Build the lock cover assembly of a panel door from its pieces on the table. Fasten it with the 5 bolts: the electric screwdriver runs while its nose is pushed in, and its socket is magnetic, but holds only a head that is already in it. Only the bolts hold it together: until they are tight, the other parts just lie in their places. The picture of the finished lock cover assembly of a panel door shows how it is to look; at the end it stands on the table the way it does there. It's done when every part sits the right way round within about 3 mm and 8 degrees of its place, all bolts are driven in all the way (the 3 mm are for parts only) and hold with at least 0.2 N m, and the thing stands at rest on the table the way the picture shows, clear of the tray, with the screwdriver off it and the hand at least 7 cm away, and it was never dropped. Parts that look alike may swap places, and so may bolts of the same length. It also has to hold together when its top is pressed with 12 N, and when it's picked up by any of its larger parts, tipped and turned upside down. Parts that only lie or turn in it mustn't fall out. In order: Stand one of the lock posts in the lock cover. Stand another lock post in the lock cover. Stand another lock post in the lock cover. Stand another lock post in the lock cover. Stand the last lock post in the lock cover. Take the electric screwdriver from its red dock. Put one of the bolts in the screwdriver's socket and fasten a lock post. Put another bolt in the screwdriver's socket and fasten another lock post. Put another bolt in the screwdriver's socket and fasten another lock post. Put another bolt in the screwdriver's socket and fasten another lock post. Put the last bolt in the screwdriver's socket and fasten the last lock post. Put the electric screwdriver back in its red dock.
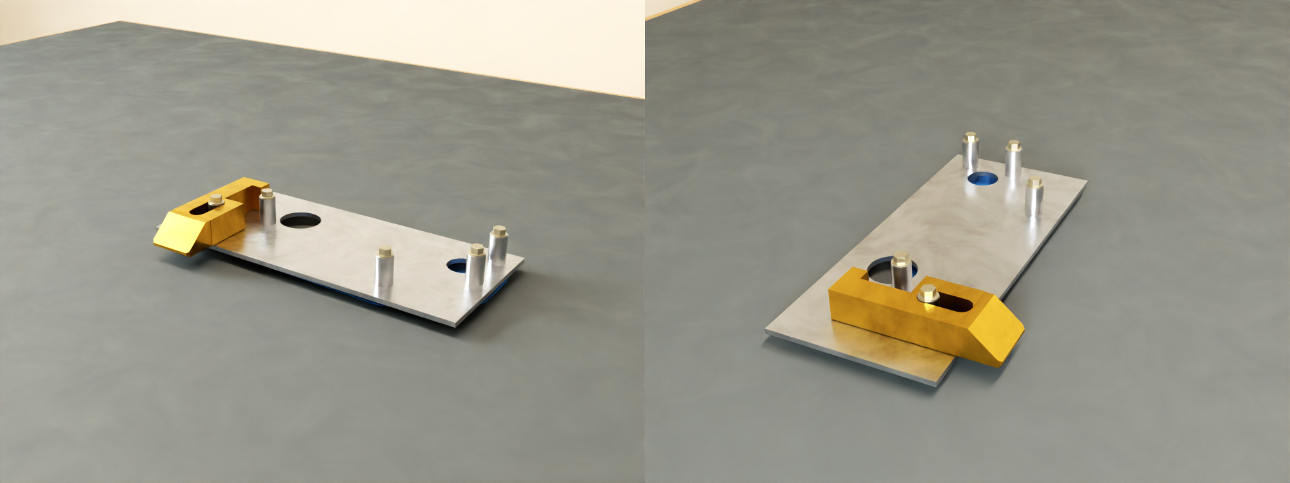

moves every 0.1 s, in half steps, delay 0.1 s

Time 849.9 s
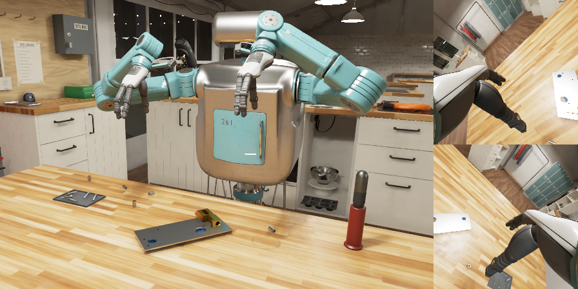C514 R439536504500600500460500408096t515488623i521606624m504606625e401531561 L520526459500600500540500592096t515512623i521394624m504394625e590514461

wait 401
B498493500
B493480500
B489465500
B486457500
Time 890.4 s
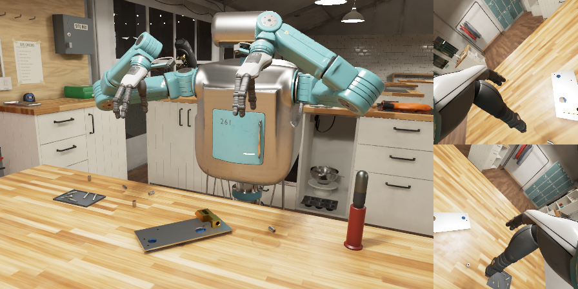C514 R437536505500600500460500408096t515488623i521606624m504606625e398531564 L518526461500600500540500592096t515512623i521394624m504394625e587514464

B486456500
B489464501
B493479501
hold
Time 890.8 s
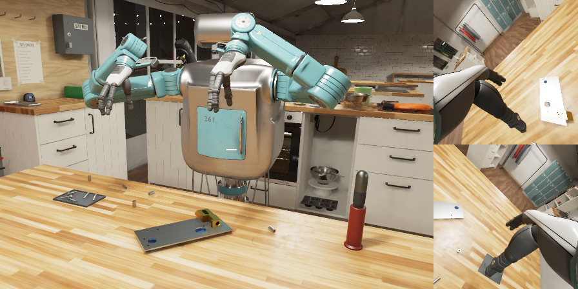C514 R421536519500600500460500408096t515488623i521606624m504606625e384531576 L503526475500600500540500592096t515512623i521394624m504394625e573514476

hold
hold
hold
hold
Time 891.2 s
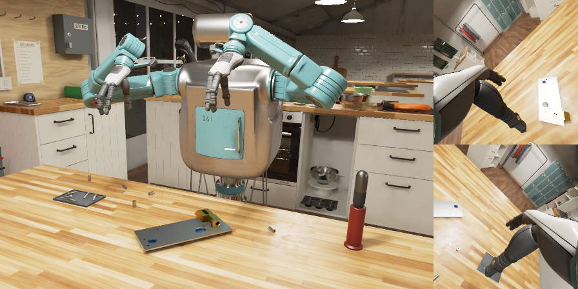C514 R421536519500600500460500408096t515488623i521606624m504606625e383531577 L502526475500600500540500592096t515512623i521394624m504394625e572514477

hold
hold
hold
hold
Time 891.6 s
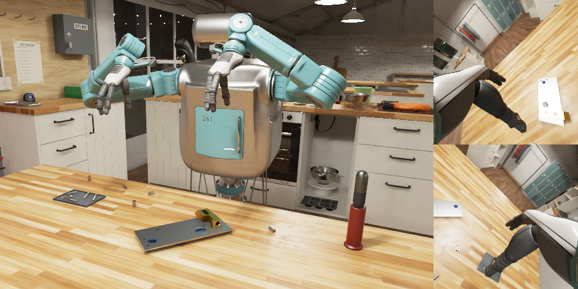C514 R421536519500600500460500408096t515488623i521606624m504606625e383531577 L502526475500600500540500592096t515512623i521394624m504394625e572514477

hold
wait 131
Ri499500500m500496500
Ri497500500m500476497
Ri496500500m501449480
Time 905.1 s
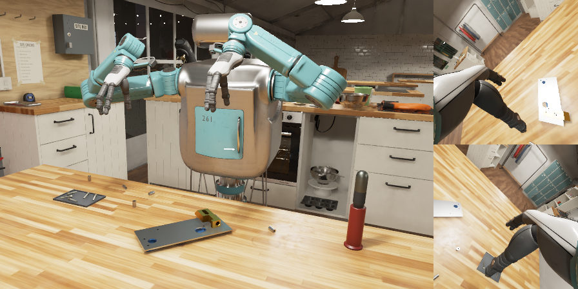C514 R421536520500600500460500408096t515488623i521606624m504605625e383531577 L502526475500600500540500592096t515512623i521394624m504394625e572514477

Ri495500500m502445456
Rm502465456
Rm501487473
hold
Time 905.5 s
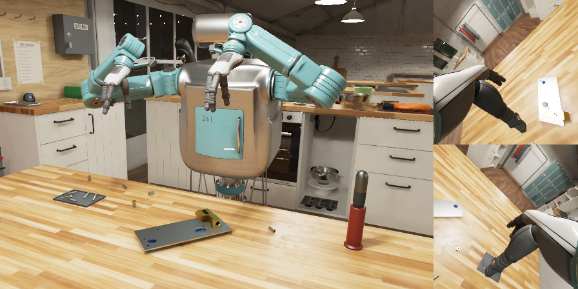C514 R421536520500600500460500408072t515488623i516605624m506545582e383531577 L502526475500600500540500592096t515512623i521394624m504394625e572514477

Rm500499495
hold
hold
hold
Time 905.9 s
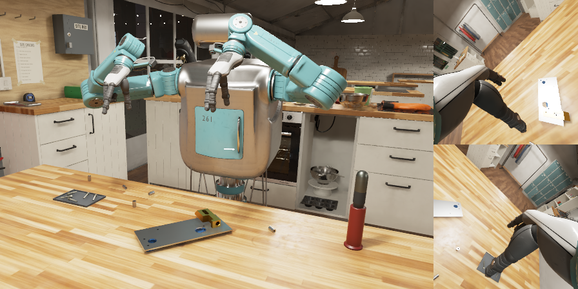C514 R421536520500600500460500408072t515488623i515605624m506544576e383531577 L502526475500600500540500592096t515512623i521394624m504394625e572514477

hold
R500504500t500503501i500492502
R501520498498494496500t500508502i500486502e493504527
R503540495495486489500t500511501i500484497e488510555
R505558493494480484500t500511501i500488494
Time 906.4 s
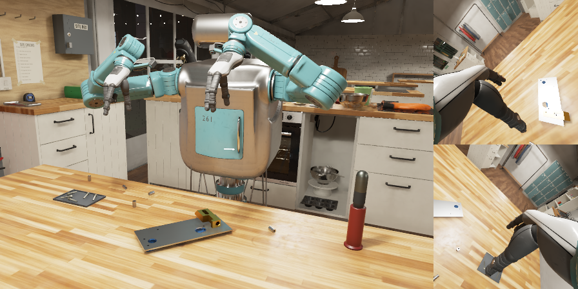C514 R421538519501600499461500408065t515490624i515598625m506544575e382531579 L502526475500600500540500592096t515512623i521394624m504394625e572514477

R505570489493476478500t500509498i500490487
R507580487493474475500t500509493i501489485
R507584487493474475500t500511486i501490489
R507584487495474477500t500511484i501490495
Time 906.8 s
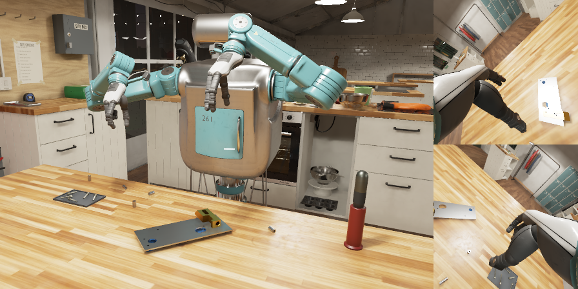C514 R423552517515599497477501403042t516505623i516580613m506544575e381537594 L502526475500600500540500592096t515512623i521394624m504394625e572514478

R507586487496474475500t501511488i501491499
R505588486499472474500t501512494i501495500
R505588486499472474500t501511498i501495500
R506588485499474474500i500499500e512534501
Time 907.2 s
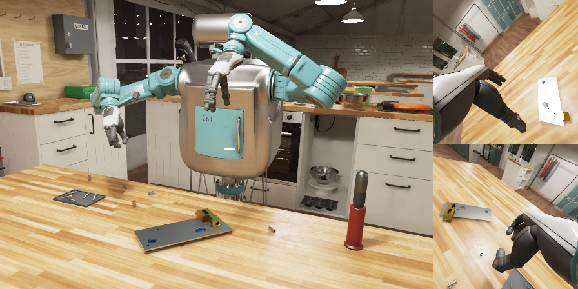C514 R425570515533595500497501400022t517519607i517569608m506544575e382543604 L502526475500600500540500592096t515512623i521394624m504394625e572514477

R507588483500474476500t500500499i501496498m500500499
R507586483502474477500t500504498i501490496m500500497
R508584486503474478500t501507497i502487495
R507576487504478481500t501514495i502486494m500500497
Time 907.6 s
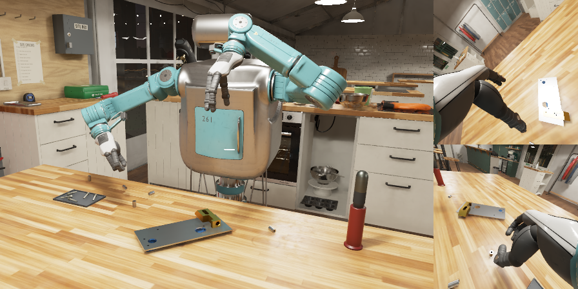C514 R427588511549587508516500401014t517525606i518564606m506544573e385552602 L502526475500600500540500592096t515512623i521394624m504394625e572514477

R505568489504480483500t502513495i502490496m500500497
R505560489504482488500t500498502i498509505m500500502
R504554491503484490500
R505548493503490492500t499492504
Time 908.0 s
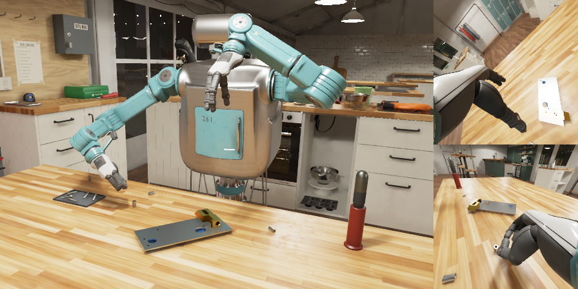C514 R428602509558580519531500405000t518538602i520553603m506543570e391562594 L502526475500600500540500592096t515512623i521394624m504394625e572514477

R503538495502494494500m500500502
R501522498
R500508500
hold
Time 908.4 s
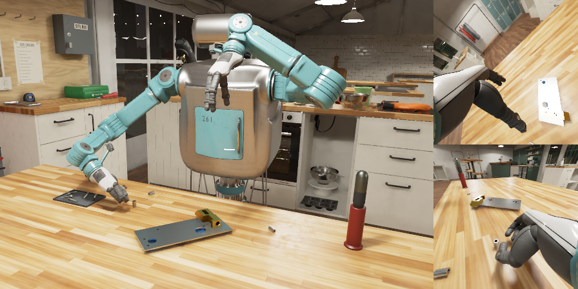C514 R429610509560576523536499407009t517530606i518564608m506543574e395566590 L502526475500600500540500592096t515512623i521394624m504394625e572514477

hold
hold
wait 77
R512506504
R527512507502500501500
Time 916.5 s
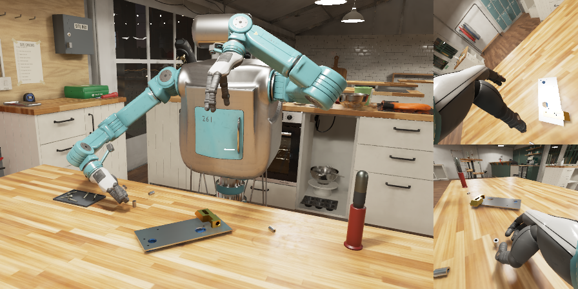C514 R429610509560577523536500407009t517530606i518564608m506543574e395566590 L502526475500600500540500592096t515512623i521394624m504394625e572514477

R530518509
R524520507
R514520505
R506520502
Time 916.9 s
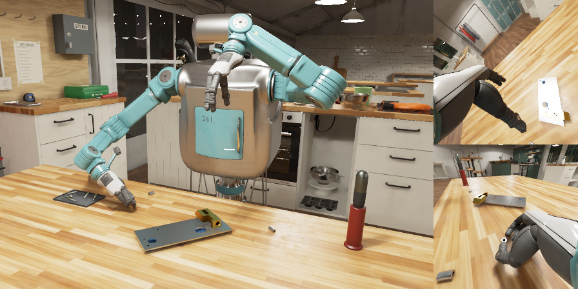C514 R435614510560577523536500407009t517530606i518564608m506543574e396568591 L502526475500600500540500592096t515512623i521394624m504394625e572514477

R502514501
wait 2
Rt500501501i500498500
Rt500504500i500495500
Rt500505500
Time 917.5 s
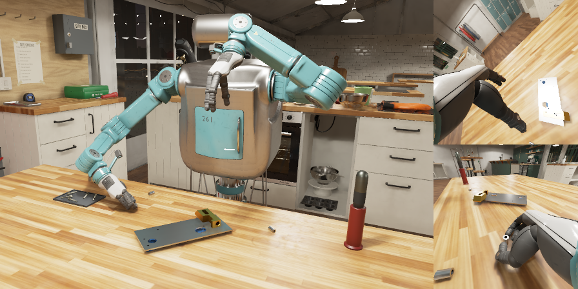C514 R435616511560577523536500407008t517530606i518563608m506543574e397569591 L502526475500600500540500592096t515512623i521394624m504394625e572514477

Ri501495500
Ri501495500
Rt500497500i500499500
Rt500498499i500499498m500500499
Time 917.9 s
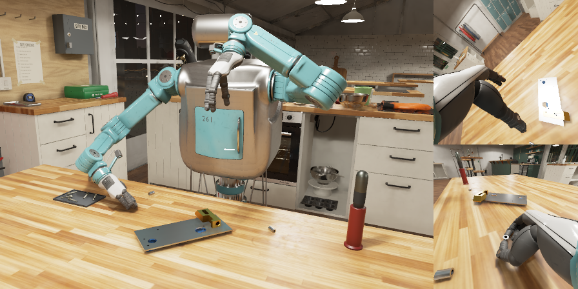C514 R435616511560577523536500407002t517534606i518559609m506543574e397569591 L502526475500600500540500592096t515512623i521394624m504394625e572514477

Rm500500498
Rt500502499i500498499m500500497
hold
Rm500500498
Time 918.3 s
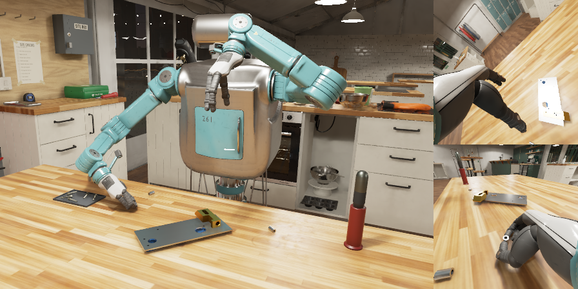C514 R435616511560577523536500407003t517532606i518558607m506543572e397569591 L502526475500600500540500592096t515512623i521394624m504394625e572514477

hold
Ri500498499
hold
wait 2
R500496500499500502500
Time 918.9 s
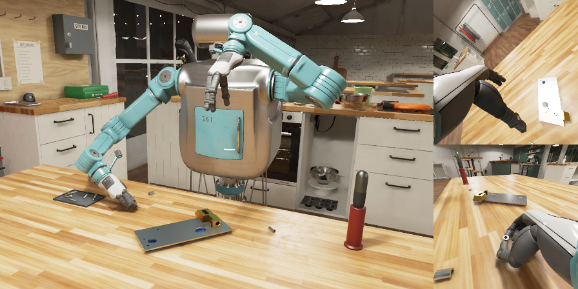C514 R435616511560577523536500407002t517533606i518558608m506543571e397569591 L502526475500600500540500592096t515512623i521394624m504394625e572514477

R500488500498500506500
R500482500496500512500
R500484500492500519500
R502490501489500526500
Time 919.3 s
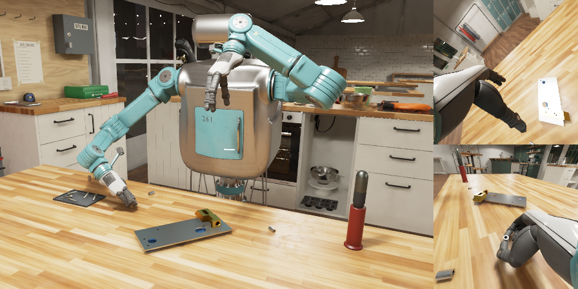C514 R435614510555581522536501407002t517533606i518558608m506543571e396567592 L502526475500600500540500592096t515512623i521394624m504394625e572514477

R502496501488500531500
R502496501488500533500t500500501
R502496501487498535500
R502496501486498534500
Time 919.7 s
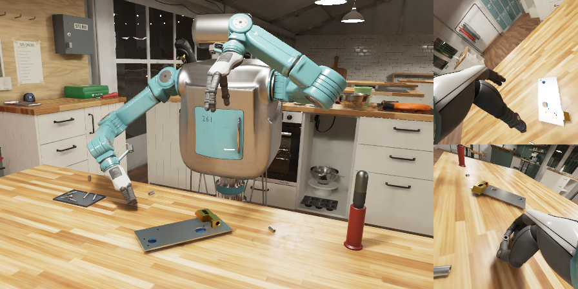C514 R435613510535593514536501407002t517533606i518558608m506543571e393564595 L502526475500600500540500592096t515512623i521394624m504394625e572514477

R502498501486500534500
R503498502487500535500
R503500502487500535500
R502500501487500535500t500501499
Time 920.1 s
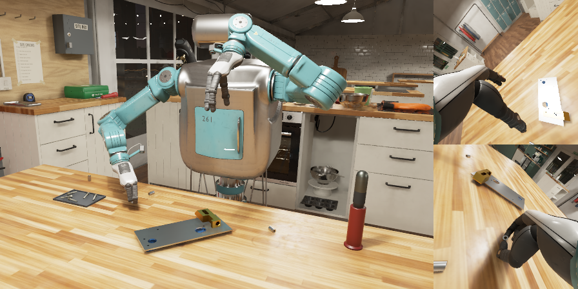C514 R434613510510599505536501407002t517533607i518557608m506543571e392563597 L502526475500600500540500592096t515512623i521394624m504394625e572514477

R502500501486500534500
R502500501486500534500
R503502500487500535500
R503502500486500537500
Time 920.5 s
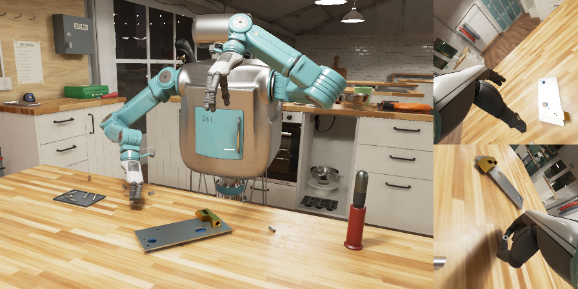C514 R433613510486599495536500407002t517533606i518558608m506543571e394566597 L502526475500600500540500592096t515512623i521394624m504394625e572514477

R502502501486500537500
R500502503487500535500e517516497
R502502501487500535500
R502502501486500534500
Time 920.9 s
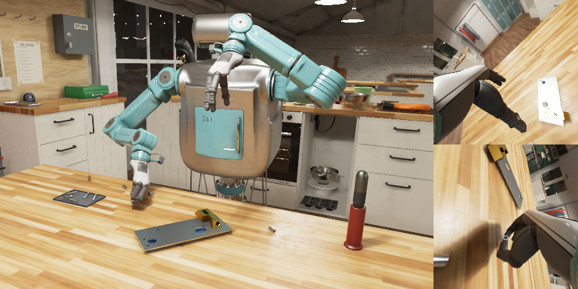C514 R433613510461591486536500407002t517533606i518557608m506543571e398570597 L502526475500600500540500592096t515512623i521394624m504394625e572514477

R503502500487500532500
R502502501488500531500
R502504501489500529500
R500504500490500527500
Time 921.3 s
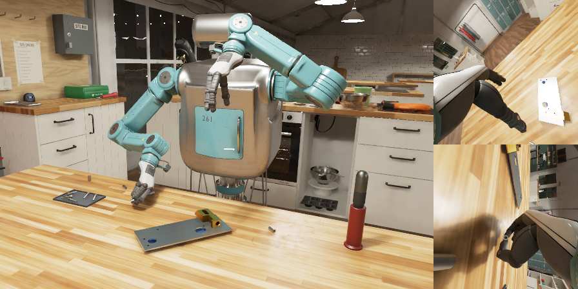C514 R432613510442578478536500407002t517533606i518557608m506543571e402574597 L502526475500600500540500592096t515512623i521394624m504394625e572514477

R500504500491498523500
R500506500494500518500
R502508501495500514500
R502508501496500509500
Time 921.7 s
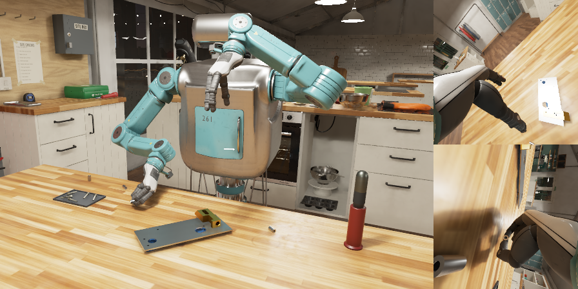C514 R432614510431567474536500407002t517533606i518557608m506543571e405577597 L502526475500600500540500592096t515512623i521394624m504394625e572514477

R500506500498500506500
hold
hold
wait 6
R500502500498500499500
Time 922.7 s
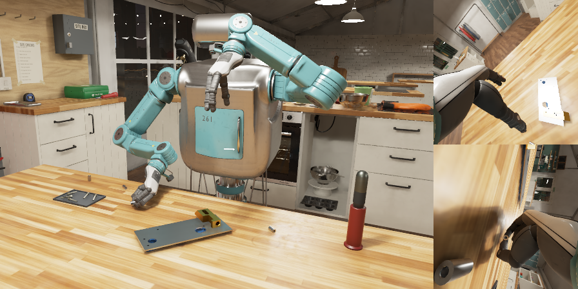C514 R432615510428564473536500407002t517533606i518557608m506543571e407578597 L502526475500600500540500592096t515512623i521394624m504394625e572514477

R500504500
R500506500
R500506500
R500506500
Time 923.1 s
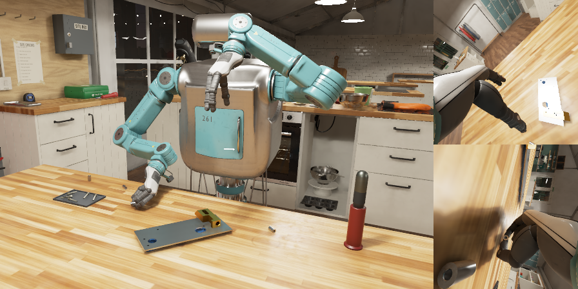C514 R432615510429564472536500407002t517533606i518557608m506543571e407578597 L502526475500600500540500592096t515512623i521394624m504394625e572514477

hold
R500504500
R500504500
R500504500
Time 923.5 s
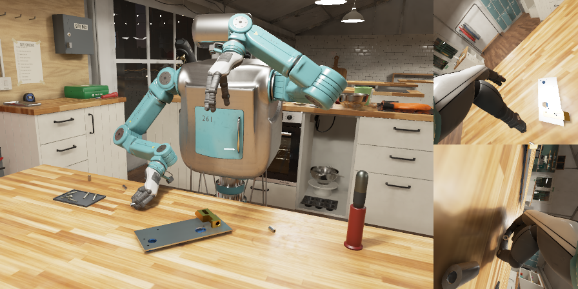C514 R432616510428564472536500407002t517533606i518557608m506543571e407579598 L502526475500600500540500592096t515512623i521394624m504394625e572514477

Ri500499500
Rt500499500i500501500
Rt500498500i500502500
Rt500497501
Rt500497501i499503500
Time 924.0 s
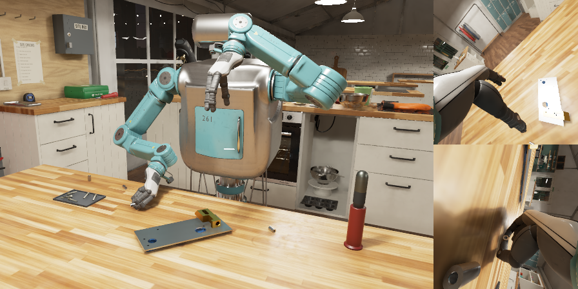C514 R432616510428564472536499407004t517532606i519558607m506543571e407579598 L502526475500600500540500592096t515512623i521394624m504394625e572514477

Rt500496501i499505500
Rt500496501
Rt501496500i499504500
hold
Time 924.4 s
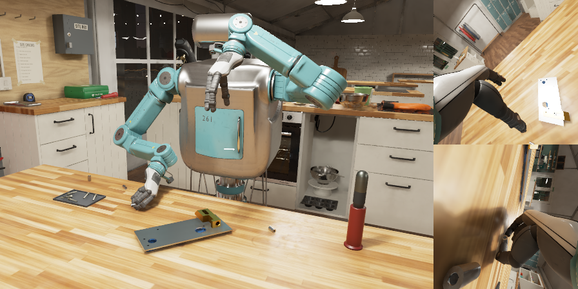C514 R432617510429564472536500407009t516529607i518562607m506543571e407579598 L502526475500600500540500592096t515512623i521394624m504394625e572514477

Ri500501501
Rt502501500i500501501m500500504
Rt501501500i500499500m500500503
Rm500500501
Rt501501500m500500498
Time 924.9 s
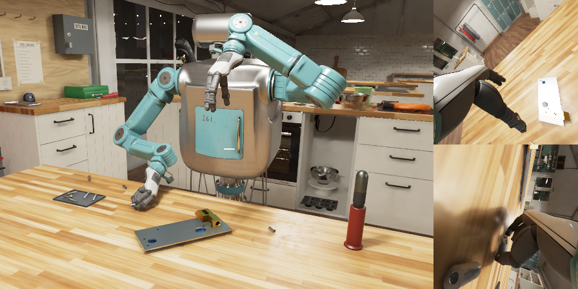C514 R432617510429564472536500407010t517529606i518564607m506543572e407579598 L502526475500600500540500592096t515512623i521394624m504394625e572514477

hold
Ri500499500m500500498
R500502500t501501500
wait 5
Rm500500501
hold
hold
Rm500500501
hold
Rm500500501
hold
Ri500501500
hold
Rm500500501
Ri500499500
Rm500501500
Rm500501499
Rm500500498
hold
hold
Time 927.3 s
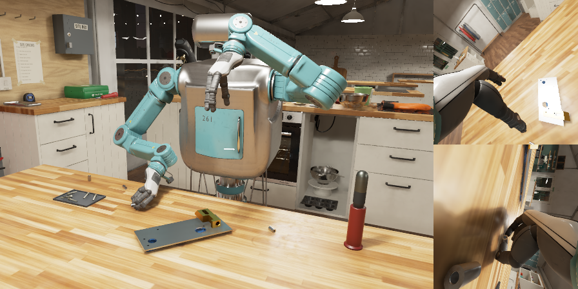C514 R432617510429564472536500407008t517530606i518563607m506543571e407579598 L502526475500600500540500592096t515512623i521394624m504394625e572514477

hold
Rm500500501
Ri500501500
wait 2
R500500500501500498500i500499500
R500488500502500494500t501501500
R498476499504500488500m500500498
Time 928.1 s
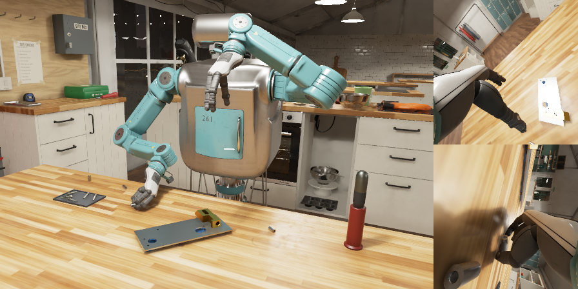C514 R432617510429565473536500407008t517530606i518563607m507543572e407579598 L502526475500600500540500592096t515512623i521394624m504394625e572514477

R494474498508500479500t500500501i500501501m500500502
R494482498513500472500
R492488497513500468500
R492492497513500465500e467468498
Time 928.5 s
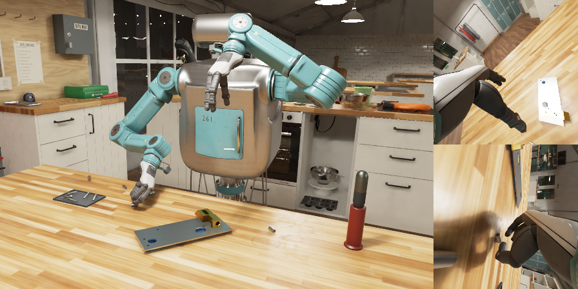C514 R431613510441577477536500407008t518530607i518564608m507543573e403575597 L502526475500600500540500592096t515512623i521394624m504394625e572514477

R492492497514500463500
R492492497514500463500
R492494497514500463500
R492494497513500465500
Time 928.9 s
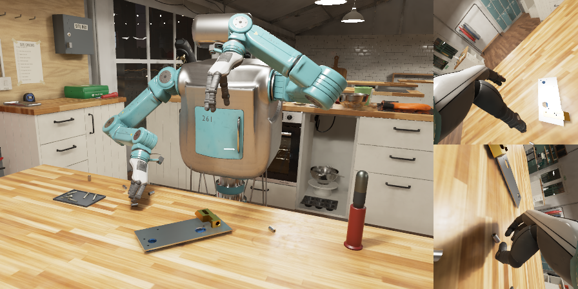C514 R431612509463592486536500407008t518530607i518564608m507543574e397569597 L502526475500600500540500592096t515512623i521394624m504394625e572514477

R492494497513500465500
R492494497514500463500
R491496499514500463500
R492496497514500463500
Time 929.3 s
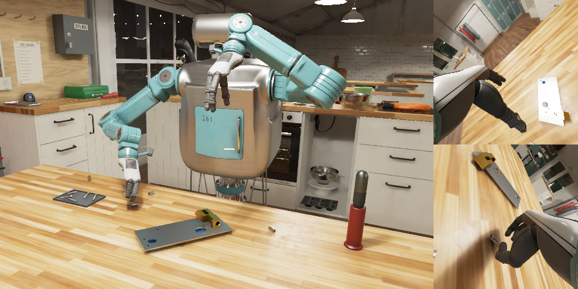C514 R430611509487599495536500407008t518530607i518564608m507543574e392563597 L502526475500600500540500592096t515512623i521394624m504394625e572514477

R492496497516500464500
R492496497516500464500
R492498497513500465500
R492498497513500465500
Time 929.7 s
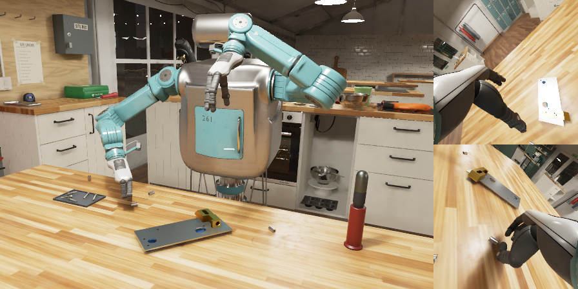C514 R429610509516598507536500407008t518530607i518564608m507543574e390560596 L502526475500600500540500592096t515512623i521394624m504394625e572514477

R492498497514500463500
R492498497514500463500
R494500498513500465500
R496500499513500468500
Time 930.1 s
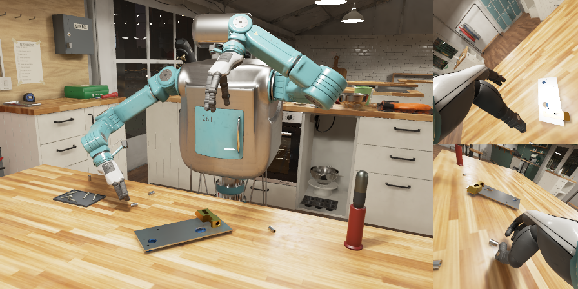C514 R429609509538591515536500407008t518530607i518564608m507543574e390560594 L502526475500600500540500592096t515512623i521394624m504394625e572514477

R496498499512500469500
R496500499510500473500
R497502498509500477500
R497506498508500481500
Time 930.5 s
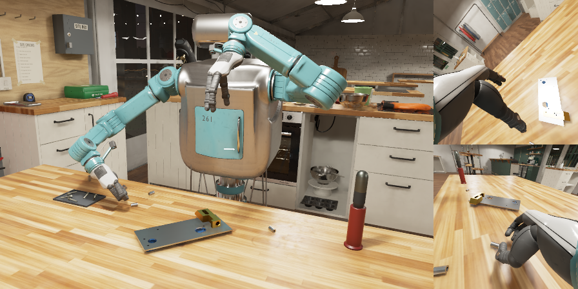C514 R429609509556580522536499407008t518530607i518564608m507543574e393563591 L502526475500600500540500592096t515512623i521394624m504394625e572514477

R497510498506500485500
R498516499504500491500
R500512500
R500506500501500498500
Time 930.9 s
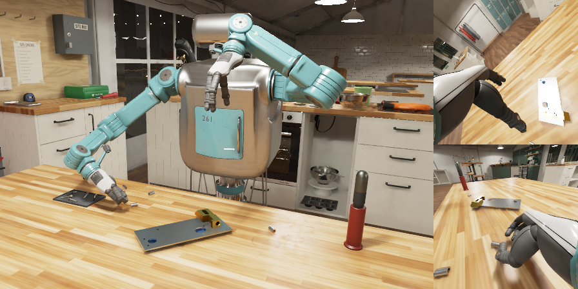C514 R428611508563573525536500407008t518530607i518564608m507543574e395565588 L502526475500600500540500592096t515512623i521394624m504394625e572514477

hold
hold
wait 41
R503502502
R508504503
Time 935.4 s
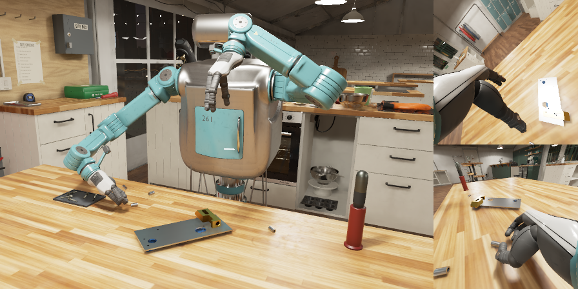C514 R428611509564573525536500407008t518530607i518564608m507543574e395565588 L502526475500600500540500592096t515512623i521394624m504394625e572514477

R509506504500498500500
R510506503
R510506503499498502500
R510504503499498502500
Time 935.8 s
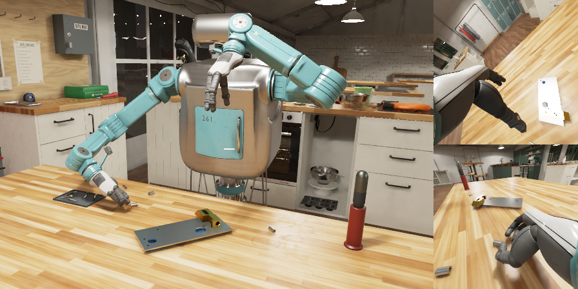C514 R430612509564573526537500407008t518530607i518564608m507543574e396566588 L502526475500600500540500592096t515512623i521394624m504394625e572514477

R509504504500498500500
R509506504500498500500
R510508503500498500500
R509508501500498500500
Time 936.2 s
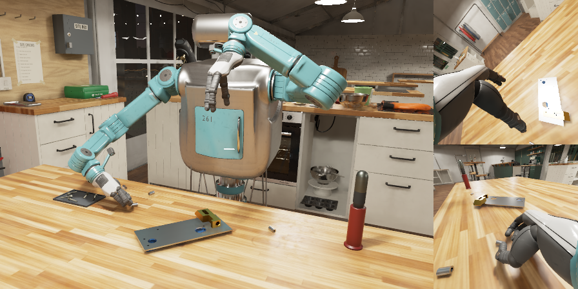C514 R432613510563573526538500408008t518530607i518564608m507543574e396566589 L502526475500600500540500592096t515512623i521394624m504394625e572514477

R508508503500498500500
R505510503500498500500
R505510503500498500500
R503510502500498500500
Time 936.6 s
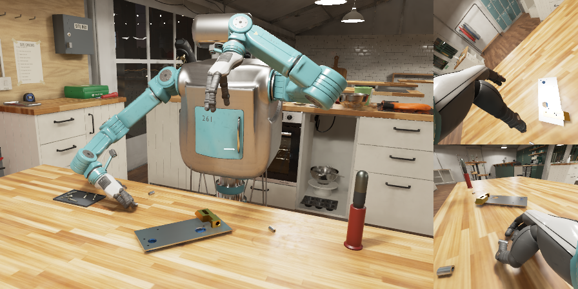C514 R434615510562573527540500408008t518530607i518564608m507543574e397567588 L502526475500600500540500592096t515512623i521394624m504394625e572514477

R502510501
R500508500
R500506500
R500504500
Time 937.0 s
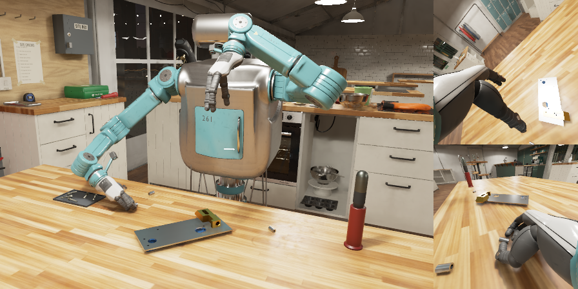C514 R434617511562573527541500409008t518530607i518564608m507543574e397568588 L502526475500600500540500592096t515512623i521394624m504394625e572514477

R500504500
hold
R500504500
Rt500503500i500497500
Rt500505500i501495500
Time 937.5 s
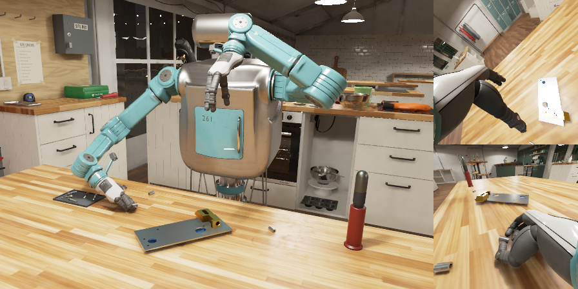C514 R434618511562573527541500409008t518530607i518564608m507543574e398568588 L502526475500600500540500592096t515512623i521394624m504394625e572514477

Ri500495500
Ri500495500
Ri500495500
Rt499498499i500499499
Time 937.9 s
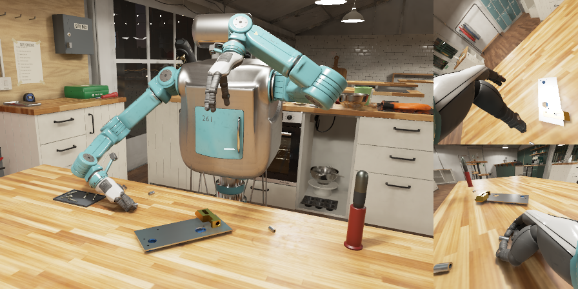C514 R434618511562573527541499409002t518534607i518559608m507543574e398568588 L502526475500600500540500592096t515512623i521394624m504394625e572514477

Rm500500499
Rm500500498
Rt500501500i500498500
Rm500500498
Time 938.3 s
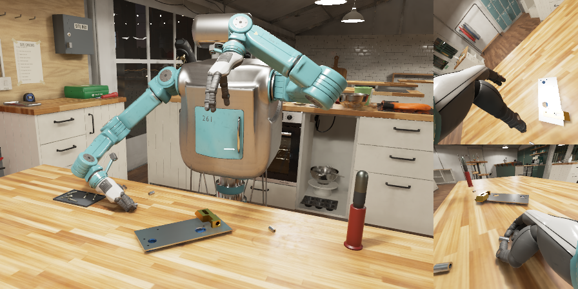C514 R434618511562573527541500409003t518533606i518559607m507543572e398568588 L502526475500600500540500592096t515512623i521394624m504394625e572514477

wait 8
Rm500500499
hold
hold
R500502500
R500500500
hold
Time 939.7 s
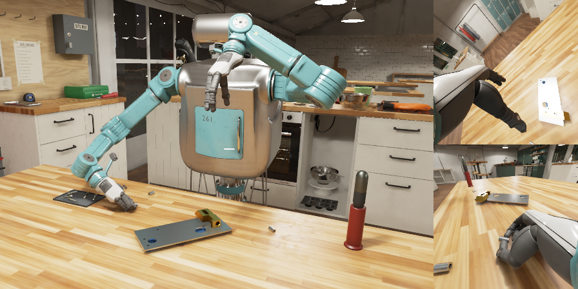C514 R434618511562573527541500409002t518534606i518558608m507543570e398568588 L502526475500600500540500592096t515512623i521394624m504394625e572514477

R500498500
R500496500i500498499
R501490498499500502500t500501499
R503482492498500506500
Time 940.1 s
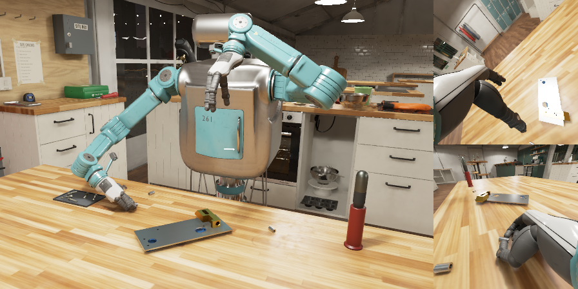C514 R434617511562574527541500409002t518534606i518557608m507543570e398568588 L502526475500600500540500592096t515512623i521394624m504394625e572514477

R507478483496500512500
R511478471490500520500
R515480462487500528500e489482485
R517480458487502532500
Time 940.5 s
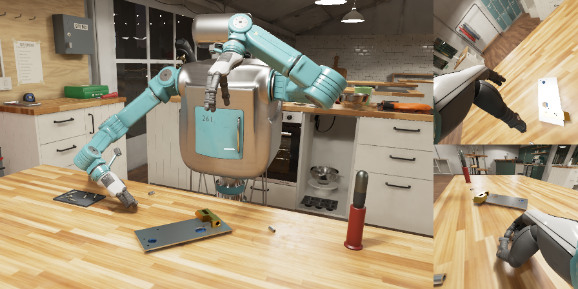C514 R436613506553581524541500409001t518534606i518557608m507543570e396566587 L502526475500600500540500592096t515512623i521394624m504394625e572514477

R518480454486502534500
R521482453484502533500
R521484453483500534500
R521488453483500534500
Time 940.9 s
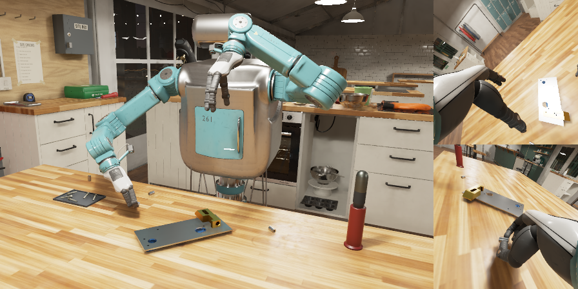C514 R439610496532594514540500408001t518534606i518557608m507543570e395563581 L502526475500600500540500592096t515512623i521394624m504394625e572514477

R521490453486502534500
R521490453486502534500
R518490454484502536500
R518492454484500536500
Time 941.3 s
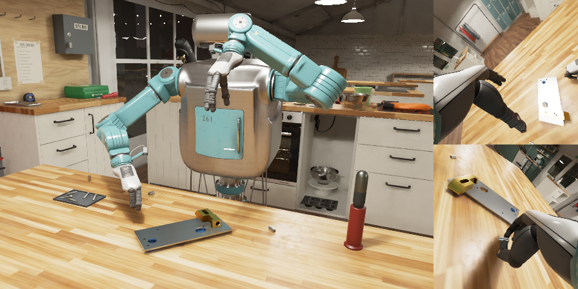C514 R442608485505600502539500408001t518534606i518557608m507543570e399563571 L502526475500600500540500592096t515512623i521394624m504394625e572514477

R520494455484500536500
R519494452484502536500
R521498453486502534500
R521498453486502534500
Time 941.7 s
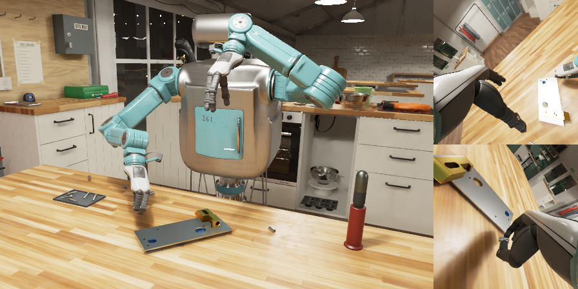C514 R445607476483598493538500408001t518534606i518557608m507543570e404563564 L502526475500600500540500592096t515512623i521394624m504394625e572514477

R520502455484500536500
R519502452484500536500
R518504454486502534500
R519504457486502534500
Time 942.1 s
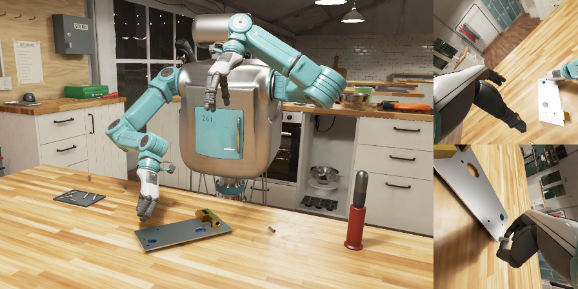C514 R448607466459590483537500407001t518534606i518557608m507543570e413564555 L502526475500600500540500592096t515512623i521394624m504394625e572514477

R516504460487500532500
R516504464489500529500
R515504469490500525500
R513506472490500520500
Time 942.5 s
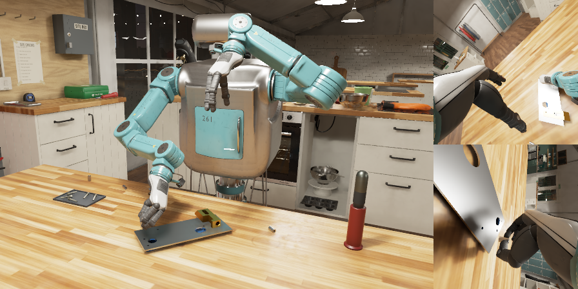C514 R451607457440577476537500407001t518534606i518557608m507543570e424564548 L502526475500600500540500592096t515512623i521394624m504394625e572514477

R509510477493500517500
R507516483495500514500
R504516491497500508500
R502508497
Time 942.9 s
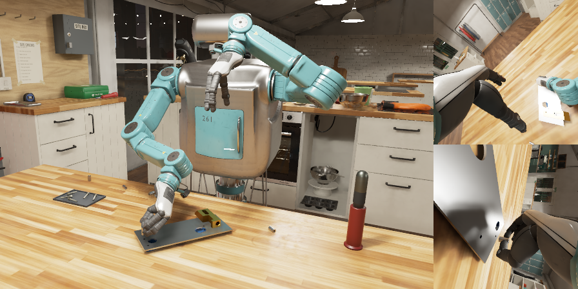C514 R452609453432568473536500407001t518534606i518557608m507543570e431564544 L502526475500600500540500592096t515512623i521394624m504394625e572514477

hold
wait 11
Ri500498499
hold
hold
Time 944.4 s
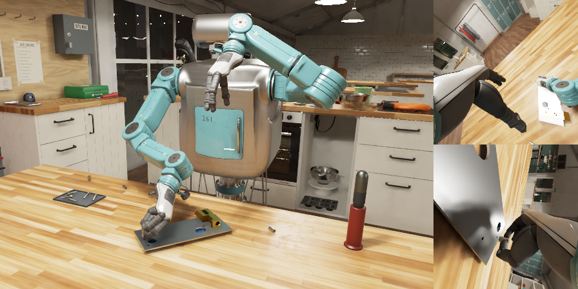C514 R453610453432568473537500407001t518534606i518557608m507543570e432565544 L502526475500600500540500592096t515512623i521394624m504394625e572514477

hold
Rt499501500
hold
hold
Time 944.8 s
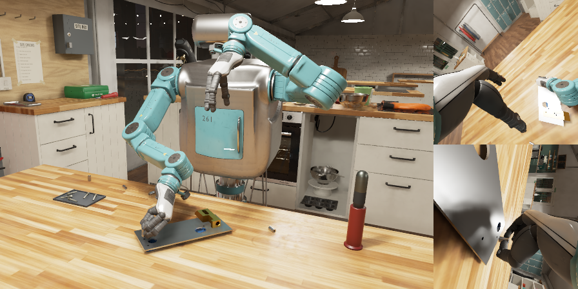C514 R453610453432568473537500407001t518534606i518557608m507543570e432565544 L502526475500600500540500592096t515512623i521394624m504394625e572514477

Rt500501500
hold
hold
hold
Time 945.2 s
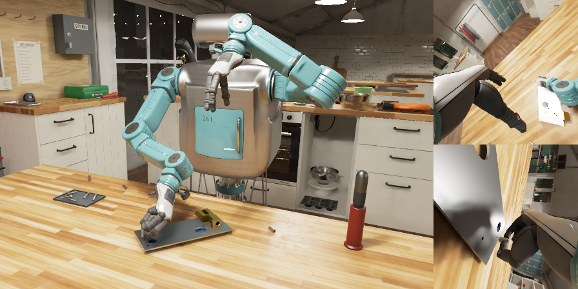C514 R453610453432568473537500407001t517534607i518557608m507543570e432565544 L502526475500600500540500592096t515512623i521394624m504394625e572514477

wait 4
R500502500t501501499
R500504497493500500500e497498500
R500504497488500499500
R500504497487500498500
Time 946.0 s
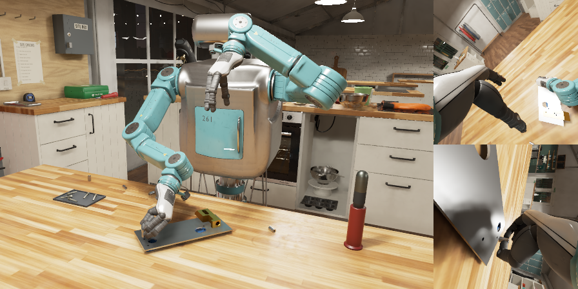C514 R453610452432567472537498407001t518534606i518557608m507543570e432565544 L502526475500600500540500592096t515512623i521394624m504394625e572514477

R501504498488500499500
R501504498493500500500
R498504499
R500504500
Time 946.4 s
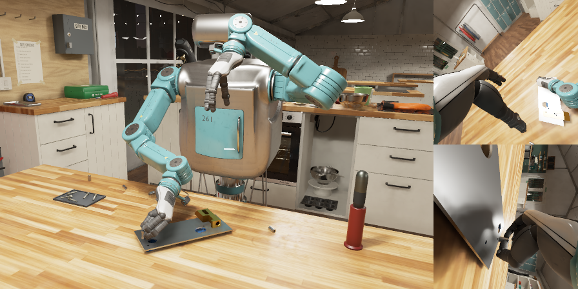C514 R453611452432566467536491407001t518534606i518557608m507543570e431566546 L502526475500600500540500592096t515512623i521394624m504394625e572514477

R500504500
hold
hold
Ri500499500
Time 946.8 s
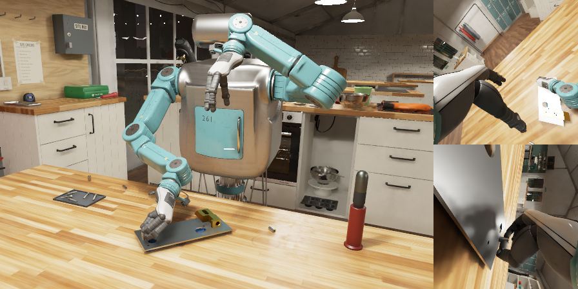C514 R453612452432566467537491407001t518534606i518557608m507543570e432566546 L502526475500600500540500592096t515512623i521394624m504394625e572514477

Rt500499500i500501500
Rt500498500i500502500
Rt500497501i500502500
Rt500497500i500503500
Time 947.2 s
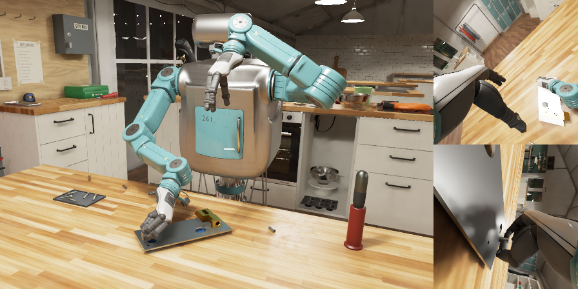C514 R453612452432566467537491407003t518533606i518558608m507543570e432566546 L502526475500600500540500592096t515512623i521394624m504394625e572514477

Rt500497500i499505500m500500501
Rm500500503
hold
Rm500500503
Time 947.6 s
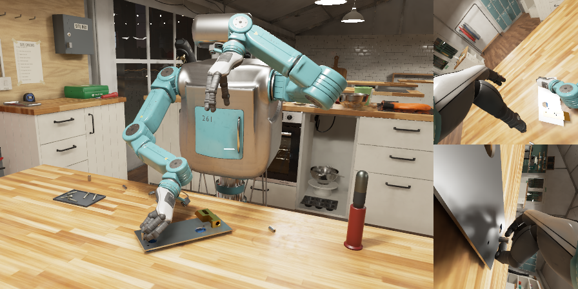C514 R453612452432566467537491407009t518529606i518563608m507543572e432566546 L502526475500600500540500592096t515512623i521394624m504394625e572514477

hold
Rt499501500
hold
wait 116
Re504508505
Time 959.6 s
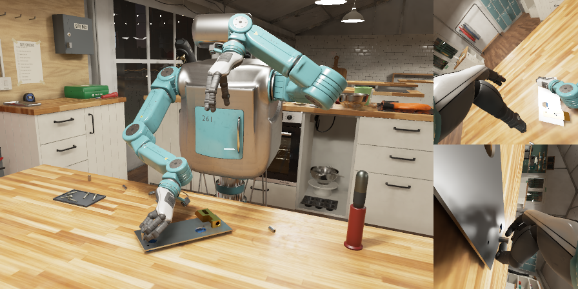C514 R453612452432566467537491407009t517530606i518564608m507543574e432566546 L502526475500600500540500592096t515512623i521394624m504394625e572514477

Re509516511
Re512520514
R499490504500500497500
R493474513503502492500
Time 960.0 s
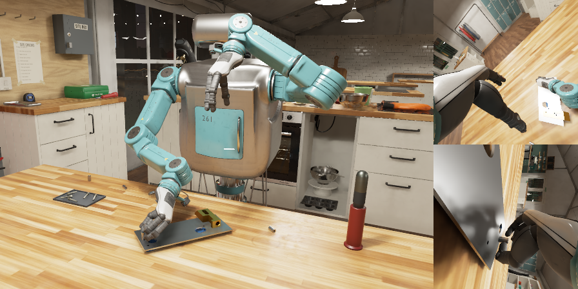C514 R453611452433566467537490407009t517530606i518564608m507543574e433569547 L502526475500600500540500592096t515512623i521394624m504394625e572514477

R485462524506502485500
R479460537510504475500
R476462544512506467500
R475464549513506465500e456508537
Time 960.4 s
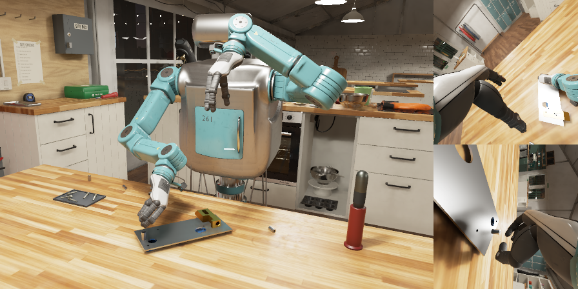C514 R449603459444578472532490406009t517530606i518564608m507543574e423569552 L502526475500600500540500592096t515512623i521394624m504394625e572514477

R474466550514504463500
R474466550514504463500
R474464550512506462500
R476466551512506462500
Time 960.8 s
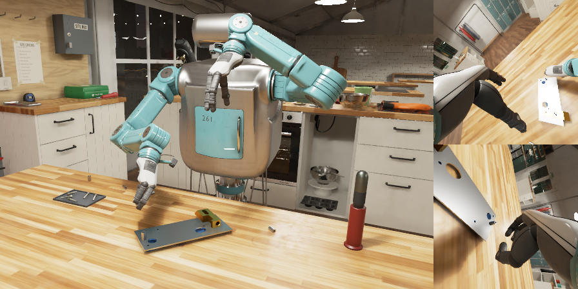C514 R445597468463591480528491404009t517530606i518564608m507543574e416569558 L502526475500600500540500592096t515512623i521394624m504394625e572514478

R474472553511508464500
R472480556511510464500
R471488558511514464500
R470494560510514465500
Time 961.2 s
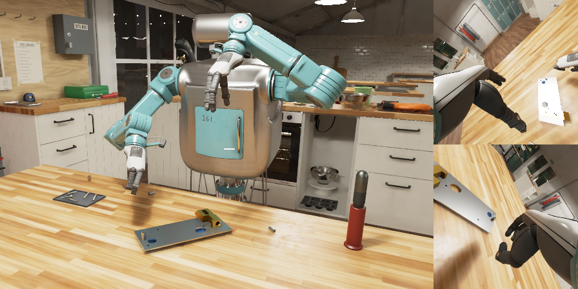C514 R441592480488599489520491402009t517530606i518564608m507543574e408569567 L502526475500600500540500592096t515512623i521394624m504394625e572514477

R469498561507516466500
R469500564507516466500
R469502564506518465500
R469504564504518466500
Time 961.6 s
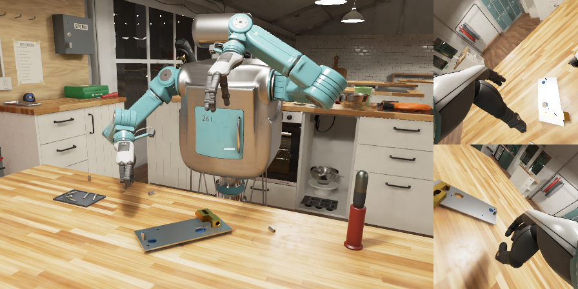C514 R435592493511599494507493400009t517530606i518564608m507543574e402570581 L502526475500600500540500592096t515512623i521394624m504394625e572514477

R470504567503520468500
R470502570500522468500
R469504571499526470500
R469504574500528473500
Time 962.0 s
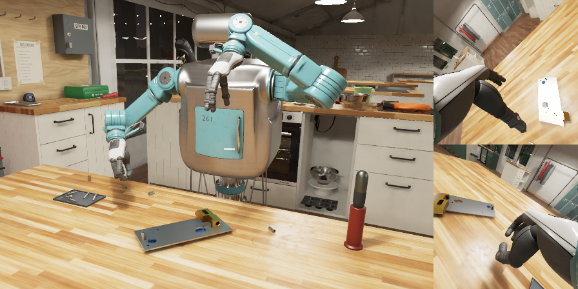C514 R430592508533594491490494401008t517530606i518564608m507543574e397569600 L502526475500600500540500592096t515512623i521394624m504394625e572514478

R469504574499530474500
R471504572497530476500
R471508572496530478500e522470607
R472514573495530479500
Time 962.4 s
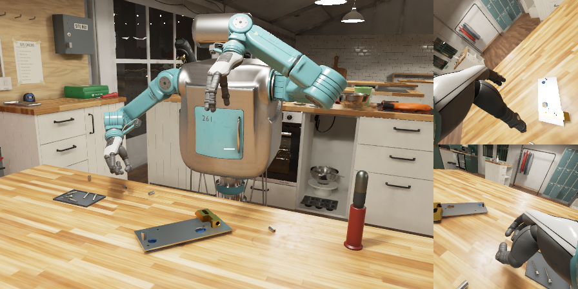C514 R424592522547586481468496405008t517530606i518564608m507543574e396563623 L502526475500600500540500592096t515512623i521394624m504394625e572514478

R473524572496534482500
R476532569497536488500
R477538567497536490500
R477540567497536490500
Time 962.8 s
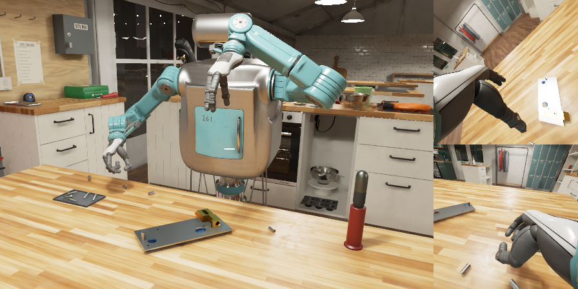C514 R418597536550579465445498416008t517530606i518564608m507543574e408561644 L502526475500600500540500592096t515512623i521394624m504394625e572514478

R477540563496534492500
R479536557496530495500
R482532549496526495500
R484528543498524496500
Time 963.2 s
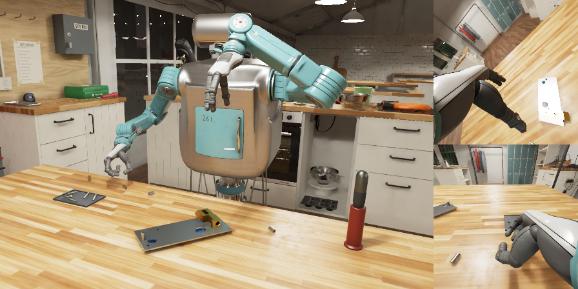C514 R414604548545575452427499431008t517530606i518564608m507543574e426561657 L502526475500600500540500592096t515512623i521394624m504394625e572514478

R488530533498520496500
R493530524498514496500
R495524514
R498512506500502500500
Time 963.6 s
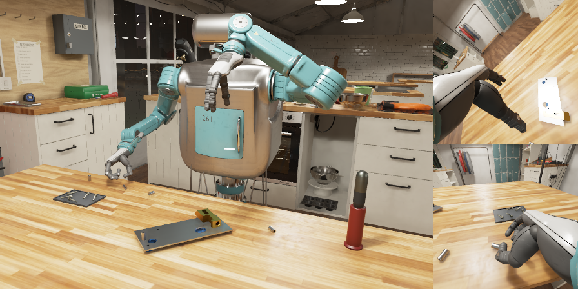C514 R411610555540573445419500441008t517530606i518564608m507543574e437560662 L502526475500600500540500592096t515512623i521394624m504394625e572514478

hold
hold
R501500498
hold
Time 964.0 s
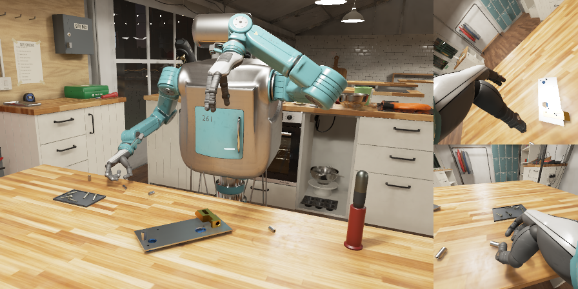C514 R411611555540573445419500441008t517530606i518564608m507543574e437560662 L502526475500600500540500592096t515512623i521394624m504394625e572514478

hold
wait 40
R502502497
R505504493
R506506492
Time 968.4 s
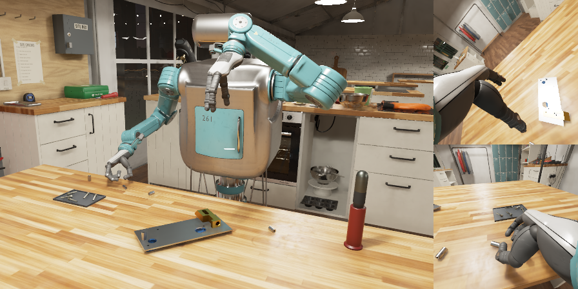C514 R412612554540573445419500441008t517530606i518564608m507543574e438561661 L502526475500600500540500592096t515512623i521394624m504394625e572514478

R506506492
R507506493
R507506493
R506506492
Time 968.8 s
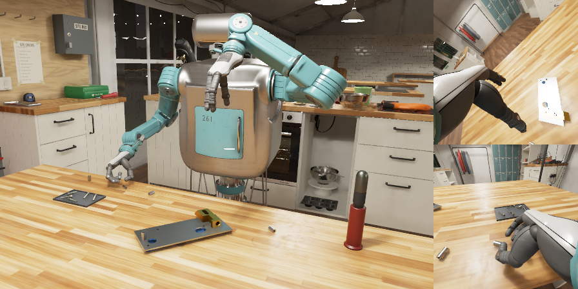C514 R413613553540573445419500441008t517530606i518564608m507543574e439564660 L502526475500600500540500592096t515512623i521394624m504394625e572514477

R505508493
R506508495
R507508493500498500500
R505508493
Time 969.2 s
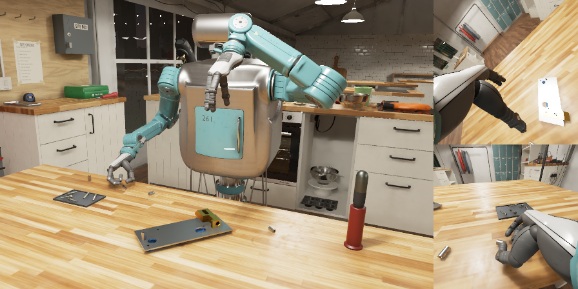C514 R414614551540573445419500441008t517530606i518564608m507543574e440565659 L502526475500600500540500592096t515512623i521394624m504394625e572514477

R503508495
R505510496
R502510497
R501508498
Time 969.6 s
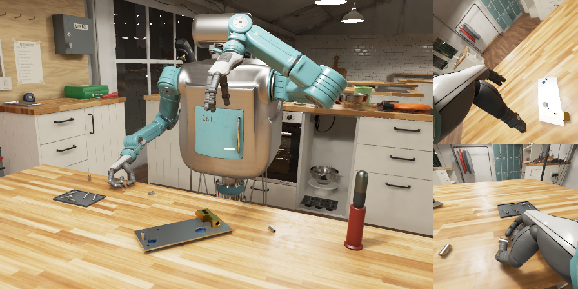C514 R415616550540573445420500441008t517530606i518564608m507543574e440567658 L502526475500600500540500592096t515512623i521394624m504394625e572514477

R500506500
R500504500
R500504500
hold
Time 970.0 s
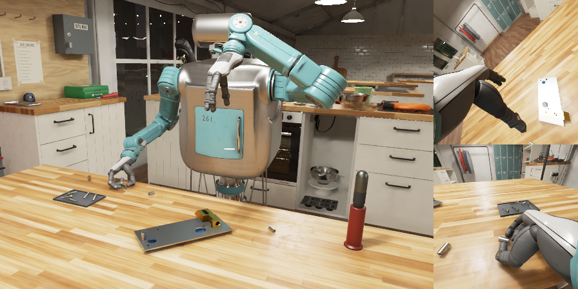C514 R415617550540573445419500441008t517530606i518564608m507543574e440567657 L502526475500600500540500592096t515512623i521394624m504394625e572514478

R500504500
Rt500501500i500498500
R500504500t500505500i500495500
hold
Ri501495500
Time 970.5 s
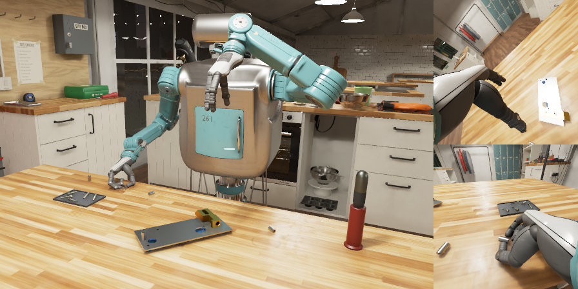C514 R415618550540573445419500441007t518531606i518562608m507543574e440567657 L502526475500600500540500592096t515512623i521394624m504394625e572514478

Ri501495500
Rt500499500i500499500
Rt500498499i500500499m500500499
Rm500501498
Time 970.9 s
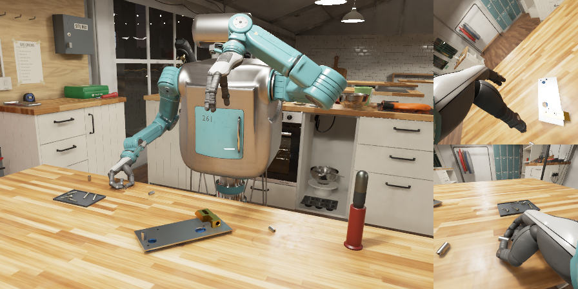C514 R415618550540573445419500441002t518534606i519558608m507543574e440567657 L502526475500600500540500592096t515512623i521394624m504394625e572514478

Rt500501500i500498500m500500498
Ri500498500m500500498
hold
hold
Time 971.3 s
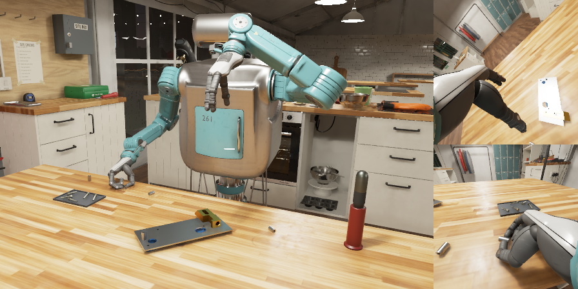C514 R415618550540573445419500441002t518533606i519558608m507543572e440567657 L502526475500600500540500592096t515512623i521394624m504394625e572514478

Rm500500499
hold
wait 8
R502500501
hold
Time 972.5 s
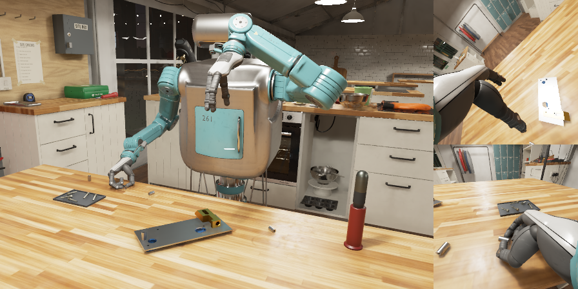C514 R415618550540573445420500441002t518533606i518558608m507543570e440567657 L502526475500600500540500592096t515512623i521394624m504394625e572514478

R500498500
R500496500
R500492497500498500500
R504484491500496500500i500498500
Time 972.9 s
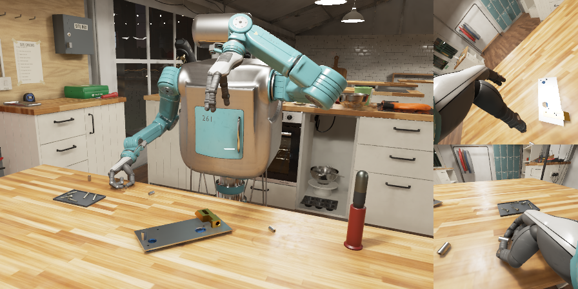C514 R415617550540573445420500441002t518533606i518558608m507543570e440567657 L502526475500600500540500592096t515512623i521394624m504394625e572514477

R510480480502490501500t499501499
R516478464505480503500
R523480450507472507500
R527482438507466507500t500501499
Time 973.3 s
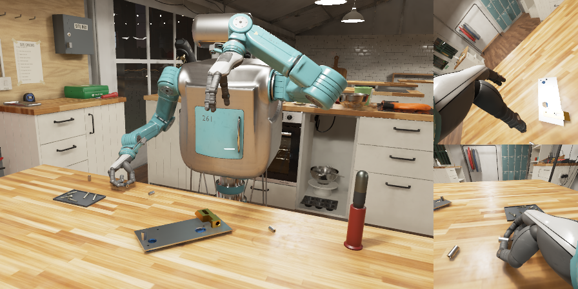C514 R418613545544575452426500433002t517534606i518557608m507543570e436568655 L502526475500600500540500592096t515512623i521394624m504394625e572514477

R530482433509464509500
R530482433507464510500
R532482432508464513500
R533484433508466516500
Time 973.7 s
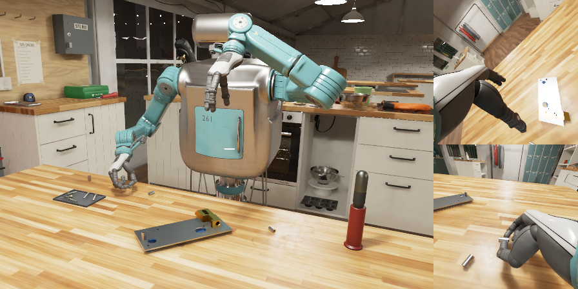C514 R424610532549581468446500416001t517534606i518557608m507543570e421572643 L502526475500600500540500592096t515512623i521394624m504394625e572514478

R534484431510468520500t500501500
R534486431511470523500
R534488431510472524500i500498499
R535490434509474526500
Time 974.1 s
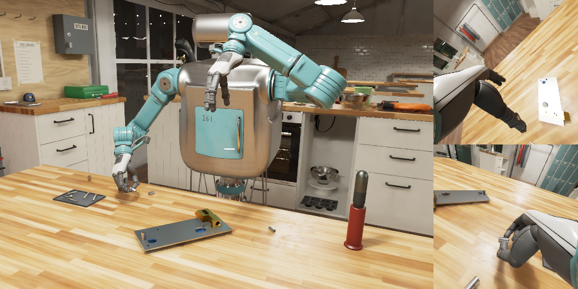C514 R431607518542590485466500406001t517534606i518557608m507543570e410577622 L502526475500600500540500592096t515512623i521394624m504394625e572514478

R534490436506474529500
R535490437505478531500
R536492440505480531500
R535496441506482533500
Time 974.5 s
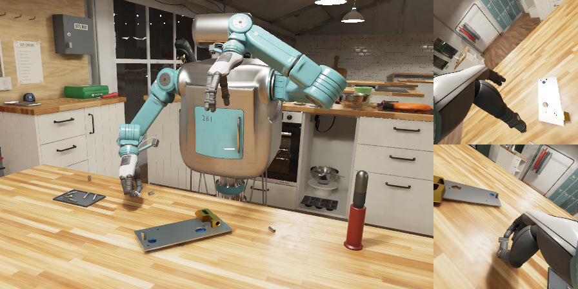C514 R438606505523597496483500401001t517534606i518557608m507543570e410580600 L502526475500600500540500592096t515512623i521394624m504394625e572514478

R533498443504484535500
R535498444502486536500
R534498446500486534500
R533498447500486537500
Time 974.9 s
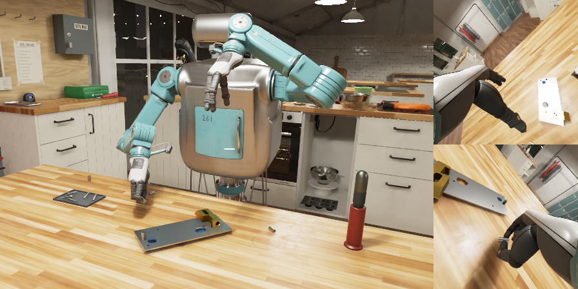C514 R444606493499600500494500400001t517534606i518557608m507543570e414581582 L502526475500600500540500592096t515512623i521394624m504394625e572514478

R532500449500488537500
R532502452499490536500
R530504455498492538500
R529506457498494538500
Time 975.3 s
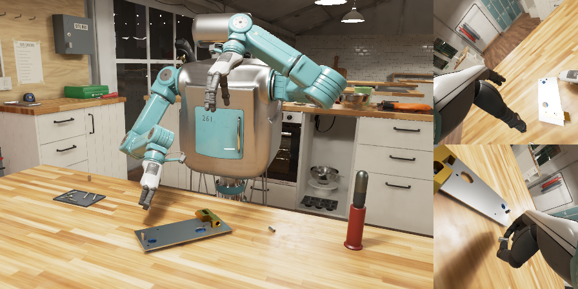C514 R450606483472596499503500400001t517534606i518557608m507543570e422579567 L502526475500600500540500592096t515512623i521394624m504394625e572514478

R527506458498494538500
R528508461498496538500
R527508463497496535500t501501500
R523506465497496532500
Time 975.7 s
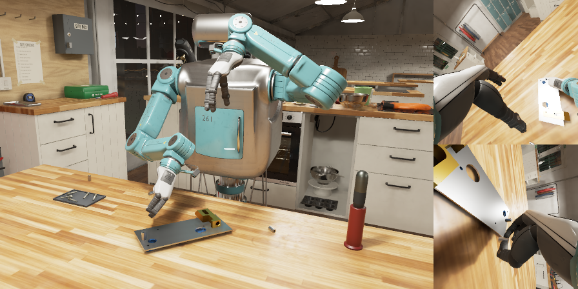C514 R454607474447585497506500400001t517534606i518557608m507543570e431576556 L502526475500600500540500592096t515512623i521394624m504394625e572514478

R519506470497494528500
R517506473497496525500
R516508477498496520500t500501499e523482472
R512514484498498516500
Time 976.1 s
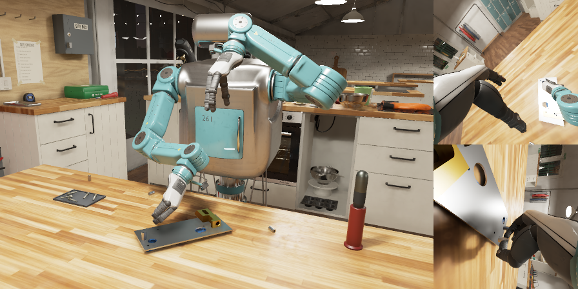C514 R458608468431572494509500400002t518534607i518557608m507543570e439573550 L502526475500600500540500592096t515512623i521394624m504394625e572514478

R505518489499498509500e508488486
R503512495
hold
hold
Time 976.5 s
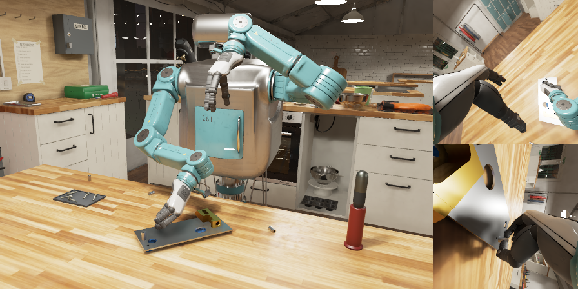C514 R459610466427568492510500401001t518534606i518557608m507543570e442570546 L502526475500600500540500592096t515512623i521394624m504394625e572514477

R499500502500500500500
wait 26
R501502498497500500500
R503504500492500497500e492500501
R503506502491500496500
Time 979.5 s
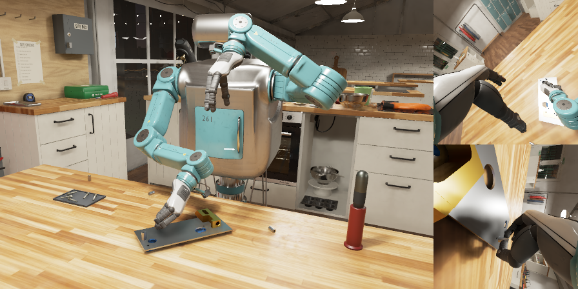C514 R459610466427568492510499401001t518534606i518557608m507543570e441570546 L502526475500600500540500592096t515512623i521394624m504394625e572514477

Re490494497
R500504500
R500504500
R500506500
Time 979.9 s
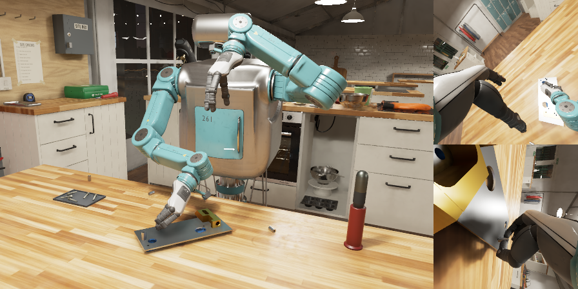C514 R459611466428569489510494401001t518534606i518557608m507543570e440570546 L502526475500600500540500592096t515512623i521394624m504394625e572514477

R500502500
Ri500499499
Rt500500501i500500501
Rt500499500i500501500
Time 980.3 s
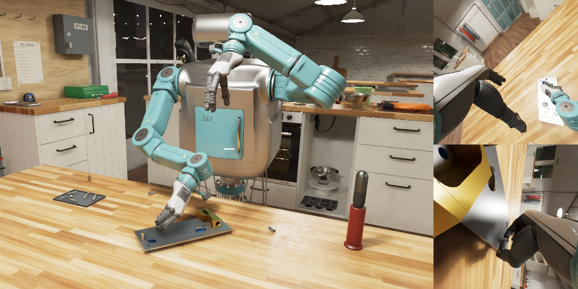C514 R459612466428569489510495401001t518534606i518557608m507543570e440570546 L502526475500600500540500592096t515512623i521394624m504394625e572514477

Rt500498500i500502500
Rt500497500i500503500
Rt500495500i499507500m500500502
Rt499497500m500500503
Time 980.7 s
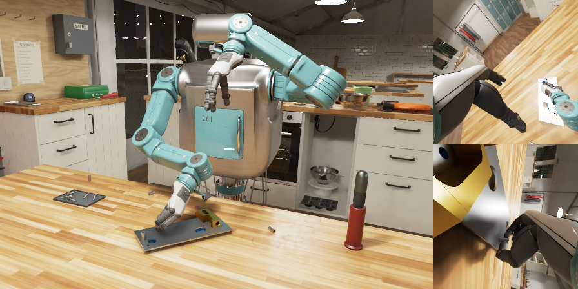C514 R459612466428569489510495401004t518532606i518559608m507543570e440570546 L502526475500600500540500592096t515512623i521394624m504394625e572514477

Ri499504499
hold
Rm499500501
hold
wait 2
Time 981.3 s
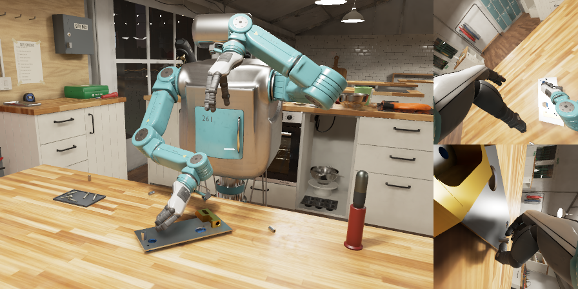C514 R459612466428569489510495401010t517529606i518565608m506543574e440570546 L502526475500600500540500592096t515512623i521394624m504394625e572514477

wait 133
Rt500498500i500502500
R499486504501496498500t500495500i500504500
R499468512501490496500t500496500
R495462521501482491500
R492466529503474485500
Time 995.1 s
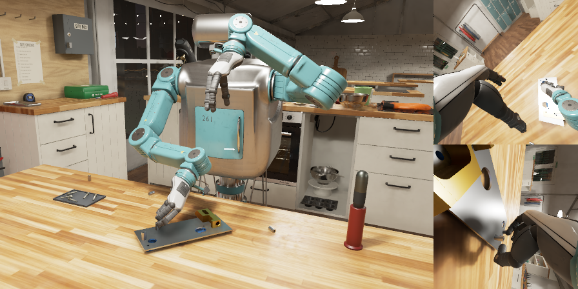C514 R459608467431571486515495401015t517525606i518568608m506543574e437570547 L502526475500600500540500592096t515512623i521394624m504394625e572514477

R490468532504470483500e421492532
R490468535506468482500
R489468536507468483500
R489470536509468484500
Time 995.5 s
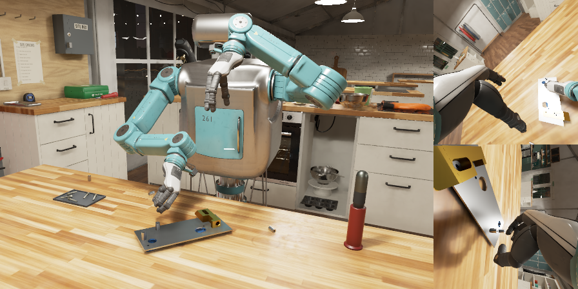C514 R458601474444579474536495407016t517525606i518569608m506543574e421568553 L502526475500600500540500592096t515512623i521394624m504394625e572514477

R488470533510468483500
R490470532512466484500
R490474532512466484500
R488480533513468485500
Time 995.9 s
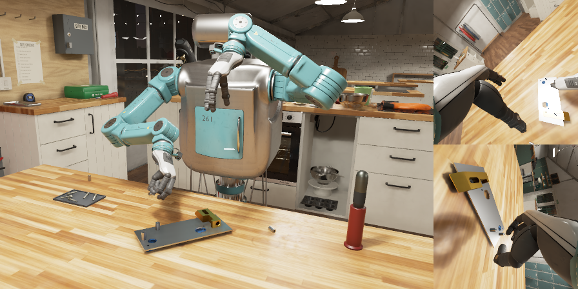C514 R456595481460586468556496418016t517525606i518569608m506543574e408564561 L502526475500600500540500592096t515512623i521394624m504394625e572514477

R488486533513468485500
R490492532515466486500
R490496532515466486500
R490498532515468489500
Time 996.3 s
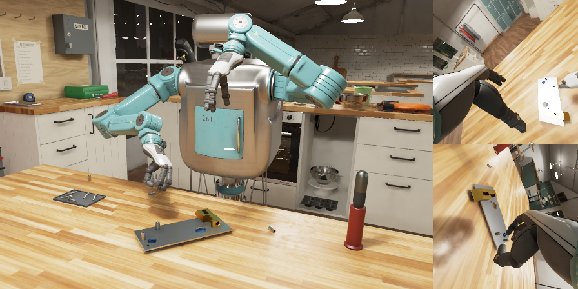C514 R455593488477592469574497433016t517525606i518569608m506543574e398558567 L502526475500600500540500592096t515512623i521394624m504394625e572514477

R490500532515468489500
R490502532517468490500e476468513
R491502530519468491500
R491500530519466491500
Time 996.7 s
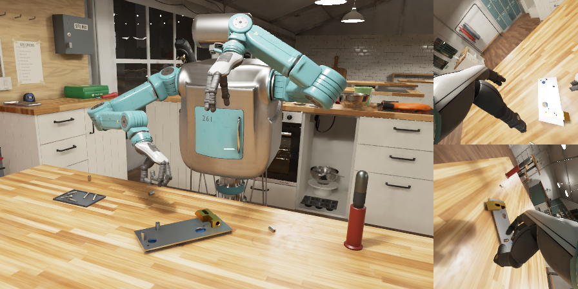C514 R453593495490597476588497452016t517525606i518569608m506543574e392551571 L502526475500600500540500592096t515512623i521394624m504394625e572514477

R492500531519466491500
R492498531519468494500
R492500529518468496500
R492500529520466497500
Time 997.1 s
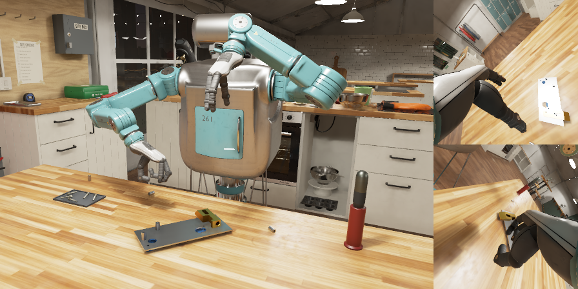C514 R452593502499599487596498473016t517525606i518569608m506543574e390548571 L502526475500600500540500592096t515512623i521394624m504394625e572514477

R494500530520466497500
R494500530518468498500
R494500530519468501500
R494500530520466502500
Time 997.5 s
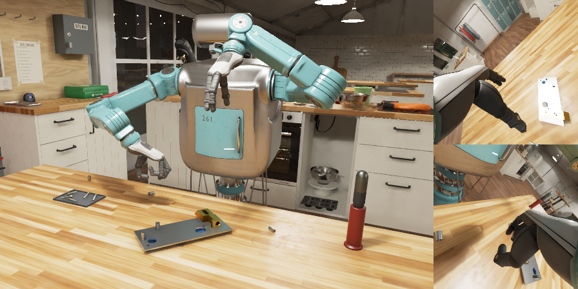C514 R450593509502600501600498497016t517525606i518569608m506543574e391547568 L502526475500600500540500592096t515512623i521394624m504394625e572514477

R495502528520466502500
R495504531519468504500
R495508531518468506500
R495512531518468506500
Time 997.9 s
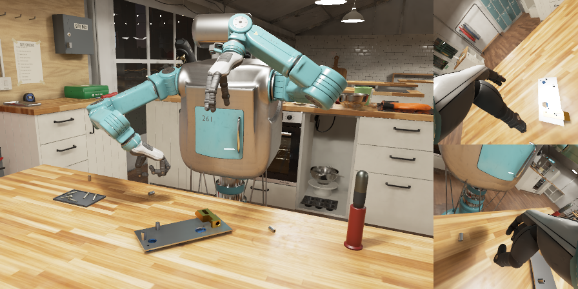C514 R449593515499599515598498521016t517525606i518569608m506543574e394547563 L502526475500600500540500592096t515512623i521394624m504394625e572514477

R498518530517466507500e517498473
R498524530517466507500
R497528532517468510500
R497532532517468510500
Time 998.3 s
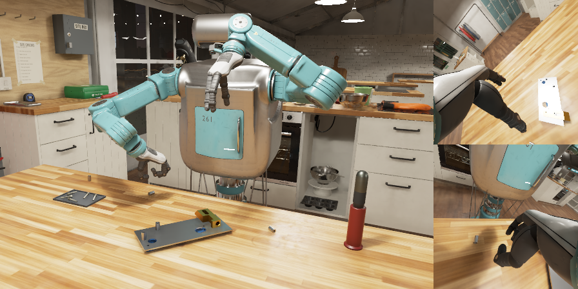C514 R448597522489596525590499544016t517525606i518569608m506543574e398547558 L502526475500600500540500592096t515512623i521394624m504394625e572514477

R497532532515468510500
R496530529513470512500e521502478
R497528528512472511500e517490476
R499524526510474510500e516486477
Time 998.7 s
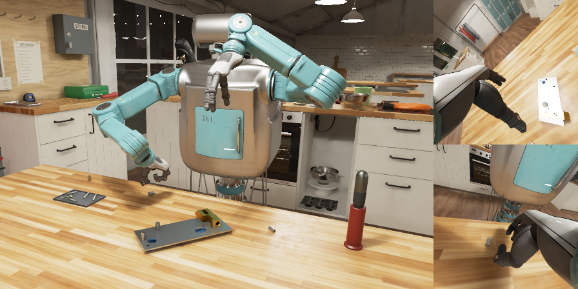C514 R447604529475592531578500563016t517525606i518569608m506543574e403549553 L502526475500600500540500592096t515512623i521394624m504394625e572514477

R498522523509478509500e515488479
R499522519509480509500
R500524514505486506500
R499524512504490505500
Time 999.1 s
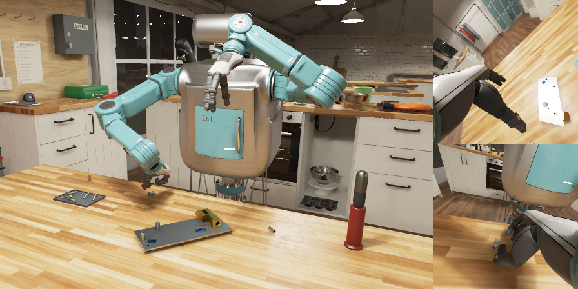C514 R446608534464588532567500574016t517525606i518569608m506543574e406547549 L502526475500600500540500592096t515512623i521394624m504394625e572514477

R498518506
hold
hold
hold
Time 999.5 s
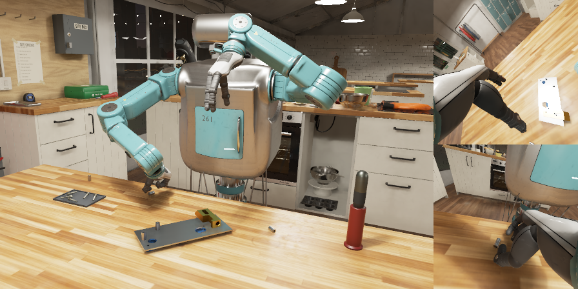C514 R446611535462587532565500576016t517525606i518569608m506543574e408549549 L502526475500600500540500592096t515512623i521394624m504394625e572514477

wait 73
R499500502
R497504505500498500500
R495506507
R494508508
R493508507
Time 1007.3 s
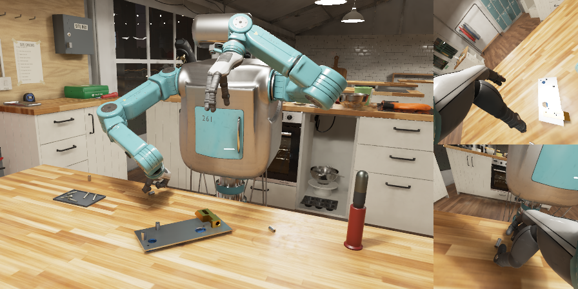C514 R445612535462587532564500577016t517525606i518569608m506543574e407549549 L502526475500600500540500592096t515512623i521394624m504394625e572514477

R493508507
R494508505
R495508507
R497508505
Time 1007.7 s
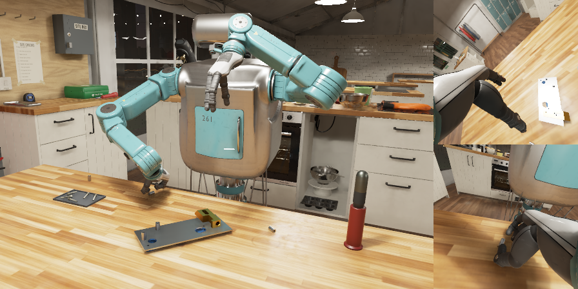C514 R444614537462587532564500577016t517525606i518569608m506543574e406550550 L502526475500600500540500592096t515512623i521394624m504394625e572514477

R495510504
R496512502
R496510502
R499508502500498500500
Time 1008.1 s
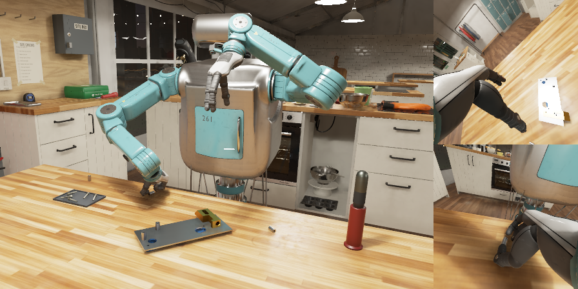C514 R443616538462587532564500577016t517525606i518569608m506543574e406551551 L502526475500600500540500592096t515512623i521394624m504394625e572514477

R500508500
R500506500e501496496
R500504500
R500502500
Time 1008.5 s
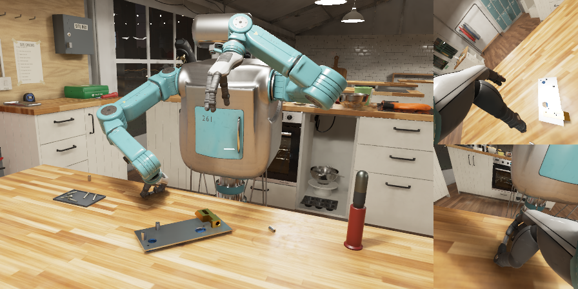C514 R443617538461587532564500577016t517525606i518569608m506543574e406551551 L502526475500600500540500592096t515512623i521394624m504394625e572514477

R500504500
R500504500
Rt500505500i500495500
R500502500
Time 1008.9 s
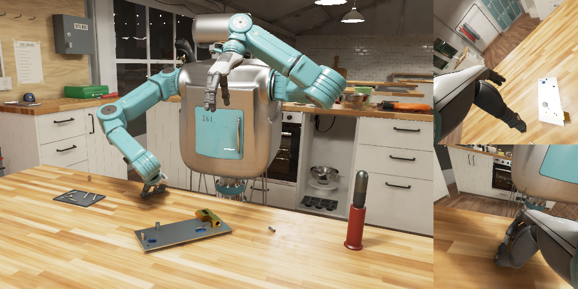C514 R443618538461587532564500577016t517525606i518569608m506543574e407551551 L502526475500600500540500592096t515512623i521394624m504394625e572514477

Ri500495500
Ri501495500
Ri501495500
Rt500498500i500499500
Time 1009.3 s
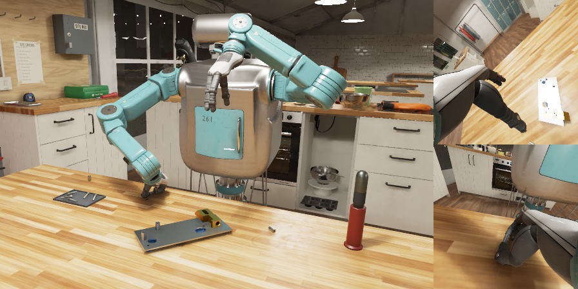C514 R443618538462587532564500577009t518529606i518564608m506543574e407551551 L502526475500600500540500592096t515512623i521394624m504394625e572514477

Rm500500499
Rt500501499i500499499m500500498
Rt500502500i500498500
Rm500500498
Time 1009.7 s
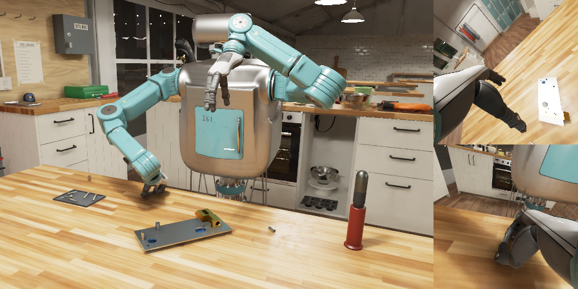C514 R443618538462587532564500577009t518528606i518562607m506543573e407551551 L502526475500600500540500592096t515512623i521394624m504394625e572514477

Ri500498500
hold
hold
hold
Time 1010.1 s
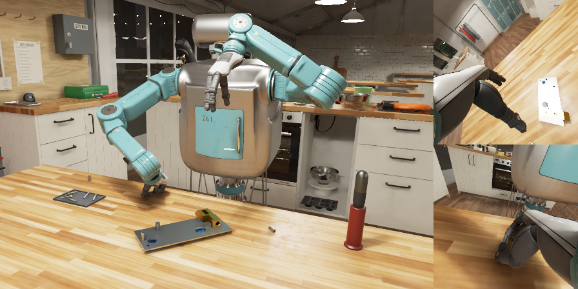C514 R443618538462587532564500577008t518530606i518562608m506543571e407551551 L502526475500600500540500592096t515512623i521394624m504394625e572514477

Rm500500499
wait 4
R500500500
hold
R500498500
R500496500
R498494499500502500500
R498492499500506500500
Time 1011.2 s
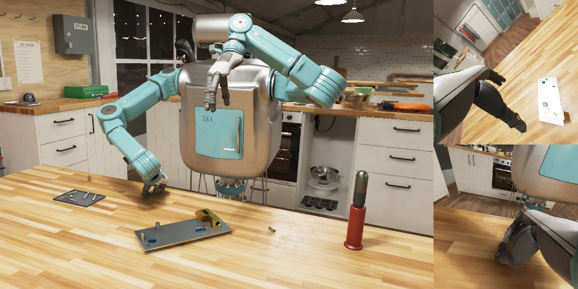C514 R443618538462587532564500577008t518530607i518562608m506543570e406551551 L502526475500600500540500592096t515512623i521394624m504394625e572514477

R500490497500512500500
R501492498500522500500
R500496497500530500500
R498498499500536500500
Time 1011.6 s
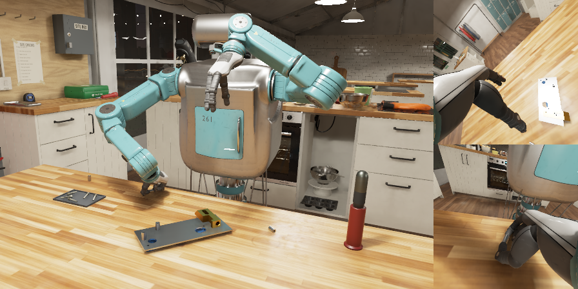C514 R443616538464587535570500571008t518530607i518562608m506543570e405550552 L502526475500600500540500592096t515512623i521394624m504394625e572514477

R498498499501538498500
R498500499501540498500
R497500498500540500500
R497500498500540500500
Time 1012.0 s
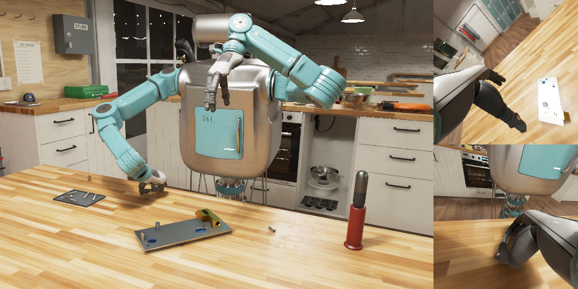C514 R443615538476587543587500550008t518530607i518562608m506543570e400551557 L502526475500600500540500592096t515512623i521394624m504394625e572514477

R498500499500538500500t499500499e476494530
R498500499500538500500
R500498497500540500500
R498500499500540500500
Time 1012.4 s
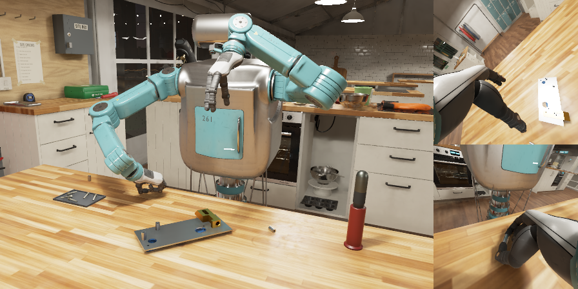C514 R443615537488587549597500524008t517529606i518562608m506543570e396550563 L502526475500600500540500592096t515512623i521394624m504394625e572514477

R497500500498538499500
R497500500498538499500
R498500499500540500500
R497500500500540500500
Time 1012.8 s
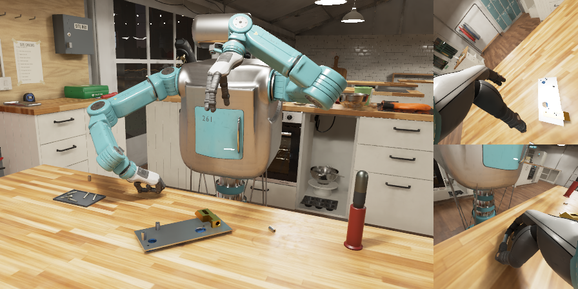C514 R443615537502587549600500495008t517529606i518562608m506543570e391550572 L502526475500600500540500592096t515512623i521394624m504394625e572514477

R497498500500540500500
R497500500500538500500e481488540
R498500499500538500500
R498500499500540500500
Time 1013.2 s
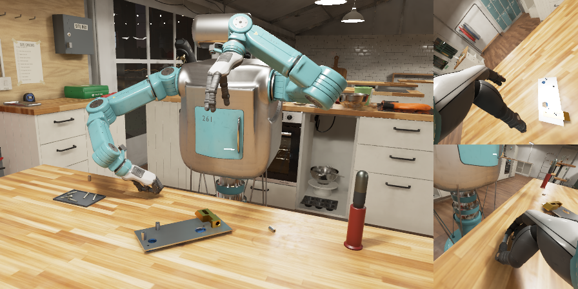C514 R443615537518587547593500464008t517529606i518562608m506543570e386548582 L502526475500600500540500592096t515512623i521394624m504394625e572514477

R499500502498540499500
R498500503498538499500
R499500502500538500500
R499500502500540500500
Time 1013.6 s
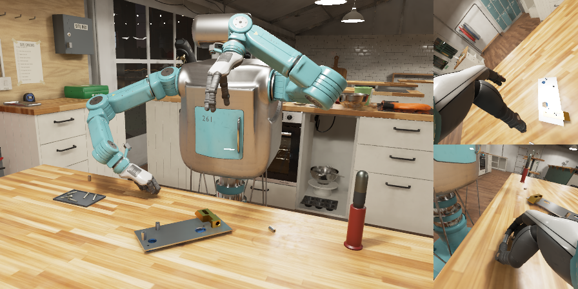C514 R443615537529587540581500442008t517529606i518562608m506543570e384547590 L502526475500600500540500592096t515512623i521394624m504394625e572514477

R499500502500540500500
R498500503500538500500
R499500502500536500500t501501500
R499500502498534499500
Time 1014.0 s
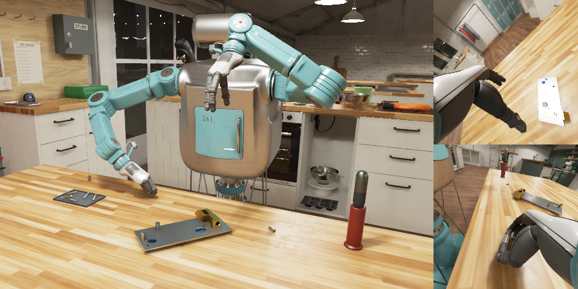C514 R443615537539587531562500421008t517529606i518562608m506543570e382544599 L502526475500600500540500592096t515512623i521394624m504394625e572514477

R500500503498530499500
R500500503500526500500
R502502501500522500500
R500506500500516500500i500498499e498490506
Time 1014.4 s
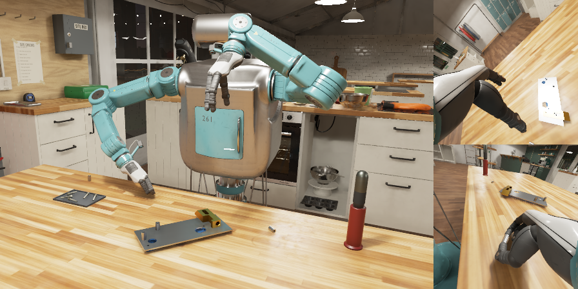C514 R444615537545587521543500410008t518530606i518562608m506543570e382542605 L502526475500600500540500592096t515512623i521394624m504394625e572514477

R499508502500512500500
hold
R502502501500502500500
hold
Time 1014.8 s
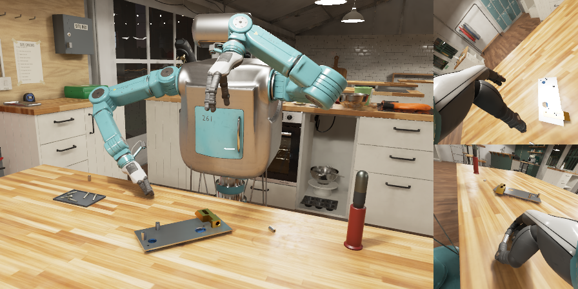C514 R444616537547587517534500406008t518530606i518562608m506543570e381541606 L502526475500600500540500592096t515512623i521394624m504394625e572514478

hold
hold
Rt499500500
hold
hold
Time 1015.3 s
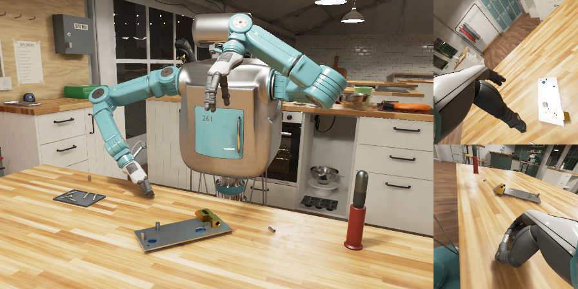C514 R444616537547587517534500406008t518530607i518562608m506543570e381541606 L502526475500600500540500592096t515512623i521394624m504394625e572514478

R498502499
R498504499501502498500
R500504500
R500506500
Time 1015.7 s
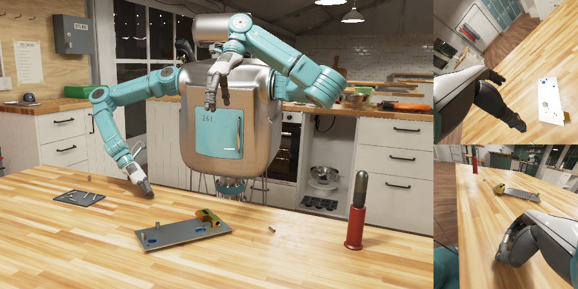C514 R444617537547586517534500406008t517529607i518562608m506543570e381541606 L502526475500600500540500592096t515512623i521394624m504394625e572514478

R500506500
R500504500t500501499
R499504502
R499504502
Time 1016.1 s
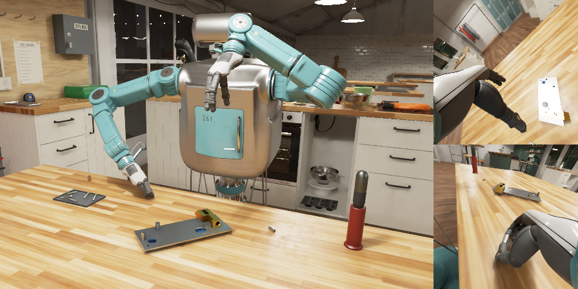C514 R444618537547586517534500406008t517529606i518562608m506543570e382541605 L502526475500600500540500592096t515512623i521394624m504394625e572514478

R500504500
R500506500i500499499
hold
Rt500499500i500501500
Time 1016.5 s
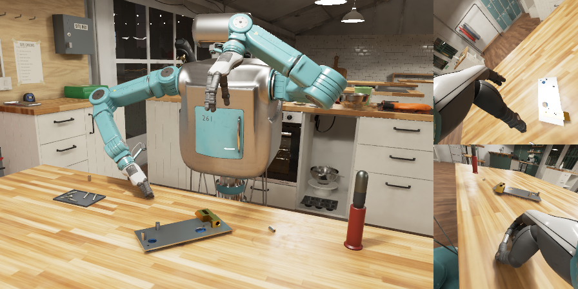C514 R444618537547586517534500406008t518530606i518562607m506543570e382542605 L502526475500600500540500592096t515512623i521394624m504394625e572514478

hold
Rt499497501i499502501
Rt499496501i499503501
Rt499494502i499507501
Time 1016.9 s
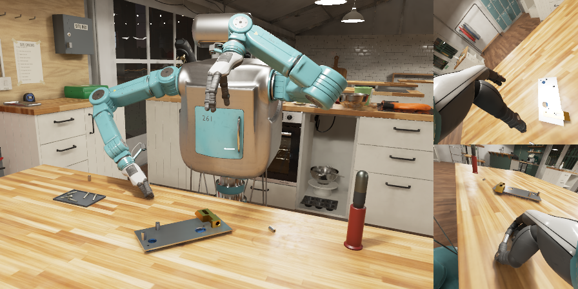C514 R444618537547586517534500406009t518529606i518562607m506543570e382542605 L502526475500600500540500592096t515512623i521394624m504394625e572514478

Rt499493502i499509501m500500502
Rt498494501i499509501
Rt498495501m500500503
Rt498496501m500500503
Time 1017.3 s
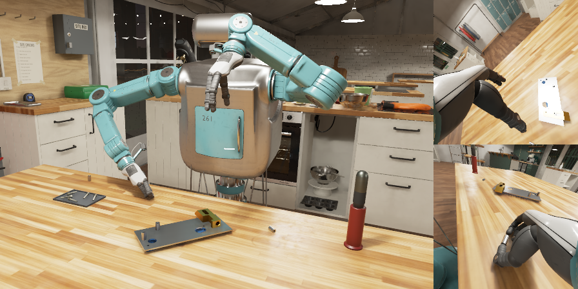C514 R444618537547586517534500406018t518524606i517570607m506543572e382542605 L502526475500600500540500592096t515512623i521394624m504394625e572514478

Rt499498500i500501500
Rt499500500i500499500m500501500
Ri500498500m500501498
Rm500500497
hold
Rt499501500
Rm500500499
hold
Ri500499500
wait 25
R499500502500498500500t499502500i500498500
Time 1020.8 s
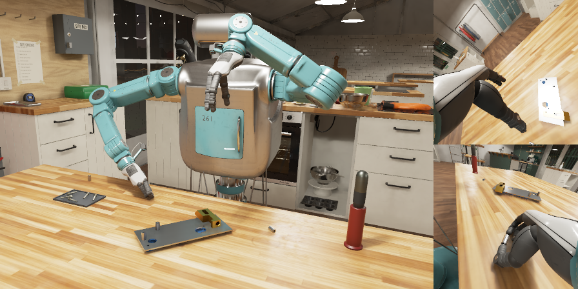C514 R444618537547586517534500406017t518524605i517569607m506543570e382542605 L502526475500600500540500592096t515512623i521394624m504394625e572514478

R500488500500492500500t499504500i500496499m500500498
R500478497501486498500t500507499i501493498m501500497
R502480494502478497500t500500501i500501501m500500504
R502488494502470497500
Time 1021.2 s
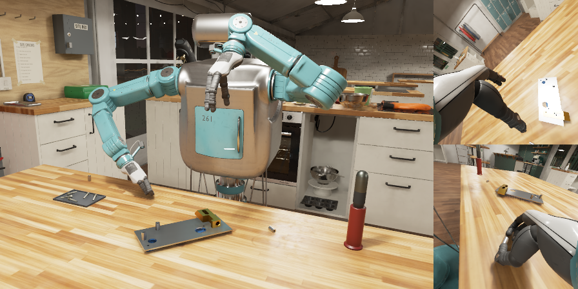C514 R444615537546586521540500408010t517529605i518564606m506543568e381541605 L502526475500600500540500592096t515512623i521394624m504394625e572514478

R503492492502464497500
R501494491503462495500
R503494492503462495500
R503494492503464495500i500499500
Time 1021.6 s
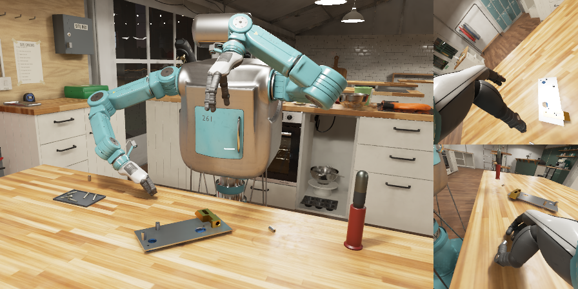C514 R444614536542584534562500422015t517526606i517568608m506543574e382544598 L502526475500600500540500592096t515512623i521394624m504394625e572514478

R503494492503464495500t501501500
R501494491505462496500t500501500
R503494492504462498500t500503499i500498499m500500499e512506442
R503496492504464498500t500500499i500499500m500500501
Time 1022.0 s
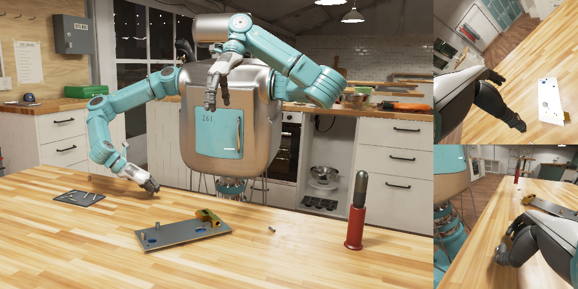C514 R444612535534582546581500441014t517527606i517567608m506543574e385548588 L502526475500600500540500592096t515512623i521394624m504394625e572514478

R503496492506464499500t500502499i500498499m500500499
R505496493506462499500t501504499i501496499m500500497
R505494493506462499500t501507499i501493498
R505496493506464499500t501504499i501496499m500500497
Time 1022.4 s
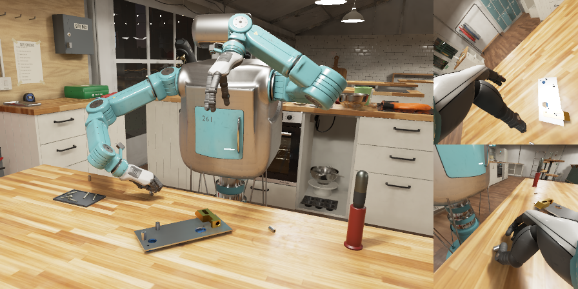C514 R444611534521580556594500465009t517530605i518564607m506543572e389549576 L502526475500600500540500592096t515512623i521394624m504394625e572514477

R505496493506464499500t500497501i499503501m500500502
R503496495506462499500t499496502i499504502
R503496495506462499500
R505496496504464501500t500499501m500500502
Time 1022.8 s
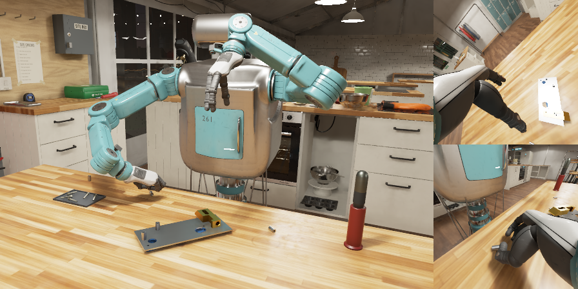C514 R444610533506577563600500491009t517530606i518565607m506543573e395551565 L502526475500600500540500592096t515512623i521394624m504394625e572514477

R506496495504464501500
R503496495506466502500e534494453
R503498495506468502500i500499500
R504498498504472501500
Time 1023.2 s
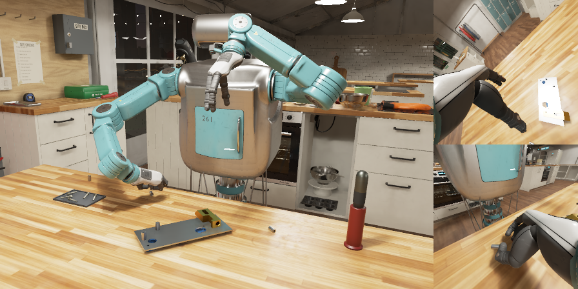C514 R445609532489575565599500516010t518529607i517565608m506543574e402551556 L502526475500600500540500592096t515512623i521394624m504394625e572514477

R504500498502476501500
R504502498502480501500t500501500
R501510498502486501500
R501514498502490501500
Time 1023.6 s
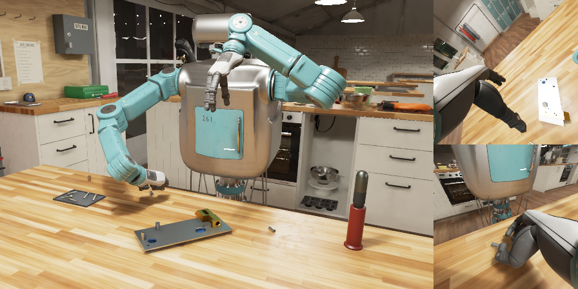C514 R445610531477573564594500533009t518530607i518564608m506543574e408551549 L502526475500600500540500592096t515512623i521394624m504394625e572514477

R500510500
R502504501500498500500
hold
R500500500
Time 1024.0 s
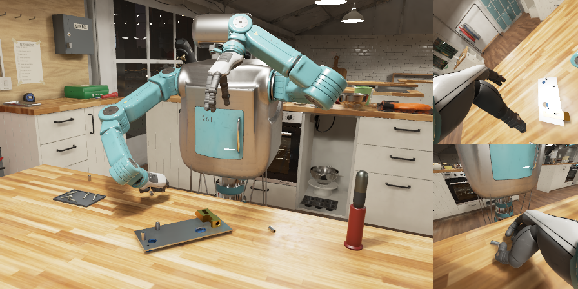C514 R445611531476573564594500535009t518530607i518564608m506543574e409551549 L502526475500600500540500592096t515512623i521394624m504394625e572514477

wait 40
R499502502
R498504506
R497506510
R497504510
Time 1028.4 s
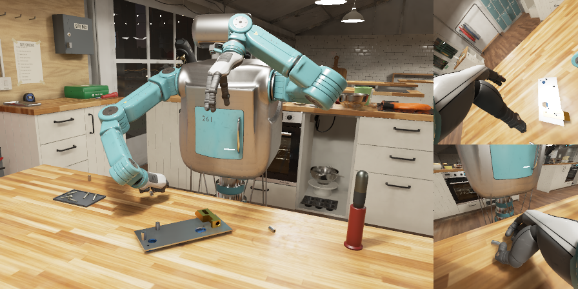C514 R445612532476573564594500535009t518530607i518564608m506543574e409552549 L502526475500600500540500592096t515512623i521394624m504394625e572514477

R497504510
R496506509500498500500
R496506509
R497506510
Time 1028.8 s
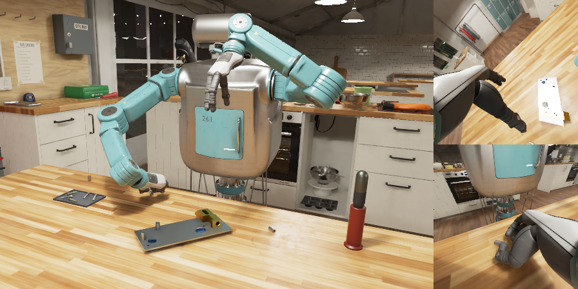C514 R444613534475573563593500536009t518530607i518564608m506543574e408552550 L502526475500600500540500592096t515512623i521394624m504394625e572514477

R497506510
R499508509
R497508508
R497508508
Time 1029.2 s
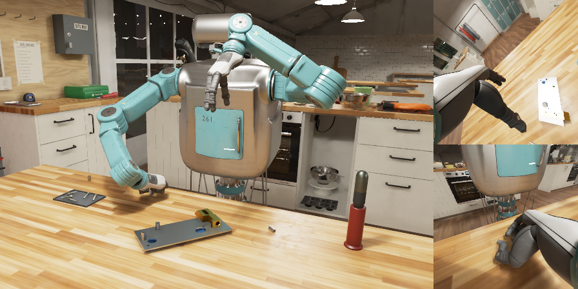C514 R444614536475573564593500536009t518530607i518564608m506543574e407553552 L502526475500600500540500592096t515512623i521394624m504394625e572514477

R498510506
R499512504500498500500
R500510503
R500506500
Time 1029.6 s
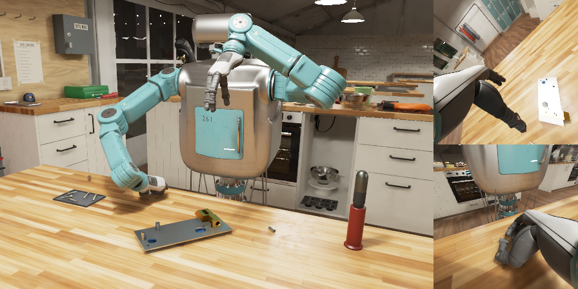C514 R443616537475573563593500537009t518530607i518564608m506543574e407554553 L502526475500600500540500592096t515512623i521394624m504394625e572514477

R500506500
hold
R500504500
hold
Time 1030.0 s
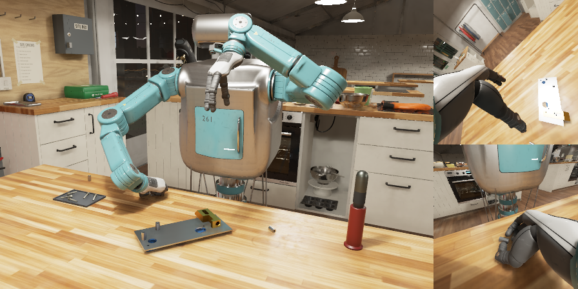C514 R443617537475573563593500537009t518530607i518564608m506543574e407554553 L502526475500600500540500592096t515512623i521394624m504394625e572514477

R500504500
Rt500502500i500497500
Rt500504500i501495500
Rt500504500
Rt500503500i501495500
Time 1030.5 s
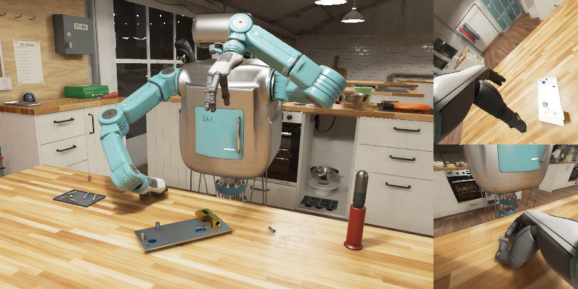C514 R443618537475573563593500537006t518531607i518563608m506543574e407555552 L502526475500600500540500592096t515512623i521394624m504394625e572514477

Ri500495500
R500502500t499502500i500495500
Rt500498499i500499499
Rt500499499m500501498
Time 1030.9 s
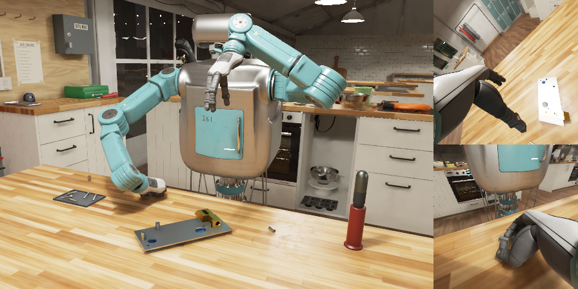C514 R443618537475573563593500537002t518534607i518558608m506543574e407555552 L502526475500600500540500592096t515512623i521394624m504394625e572514477

hold
Rt500502500i500499500m500500497
hold
hold
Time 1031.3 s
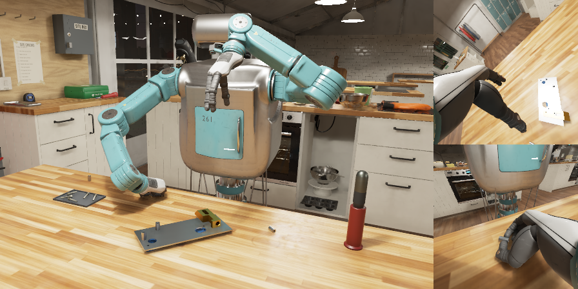C514 R443618537475573563593500537003t518533606i519558607m506544572e407555552 L502526475500600500540500592096t515512623i521394624m504394625e572514477

hold
hold
Ri500498500
Rt499501499
hold
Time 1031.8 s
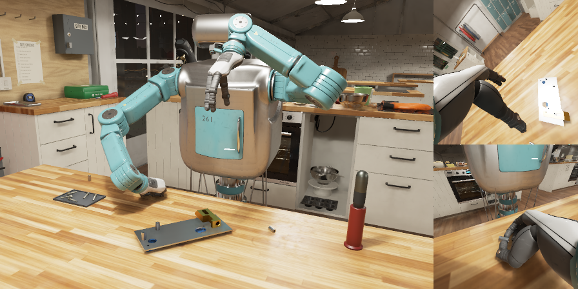C514 R443618537475573563593500537002t518533606i519557608m506543571e407555552 L502526475500600500540500592096t515512623i521394624m504394625e572514477

hold
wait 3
R499500502
hold
hold
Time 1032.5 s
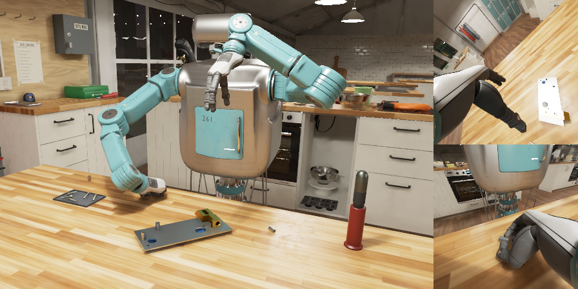C514 R443618537475573563593500537002t518534606i519557608m506543571e407555552 L502526475500600500540500592096t515512623i521394624m504394625e572514477

R500498500
R500494500
R499486494498502499500
R502474487495502497500e490480497
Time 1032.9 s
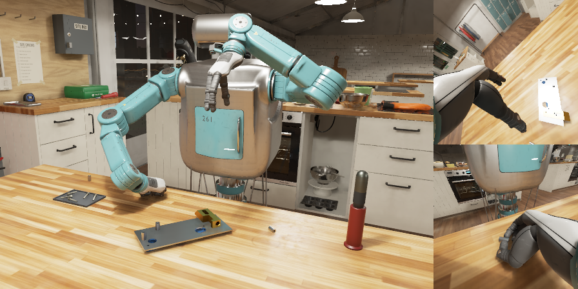C514 R443617537475573563593500537002t518534606i518557608m506543571e407554553 L502526475500600500540500592096t515512623i521394624m504394625e572514477

R504462471486504495500
R506450453477506491500
R508442437471508489500
R510440431467510488500
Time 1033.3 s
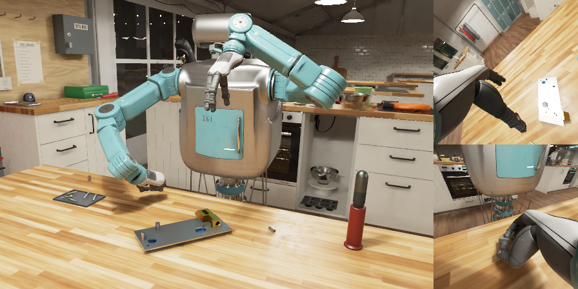C514 R444610531479580557594500534002t518534606i518557608m506543571e404549552 L502526475500600500540500592096t515512623i521394624m504394625e572514477

R509444428464510489500
R509450425464510489500
R509464425465510490500
R512476425465510490500i500498499e500482493
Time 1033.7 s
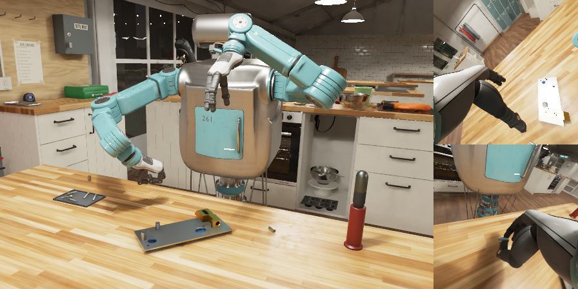C514 R447599516490593536596500528002t518534606i518557608m506543571e401543551 L502526475500600500540500592096t515512623i521394624m504394625e572514477

R513486426463510490500
R511490427461510492500
R509494428463510493500
R511496427463510493500
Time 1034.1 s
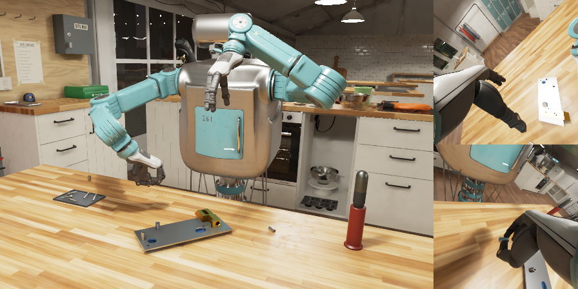C514 R449595499498599511598500521001t518534606i518557608m506543571e402541550 L502526475500600500540500592096t515512623i521394624m504394625e572514477

R512494425463510493500
R512494425462510495500
R512498428462508495500e505504496
R514500429461508497500
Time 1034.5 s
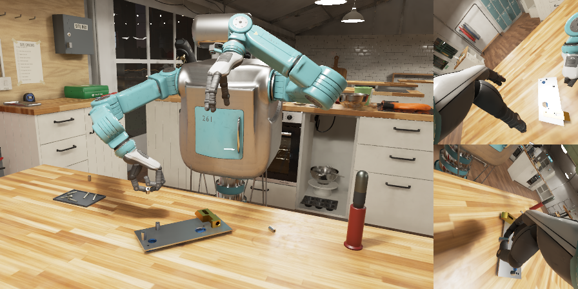C514 R452594482502599485599500513001t518534606i518557608m506543571e404542549 L502526475500600500540500592096t515512623i521394624m504394625e572514477

R512506428461510497500
R513514426461510497500
R514528429462510498500
R514538429464510499500
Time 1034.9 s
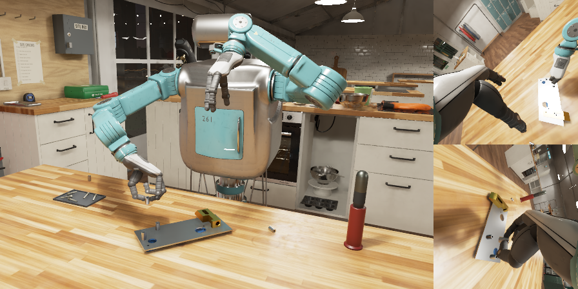C514 R455595466503591459600500507001t518534606i518557608m506543571e406545547 L502526475500600500540500592096t515512623i521394624m504394625e572514477

R512542435466510500500
R512542442468508500500
R512538449471506499500
R510536455476506500500
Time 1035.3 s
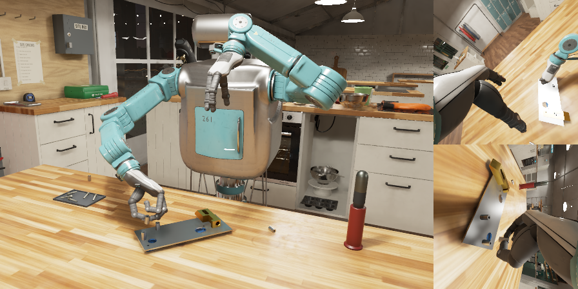C514 R457602451500578438600500501001t518534606i518557608m506543571e414553546 L502526475500600500540500592096t515512623i521394624m504394625e572514477

R506534467482506502500
R505534479487504501500
R504524488
hold
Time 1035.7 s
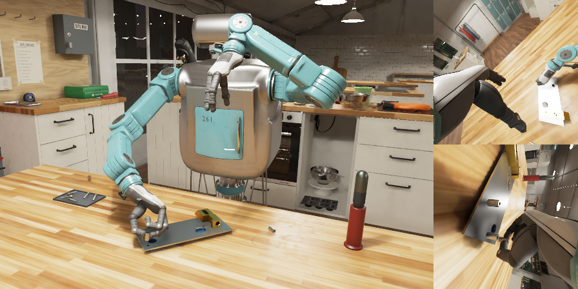C514 R458609443498569428600500497001t518534606i518557608m506543571e422558544 L502526475500600500540500592096t515512623i521394624m504394625e572514477

hold
hold
hold
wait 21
R500502500498500496500
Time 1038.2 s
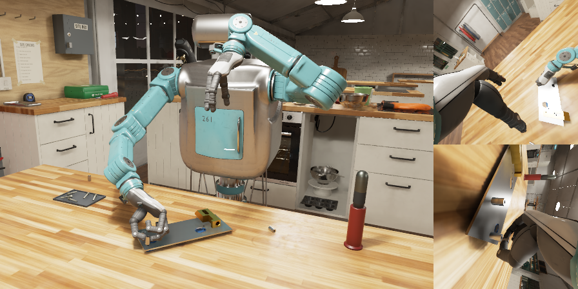C514 R459610443498569427600500497001t518534606i518557608m506543571e423559544 L502526475500600500540500592096t515512623i521394624m504394625e572514477

R499504502497500490500
R499504502497500490500
R499504502499500492500
R500502500499500494500
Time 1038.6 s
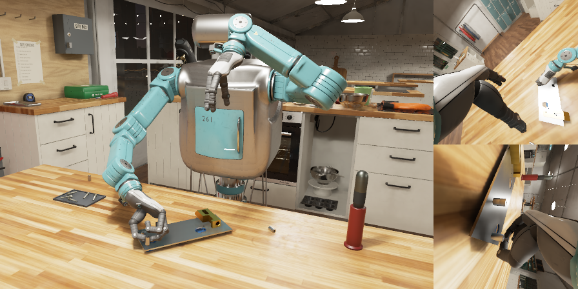C514 R459611443501568426600495497001t518534606i518557608m506543571e424561545 L502526475500600500540500592096t515512623i521394624m504394625e572514477

R500504500
R500504500
R500504500
R500504500
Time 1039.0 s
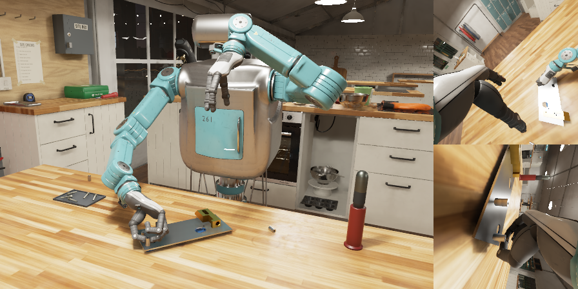C514 R459611443503567426600492497001t518534606i518557608m506543571e424561545 L502526475500600500540500592096t515512623i521394624m504394625e572514477

Ri500499499
hold
Rt500499500i500501500
Ri500501500
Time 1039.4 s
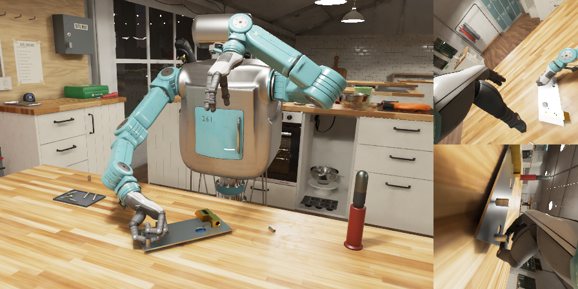C514 R459612443503567426600492497002t518534606i518557608m506543571e425562545 L502526475500600500540500592096t515512623i521394624m504394625e572514477

Rt500497500i500502500
Rt500497501i500503500
Rt500496500i499506500m500500502
Rt500499500
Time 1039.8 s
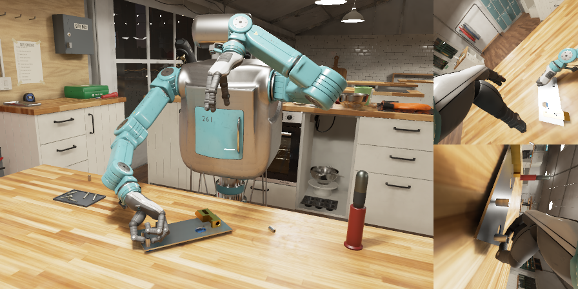C514 R459612443503567426600493497006t517531606i518560608m506543571e425562545 L502526475500600500540500592096t515512623i521394624m504394625e572514477

Rm500500503
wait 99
Lm500502500
Li498500500m500519499
Li496500500m500544485
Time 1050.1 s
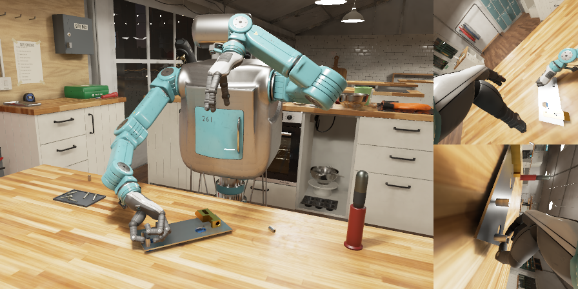C514 R459612443503567426600493497009t518530606i518564608m506543574e425562545 L502526475500600500540500592096t515512623i521394624m504394625e572514477

Li495500500m501555462
Lm502542456
Li498500500m502519468
Lm501505486
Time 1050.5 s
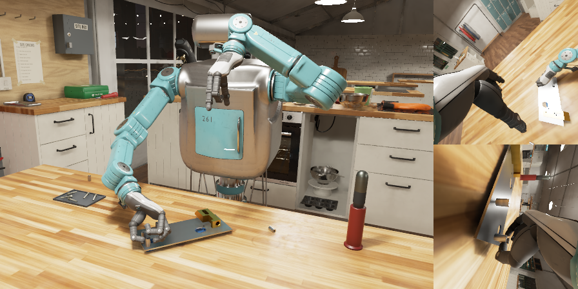C514 R459612443503567426600493497009t518530606i518564608m506543574e425562545 L502526475500600500540500592074t515512623i516395624m505452592e572514477

Lm500501493
Lm500500495
Lm500500497
hold
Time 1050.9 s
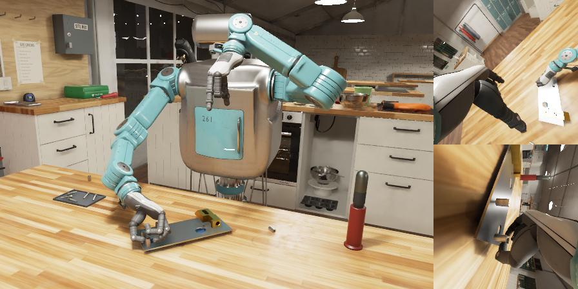C514 R459612443503567426600493497009t518530606i518564608m506543574e425562545 L502526475500600500540500592072t515512623i516395624m506456575e572514477

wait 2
L503504500500504500500t500496501i500504501
L507512500498512499500t500490501i500509501e525500503
L512524501500520497500t500489501i500511501
L517532500500526497500t500488500i500513496
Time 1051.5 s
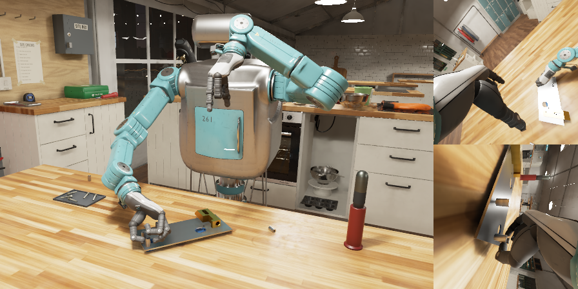C514 R459612443503567426600493497009t518530606i518564608m506543574e425562545 L503527475500600499543500590065t515508624i516399625m506456574e574514478

L520538500500532497500t500490496i499513490
L520542500497536498500t500488488i500514483
L520544500497538498500t501488483i501511486
L521542498497538498500t500491486i501510492
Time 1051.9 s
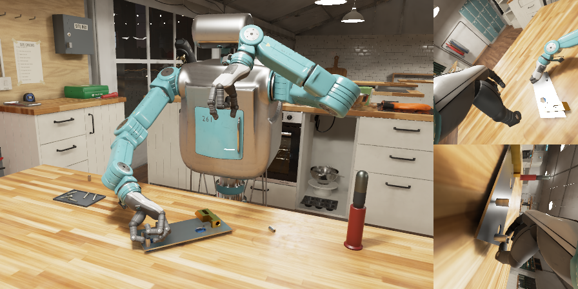C514 R459612443503567426600493497009t518530606i518564608m506543574e425562545 L506534475502600498562500579040t516492621i515418615m506456574e583520479

L523542499498536496500t500490492i501509498
L524544500498536496500t501490497i501505500
L522544501497536498500t500495500i500502500
L522544501496536499500t500496499i501506498m500500498
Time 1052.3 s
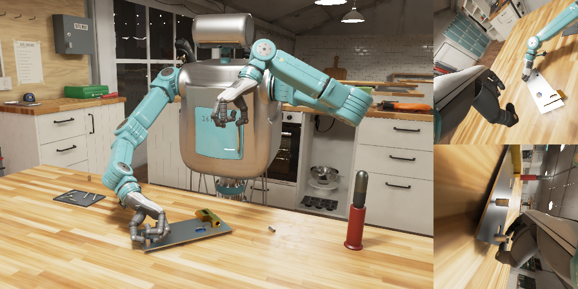C514 R459612443503567426600492497009t518530606i518564608m506543574e425562545 L511544475504600495581500559022t516480607i517430608m506456574e594527484

L522544501497536498500t500491497i502513495m500500497
L523546499497538498500t501484494i503518492m500500497
L524546497497538498500t500501501i499496502m500500502
L524546497497536500500t500506502m500500502
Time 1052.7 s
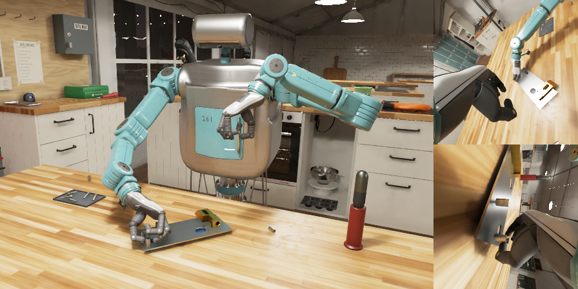C514 R459612443503567426600492497009t518530606i518564608m506543574e425562545 L516553475503600491594500535006t517469604i519441603m506457572e604531489

L523546499497536500500m500500502
L523546499496536499500m500500501
L523544499496538499500
L523546499496538499500
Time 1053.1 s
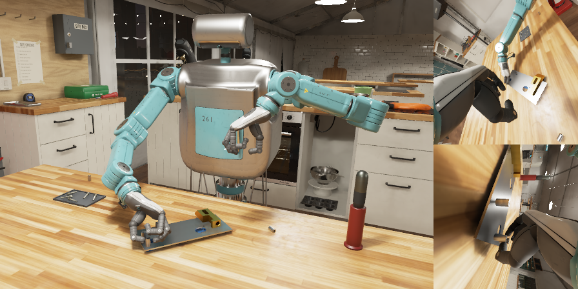C514 R459612443503567426600493497009t518530606i518564608m506543574e425562545 L520563474501599488600500510016t517475606i517432608m506457574e611533495

L523548499496538499500
L523550499496536499500
L522548501496536502500
L522548501496538502500e509502511
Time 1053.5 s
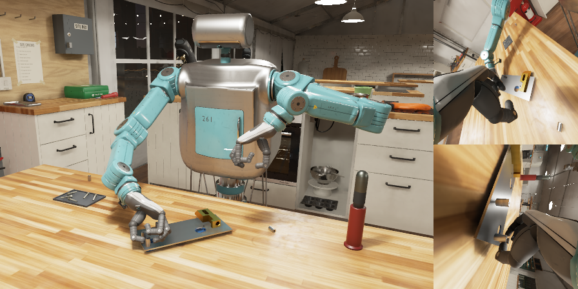C514 R459612443503567426600493497009t518530606i518564608m506543574e425562545 L525572474497599485598500483016t517475606i517431608m506457574e615535499

L523548499496538502500
L524548497496538499500
L524550497496536499500
L521548498496536502500
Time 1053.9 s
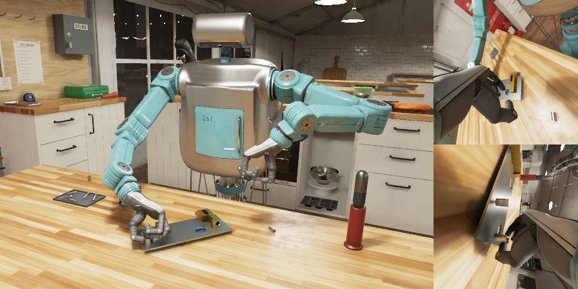C514 R459612443503567426600493497009t518530606i518564608m506543574e425561545 L530584474491598483589500454016t517475606i517431608m506457574e616537501

L521548498496538502500
L523550499496538502500
L524550500496536502500
L524550500496534502500
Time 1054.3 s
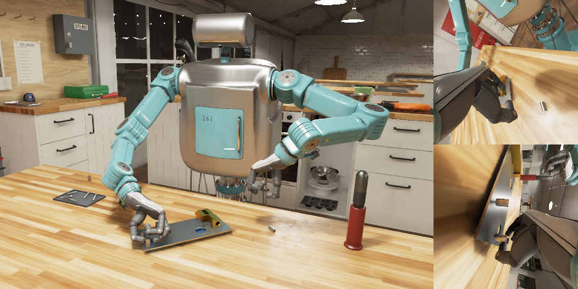C514 R459612443503567426600493497009t518530606i518564608m506543574e425561545 L534593474486598484575500434016t517475606i517431608m506457574e615540501

L521546498498534503500
L518542498499530502500
L517536497499526502500
L516534499497524500500
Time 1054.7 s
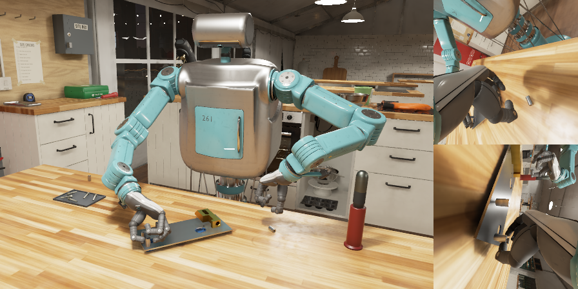C514 R459612443503567426600493497009t518530606i518564608m506543574e425561545 L538603474480597487557501418016t517475606i517431608m506457574e613544501

L513532499497520500500
L507530500499514502500
L504526501500508500500
L503514500
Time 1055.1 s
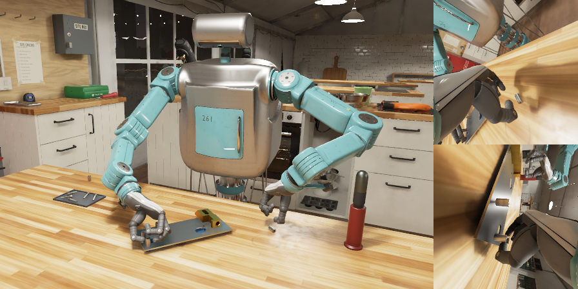C514 R459612443503567426600493497009t518530606i518564608m506543574e425561545 L541609473477597489545500411016t517475606i517431608m506457574e611547500

hold
hold
hold
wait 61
L501504498
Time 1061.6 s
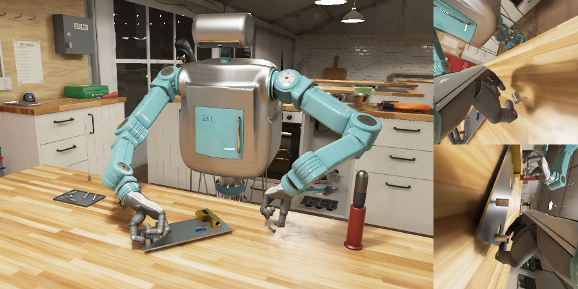C514 R459612443503567426600493497009t518530606i518564608m506543574e425561545 L541611473477597489544500410016t517475606i517431608m506457574e610548500

L502508497499500502500
L502510497
L502510497
L501512498
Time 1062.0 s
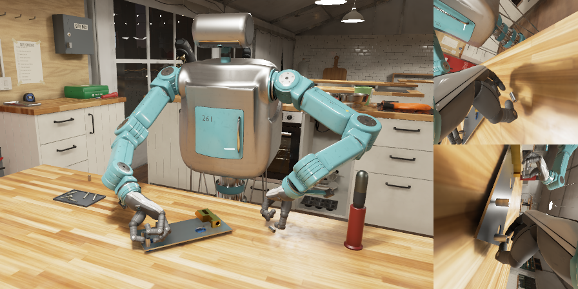C514 R459612443503567426600493497009t518530606i518564608m506543574e425561545 L541613473477597488544500410016t517475606i517431608m506457574e610548501

L501514498
L501512498
L501512498
L500510500
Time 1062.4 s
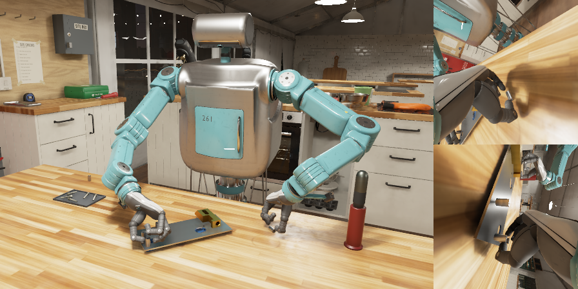C514 R459612443503567426600493497009t518530606i518564608m506543574e425561545 L542616472477597488544500410016t517475606i517431608m506457574e609550501

L500510500
hold
L500504500
L498504499
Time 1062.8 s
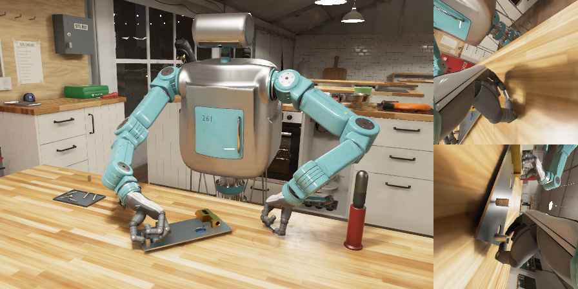C514 R459612443503567426600493497009t518530606i518564608m506543574e425561545 L542617472477597488544500410016t517475606i517431608m506457574e609550501

L498504499
L500504500
L500504500
Lt501496500i501505500
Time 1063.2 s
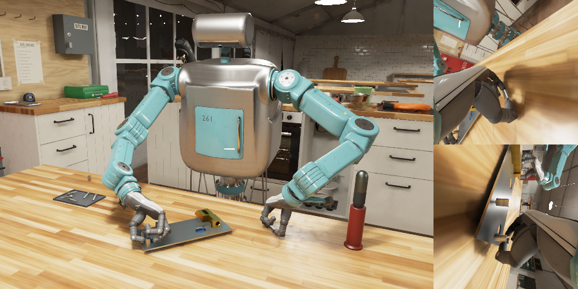C514 R459612443503567426600493497009t518530606i518564608m506543574e425561545 L542618472477597488544500410016t517475606i517431608m506457574e609551501

L500502500
R500500500 Lt501496500
Lt500497500i500505500
hold
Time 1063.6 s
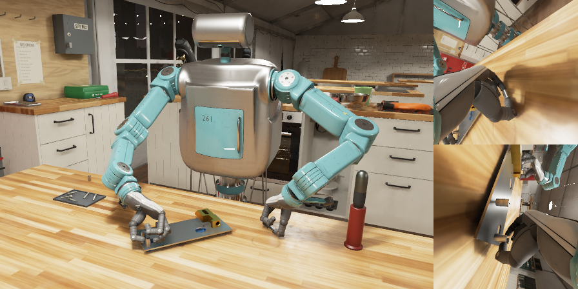C514 R459612443503567426600492497009t518530606i518564608m506543574e425561545 L542618472477597488544500410010t518471606i518436607m506457574e609551501

Lt500498500i500502500
Lt500501500m500500499
Lm500500498
Lt500500499i500502500m500500497
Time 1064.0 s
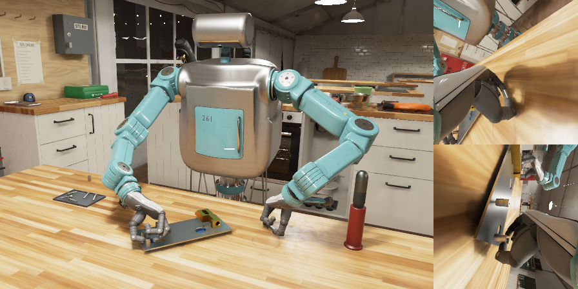C514 R459612443503567426600493497009t518530606i518564608m506543574e425561545 L542618472477597488544500410009t517471606i518437607m506457574e609551501

hold
Lm500500498
Lt500499500
hold
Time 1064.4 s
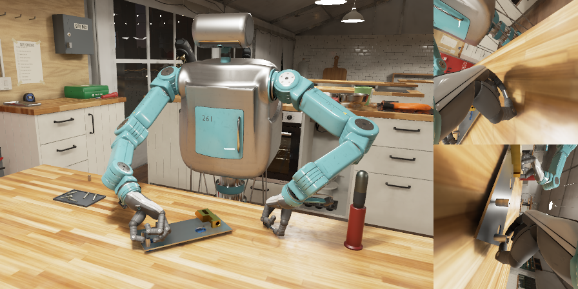C514 R459612443503567426600493497009t518530606i518564608m506543574e425561545 L542618472477597488544500410009t517471606i518438607m506457571e609551501

hold
hold
Lt500499500
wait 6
L500500500
hold
L501498498
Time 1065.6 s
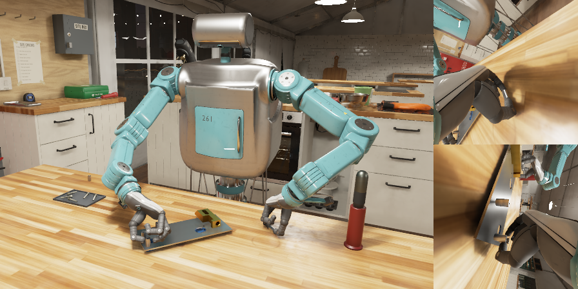C514 R459612443503567426600493497009t518530606i518564608m506543574e425561545 L542618472477597488544500410008t517470606i518438608m506457571e609551501

L501496498
L500494500
L499492502500504500500e502490494
L500488500500508500500
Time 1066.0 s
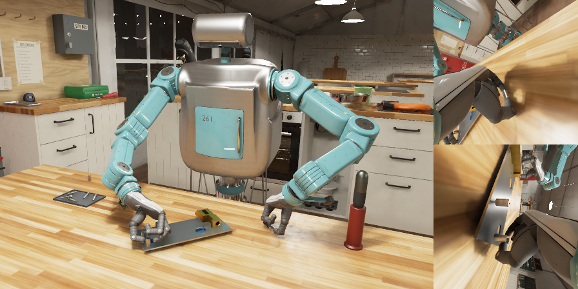C514 R459612443503567426600493497009t518530606i518564608m506543574e425561545 L542617472477597489543500410008t517470606i518438608m506457571e609550500

L500490500500518500500
L500494503500528500500
L499498504500534500500
L498498503500536500500
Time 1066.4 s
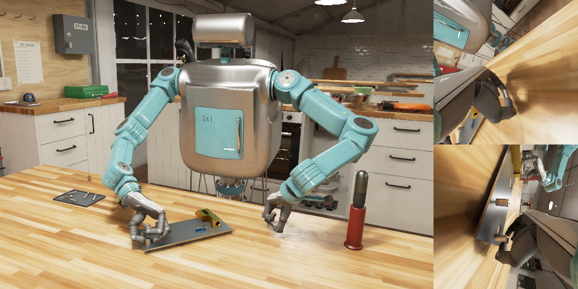C514 R459612443503567426600493497009t518530606i518564608m506543574e425561545 L542615473475596492529500404008t517470606i518438608m506457571e607550499

L499500502500534500500
L499500502500532500500
L499500502501526498500
L499500502501522498500
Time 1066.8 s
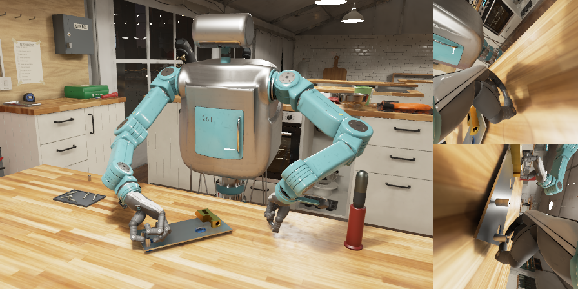C514 R459612443503567426600493497009t518530606i518564608m506543574e425561545 L541615474473596498506500400008t517470606i518438608m506457571e602551496

L499504502498518499500
L499508502498514499500
L499506502500510500500
hold
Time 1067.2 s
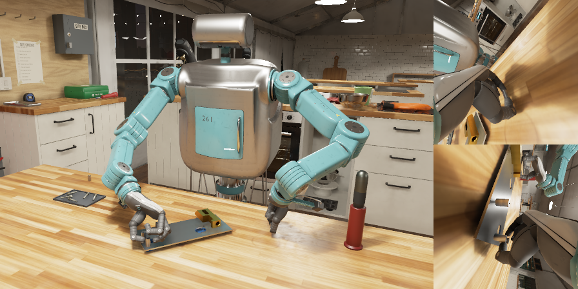C514 R459612443503567426600493497009t518530606i518564608m506543574e425561545 L541616474474597501494500400008t517470606i518438608m506457571e599552494

hold
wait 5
L500502500
L501502498500498500500
L500504500i500502499
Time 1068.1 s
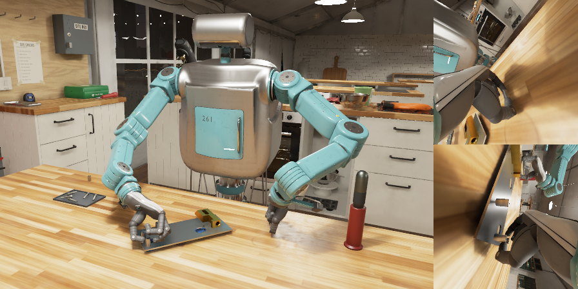C514 R459612443503567426600493497009t518530606i518564608m506543574e425561545 L541616474474597502493500400008t517470606i518438608m506457571e598552494

L500506500
L500506500
L500504500
L500504500
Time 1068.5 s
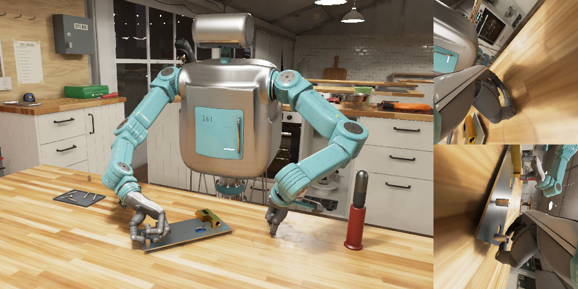C514 R459612443503567426600493497009t518530606i518564608m506543574e425561545 L541617474474597501493500400008t517470606i518438608m506457571e598552494

L500504500
L499504502
L499504502
Li500501500
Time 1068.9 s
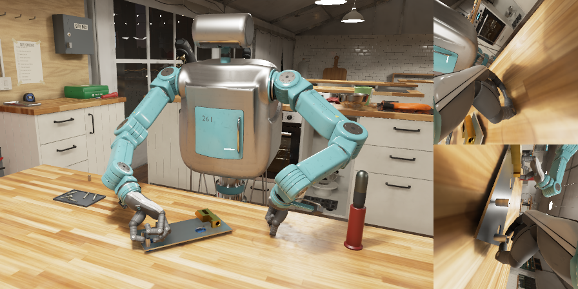C514 R459612443503567426600493497009t518530606i518564608m506543574e425561545 L541618474474597502494500400008t517470606i518438607m506457571e598553494

Li500500501
Lt500501500i500499500
Lt500502500i500498500
L500504500t499503500i499497500
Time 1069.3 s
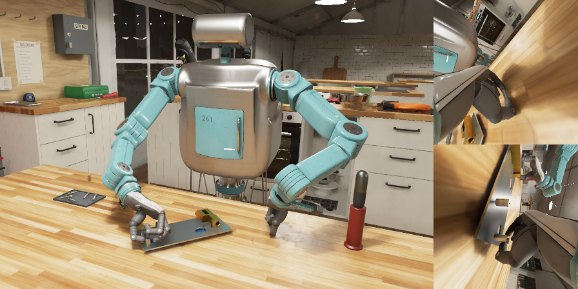C514 R459612443503567426600493497009t518530606i518564608m506543574e425561545 L541618474474597502493500400009t517471606i518438607m506457571e598553494

Lt499504501i499495501
Lt500506501i499492501m500500502
Li499492502
Lt500505500i499493501m500500503
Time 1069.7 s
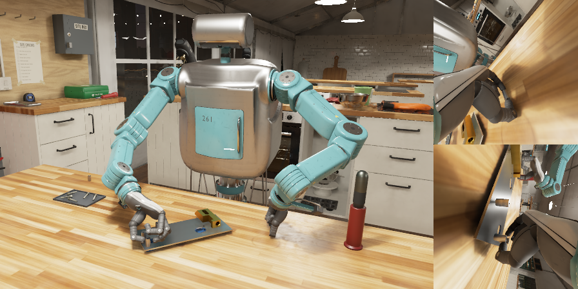C514 R459612443503567426600493497009t518530606i518564608m506543574e425561545 L541618474474597502493500400015t517475606i517433607m506457572e598553494

hold
Li499496502
Lt500499500i500499501
Lt500498500i500501501m500500499
Lm500500498
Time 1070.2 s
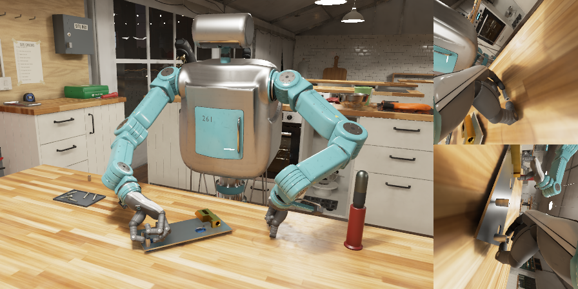C514 R459612443503567426600493497009t518530606i518564608m506543574e425561545 L541618474474597502493500400020t517478606i517430607m506457574e598553494

Lm500500497
Lt500499500
Li500501501
Lt500499500
hold
Li500500501m500500504
Li500499501
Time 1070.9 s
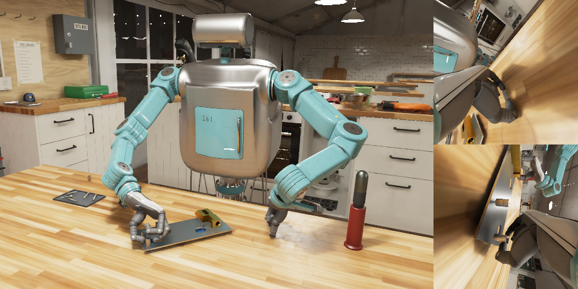C514 R459612443503567426600493497009t518530606i518564608m506543574e425561545 L541618474474597502493500400017t517476606i517432607m506457571e598553494

hold
hold
hold
hold
hold
Li499499502
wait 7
L498502499
L498492499500496497500
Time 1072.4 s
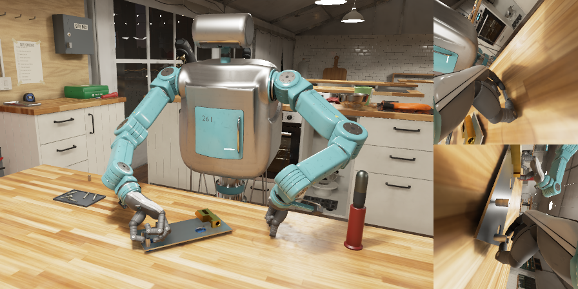C514 R459612443503567426600493497009t518530606i518564608m506543574e425561545 L541618474474597502493500400016t517475606i517431607m506457575e598553494

L498480499499490494500i500500501
L497478498499482487500t500499500
L498484496500474483500t501500500i500502499
L498492496501470481500t500499500i500501499
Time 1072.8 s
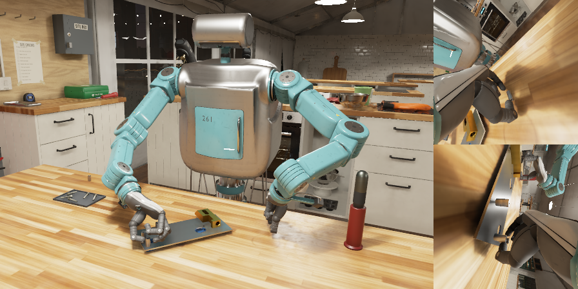C514 R459612443503567426600493497009t518530606i518564608m506543574e425561545 L541615474481598499503500400016t517475606i517431609m506457575e598552494

L499494494501470481500i500501499
L498494496504470481500t500499500
L496494495506468482500t500499500i500501500
L496496495507468480500t500498499i500502499m500500499
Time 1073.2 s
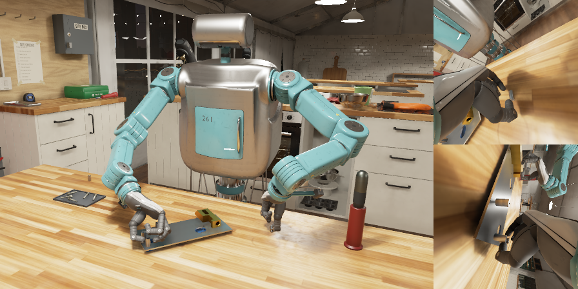C514 R459612443503567426600493497009t518530606i518564608m506543574e425561545 L541613473495600499525500403015t517474606i517432608m506457575e598551493

L497496493507468480500t500499500i500501500e493492493
L497496493508468481500
L497496493508468481500
L499496494510470483500m500500501
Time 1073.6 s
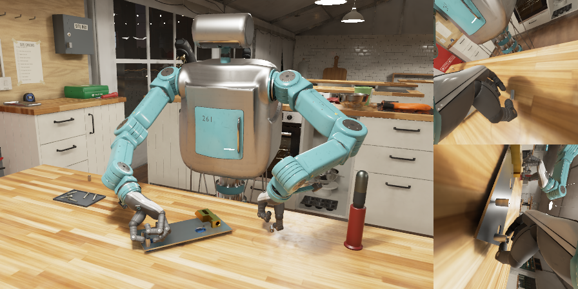C514 R459612443503567426600493497009t518530606i518564608m506543574e425561545 L541612471508600504547500412014t517473606i517433608m506457574e596550492

L499496494512470484500t500499500i500501500
L500496493512468484500t500498499i500502499m500499500
L499496492512468484500t501496499i501505499m500500497
L499496492512468487500t501500500i500501500m500499500
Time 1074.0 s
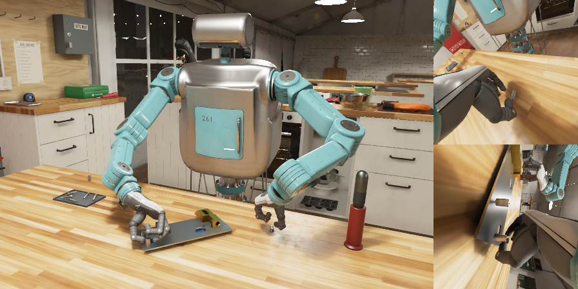C514 R459612443503567426600493497009t518530606i518564608m506543574e425561545 L542611470519597516566500425012t517472606i517434607m506456574e594550491

L500498493514470488500t500500501m500500501
L500498493516470487500t500501501
L500496493516468487500t500501500
L499496492515468489500t500500499
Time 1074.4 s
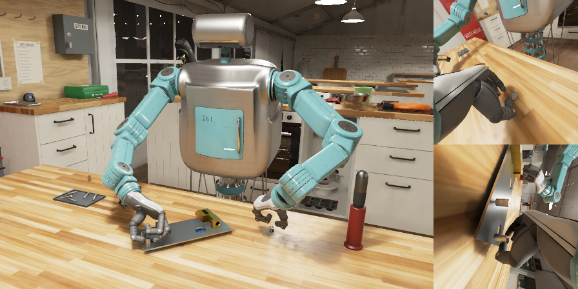C514 R459612443503567426600493497009t518530606i518564608m506543574e425561545 L542610470522592531581500441011t518471607i517435608m506456574e592551490

L501498491517468490500
L503500492519470491500t500499500
L503500492519470491500i500501500
L503498492517470493500t500498500i500502499m500500499
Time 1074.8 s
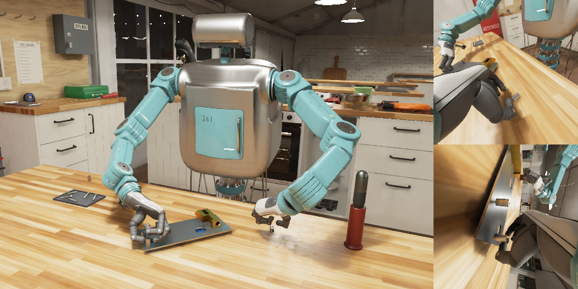C514 R459612443503567426600493497009t518530606i518564608m506543574e425561545 L542610468519585549593500464011t518471606i517435608m506456574e590552490

L503498492516470494500t500496499i501505499m500500497
L502498494515472496500t500494498i501506498
L502500494515476496500t500501501i500499501m500500501
L502500494514480498500
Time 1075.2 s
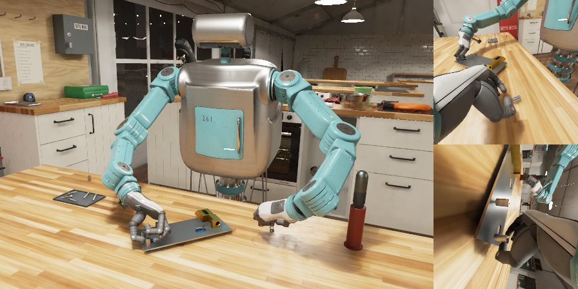C514 R459612443503567426600493497009t518530606i518564608m506543574e425561545 L542609468512579560598500481004t518467605i518439606m506456572e591553490

L502502497511482498500i499497501
L502510497508486499500
L502516497506490499500
L500512500
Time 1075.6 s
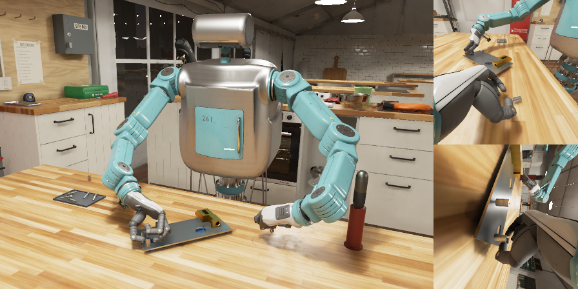C514 R459612443503567426600493497009t518530606i518564608m506543574e425561545 L542610467505574567600499493009t518470607i518436608m506456574e591554491

hold
hold
hold
hold
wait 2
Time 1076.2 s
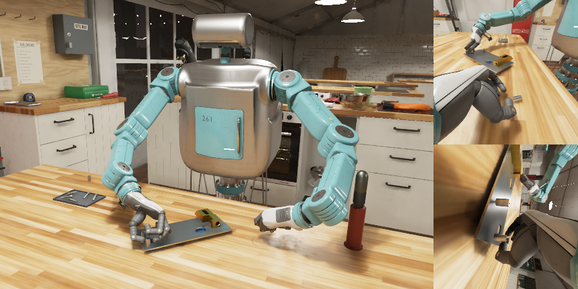C514 R459612443503567426600493497009t518530606i518564608m506543574e425561545 L542611467505573568600499494009t518470607i518436608m506456574e590555491

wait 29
L499502502
L501504506
L500506510
L502506511502500501500e509496501
L502504511
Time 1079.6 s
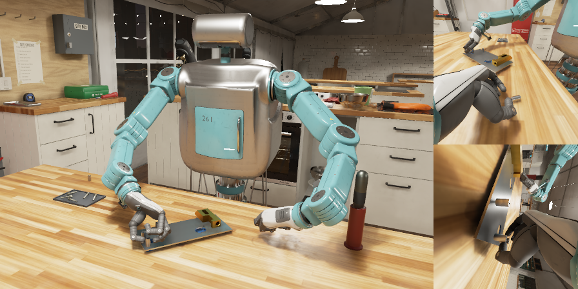C514 R459612443503567426600493497009t518530606i518564608m506543574e425561545 L542612468505573568600499494009t518470607i518436608m506456574e591555492

L500504510500502500500
L500506510
L500506510
L502506511
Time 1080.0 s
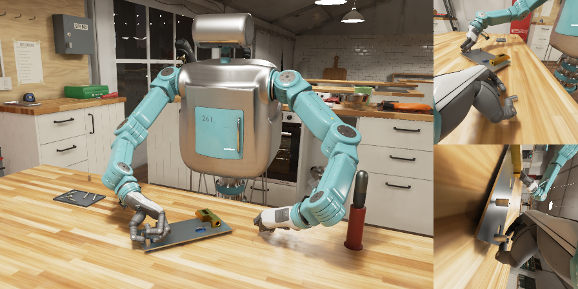C514 R459612443503567426600493497009t518530606i518564608m506543574e425561545 L542613471505573568600499493009t518470607i518436608m506456574e592555492

L500506510
L500508507
L500510507502502501500
L500510507
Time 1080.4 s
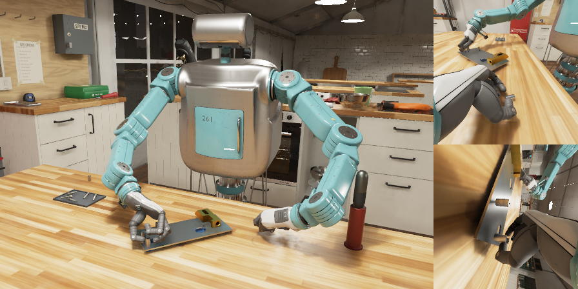C514 R459612443503567426600493497009t518530606i518564608m506543574e425561545 L542615472505573568600499493009t518470607i518436608m506456574e594555493

L501510506
L500508503
L500506500
L498504499
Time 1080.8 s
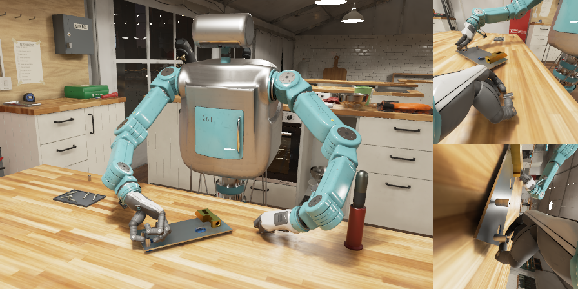C514 R459612443503567426600493497009t518530606i518564608m506543574e425561545 L543616474505573568600500492009t518470607i518436608m506456574e593556494

L500504500
L500504500
L500504500
L500504500
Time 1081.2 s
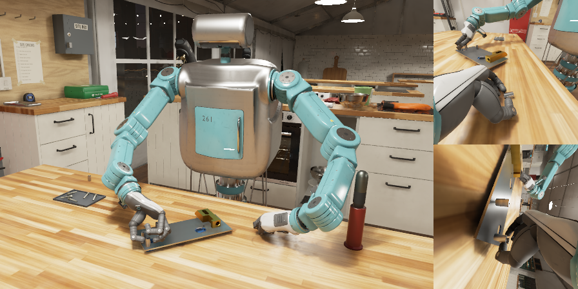C514 R459612443503567426600493497009t518530606i518564608m506543574e425561545 L542617473505573568600500492009t518470607i518436608m506456574e593557494

hold
L500502500
Lt500498500i500501500
Lt500495500i501505501
hold
Li501505500
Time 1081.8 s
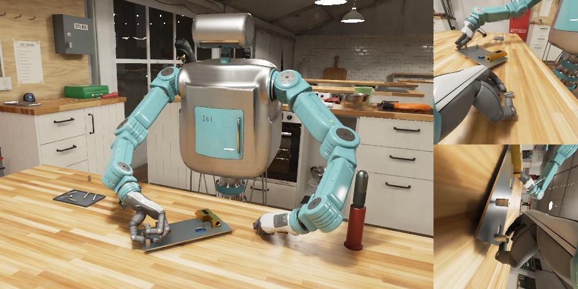C514 R459612443503567426600493497009t518530606i518564608m506543574e425561545 L542618473505573568600500492007t518469607i518437608m506456574e592557493

Li500506500
Li500501500
Lt500502499i500501499m500500499
Lm500500498
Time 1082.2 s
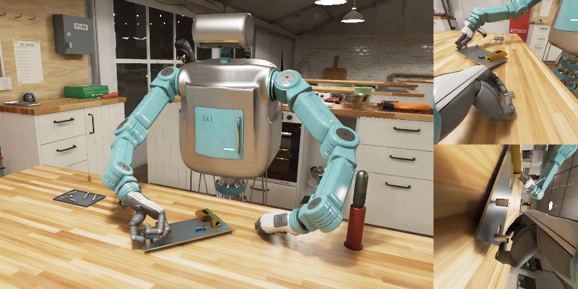C514 R459612443503567426600493497009t518530606i518564608m506543574e425561545 L542618473505573568600500492002t518466607i518442609m506456574e592557493

Lt500499499i500503499m500500497
hold
hold
Lm500500499
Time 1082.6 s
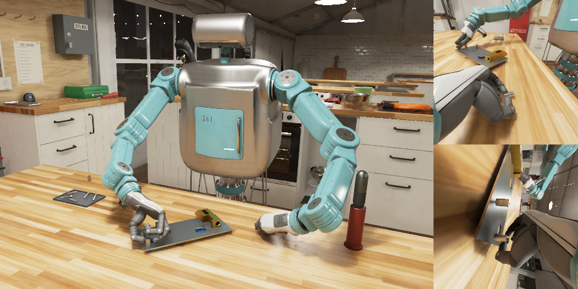C514 R459612443503567426600493497009t518530606i518564608m506543574e425561545 L542618473505573568600500492002t518467606i518443608m506456571e592557493

hold
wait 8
L500500500
L500498500
hold
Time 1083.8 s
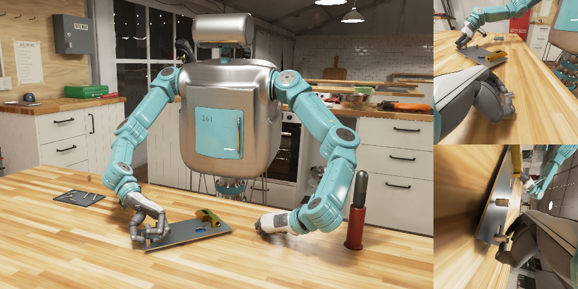C514 R459612443503567426600493497009t518530606i518564608m506543574e425561545 L542618473505573568600500492002t518466606i518443608m507456570e592557493

L500498500
L500496500
L500494500
L497486500494498501500
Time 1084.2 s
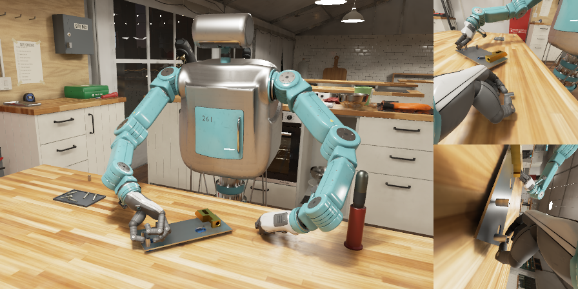C514 R459612443503567426600493497009t518530606i518564608m506543574e425561545 L542617474506573568600500492002t518466606i518443608m507456570e593557494

L489478502490496500500
L477476505484492501500
L464476509477488501500
L456476513470484501500
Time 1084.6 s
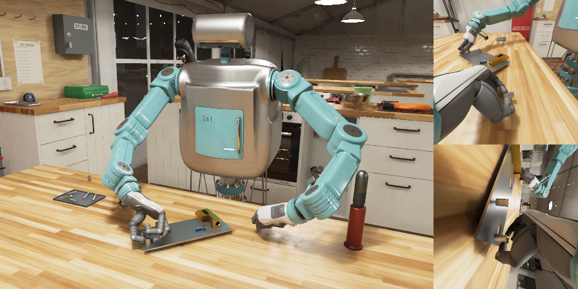C514 R459612443503567426600492497009t518530606i518564608m506543574e425561545 L539613474503579562600500496002t518466606i518443608m507456570e598555495

L452476515467482501500
L451478514466482500500
L449478513466482500500
L448482514465482497500
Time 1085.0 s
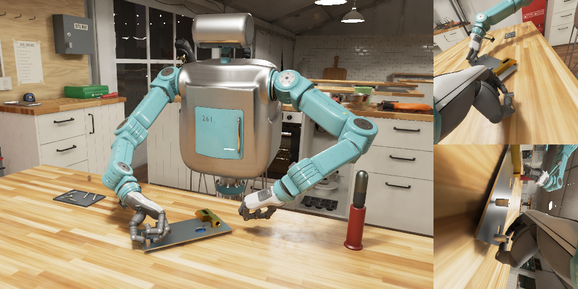C514 R459612443503567426600492497009t518530606i518564608m506543574e425561545 L527608476497592538599500510002t518466606i518443608m507456570e608549499

L448484514466482496500
L447484512466482496500
L446486513466484496500
L447488516466484493500
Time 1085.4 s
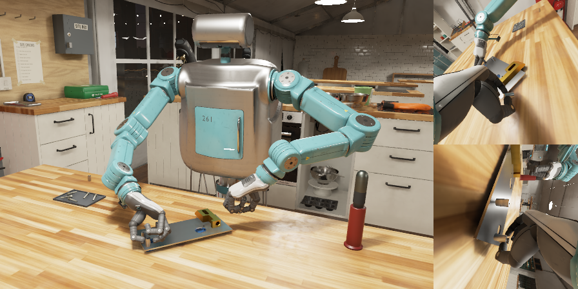C514 R459612443503567426600493497009t518530606i518564608m506543574e425561545 L518606478497599517598500521002t518466606i518443608m507456570e609548499

L448490514466482493500
L447492512467482491500
L449494510468482490500
L451494510470484491500
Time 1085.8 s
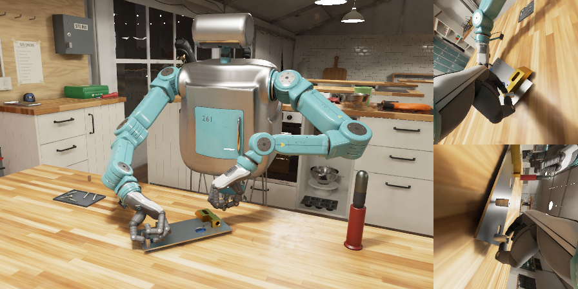C514 R459612443503567426600493497009t518530606i518564608m506543574e425561545 L506604480503599491594500534002t518466606i518443608m507456570e599556497

L455496507474486491500e437534489
L463498508477488491500
L468500507480490490500
L475508507485492494500
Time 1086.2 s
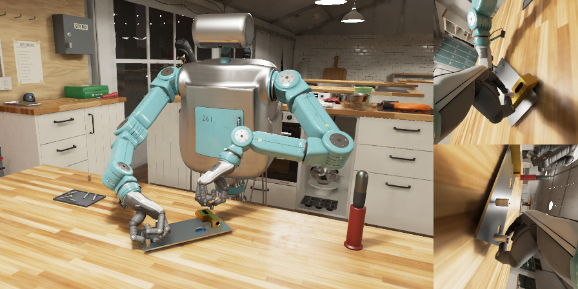C514 R459612443503567426600493497009t518530606i518564608m506543574e425561545 L498603481511596475591501542002t518466606i518443608m507456570e587562495

L483516503491494496500
L492514501494498498500
hold
hold
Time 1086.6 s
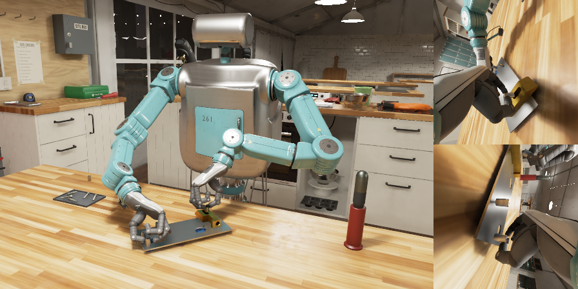C514 R459612443503567426600493497009t518530606i518564608m506543574e425561545 L495605481513595470589501545002t518466606i518443608m507456570e583565496

L500500500
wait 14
L500504497503498507500
L501506496505498511500
L501506496503498510500
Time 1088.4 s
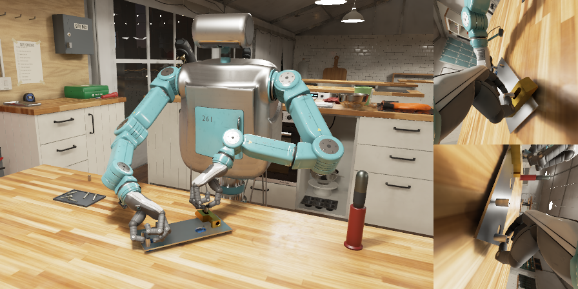C514 R459612443503567426600493497009t518530606i518564608m506543574e425561545 L495605481512595471589503545002t518466606i518443608m507456570e584565496

L500506500
L500506500
L500504500t499500500
L500504500
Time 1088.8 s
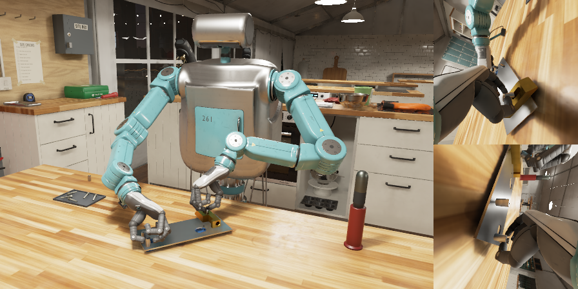C514 R459612443503567426600493497009t518530606i518564608m506543574e425561545 L495607480508596472589506546002t518466606i518443608m507456570e586566497

hold
L500506500
Lt501500500
L500504500
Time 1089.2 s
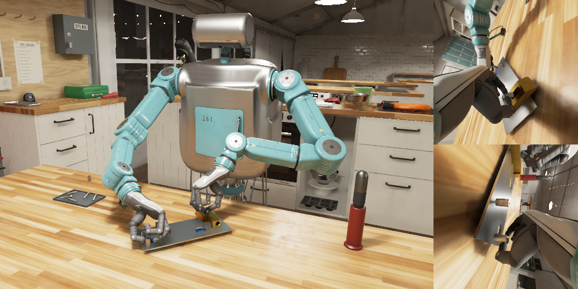C514 R459612443503567426600493497009t518530606i518564608m506543574e425561545 L495608481508596472589506546002t517467606i519444608m507456570e586566497

Lt501499500i501502499
hold
Li500502499
Lt500499499
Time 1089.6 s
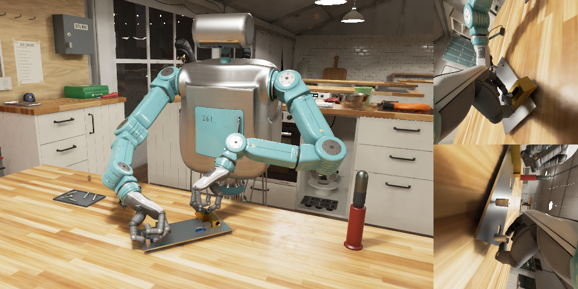C514 R459612443503567426600493497009t518530606i518564608m506543574e425561545 L495608480508596472589506546002t518467607i519444608m507456570e586566497

hold
hold
hold
hold
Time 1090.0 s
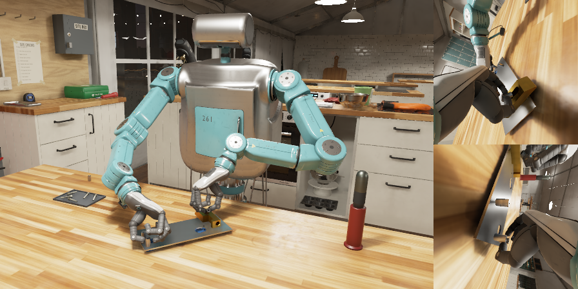C514 R459612443503567426600493497009t518530606i518564608m506543574e425561545 L495608481508596472589506546001t518466606i519444608m507456570e586566497

hold
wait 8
L500498500
L500494500502500501500
L499492502506500502500
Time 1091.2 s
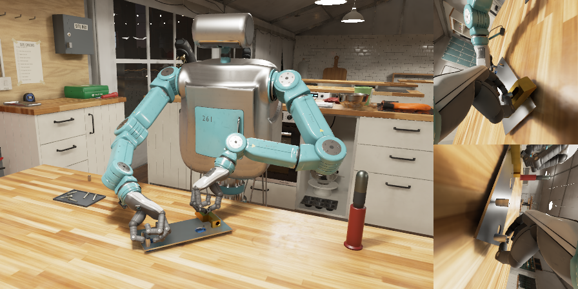C514 R459612443503567426600493497009t518530606i518564608m506543574e425561545 L495607481508596472589506546001t518466606i519444608m507456570e586566497

L500494503509500504500
L499498502513500507500
L499500502514500508500
L500502500513500507500
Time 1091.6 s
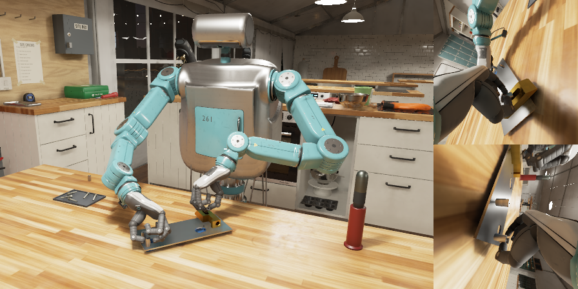C514 R459612443503567426600493497009t518530606i518564608m506543574e425561545 L495607481504598480588506546001t518466606i519444608m507456570e587565497

L502504501
L502504501
L500504500
L498504499
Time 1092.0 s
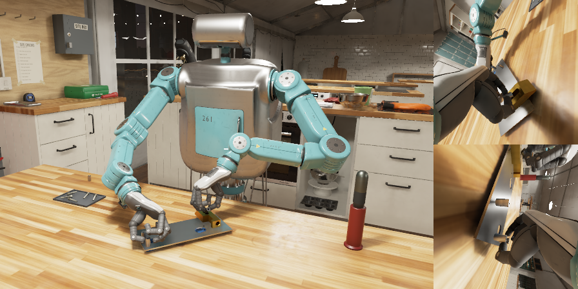C514 R459612443503567426600493497009t518530606i518564608m506543574e425561545 L495607482503599483588506546001t518466606i519444608m507456570e588565497

L500504500
L499504502
L500504500
L500504500
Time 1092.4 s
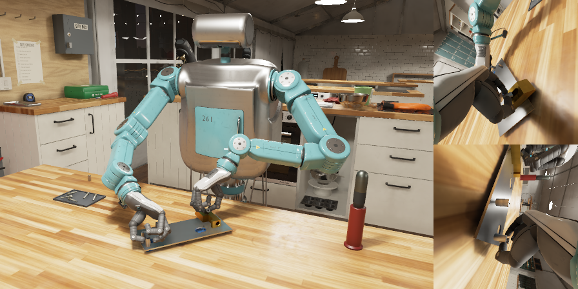C514 R459612443503567426600493497009t518530606i518564608m506543574e425561545 L495608481503599483588506546001t518466606i519444608m507456570e588565498

hold
hold
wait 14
L500500500498500496500
L499500502494500491500
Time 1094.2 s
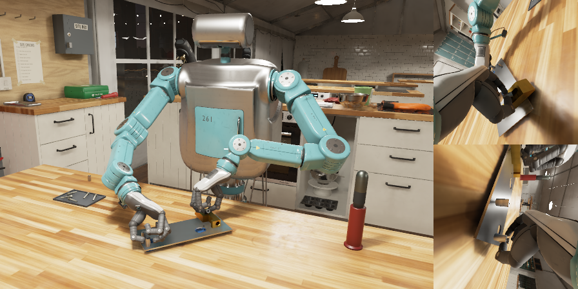C514 R459612443503567426600493497009t518530606i518564608m506543574e425561545 L495609481503599483588506546001t518466606i519444608m507456570e588565498

L499500502487502488500
L498500503479502488500
L498500503477500488500
L498502503475500487500
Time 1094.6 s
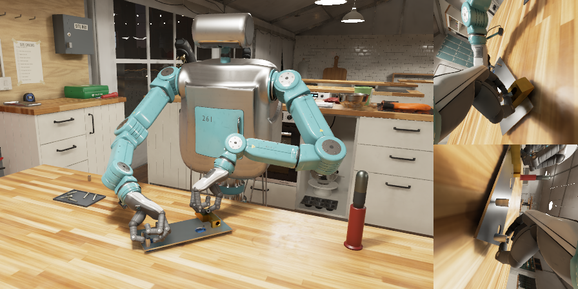C514 R459612443503567426600493497009t518530606i518564608m506543574e425561545 L495609481510596474589503545001t518466606i519444608m507456570e585566497

L498500503473500486500e472508497
L498500503473500486500t501499499
L499500502475500487500
L499502502479500488500
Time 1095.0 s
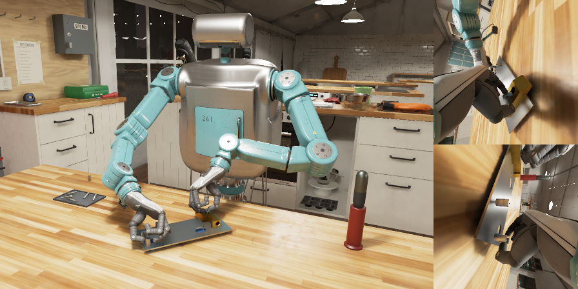C514 R459612443503567426600493497009t518530606i518564608m506543574e425561545 L495608481519588457589503545001t518466606i519444608m507456570e579568497

L498502503484500491500
L498502503487500493500
L500502503491500496500
hold
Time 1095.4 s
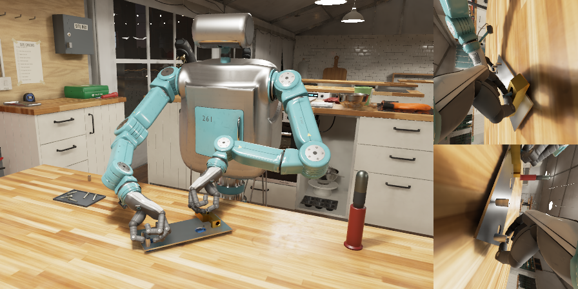C514 R459612443503567426600493497009t518530606i518564608m506543574e425561545 L495608481524581447589503545001t518466606i519444608m507456570e575570498

L500500500
hold
Li500501500
Lt500501500i500499500
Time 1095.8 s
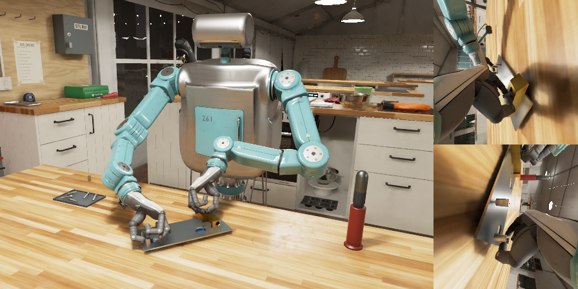C514 R459612443503567426600493497009t518530606i518564608m506543574e425561545 L495608482525580445589503545001t518466606i519444608m507456570e575570498

hold
Lt500502500i500498500
Lt500503500i500496500
Lt499504501i499493500m500500502
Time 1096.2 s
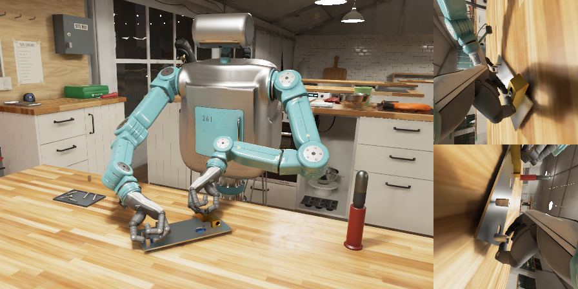C514 R459612443503567426600493497009t518530606i518564608m506543574e425561545 L495608481525580445589503545003t518468606i519442608m507456570e575570498

Lt499502501
Lt499501500m500500503
hold
hold
Lm500500501
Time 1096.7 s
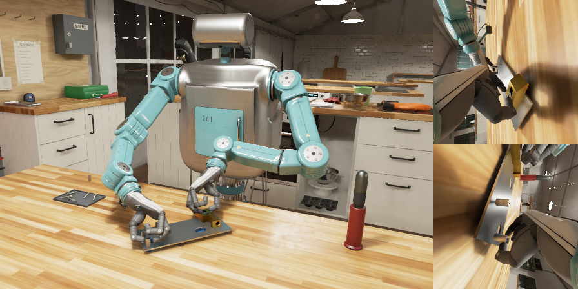C514 R459612443503567426600493497009t518530606i518564608m506543574e425561545 L495608481525580445589503545009t517470606i518436608m507457574e575570498

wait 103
L505490496502498501500
L514470488506498502500
L529456474513496507500
L549450459520492510500
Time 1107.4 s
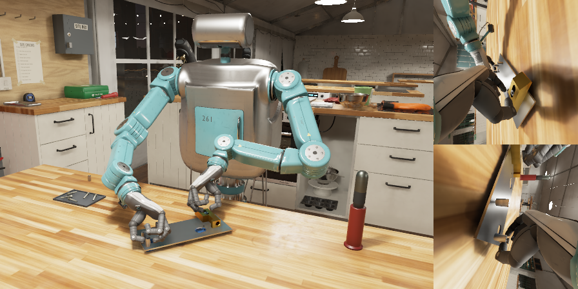C514 R459612443503567426600492497009t518530606i518564608m506543574e425561545 L497604480525582448589502546009t517470606i518436608m507457574e578568496

L564450448525488513500
L572452441528486515500e589434489
L576456439530486516500
L577458440530486516500
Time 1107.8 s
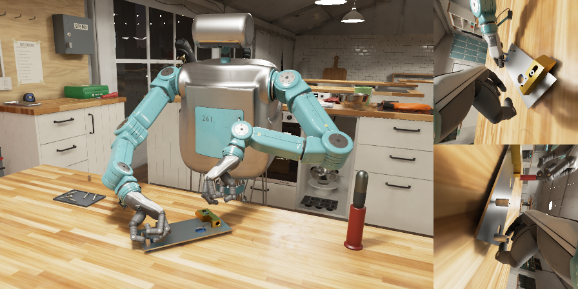C514 R459612443503567426600493497009t518530606i518564608m506543574e425561545 L510595470520592465585502553009t517470606i518436608m507457574e596555495

L575464443529488518500
L571468442527488517500
L564472448524488517500
L556478452521490515500
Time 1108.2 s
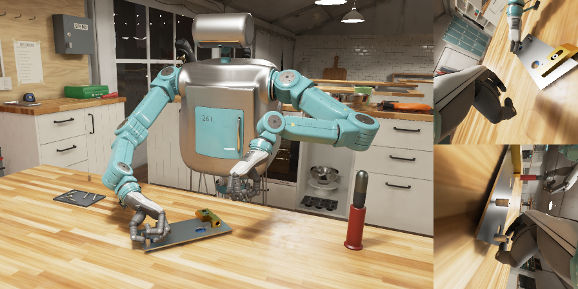C514 R459612443503567426600492497009t518530606i518564608m506543574e425561545 L524588460512598484580500560009t517470606i518436608m507457574e608546498

L551484460518490513500
L543488467516492512500
L531492478510494510500
L515496489
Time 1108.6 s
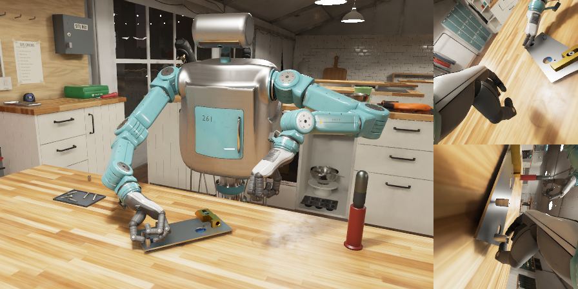C514 R459612443503567426600492497009t518530606i518564608m506543574e425561545 L534585452502600498576500565009t517470606i518436608m507457574e616539501

hold
hold
hold
hold
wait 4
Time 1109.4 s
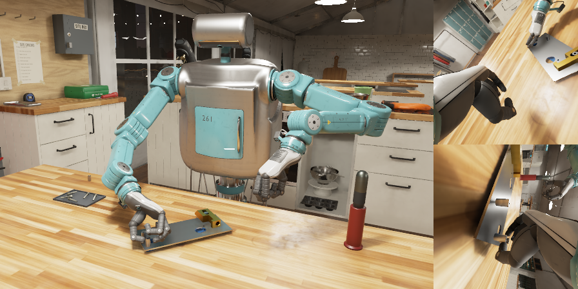C514 R459612443503567426600493497009t518530606i518564608m506543574e425561545 L536584450500600500575500566009t517470606i518436608m507457574e617538502

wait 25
R499498502
R493482510503500500500
R484464523507500500500e448484517
R469454544513498499500 L500500500
R455456563517496500500
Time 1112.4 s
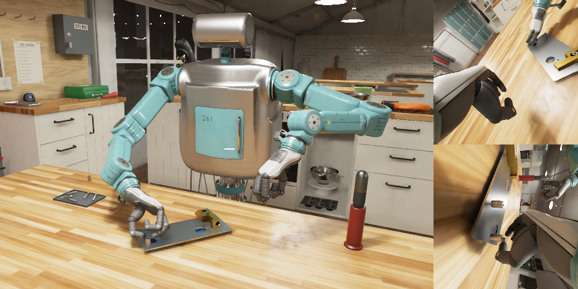C514 R457607446503570428600493497009t518530606i518564608m506543574e416559548 L536584450500600500575500566009t517470606i518436608m507457574e617538502

R447456575522496501500
R444454578523496499500e424460544
R443456580524496500500
R442458581524496500500
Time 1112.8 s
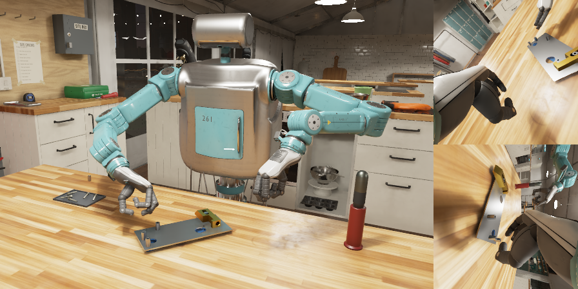C514 R446598462504579439600494498009t518530606i518564608m506543574e400551558 L536584450500600500575500566009t517470606i518436608m507457574e617538502

R441466583524496500500
R441474586524494500500
R440484587526494501500
R440490587526496501500e464472550
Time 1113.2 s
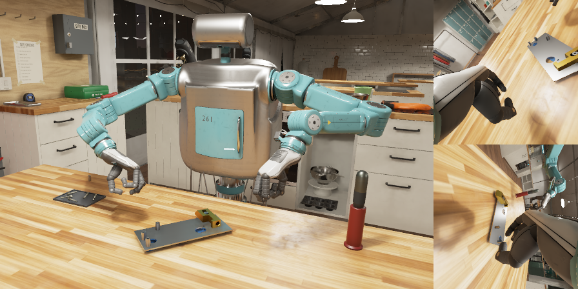C514 R435592478505587452600495500009t518530606i518564608m506543574e392547567 L536584450500600500575500566009t517470606i518436608m507457574e617538502

R438496586526496501500
R437498588526496501500
R439498589526496501500
R439498589526494501500
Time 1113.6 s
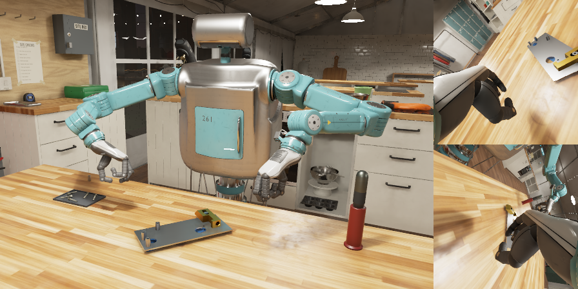C514 R422591497504595468600496501009t518530606i518564608m506543574e385542578 L536584450500600500575500566009t517470606i518436608m507457574e617538502

R438500586526494501500
R440500585526496501500e485476541
R438500586526496501500
R438500586526496501500
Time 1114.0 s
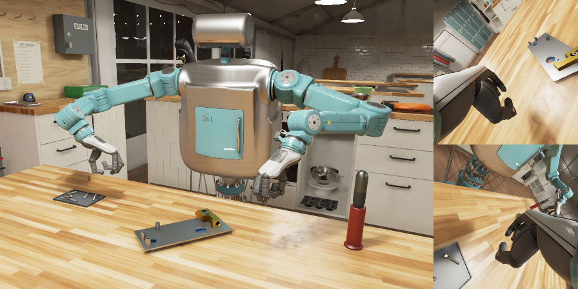C514 R410592516504599485600497504009t518530606i518564608m506543574e381538588 L536584450500600500575500566009t517470606i518436608m507457574e617538502

R440506587527496504500
R441512586527496504500
R441522586525496503500
R441530583525496503500
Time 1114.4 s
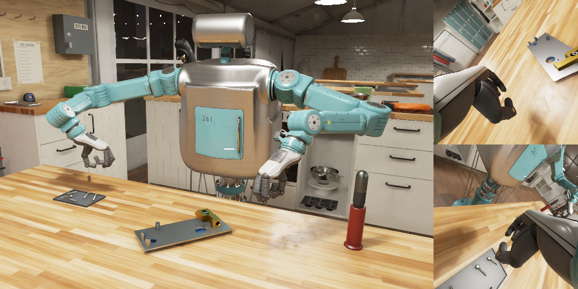C514 R397593535502600504600498506009t518530606i518564608m506543574e380534596 L536584450500600500575500566009t517470606i518436608m507457574e617538502

R443536580524496505500
R448540576522496503500
R454538571520496502500
R457536563518496503500
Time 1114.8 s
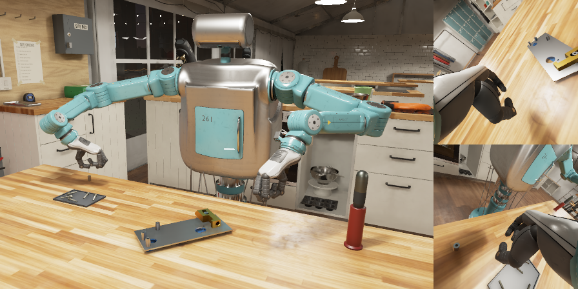C514 R385600552500598520600499508009t518530606i518564608m506543574e380535601 L536584450500600500575500566009t517470606i518436608m507457574e617538502

R463532552515498503500e500500503
R469528544514498505500
R477526533509498504500
R485528524506498502500
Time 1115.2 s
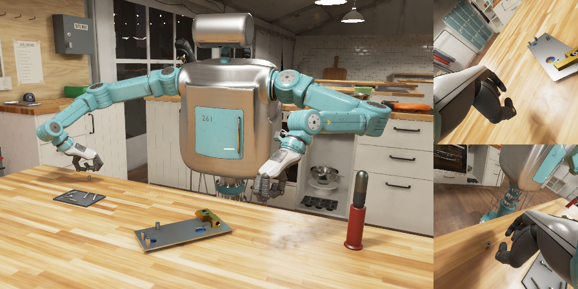C514 R377606564497595531600500510009t518530606i518564608m506543574e380535602 L536584450500600500575500566009t517470606i518436608m507457574e617538502

R493518513
R498508503
hold
hold
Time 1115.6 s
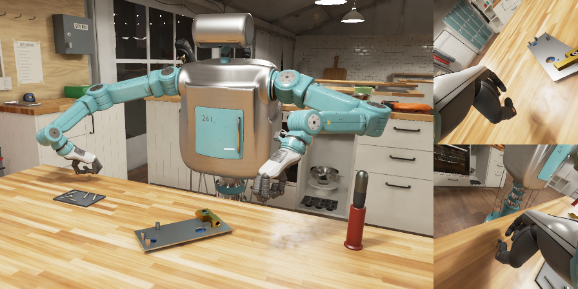C514 R375610568496594533599500511009t518530606i518564608m506543574e380537602 L536584450500600500575500566009t517470606i518436608m507457574e617538502

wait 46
R500502503
R500514510503500500500
R500526517
R500530514
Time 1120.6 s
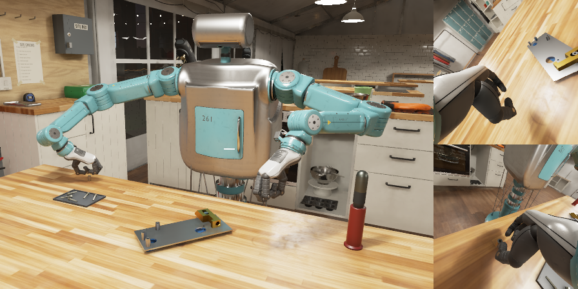C514 R375611568496594534599500511009t518530606i518564608m506543574e380537602 L536584450500600500575500566009t517470606i518436608m507457574e617538502

R498524506
R500514500
hold
hold
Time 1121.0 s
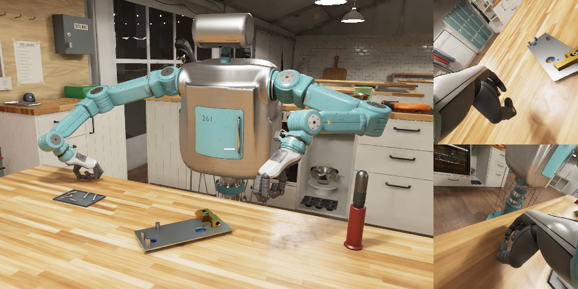C514 R375616570497594534599500511009t518530606i518564608m506543574e381539601 L536584450500600500575500566009t517470606i518436608m507457574e617538502

R500500500t500503500i500496500
Rt500505500i501495500
Ri501495500
Ri501495500
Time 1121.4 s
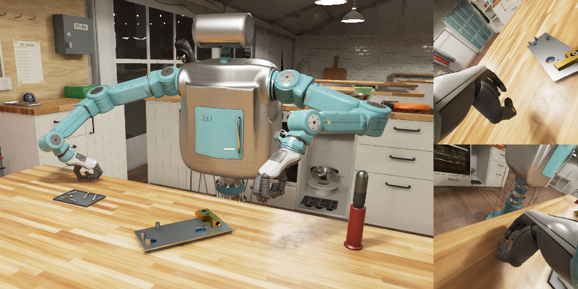C514 R375616570496594534599500511004t518533606i518561608m506543574e381539601 L536584450500600500575500566009t517470606i518436608m507457574e617538502

Ri500495500
Rt500498500i500499499
Rt500498499m500500498
hold
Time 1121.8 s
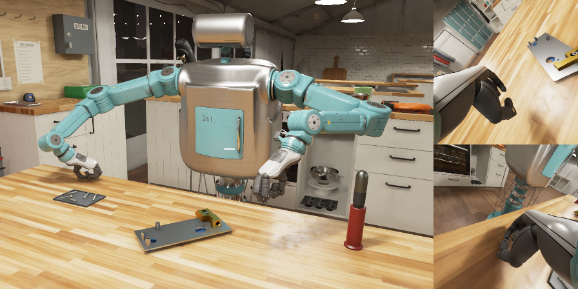C514 R375616570496594534599500511003t517533607i518558608m506543574e381539601 L536584450500600500575500566009t517470606i518436608m507457574e617538502

Rt500502499i500498499m500500497
Ri500497500
hold
hold
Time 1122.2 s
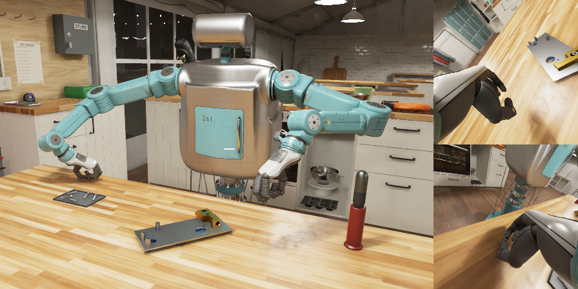C514 R375616570496594534599500511002t517533606i518557608m506543571e381539601 L536584450500600500575500566009t517470606i518436608m507457574e617538502

hold
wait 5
R506490495
R514478488500504500500
R533474472500508500500
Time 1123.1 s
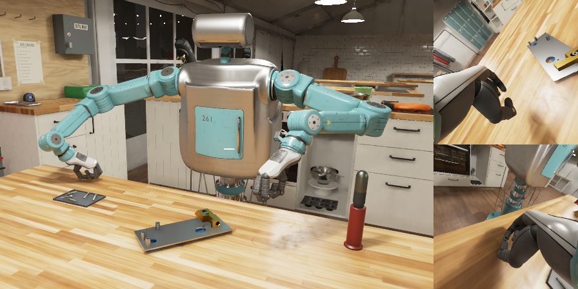C514 R376615569496594534599500510002t517533606i518557608m506543571e381539602 L536584450500600500575500566009t517470606i518436608m507457574e617538502

R553478457500512500500
R569484441500516500500
R579486434500518500500i500498499
R583486432498520499500e500504476
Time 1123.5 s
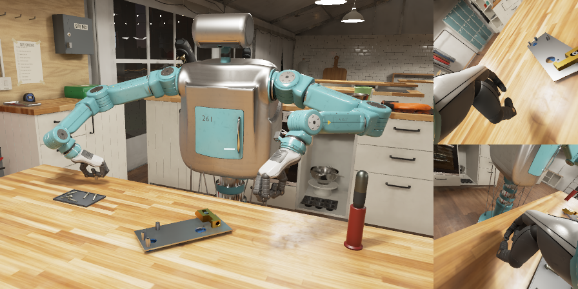C514 R388611560499594535600501501002t517533606i518557608m506543571e380538601 L536584450500600500575500566009t517470606i518436608m507457574e617538502

R582486433498520499500t500501500
R580488432500520497500
R582490430500520497500
R583490432498520499500
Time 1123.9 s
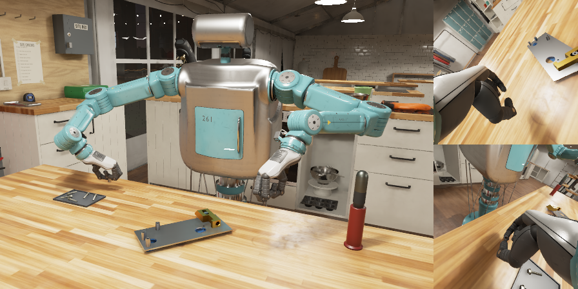C514 R405608545504594535599500487002t517534606i518557608m506543571e381540595 L536584450500600500575500566009t517470606i518436608m507457574e617538502

R583492432500520500500
R582492430500520500500e511512454
R582494430498520499500
R583496432498520499500
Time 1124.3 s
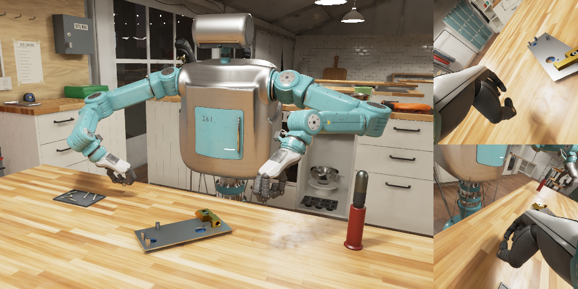C514 R423606531509594534596500473002t517534606i518557608m506543571e383543586 L536584450500600500575500566009t517470606i518436608m507457574e617538502

R583498432498520499500
R582498433500520500500
R580500432500520500500e527510445
R582502433497520500500
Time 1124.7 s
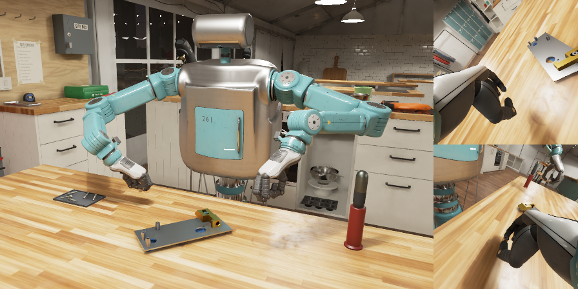C514 R440606517514594532591500459002t517534606i518557608m506543571e388547575 L536584450500600500575500566009t517470606i518436608m507457574e617538502

R583502432497520500500
R583502432498520499500
R583500432498520499500
R582502433499520502500e547504440
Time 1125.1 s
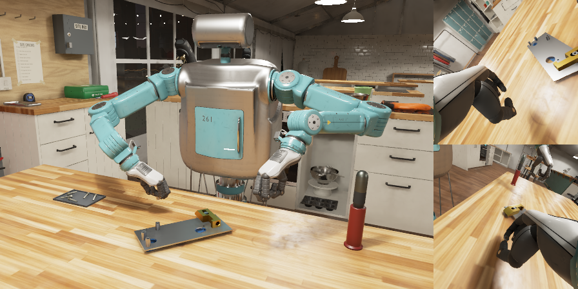C514 R458606502519594530585500447002t517534606i518557608m506543571e395550563 L536584450500600500575500566009t517470606i518436608m507457574e617538502

R582506433499520502500
R582508433497520500500
R580510436498518499500
R573508439498518499500
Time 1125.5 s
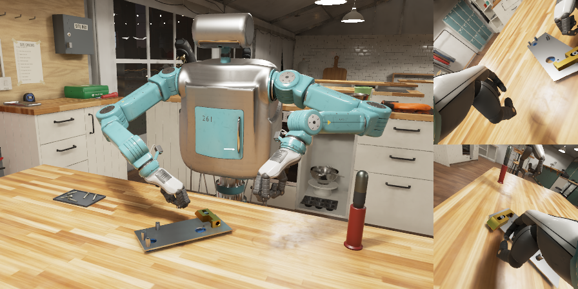C514 R475607488522594527577500436002t517534606i518557608m506543571e407551551 L536584450500600500575500566009t517470606i518436608m507457574e617538502

R564506445499516502500e557496457
R555506451499514502500
R547508458497512500500
R536514470498510499500
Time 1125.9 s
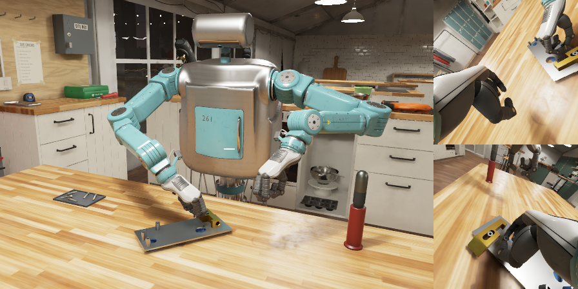C514 R489609477525594524569501428002t517534606i518557608m506543571e420551541 L536584450500600500575500566009t517470606i518436608m507457574e617538502

R525518479
R514514488499504502500
hold
hold
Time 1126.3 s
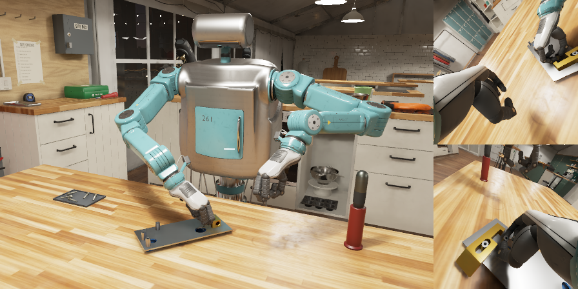C514 R494611473526594523566500425002t517534606i518557608m506543571e427553539 L536584450500600500575500566009t517470606i518436608m507457574e617538502

hold
hold
R500502500
hold
hold
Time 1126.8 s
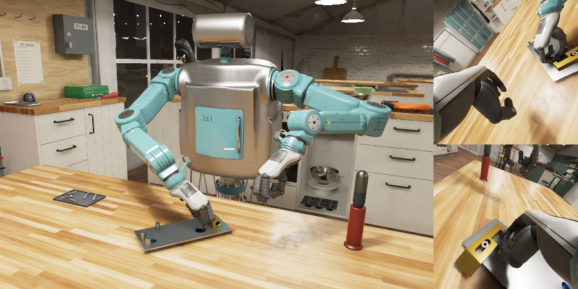C514 R494612473525594523566500425002t517534606i518557608m506543571e427553539 L536584450500600500575500566009t517470606i518436608m507457574e617538502

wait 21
R500500500498500496500
R500504500494500491500
R500506500494500491500
hold
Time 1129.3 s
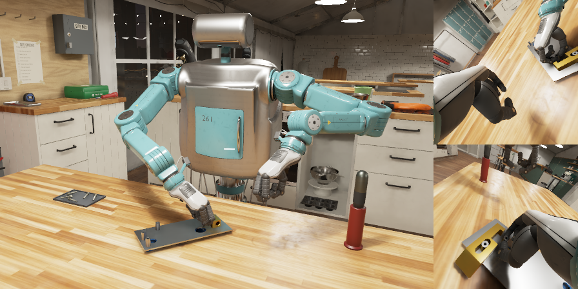C514 R494612473528594521566497425002t517534606i518557608m506543571e426554540 L536584450500600500575500566009t517470606i518436608m507457574e617538502

R498504499
R500506500
hold
hold
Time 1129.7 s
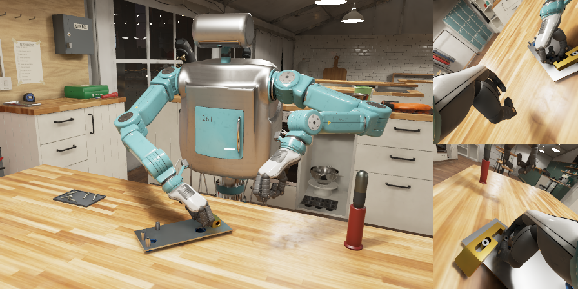C514 R494613473530593520566495425002t517534606i518557608m506543571e426556540 L536584450500600500575500566009t517470606i518436608m507457574e617538502

Ri500500499
Rt500499500i500501500
Ri500502500
Rt500497500i500502500
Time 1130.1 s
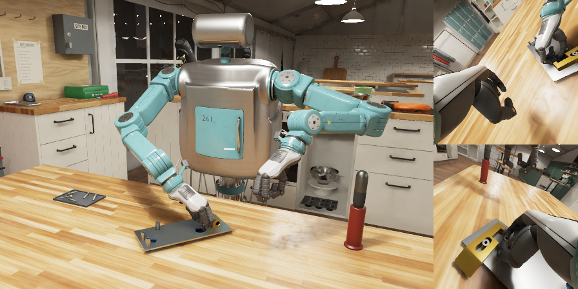C514 R494613473530593520566495425002t517533606i518557608m506543571e426556540 L536584450500600500575500566009t517470606i518436608m507456574e617538502

Rt500495500i499507500m500500501
Rt500497500i499506500m500500502
Rm500500503
hold
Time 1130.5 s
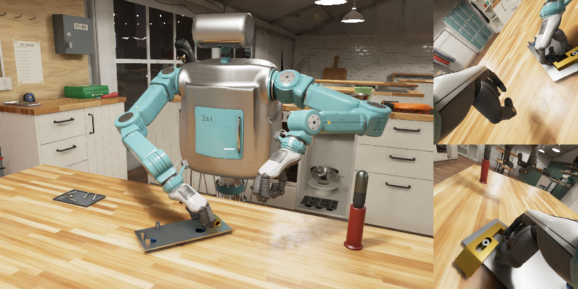C514 R494613473530593520566495425009t517529606i518564608m506543572e426556540 L536584450500600500575500566009t517470606i518436608m507456574e617538502

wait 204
L500492500
L500470500
L500444500
L500426500
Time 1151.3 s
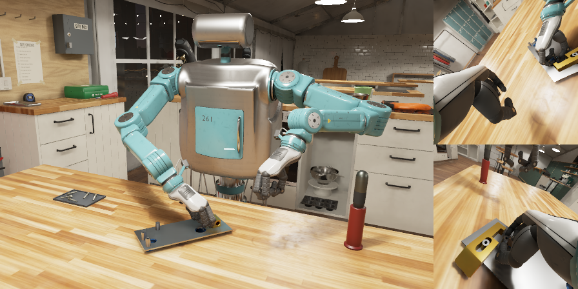C514 R494613473530593520566495425009t517529606i518564608m506543574e426556540 L536582450500600500575500566009t517470606i518436608m507456574e617537502

L500420500
L500424500
L500440500
L500468500
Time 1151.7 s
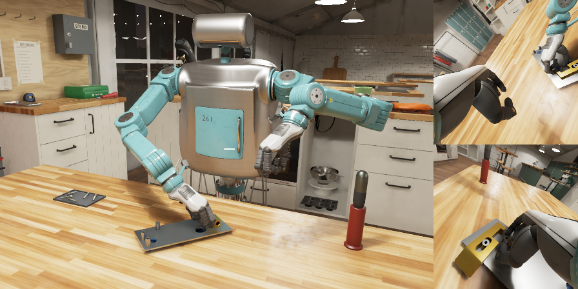C514 R494613473530593520566495425009t517529606i518564608m506543574e426556540 L536566450500600499575500566009t517470606i518436608m507456574e616533500

L500490500
hold
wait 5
Lt510495503i500498500m499499503
Lt533480501i502492499m499494514
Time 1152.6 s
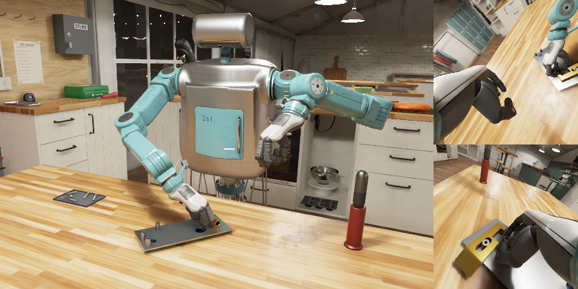C514 R494613473530593520566495425009t517529606i518564608m506543574e426556540 L536562450500600500575500566009t517470606i518436608m507456574e616532499

Lt546463492i504488498m498484525
Lt539449477i503490497m499470530
Lt518450470i503491498m499467523
Lt502467478i502494499
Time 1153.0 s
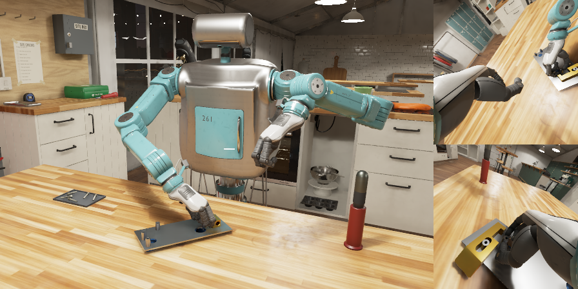C514 R494613473530593520566495425009t517529606i518564608m506543574e426556540 L536562450500600500575500566000t564438602i521425606m505442599e616532499

Lt497486490m500486504
Lt495495497i501499500
hold
hold
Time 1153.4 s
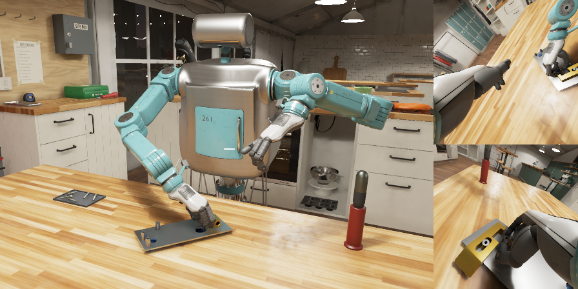C514 R494613473530593520566495425009t517529606i518564608m506543574e426556540 L536562450500600500575500566000t567406580i523419605m504417611e616532499

Lt499499500
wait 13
L503500500503500502500
L510500497511500508500
L518500496517498514500
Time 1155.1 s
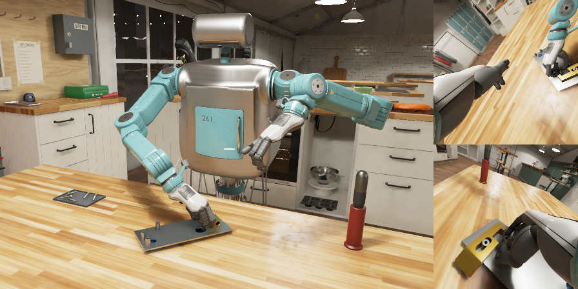C514 R494613473530593520566495425009t517529606i518564608m506543574e426556540 L536562450499600501575500566000t564404580i523420605m504416611e616532499

L522500496522498521500
L525502496525498523500
L527502497529498525500
L527504497529498525500
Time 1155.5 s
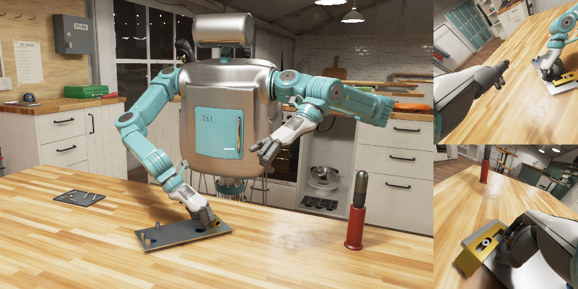C514 R494613473530593520566495425009t517529606i518564608m506543574e426556540 L540562450486598515574500567000t564404580i523420605m504416611e619531502

L528502495529498525500
L530504496529498525500
L530504496527496527500
L530506496527496527500e507500507
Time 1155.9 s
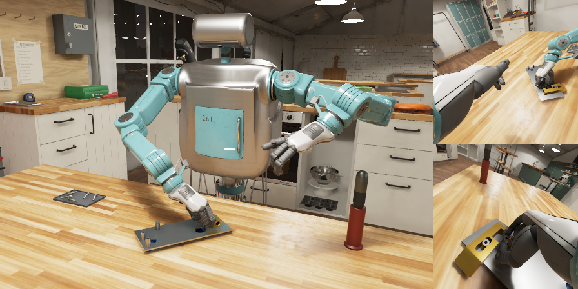C514 R494613473530593520566495425009t517529606i518564608m506543574e426556540 L545562450468588535573500568000t564404580i523420605m504416611e622531505

L530506496529496525500
L530506496529496525500
L531508498527496527500
L533508499526494526500
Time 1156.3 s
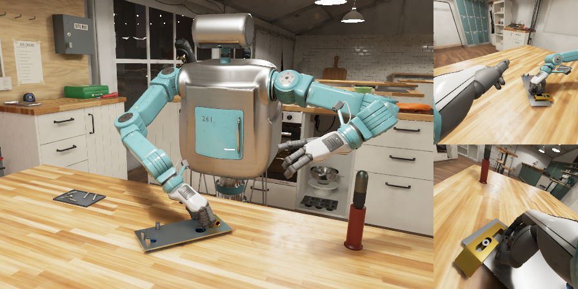C514 R494613473530593520566495425009t517529606i518564608m506543574e426556540 L550563450451572550571500570000t564404580i523420605m504416611e622532506

L533510499526494526500
L536510498525492527500
L536512498526492529500
L536510498526492529500
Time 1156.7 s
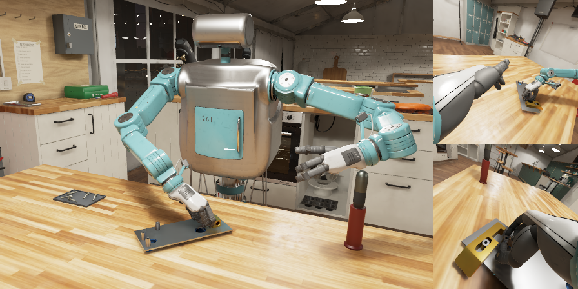C514 R494613473530593520566495425009t517529606i518564608m506543574e426556540 L557564450436551558568500574000t564404580i523420605m504416611e622535507

L534512500525492527500e490536503
L536512501525492527500
R500500500 L539514503523490529500e490542510
L542516503522488528500
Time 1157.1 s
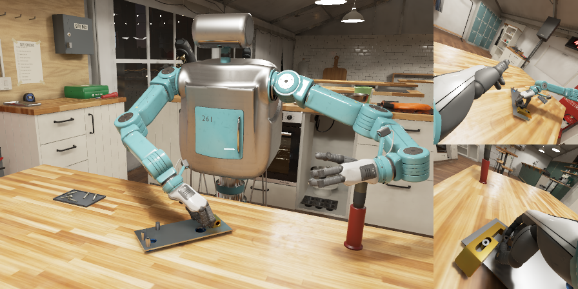C514 R494613473530593520566495425009t517529606i518564608m506543574e426556540 L564565450425525561563500578000t564404580i523420605m504416611e621542508

L545518503522486528500e493544517
L546518501519484528500
L548520502519482528500e490544520
L551520504516480529500
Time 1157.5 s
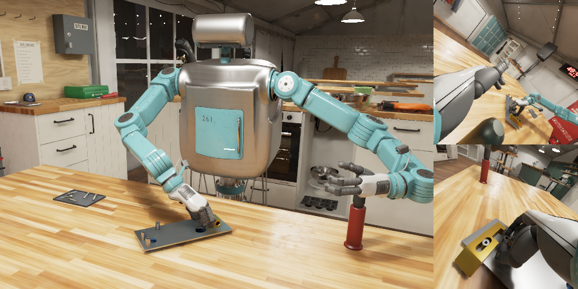C514 R494613473530593520566495425009t517529606i518564608m506543574e426556540 L573567450416500554554500584000t564404580i523420605m504416611e620550512

L555524505513478526500
L557526506511476523500e488546531
L554524507510474520500
L546520515507474517500
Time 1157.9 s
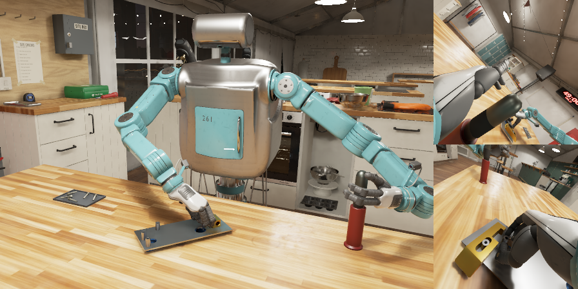C514 R494613473530593520566495425009t517529606i518564608m506543574e426556540 L584571451410479539540501592000t564404580i523420605m504416611e618559517

L529514528504478515500
L508506540502484511500
L489496543e505528575
L479488539502498501500e499524563
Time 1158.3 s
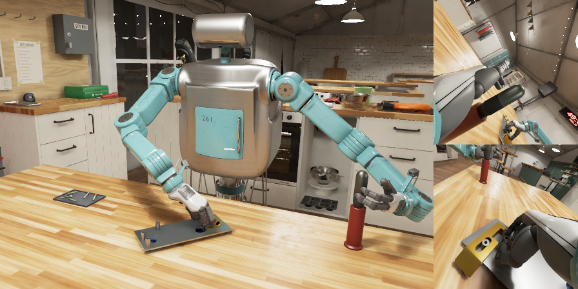C514 R494613473530593520566495425009t517529606i518564608m506543574e426556540 L590574457408468523524501597000t564404580i523420605m504416611e620567534

L478488531e495522548
L485494521
L493498510
hold
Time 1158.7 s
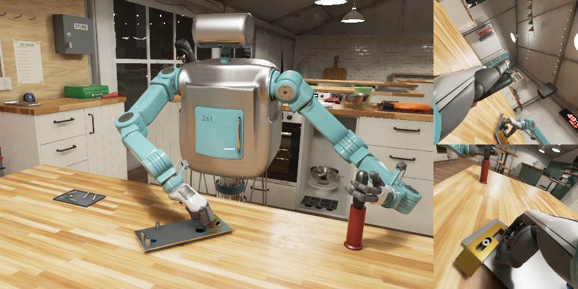C514 R494613473530593520566495425009t517529606i518564608m506543574e426556540 L587572462408468522523500597000t564404580i523420605m504416611e619569541

hold
Li500506497m500507497
Li500513493m500515492
Li500512493
Li499511492m500513491
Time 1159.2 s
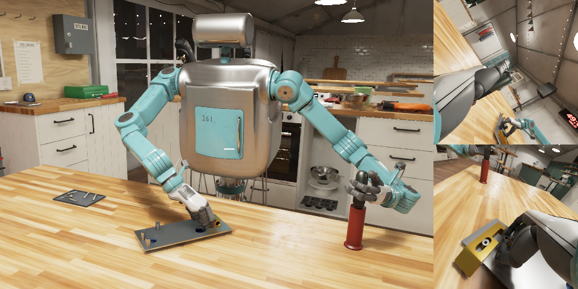C514 R494613473530593520566495425009t517529606i518564608m506543574e426556540 L586572462408467522524500597000t564404580i523429600m504426606e619569541

Li500497502m501511490
L498500499i500496503m501510489e491510499
L498500496m500508489
L493500493m500506489e488512496
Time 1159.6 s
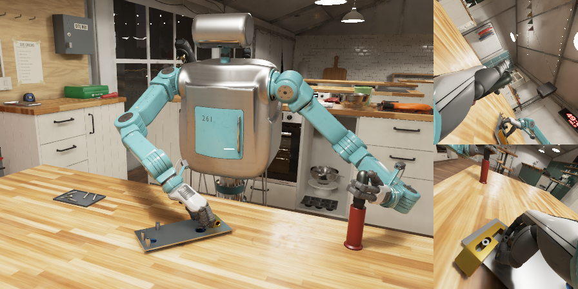C514 R494613473530593520566495425009t517529606i518564608m506543574e426556540 L586572462408467523524500597000t564404580i523430600m505439595e618570541

L491498491i500503498m500501499
L493498493i500504497m500501498e487512493
L496498492i500505496m500502497
L496498495i500506496
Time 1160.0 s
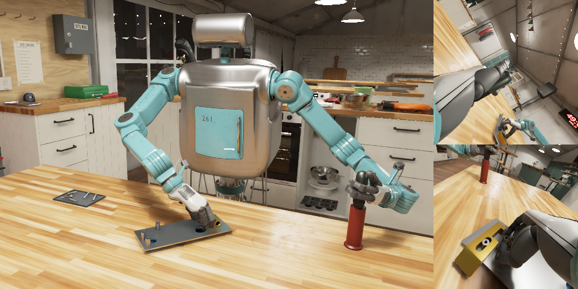C514 R494613473530593520566495425009t517529606i518564608m506543574e426556540 L585571461408467522524500597000t565404579i523431599m505443590e616572540

Li500507495m500503495
Li500506494m500503494
Li499505495
Li499504496m500502495
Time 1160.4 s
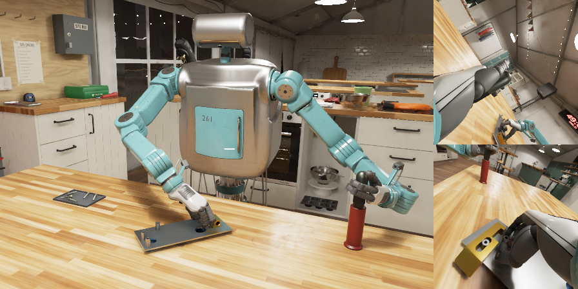C514 R494613473530593520566495425009t517529606i518564608m506543574e426556540 L584571460408467522524500597000t565404579i523438594m505447586e615573540

Li500504496m500502495
Li500504496m500502495
Li500504496m500502495
Li500504495m500502495
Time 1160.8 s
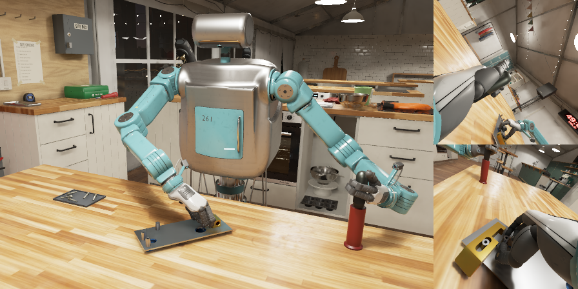C514 R494613473530593520566495425009t517529606i518564608m506543574e426556540 L584571460408467522524500597000t565404579i522441592m505449584e615573540

Li500504495m500502495
Lm500502495
Li500504495m500502494
hold
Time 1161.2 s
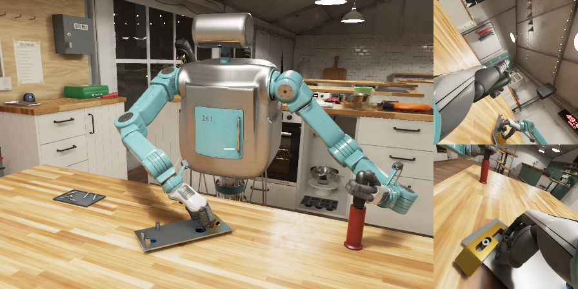C514 R494613473530593520566495425009t517529606i518564608m506543574e426556540 L583571460409466522524500597000t565404579i521444590m505452582e615573540

Li500504495m500502494
hold
Li499503495m500501494
Li500503495m500501494
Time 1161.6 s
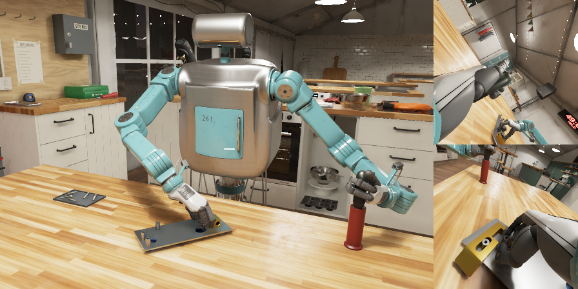C514 R494613473530593520566495425009t517529606i518564608m506543574e426556540 L583571460409466522524500597000t565404578i522447589m505454580e615573540

Li500503495m500501494
Li500503495m500501494
Li500503495m500501494
Li500503495m500501494
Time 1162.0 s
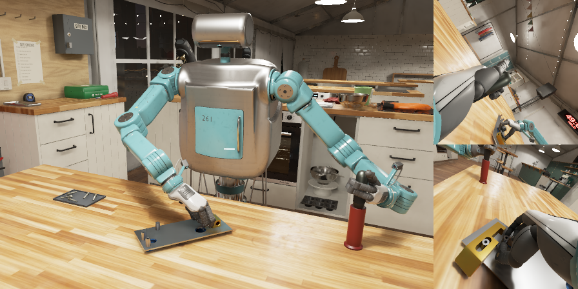C514 R494613473530593520566495425009t517529606i518564608m506543574e426556540 L583571460409466522524500597000t565403578i522449588m505456578e615573540

Li500503494m500501494
Lm500501494
Li500503494m500501494
Lm500501494
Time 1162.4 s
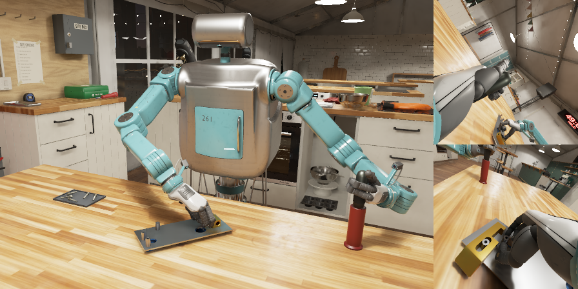C514 R494613473530593520566495425009t517529606i518564608m506543574e426556540 L583570460409466522524500597000t564403578i522452587m505458577e615573540

Li500503494m500501494
L507504497m500501494
Lm500500494
Li500502494m500500493
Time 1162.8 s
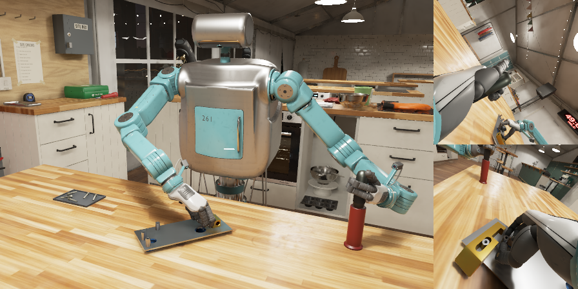C514 R494613473530593520566495425009t517529606i518564608m506543574e426556540 L583570460409466523524500597000t564403578i522454586m505460575e615573540

hold
Li500502494
Li500502494m500500493
hold
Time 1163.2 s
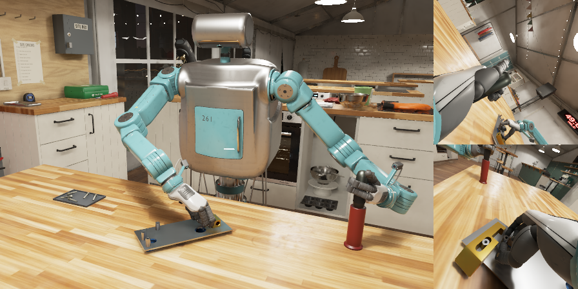C514 R494613473530593520566495425009t517529606i518564608m506543574e426556540 L583570460409466523524500597000t564403578i522455585m505461574e615573540

Li500502494
Lm500500493
Li500502493
hold
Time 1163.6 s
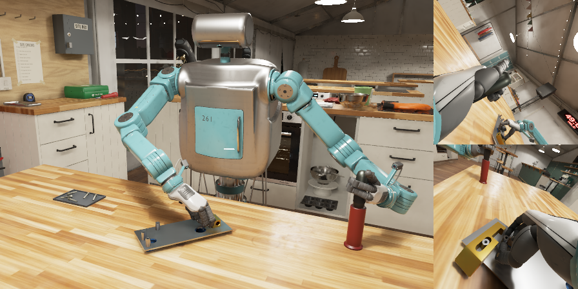C514 R494613473530593520566495425009t517529606i518564608m506543574e426556540 L583570460409466523524500597000t564403578i521456585m505461573e615573540

Li500502493
Lm500500493
Li500502493
hold
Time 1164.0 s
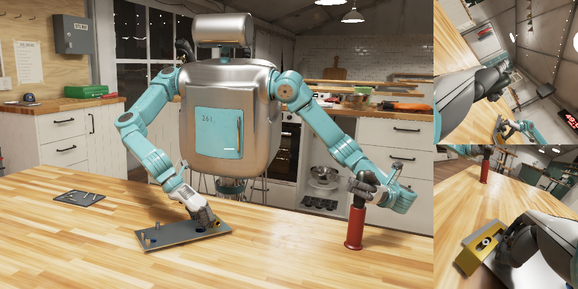C514 R494613473530593520566495425009t517529606i518564608m506543574e426556540 L583570460409466523524501597000t564403578i521457584m505462573e615573540

hold
Li500502493m500500493
hold
hold
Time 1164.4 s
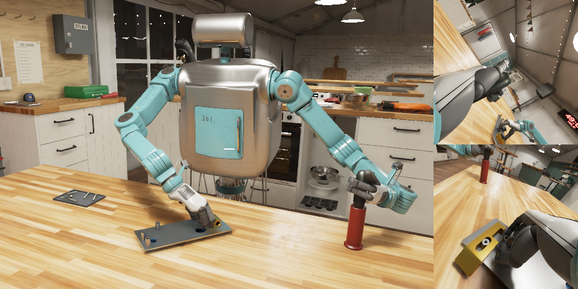C514 R494613473530593520566495425009t517529606i518564608m506543574e426556540 L583570460409466523524501597000t564403578i521458584m505463572e615573540

hold
Lm500499493
Li500502493
hold
hold
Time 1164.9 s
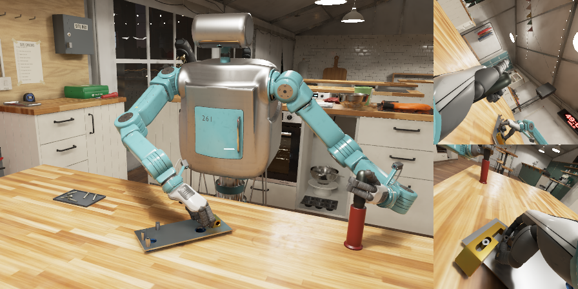C514 R494613473530593520566495425009t517529606i518564608m506543574e426556540 L583570460409466523524501597000t564403578i521458583m505463571e615573540

Lm500499493
Li500502493
hold
hold
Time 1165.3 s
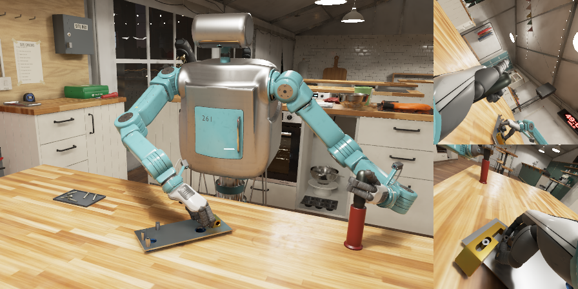C514 R494613473530593520566495425009t517529606i518564608m506543574e426556540 L583570460409466523524501597000t564403578i521459583m505464571e615573540

Li500501493m500499493
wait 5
Lm500499493
hold
hold
hold
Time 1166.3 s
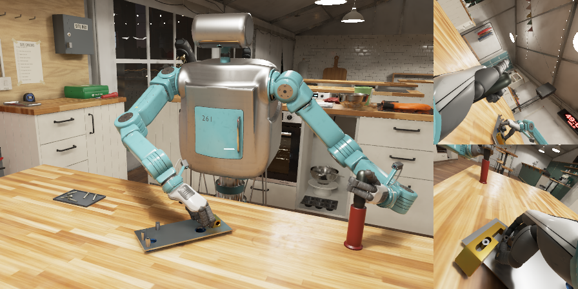C514 R494613473530593520566495425009t517529606i518564608m506543574e426556540 L583570460409466523524501597000t564403578i521459582m505464570e615573540

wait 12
R499496502 L508502499
R489480505 L508490499e496504502
R475462511499498502500t500501500 L508474499i500501493e492508504
R454452524 L506452499i501501493m500499493e491510506
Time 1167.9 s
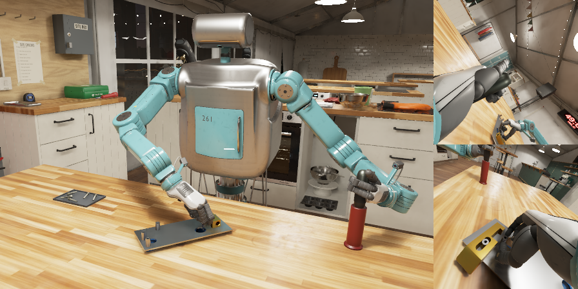C514 R492610473530593520566495425009t517529606i518564608m506543574e425555541 L583569460409466523524500597000t564403578i521460582m505465570e615574540

R435450532500496503500e427468527 L506438499i501501493e492510504
R423450536500496503500m500500501 L501428498i500501493m500499493
R419450538499496504500i500499500 L501426498i500501493
R417454541499496504500 L502424501i500501493
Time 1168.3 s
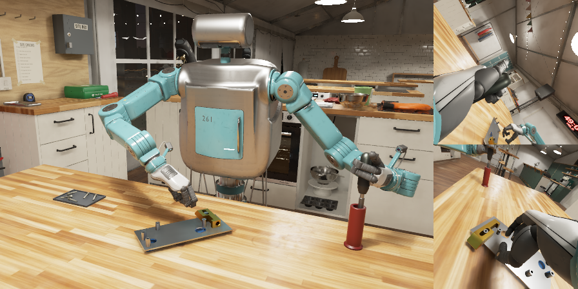C514 R478600480527594519568495427009t517530606i518564608m506543574e411549546 L584556460409466522524500597000t563403578i521462580m505466567e613576541

R414462542500496503500 L502426501i500501492m500498493
R409474541500494503500 L502436501
R408484543499494502500i500499500e449482557 L496444502m500498493
R407494544500494503500 L484440508498502499500i501501492m500498493
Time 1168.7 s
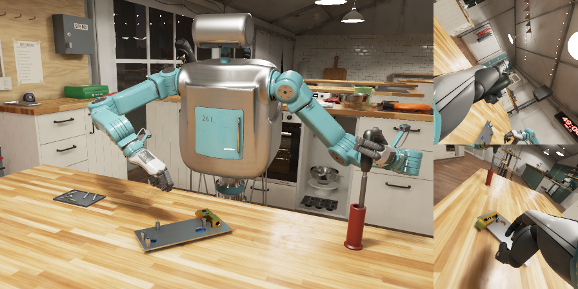C514 R460593489524595519570496429008t517530606i518564608m506543574e398545557 L584542460409466522524500597000t563403579i521464579m505467566e617572542

R406498546499496504500 L466430517498504499500m500498493
R406500546499496504500 L449424523497506500500
R406498546499496504500i500499500 L440422526499508502500i500500492m500498493
R406498546499494504500t500501500 L437420529499508502500
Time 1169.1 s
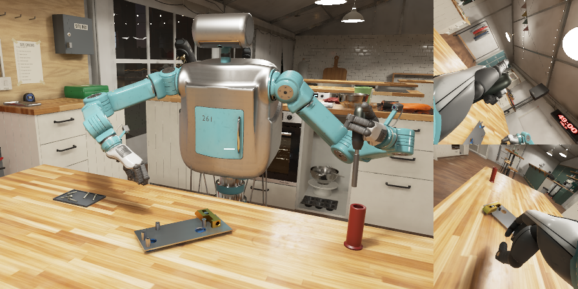C514 R440592498521596518572497431007t517530606i518563608m506543574e389542570 L576528464409466526527501596000t563403579i521465577m505468564e619570543

R406498546e473482555 L437420529499508502500i500500492
R407502544499496502500 L437420529500508503500m500498493
R407506541498496503500 L436422528500508503500i501500492e503488472
R408516543499494504500 L432426530499508504500
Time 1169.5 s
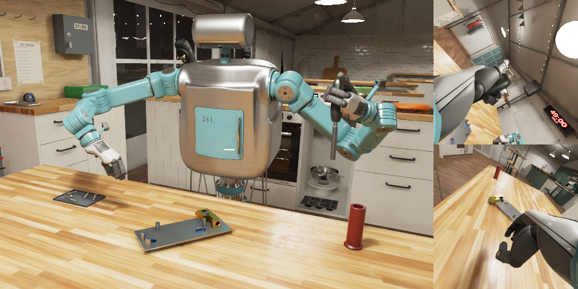C514 R420592507519597517574498433006t517531606i518562608m506543574e383539582 L563511470412465531533501594000t563403579i521466576m505468563e621567540

R410526544499496504500 L427436534499510504500i500500492
R417536541499496504500 L417454537500510503500i500500492
R423540539499496504500 L409468541500510503500i500500491
R432538533t500501500 L405484543499512504500
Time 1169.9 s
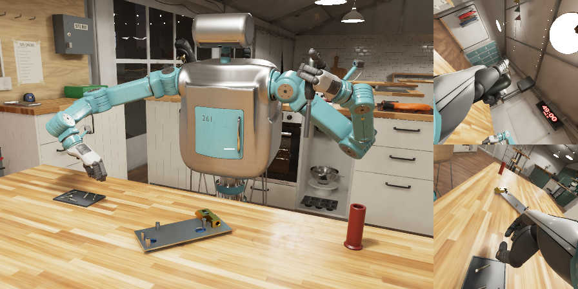C514 R402598516516597517577499436006t517531606i518562608m506543574e381539590 L547499477415463537539502592000t563403579i521467576m505469562e622564534

R438536532499498502500 L405492543499512504500e503480468
R447534526498496503500 L405496540500512503500
R455532522 L405496540500512503500i501499491
R468530514 L404496542500512503500
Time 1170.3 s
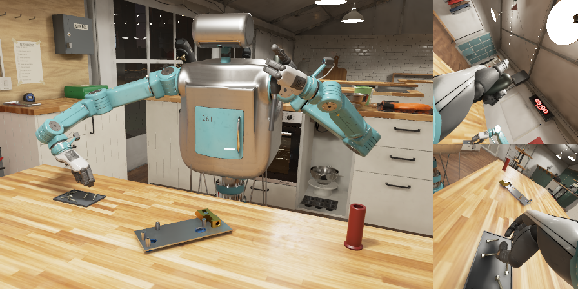C514 R389605522514598516578499438006t517532606i518562608m506543574e382540592 L527497487420460545548504588000t563403579i521468575m505469561e623559527

R479526509 L405496540500510503500
R491516506 L414496537500510503500
L424496534500508503500
R501500498 L429498530502508501500
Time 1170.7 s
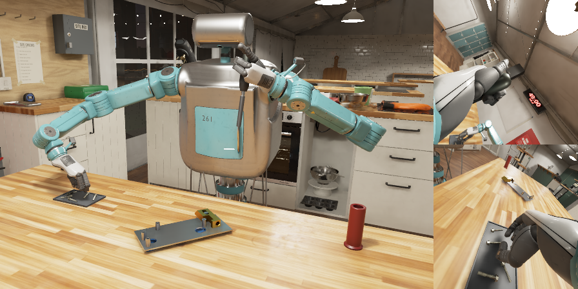C514 R386610524514598516578499438006t517532606i518562608m506543574e382542591 L508496495426457552555505583000t563403579i521468574m505469561e619551512

L429504530500508500500i500499491
L427510529500508500500
L424524531499508502500
L421542535499508502500
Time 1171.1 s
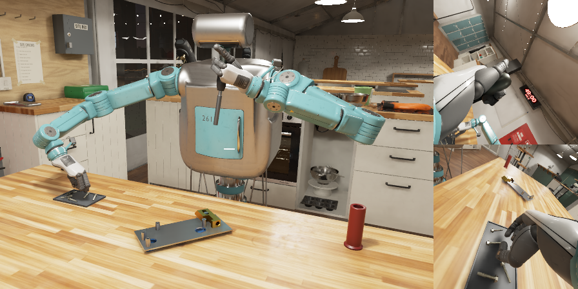C514 R386610524513598516578500438006t517532606i518562608m506543574e382542591 L494496502430455556560506580000t563403579i521468574m505469561e611543498

L423560536500508500500
L428570532500508500500
L432574530500508500500
L436574528502508501500
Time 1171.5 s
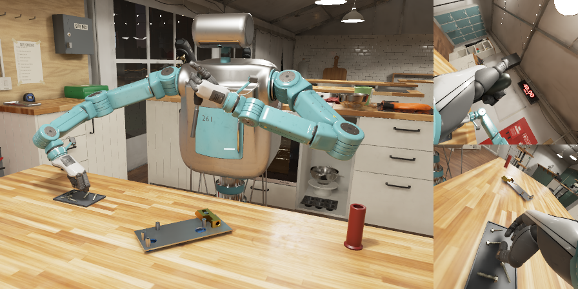C514 R386610524513598516578500438006t517532606i518562608m506543574e382542591 L478509509435453560565507576000t563403579i521468574m505469561e594553492

L443568525502508501500
L448560524500508500500
L455554522500506500500
L460548518500504500500
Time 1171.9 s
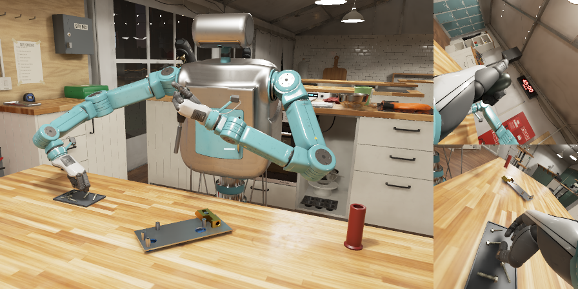C514 R386610524513598516578500438006t517532606i518562608m506543574e382542591 L466522515439452563569507572000t563403579i521468574m505469561e579574503

L468540514500504500500
L475530511
L484520508500502500500
Li501499492
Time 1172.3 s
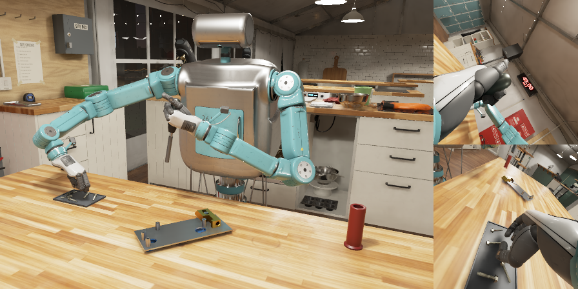C514 R386610524513598516578500438006t517532606i518562608m506543574e382542591 L460531518441451564571507570000t563403579i521468574m505469561e568587521

hold
L500500500
hold
hold
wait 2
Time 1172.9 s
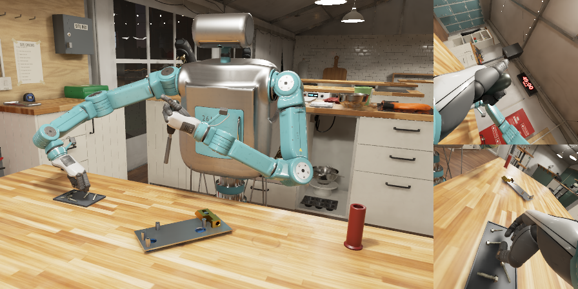C514 R386610524513598516578500438006t517532606i518562608m506543574e382542591 L460531518441451564571507570000t563403579i521468574m505469561e568588521

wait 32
R500504503
R504508505
R505510506
R505510506
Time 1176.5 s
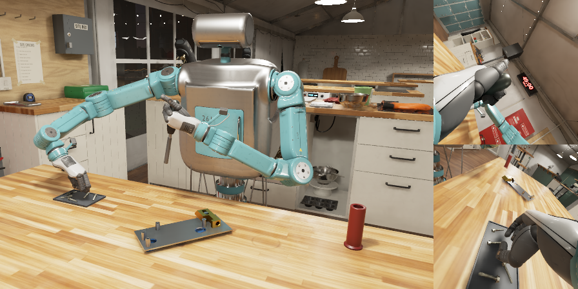C514 R386611524513598516578500438006t517532606i518562608m506543574e382543591 L460531518441451564571507570000t563403579i521468574m505469561e568588521

R504510505
R502510504
R502510504
R503512502e499496502
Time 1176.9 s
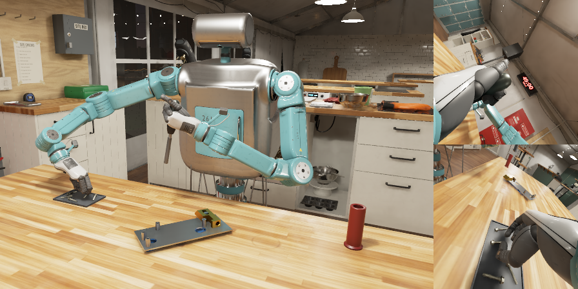C514 R387613526513598516578500438006t517532606i518562608m506543574e383544592 L460531518441451564571507570000t563403579i521468574m505469561e568588521

R503512502
R502510501
R502512504
R502510501
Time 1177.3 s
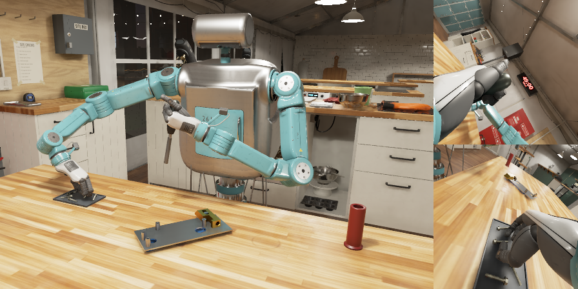C514 R387615526513598516578500438006t517532606i518562608m506543574e382543592 L460531518441451564571507570000t563403579i521468574m505469561e568588521

R502508501
R500506500
R500506500
hold
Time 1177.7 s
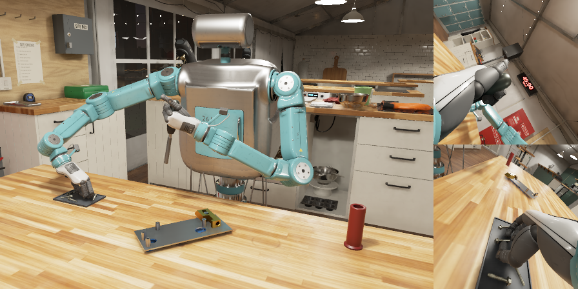C514 R387617526513598516578500438006t517532606i518562608m506543574e383544592 L460531518441451564571507570000t563403579i521468574m505469561e568588521

R500504500
R500504500
hold
R500506500t500501500i500498500
Rt500504500i501495500
hold
R502504501502500501500i501495500
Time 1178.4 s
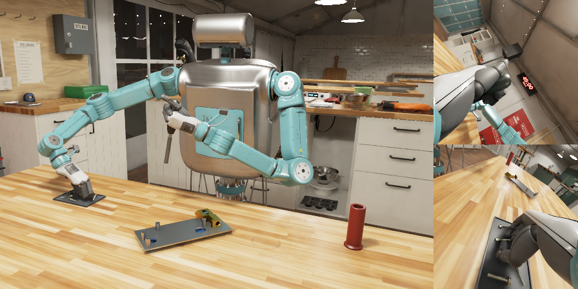C514 R387618526513598516578499438002t518534606i518559608m506543574e383545591 L460531518441451564571507570000t563403579i521468574m505469561e568588521

Ri500495500
Rt500502501
R499504502i500496500
Rt500503500
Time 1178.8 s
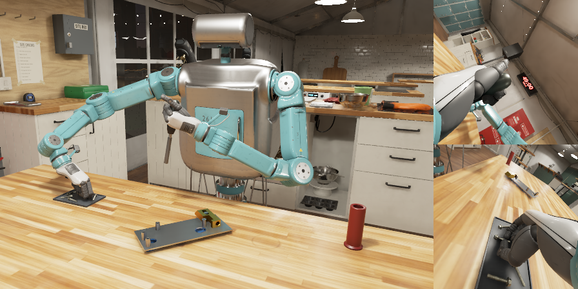C514 R388618526513598516578500438000t518537606i519554608m506543574e383545591 L460531518441451564571507570000t563403579i521468574m505469561e568588521

Rt500501499i500497499m500501499
Rm500501498
Rt500502498i501496498m500500498
Rt501503498m500500498
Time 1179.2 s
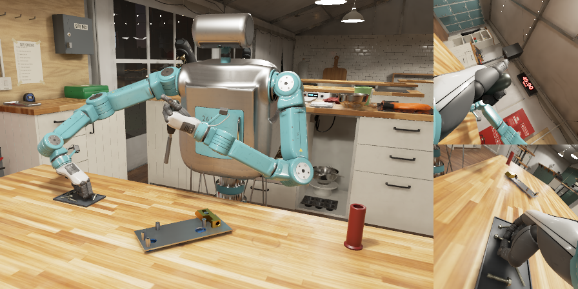C514 R388618526513598516578500438000t518537605i519553607m506544573e383545591 L460531518441451564571507570000t563403579i521468574m505469561e568588521

Rt501504498i501496498m500500498
Rt500505498m500500498
Ri500496498m500500498
hold
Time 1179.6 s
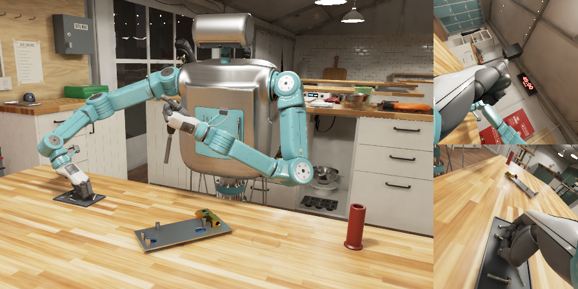C514 R388618526513598516578500437000t518538605i520552607m506544571e383545591 L460531518441451564571507570000t563403579i521468574m505469561e568588521

hold
Rm500500499
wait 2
R502488501
R507470500504500498500
R518458496509502494500t501505498i501495497
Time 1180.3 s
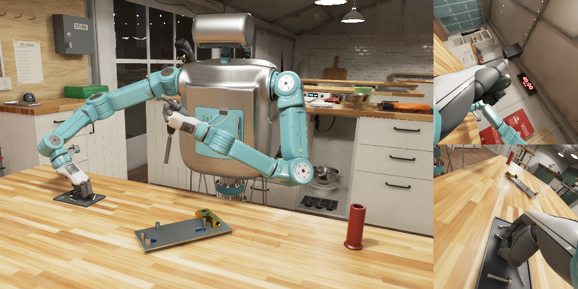C514 R388617526513598517578500438000t518538605i519552607m506544569e383544592 L460531518441451564571507570000t563403579i521468574m505469561e568588521

R531462490517504490500i501494497
R542470486524504487500t501506498
R548474485526504484500i502493496
R548476485526504484500t501508496i502492495m500500499
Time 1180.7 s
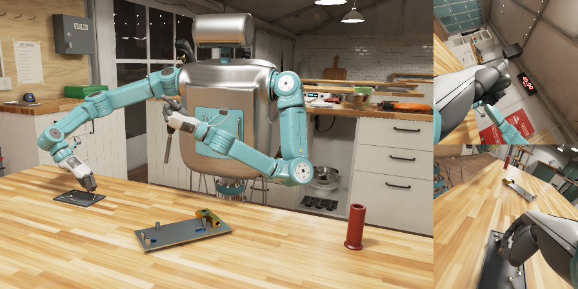C514 R394609525519594527577503436000t518538606i519552608m506544569e383543589 L460531518441451564571507570000t563403579i521468574m505469561e568588521

R549476486526504484500i501491494
R549478486526504484500t501509495i499491494
R549480486526504484500m500500499
R548482488526504484500t502510495i500490494
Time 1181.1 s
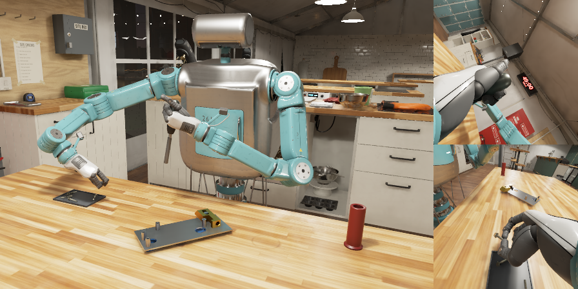C514 R404604522530585543575506435000t517538606i522552608m506544568e385544581 L460531518441451564571507570000t563403579i521468574m505469561e568588521

R546482486526504484500t502510495i501489493e515502462
R546482486524504483500t502511494m500500499
R548484488524504483500i502489492
R548486488526504481500t502512493i502488491
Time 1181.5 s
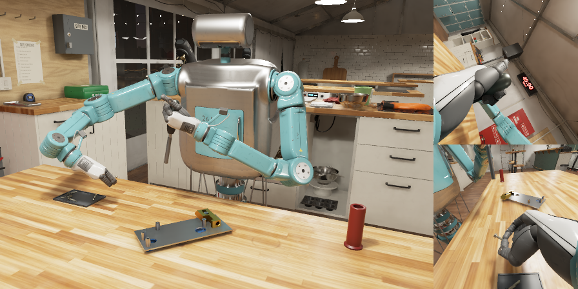C514 R415600520541571557575510434000t517539606i520552609m506544567e388545573 L460531518441451564571507570000t563403579i521468574m505469561e568588521

R548486488526504481500i502487490m500501499
R549488486524504483500
R550490489524504483500t503513493i503486489
R550490489523504482500m500500499
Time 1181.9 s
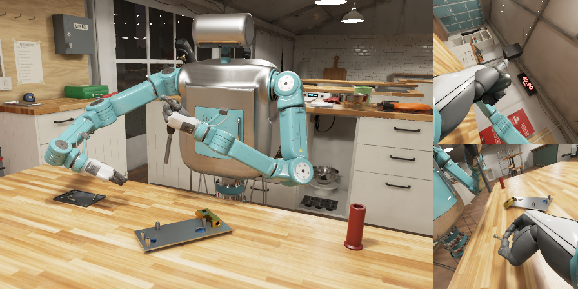C514 R427596518552552568574513434000t517539605i519552609m506545566e394549565 L460531518441451564571507570000t563403579i521468574m505469561e568588521

R548490488524504480500i503485488
R548492488524504480500t503514492m500500499
R550494489524504483500i504484487m500500499
R550494489524504483500t503515491e527516480
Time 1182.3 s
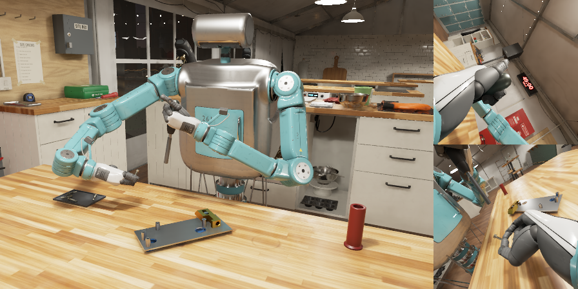C514 R436593516559534573574514434000t518539605i519552609m507545565e398552561 L460531518441451564571507570000t563403579i521468574m505469561e568588521

R550494489524506480500i504483486m500500499
R550496489521506481500t503516491
R549498490521504481500i504483485
R543498491520504482500t503517490m500500499
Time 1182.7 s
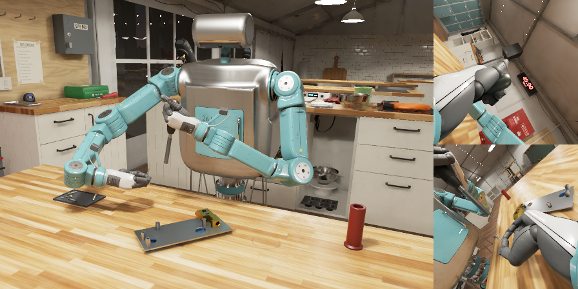C514 R447591513565513575574515434000t517539605i519552609m507545564e404557558 L460531518441451564571507570000t563403579i521468574m505469561e568588521

R540498492519504484500i504482484
R535498493516504487500
R532496493514502488500i504482484
R523490495511502491500
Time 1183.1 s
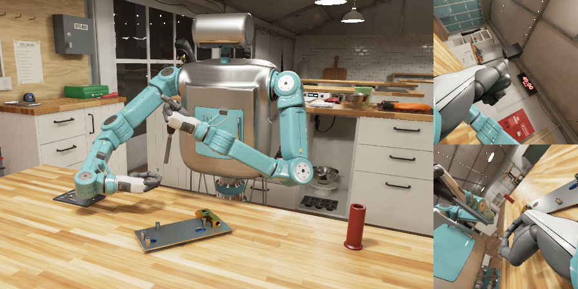C514 R455590512567495574574516435000t518539605i519552609m507545563e410561556 L460531518441451564571507570000t563403579i521468574m505469561e568588521

R517482497507502493500t503516491e504512508
R508486499
R503494500501500498500
hold
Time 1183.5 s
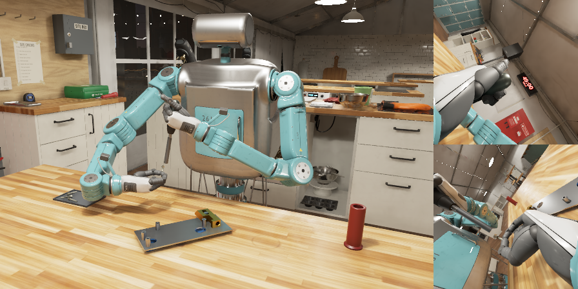C514 R459587511567488573574515435000t518539605i519552609m507545563e411563556 L460531518441451564571507570000t563403579i521468574m505469561e568587521

R500500500
hold
hold
hold
hold
hold
hold
hold
hold
hold
Ri504482483
hold
hold
Rt503515492
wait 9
Ri505481482
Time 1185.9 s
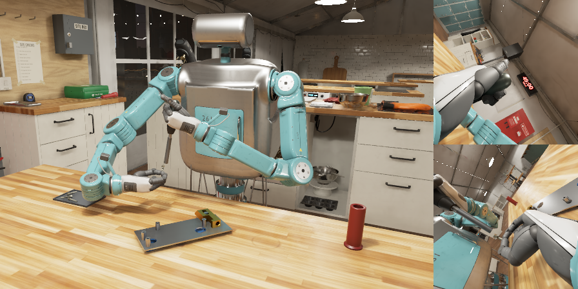C514 R459587511567487573574516435000t518539605i519552609m507545563e412563556 L460531518441451564571507570000t563403579i521468574m505469561e568588521

hold
R502498501
R510496500500500497500
R517494500497500493500
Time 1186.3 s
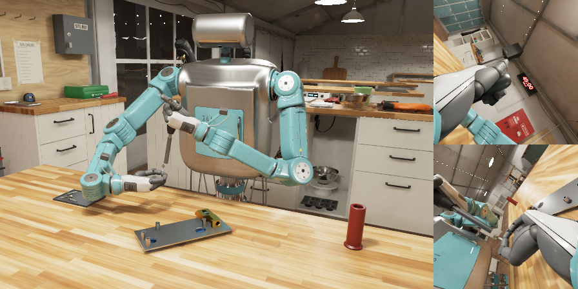C514 R460587511567487573574515435000t518539605i519552609m507545563e412564556 L460531518441451564571507570000t563403579i521468574m505469561e568588521

R520492500497500493500
R517492500497500493500
R510494500t503515493e507512505
hold
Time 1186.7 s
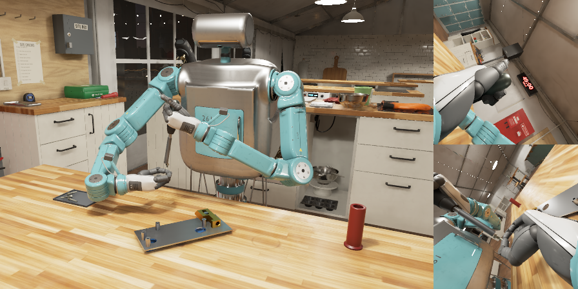C514 R463585511566485574575511435000t518539605i519552609m507545563e413565557 L460531518441451564571507570000t563403579i521468574m505469561e568588521

R500498500
R500496500
R501494498
R501494498t504515493
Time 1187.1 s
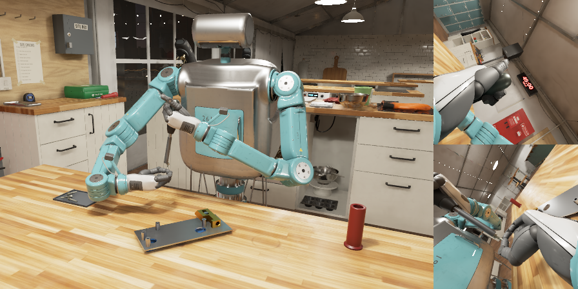C514 R463585511566485574575511435000t517539606i519552609m507545563e413566557 L460531518441451564571507570000t563403579i521468574m505469561e568587520

R501492498
R501490498
R503490500
R503492500t503515493
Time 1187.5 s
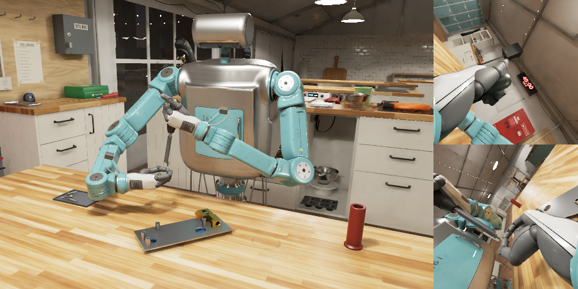C514 R463584510566485573575511435000t518539606i519552609m507545563e413566557 L460530518441452565571507570000t564403579i521468574m505469561e568587519

R501492498
R501492498i505481481
R503492500
R502492501t503516492
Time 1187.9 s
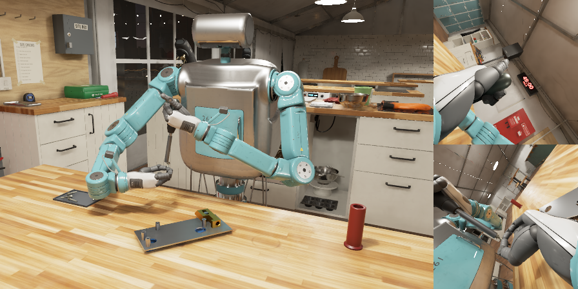C514 R464583510566485573575510435000t518538607i519552609m507545563e412565557 L460530518441452565571507570000t564403579i521468574m505469561e568587519

R502492501
R500492500
R501492498
R501492498t503517491
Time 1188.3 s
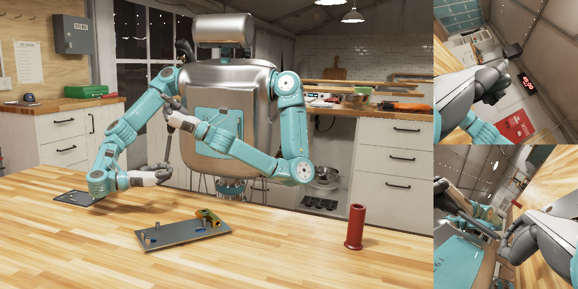C514 R464582510566485573575511435000t518538607i519552608m507545563e412565558 L460530518441452565571507570000t564403579i521468574m505469561e568587519

R502492501
R502492501
Ri505481482
R502492501
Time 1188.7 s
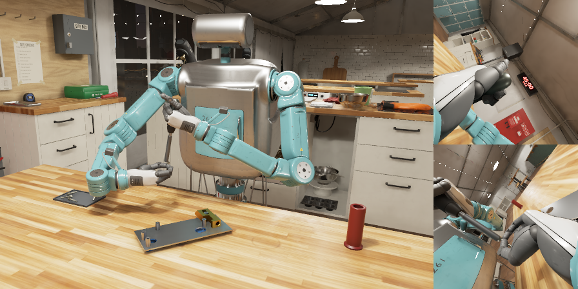C514 R464581510566485573575510435000t518538607i519552608m507545563e411565558 L460530518441452565571507570000t564403579i521468574m505469561e568587519

hold
R500494500t504518490
R501496498t503520486i503486490
Rt502519487
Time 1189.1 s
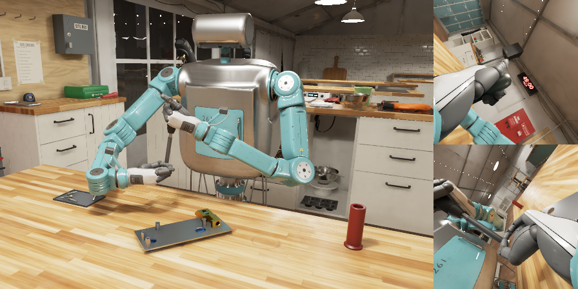C514 R464580510566485573575510435000t518541606i520549606m507544563e411565558 L460531518441452565571506570000t564403579i521468573m505469561e568587519

Rt502516489 L500502500499500502500
Rt502517488i503484488
hold
hold
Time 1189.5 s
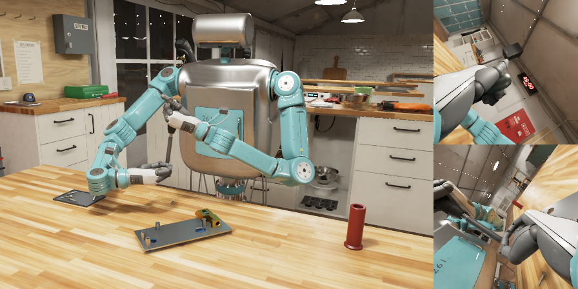C514 R464580510566485573575511435000t518542606i520549606m507544563e411565558 L460531518441452565571507570000t564403579i521468573m505470561e568587519

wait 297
R499506502500502500500t502516489i503486489
R498524503499506502500t501507495i501495495m500500504
R495534507499514502500t500496499i499508500m500498508
R493530507498526503500t499490502i498513501m500499509e484526553 Li500499492
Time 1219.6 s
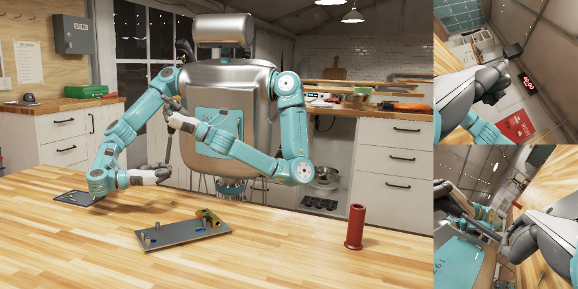C514 R464582510567485572574510433000t518542606i520548606m507544564e411566559 L460531518441452564571506570000t564403579i521469573m505470561e568587520

R491518509495534504500i498512502m500500507
R493512510495536504500t500494501
R496510509498536503500
R496510509498538503500m500500501
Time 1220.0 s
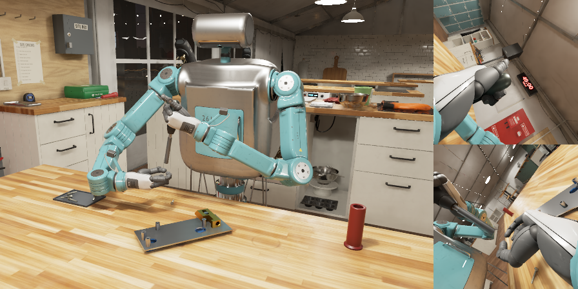C514 R463586511582489557558510419004t517533607i518561608m507544573e407570571 L460531518441451565571507570000t564403579i521469573m505470561e568588521

R495510511497538505500
R495510511497538505500
R496508509498536503500
R497508510498536503500
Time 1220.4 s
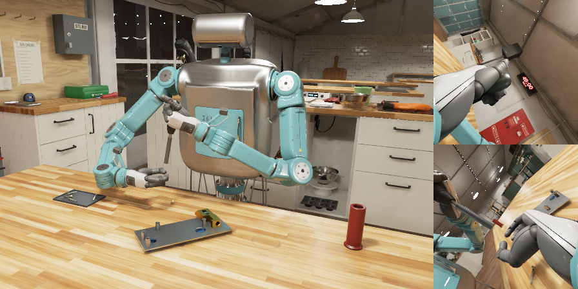C514 R462589512594493533533509406005t518533606i518562608m507544574e402572587 L460531518441451565571507570000t564403579i521469573m505470561e568588521

R497510510498536506500
R498512513499536509500e502506573
R498510513499536512500
R499510512498536513500
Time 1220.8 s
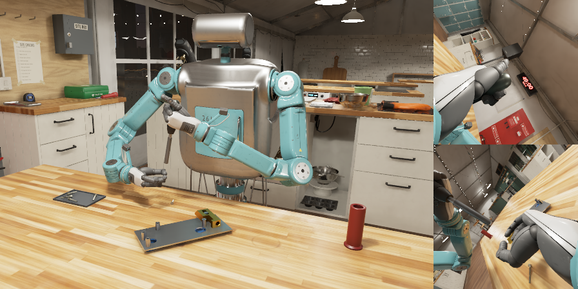C514 R462591513600498508508509401005t518533606i518562608m507544574e401573602 L460531518441451565571507570000t564403579i521469573m505470561e568588521

R500510510500536514500
R499512512500534514500
R499512512502534514500
R500512510502534514500
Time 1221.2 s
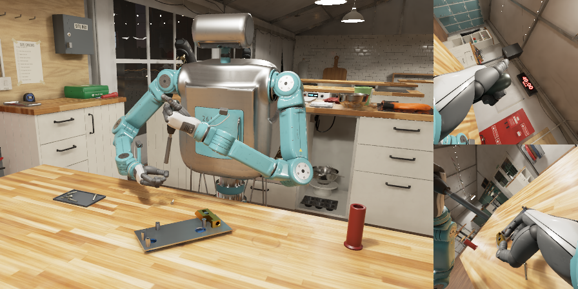C514 R462593515598508482481508402005t518533606i518562608m507544574e401572614 L460531518441451565571507570000t564403579i521469573m505470561e568588521

R500512510504534515500
R500512510506532519500
R501510508508530520500
R501510508509528521500
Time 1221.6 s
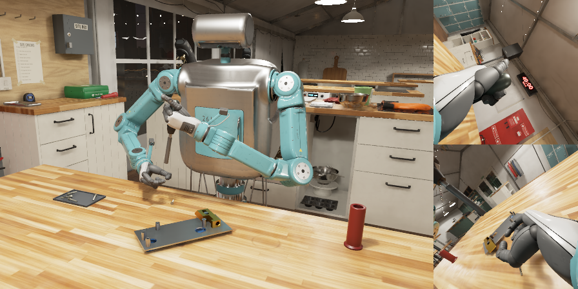C514 R461596516589520460458507410005t518533606i518562608m507544574e400569621 L460531518441451565571507570000t564403579i521469573m505470561e568588521

R500512510511528523500
R499514509513526524500
R499514509515526523500
R501514508518524523500
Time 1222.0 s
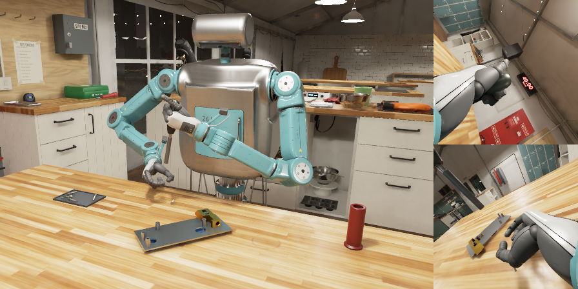C514 R461599517575537445440505420005t518533606i518562608m507544574e395565617 L460531518441451565571507570000t564403579i521469573m505470561e568588521

R503514507520522524500
R501514506521518525500
R501512506523514526500
R501512506524512525500
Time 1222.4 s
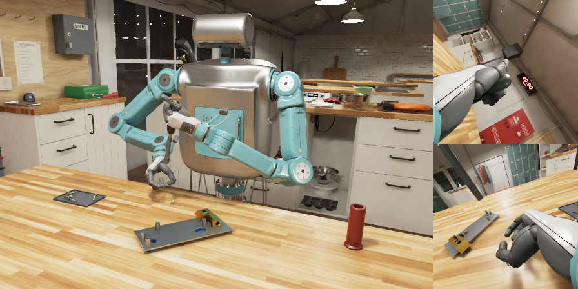C514 R460603519558556441427503432005t518533606i518562608m507544574e398569613 L460531518441451565571507570000t564403579i521469573m505470561e568588521

R502512504523510523500e532534476
R502512504522510521500
R502510504520508517500
R500510503517508514500
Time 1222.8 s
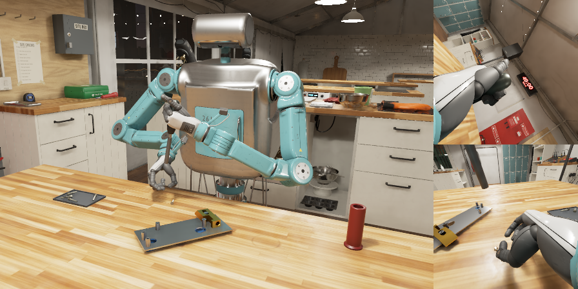C514 R460606520543574448422501438005t518533606i518562608m507544574e403575607 L460531518441451565571507570000t564403579i521469573m505470561e568588521

R499514502513506512500
R499518502509504509500
R500516500505502506500
hold
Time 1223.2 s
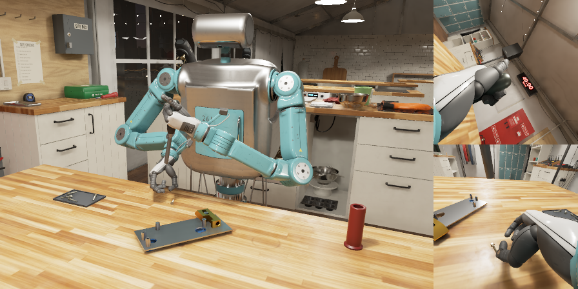C514 R460609521534582454419501441005t518533606i518562608m507544574e407579603 L460531518441451565571507570000t564403579i521469573m505470561e568588521

R500502500
hold
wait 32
R503502500
R504506498
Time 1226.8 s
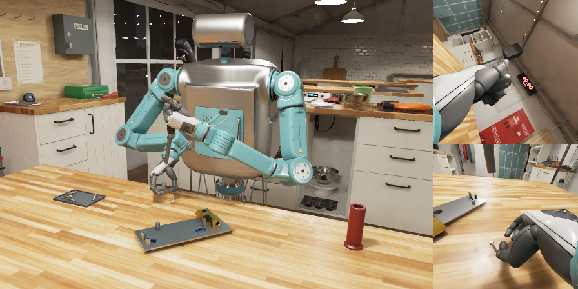C514 R460611521533583455419500442005t518533606i518562608m507544574e408579603 L460531518441451565571507570000t564403579i521469573m505470561e568588521

R508508496
R508508496
R510508497
R507508497
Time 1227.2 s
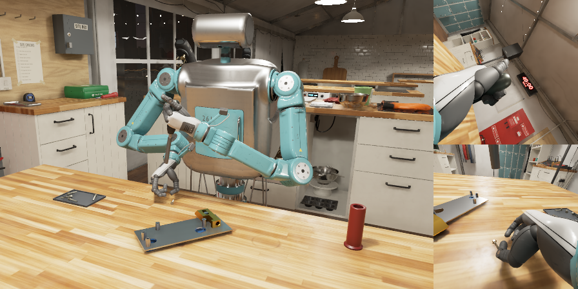C514 R461612520533583455419500442005t518533606i518562608m507544574e409580602 L460531518441451565571507570000t564403579i521469573m505470561e568588521

R507508497
R507508497
R507510497
R507510497
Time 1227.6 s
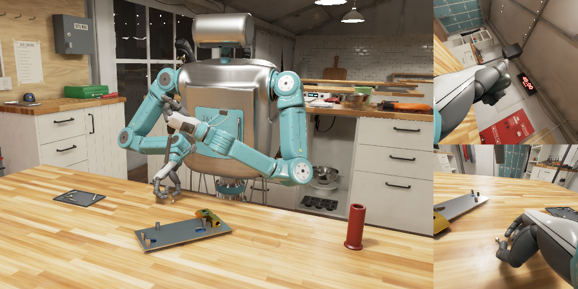C514 R463614519533583455419500442005t518533606i518562608m507544574e411581602 L460531518441451565571507570000t564403579i521469573m505470561e568588521

R507510497
R506510499
R504510498
R503512500
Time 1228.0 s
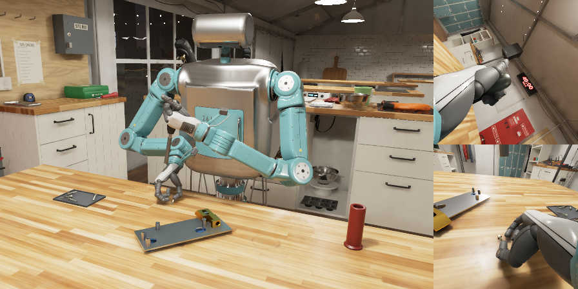C514 R464616519532583455419500442005t518533606i518562608m507544574e412582601 L460531518441451565571507570000t564403579i521469573m505470561e568588521

R503512500
R502508501
R500506500
R500506500
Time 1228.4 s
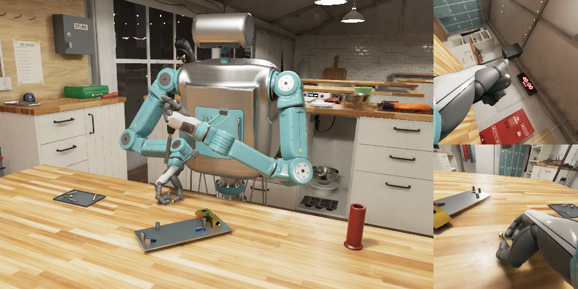C514 R464618519533583454419500442005t518533606i518562607m507544574e413583602 L460531518441451565571507570000t564403579i521469573m505470561e568588521

hold
R500508500t499499500
R500510500
R500500500500500500500
hold
Rt499500501i499500501
hold
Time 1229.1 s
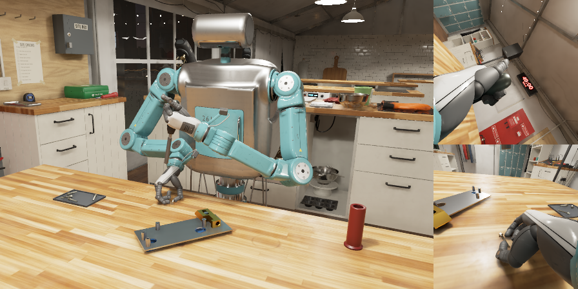C514 R464618519533583454419500442005t518532606i518562608m507543574e413583602 L460531518441451565571507570000t564403579i521469573m505470561e568588521

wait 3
Rt500505500i501495500
hold
Ri501495500
Ri501495500
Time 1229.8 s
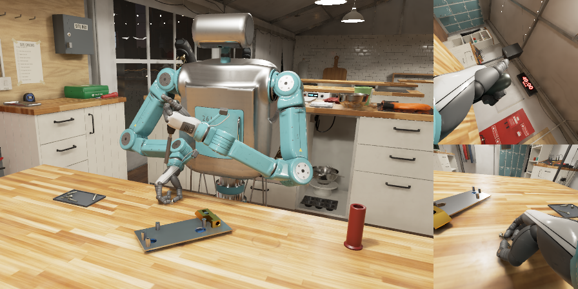C514 R464618519533583454419500442000t518536606i519557608m507543574e413583602 L460531518441451565571507570000t564403579i521469573m505470561e568588521

Ri500495500
Ri500495500
Rt500498500i500499500
Rt500506496i501494495m500500499
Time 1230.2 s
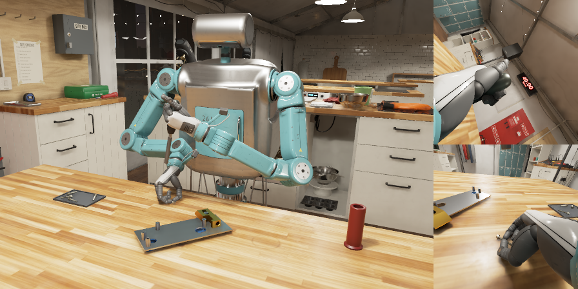C514 R464618519533583454419500442000t518536607i519553609m507543574e413583602 L460531518441451565571507570000t564403579i521469573m505470561e568588521

Rt502513492i503488491m500500497
Rt502518489i504485489
Rm500500497
Rt502517489i503484489m500500497
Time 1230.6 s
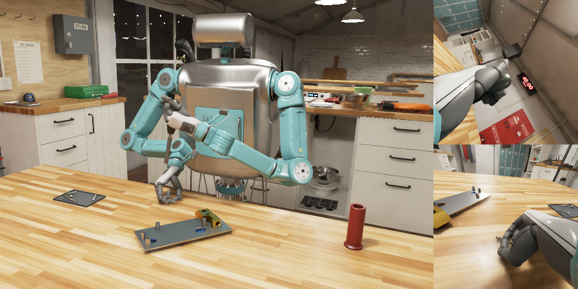C514 R464618519533583454419500442000t518538605i519552607m507544571e413583602 L460531518441451565571507570000t564403579i521469573m505470561e568588521

Rt502517490m500500497
Rm500500497
Ri503484489m500500497
Rm500500497
Rm500500497
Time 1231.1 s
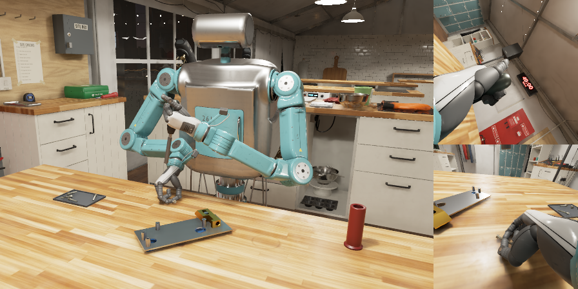C514 R464618519533583454419500442000t518539605i520551607m507544567e413583602 L460531518441451565571507570000t564403579i521469573m505470561e568588521

Rm500500497
R500494500m500501498
R500478500498498499500m500501498
R500464497495496497500
R496464495489494492500t503517489
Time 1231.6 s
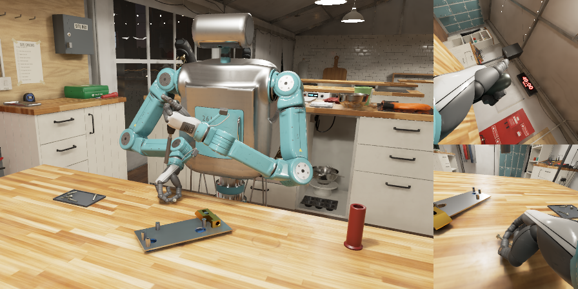C514 R464615519533582454419500441000t517539606i519551608m507545563e411582602 L460531518441451565571507570000t564403579i521469573m505470561e568588521

R495472494485490487500
R493478493482486484500
R493480490480486483500
R493482490480486483500
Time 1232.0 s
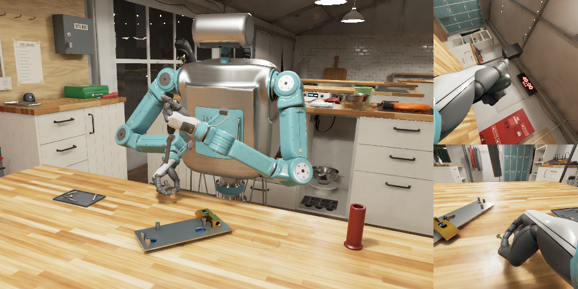C514 R464609517543575449423500436000t518539606i519551608m507545563e406578604 L460531518441451565571507570000t564403579i521469573m505470561e568588521

R494482491480486483500
R494482491481486482500
R493482493484486481500
R493484490484486481500
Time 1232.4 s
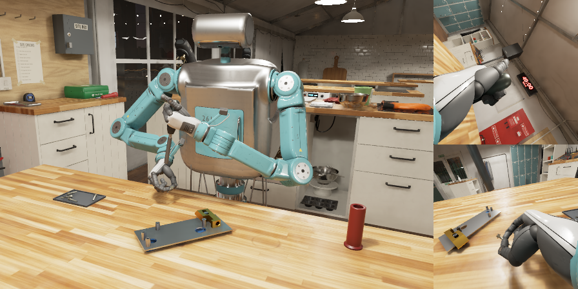C514 R463605515556561445430500429000t518539606i519551608m507545563e400572609 L460531518441451565571507570000t564403579i521469573m505470561e568588521

R493484490481486482500
R493484490482486480500
R493484490485486480500
R493484490485486480500
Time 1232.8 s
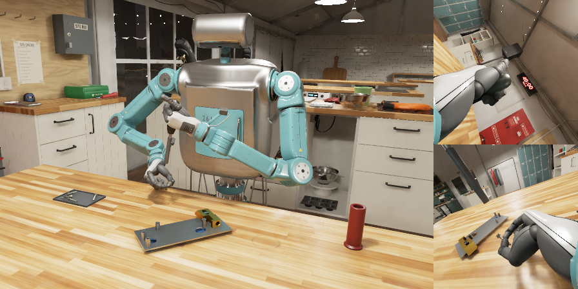C514 R462601513570546445438500422000t518539606i519551608m507545563e397568613 L460531518441451565571507570000t564403579i521469573m505470561e568588521

R493486490485486480500
R495486489485486480500
R495486489485486480500
R495486489486486478500
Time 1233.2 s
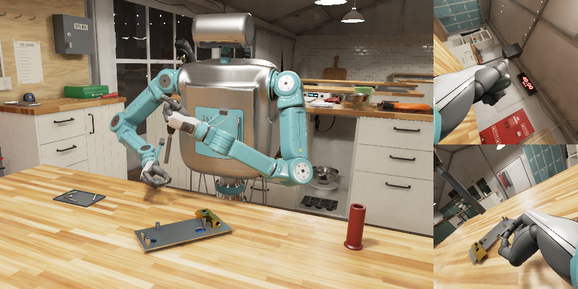C514 R461597511581529449446500416000t518539606i519551608m507545563e399569616 L460531518441451565571507570000t564403579i521469573m505470561e568588521

R495488489488488479500
R494488488490488480500
R495488489490488480500
R496488492490490480500
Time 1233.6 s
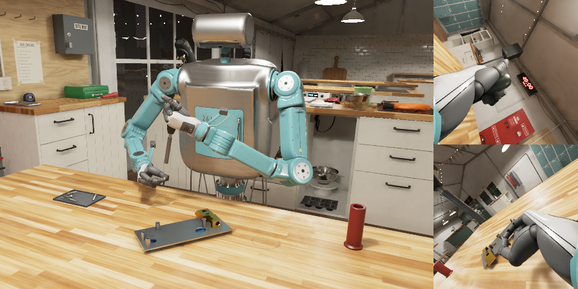C514 R460594509588512455455500411000t518539606i519551608m507545563e410578620 L460531518441451565571507570000t564403579i521469573m505470561e568588521

R497488493493490483500
R497490493493492485500
R496488492494494488500
R499482494497494490500
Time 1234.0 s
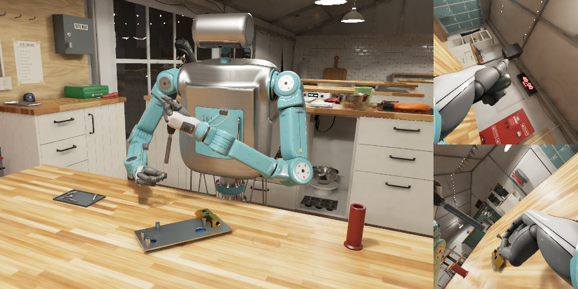C514 R460591508592498461461500408000t518539606i519551608m507545563e417583619 L460531518441451565571507570000t564403579i521469573m505470561e568588521

R500480497499496494500
R498488499
R500496500
hold
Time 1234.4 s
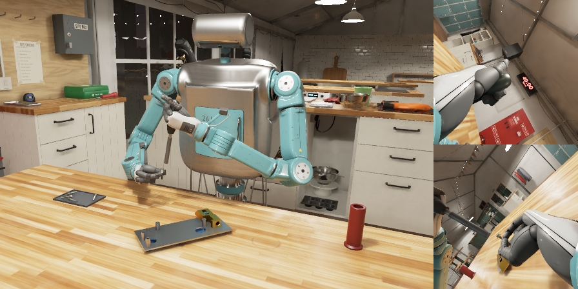C514 R459588507593493464464500407000t518539606i519551608m507545563e417583617 L460531518441451565571507570000t564403579i521469573m505470561e568588521

hold
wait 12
Rt504516489
hold
hold
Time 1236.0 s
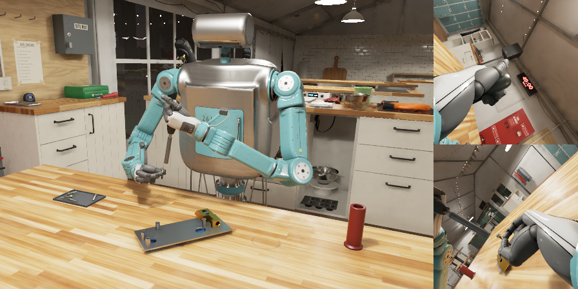C514 R459588507593493464464500407000t518539606i520551608m507545563e417583617 L460531518441451565571507570000t564403579i521469573m505470561e568588521

hold
hold
hold
hold
hold
hold
hold
hold
hold
hold
hold
hold
hold
hold
hold
hold
hold
hold
hold
hold
hold
hold
hold
hold
hold
hold
hold
hold
hold
hold
hold
hold
hold
hold
hold
hold
hold
hold
hold
hold
hold
hold
hold
hold
hold
hold
hold
hold
hold
hold
hold
hold
hold
hold
hold
hold
hold
hold
hold
hold
hold
Rt504517489
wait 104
R503494502500500507500
R509488504499500512500
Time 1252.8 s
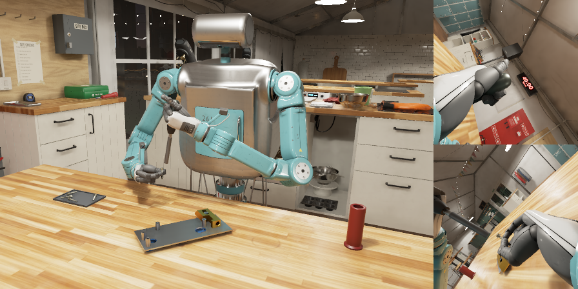C514 R459587507593494464464500407000t518539606i520551608m507545563e417583617 L460531518441451565571507570000t564403579i521469573m505470561e568588521

R510484507498500513500
R508486506499500512500
R505490503
R502494501500500503500
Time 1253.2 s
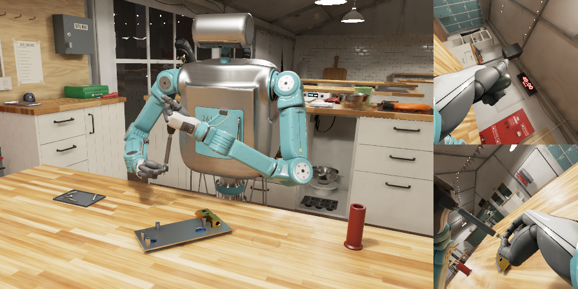C514 R461585508593502464464496407000t518539606i520551608m507545563e412580618 L460531518441451565571507570000t564403579i521469573m505470561e568588521

R502496501
R503496500
R501496498
R501496498
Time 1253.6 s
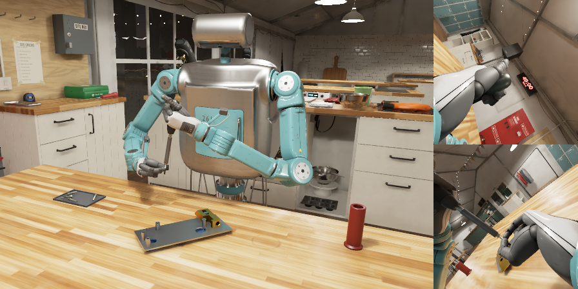C514 R462584508593502464464496407000t518539606i520551608m507545563e410579618 L460531518441451565571507570000t564403579i521469573m505470561e568588521

R502494501
R503492500
R503492500
R503490500
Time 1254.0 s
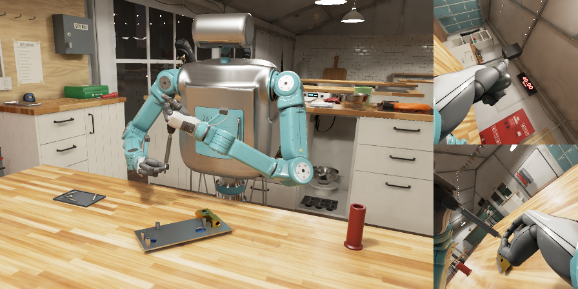C514 R462583508593502464464496407000t518539606i519551608m507545563e410578617 L460530518441452565571507570000t564403579i521469573m505470561e568587521

R503490500
hold
R501494498
hold
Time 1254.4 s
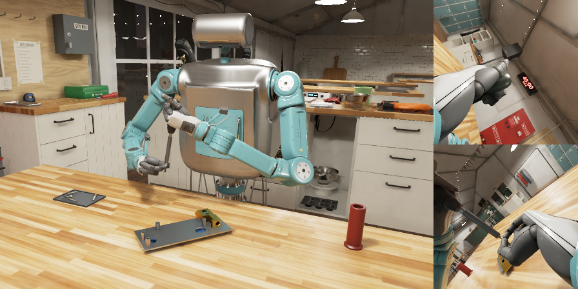C514 R462582508593502464464496407000t518539606i519551608m507545563e409578617 L460531518441452565571507570000t564403579i521469573m505470561e568587520

R501492498
hold
R502492501
hold
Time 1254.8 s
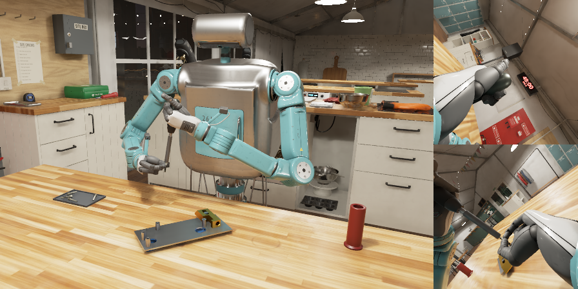C514 R462581508593502464464496407000t518539606i519551608m507545563e408578617 L460530518441452565571508570000t564403579i521469573m505470561e568587520

R502492501
R503492500
hold
hold
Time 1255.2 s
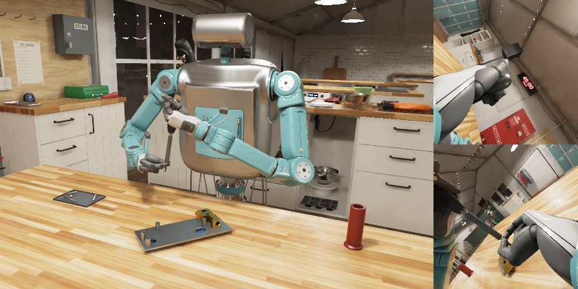C514 R463580508593502464464496407000t519538606i519552609m507545563e408577617 L460530518441452565571507570000t564403579i521469573m505470561e568587519

R500496500i504484487
hold
hold
hold
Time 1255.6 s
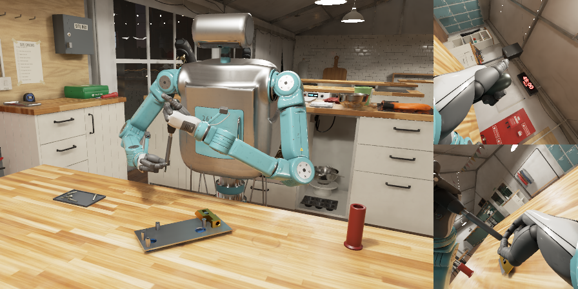C514 R463580508593502464464496407000t519538606i519552608m507545563e407577616 L460530518441453565571507570000t564403579i521469573m505470561e568587519

hold
hold
hold
hold
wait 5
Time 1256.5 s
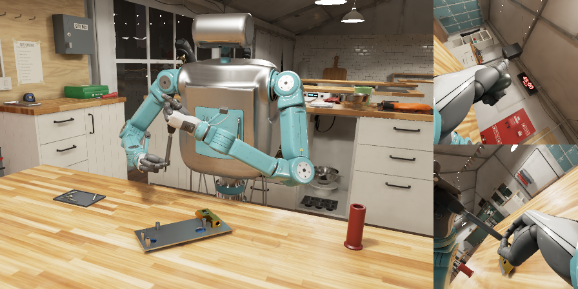C514 R463580508593502464464496407000t519538606i519552608m507545563e407577616 L460530518441452565571507570000t564403579i521469573m505470561e568587519

hold
hold
hold
hold
Li501499492
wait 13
Rt503517489
hold
hold
hold
hold
hold
hold
hold
hold
hold
hold
Ri504483486
hold
hold
hold
Rt502511494i503489492
Rt500502499i500498499
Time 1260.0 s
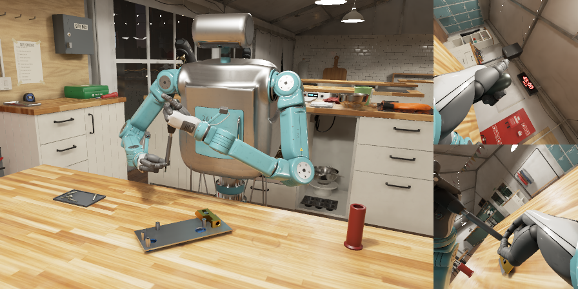C514 R463580508593502464464496407000t519538606i519552608m507545563e407577616 L460530518441452565571507570000t564403579i521469573m505470561e568587520

Rt500499500i500501500
Rt501498500i500501500
Rt501498500i500502500
Rt501497500i500503500
Rt501492501i499511500m500499503
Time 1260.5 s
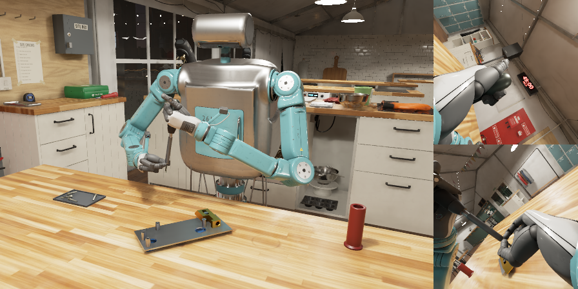C514 R463580508593502464464496407000t517537606i519553609m507545563e407577616 L460531518441452565571507570000t564403579i521469573m505470561e568587520

R500500500t501488501i499514499m500499507
Rt502489501i499511499m500498507
Rt500496500i499503500m499499507 Li500499492
R499502502t500503500i500499500m499500505
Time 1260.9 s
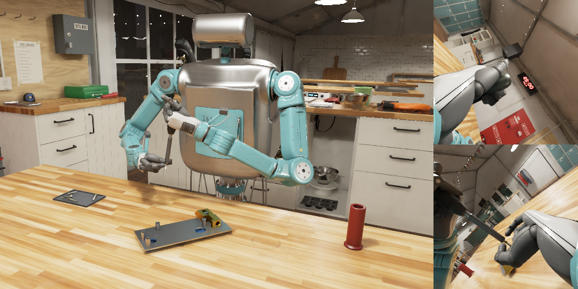C514 R463580508593502464464496407014t518526607i518566608m507543568e407577616 L460531518441452565571507570000t564403579i521469573m505470561e568588521

R495502504i500498500
R489500505m500501502 L506496495
R483500507 L523488482500498500500
R475500507502498501500 L528486461500494497500
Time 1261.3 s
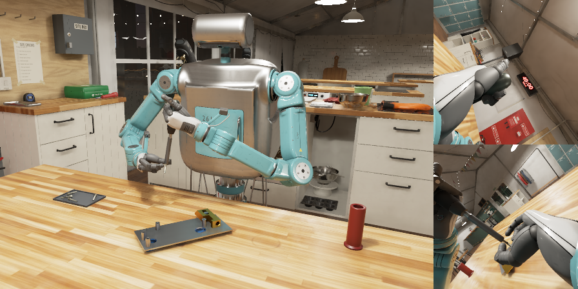C514 R462580508593502464464496407011t518528607i518565608m506543573e407576617 L460531518441451565571507570000t564403579i521469573m505470561e568588521

R468500504502496504500 L510494434498488496500
R465502494503494510500t499499499 L489504411497482493500
R468506480506488516500t500502498i501496498m500500499 L476512402499478492500
R473508469508484523500t500506497i501492497m500500497e442454444 L476516399499478492500
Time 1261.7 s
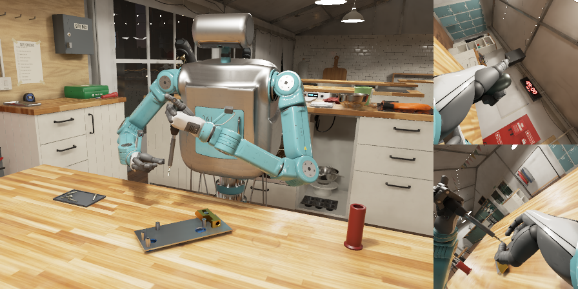C514 R455580509594506466466496406011t518529607i518565608m506544574e404573618 L462530505435453560565506575000t564403579i521469573m505470560e571585516

R472512460509482526500t501511496i502489495 L473520400500478493500
R471514457509482529500i501492497m500500497 L473524400500476493500
R474516457509482529500t500497503i499505503m500500502 L472530401500476493500
R474516457506482529500t499494503 L474534403501478491500
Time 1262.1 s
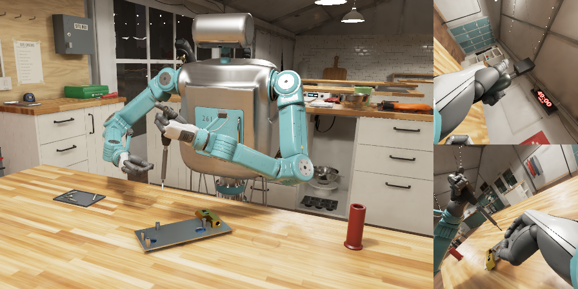C514 R449584500594527481481497402000t518538603i519555604m506543570e392563602 L456535481423457547551503586000t564403579i521469573m505470560e562583512

R476518461507482527500t499494503i499507503 L474534405503480492500
R478518465506484526500i500502501m500500502e490478441 L477534412502480494500
R482518467503486524500 L477534422502482494500i501499492
R484516471502488521500i500499500 L479534433502484494500
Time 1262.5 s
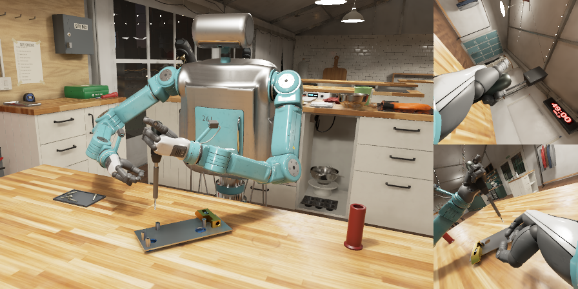C514 R445588494590543493492499400006t518532606i518562608m506543573e391560592 L451541463416460537540500592000t564403579i521469573m505470560e554582512

R486516475502490518500 L482530443502486494500
R488516479501490516500 L485530455501488496500
R492520484502492511500 L489532470501492496500
R494518491501496508500 L493528485
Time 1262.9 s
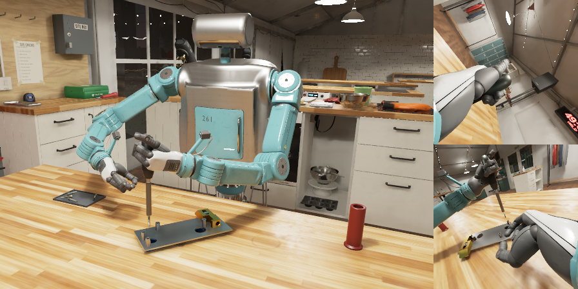C514 R441592489584554500501499400006t518532606i518562608m506543574e392559584 L447548451412462528531497595000t564403579i521469573m505470560e545580512

R498510496 L499514494
L500504500500498500500
hold
hold
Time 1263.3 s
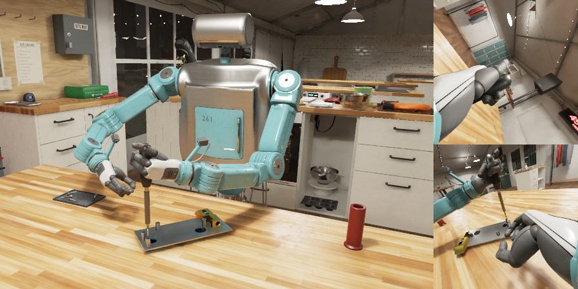C514 R441594487582557502503500400006t518532606i518562608m506543574e393559581 L446552449411462526530497595000t564403579i521469573m505470560e542580513

L500498500500500497500
hold
hold
hold
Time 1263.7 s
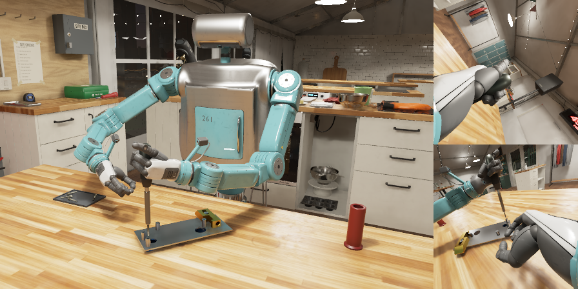C514 R441594487582557502503500400006t518532606i518562608m506543574e392559581 L446552449411463526529496596000t564403579i521469573m505470560e543580513

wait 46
R502500501
R508498503501504506500
R515496506501508513500
R523492509500514520500
R529490511500516524500
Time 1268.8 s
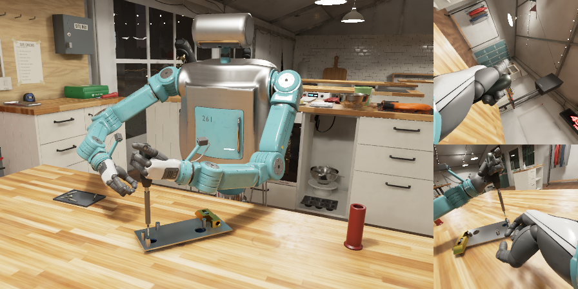C514 R442594488579561500500501400006t518532606i518562608m506543574e391558582 L446552449411463526529496596000t564403579i521469573m505470560e543580513

R537488514501518526500
R540490516503520527500
R538492515505520528500
R536492511505520528500
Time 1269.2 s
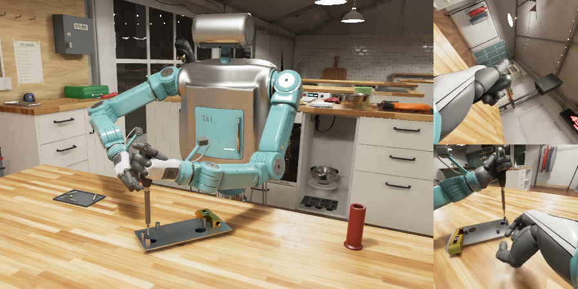C514 R450593491564576491485501401006t518532606i518562608m506543574e388552583 L446552449411463526529496596000t564403579i521469573m505470560e543580513

R536494508505522528500e517518473
R533496509506520526500
R530498509505518523500
R529500508505516521500
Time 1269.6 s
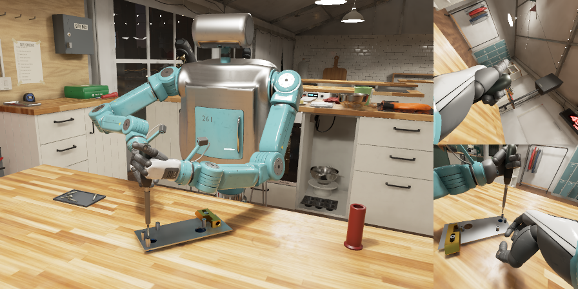C514 R455592493549586486473500404006t518532606i518562608m506543574e391555579 L446552449411463526529496596000t564403579i521469573m505470560e543580513

R524500507507514517500
R523502506507512515500
R518506506505508513500
R512512504503506510500
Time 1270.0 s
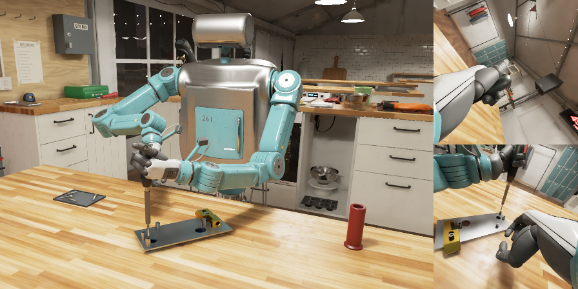C514 R460592494536592485463500407006t518532606i518562608m506543574e396558571 L446552449411463526529496596000t564403579i521469573m505470560e543580513

R506510502
hold
hold
hold
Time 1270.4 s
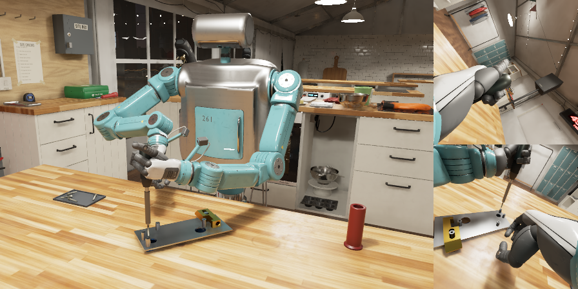C514 R462594495532594486460500408006t518532606i518562608m506543574e398560569 L446552449411463526529496596000t564403579i521469573m505470560e543580513

hold
hold
hold
hold
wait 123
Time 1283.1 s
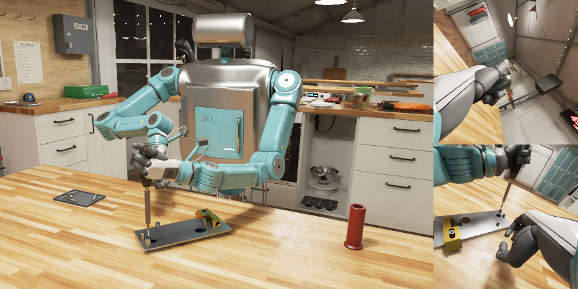C514 R462594495532594486460500408006t518532606i518562608m506543574e398560569 L446552449411463526529496596000t564403579i521469572m505470560e543580513

hold
L497502500
L496504502
L498506503
L499508502
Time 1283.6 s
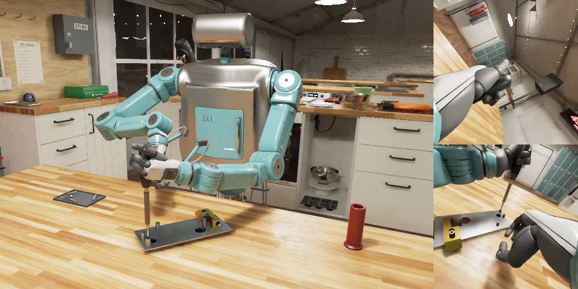C514 R462594495532594486460500408006t518532606i518562608m506543574e398560569 L446552449411463526529497596000t564403579i521469572m505470560e542580513

L500506500
L500504500
L500504500
hold
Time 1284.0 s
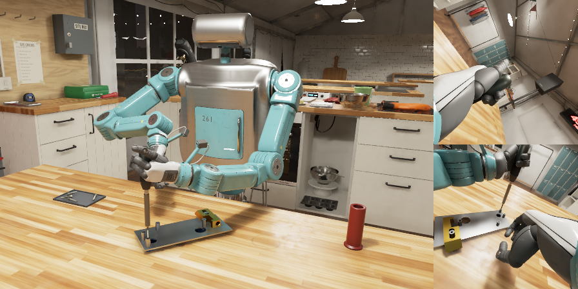C514 R462594495532594486460500408006t518532606i518562608m506543574e398560569 L446554449411463526529496596000t564403579i521469572m505470560e542580514

L500502500
hold
hold
L500500500
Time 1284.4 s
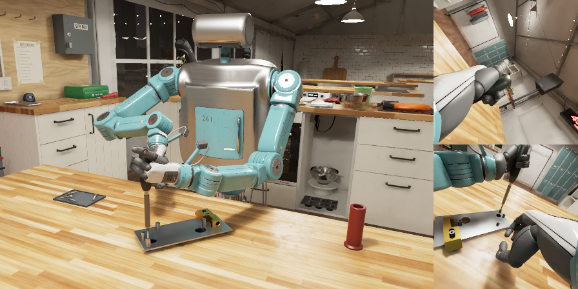C514 R462594495532594486460500408006t518532606i518562608m506543574e398560569 L446554449411463526529496596000t564403579i521469572m505470560e541580514

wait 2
L499502502
hold
L500504500e507498493
L500504500
L501508498
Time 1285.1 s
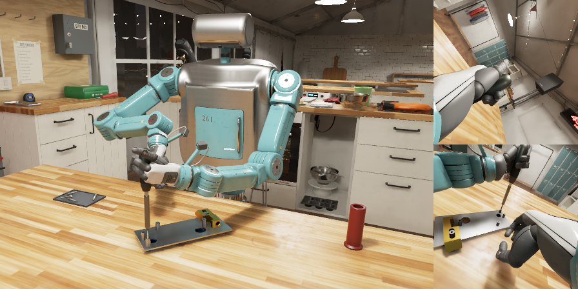C514 R462594495532594486460500408006t518532606i518562608m506543574e398560569 L446555449411463526529497596000t564403579i521469572m505470560e542580514

L500508500e505500496
L500510500
L500508500
L499508502
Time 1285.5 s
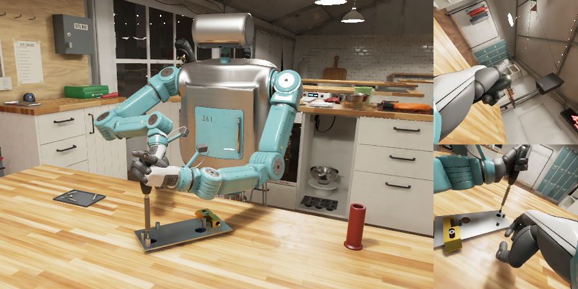C514 R462594495532594486460500408006t518532606i518562608m506543574e398560569 L446557449411463526529496596000t564403579i521469572m505470560e542580514

L498506503
L499506502
L500506500e505498496
L500506500500500497500
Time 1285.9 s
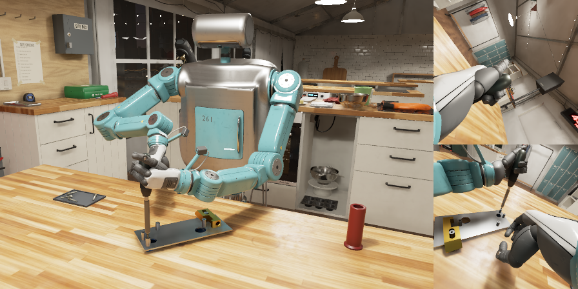C514 R462594495532594486460500408006t518532606i518562608m506543574e398560569 L446558449411463526529497596000t564403579i521469572m505470560e542581515

L500504500
L500504500
L500504500e502500497
L499504502
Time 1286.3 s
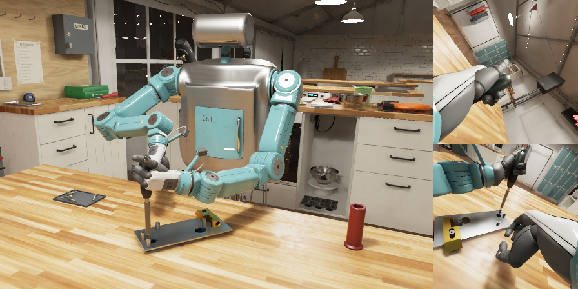C514 R462594495532594486460500408006t518532606i518562608m506543574e398560569 L446559449411464526529496596000t564403579i521469572m505470560e542580514

L499504502
L500504500
L500504500
L498506499
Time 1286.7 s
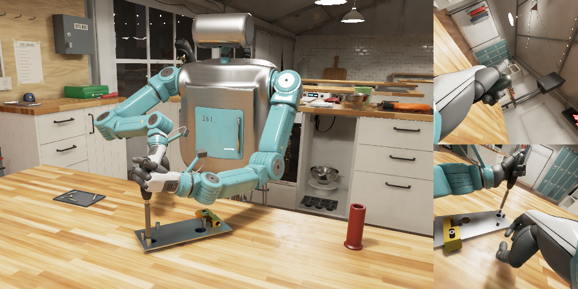C514 R462594495532594486460500408006t518532606i518562608m506543574e398560569 L446560449411464526529496596000t564403579i521469572m505470560e542581514

L500500500
hold
hold
hold
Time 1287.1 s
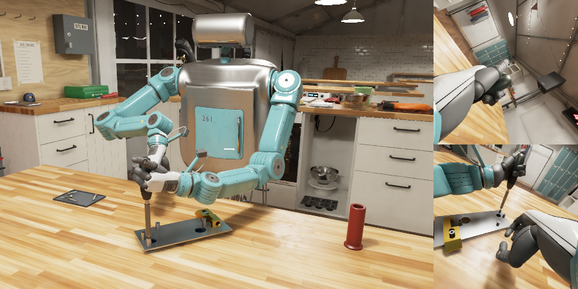C514 R462594495532594486460500408006t518532606i518562608m506543574e398560569 L446560449410464526529496596000t564404579i521469572m505470560e543581514

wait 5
L500502500
L500504500
L498506499e502498497
hold
L501510498
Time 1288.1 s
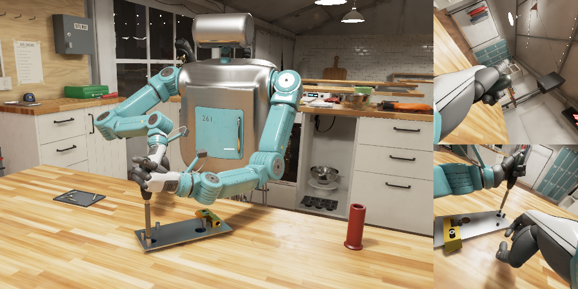C514 R462594495532594486460500408006t518532606i518562608m506543574e398560569 L446560449411464526529497596000t564404579i521469572m505470560e543580514

L501510498
L501510498
hold
hold
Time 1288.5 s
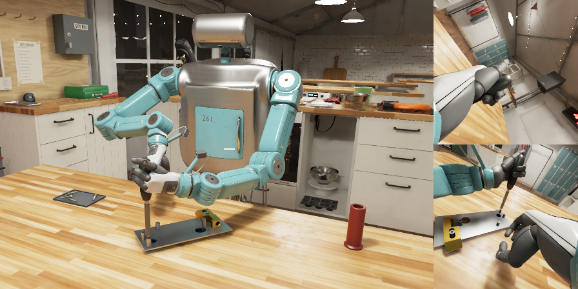C514 R462594495532594486460500408006t518532606i518562608m506543574e398560569 L446561449410464526529497596000t564404579i521469572m505470560e543580514

hold
L501508498
hold
L503508500
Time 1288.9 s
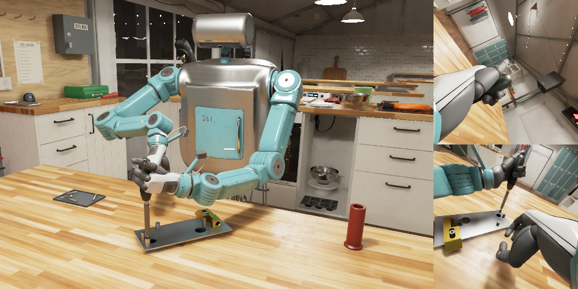C514 R462594495532594486460500408006t518532606i518562608m506543574e398560569 L445561449410464526529497596000t565404579i521469572m505470560e542580514

L503508500
L501510498
hold
hold
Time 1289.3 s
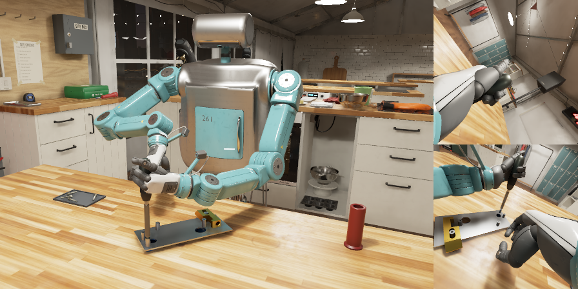C514 R462594495532594486460500408006t518532606i518562608m506543574e398560569 L445562450410464526529497596000t565404579i521469572m505470560e542580514

hold
hold
L503508500
L503510500
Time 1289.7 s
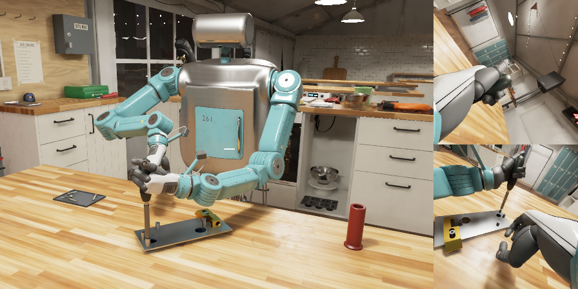C514 R462594495532594486460500408006t518532606i518562608m506543574e398560569 L445562449410464526529497596000t565404579i521469572m505470560e542580514

hold
hold
hold
L501510498
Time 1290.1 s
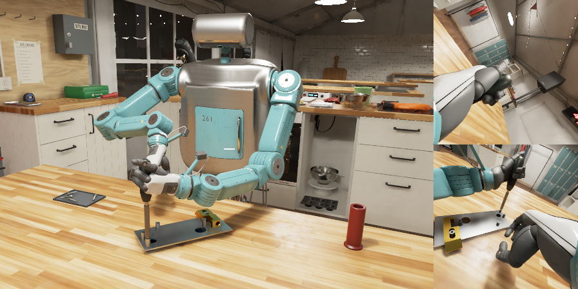C514 R462594495532594486460500408006t518532606i518562608m506543574e398560569 L446562450410464526529497596000t565404579i521469572m505470561e542580514

hold
hold
hold
hold
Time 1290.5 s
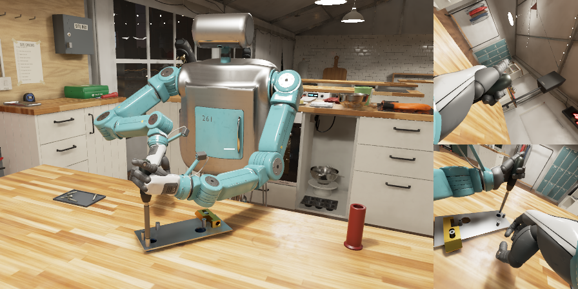C514 R462594495532594486460500408006t518532606i518562608m506543574e398560569 L446562450410464526529497596000t565404579i521469572m505470561e542580514

hold
L501508498
L501510498
hold
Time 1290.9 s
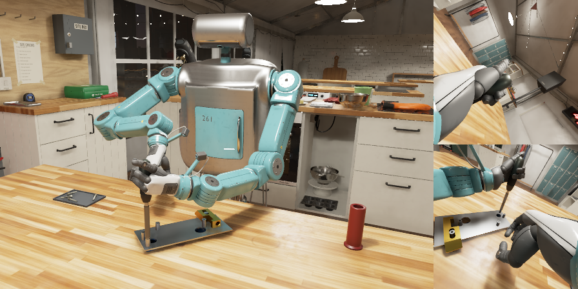C514 R462594495532594486460500408006t518532606i518562608m506543574e398560569 L446562450410464526529497596000t565404579i521469572m505470561e542580514

hold
hold
hold
hold
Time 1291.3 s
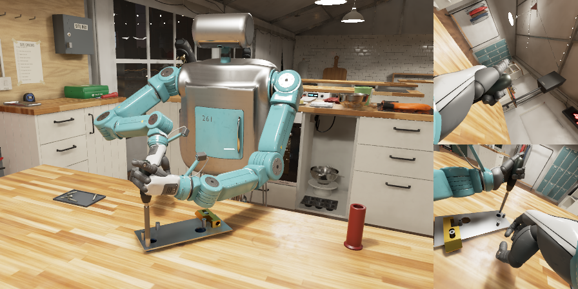C514 R462594495532594486460500408006t518532606i518562608m506543574e398560569 L446563449410464526529497596000t565404579i521469572m505470560e542580514

hold
L503510500
hold
Le504500498
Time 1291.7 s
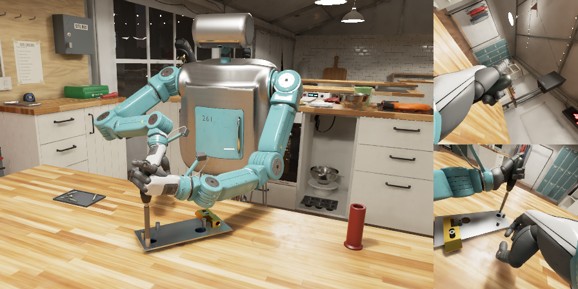C514 R462594495532594486460500408006t518532606i518562608m506543574e398560569 L446563449410464526529497596000t565404579i521469572m505470561e542580514

hold
Le505500496
L500510500
hold
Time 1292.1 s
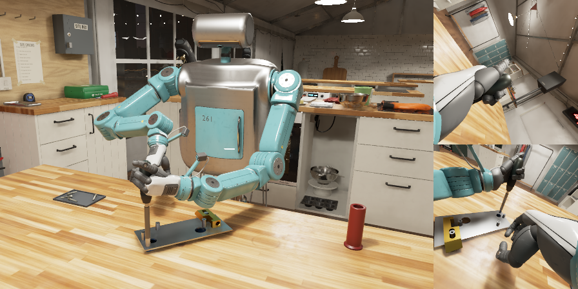C514 R462594495532594486460500408006t518532606i518562608m506543574e398560569 L446563450410464526529497596000t565404579i521469573m505469561e543580514

hold
hold
hold
hold
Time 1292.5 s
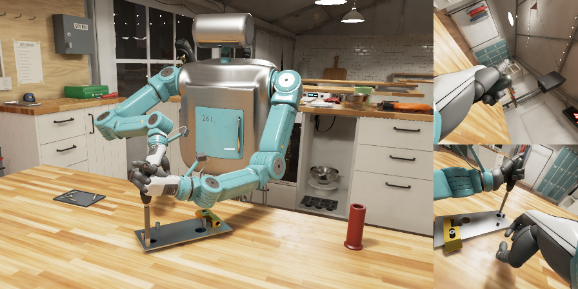C514 R462594495532594486460500408006t518532606i518562608m506543574e398560569 L446563450410464527529497596000t565404579i521469573m505470561e543580513

hold
L502504497
L502500497
L501498498
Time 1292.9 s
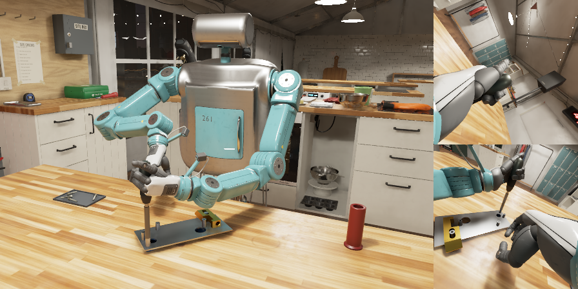C514 R462594495532594486460500408006t518532606i518562608m506543574e398560569 L446563449410464527529497596000t565404579i521469573m505470561e543580513

hold
hold
hold
hold
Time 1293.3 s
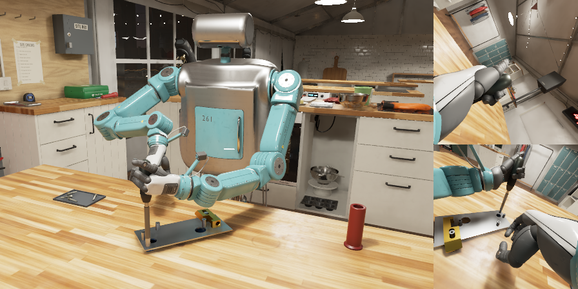C514 R462594495532594486460500408006t518532606i518562608m506543574e398560569 L446562449410464526529497596000t565404579i521469573m505470561e543580513

hold
hold
hold
hold
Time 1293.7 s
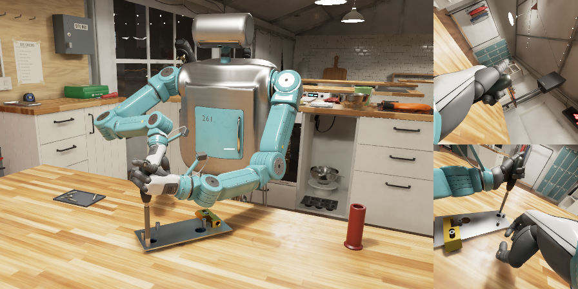C514 R462594495532594486460500408006t518532606i518562608m506543574e398560569 L446562449410464526529497596000t565404579i521469573m505470561e543580513

hold
hold
hold
hold
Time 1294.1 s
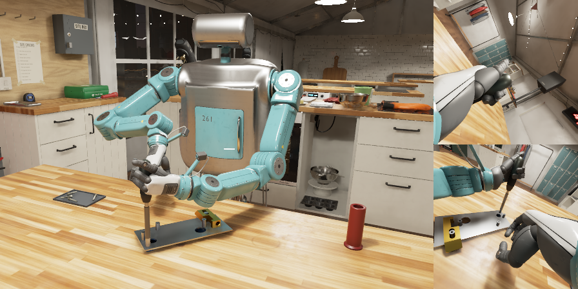C514 R462594495532594486460500408006t518532606i518562608m506543574e398560569 L446562449410464526529497596000t565404579i521469573m505470561e543580513

hold
hold
hold
hold
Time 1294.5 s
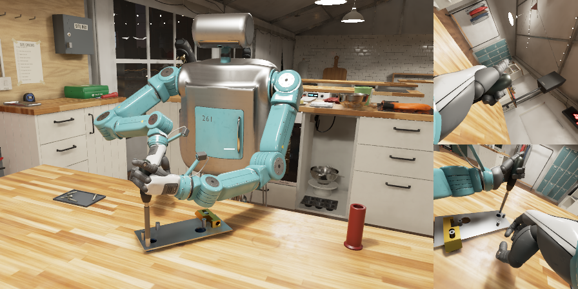C514 R462594495532594486460500408006t518532606i518562608m506543574e398560569 L446562449410464526529497596000t565404579i521469573m505470561e543580513

hold
hold
hold
hold
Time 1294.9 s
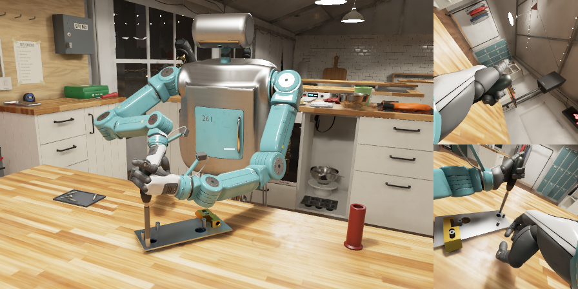C514 R462594495532594486460500408006t518532606i518562608m506543574e398560569 L446562449410464526529497596000t565404579i521469573m505470561e543580513

hold
hold
hold
hold
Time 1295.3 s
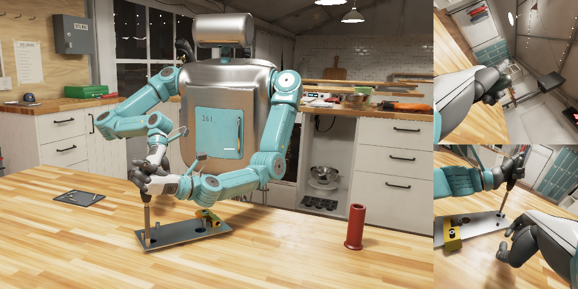C514 R462594495532594486460500408006t518532606i518562608m506543574e398560569 L446562449410464526529497596000t565404579i521469573m505470561e543580513

hold
hold
hold
hold
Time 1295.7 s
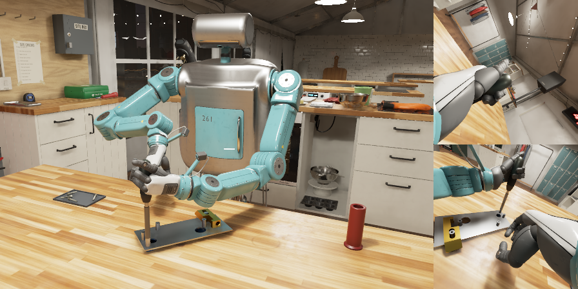C514 R462594495532594486460500408006t518532606i518562608m506543574e398560569 L446562449410464526529497596000t565404579i521469573m505470561e543580513

hold
hold
hold
hold
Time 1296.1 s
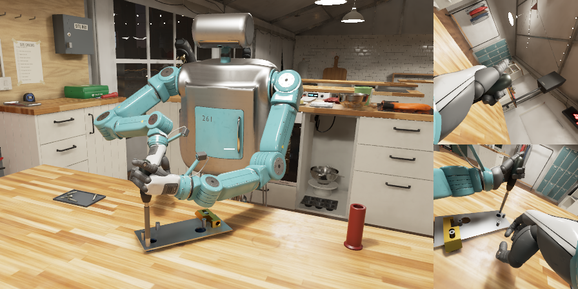C514 R462594495532594486460500408006t518532606i518562608m506543574e398560569 L446562449410464526529497596000t565404579i521469573m505470561e543580513

hold
hold
hold
hold
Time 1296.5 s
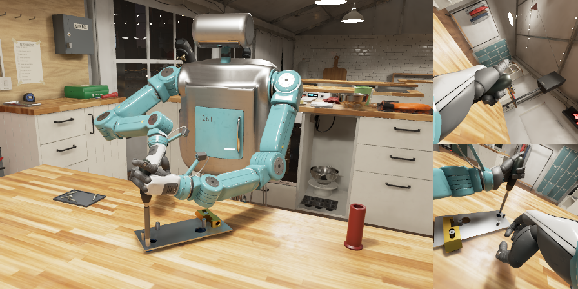C514 R462594495532594486460500408006t518532606i518562608m506543574e398560569 L446562449410464526529497596000t565404579i521469573m505470561e543580513

hold
hold
hold
hold
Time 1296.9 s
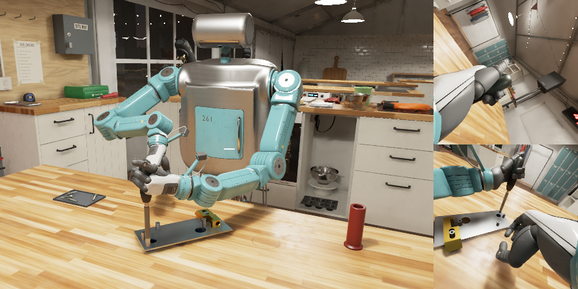C514 R462594495532594486460500408006t518532606i518562608m506543574e398560569 L446562449410464526529497596000t565404579i521469573m505470561e543580513

hold
hold
hold
hold
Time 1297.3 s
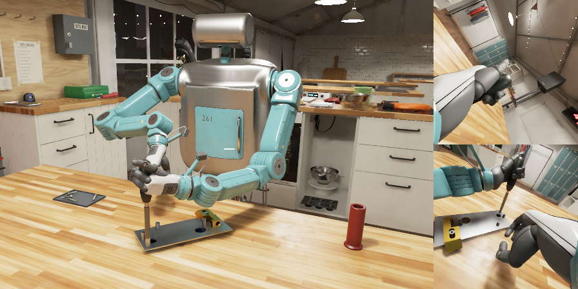C514 R462594495532594486460500408006t518532606i518562608m506543574e398560569 L446562449410464526529497596000t565404579i521469573m505470561e543580513

hold
hold
hold
hold
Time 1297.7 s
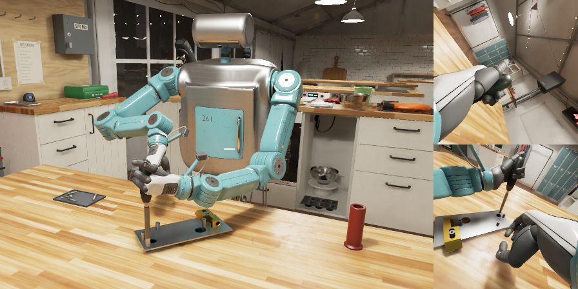C514 R462594495532594486460500408006t518532606i518562608m506543574e398560569 L446562449410464526529497596000t565404579i521469573m505470561e543580513

hold
hold
hold
hold
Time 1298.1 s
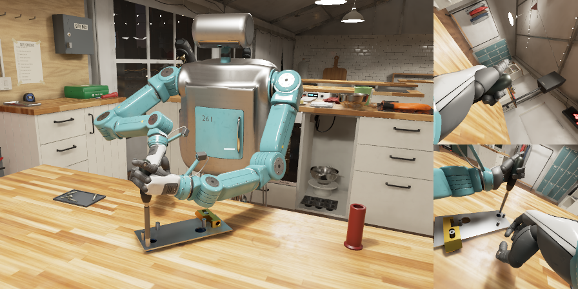C514 R462594495532594486460500408006t518532606i518562608m506543574e398560569 L446562449410464526529497596000t565404579i521469573m505470561e543580513

hold
hold
hold
hold
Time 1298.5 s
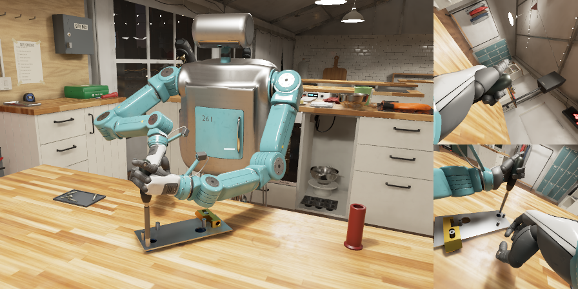C514 R462594495532594486460500408006t518532606i518562608m506543574e398560569 L446562449410464526529497596000t565404579i521469573m505470561e543580513

hold
hold
hold
hold
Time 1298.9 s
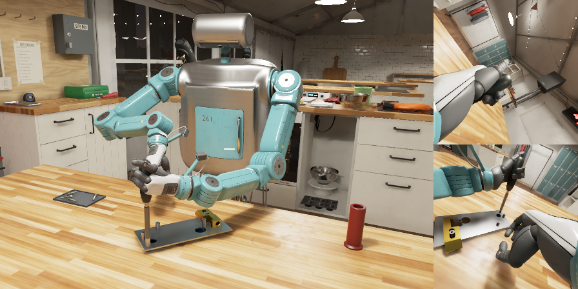C514 R462594495532594486460500408006t518532606i518562608m506543574e398560569 L446562449410464526529497596000t565404579i521469573m505470561e543580513

hold
hold
hold
hold
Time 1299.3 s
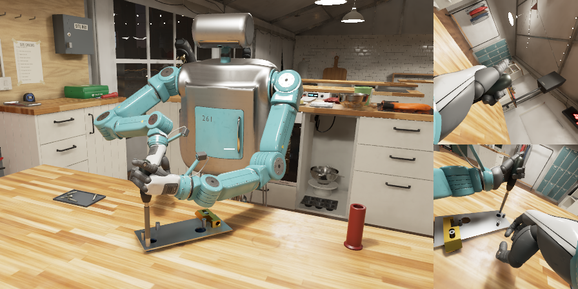C514 R462594495532594486460500408006t518532606i518562608m506543574e398560569 L446562449410464526529497596000t565404579i521469573m505470561e543580513

hold
hold
hold
hold
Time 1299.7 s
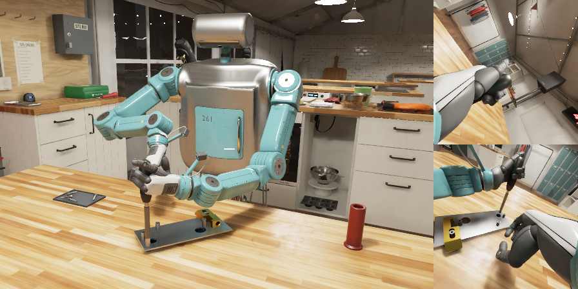C514 R462594495532594486460500408006t518532606i518562608m506543574e398560569 L446562449410464526529497596000t565404579i521469573m505470561e543580513

hold
hold
hold
hold
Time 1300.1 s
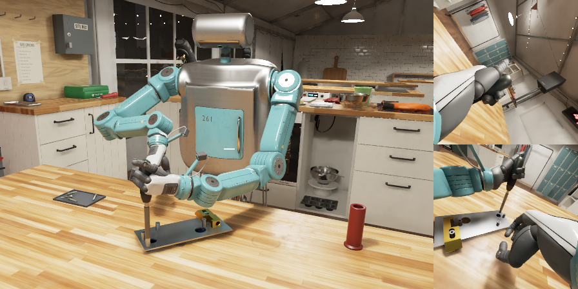C514 R462594495532594486460500408006t518532606i518562608m506543574e398560569 L446562449410464526529497596000t565404579i521469573m505470561e543580513

hold
hold
hold
hold
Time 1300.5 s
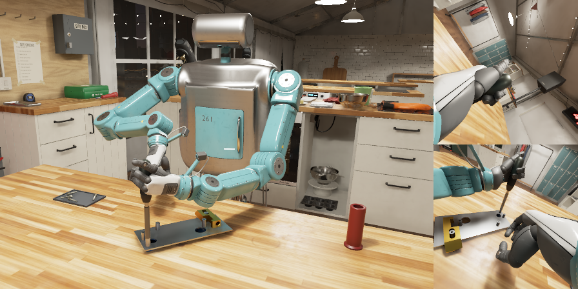C514 R462594495532594486460500408006t518532606i518562608m506543574e398560569 L446562449410464526529497596000t565404579i521469573m505470561e543580513

hold
hold
hold
hold
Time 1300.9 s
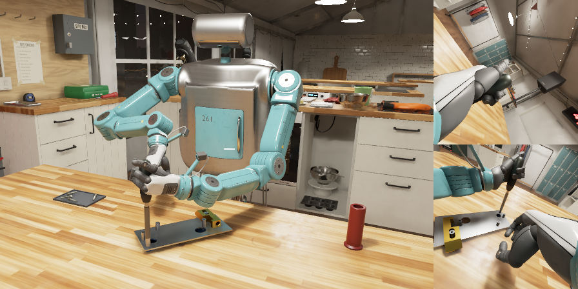C514 R462594495532594486460500408006t518532606i518562608m506543574e398560569 L446562449410464526529497596000t565404579i521469573m505470561e543580513

hold
hold
hold
hold
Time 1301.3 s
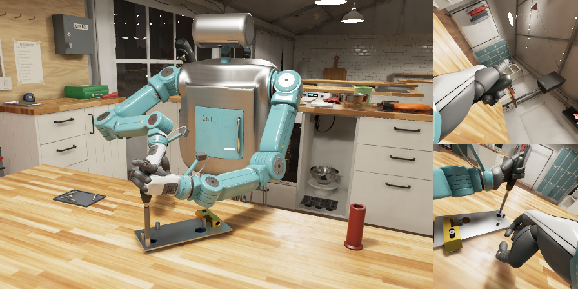C514 R462594495532594486460500408006t518532606i518562608m506543574e398560569 L446562449410464526529497596000t565404579i521469573m505470561e543580513

hold
hold
hold
hold
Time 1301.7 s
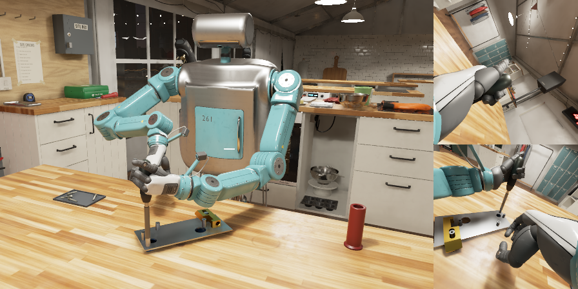C514 R462594495532594486460500408006t518532606i518562608m506543574e398560569 L446562449410464526529497596000t565404579i521469573m505470561e543580513

hold
hold
hold
hold
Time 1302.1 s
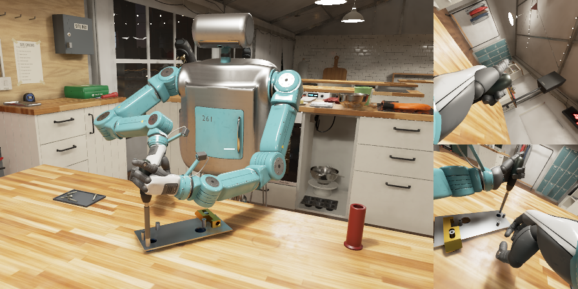C514 R462594495532594486460500408006t518532606i518562608m506543574e398560569 L446562449410464526529497596000t565404579i521469573m505470561e543580513

hold
hold
hold
hold
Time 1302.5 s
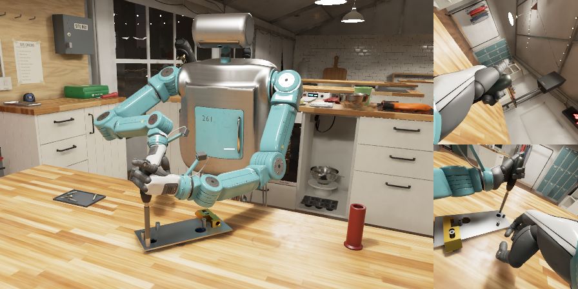C514 R462594495532594486460500408006t518532606i518562608m506543574e398560569 L446562449410464526529497596000t565404579i521469573m505470561e543580513

hold
hold
hold
hold
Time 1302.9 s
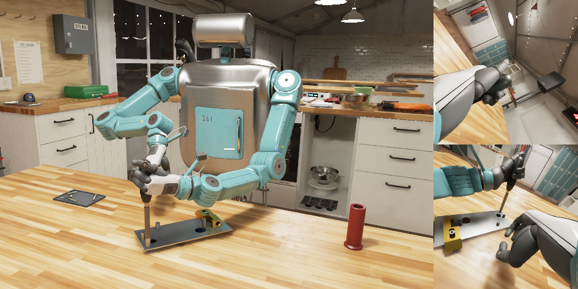C514 R462594495532594486460500408006t518532606i518562608m506543574e398560569 L446562449410464526529497596000t565404579i521469573m505470561e543580513

hold
hold
hold
hold
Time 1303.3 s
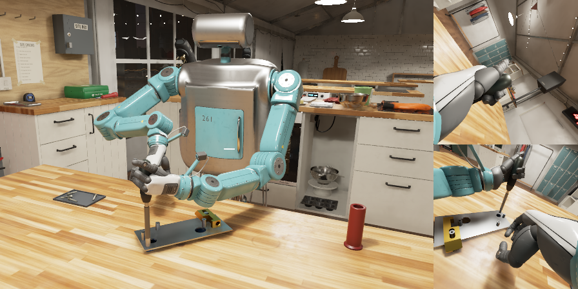C514 R462594495532594486460500408006t518532606i518562608m506543574e398560569 L446562449410464526529497596000t565404579i521469573m505470561e543580513

hold
hold
hold
hold
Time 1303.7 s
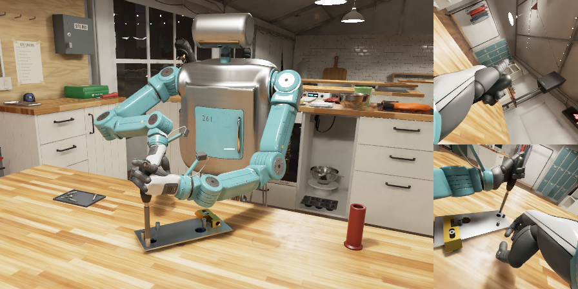C514 R462594495532594486460500408006t518532606i518562608m506543574e398560569 L446562449410464526529497596000t565404579i521469573m505470561e543580513

hold
hold
hold
hold
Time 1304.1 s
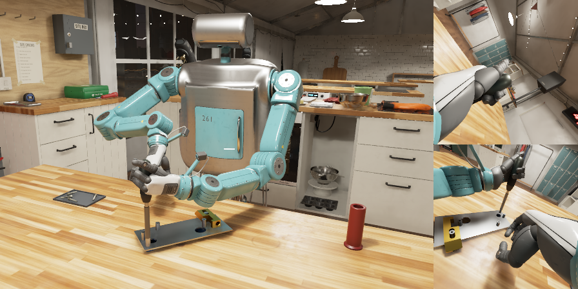C514 R462594495532594486460500408006t518532606i518562608m506543574e398560569 L446562449410464526529497596000t565404579i521469573m505470561e543580513

hold
hold
hold
hold
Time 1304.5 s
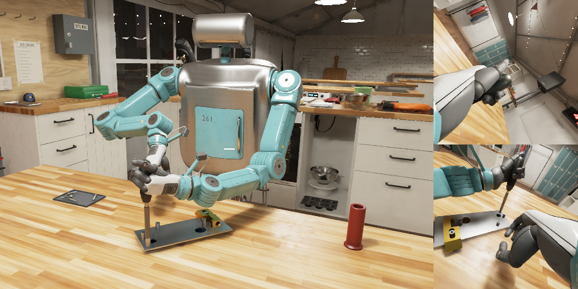C514 R462594495532594486460500408006t518532606i518562608m506543574e398560569 L446562449410464526529497596000t565404579i521469573m505470561e543580513

hold
hold
hold
hold
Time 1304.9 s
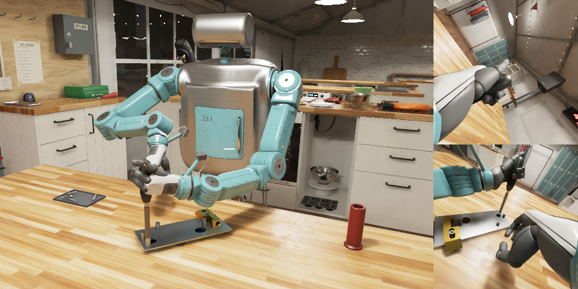C514 R462594495532594486460500408006t518532606i518562608m506543574e398560569 L446562449410464526529497596000t565404579i521469573m505470561e543580513

hold
hold
hold
hold
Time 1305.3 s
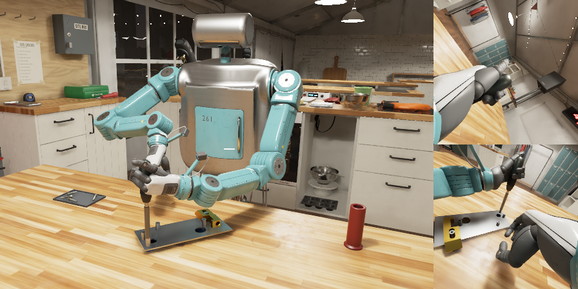C514 R462594495532594486460500408006t518532606i518562608m506543574e398560569 L446562449410464526529497596000t565404579i521469573m505470561e543580513

hold
hold
hold
hold
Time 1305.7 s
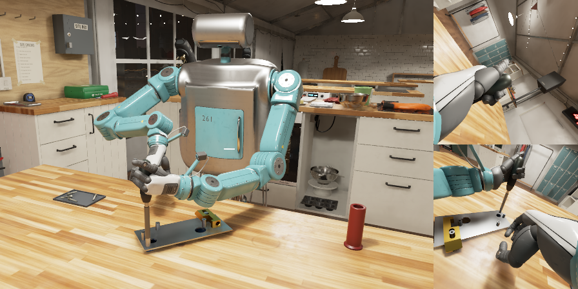C514 R462594495532594486460500408006t518532606i518562608m506543574e398560569 L446562449410464526529497596000t565404579i521469573m505470561e543580513

hold
hold
hold
hold
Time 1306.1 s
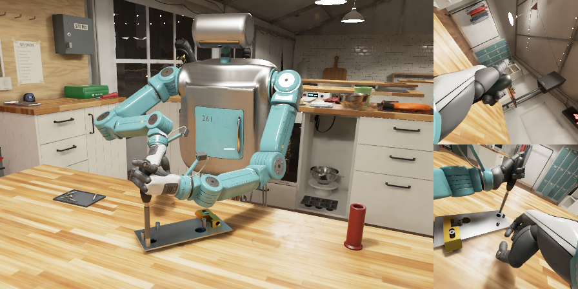C514 R462594495532594486460500408006t518532606i518562608m506543574e398560569 L446562449410464526529497596000t565404579i521469573m505470561e543580513

R489500505500504500500
R470500515499514502500
R448498524500522503500
R432498533500530503500
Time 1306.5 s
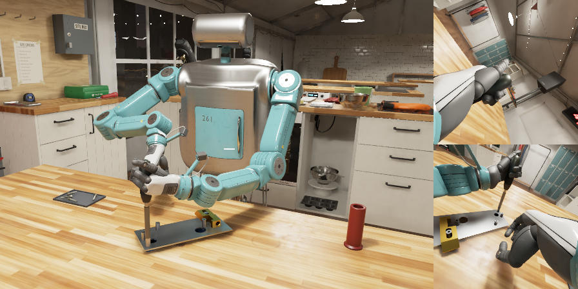C514 R459594496531594484456499410006t518532606i518562608m506543574e397560571 L446562449410464526529497596000t565404579i521469573m505470561e543580513

R424500537501534506500
R419502541501536506500e474486547
R417504541501538506500
R417504541502538504500
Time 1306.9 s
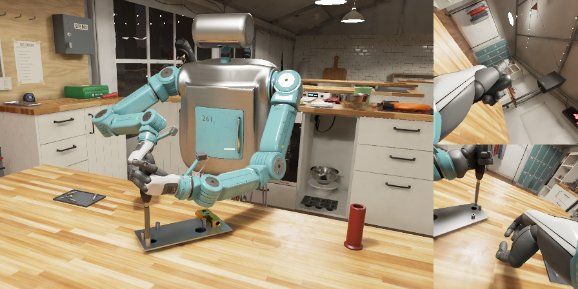C514 R444594503524595478437498422006t518532606i518562608m506543574e392558580 L446562449410464526529497596000t565404579i521469573m505470561e543580513

R417506541502538504500
R415508540502538504500
R416510538504536505500e483478542
R416512538504536505500
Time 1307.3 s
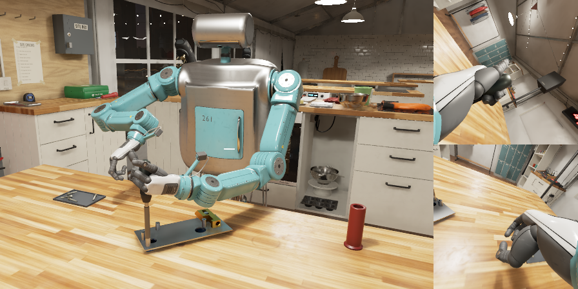C514 R423595513513595473416497445006t518532606i518562608m506543574e387554594 L446562449410464526529497596000t565404579i521469573m505470561e543580513

R416514538504538505500
R417516541504538505500
R416516538504538505500
R415520540504538505500e489476529
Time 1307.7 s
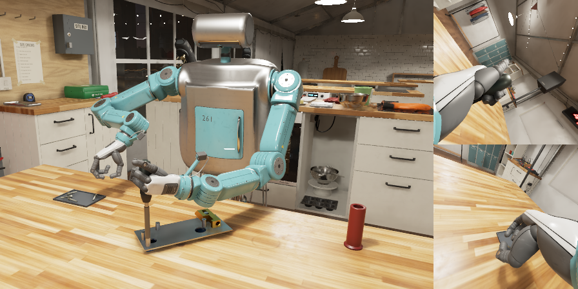C514 R408597520504596473406495466006t518532606i518562608m506543574e385551600 L446562449410464526529497596000t565404579i521469573m505470561e543580513

R418520540503536502500
R422522537503534502500
R427522534505534503500
R434522531505530503500
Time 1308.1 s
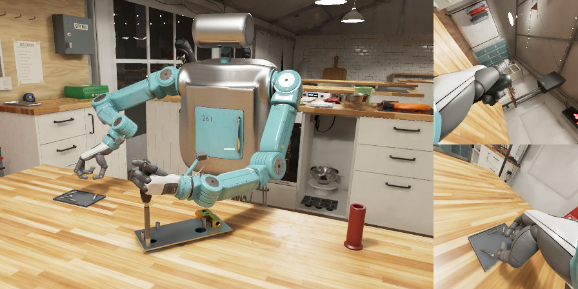C514 R390602528496597476401493492006t518532606i518562608m506543574e383546606 L446562449410464526529497596000t565404579i521469573m505470561e543580513

R441520527503526502500
R448518524502524501500
R460518518502518501500
R472522512502512501500
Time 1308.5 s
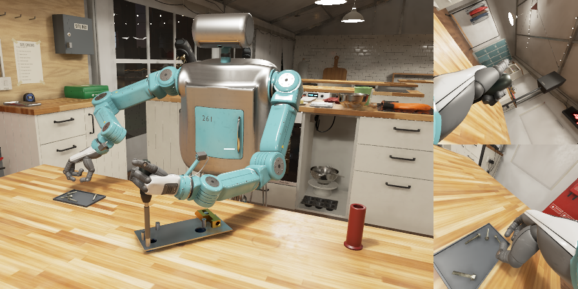C514 R377606534490597479401492512006t518532606i518562608m506543574e383545608 L446562449410464526529497596000t565404579i521469573m505470561e543580513

R484520508502508501500
R495512504
hold
hold
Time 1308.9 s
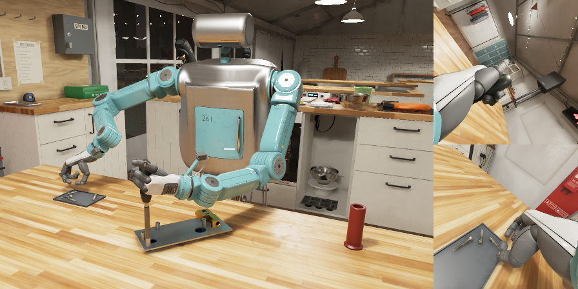C514 R373610536488597481402491518006t518532606i518562608m506543574e384546608 L446562449410464526529497596000t565404579i521469573m505470561e543580513

hold
hold
hold
hold
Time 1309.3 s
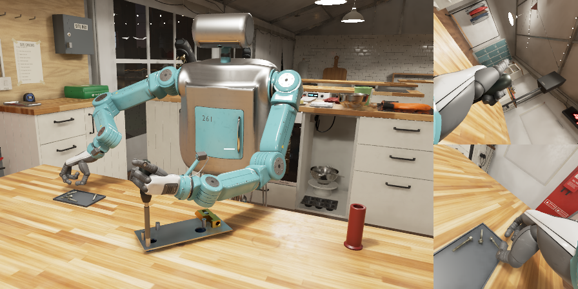C514 R373610536488597481402491518006t518532606i518562608m506543574e384546608 L446562449410464526529497596000t565404579i521469573m505470561e543580513

hold
hold
hold
hold
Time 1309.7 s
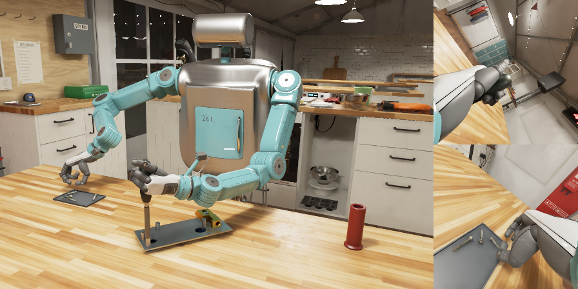C514 R373610536488597481402491518006t518532606i518562608m506543574e384546608 L446562449410464526529497596000t565404579i521469573m505470561e543580513

hold
hold
hold
hold
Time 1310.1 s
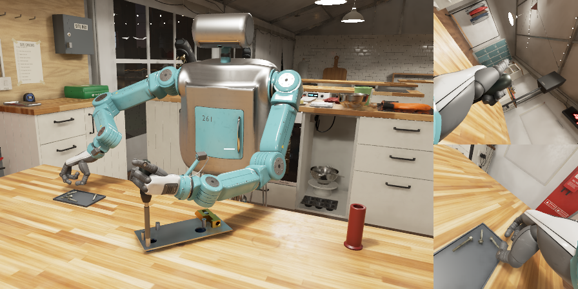C514 R373610536488597481402491518006t518532606i518562608m506543574e384546608 L446562449410464526529497596000t565404579i521469573m505470561e543580513

hold
hold
hold
hold
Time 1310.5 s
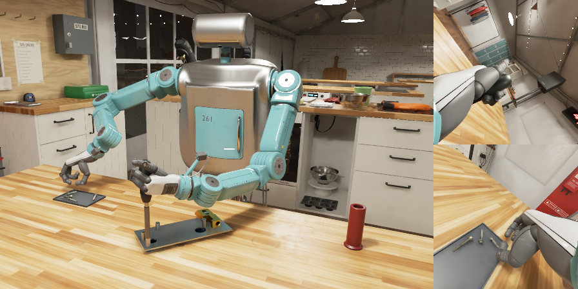C514 R373610536488597481402491518006t518532606i518562608m506543574e384546608 L446562449410464526529497596000t565404579i521469573m505470561e543580513

hold
L501500498
L501498498
L500494500
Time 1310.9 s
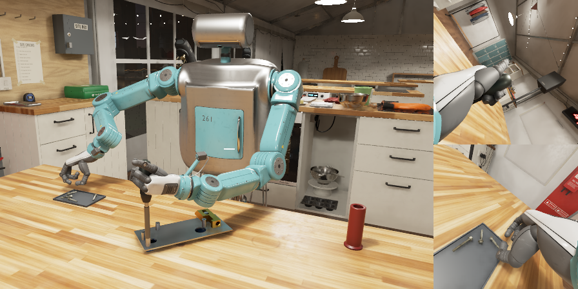C514 R373610536488597481402491518006t518532606i518562608m506543574e384547608 L446562449410464526529496596000t565404579i521469573m505470561e543580513

L502490501e506500495
L502486501
L500482500
L498482499
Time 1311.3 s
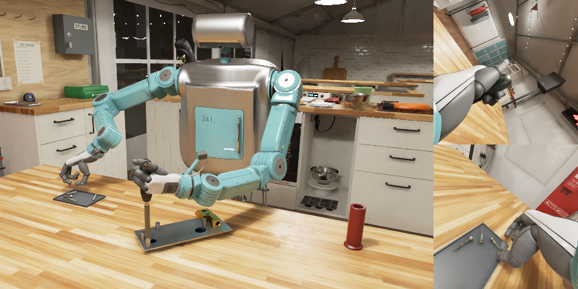C514 R373610536488597481402491518006t518532606i518562608m506543574e384547608 L446561449411463526529496596000t565404579i521469572m505470561e544580513

L498480499
L499472502
R500500500 L500462503
L502452514500504500500
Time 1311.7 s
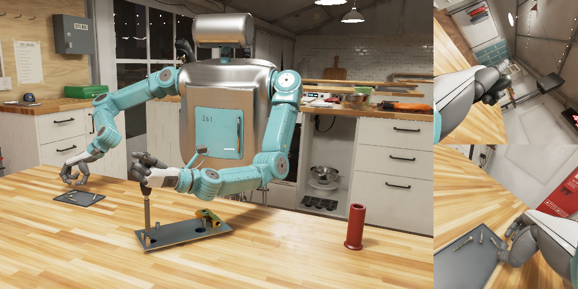C514 R373610536488597481402491518006t518532606i518562608m506543574e384546608 L446557449411464526529496596000t565404579i521469572m505470560e546579511

L508446537500512503500e545490471
L512446563500520503500
L516452580500526503500
L519456590499528504500
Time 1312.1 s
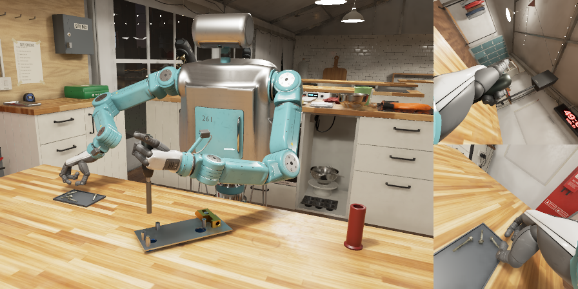C514 R373610536488597481402491518006t518532606i518562608m506543574e384547608 L448545459414462534538496592000t565404579i521469572m505470560e557577504

L519460594501530506500
L518466599501530506500
L518470599501532506500e533496494
L518472599502532504500
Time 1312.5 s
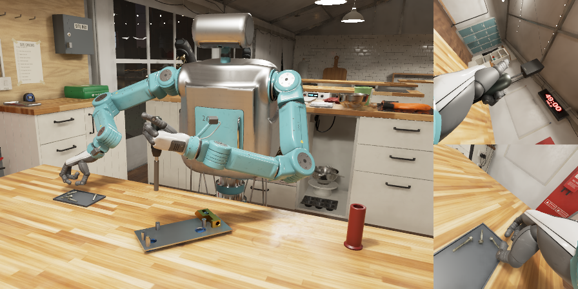C514 R373610536488597481402491518006t518532606i518562608m506543574e384547608 L451538477423459549554497584000t565404579i521469572m505470560e564576503

L517476596502530504500
L517480590502528504500
L514486584502528504500
L511490574500524503500
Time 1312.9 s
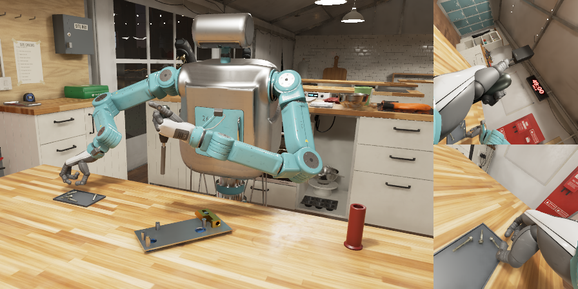C514 R373610536488597481402491518006t518532606i518562608m506543574e383547608 L456532500438455564573497569000t565404579i521469572m505470560e570576503

L511492564500520503500
L510494554500518503500
L509494546500516503500e500502503
L506496533499510502500
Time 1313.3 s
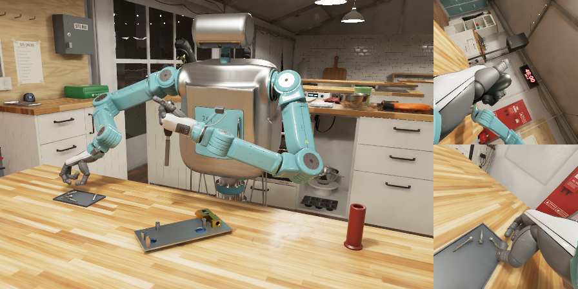C514 R373610536488597481402491518006t518532606i518562608m506543574e383547608 L458531512447453571581498559000t565404579i521469572m505470560e570577505

L503496517500504500500
L499500504500502500500
hold
hold
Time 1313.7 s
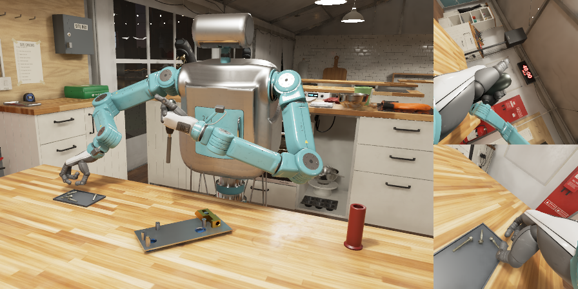C514 R373610536488597481402491518006t518532606i518562608m506543574e384547608 L459530516451452573584499555000t565404579i521469572m505470560e570578505

L500498500
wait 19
R498502499
R500506497
R501510496
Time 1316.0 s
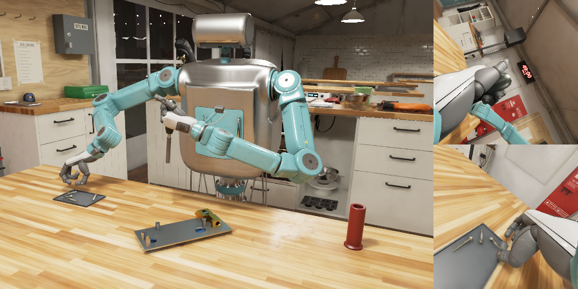C514 R373610536488597481402491518006t518532606i518562608m506543574e384547608 L459530516451452573584499555000t565404579i521469572m505470560e570578505

R501512496500498500500
R499512494
R498512496
R498510496
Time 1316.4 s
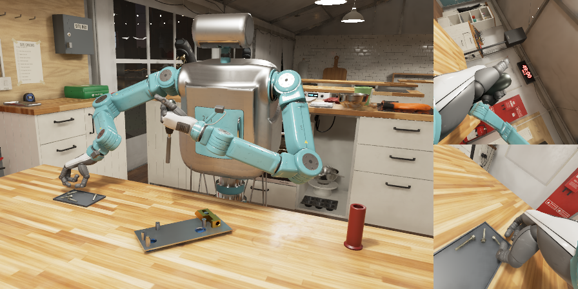C514 R373612535488597481402491517006t518532606i518562608m506543574e384548607 L459530516451452573584499555000t565404579i521469572m505470560e570578505

R500510497
R500512497
R500512500
R500510500
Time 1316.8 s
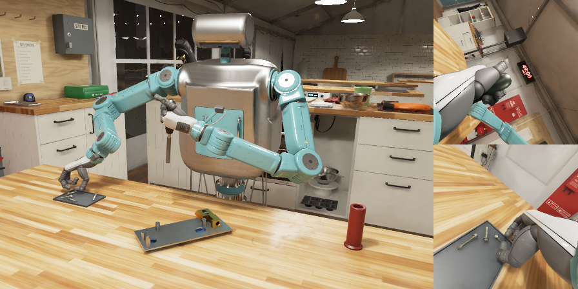C514 R372614534488597481402491517006t518532606i518562608m506543574e385549607 L459530516451452573584499555000t565404579i521469572m505470560e570578505

R500508500
R500506500
R500506500
hold
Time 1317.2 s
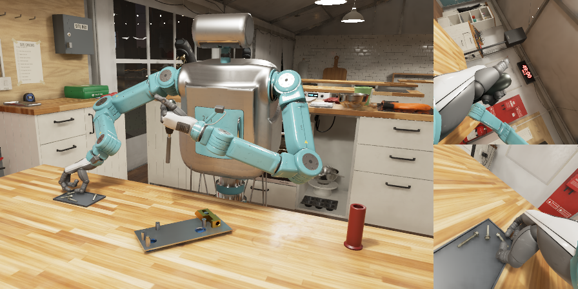C514 R373616534488597481402491517006t518532606i518562608m506543574e385550606 L459530516451452573584499555000t565404579i521469572m505470560e570578505

R500504500
R500504500
R500504500
hold
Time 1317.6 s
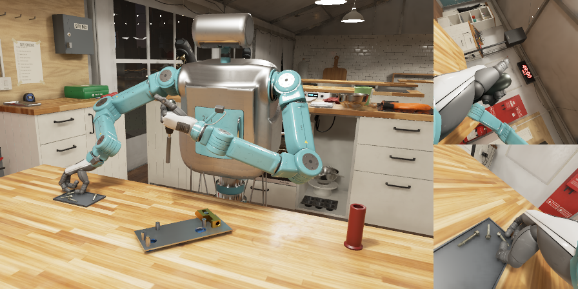C514 R373617534488597481402491517005t518532606i518562608m506543574e385551606 L459530516451452573584499555000t565404579i521469572m505470560e570578505

Rt500505500i500495500
hold
Ri500495500
Ri501495500
Ri501495500
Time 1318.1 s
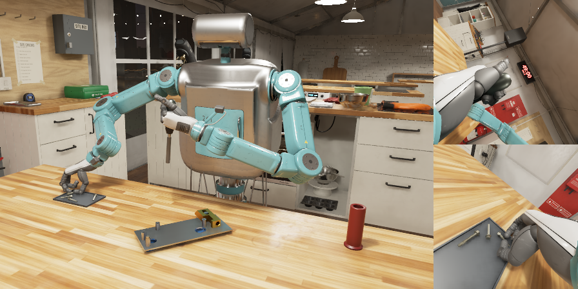C514 R373617534488597481402491517000t518537606i518557608m506543574e385551606 L459530516451452573584499555000t565404579i521469572m505470560e570578505

Rt500501501i501495500
Rt500498500i500499499
R500502500t500501499i500498498m500500499
Rt500503498i500496497m500500498
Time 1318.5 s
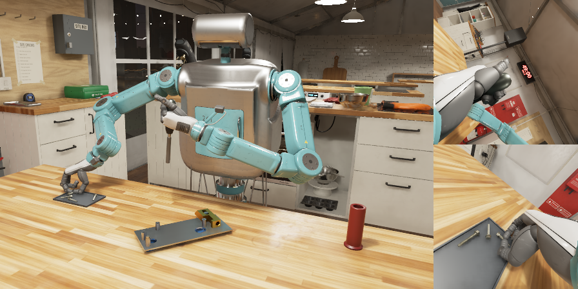C514 R372617534488597481402491517000t518537606i519553608m506543574e385551606 L459530516451452573584499555000t565404579i521469572m505470560e570578505

Ri500496499m500500497
hold
hold
hold
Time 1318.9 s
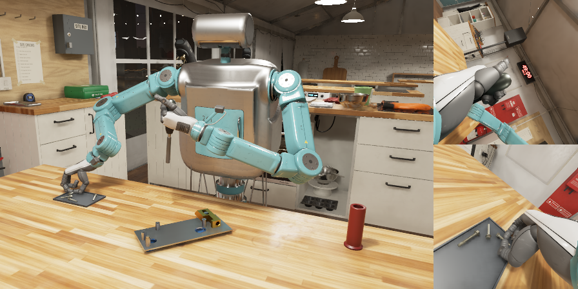C514 R373617534488597481402491517000t518537605i519552607m506543571e385551606 L459530516451452573584499555000t565404579i521469572m505470560e570578505

hold
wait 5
R500500500
R503486500500498500500
R507466497500494500500e492478504
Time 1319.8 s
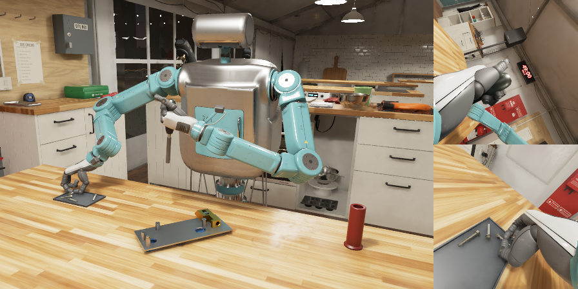C514 R373617534488597481402491517000t518537605i519552608m506543571e385551606 L459530516451452573584499555000t565404579i521469572m505470560e570578505

R518460496497488500500t501505498i501496498m500500499
R529468494494480498500
R537478492495474497500t501506498i501495497
R538480488493470495500t501507497i501494497m500500499
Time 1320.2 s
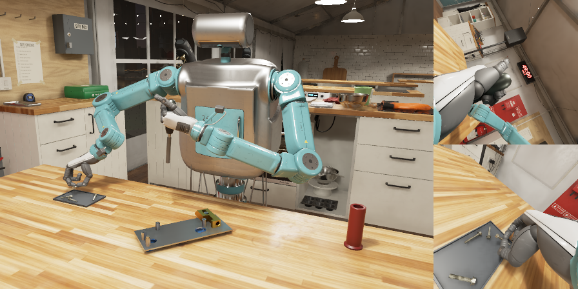C514 R377610533491597477401492507000t518538606i519552608m506543570e384547608 L459530516451452573584499555000t565404579i521469572m505470560e570578505

R541482487492470497500
R543480489492470497500t501508496i501493496m500500498
R543480489493470495500
R540482489493470495500t501509495i502492495
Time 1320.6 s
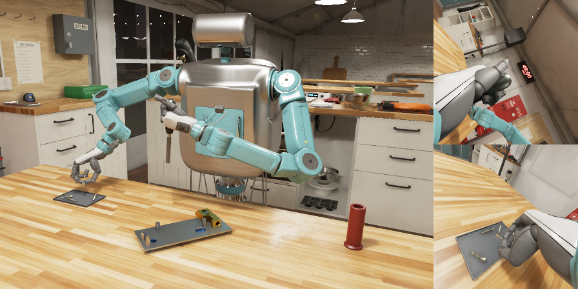C514 R386606530499596472401494485000t518538606i519552608m506543569e383543612 L459530516451452573584499555000t565404579i521469572m505470560e570578505

R540482489493470495500
R543482489492472494500t501510495i502491494m500501499
R545484488489472492500t501510494
R545486488487474491500t501511494i502490494
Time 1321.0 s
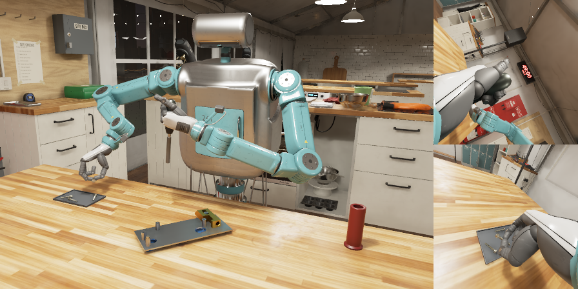C514 R395602528509594467406496465000t518538606i519552608m507544568e382539615 L459530516451452573584499555000t565404579i521469572m505470560e570578505

R544484487488474489500t502511493i502490493m500500499
R545484485487474488500t502512493i502489493
R545484485487474488500i502489492m500500499
R545486488487476488500t502513492i502488492m500500499
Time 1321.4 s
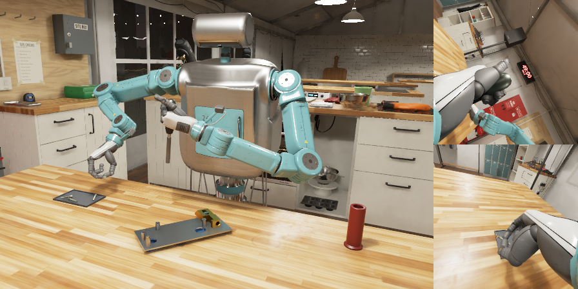C514 R407598524524589461416499446000t518538606i519552608m507544567e382536618 L459530516451452573584499555000t565404579i521469572m505470560e570578505

R544486487486476485500
R544486487487476484500t502514491i502487491m500500499
R544486487487478484500
R544488487486480482500t502515490m500500499
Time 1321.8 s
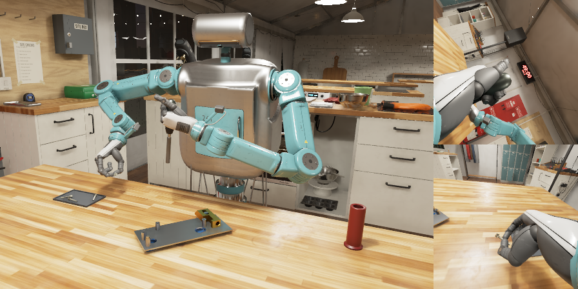C514 R417595521540582459426502433000t518538606i520552608m507544566e382534619 L459530516451452573584499555000t565404579i521469572m505470560e570578505

R544490487484482481500i502486490m500500499
R541492487483484478500t503516490
R541494487483484478500i503485489m500500499
R542494486485484477500t503517489
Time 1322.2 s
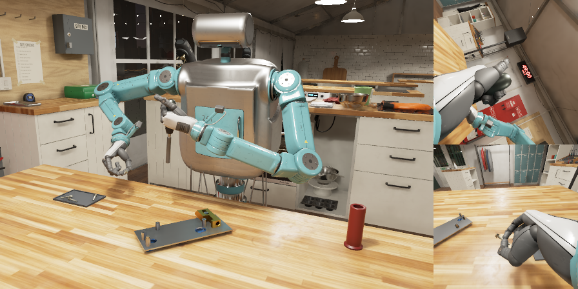C514 R425593519555571456434504425000t518538606i520552608m507544565e382535620 L459530516451452573584499555000t565404579i521469572m505470560e570578505

R544494487486484478500i503484488e503518490
R544494487486486478500t503518488m500501499
R543494484486486475500
R542496486486486475500
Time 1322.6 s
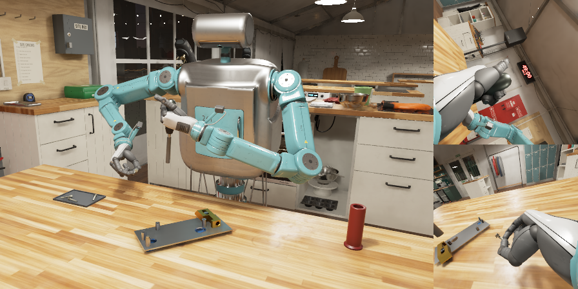C514 R435591516570557456444506417000t518538606i519551608m507545564e383539618 L459530516451452573584499555000t565404579i521469572m505470560e570578505

R539496486486490475500m500500499
R538498488487492474500
R539500491487492474500
R537500490487494474500
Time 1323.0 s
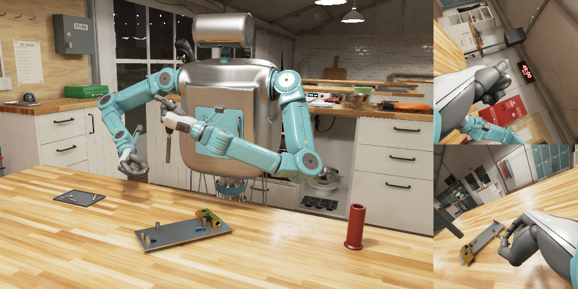C514 R444590513582538458452507413000t518538606i519552608m507545563e386548617 L459530516451452573584499555000t565404579i521469572m505470560e570578505

R537500490487496474500
R535500488487496474500
R535502488487496474500
R534502490487496474500
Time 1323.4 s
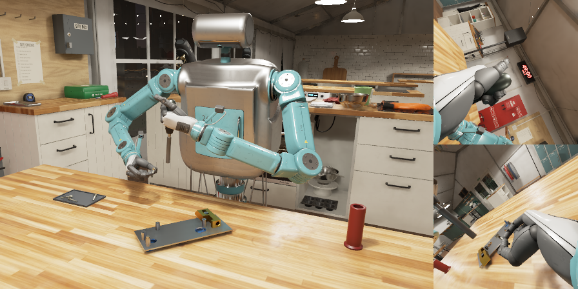C514 R452589511589518458457508410000t518538606i519551608m507545563e393561618 L459530516451452573584499555000t565404579i521469572m505470560e570578505

R534500490489494475500
R531500490492496477500
R527500493492496480500
R523498495493496483500e533532494
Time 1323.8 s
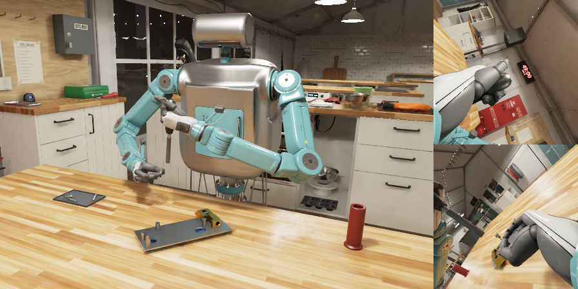C514 R458589509592498461461508408000t518538606i519551608m507545563e402572617 L459530516451452573584499555000t565404579i521469572m505470560e570578505

R517490493494498488500
R513484495496498492500t503519487
R507488497
hold
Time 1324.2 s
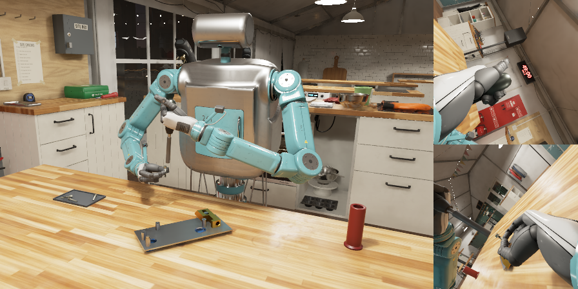C514 R462586508592489463463508407000t518539606i519552608m507545563e407576616 L459530516451452573584499555000t565404579i521469572m505470560e570578505

R500498500
hold
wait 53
Ri503484489
hold
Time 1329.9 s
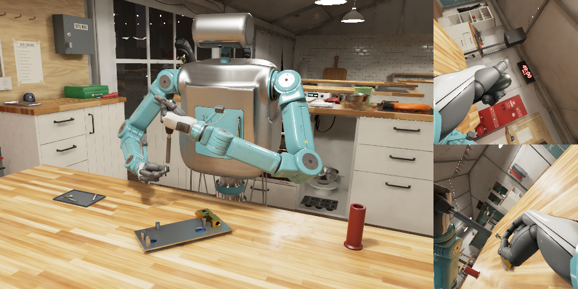C514 R462586508592489463463508407000t518539606i519552608m507545563e406576615 L459530516451452573584499555000t565404579i521469572m505470560e570578505

Rt503519486
hold
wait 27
R502496501
R506492502500500503500
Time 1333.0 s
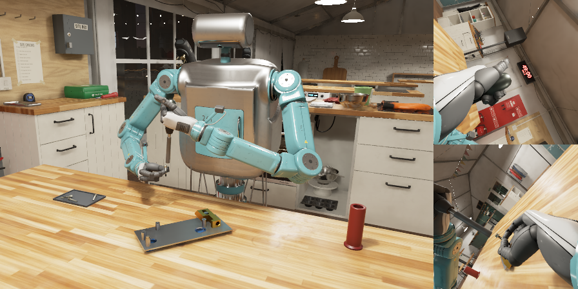C514 R462586508592489463463508407000t518539606i519552608m507545563e406576615 L459530516451452573584499555000t565404579i521469572m505470560e570578505

R506492502502500504500
R506494502502500504500
R503496502500500503500
R502496501
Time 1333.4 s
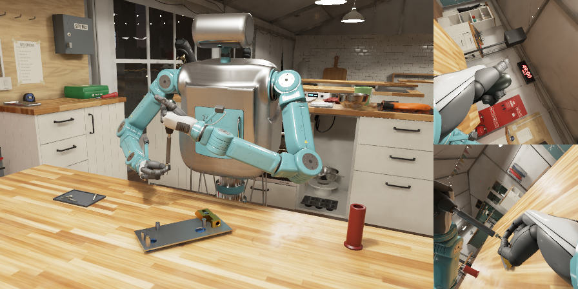C514 R463585509592492463463508407000t518539606i519552608m507545563e405575615 L459530516451452573584499555000t565404579i521469572m505470560e570578505

R500496500
hold
R501496498
R501494498
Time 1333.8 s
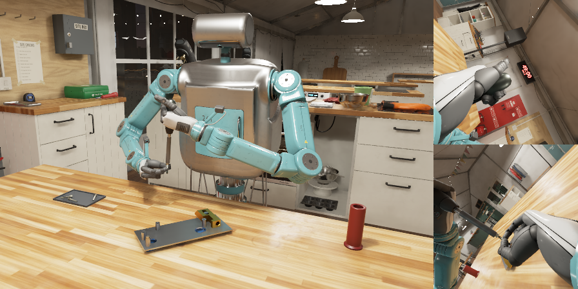C514 R463584509592492463463507407000t518539606i519552608m507545563e405575615 L459530516451452573584499555000t565404579i521469572m505470560e570578505

R501492498
R501492498t504519486
R501492498
R503492500
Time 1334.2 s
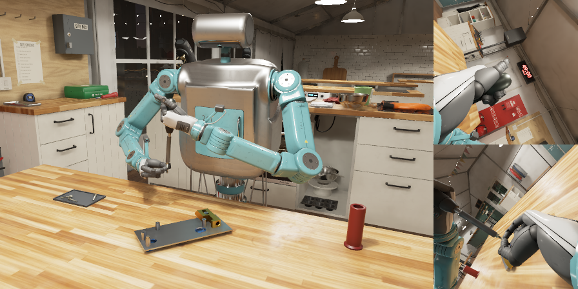C514 R463583508592492463463507407000t518539606i519552608m507545563e404575615 L459530516451453574584499555000t565404579i521469572m505470560e570577505

R503490500
R501490498
R501490498
hold
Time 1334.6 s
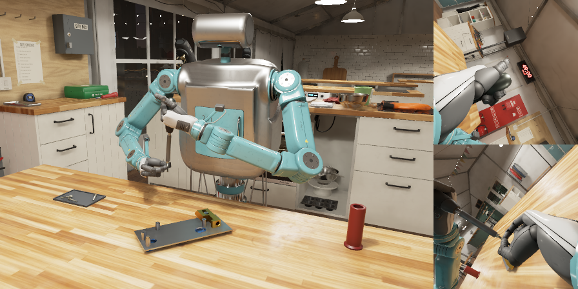C514 R463582508592492463463507407000t518539606i519552608m507545563e404574615 L459530516451453574584499555000t565404579i521469572m505470560e570577504

R501492498
R500494500
R500492500
R501492498 L500504500
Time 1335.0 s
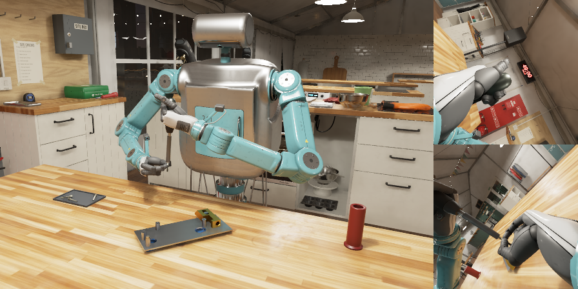C514 R464581508592492463463507407000t518539606i519552609m507545563e404574615 L459530516451453574584499555000t565404579i521469572m505470560e570577504

R501492498
R503492500
R503492500
R500492500t504519485
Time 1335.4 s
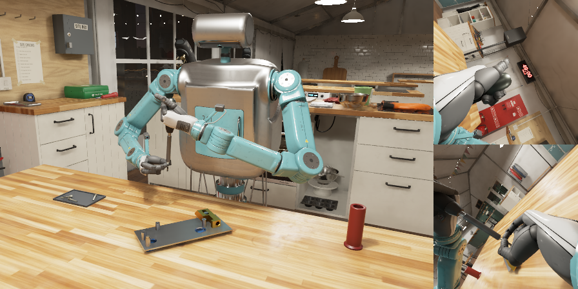C514 R464580508592492463463507407000t518539606i519552609m507545563e403574614 L459530516451453574584499555000t565404579i521469572m505470560e570577504

R500496500
R500496500
hold
hold
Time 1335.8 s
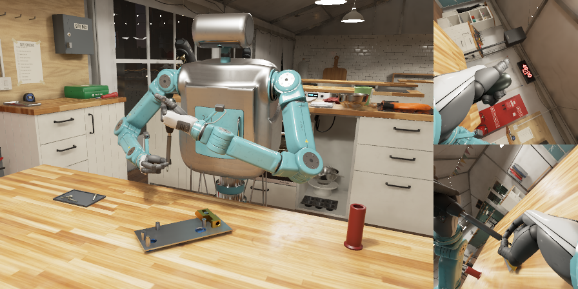C514 R464579508592492463463507407000t518539606i519552609m507545563e403573614 L459530516451453574584499555000t565404579i521469572m505470560e570577504

hold
hold
Rt503519486
hold
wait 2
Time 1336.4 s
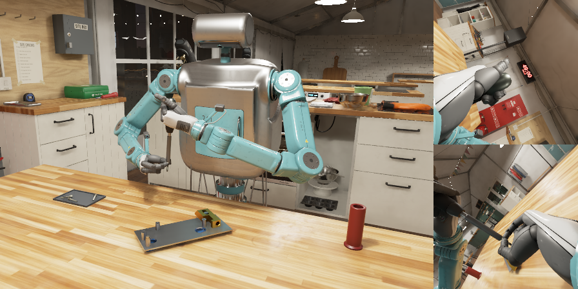C514 R464579508592492463463507407000t518539606i519552609m507545563e403573614 L459530516451453574584499555000t565404579i521469572m505470560e570577504

Ri504483487
hold
hold
hold
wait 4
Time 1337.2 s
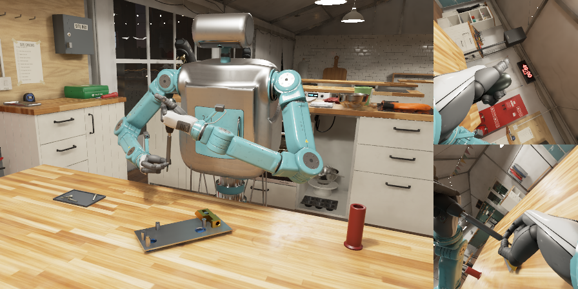C514 R464579508592492463463507407000t518539606i519552609m507545563e403573614 L459530516451453574584499555000t565404579i521469572m505470560e570577504

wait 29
Rt504518487
hold
Rt503512493i503489493
Rt500502499i500498499
Rt500499500i500501500
Rt500498500i500502500
Ri500502500
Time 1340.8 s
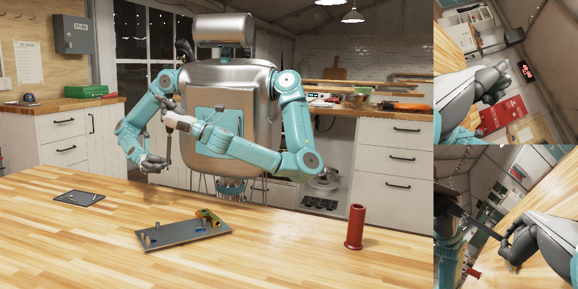C514 R464579508592492463463507407000t517537606i519554609m507545563e403573614 L459530516451453574584499555000t565404579i521469572m505470560e570577504

Rt501497500i500503500
Rt501492500i499509499m500499503
Rt501489500i499513498m500499506
Rt501489501
Rt500496500i499504499m500500506
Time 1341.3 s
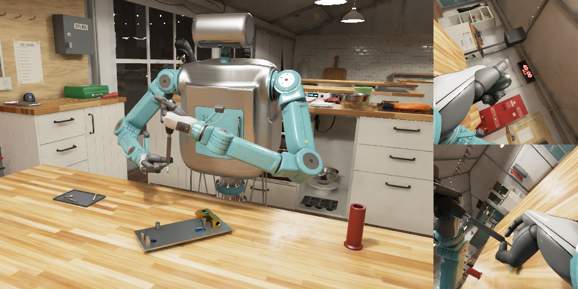C514 R464579508592492463463507407010t518529606i518564608m507544567e403573614 L459530516451453573584499555000t565404579i521469572m505470560e570577505

R497502500500500500500t500502500i500499500m500500506
R494502501
R489502505 L506496495
R483504507 L523488482498498499500
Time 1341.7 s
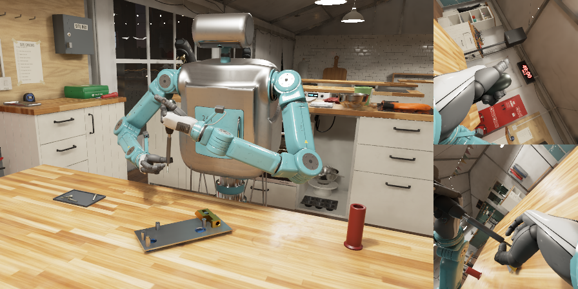C514 R463579508592492463463507407011t518529607i518565607m507544573e402573615 L460530516451452573584499555000t565404579i521469572m505470560e570578505

R476504510 L527486463498494499500
R468504507502502504500 L506496436497490498500
R463504500503506510500 L482510416495486497500e486488482
R464506489506512516500t500503499i500497499 L467520405495482497500
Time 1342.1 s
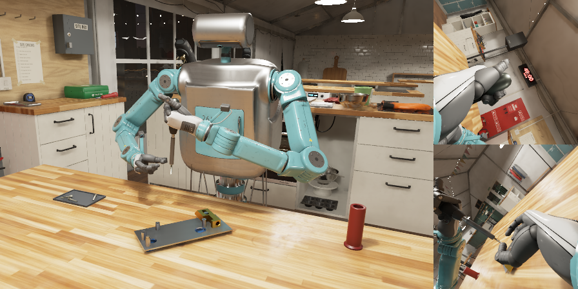C514 R457580509592494462462507408011t518529606i518565607m507544574e401571617 L462529506447454571581498559000t565404579i521469572m505470560e573576504

R470506481508516523500t500506497i501494497m500500497 L464526406496480495500
R470506476511518525500t501511496i502490496 L464532406495480494500
R470508474513518526500t500507497i501493497m500500497 L465534408495482494500
R469512471513518526500t500496502i499504503m499500503 L466538414496482495500
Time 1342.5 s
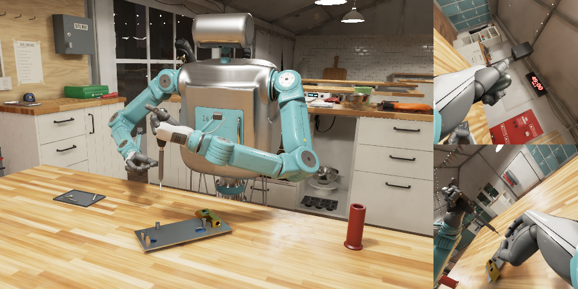C514 R450582505587512452451506413000t518536603i519557604m507544571e397566616 L454535486437458565572498569000t565404579i521469572m505470560e566575502

R468512472513520526500t499493503m500499503 L468540421496482495500e459492495
R470514474513520526500i499506503 L472538426497484493500
R470516474514518525500t500498501i500501501m500500501e480480466 L475534435499486494500
R471518475515518523500 L478532445498488496500
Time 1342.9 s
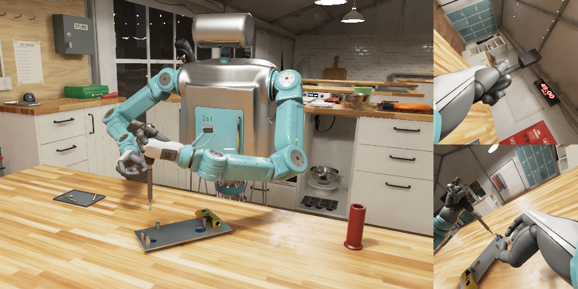C514 R444586499575532443439503421007t517531606i518563608m507543574e392562611 L448544469429461558564497577000t565404579i521469572m505470560e556573501

R473516476515516520500 L481532457498490496500
R479514478513514519500t500501500 L490530473
R482514480513514516500 L495526487
R483514483512512514500
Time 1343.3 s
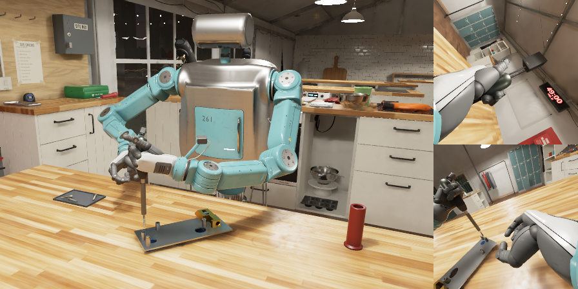C514 R438589493563548439430501429006t518532606i518562608m506543574e390560604 L444550461425463555560497580000t565404579i521469572m505470560e549573501

R486516485511510513500 L498504499500498497500
R490518490507508510500
R495518494
hold
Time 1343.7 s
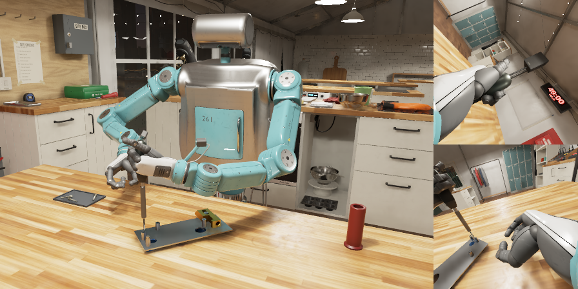C514 R435593491555557438425500434006t518532606i518562608m506543574e391561600 L444552461424463554559496581000t565404579i521469572m505470560e548573502

hold
R500500500
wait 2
R500500500502500501500
hold
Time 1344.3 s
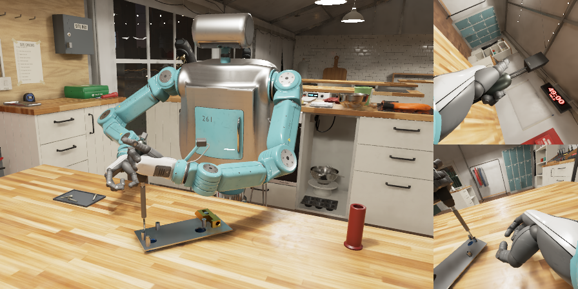C514 R434594490554557438425500434006t518532606i518562608m506543574e391562599 L444552461424463554559496581000t565404579i521469572m505470560e549573501

hold
hold
hold
hold
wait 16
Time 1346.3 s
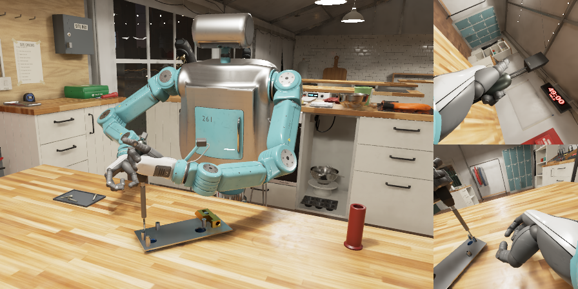C514 R434594490554558439425500434006t518532606i518562608m506543574e391562599 L444552461424463554559496581000t565404579i521469572m505470560e549573501

hold
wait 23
R504498501500502500500
R524494497500506500500
R548490495500512500500
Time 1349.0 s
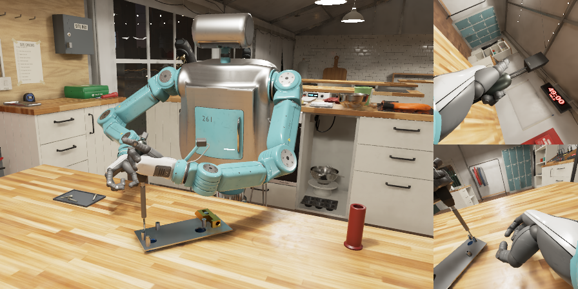C514 R436594490553558438424500435006t518532606i518562608m506543574e392563598 L444552461424463554559496581000t565404579i521469572m505470560e549573501

R571488494500516500500e545552461
R586486493500520500500
R597486491500524500500e585568440
R602490492500526500500
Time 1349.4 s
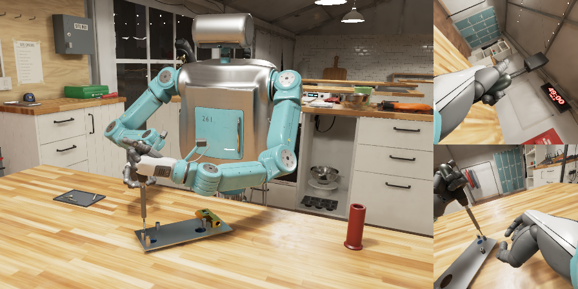C514 R450592489545558432417500445006t518532606i518562608m506543574e400572592 L444552461424463554559496581000t565404579i521469572m505470560e549573501

R599492492499524502500
R593498490500522500500e607546443 L500500500500500500500
R586502490500520500500
R577506491500518500500
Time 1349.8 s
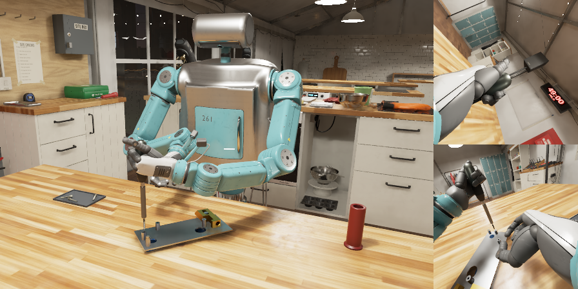C514 R470590487533557425409500460006t518532606i518562608m506543574e422584580 L444552461424463554559497581000t565404579i521469572m505470560e548573502

R566508493502516501500e582514468
R556508493500514500500
R542512496500510500500
R530518499500506500500
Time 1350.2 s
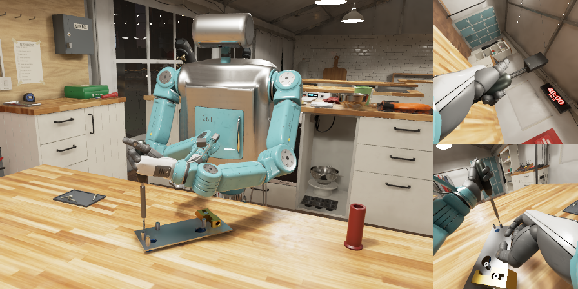C514 R483592485524558422405500470006t518532606i518562608m506543574e440588573 L444552460424463554559496581000t565404579i521469572m505470560e548573502

R513512499
hold
R500502500
hold
R500500500
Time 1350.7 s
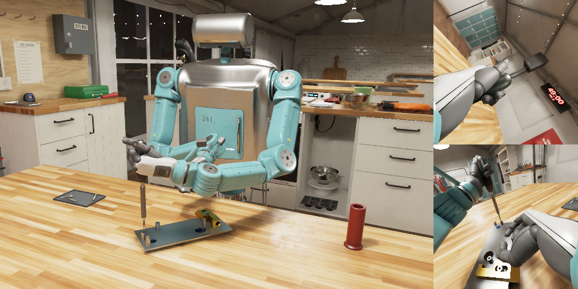C514 R485594485523558422404500472006t518532606i518562608m506543574e444589572 L444552460424463554559497581000t565404579i521469572m505470560e548573502

hold
hold
hold
hold
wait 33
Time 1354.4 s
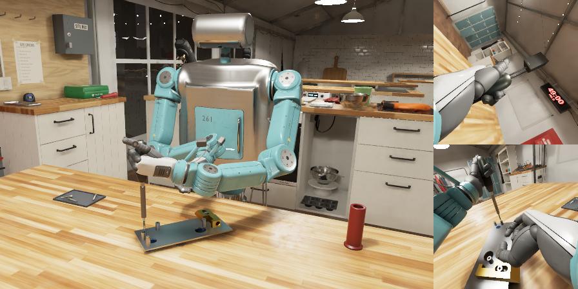C514 R485594485523558422404500472006t518532606i518562608m506543574e444589572 L444552460424463554559497581000t565404579i521469572m505470560e548573502

hold
hold
hold
hold
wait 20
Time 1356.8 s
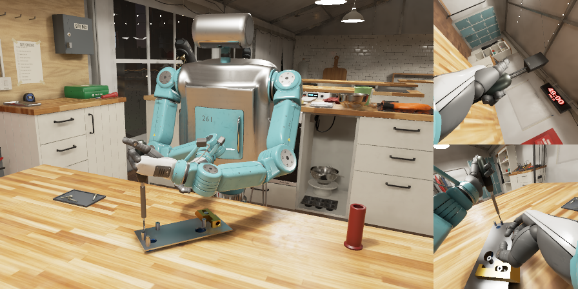C514 R485594485523558422404500472006t518532606i518562608m506543574e444589572 L444552460424463554559497581000t565404579i521469572m505470560e548573502

hold
hold
hold
hold
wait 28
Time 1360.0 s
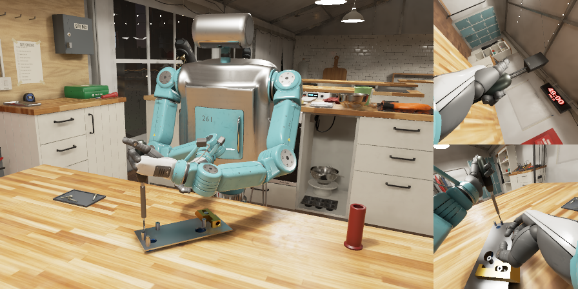C514 R485594485523558422404500472006t518532606i518562608m506543574e444589572 L444552460424463554559497581000t565404579i521469572m505470560e548573502

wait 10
L500502500
L497504500
L497504500
L496504499
L498504499
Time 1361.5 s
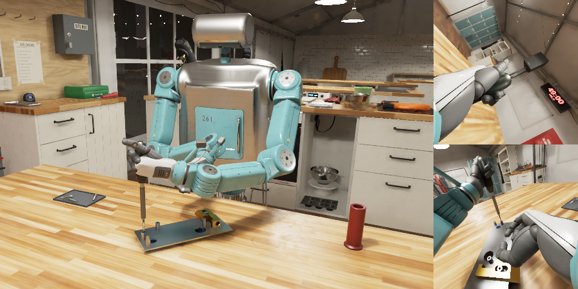C514 R485594485523558422404500472006t518532606i518562608m506543574e444589572 L444552461424463554559497581000t565404579i521469572m505470560e548573502

L498504499
L500504500
L500504500
L500504500
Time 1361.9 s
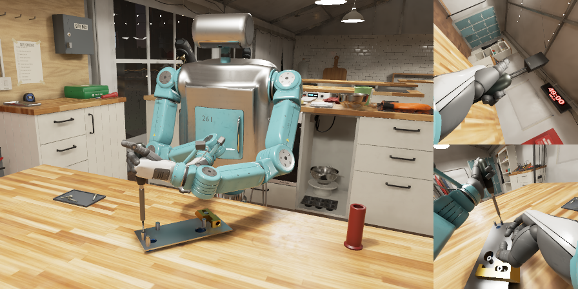C514 R485594485523558422404500472006t518532606i518562608m506543574e444589572 L443553460424463554559497581000t565404579i521469572m505470560e547573502

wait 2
L500502500
hold
L500502500500500500500
L500500500
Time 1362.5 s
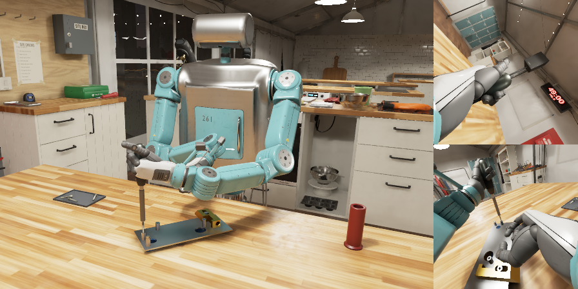C514 R485594485523558422404500472006t518532606i518562608m506543574e444589572 L443554460424463554559497581000t565404579i521469572m505470560e547573502

hold
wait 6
L500498500
L500496500
L500494500
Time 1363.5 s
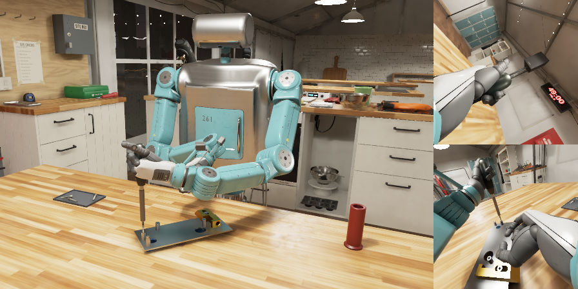C514 R485594485523558422404500472006t518532606i518562608m506543574e444589572 L443554460424463554559497581000t565404579i521469572m505470560e547573502

hold
L500494500
hold
hold
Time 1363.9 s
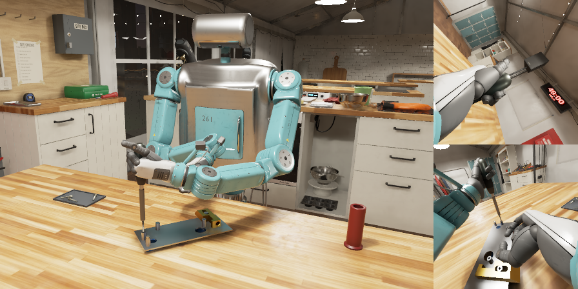C514 R485594485523558422404500472006t518532606i518562608m506543574e444589572 L443553460424463554559497581000t565404579i521469572m505470560e547573502

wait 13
L500500500
L500502500
L500504500
L500504500
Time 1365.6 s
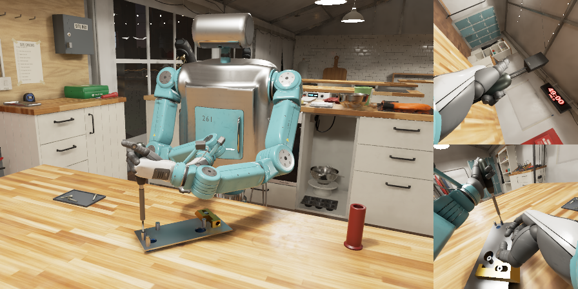C514 R485594485523558422404500472006t518532606i518562608m506543574e444589572 L443553460425463554559497581000t565404579i521469572m505470560e547573502

L500504500
hold
hold
hold
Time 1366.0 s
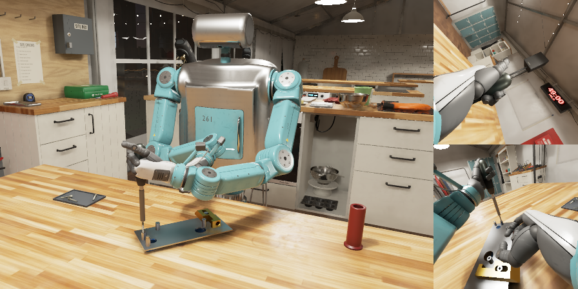C514 R485594485523558422404500472006t518532606i518562608m506543574e444589572 L443554460425463554559497580000t565404579i521469572m505470560e547573503

L501502498
hold
L500500500
hold
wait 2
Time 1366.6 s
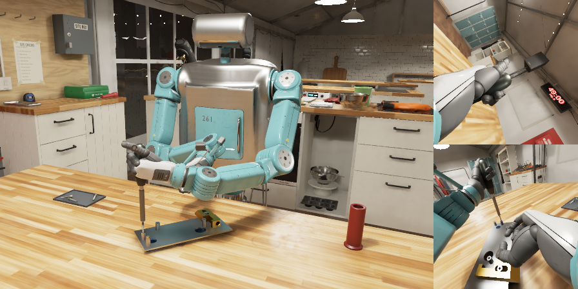C514 R485594485523558422404500472006t518532606i518562608m506543574e444589572 L443554460424463554559497581000t565404579i521469572m505470560e547573502

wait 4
L500498500
L500496500
L500494500
L502492501
hold
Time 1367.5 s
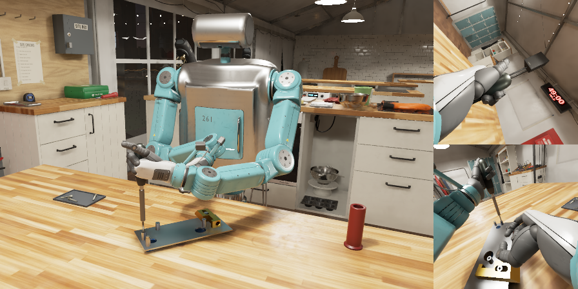C514 R485594485523558422404500472006t518532606i518562608m506543574e444589572 L443554460424463554559496581000t565404579i521469572m505470560e547573502

hold
hold
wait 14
L500500500
L498502499
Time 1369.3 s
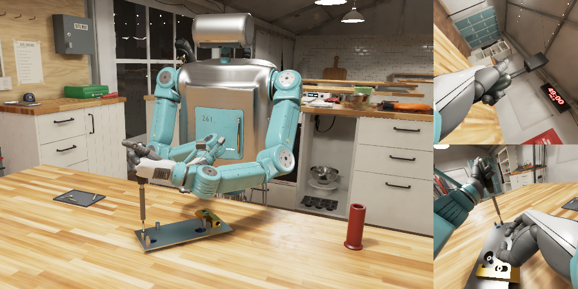C514 R485594485523558422404500472006t518532606i518562608m506543574e444589572 L444553460425463554559497581000t565404579i521469572m505470560e547573502

L498504499
L500504500
hold
L500502500
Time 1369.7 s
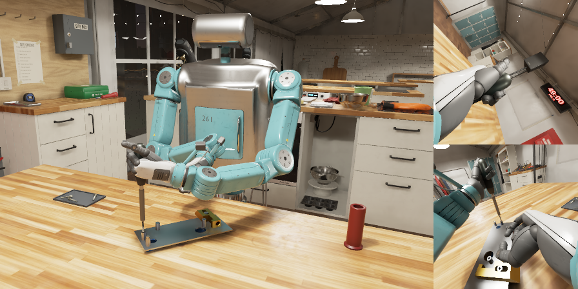C514 R485594485523558422404500472006t518532606i518562608m506543574e444589572 L444554460425463554559497580000t565404579i521469572m505470560e547573502

hold
hold
L500500500
hold
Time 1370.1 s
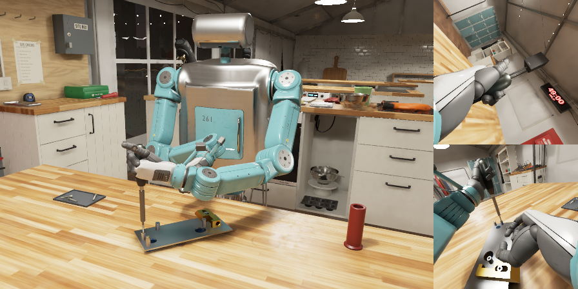C514 R485594485523558422404500472006t518532606i518562608m506543574e444589572 L444554460425463554559497581000t565404579i521469572m505470560e547573503

hold
L499502502
hold
L500502500
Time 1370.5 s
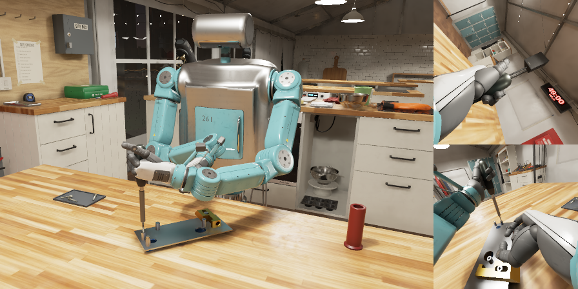C514 R485594485523558422404500472006t518532606i518562608m506543574e444589572 L443555460425463554559497581000t565404579i521469572m505470560e547573503

L500502500
L500504500
L500508500
L500510500
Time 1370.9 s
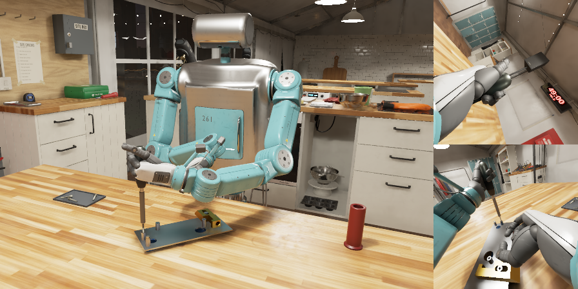C514 R485594485523558422404500472006t518532606i518562608m506543574e444589572 L444555460424463554559497581000t565404579i521469572m505470560e546573503

L500510500
L500508500
L500506503
L502506504
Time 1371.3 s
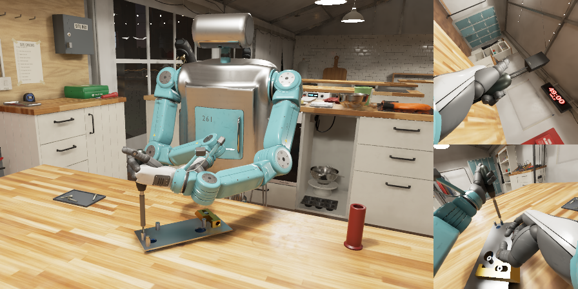C514 R485594485523558422404500472006t518532606i518562608m506543574e444589572 L444558460425463554559497580000t565404579i521469572m505470560e546574504

L500506503
L500506500
L500506500
hold
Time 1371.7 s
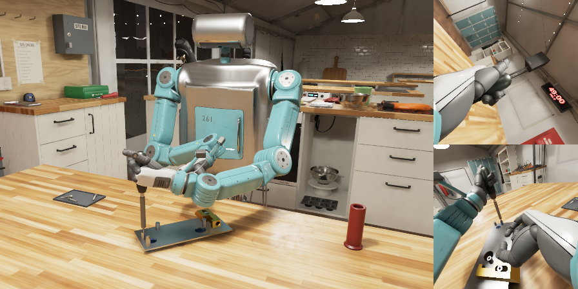C514 R485594485523558422404500472006t518532606i518562608m506543574e444589572 L444559461425463554559497581000t565404579i521469572m505470560e545574504

L500504500
L500504500
L500504500
L500504500
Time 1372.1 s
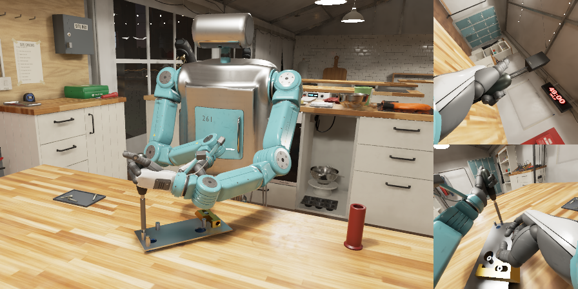C514 R485594485523558422404500472006t518532606i518562608m506543574e444589572 L444560461425463554559497581000t565404579i521469572m505470560e545574504

L500504500
L500504500
L500506500
L500500500
hold
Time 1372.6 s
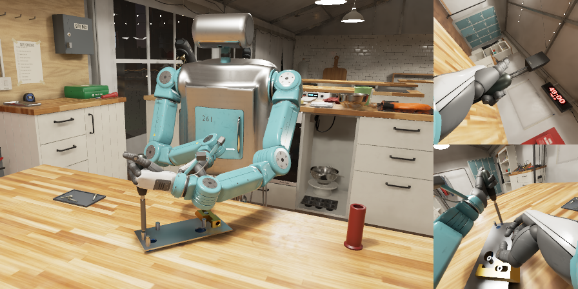C514 R485594485523558422404500472006t518532606i518562608m506543574e444589572 L444561461425463554559497580000t565404579i521469572m505470560e545574505

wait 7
L500502500
L500504500
L500506500
L500508500
L500510500
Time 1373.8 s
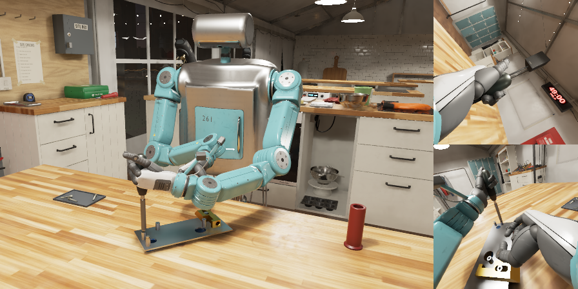C514 R485594485523558422404500472006t518532606i518562608m506543574e444589572 L444561461424463554559497580000t565404579i521469572m505470560e545574505

L501510498
hold
hold
L500508500
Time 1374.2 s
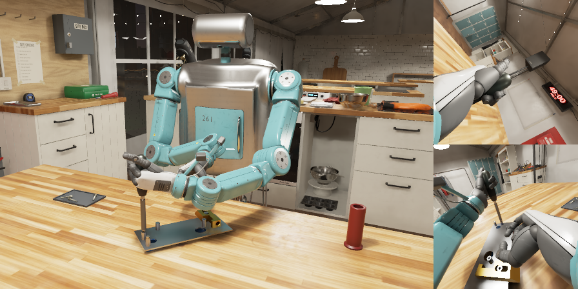C514 R485594485523558422404500472006t518532606i518562608m506543574e444589572 L444561461424463554559497580000t565404579i521469572m505470560e545574505

hold
hold
hold
hold
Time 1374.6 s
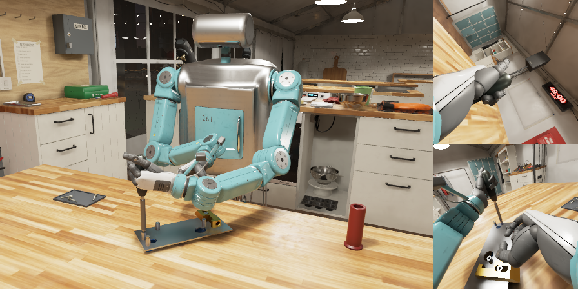C514 R485594485523558422404500472006t518532606i518562608m506543574e444589572 L444561461424463554559497581000t565404579i521469572m505470560e545574505

L501508498
hold
hold
L500508500
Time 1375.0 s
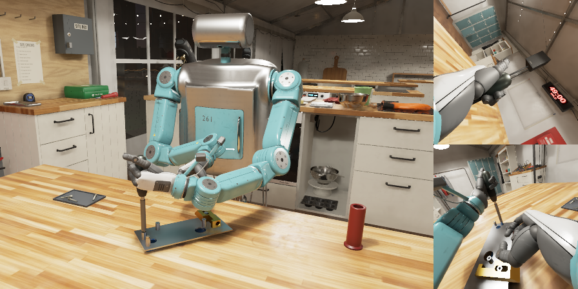C514 R485594485523558422404500472006t518532606i518562608m506543574e444589572 L444562461424463554559497581000t565404579i521469572m505470560e544574505

hold
L502508501
L503508500
hold
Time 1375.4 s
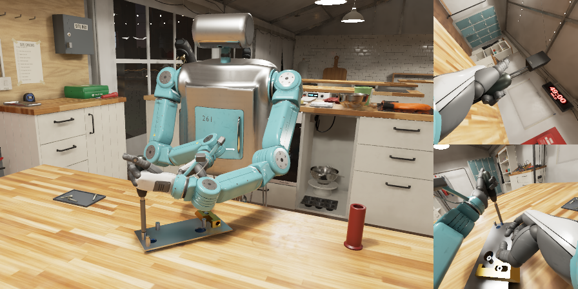C514 R485594485523558422404500472006t518532606i518562608m506543574e444589572 L444562461424463554559497581000t565404579i521469572m505470560e544574505

L501508498
L500508500
hold
hold
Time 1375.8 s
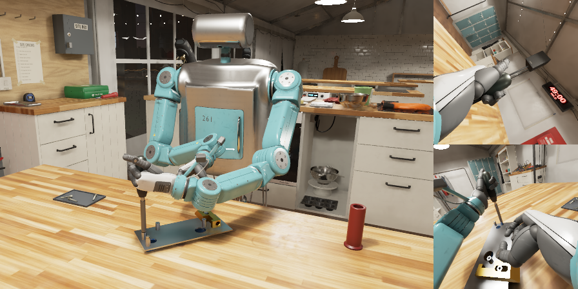C514 R485594485523558422404500472006t518532606i518562608m506543574e444589572 L444562461424463554559497581000t565404579i521469572m505470560e544574505

hold
L501508498
hold
hold
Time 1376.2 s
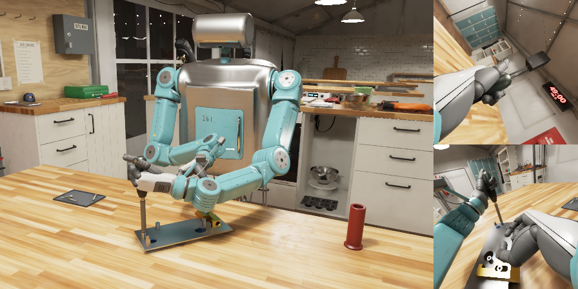C514 R485594485523558422404500472006t518532606i518562608m506543574e444589572 L444562461424463554559497581000t565404579i521469572m505470560e544574505

L500508500
hold
hold
hold
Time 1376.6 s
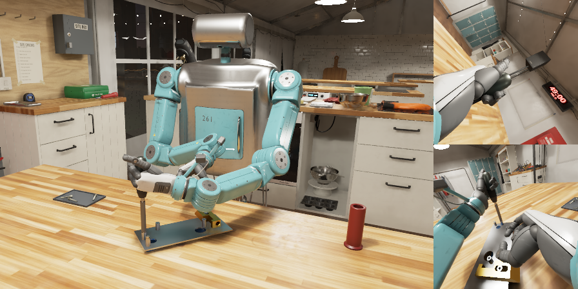C514 R485594485523558422404500472006t518532606i518562608m506543574e444589572 L444562461424463554559497581000t565404579i521469572m505470560e544574505

L501508498
hold
hold
hold
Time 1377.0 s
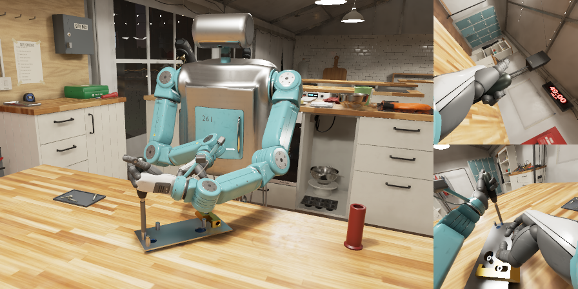C514 R485594485523558422404500472006t518532606i518562608m506543574e444589572 L444563461424463554559497581000t565404579i521469572m505470560e544574505

L501508498
hold
hold
L502508501
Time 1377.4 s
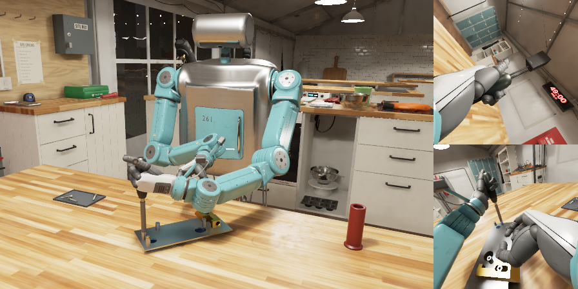C514 R485594485523558422404500472006t518532606i518562608m506543574e444589572 L444563461424464554559497581000t566404579i521469572m505470561e544574505

hold
L501510498
hold
hold
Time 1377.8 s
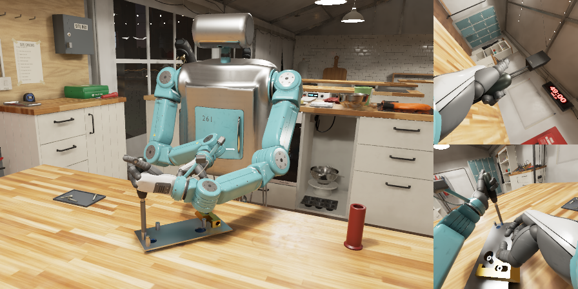C514 R485594485523558422404500472006t518532606i518562608m506543574e444589572 L444563461424464554559497581000t566404579i521469572m505470561e544574505

hold
hold
hold
hold
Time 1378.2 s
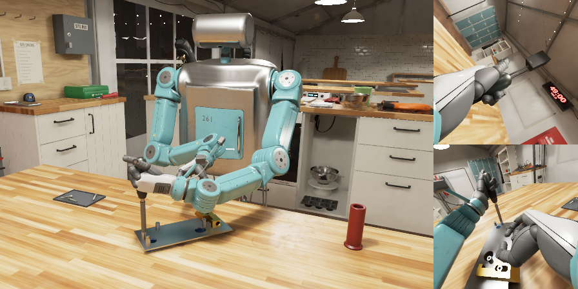C514 R485594485523558422404500472006t518532606i518562608m506543574e444589572 L444563461424464554559497581000t566404579i521469572m505470560e544574505

L501504498
L501500498
L501500498
L503500500
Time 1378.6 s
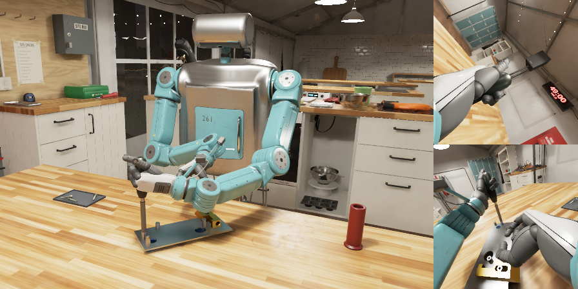C514 R485594485523558422404500472006t518532606i518562608m506543574e444589572 L444562461424464554559497581000t565404579i521469572m505470560e544574505

L502500501
hold
hold
hold
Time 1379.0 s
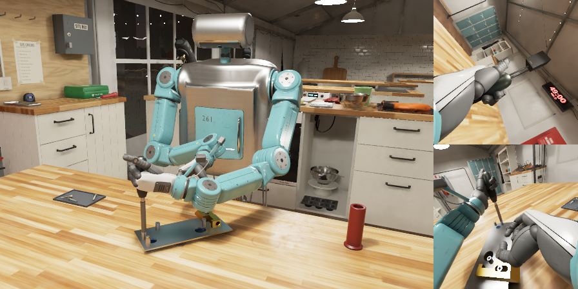C514 R485594485523558422404500472006t518532606i518562608m506543574e444589572 L444562461424463554559497581000t565404579i521469572m505470560e544575505

hold
hold
hold
hold
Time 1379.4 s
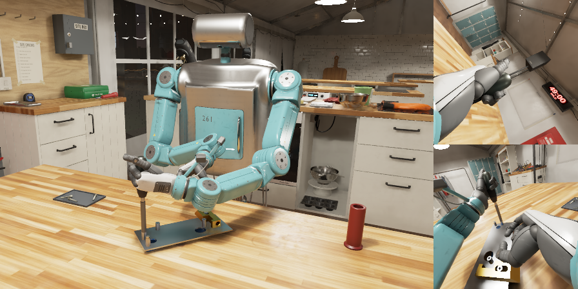C514 R485594485523558422404500472006t518532606i518562608m506543574e444589572 L444562461424463554559497581000t565404579i521469572m505470560e544575505

hold
hold
hold
hold
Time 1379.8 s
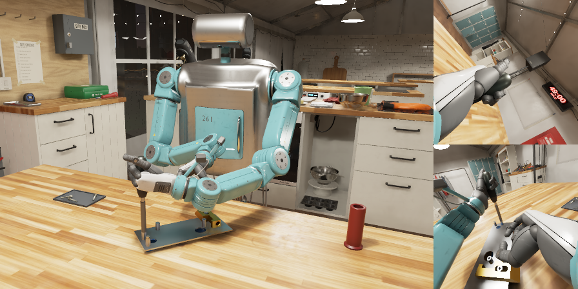C514 R485594485523558422404500472006t518532606i518562608m506543574e444589572 L444562461424463554559497581000t565404579i521469572m505470560e544575505

hold
hold
hold
hold
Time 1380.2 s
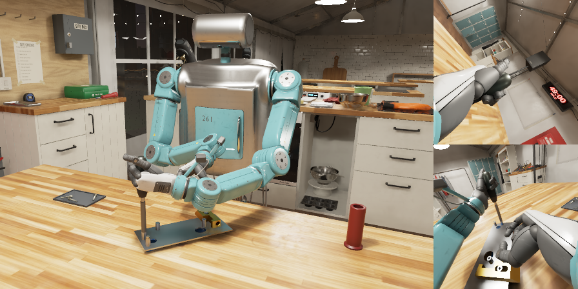C514 R485594485523558422404500472006t518532606i518562608m506543574e444589572 L444562461424463554559497581000t565404579i521469572m505470560e544575505

hold
hold
hold
hold
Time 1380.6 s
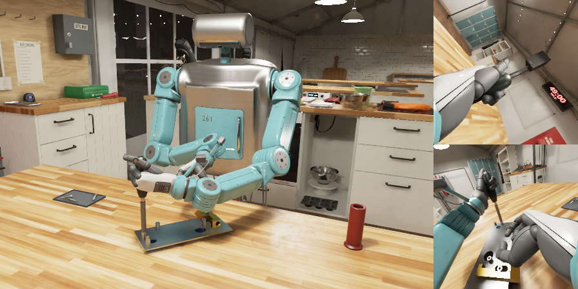C514 R485594485523558422404500472006t518532606i518562608m506543574e444589572 L444562461424463554559497581000t565404579i521469572m505470560e544575505

hold
hold
hold
hold
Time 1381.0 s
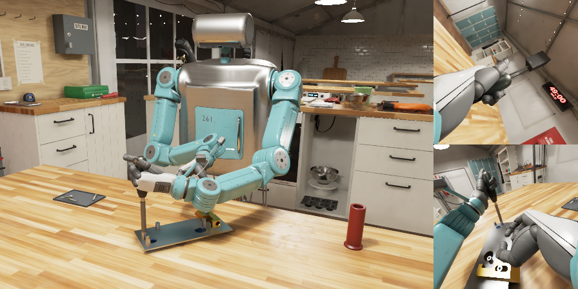C514 R485594485523558422404500472006t518532606i518562608m506543574e444589572 L444562461424463554559497581000t565404579i521469572m505470560e544575505

hold
hold
hold
hold
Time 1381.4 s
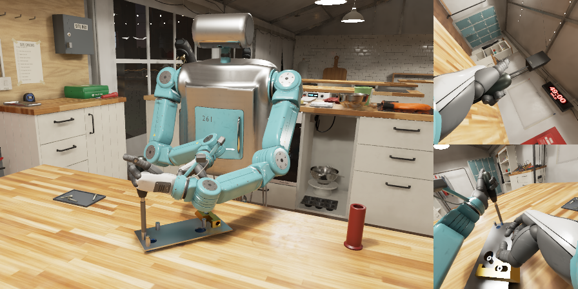C514 R485594485523558422404500472006t518532606i518562608m506543574e444589572 L444562461424463554559497581000t565404579i521469572m505470560e544575505

hold
hold
hold
hold
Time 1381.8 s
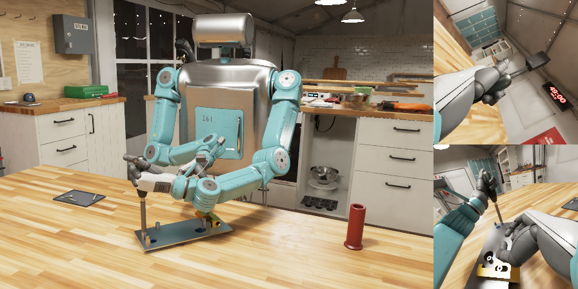C514 R485594485523558422404500472006t518532606i518562608m506543574e444589572 L444562461424463554559497581000t565404579i521469572m505470560e544575505

hold
hold
hold
hold
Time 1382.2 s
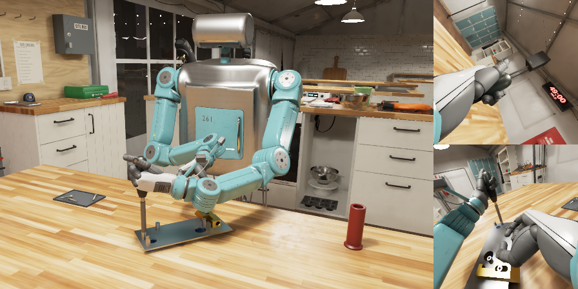C514 R485594485523558422404500472006t518532606i518562608m506543574e444589572 L444562461424463554559497581000t565404579i521469572m505470560e544575505

hold
hold
hold
hold
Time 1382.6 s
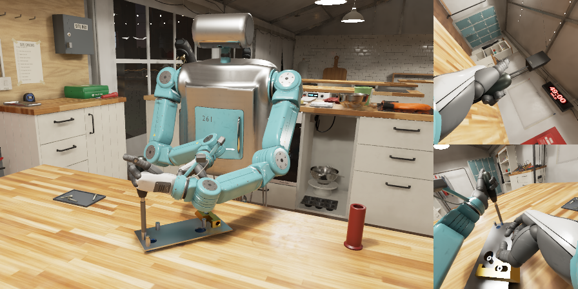C514 R485594485523558422404500472006t518532606i518562608m506543574e444589572 L444562461424463554559497581000t565404579i521469572m505470560e544575505

hold
hold
hold
hold
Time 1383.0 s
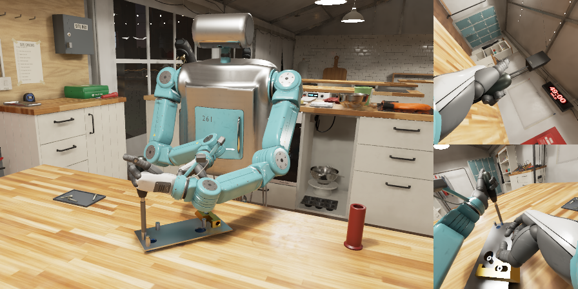C514 R485594485523558422404500472006t518532606i518562608m506543574e444589572 L444562461424463554559497581000t565404579i521469572m505470560e544575505

hold
hold
hold
hold
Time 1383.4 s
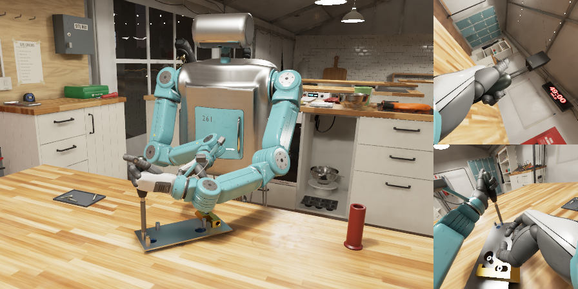C514 R485594485523558422404500472006t518532606i518562608m506543574e444589572 L444562461424463554559497581000t565404579i521469572m505470560e544575505

hold
hold
hold
hold
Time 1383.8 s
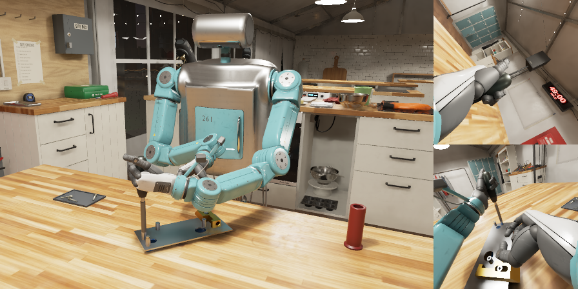C514 R485594485523558422404500472006t518532606i518562608m506543574e444589572 L444562461424463554559497581000t565404579i521469572m505470560e544575505

hold
hold
hold
hold
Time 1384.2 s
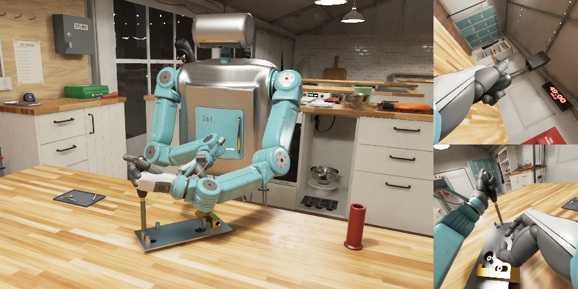C514 R485594485523558422404500472006t518532606i518562608m506543574e444589572 L444562461424463554559497581000t565404579i521469572m505470560e544575505

hold
hold
hold
hold
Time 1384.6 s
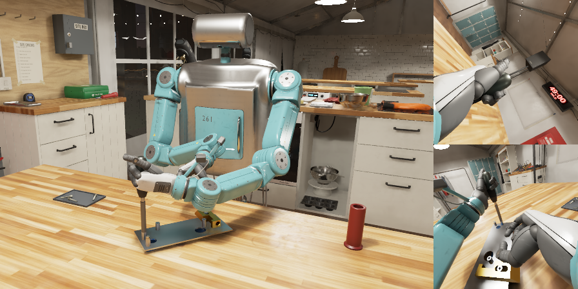C514 R485594485523558422404500472006t518532606i518562608m506543574e444589572 L444562461424463554559497581000t565404579i521469572m505470560e544575505

hold
hold
hold
hold
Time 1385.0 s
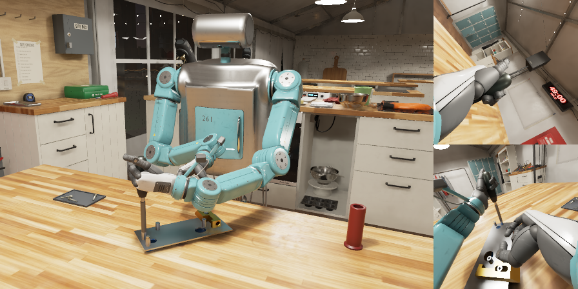C514 R485594485523558422404500472006t518532606i518562608m506543574e444589572 L444562461424463554559497581000t565404579i521469572m505470560e544575505

hold
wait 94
R500494500
R500472500
R501446498
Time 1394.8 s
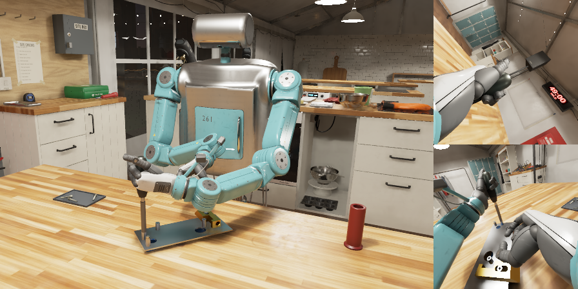C514 R485594485523558422404500472006t518532606i518562608m506543574e444589572 L444562461424463554559497581000t565404579i521469572m505470560e544575505

R501424498e510488468
R501412498
R500408500e509474450
R499412502e495462438
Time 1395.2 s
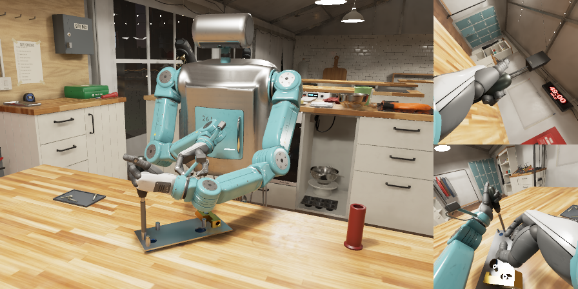C514 R485579485523558422404500472006t518532606i518562608m506543574e447586567 L444562461424463554559497581000t565404579i521469572m505470560e544575505

R500424500e486452431
R501438498e485454438
R500464500
hold
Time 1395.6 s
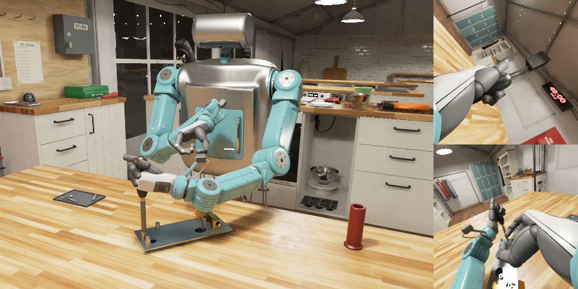C514 R485563485523558422404500472006t518532606i518562608m506543574e445578554 L444562461424463554559497581000t565404579i521469572m505470560e544575505

hold
hold
R501500498
hold
R498500499
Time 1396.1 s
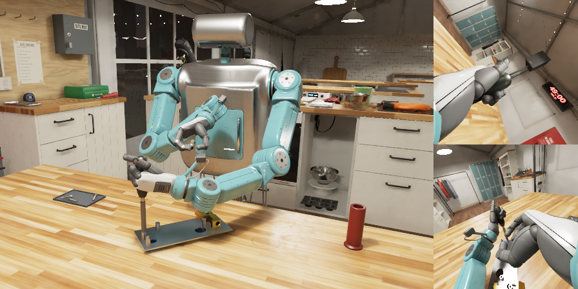C514 R485561485523558422404500472006t518532606i518562608m506543574e445577552 L444562461424463554559497581000t565404579i521469572m505470560e544575505

R490504493503500502500
R474510484509500509500
R453518474518502516500e470484491
R428524463527502521500
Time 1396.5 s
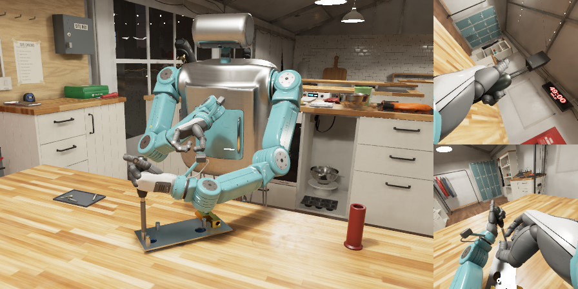C514 R482563483521562424404497472006t518532606i518562608m506543574e443576552 L444562461424463554559497581000t565404579i521469572m505470560e544575505

R399526455534504522500e446472486
R373524454541504522500
R349514456548504519500e427454485
R329502464551502514500
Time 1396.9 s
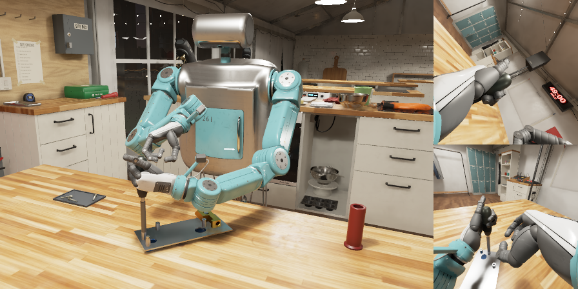C514 R459569474507582443404489472006t518532606i518562608m506543574e433571549 L444562461424463554559497581000t565404579i521469572m505470560e544575505

R320492480553496506500e412440499
R331500507554484497500
R354518533554466490500
R374530553550452484500e413472556
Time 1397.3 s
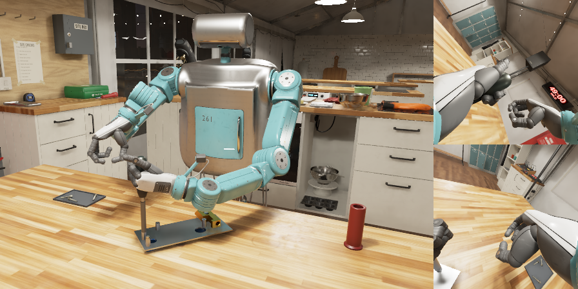C514 R423570474508597479407500463006t518532606i518562608m506543574e415559549 L444562461424463554559497581000t565404579i521469572m505470560e544575505

R385522565543444481500
R391506574530440479500
R401492580519438477500e428470581
R412482582506438477500
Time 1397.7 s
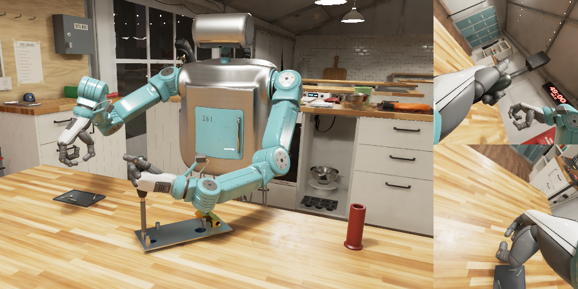C514 R397573491524596515435527429006t518532606i518562608m506543574e395552567 L444562461424463554559497581000t565404579i521469572m505470560e544575505

R419468580497438480500e444466585
R427456575487442484500e452462584
R434444571479446488500e460458580
R444438565474452491500e468460576
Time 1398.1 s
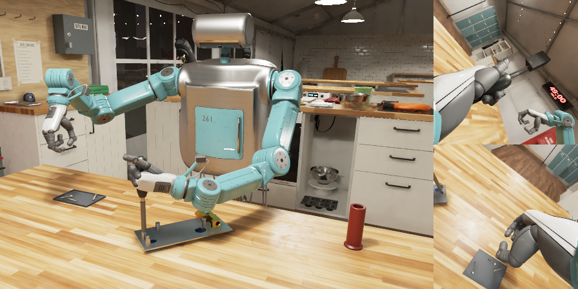C514 R382564507528594519474526407006t518532606i518562608m506543574e384545584 L444562461424463554559497581000t565404579i521469572m505470560e544574505

R448434559471458496500
R456432552468464500500e481464560
R463436545470468504500e486464554
R470442538475474504500
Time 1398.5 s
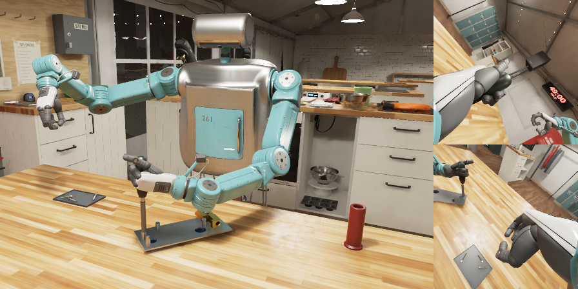C514 R373552517525597506498507400006t518532606i518562608m506543574e381539595 L444562461424463554559497581000t565404579i521469572m505470560e544575505

R479452529478480504500e494476535
R485462521482486504500
R491476513489492505500
R495488507
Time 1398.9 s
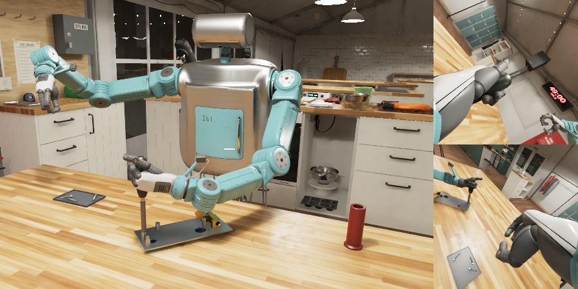C514 R369542522522598495511492401006t518532606i518562608m506543574e379534603 L444562461424463554559497581000t565404579i521469572m505470560e544574505

R499498502498500499500
hold
hold
hold
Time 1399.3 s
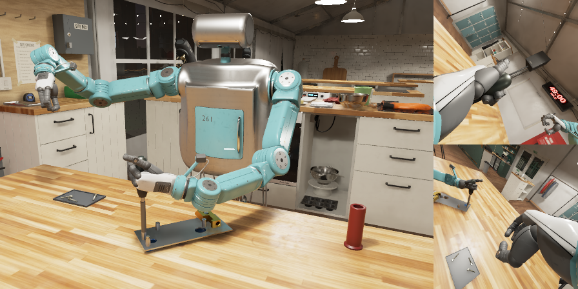C514 R368541523522597494512491401006t518532606i518562608m506543574e379533604 L444562461424463554559497581000t565404579i521469572m505470560e544574505

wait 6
R501518498 L501498498
R501542498 L501496498
R500568500e505512528 L500492500
R500586503 L500488500
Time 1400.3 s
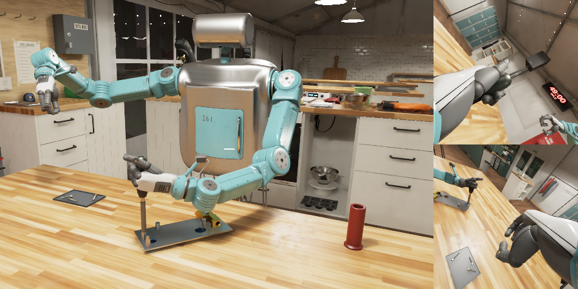C514 R369546523522597494512491401006t518532606i518562608m506543574e380535605 L444562461424463554559497580000t565404579i521469572m505470560e544575505

R500600503 L500484500
R499606502 L500484500
R500608500 L498484499
R503608500 L500478500
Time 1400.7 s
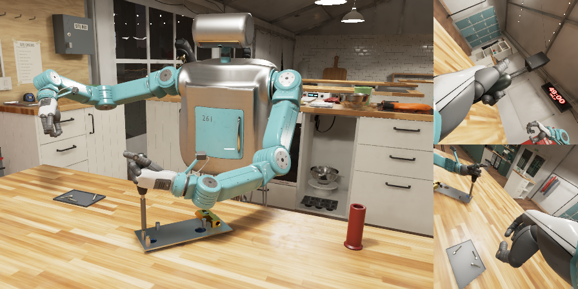C514 R368565523522597494512491401006t518532606i518562608m506543574e382539611 L444560461425463554559497580000t565404579i521469572m505470560e545574505

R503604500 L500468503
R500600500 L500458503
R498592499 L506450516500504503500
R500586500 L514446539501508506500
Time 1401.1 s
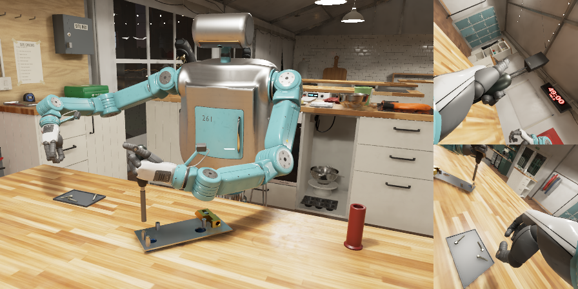C514 R369587523522597494512491401006t518532606i518562608m506543574e385547612 L444554461425463554559497580000t565404579i521469572m505470560e547574503

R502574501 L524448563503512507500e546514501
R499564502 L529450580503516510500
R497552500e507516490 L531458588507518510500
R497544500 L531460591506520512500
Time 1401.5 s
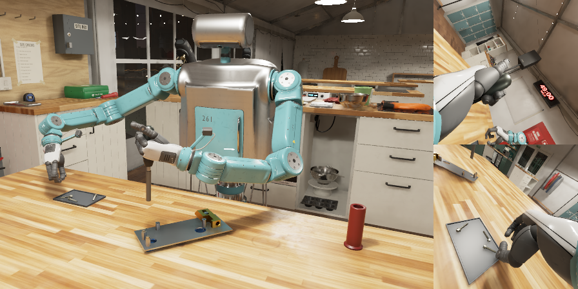C514 R369603523522597494512491401006t518532606i518562608m506543574e388555611 L448543473431458559565498576000t565404579i521469572m505470560e555576504

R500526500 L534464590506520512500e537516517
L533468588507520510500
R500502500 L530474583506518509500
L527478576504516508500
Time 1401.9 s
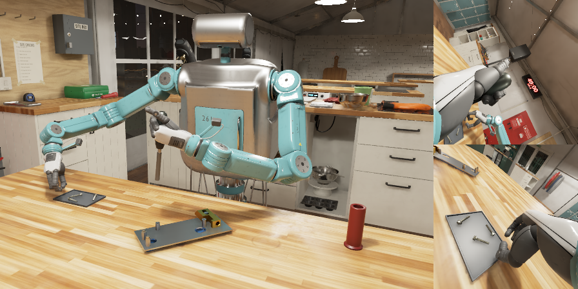C514 R369609523522597494512491401006t518532606i518562608m506543574e389557610 L456534494444449565576500565000t565404579i521469572m505470560e564581509

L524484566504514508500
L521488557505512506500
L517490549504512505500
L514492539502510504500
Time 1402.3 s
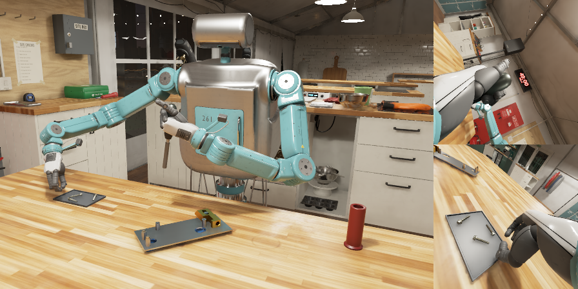C514 R368610523522597494512491401006t518532606i518562608m506543574e389557610 L462531507453444568582501558000t565404579i521469572m505470560e568583513

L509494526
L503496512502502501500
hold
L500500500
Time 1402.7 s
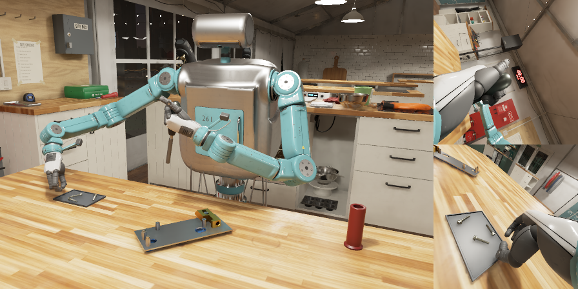C514 R368610523522597494512491401006t518532606i518562608m506543574e389557610 L463530512456442569583502555000t565404579i521469572m505470560e568584515

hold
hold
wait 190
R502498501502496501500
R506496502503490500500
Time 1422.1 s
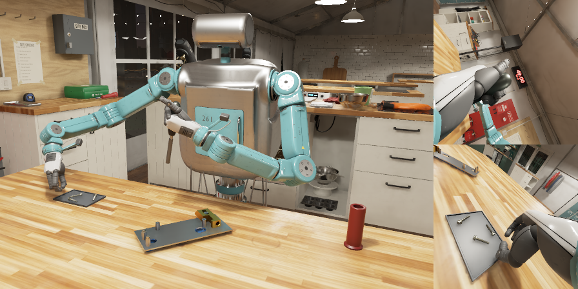C514 R368610523522597494512491401006t518532606i518562608m506543574e389557610 L463530512456442568584502555000t565404579i521469572m505470560e568584515

R510494503504482501500
R515494503504476501500
R517494504506472502500
R518494503506472502500
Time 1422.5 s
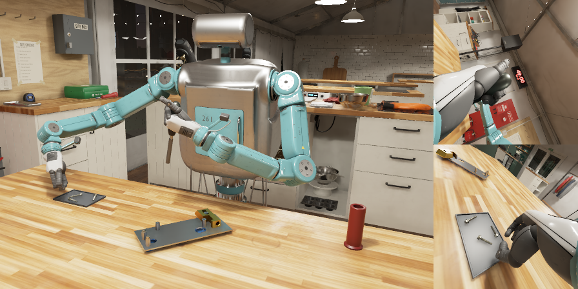C514 R371609524521598500526494403006t518532606i518562608m506543574e388556607 L463530512456442568584502555000t565404579i521469572m505470560e568584515

R518494503504474501500
R515496503504476501500
R512498504503478502500
R512500504503480502500
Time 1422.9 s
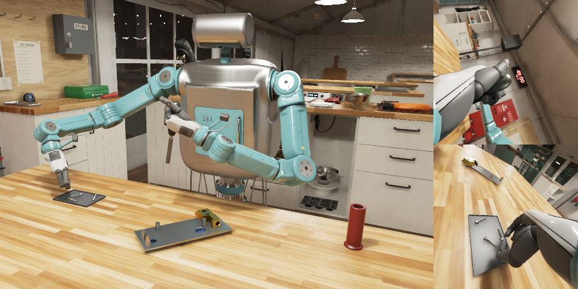C514 R374607525520598507543498410006t518532606i518562608m506543574e388556602 L463530512456442568584502555000t565404579i521469572m505470560e568584515

R510504503503484502500
R507512500504490501500
R504516501502494501500
hold
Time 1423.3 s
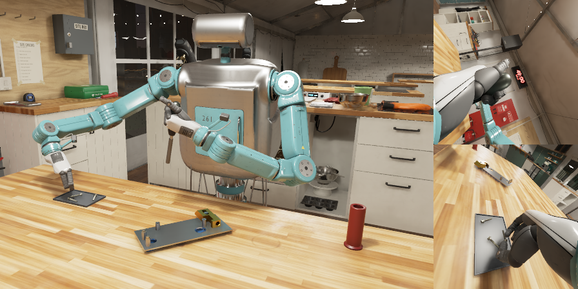C514 R376609525517598511552500415006t518532606i518562608m506543574e388556599 L463530512456442568584502555000t565404579i521469572m505470560e568584515

hold
hold
hold
hold
R500500500
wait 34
R503504502
R505508503
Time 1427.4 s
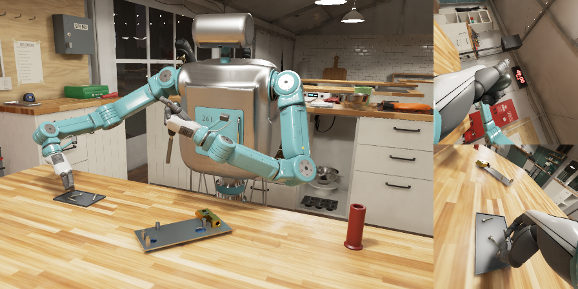C514 R376610525517598511552500415006t518532606i518562608m506543574e388557599 L463530512456442568584502555000t565404579i521469572m505470560e568584515

R504510505
R504510505
R505510503
R505510503
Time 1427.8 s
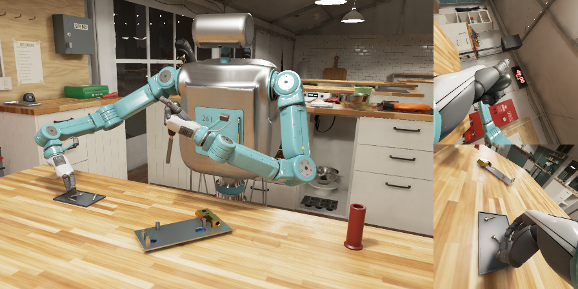C514 R377612526517598511553500415006t518532606i518562608m506543574e388557600 L463530512456442568584502555000t565404579i521469572m505470560e568584515

R505510503501500498500
R503510502
R502512501
R502512501
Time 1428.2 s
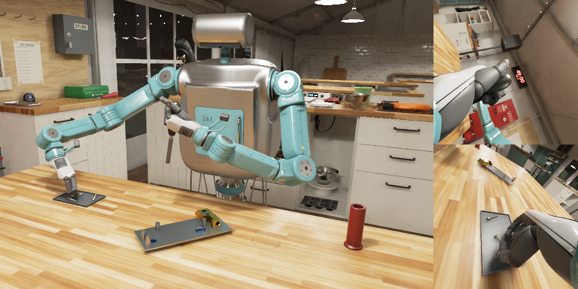C514 R378614527518598511552500415006t518532606i518562608m506543574e389558601 L463530512456442568584502555000t565404579i521469572m505470560e568584515

R502510501
R500506500
R499504502
R499504502
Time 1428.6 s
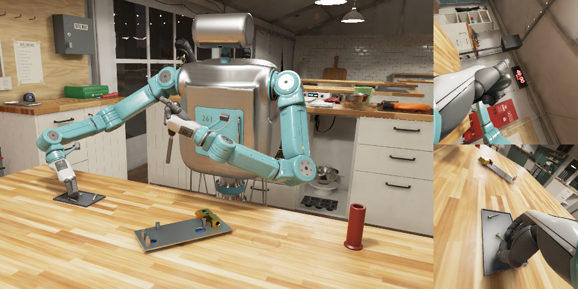C514 R378616527518598511552500415006t518532606i518562608m506543574e389559600 L463530512456442568584502555000t565404579i521469572m505470560e568584515

R500504500
R500504500
R500504500
hold
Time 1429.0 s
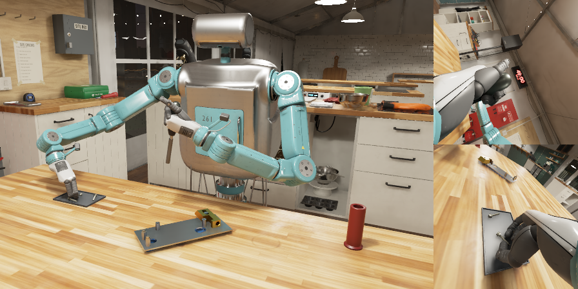C514 R378617527518598511552500415006t518532606i518562608m506543574e390559600 L463530512456442568584502555000t565404579i521469572m505470560e568584515

hold
Rt500501500i500498500
Rt500504500i500495500
hold
Rt500504500i501495500
Ri501495500
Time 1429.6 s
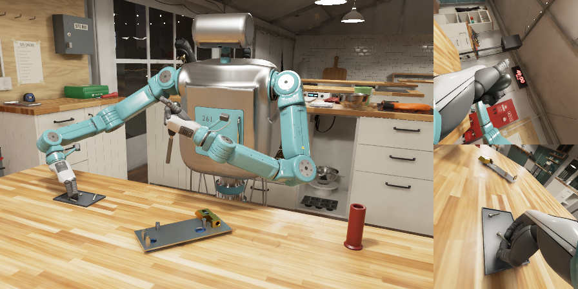C514 R378617527518598511552500415001t518535606i518558608m506543574e390559600 L463530512456442568584502555000t565404579i521469572m505470560e568584515

Ri501495500
Rt500502500i500495499
Rt500502500
Rt500501499
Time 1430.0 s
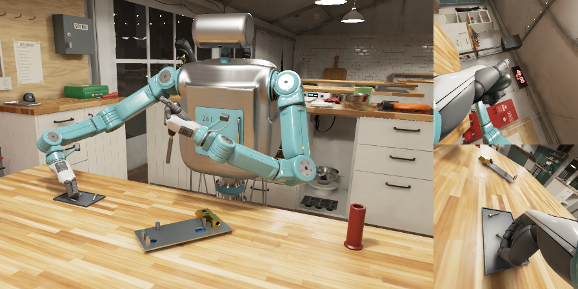C514 R378617527518598511552500415000t518537606i519553608m506543574e390559600 L463530512456442568584502555000t565404579i521469572m505470560e568584515

Rt500502498i500497498m500500499
Rt500503498i501496498m500500498
Rm500500498
Rt501504498i501495498m500500498
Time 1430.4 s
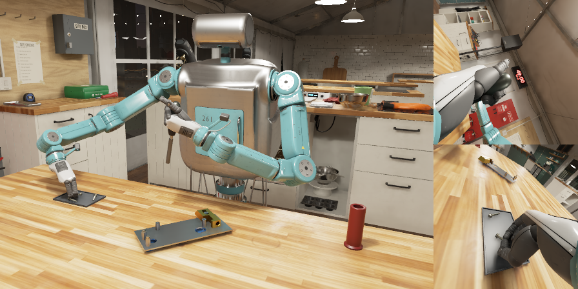C514 R378617527518598511552500415000t518537606i519552608m506543573e390559600 L463530512456442568584502555000t565404579i521469572m505470560e568584515

Ri501495497m500500498
Rt501505498i501494497m500500498
Rt500506497m500500498
Ri501493496
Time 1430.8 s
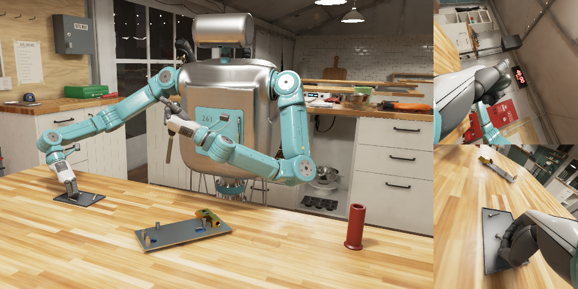C514 R378617527518598511552500415000t518537606i519552608m506543571e390559600 L463530512456442568584502555000t565404579i521469572m505470560e568584515

Rt501507496m500500499
Rt501508496i501492495m500500499
hold
Rt501509496i501491494m500500499
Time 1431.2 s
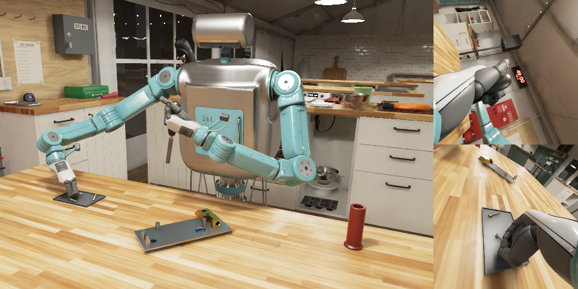C514 R378617527518598511552500415000t518538606i520552608m506543569e390559600 L463530512456442568584502555000t565404579i521469572m505470560e568584515

Rt501510495
Rt502511494i499491494m500501499
Ri501490493
Rm500500499
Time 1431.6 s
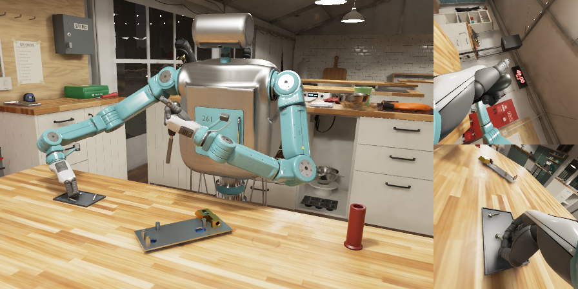C514 R378617527518598511552500415000t517538606i519551608m506544568e390559600 L463530512456442568584502555000t565404579i521469572m505470560e568584515

Rt503512494i503489492m500500499
hold
R500498500i503488492m500500499
R503484500501502498500t503513493i503488491
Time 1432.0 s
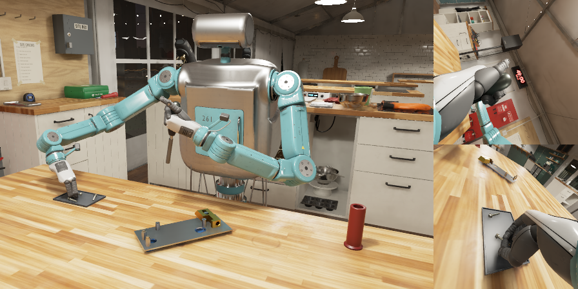C514 R378617527518598511552500415000t517538606i519551608m506544567e390559600 L463530512456442568584502555000t565404579i521469572m505470560e568584515

R507466497502504497500i503487491m500500499
R521460495506508492500i503487490
R535466493509510487500t502514492i503486489m500500499
R543472491513514482500
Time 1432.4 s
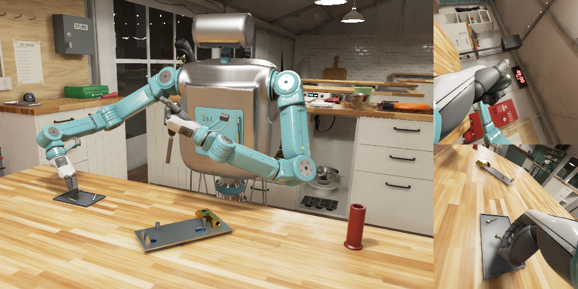C514 R380612527521597513550501413000t518538606i519551609m507544566e389558601 L463530512456442568584502555000t565404579i521469572m505470560e568584515

R547474489514516480500t502515491i503485488m500500499
R548476488514516480500t503515491
R548478488514516480500i503484487m500501499
R548478488513516478500t503516490
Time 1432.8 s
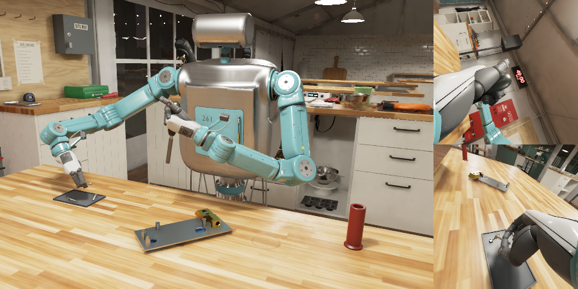C514 R390606525535592519541504409000t517539606i519552609m507544565e389558601 L463530512456442568584502555000t565404579i521469572m505470560e568584515

R548480488512516477500t503517490i504483487m500500499
R548482488511516478500t503517489i504483486m500500499
R550482489511516478500e502502504
R549482490511516478500t503518489i504482485
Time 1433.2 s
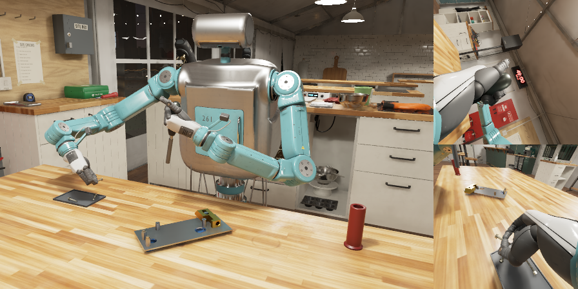C514 R401601522551583522530507405000t517539606i519552609m507545564e390559601 L463530512456442568584502555000t565404579i521469572m505470560e568584515

R549484490509516477500m500500499
R549486490509516477500
R547486489507516476500i504482485
R547486489507516476500
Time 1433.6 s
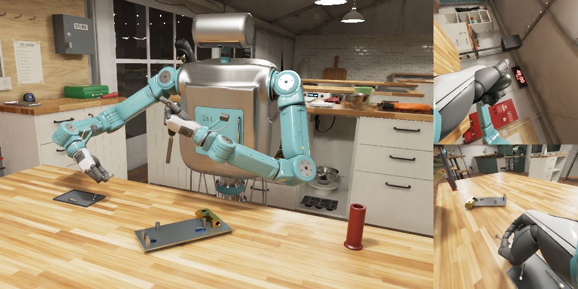C514 R413597520568571521519510402000t517539606i519552609m507545563e391561602 L463530512456442568584502555000t565404579i521469572m505470560e568584515

R549486490507516476500
R547488492505516476500t503517489
R549490493505516476500
R549492493505516476500
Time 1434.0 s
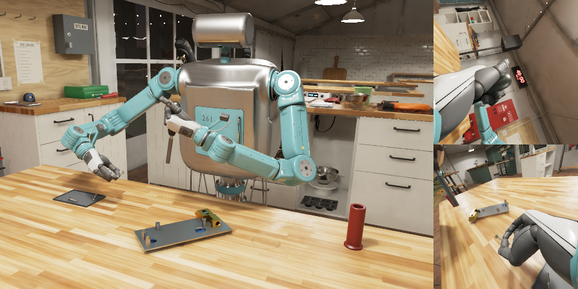C514 R422594518579559516511512401000t517539606i519552609m507545563e393564604 L463530512456442568584502555000t565404579i521469572m505470560e568584515

R550490492505516476500
R549490490503516475500
R550492492501516474500
R549494493501516474500
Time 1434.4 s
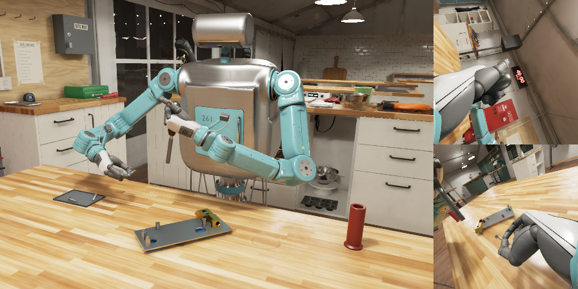C514 R433591516590544508502514401000t517539606i519552609m507545563e396568607 L463530512456442568584502555000t565404579i521469572m505470560e568584515

R549494493500516476500
R549494493500516476500
R552496493500516476500
R550498492500516476500
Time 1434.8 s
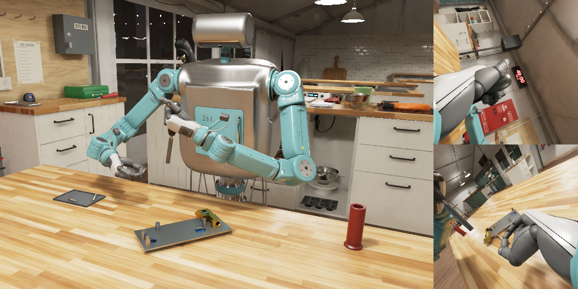C514 R445589514597525496492516402000t518539606i519552609m507545563e403574612 L463530512456442568584502555000t565404579i521469572m505470560e568584515

R547498492499516477500
R543498494498514479500
R539500493498512482500
R533500494497512483500
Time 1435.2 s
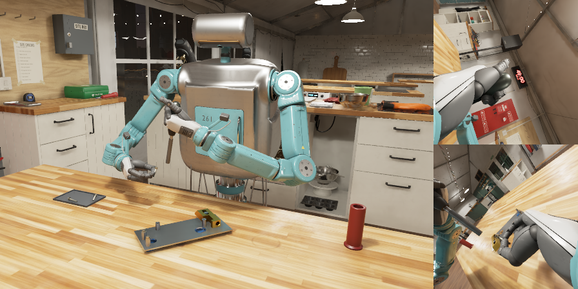C514 R453588512599510487485517403000t518539606i519552609m507545563e409579614 L463530512456442568584502555000t565404579i521469572m505470560e568584515

R530496496497510488500e523514509
R524490497497508490500
R516484499499504492500
R508488499
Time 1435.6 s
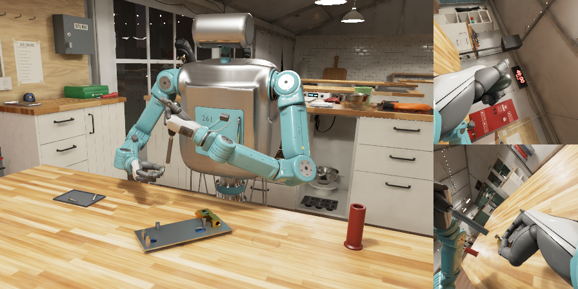C514 R460587511598501480480516403000t518539606i519552609m507545563e414582616 L463530512456442568584502555000t565404579i521469572m505470560e568584515

R503494500
hold
hold
Rt503517490
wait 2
Ri504482484
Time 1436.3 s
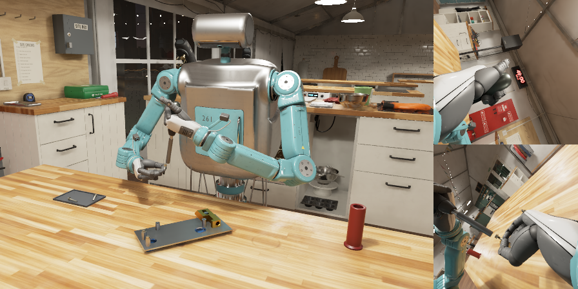C514 R461585510598498479480517404000t518539606i519552609m507545563e415582616 L463530512456442568584502555000t565404579i521469572m505470560e568584515

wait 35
Ri505481483
hold
hold
Rt504517491
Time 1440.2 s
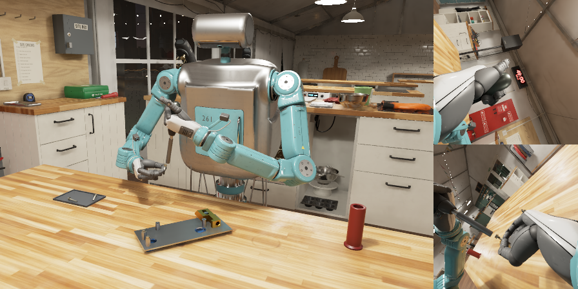C514 R461585510598498479480517404000t517539606i519552609m507545563e415582616 L463530512456442568584502555000t565404579i521469572m505470560e568584515

hold
hold
hold
hold
hold
hold
hold
hold
hold
hold
Rt503516491
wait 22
R506498499502502497500
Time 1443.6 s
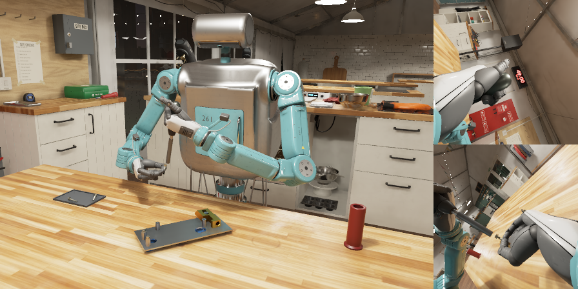C514 R461585510598498479480517404000t518539606i519551609m507545563e415582616 L463530512456442568584502555000t565404579i521469572m505470560e568584515

R510498497506504492500
R511498498507504490500
R510498497506502492500
R506498499503500495500
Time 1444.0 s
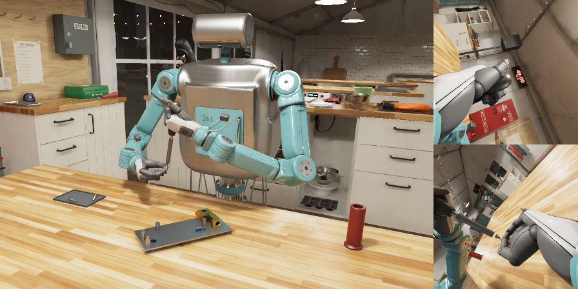C514 R462585510597494477478521405000t518539606i519551609m507545563e415582616 L463530512456442568584502555000t565404579i521469572m505470560e568584515

R501496498
R501496498i505481482
R501496498
R500496500
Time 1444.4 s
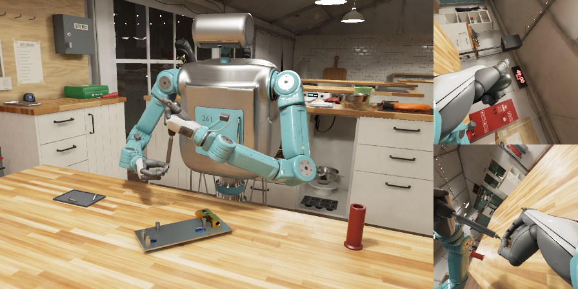C514 R463584509597493477479523405000t518539606i519551609m507545563e415582616 L463530512456442568584502555000t565404579i521469572m505470560e568584515

R500496500
R501494498
R502492497
R502492497
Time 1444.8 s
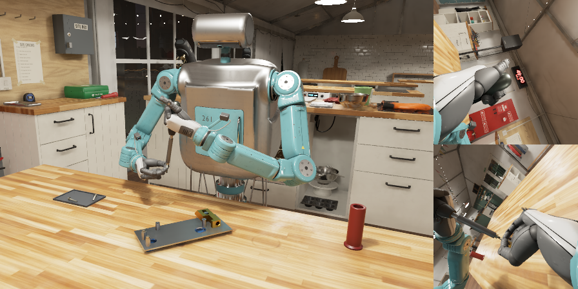C514 R463584509597493477479523405000t518539606i519552609m507545563e415582616 L463530512456442569584502555000t565404579i521469572m505470560e568584515

R502490497
hold
R501492498
R501492498
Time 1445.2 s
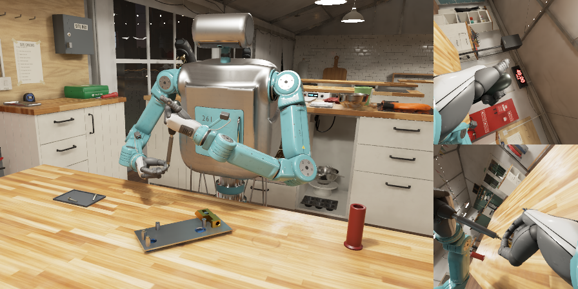C514 R463583509597493477479523405000t517539606i519552609m507545563e414582615 L463529512456443569584502555000t565404579i521469572m505470560e568584514

R503490500
Rt503515492i505482483
R501492498t503512494i504484485
R501492498t503509496i504486487m500500501
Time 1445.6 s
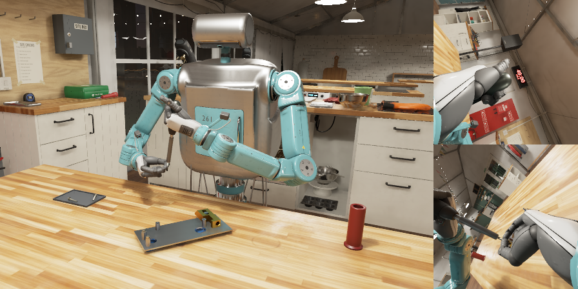C514 R464582509597493477479523405000t517539606i519552609m507545563e414581615 L463529512456443569584502555000t566404579i521469572m505470560e568584514

R501492498t502506498i503488490m500500502
R501492498t502507498i503488490m500500503
R501494498t502508497i503487489
R501496498t502510496
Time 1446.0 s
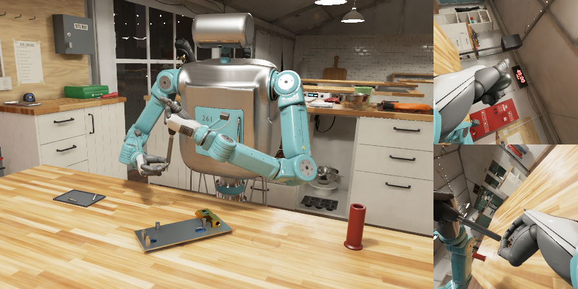C514 R464580508597493477479522405000t518537607i519552608m507545565e413581615 L463529512456442569584502555000t566404579i521469572m505470560e568584514

R500496500
R502494501t502511495i503486488
hold
Rt503512494
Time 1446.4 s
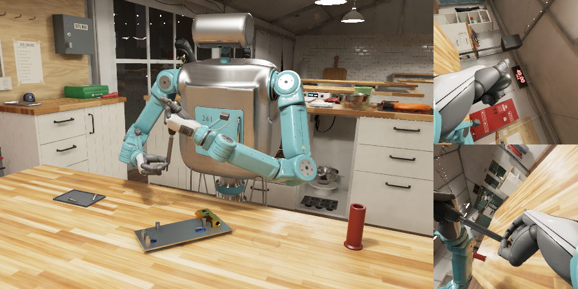C514 R464579509597493477479523405000t517537607i519552608m507545566e412581615 L463529512456442569584502555000t566404579i521469572m505470560e568584514

R501498498i504485487
Rt503513494
Rt503514493i504484486m500500499
hold
Rt503515492
Ri504483485m500500499
Rt504516492
Rt504516491i505482484
Rt504517491m500500499
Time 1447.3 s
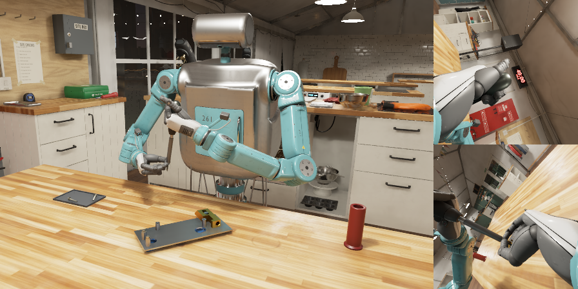C514 R464579508597493477479522405000t517538607i519552608m507545564e412581614 L463529512456442569584502555000t566404579i521469572m505470560e568584514

Rt504517490i505481483
hold
hold
hold
hold
Rm500500499
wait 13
Ri505482484
hold
Rt504518490
hold
hold
hold
hold
hold
hold
hold
hold
hold
hold
hold
hold
Rt504518489
hold
hold
Rt502509495i502490493
Rt500500501i500499500
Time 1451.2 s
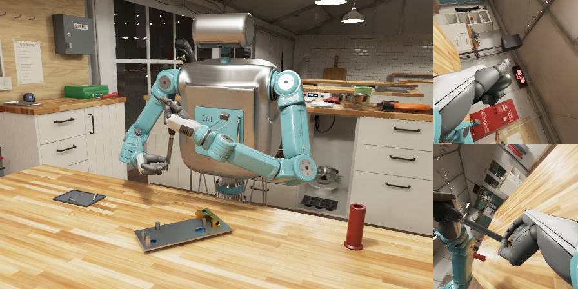C514 R464579508597493477479522405000t517538607i519552608m507545562e412581614 L463529512456442569584502555000t566404579i521469572m505470560e568584514

Rt500499500i500501500
Rt500498500i499502500
Rt501497500i500502500
Rt501496501i500503500
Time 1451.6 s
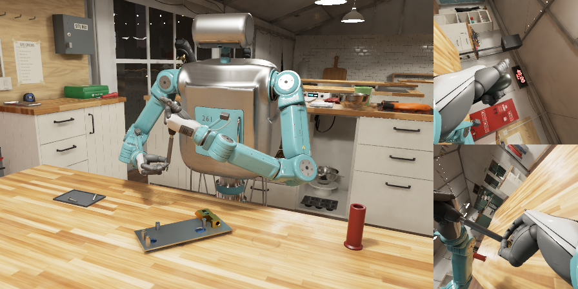C514 R464579508597493477479523405000t517537607i519553609m507545562e412581614 L463529512456443569584502555000t566404579i521469572m505470560e568584514

Rt501491501i499511499m500499504
Rt501488500i498514499m500499506
Rt500494499i498512499m500501507
R499502502500500500500t500500499i499503500m500500506
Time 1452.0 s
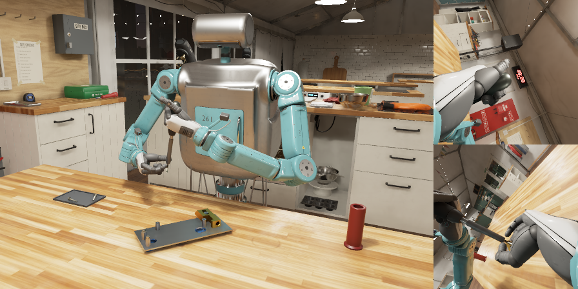C514 R464579508597493477479522405012t517527607i517565608m507544567e412581614 L463530512456442569584502555000t565404579i521469572m505470560e568584514

R496502502i500498500m499500506
R493502503
R488502503t500501500 L510494497
R479502505m500500501 L527486493e528490488
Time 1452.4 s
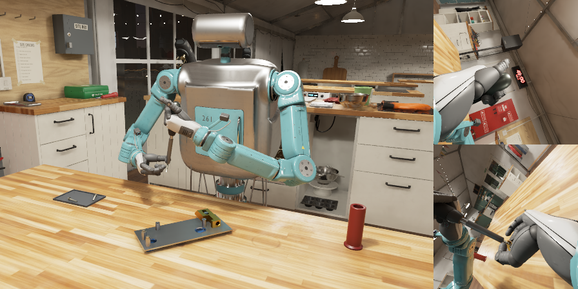C514 R463579509597493477479522405011t517529606i517565608m506544573e412581615 L463530512456442568584502555000t565404579i521469572m505470560e568584515

R473504503500500503500 L542490476497494498500
R468504500501502506500 L547504455492486494500
R468506490501502513500i500499500 L544524438490478490500
R472506477501502523500t501503499i501496499m500500499 L540536430487476488500
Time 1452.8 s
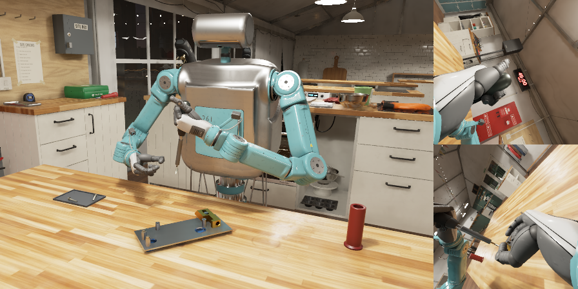C514 R457580509597496476477522405010t517529606i517565608m506544574e411580616 L472530505450445567580501560000t565404579i521469572m505470560e576582513

R477508467502504531500t500507497i501493497m500500497 L534542431489476487500
R481510462502506536500t501510496i502490496 L531542436491476489500
R482512460500506537500t501506498i501494498m500500497 L529540445491478489500
R480514459499504536500t500496502i499504502m500500502 L526538450493480490500e529492504
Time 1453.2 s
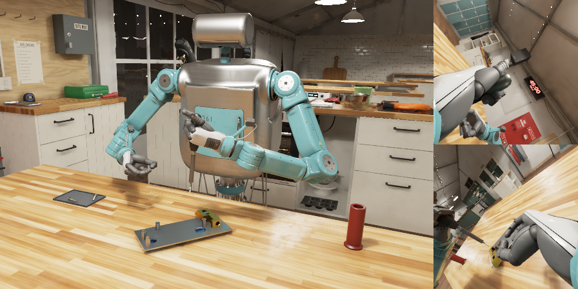C514 R452583501594521473469516406000t518538603i519556604m506543571e402574608 L479540490433456560567500575000t565404579i521469572m505470560e587580515

R480518459500504534500 L520538458494484491500
R482518463501506533500 L517536466496488492500
R483518466500506532500t500498501i500501501m500500502 L513532475497490493500
R486516468499506529500 L508530486498494496500
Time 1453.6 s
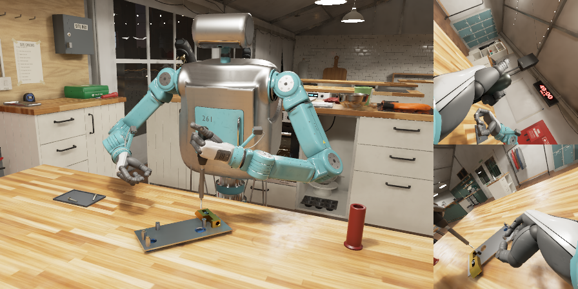C514 R448587493587540470464509407006t518532606i518562607m506543573e401573602 L482547482426461555560499580000t565404579i521469572m505470560e590580516

R488516472500504524500t500501500 L502524494
R489516475499504522500 L500512497
R490516480500502517500
R493520485501502513500
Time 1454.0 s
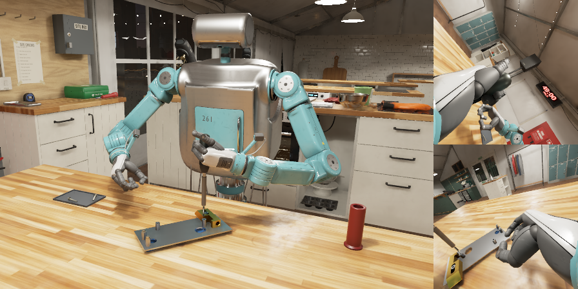C514 R445591487578554468460502408005t518532606i518562608m506543574e402574597 L483551481424462553558498581000t565404579i521469572m505470560e589581518

R496518492499502509500
R500510497
hold
hold
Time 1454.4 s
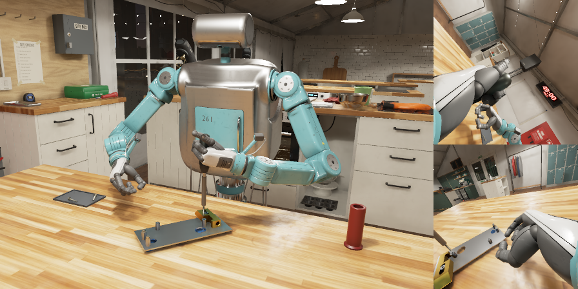C514 R444594486575558467460500409005t518532606i518562608m506543574e403575595 L483551481424462553558498581000t565404579i521469572m505470560e589581518

hold
hold
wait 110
L502502501
L502504501
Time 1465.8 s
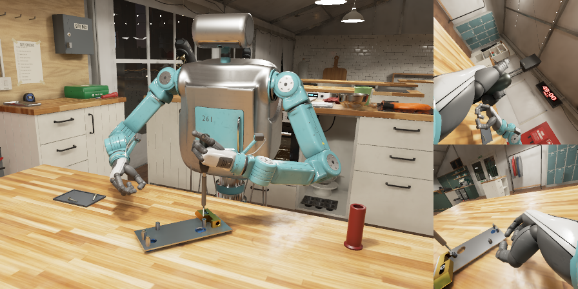C514 R444594486575558467460500409005t518532606i518562608m506543574e403575595 L483551481424462553558498581000t565404579i521469572m505470560e589581518

L502506501
L503506502
L503506502
L500506503
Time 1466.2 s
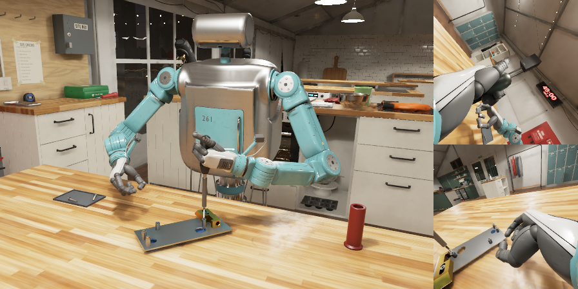C514 R444594486575558467460500409005t518532606i518562608m506543574e403575595 L483552481424462553558498581000t565404579i521469572m505470560e589582519

L499506502
L500506500
hold
hold
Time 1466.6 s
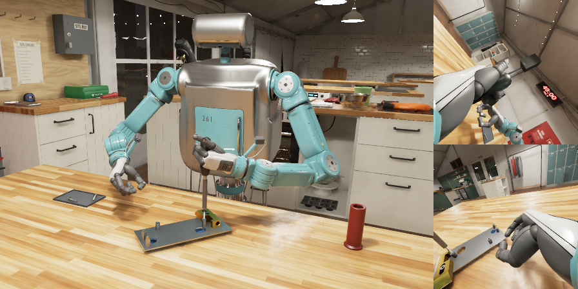C514 R444594486575558467460500409005t518532606i518562608m506543574e403575595 L483554481424462554558498581000t565404579i521469572m505470560e589582520

L498500499
hold
hold
L500500503
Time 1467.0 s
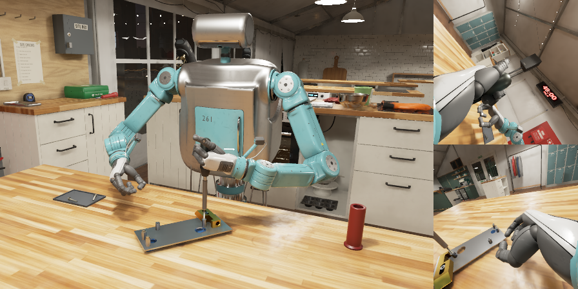C514 R444594486575558467460500409005t518532606i518562608m506543574e403575595 L483554481424462553558498581000t565404579i521469572m505470560e589583520

hold
L500502500
hold
hold
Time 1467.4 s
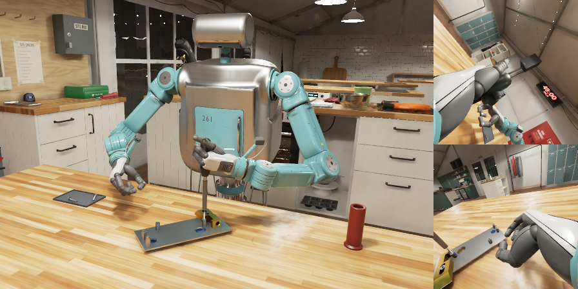C514 R444594486575558467460500409005t518532606i518562608m506543574e403575595 L483554481424462553558498581000t565404579i521469572m505470560e589583520

L499502502
L499506502
L500508500
L502508501
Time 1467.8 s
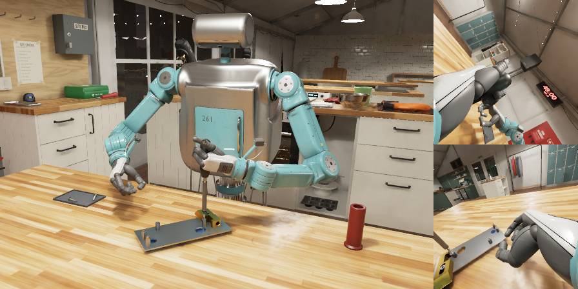C514 R444594486575558467460500409005t518532606i518562608m506543574e403575595 L483555481424462553558498581000t565404579i521469572m505470560e588583521

L502508501
L500508500
L498508499
L498508499
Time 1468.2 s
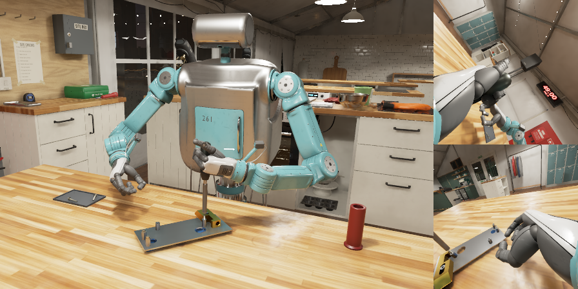C514 R444594486575558467460500409005t518532606i518562608m506543574e403575595 L483557481424462554558499581000t565404579i521469572m505470560e588584522

L500508500
L500506500
L500506500
L500504500
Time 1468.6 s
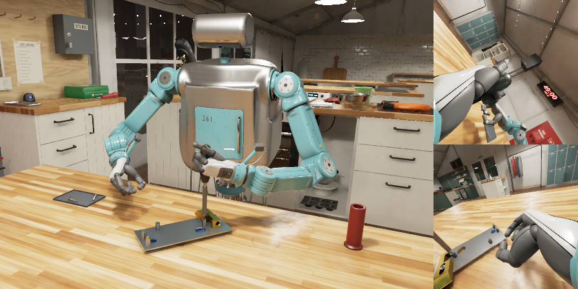C514 R444594486575558467460500409005t518532606i518562608m506543574e403575595 L483559481424462553558498581000t565404579i521469572m505470560e587584522

L500504500
L500504500
L499504502
L499504502
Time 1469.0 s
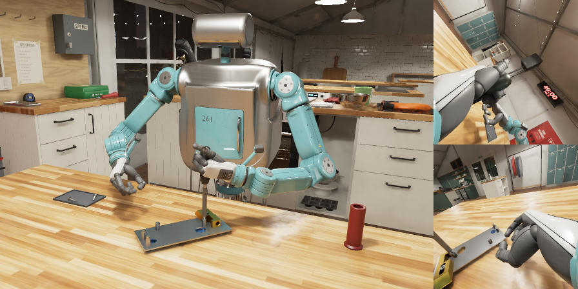C514 R444594486575558467460500409005t518532606i518562608m506543574e403575595 L483560481424462553558498581000t565404579i521469572m505470560e587585523

L500504500
L500504500
L500504500
L500500500
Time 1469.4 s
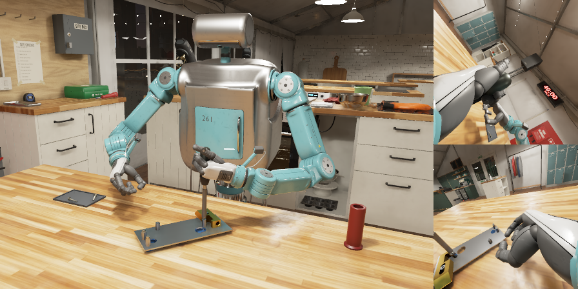C514 R444594486575558467460500409005t518532606i518562608m506543574e403575595 L483561481424462554558499581000t566404579i521469572m505470560e587585523

hold
hold
hold
hold
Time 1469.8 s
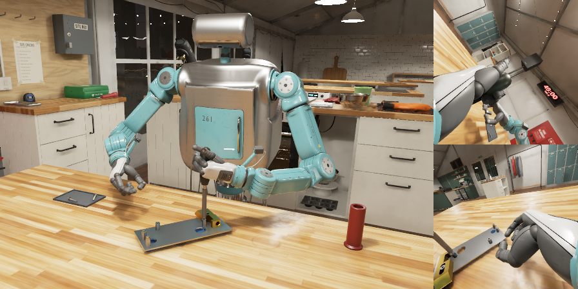C514 R444594486575558467460500409005t518532606i518562608m506543574e403575595 L483561481424463554558498581000t566404579i521469572m505470560e587585523

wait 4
L500502500
L500504500
L500506500
L500508500
L500510500
hold
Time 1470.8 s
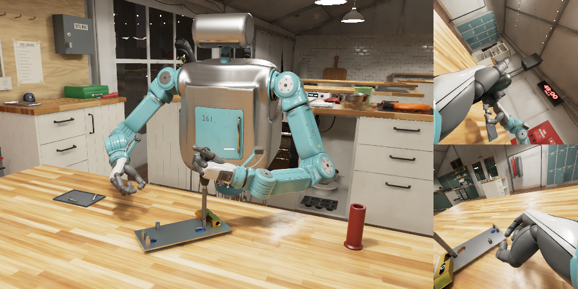C514 R444594486575558467460500409005t518532606i518562608m506543574e403575595 L483561481424463554558499581000t566404579i521469572m505470560e586585523

L501508498
hold
hold
hold
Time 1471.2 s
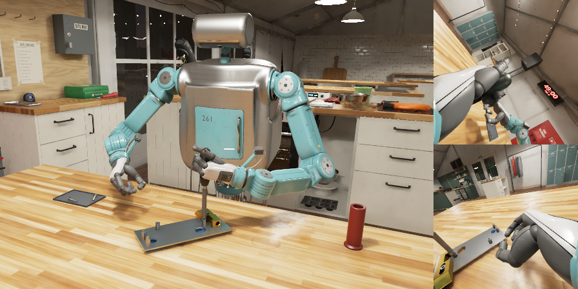C514 R444594486575558467460500409005t518532606i518562608m506543574e403575595 L483561481424463554558499581000t566404579i521469572m505470560e586585523

hold
hold
L501508498
hold
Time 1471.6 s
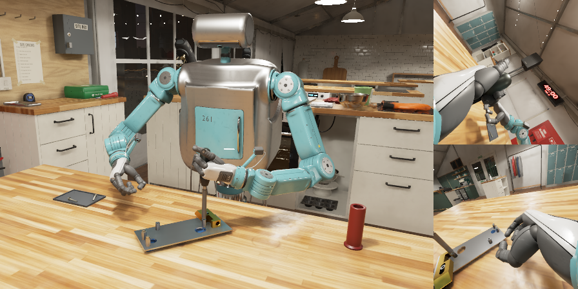C514 R444594486575558467460500409005t518532606i518562608m506543574e403575595 L483561481424463554558499581000t566404579i521469572m505470560e586585523

hold
hold
hold
hold
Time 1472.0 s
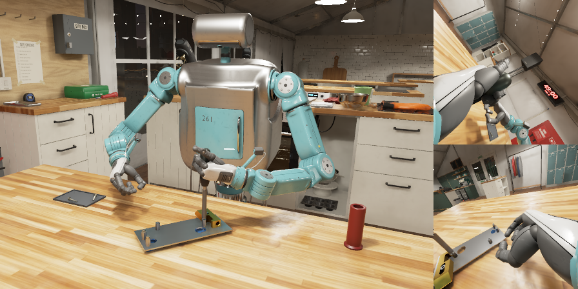C514 R444594486575558467460499409005t518532606i518562608m506543574e403575595 L483562481424463554558499581000t566404579i521469572m505470560e586585523

L498508499
hold
hold
hold
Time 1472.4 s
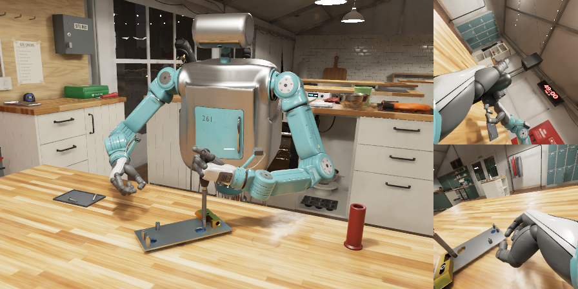C514 R444594486575558467460499409005t518532606i518562608m506543574e403575595 L483562481424463554558499581000t566404579i521469572m505470560e586585523

L501506498
L501508498
hold
hold
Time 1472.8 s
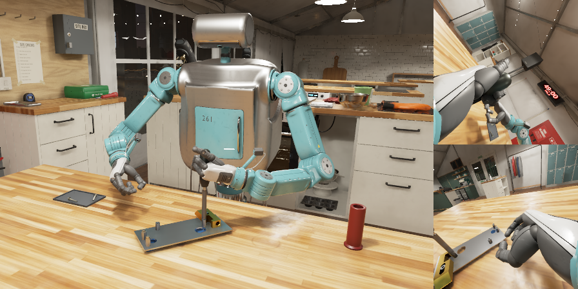C514 R444594486575558467460499409005t518532606i518562608m506543574e403575595 L483562481424463554558499581000t566404579i521469572m505470560e586585524

hold
hold
hold
L501508498
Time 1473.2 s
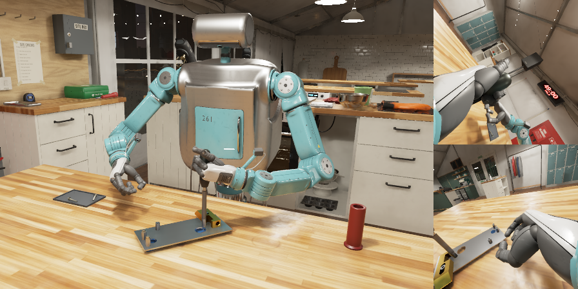C514 R444594486575558467460500409005t518532606i518562608m506543574e403575595 L483562481424463554558499581000t566404579i521469572m505470560e586585524

hold
hold
hold
hold
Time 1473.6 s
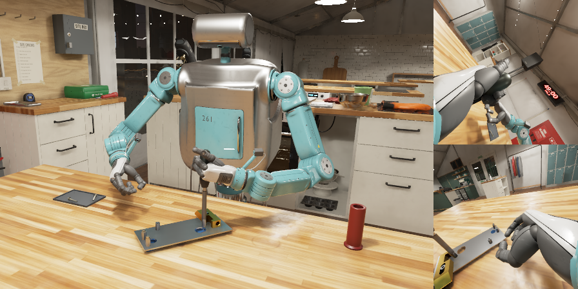C514 R444594486575558467460499409005t518532606i518562608m506543574e403575595 L483563481424463554558499581000t566404579i521469572m505470560e586585524

L500508497
hold
hold
hold
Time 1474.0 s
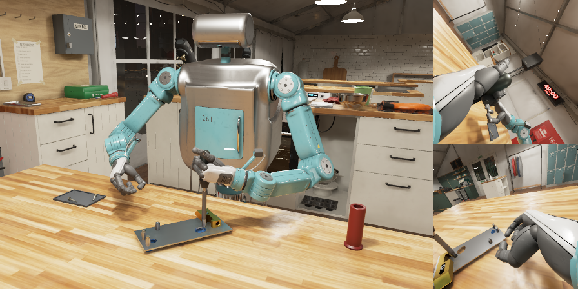C514 R444594486575558467460499409005t518532606i518562608m506543574e403575595 L483563481424463554558499581000t566404579i521469572m505470561e586585524

hold
L503508500
hold
L501508498
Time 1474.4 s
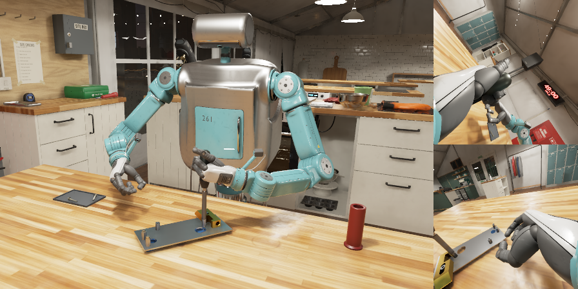C514 R444594486575558467460499409005t518532606i518562608m506543574e403575595 L483563481424463554558499581000t566404579i521469573m505470561e586585524

hold
hold
L501508498
hold
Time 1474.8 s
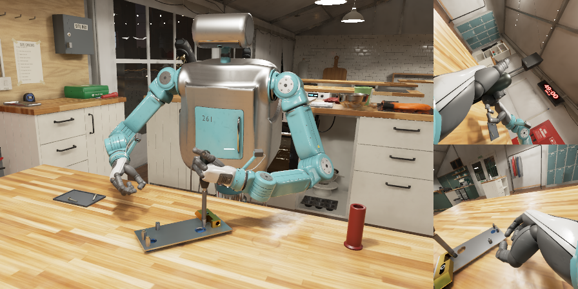C514 R444594486575558467460499409005t518532606i518562608m506543574e403575595 L483563481424463554558499581000t566404579i521469573m505470561e586585524

hold
hold
hold
L501506498
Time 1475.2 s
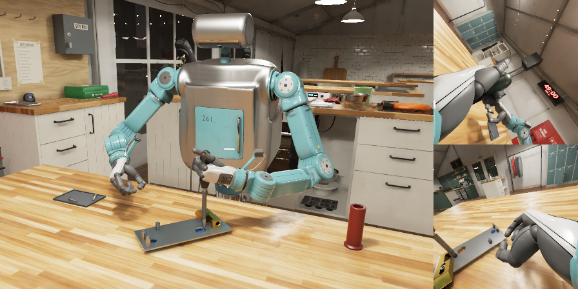C514 R444594486575558467460499409005t518532606i518562608m506543574e403575595 L483563481424463554558499581000t566404579i521469573m505470561e586585524

L501502498
L501498498
L501498498
L500498500
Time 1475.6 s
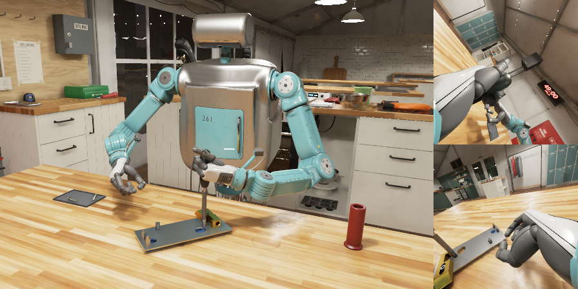C514 R444594486575558467460500409005t518532606i518562608m506543574e403575595 L483562481424463554558499581000t566404579i521469572m505470561e586585524

hold
hold
hold
hold
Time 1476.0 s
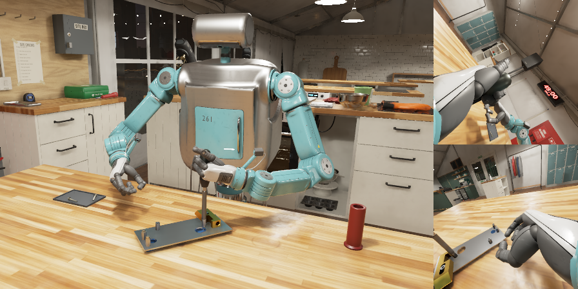C514 R444594486575558467460500409005t518532606i518562608m506543574e403575595 L483562481424463554558499581000t566404579i521469572m505470560e586585524

hold
hold
hold
hold
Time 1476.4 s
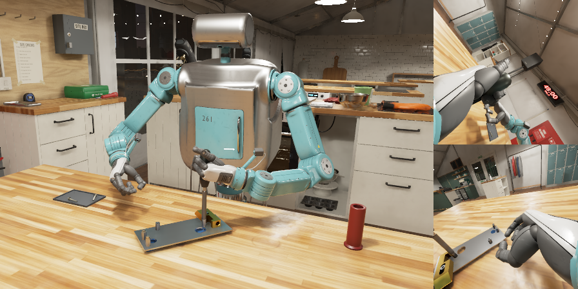C514 R444594486575558467460500409005t518532606i518562608m506543574e403575595 L483562481424463554558499581000t566404579i521469572m505470560e586585524

hold
hold
hold
hold
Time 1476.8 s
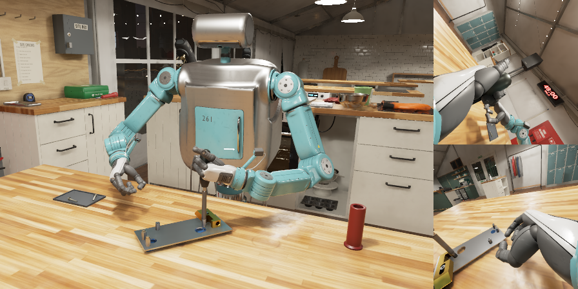C514 R444594486575558467460500409005t518532606i518562608m506543574e403575595 L483562481424463554558499581000t566404579i521469572m505470560e586585524

hold
hold
hold
hold
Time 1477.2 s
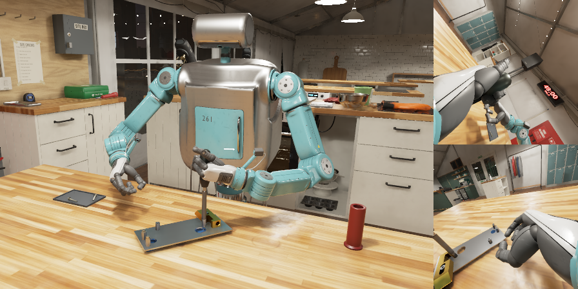C514 R444594486575558467460500409005t518532606i518562608m506543574e403575595 L483562481424463554558499581000t566404579i521469572m505470560e586585524

hold
hold
hold
hold
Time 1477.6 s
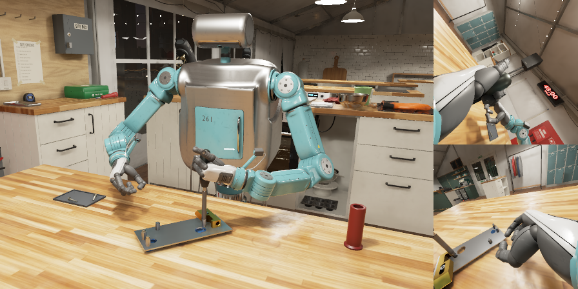C514 R444594486575558467460500409005t518532606i518562608m506543574e403575595 L483562481424463554558499581000t566404579i521469572m505470560e586585524

hold
hold
hold
hold
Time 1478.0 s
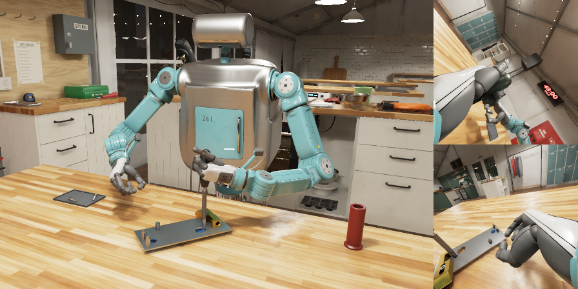C514 R444594486575558467460500409005t518532606i518562608m506543574e403575595 L483562481424463554558499581000t566404579i521469572m505470560e586585524

hold
hold
hold
hold
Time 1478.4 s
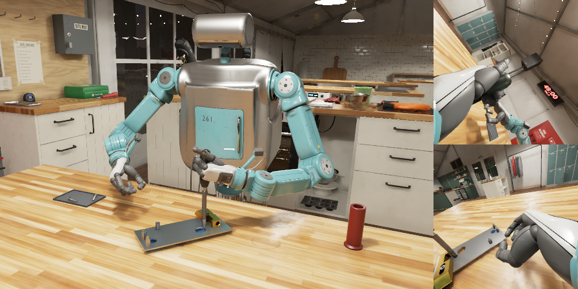C514 R444594486575558467460500409005t518532606i518562608m506543574e403575595 L483562481424463554558499581000t566404579i521469572m505470560e586585524

hold
hold
hold
hold
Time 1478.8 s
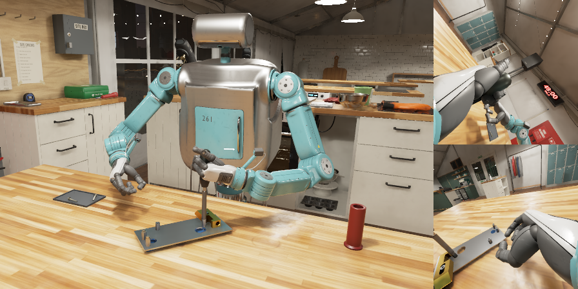C514 R444594486575558467460500409005t518532606i518562608m506543574e403575595 L483562481424463554558499581000t566404579i521469572m505470560e586585524

hold
hold
hold
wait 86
R492500504500492503500 L500498500
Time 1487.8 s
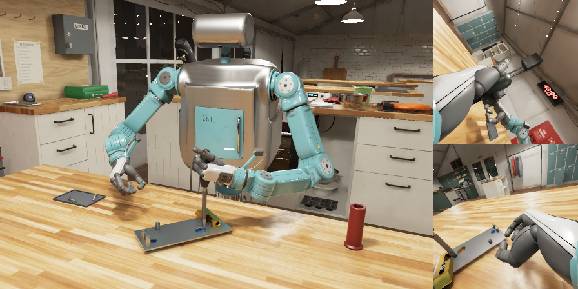C514 R444594486575558467460500409005t518532606i518562608m506543574e403575595 L483562481424463554558499581000t566404579i521469572m505470560e586585524

R484500508503484507500 L500496500
R476500513503476510500 L498492499
R471500516503470512500 L500488500
R467498518502468514500 L500484500
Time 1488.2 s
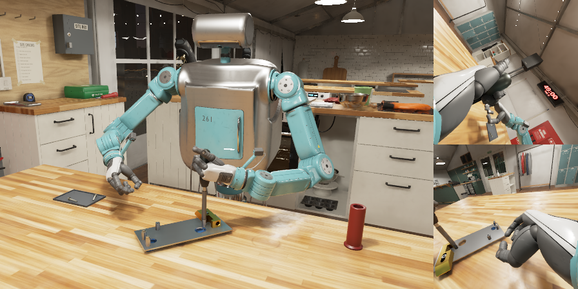C514 R441595488575562477472499404005t518532606i518562608m506543574e399571594 L483561481424462553558499581000t566404579i521469572m505470560e586585524

R467500518501466516500 L500486500
R467500518500466514500 L500482500
R466500520500466514500 L502478501
R468500521500464514500 L500468500
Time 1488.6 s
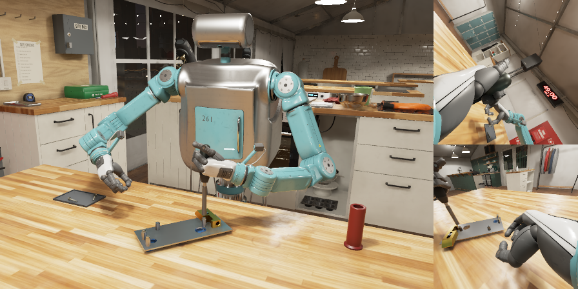C514 R434595493571570495496498400005t518532606i518562608m506543574e394565591 L483558481424462554558498581000t566404579i521469572m505470560e587584522

R468502521497464515500 L498456503
R468502521497464515500 L486446520500504500500
R468502521495466514500 L472442539502510501500
R470504521495466514500 L459444557502516504500
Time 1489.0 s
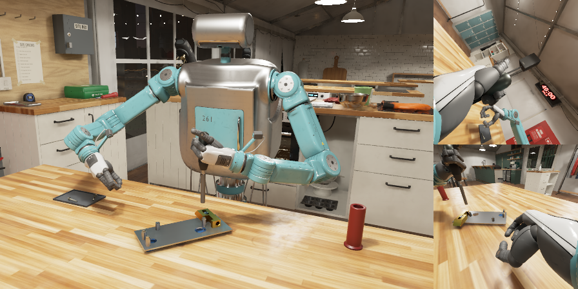C514 R427595498563577511522497402005t518532606i518562608m506543574e393562588 L481549484426462555560498580000t566404579i521469572m505470560e589582519

R470506521495466514500 L452448567502520504500e476488465
R469506520493464513500 L448452573504522505500e468488465
R468506521492464514500 L446458572504522505500
R469508522491466513500 L450466567502520504500
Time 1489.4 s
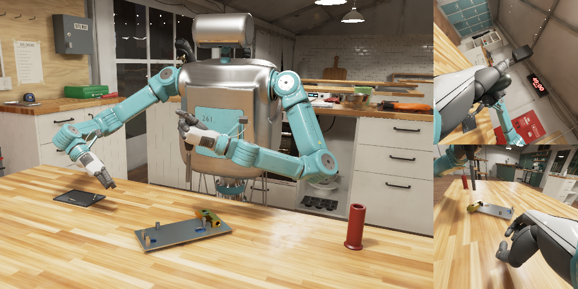C514 R419597503549584523549495413005t518532606i518562608m506543574e392559582 L470537500437457565572499569000t566404579i521469572m505470560e582579511

R469510522491466513500 L454472561502518504500
R469510522490466510500 L462478554503516502500
R469510522490464510500 L467482546503514502500
R471510523490464510500 L473486537502510501500
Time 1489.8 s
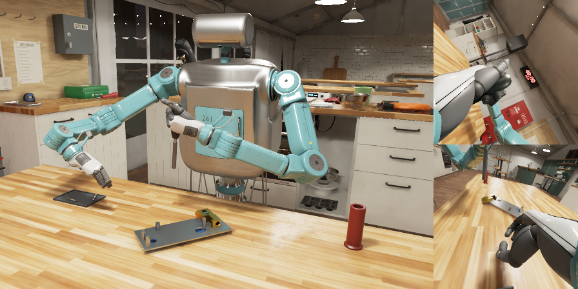C514 R412599508536589527569494428005t518532606i518562608m506543574e392557579 L462532512447454571580499560000t566404579i521469572m505470560e573579508

R472510522489466509500 L476490530500508500500
R471512523487466508500 L486494520500506500500
R468512524487466508500
R468514524488466506500
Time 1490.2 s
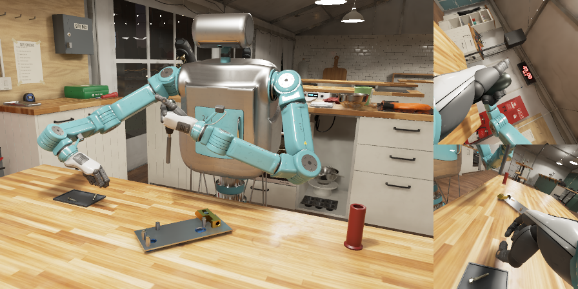C514 R406601512526593526583492445005t518532606i518562608m506543574e392556578 L459530516450453573583500556000t566404579i521469572m505470560e569579507

R471514523488468506500 L500500500
R475514521489470505500
R476512520489474505500
R478512517490476503500
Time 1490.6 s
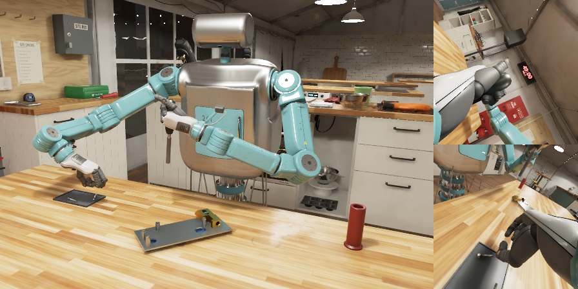C514 R399605517516596522594492468005t518532606i518562608m506543574e392555576 L459531516450453573583500556000t566404579i521469572m505470560e569579507

R482512514492480501500
R487516511494486501500
R491520509497490500500
R495514504
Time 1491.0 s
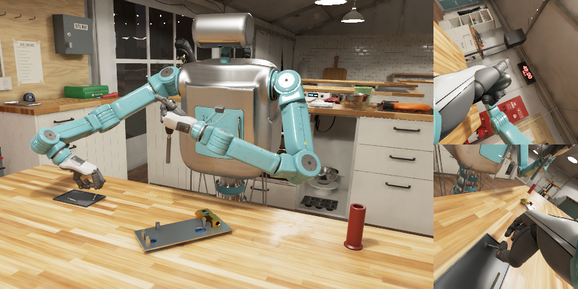C514 R396608520513597519597491479005t518532606i518562608m506543574e392555576 L459531516450453573583500556000t566404579i521469572m505470560e569579507

R497506500499498502500
R500500500
R500500500500500500500
hold
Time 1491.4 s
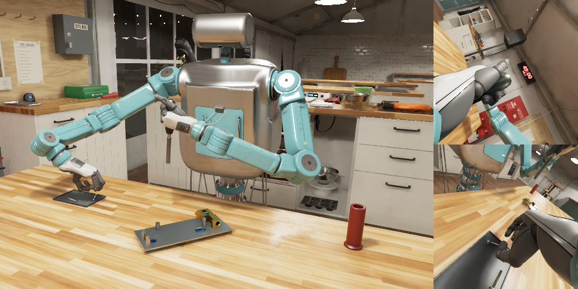C514 R396609520512597519598492481005t518532606i518562608m506543574e392555575 L459530516450453573583500556000t566404579i521469572m505470560e569579507

hold
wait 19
R502502501
R502506504
R501508506500502500500
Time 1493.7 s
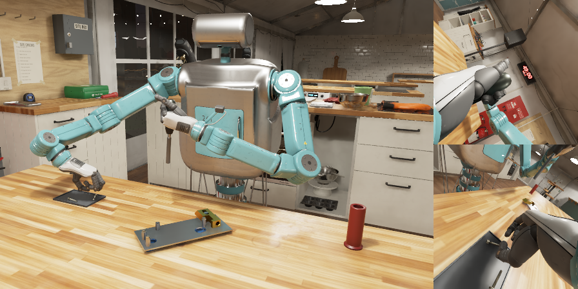C514 R396609520513597519598491480005t518532606i518562608m506543574e392555575 L459531516450453573583500556000t566404579i521469572m505470560e569579507

R501510506
R501510506
R501510506
R501510506500502500500
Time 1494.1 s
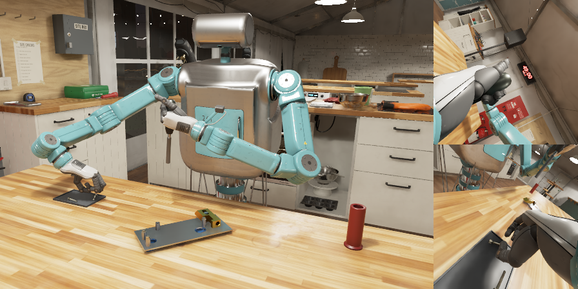C514 R396611521513597519597491480005t518532606i518562608m506543574e392556576 L459531516450453573583500556000t566404579i521469572m505470560e569579507

R501510506
R501510506
R500510503
R502512501500502500500
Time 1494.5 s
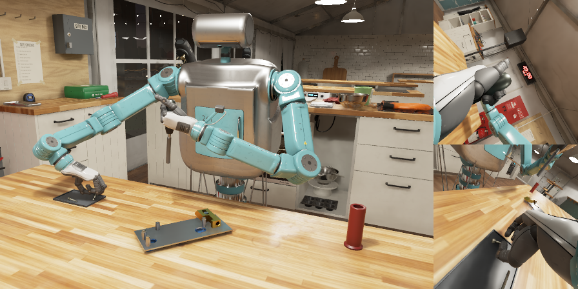C514 R396613522513597519597491479005t518532606i518562608m506543574e392557578 L459531516450453573583500556000t566404579i521469572m505470560e569579507

R502512501
R499510502
R499508502
R500506500
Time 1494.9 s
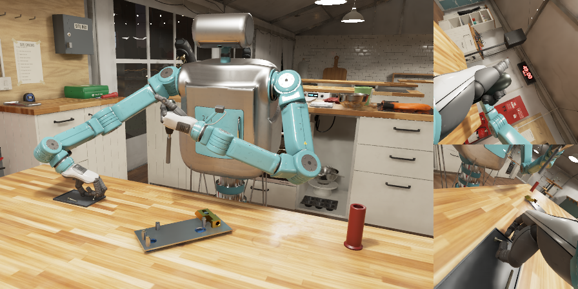C514 R396615522513597519597491478005t518532606i518562608m506543574e393557578 L459531516450453573583500556000t566404579i521469572m505470560e569579507

R503504500
R501504498
R500504500
R500504500
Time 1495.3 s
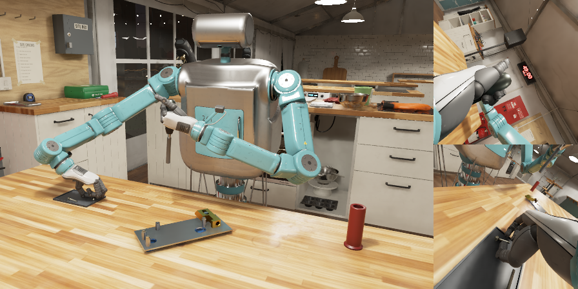C514 R396617522513597519597491478005t518532606i518562608m506543574e393558577 L459531516450453573583500556000t566404579i521469572m505470560e569579507

hold
R500502500t500504500i500495500
hold
hold
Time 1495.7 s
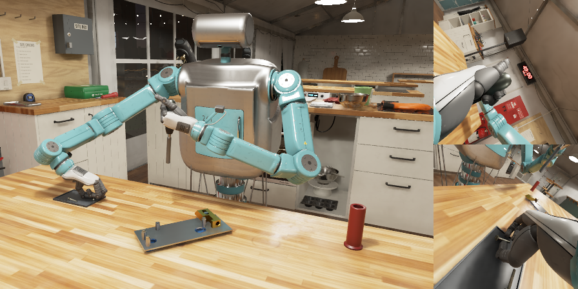C514 R397617522513597518597491478004t518533606i518561607m506543574e393558577 L459530516450453573583500556000t566404579i521469572m505470560e569579507

Rt500502500i501495500
Ri501495500
Rt500502500i501495500
Ri500496500
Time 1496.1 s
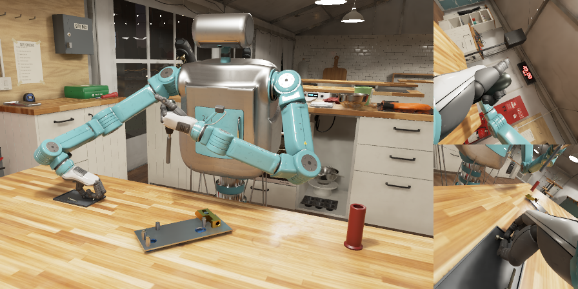C514 R396617522513597519597491478000t518537606i519555608m506543574e393558577 L459531516450453573583500556000t566404579i521469572m505470560e569579507

Rt500498500i500499500
Rt500505497i501494496m500500499
Rt502512492i503488491m500500497
hold
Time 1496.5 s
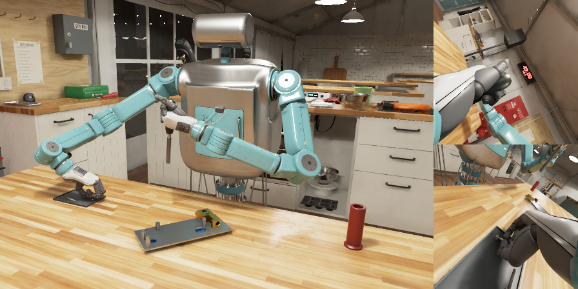C514 R396617522513597519597491478000t518537606i519552608m506543574e393558577 L459531516450453573583500556000t566404579i521469572m505470560e569579507

Rt502514493i503487492m500500497
Rt501514492i503487491m500500497
Rm500500497
Rt501515491i503486490m500500497
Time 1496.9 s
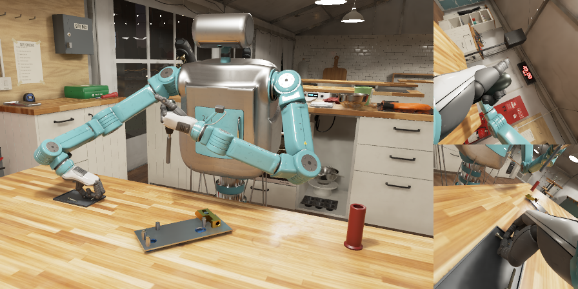C514 R396617522513597519597491478000t518538606i519552608m506543570e393558577 L459531516450453573583500556000t566404579i521469572m505470560e569579507

Rm500500497
Rt502516491i504485489m500500497
Rt502516490m500500497
Ri504484488
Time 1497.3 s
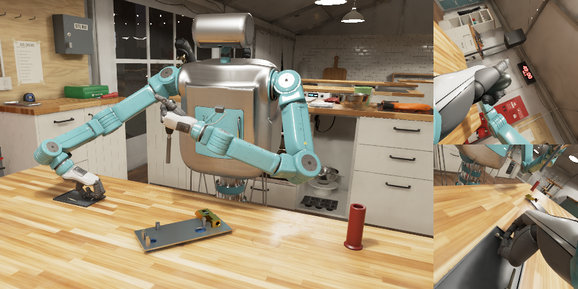C514 R396617522513597519597491478000t518538606i519552608m506543566e393558577 L459531516450453573583500556000t566404579i521469572m505470560e569579507

Rt502517489m500501498
Ri504483487
hold
Rm500501499
R502492501
R503474500502502501500e487488511
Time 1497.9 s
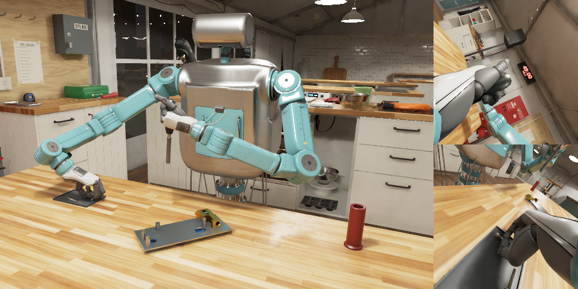C514 R396617522513597519597491478000t518538606i519552608m506545564e393558577 L459531516450453573583500556000t566404579i521469572m505470560e569579507

R508462499506506499500
R518464496513512499500
R526474491517516497500
R530480489520518497500
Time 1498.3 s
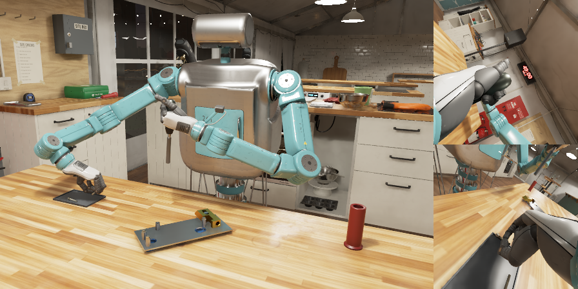C514 R398611522514596522596492473000t518538606i519552608m506545563e391556579 L459531516450453573583500556000t566404579i521469572m505470560e569579507

R531482490521520495500
R531484490521520495500
R531484490521520495500
R531484490521520495500
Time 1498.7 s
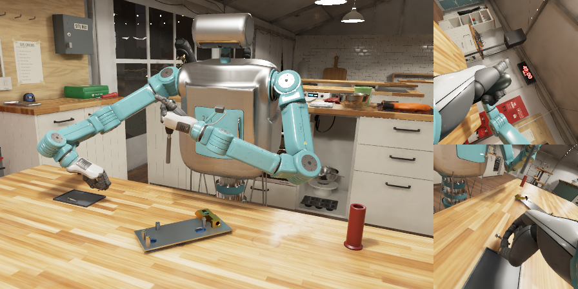C514 R405607520520592534591495459000t518538606i519552608m506545563e392556577 L459531516450453573583500556000t566404579i521469572m505470560e569579507

R530484492520520492500
R530486492520520492500
R530486492519520491500
R530486492519520491500
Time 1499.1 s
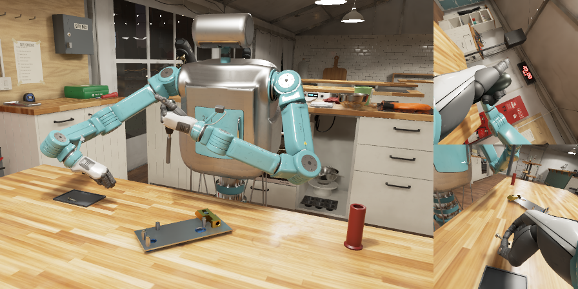C514 R412603519530585544584498446000t518538606i519552608m506545563e393557576 L459531516450453573583500556000t566404579i521469572m505470560e569579507

R527488493520520490500
R527488493518520488500
R529488491518520488500
R530488492516520487500
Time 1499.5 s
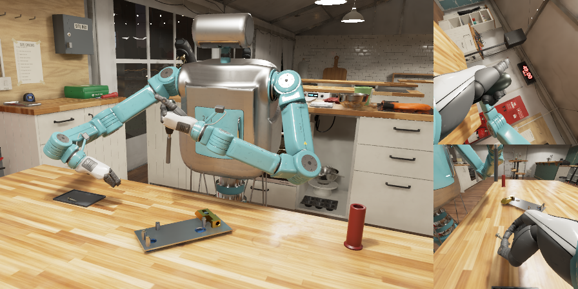C514 R418600517542576549575501434000t518538606i519552608m506545563e394559576 L459531516450453573583500556000t566404579i521469572m505470560e569579507

R532490493516520487500
R531490495516520487500
R529488494515520486500
R529488494516522484500
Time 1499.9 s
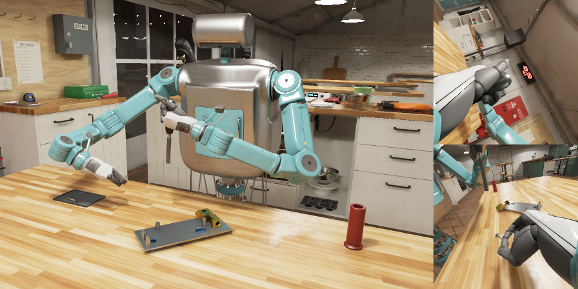C514 R425598516556565551565503424000t518538606i519552608m506545563e395561577 L459531516450453573583500556000t566404579i521469572m505470560e569579507

R529490494516522484500
R529492494513520485500t502517490e500508517
R529492494512520484500
R528494495513520482500
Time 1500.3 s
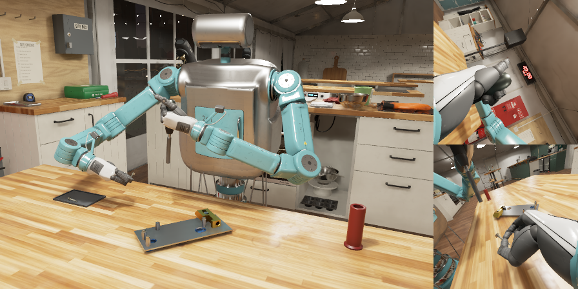C514 R432595514570553548554506416000t518538606i519552608m506545563e396563580 L459531516450453573583500556000t566404579i521469572m505470560e569579507

R530494496513520482500
R530494496513520482500
R530494496511520481500
R530494496510520480500
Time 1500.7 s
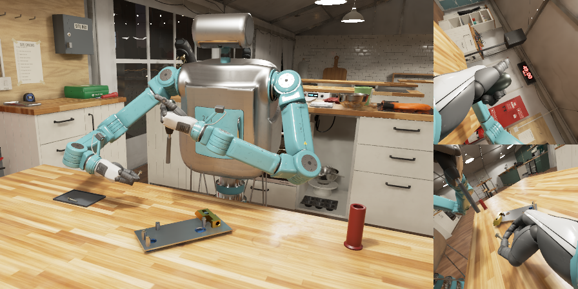C514 R439593513582539541542508410000t518539606i519552608m506545563e397566585 L459531516450453573583500556000t566404579i521469572m505470560e569579507

R531494495508522481500
R531496495508522481500
R532496496507520480500
R531496498508520479500
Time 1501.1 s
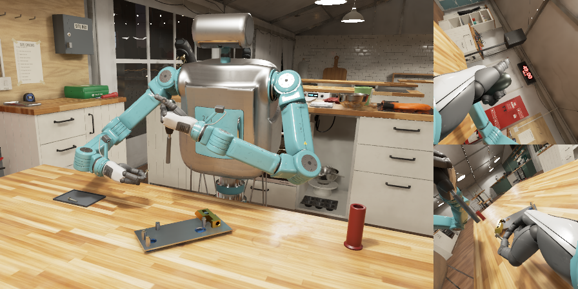C514 R445591512592525530529509405000t518539606i519552608m506545563e399570591 L459531516450453573583500556000t566404579i521469572m505470560e569579507

R531496498508520479500
R531498498505520479500
R532498496504520481500
R531498495504520481500i504483486
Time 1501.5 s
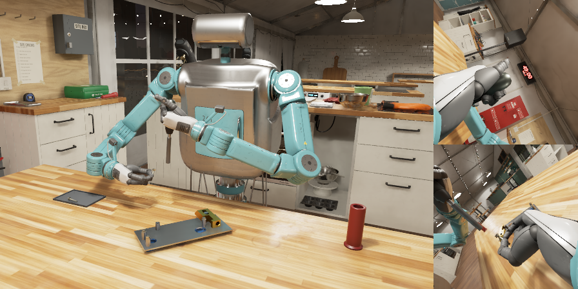C514 R452590511598509518517510402000t518539606i519552608m506545563e402575597 L459531516450453573583500556000t566404579i521469572m505470560e569579507

R530496496502518480500
R526498499501516481500
R523498499500514486500
R521496498501514488500
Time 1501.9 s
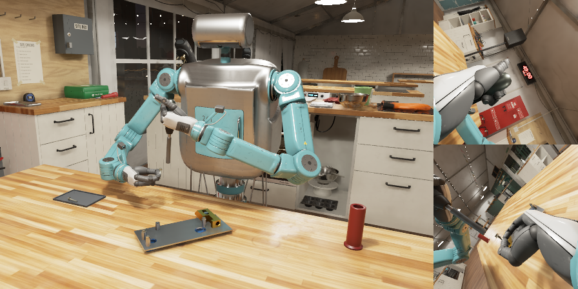C514 R458589509600495505505511401000t518539606i519552608m506545563e408579602 L459531516450453573583500556000t566404579i521469572m505470560e569579507

R517492497501512488500
R513486499501508491500
R507486500501504496500
R503490500
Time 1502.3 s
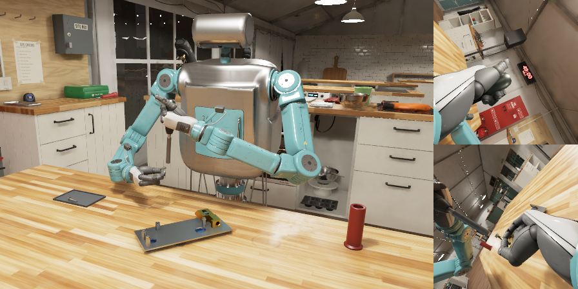C514 R462587509599487497498512401000t518539606i519552608m506545563e412582606 L459531516450453573583500556000t566404579i521469572m505470560e569579507

hold
hold
hold
hold
hold
hold
hold
hold
hold
hold
hold
hold
hold
hold
hold
hold
hold
hold
hold
hold
hold
hold
hold
hold
hold
hold
hold
hold
Rt502516490
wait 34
Ri504482485
hold
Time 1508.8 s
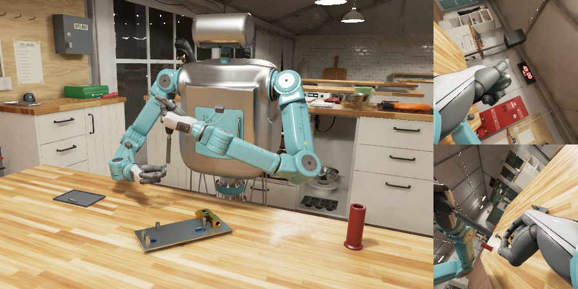C514 R462586509599487496498512401000t518539606i519552608m506545563e411582606 L459531516450453573583500556000t566404579i521469572m505470560e569579507

hold
hold
R502500501
R509496501e494496501
R513494502501500498500
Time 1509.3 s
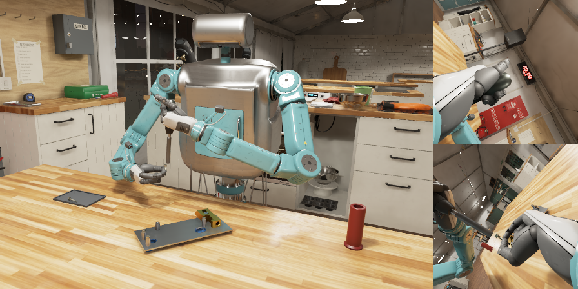C514 R462586509599487496498512401000t518538606i519552608m506545563e411582606 L459531516450453573583500556000t566404579i521469572m505470560e569579507

R509494501
R502496501
R500496500
R500496500
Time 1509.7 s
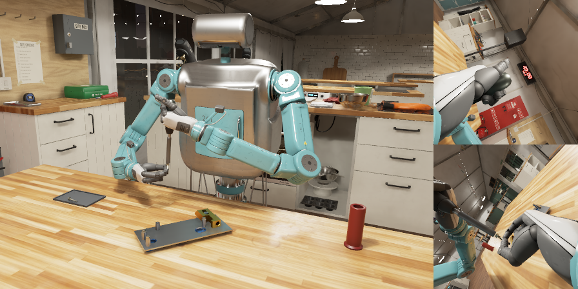C514 R464584509599486496498512401000t518538606i519552608m506545563e411581606 L459531516450453573583500556000t566404579i521469572m505470560e569579507

R501494498
R501494498
R501494498
R501492498t502516491
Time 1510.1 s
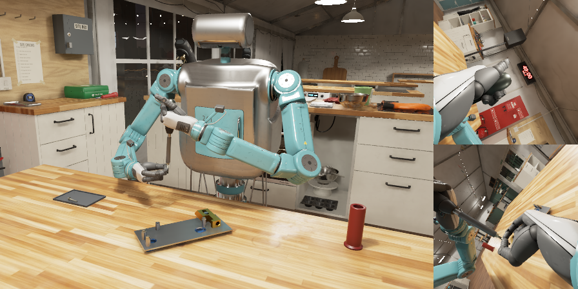C514 R464584509599486496498512401000t518539605i519552608m506545563e410581606 L459530516450453573583500556000t566404579i521469572m505470560e569579507

R501492498
R501492498
R501492498
R500490500
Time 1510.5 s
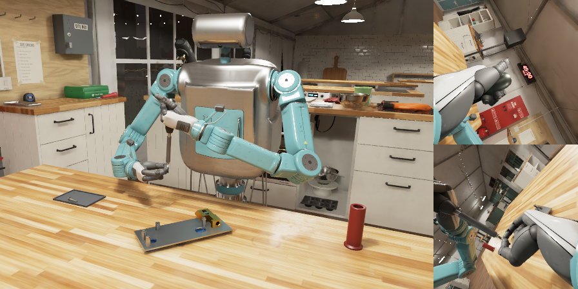C514 R464583508599486496498512401000t517539605i519552608m506545563e410581606 L459530516450454573583500556000t566404579i521469572m505470560e569578506

R500490500
R501492498
R503494500
R503492500
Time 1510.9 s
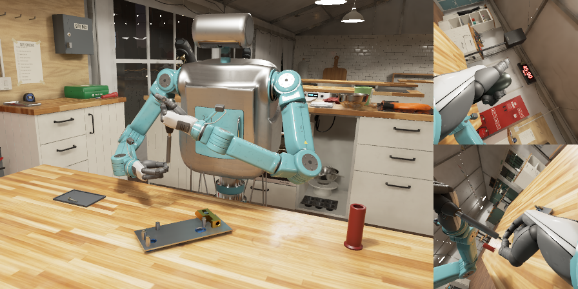C514 R464582508599486496498512401000t517539605i519552608m506545563e410580606 L459530516450454573583500556000t566404579i521469572m505470560e569578506

R500492500
R500492500
R500494500
R503492500
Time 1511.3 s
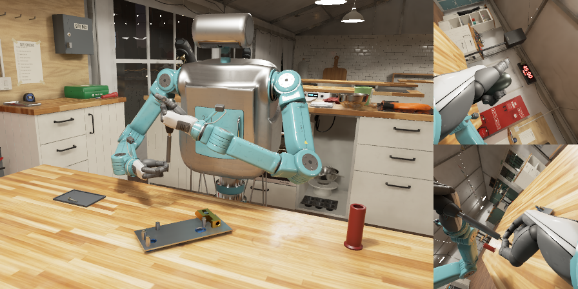C514 R464581508599486496498512401000t516539605i519552609m506545563e409580606 L459530516450454573583500556000t566404579i521469572m505470560e570578506

R503492500i504482484
hold
R500494500
hold
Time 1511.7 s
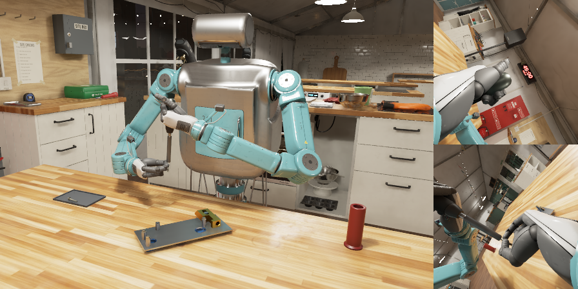C514 R464580508599486496498512401000t516539606i519552609m506545563e409580606 L459530516450454573583500556000t566404579i521469572m505470560e570578506

hold
hold
Rt505515492
hold
hold
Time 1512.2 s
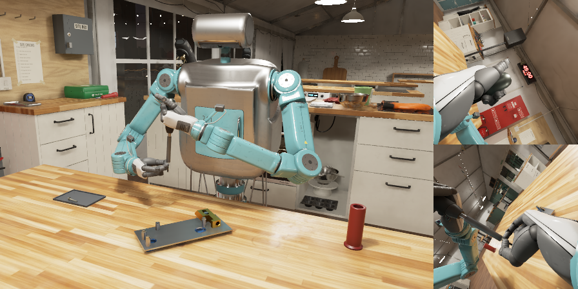C514 R464579508599486496498512401000t516539606i519552608m506545563e409580606 L459530516450454573583500556000t566404579i521469572m505470560e570578506

hold
hold
hold
hold
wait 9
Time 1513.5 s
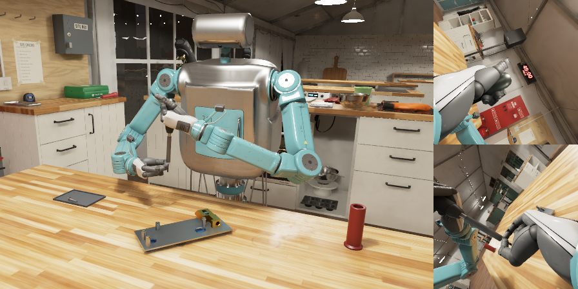C514 R464579508599486496498512401000t517539606i519552608m506545563e409580606 L459530516450454573583500556000t566404579i521469572m505470560e569578506

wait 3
Ri505482484
hold
hold
Ri505482484
hold
hold
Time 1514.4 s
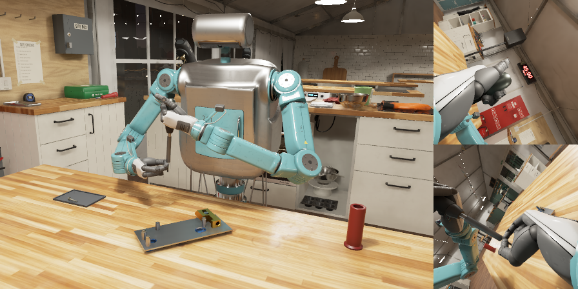C514 R464579508599486496498512401000t517539606i519552608m506545563e409580606 L459530516450454573583500556000t566404579i521469572m505470560e569578506

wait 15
Ri505482483
hold
hold
hold
Rt504515493i504483486
Rt502507497i502491493
Rt500499500i500499500
Ri500501500
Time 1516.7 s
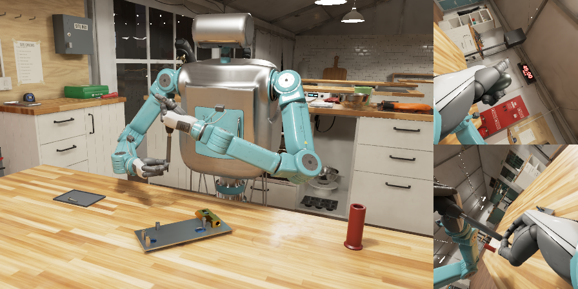C514 R464579508599486496498512401000t517539606i519552608m506545563e409580606 L459530516450454573583500556000t566404579i521469572m505470560e570578506

Rt500498500i499502500
Rt500497500i500503500
Rt500496500i499504500
Rt500490500i498512499m500500503
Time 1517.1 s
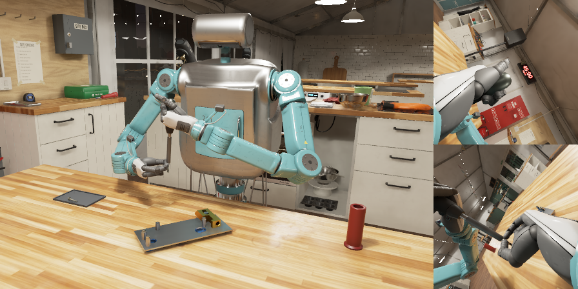C514 R464579508599486496498512401000t517535606i519555608m506545563e409580606 L459530516450454573583500556000t566404579i521469572m505470560e570578506

Rt500490502i498513499m500498507
Rt501495501m500498507
Rt501500500i500502500m500499507
R497502500i500498500m500500505
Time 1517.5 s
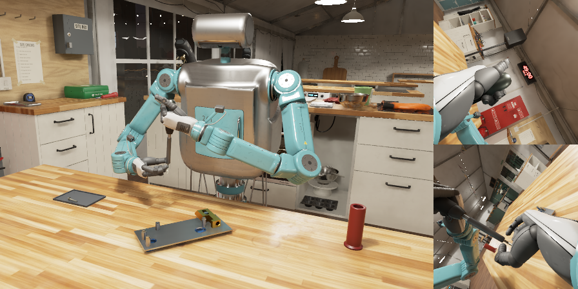C514 R464579508599486496498512401013t517527607i517567607m506543570e409580605 L459531516450453573583500556000t566404579i521469572m505470560e569579507

R493502500
R486502500t500501500 L512492497
R477504501 L531484490e531486488
R472504502500502503500 L528490468497496498500
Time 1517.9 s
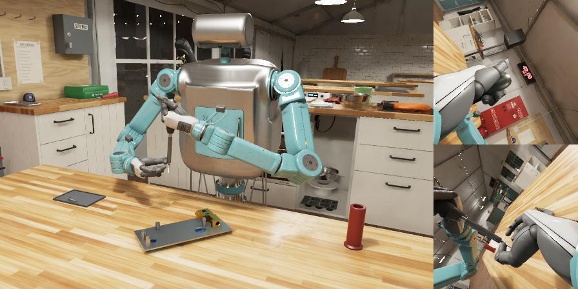C514 R462579508599486496498512401010t518529606i517565608m506543574e408579606 L461530515450453573583499556000t566404579i521469572m505470560e570579507

R467506501500502507500t500499500m500500501 L503506438495492497500
R466508500500506514500t499501500i500499500 L480522417493488495500
R469508495499510522500t500504498i501496498m500500498 L472532411493488495500
R476508495500512527500t500508497i501492497m500500497 L473538414493488495500e470498494
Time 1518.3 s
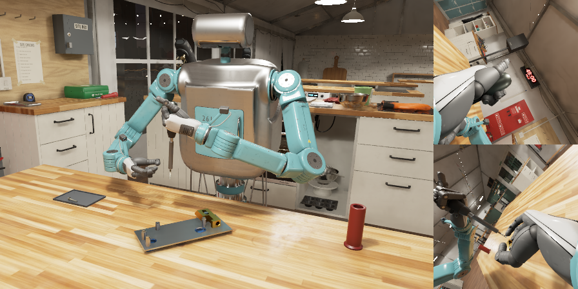C514 R455581508600496492492512401009t517530606i518564607m507543574e404576608 L460533500444457571578499562000t566404579i521469572m505470560e570577504

R478510497501512530500t501510496i502490496m500500497 L475542418495488494500
R478510497500514532500t501505498i501495498m500500497 L476544427496490495500
R477510494501514533500t500496503i499505503m500500502 L478542435496492495500
R479512495501514533500 L482538446496492495500
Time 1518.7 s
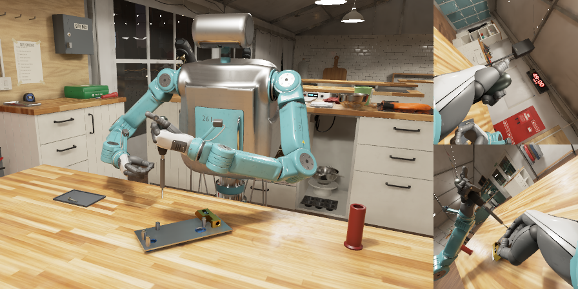C514 R451584507597515483482509402000t518538603i519556604m507543570e399571609 L455541485438460568574499567000t566404579i521469572m505470560e565577504

R476514495501514533500i499505503m500500502e457446499 L486534454496492495500
R478516497502514531500m500500502 L489534467498494496500
R479514495504512530500 L491532481
R482512497503512527500 L496524492
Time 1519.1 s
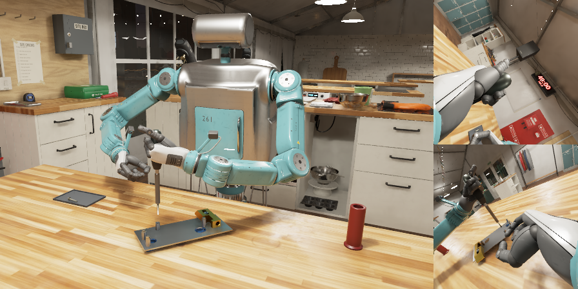C514 R446588505589537475471505405006t518532607i518562608m507543574e391560609 L452549477434463566571498570000t566404579i521469572m505470560e559577504

R484512498503510524500
R487512498503508520500 L500500500498498499500
R488512496503508517500i500499500
R491514496501508516500 L500500500
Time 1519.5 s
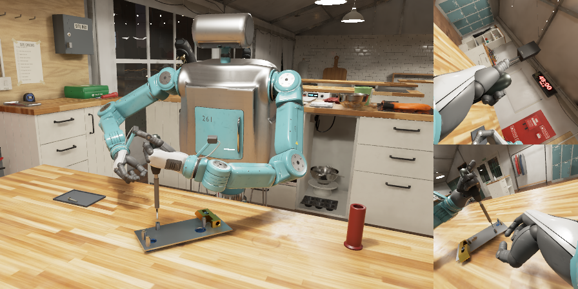C514 R442591504579553469463502407006t518532607i518562608m507543574e389557610 L452551476434463565571498571000t566404579i521469572m505470560e558577505

R492518497501506513500
R496516499
R497508500500502503500
hold
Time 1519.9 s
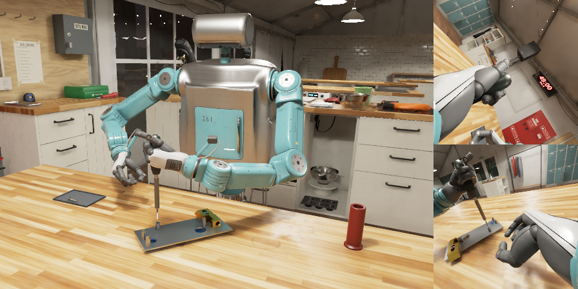C514 R441594504575557467460500408006t518532607i518562608m507543574e391560610 L452551476434464565571498571000t566404579i521469572m505470560e558577505

hold
hold
hold
hold
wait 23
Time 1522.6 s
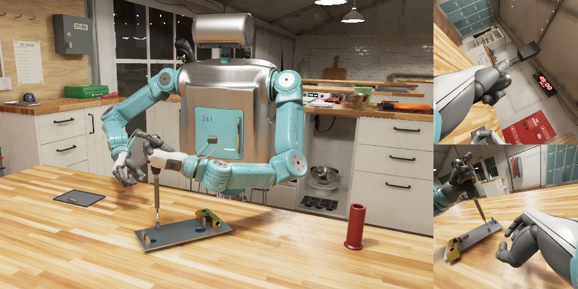C514 R441594504575557467460500408006t518532607i518562608m507543574e391560610 L452551476434464565571498571000t566404579i521469572m505470560e558577505

hold
hold
hold
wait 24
R503500500502500501500
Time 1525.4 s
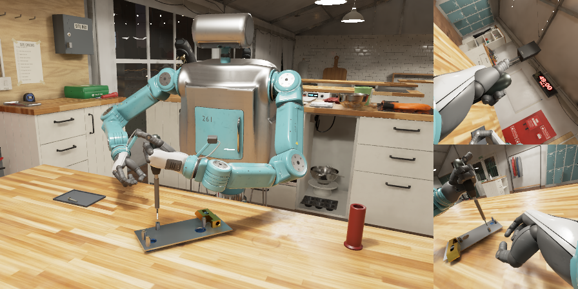C514 R441594504575557467460500408006t518532607i518562608m507543574e391560610 L452551476434464565571498571000t566404579i521469572m505470560e558577505

R517496500503500507500
R534490500505500513500
R552488500510500520500
R562486500513500526500
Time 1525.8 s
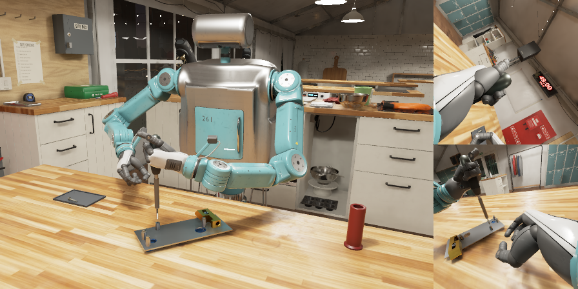C514 R447593504570565470460500408006t518532607i518562608m507543574e394566608 L452551476434464565571498571000t566404579i521469572m505470560e558577505

R567484499512500531500e532540442
R572488499514500532500
R572492499515500530500
R569496500514500529500
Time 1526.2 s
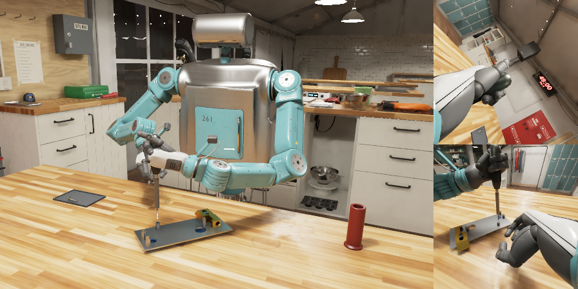C514 R459591504556579476460500408006t518532607i518562608m507543574e400572598 L452551476434464565571498571000t566404579i521469572m505470560e558577505

R562498500512500528500
R554500500510500524500
R547502499510500520500
R542504500509500519500
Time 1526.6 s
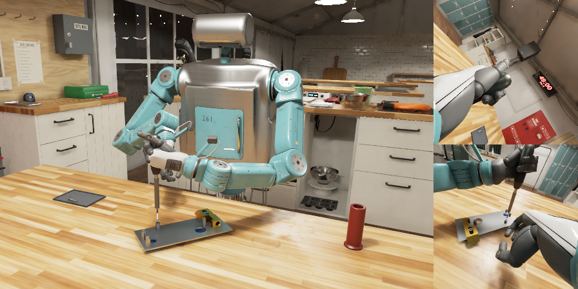C514 R471591504540590482460500409006t518532607i518562608m507543574e411579582 L452551476434463565571498571000t566404579i521469572m505470560e558577505

R532510500507500515500
R523514502505500511500
R512512501
hold
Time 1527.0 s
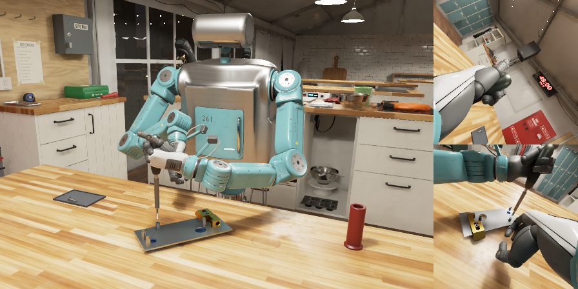C514 R477594504531594486459500409006t518532607i518562608m507543574e418580574 L452551476434464565571498571000t566404579i521469572m505470560e558577505

hold
hold
hold
hold
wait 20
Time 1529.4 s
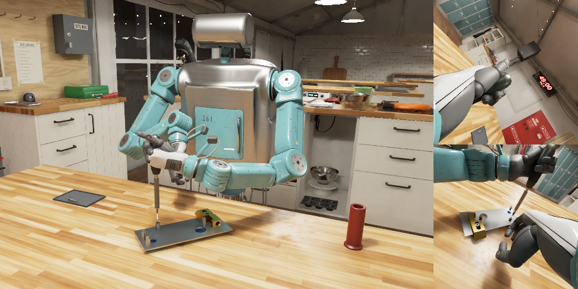C514 R477594504531594486460500409006t518532607i518562608m507543574e419581574 L452551476434464565571498571000t566404579i521469572m505470560e558577505

hold
hold
hold
hold
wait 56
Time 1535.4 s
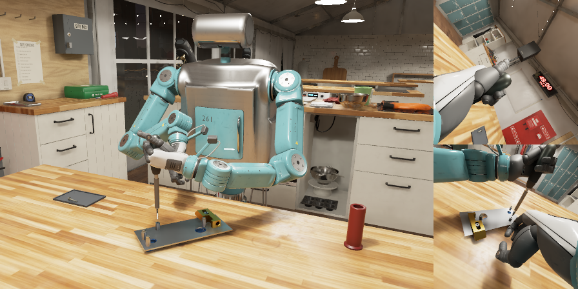C514 R477594504531594486460500409006t518532607i518562608m507543574e419581574 L452551476434464565571498571000t566404579i521469572m505470560e558577505

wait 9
L500502500
L500504503
L500506503
L500506503
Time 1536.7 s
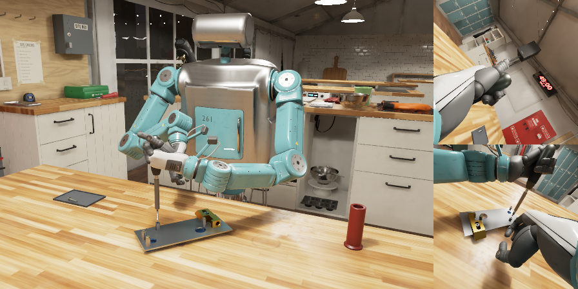C514 R477594504531594486460500409006t518532607i518562608m507543574e419581574 L452552476434464565571498571000t566404579i521469572m505470560e558578505

L499506502
L499506502
L500506500
L500504500
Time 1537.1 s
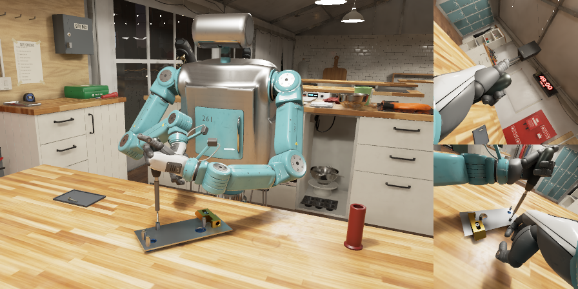C514 R477594504531594486460500409006t518532607i518562608m507543574e419581574 L452553476434464565571498571000t566404579i521469572m505470560e557578506

L500502500
hold
L500500500
L500500500
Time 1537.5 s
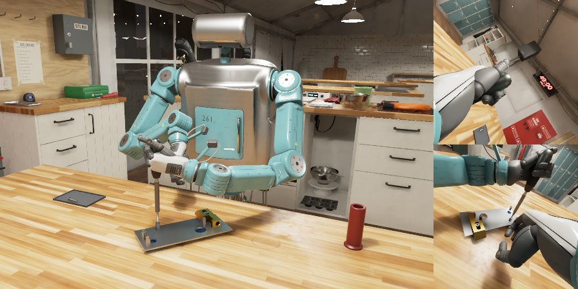C514 R477594504531594486460500409006t518532607i518562608m507543574e419581574 L452554476434464565571498571000t566404579i521469572m505470560e557578506

hold
L500500500
hold
L500500500
L500502500
hold
L500502500
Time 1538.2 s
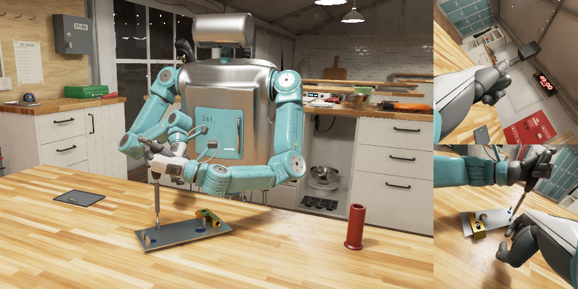C514 R477594504531594486460500409006t518532607i518562608m507543574e419581574 L452555476434464565571498571000t566404579i521469572m505470560e557578506

L499504502
L499508502
L500510500
L500508500
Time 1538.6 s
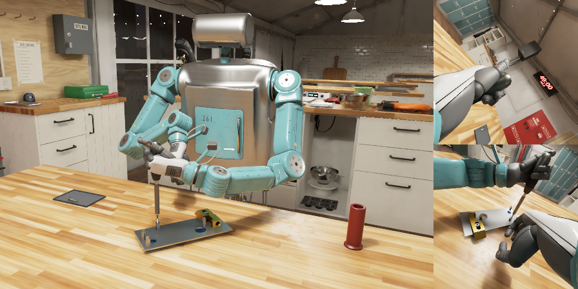C514 R477594504531594486460500409006t518532607i518562608m507543574e419581574 L452556476434464565571498571000t566404579i521469572m505470560e557579507

L500508500
L500508500
L500508500
L500508503
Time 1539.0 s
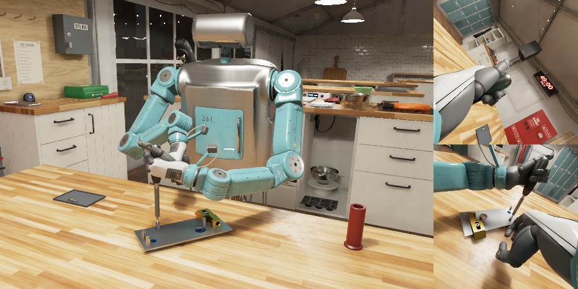C514 R477594504531594486460500409006t518532607i518562608m507543574e419581574 L452558476434464565571498571000t566404579i521469572m505470560e556579507

L500506503
L499504502
L500504500e502498497
L500504500
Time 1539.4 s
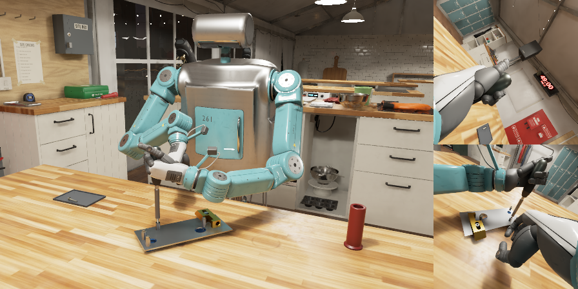C514 R477594504531594486460500409006t518532607i518562608m507543574e419581574 L452559477434464565571498571000t566404579i521469572m505470560e556580508

L500504500
L499504502
L500504500
L500504500
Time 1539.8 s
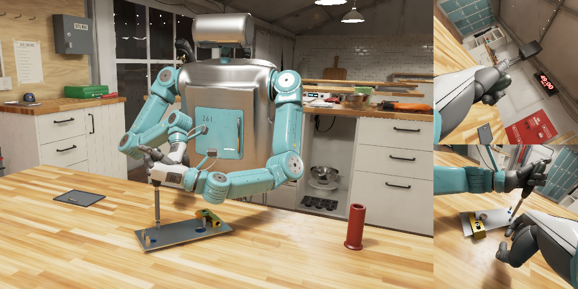C514 R477594504531594486460500409006t518532607i518562608m507543574e419581574 L452560477434464565571498571000t566404579i521469572m505470560e556580508

L500504500
L500504500
L500506500
L500500500
L500498500
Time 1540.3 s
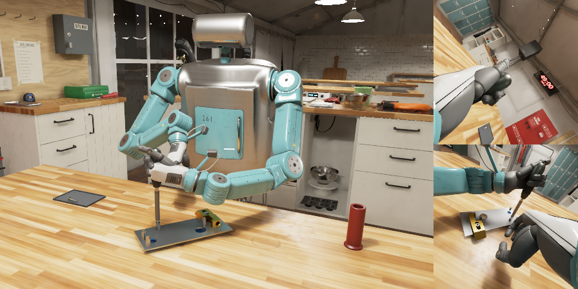C514 R477594504531594486460500409006t518532607i518562608m507543574e419581574 L452561477434464566571499571000t566404579i521469572m505470560e556580508

hold
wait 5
L500502500
hold
L500504500
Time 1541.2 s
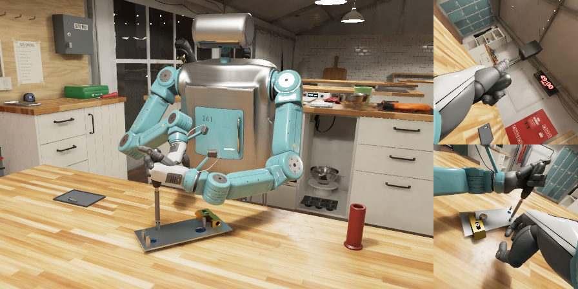C514 R477594504531594486460500409006t518532607i518562608m507543574e419581574 L452561477434464566571499571000t566404579i521469572m505470560e556580508

L500506500
L500508500
L500508500
L500508500
hold
L501508498
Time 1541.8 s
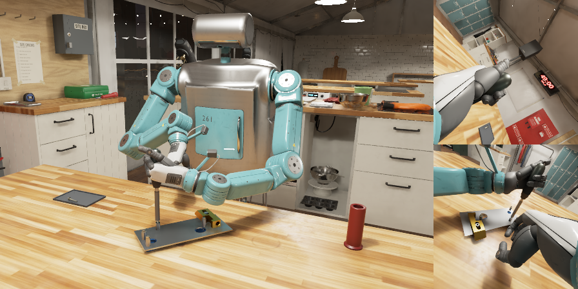C514 R477594504531594486460500409006t518532607i518562608m507543574e419581574 L452561477434464566571499571000t566404579i521469572m505470560e556580508

hold
hold
hold
L500508500
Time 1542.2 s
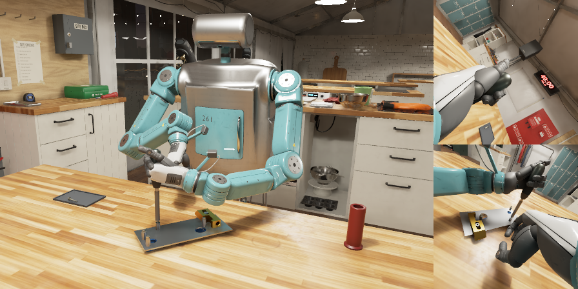C514 R477594504531594486460500409006t518532607i518562608m507543574e419581574 L452561477434464566571499571000t566404579i521469572m505470560e556580508

hold
hold
L501508498
hold
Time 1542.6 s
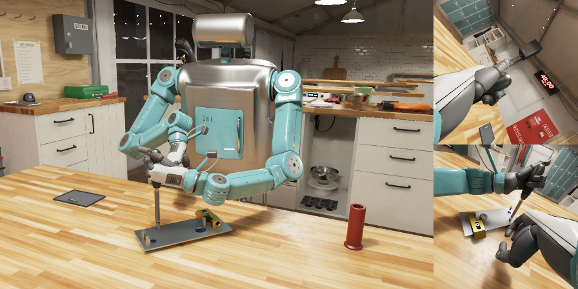C514 R477594504531594486460500409006t518532607i518562608m507543574e419581574 L452562477434465566571499571000t566404579i521469572m505470560e556580508

hold
L501508498
hold
hold
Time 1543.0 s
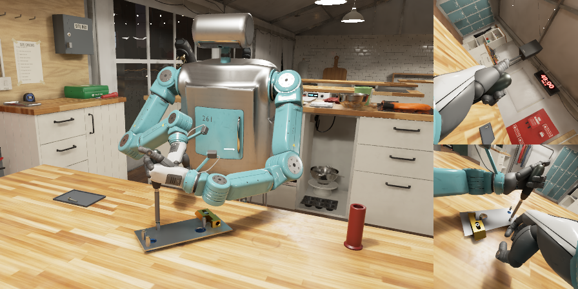C514 R477594504531594486460500409006t518532607i518562608m507543574e419581574 L452562477434464566571499571000t566404579i521469572m505470560e555580508

hold
L501508498
hold
hold
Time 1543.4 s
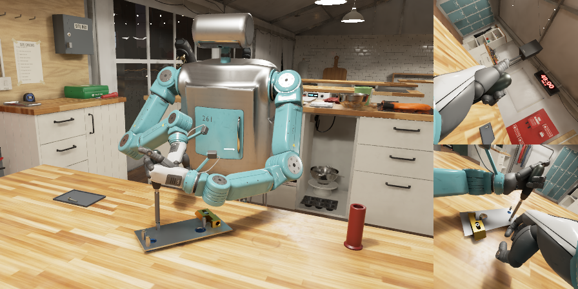C514 R477594504531594486460500409006t518532607i518562608m507543574e419581574 L452562477434464566571499571000t566404579i521469572m505470560e555580508

L500508500
hold
hold
L501508498
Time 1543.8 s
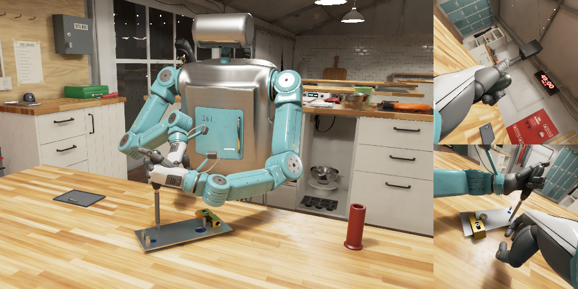C514 R477594504531594486460500409006t518532607i518562608m507543574e419581574 L452562477434464566571499571000t566404579i521469572m505470560e555580509

hold
hold
L501508498
hold
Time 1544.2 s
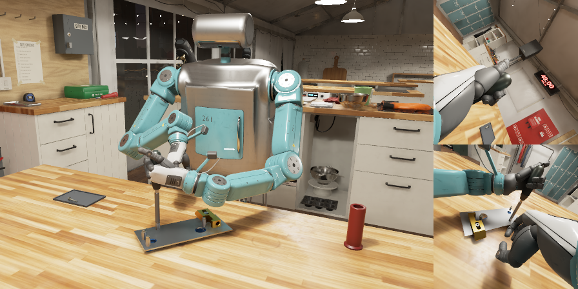C514 R477594504531594486460500409006t518532607i518562608m507543574e419581574 L452562477434464566571499571000t566404579i521469572m505470560e555580509

hold
L500508500
hold
hold
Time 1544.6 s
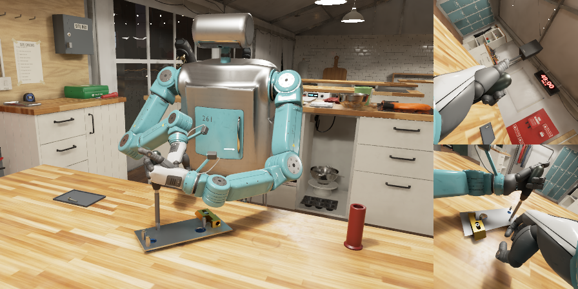C514 R477594504531594486460500409006t518532607i518562608m507543574e419581574 L452563477434464566571499571000t566404579i521469572m505470560e555580509

L501508498
hold
L501508498
hold
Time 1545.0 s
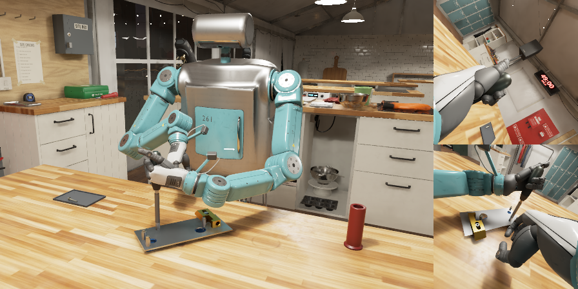C514 R477594504531594486460500409006t518532607i518562608m507543574e419581574 L452563477434464566571499571000t566404579i521469572m505470560e555580509

hold
hold
L502508501
L500510500
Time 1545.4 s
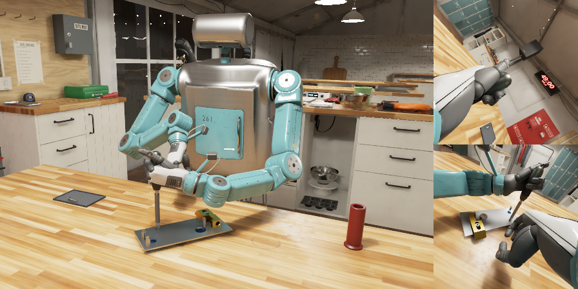C514 R477594504531594486460500409006t518532607i518562608m507543574e419581574 L452563477433465566570499571000t566405579i521469573m505470560e555580509

hold
hold
hold
hold
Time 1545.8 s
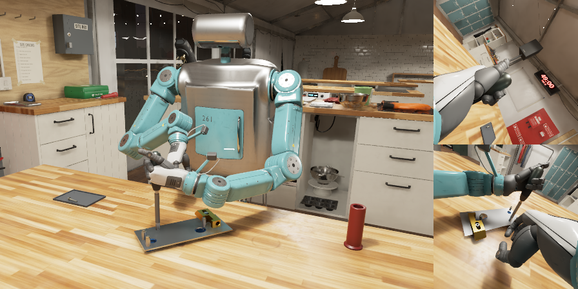C514 R477594504531594486460500409006t518532607i518562608m507543574e419581574 L452563477434465566571499571000t566405579i521469573m505470560e555580509

hold
L501504498
L501500498
L501498498
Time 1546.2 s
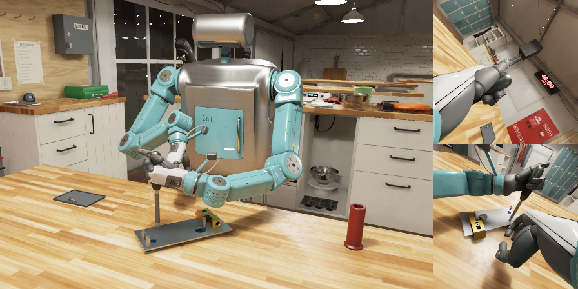C514 R477594504531594486460500409006t518532607i518562608m507543574e419581574 L452563477434465566571499571000t566405579i521469572m505470560e555580509

L501498498
hold
hold
hold
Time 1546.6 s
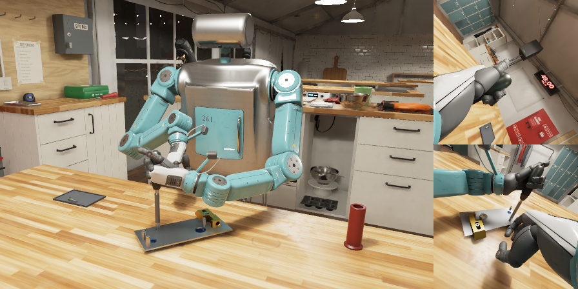C514 R477594504531594486460500409006t518532607i518562608m507543574e419581574 L452562477434464566571499571000t566405579i521469572m505470560e555580509

hold
hold
hold
hold
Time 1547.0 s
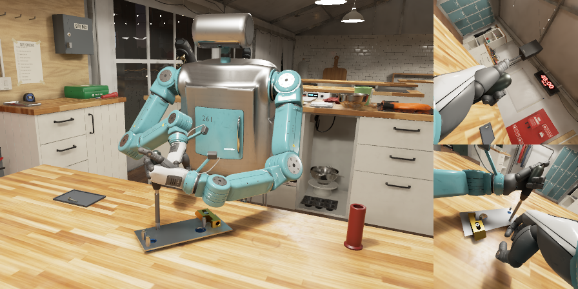C514 R477594504531594486460500409006t518532607i518562608m507543574e419581574 L452562477434464566571499571000t566405579i521469572m505470560e555580509

hold
hold
hold
hold
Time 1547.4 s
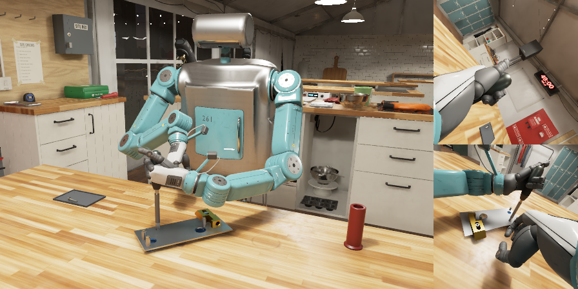C514 R477594504531594486460500409006t518532607i518562608m507543574e419581574 L452562477434464566571499571000t566405579i521469572m505470560e555580509

hold
hold
hold
hold
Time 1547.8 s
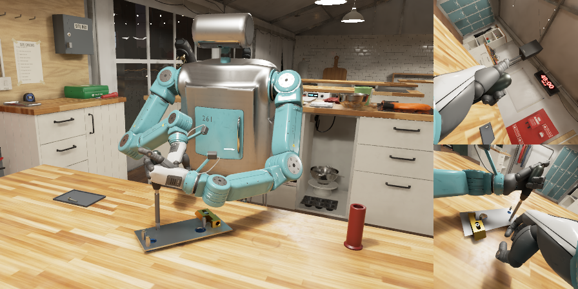C514 R477594504531594486460500409006t518532607i518562608m507543574e419581574 L452562477434464566571499571000t566405579i521469572m505470560e555580509

hold
hold
hold
hold
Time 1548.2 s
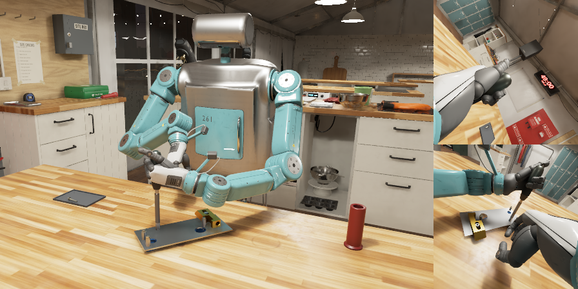C514 R477594504531594486460500409006t518532607i518562608m507543574e419581574 L452562477434464566571499571000t566405579i521469572m505470560e555580509

hold
hold
hold
hold
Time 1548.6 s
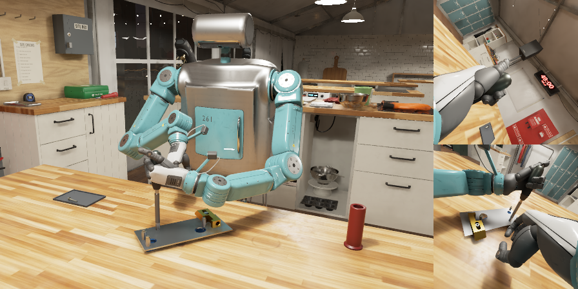C514 R477594504531594486460500409006t518532607i518562608m507543574e419581574 L452562477434464566571499571000t566405579i521469572m505470560e555580509

hold
hold
hold
hold
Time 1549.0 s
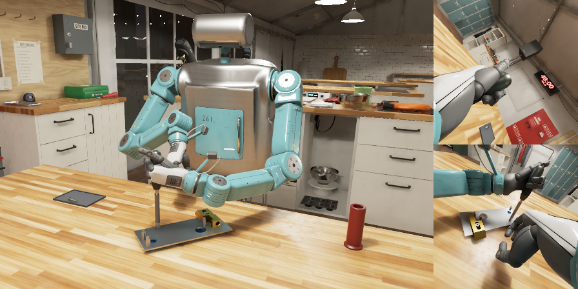C514 R477594504531594486460500409006t518532607i518562608m507543574e419581574 L452562477434464566571499571000t566405579i521469572m505470560e555580509

hold
hold
hold
hold
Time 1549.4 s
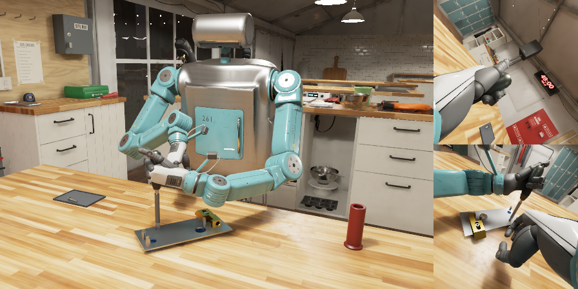C514 R477594504531594486460500409006t518532607i518562608m507543574e419581574 L452562477434464566571499571000t566405579i521469572m505470560e555580509

hold
hold
hold
hold
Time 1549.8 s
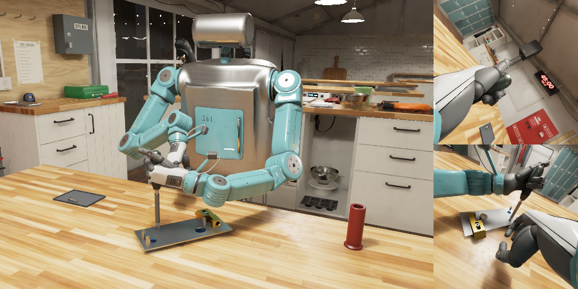C514 R477594504531594486460500409006t518532607i518562608m507543574e419581574 L452562477434464566571499571000t566405579i521469572m505470560e555580509

hold
hold
hold
hold
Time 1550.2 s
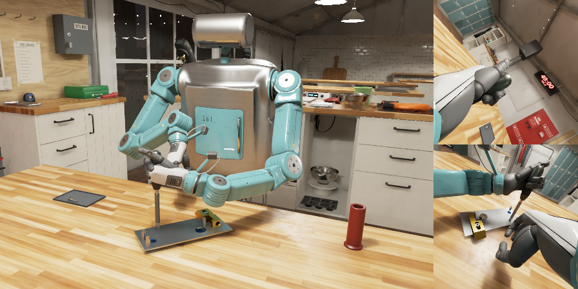C514 R477594504531594486460500409006t518532607i518562608m507543574e419581574 L452562477434464566571499571000t566405579i521469572m505470560e555580509

hold
hold
hold
hold
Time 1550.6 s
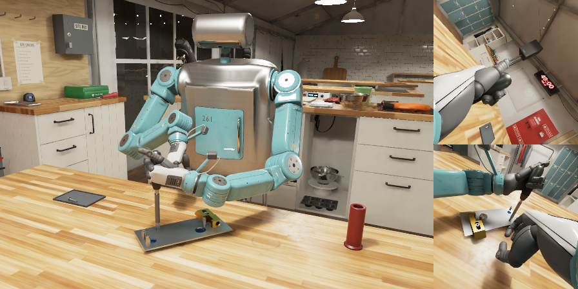C514 R477594504531594486460500409006t518532607i518562608m507543574e419581574 L452562477434464566571499571000t566405579i521469572m505470560e555580509

hold
hold
hold
hold
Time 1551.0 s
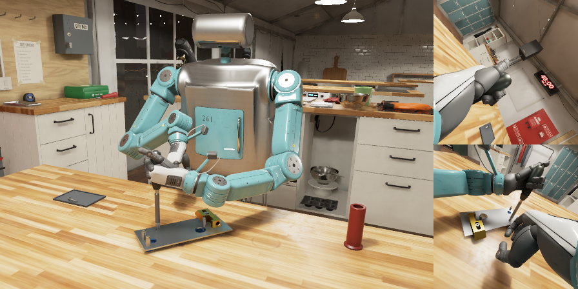C514 R477594504531594486460500409006t518532607i518562608m507543574e419581574 L452562477434464566571499571000t566405579i521469572m505470560e555580509

hold
hold
hold
hold
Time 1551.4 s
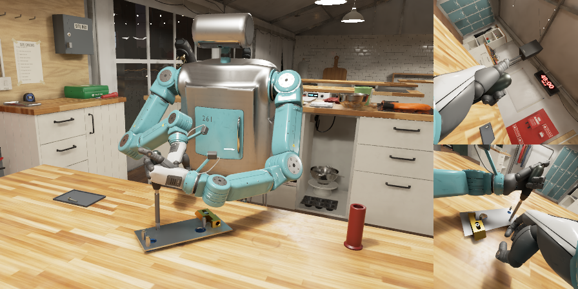C514 R477594504531594486460500409006t518532607i518562608m507543574e419581574 L452562477434464566571499571000t566405579i521469572m505470560e555580509

hold
hold
hold
hold
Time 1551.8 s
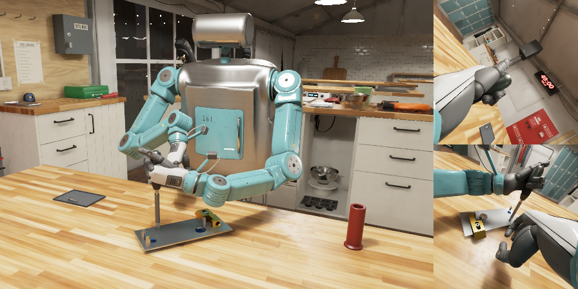C514 R477594504531594486460500409006t518532607i518562608m507543574e419581574 L452562477434464566571499571000t566405579i521469572m505470560e555580509

hold
hold
hold
hold
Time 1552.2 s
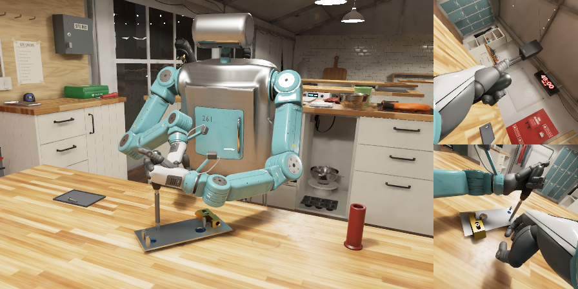C514 R477594504531594486460500409006t518532607i518562608m507543574e419581574 L452562477434464566571499571000t566405579i521469572m505470560e555580509

hold
hold
hold
hold
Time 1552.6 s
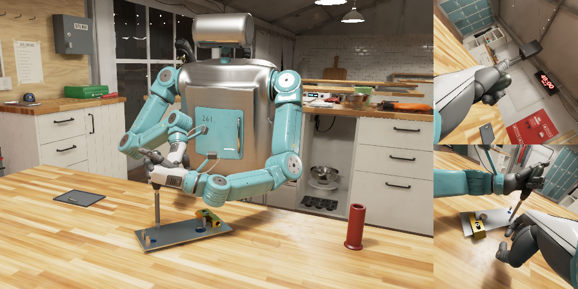C514 R477594504531594486460500409006t518532607i518562608m507543574e419581574 L452562477434464566571499571000t566405579i521469572m505470560e555580509

hold
hold
hold
hold
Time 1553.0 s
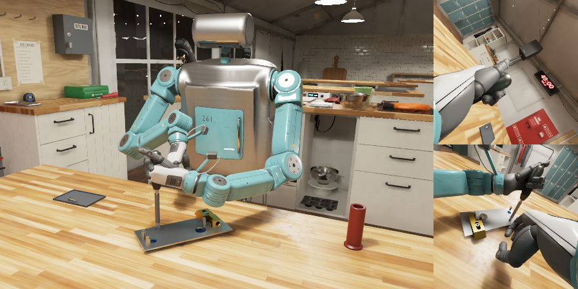C514 R477594504531594486460500409006t518532607i518562608m507543574e419581574 L452562477434464566571499571000t566405579i521469572m505470560e555580509

hold
hold
hold
hold
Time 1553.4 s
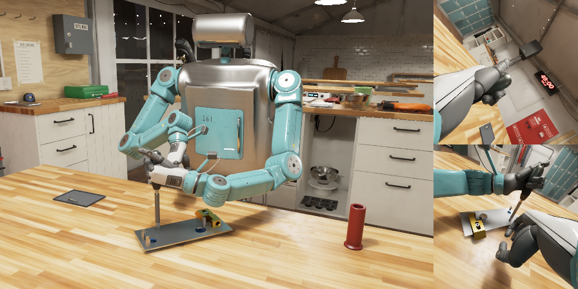C514 R477594504531594486460500409006t518532607i518562608m507543574e419581574 L452562477434464566571499571000t566405579i521469572m505470560e555580509

hold
hold
hold
hold
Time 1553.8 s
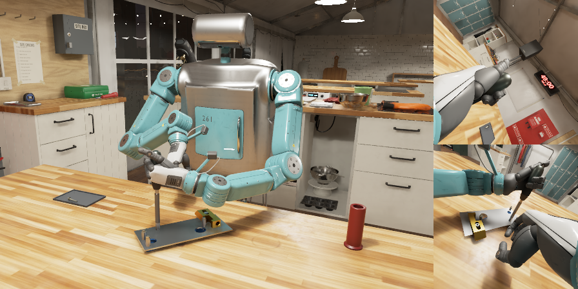C514 R477594504531594486460500409006t518532607i518562608m507543574e419581574 L452562477434464566571499571000t566405579i521469572m505470560e555580509

hold
hold
hold
hold
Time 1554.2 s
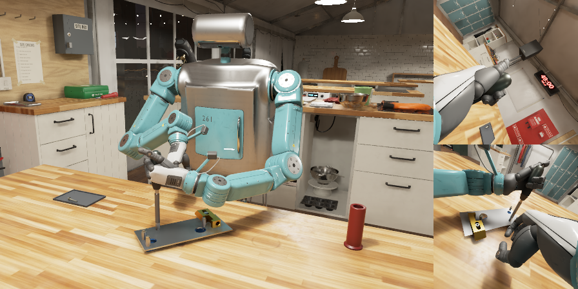C514 R477594504531594486460500409006t518532607i518562608m507543574e419581574 L452562477434464566571499571000t566405579i521469572m505470560e555580509

hold
hold
hold
hold
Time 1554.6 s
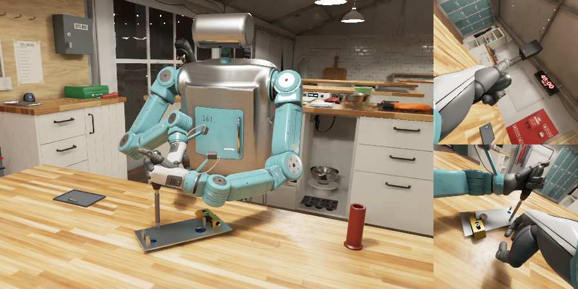C514 R477594504531594486460500409006t518532607i518562608m507543574e419581574 L452562477434464566571499571000t566405579i521469572m505470560e555580509

hold
hold
hold
hold
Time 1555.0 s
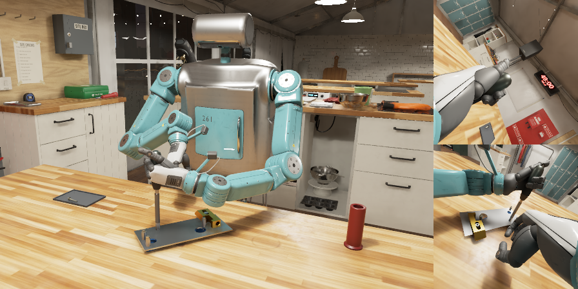C514 R477594504531594486460500409006t518532607i518562608m507543574e419581574 L452562477434464566571499571000t566405579i521469572m505470560e555580509

hold
R493500500500494500500
R482500502500484500500
R472498502502474501500 L500500500
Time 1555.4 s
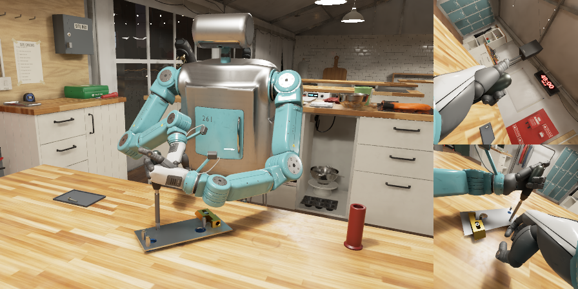C514 R475594504531594488464500407006t518532607i518562608m507543574e416580575 L452562477434464566571499571000t566405579i521469572m505470560e555580509

R464498502502468501500
R460500501502464501500
R456500503502462501500
R456500503502460501500
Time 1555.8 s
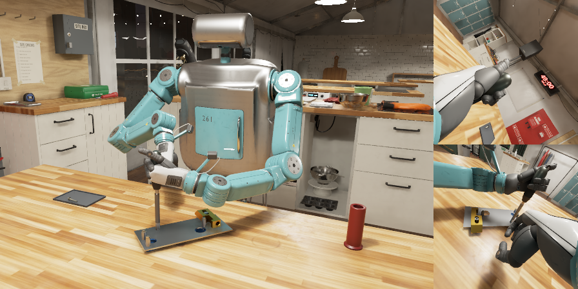C514 R467594505532595497489501401006t518532607i518562608m507543574e405573580 L452562477434464566571499571000t566405579i521469572m505470560e555580509

R456498503502460501500
R458498504502460501500
R458498504502462501500
R459500503502462501500
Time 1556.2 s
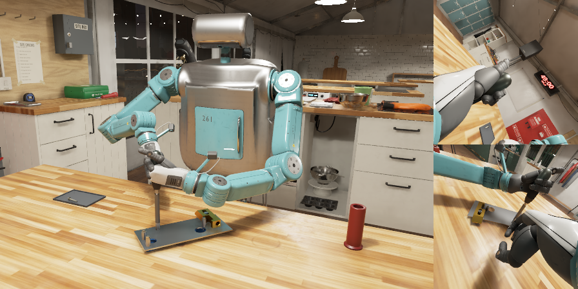C514 R459594506530595506514502401006t518532607i518562608m507543574e397566583 L452562477434464566571499571000t566405579i521469572m505470560e555580509

R457500501500462500500
R457500501500460500500
R458502504500460503500
R458502504500460503500
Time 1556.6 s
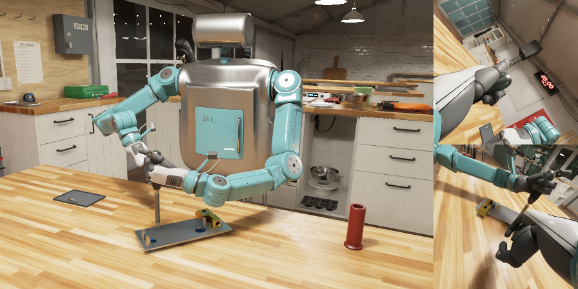C514 R450594507527595514541502409006t518532607i518562608m507543574e392559584 L452562477434464566571499571000t566405579i521469572m505470560e555580509

R459504505500462503500
R459504503499462502500
R460504504500460503500
R459502505500460503500
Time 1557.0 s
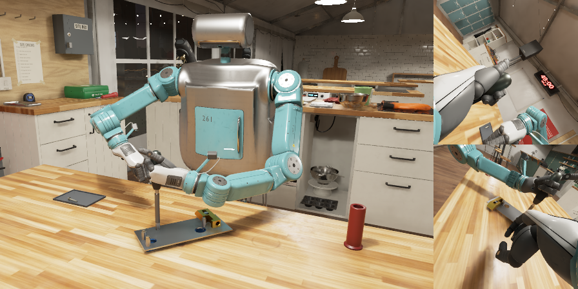C514 R441594508520596521565503424006t518532607i518562608m507543574e390556582 L452562477434464566571499571000t566405579i521469572m505470560e555580509

R459504505500460503500
R458504504499460502500
R460504504499460502500
R460506504499462504500
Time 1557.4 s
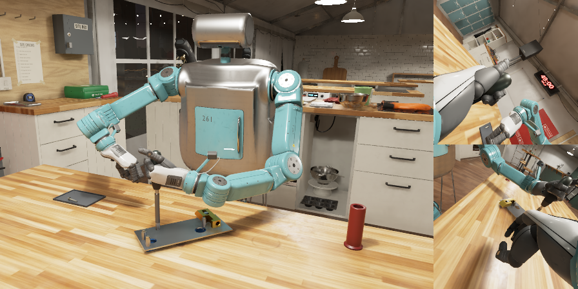C514 R432595509513596525584503445006t518532607i518562608m507543574e391554578 L452562477434464566571499571000t566405579i521469572m505470560e555580509

R459506505499462504500
R459508505499460502500
R458508504499460502500
R458508504499462502500
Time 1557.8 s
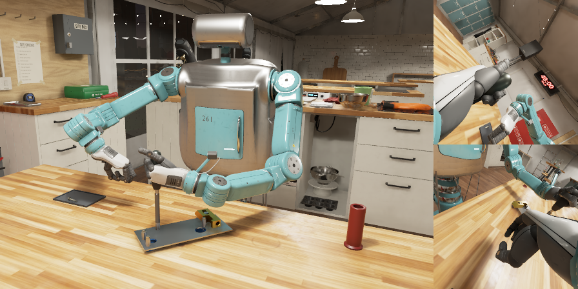C514 R424597510504596526596504471006t518532607i518562608m507543574e392553572 L452562477434464566571499571000t566405579i521469572m505470560e555580509

R459508505498462503500
R459508505498460503500
R459508505499460504500
R459508505499462502500
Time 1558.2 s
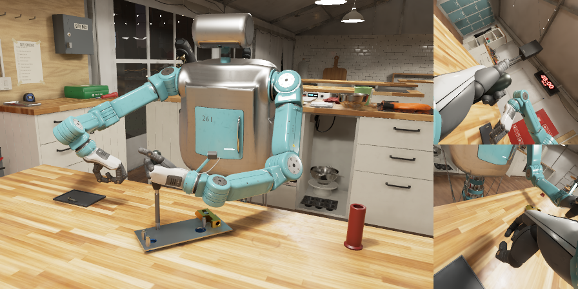C514 R414598511495597525600505499006t518532607i518562608m507543574e394551567 L452562477434464566571499571000t566405579i521469572m505470560e555580509

R459510505499462502500e506478475
R458510504499460502500e503470475
R459510505498460503500
R459510505497462500500e501476481
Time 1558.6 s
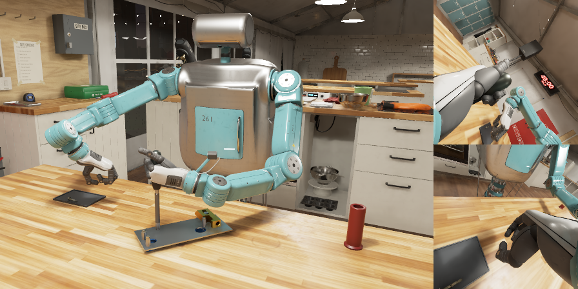C514 R405600512488597522596506527006t518532607i518562608m507543574e395546561 L452562477434464566571499571000t566405579i521469572m505470560e555580509

R459510505497462500500
R458512504497460500500
R458512507499460502500
R458512507499462502500e504482488
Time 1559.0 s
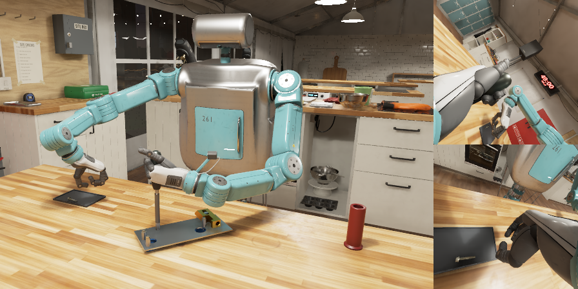C514 R397603513483597516585507553006t518532607i518562608m507543574e396543557 L452562477434464566571499571000t566405579i521469572m505470560e555580509

R460512508497462500500
R462510505497466500500
R467510506497470500500
R470510504499472502500
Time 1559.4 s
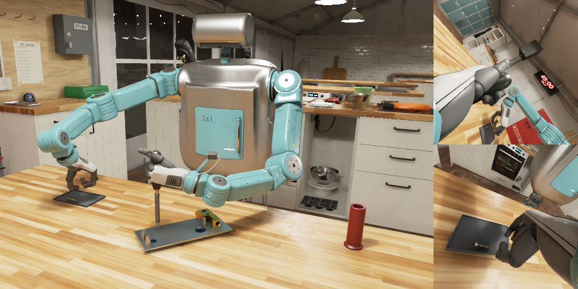C514 R388605515479597508567508574006t518532607i518562608m507543574e397540555 L452562476434464566571499571000t566405579i521469572m505470560e555580509

R472510505499476502500
R480514503500482500500
R486518502500488500500
R492516501500492500500
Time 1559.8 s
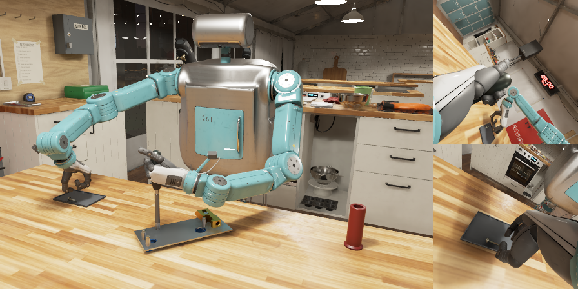C514 R383608515478597505556508582006t518532607i518562608m507543574e397541555 L452562477434464566571499571000t566405579i521469572m505470560e555580509

R497508500
hold
hold
hold
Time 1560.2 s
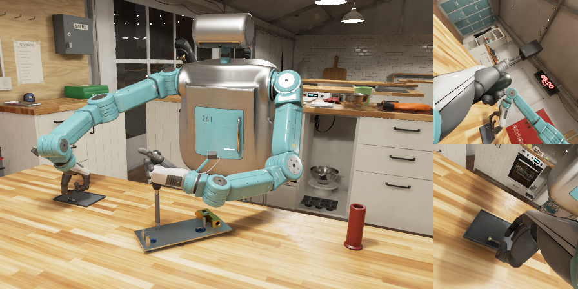C514 R383609515478597505554508584006t518532607i518562608m507543574e398541555 L452562477434464566571499571000t566405579i521469572m505470560e555580509

hold
hold
hold
hold
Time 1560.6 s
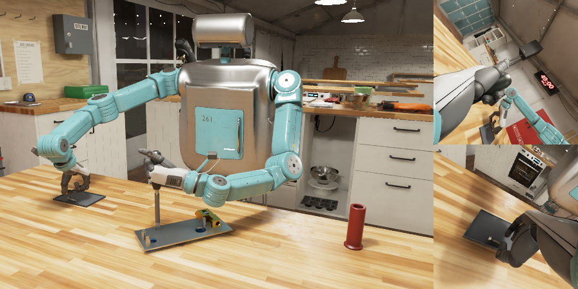C514 R383609515478597505554508583006t518532607i518562608m507543574e398541555 L452562477434464566571499571000t566405579i521469572m505470560e555580509

hold
hold
hold
hold
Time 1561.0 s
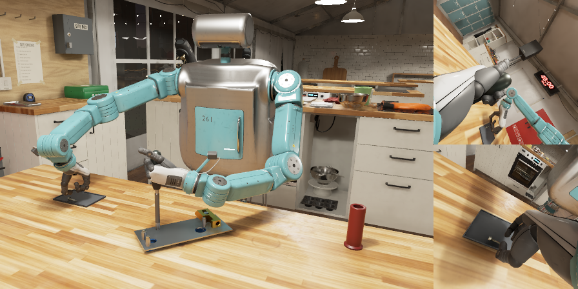C514 R383609515478597505554508583006t518532607i518562608m507543574e398541555 L452562477434464566571499571000t566405579i521469572m505470560e555580509

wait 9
L500496500
L500494500
L500490500
L500486500
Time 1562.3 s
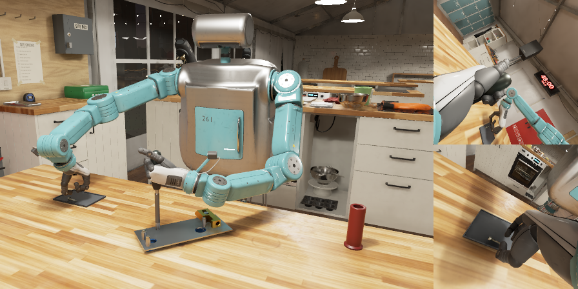C514 R383609515478597505554508583006t518532607i518562608m507543574e398542555 L452562476434464565571498571000t566405579i521469572m505470560e555580509

L499482502
L499484502
L500480500
L502474501
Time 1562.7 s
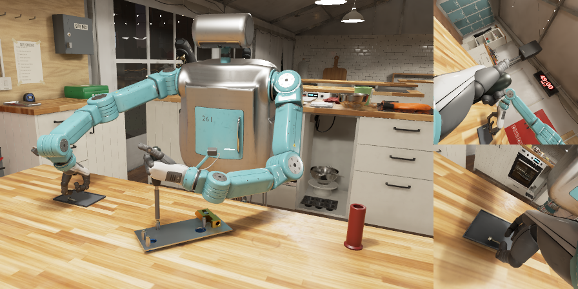C514 R383609515478597505554508583006t518532607i518562608m507543574e398541555 L452559476434464565571498571000t566405579i521469572m505470560e556580508

L502466501
L501456506500502500500
L504446525502504501500
L509442546502506504500
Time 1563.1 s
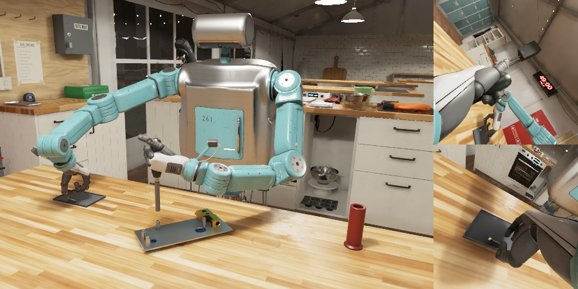C514 R383609515478597505554508583006t518532607i518562608m507543574e398541555 L452552477434463566571498570000t566405579i521469572m505470560e558578506

L513446568504510505500e533500499
L513450578504512505500
L514454584505512506500
L514460581505512506500
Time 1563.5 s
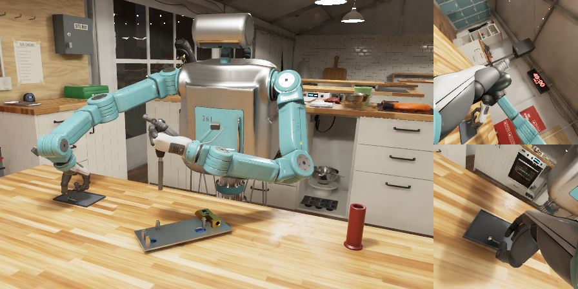C514 R383609515478597505554508583006t518532607i518562608m507543574e398541555 L454541490439460569575499566000t566405579i521469572m505470560e564578505

L513466575504510505500
L511472567505510503500e516500502
L510478559505510503500
L510484551502508504500
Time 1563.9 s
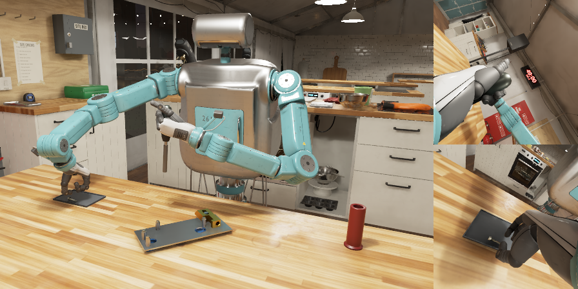C514 R383609515478597505554508583006t518532607i518562608m507543574e398541555 L457533506446455571580499560000t566405579i521469572m505470560e568579507

L507488545502506504500
L504490532502504501500
L503492517500504500500
hold
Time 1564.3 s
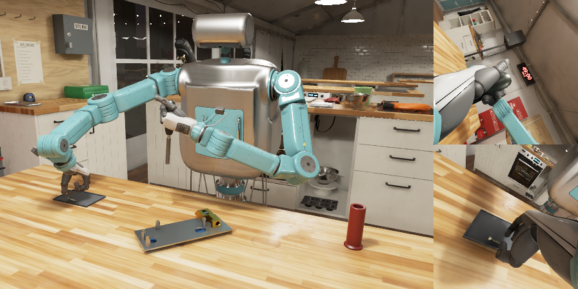C514 R383609515478597505554508583006t518532607i518562608m507543574e398541555 L459531515450452572583500557000t566405579i521469572m505470560e569580508

L500498500
hold
hold
L500500500
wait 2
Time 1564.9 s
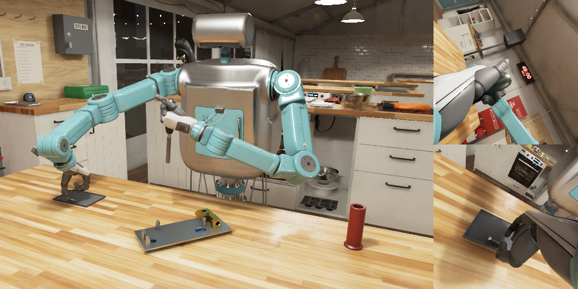C514 R383609515478597505554508583006t518532607i518562608m507543574e398541555 L459530515451452573583500556000t566405579i521469572m505470560e569580508

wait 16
R499502502
R497506505
R495510507
R494510505500498500500
R495510504
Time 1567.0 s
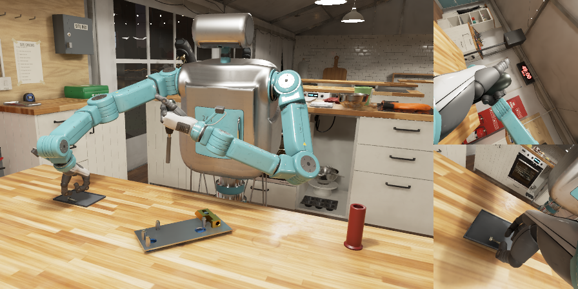C514 R382610516478597505554508583006t518532607i518562608m507543574e398542555 L459530516451452573583500556000t566405579i521469572m505470560e569580508

R497512505
R498512503
R498510503497500500500
R498510503497498500500
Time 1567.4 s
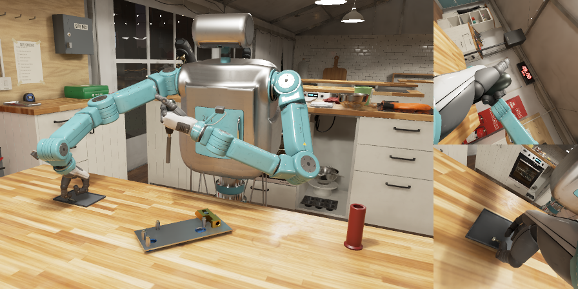C514 R381613517478597505554508584006t518532607i518562608m507543574e398543555 L459530516451452573583500556000t566405579i521469572m505470560e569580508

R498512503
R499512502
R500510500
R500508500
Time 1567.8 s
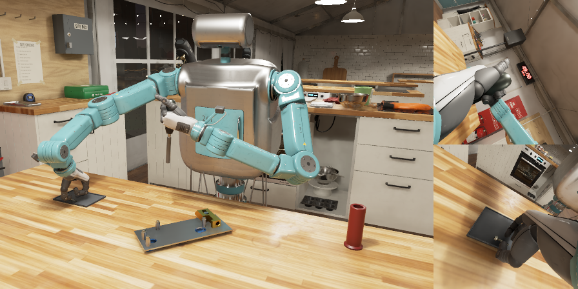C514 R381615517478597503553509584006t518532607i518562608m507543574e398544556 L459530515451452573583500556000t566405579i521469572m505470560e569580508

R500508500
hold
R500504500
hold
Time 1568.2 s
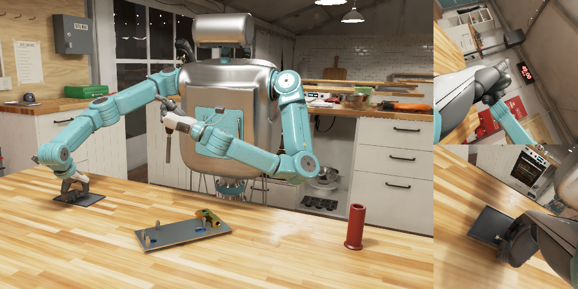C514 R381617517478597503553509584006t518532607i518562608m507543574e399545555 L459530515451452573583500556000t566405579i521469572m505470560e569580508

R500504500t500501500
hold
Rt500505500i501495500
hold
Ri500495500
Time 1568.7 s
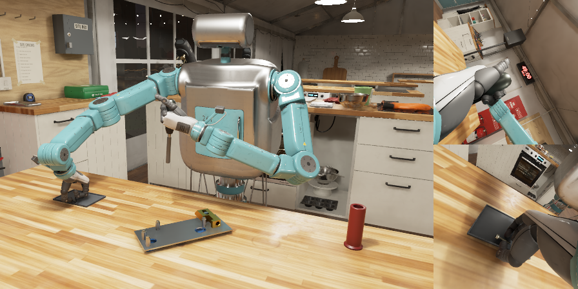C514 R381617517478597503553509584002t518534606i519559608m507543574e399545555 L459530516451452573583500556000t566405579i521469572m505470560e569580508

Ri500495500
Ri500495500
R500502500t500501500i501495500
Rt500502500
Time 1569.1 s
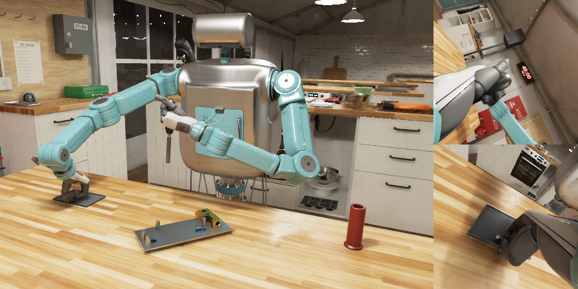C514 R381617517478597503553509584000t518537606i519554608m507543574e399545555 L459530516451452573583500556000t566405579i521469572m505470560e569580508

Rt500501499i501497498
Rt500502498m500500498
Rt500503498i501496497
Ri500496498m500500498
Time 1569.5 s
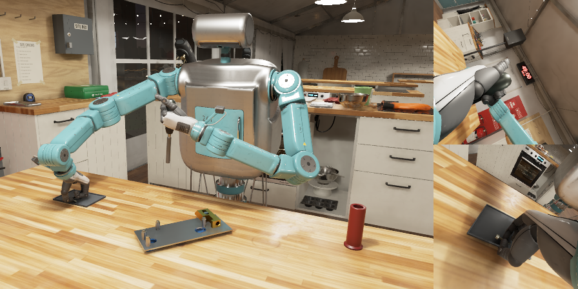C514 R381617517478597503553509584000t518537606i520552608m507543573e399545555 L459530516451452573583500556000t566405579i521469572m505470560e569580508

Rm500500498
hold
hold
hold
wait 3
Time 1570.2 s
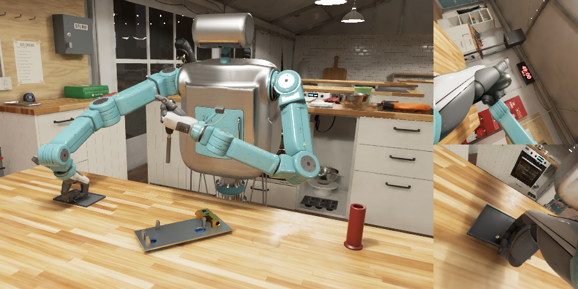C514 R381617517478597503553509584000t518537606i519552608m507543571e399545555 L459530516451452573583500556000t566405579i521469572m505470560e569580508

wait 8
R502490501
R503474500500504500500
R506466499502510501500i501496498
R511472498502518501500t501504498i501495497m500500499
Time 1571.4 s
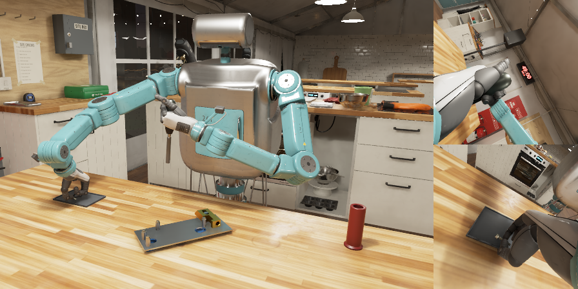C514 R381614517478597504555509583000t518537606i519552608m507543571e398544556 L459530515451452573583500556000t566405579i521469572m505470560e569580508

R514482498502526501500t501505498
R515488496502528501500t501506498i501494497
R517492497503530502500i501494496m500501499
R517494497503530502500t500507497i501493496e500494497
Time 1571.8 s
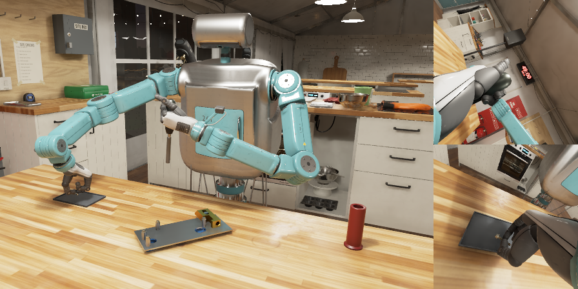C514 R384610517478597510570509570000t518537606i519552608m507543570e397543556 L459530516451452573583500556000t566405579i521469572m505470560e569580508

R517492497502530501500i502493495m500500499
R515490496502530501500t501508496i502492495m500500499
R518492496502530501500i502492494
R517494497503530502500t501509495i499491494m500500499
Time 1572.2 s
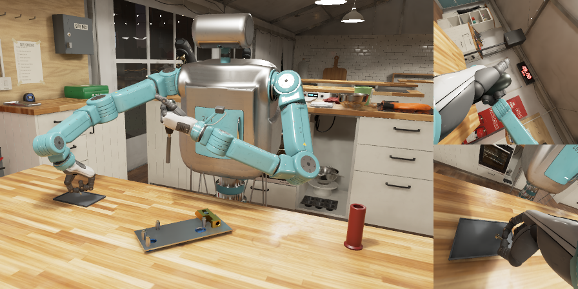C514 R388608516479596516584509554000t518538606i520552608m507544569e397542556 L459530516451452573583500556000t566405579i521469572m505470560e569580508

R517492497502530501500
R517492497502530501500t501510494i502490493m500500499
R517492497502530501500t501511494
R515492496504530501500i502489492m500500499
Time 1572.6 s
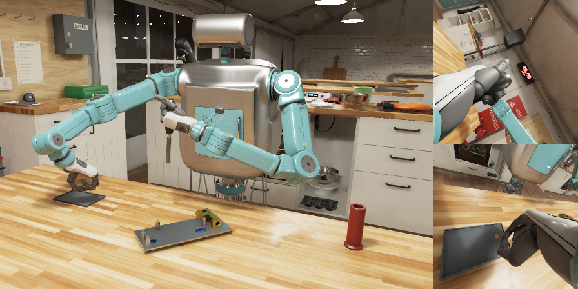C514 R391607516482596521593510537000t518538606i520552608m507544568e396543558 L459530516451452573583500556000t566405579i521469572m505470560e569580508

R515492496503530500500t502512493m500500499
R514492498503530500500i502488491
R516492499502530501500t502513493m500500499
R517492497502530501500t502513492i503487491
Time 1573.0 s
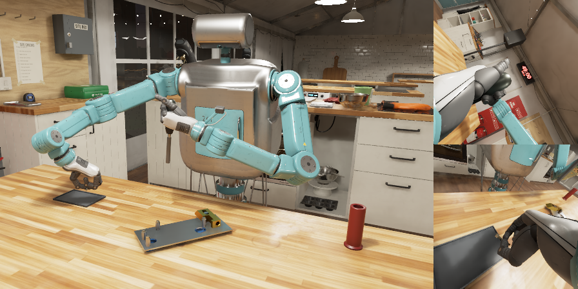C514 R394605515487595527598509516000t518538606i519552608m507544567e394543560 L459530515451452573583500556000t566405579i521469572m505470560e569580508

R517492497503528500500t502514492i503487490m500501499
R514492498503530500500i503486490m500501499
R514492498503530500500t502515491m500500499
R516492499503530500500i503485489m500500499
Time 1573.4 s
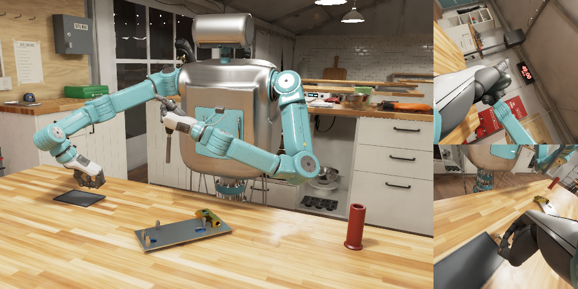C514 R398604515492595531599510494000t518538606i519552608m507545566e392544564 L459530515451452573583500556000t566405579i521469572m505470560e569580508

R517494497504530498500t503516490e489496519
R517494497506530499500i504484488m500500499
R517492497506528499500t503517489
R518494498507528497500i504484487m500500499
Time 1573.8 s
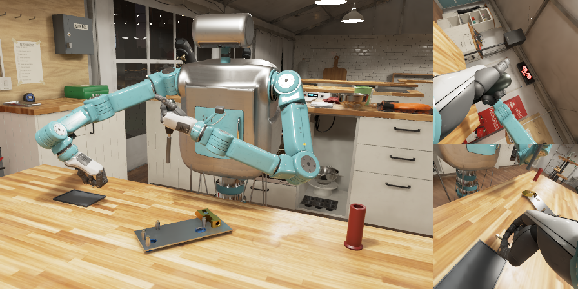C514 R402602514500594535596510474000t518538606i519552608m507544565e390543568 L459530515451452573583500556000t566405579i521469572m505470560e569580508

R518494498508530496500i504483487
R520492497508530496500t502518488i504483486m500501499
R520490497508528496500
R520492497508528496500t503518488
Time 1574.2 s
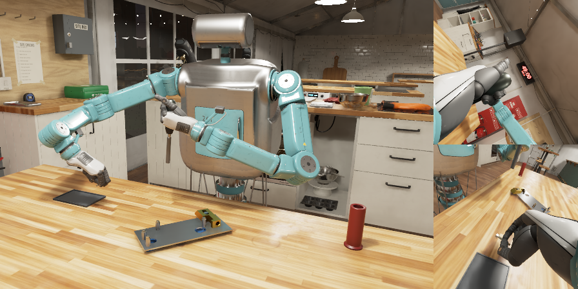C514 R406600514510591540588510455000t518538606i519552608m507545564e388544571 L459530515451452573583500556000t566405579i521469572m505470560e569580508

R520492497506528495500
R520492497506528495500m500500499
R520494497506528495500
R518494498506530495500
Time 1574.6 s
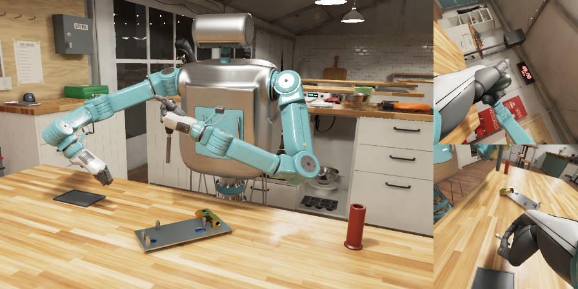C514 R411599513521589541578510438000t518538606i519552608m507545563e387544575 L459530516451452573583500556000t566405579i521469572m505470560e569580508

R518492498506530495500
R521492498507528493500
R520494497506528492500
R518494498505528493500
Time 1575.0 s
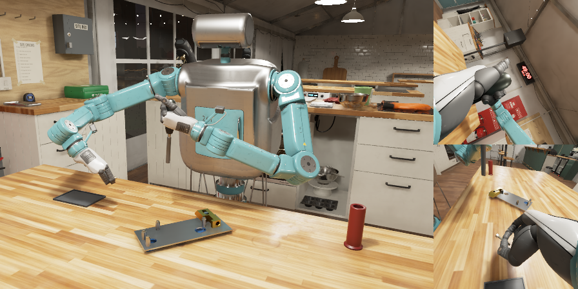C514 R415597513533585540564511424000t518538606i519552608m507545563e385545580 L459530516451452573583500556000t566405579i521469572m505470560e569580508

R517492500505530493500e489492529
R520492500503530492500
R520492500504528491500
R520494500505526489500
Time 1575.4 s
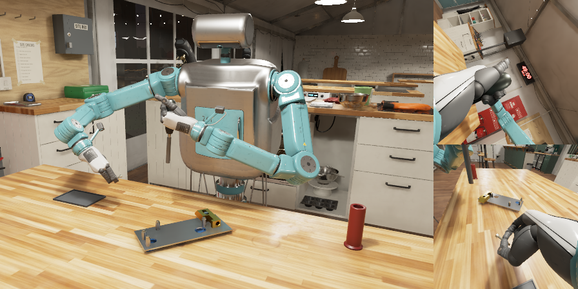C514 R420595512545582534547511412000t518538606i519552608m507545563e384544586 L459530515451452573583500556000t566405579i521469572m505470560e569580508

R523496499505526486500
R523496499506526485500
R526494499506526482500
R526494499504524483500
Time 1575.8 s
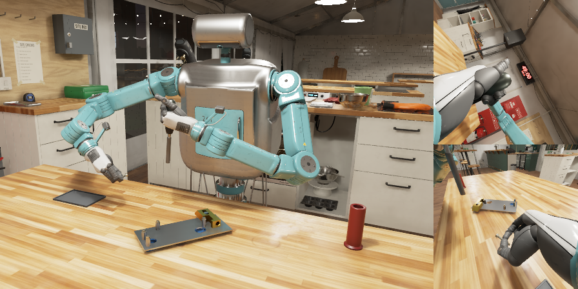C514 R425594512559576528531511405000t518538606i519552608m507545563e383544591 L459530516451452573583500556000t566405579i521469572m505470560e569580508

R526496499504524483500
R524496500503524482500
R526496501503524482500
R527496500501524481500
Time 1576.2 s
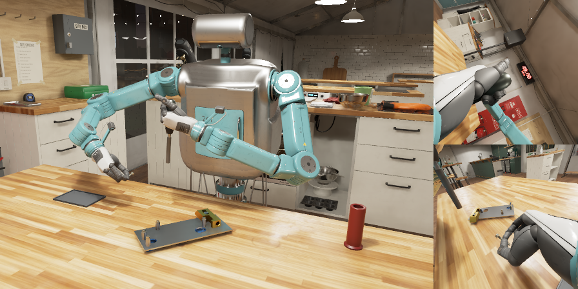C514 R431593511572567518515511402000t519538606i519552608m507545563e383545595 L459530515451452573583500556000t566405579i521469572m505470560e569580508

R527496500501524481500
R527496500500524483500
R527496500500524483500
R527496500498524482500
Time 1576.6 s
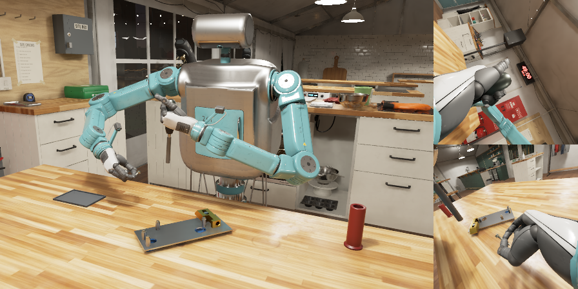C514 R437591511582557505499511401000t519538606i519552608m507545563e383546600 L459530515451452573583500556000t566405579i521469572m505470560e569580508

R527496500498524479500
R527498500496520478500
R530498499495518477500
R533500499496514475500
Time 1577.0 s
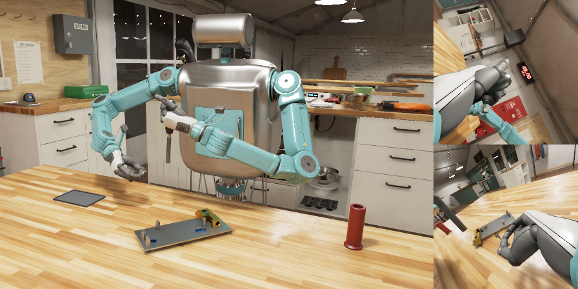C514 R443590510589544491485510402000t519538606i519551608m507545563e384548605 L459530516451452573583500556000t566405579i521469572m505470560e569580508

R531500498494514474500
R531500498493514473500
R533500499493512473500
R533502499491512474500
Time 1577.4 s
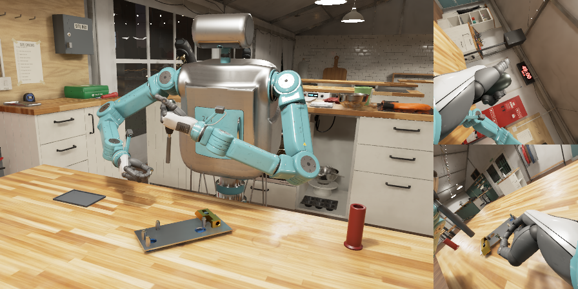C514 R451589509595523479477510403000t519538606i519551608m507545563e390559609 L459530516451452573583500556000t566405579i521469572m505470560e569580508

R531502498491512474500
R530502499493512475500
R530500499492512477500
R527500500492512480500
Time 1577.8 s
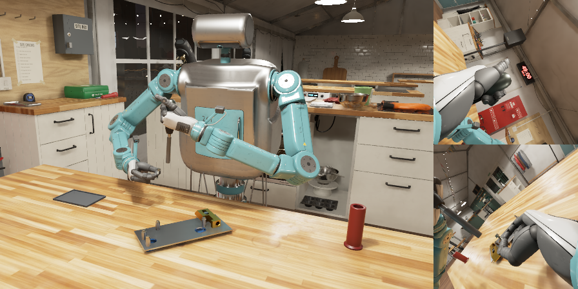C514 R456589509596507471471509405000t519538606i519551608m507545563e398569613 L459530515451452573583500556000t566405579i521469572m505470560e569580508

R523500499494510481500
R521498498494508484500
R518494498495506487500e550532513
R513486499494504491500
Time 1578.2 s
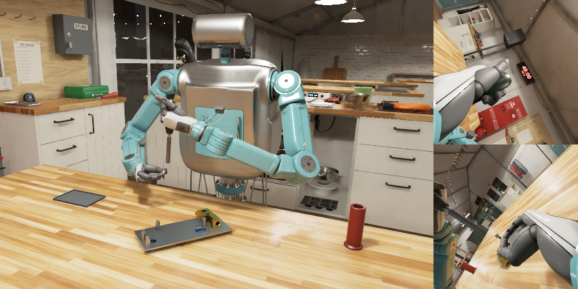C514 R461588508593493465465509407000t519538606i519551608m507545563e409578616 L459530515451452573583500556000t566405579i521469572m505470560e569580508

R506486499496504495500t502518489
hold
hold
hold
hold
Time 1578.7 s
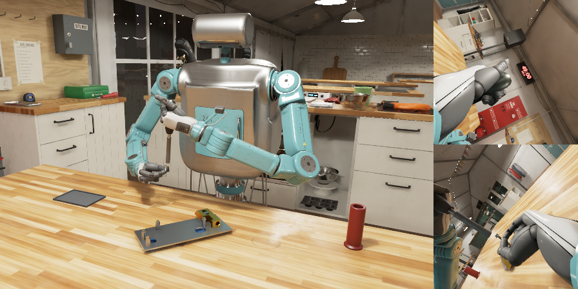C514 R462586508592489463464508407000t519538606i519552608m507545563e414581618 L459530515451452573583500556000t566405579i521469572m505470560e569580508

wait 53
R503496502
R508492503496500502500
R508490503494500501500
R504492501
R502496501
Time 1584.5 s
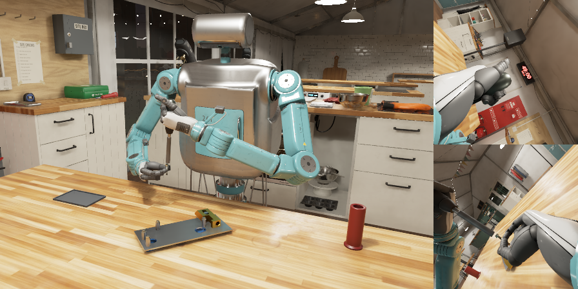C514 R463585508592489463464506407000t519538606i519552608m507545563e414581618 L459530516451452573583500556000t566405579i521469572m505470560e569580508

R500496500i504482485
R500496500
R501496498
R501494498
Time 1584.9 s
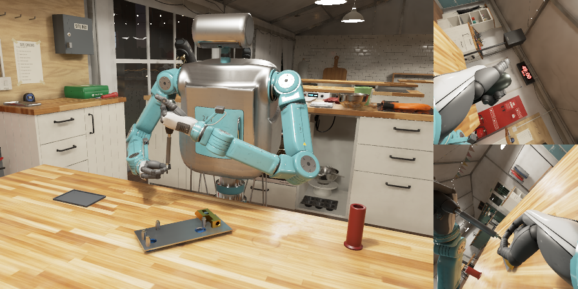C514 R463584508592489463464506407000t519538606i519552608m507545563e414581618 L459530515451452573583500556000t566405579i521469572m505470560e569580508

R501494498
R501492498t502517489
R503490500
R503490500
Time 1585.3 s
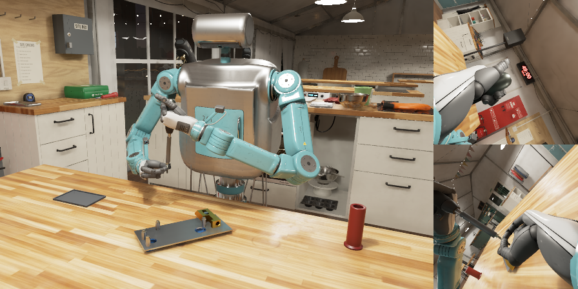C514 R463583508592489463464506407000t518538606i519552608m507545563e414581618 L459530516451452573583500556000t566405579i521469572m505470560e569579507

R501492498
R500492497
R501492498
R501490498
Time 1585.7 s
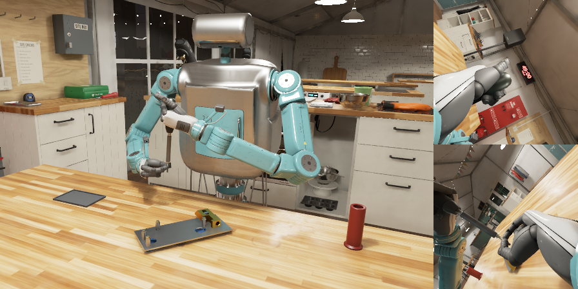C514 R463582508592489463464506407000t518538606i519552608m507545563e413581618 L459530516451453573583500556000t566405579i521469572m505470560e569579507

hold
R500494500
R502492501
hold
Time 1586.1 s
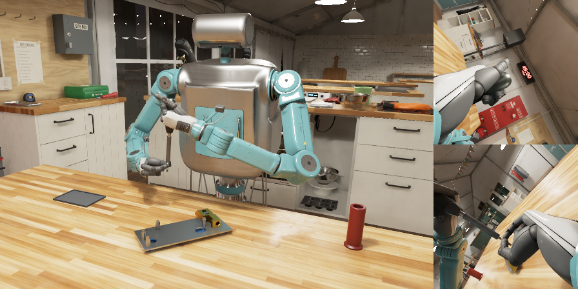C514 R463581508592489463464506407000t517538606i519552609m507545563e412580617 L459530516451453573583500556000t566405579i521469572m505470560e569579507

R503492500
R501492498
hold
R500494500
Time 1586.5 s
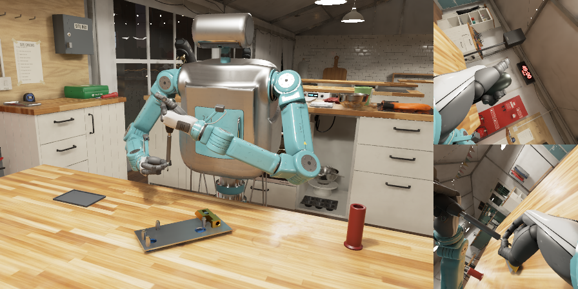C514 R464580508592489463464506407000t517538606i519552609m507545563e412580617 L459530516451453573583500556000t566405579i521469572m505470560e569579507

hold
hold
hold
hold
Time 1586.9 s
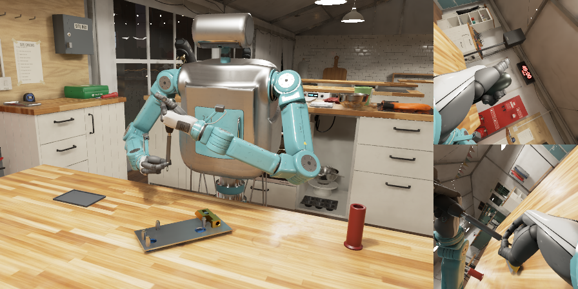C514 R464579508592489463464506407000t517538606i519552609m507545563e411579617 L459530516451453573583500556000t566405579i521469572m505470560e569579507

hold
hold
R501496498
hold
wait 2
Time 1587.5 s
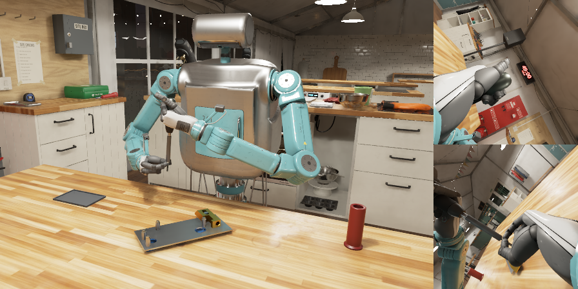C514 R464579507592489463464506407000t517538606i519552609m507545563e411579617 L459530516451453573583500556000t566405579i521469572m505470560e569579507

hold
hold
hold
hold
Rt504517490
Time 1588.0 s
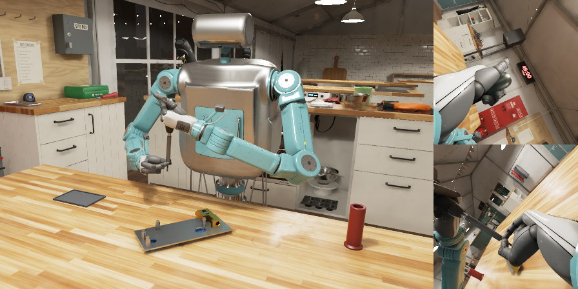C514 R464579507592489463464506407000t517538606i519552609m507545563e411579617 L459530516451453573583500556000t566405579i521469572m505470560e569579507

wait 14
Rt505517490
hold
hold
hold
hold
hold
hold
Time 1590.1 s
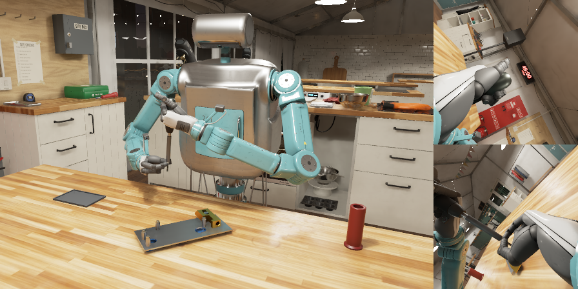C514 R464579507592489463464506407000t519538606i519552609m507545562e411579617 L459530516451453573583500556000t566405579i521469572m505470560e569579507

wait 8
Rt503517490
hold
Ri505482484
hold
hold
Rt502512493i503486489
Rt501504498i501496497
Rt500499500i500501500
Rt500498500
R500500500t501497500i500502500
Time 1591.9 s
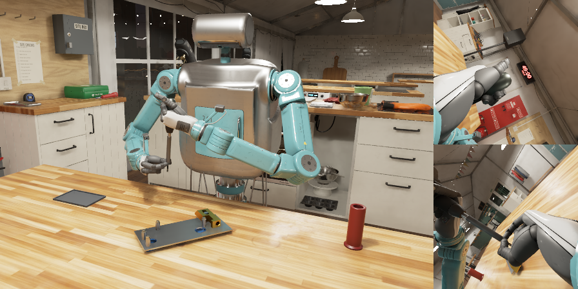C514 R464579507592489463464506407000t518538606i519552609m507545562e411579617 L459530516451453573583500556000t566405579i521469572m505470560e569579507

Rt501497500i499503500
Rt501493501i499509500m500499502
Rt500489500i498514499m500498506
Rt501490500i499511499m499498507
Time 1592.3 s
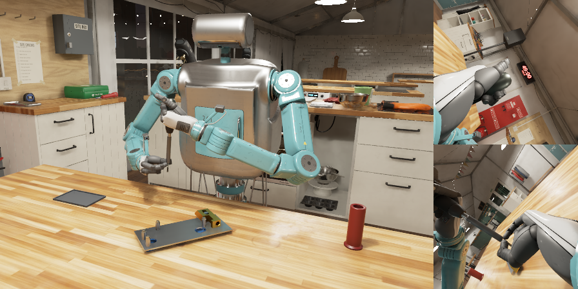C514 R464579507592489463464506407001t517534606i518556609m507545563e411579617 L459530516451453573583500556000t566405579i521469572m505470560e569579507

Rt500494500i499504499m499499507
R499502502t500502500i500499500m499500506
R495502504t500504499
R491502506t500504500 L506496499
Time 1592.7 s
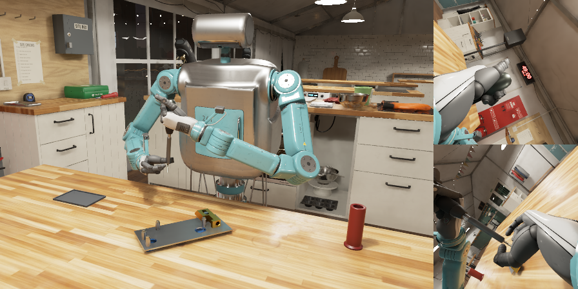C514 R464579507592489463464506407013t517526606i517565608m506543572e411579617 L459530515451452573583500556000t566405579i521469572m505470560e569580508

R484502508 L524488490500498500500
R477502508499498502500 L543486477498494499500e546486491
R470504511501496506500m500500501 L558506460495486497500
R466506513503494510500 L563528446493476495500
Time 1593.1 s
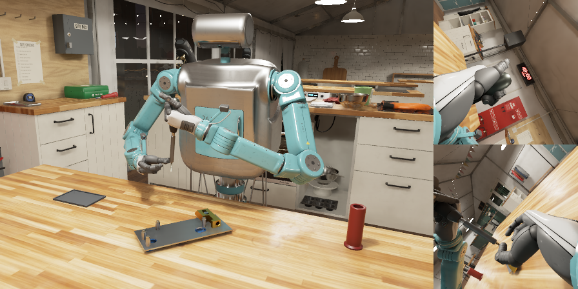C514 R460579509593490464464505407010t518529606i517565608m506543573e409577619 L465529512448453571581500558000t566405579i521469572m505470560e577578508

R468508514504490515500t500501499i501497499 L561546443493472493500
R472508515507486522500t500504498i501494498m500500497 L556552446493470493500e563508543
R474508513507484527500t501508497i502491496 L548552450495474494500
R474508513506484529500t501505499i501495498m500500497 L541548456493478495500
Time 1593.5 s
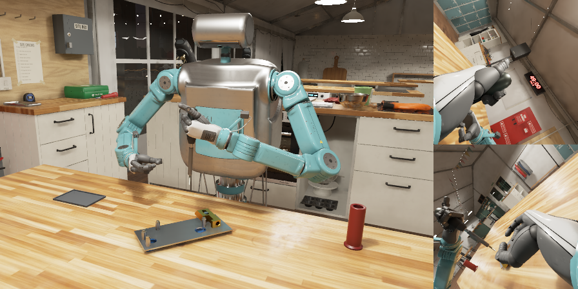C514 R454581512595500470470505405007t517531605i518562607m506543573e402572619 L476537502434458563570499572000t566404579i521469572m505470560e588579514

R475510511506482529500t500498502i499504502m500500502 L534544463495482497500
R476512513505482531500i498505503 L528542471498484496500
R476514513504482530500i499504502 L517538483500490497500
R476516513504482530500t500499501m500501502 L509532491498494499500
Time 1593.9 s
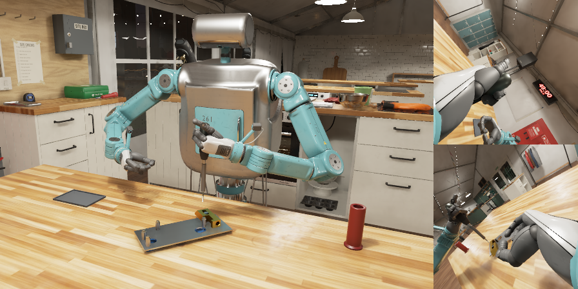C514 R448585515596525484483503402005t518532606i518562607m506543573e391559616 L484548493424462553558499582000t566404579i521469572m505470560e593583525

R475516511502484528500 L502518497498498499500
R477514511500484527500t500501500
R480514510499486526500
R484514508498488523500
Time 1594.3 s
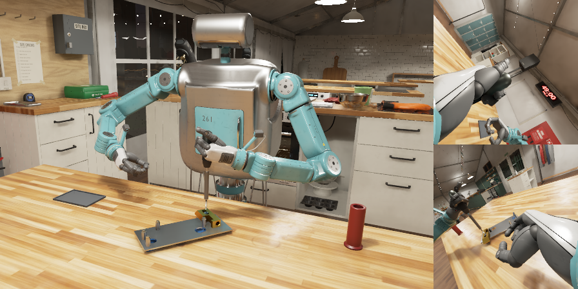C514 R444588518591541494492502400006t518532607i518563608m506544574e388554614 L484551492423462552557499582000t566404579i521469572m505470560e593584527

R485512507499488519500
R487512508500490517500
R491516506499494512500i500499500 L500500500
R497518505499496509500
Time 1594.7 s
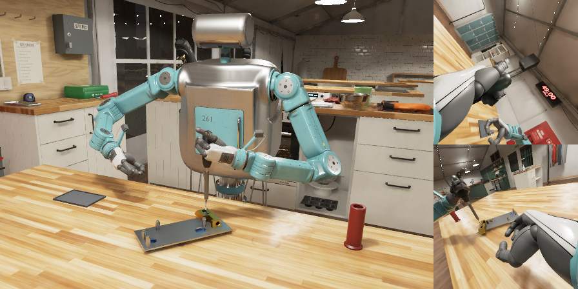C514 R440591520584554501500501400006t518532607i518563608m506544574e386552613 L484551492423462552557499582000t566404579i521469572m505470560e593584526

R499512502
hold
R500500500
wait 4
R500500500500498500500
hold
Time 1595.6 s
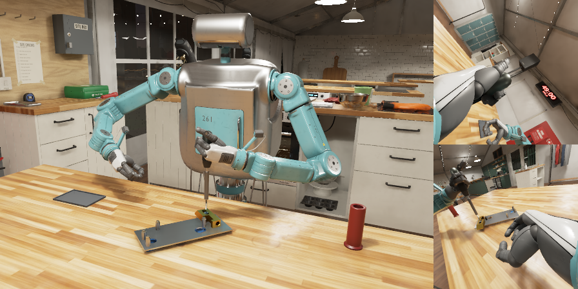C514 R440594520582557502502500400005t518532606i518562608m506544574e387552613 L484551492423462552557499582000t566404579i521469572m505470560e593584527

R500500500500500500500
hold
hold
hold
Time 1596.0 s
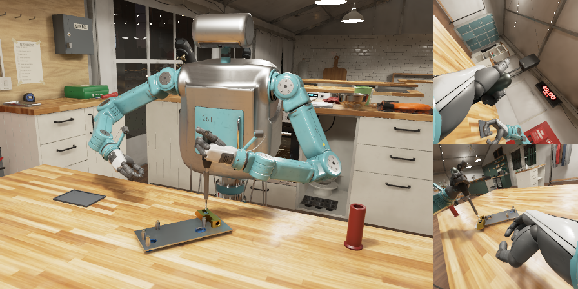C514 R440594520582558502503500400005t518532606i518562608m506544574e387552612 L484551492423462552557499582000t566404579i521469572m505470560e593584527

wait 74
L500502500
L500504500
L500506500
L500506500
L500506500
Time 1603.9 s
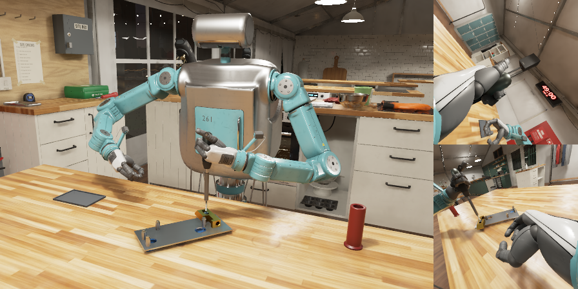C514 R440594520582558502503500400005t518532606i518562608m506544574e387552612 L484552492423462552557499582000t566404579i521469572m505470560e593584527

L500504500
L500504500
L500504500
hold
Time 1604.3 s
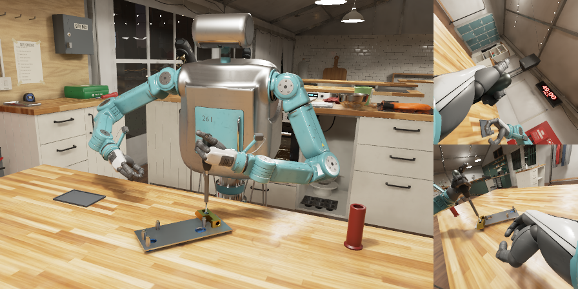C514 R440594520582558502503500400005t518532606i518562608m506544574e387552612 L484554492423462552557499582000t566404579i521469572m505470560e592585528

L499502502
hold
L500502500
hold
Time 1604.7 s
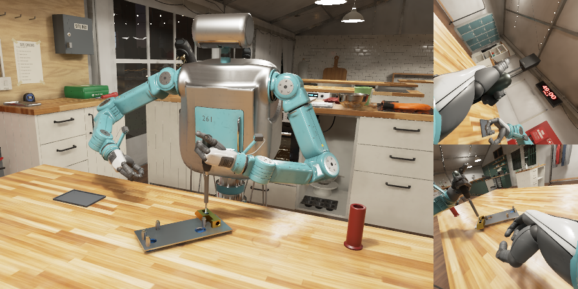C514 R440594520582558502503500400005t518532606i518562608m506544574e387552612 L484554492423462552557499582000t566404579i521469572m505470560e592585528

hold
L500500500
hold
L500502500
hold
L500504500e502498497
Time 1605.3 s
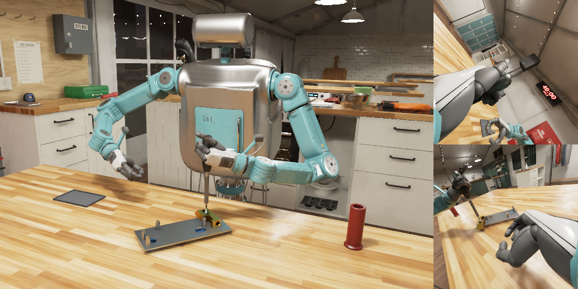C514 R440594520582558502503500400005t518532606i518562608m506544574e387552612 L484555492423462552557499582000t566404579i521469572m505470560e592585529

L500506500
L500508500
L500508500
L499508502
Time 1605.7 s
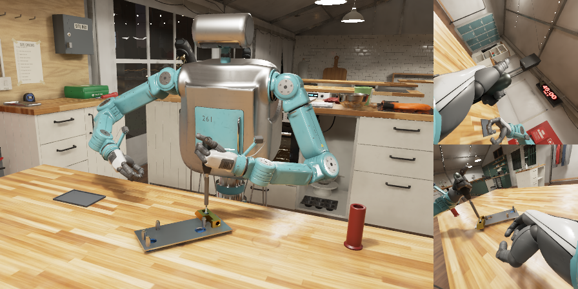C514 R440594520582557502503500400005t518532606i518562608m506544574e387552612 L484556492423462552557499582000t566404579i521469572m505470560e591586529

L499508502
L500508500
L502508497
hold
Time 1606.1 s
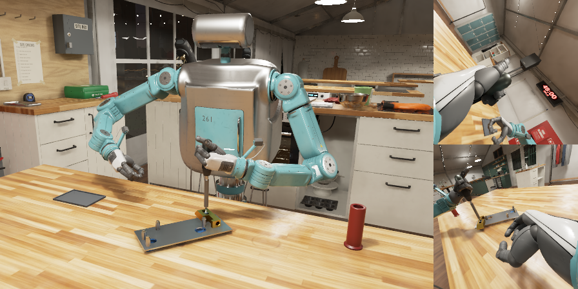C514 R440594520582558502503500400005t518532606i518562608m506544574e387552612 L484558492423462552557499582000t566404579i521469572m505470560e591586530

L502502497
L502500497
L502498497
L502498497
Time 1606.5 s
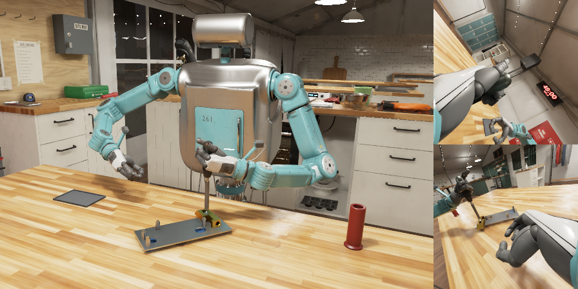C514 R440594520582558502503500400005t518532606i518562608m506544574e387552612 L485559491424462552557499582000t566404579i521469572m505470560e591586530

hold
L501502498
L500504500
L500504500
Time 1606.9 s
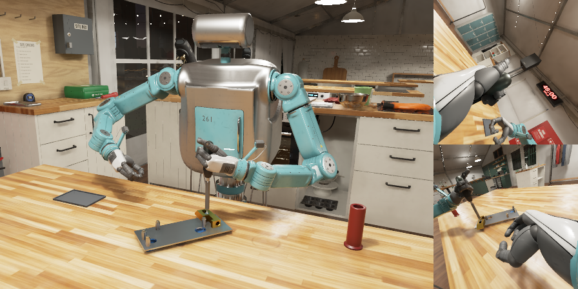C514 R440594520582558502503500400005t518532606i518562608m506544574e387552612 L485559491424462552557499582000t566404579i521469572m505470560e591586530

L500504500
L500504500
L500504500
L499504502
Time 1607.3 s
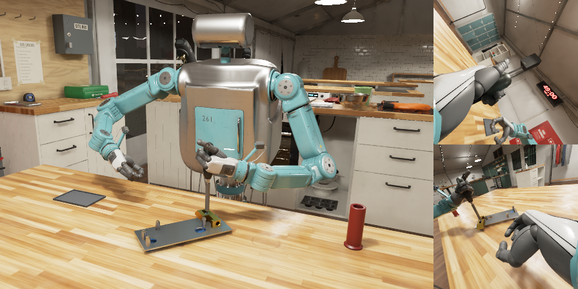C514 R440594520582558502503500400005t518532606i518562608m506544574e387552612 L485560490423462552557499582000t566404579i521469572m505470560e590587531

L499504502
L500504500
L500504500
L500504500
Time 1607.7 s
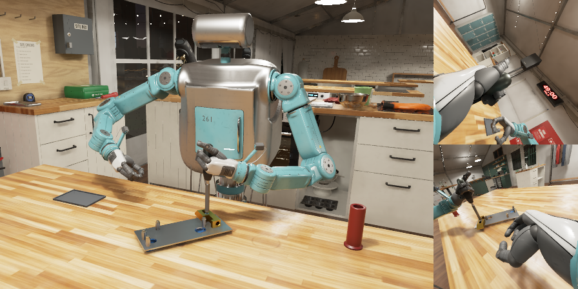C514 R440594520582558502503500400005t518532606i518562608m506544574e387552612 L485561490423462552557499582000t566405579i521469572m505470560e590587531

L500500500
hold
hold
hold
hold
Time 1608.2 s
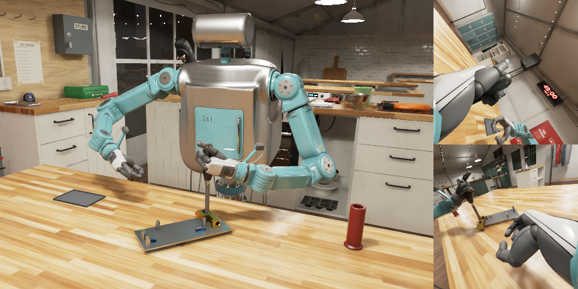C514 R440594520582557502503500400005t518532606i518562608m506544574e387552612 L485561491423463552557499582000t566405579i521469572m505470560e590587531

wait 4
L500502500
L500504500
L500506500
L500508500
L501508498
L500508497
hold
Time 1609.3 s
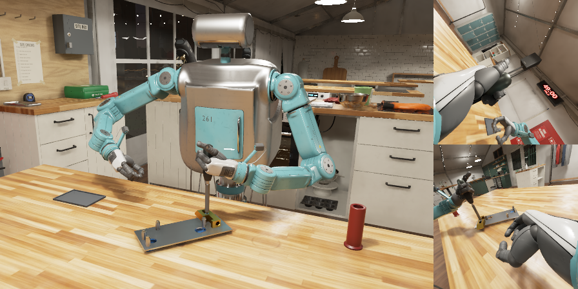C514 R440594521582558502503500400005t518532606i518562608m506544574e387552612 L485561491423463553557499582000t566405579i521469572m505470560e590587531

hold
L501508498
hold
hold
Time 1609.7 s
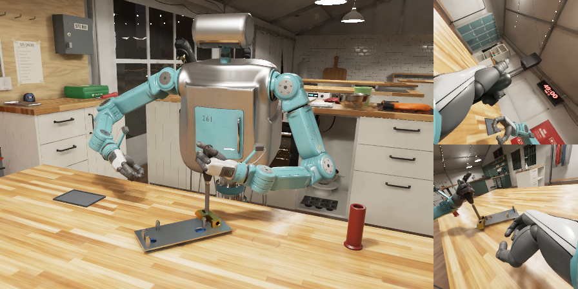C514 R440594521582558502503500400005t518532606i518562608m506544574e387552612 L485561491423463553557499582000t566405579i521469572m505470560e590587531

hold
hold
hold
L501508498
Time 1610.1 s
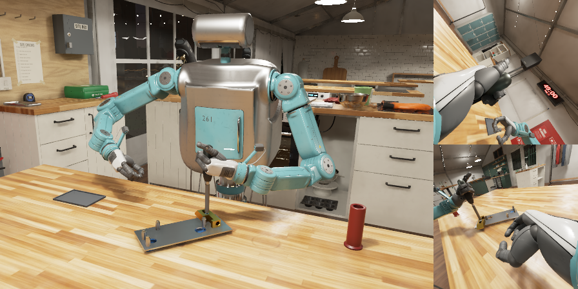C514 R440594521582557502503500400005t518532606i518562608m506544574e387552612 L485562491423463553557499582000t566405579i521469572m505470560e590587531

hold
hold
hold
hold
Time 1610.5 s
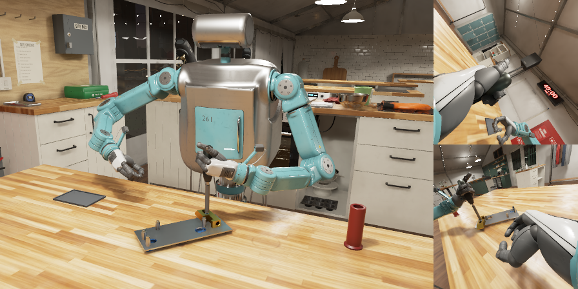C514 R440594521582558502503500400005t518532606i518562608m506544574e387552612 L485562491423463553557499582000t566405579i521469572m505470560e590587532

hold
L500508500
hold
hold
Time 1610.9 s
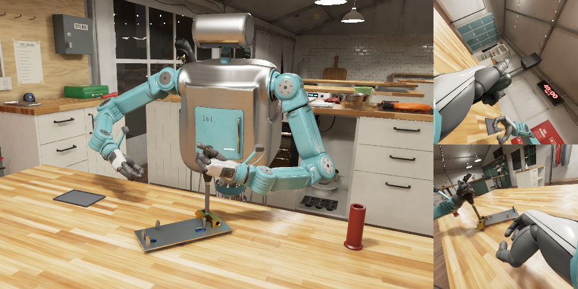C514 R440594521582558502503500400005t518532606i518562608m506544574e387552612 L485562491423463553557499582000t566405579i521469572m505470560e590587532

hold
hold
L501508498
hold
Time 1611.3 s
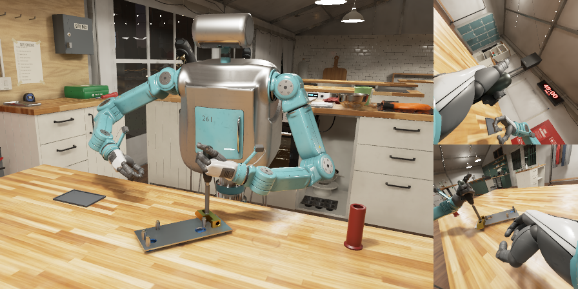C514 R440594521582558502503500400005t518532606i518562608m506544574e387552612 L485562491423463553557499582000t566405579i521469572m505470560e590587532

hold
hold
hold
hold
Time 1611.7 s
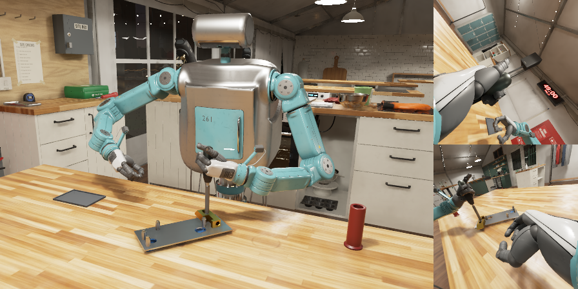C514 R440594521582558502503500400005t518532606i518562608m506544574e387552612 L485562491423463553557499582000t566405579i521469572m505470560e589587532

hold
hold
L501506498
L501508498
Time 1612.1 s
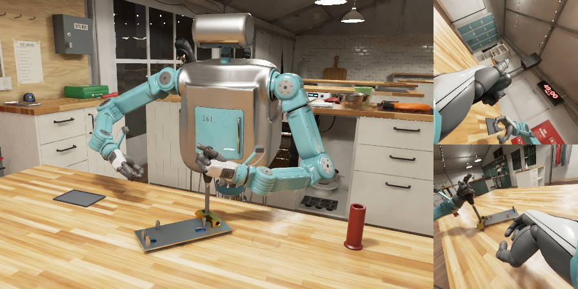C514 R440594521582558502503500400005t518532606i518562608m506544574e387552612 L485562491423463553557499582000t566405579i521469572m505470560e589587532

hold
hold
L500506500
hold
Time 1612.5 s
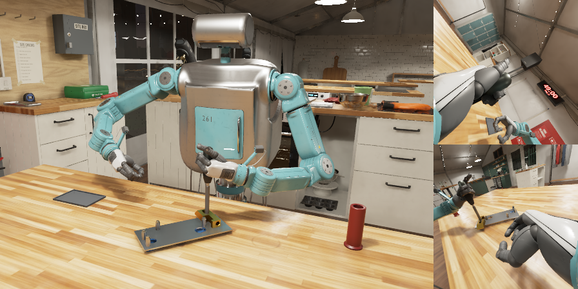C514 R440594521582558502503500400005t518532606i518562608m506544574e387552612 L485563491423463553557499582000t566405579i521469572m505470560e589587532

L500508500
hold
hold
hold
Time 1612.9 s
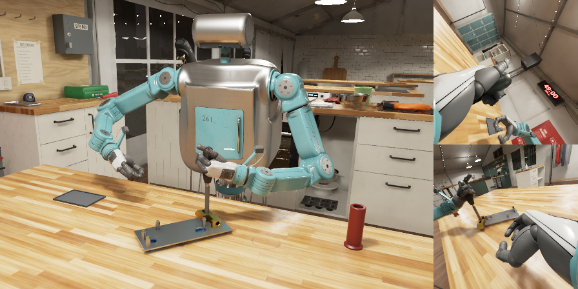C514 R440594521582558502503500400005t518532606i518562608m506544574e387552612 L485563491423463552557500582000t566405579i521469573m505470561e589587532

L501508498
hold
hold
hold
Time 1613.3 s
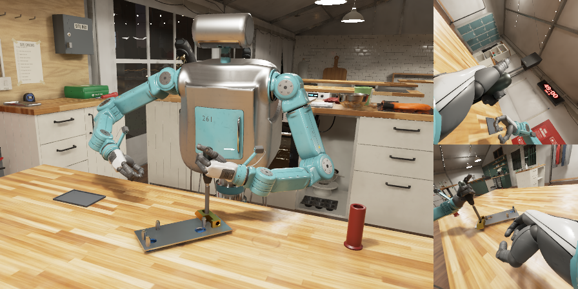C514 R440594521582558502503500400005t518532606i518562608m506544574e387552612 L485563491423463553557500582000t566405579i521469573m505470561e589587532

hold
hold
L501506498
L501502498
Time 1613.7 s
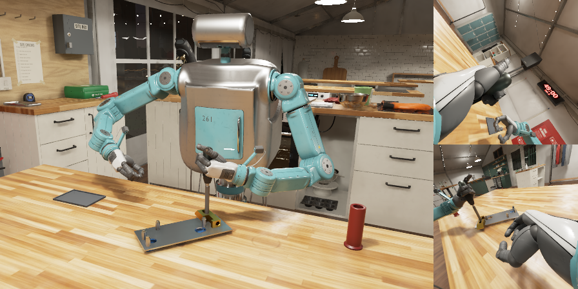C514 R440594521582558502503500400005t518532606i518562608m506544574e387552612 L485563491423463553557500582000t566405579i521469573m505470561e589587532

L501498498
L501498498
L501498498
hold
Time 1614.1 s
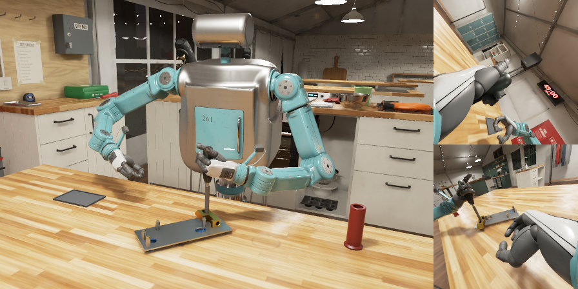C514 R440594521582557502503500400005t518532606i518562608m506544574e387552612 L485562491423463553557499582000t566405579i521469573m505470560e589587532

hold
hold
hold
hold
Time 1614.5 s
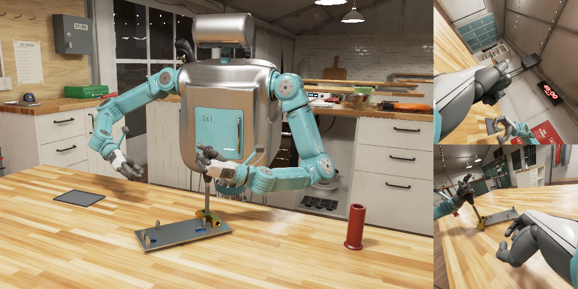C514 R440594520582558502503500400005t518532606i518562608m506544574e387552612 L485562490423463552557499582000t566405579i521469573m505470560e589587532

hold
hold
hold
hold
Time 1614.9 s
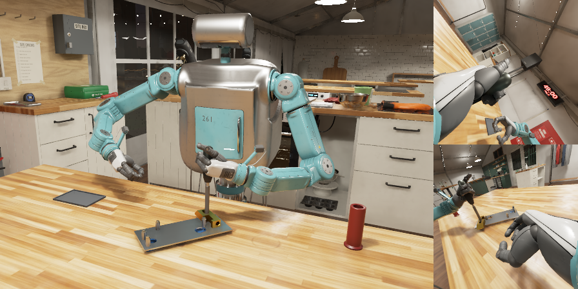C514 R440594520582558502503500400005t518532606i518562608m506544574e387552612 L485562490423463552557499582000t566405579i521469573m505470560e589587532

hold
hold
hold
hold
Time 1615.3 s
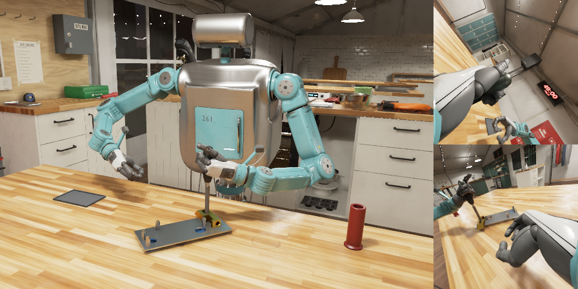C514 R440594520582558502503500400005t518532606i518562608m506544574e387552612 L485562490423463552557499582000t566405579i521469573m505470560e589587532

hold
hold
hold
hold
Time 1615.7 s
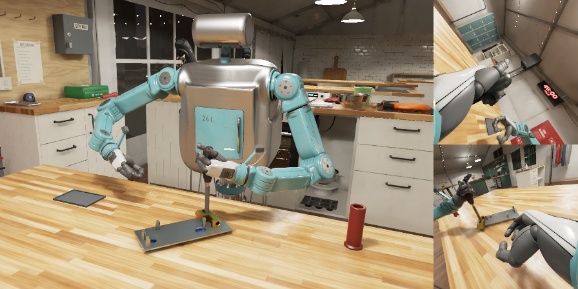C514 R440594520582558502503500400005t518532606i518562608m506544574e387552612 L485562490423463552557499582000t566405579i521469573m505470560e589587532

hold
hold
hold
hold
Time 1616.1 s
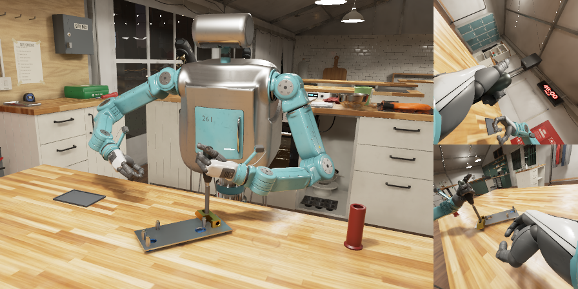C514 R440594520582558502503500400005t518532606i518562608m506544574e387552612 L485562490423463552557499582000t566405579i521469573m505470560e589587532

hold
hold
hold
hold
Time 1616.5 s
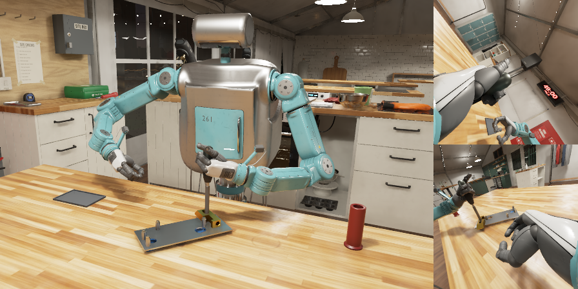C514 R440594520582558502503500400005t518532606i518562608m506544574e387552612 L485562490423463552557499582000t566405579i521469573m505470560e589587532

hold
hold
hold
hold
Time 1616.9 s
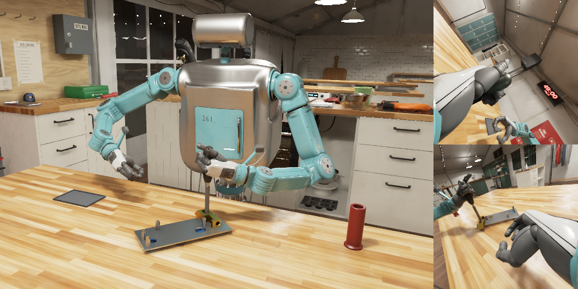C514 R440594520582558502503500400005t518532606i518562608m506544574e387552612 L485562490423463552557499582000t566405579i521469573m505470560e589587532

hold
hold
hold
hold
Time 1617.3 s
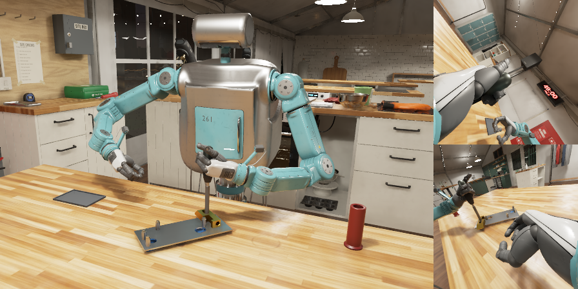C514 R440594520582558502503500400005t518532606i518562608m506544574e387552612 L485562490423463552557499582000t566405579i521469573m505470560e589587532

hold
hold
hold
hold
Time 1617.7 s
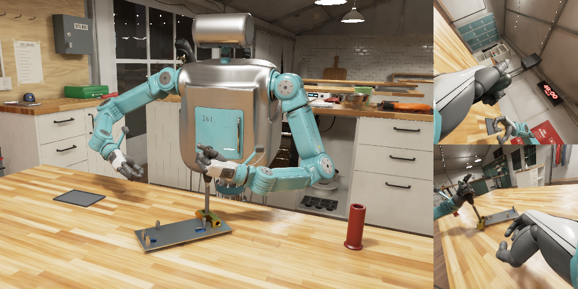C514 R440594520582558502503500400005t518532606i518562608m506544574e387552612 L485562490423463552557499582000t566405579i521469573m505470560e589587532

hold
hold
hold
hold
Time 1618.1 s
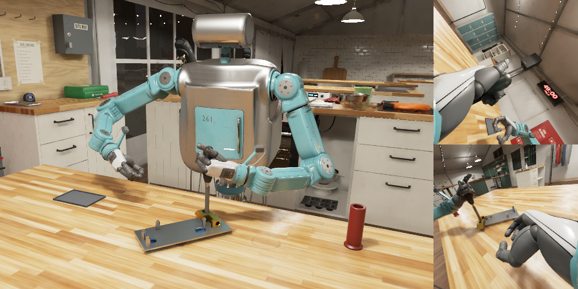C514 R440594520582558502503500400005t518532606i518562608m506544574e387552612 L485562490423463552557499582000t566405579i521469573m505470560e589587532

hold
hold
hold
hold
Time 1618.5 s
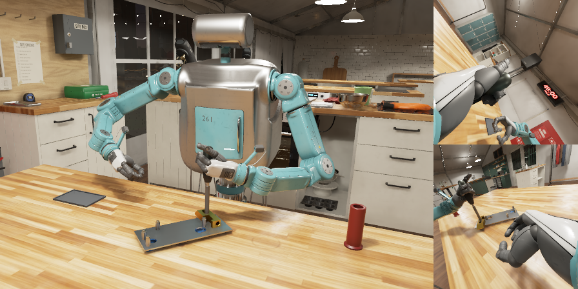C514 R440594520582558502503500400005t518532606i518562608m506544574e387552612 L485562490423463552557499582000t566405579i521469573m505470560e589587532

hold
hold
hold
hold
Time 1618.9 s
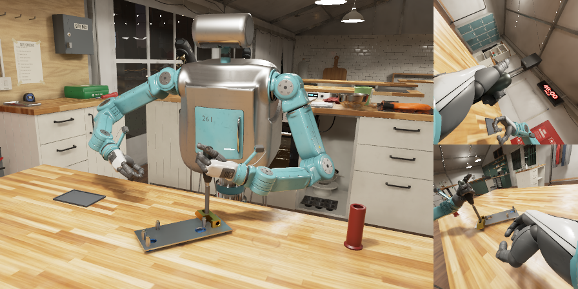C514 R440594520582558502503500400005t518532606i518562608m506544574e387552612 L485562490423463552557499582000t566405579i521469573m505470560e589587532

hold
hold
L500498500
L500494500
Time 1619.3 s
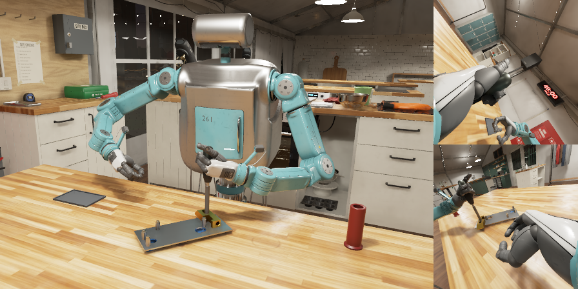C514 R440594520582558502503500400005t518532606i518562608m506544574e387552612 L485562490423463552557499582000t566405579i521469573m505470560e589587532

L500490500
L500486500
L500486500
L499486502
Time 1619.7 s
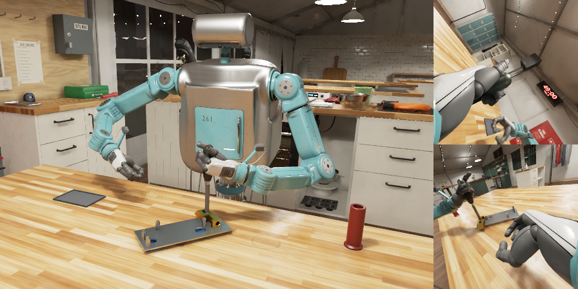C514 R440594520582557502503500400005t518532606i518562608m506544574e387552612 L485561490424462552557499582000t566405579i521469572m505470560e590587531

L499482502
L500476500
L501466498
L506458499500498500500
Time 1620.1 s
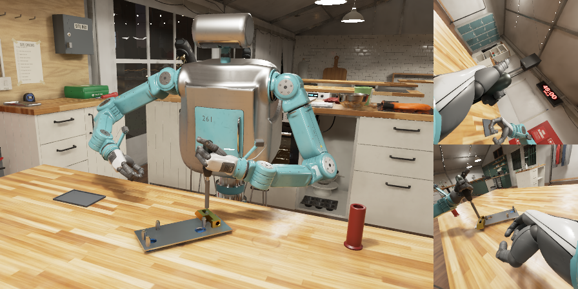C514 R440594520582558502503500400005t518532606i518562608m506544574e387552612 L485557490423462552557499582000t566405579i521469572m505470560e591586530

L527456490498492499500
L552456478498484499500
L577462471500478500500
L589468468500474500500
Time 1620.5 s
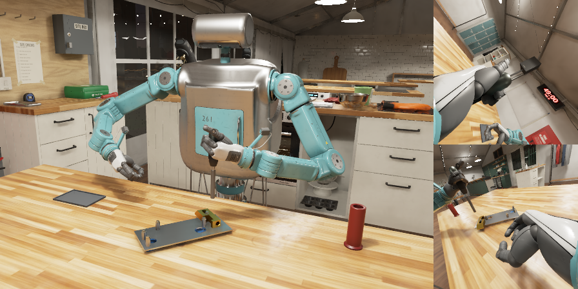C514 R440594520582557502503500400005t518532606i518562608m506544574e387552612 L490548488420463548552499585000t566405579i521469572m505470560e597582527

L595472467500472500500e561474546
L595476467500472500500
L594478464500472500500
L593480463500472500500
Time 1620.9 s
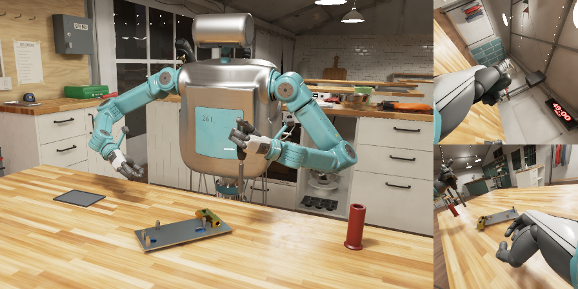C514 R440594520582557502503500400005t518532606i518562608m506544574e387552612 L509542481412463531534499594000t566405579i521469572m505470560e610577536

L593482463499472502500
L593484466500470503500
L595486467502470501500
L596488465500470500500
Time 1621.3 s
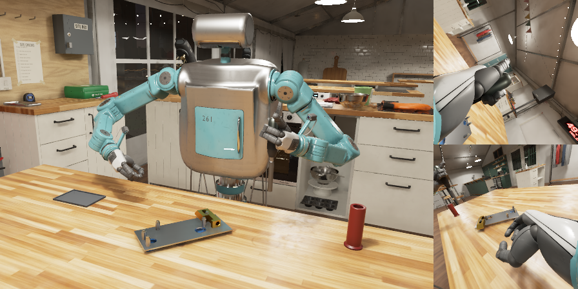C514 R440594520582557502503500400005t518532606i518562608m506544574e387552612 L528538472408463513514499599000t566405579i521469572m505470560e616574547

L594490464500470500500
L594490464500470500500
L596492465500470500500
L597494464500472500500
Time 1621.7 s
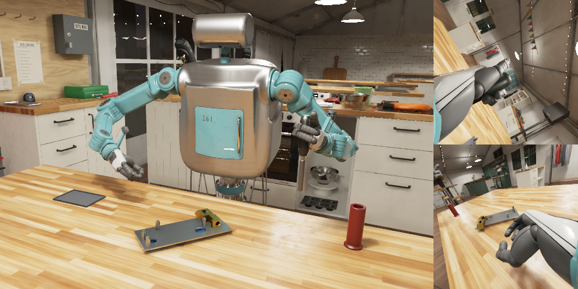C514 R440594520582557502503500400005t518532606i518562608m506544574e387552612 L548536465407463493493499600000t566405579i521469572m505470560e618572556

L592498465502472501500
L585500467500472500500
L580502471500474500500
L571502472500478500500
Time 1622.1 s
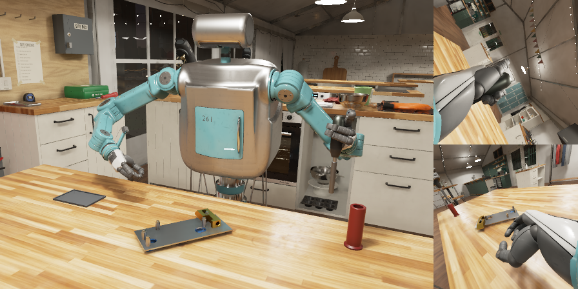C514 R440594520582557502503500400005t518532606i518562608m506544574e387552612 L567535457410463475474499596000t566405579i521469572m505470560e617572560

L561504477500482500500
L550508482500484500500
L534518487500488500500e492508504
L517522493500492500500
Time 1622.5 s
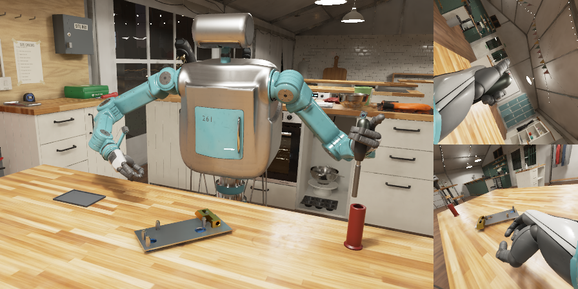C514 R440594520582558502503500400005t518532606i518562608m506544574e387552612 L581536451415463463461499592000t566405579i521469572m505470560e616573561

L507516497
hold
hold
hold
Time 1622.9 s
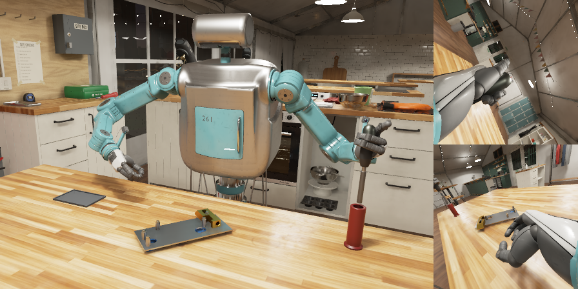C514 R440594520582558502503500400005t518532606i518562608m506544574e387552612 L583540450416463460457499590000t566405579i521469572m505470560e614575561

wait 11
L498506499
L498520499
L498538499
L500552497
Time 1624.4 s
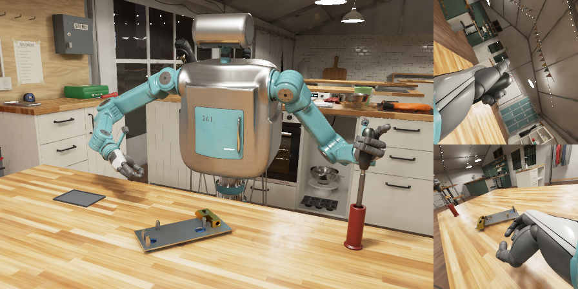C514 R440594520582558502503500400005t518532606i518562608m506544574e387552612 L583543450416463460458499591000t566405579i521469572m505470560e613576561

L498562499
L500566500
L499564502
L499558502
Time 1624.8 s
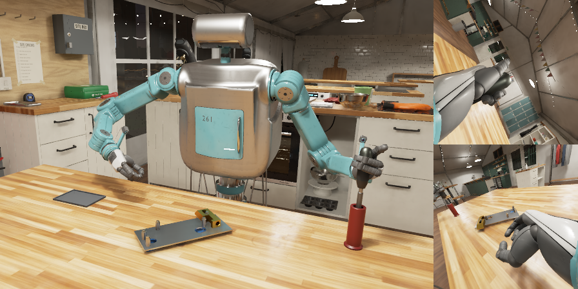C514 R440594520582558502503500400005t518532606i518562608m506544574e387552612 L583556450416462460457499590000t566405579i521469572m505470560e603583561

L498550499e480512498
L498542499
L500534500
L500526500
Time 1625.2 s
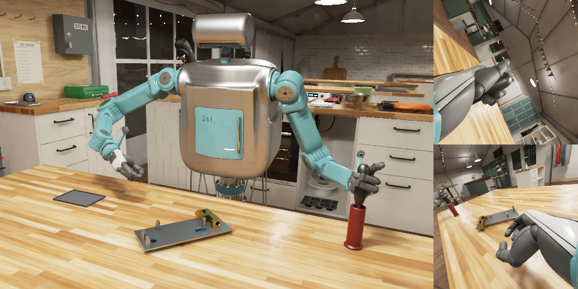C514 R440594520582558502503500400005t518532606i518562608m506544574e387552612 L583566450416462460457499591000t566405579i521469572m505470560e597587561

L500518500i500499495m500497497
L500510500i500490512m500493518
Li501468527m500474541
Li502455529m500453546
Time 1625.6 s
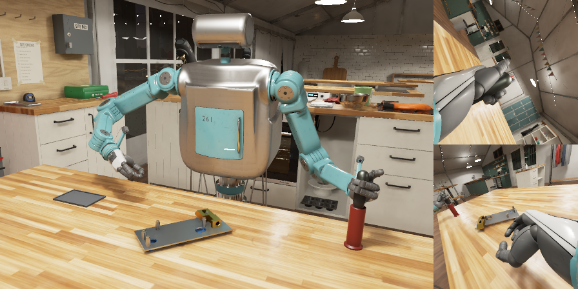C514 R440594520582558502503500400005t518532606i518562608m506544574e387552612 L583569450416463460457499590000t566404579i521465580m505468569e595588560

Li502461519m500453532
Li501478507m500467513
Li501490501
Li500497500
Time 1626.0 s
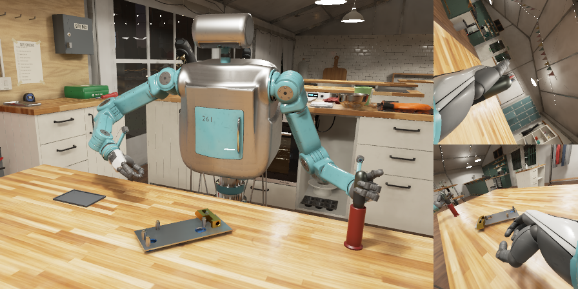C514 R440594520582558502503500400005t518532606i518562608m506544574e387552612 L583569450416463460457499591000t565404579i523421605m505417611e595588560

Li500499500m500499500
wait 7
L503500500
L512504497
L526508494
L539512491
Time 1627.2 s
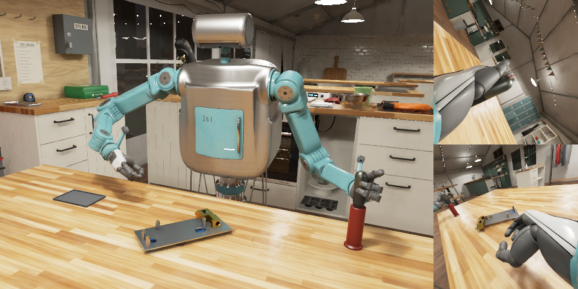C514 R440594521582557502503500400005t518532606i518562608m506544574e387552612 L584569450416463460457499591000t565404579i523420605m505416611e596587560

L547516489
L548516488
L544514490
L539512491
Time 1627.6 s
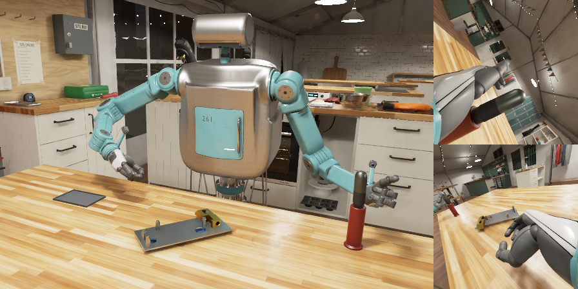C514 R440594520582558502503500400005t518532606i518562608m506544574e387552612 L593573448416463460458499591000t565404579i523420605m505416611e598587556

L532512493e501500478
L518508496
hold
hold
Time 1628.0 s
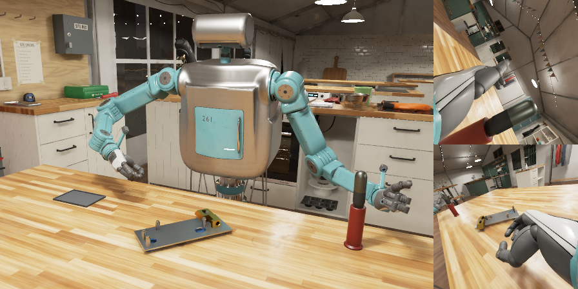C514 R440594520582558502503500400005t518532606i518562608m506544574e387552612 L599575446416463460458499591000t565404579i523420605m505416611e599586552

L500500500
hold
hold
hold
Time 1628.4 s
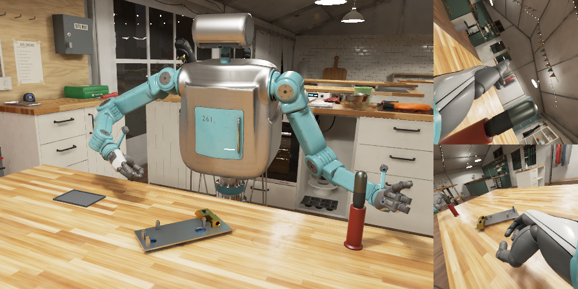C514 R440594520582558502503500400005t518532606i518562608m506544574e387552612 L599575446416463460458499591000t565404579i523420605m505416611e599586552

hold
hold
hold
hold
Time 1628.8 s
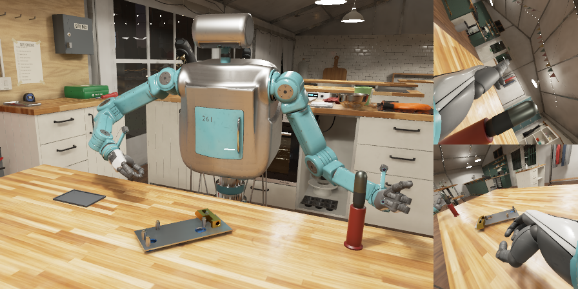C514 R440594520582558502503500400005t518532606i518562608m506544574e387552612 L599575446416463460458499591000t565404579i523420605m505416611e599586552

done
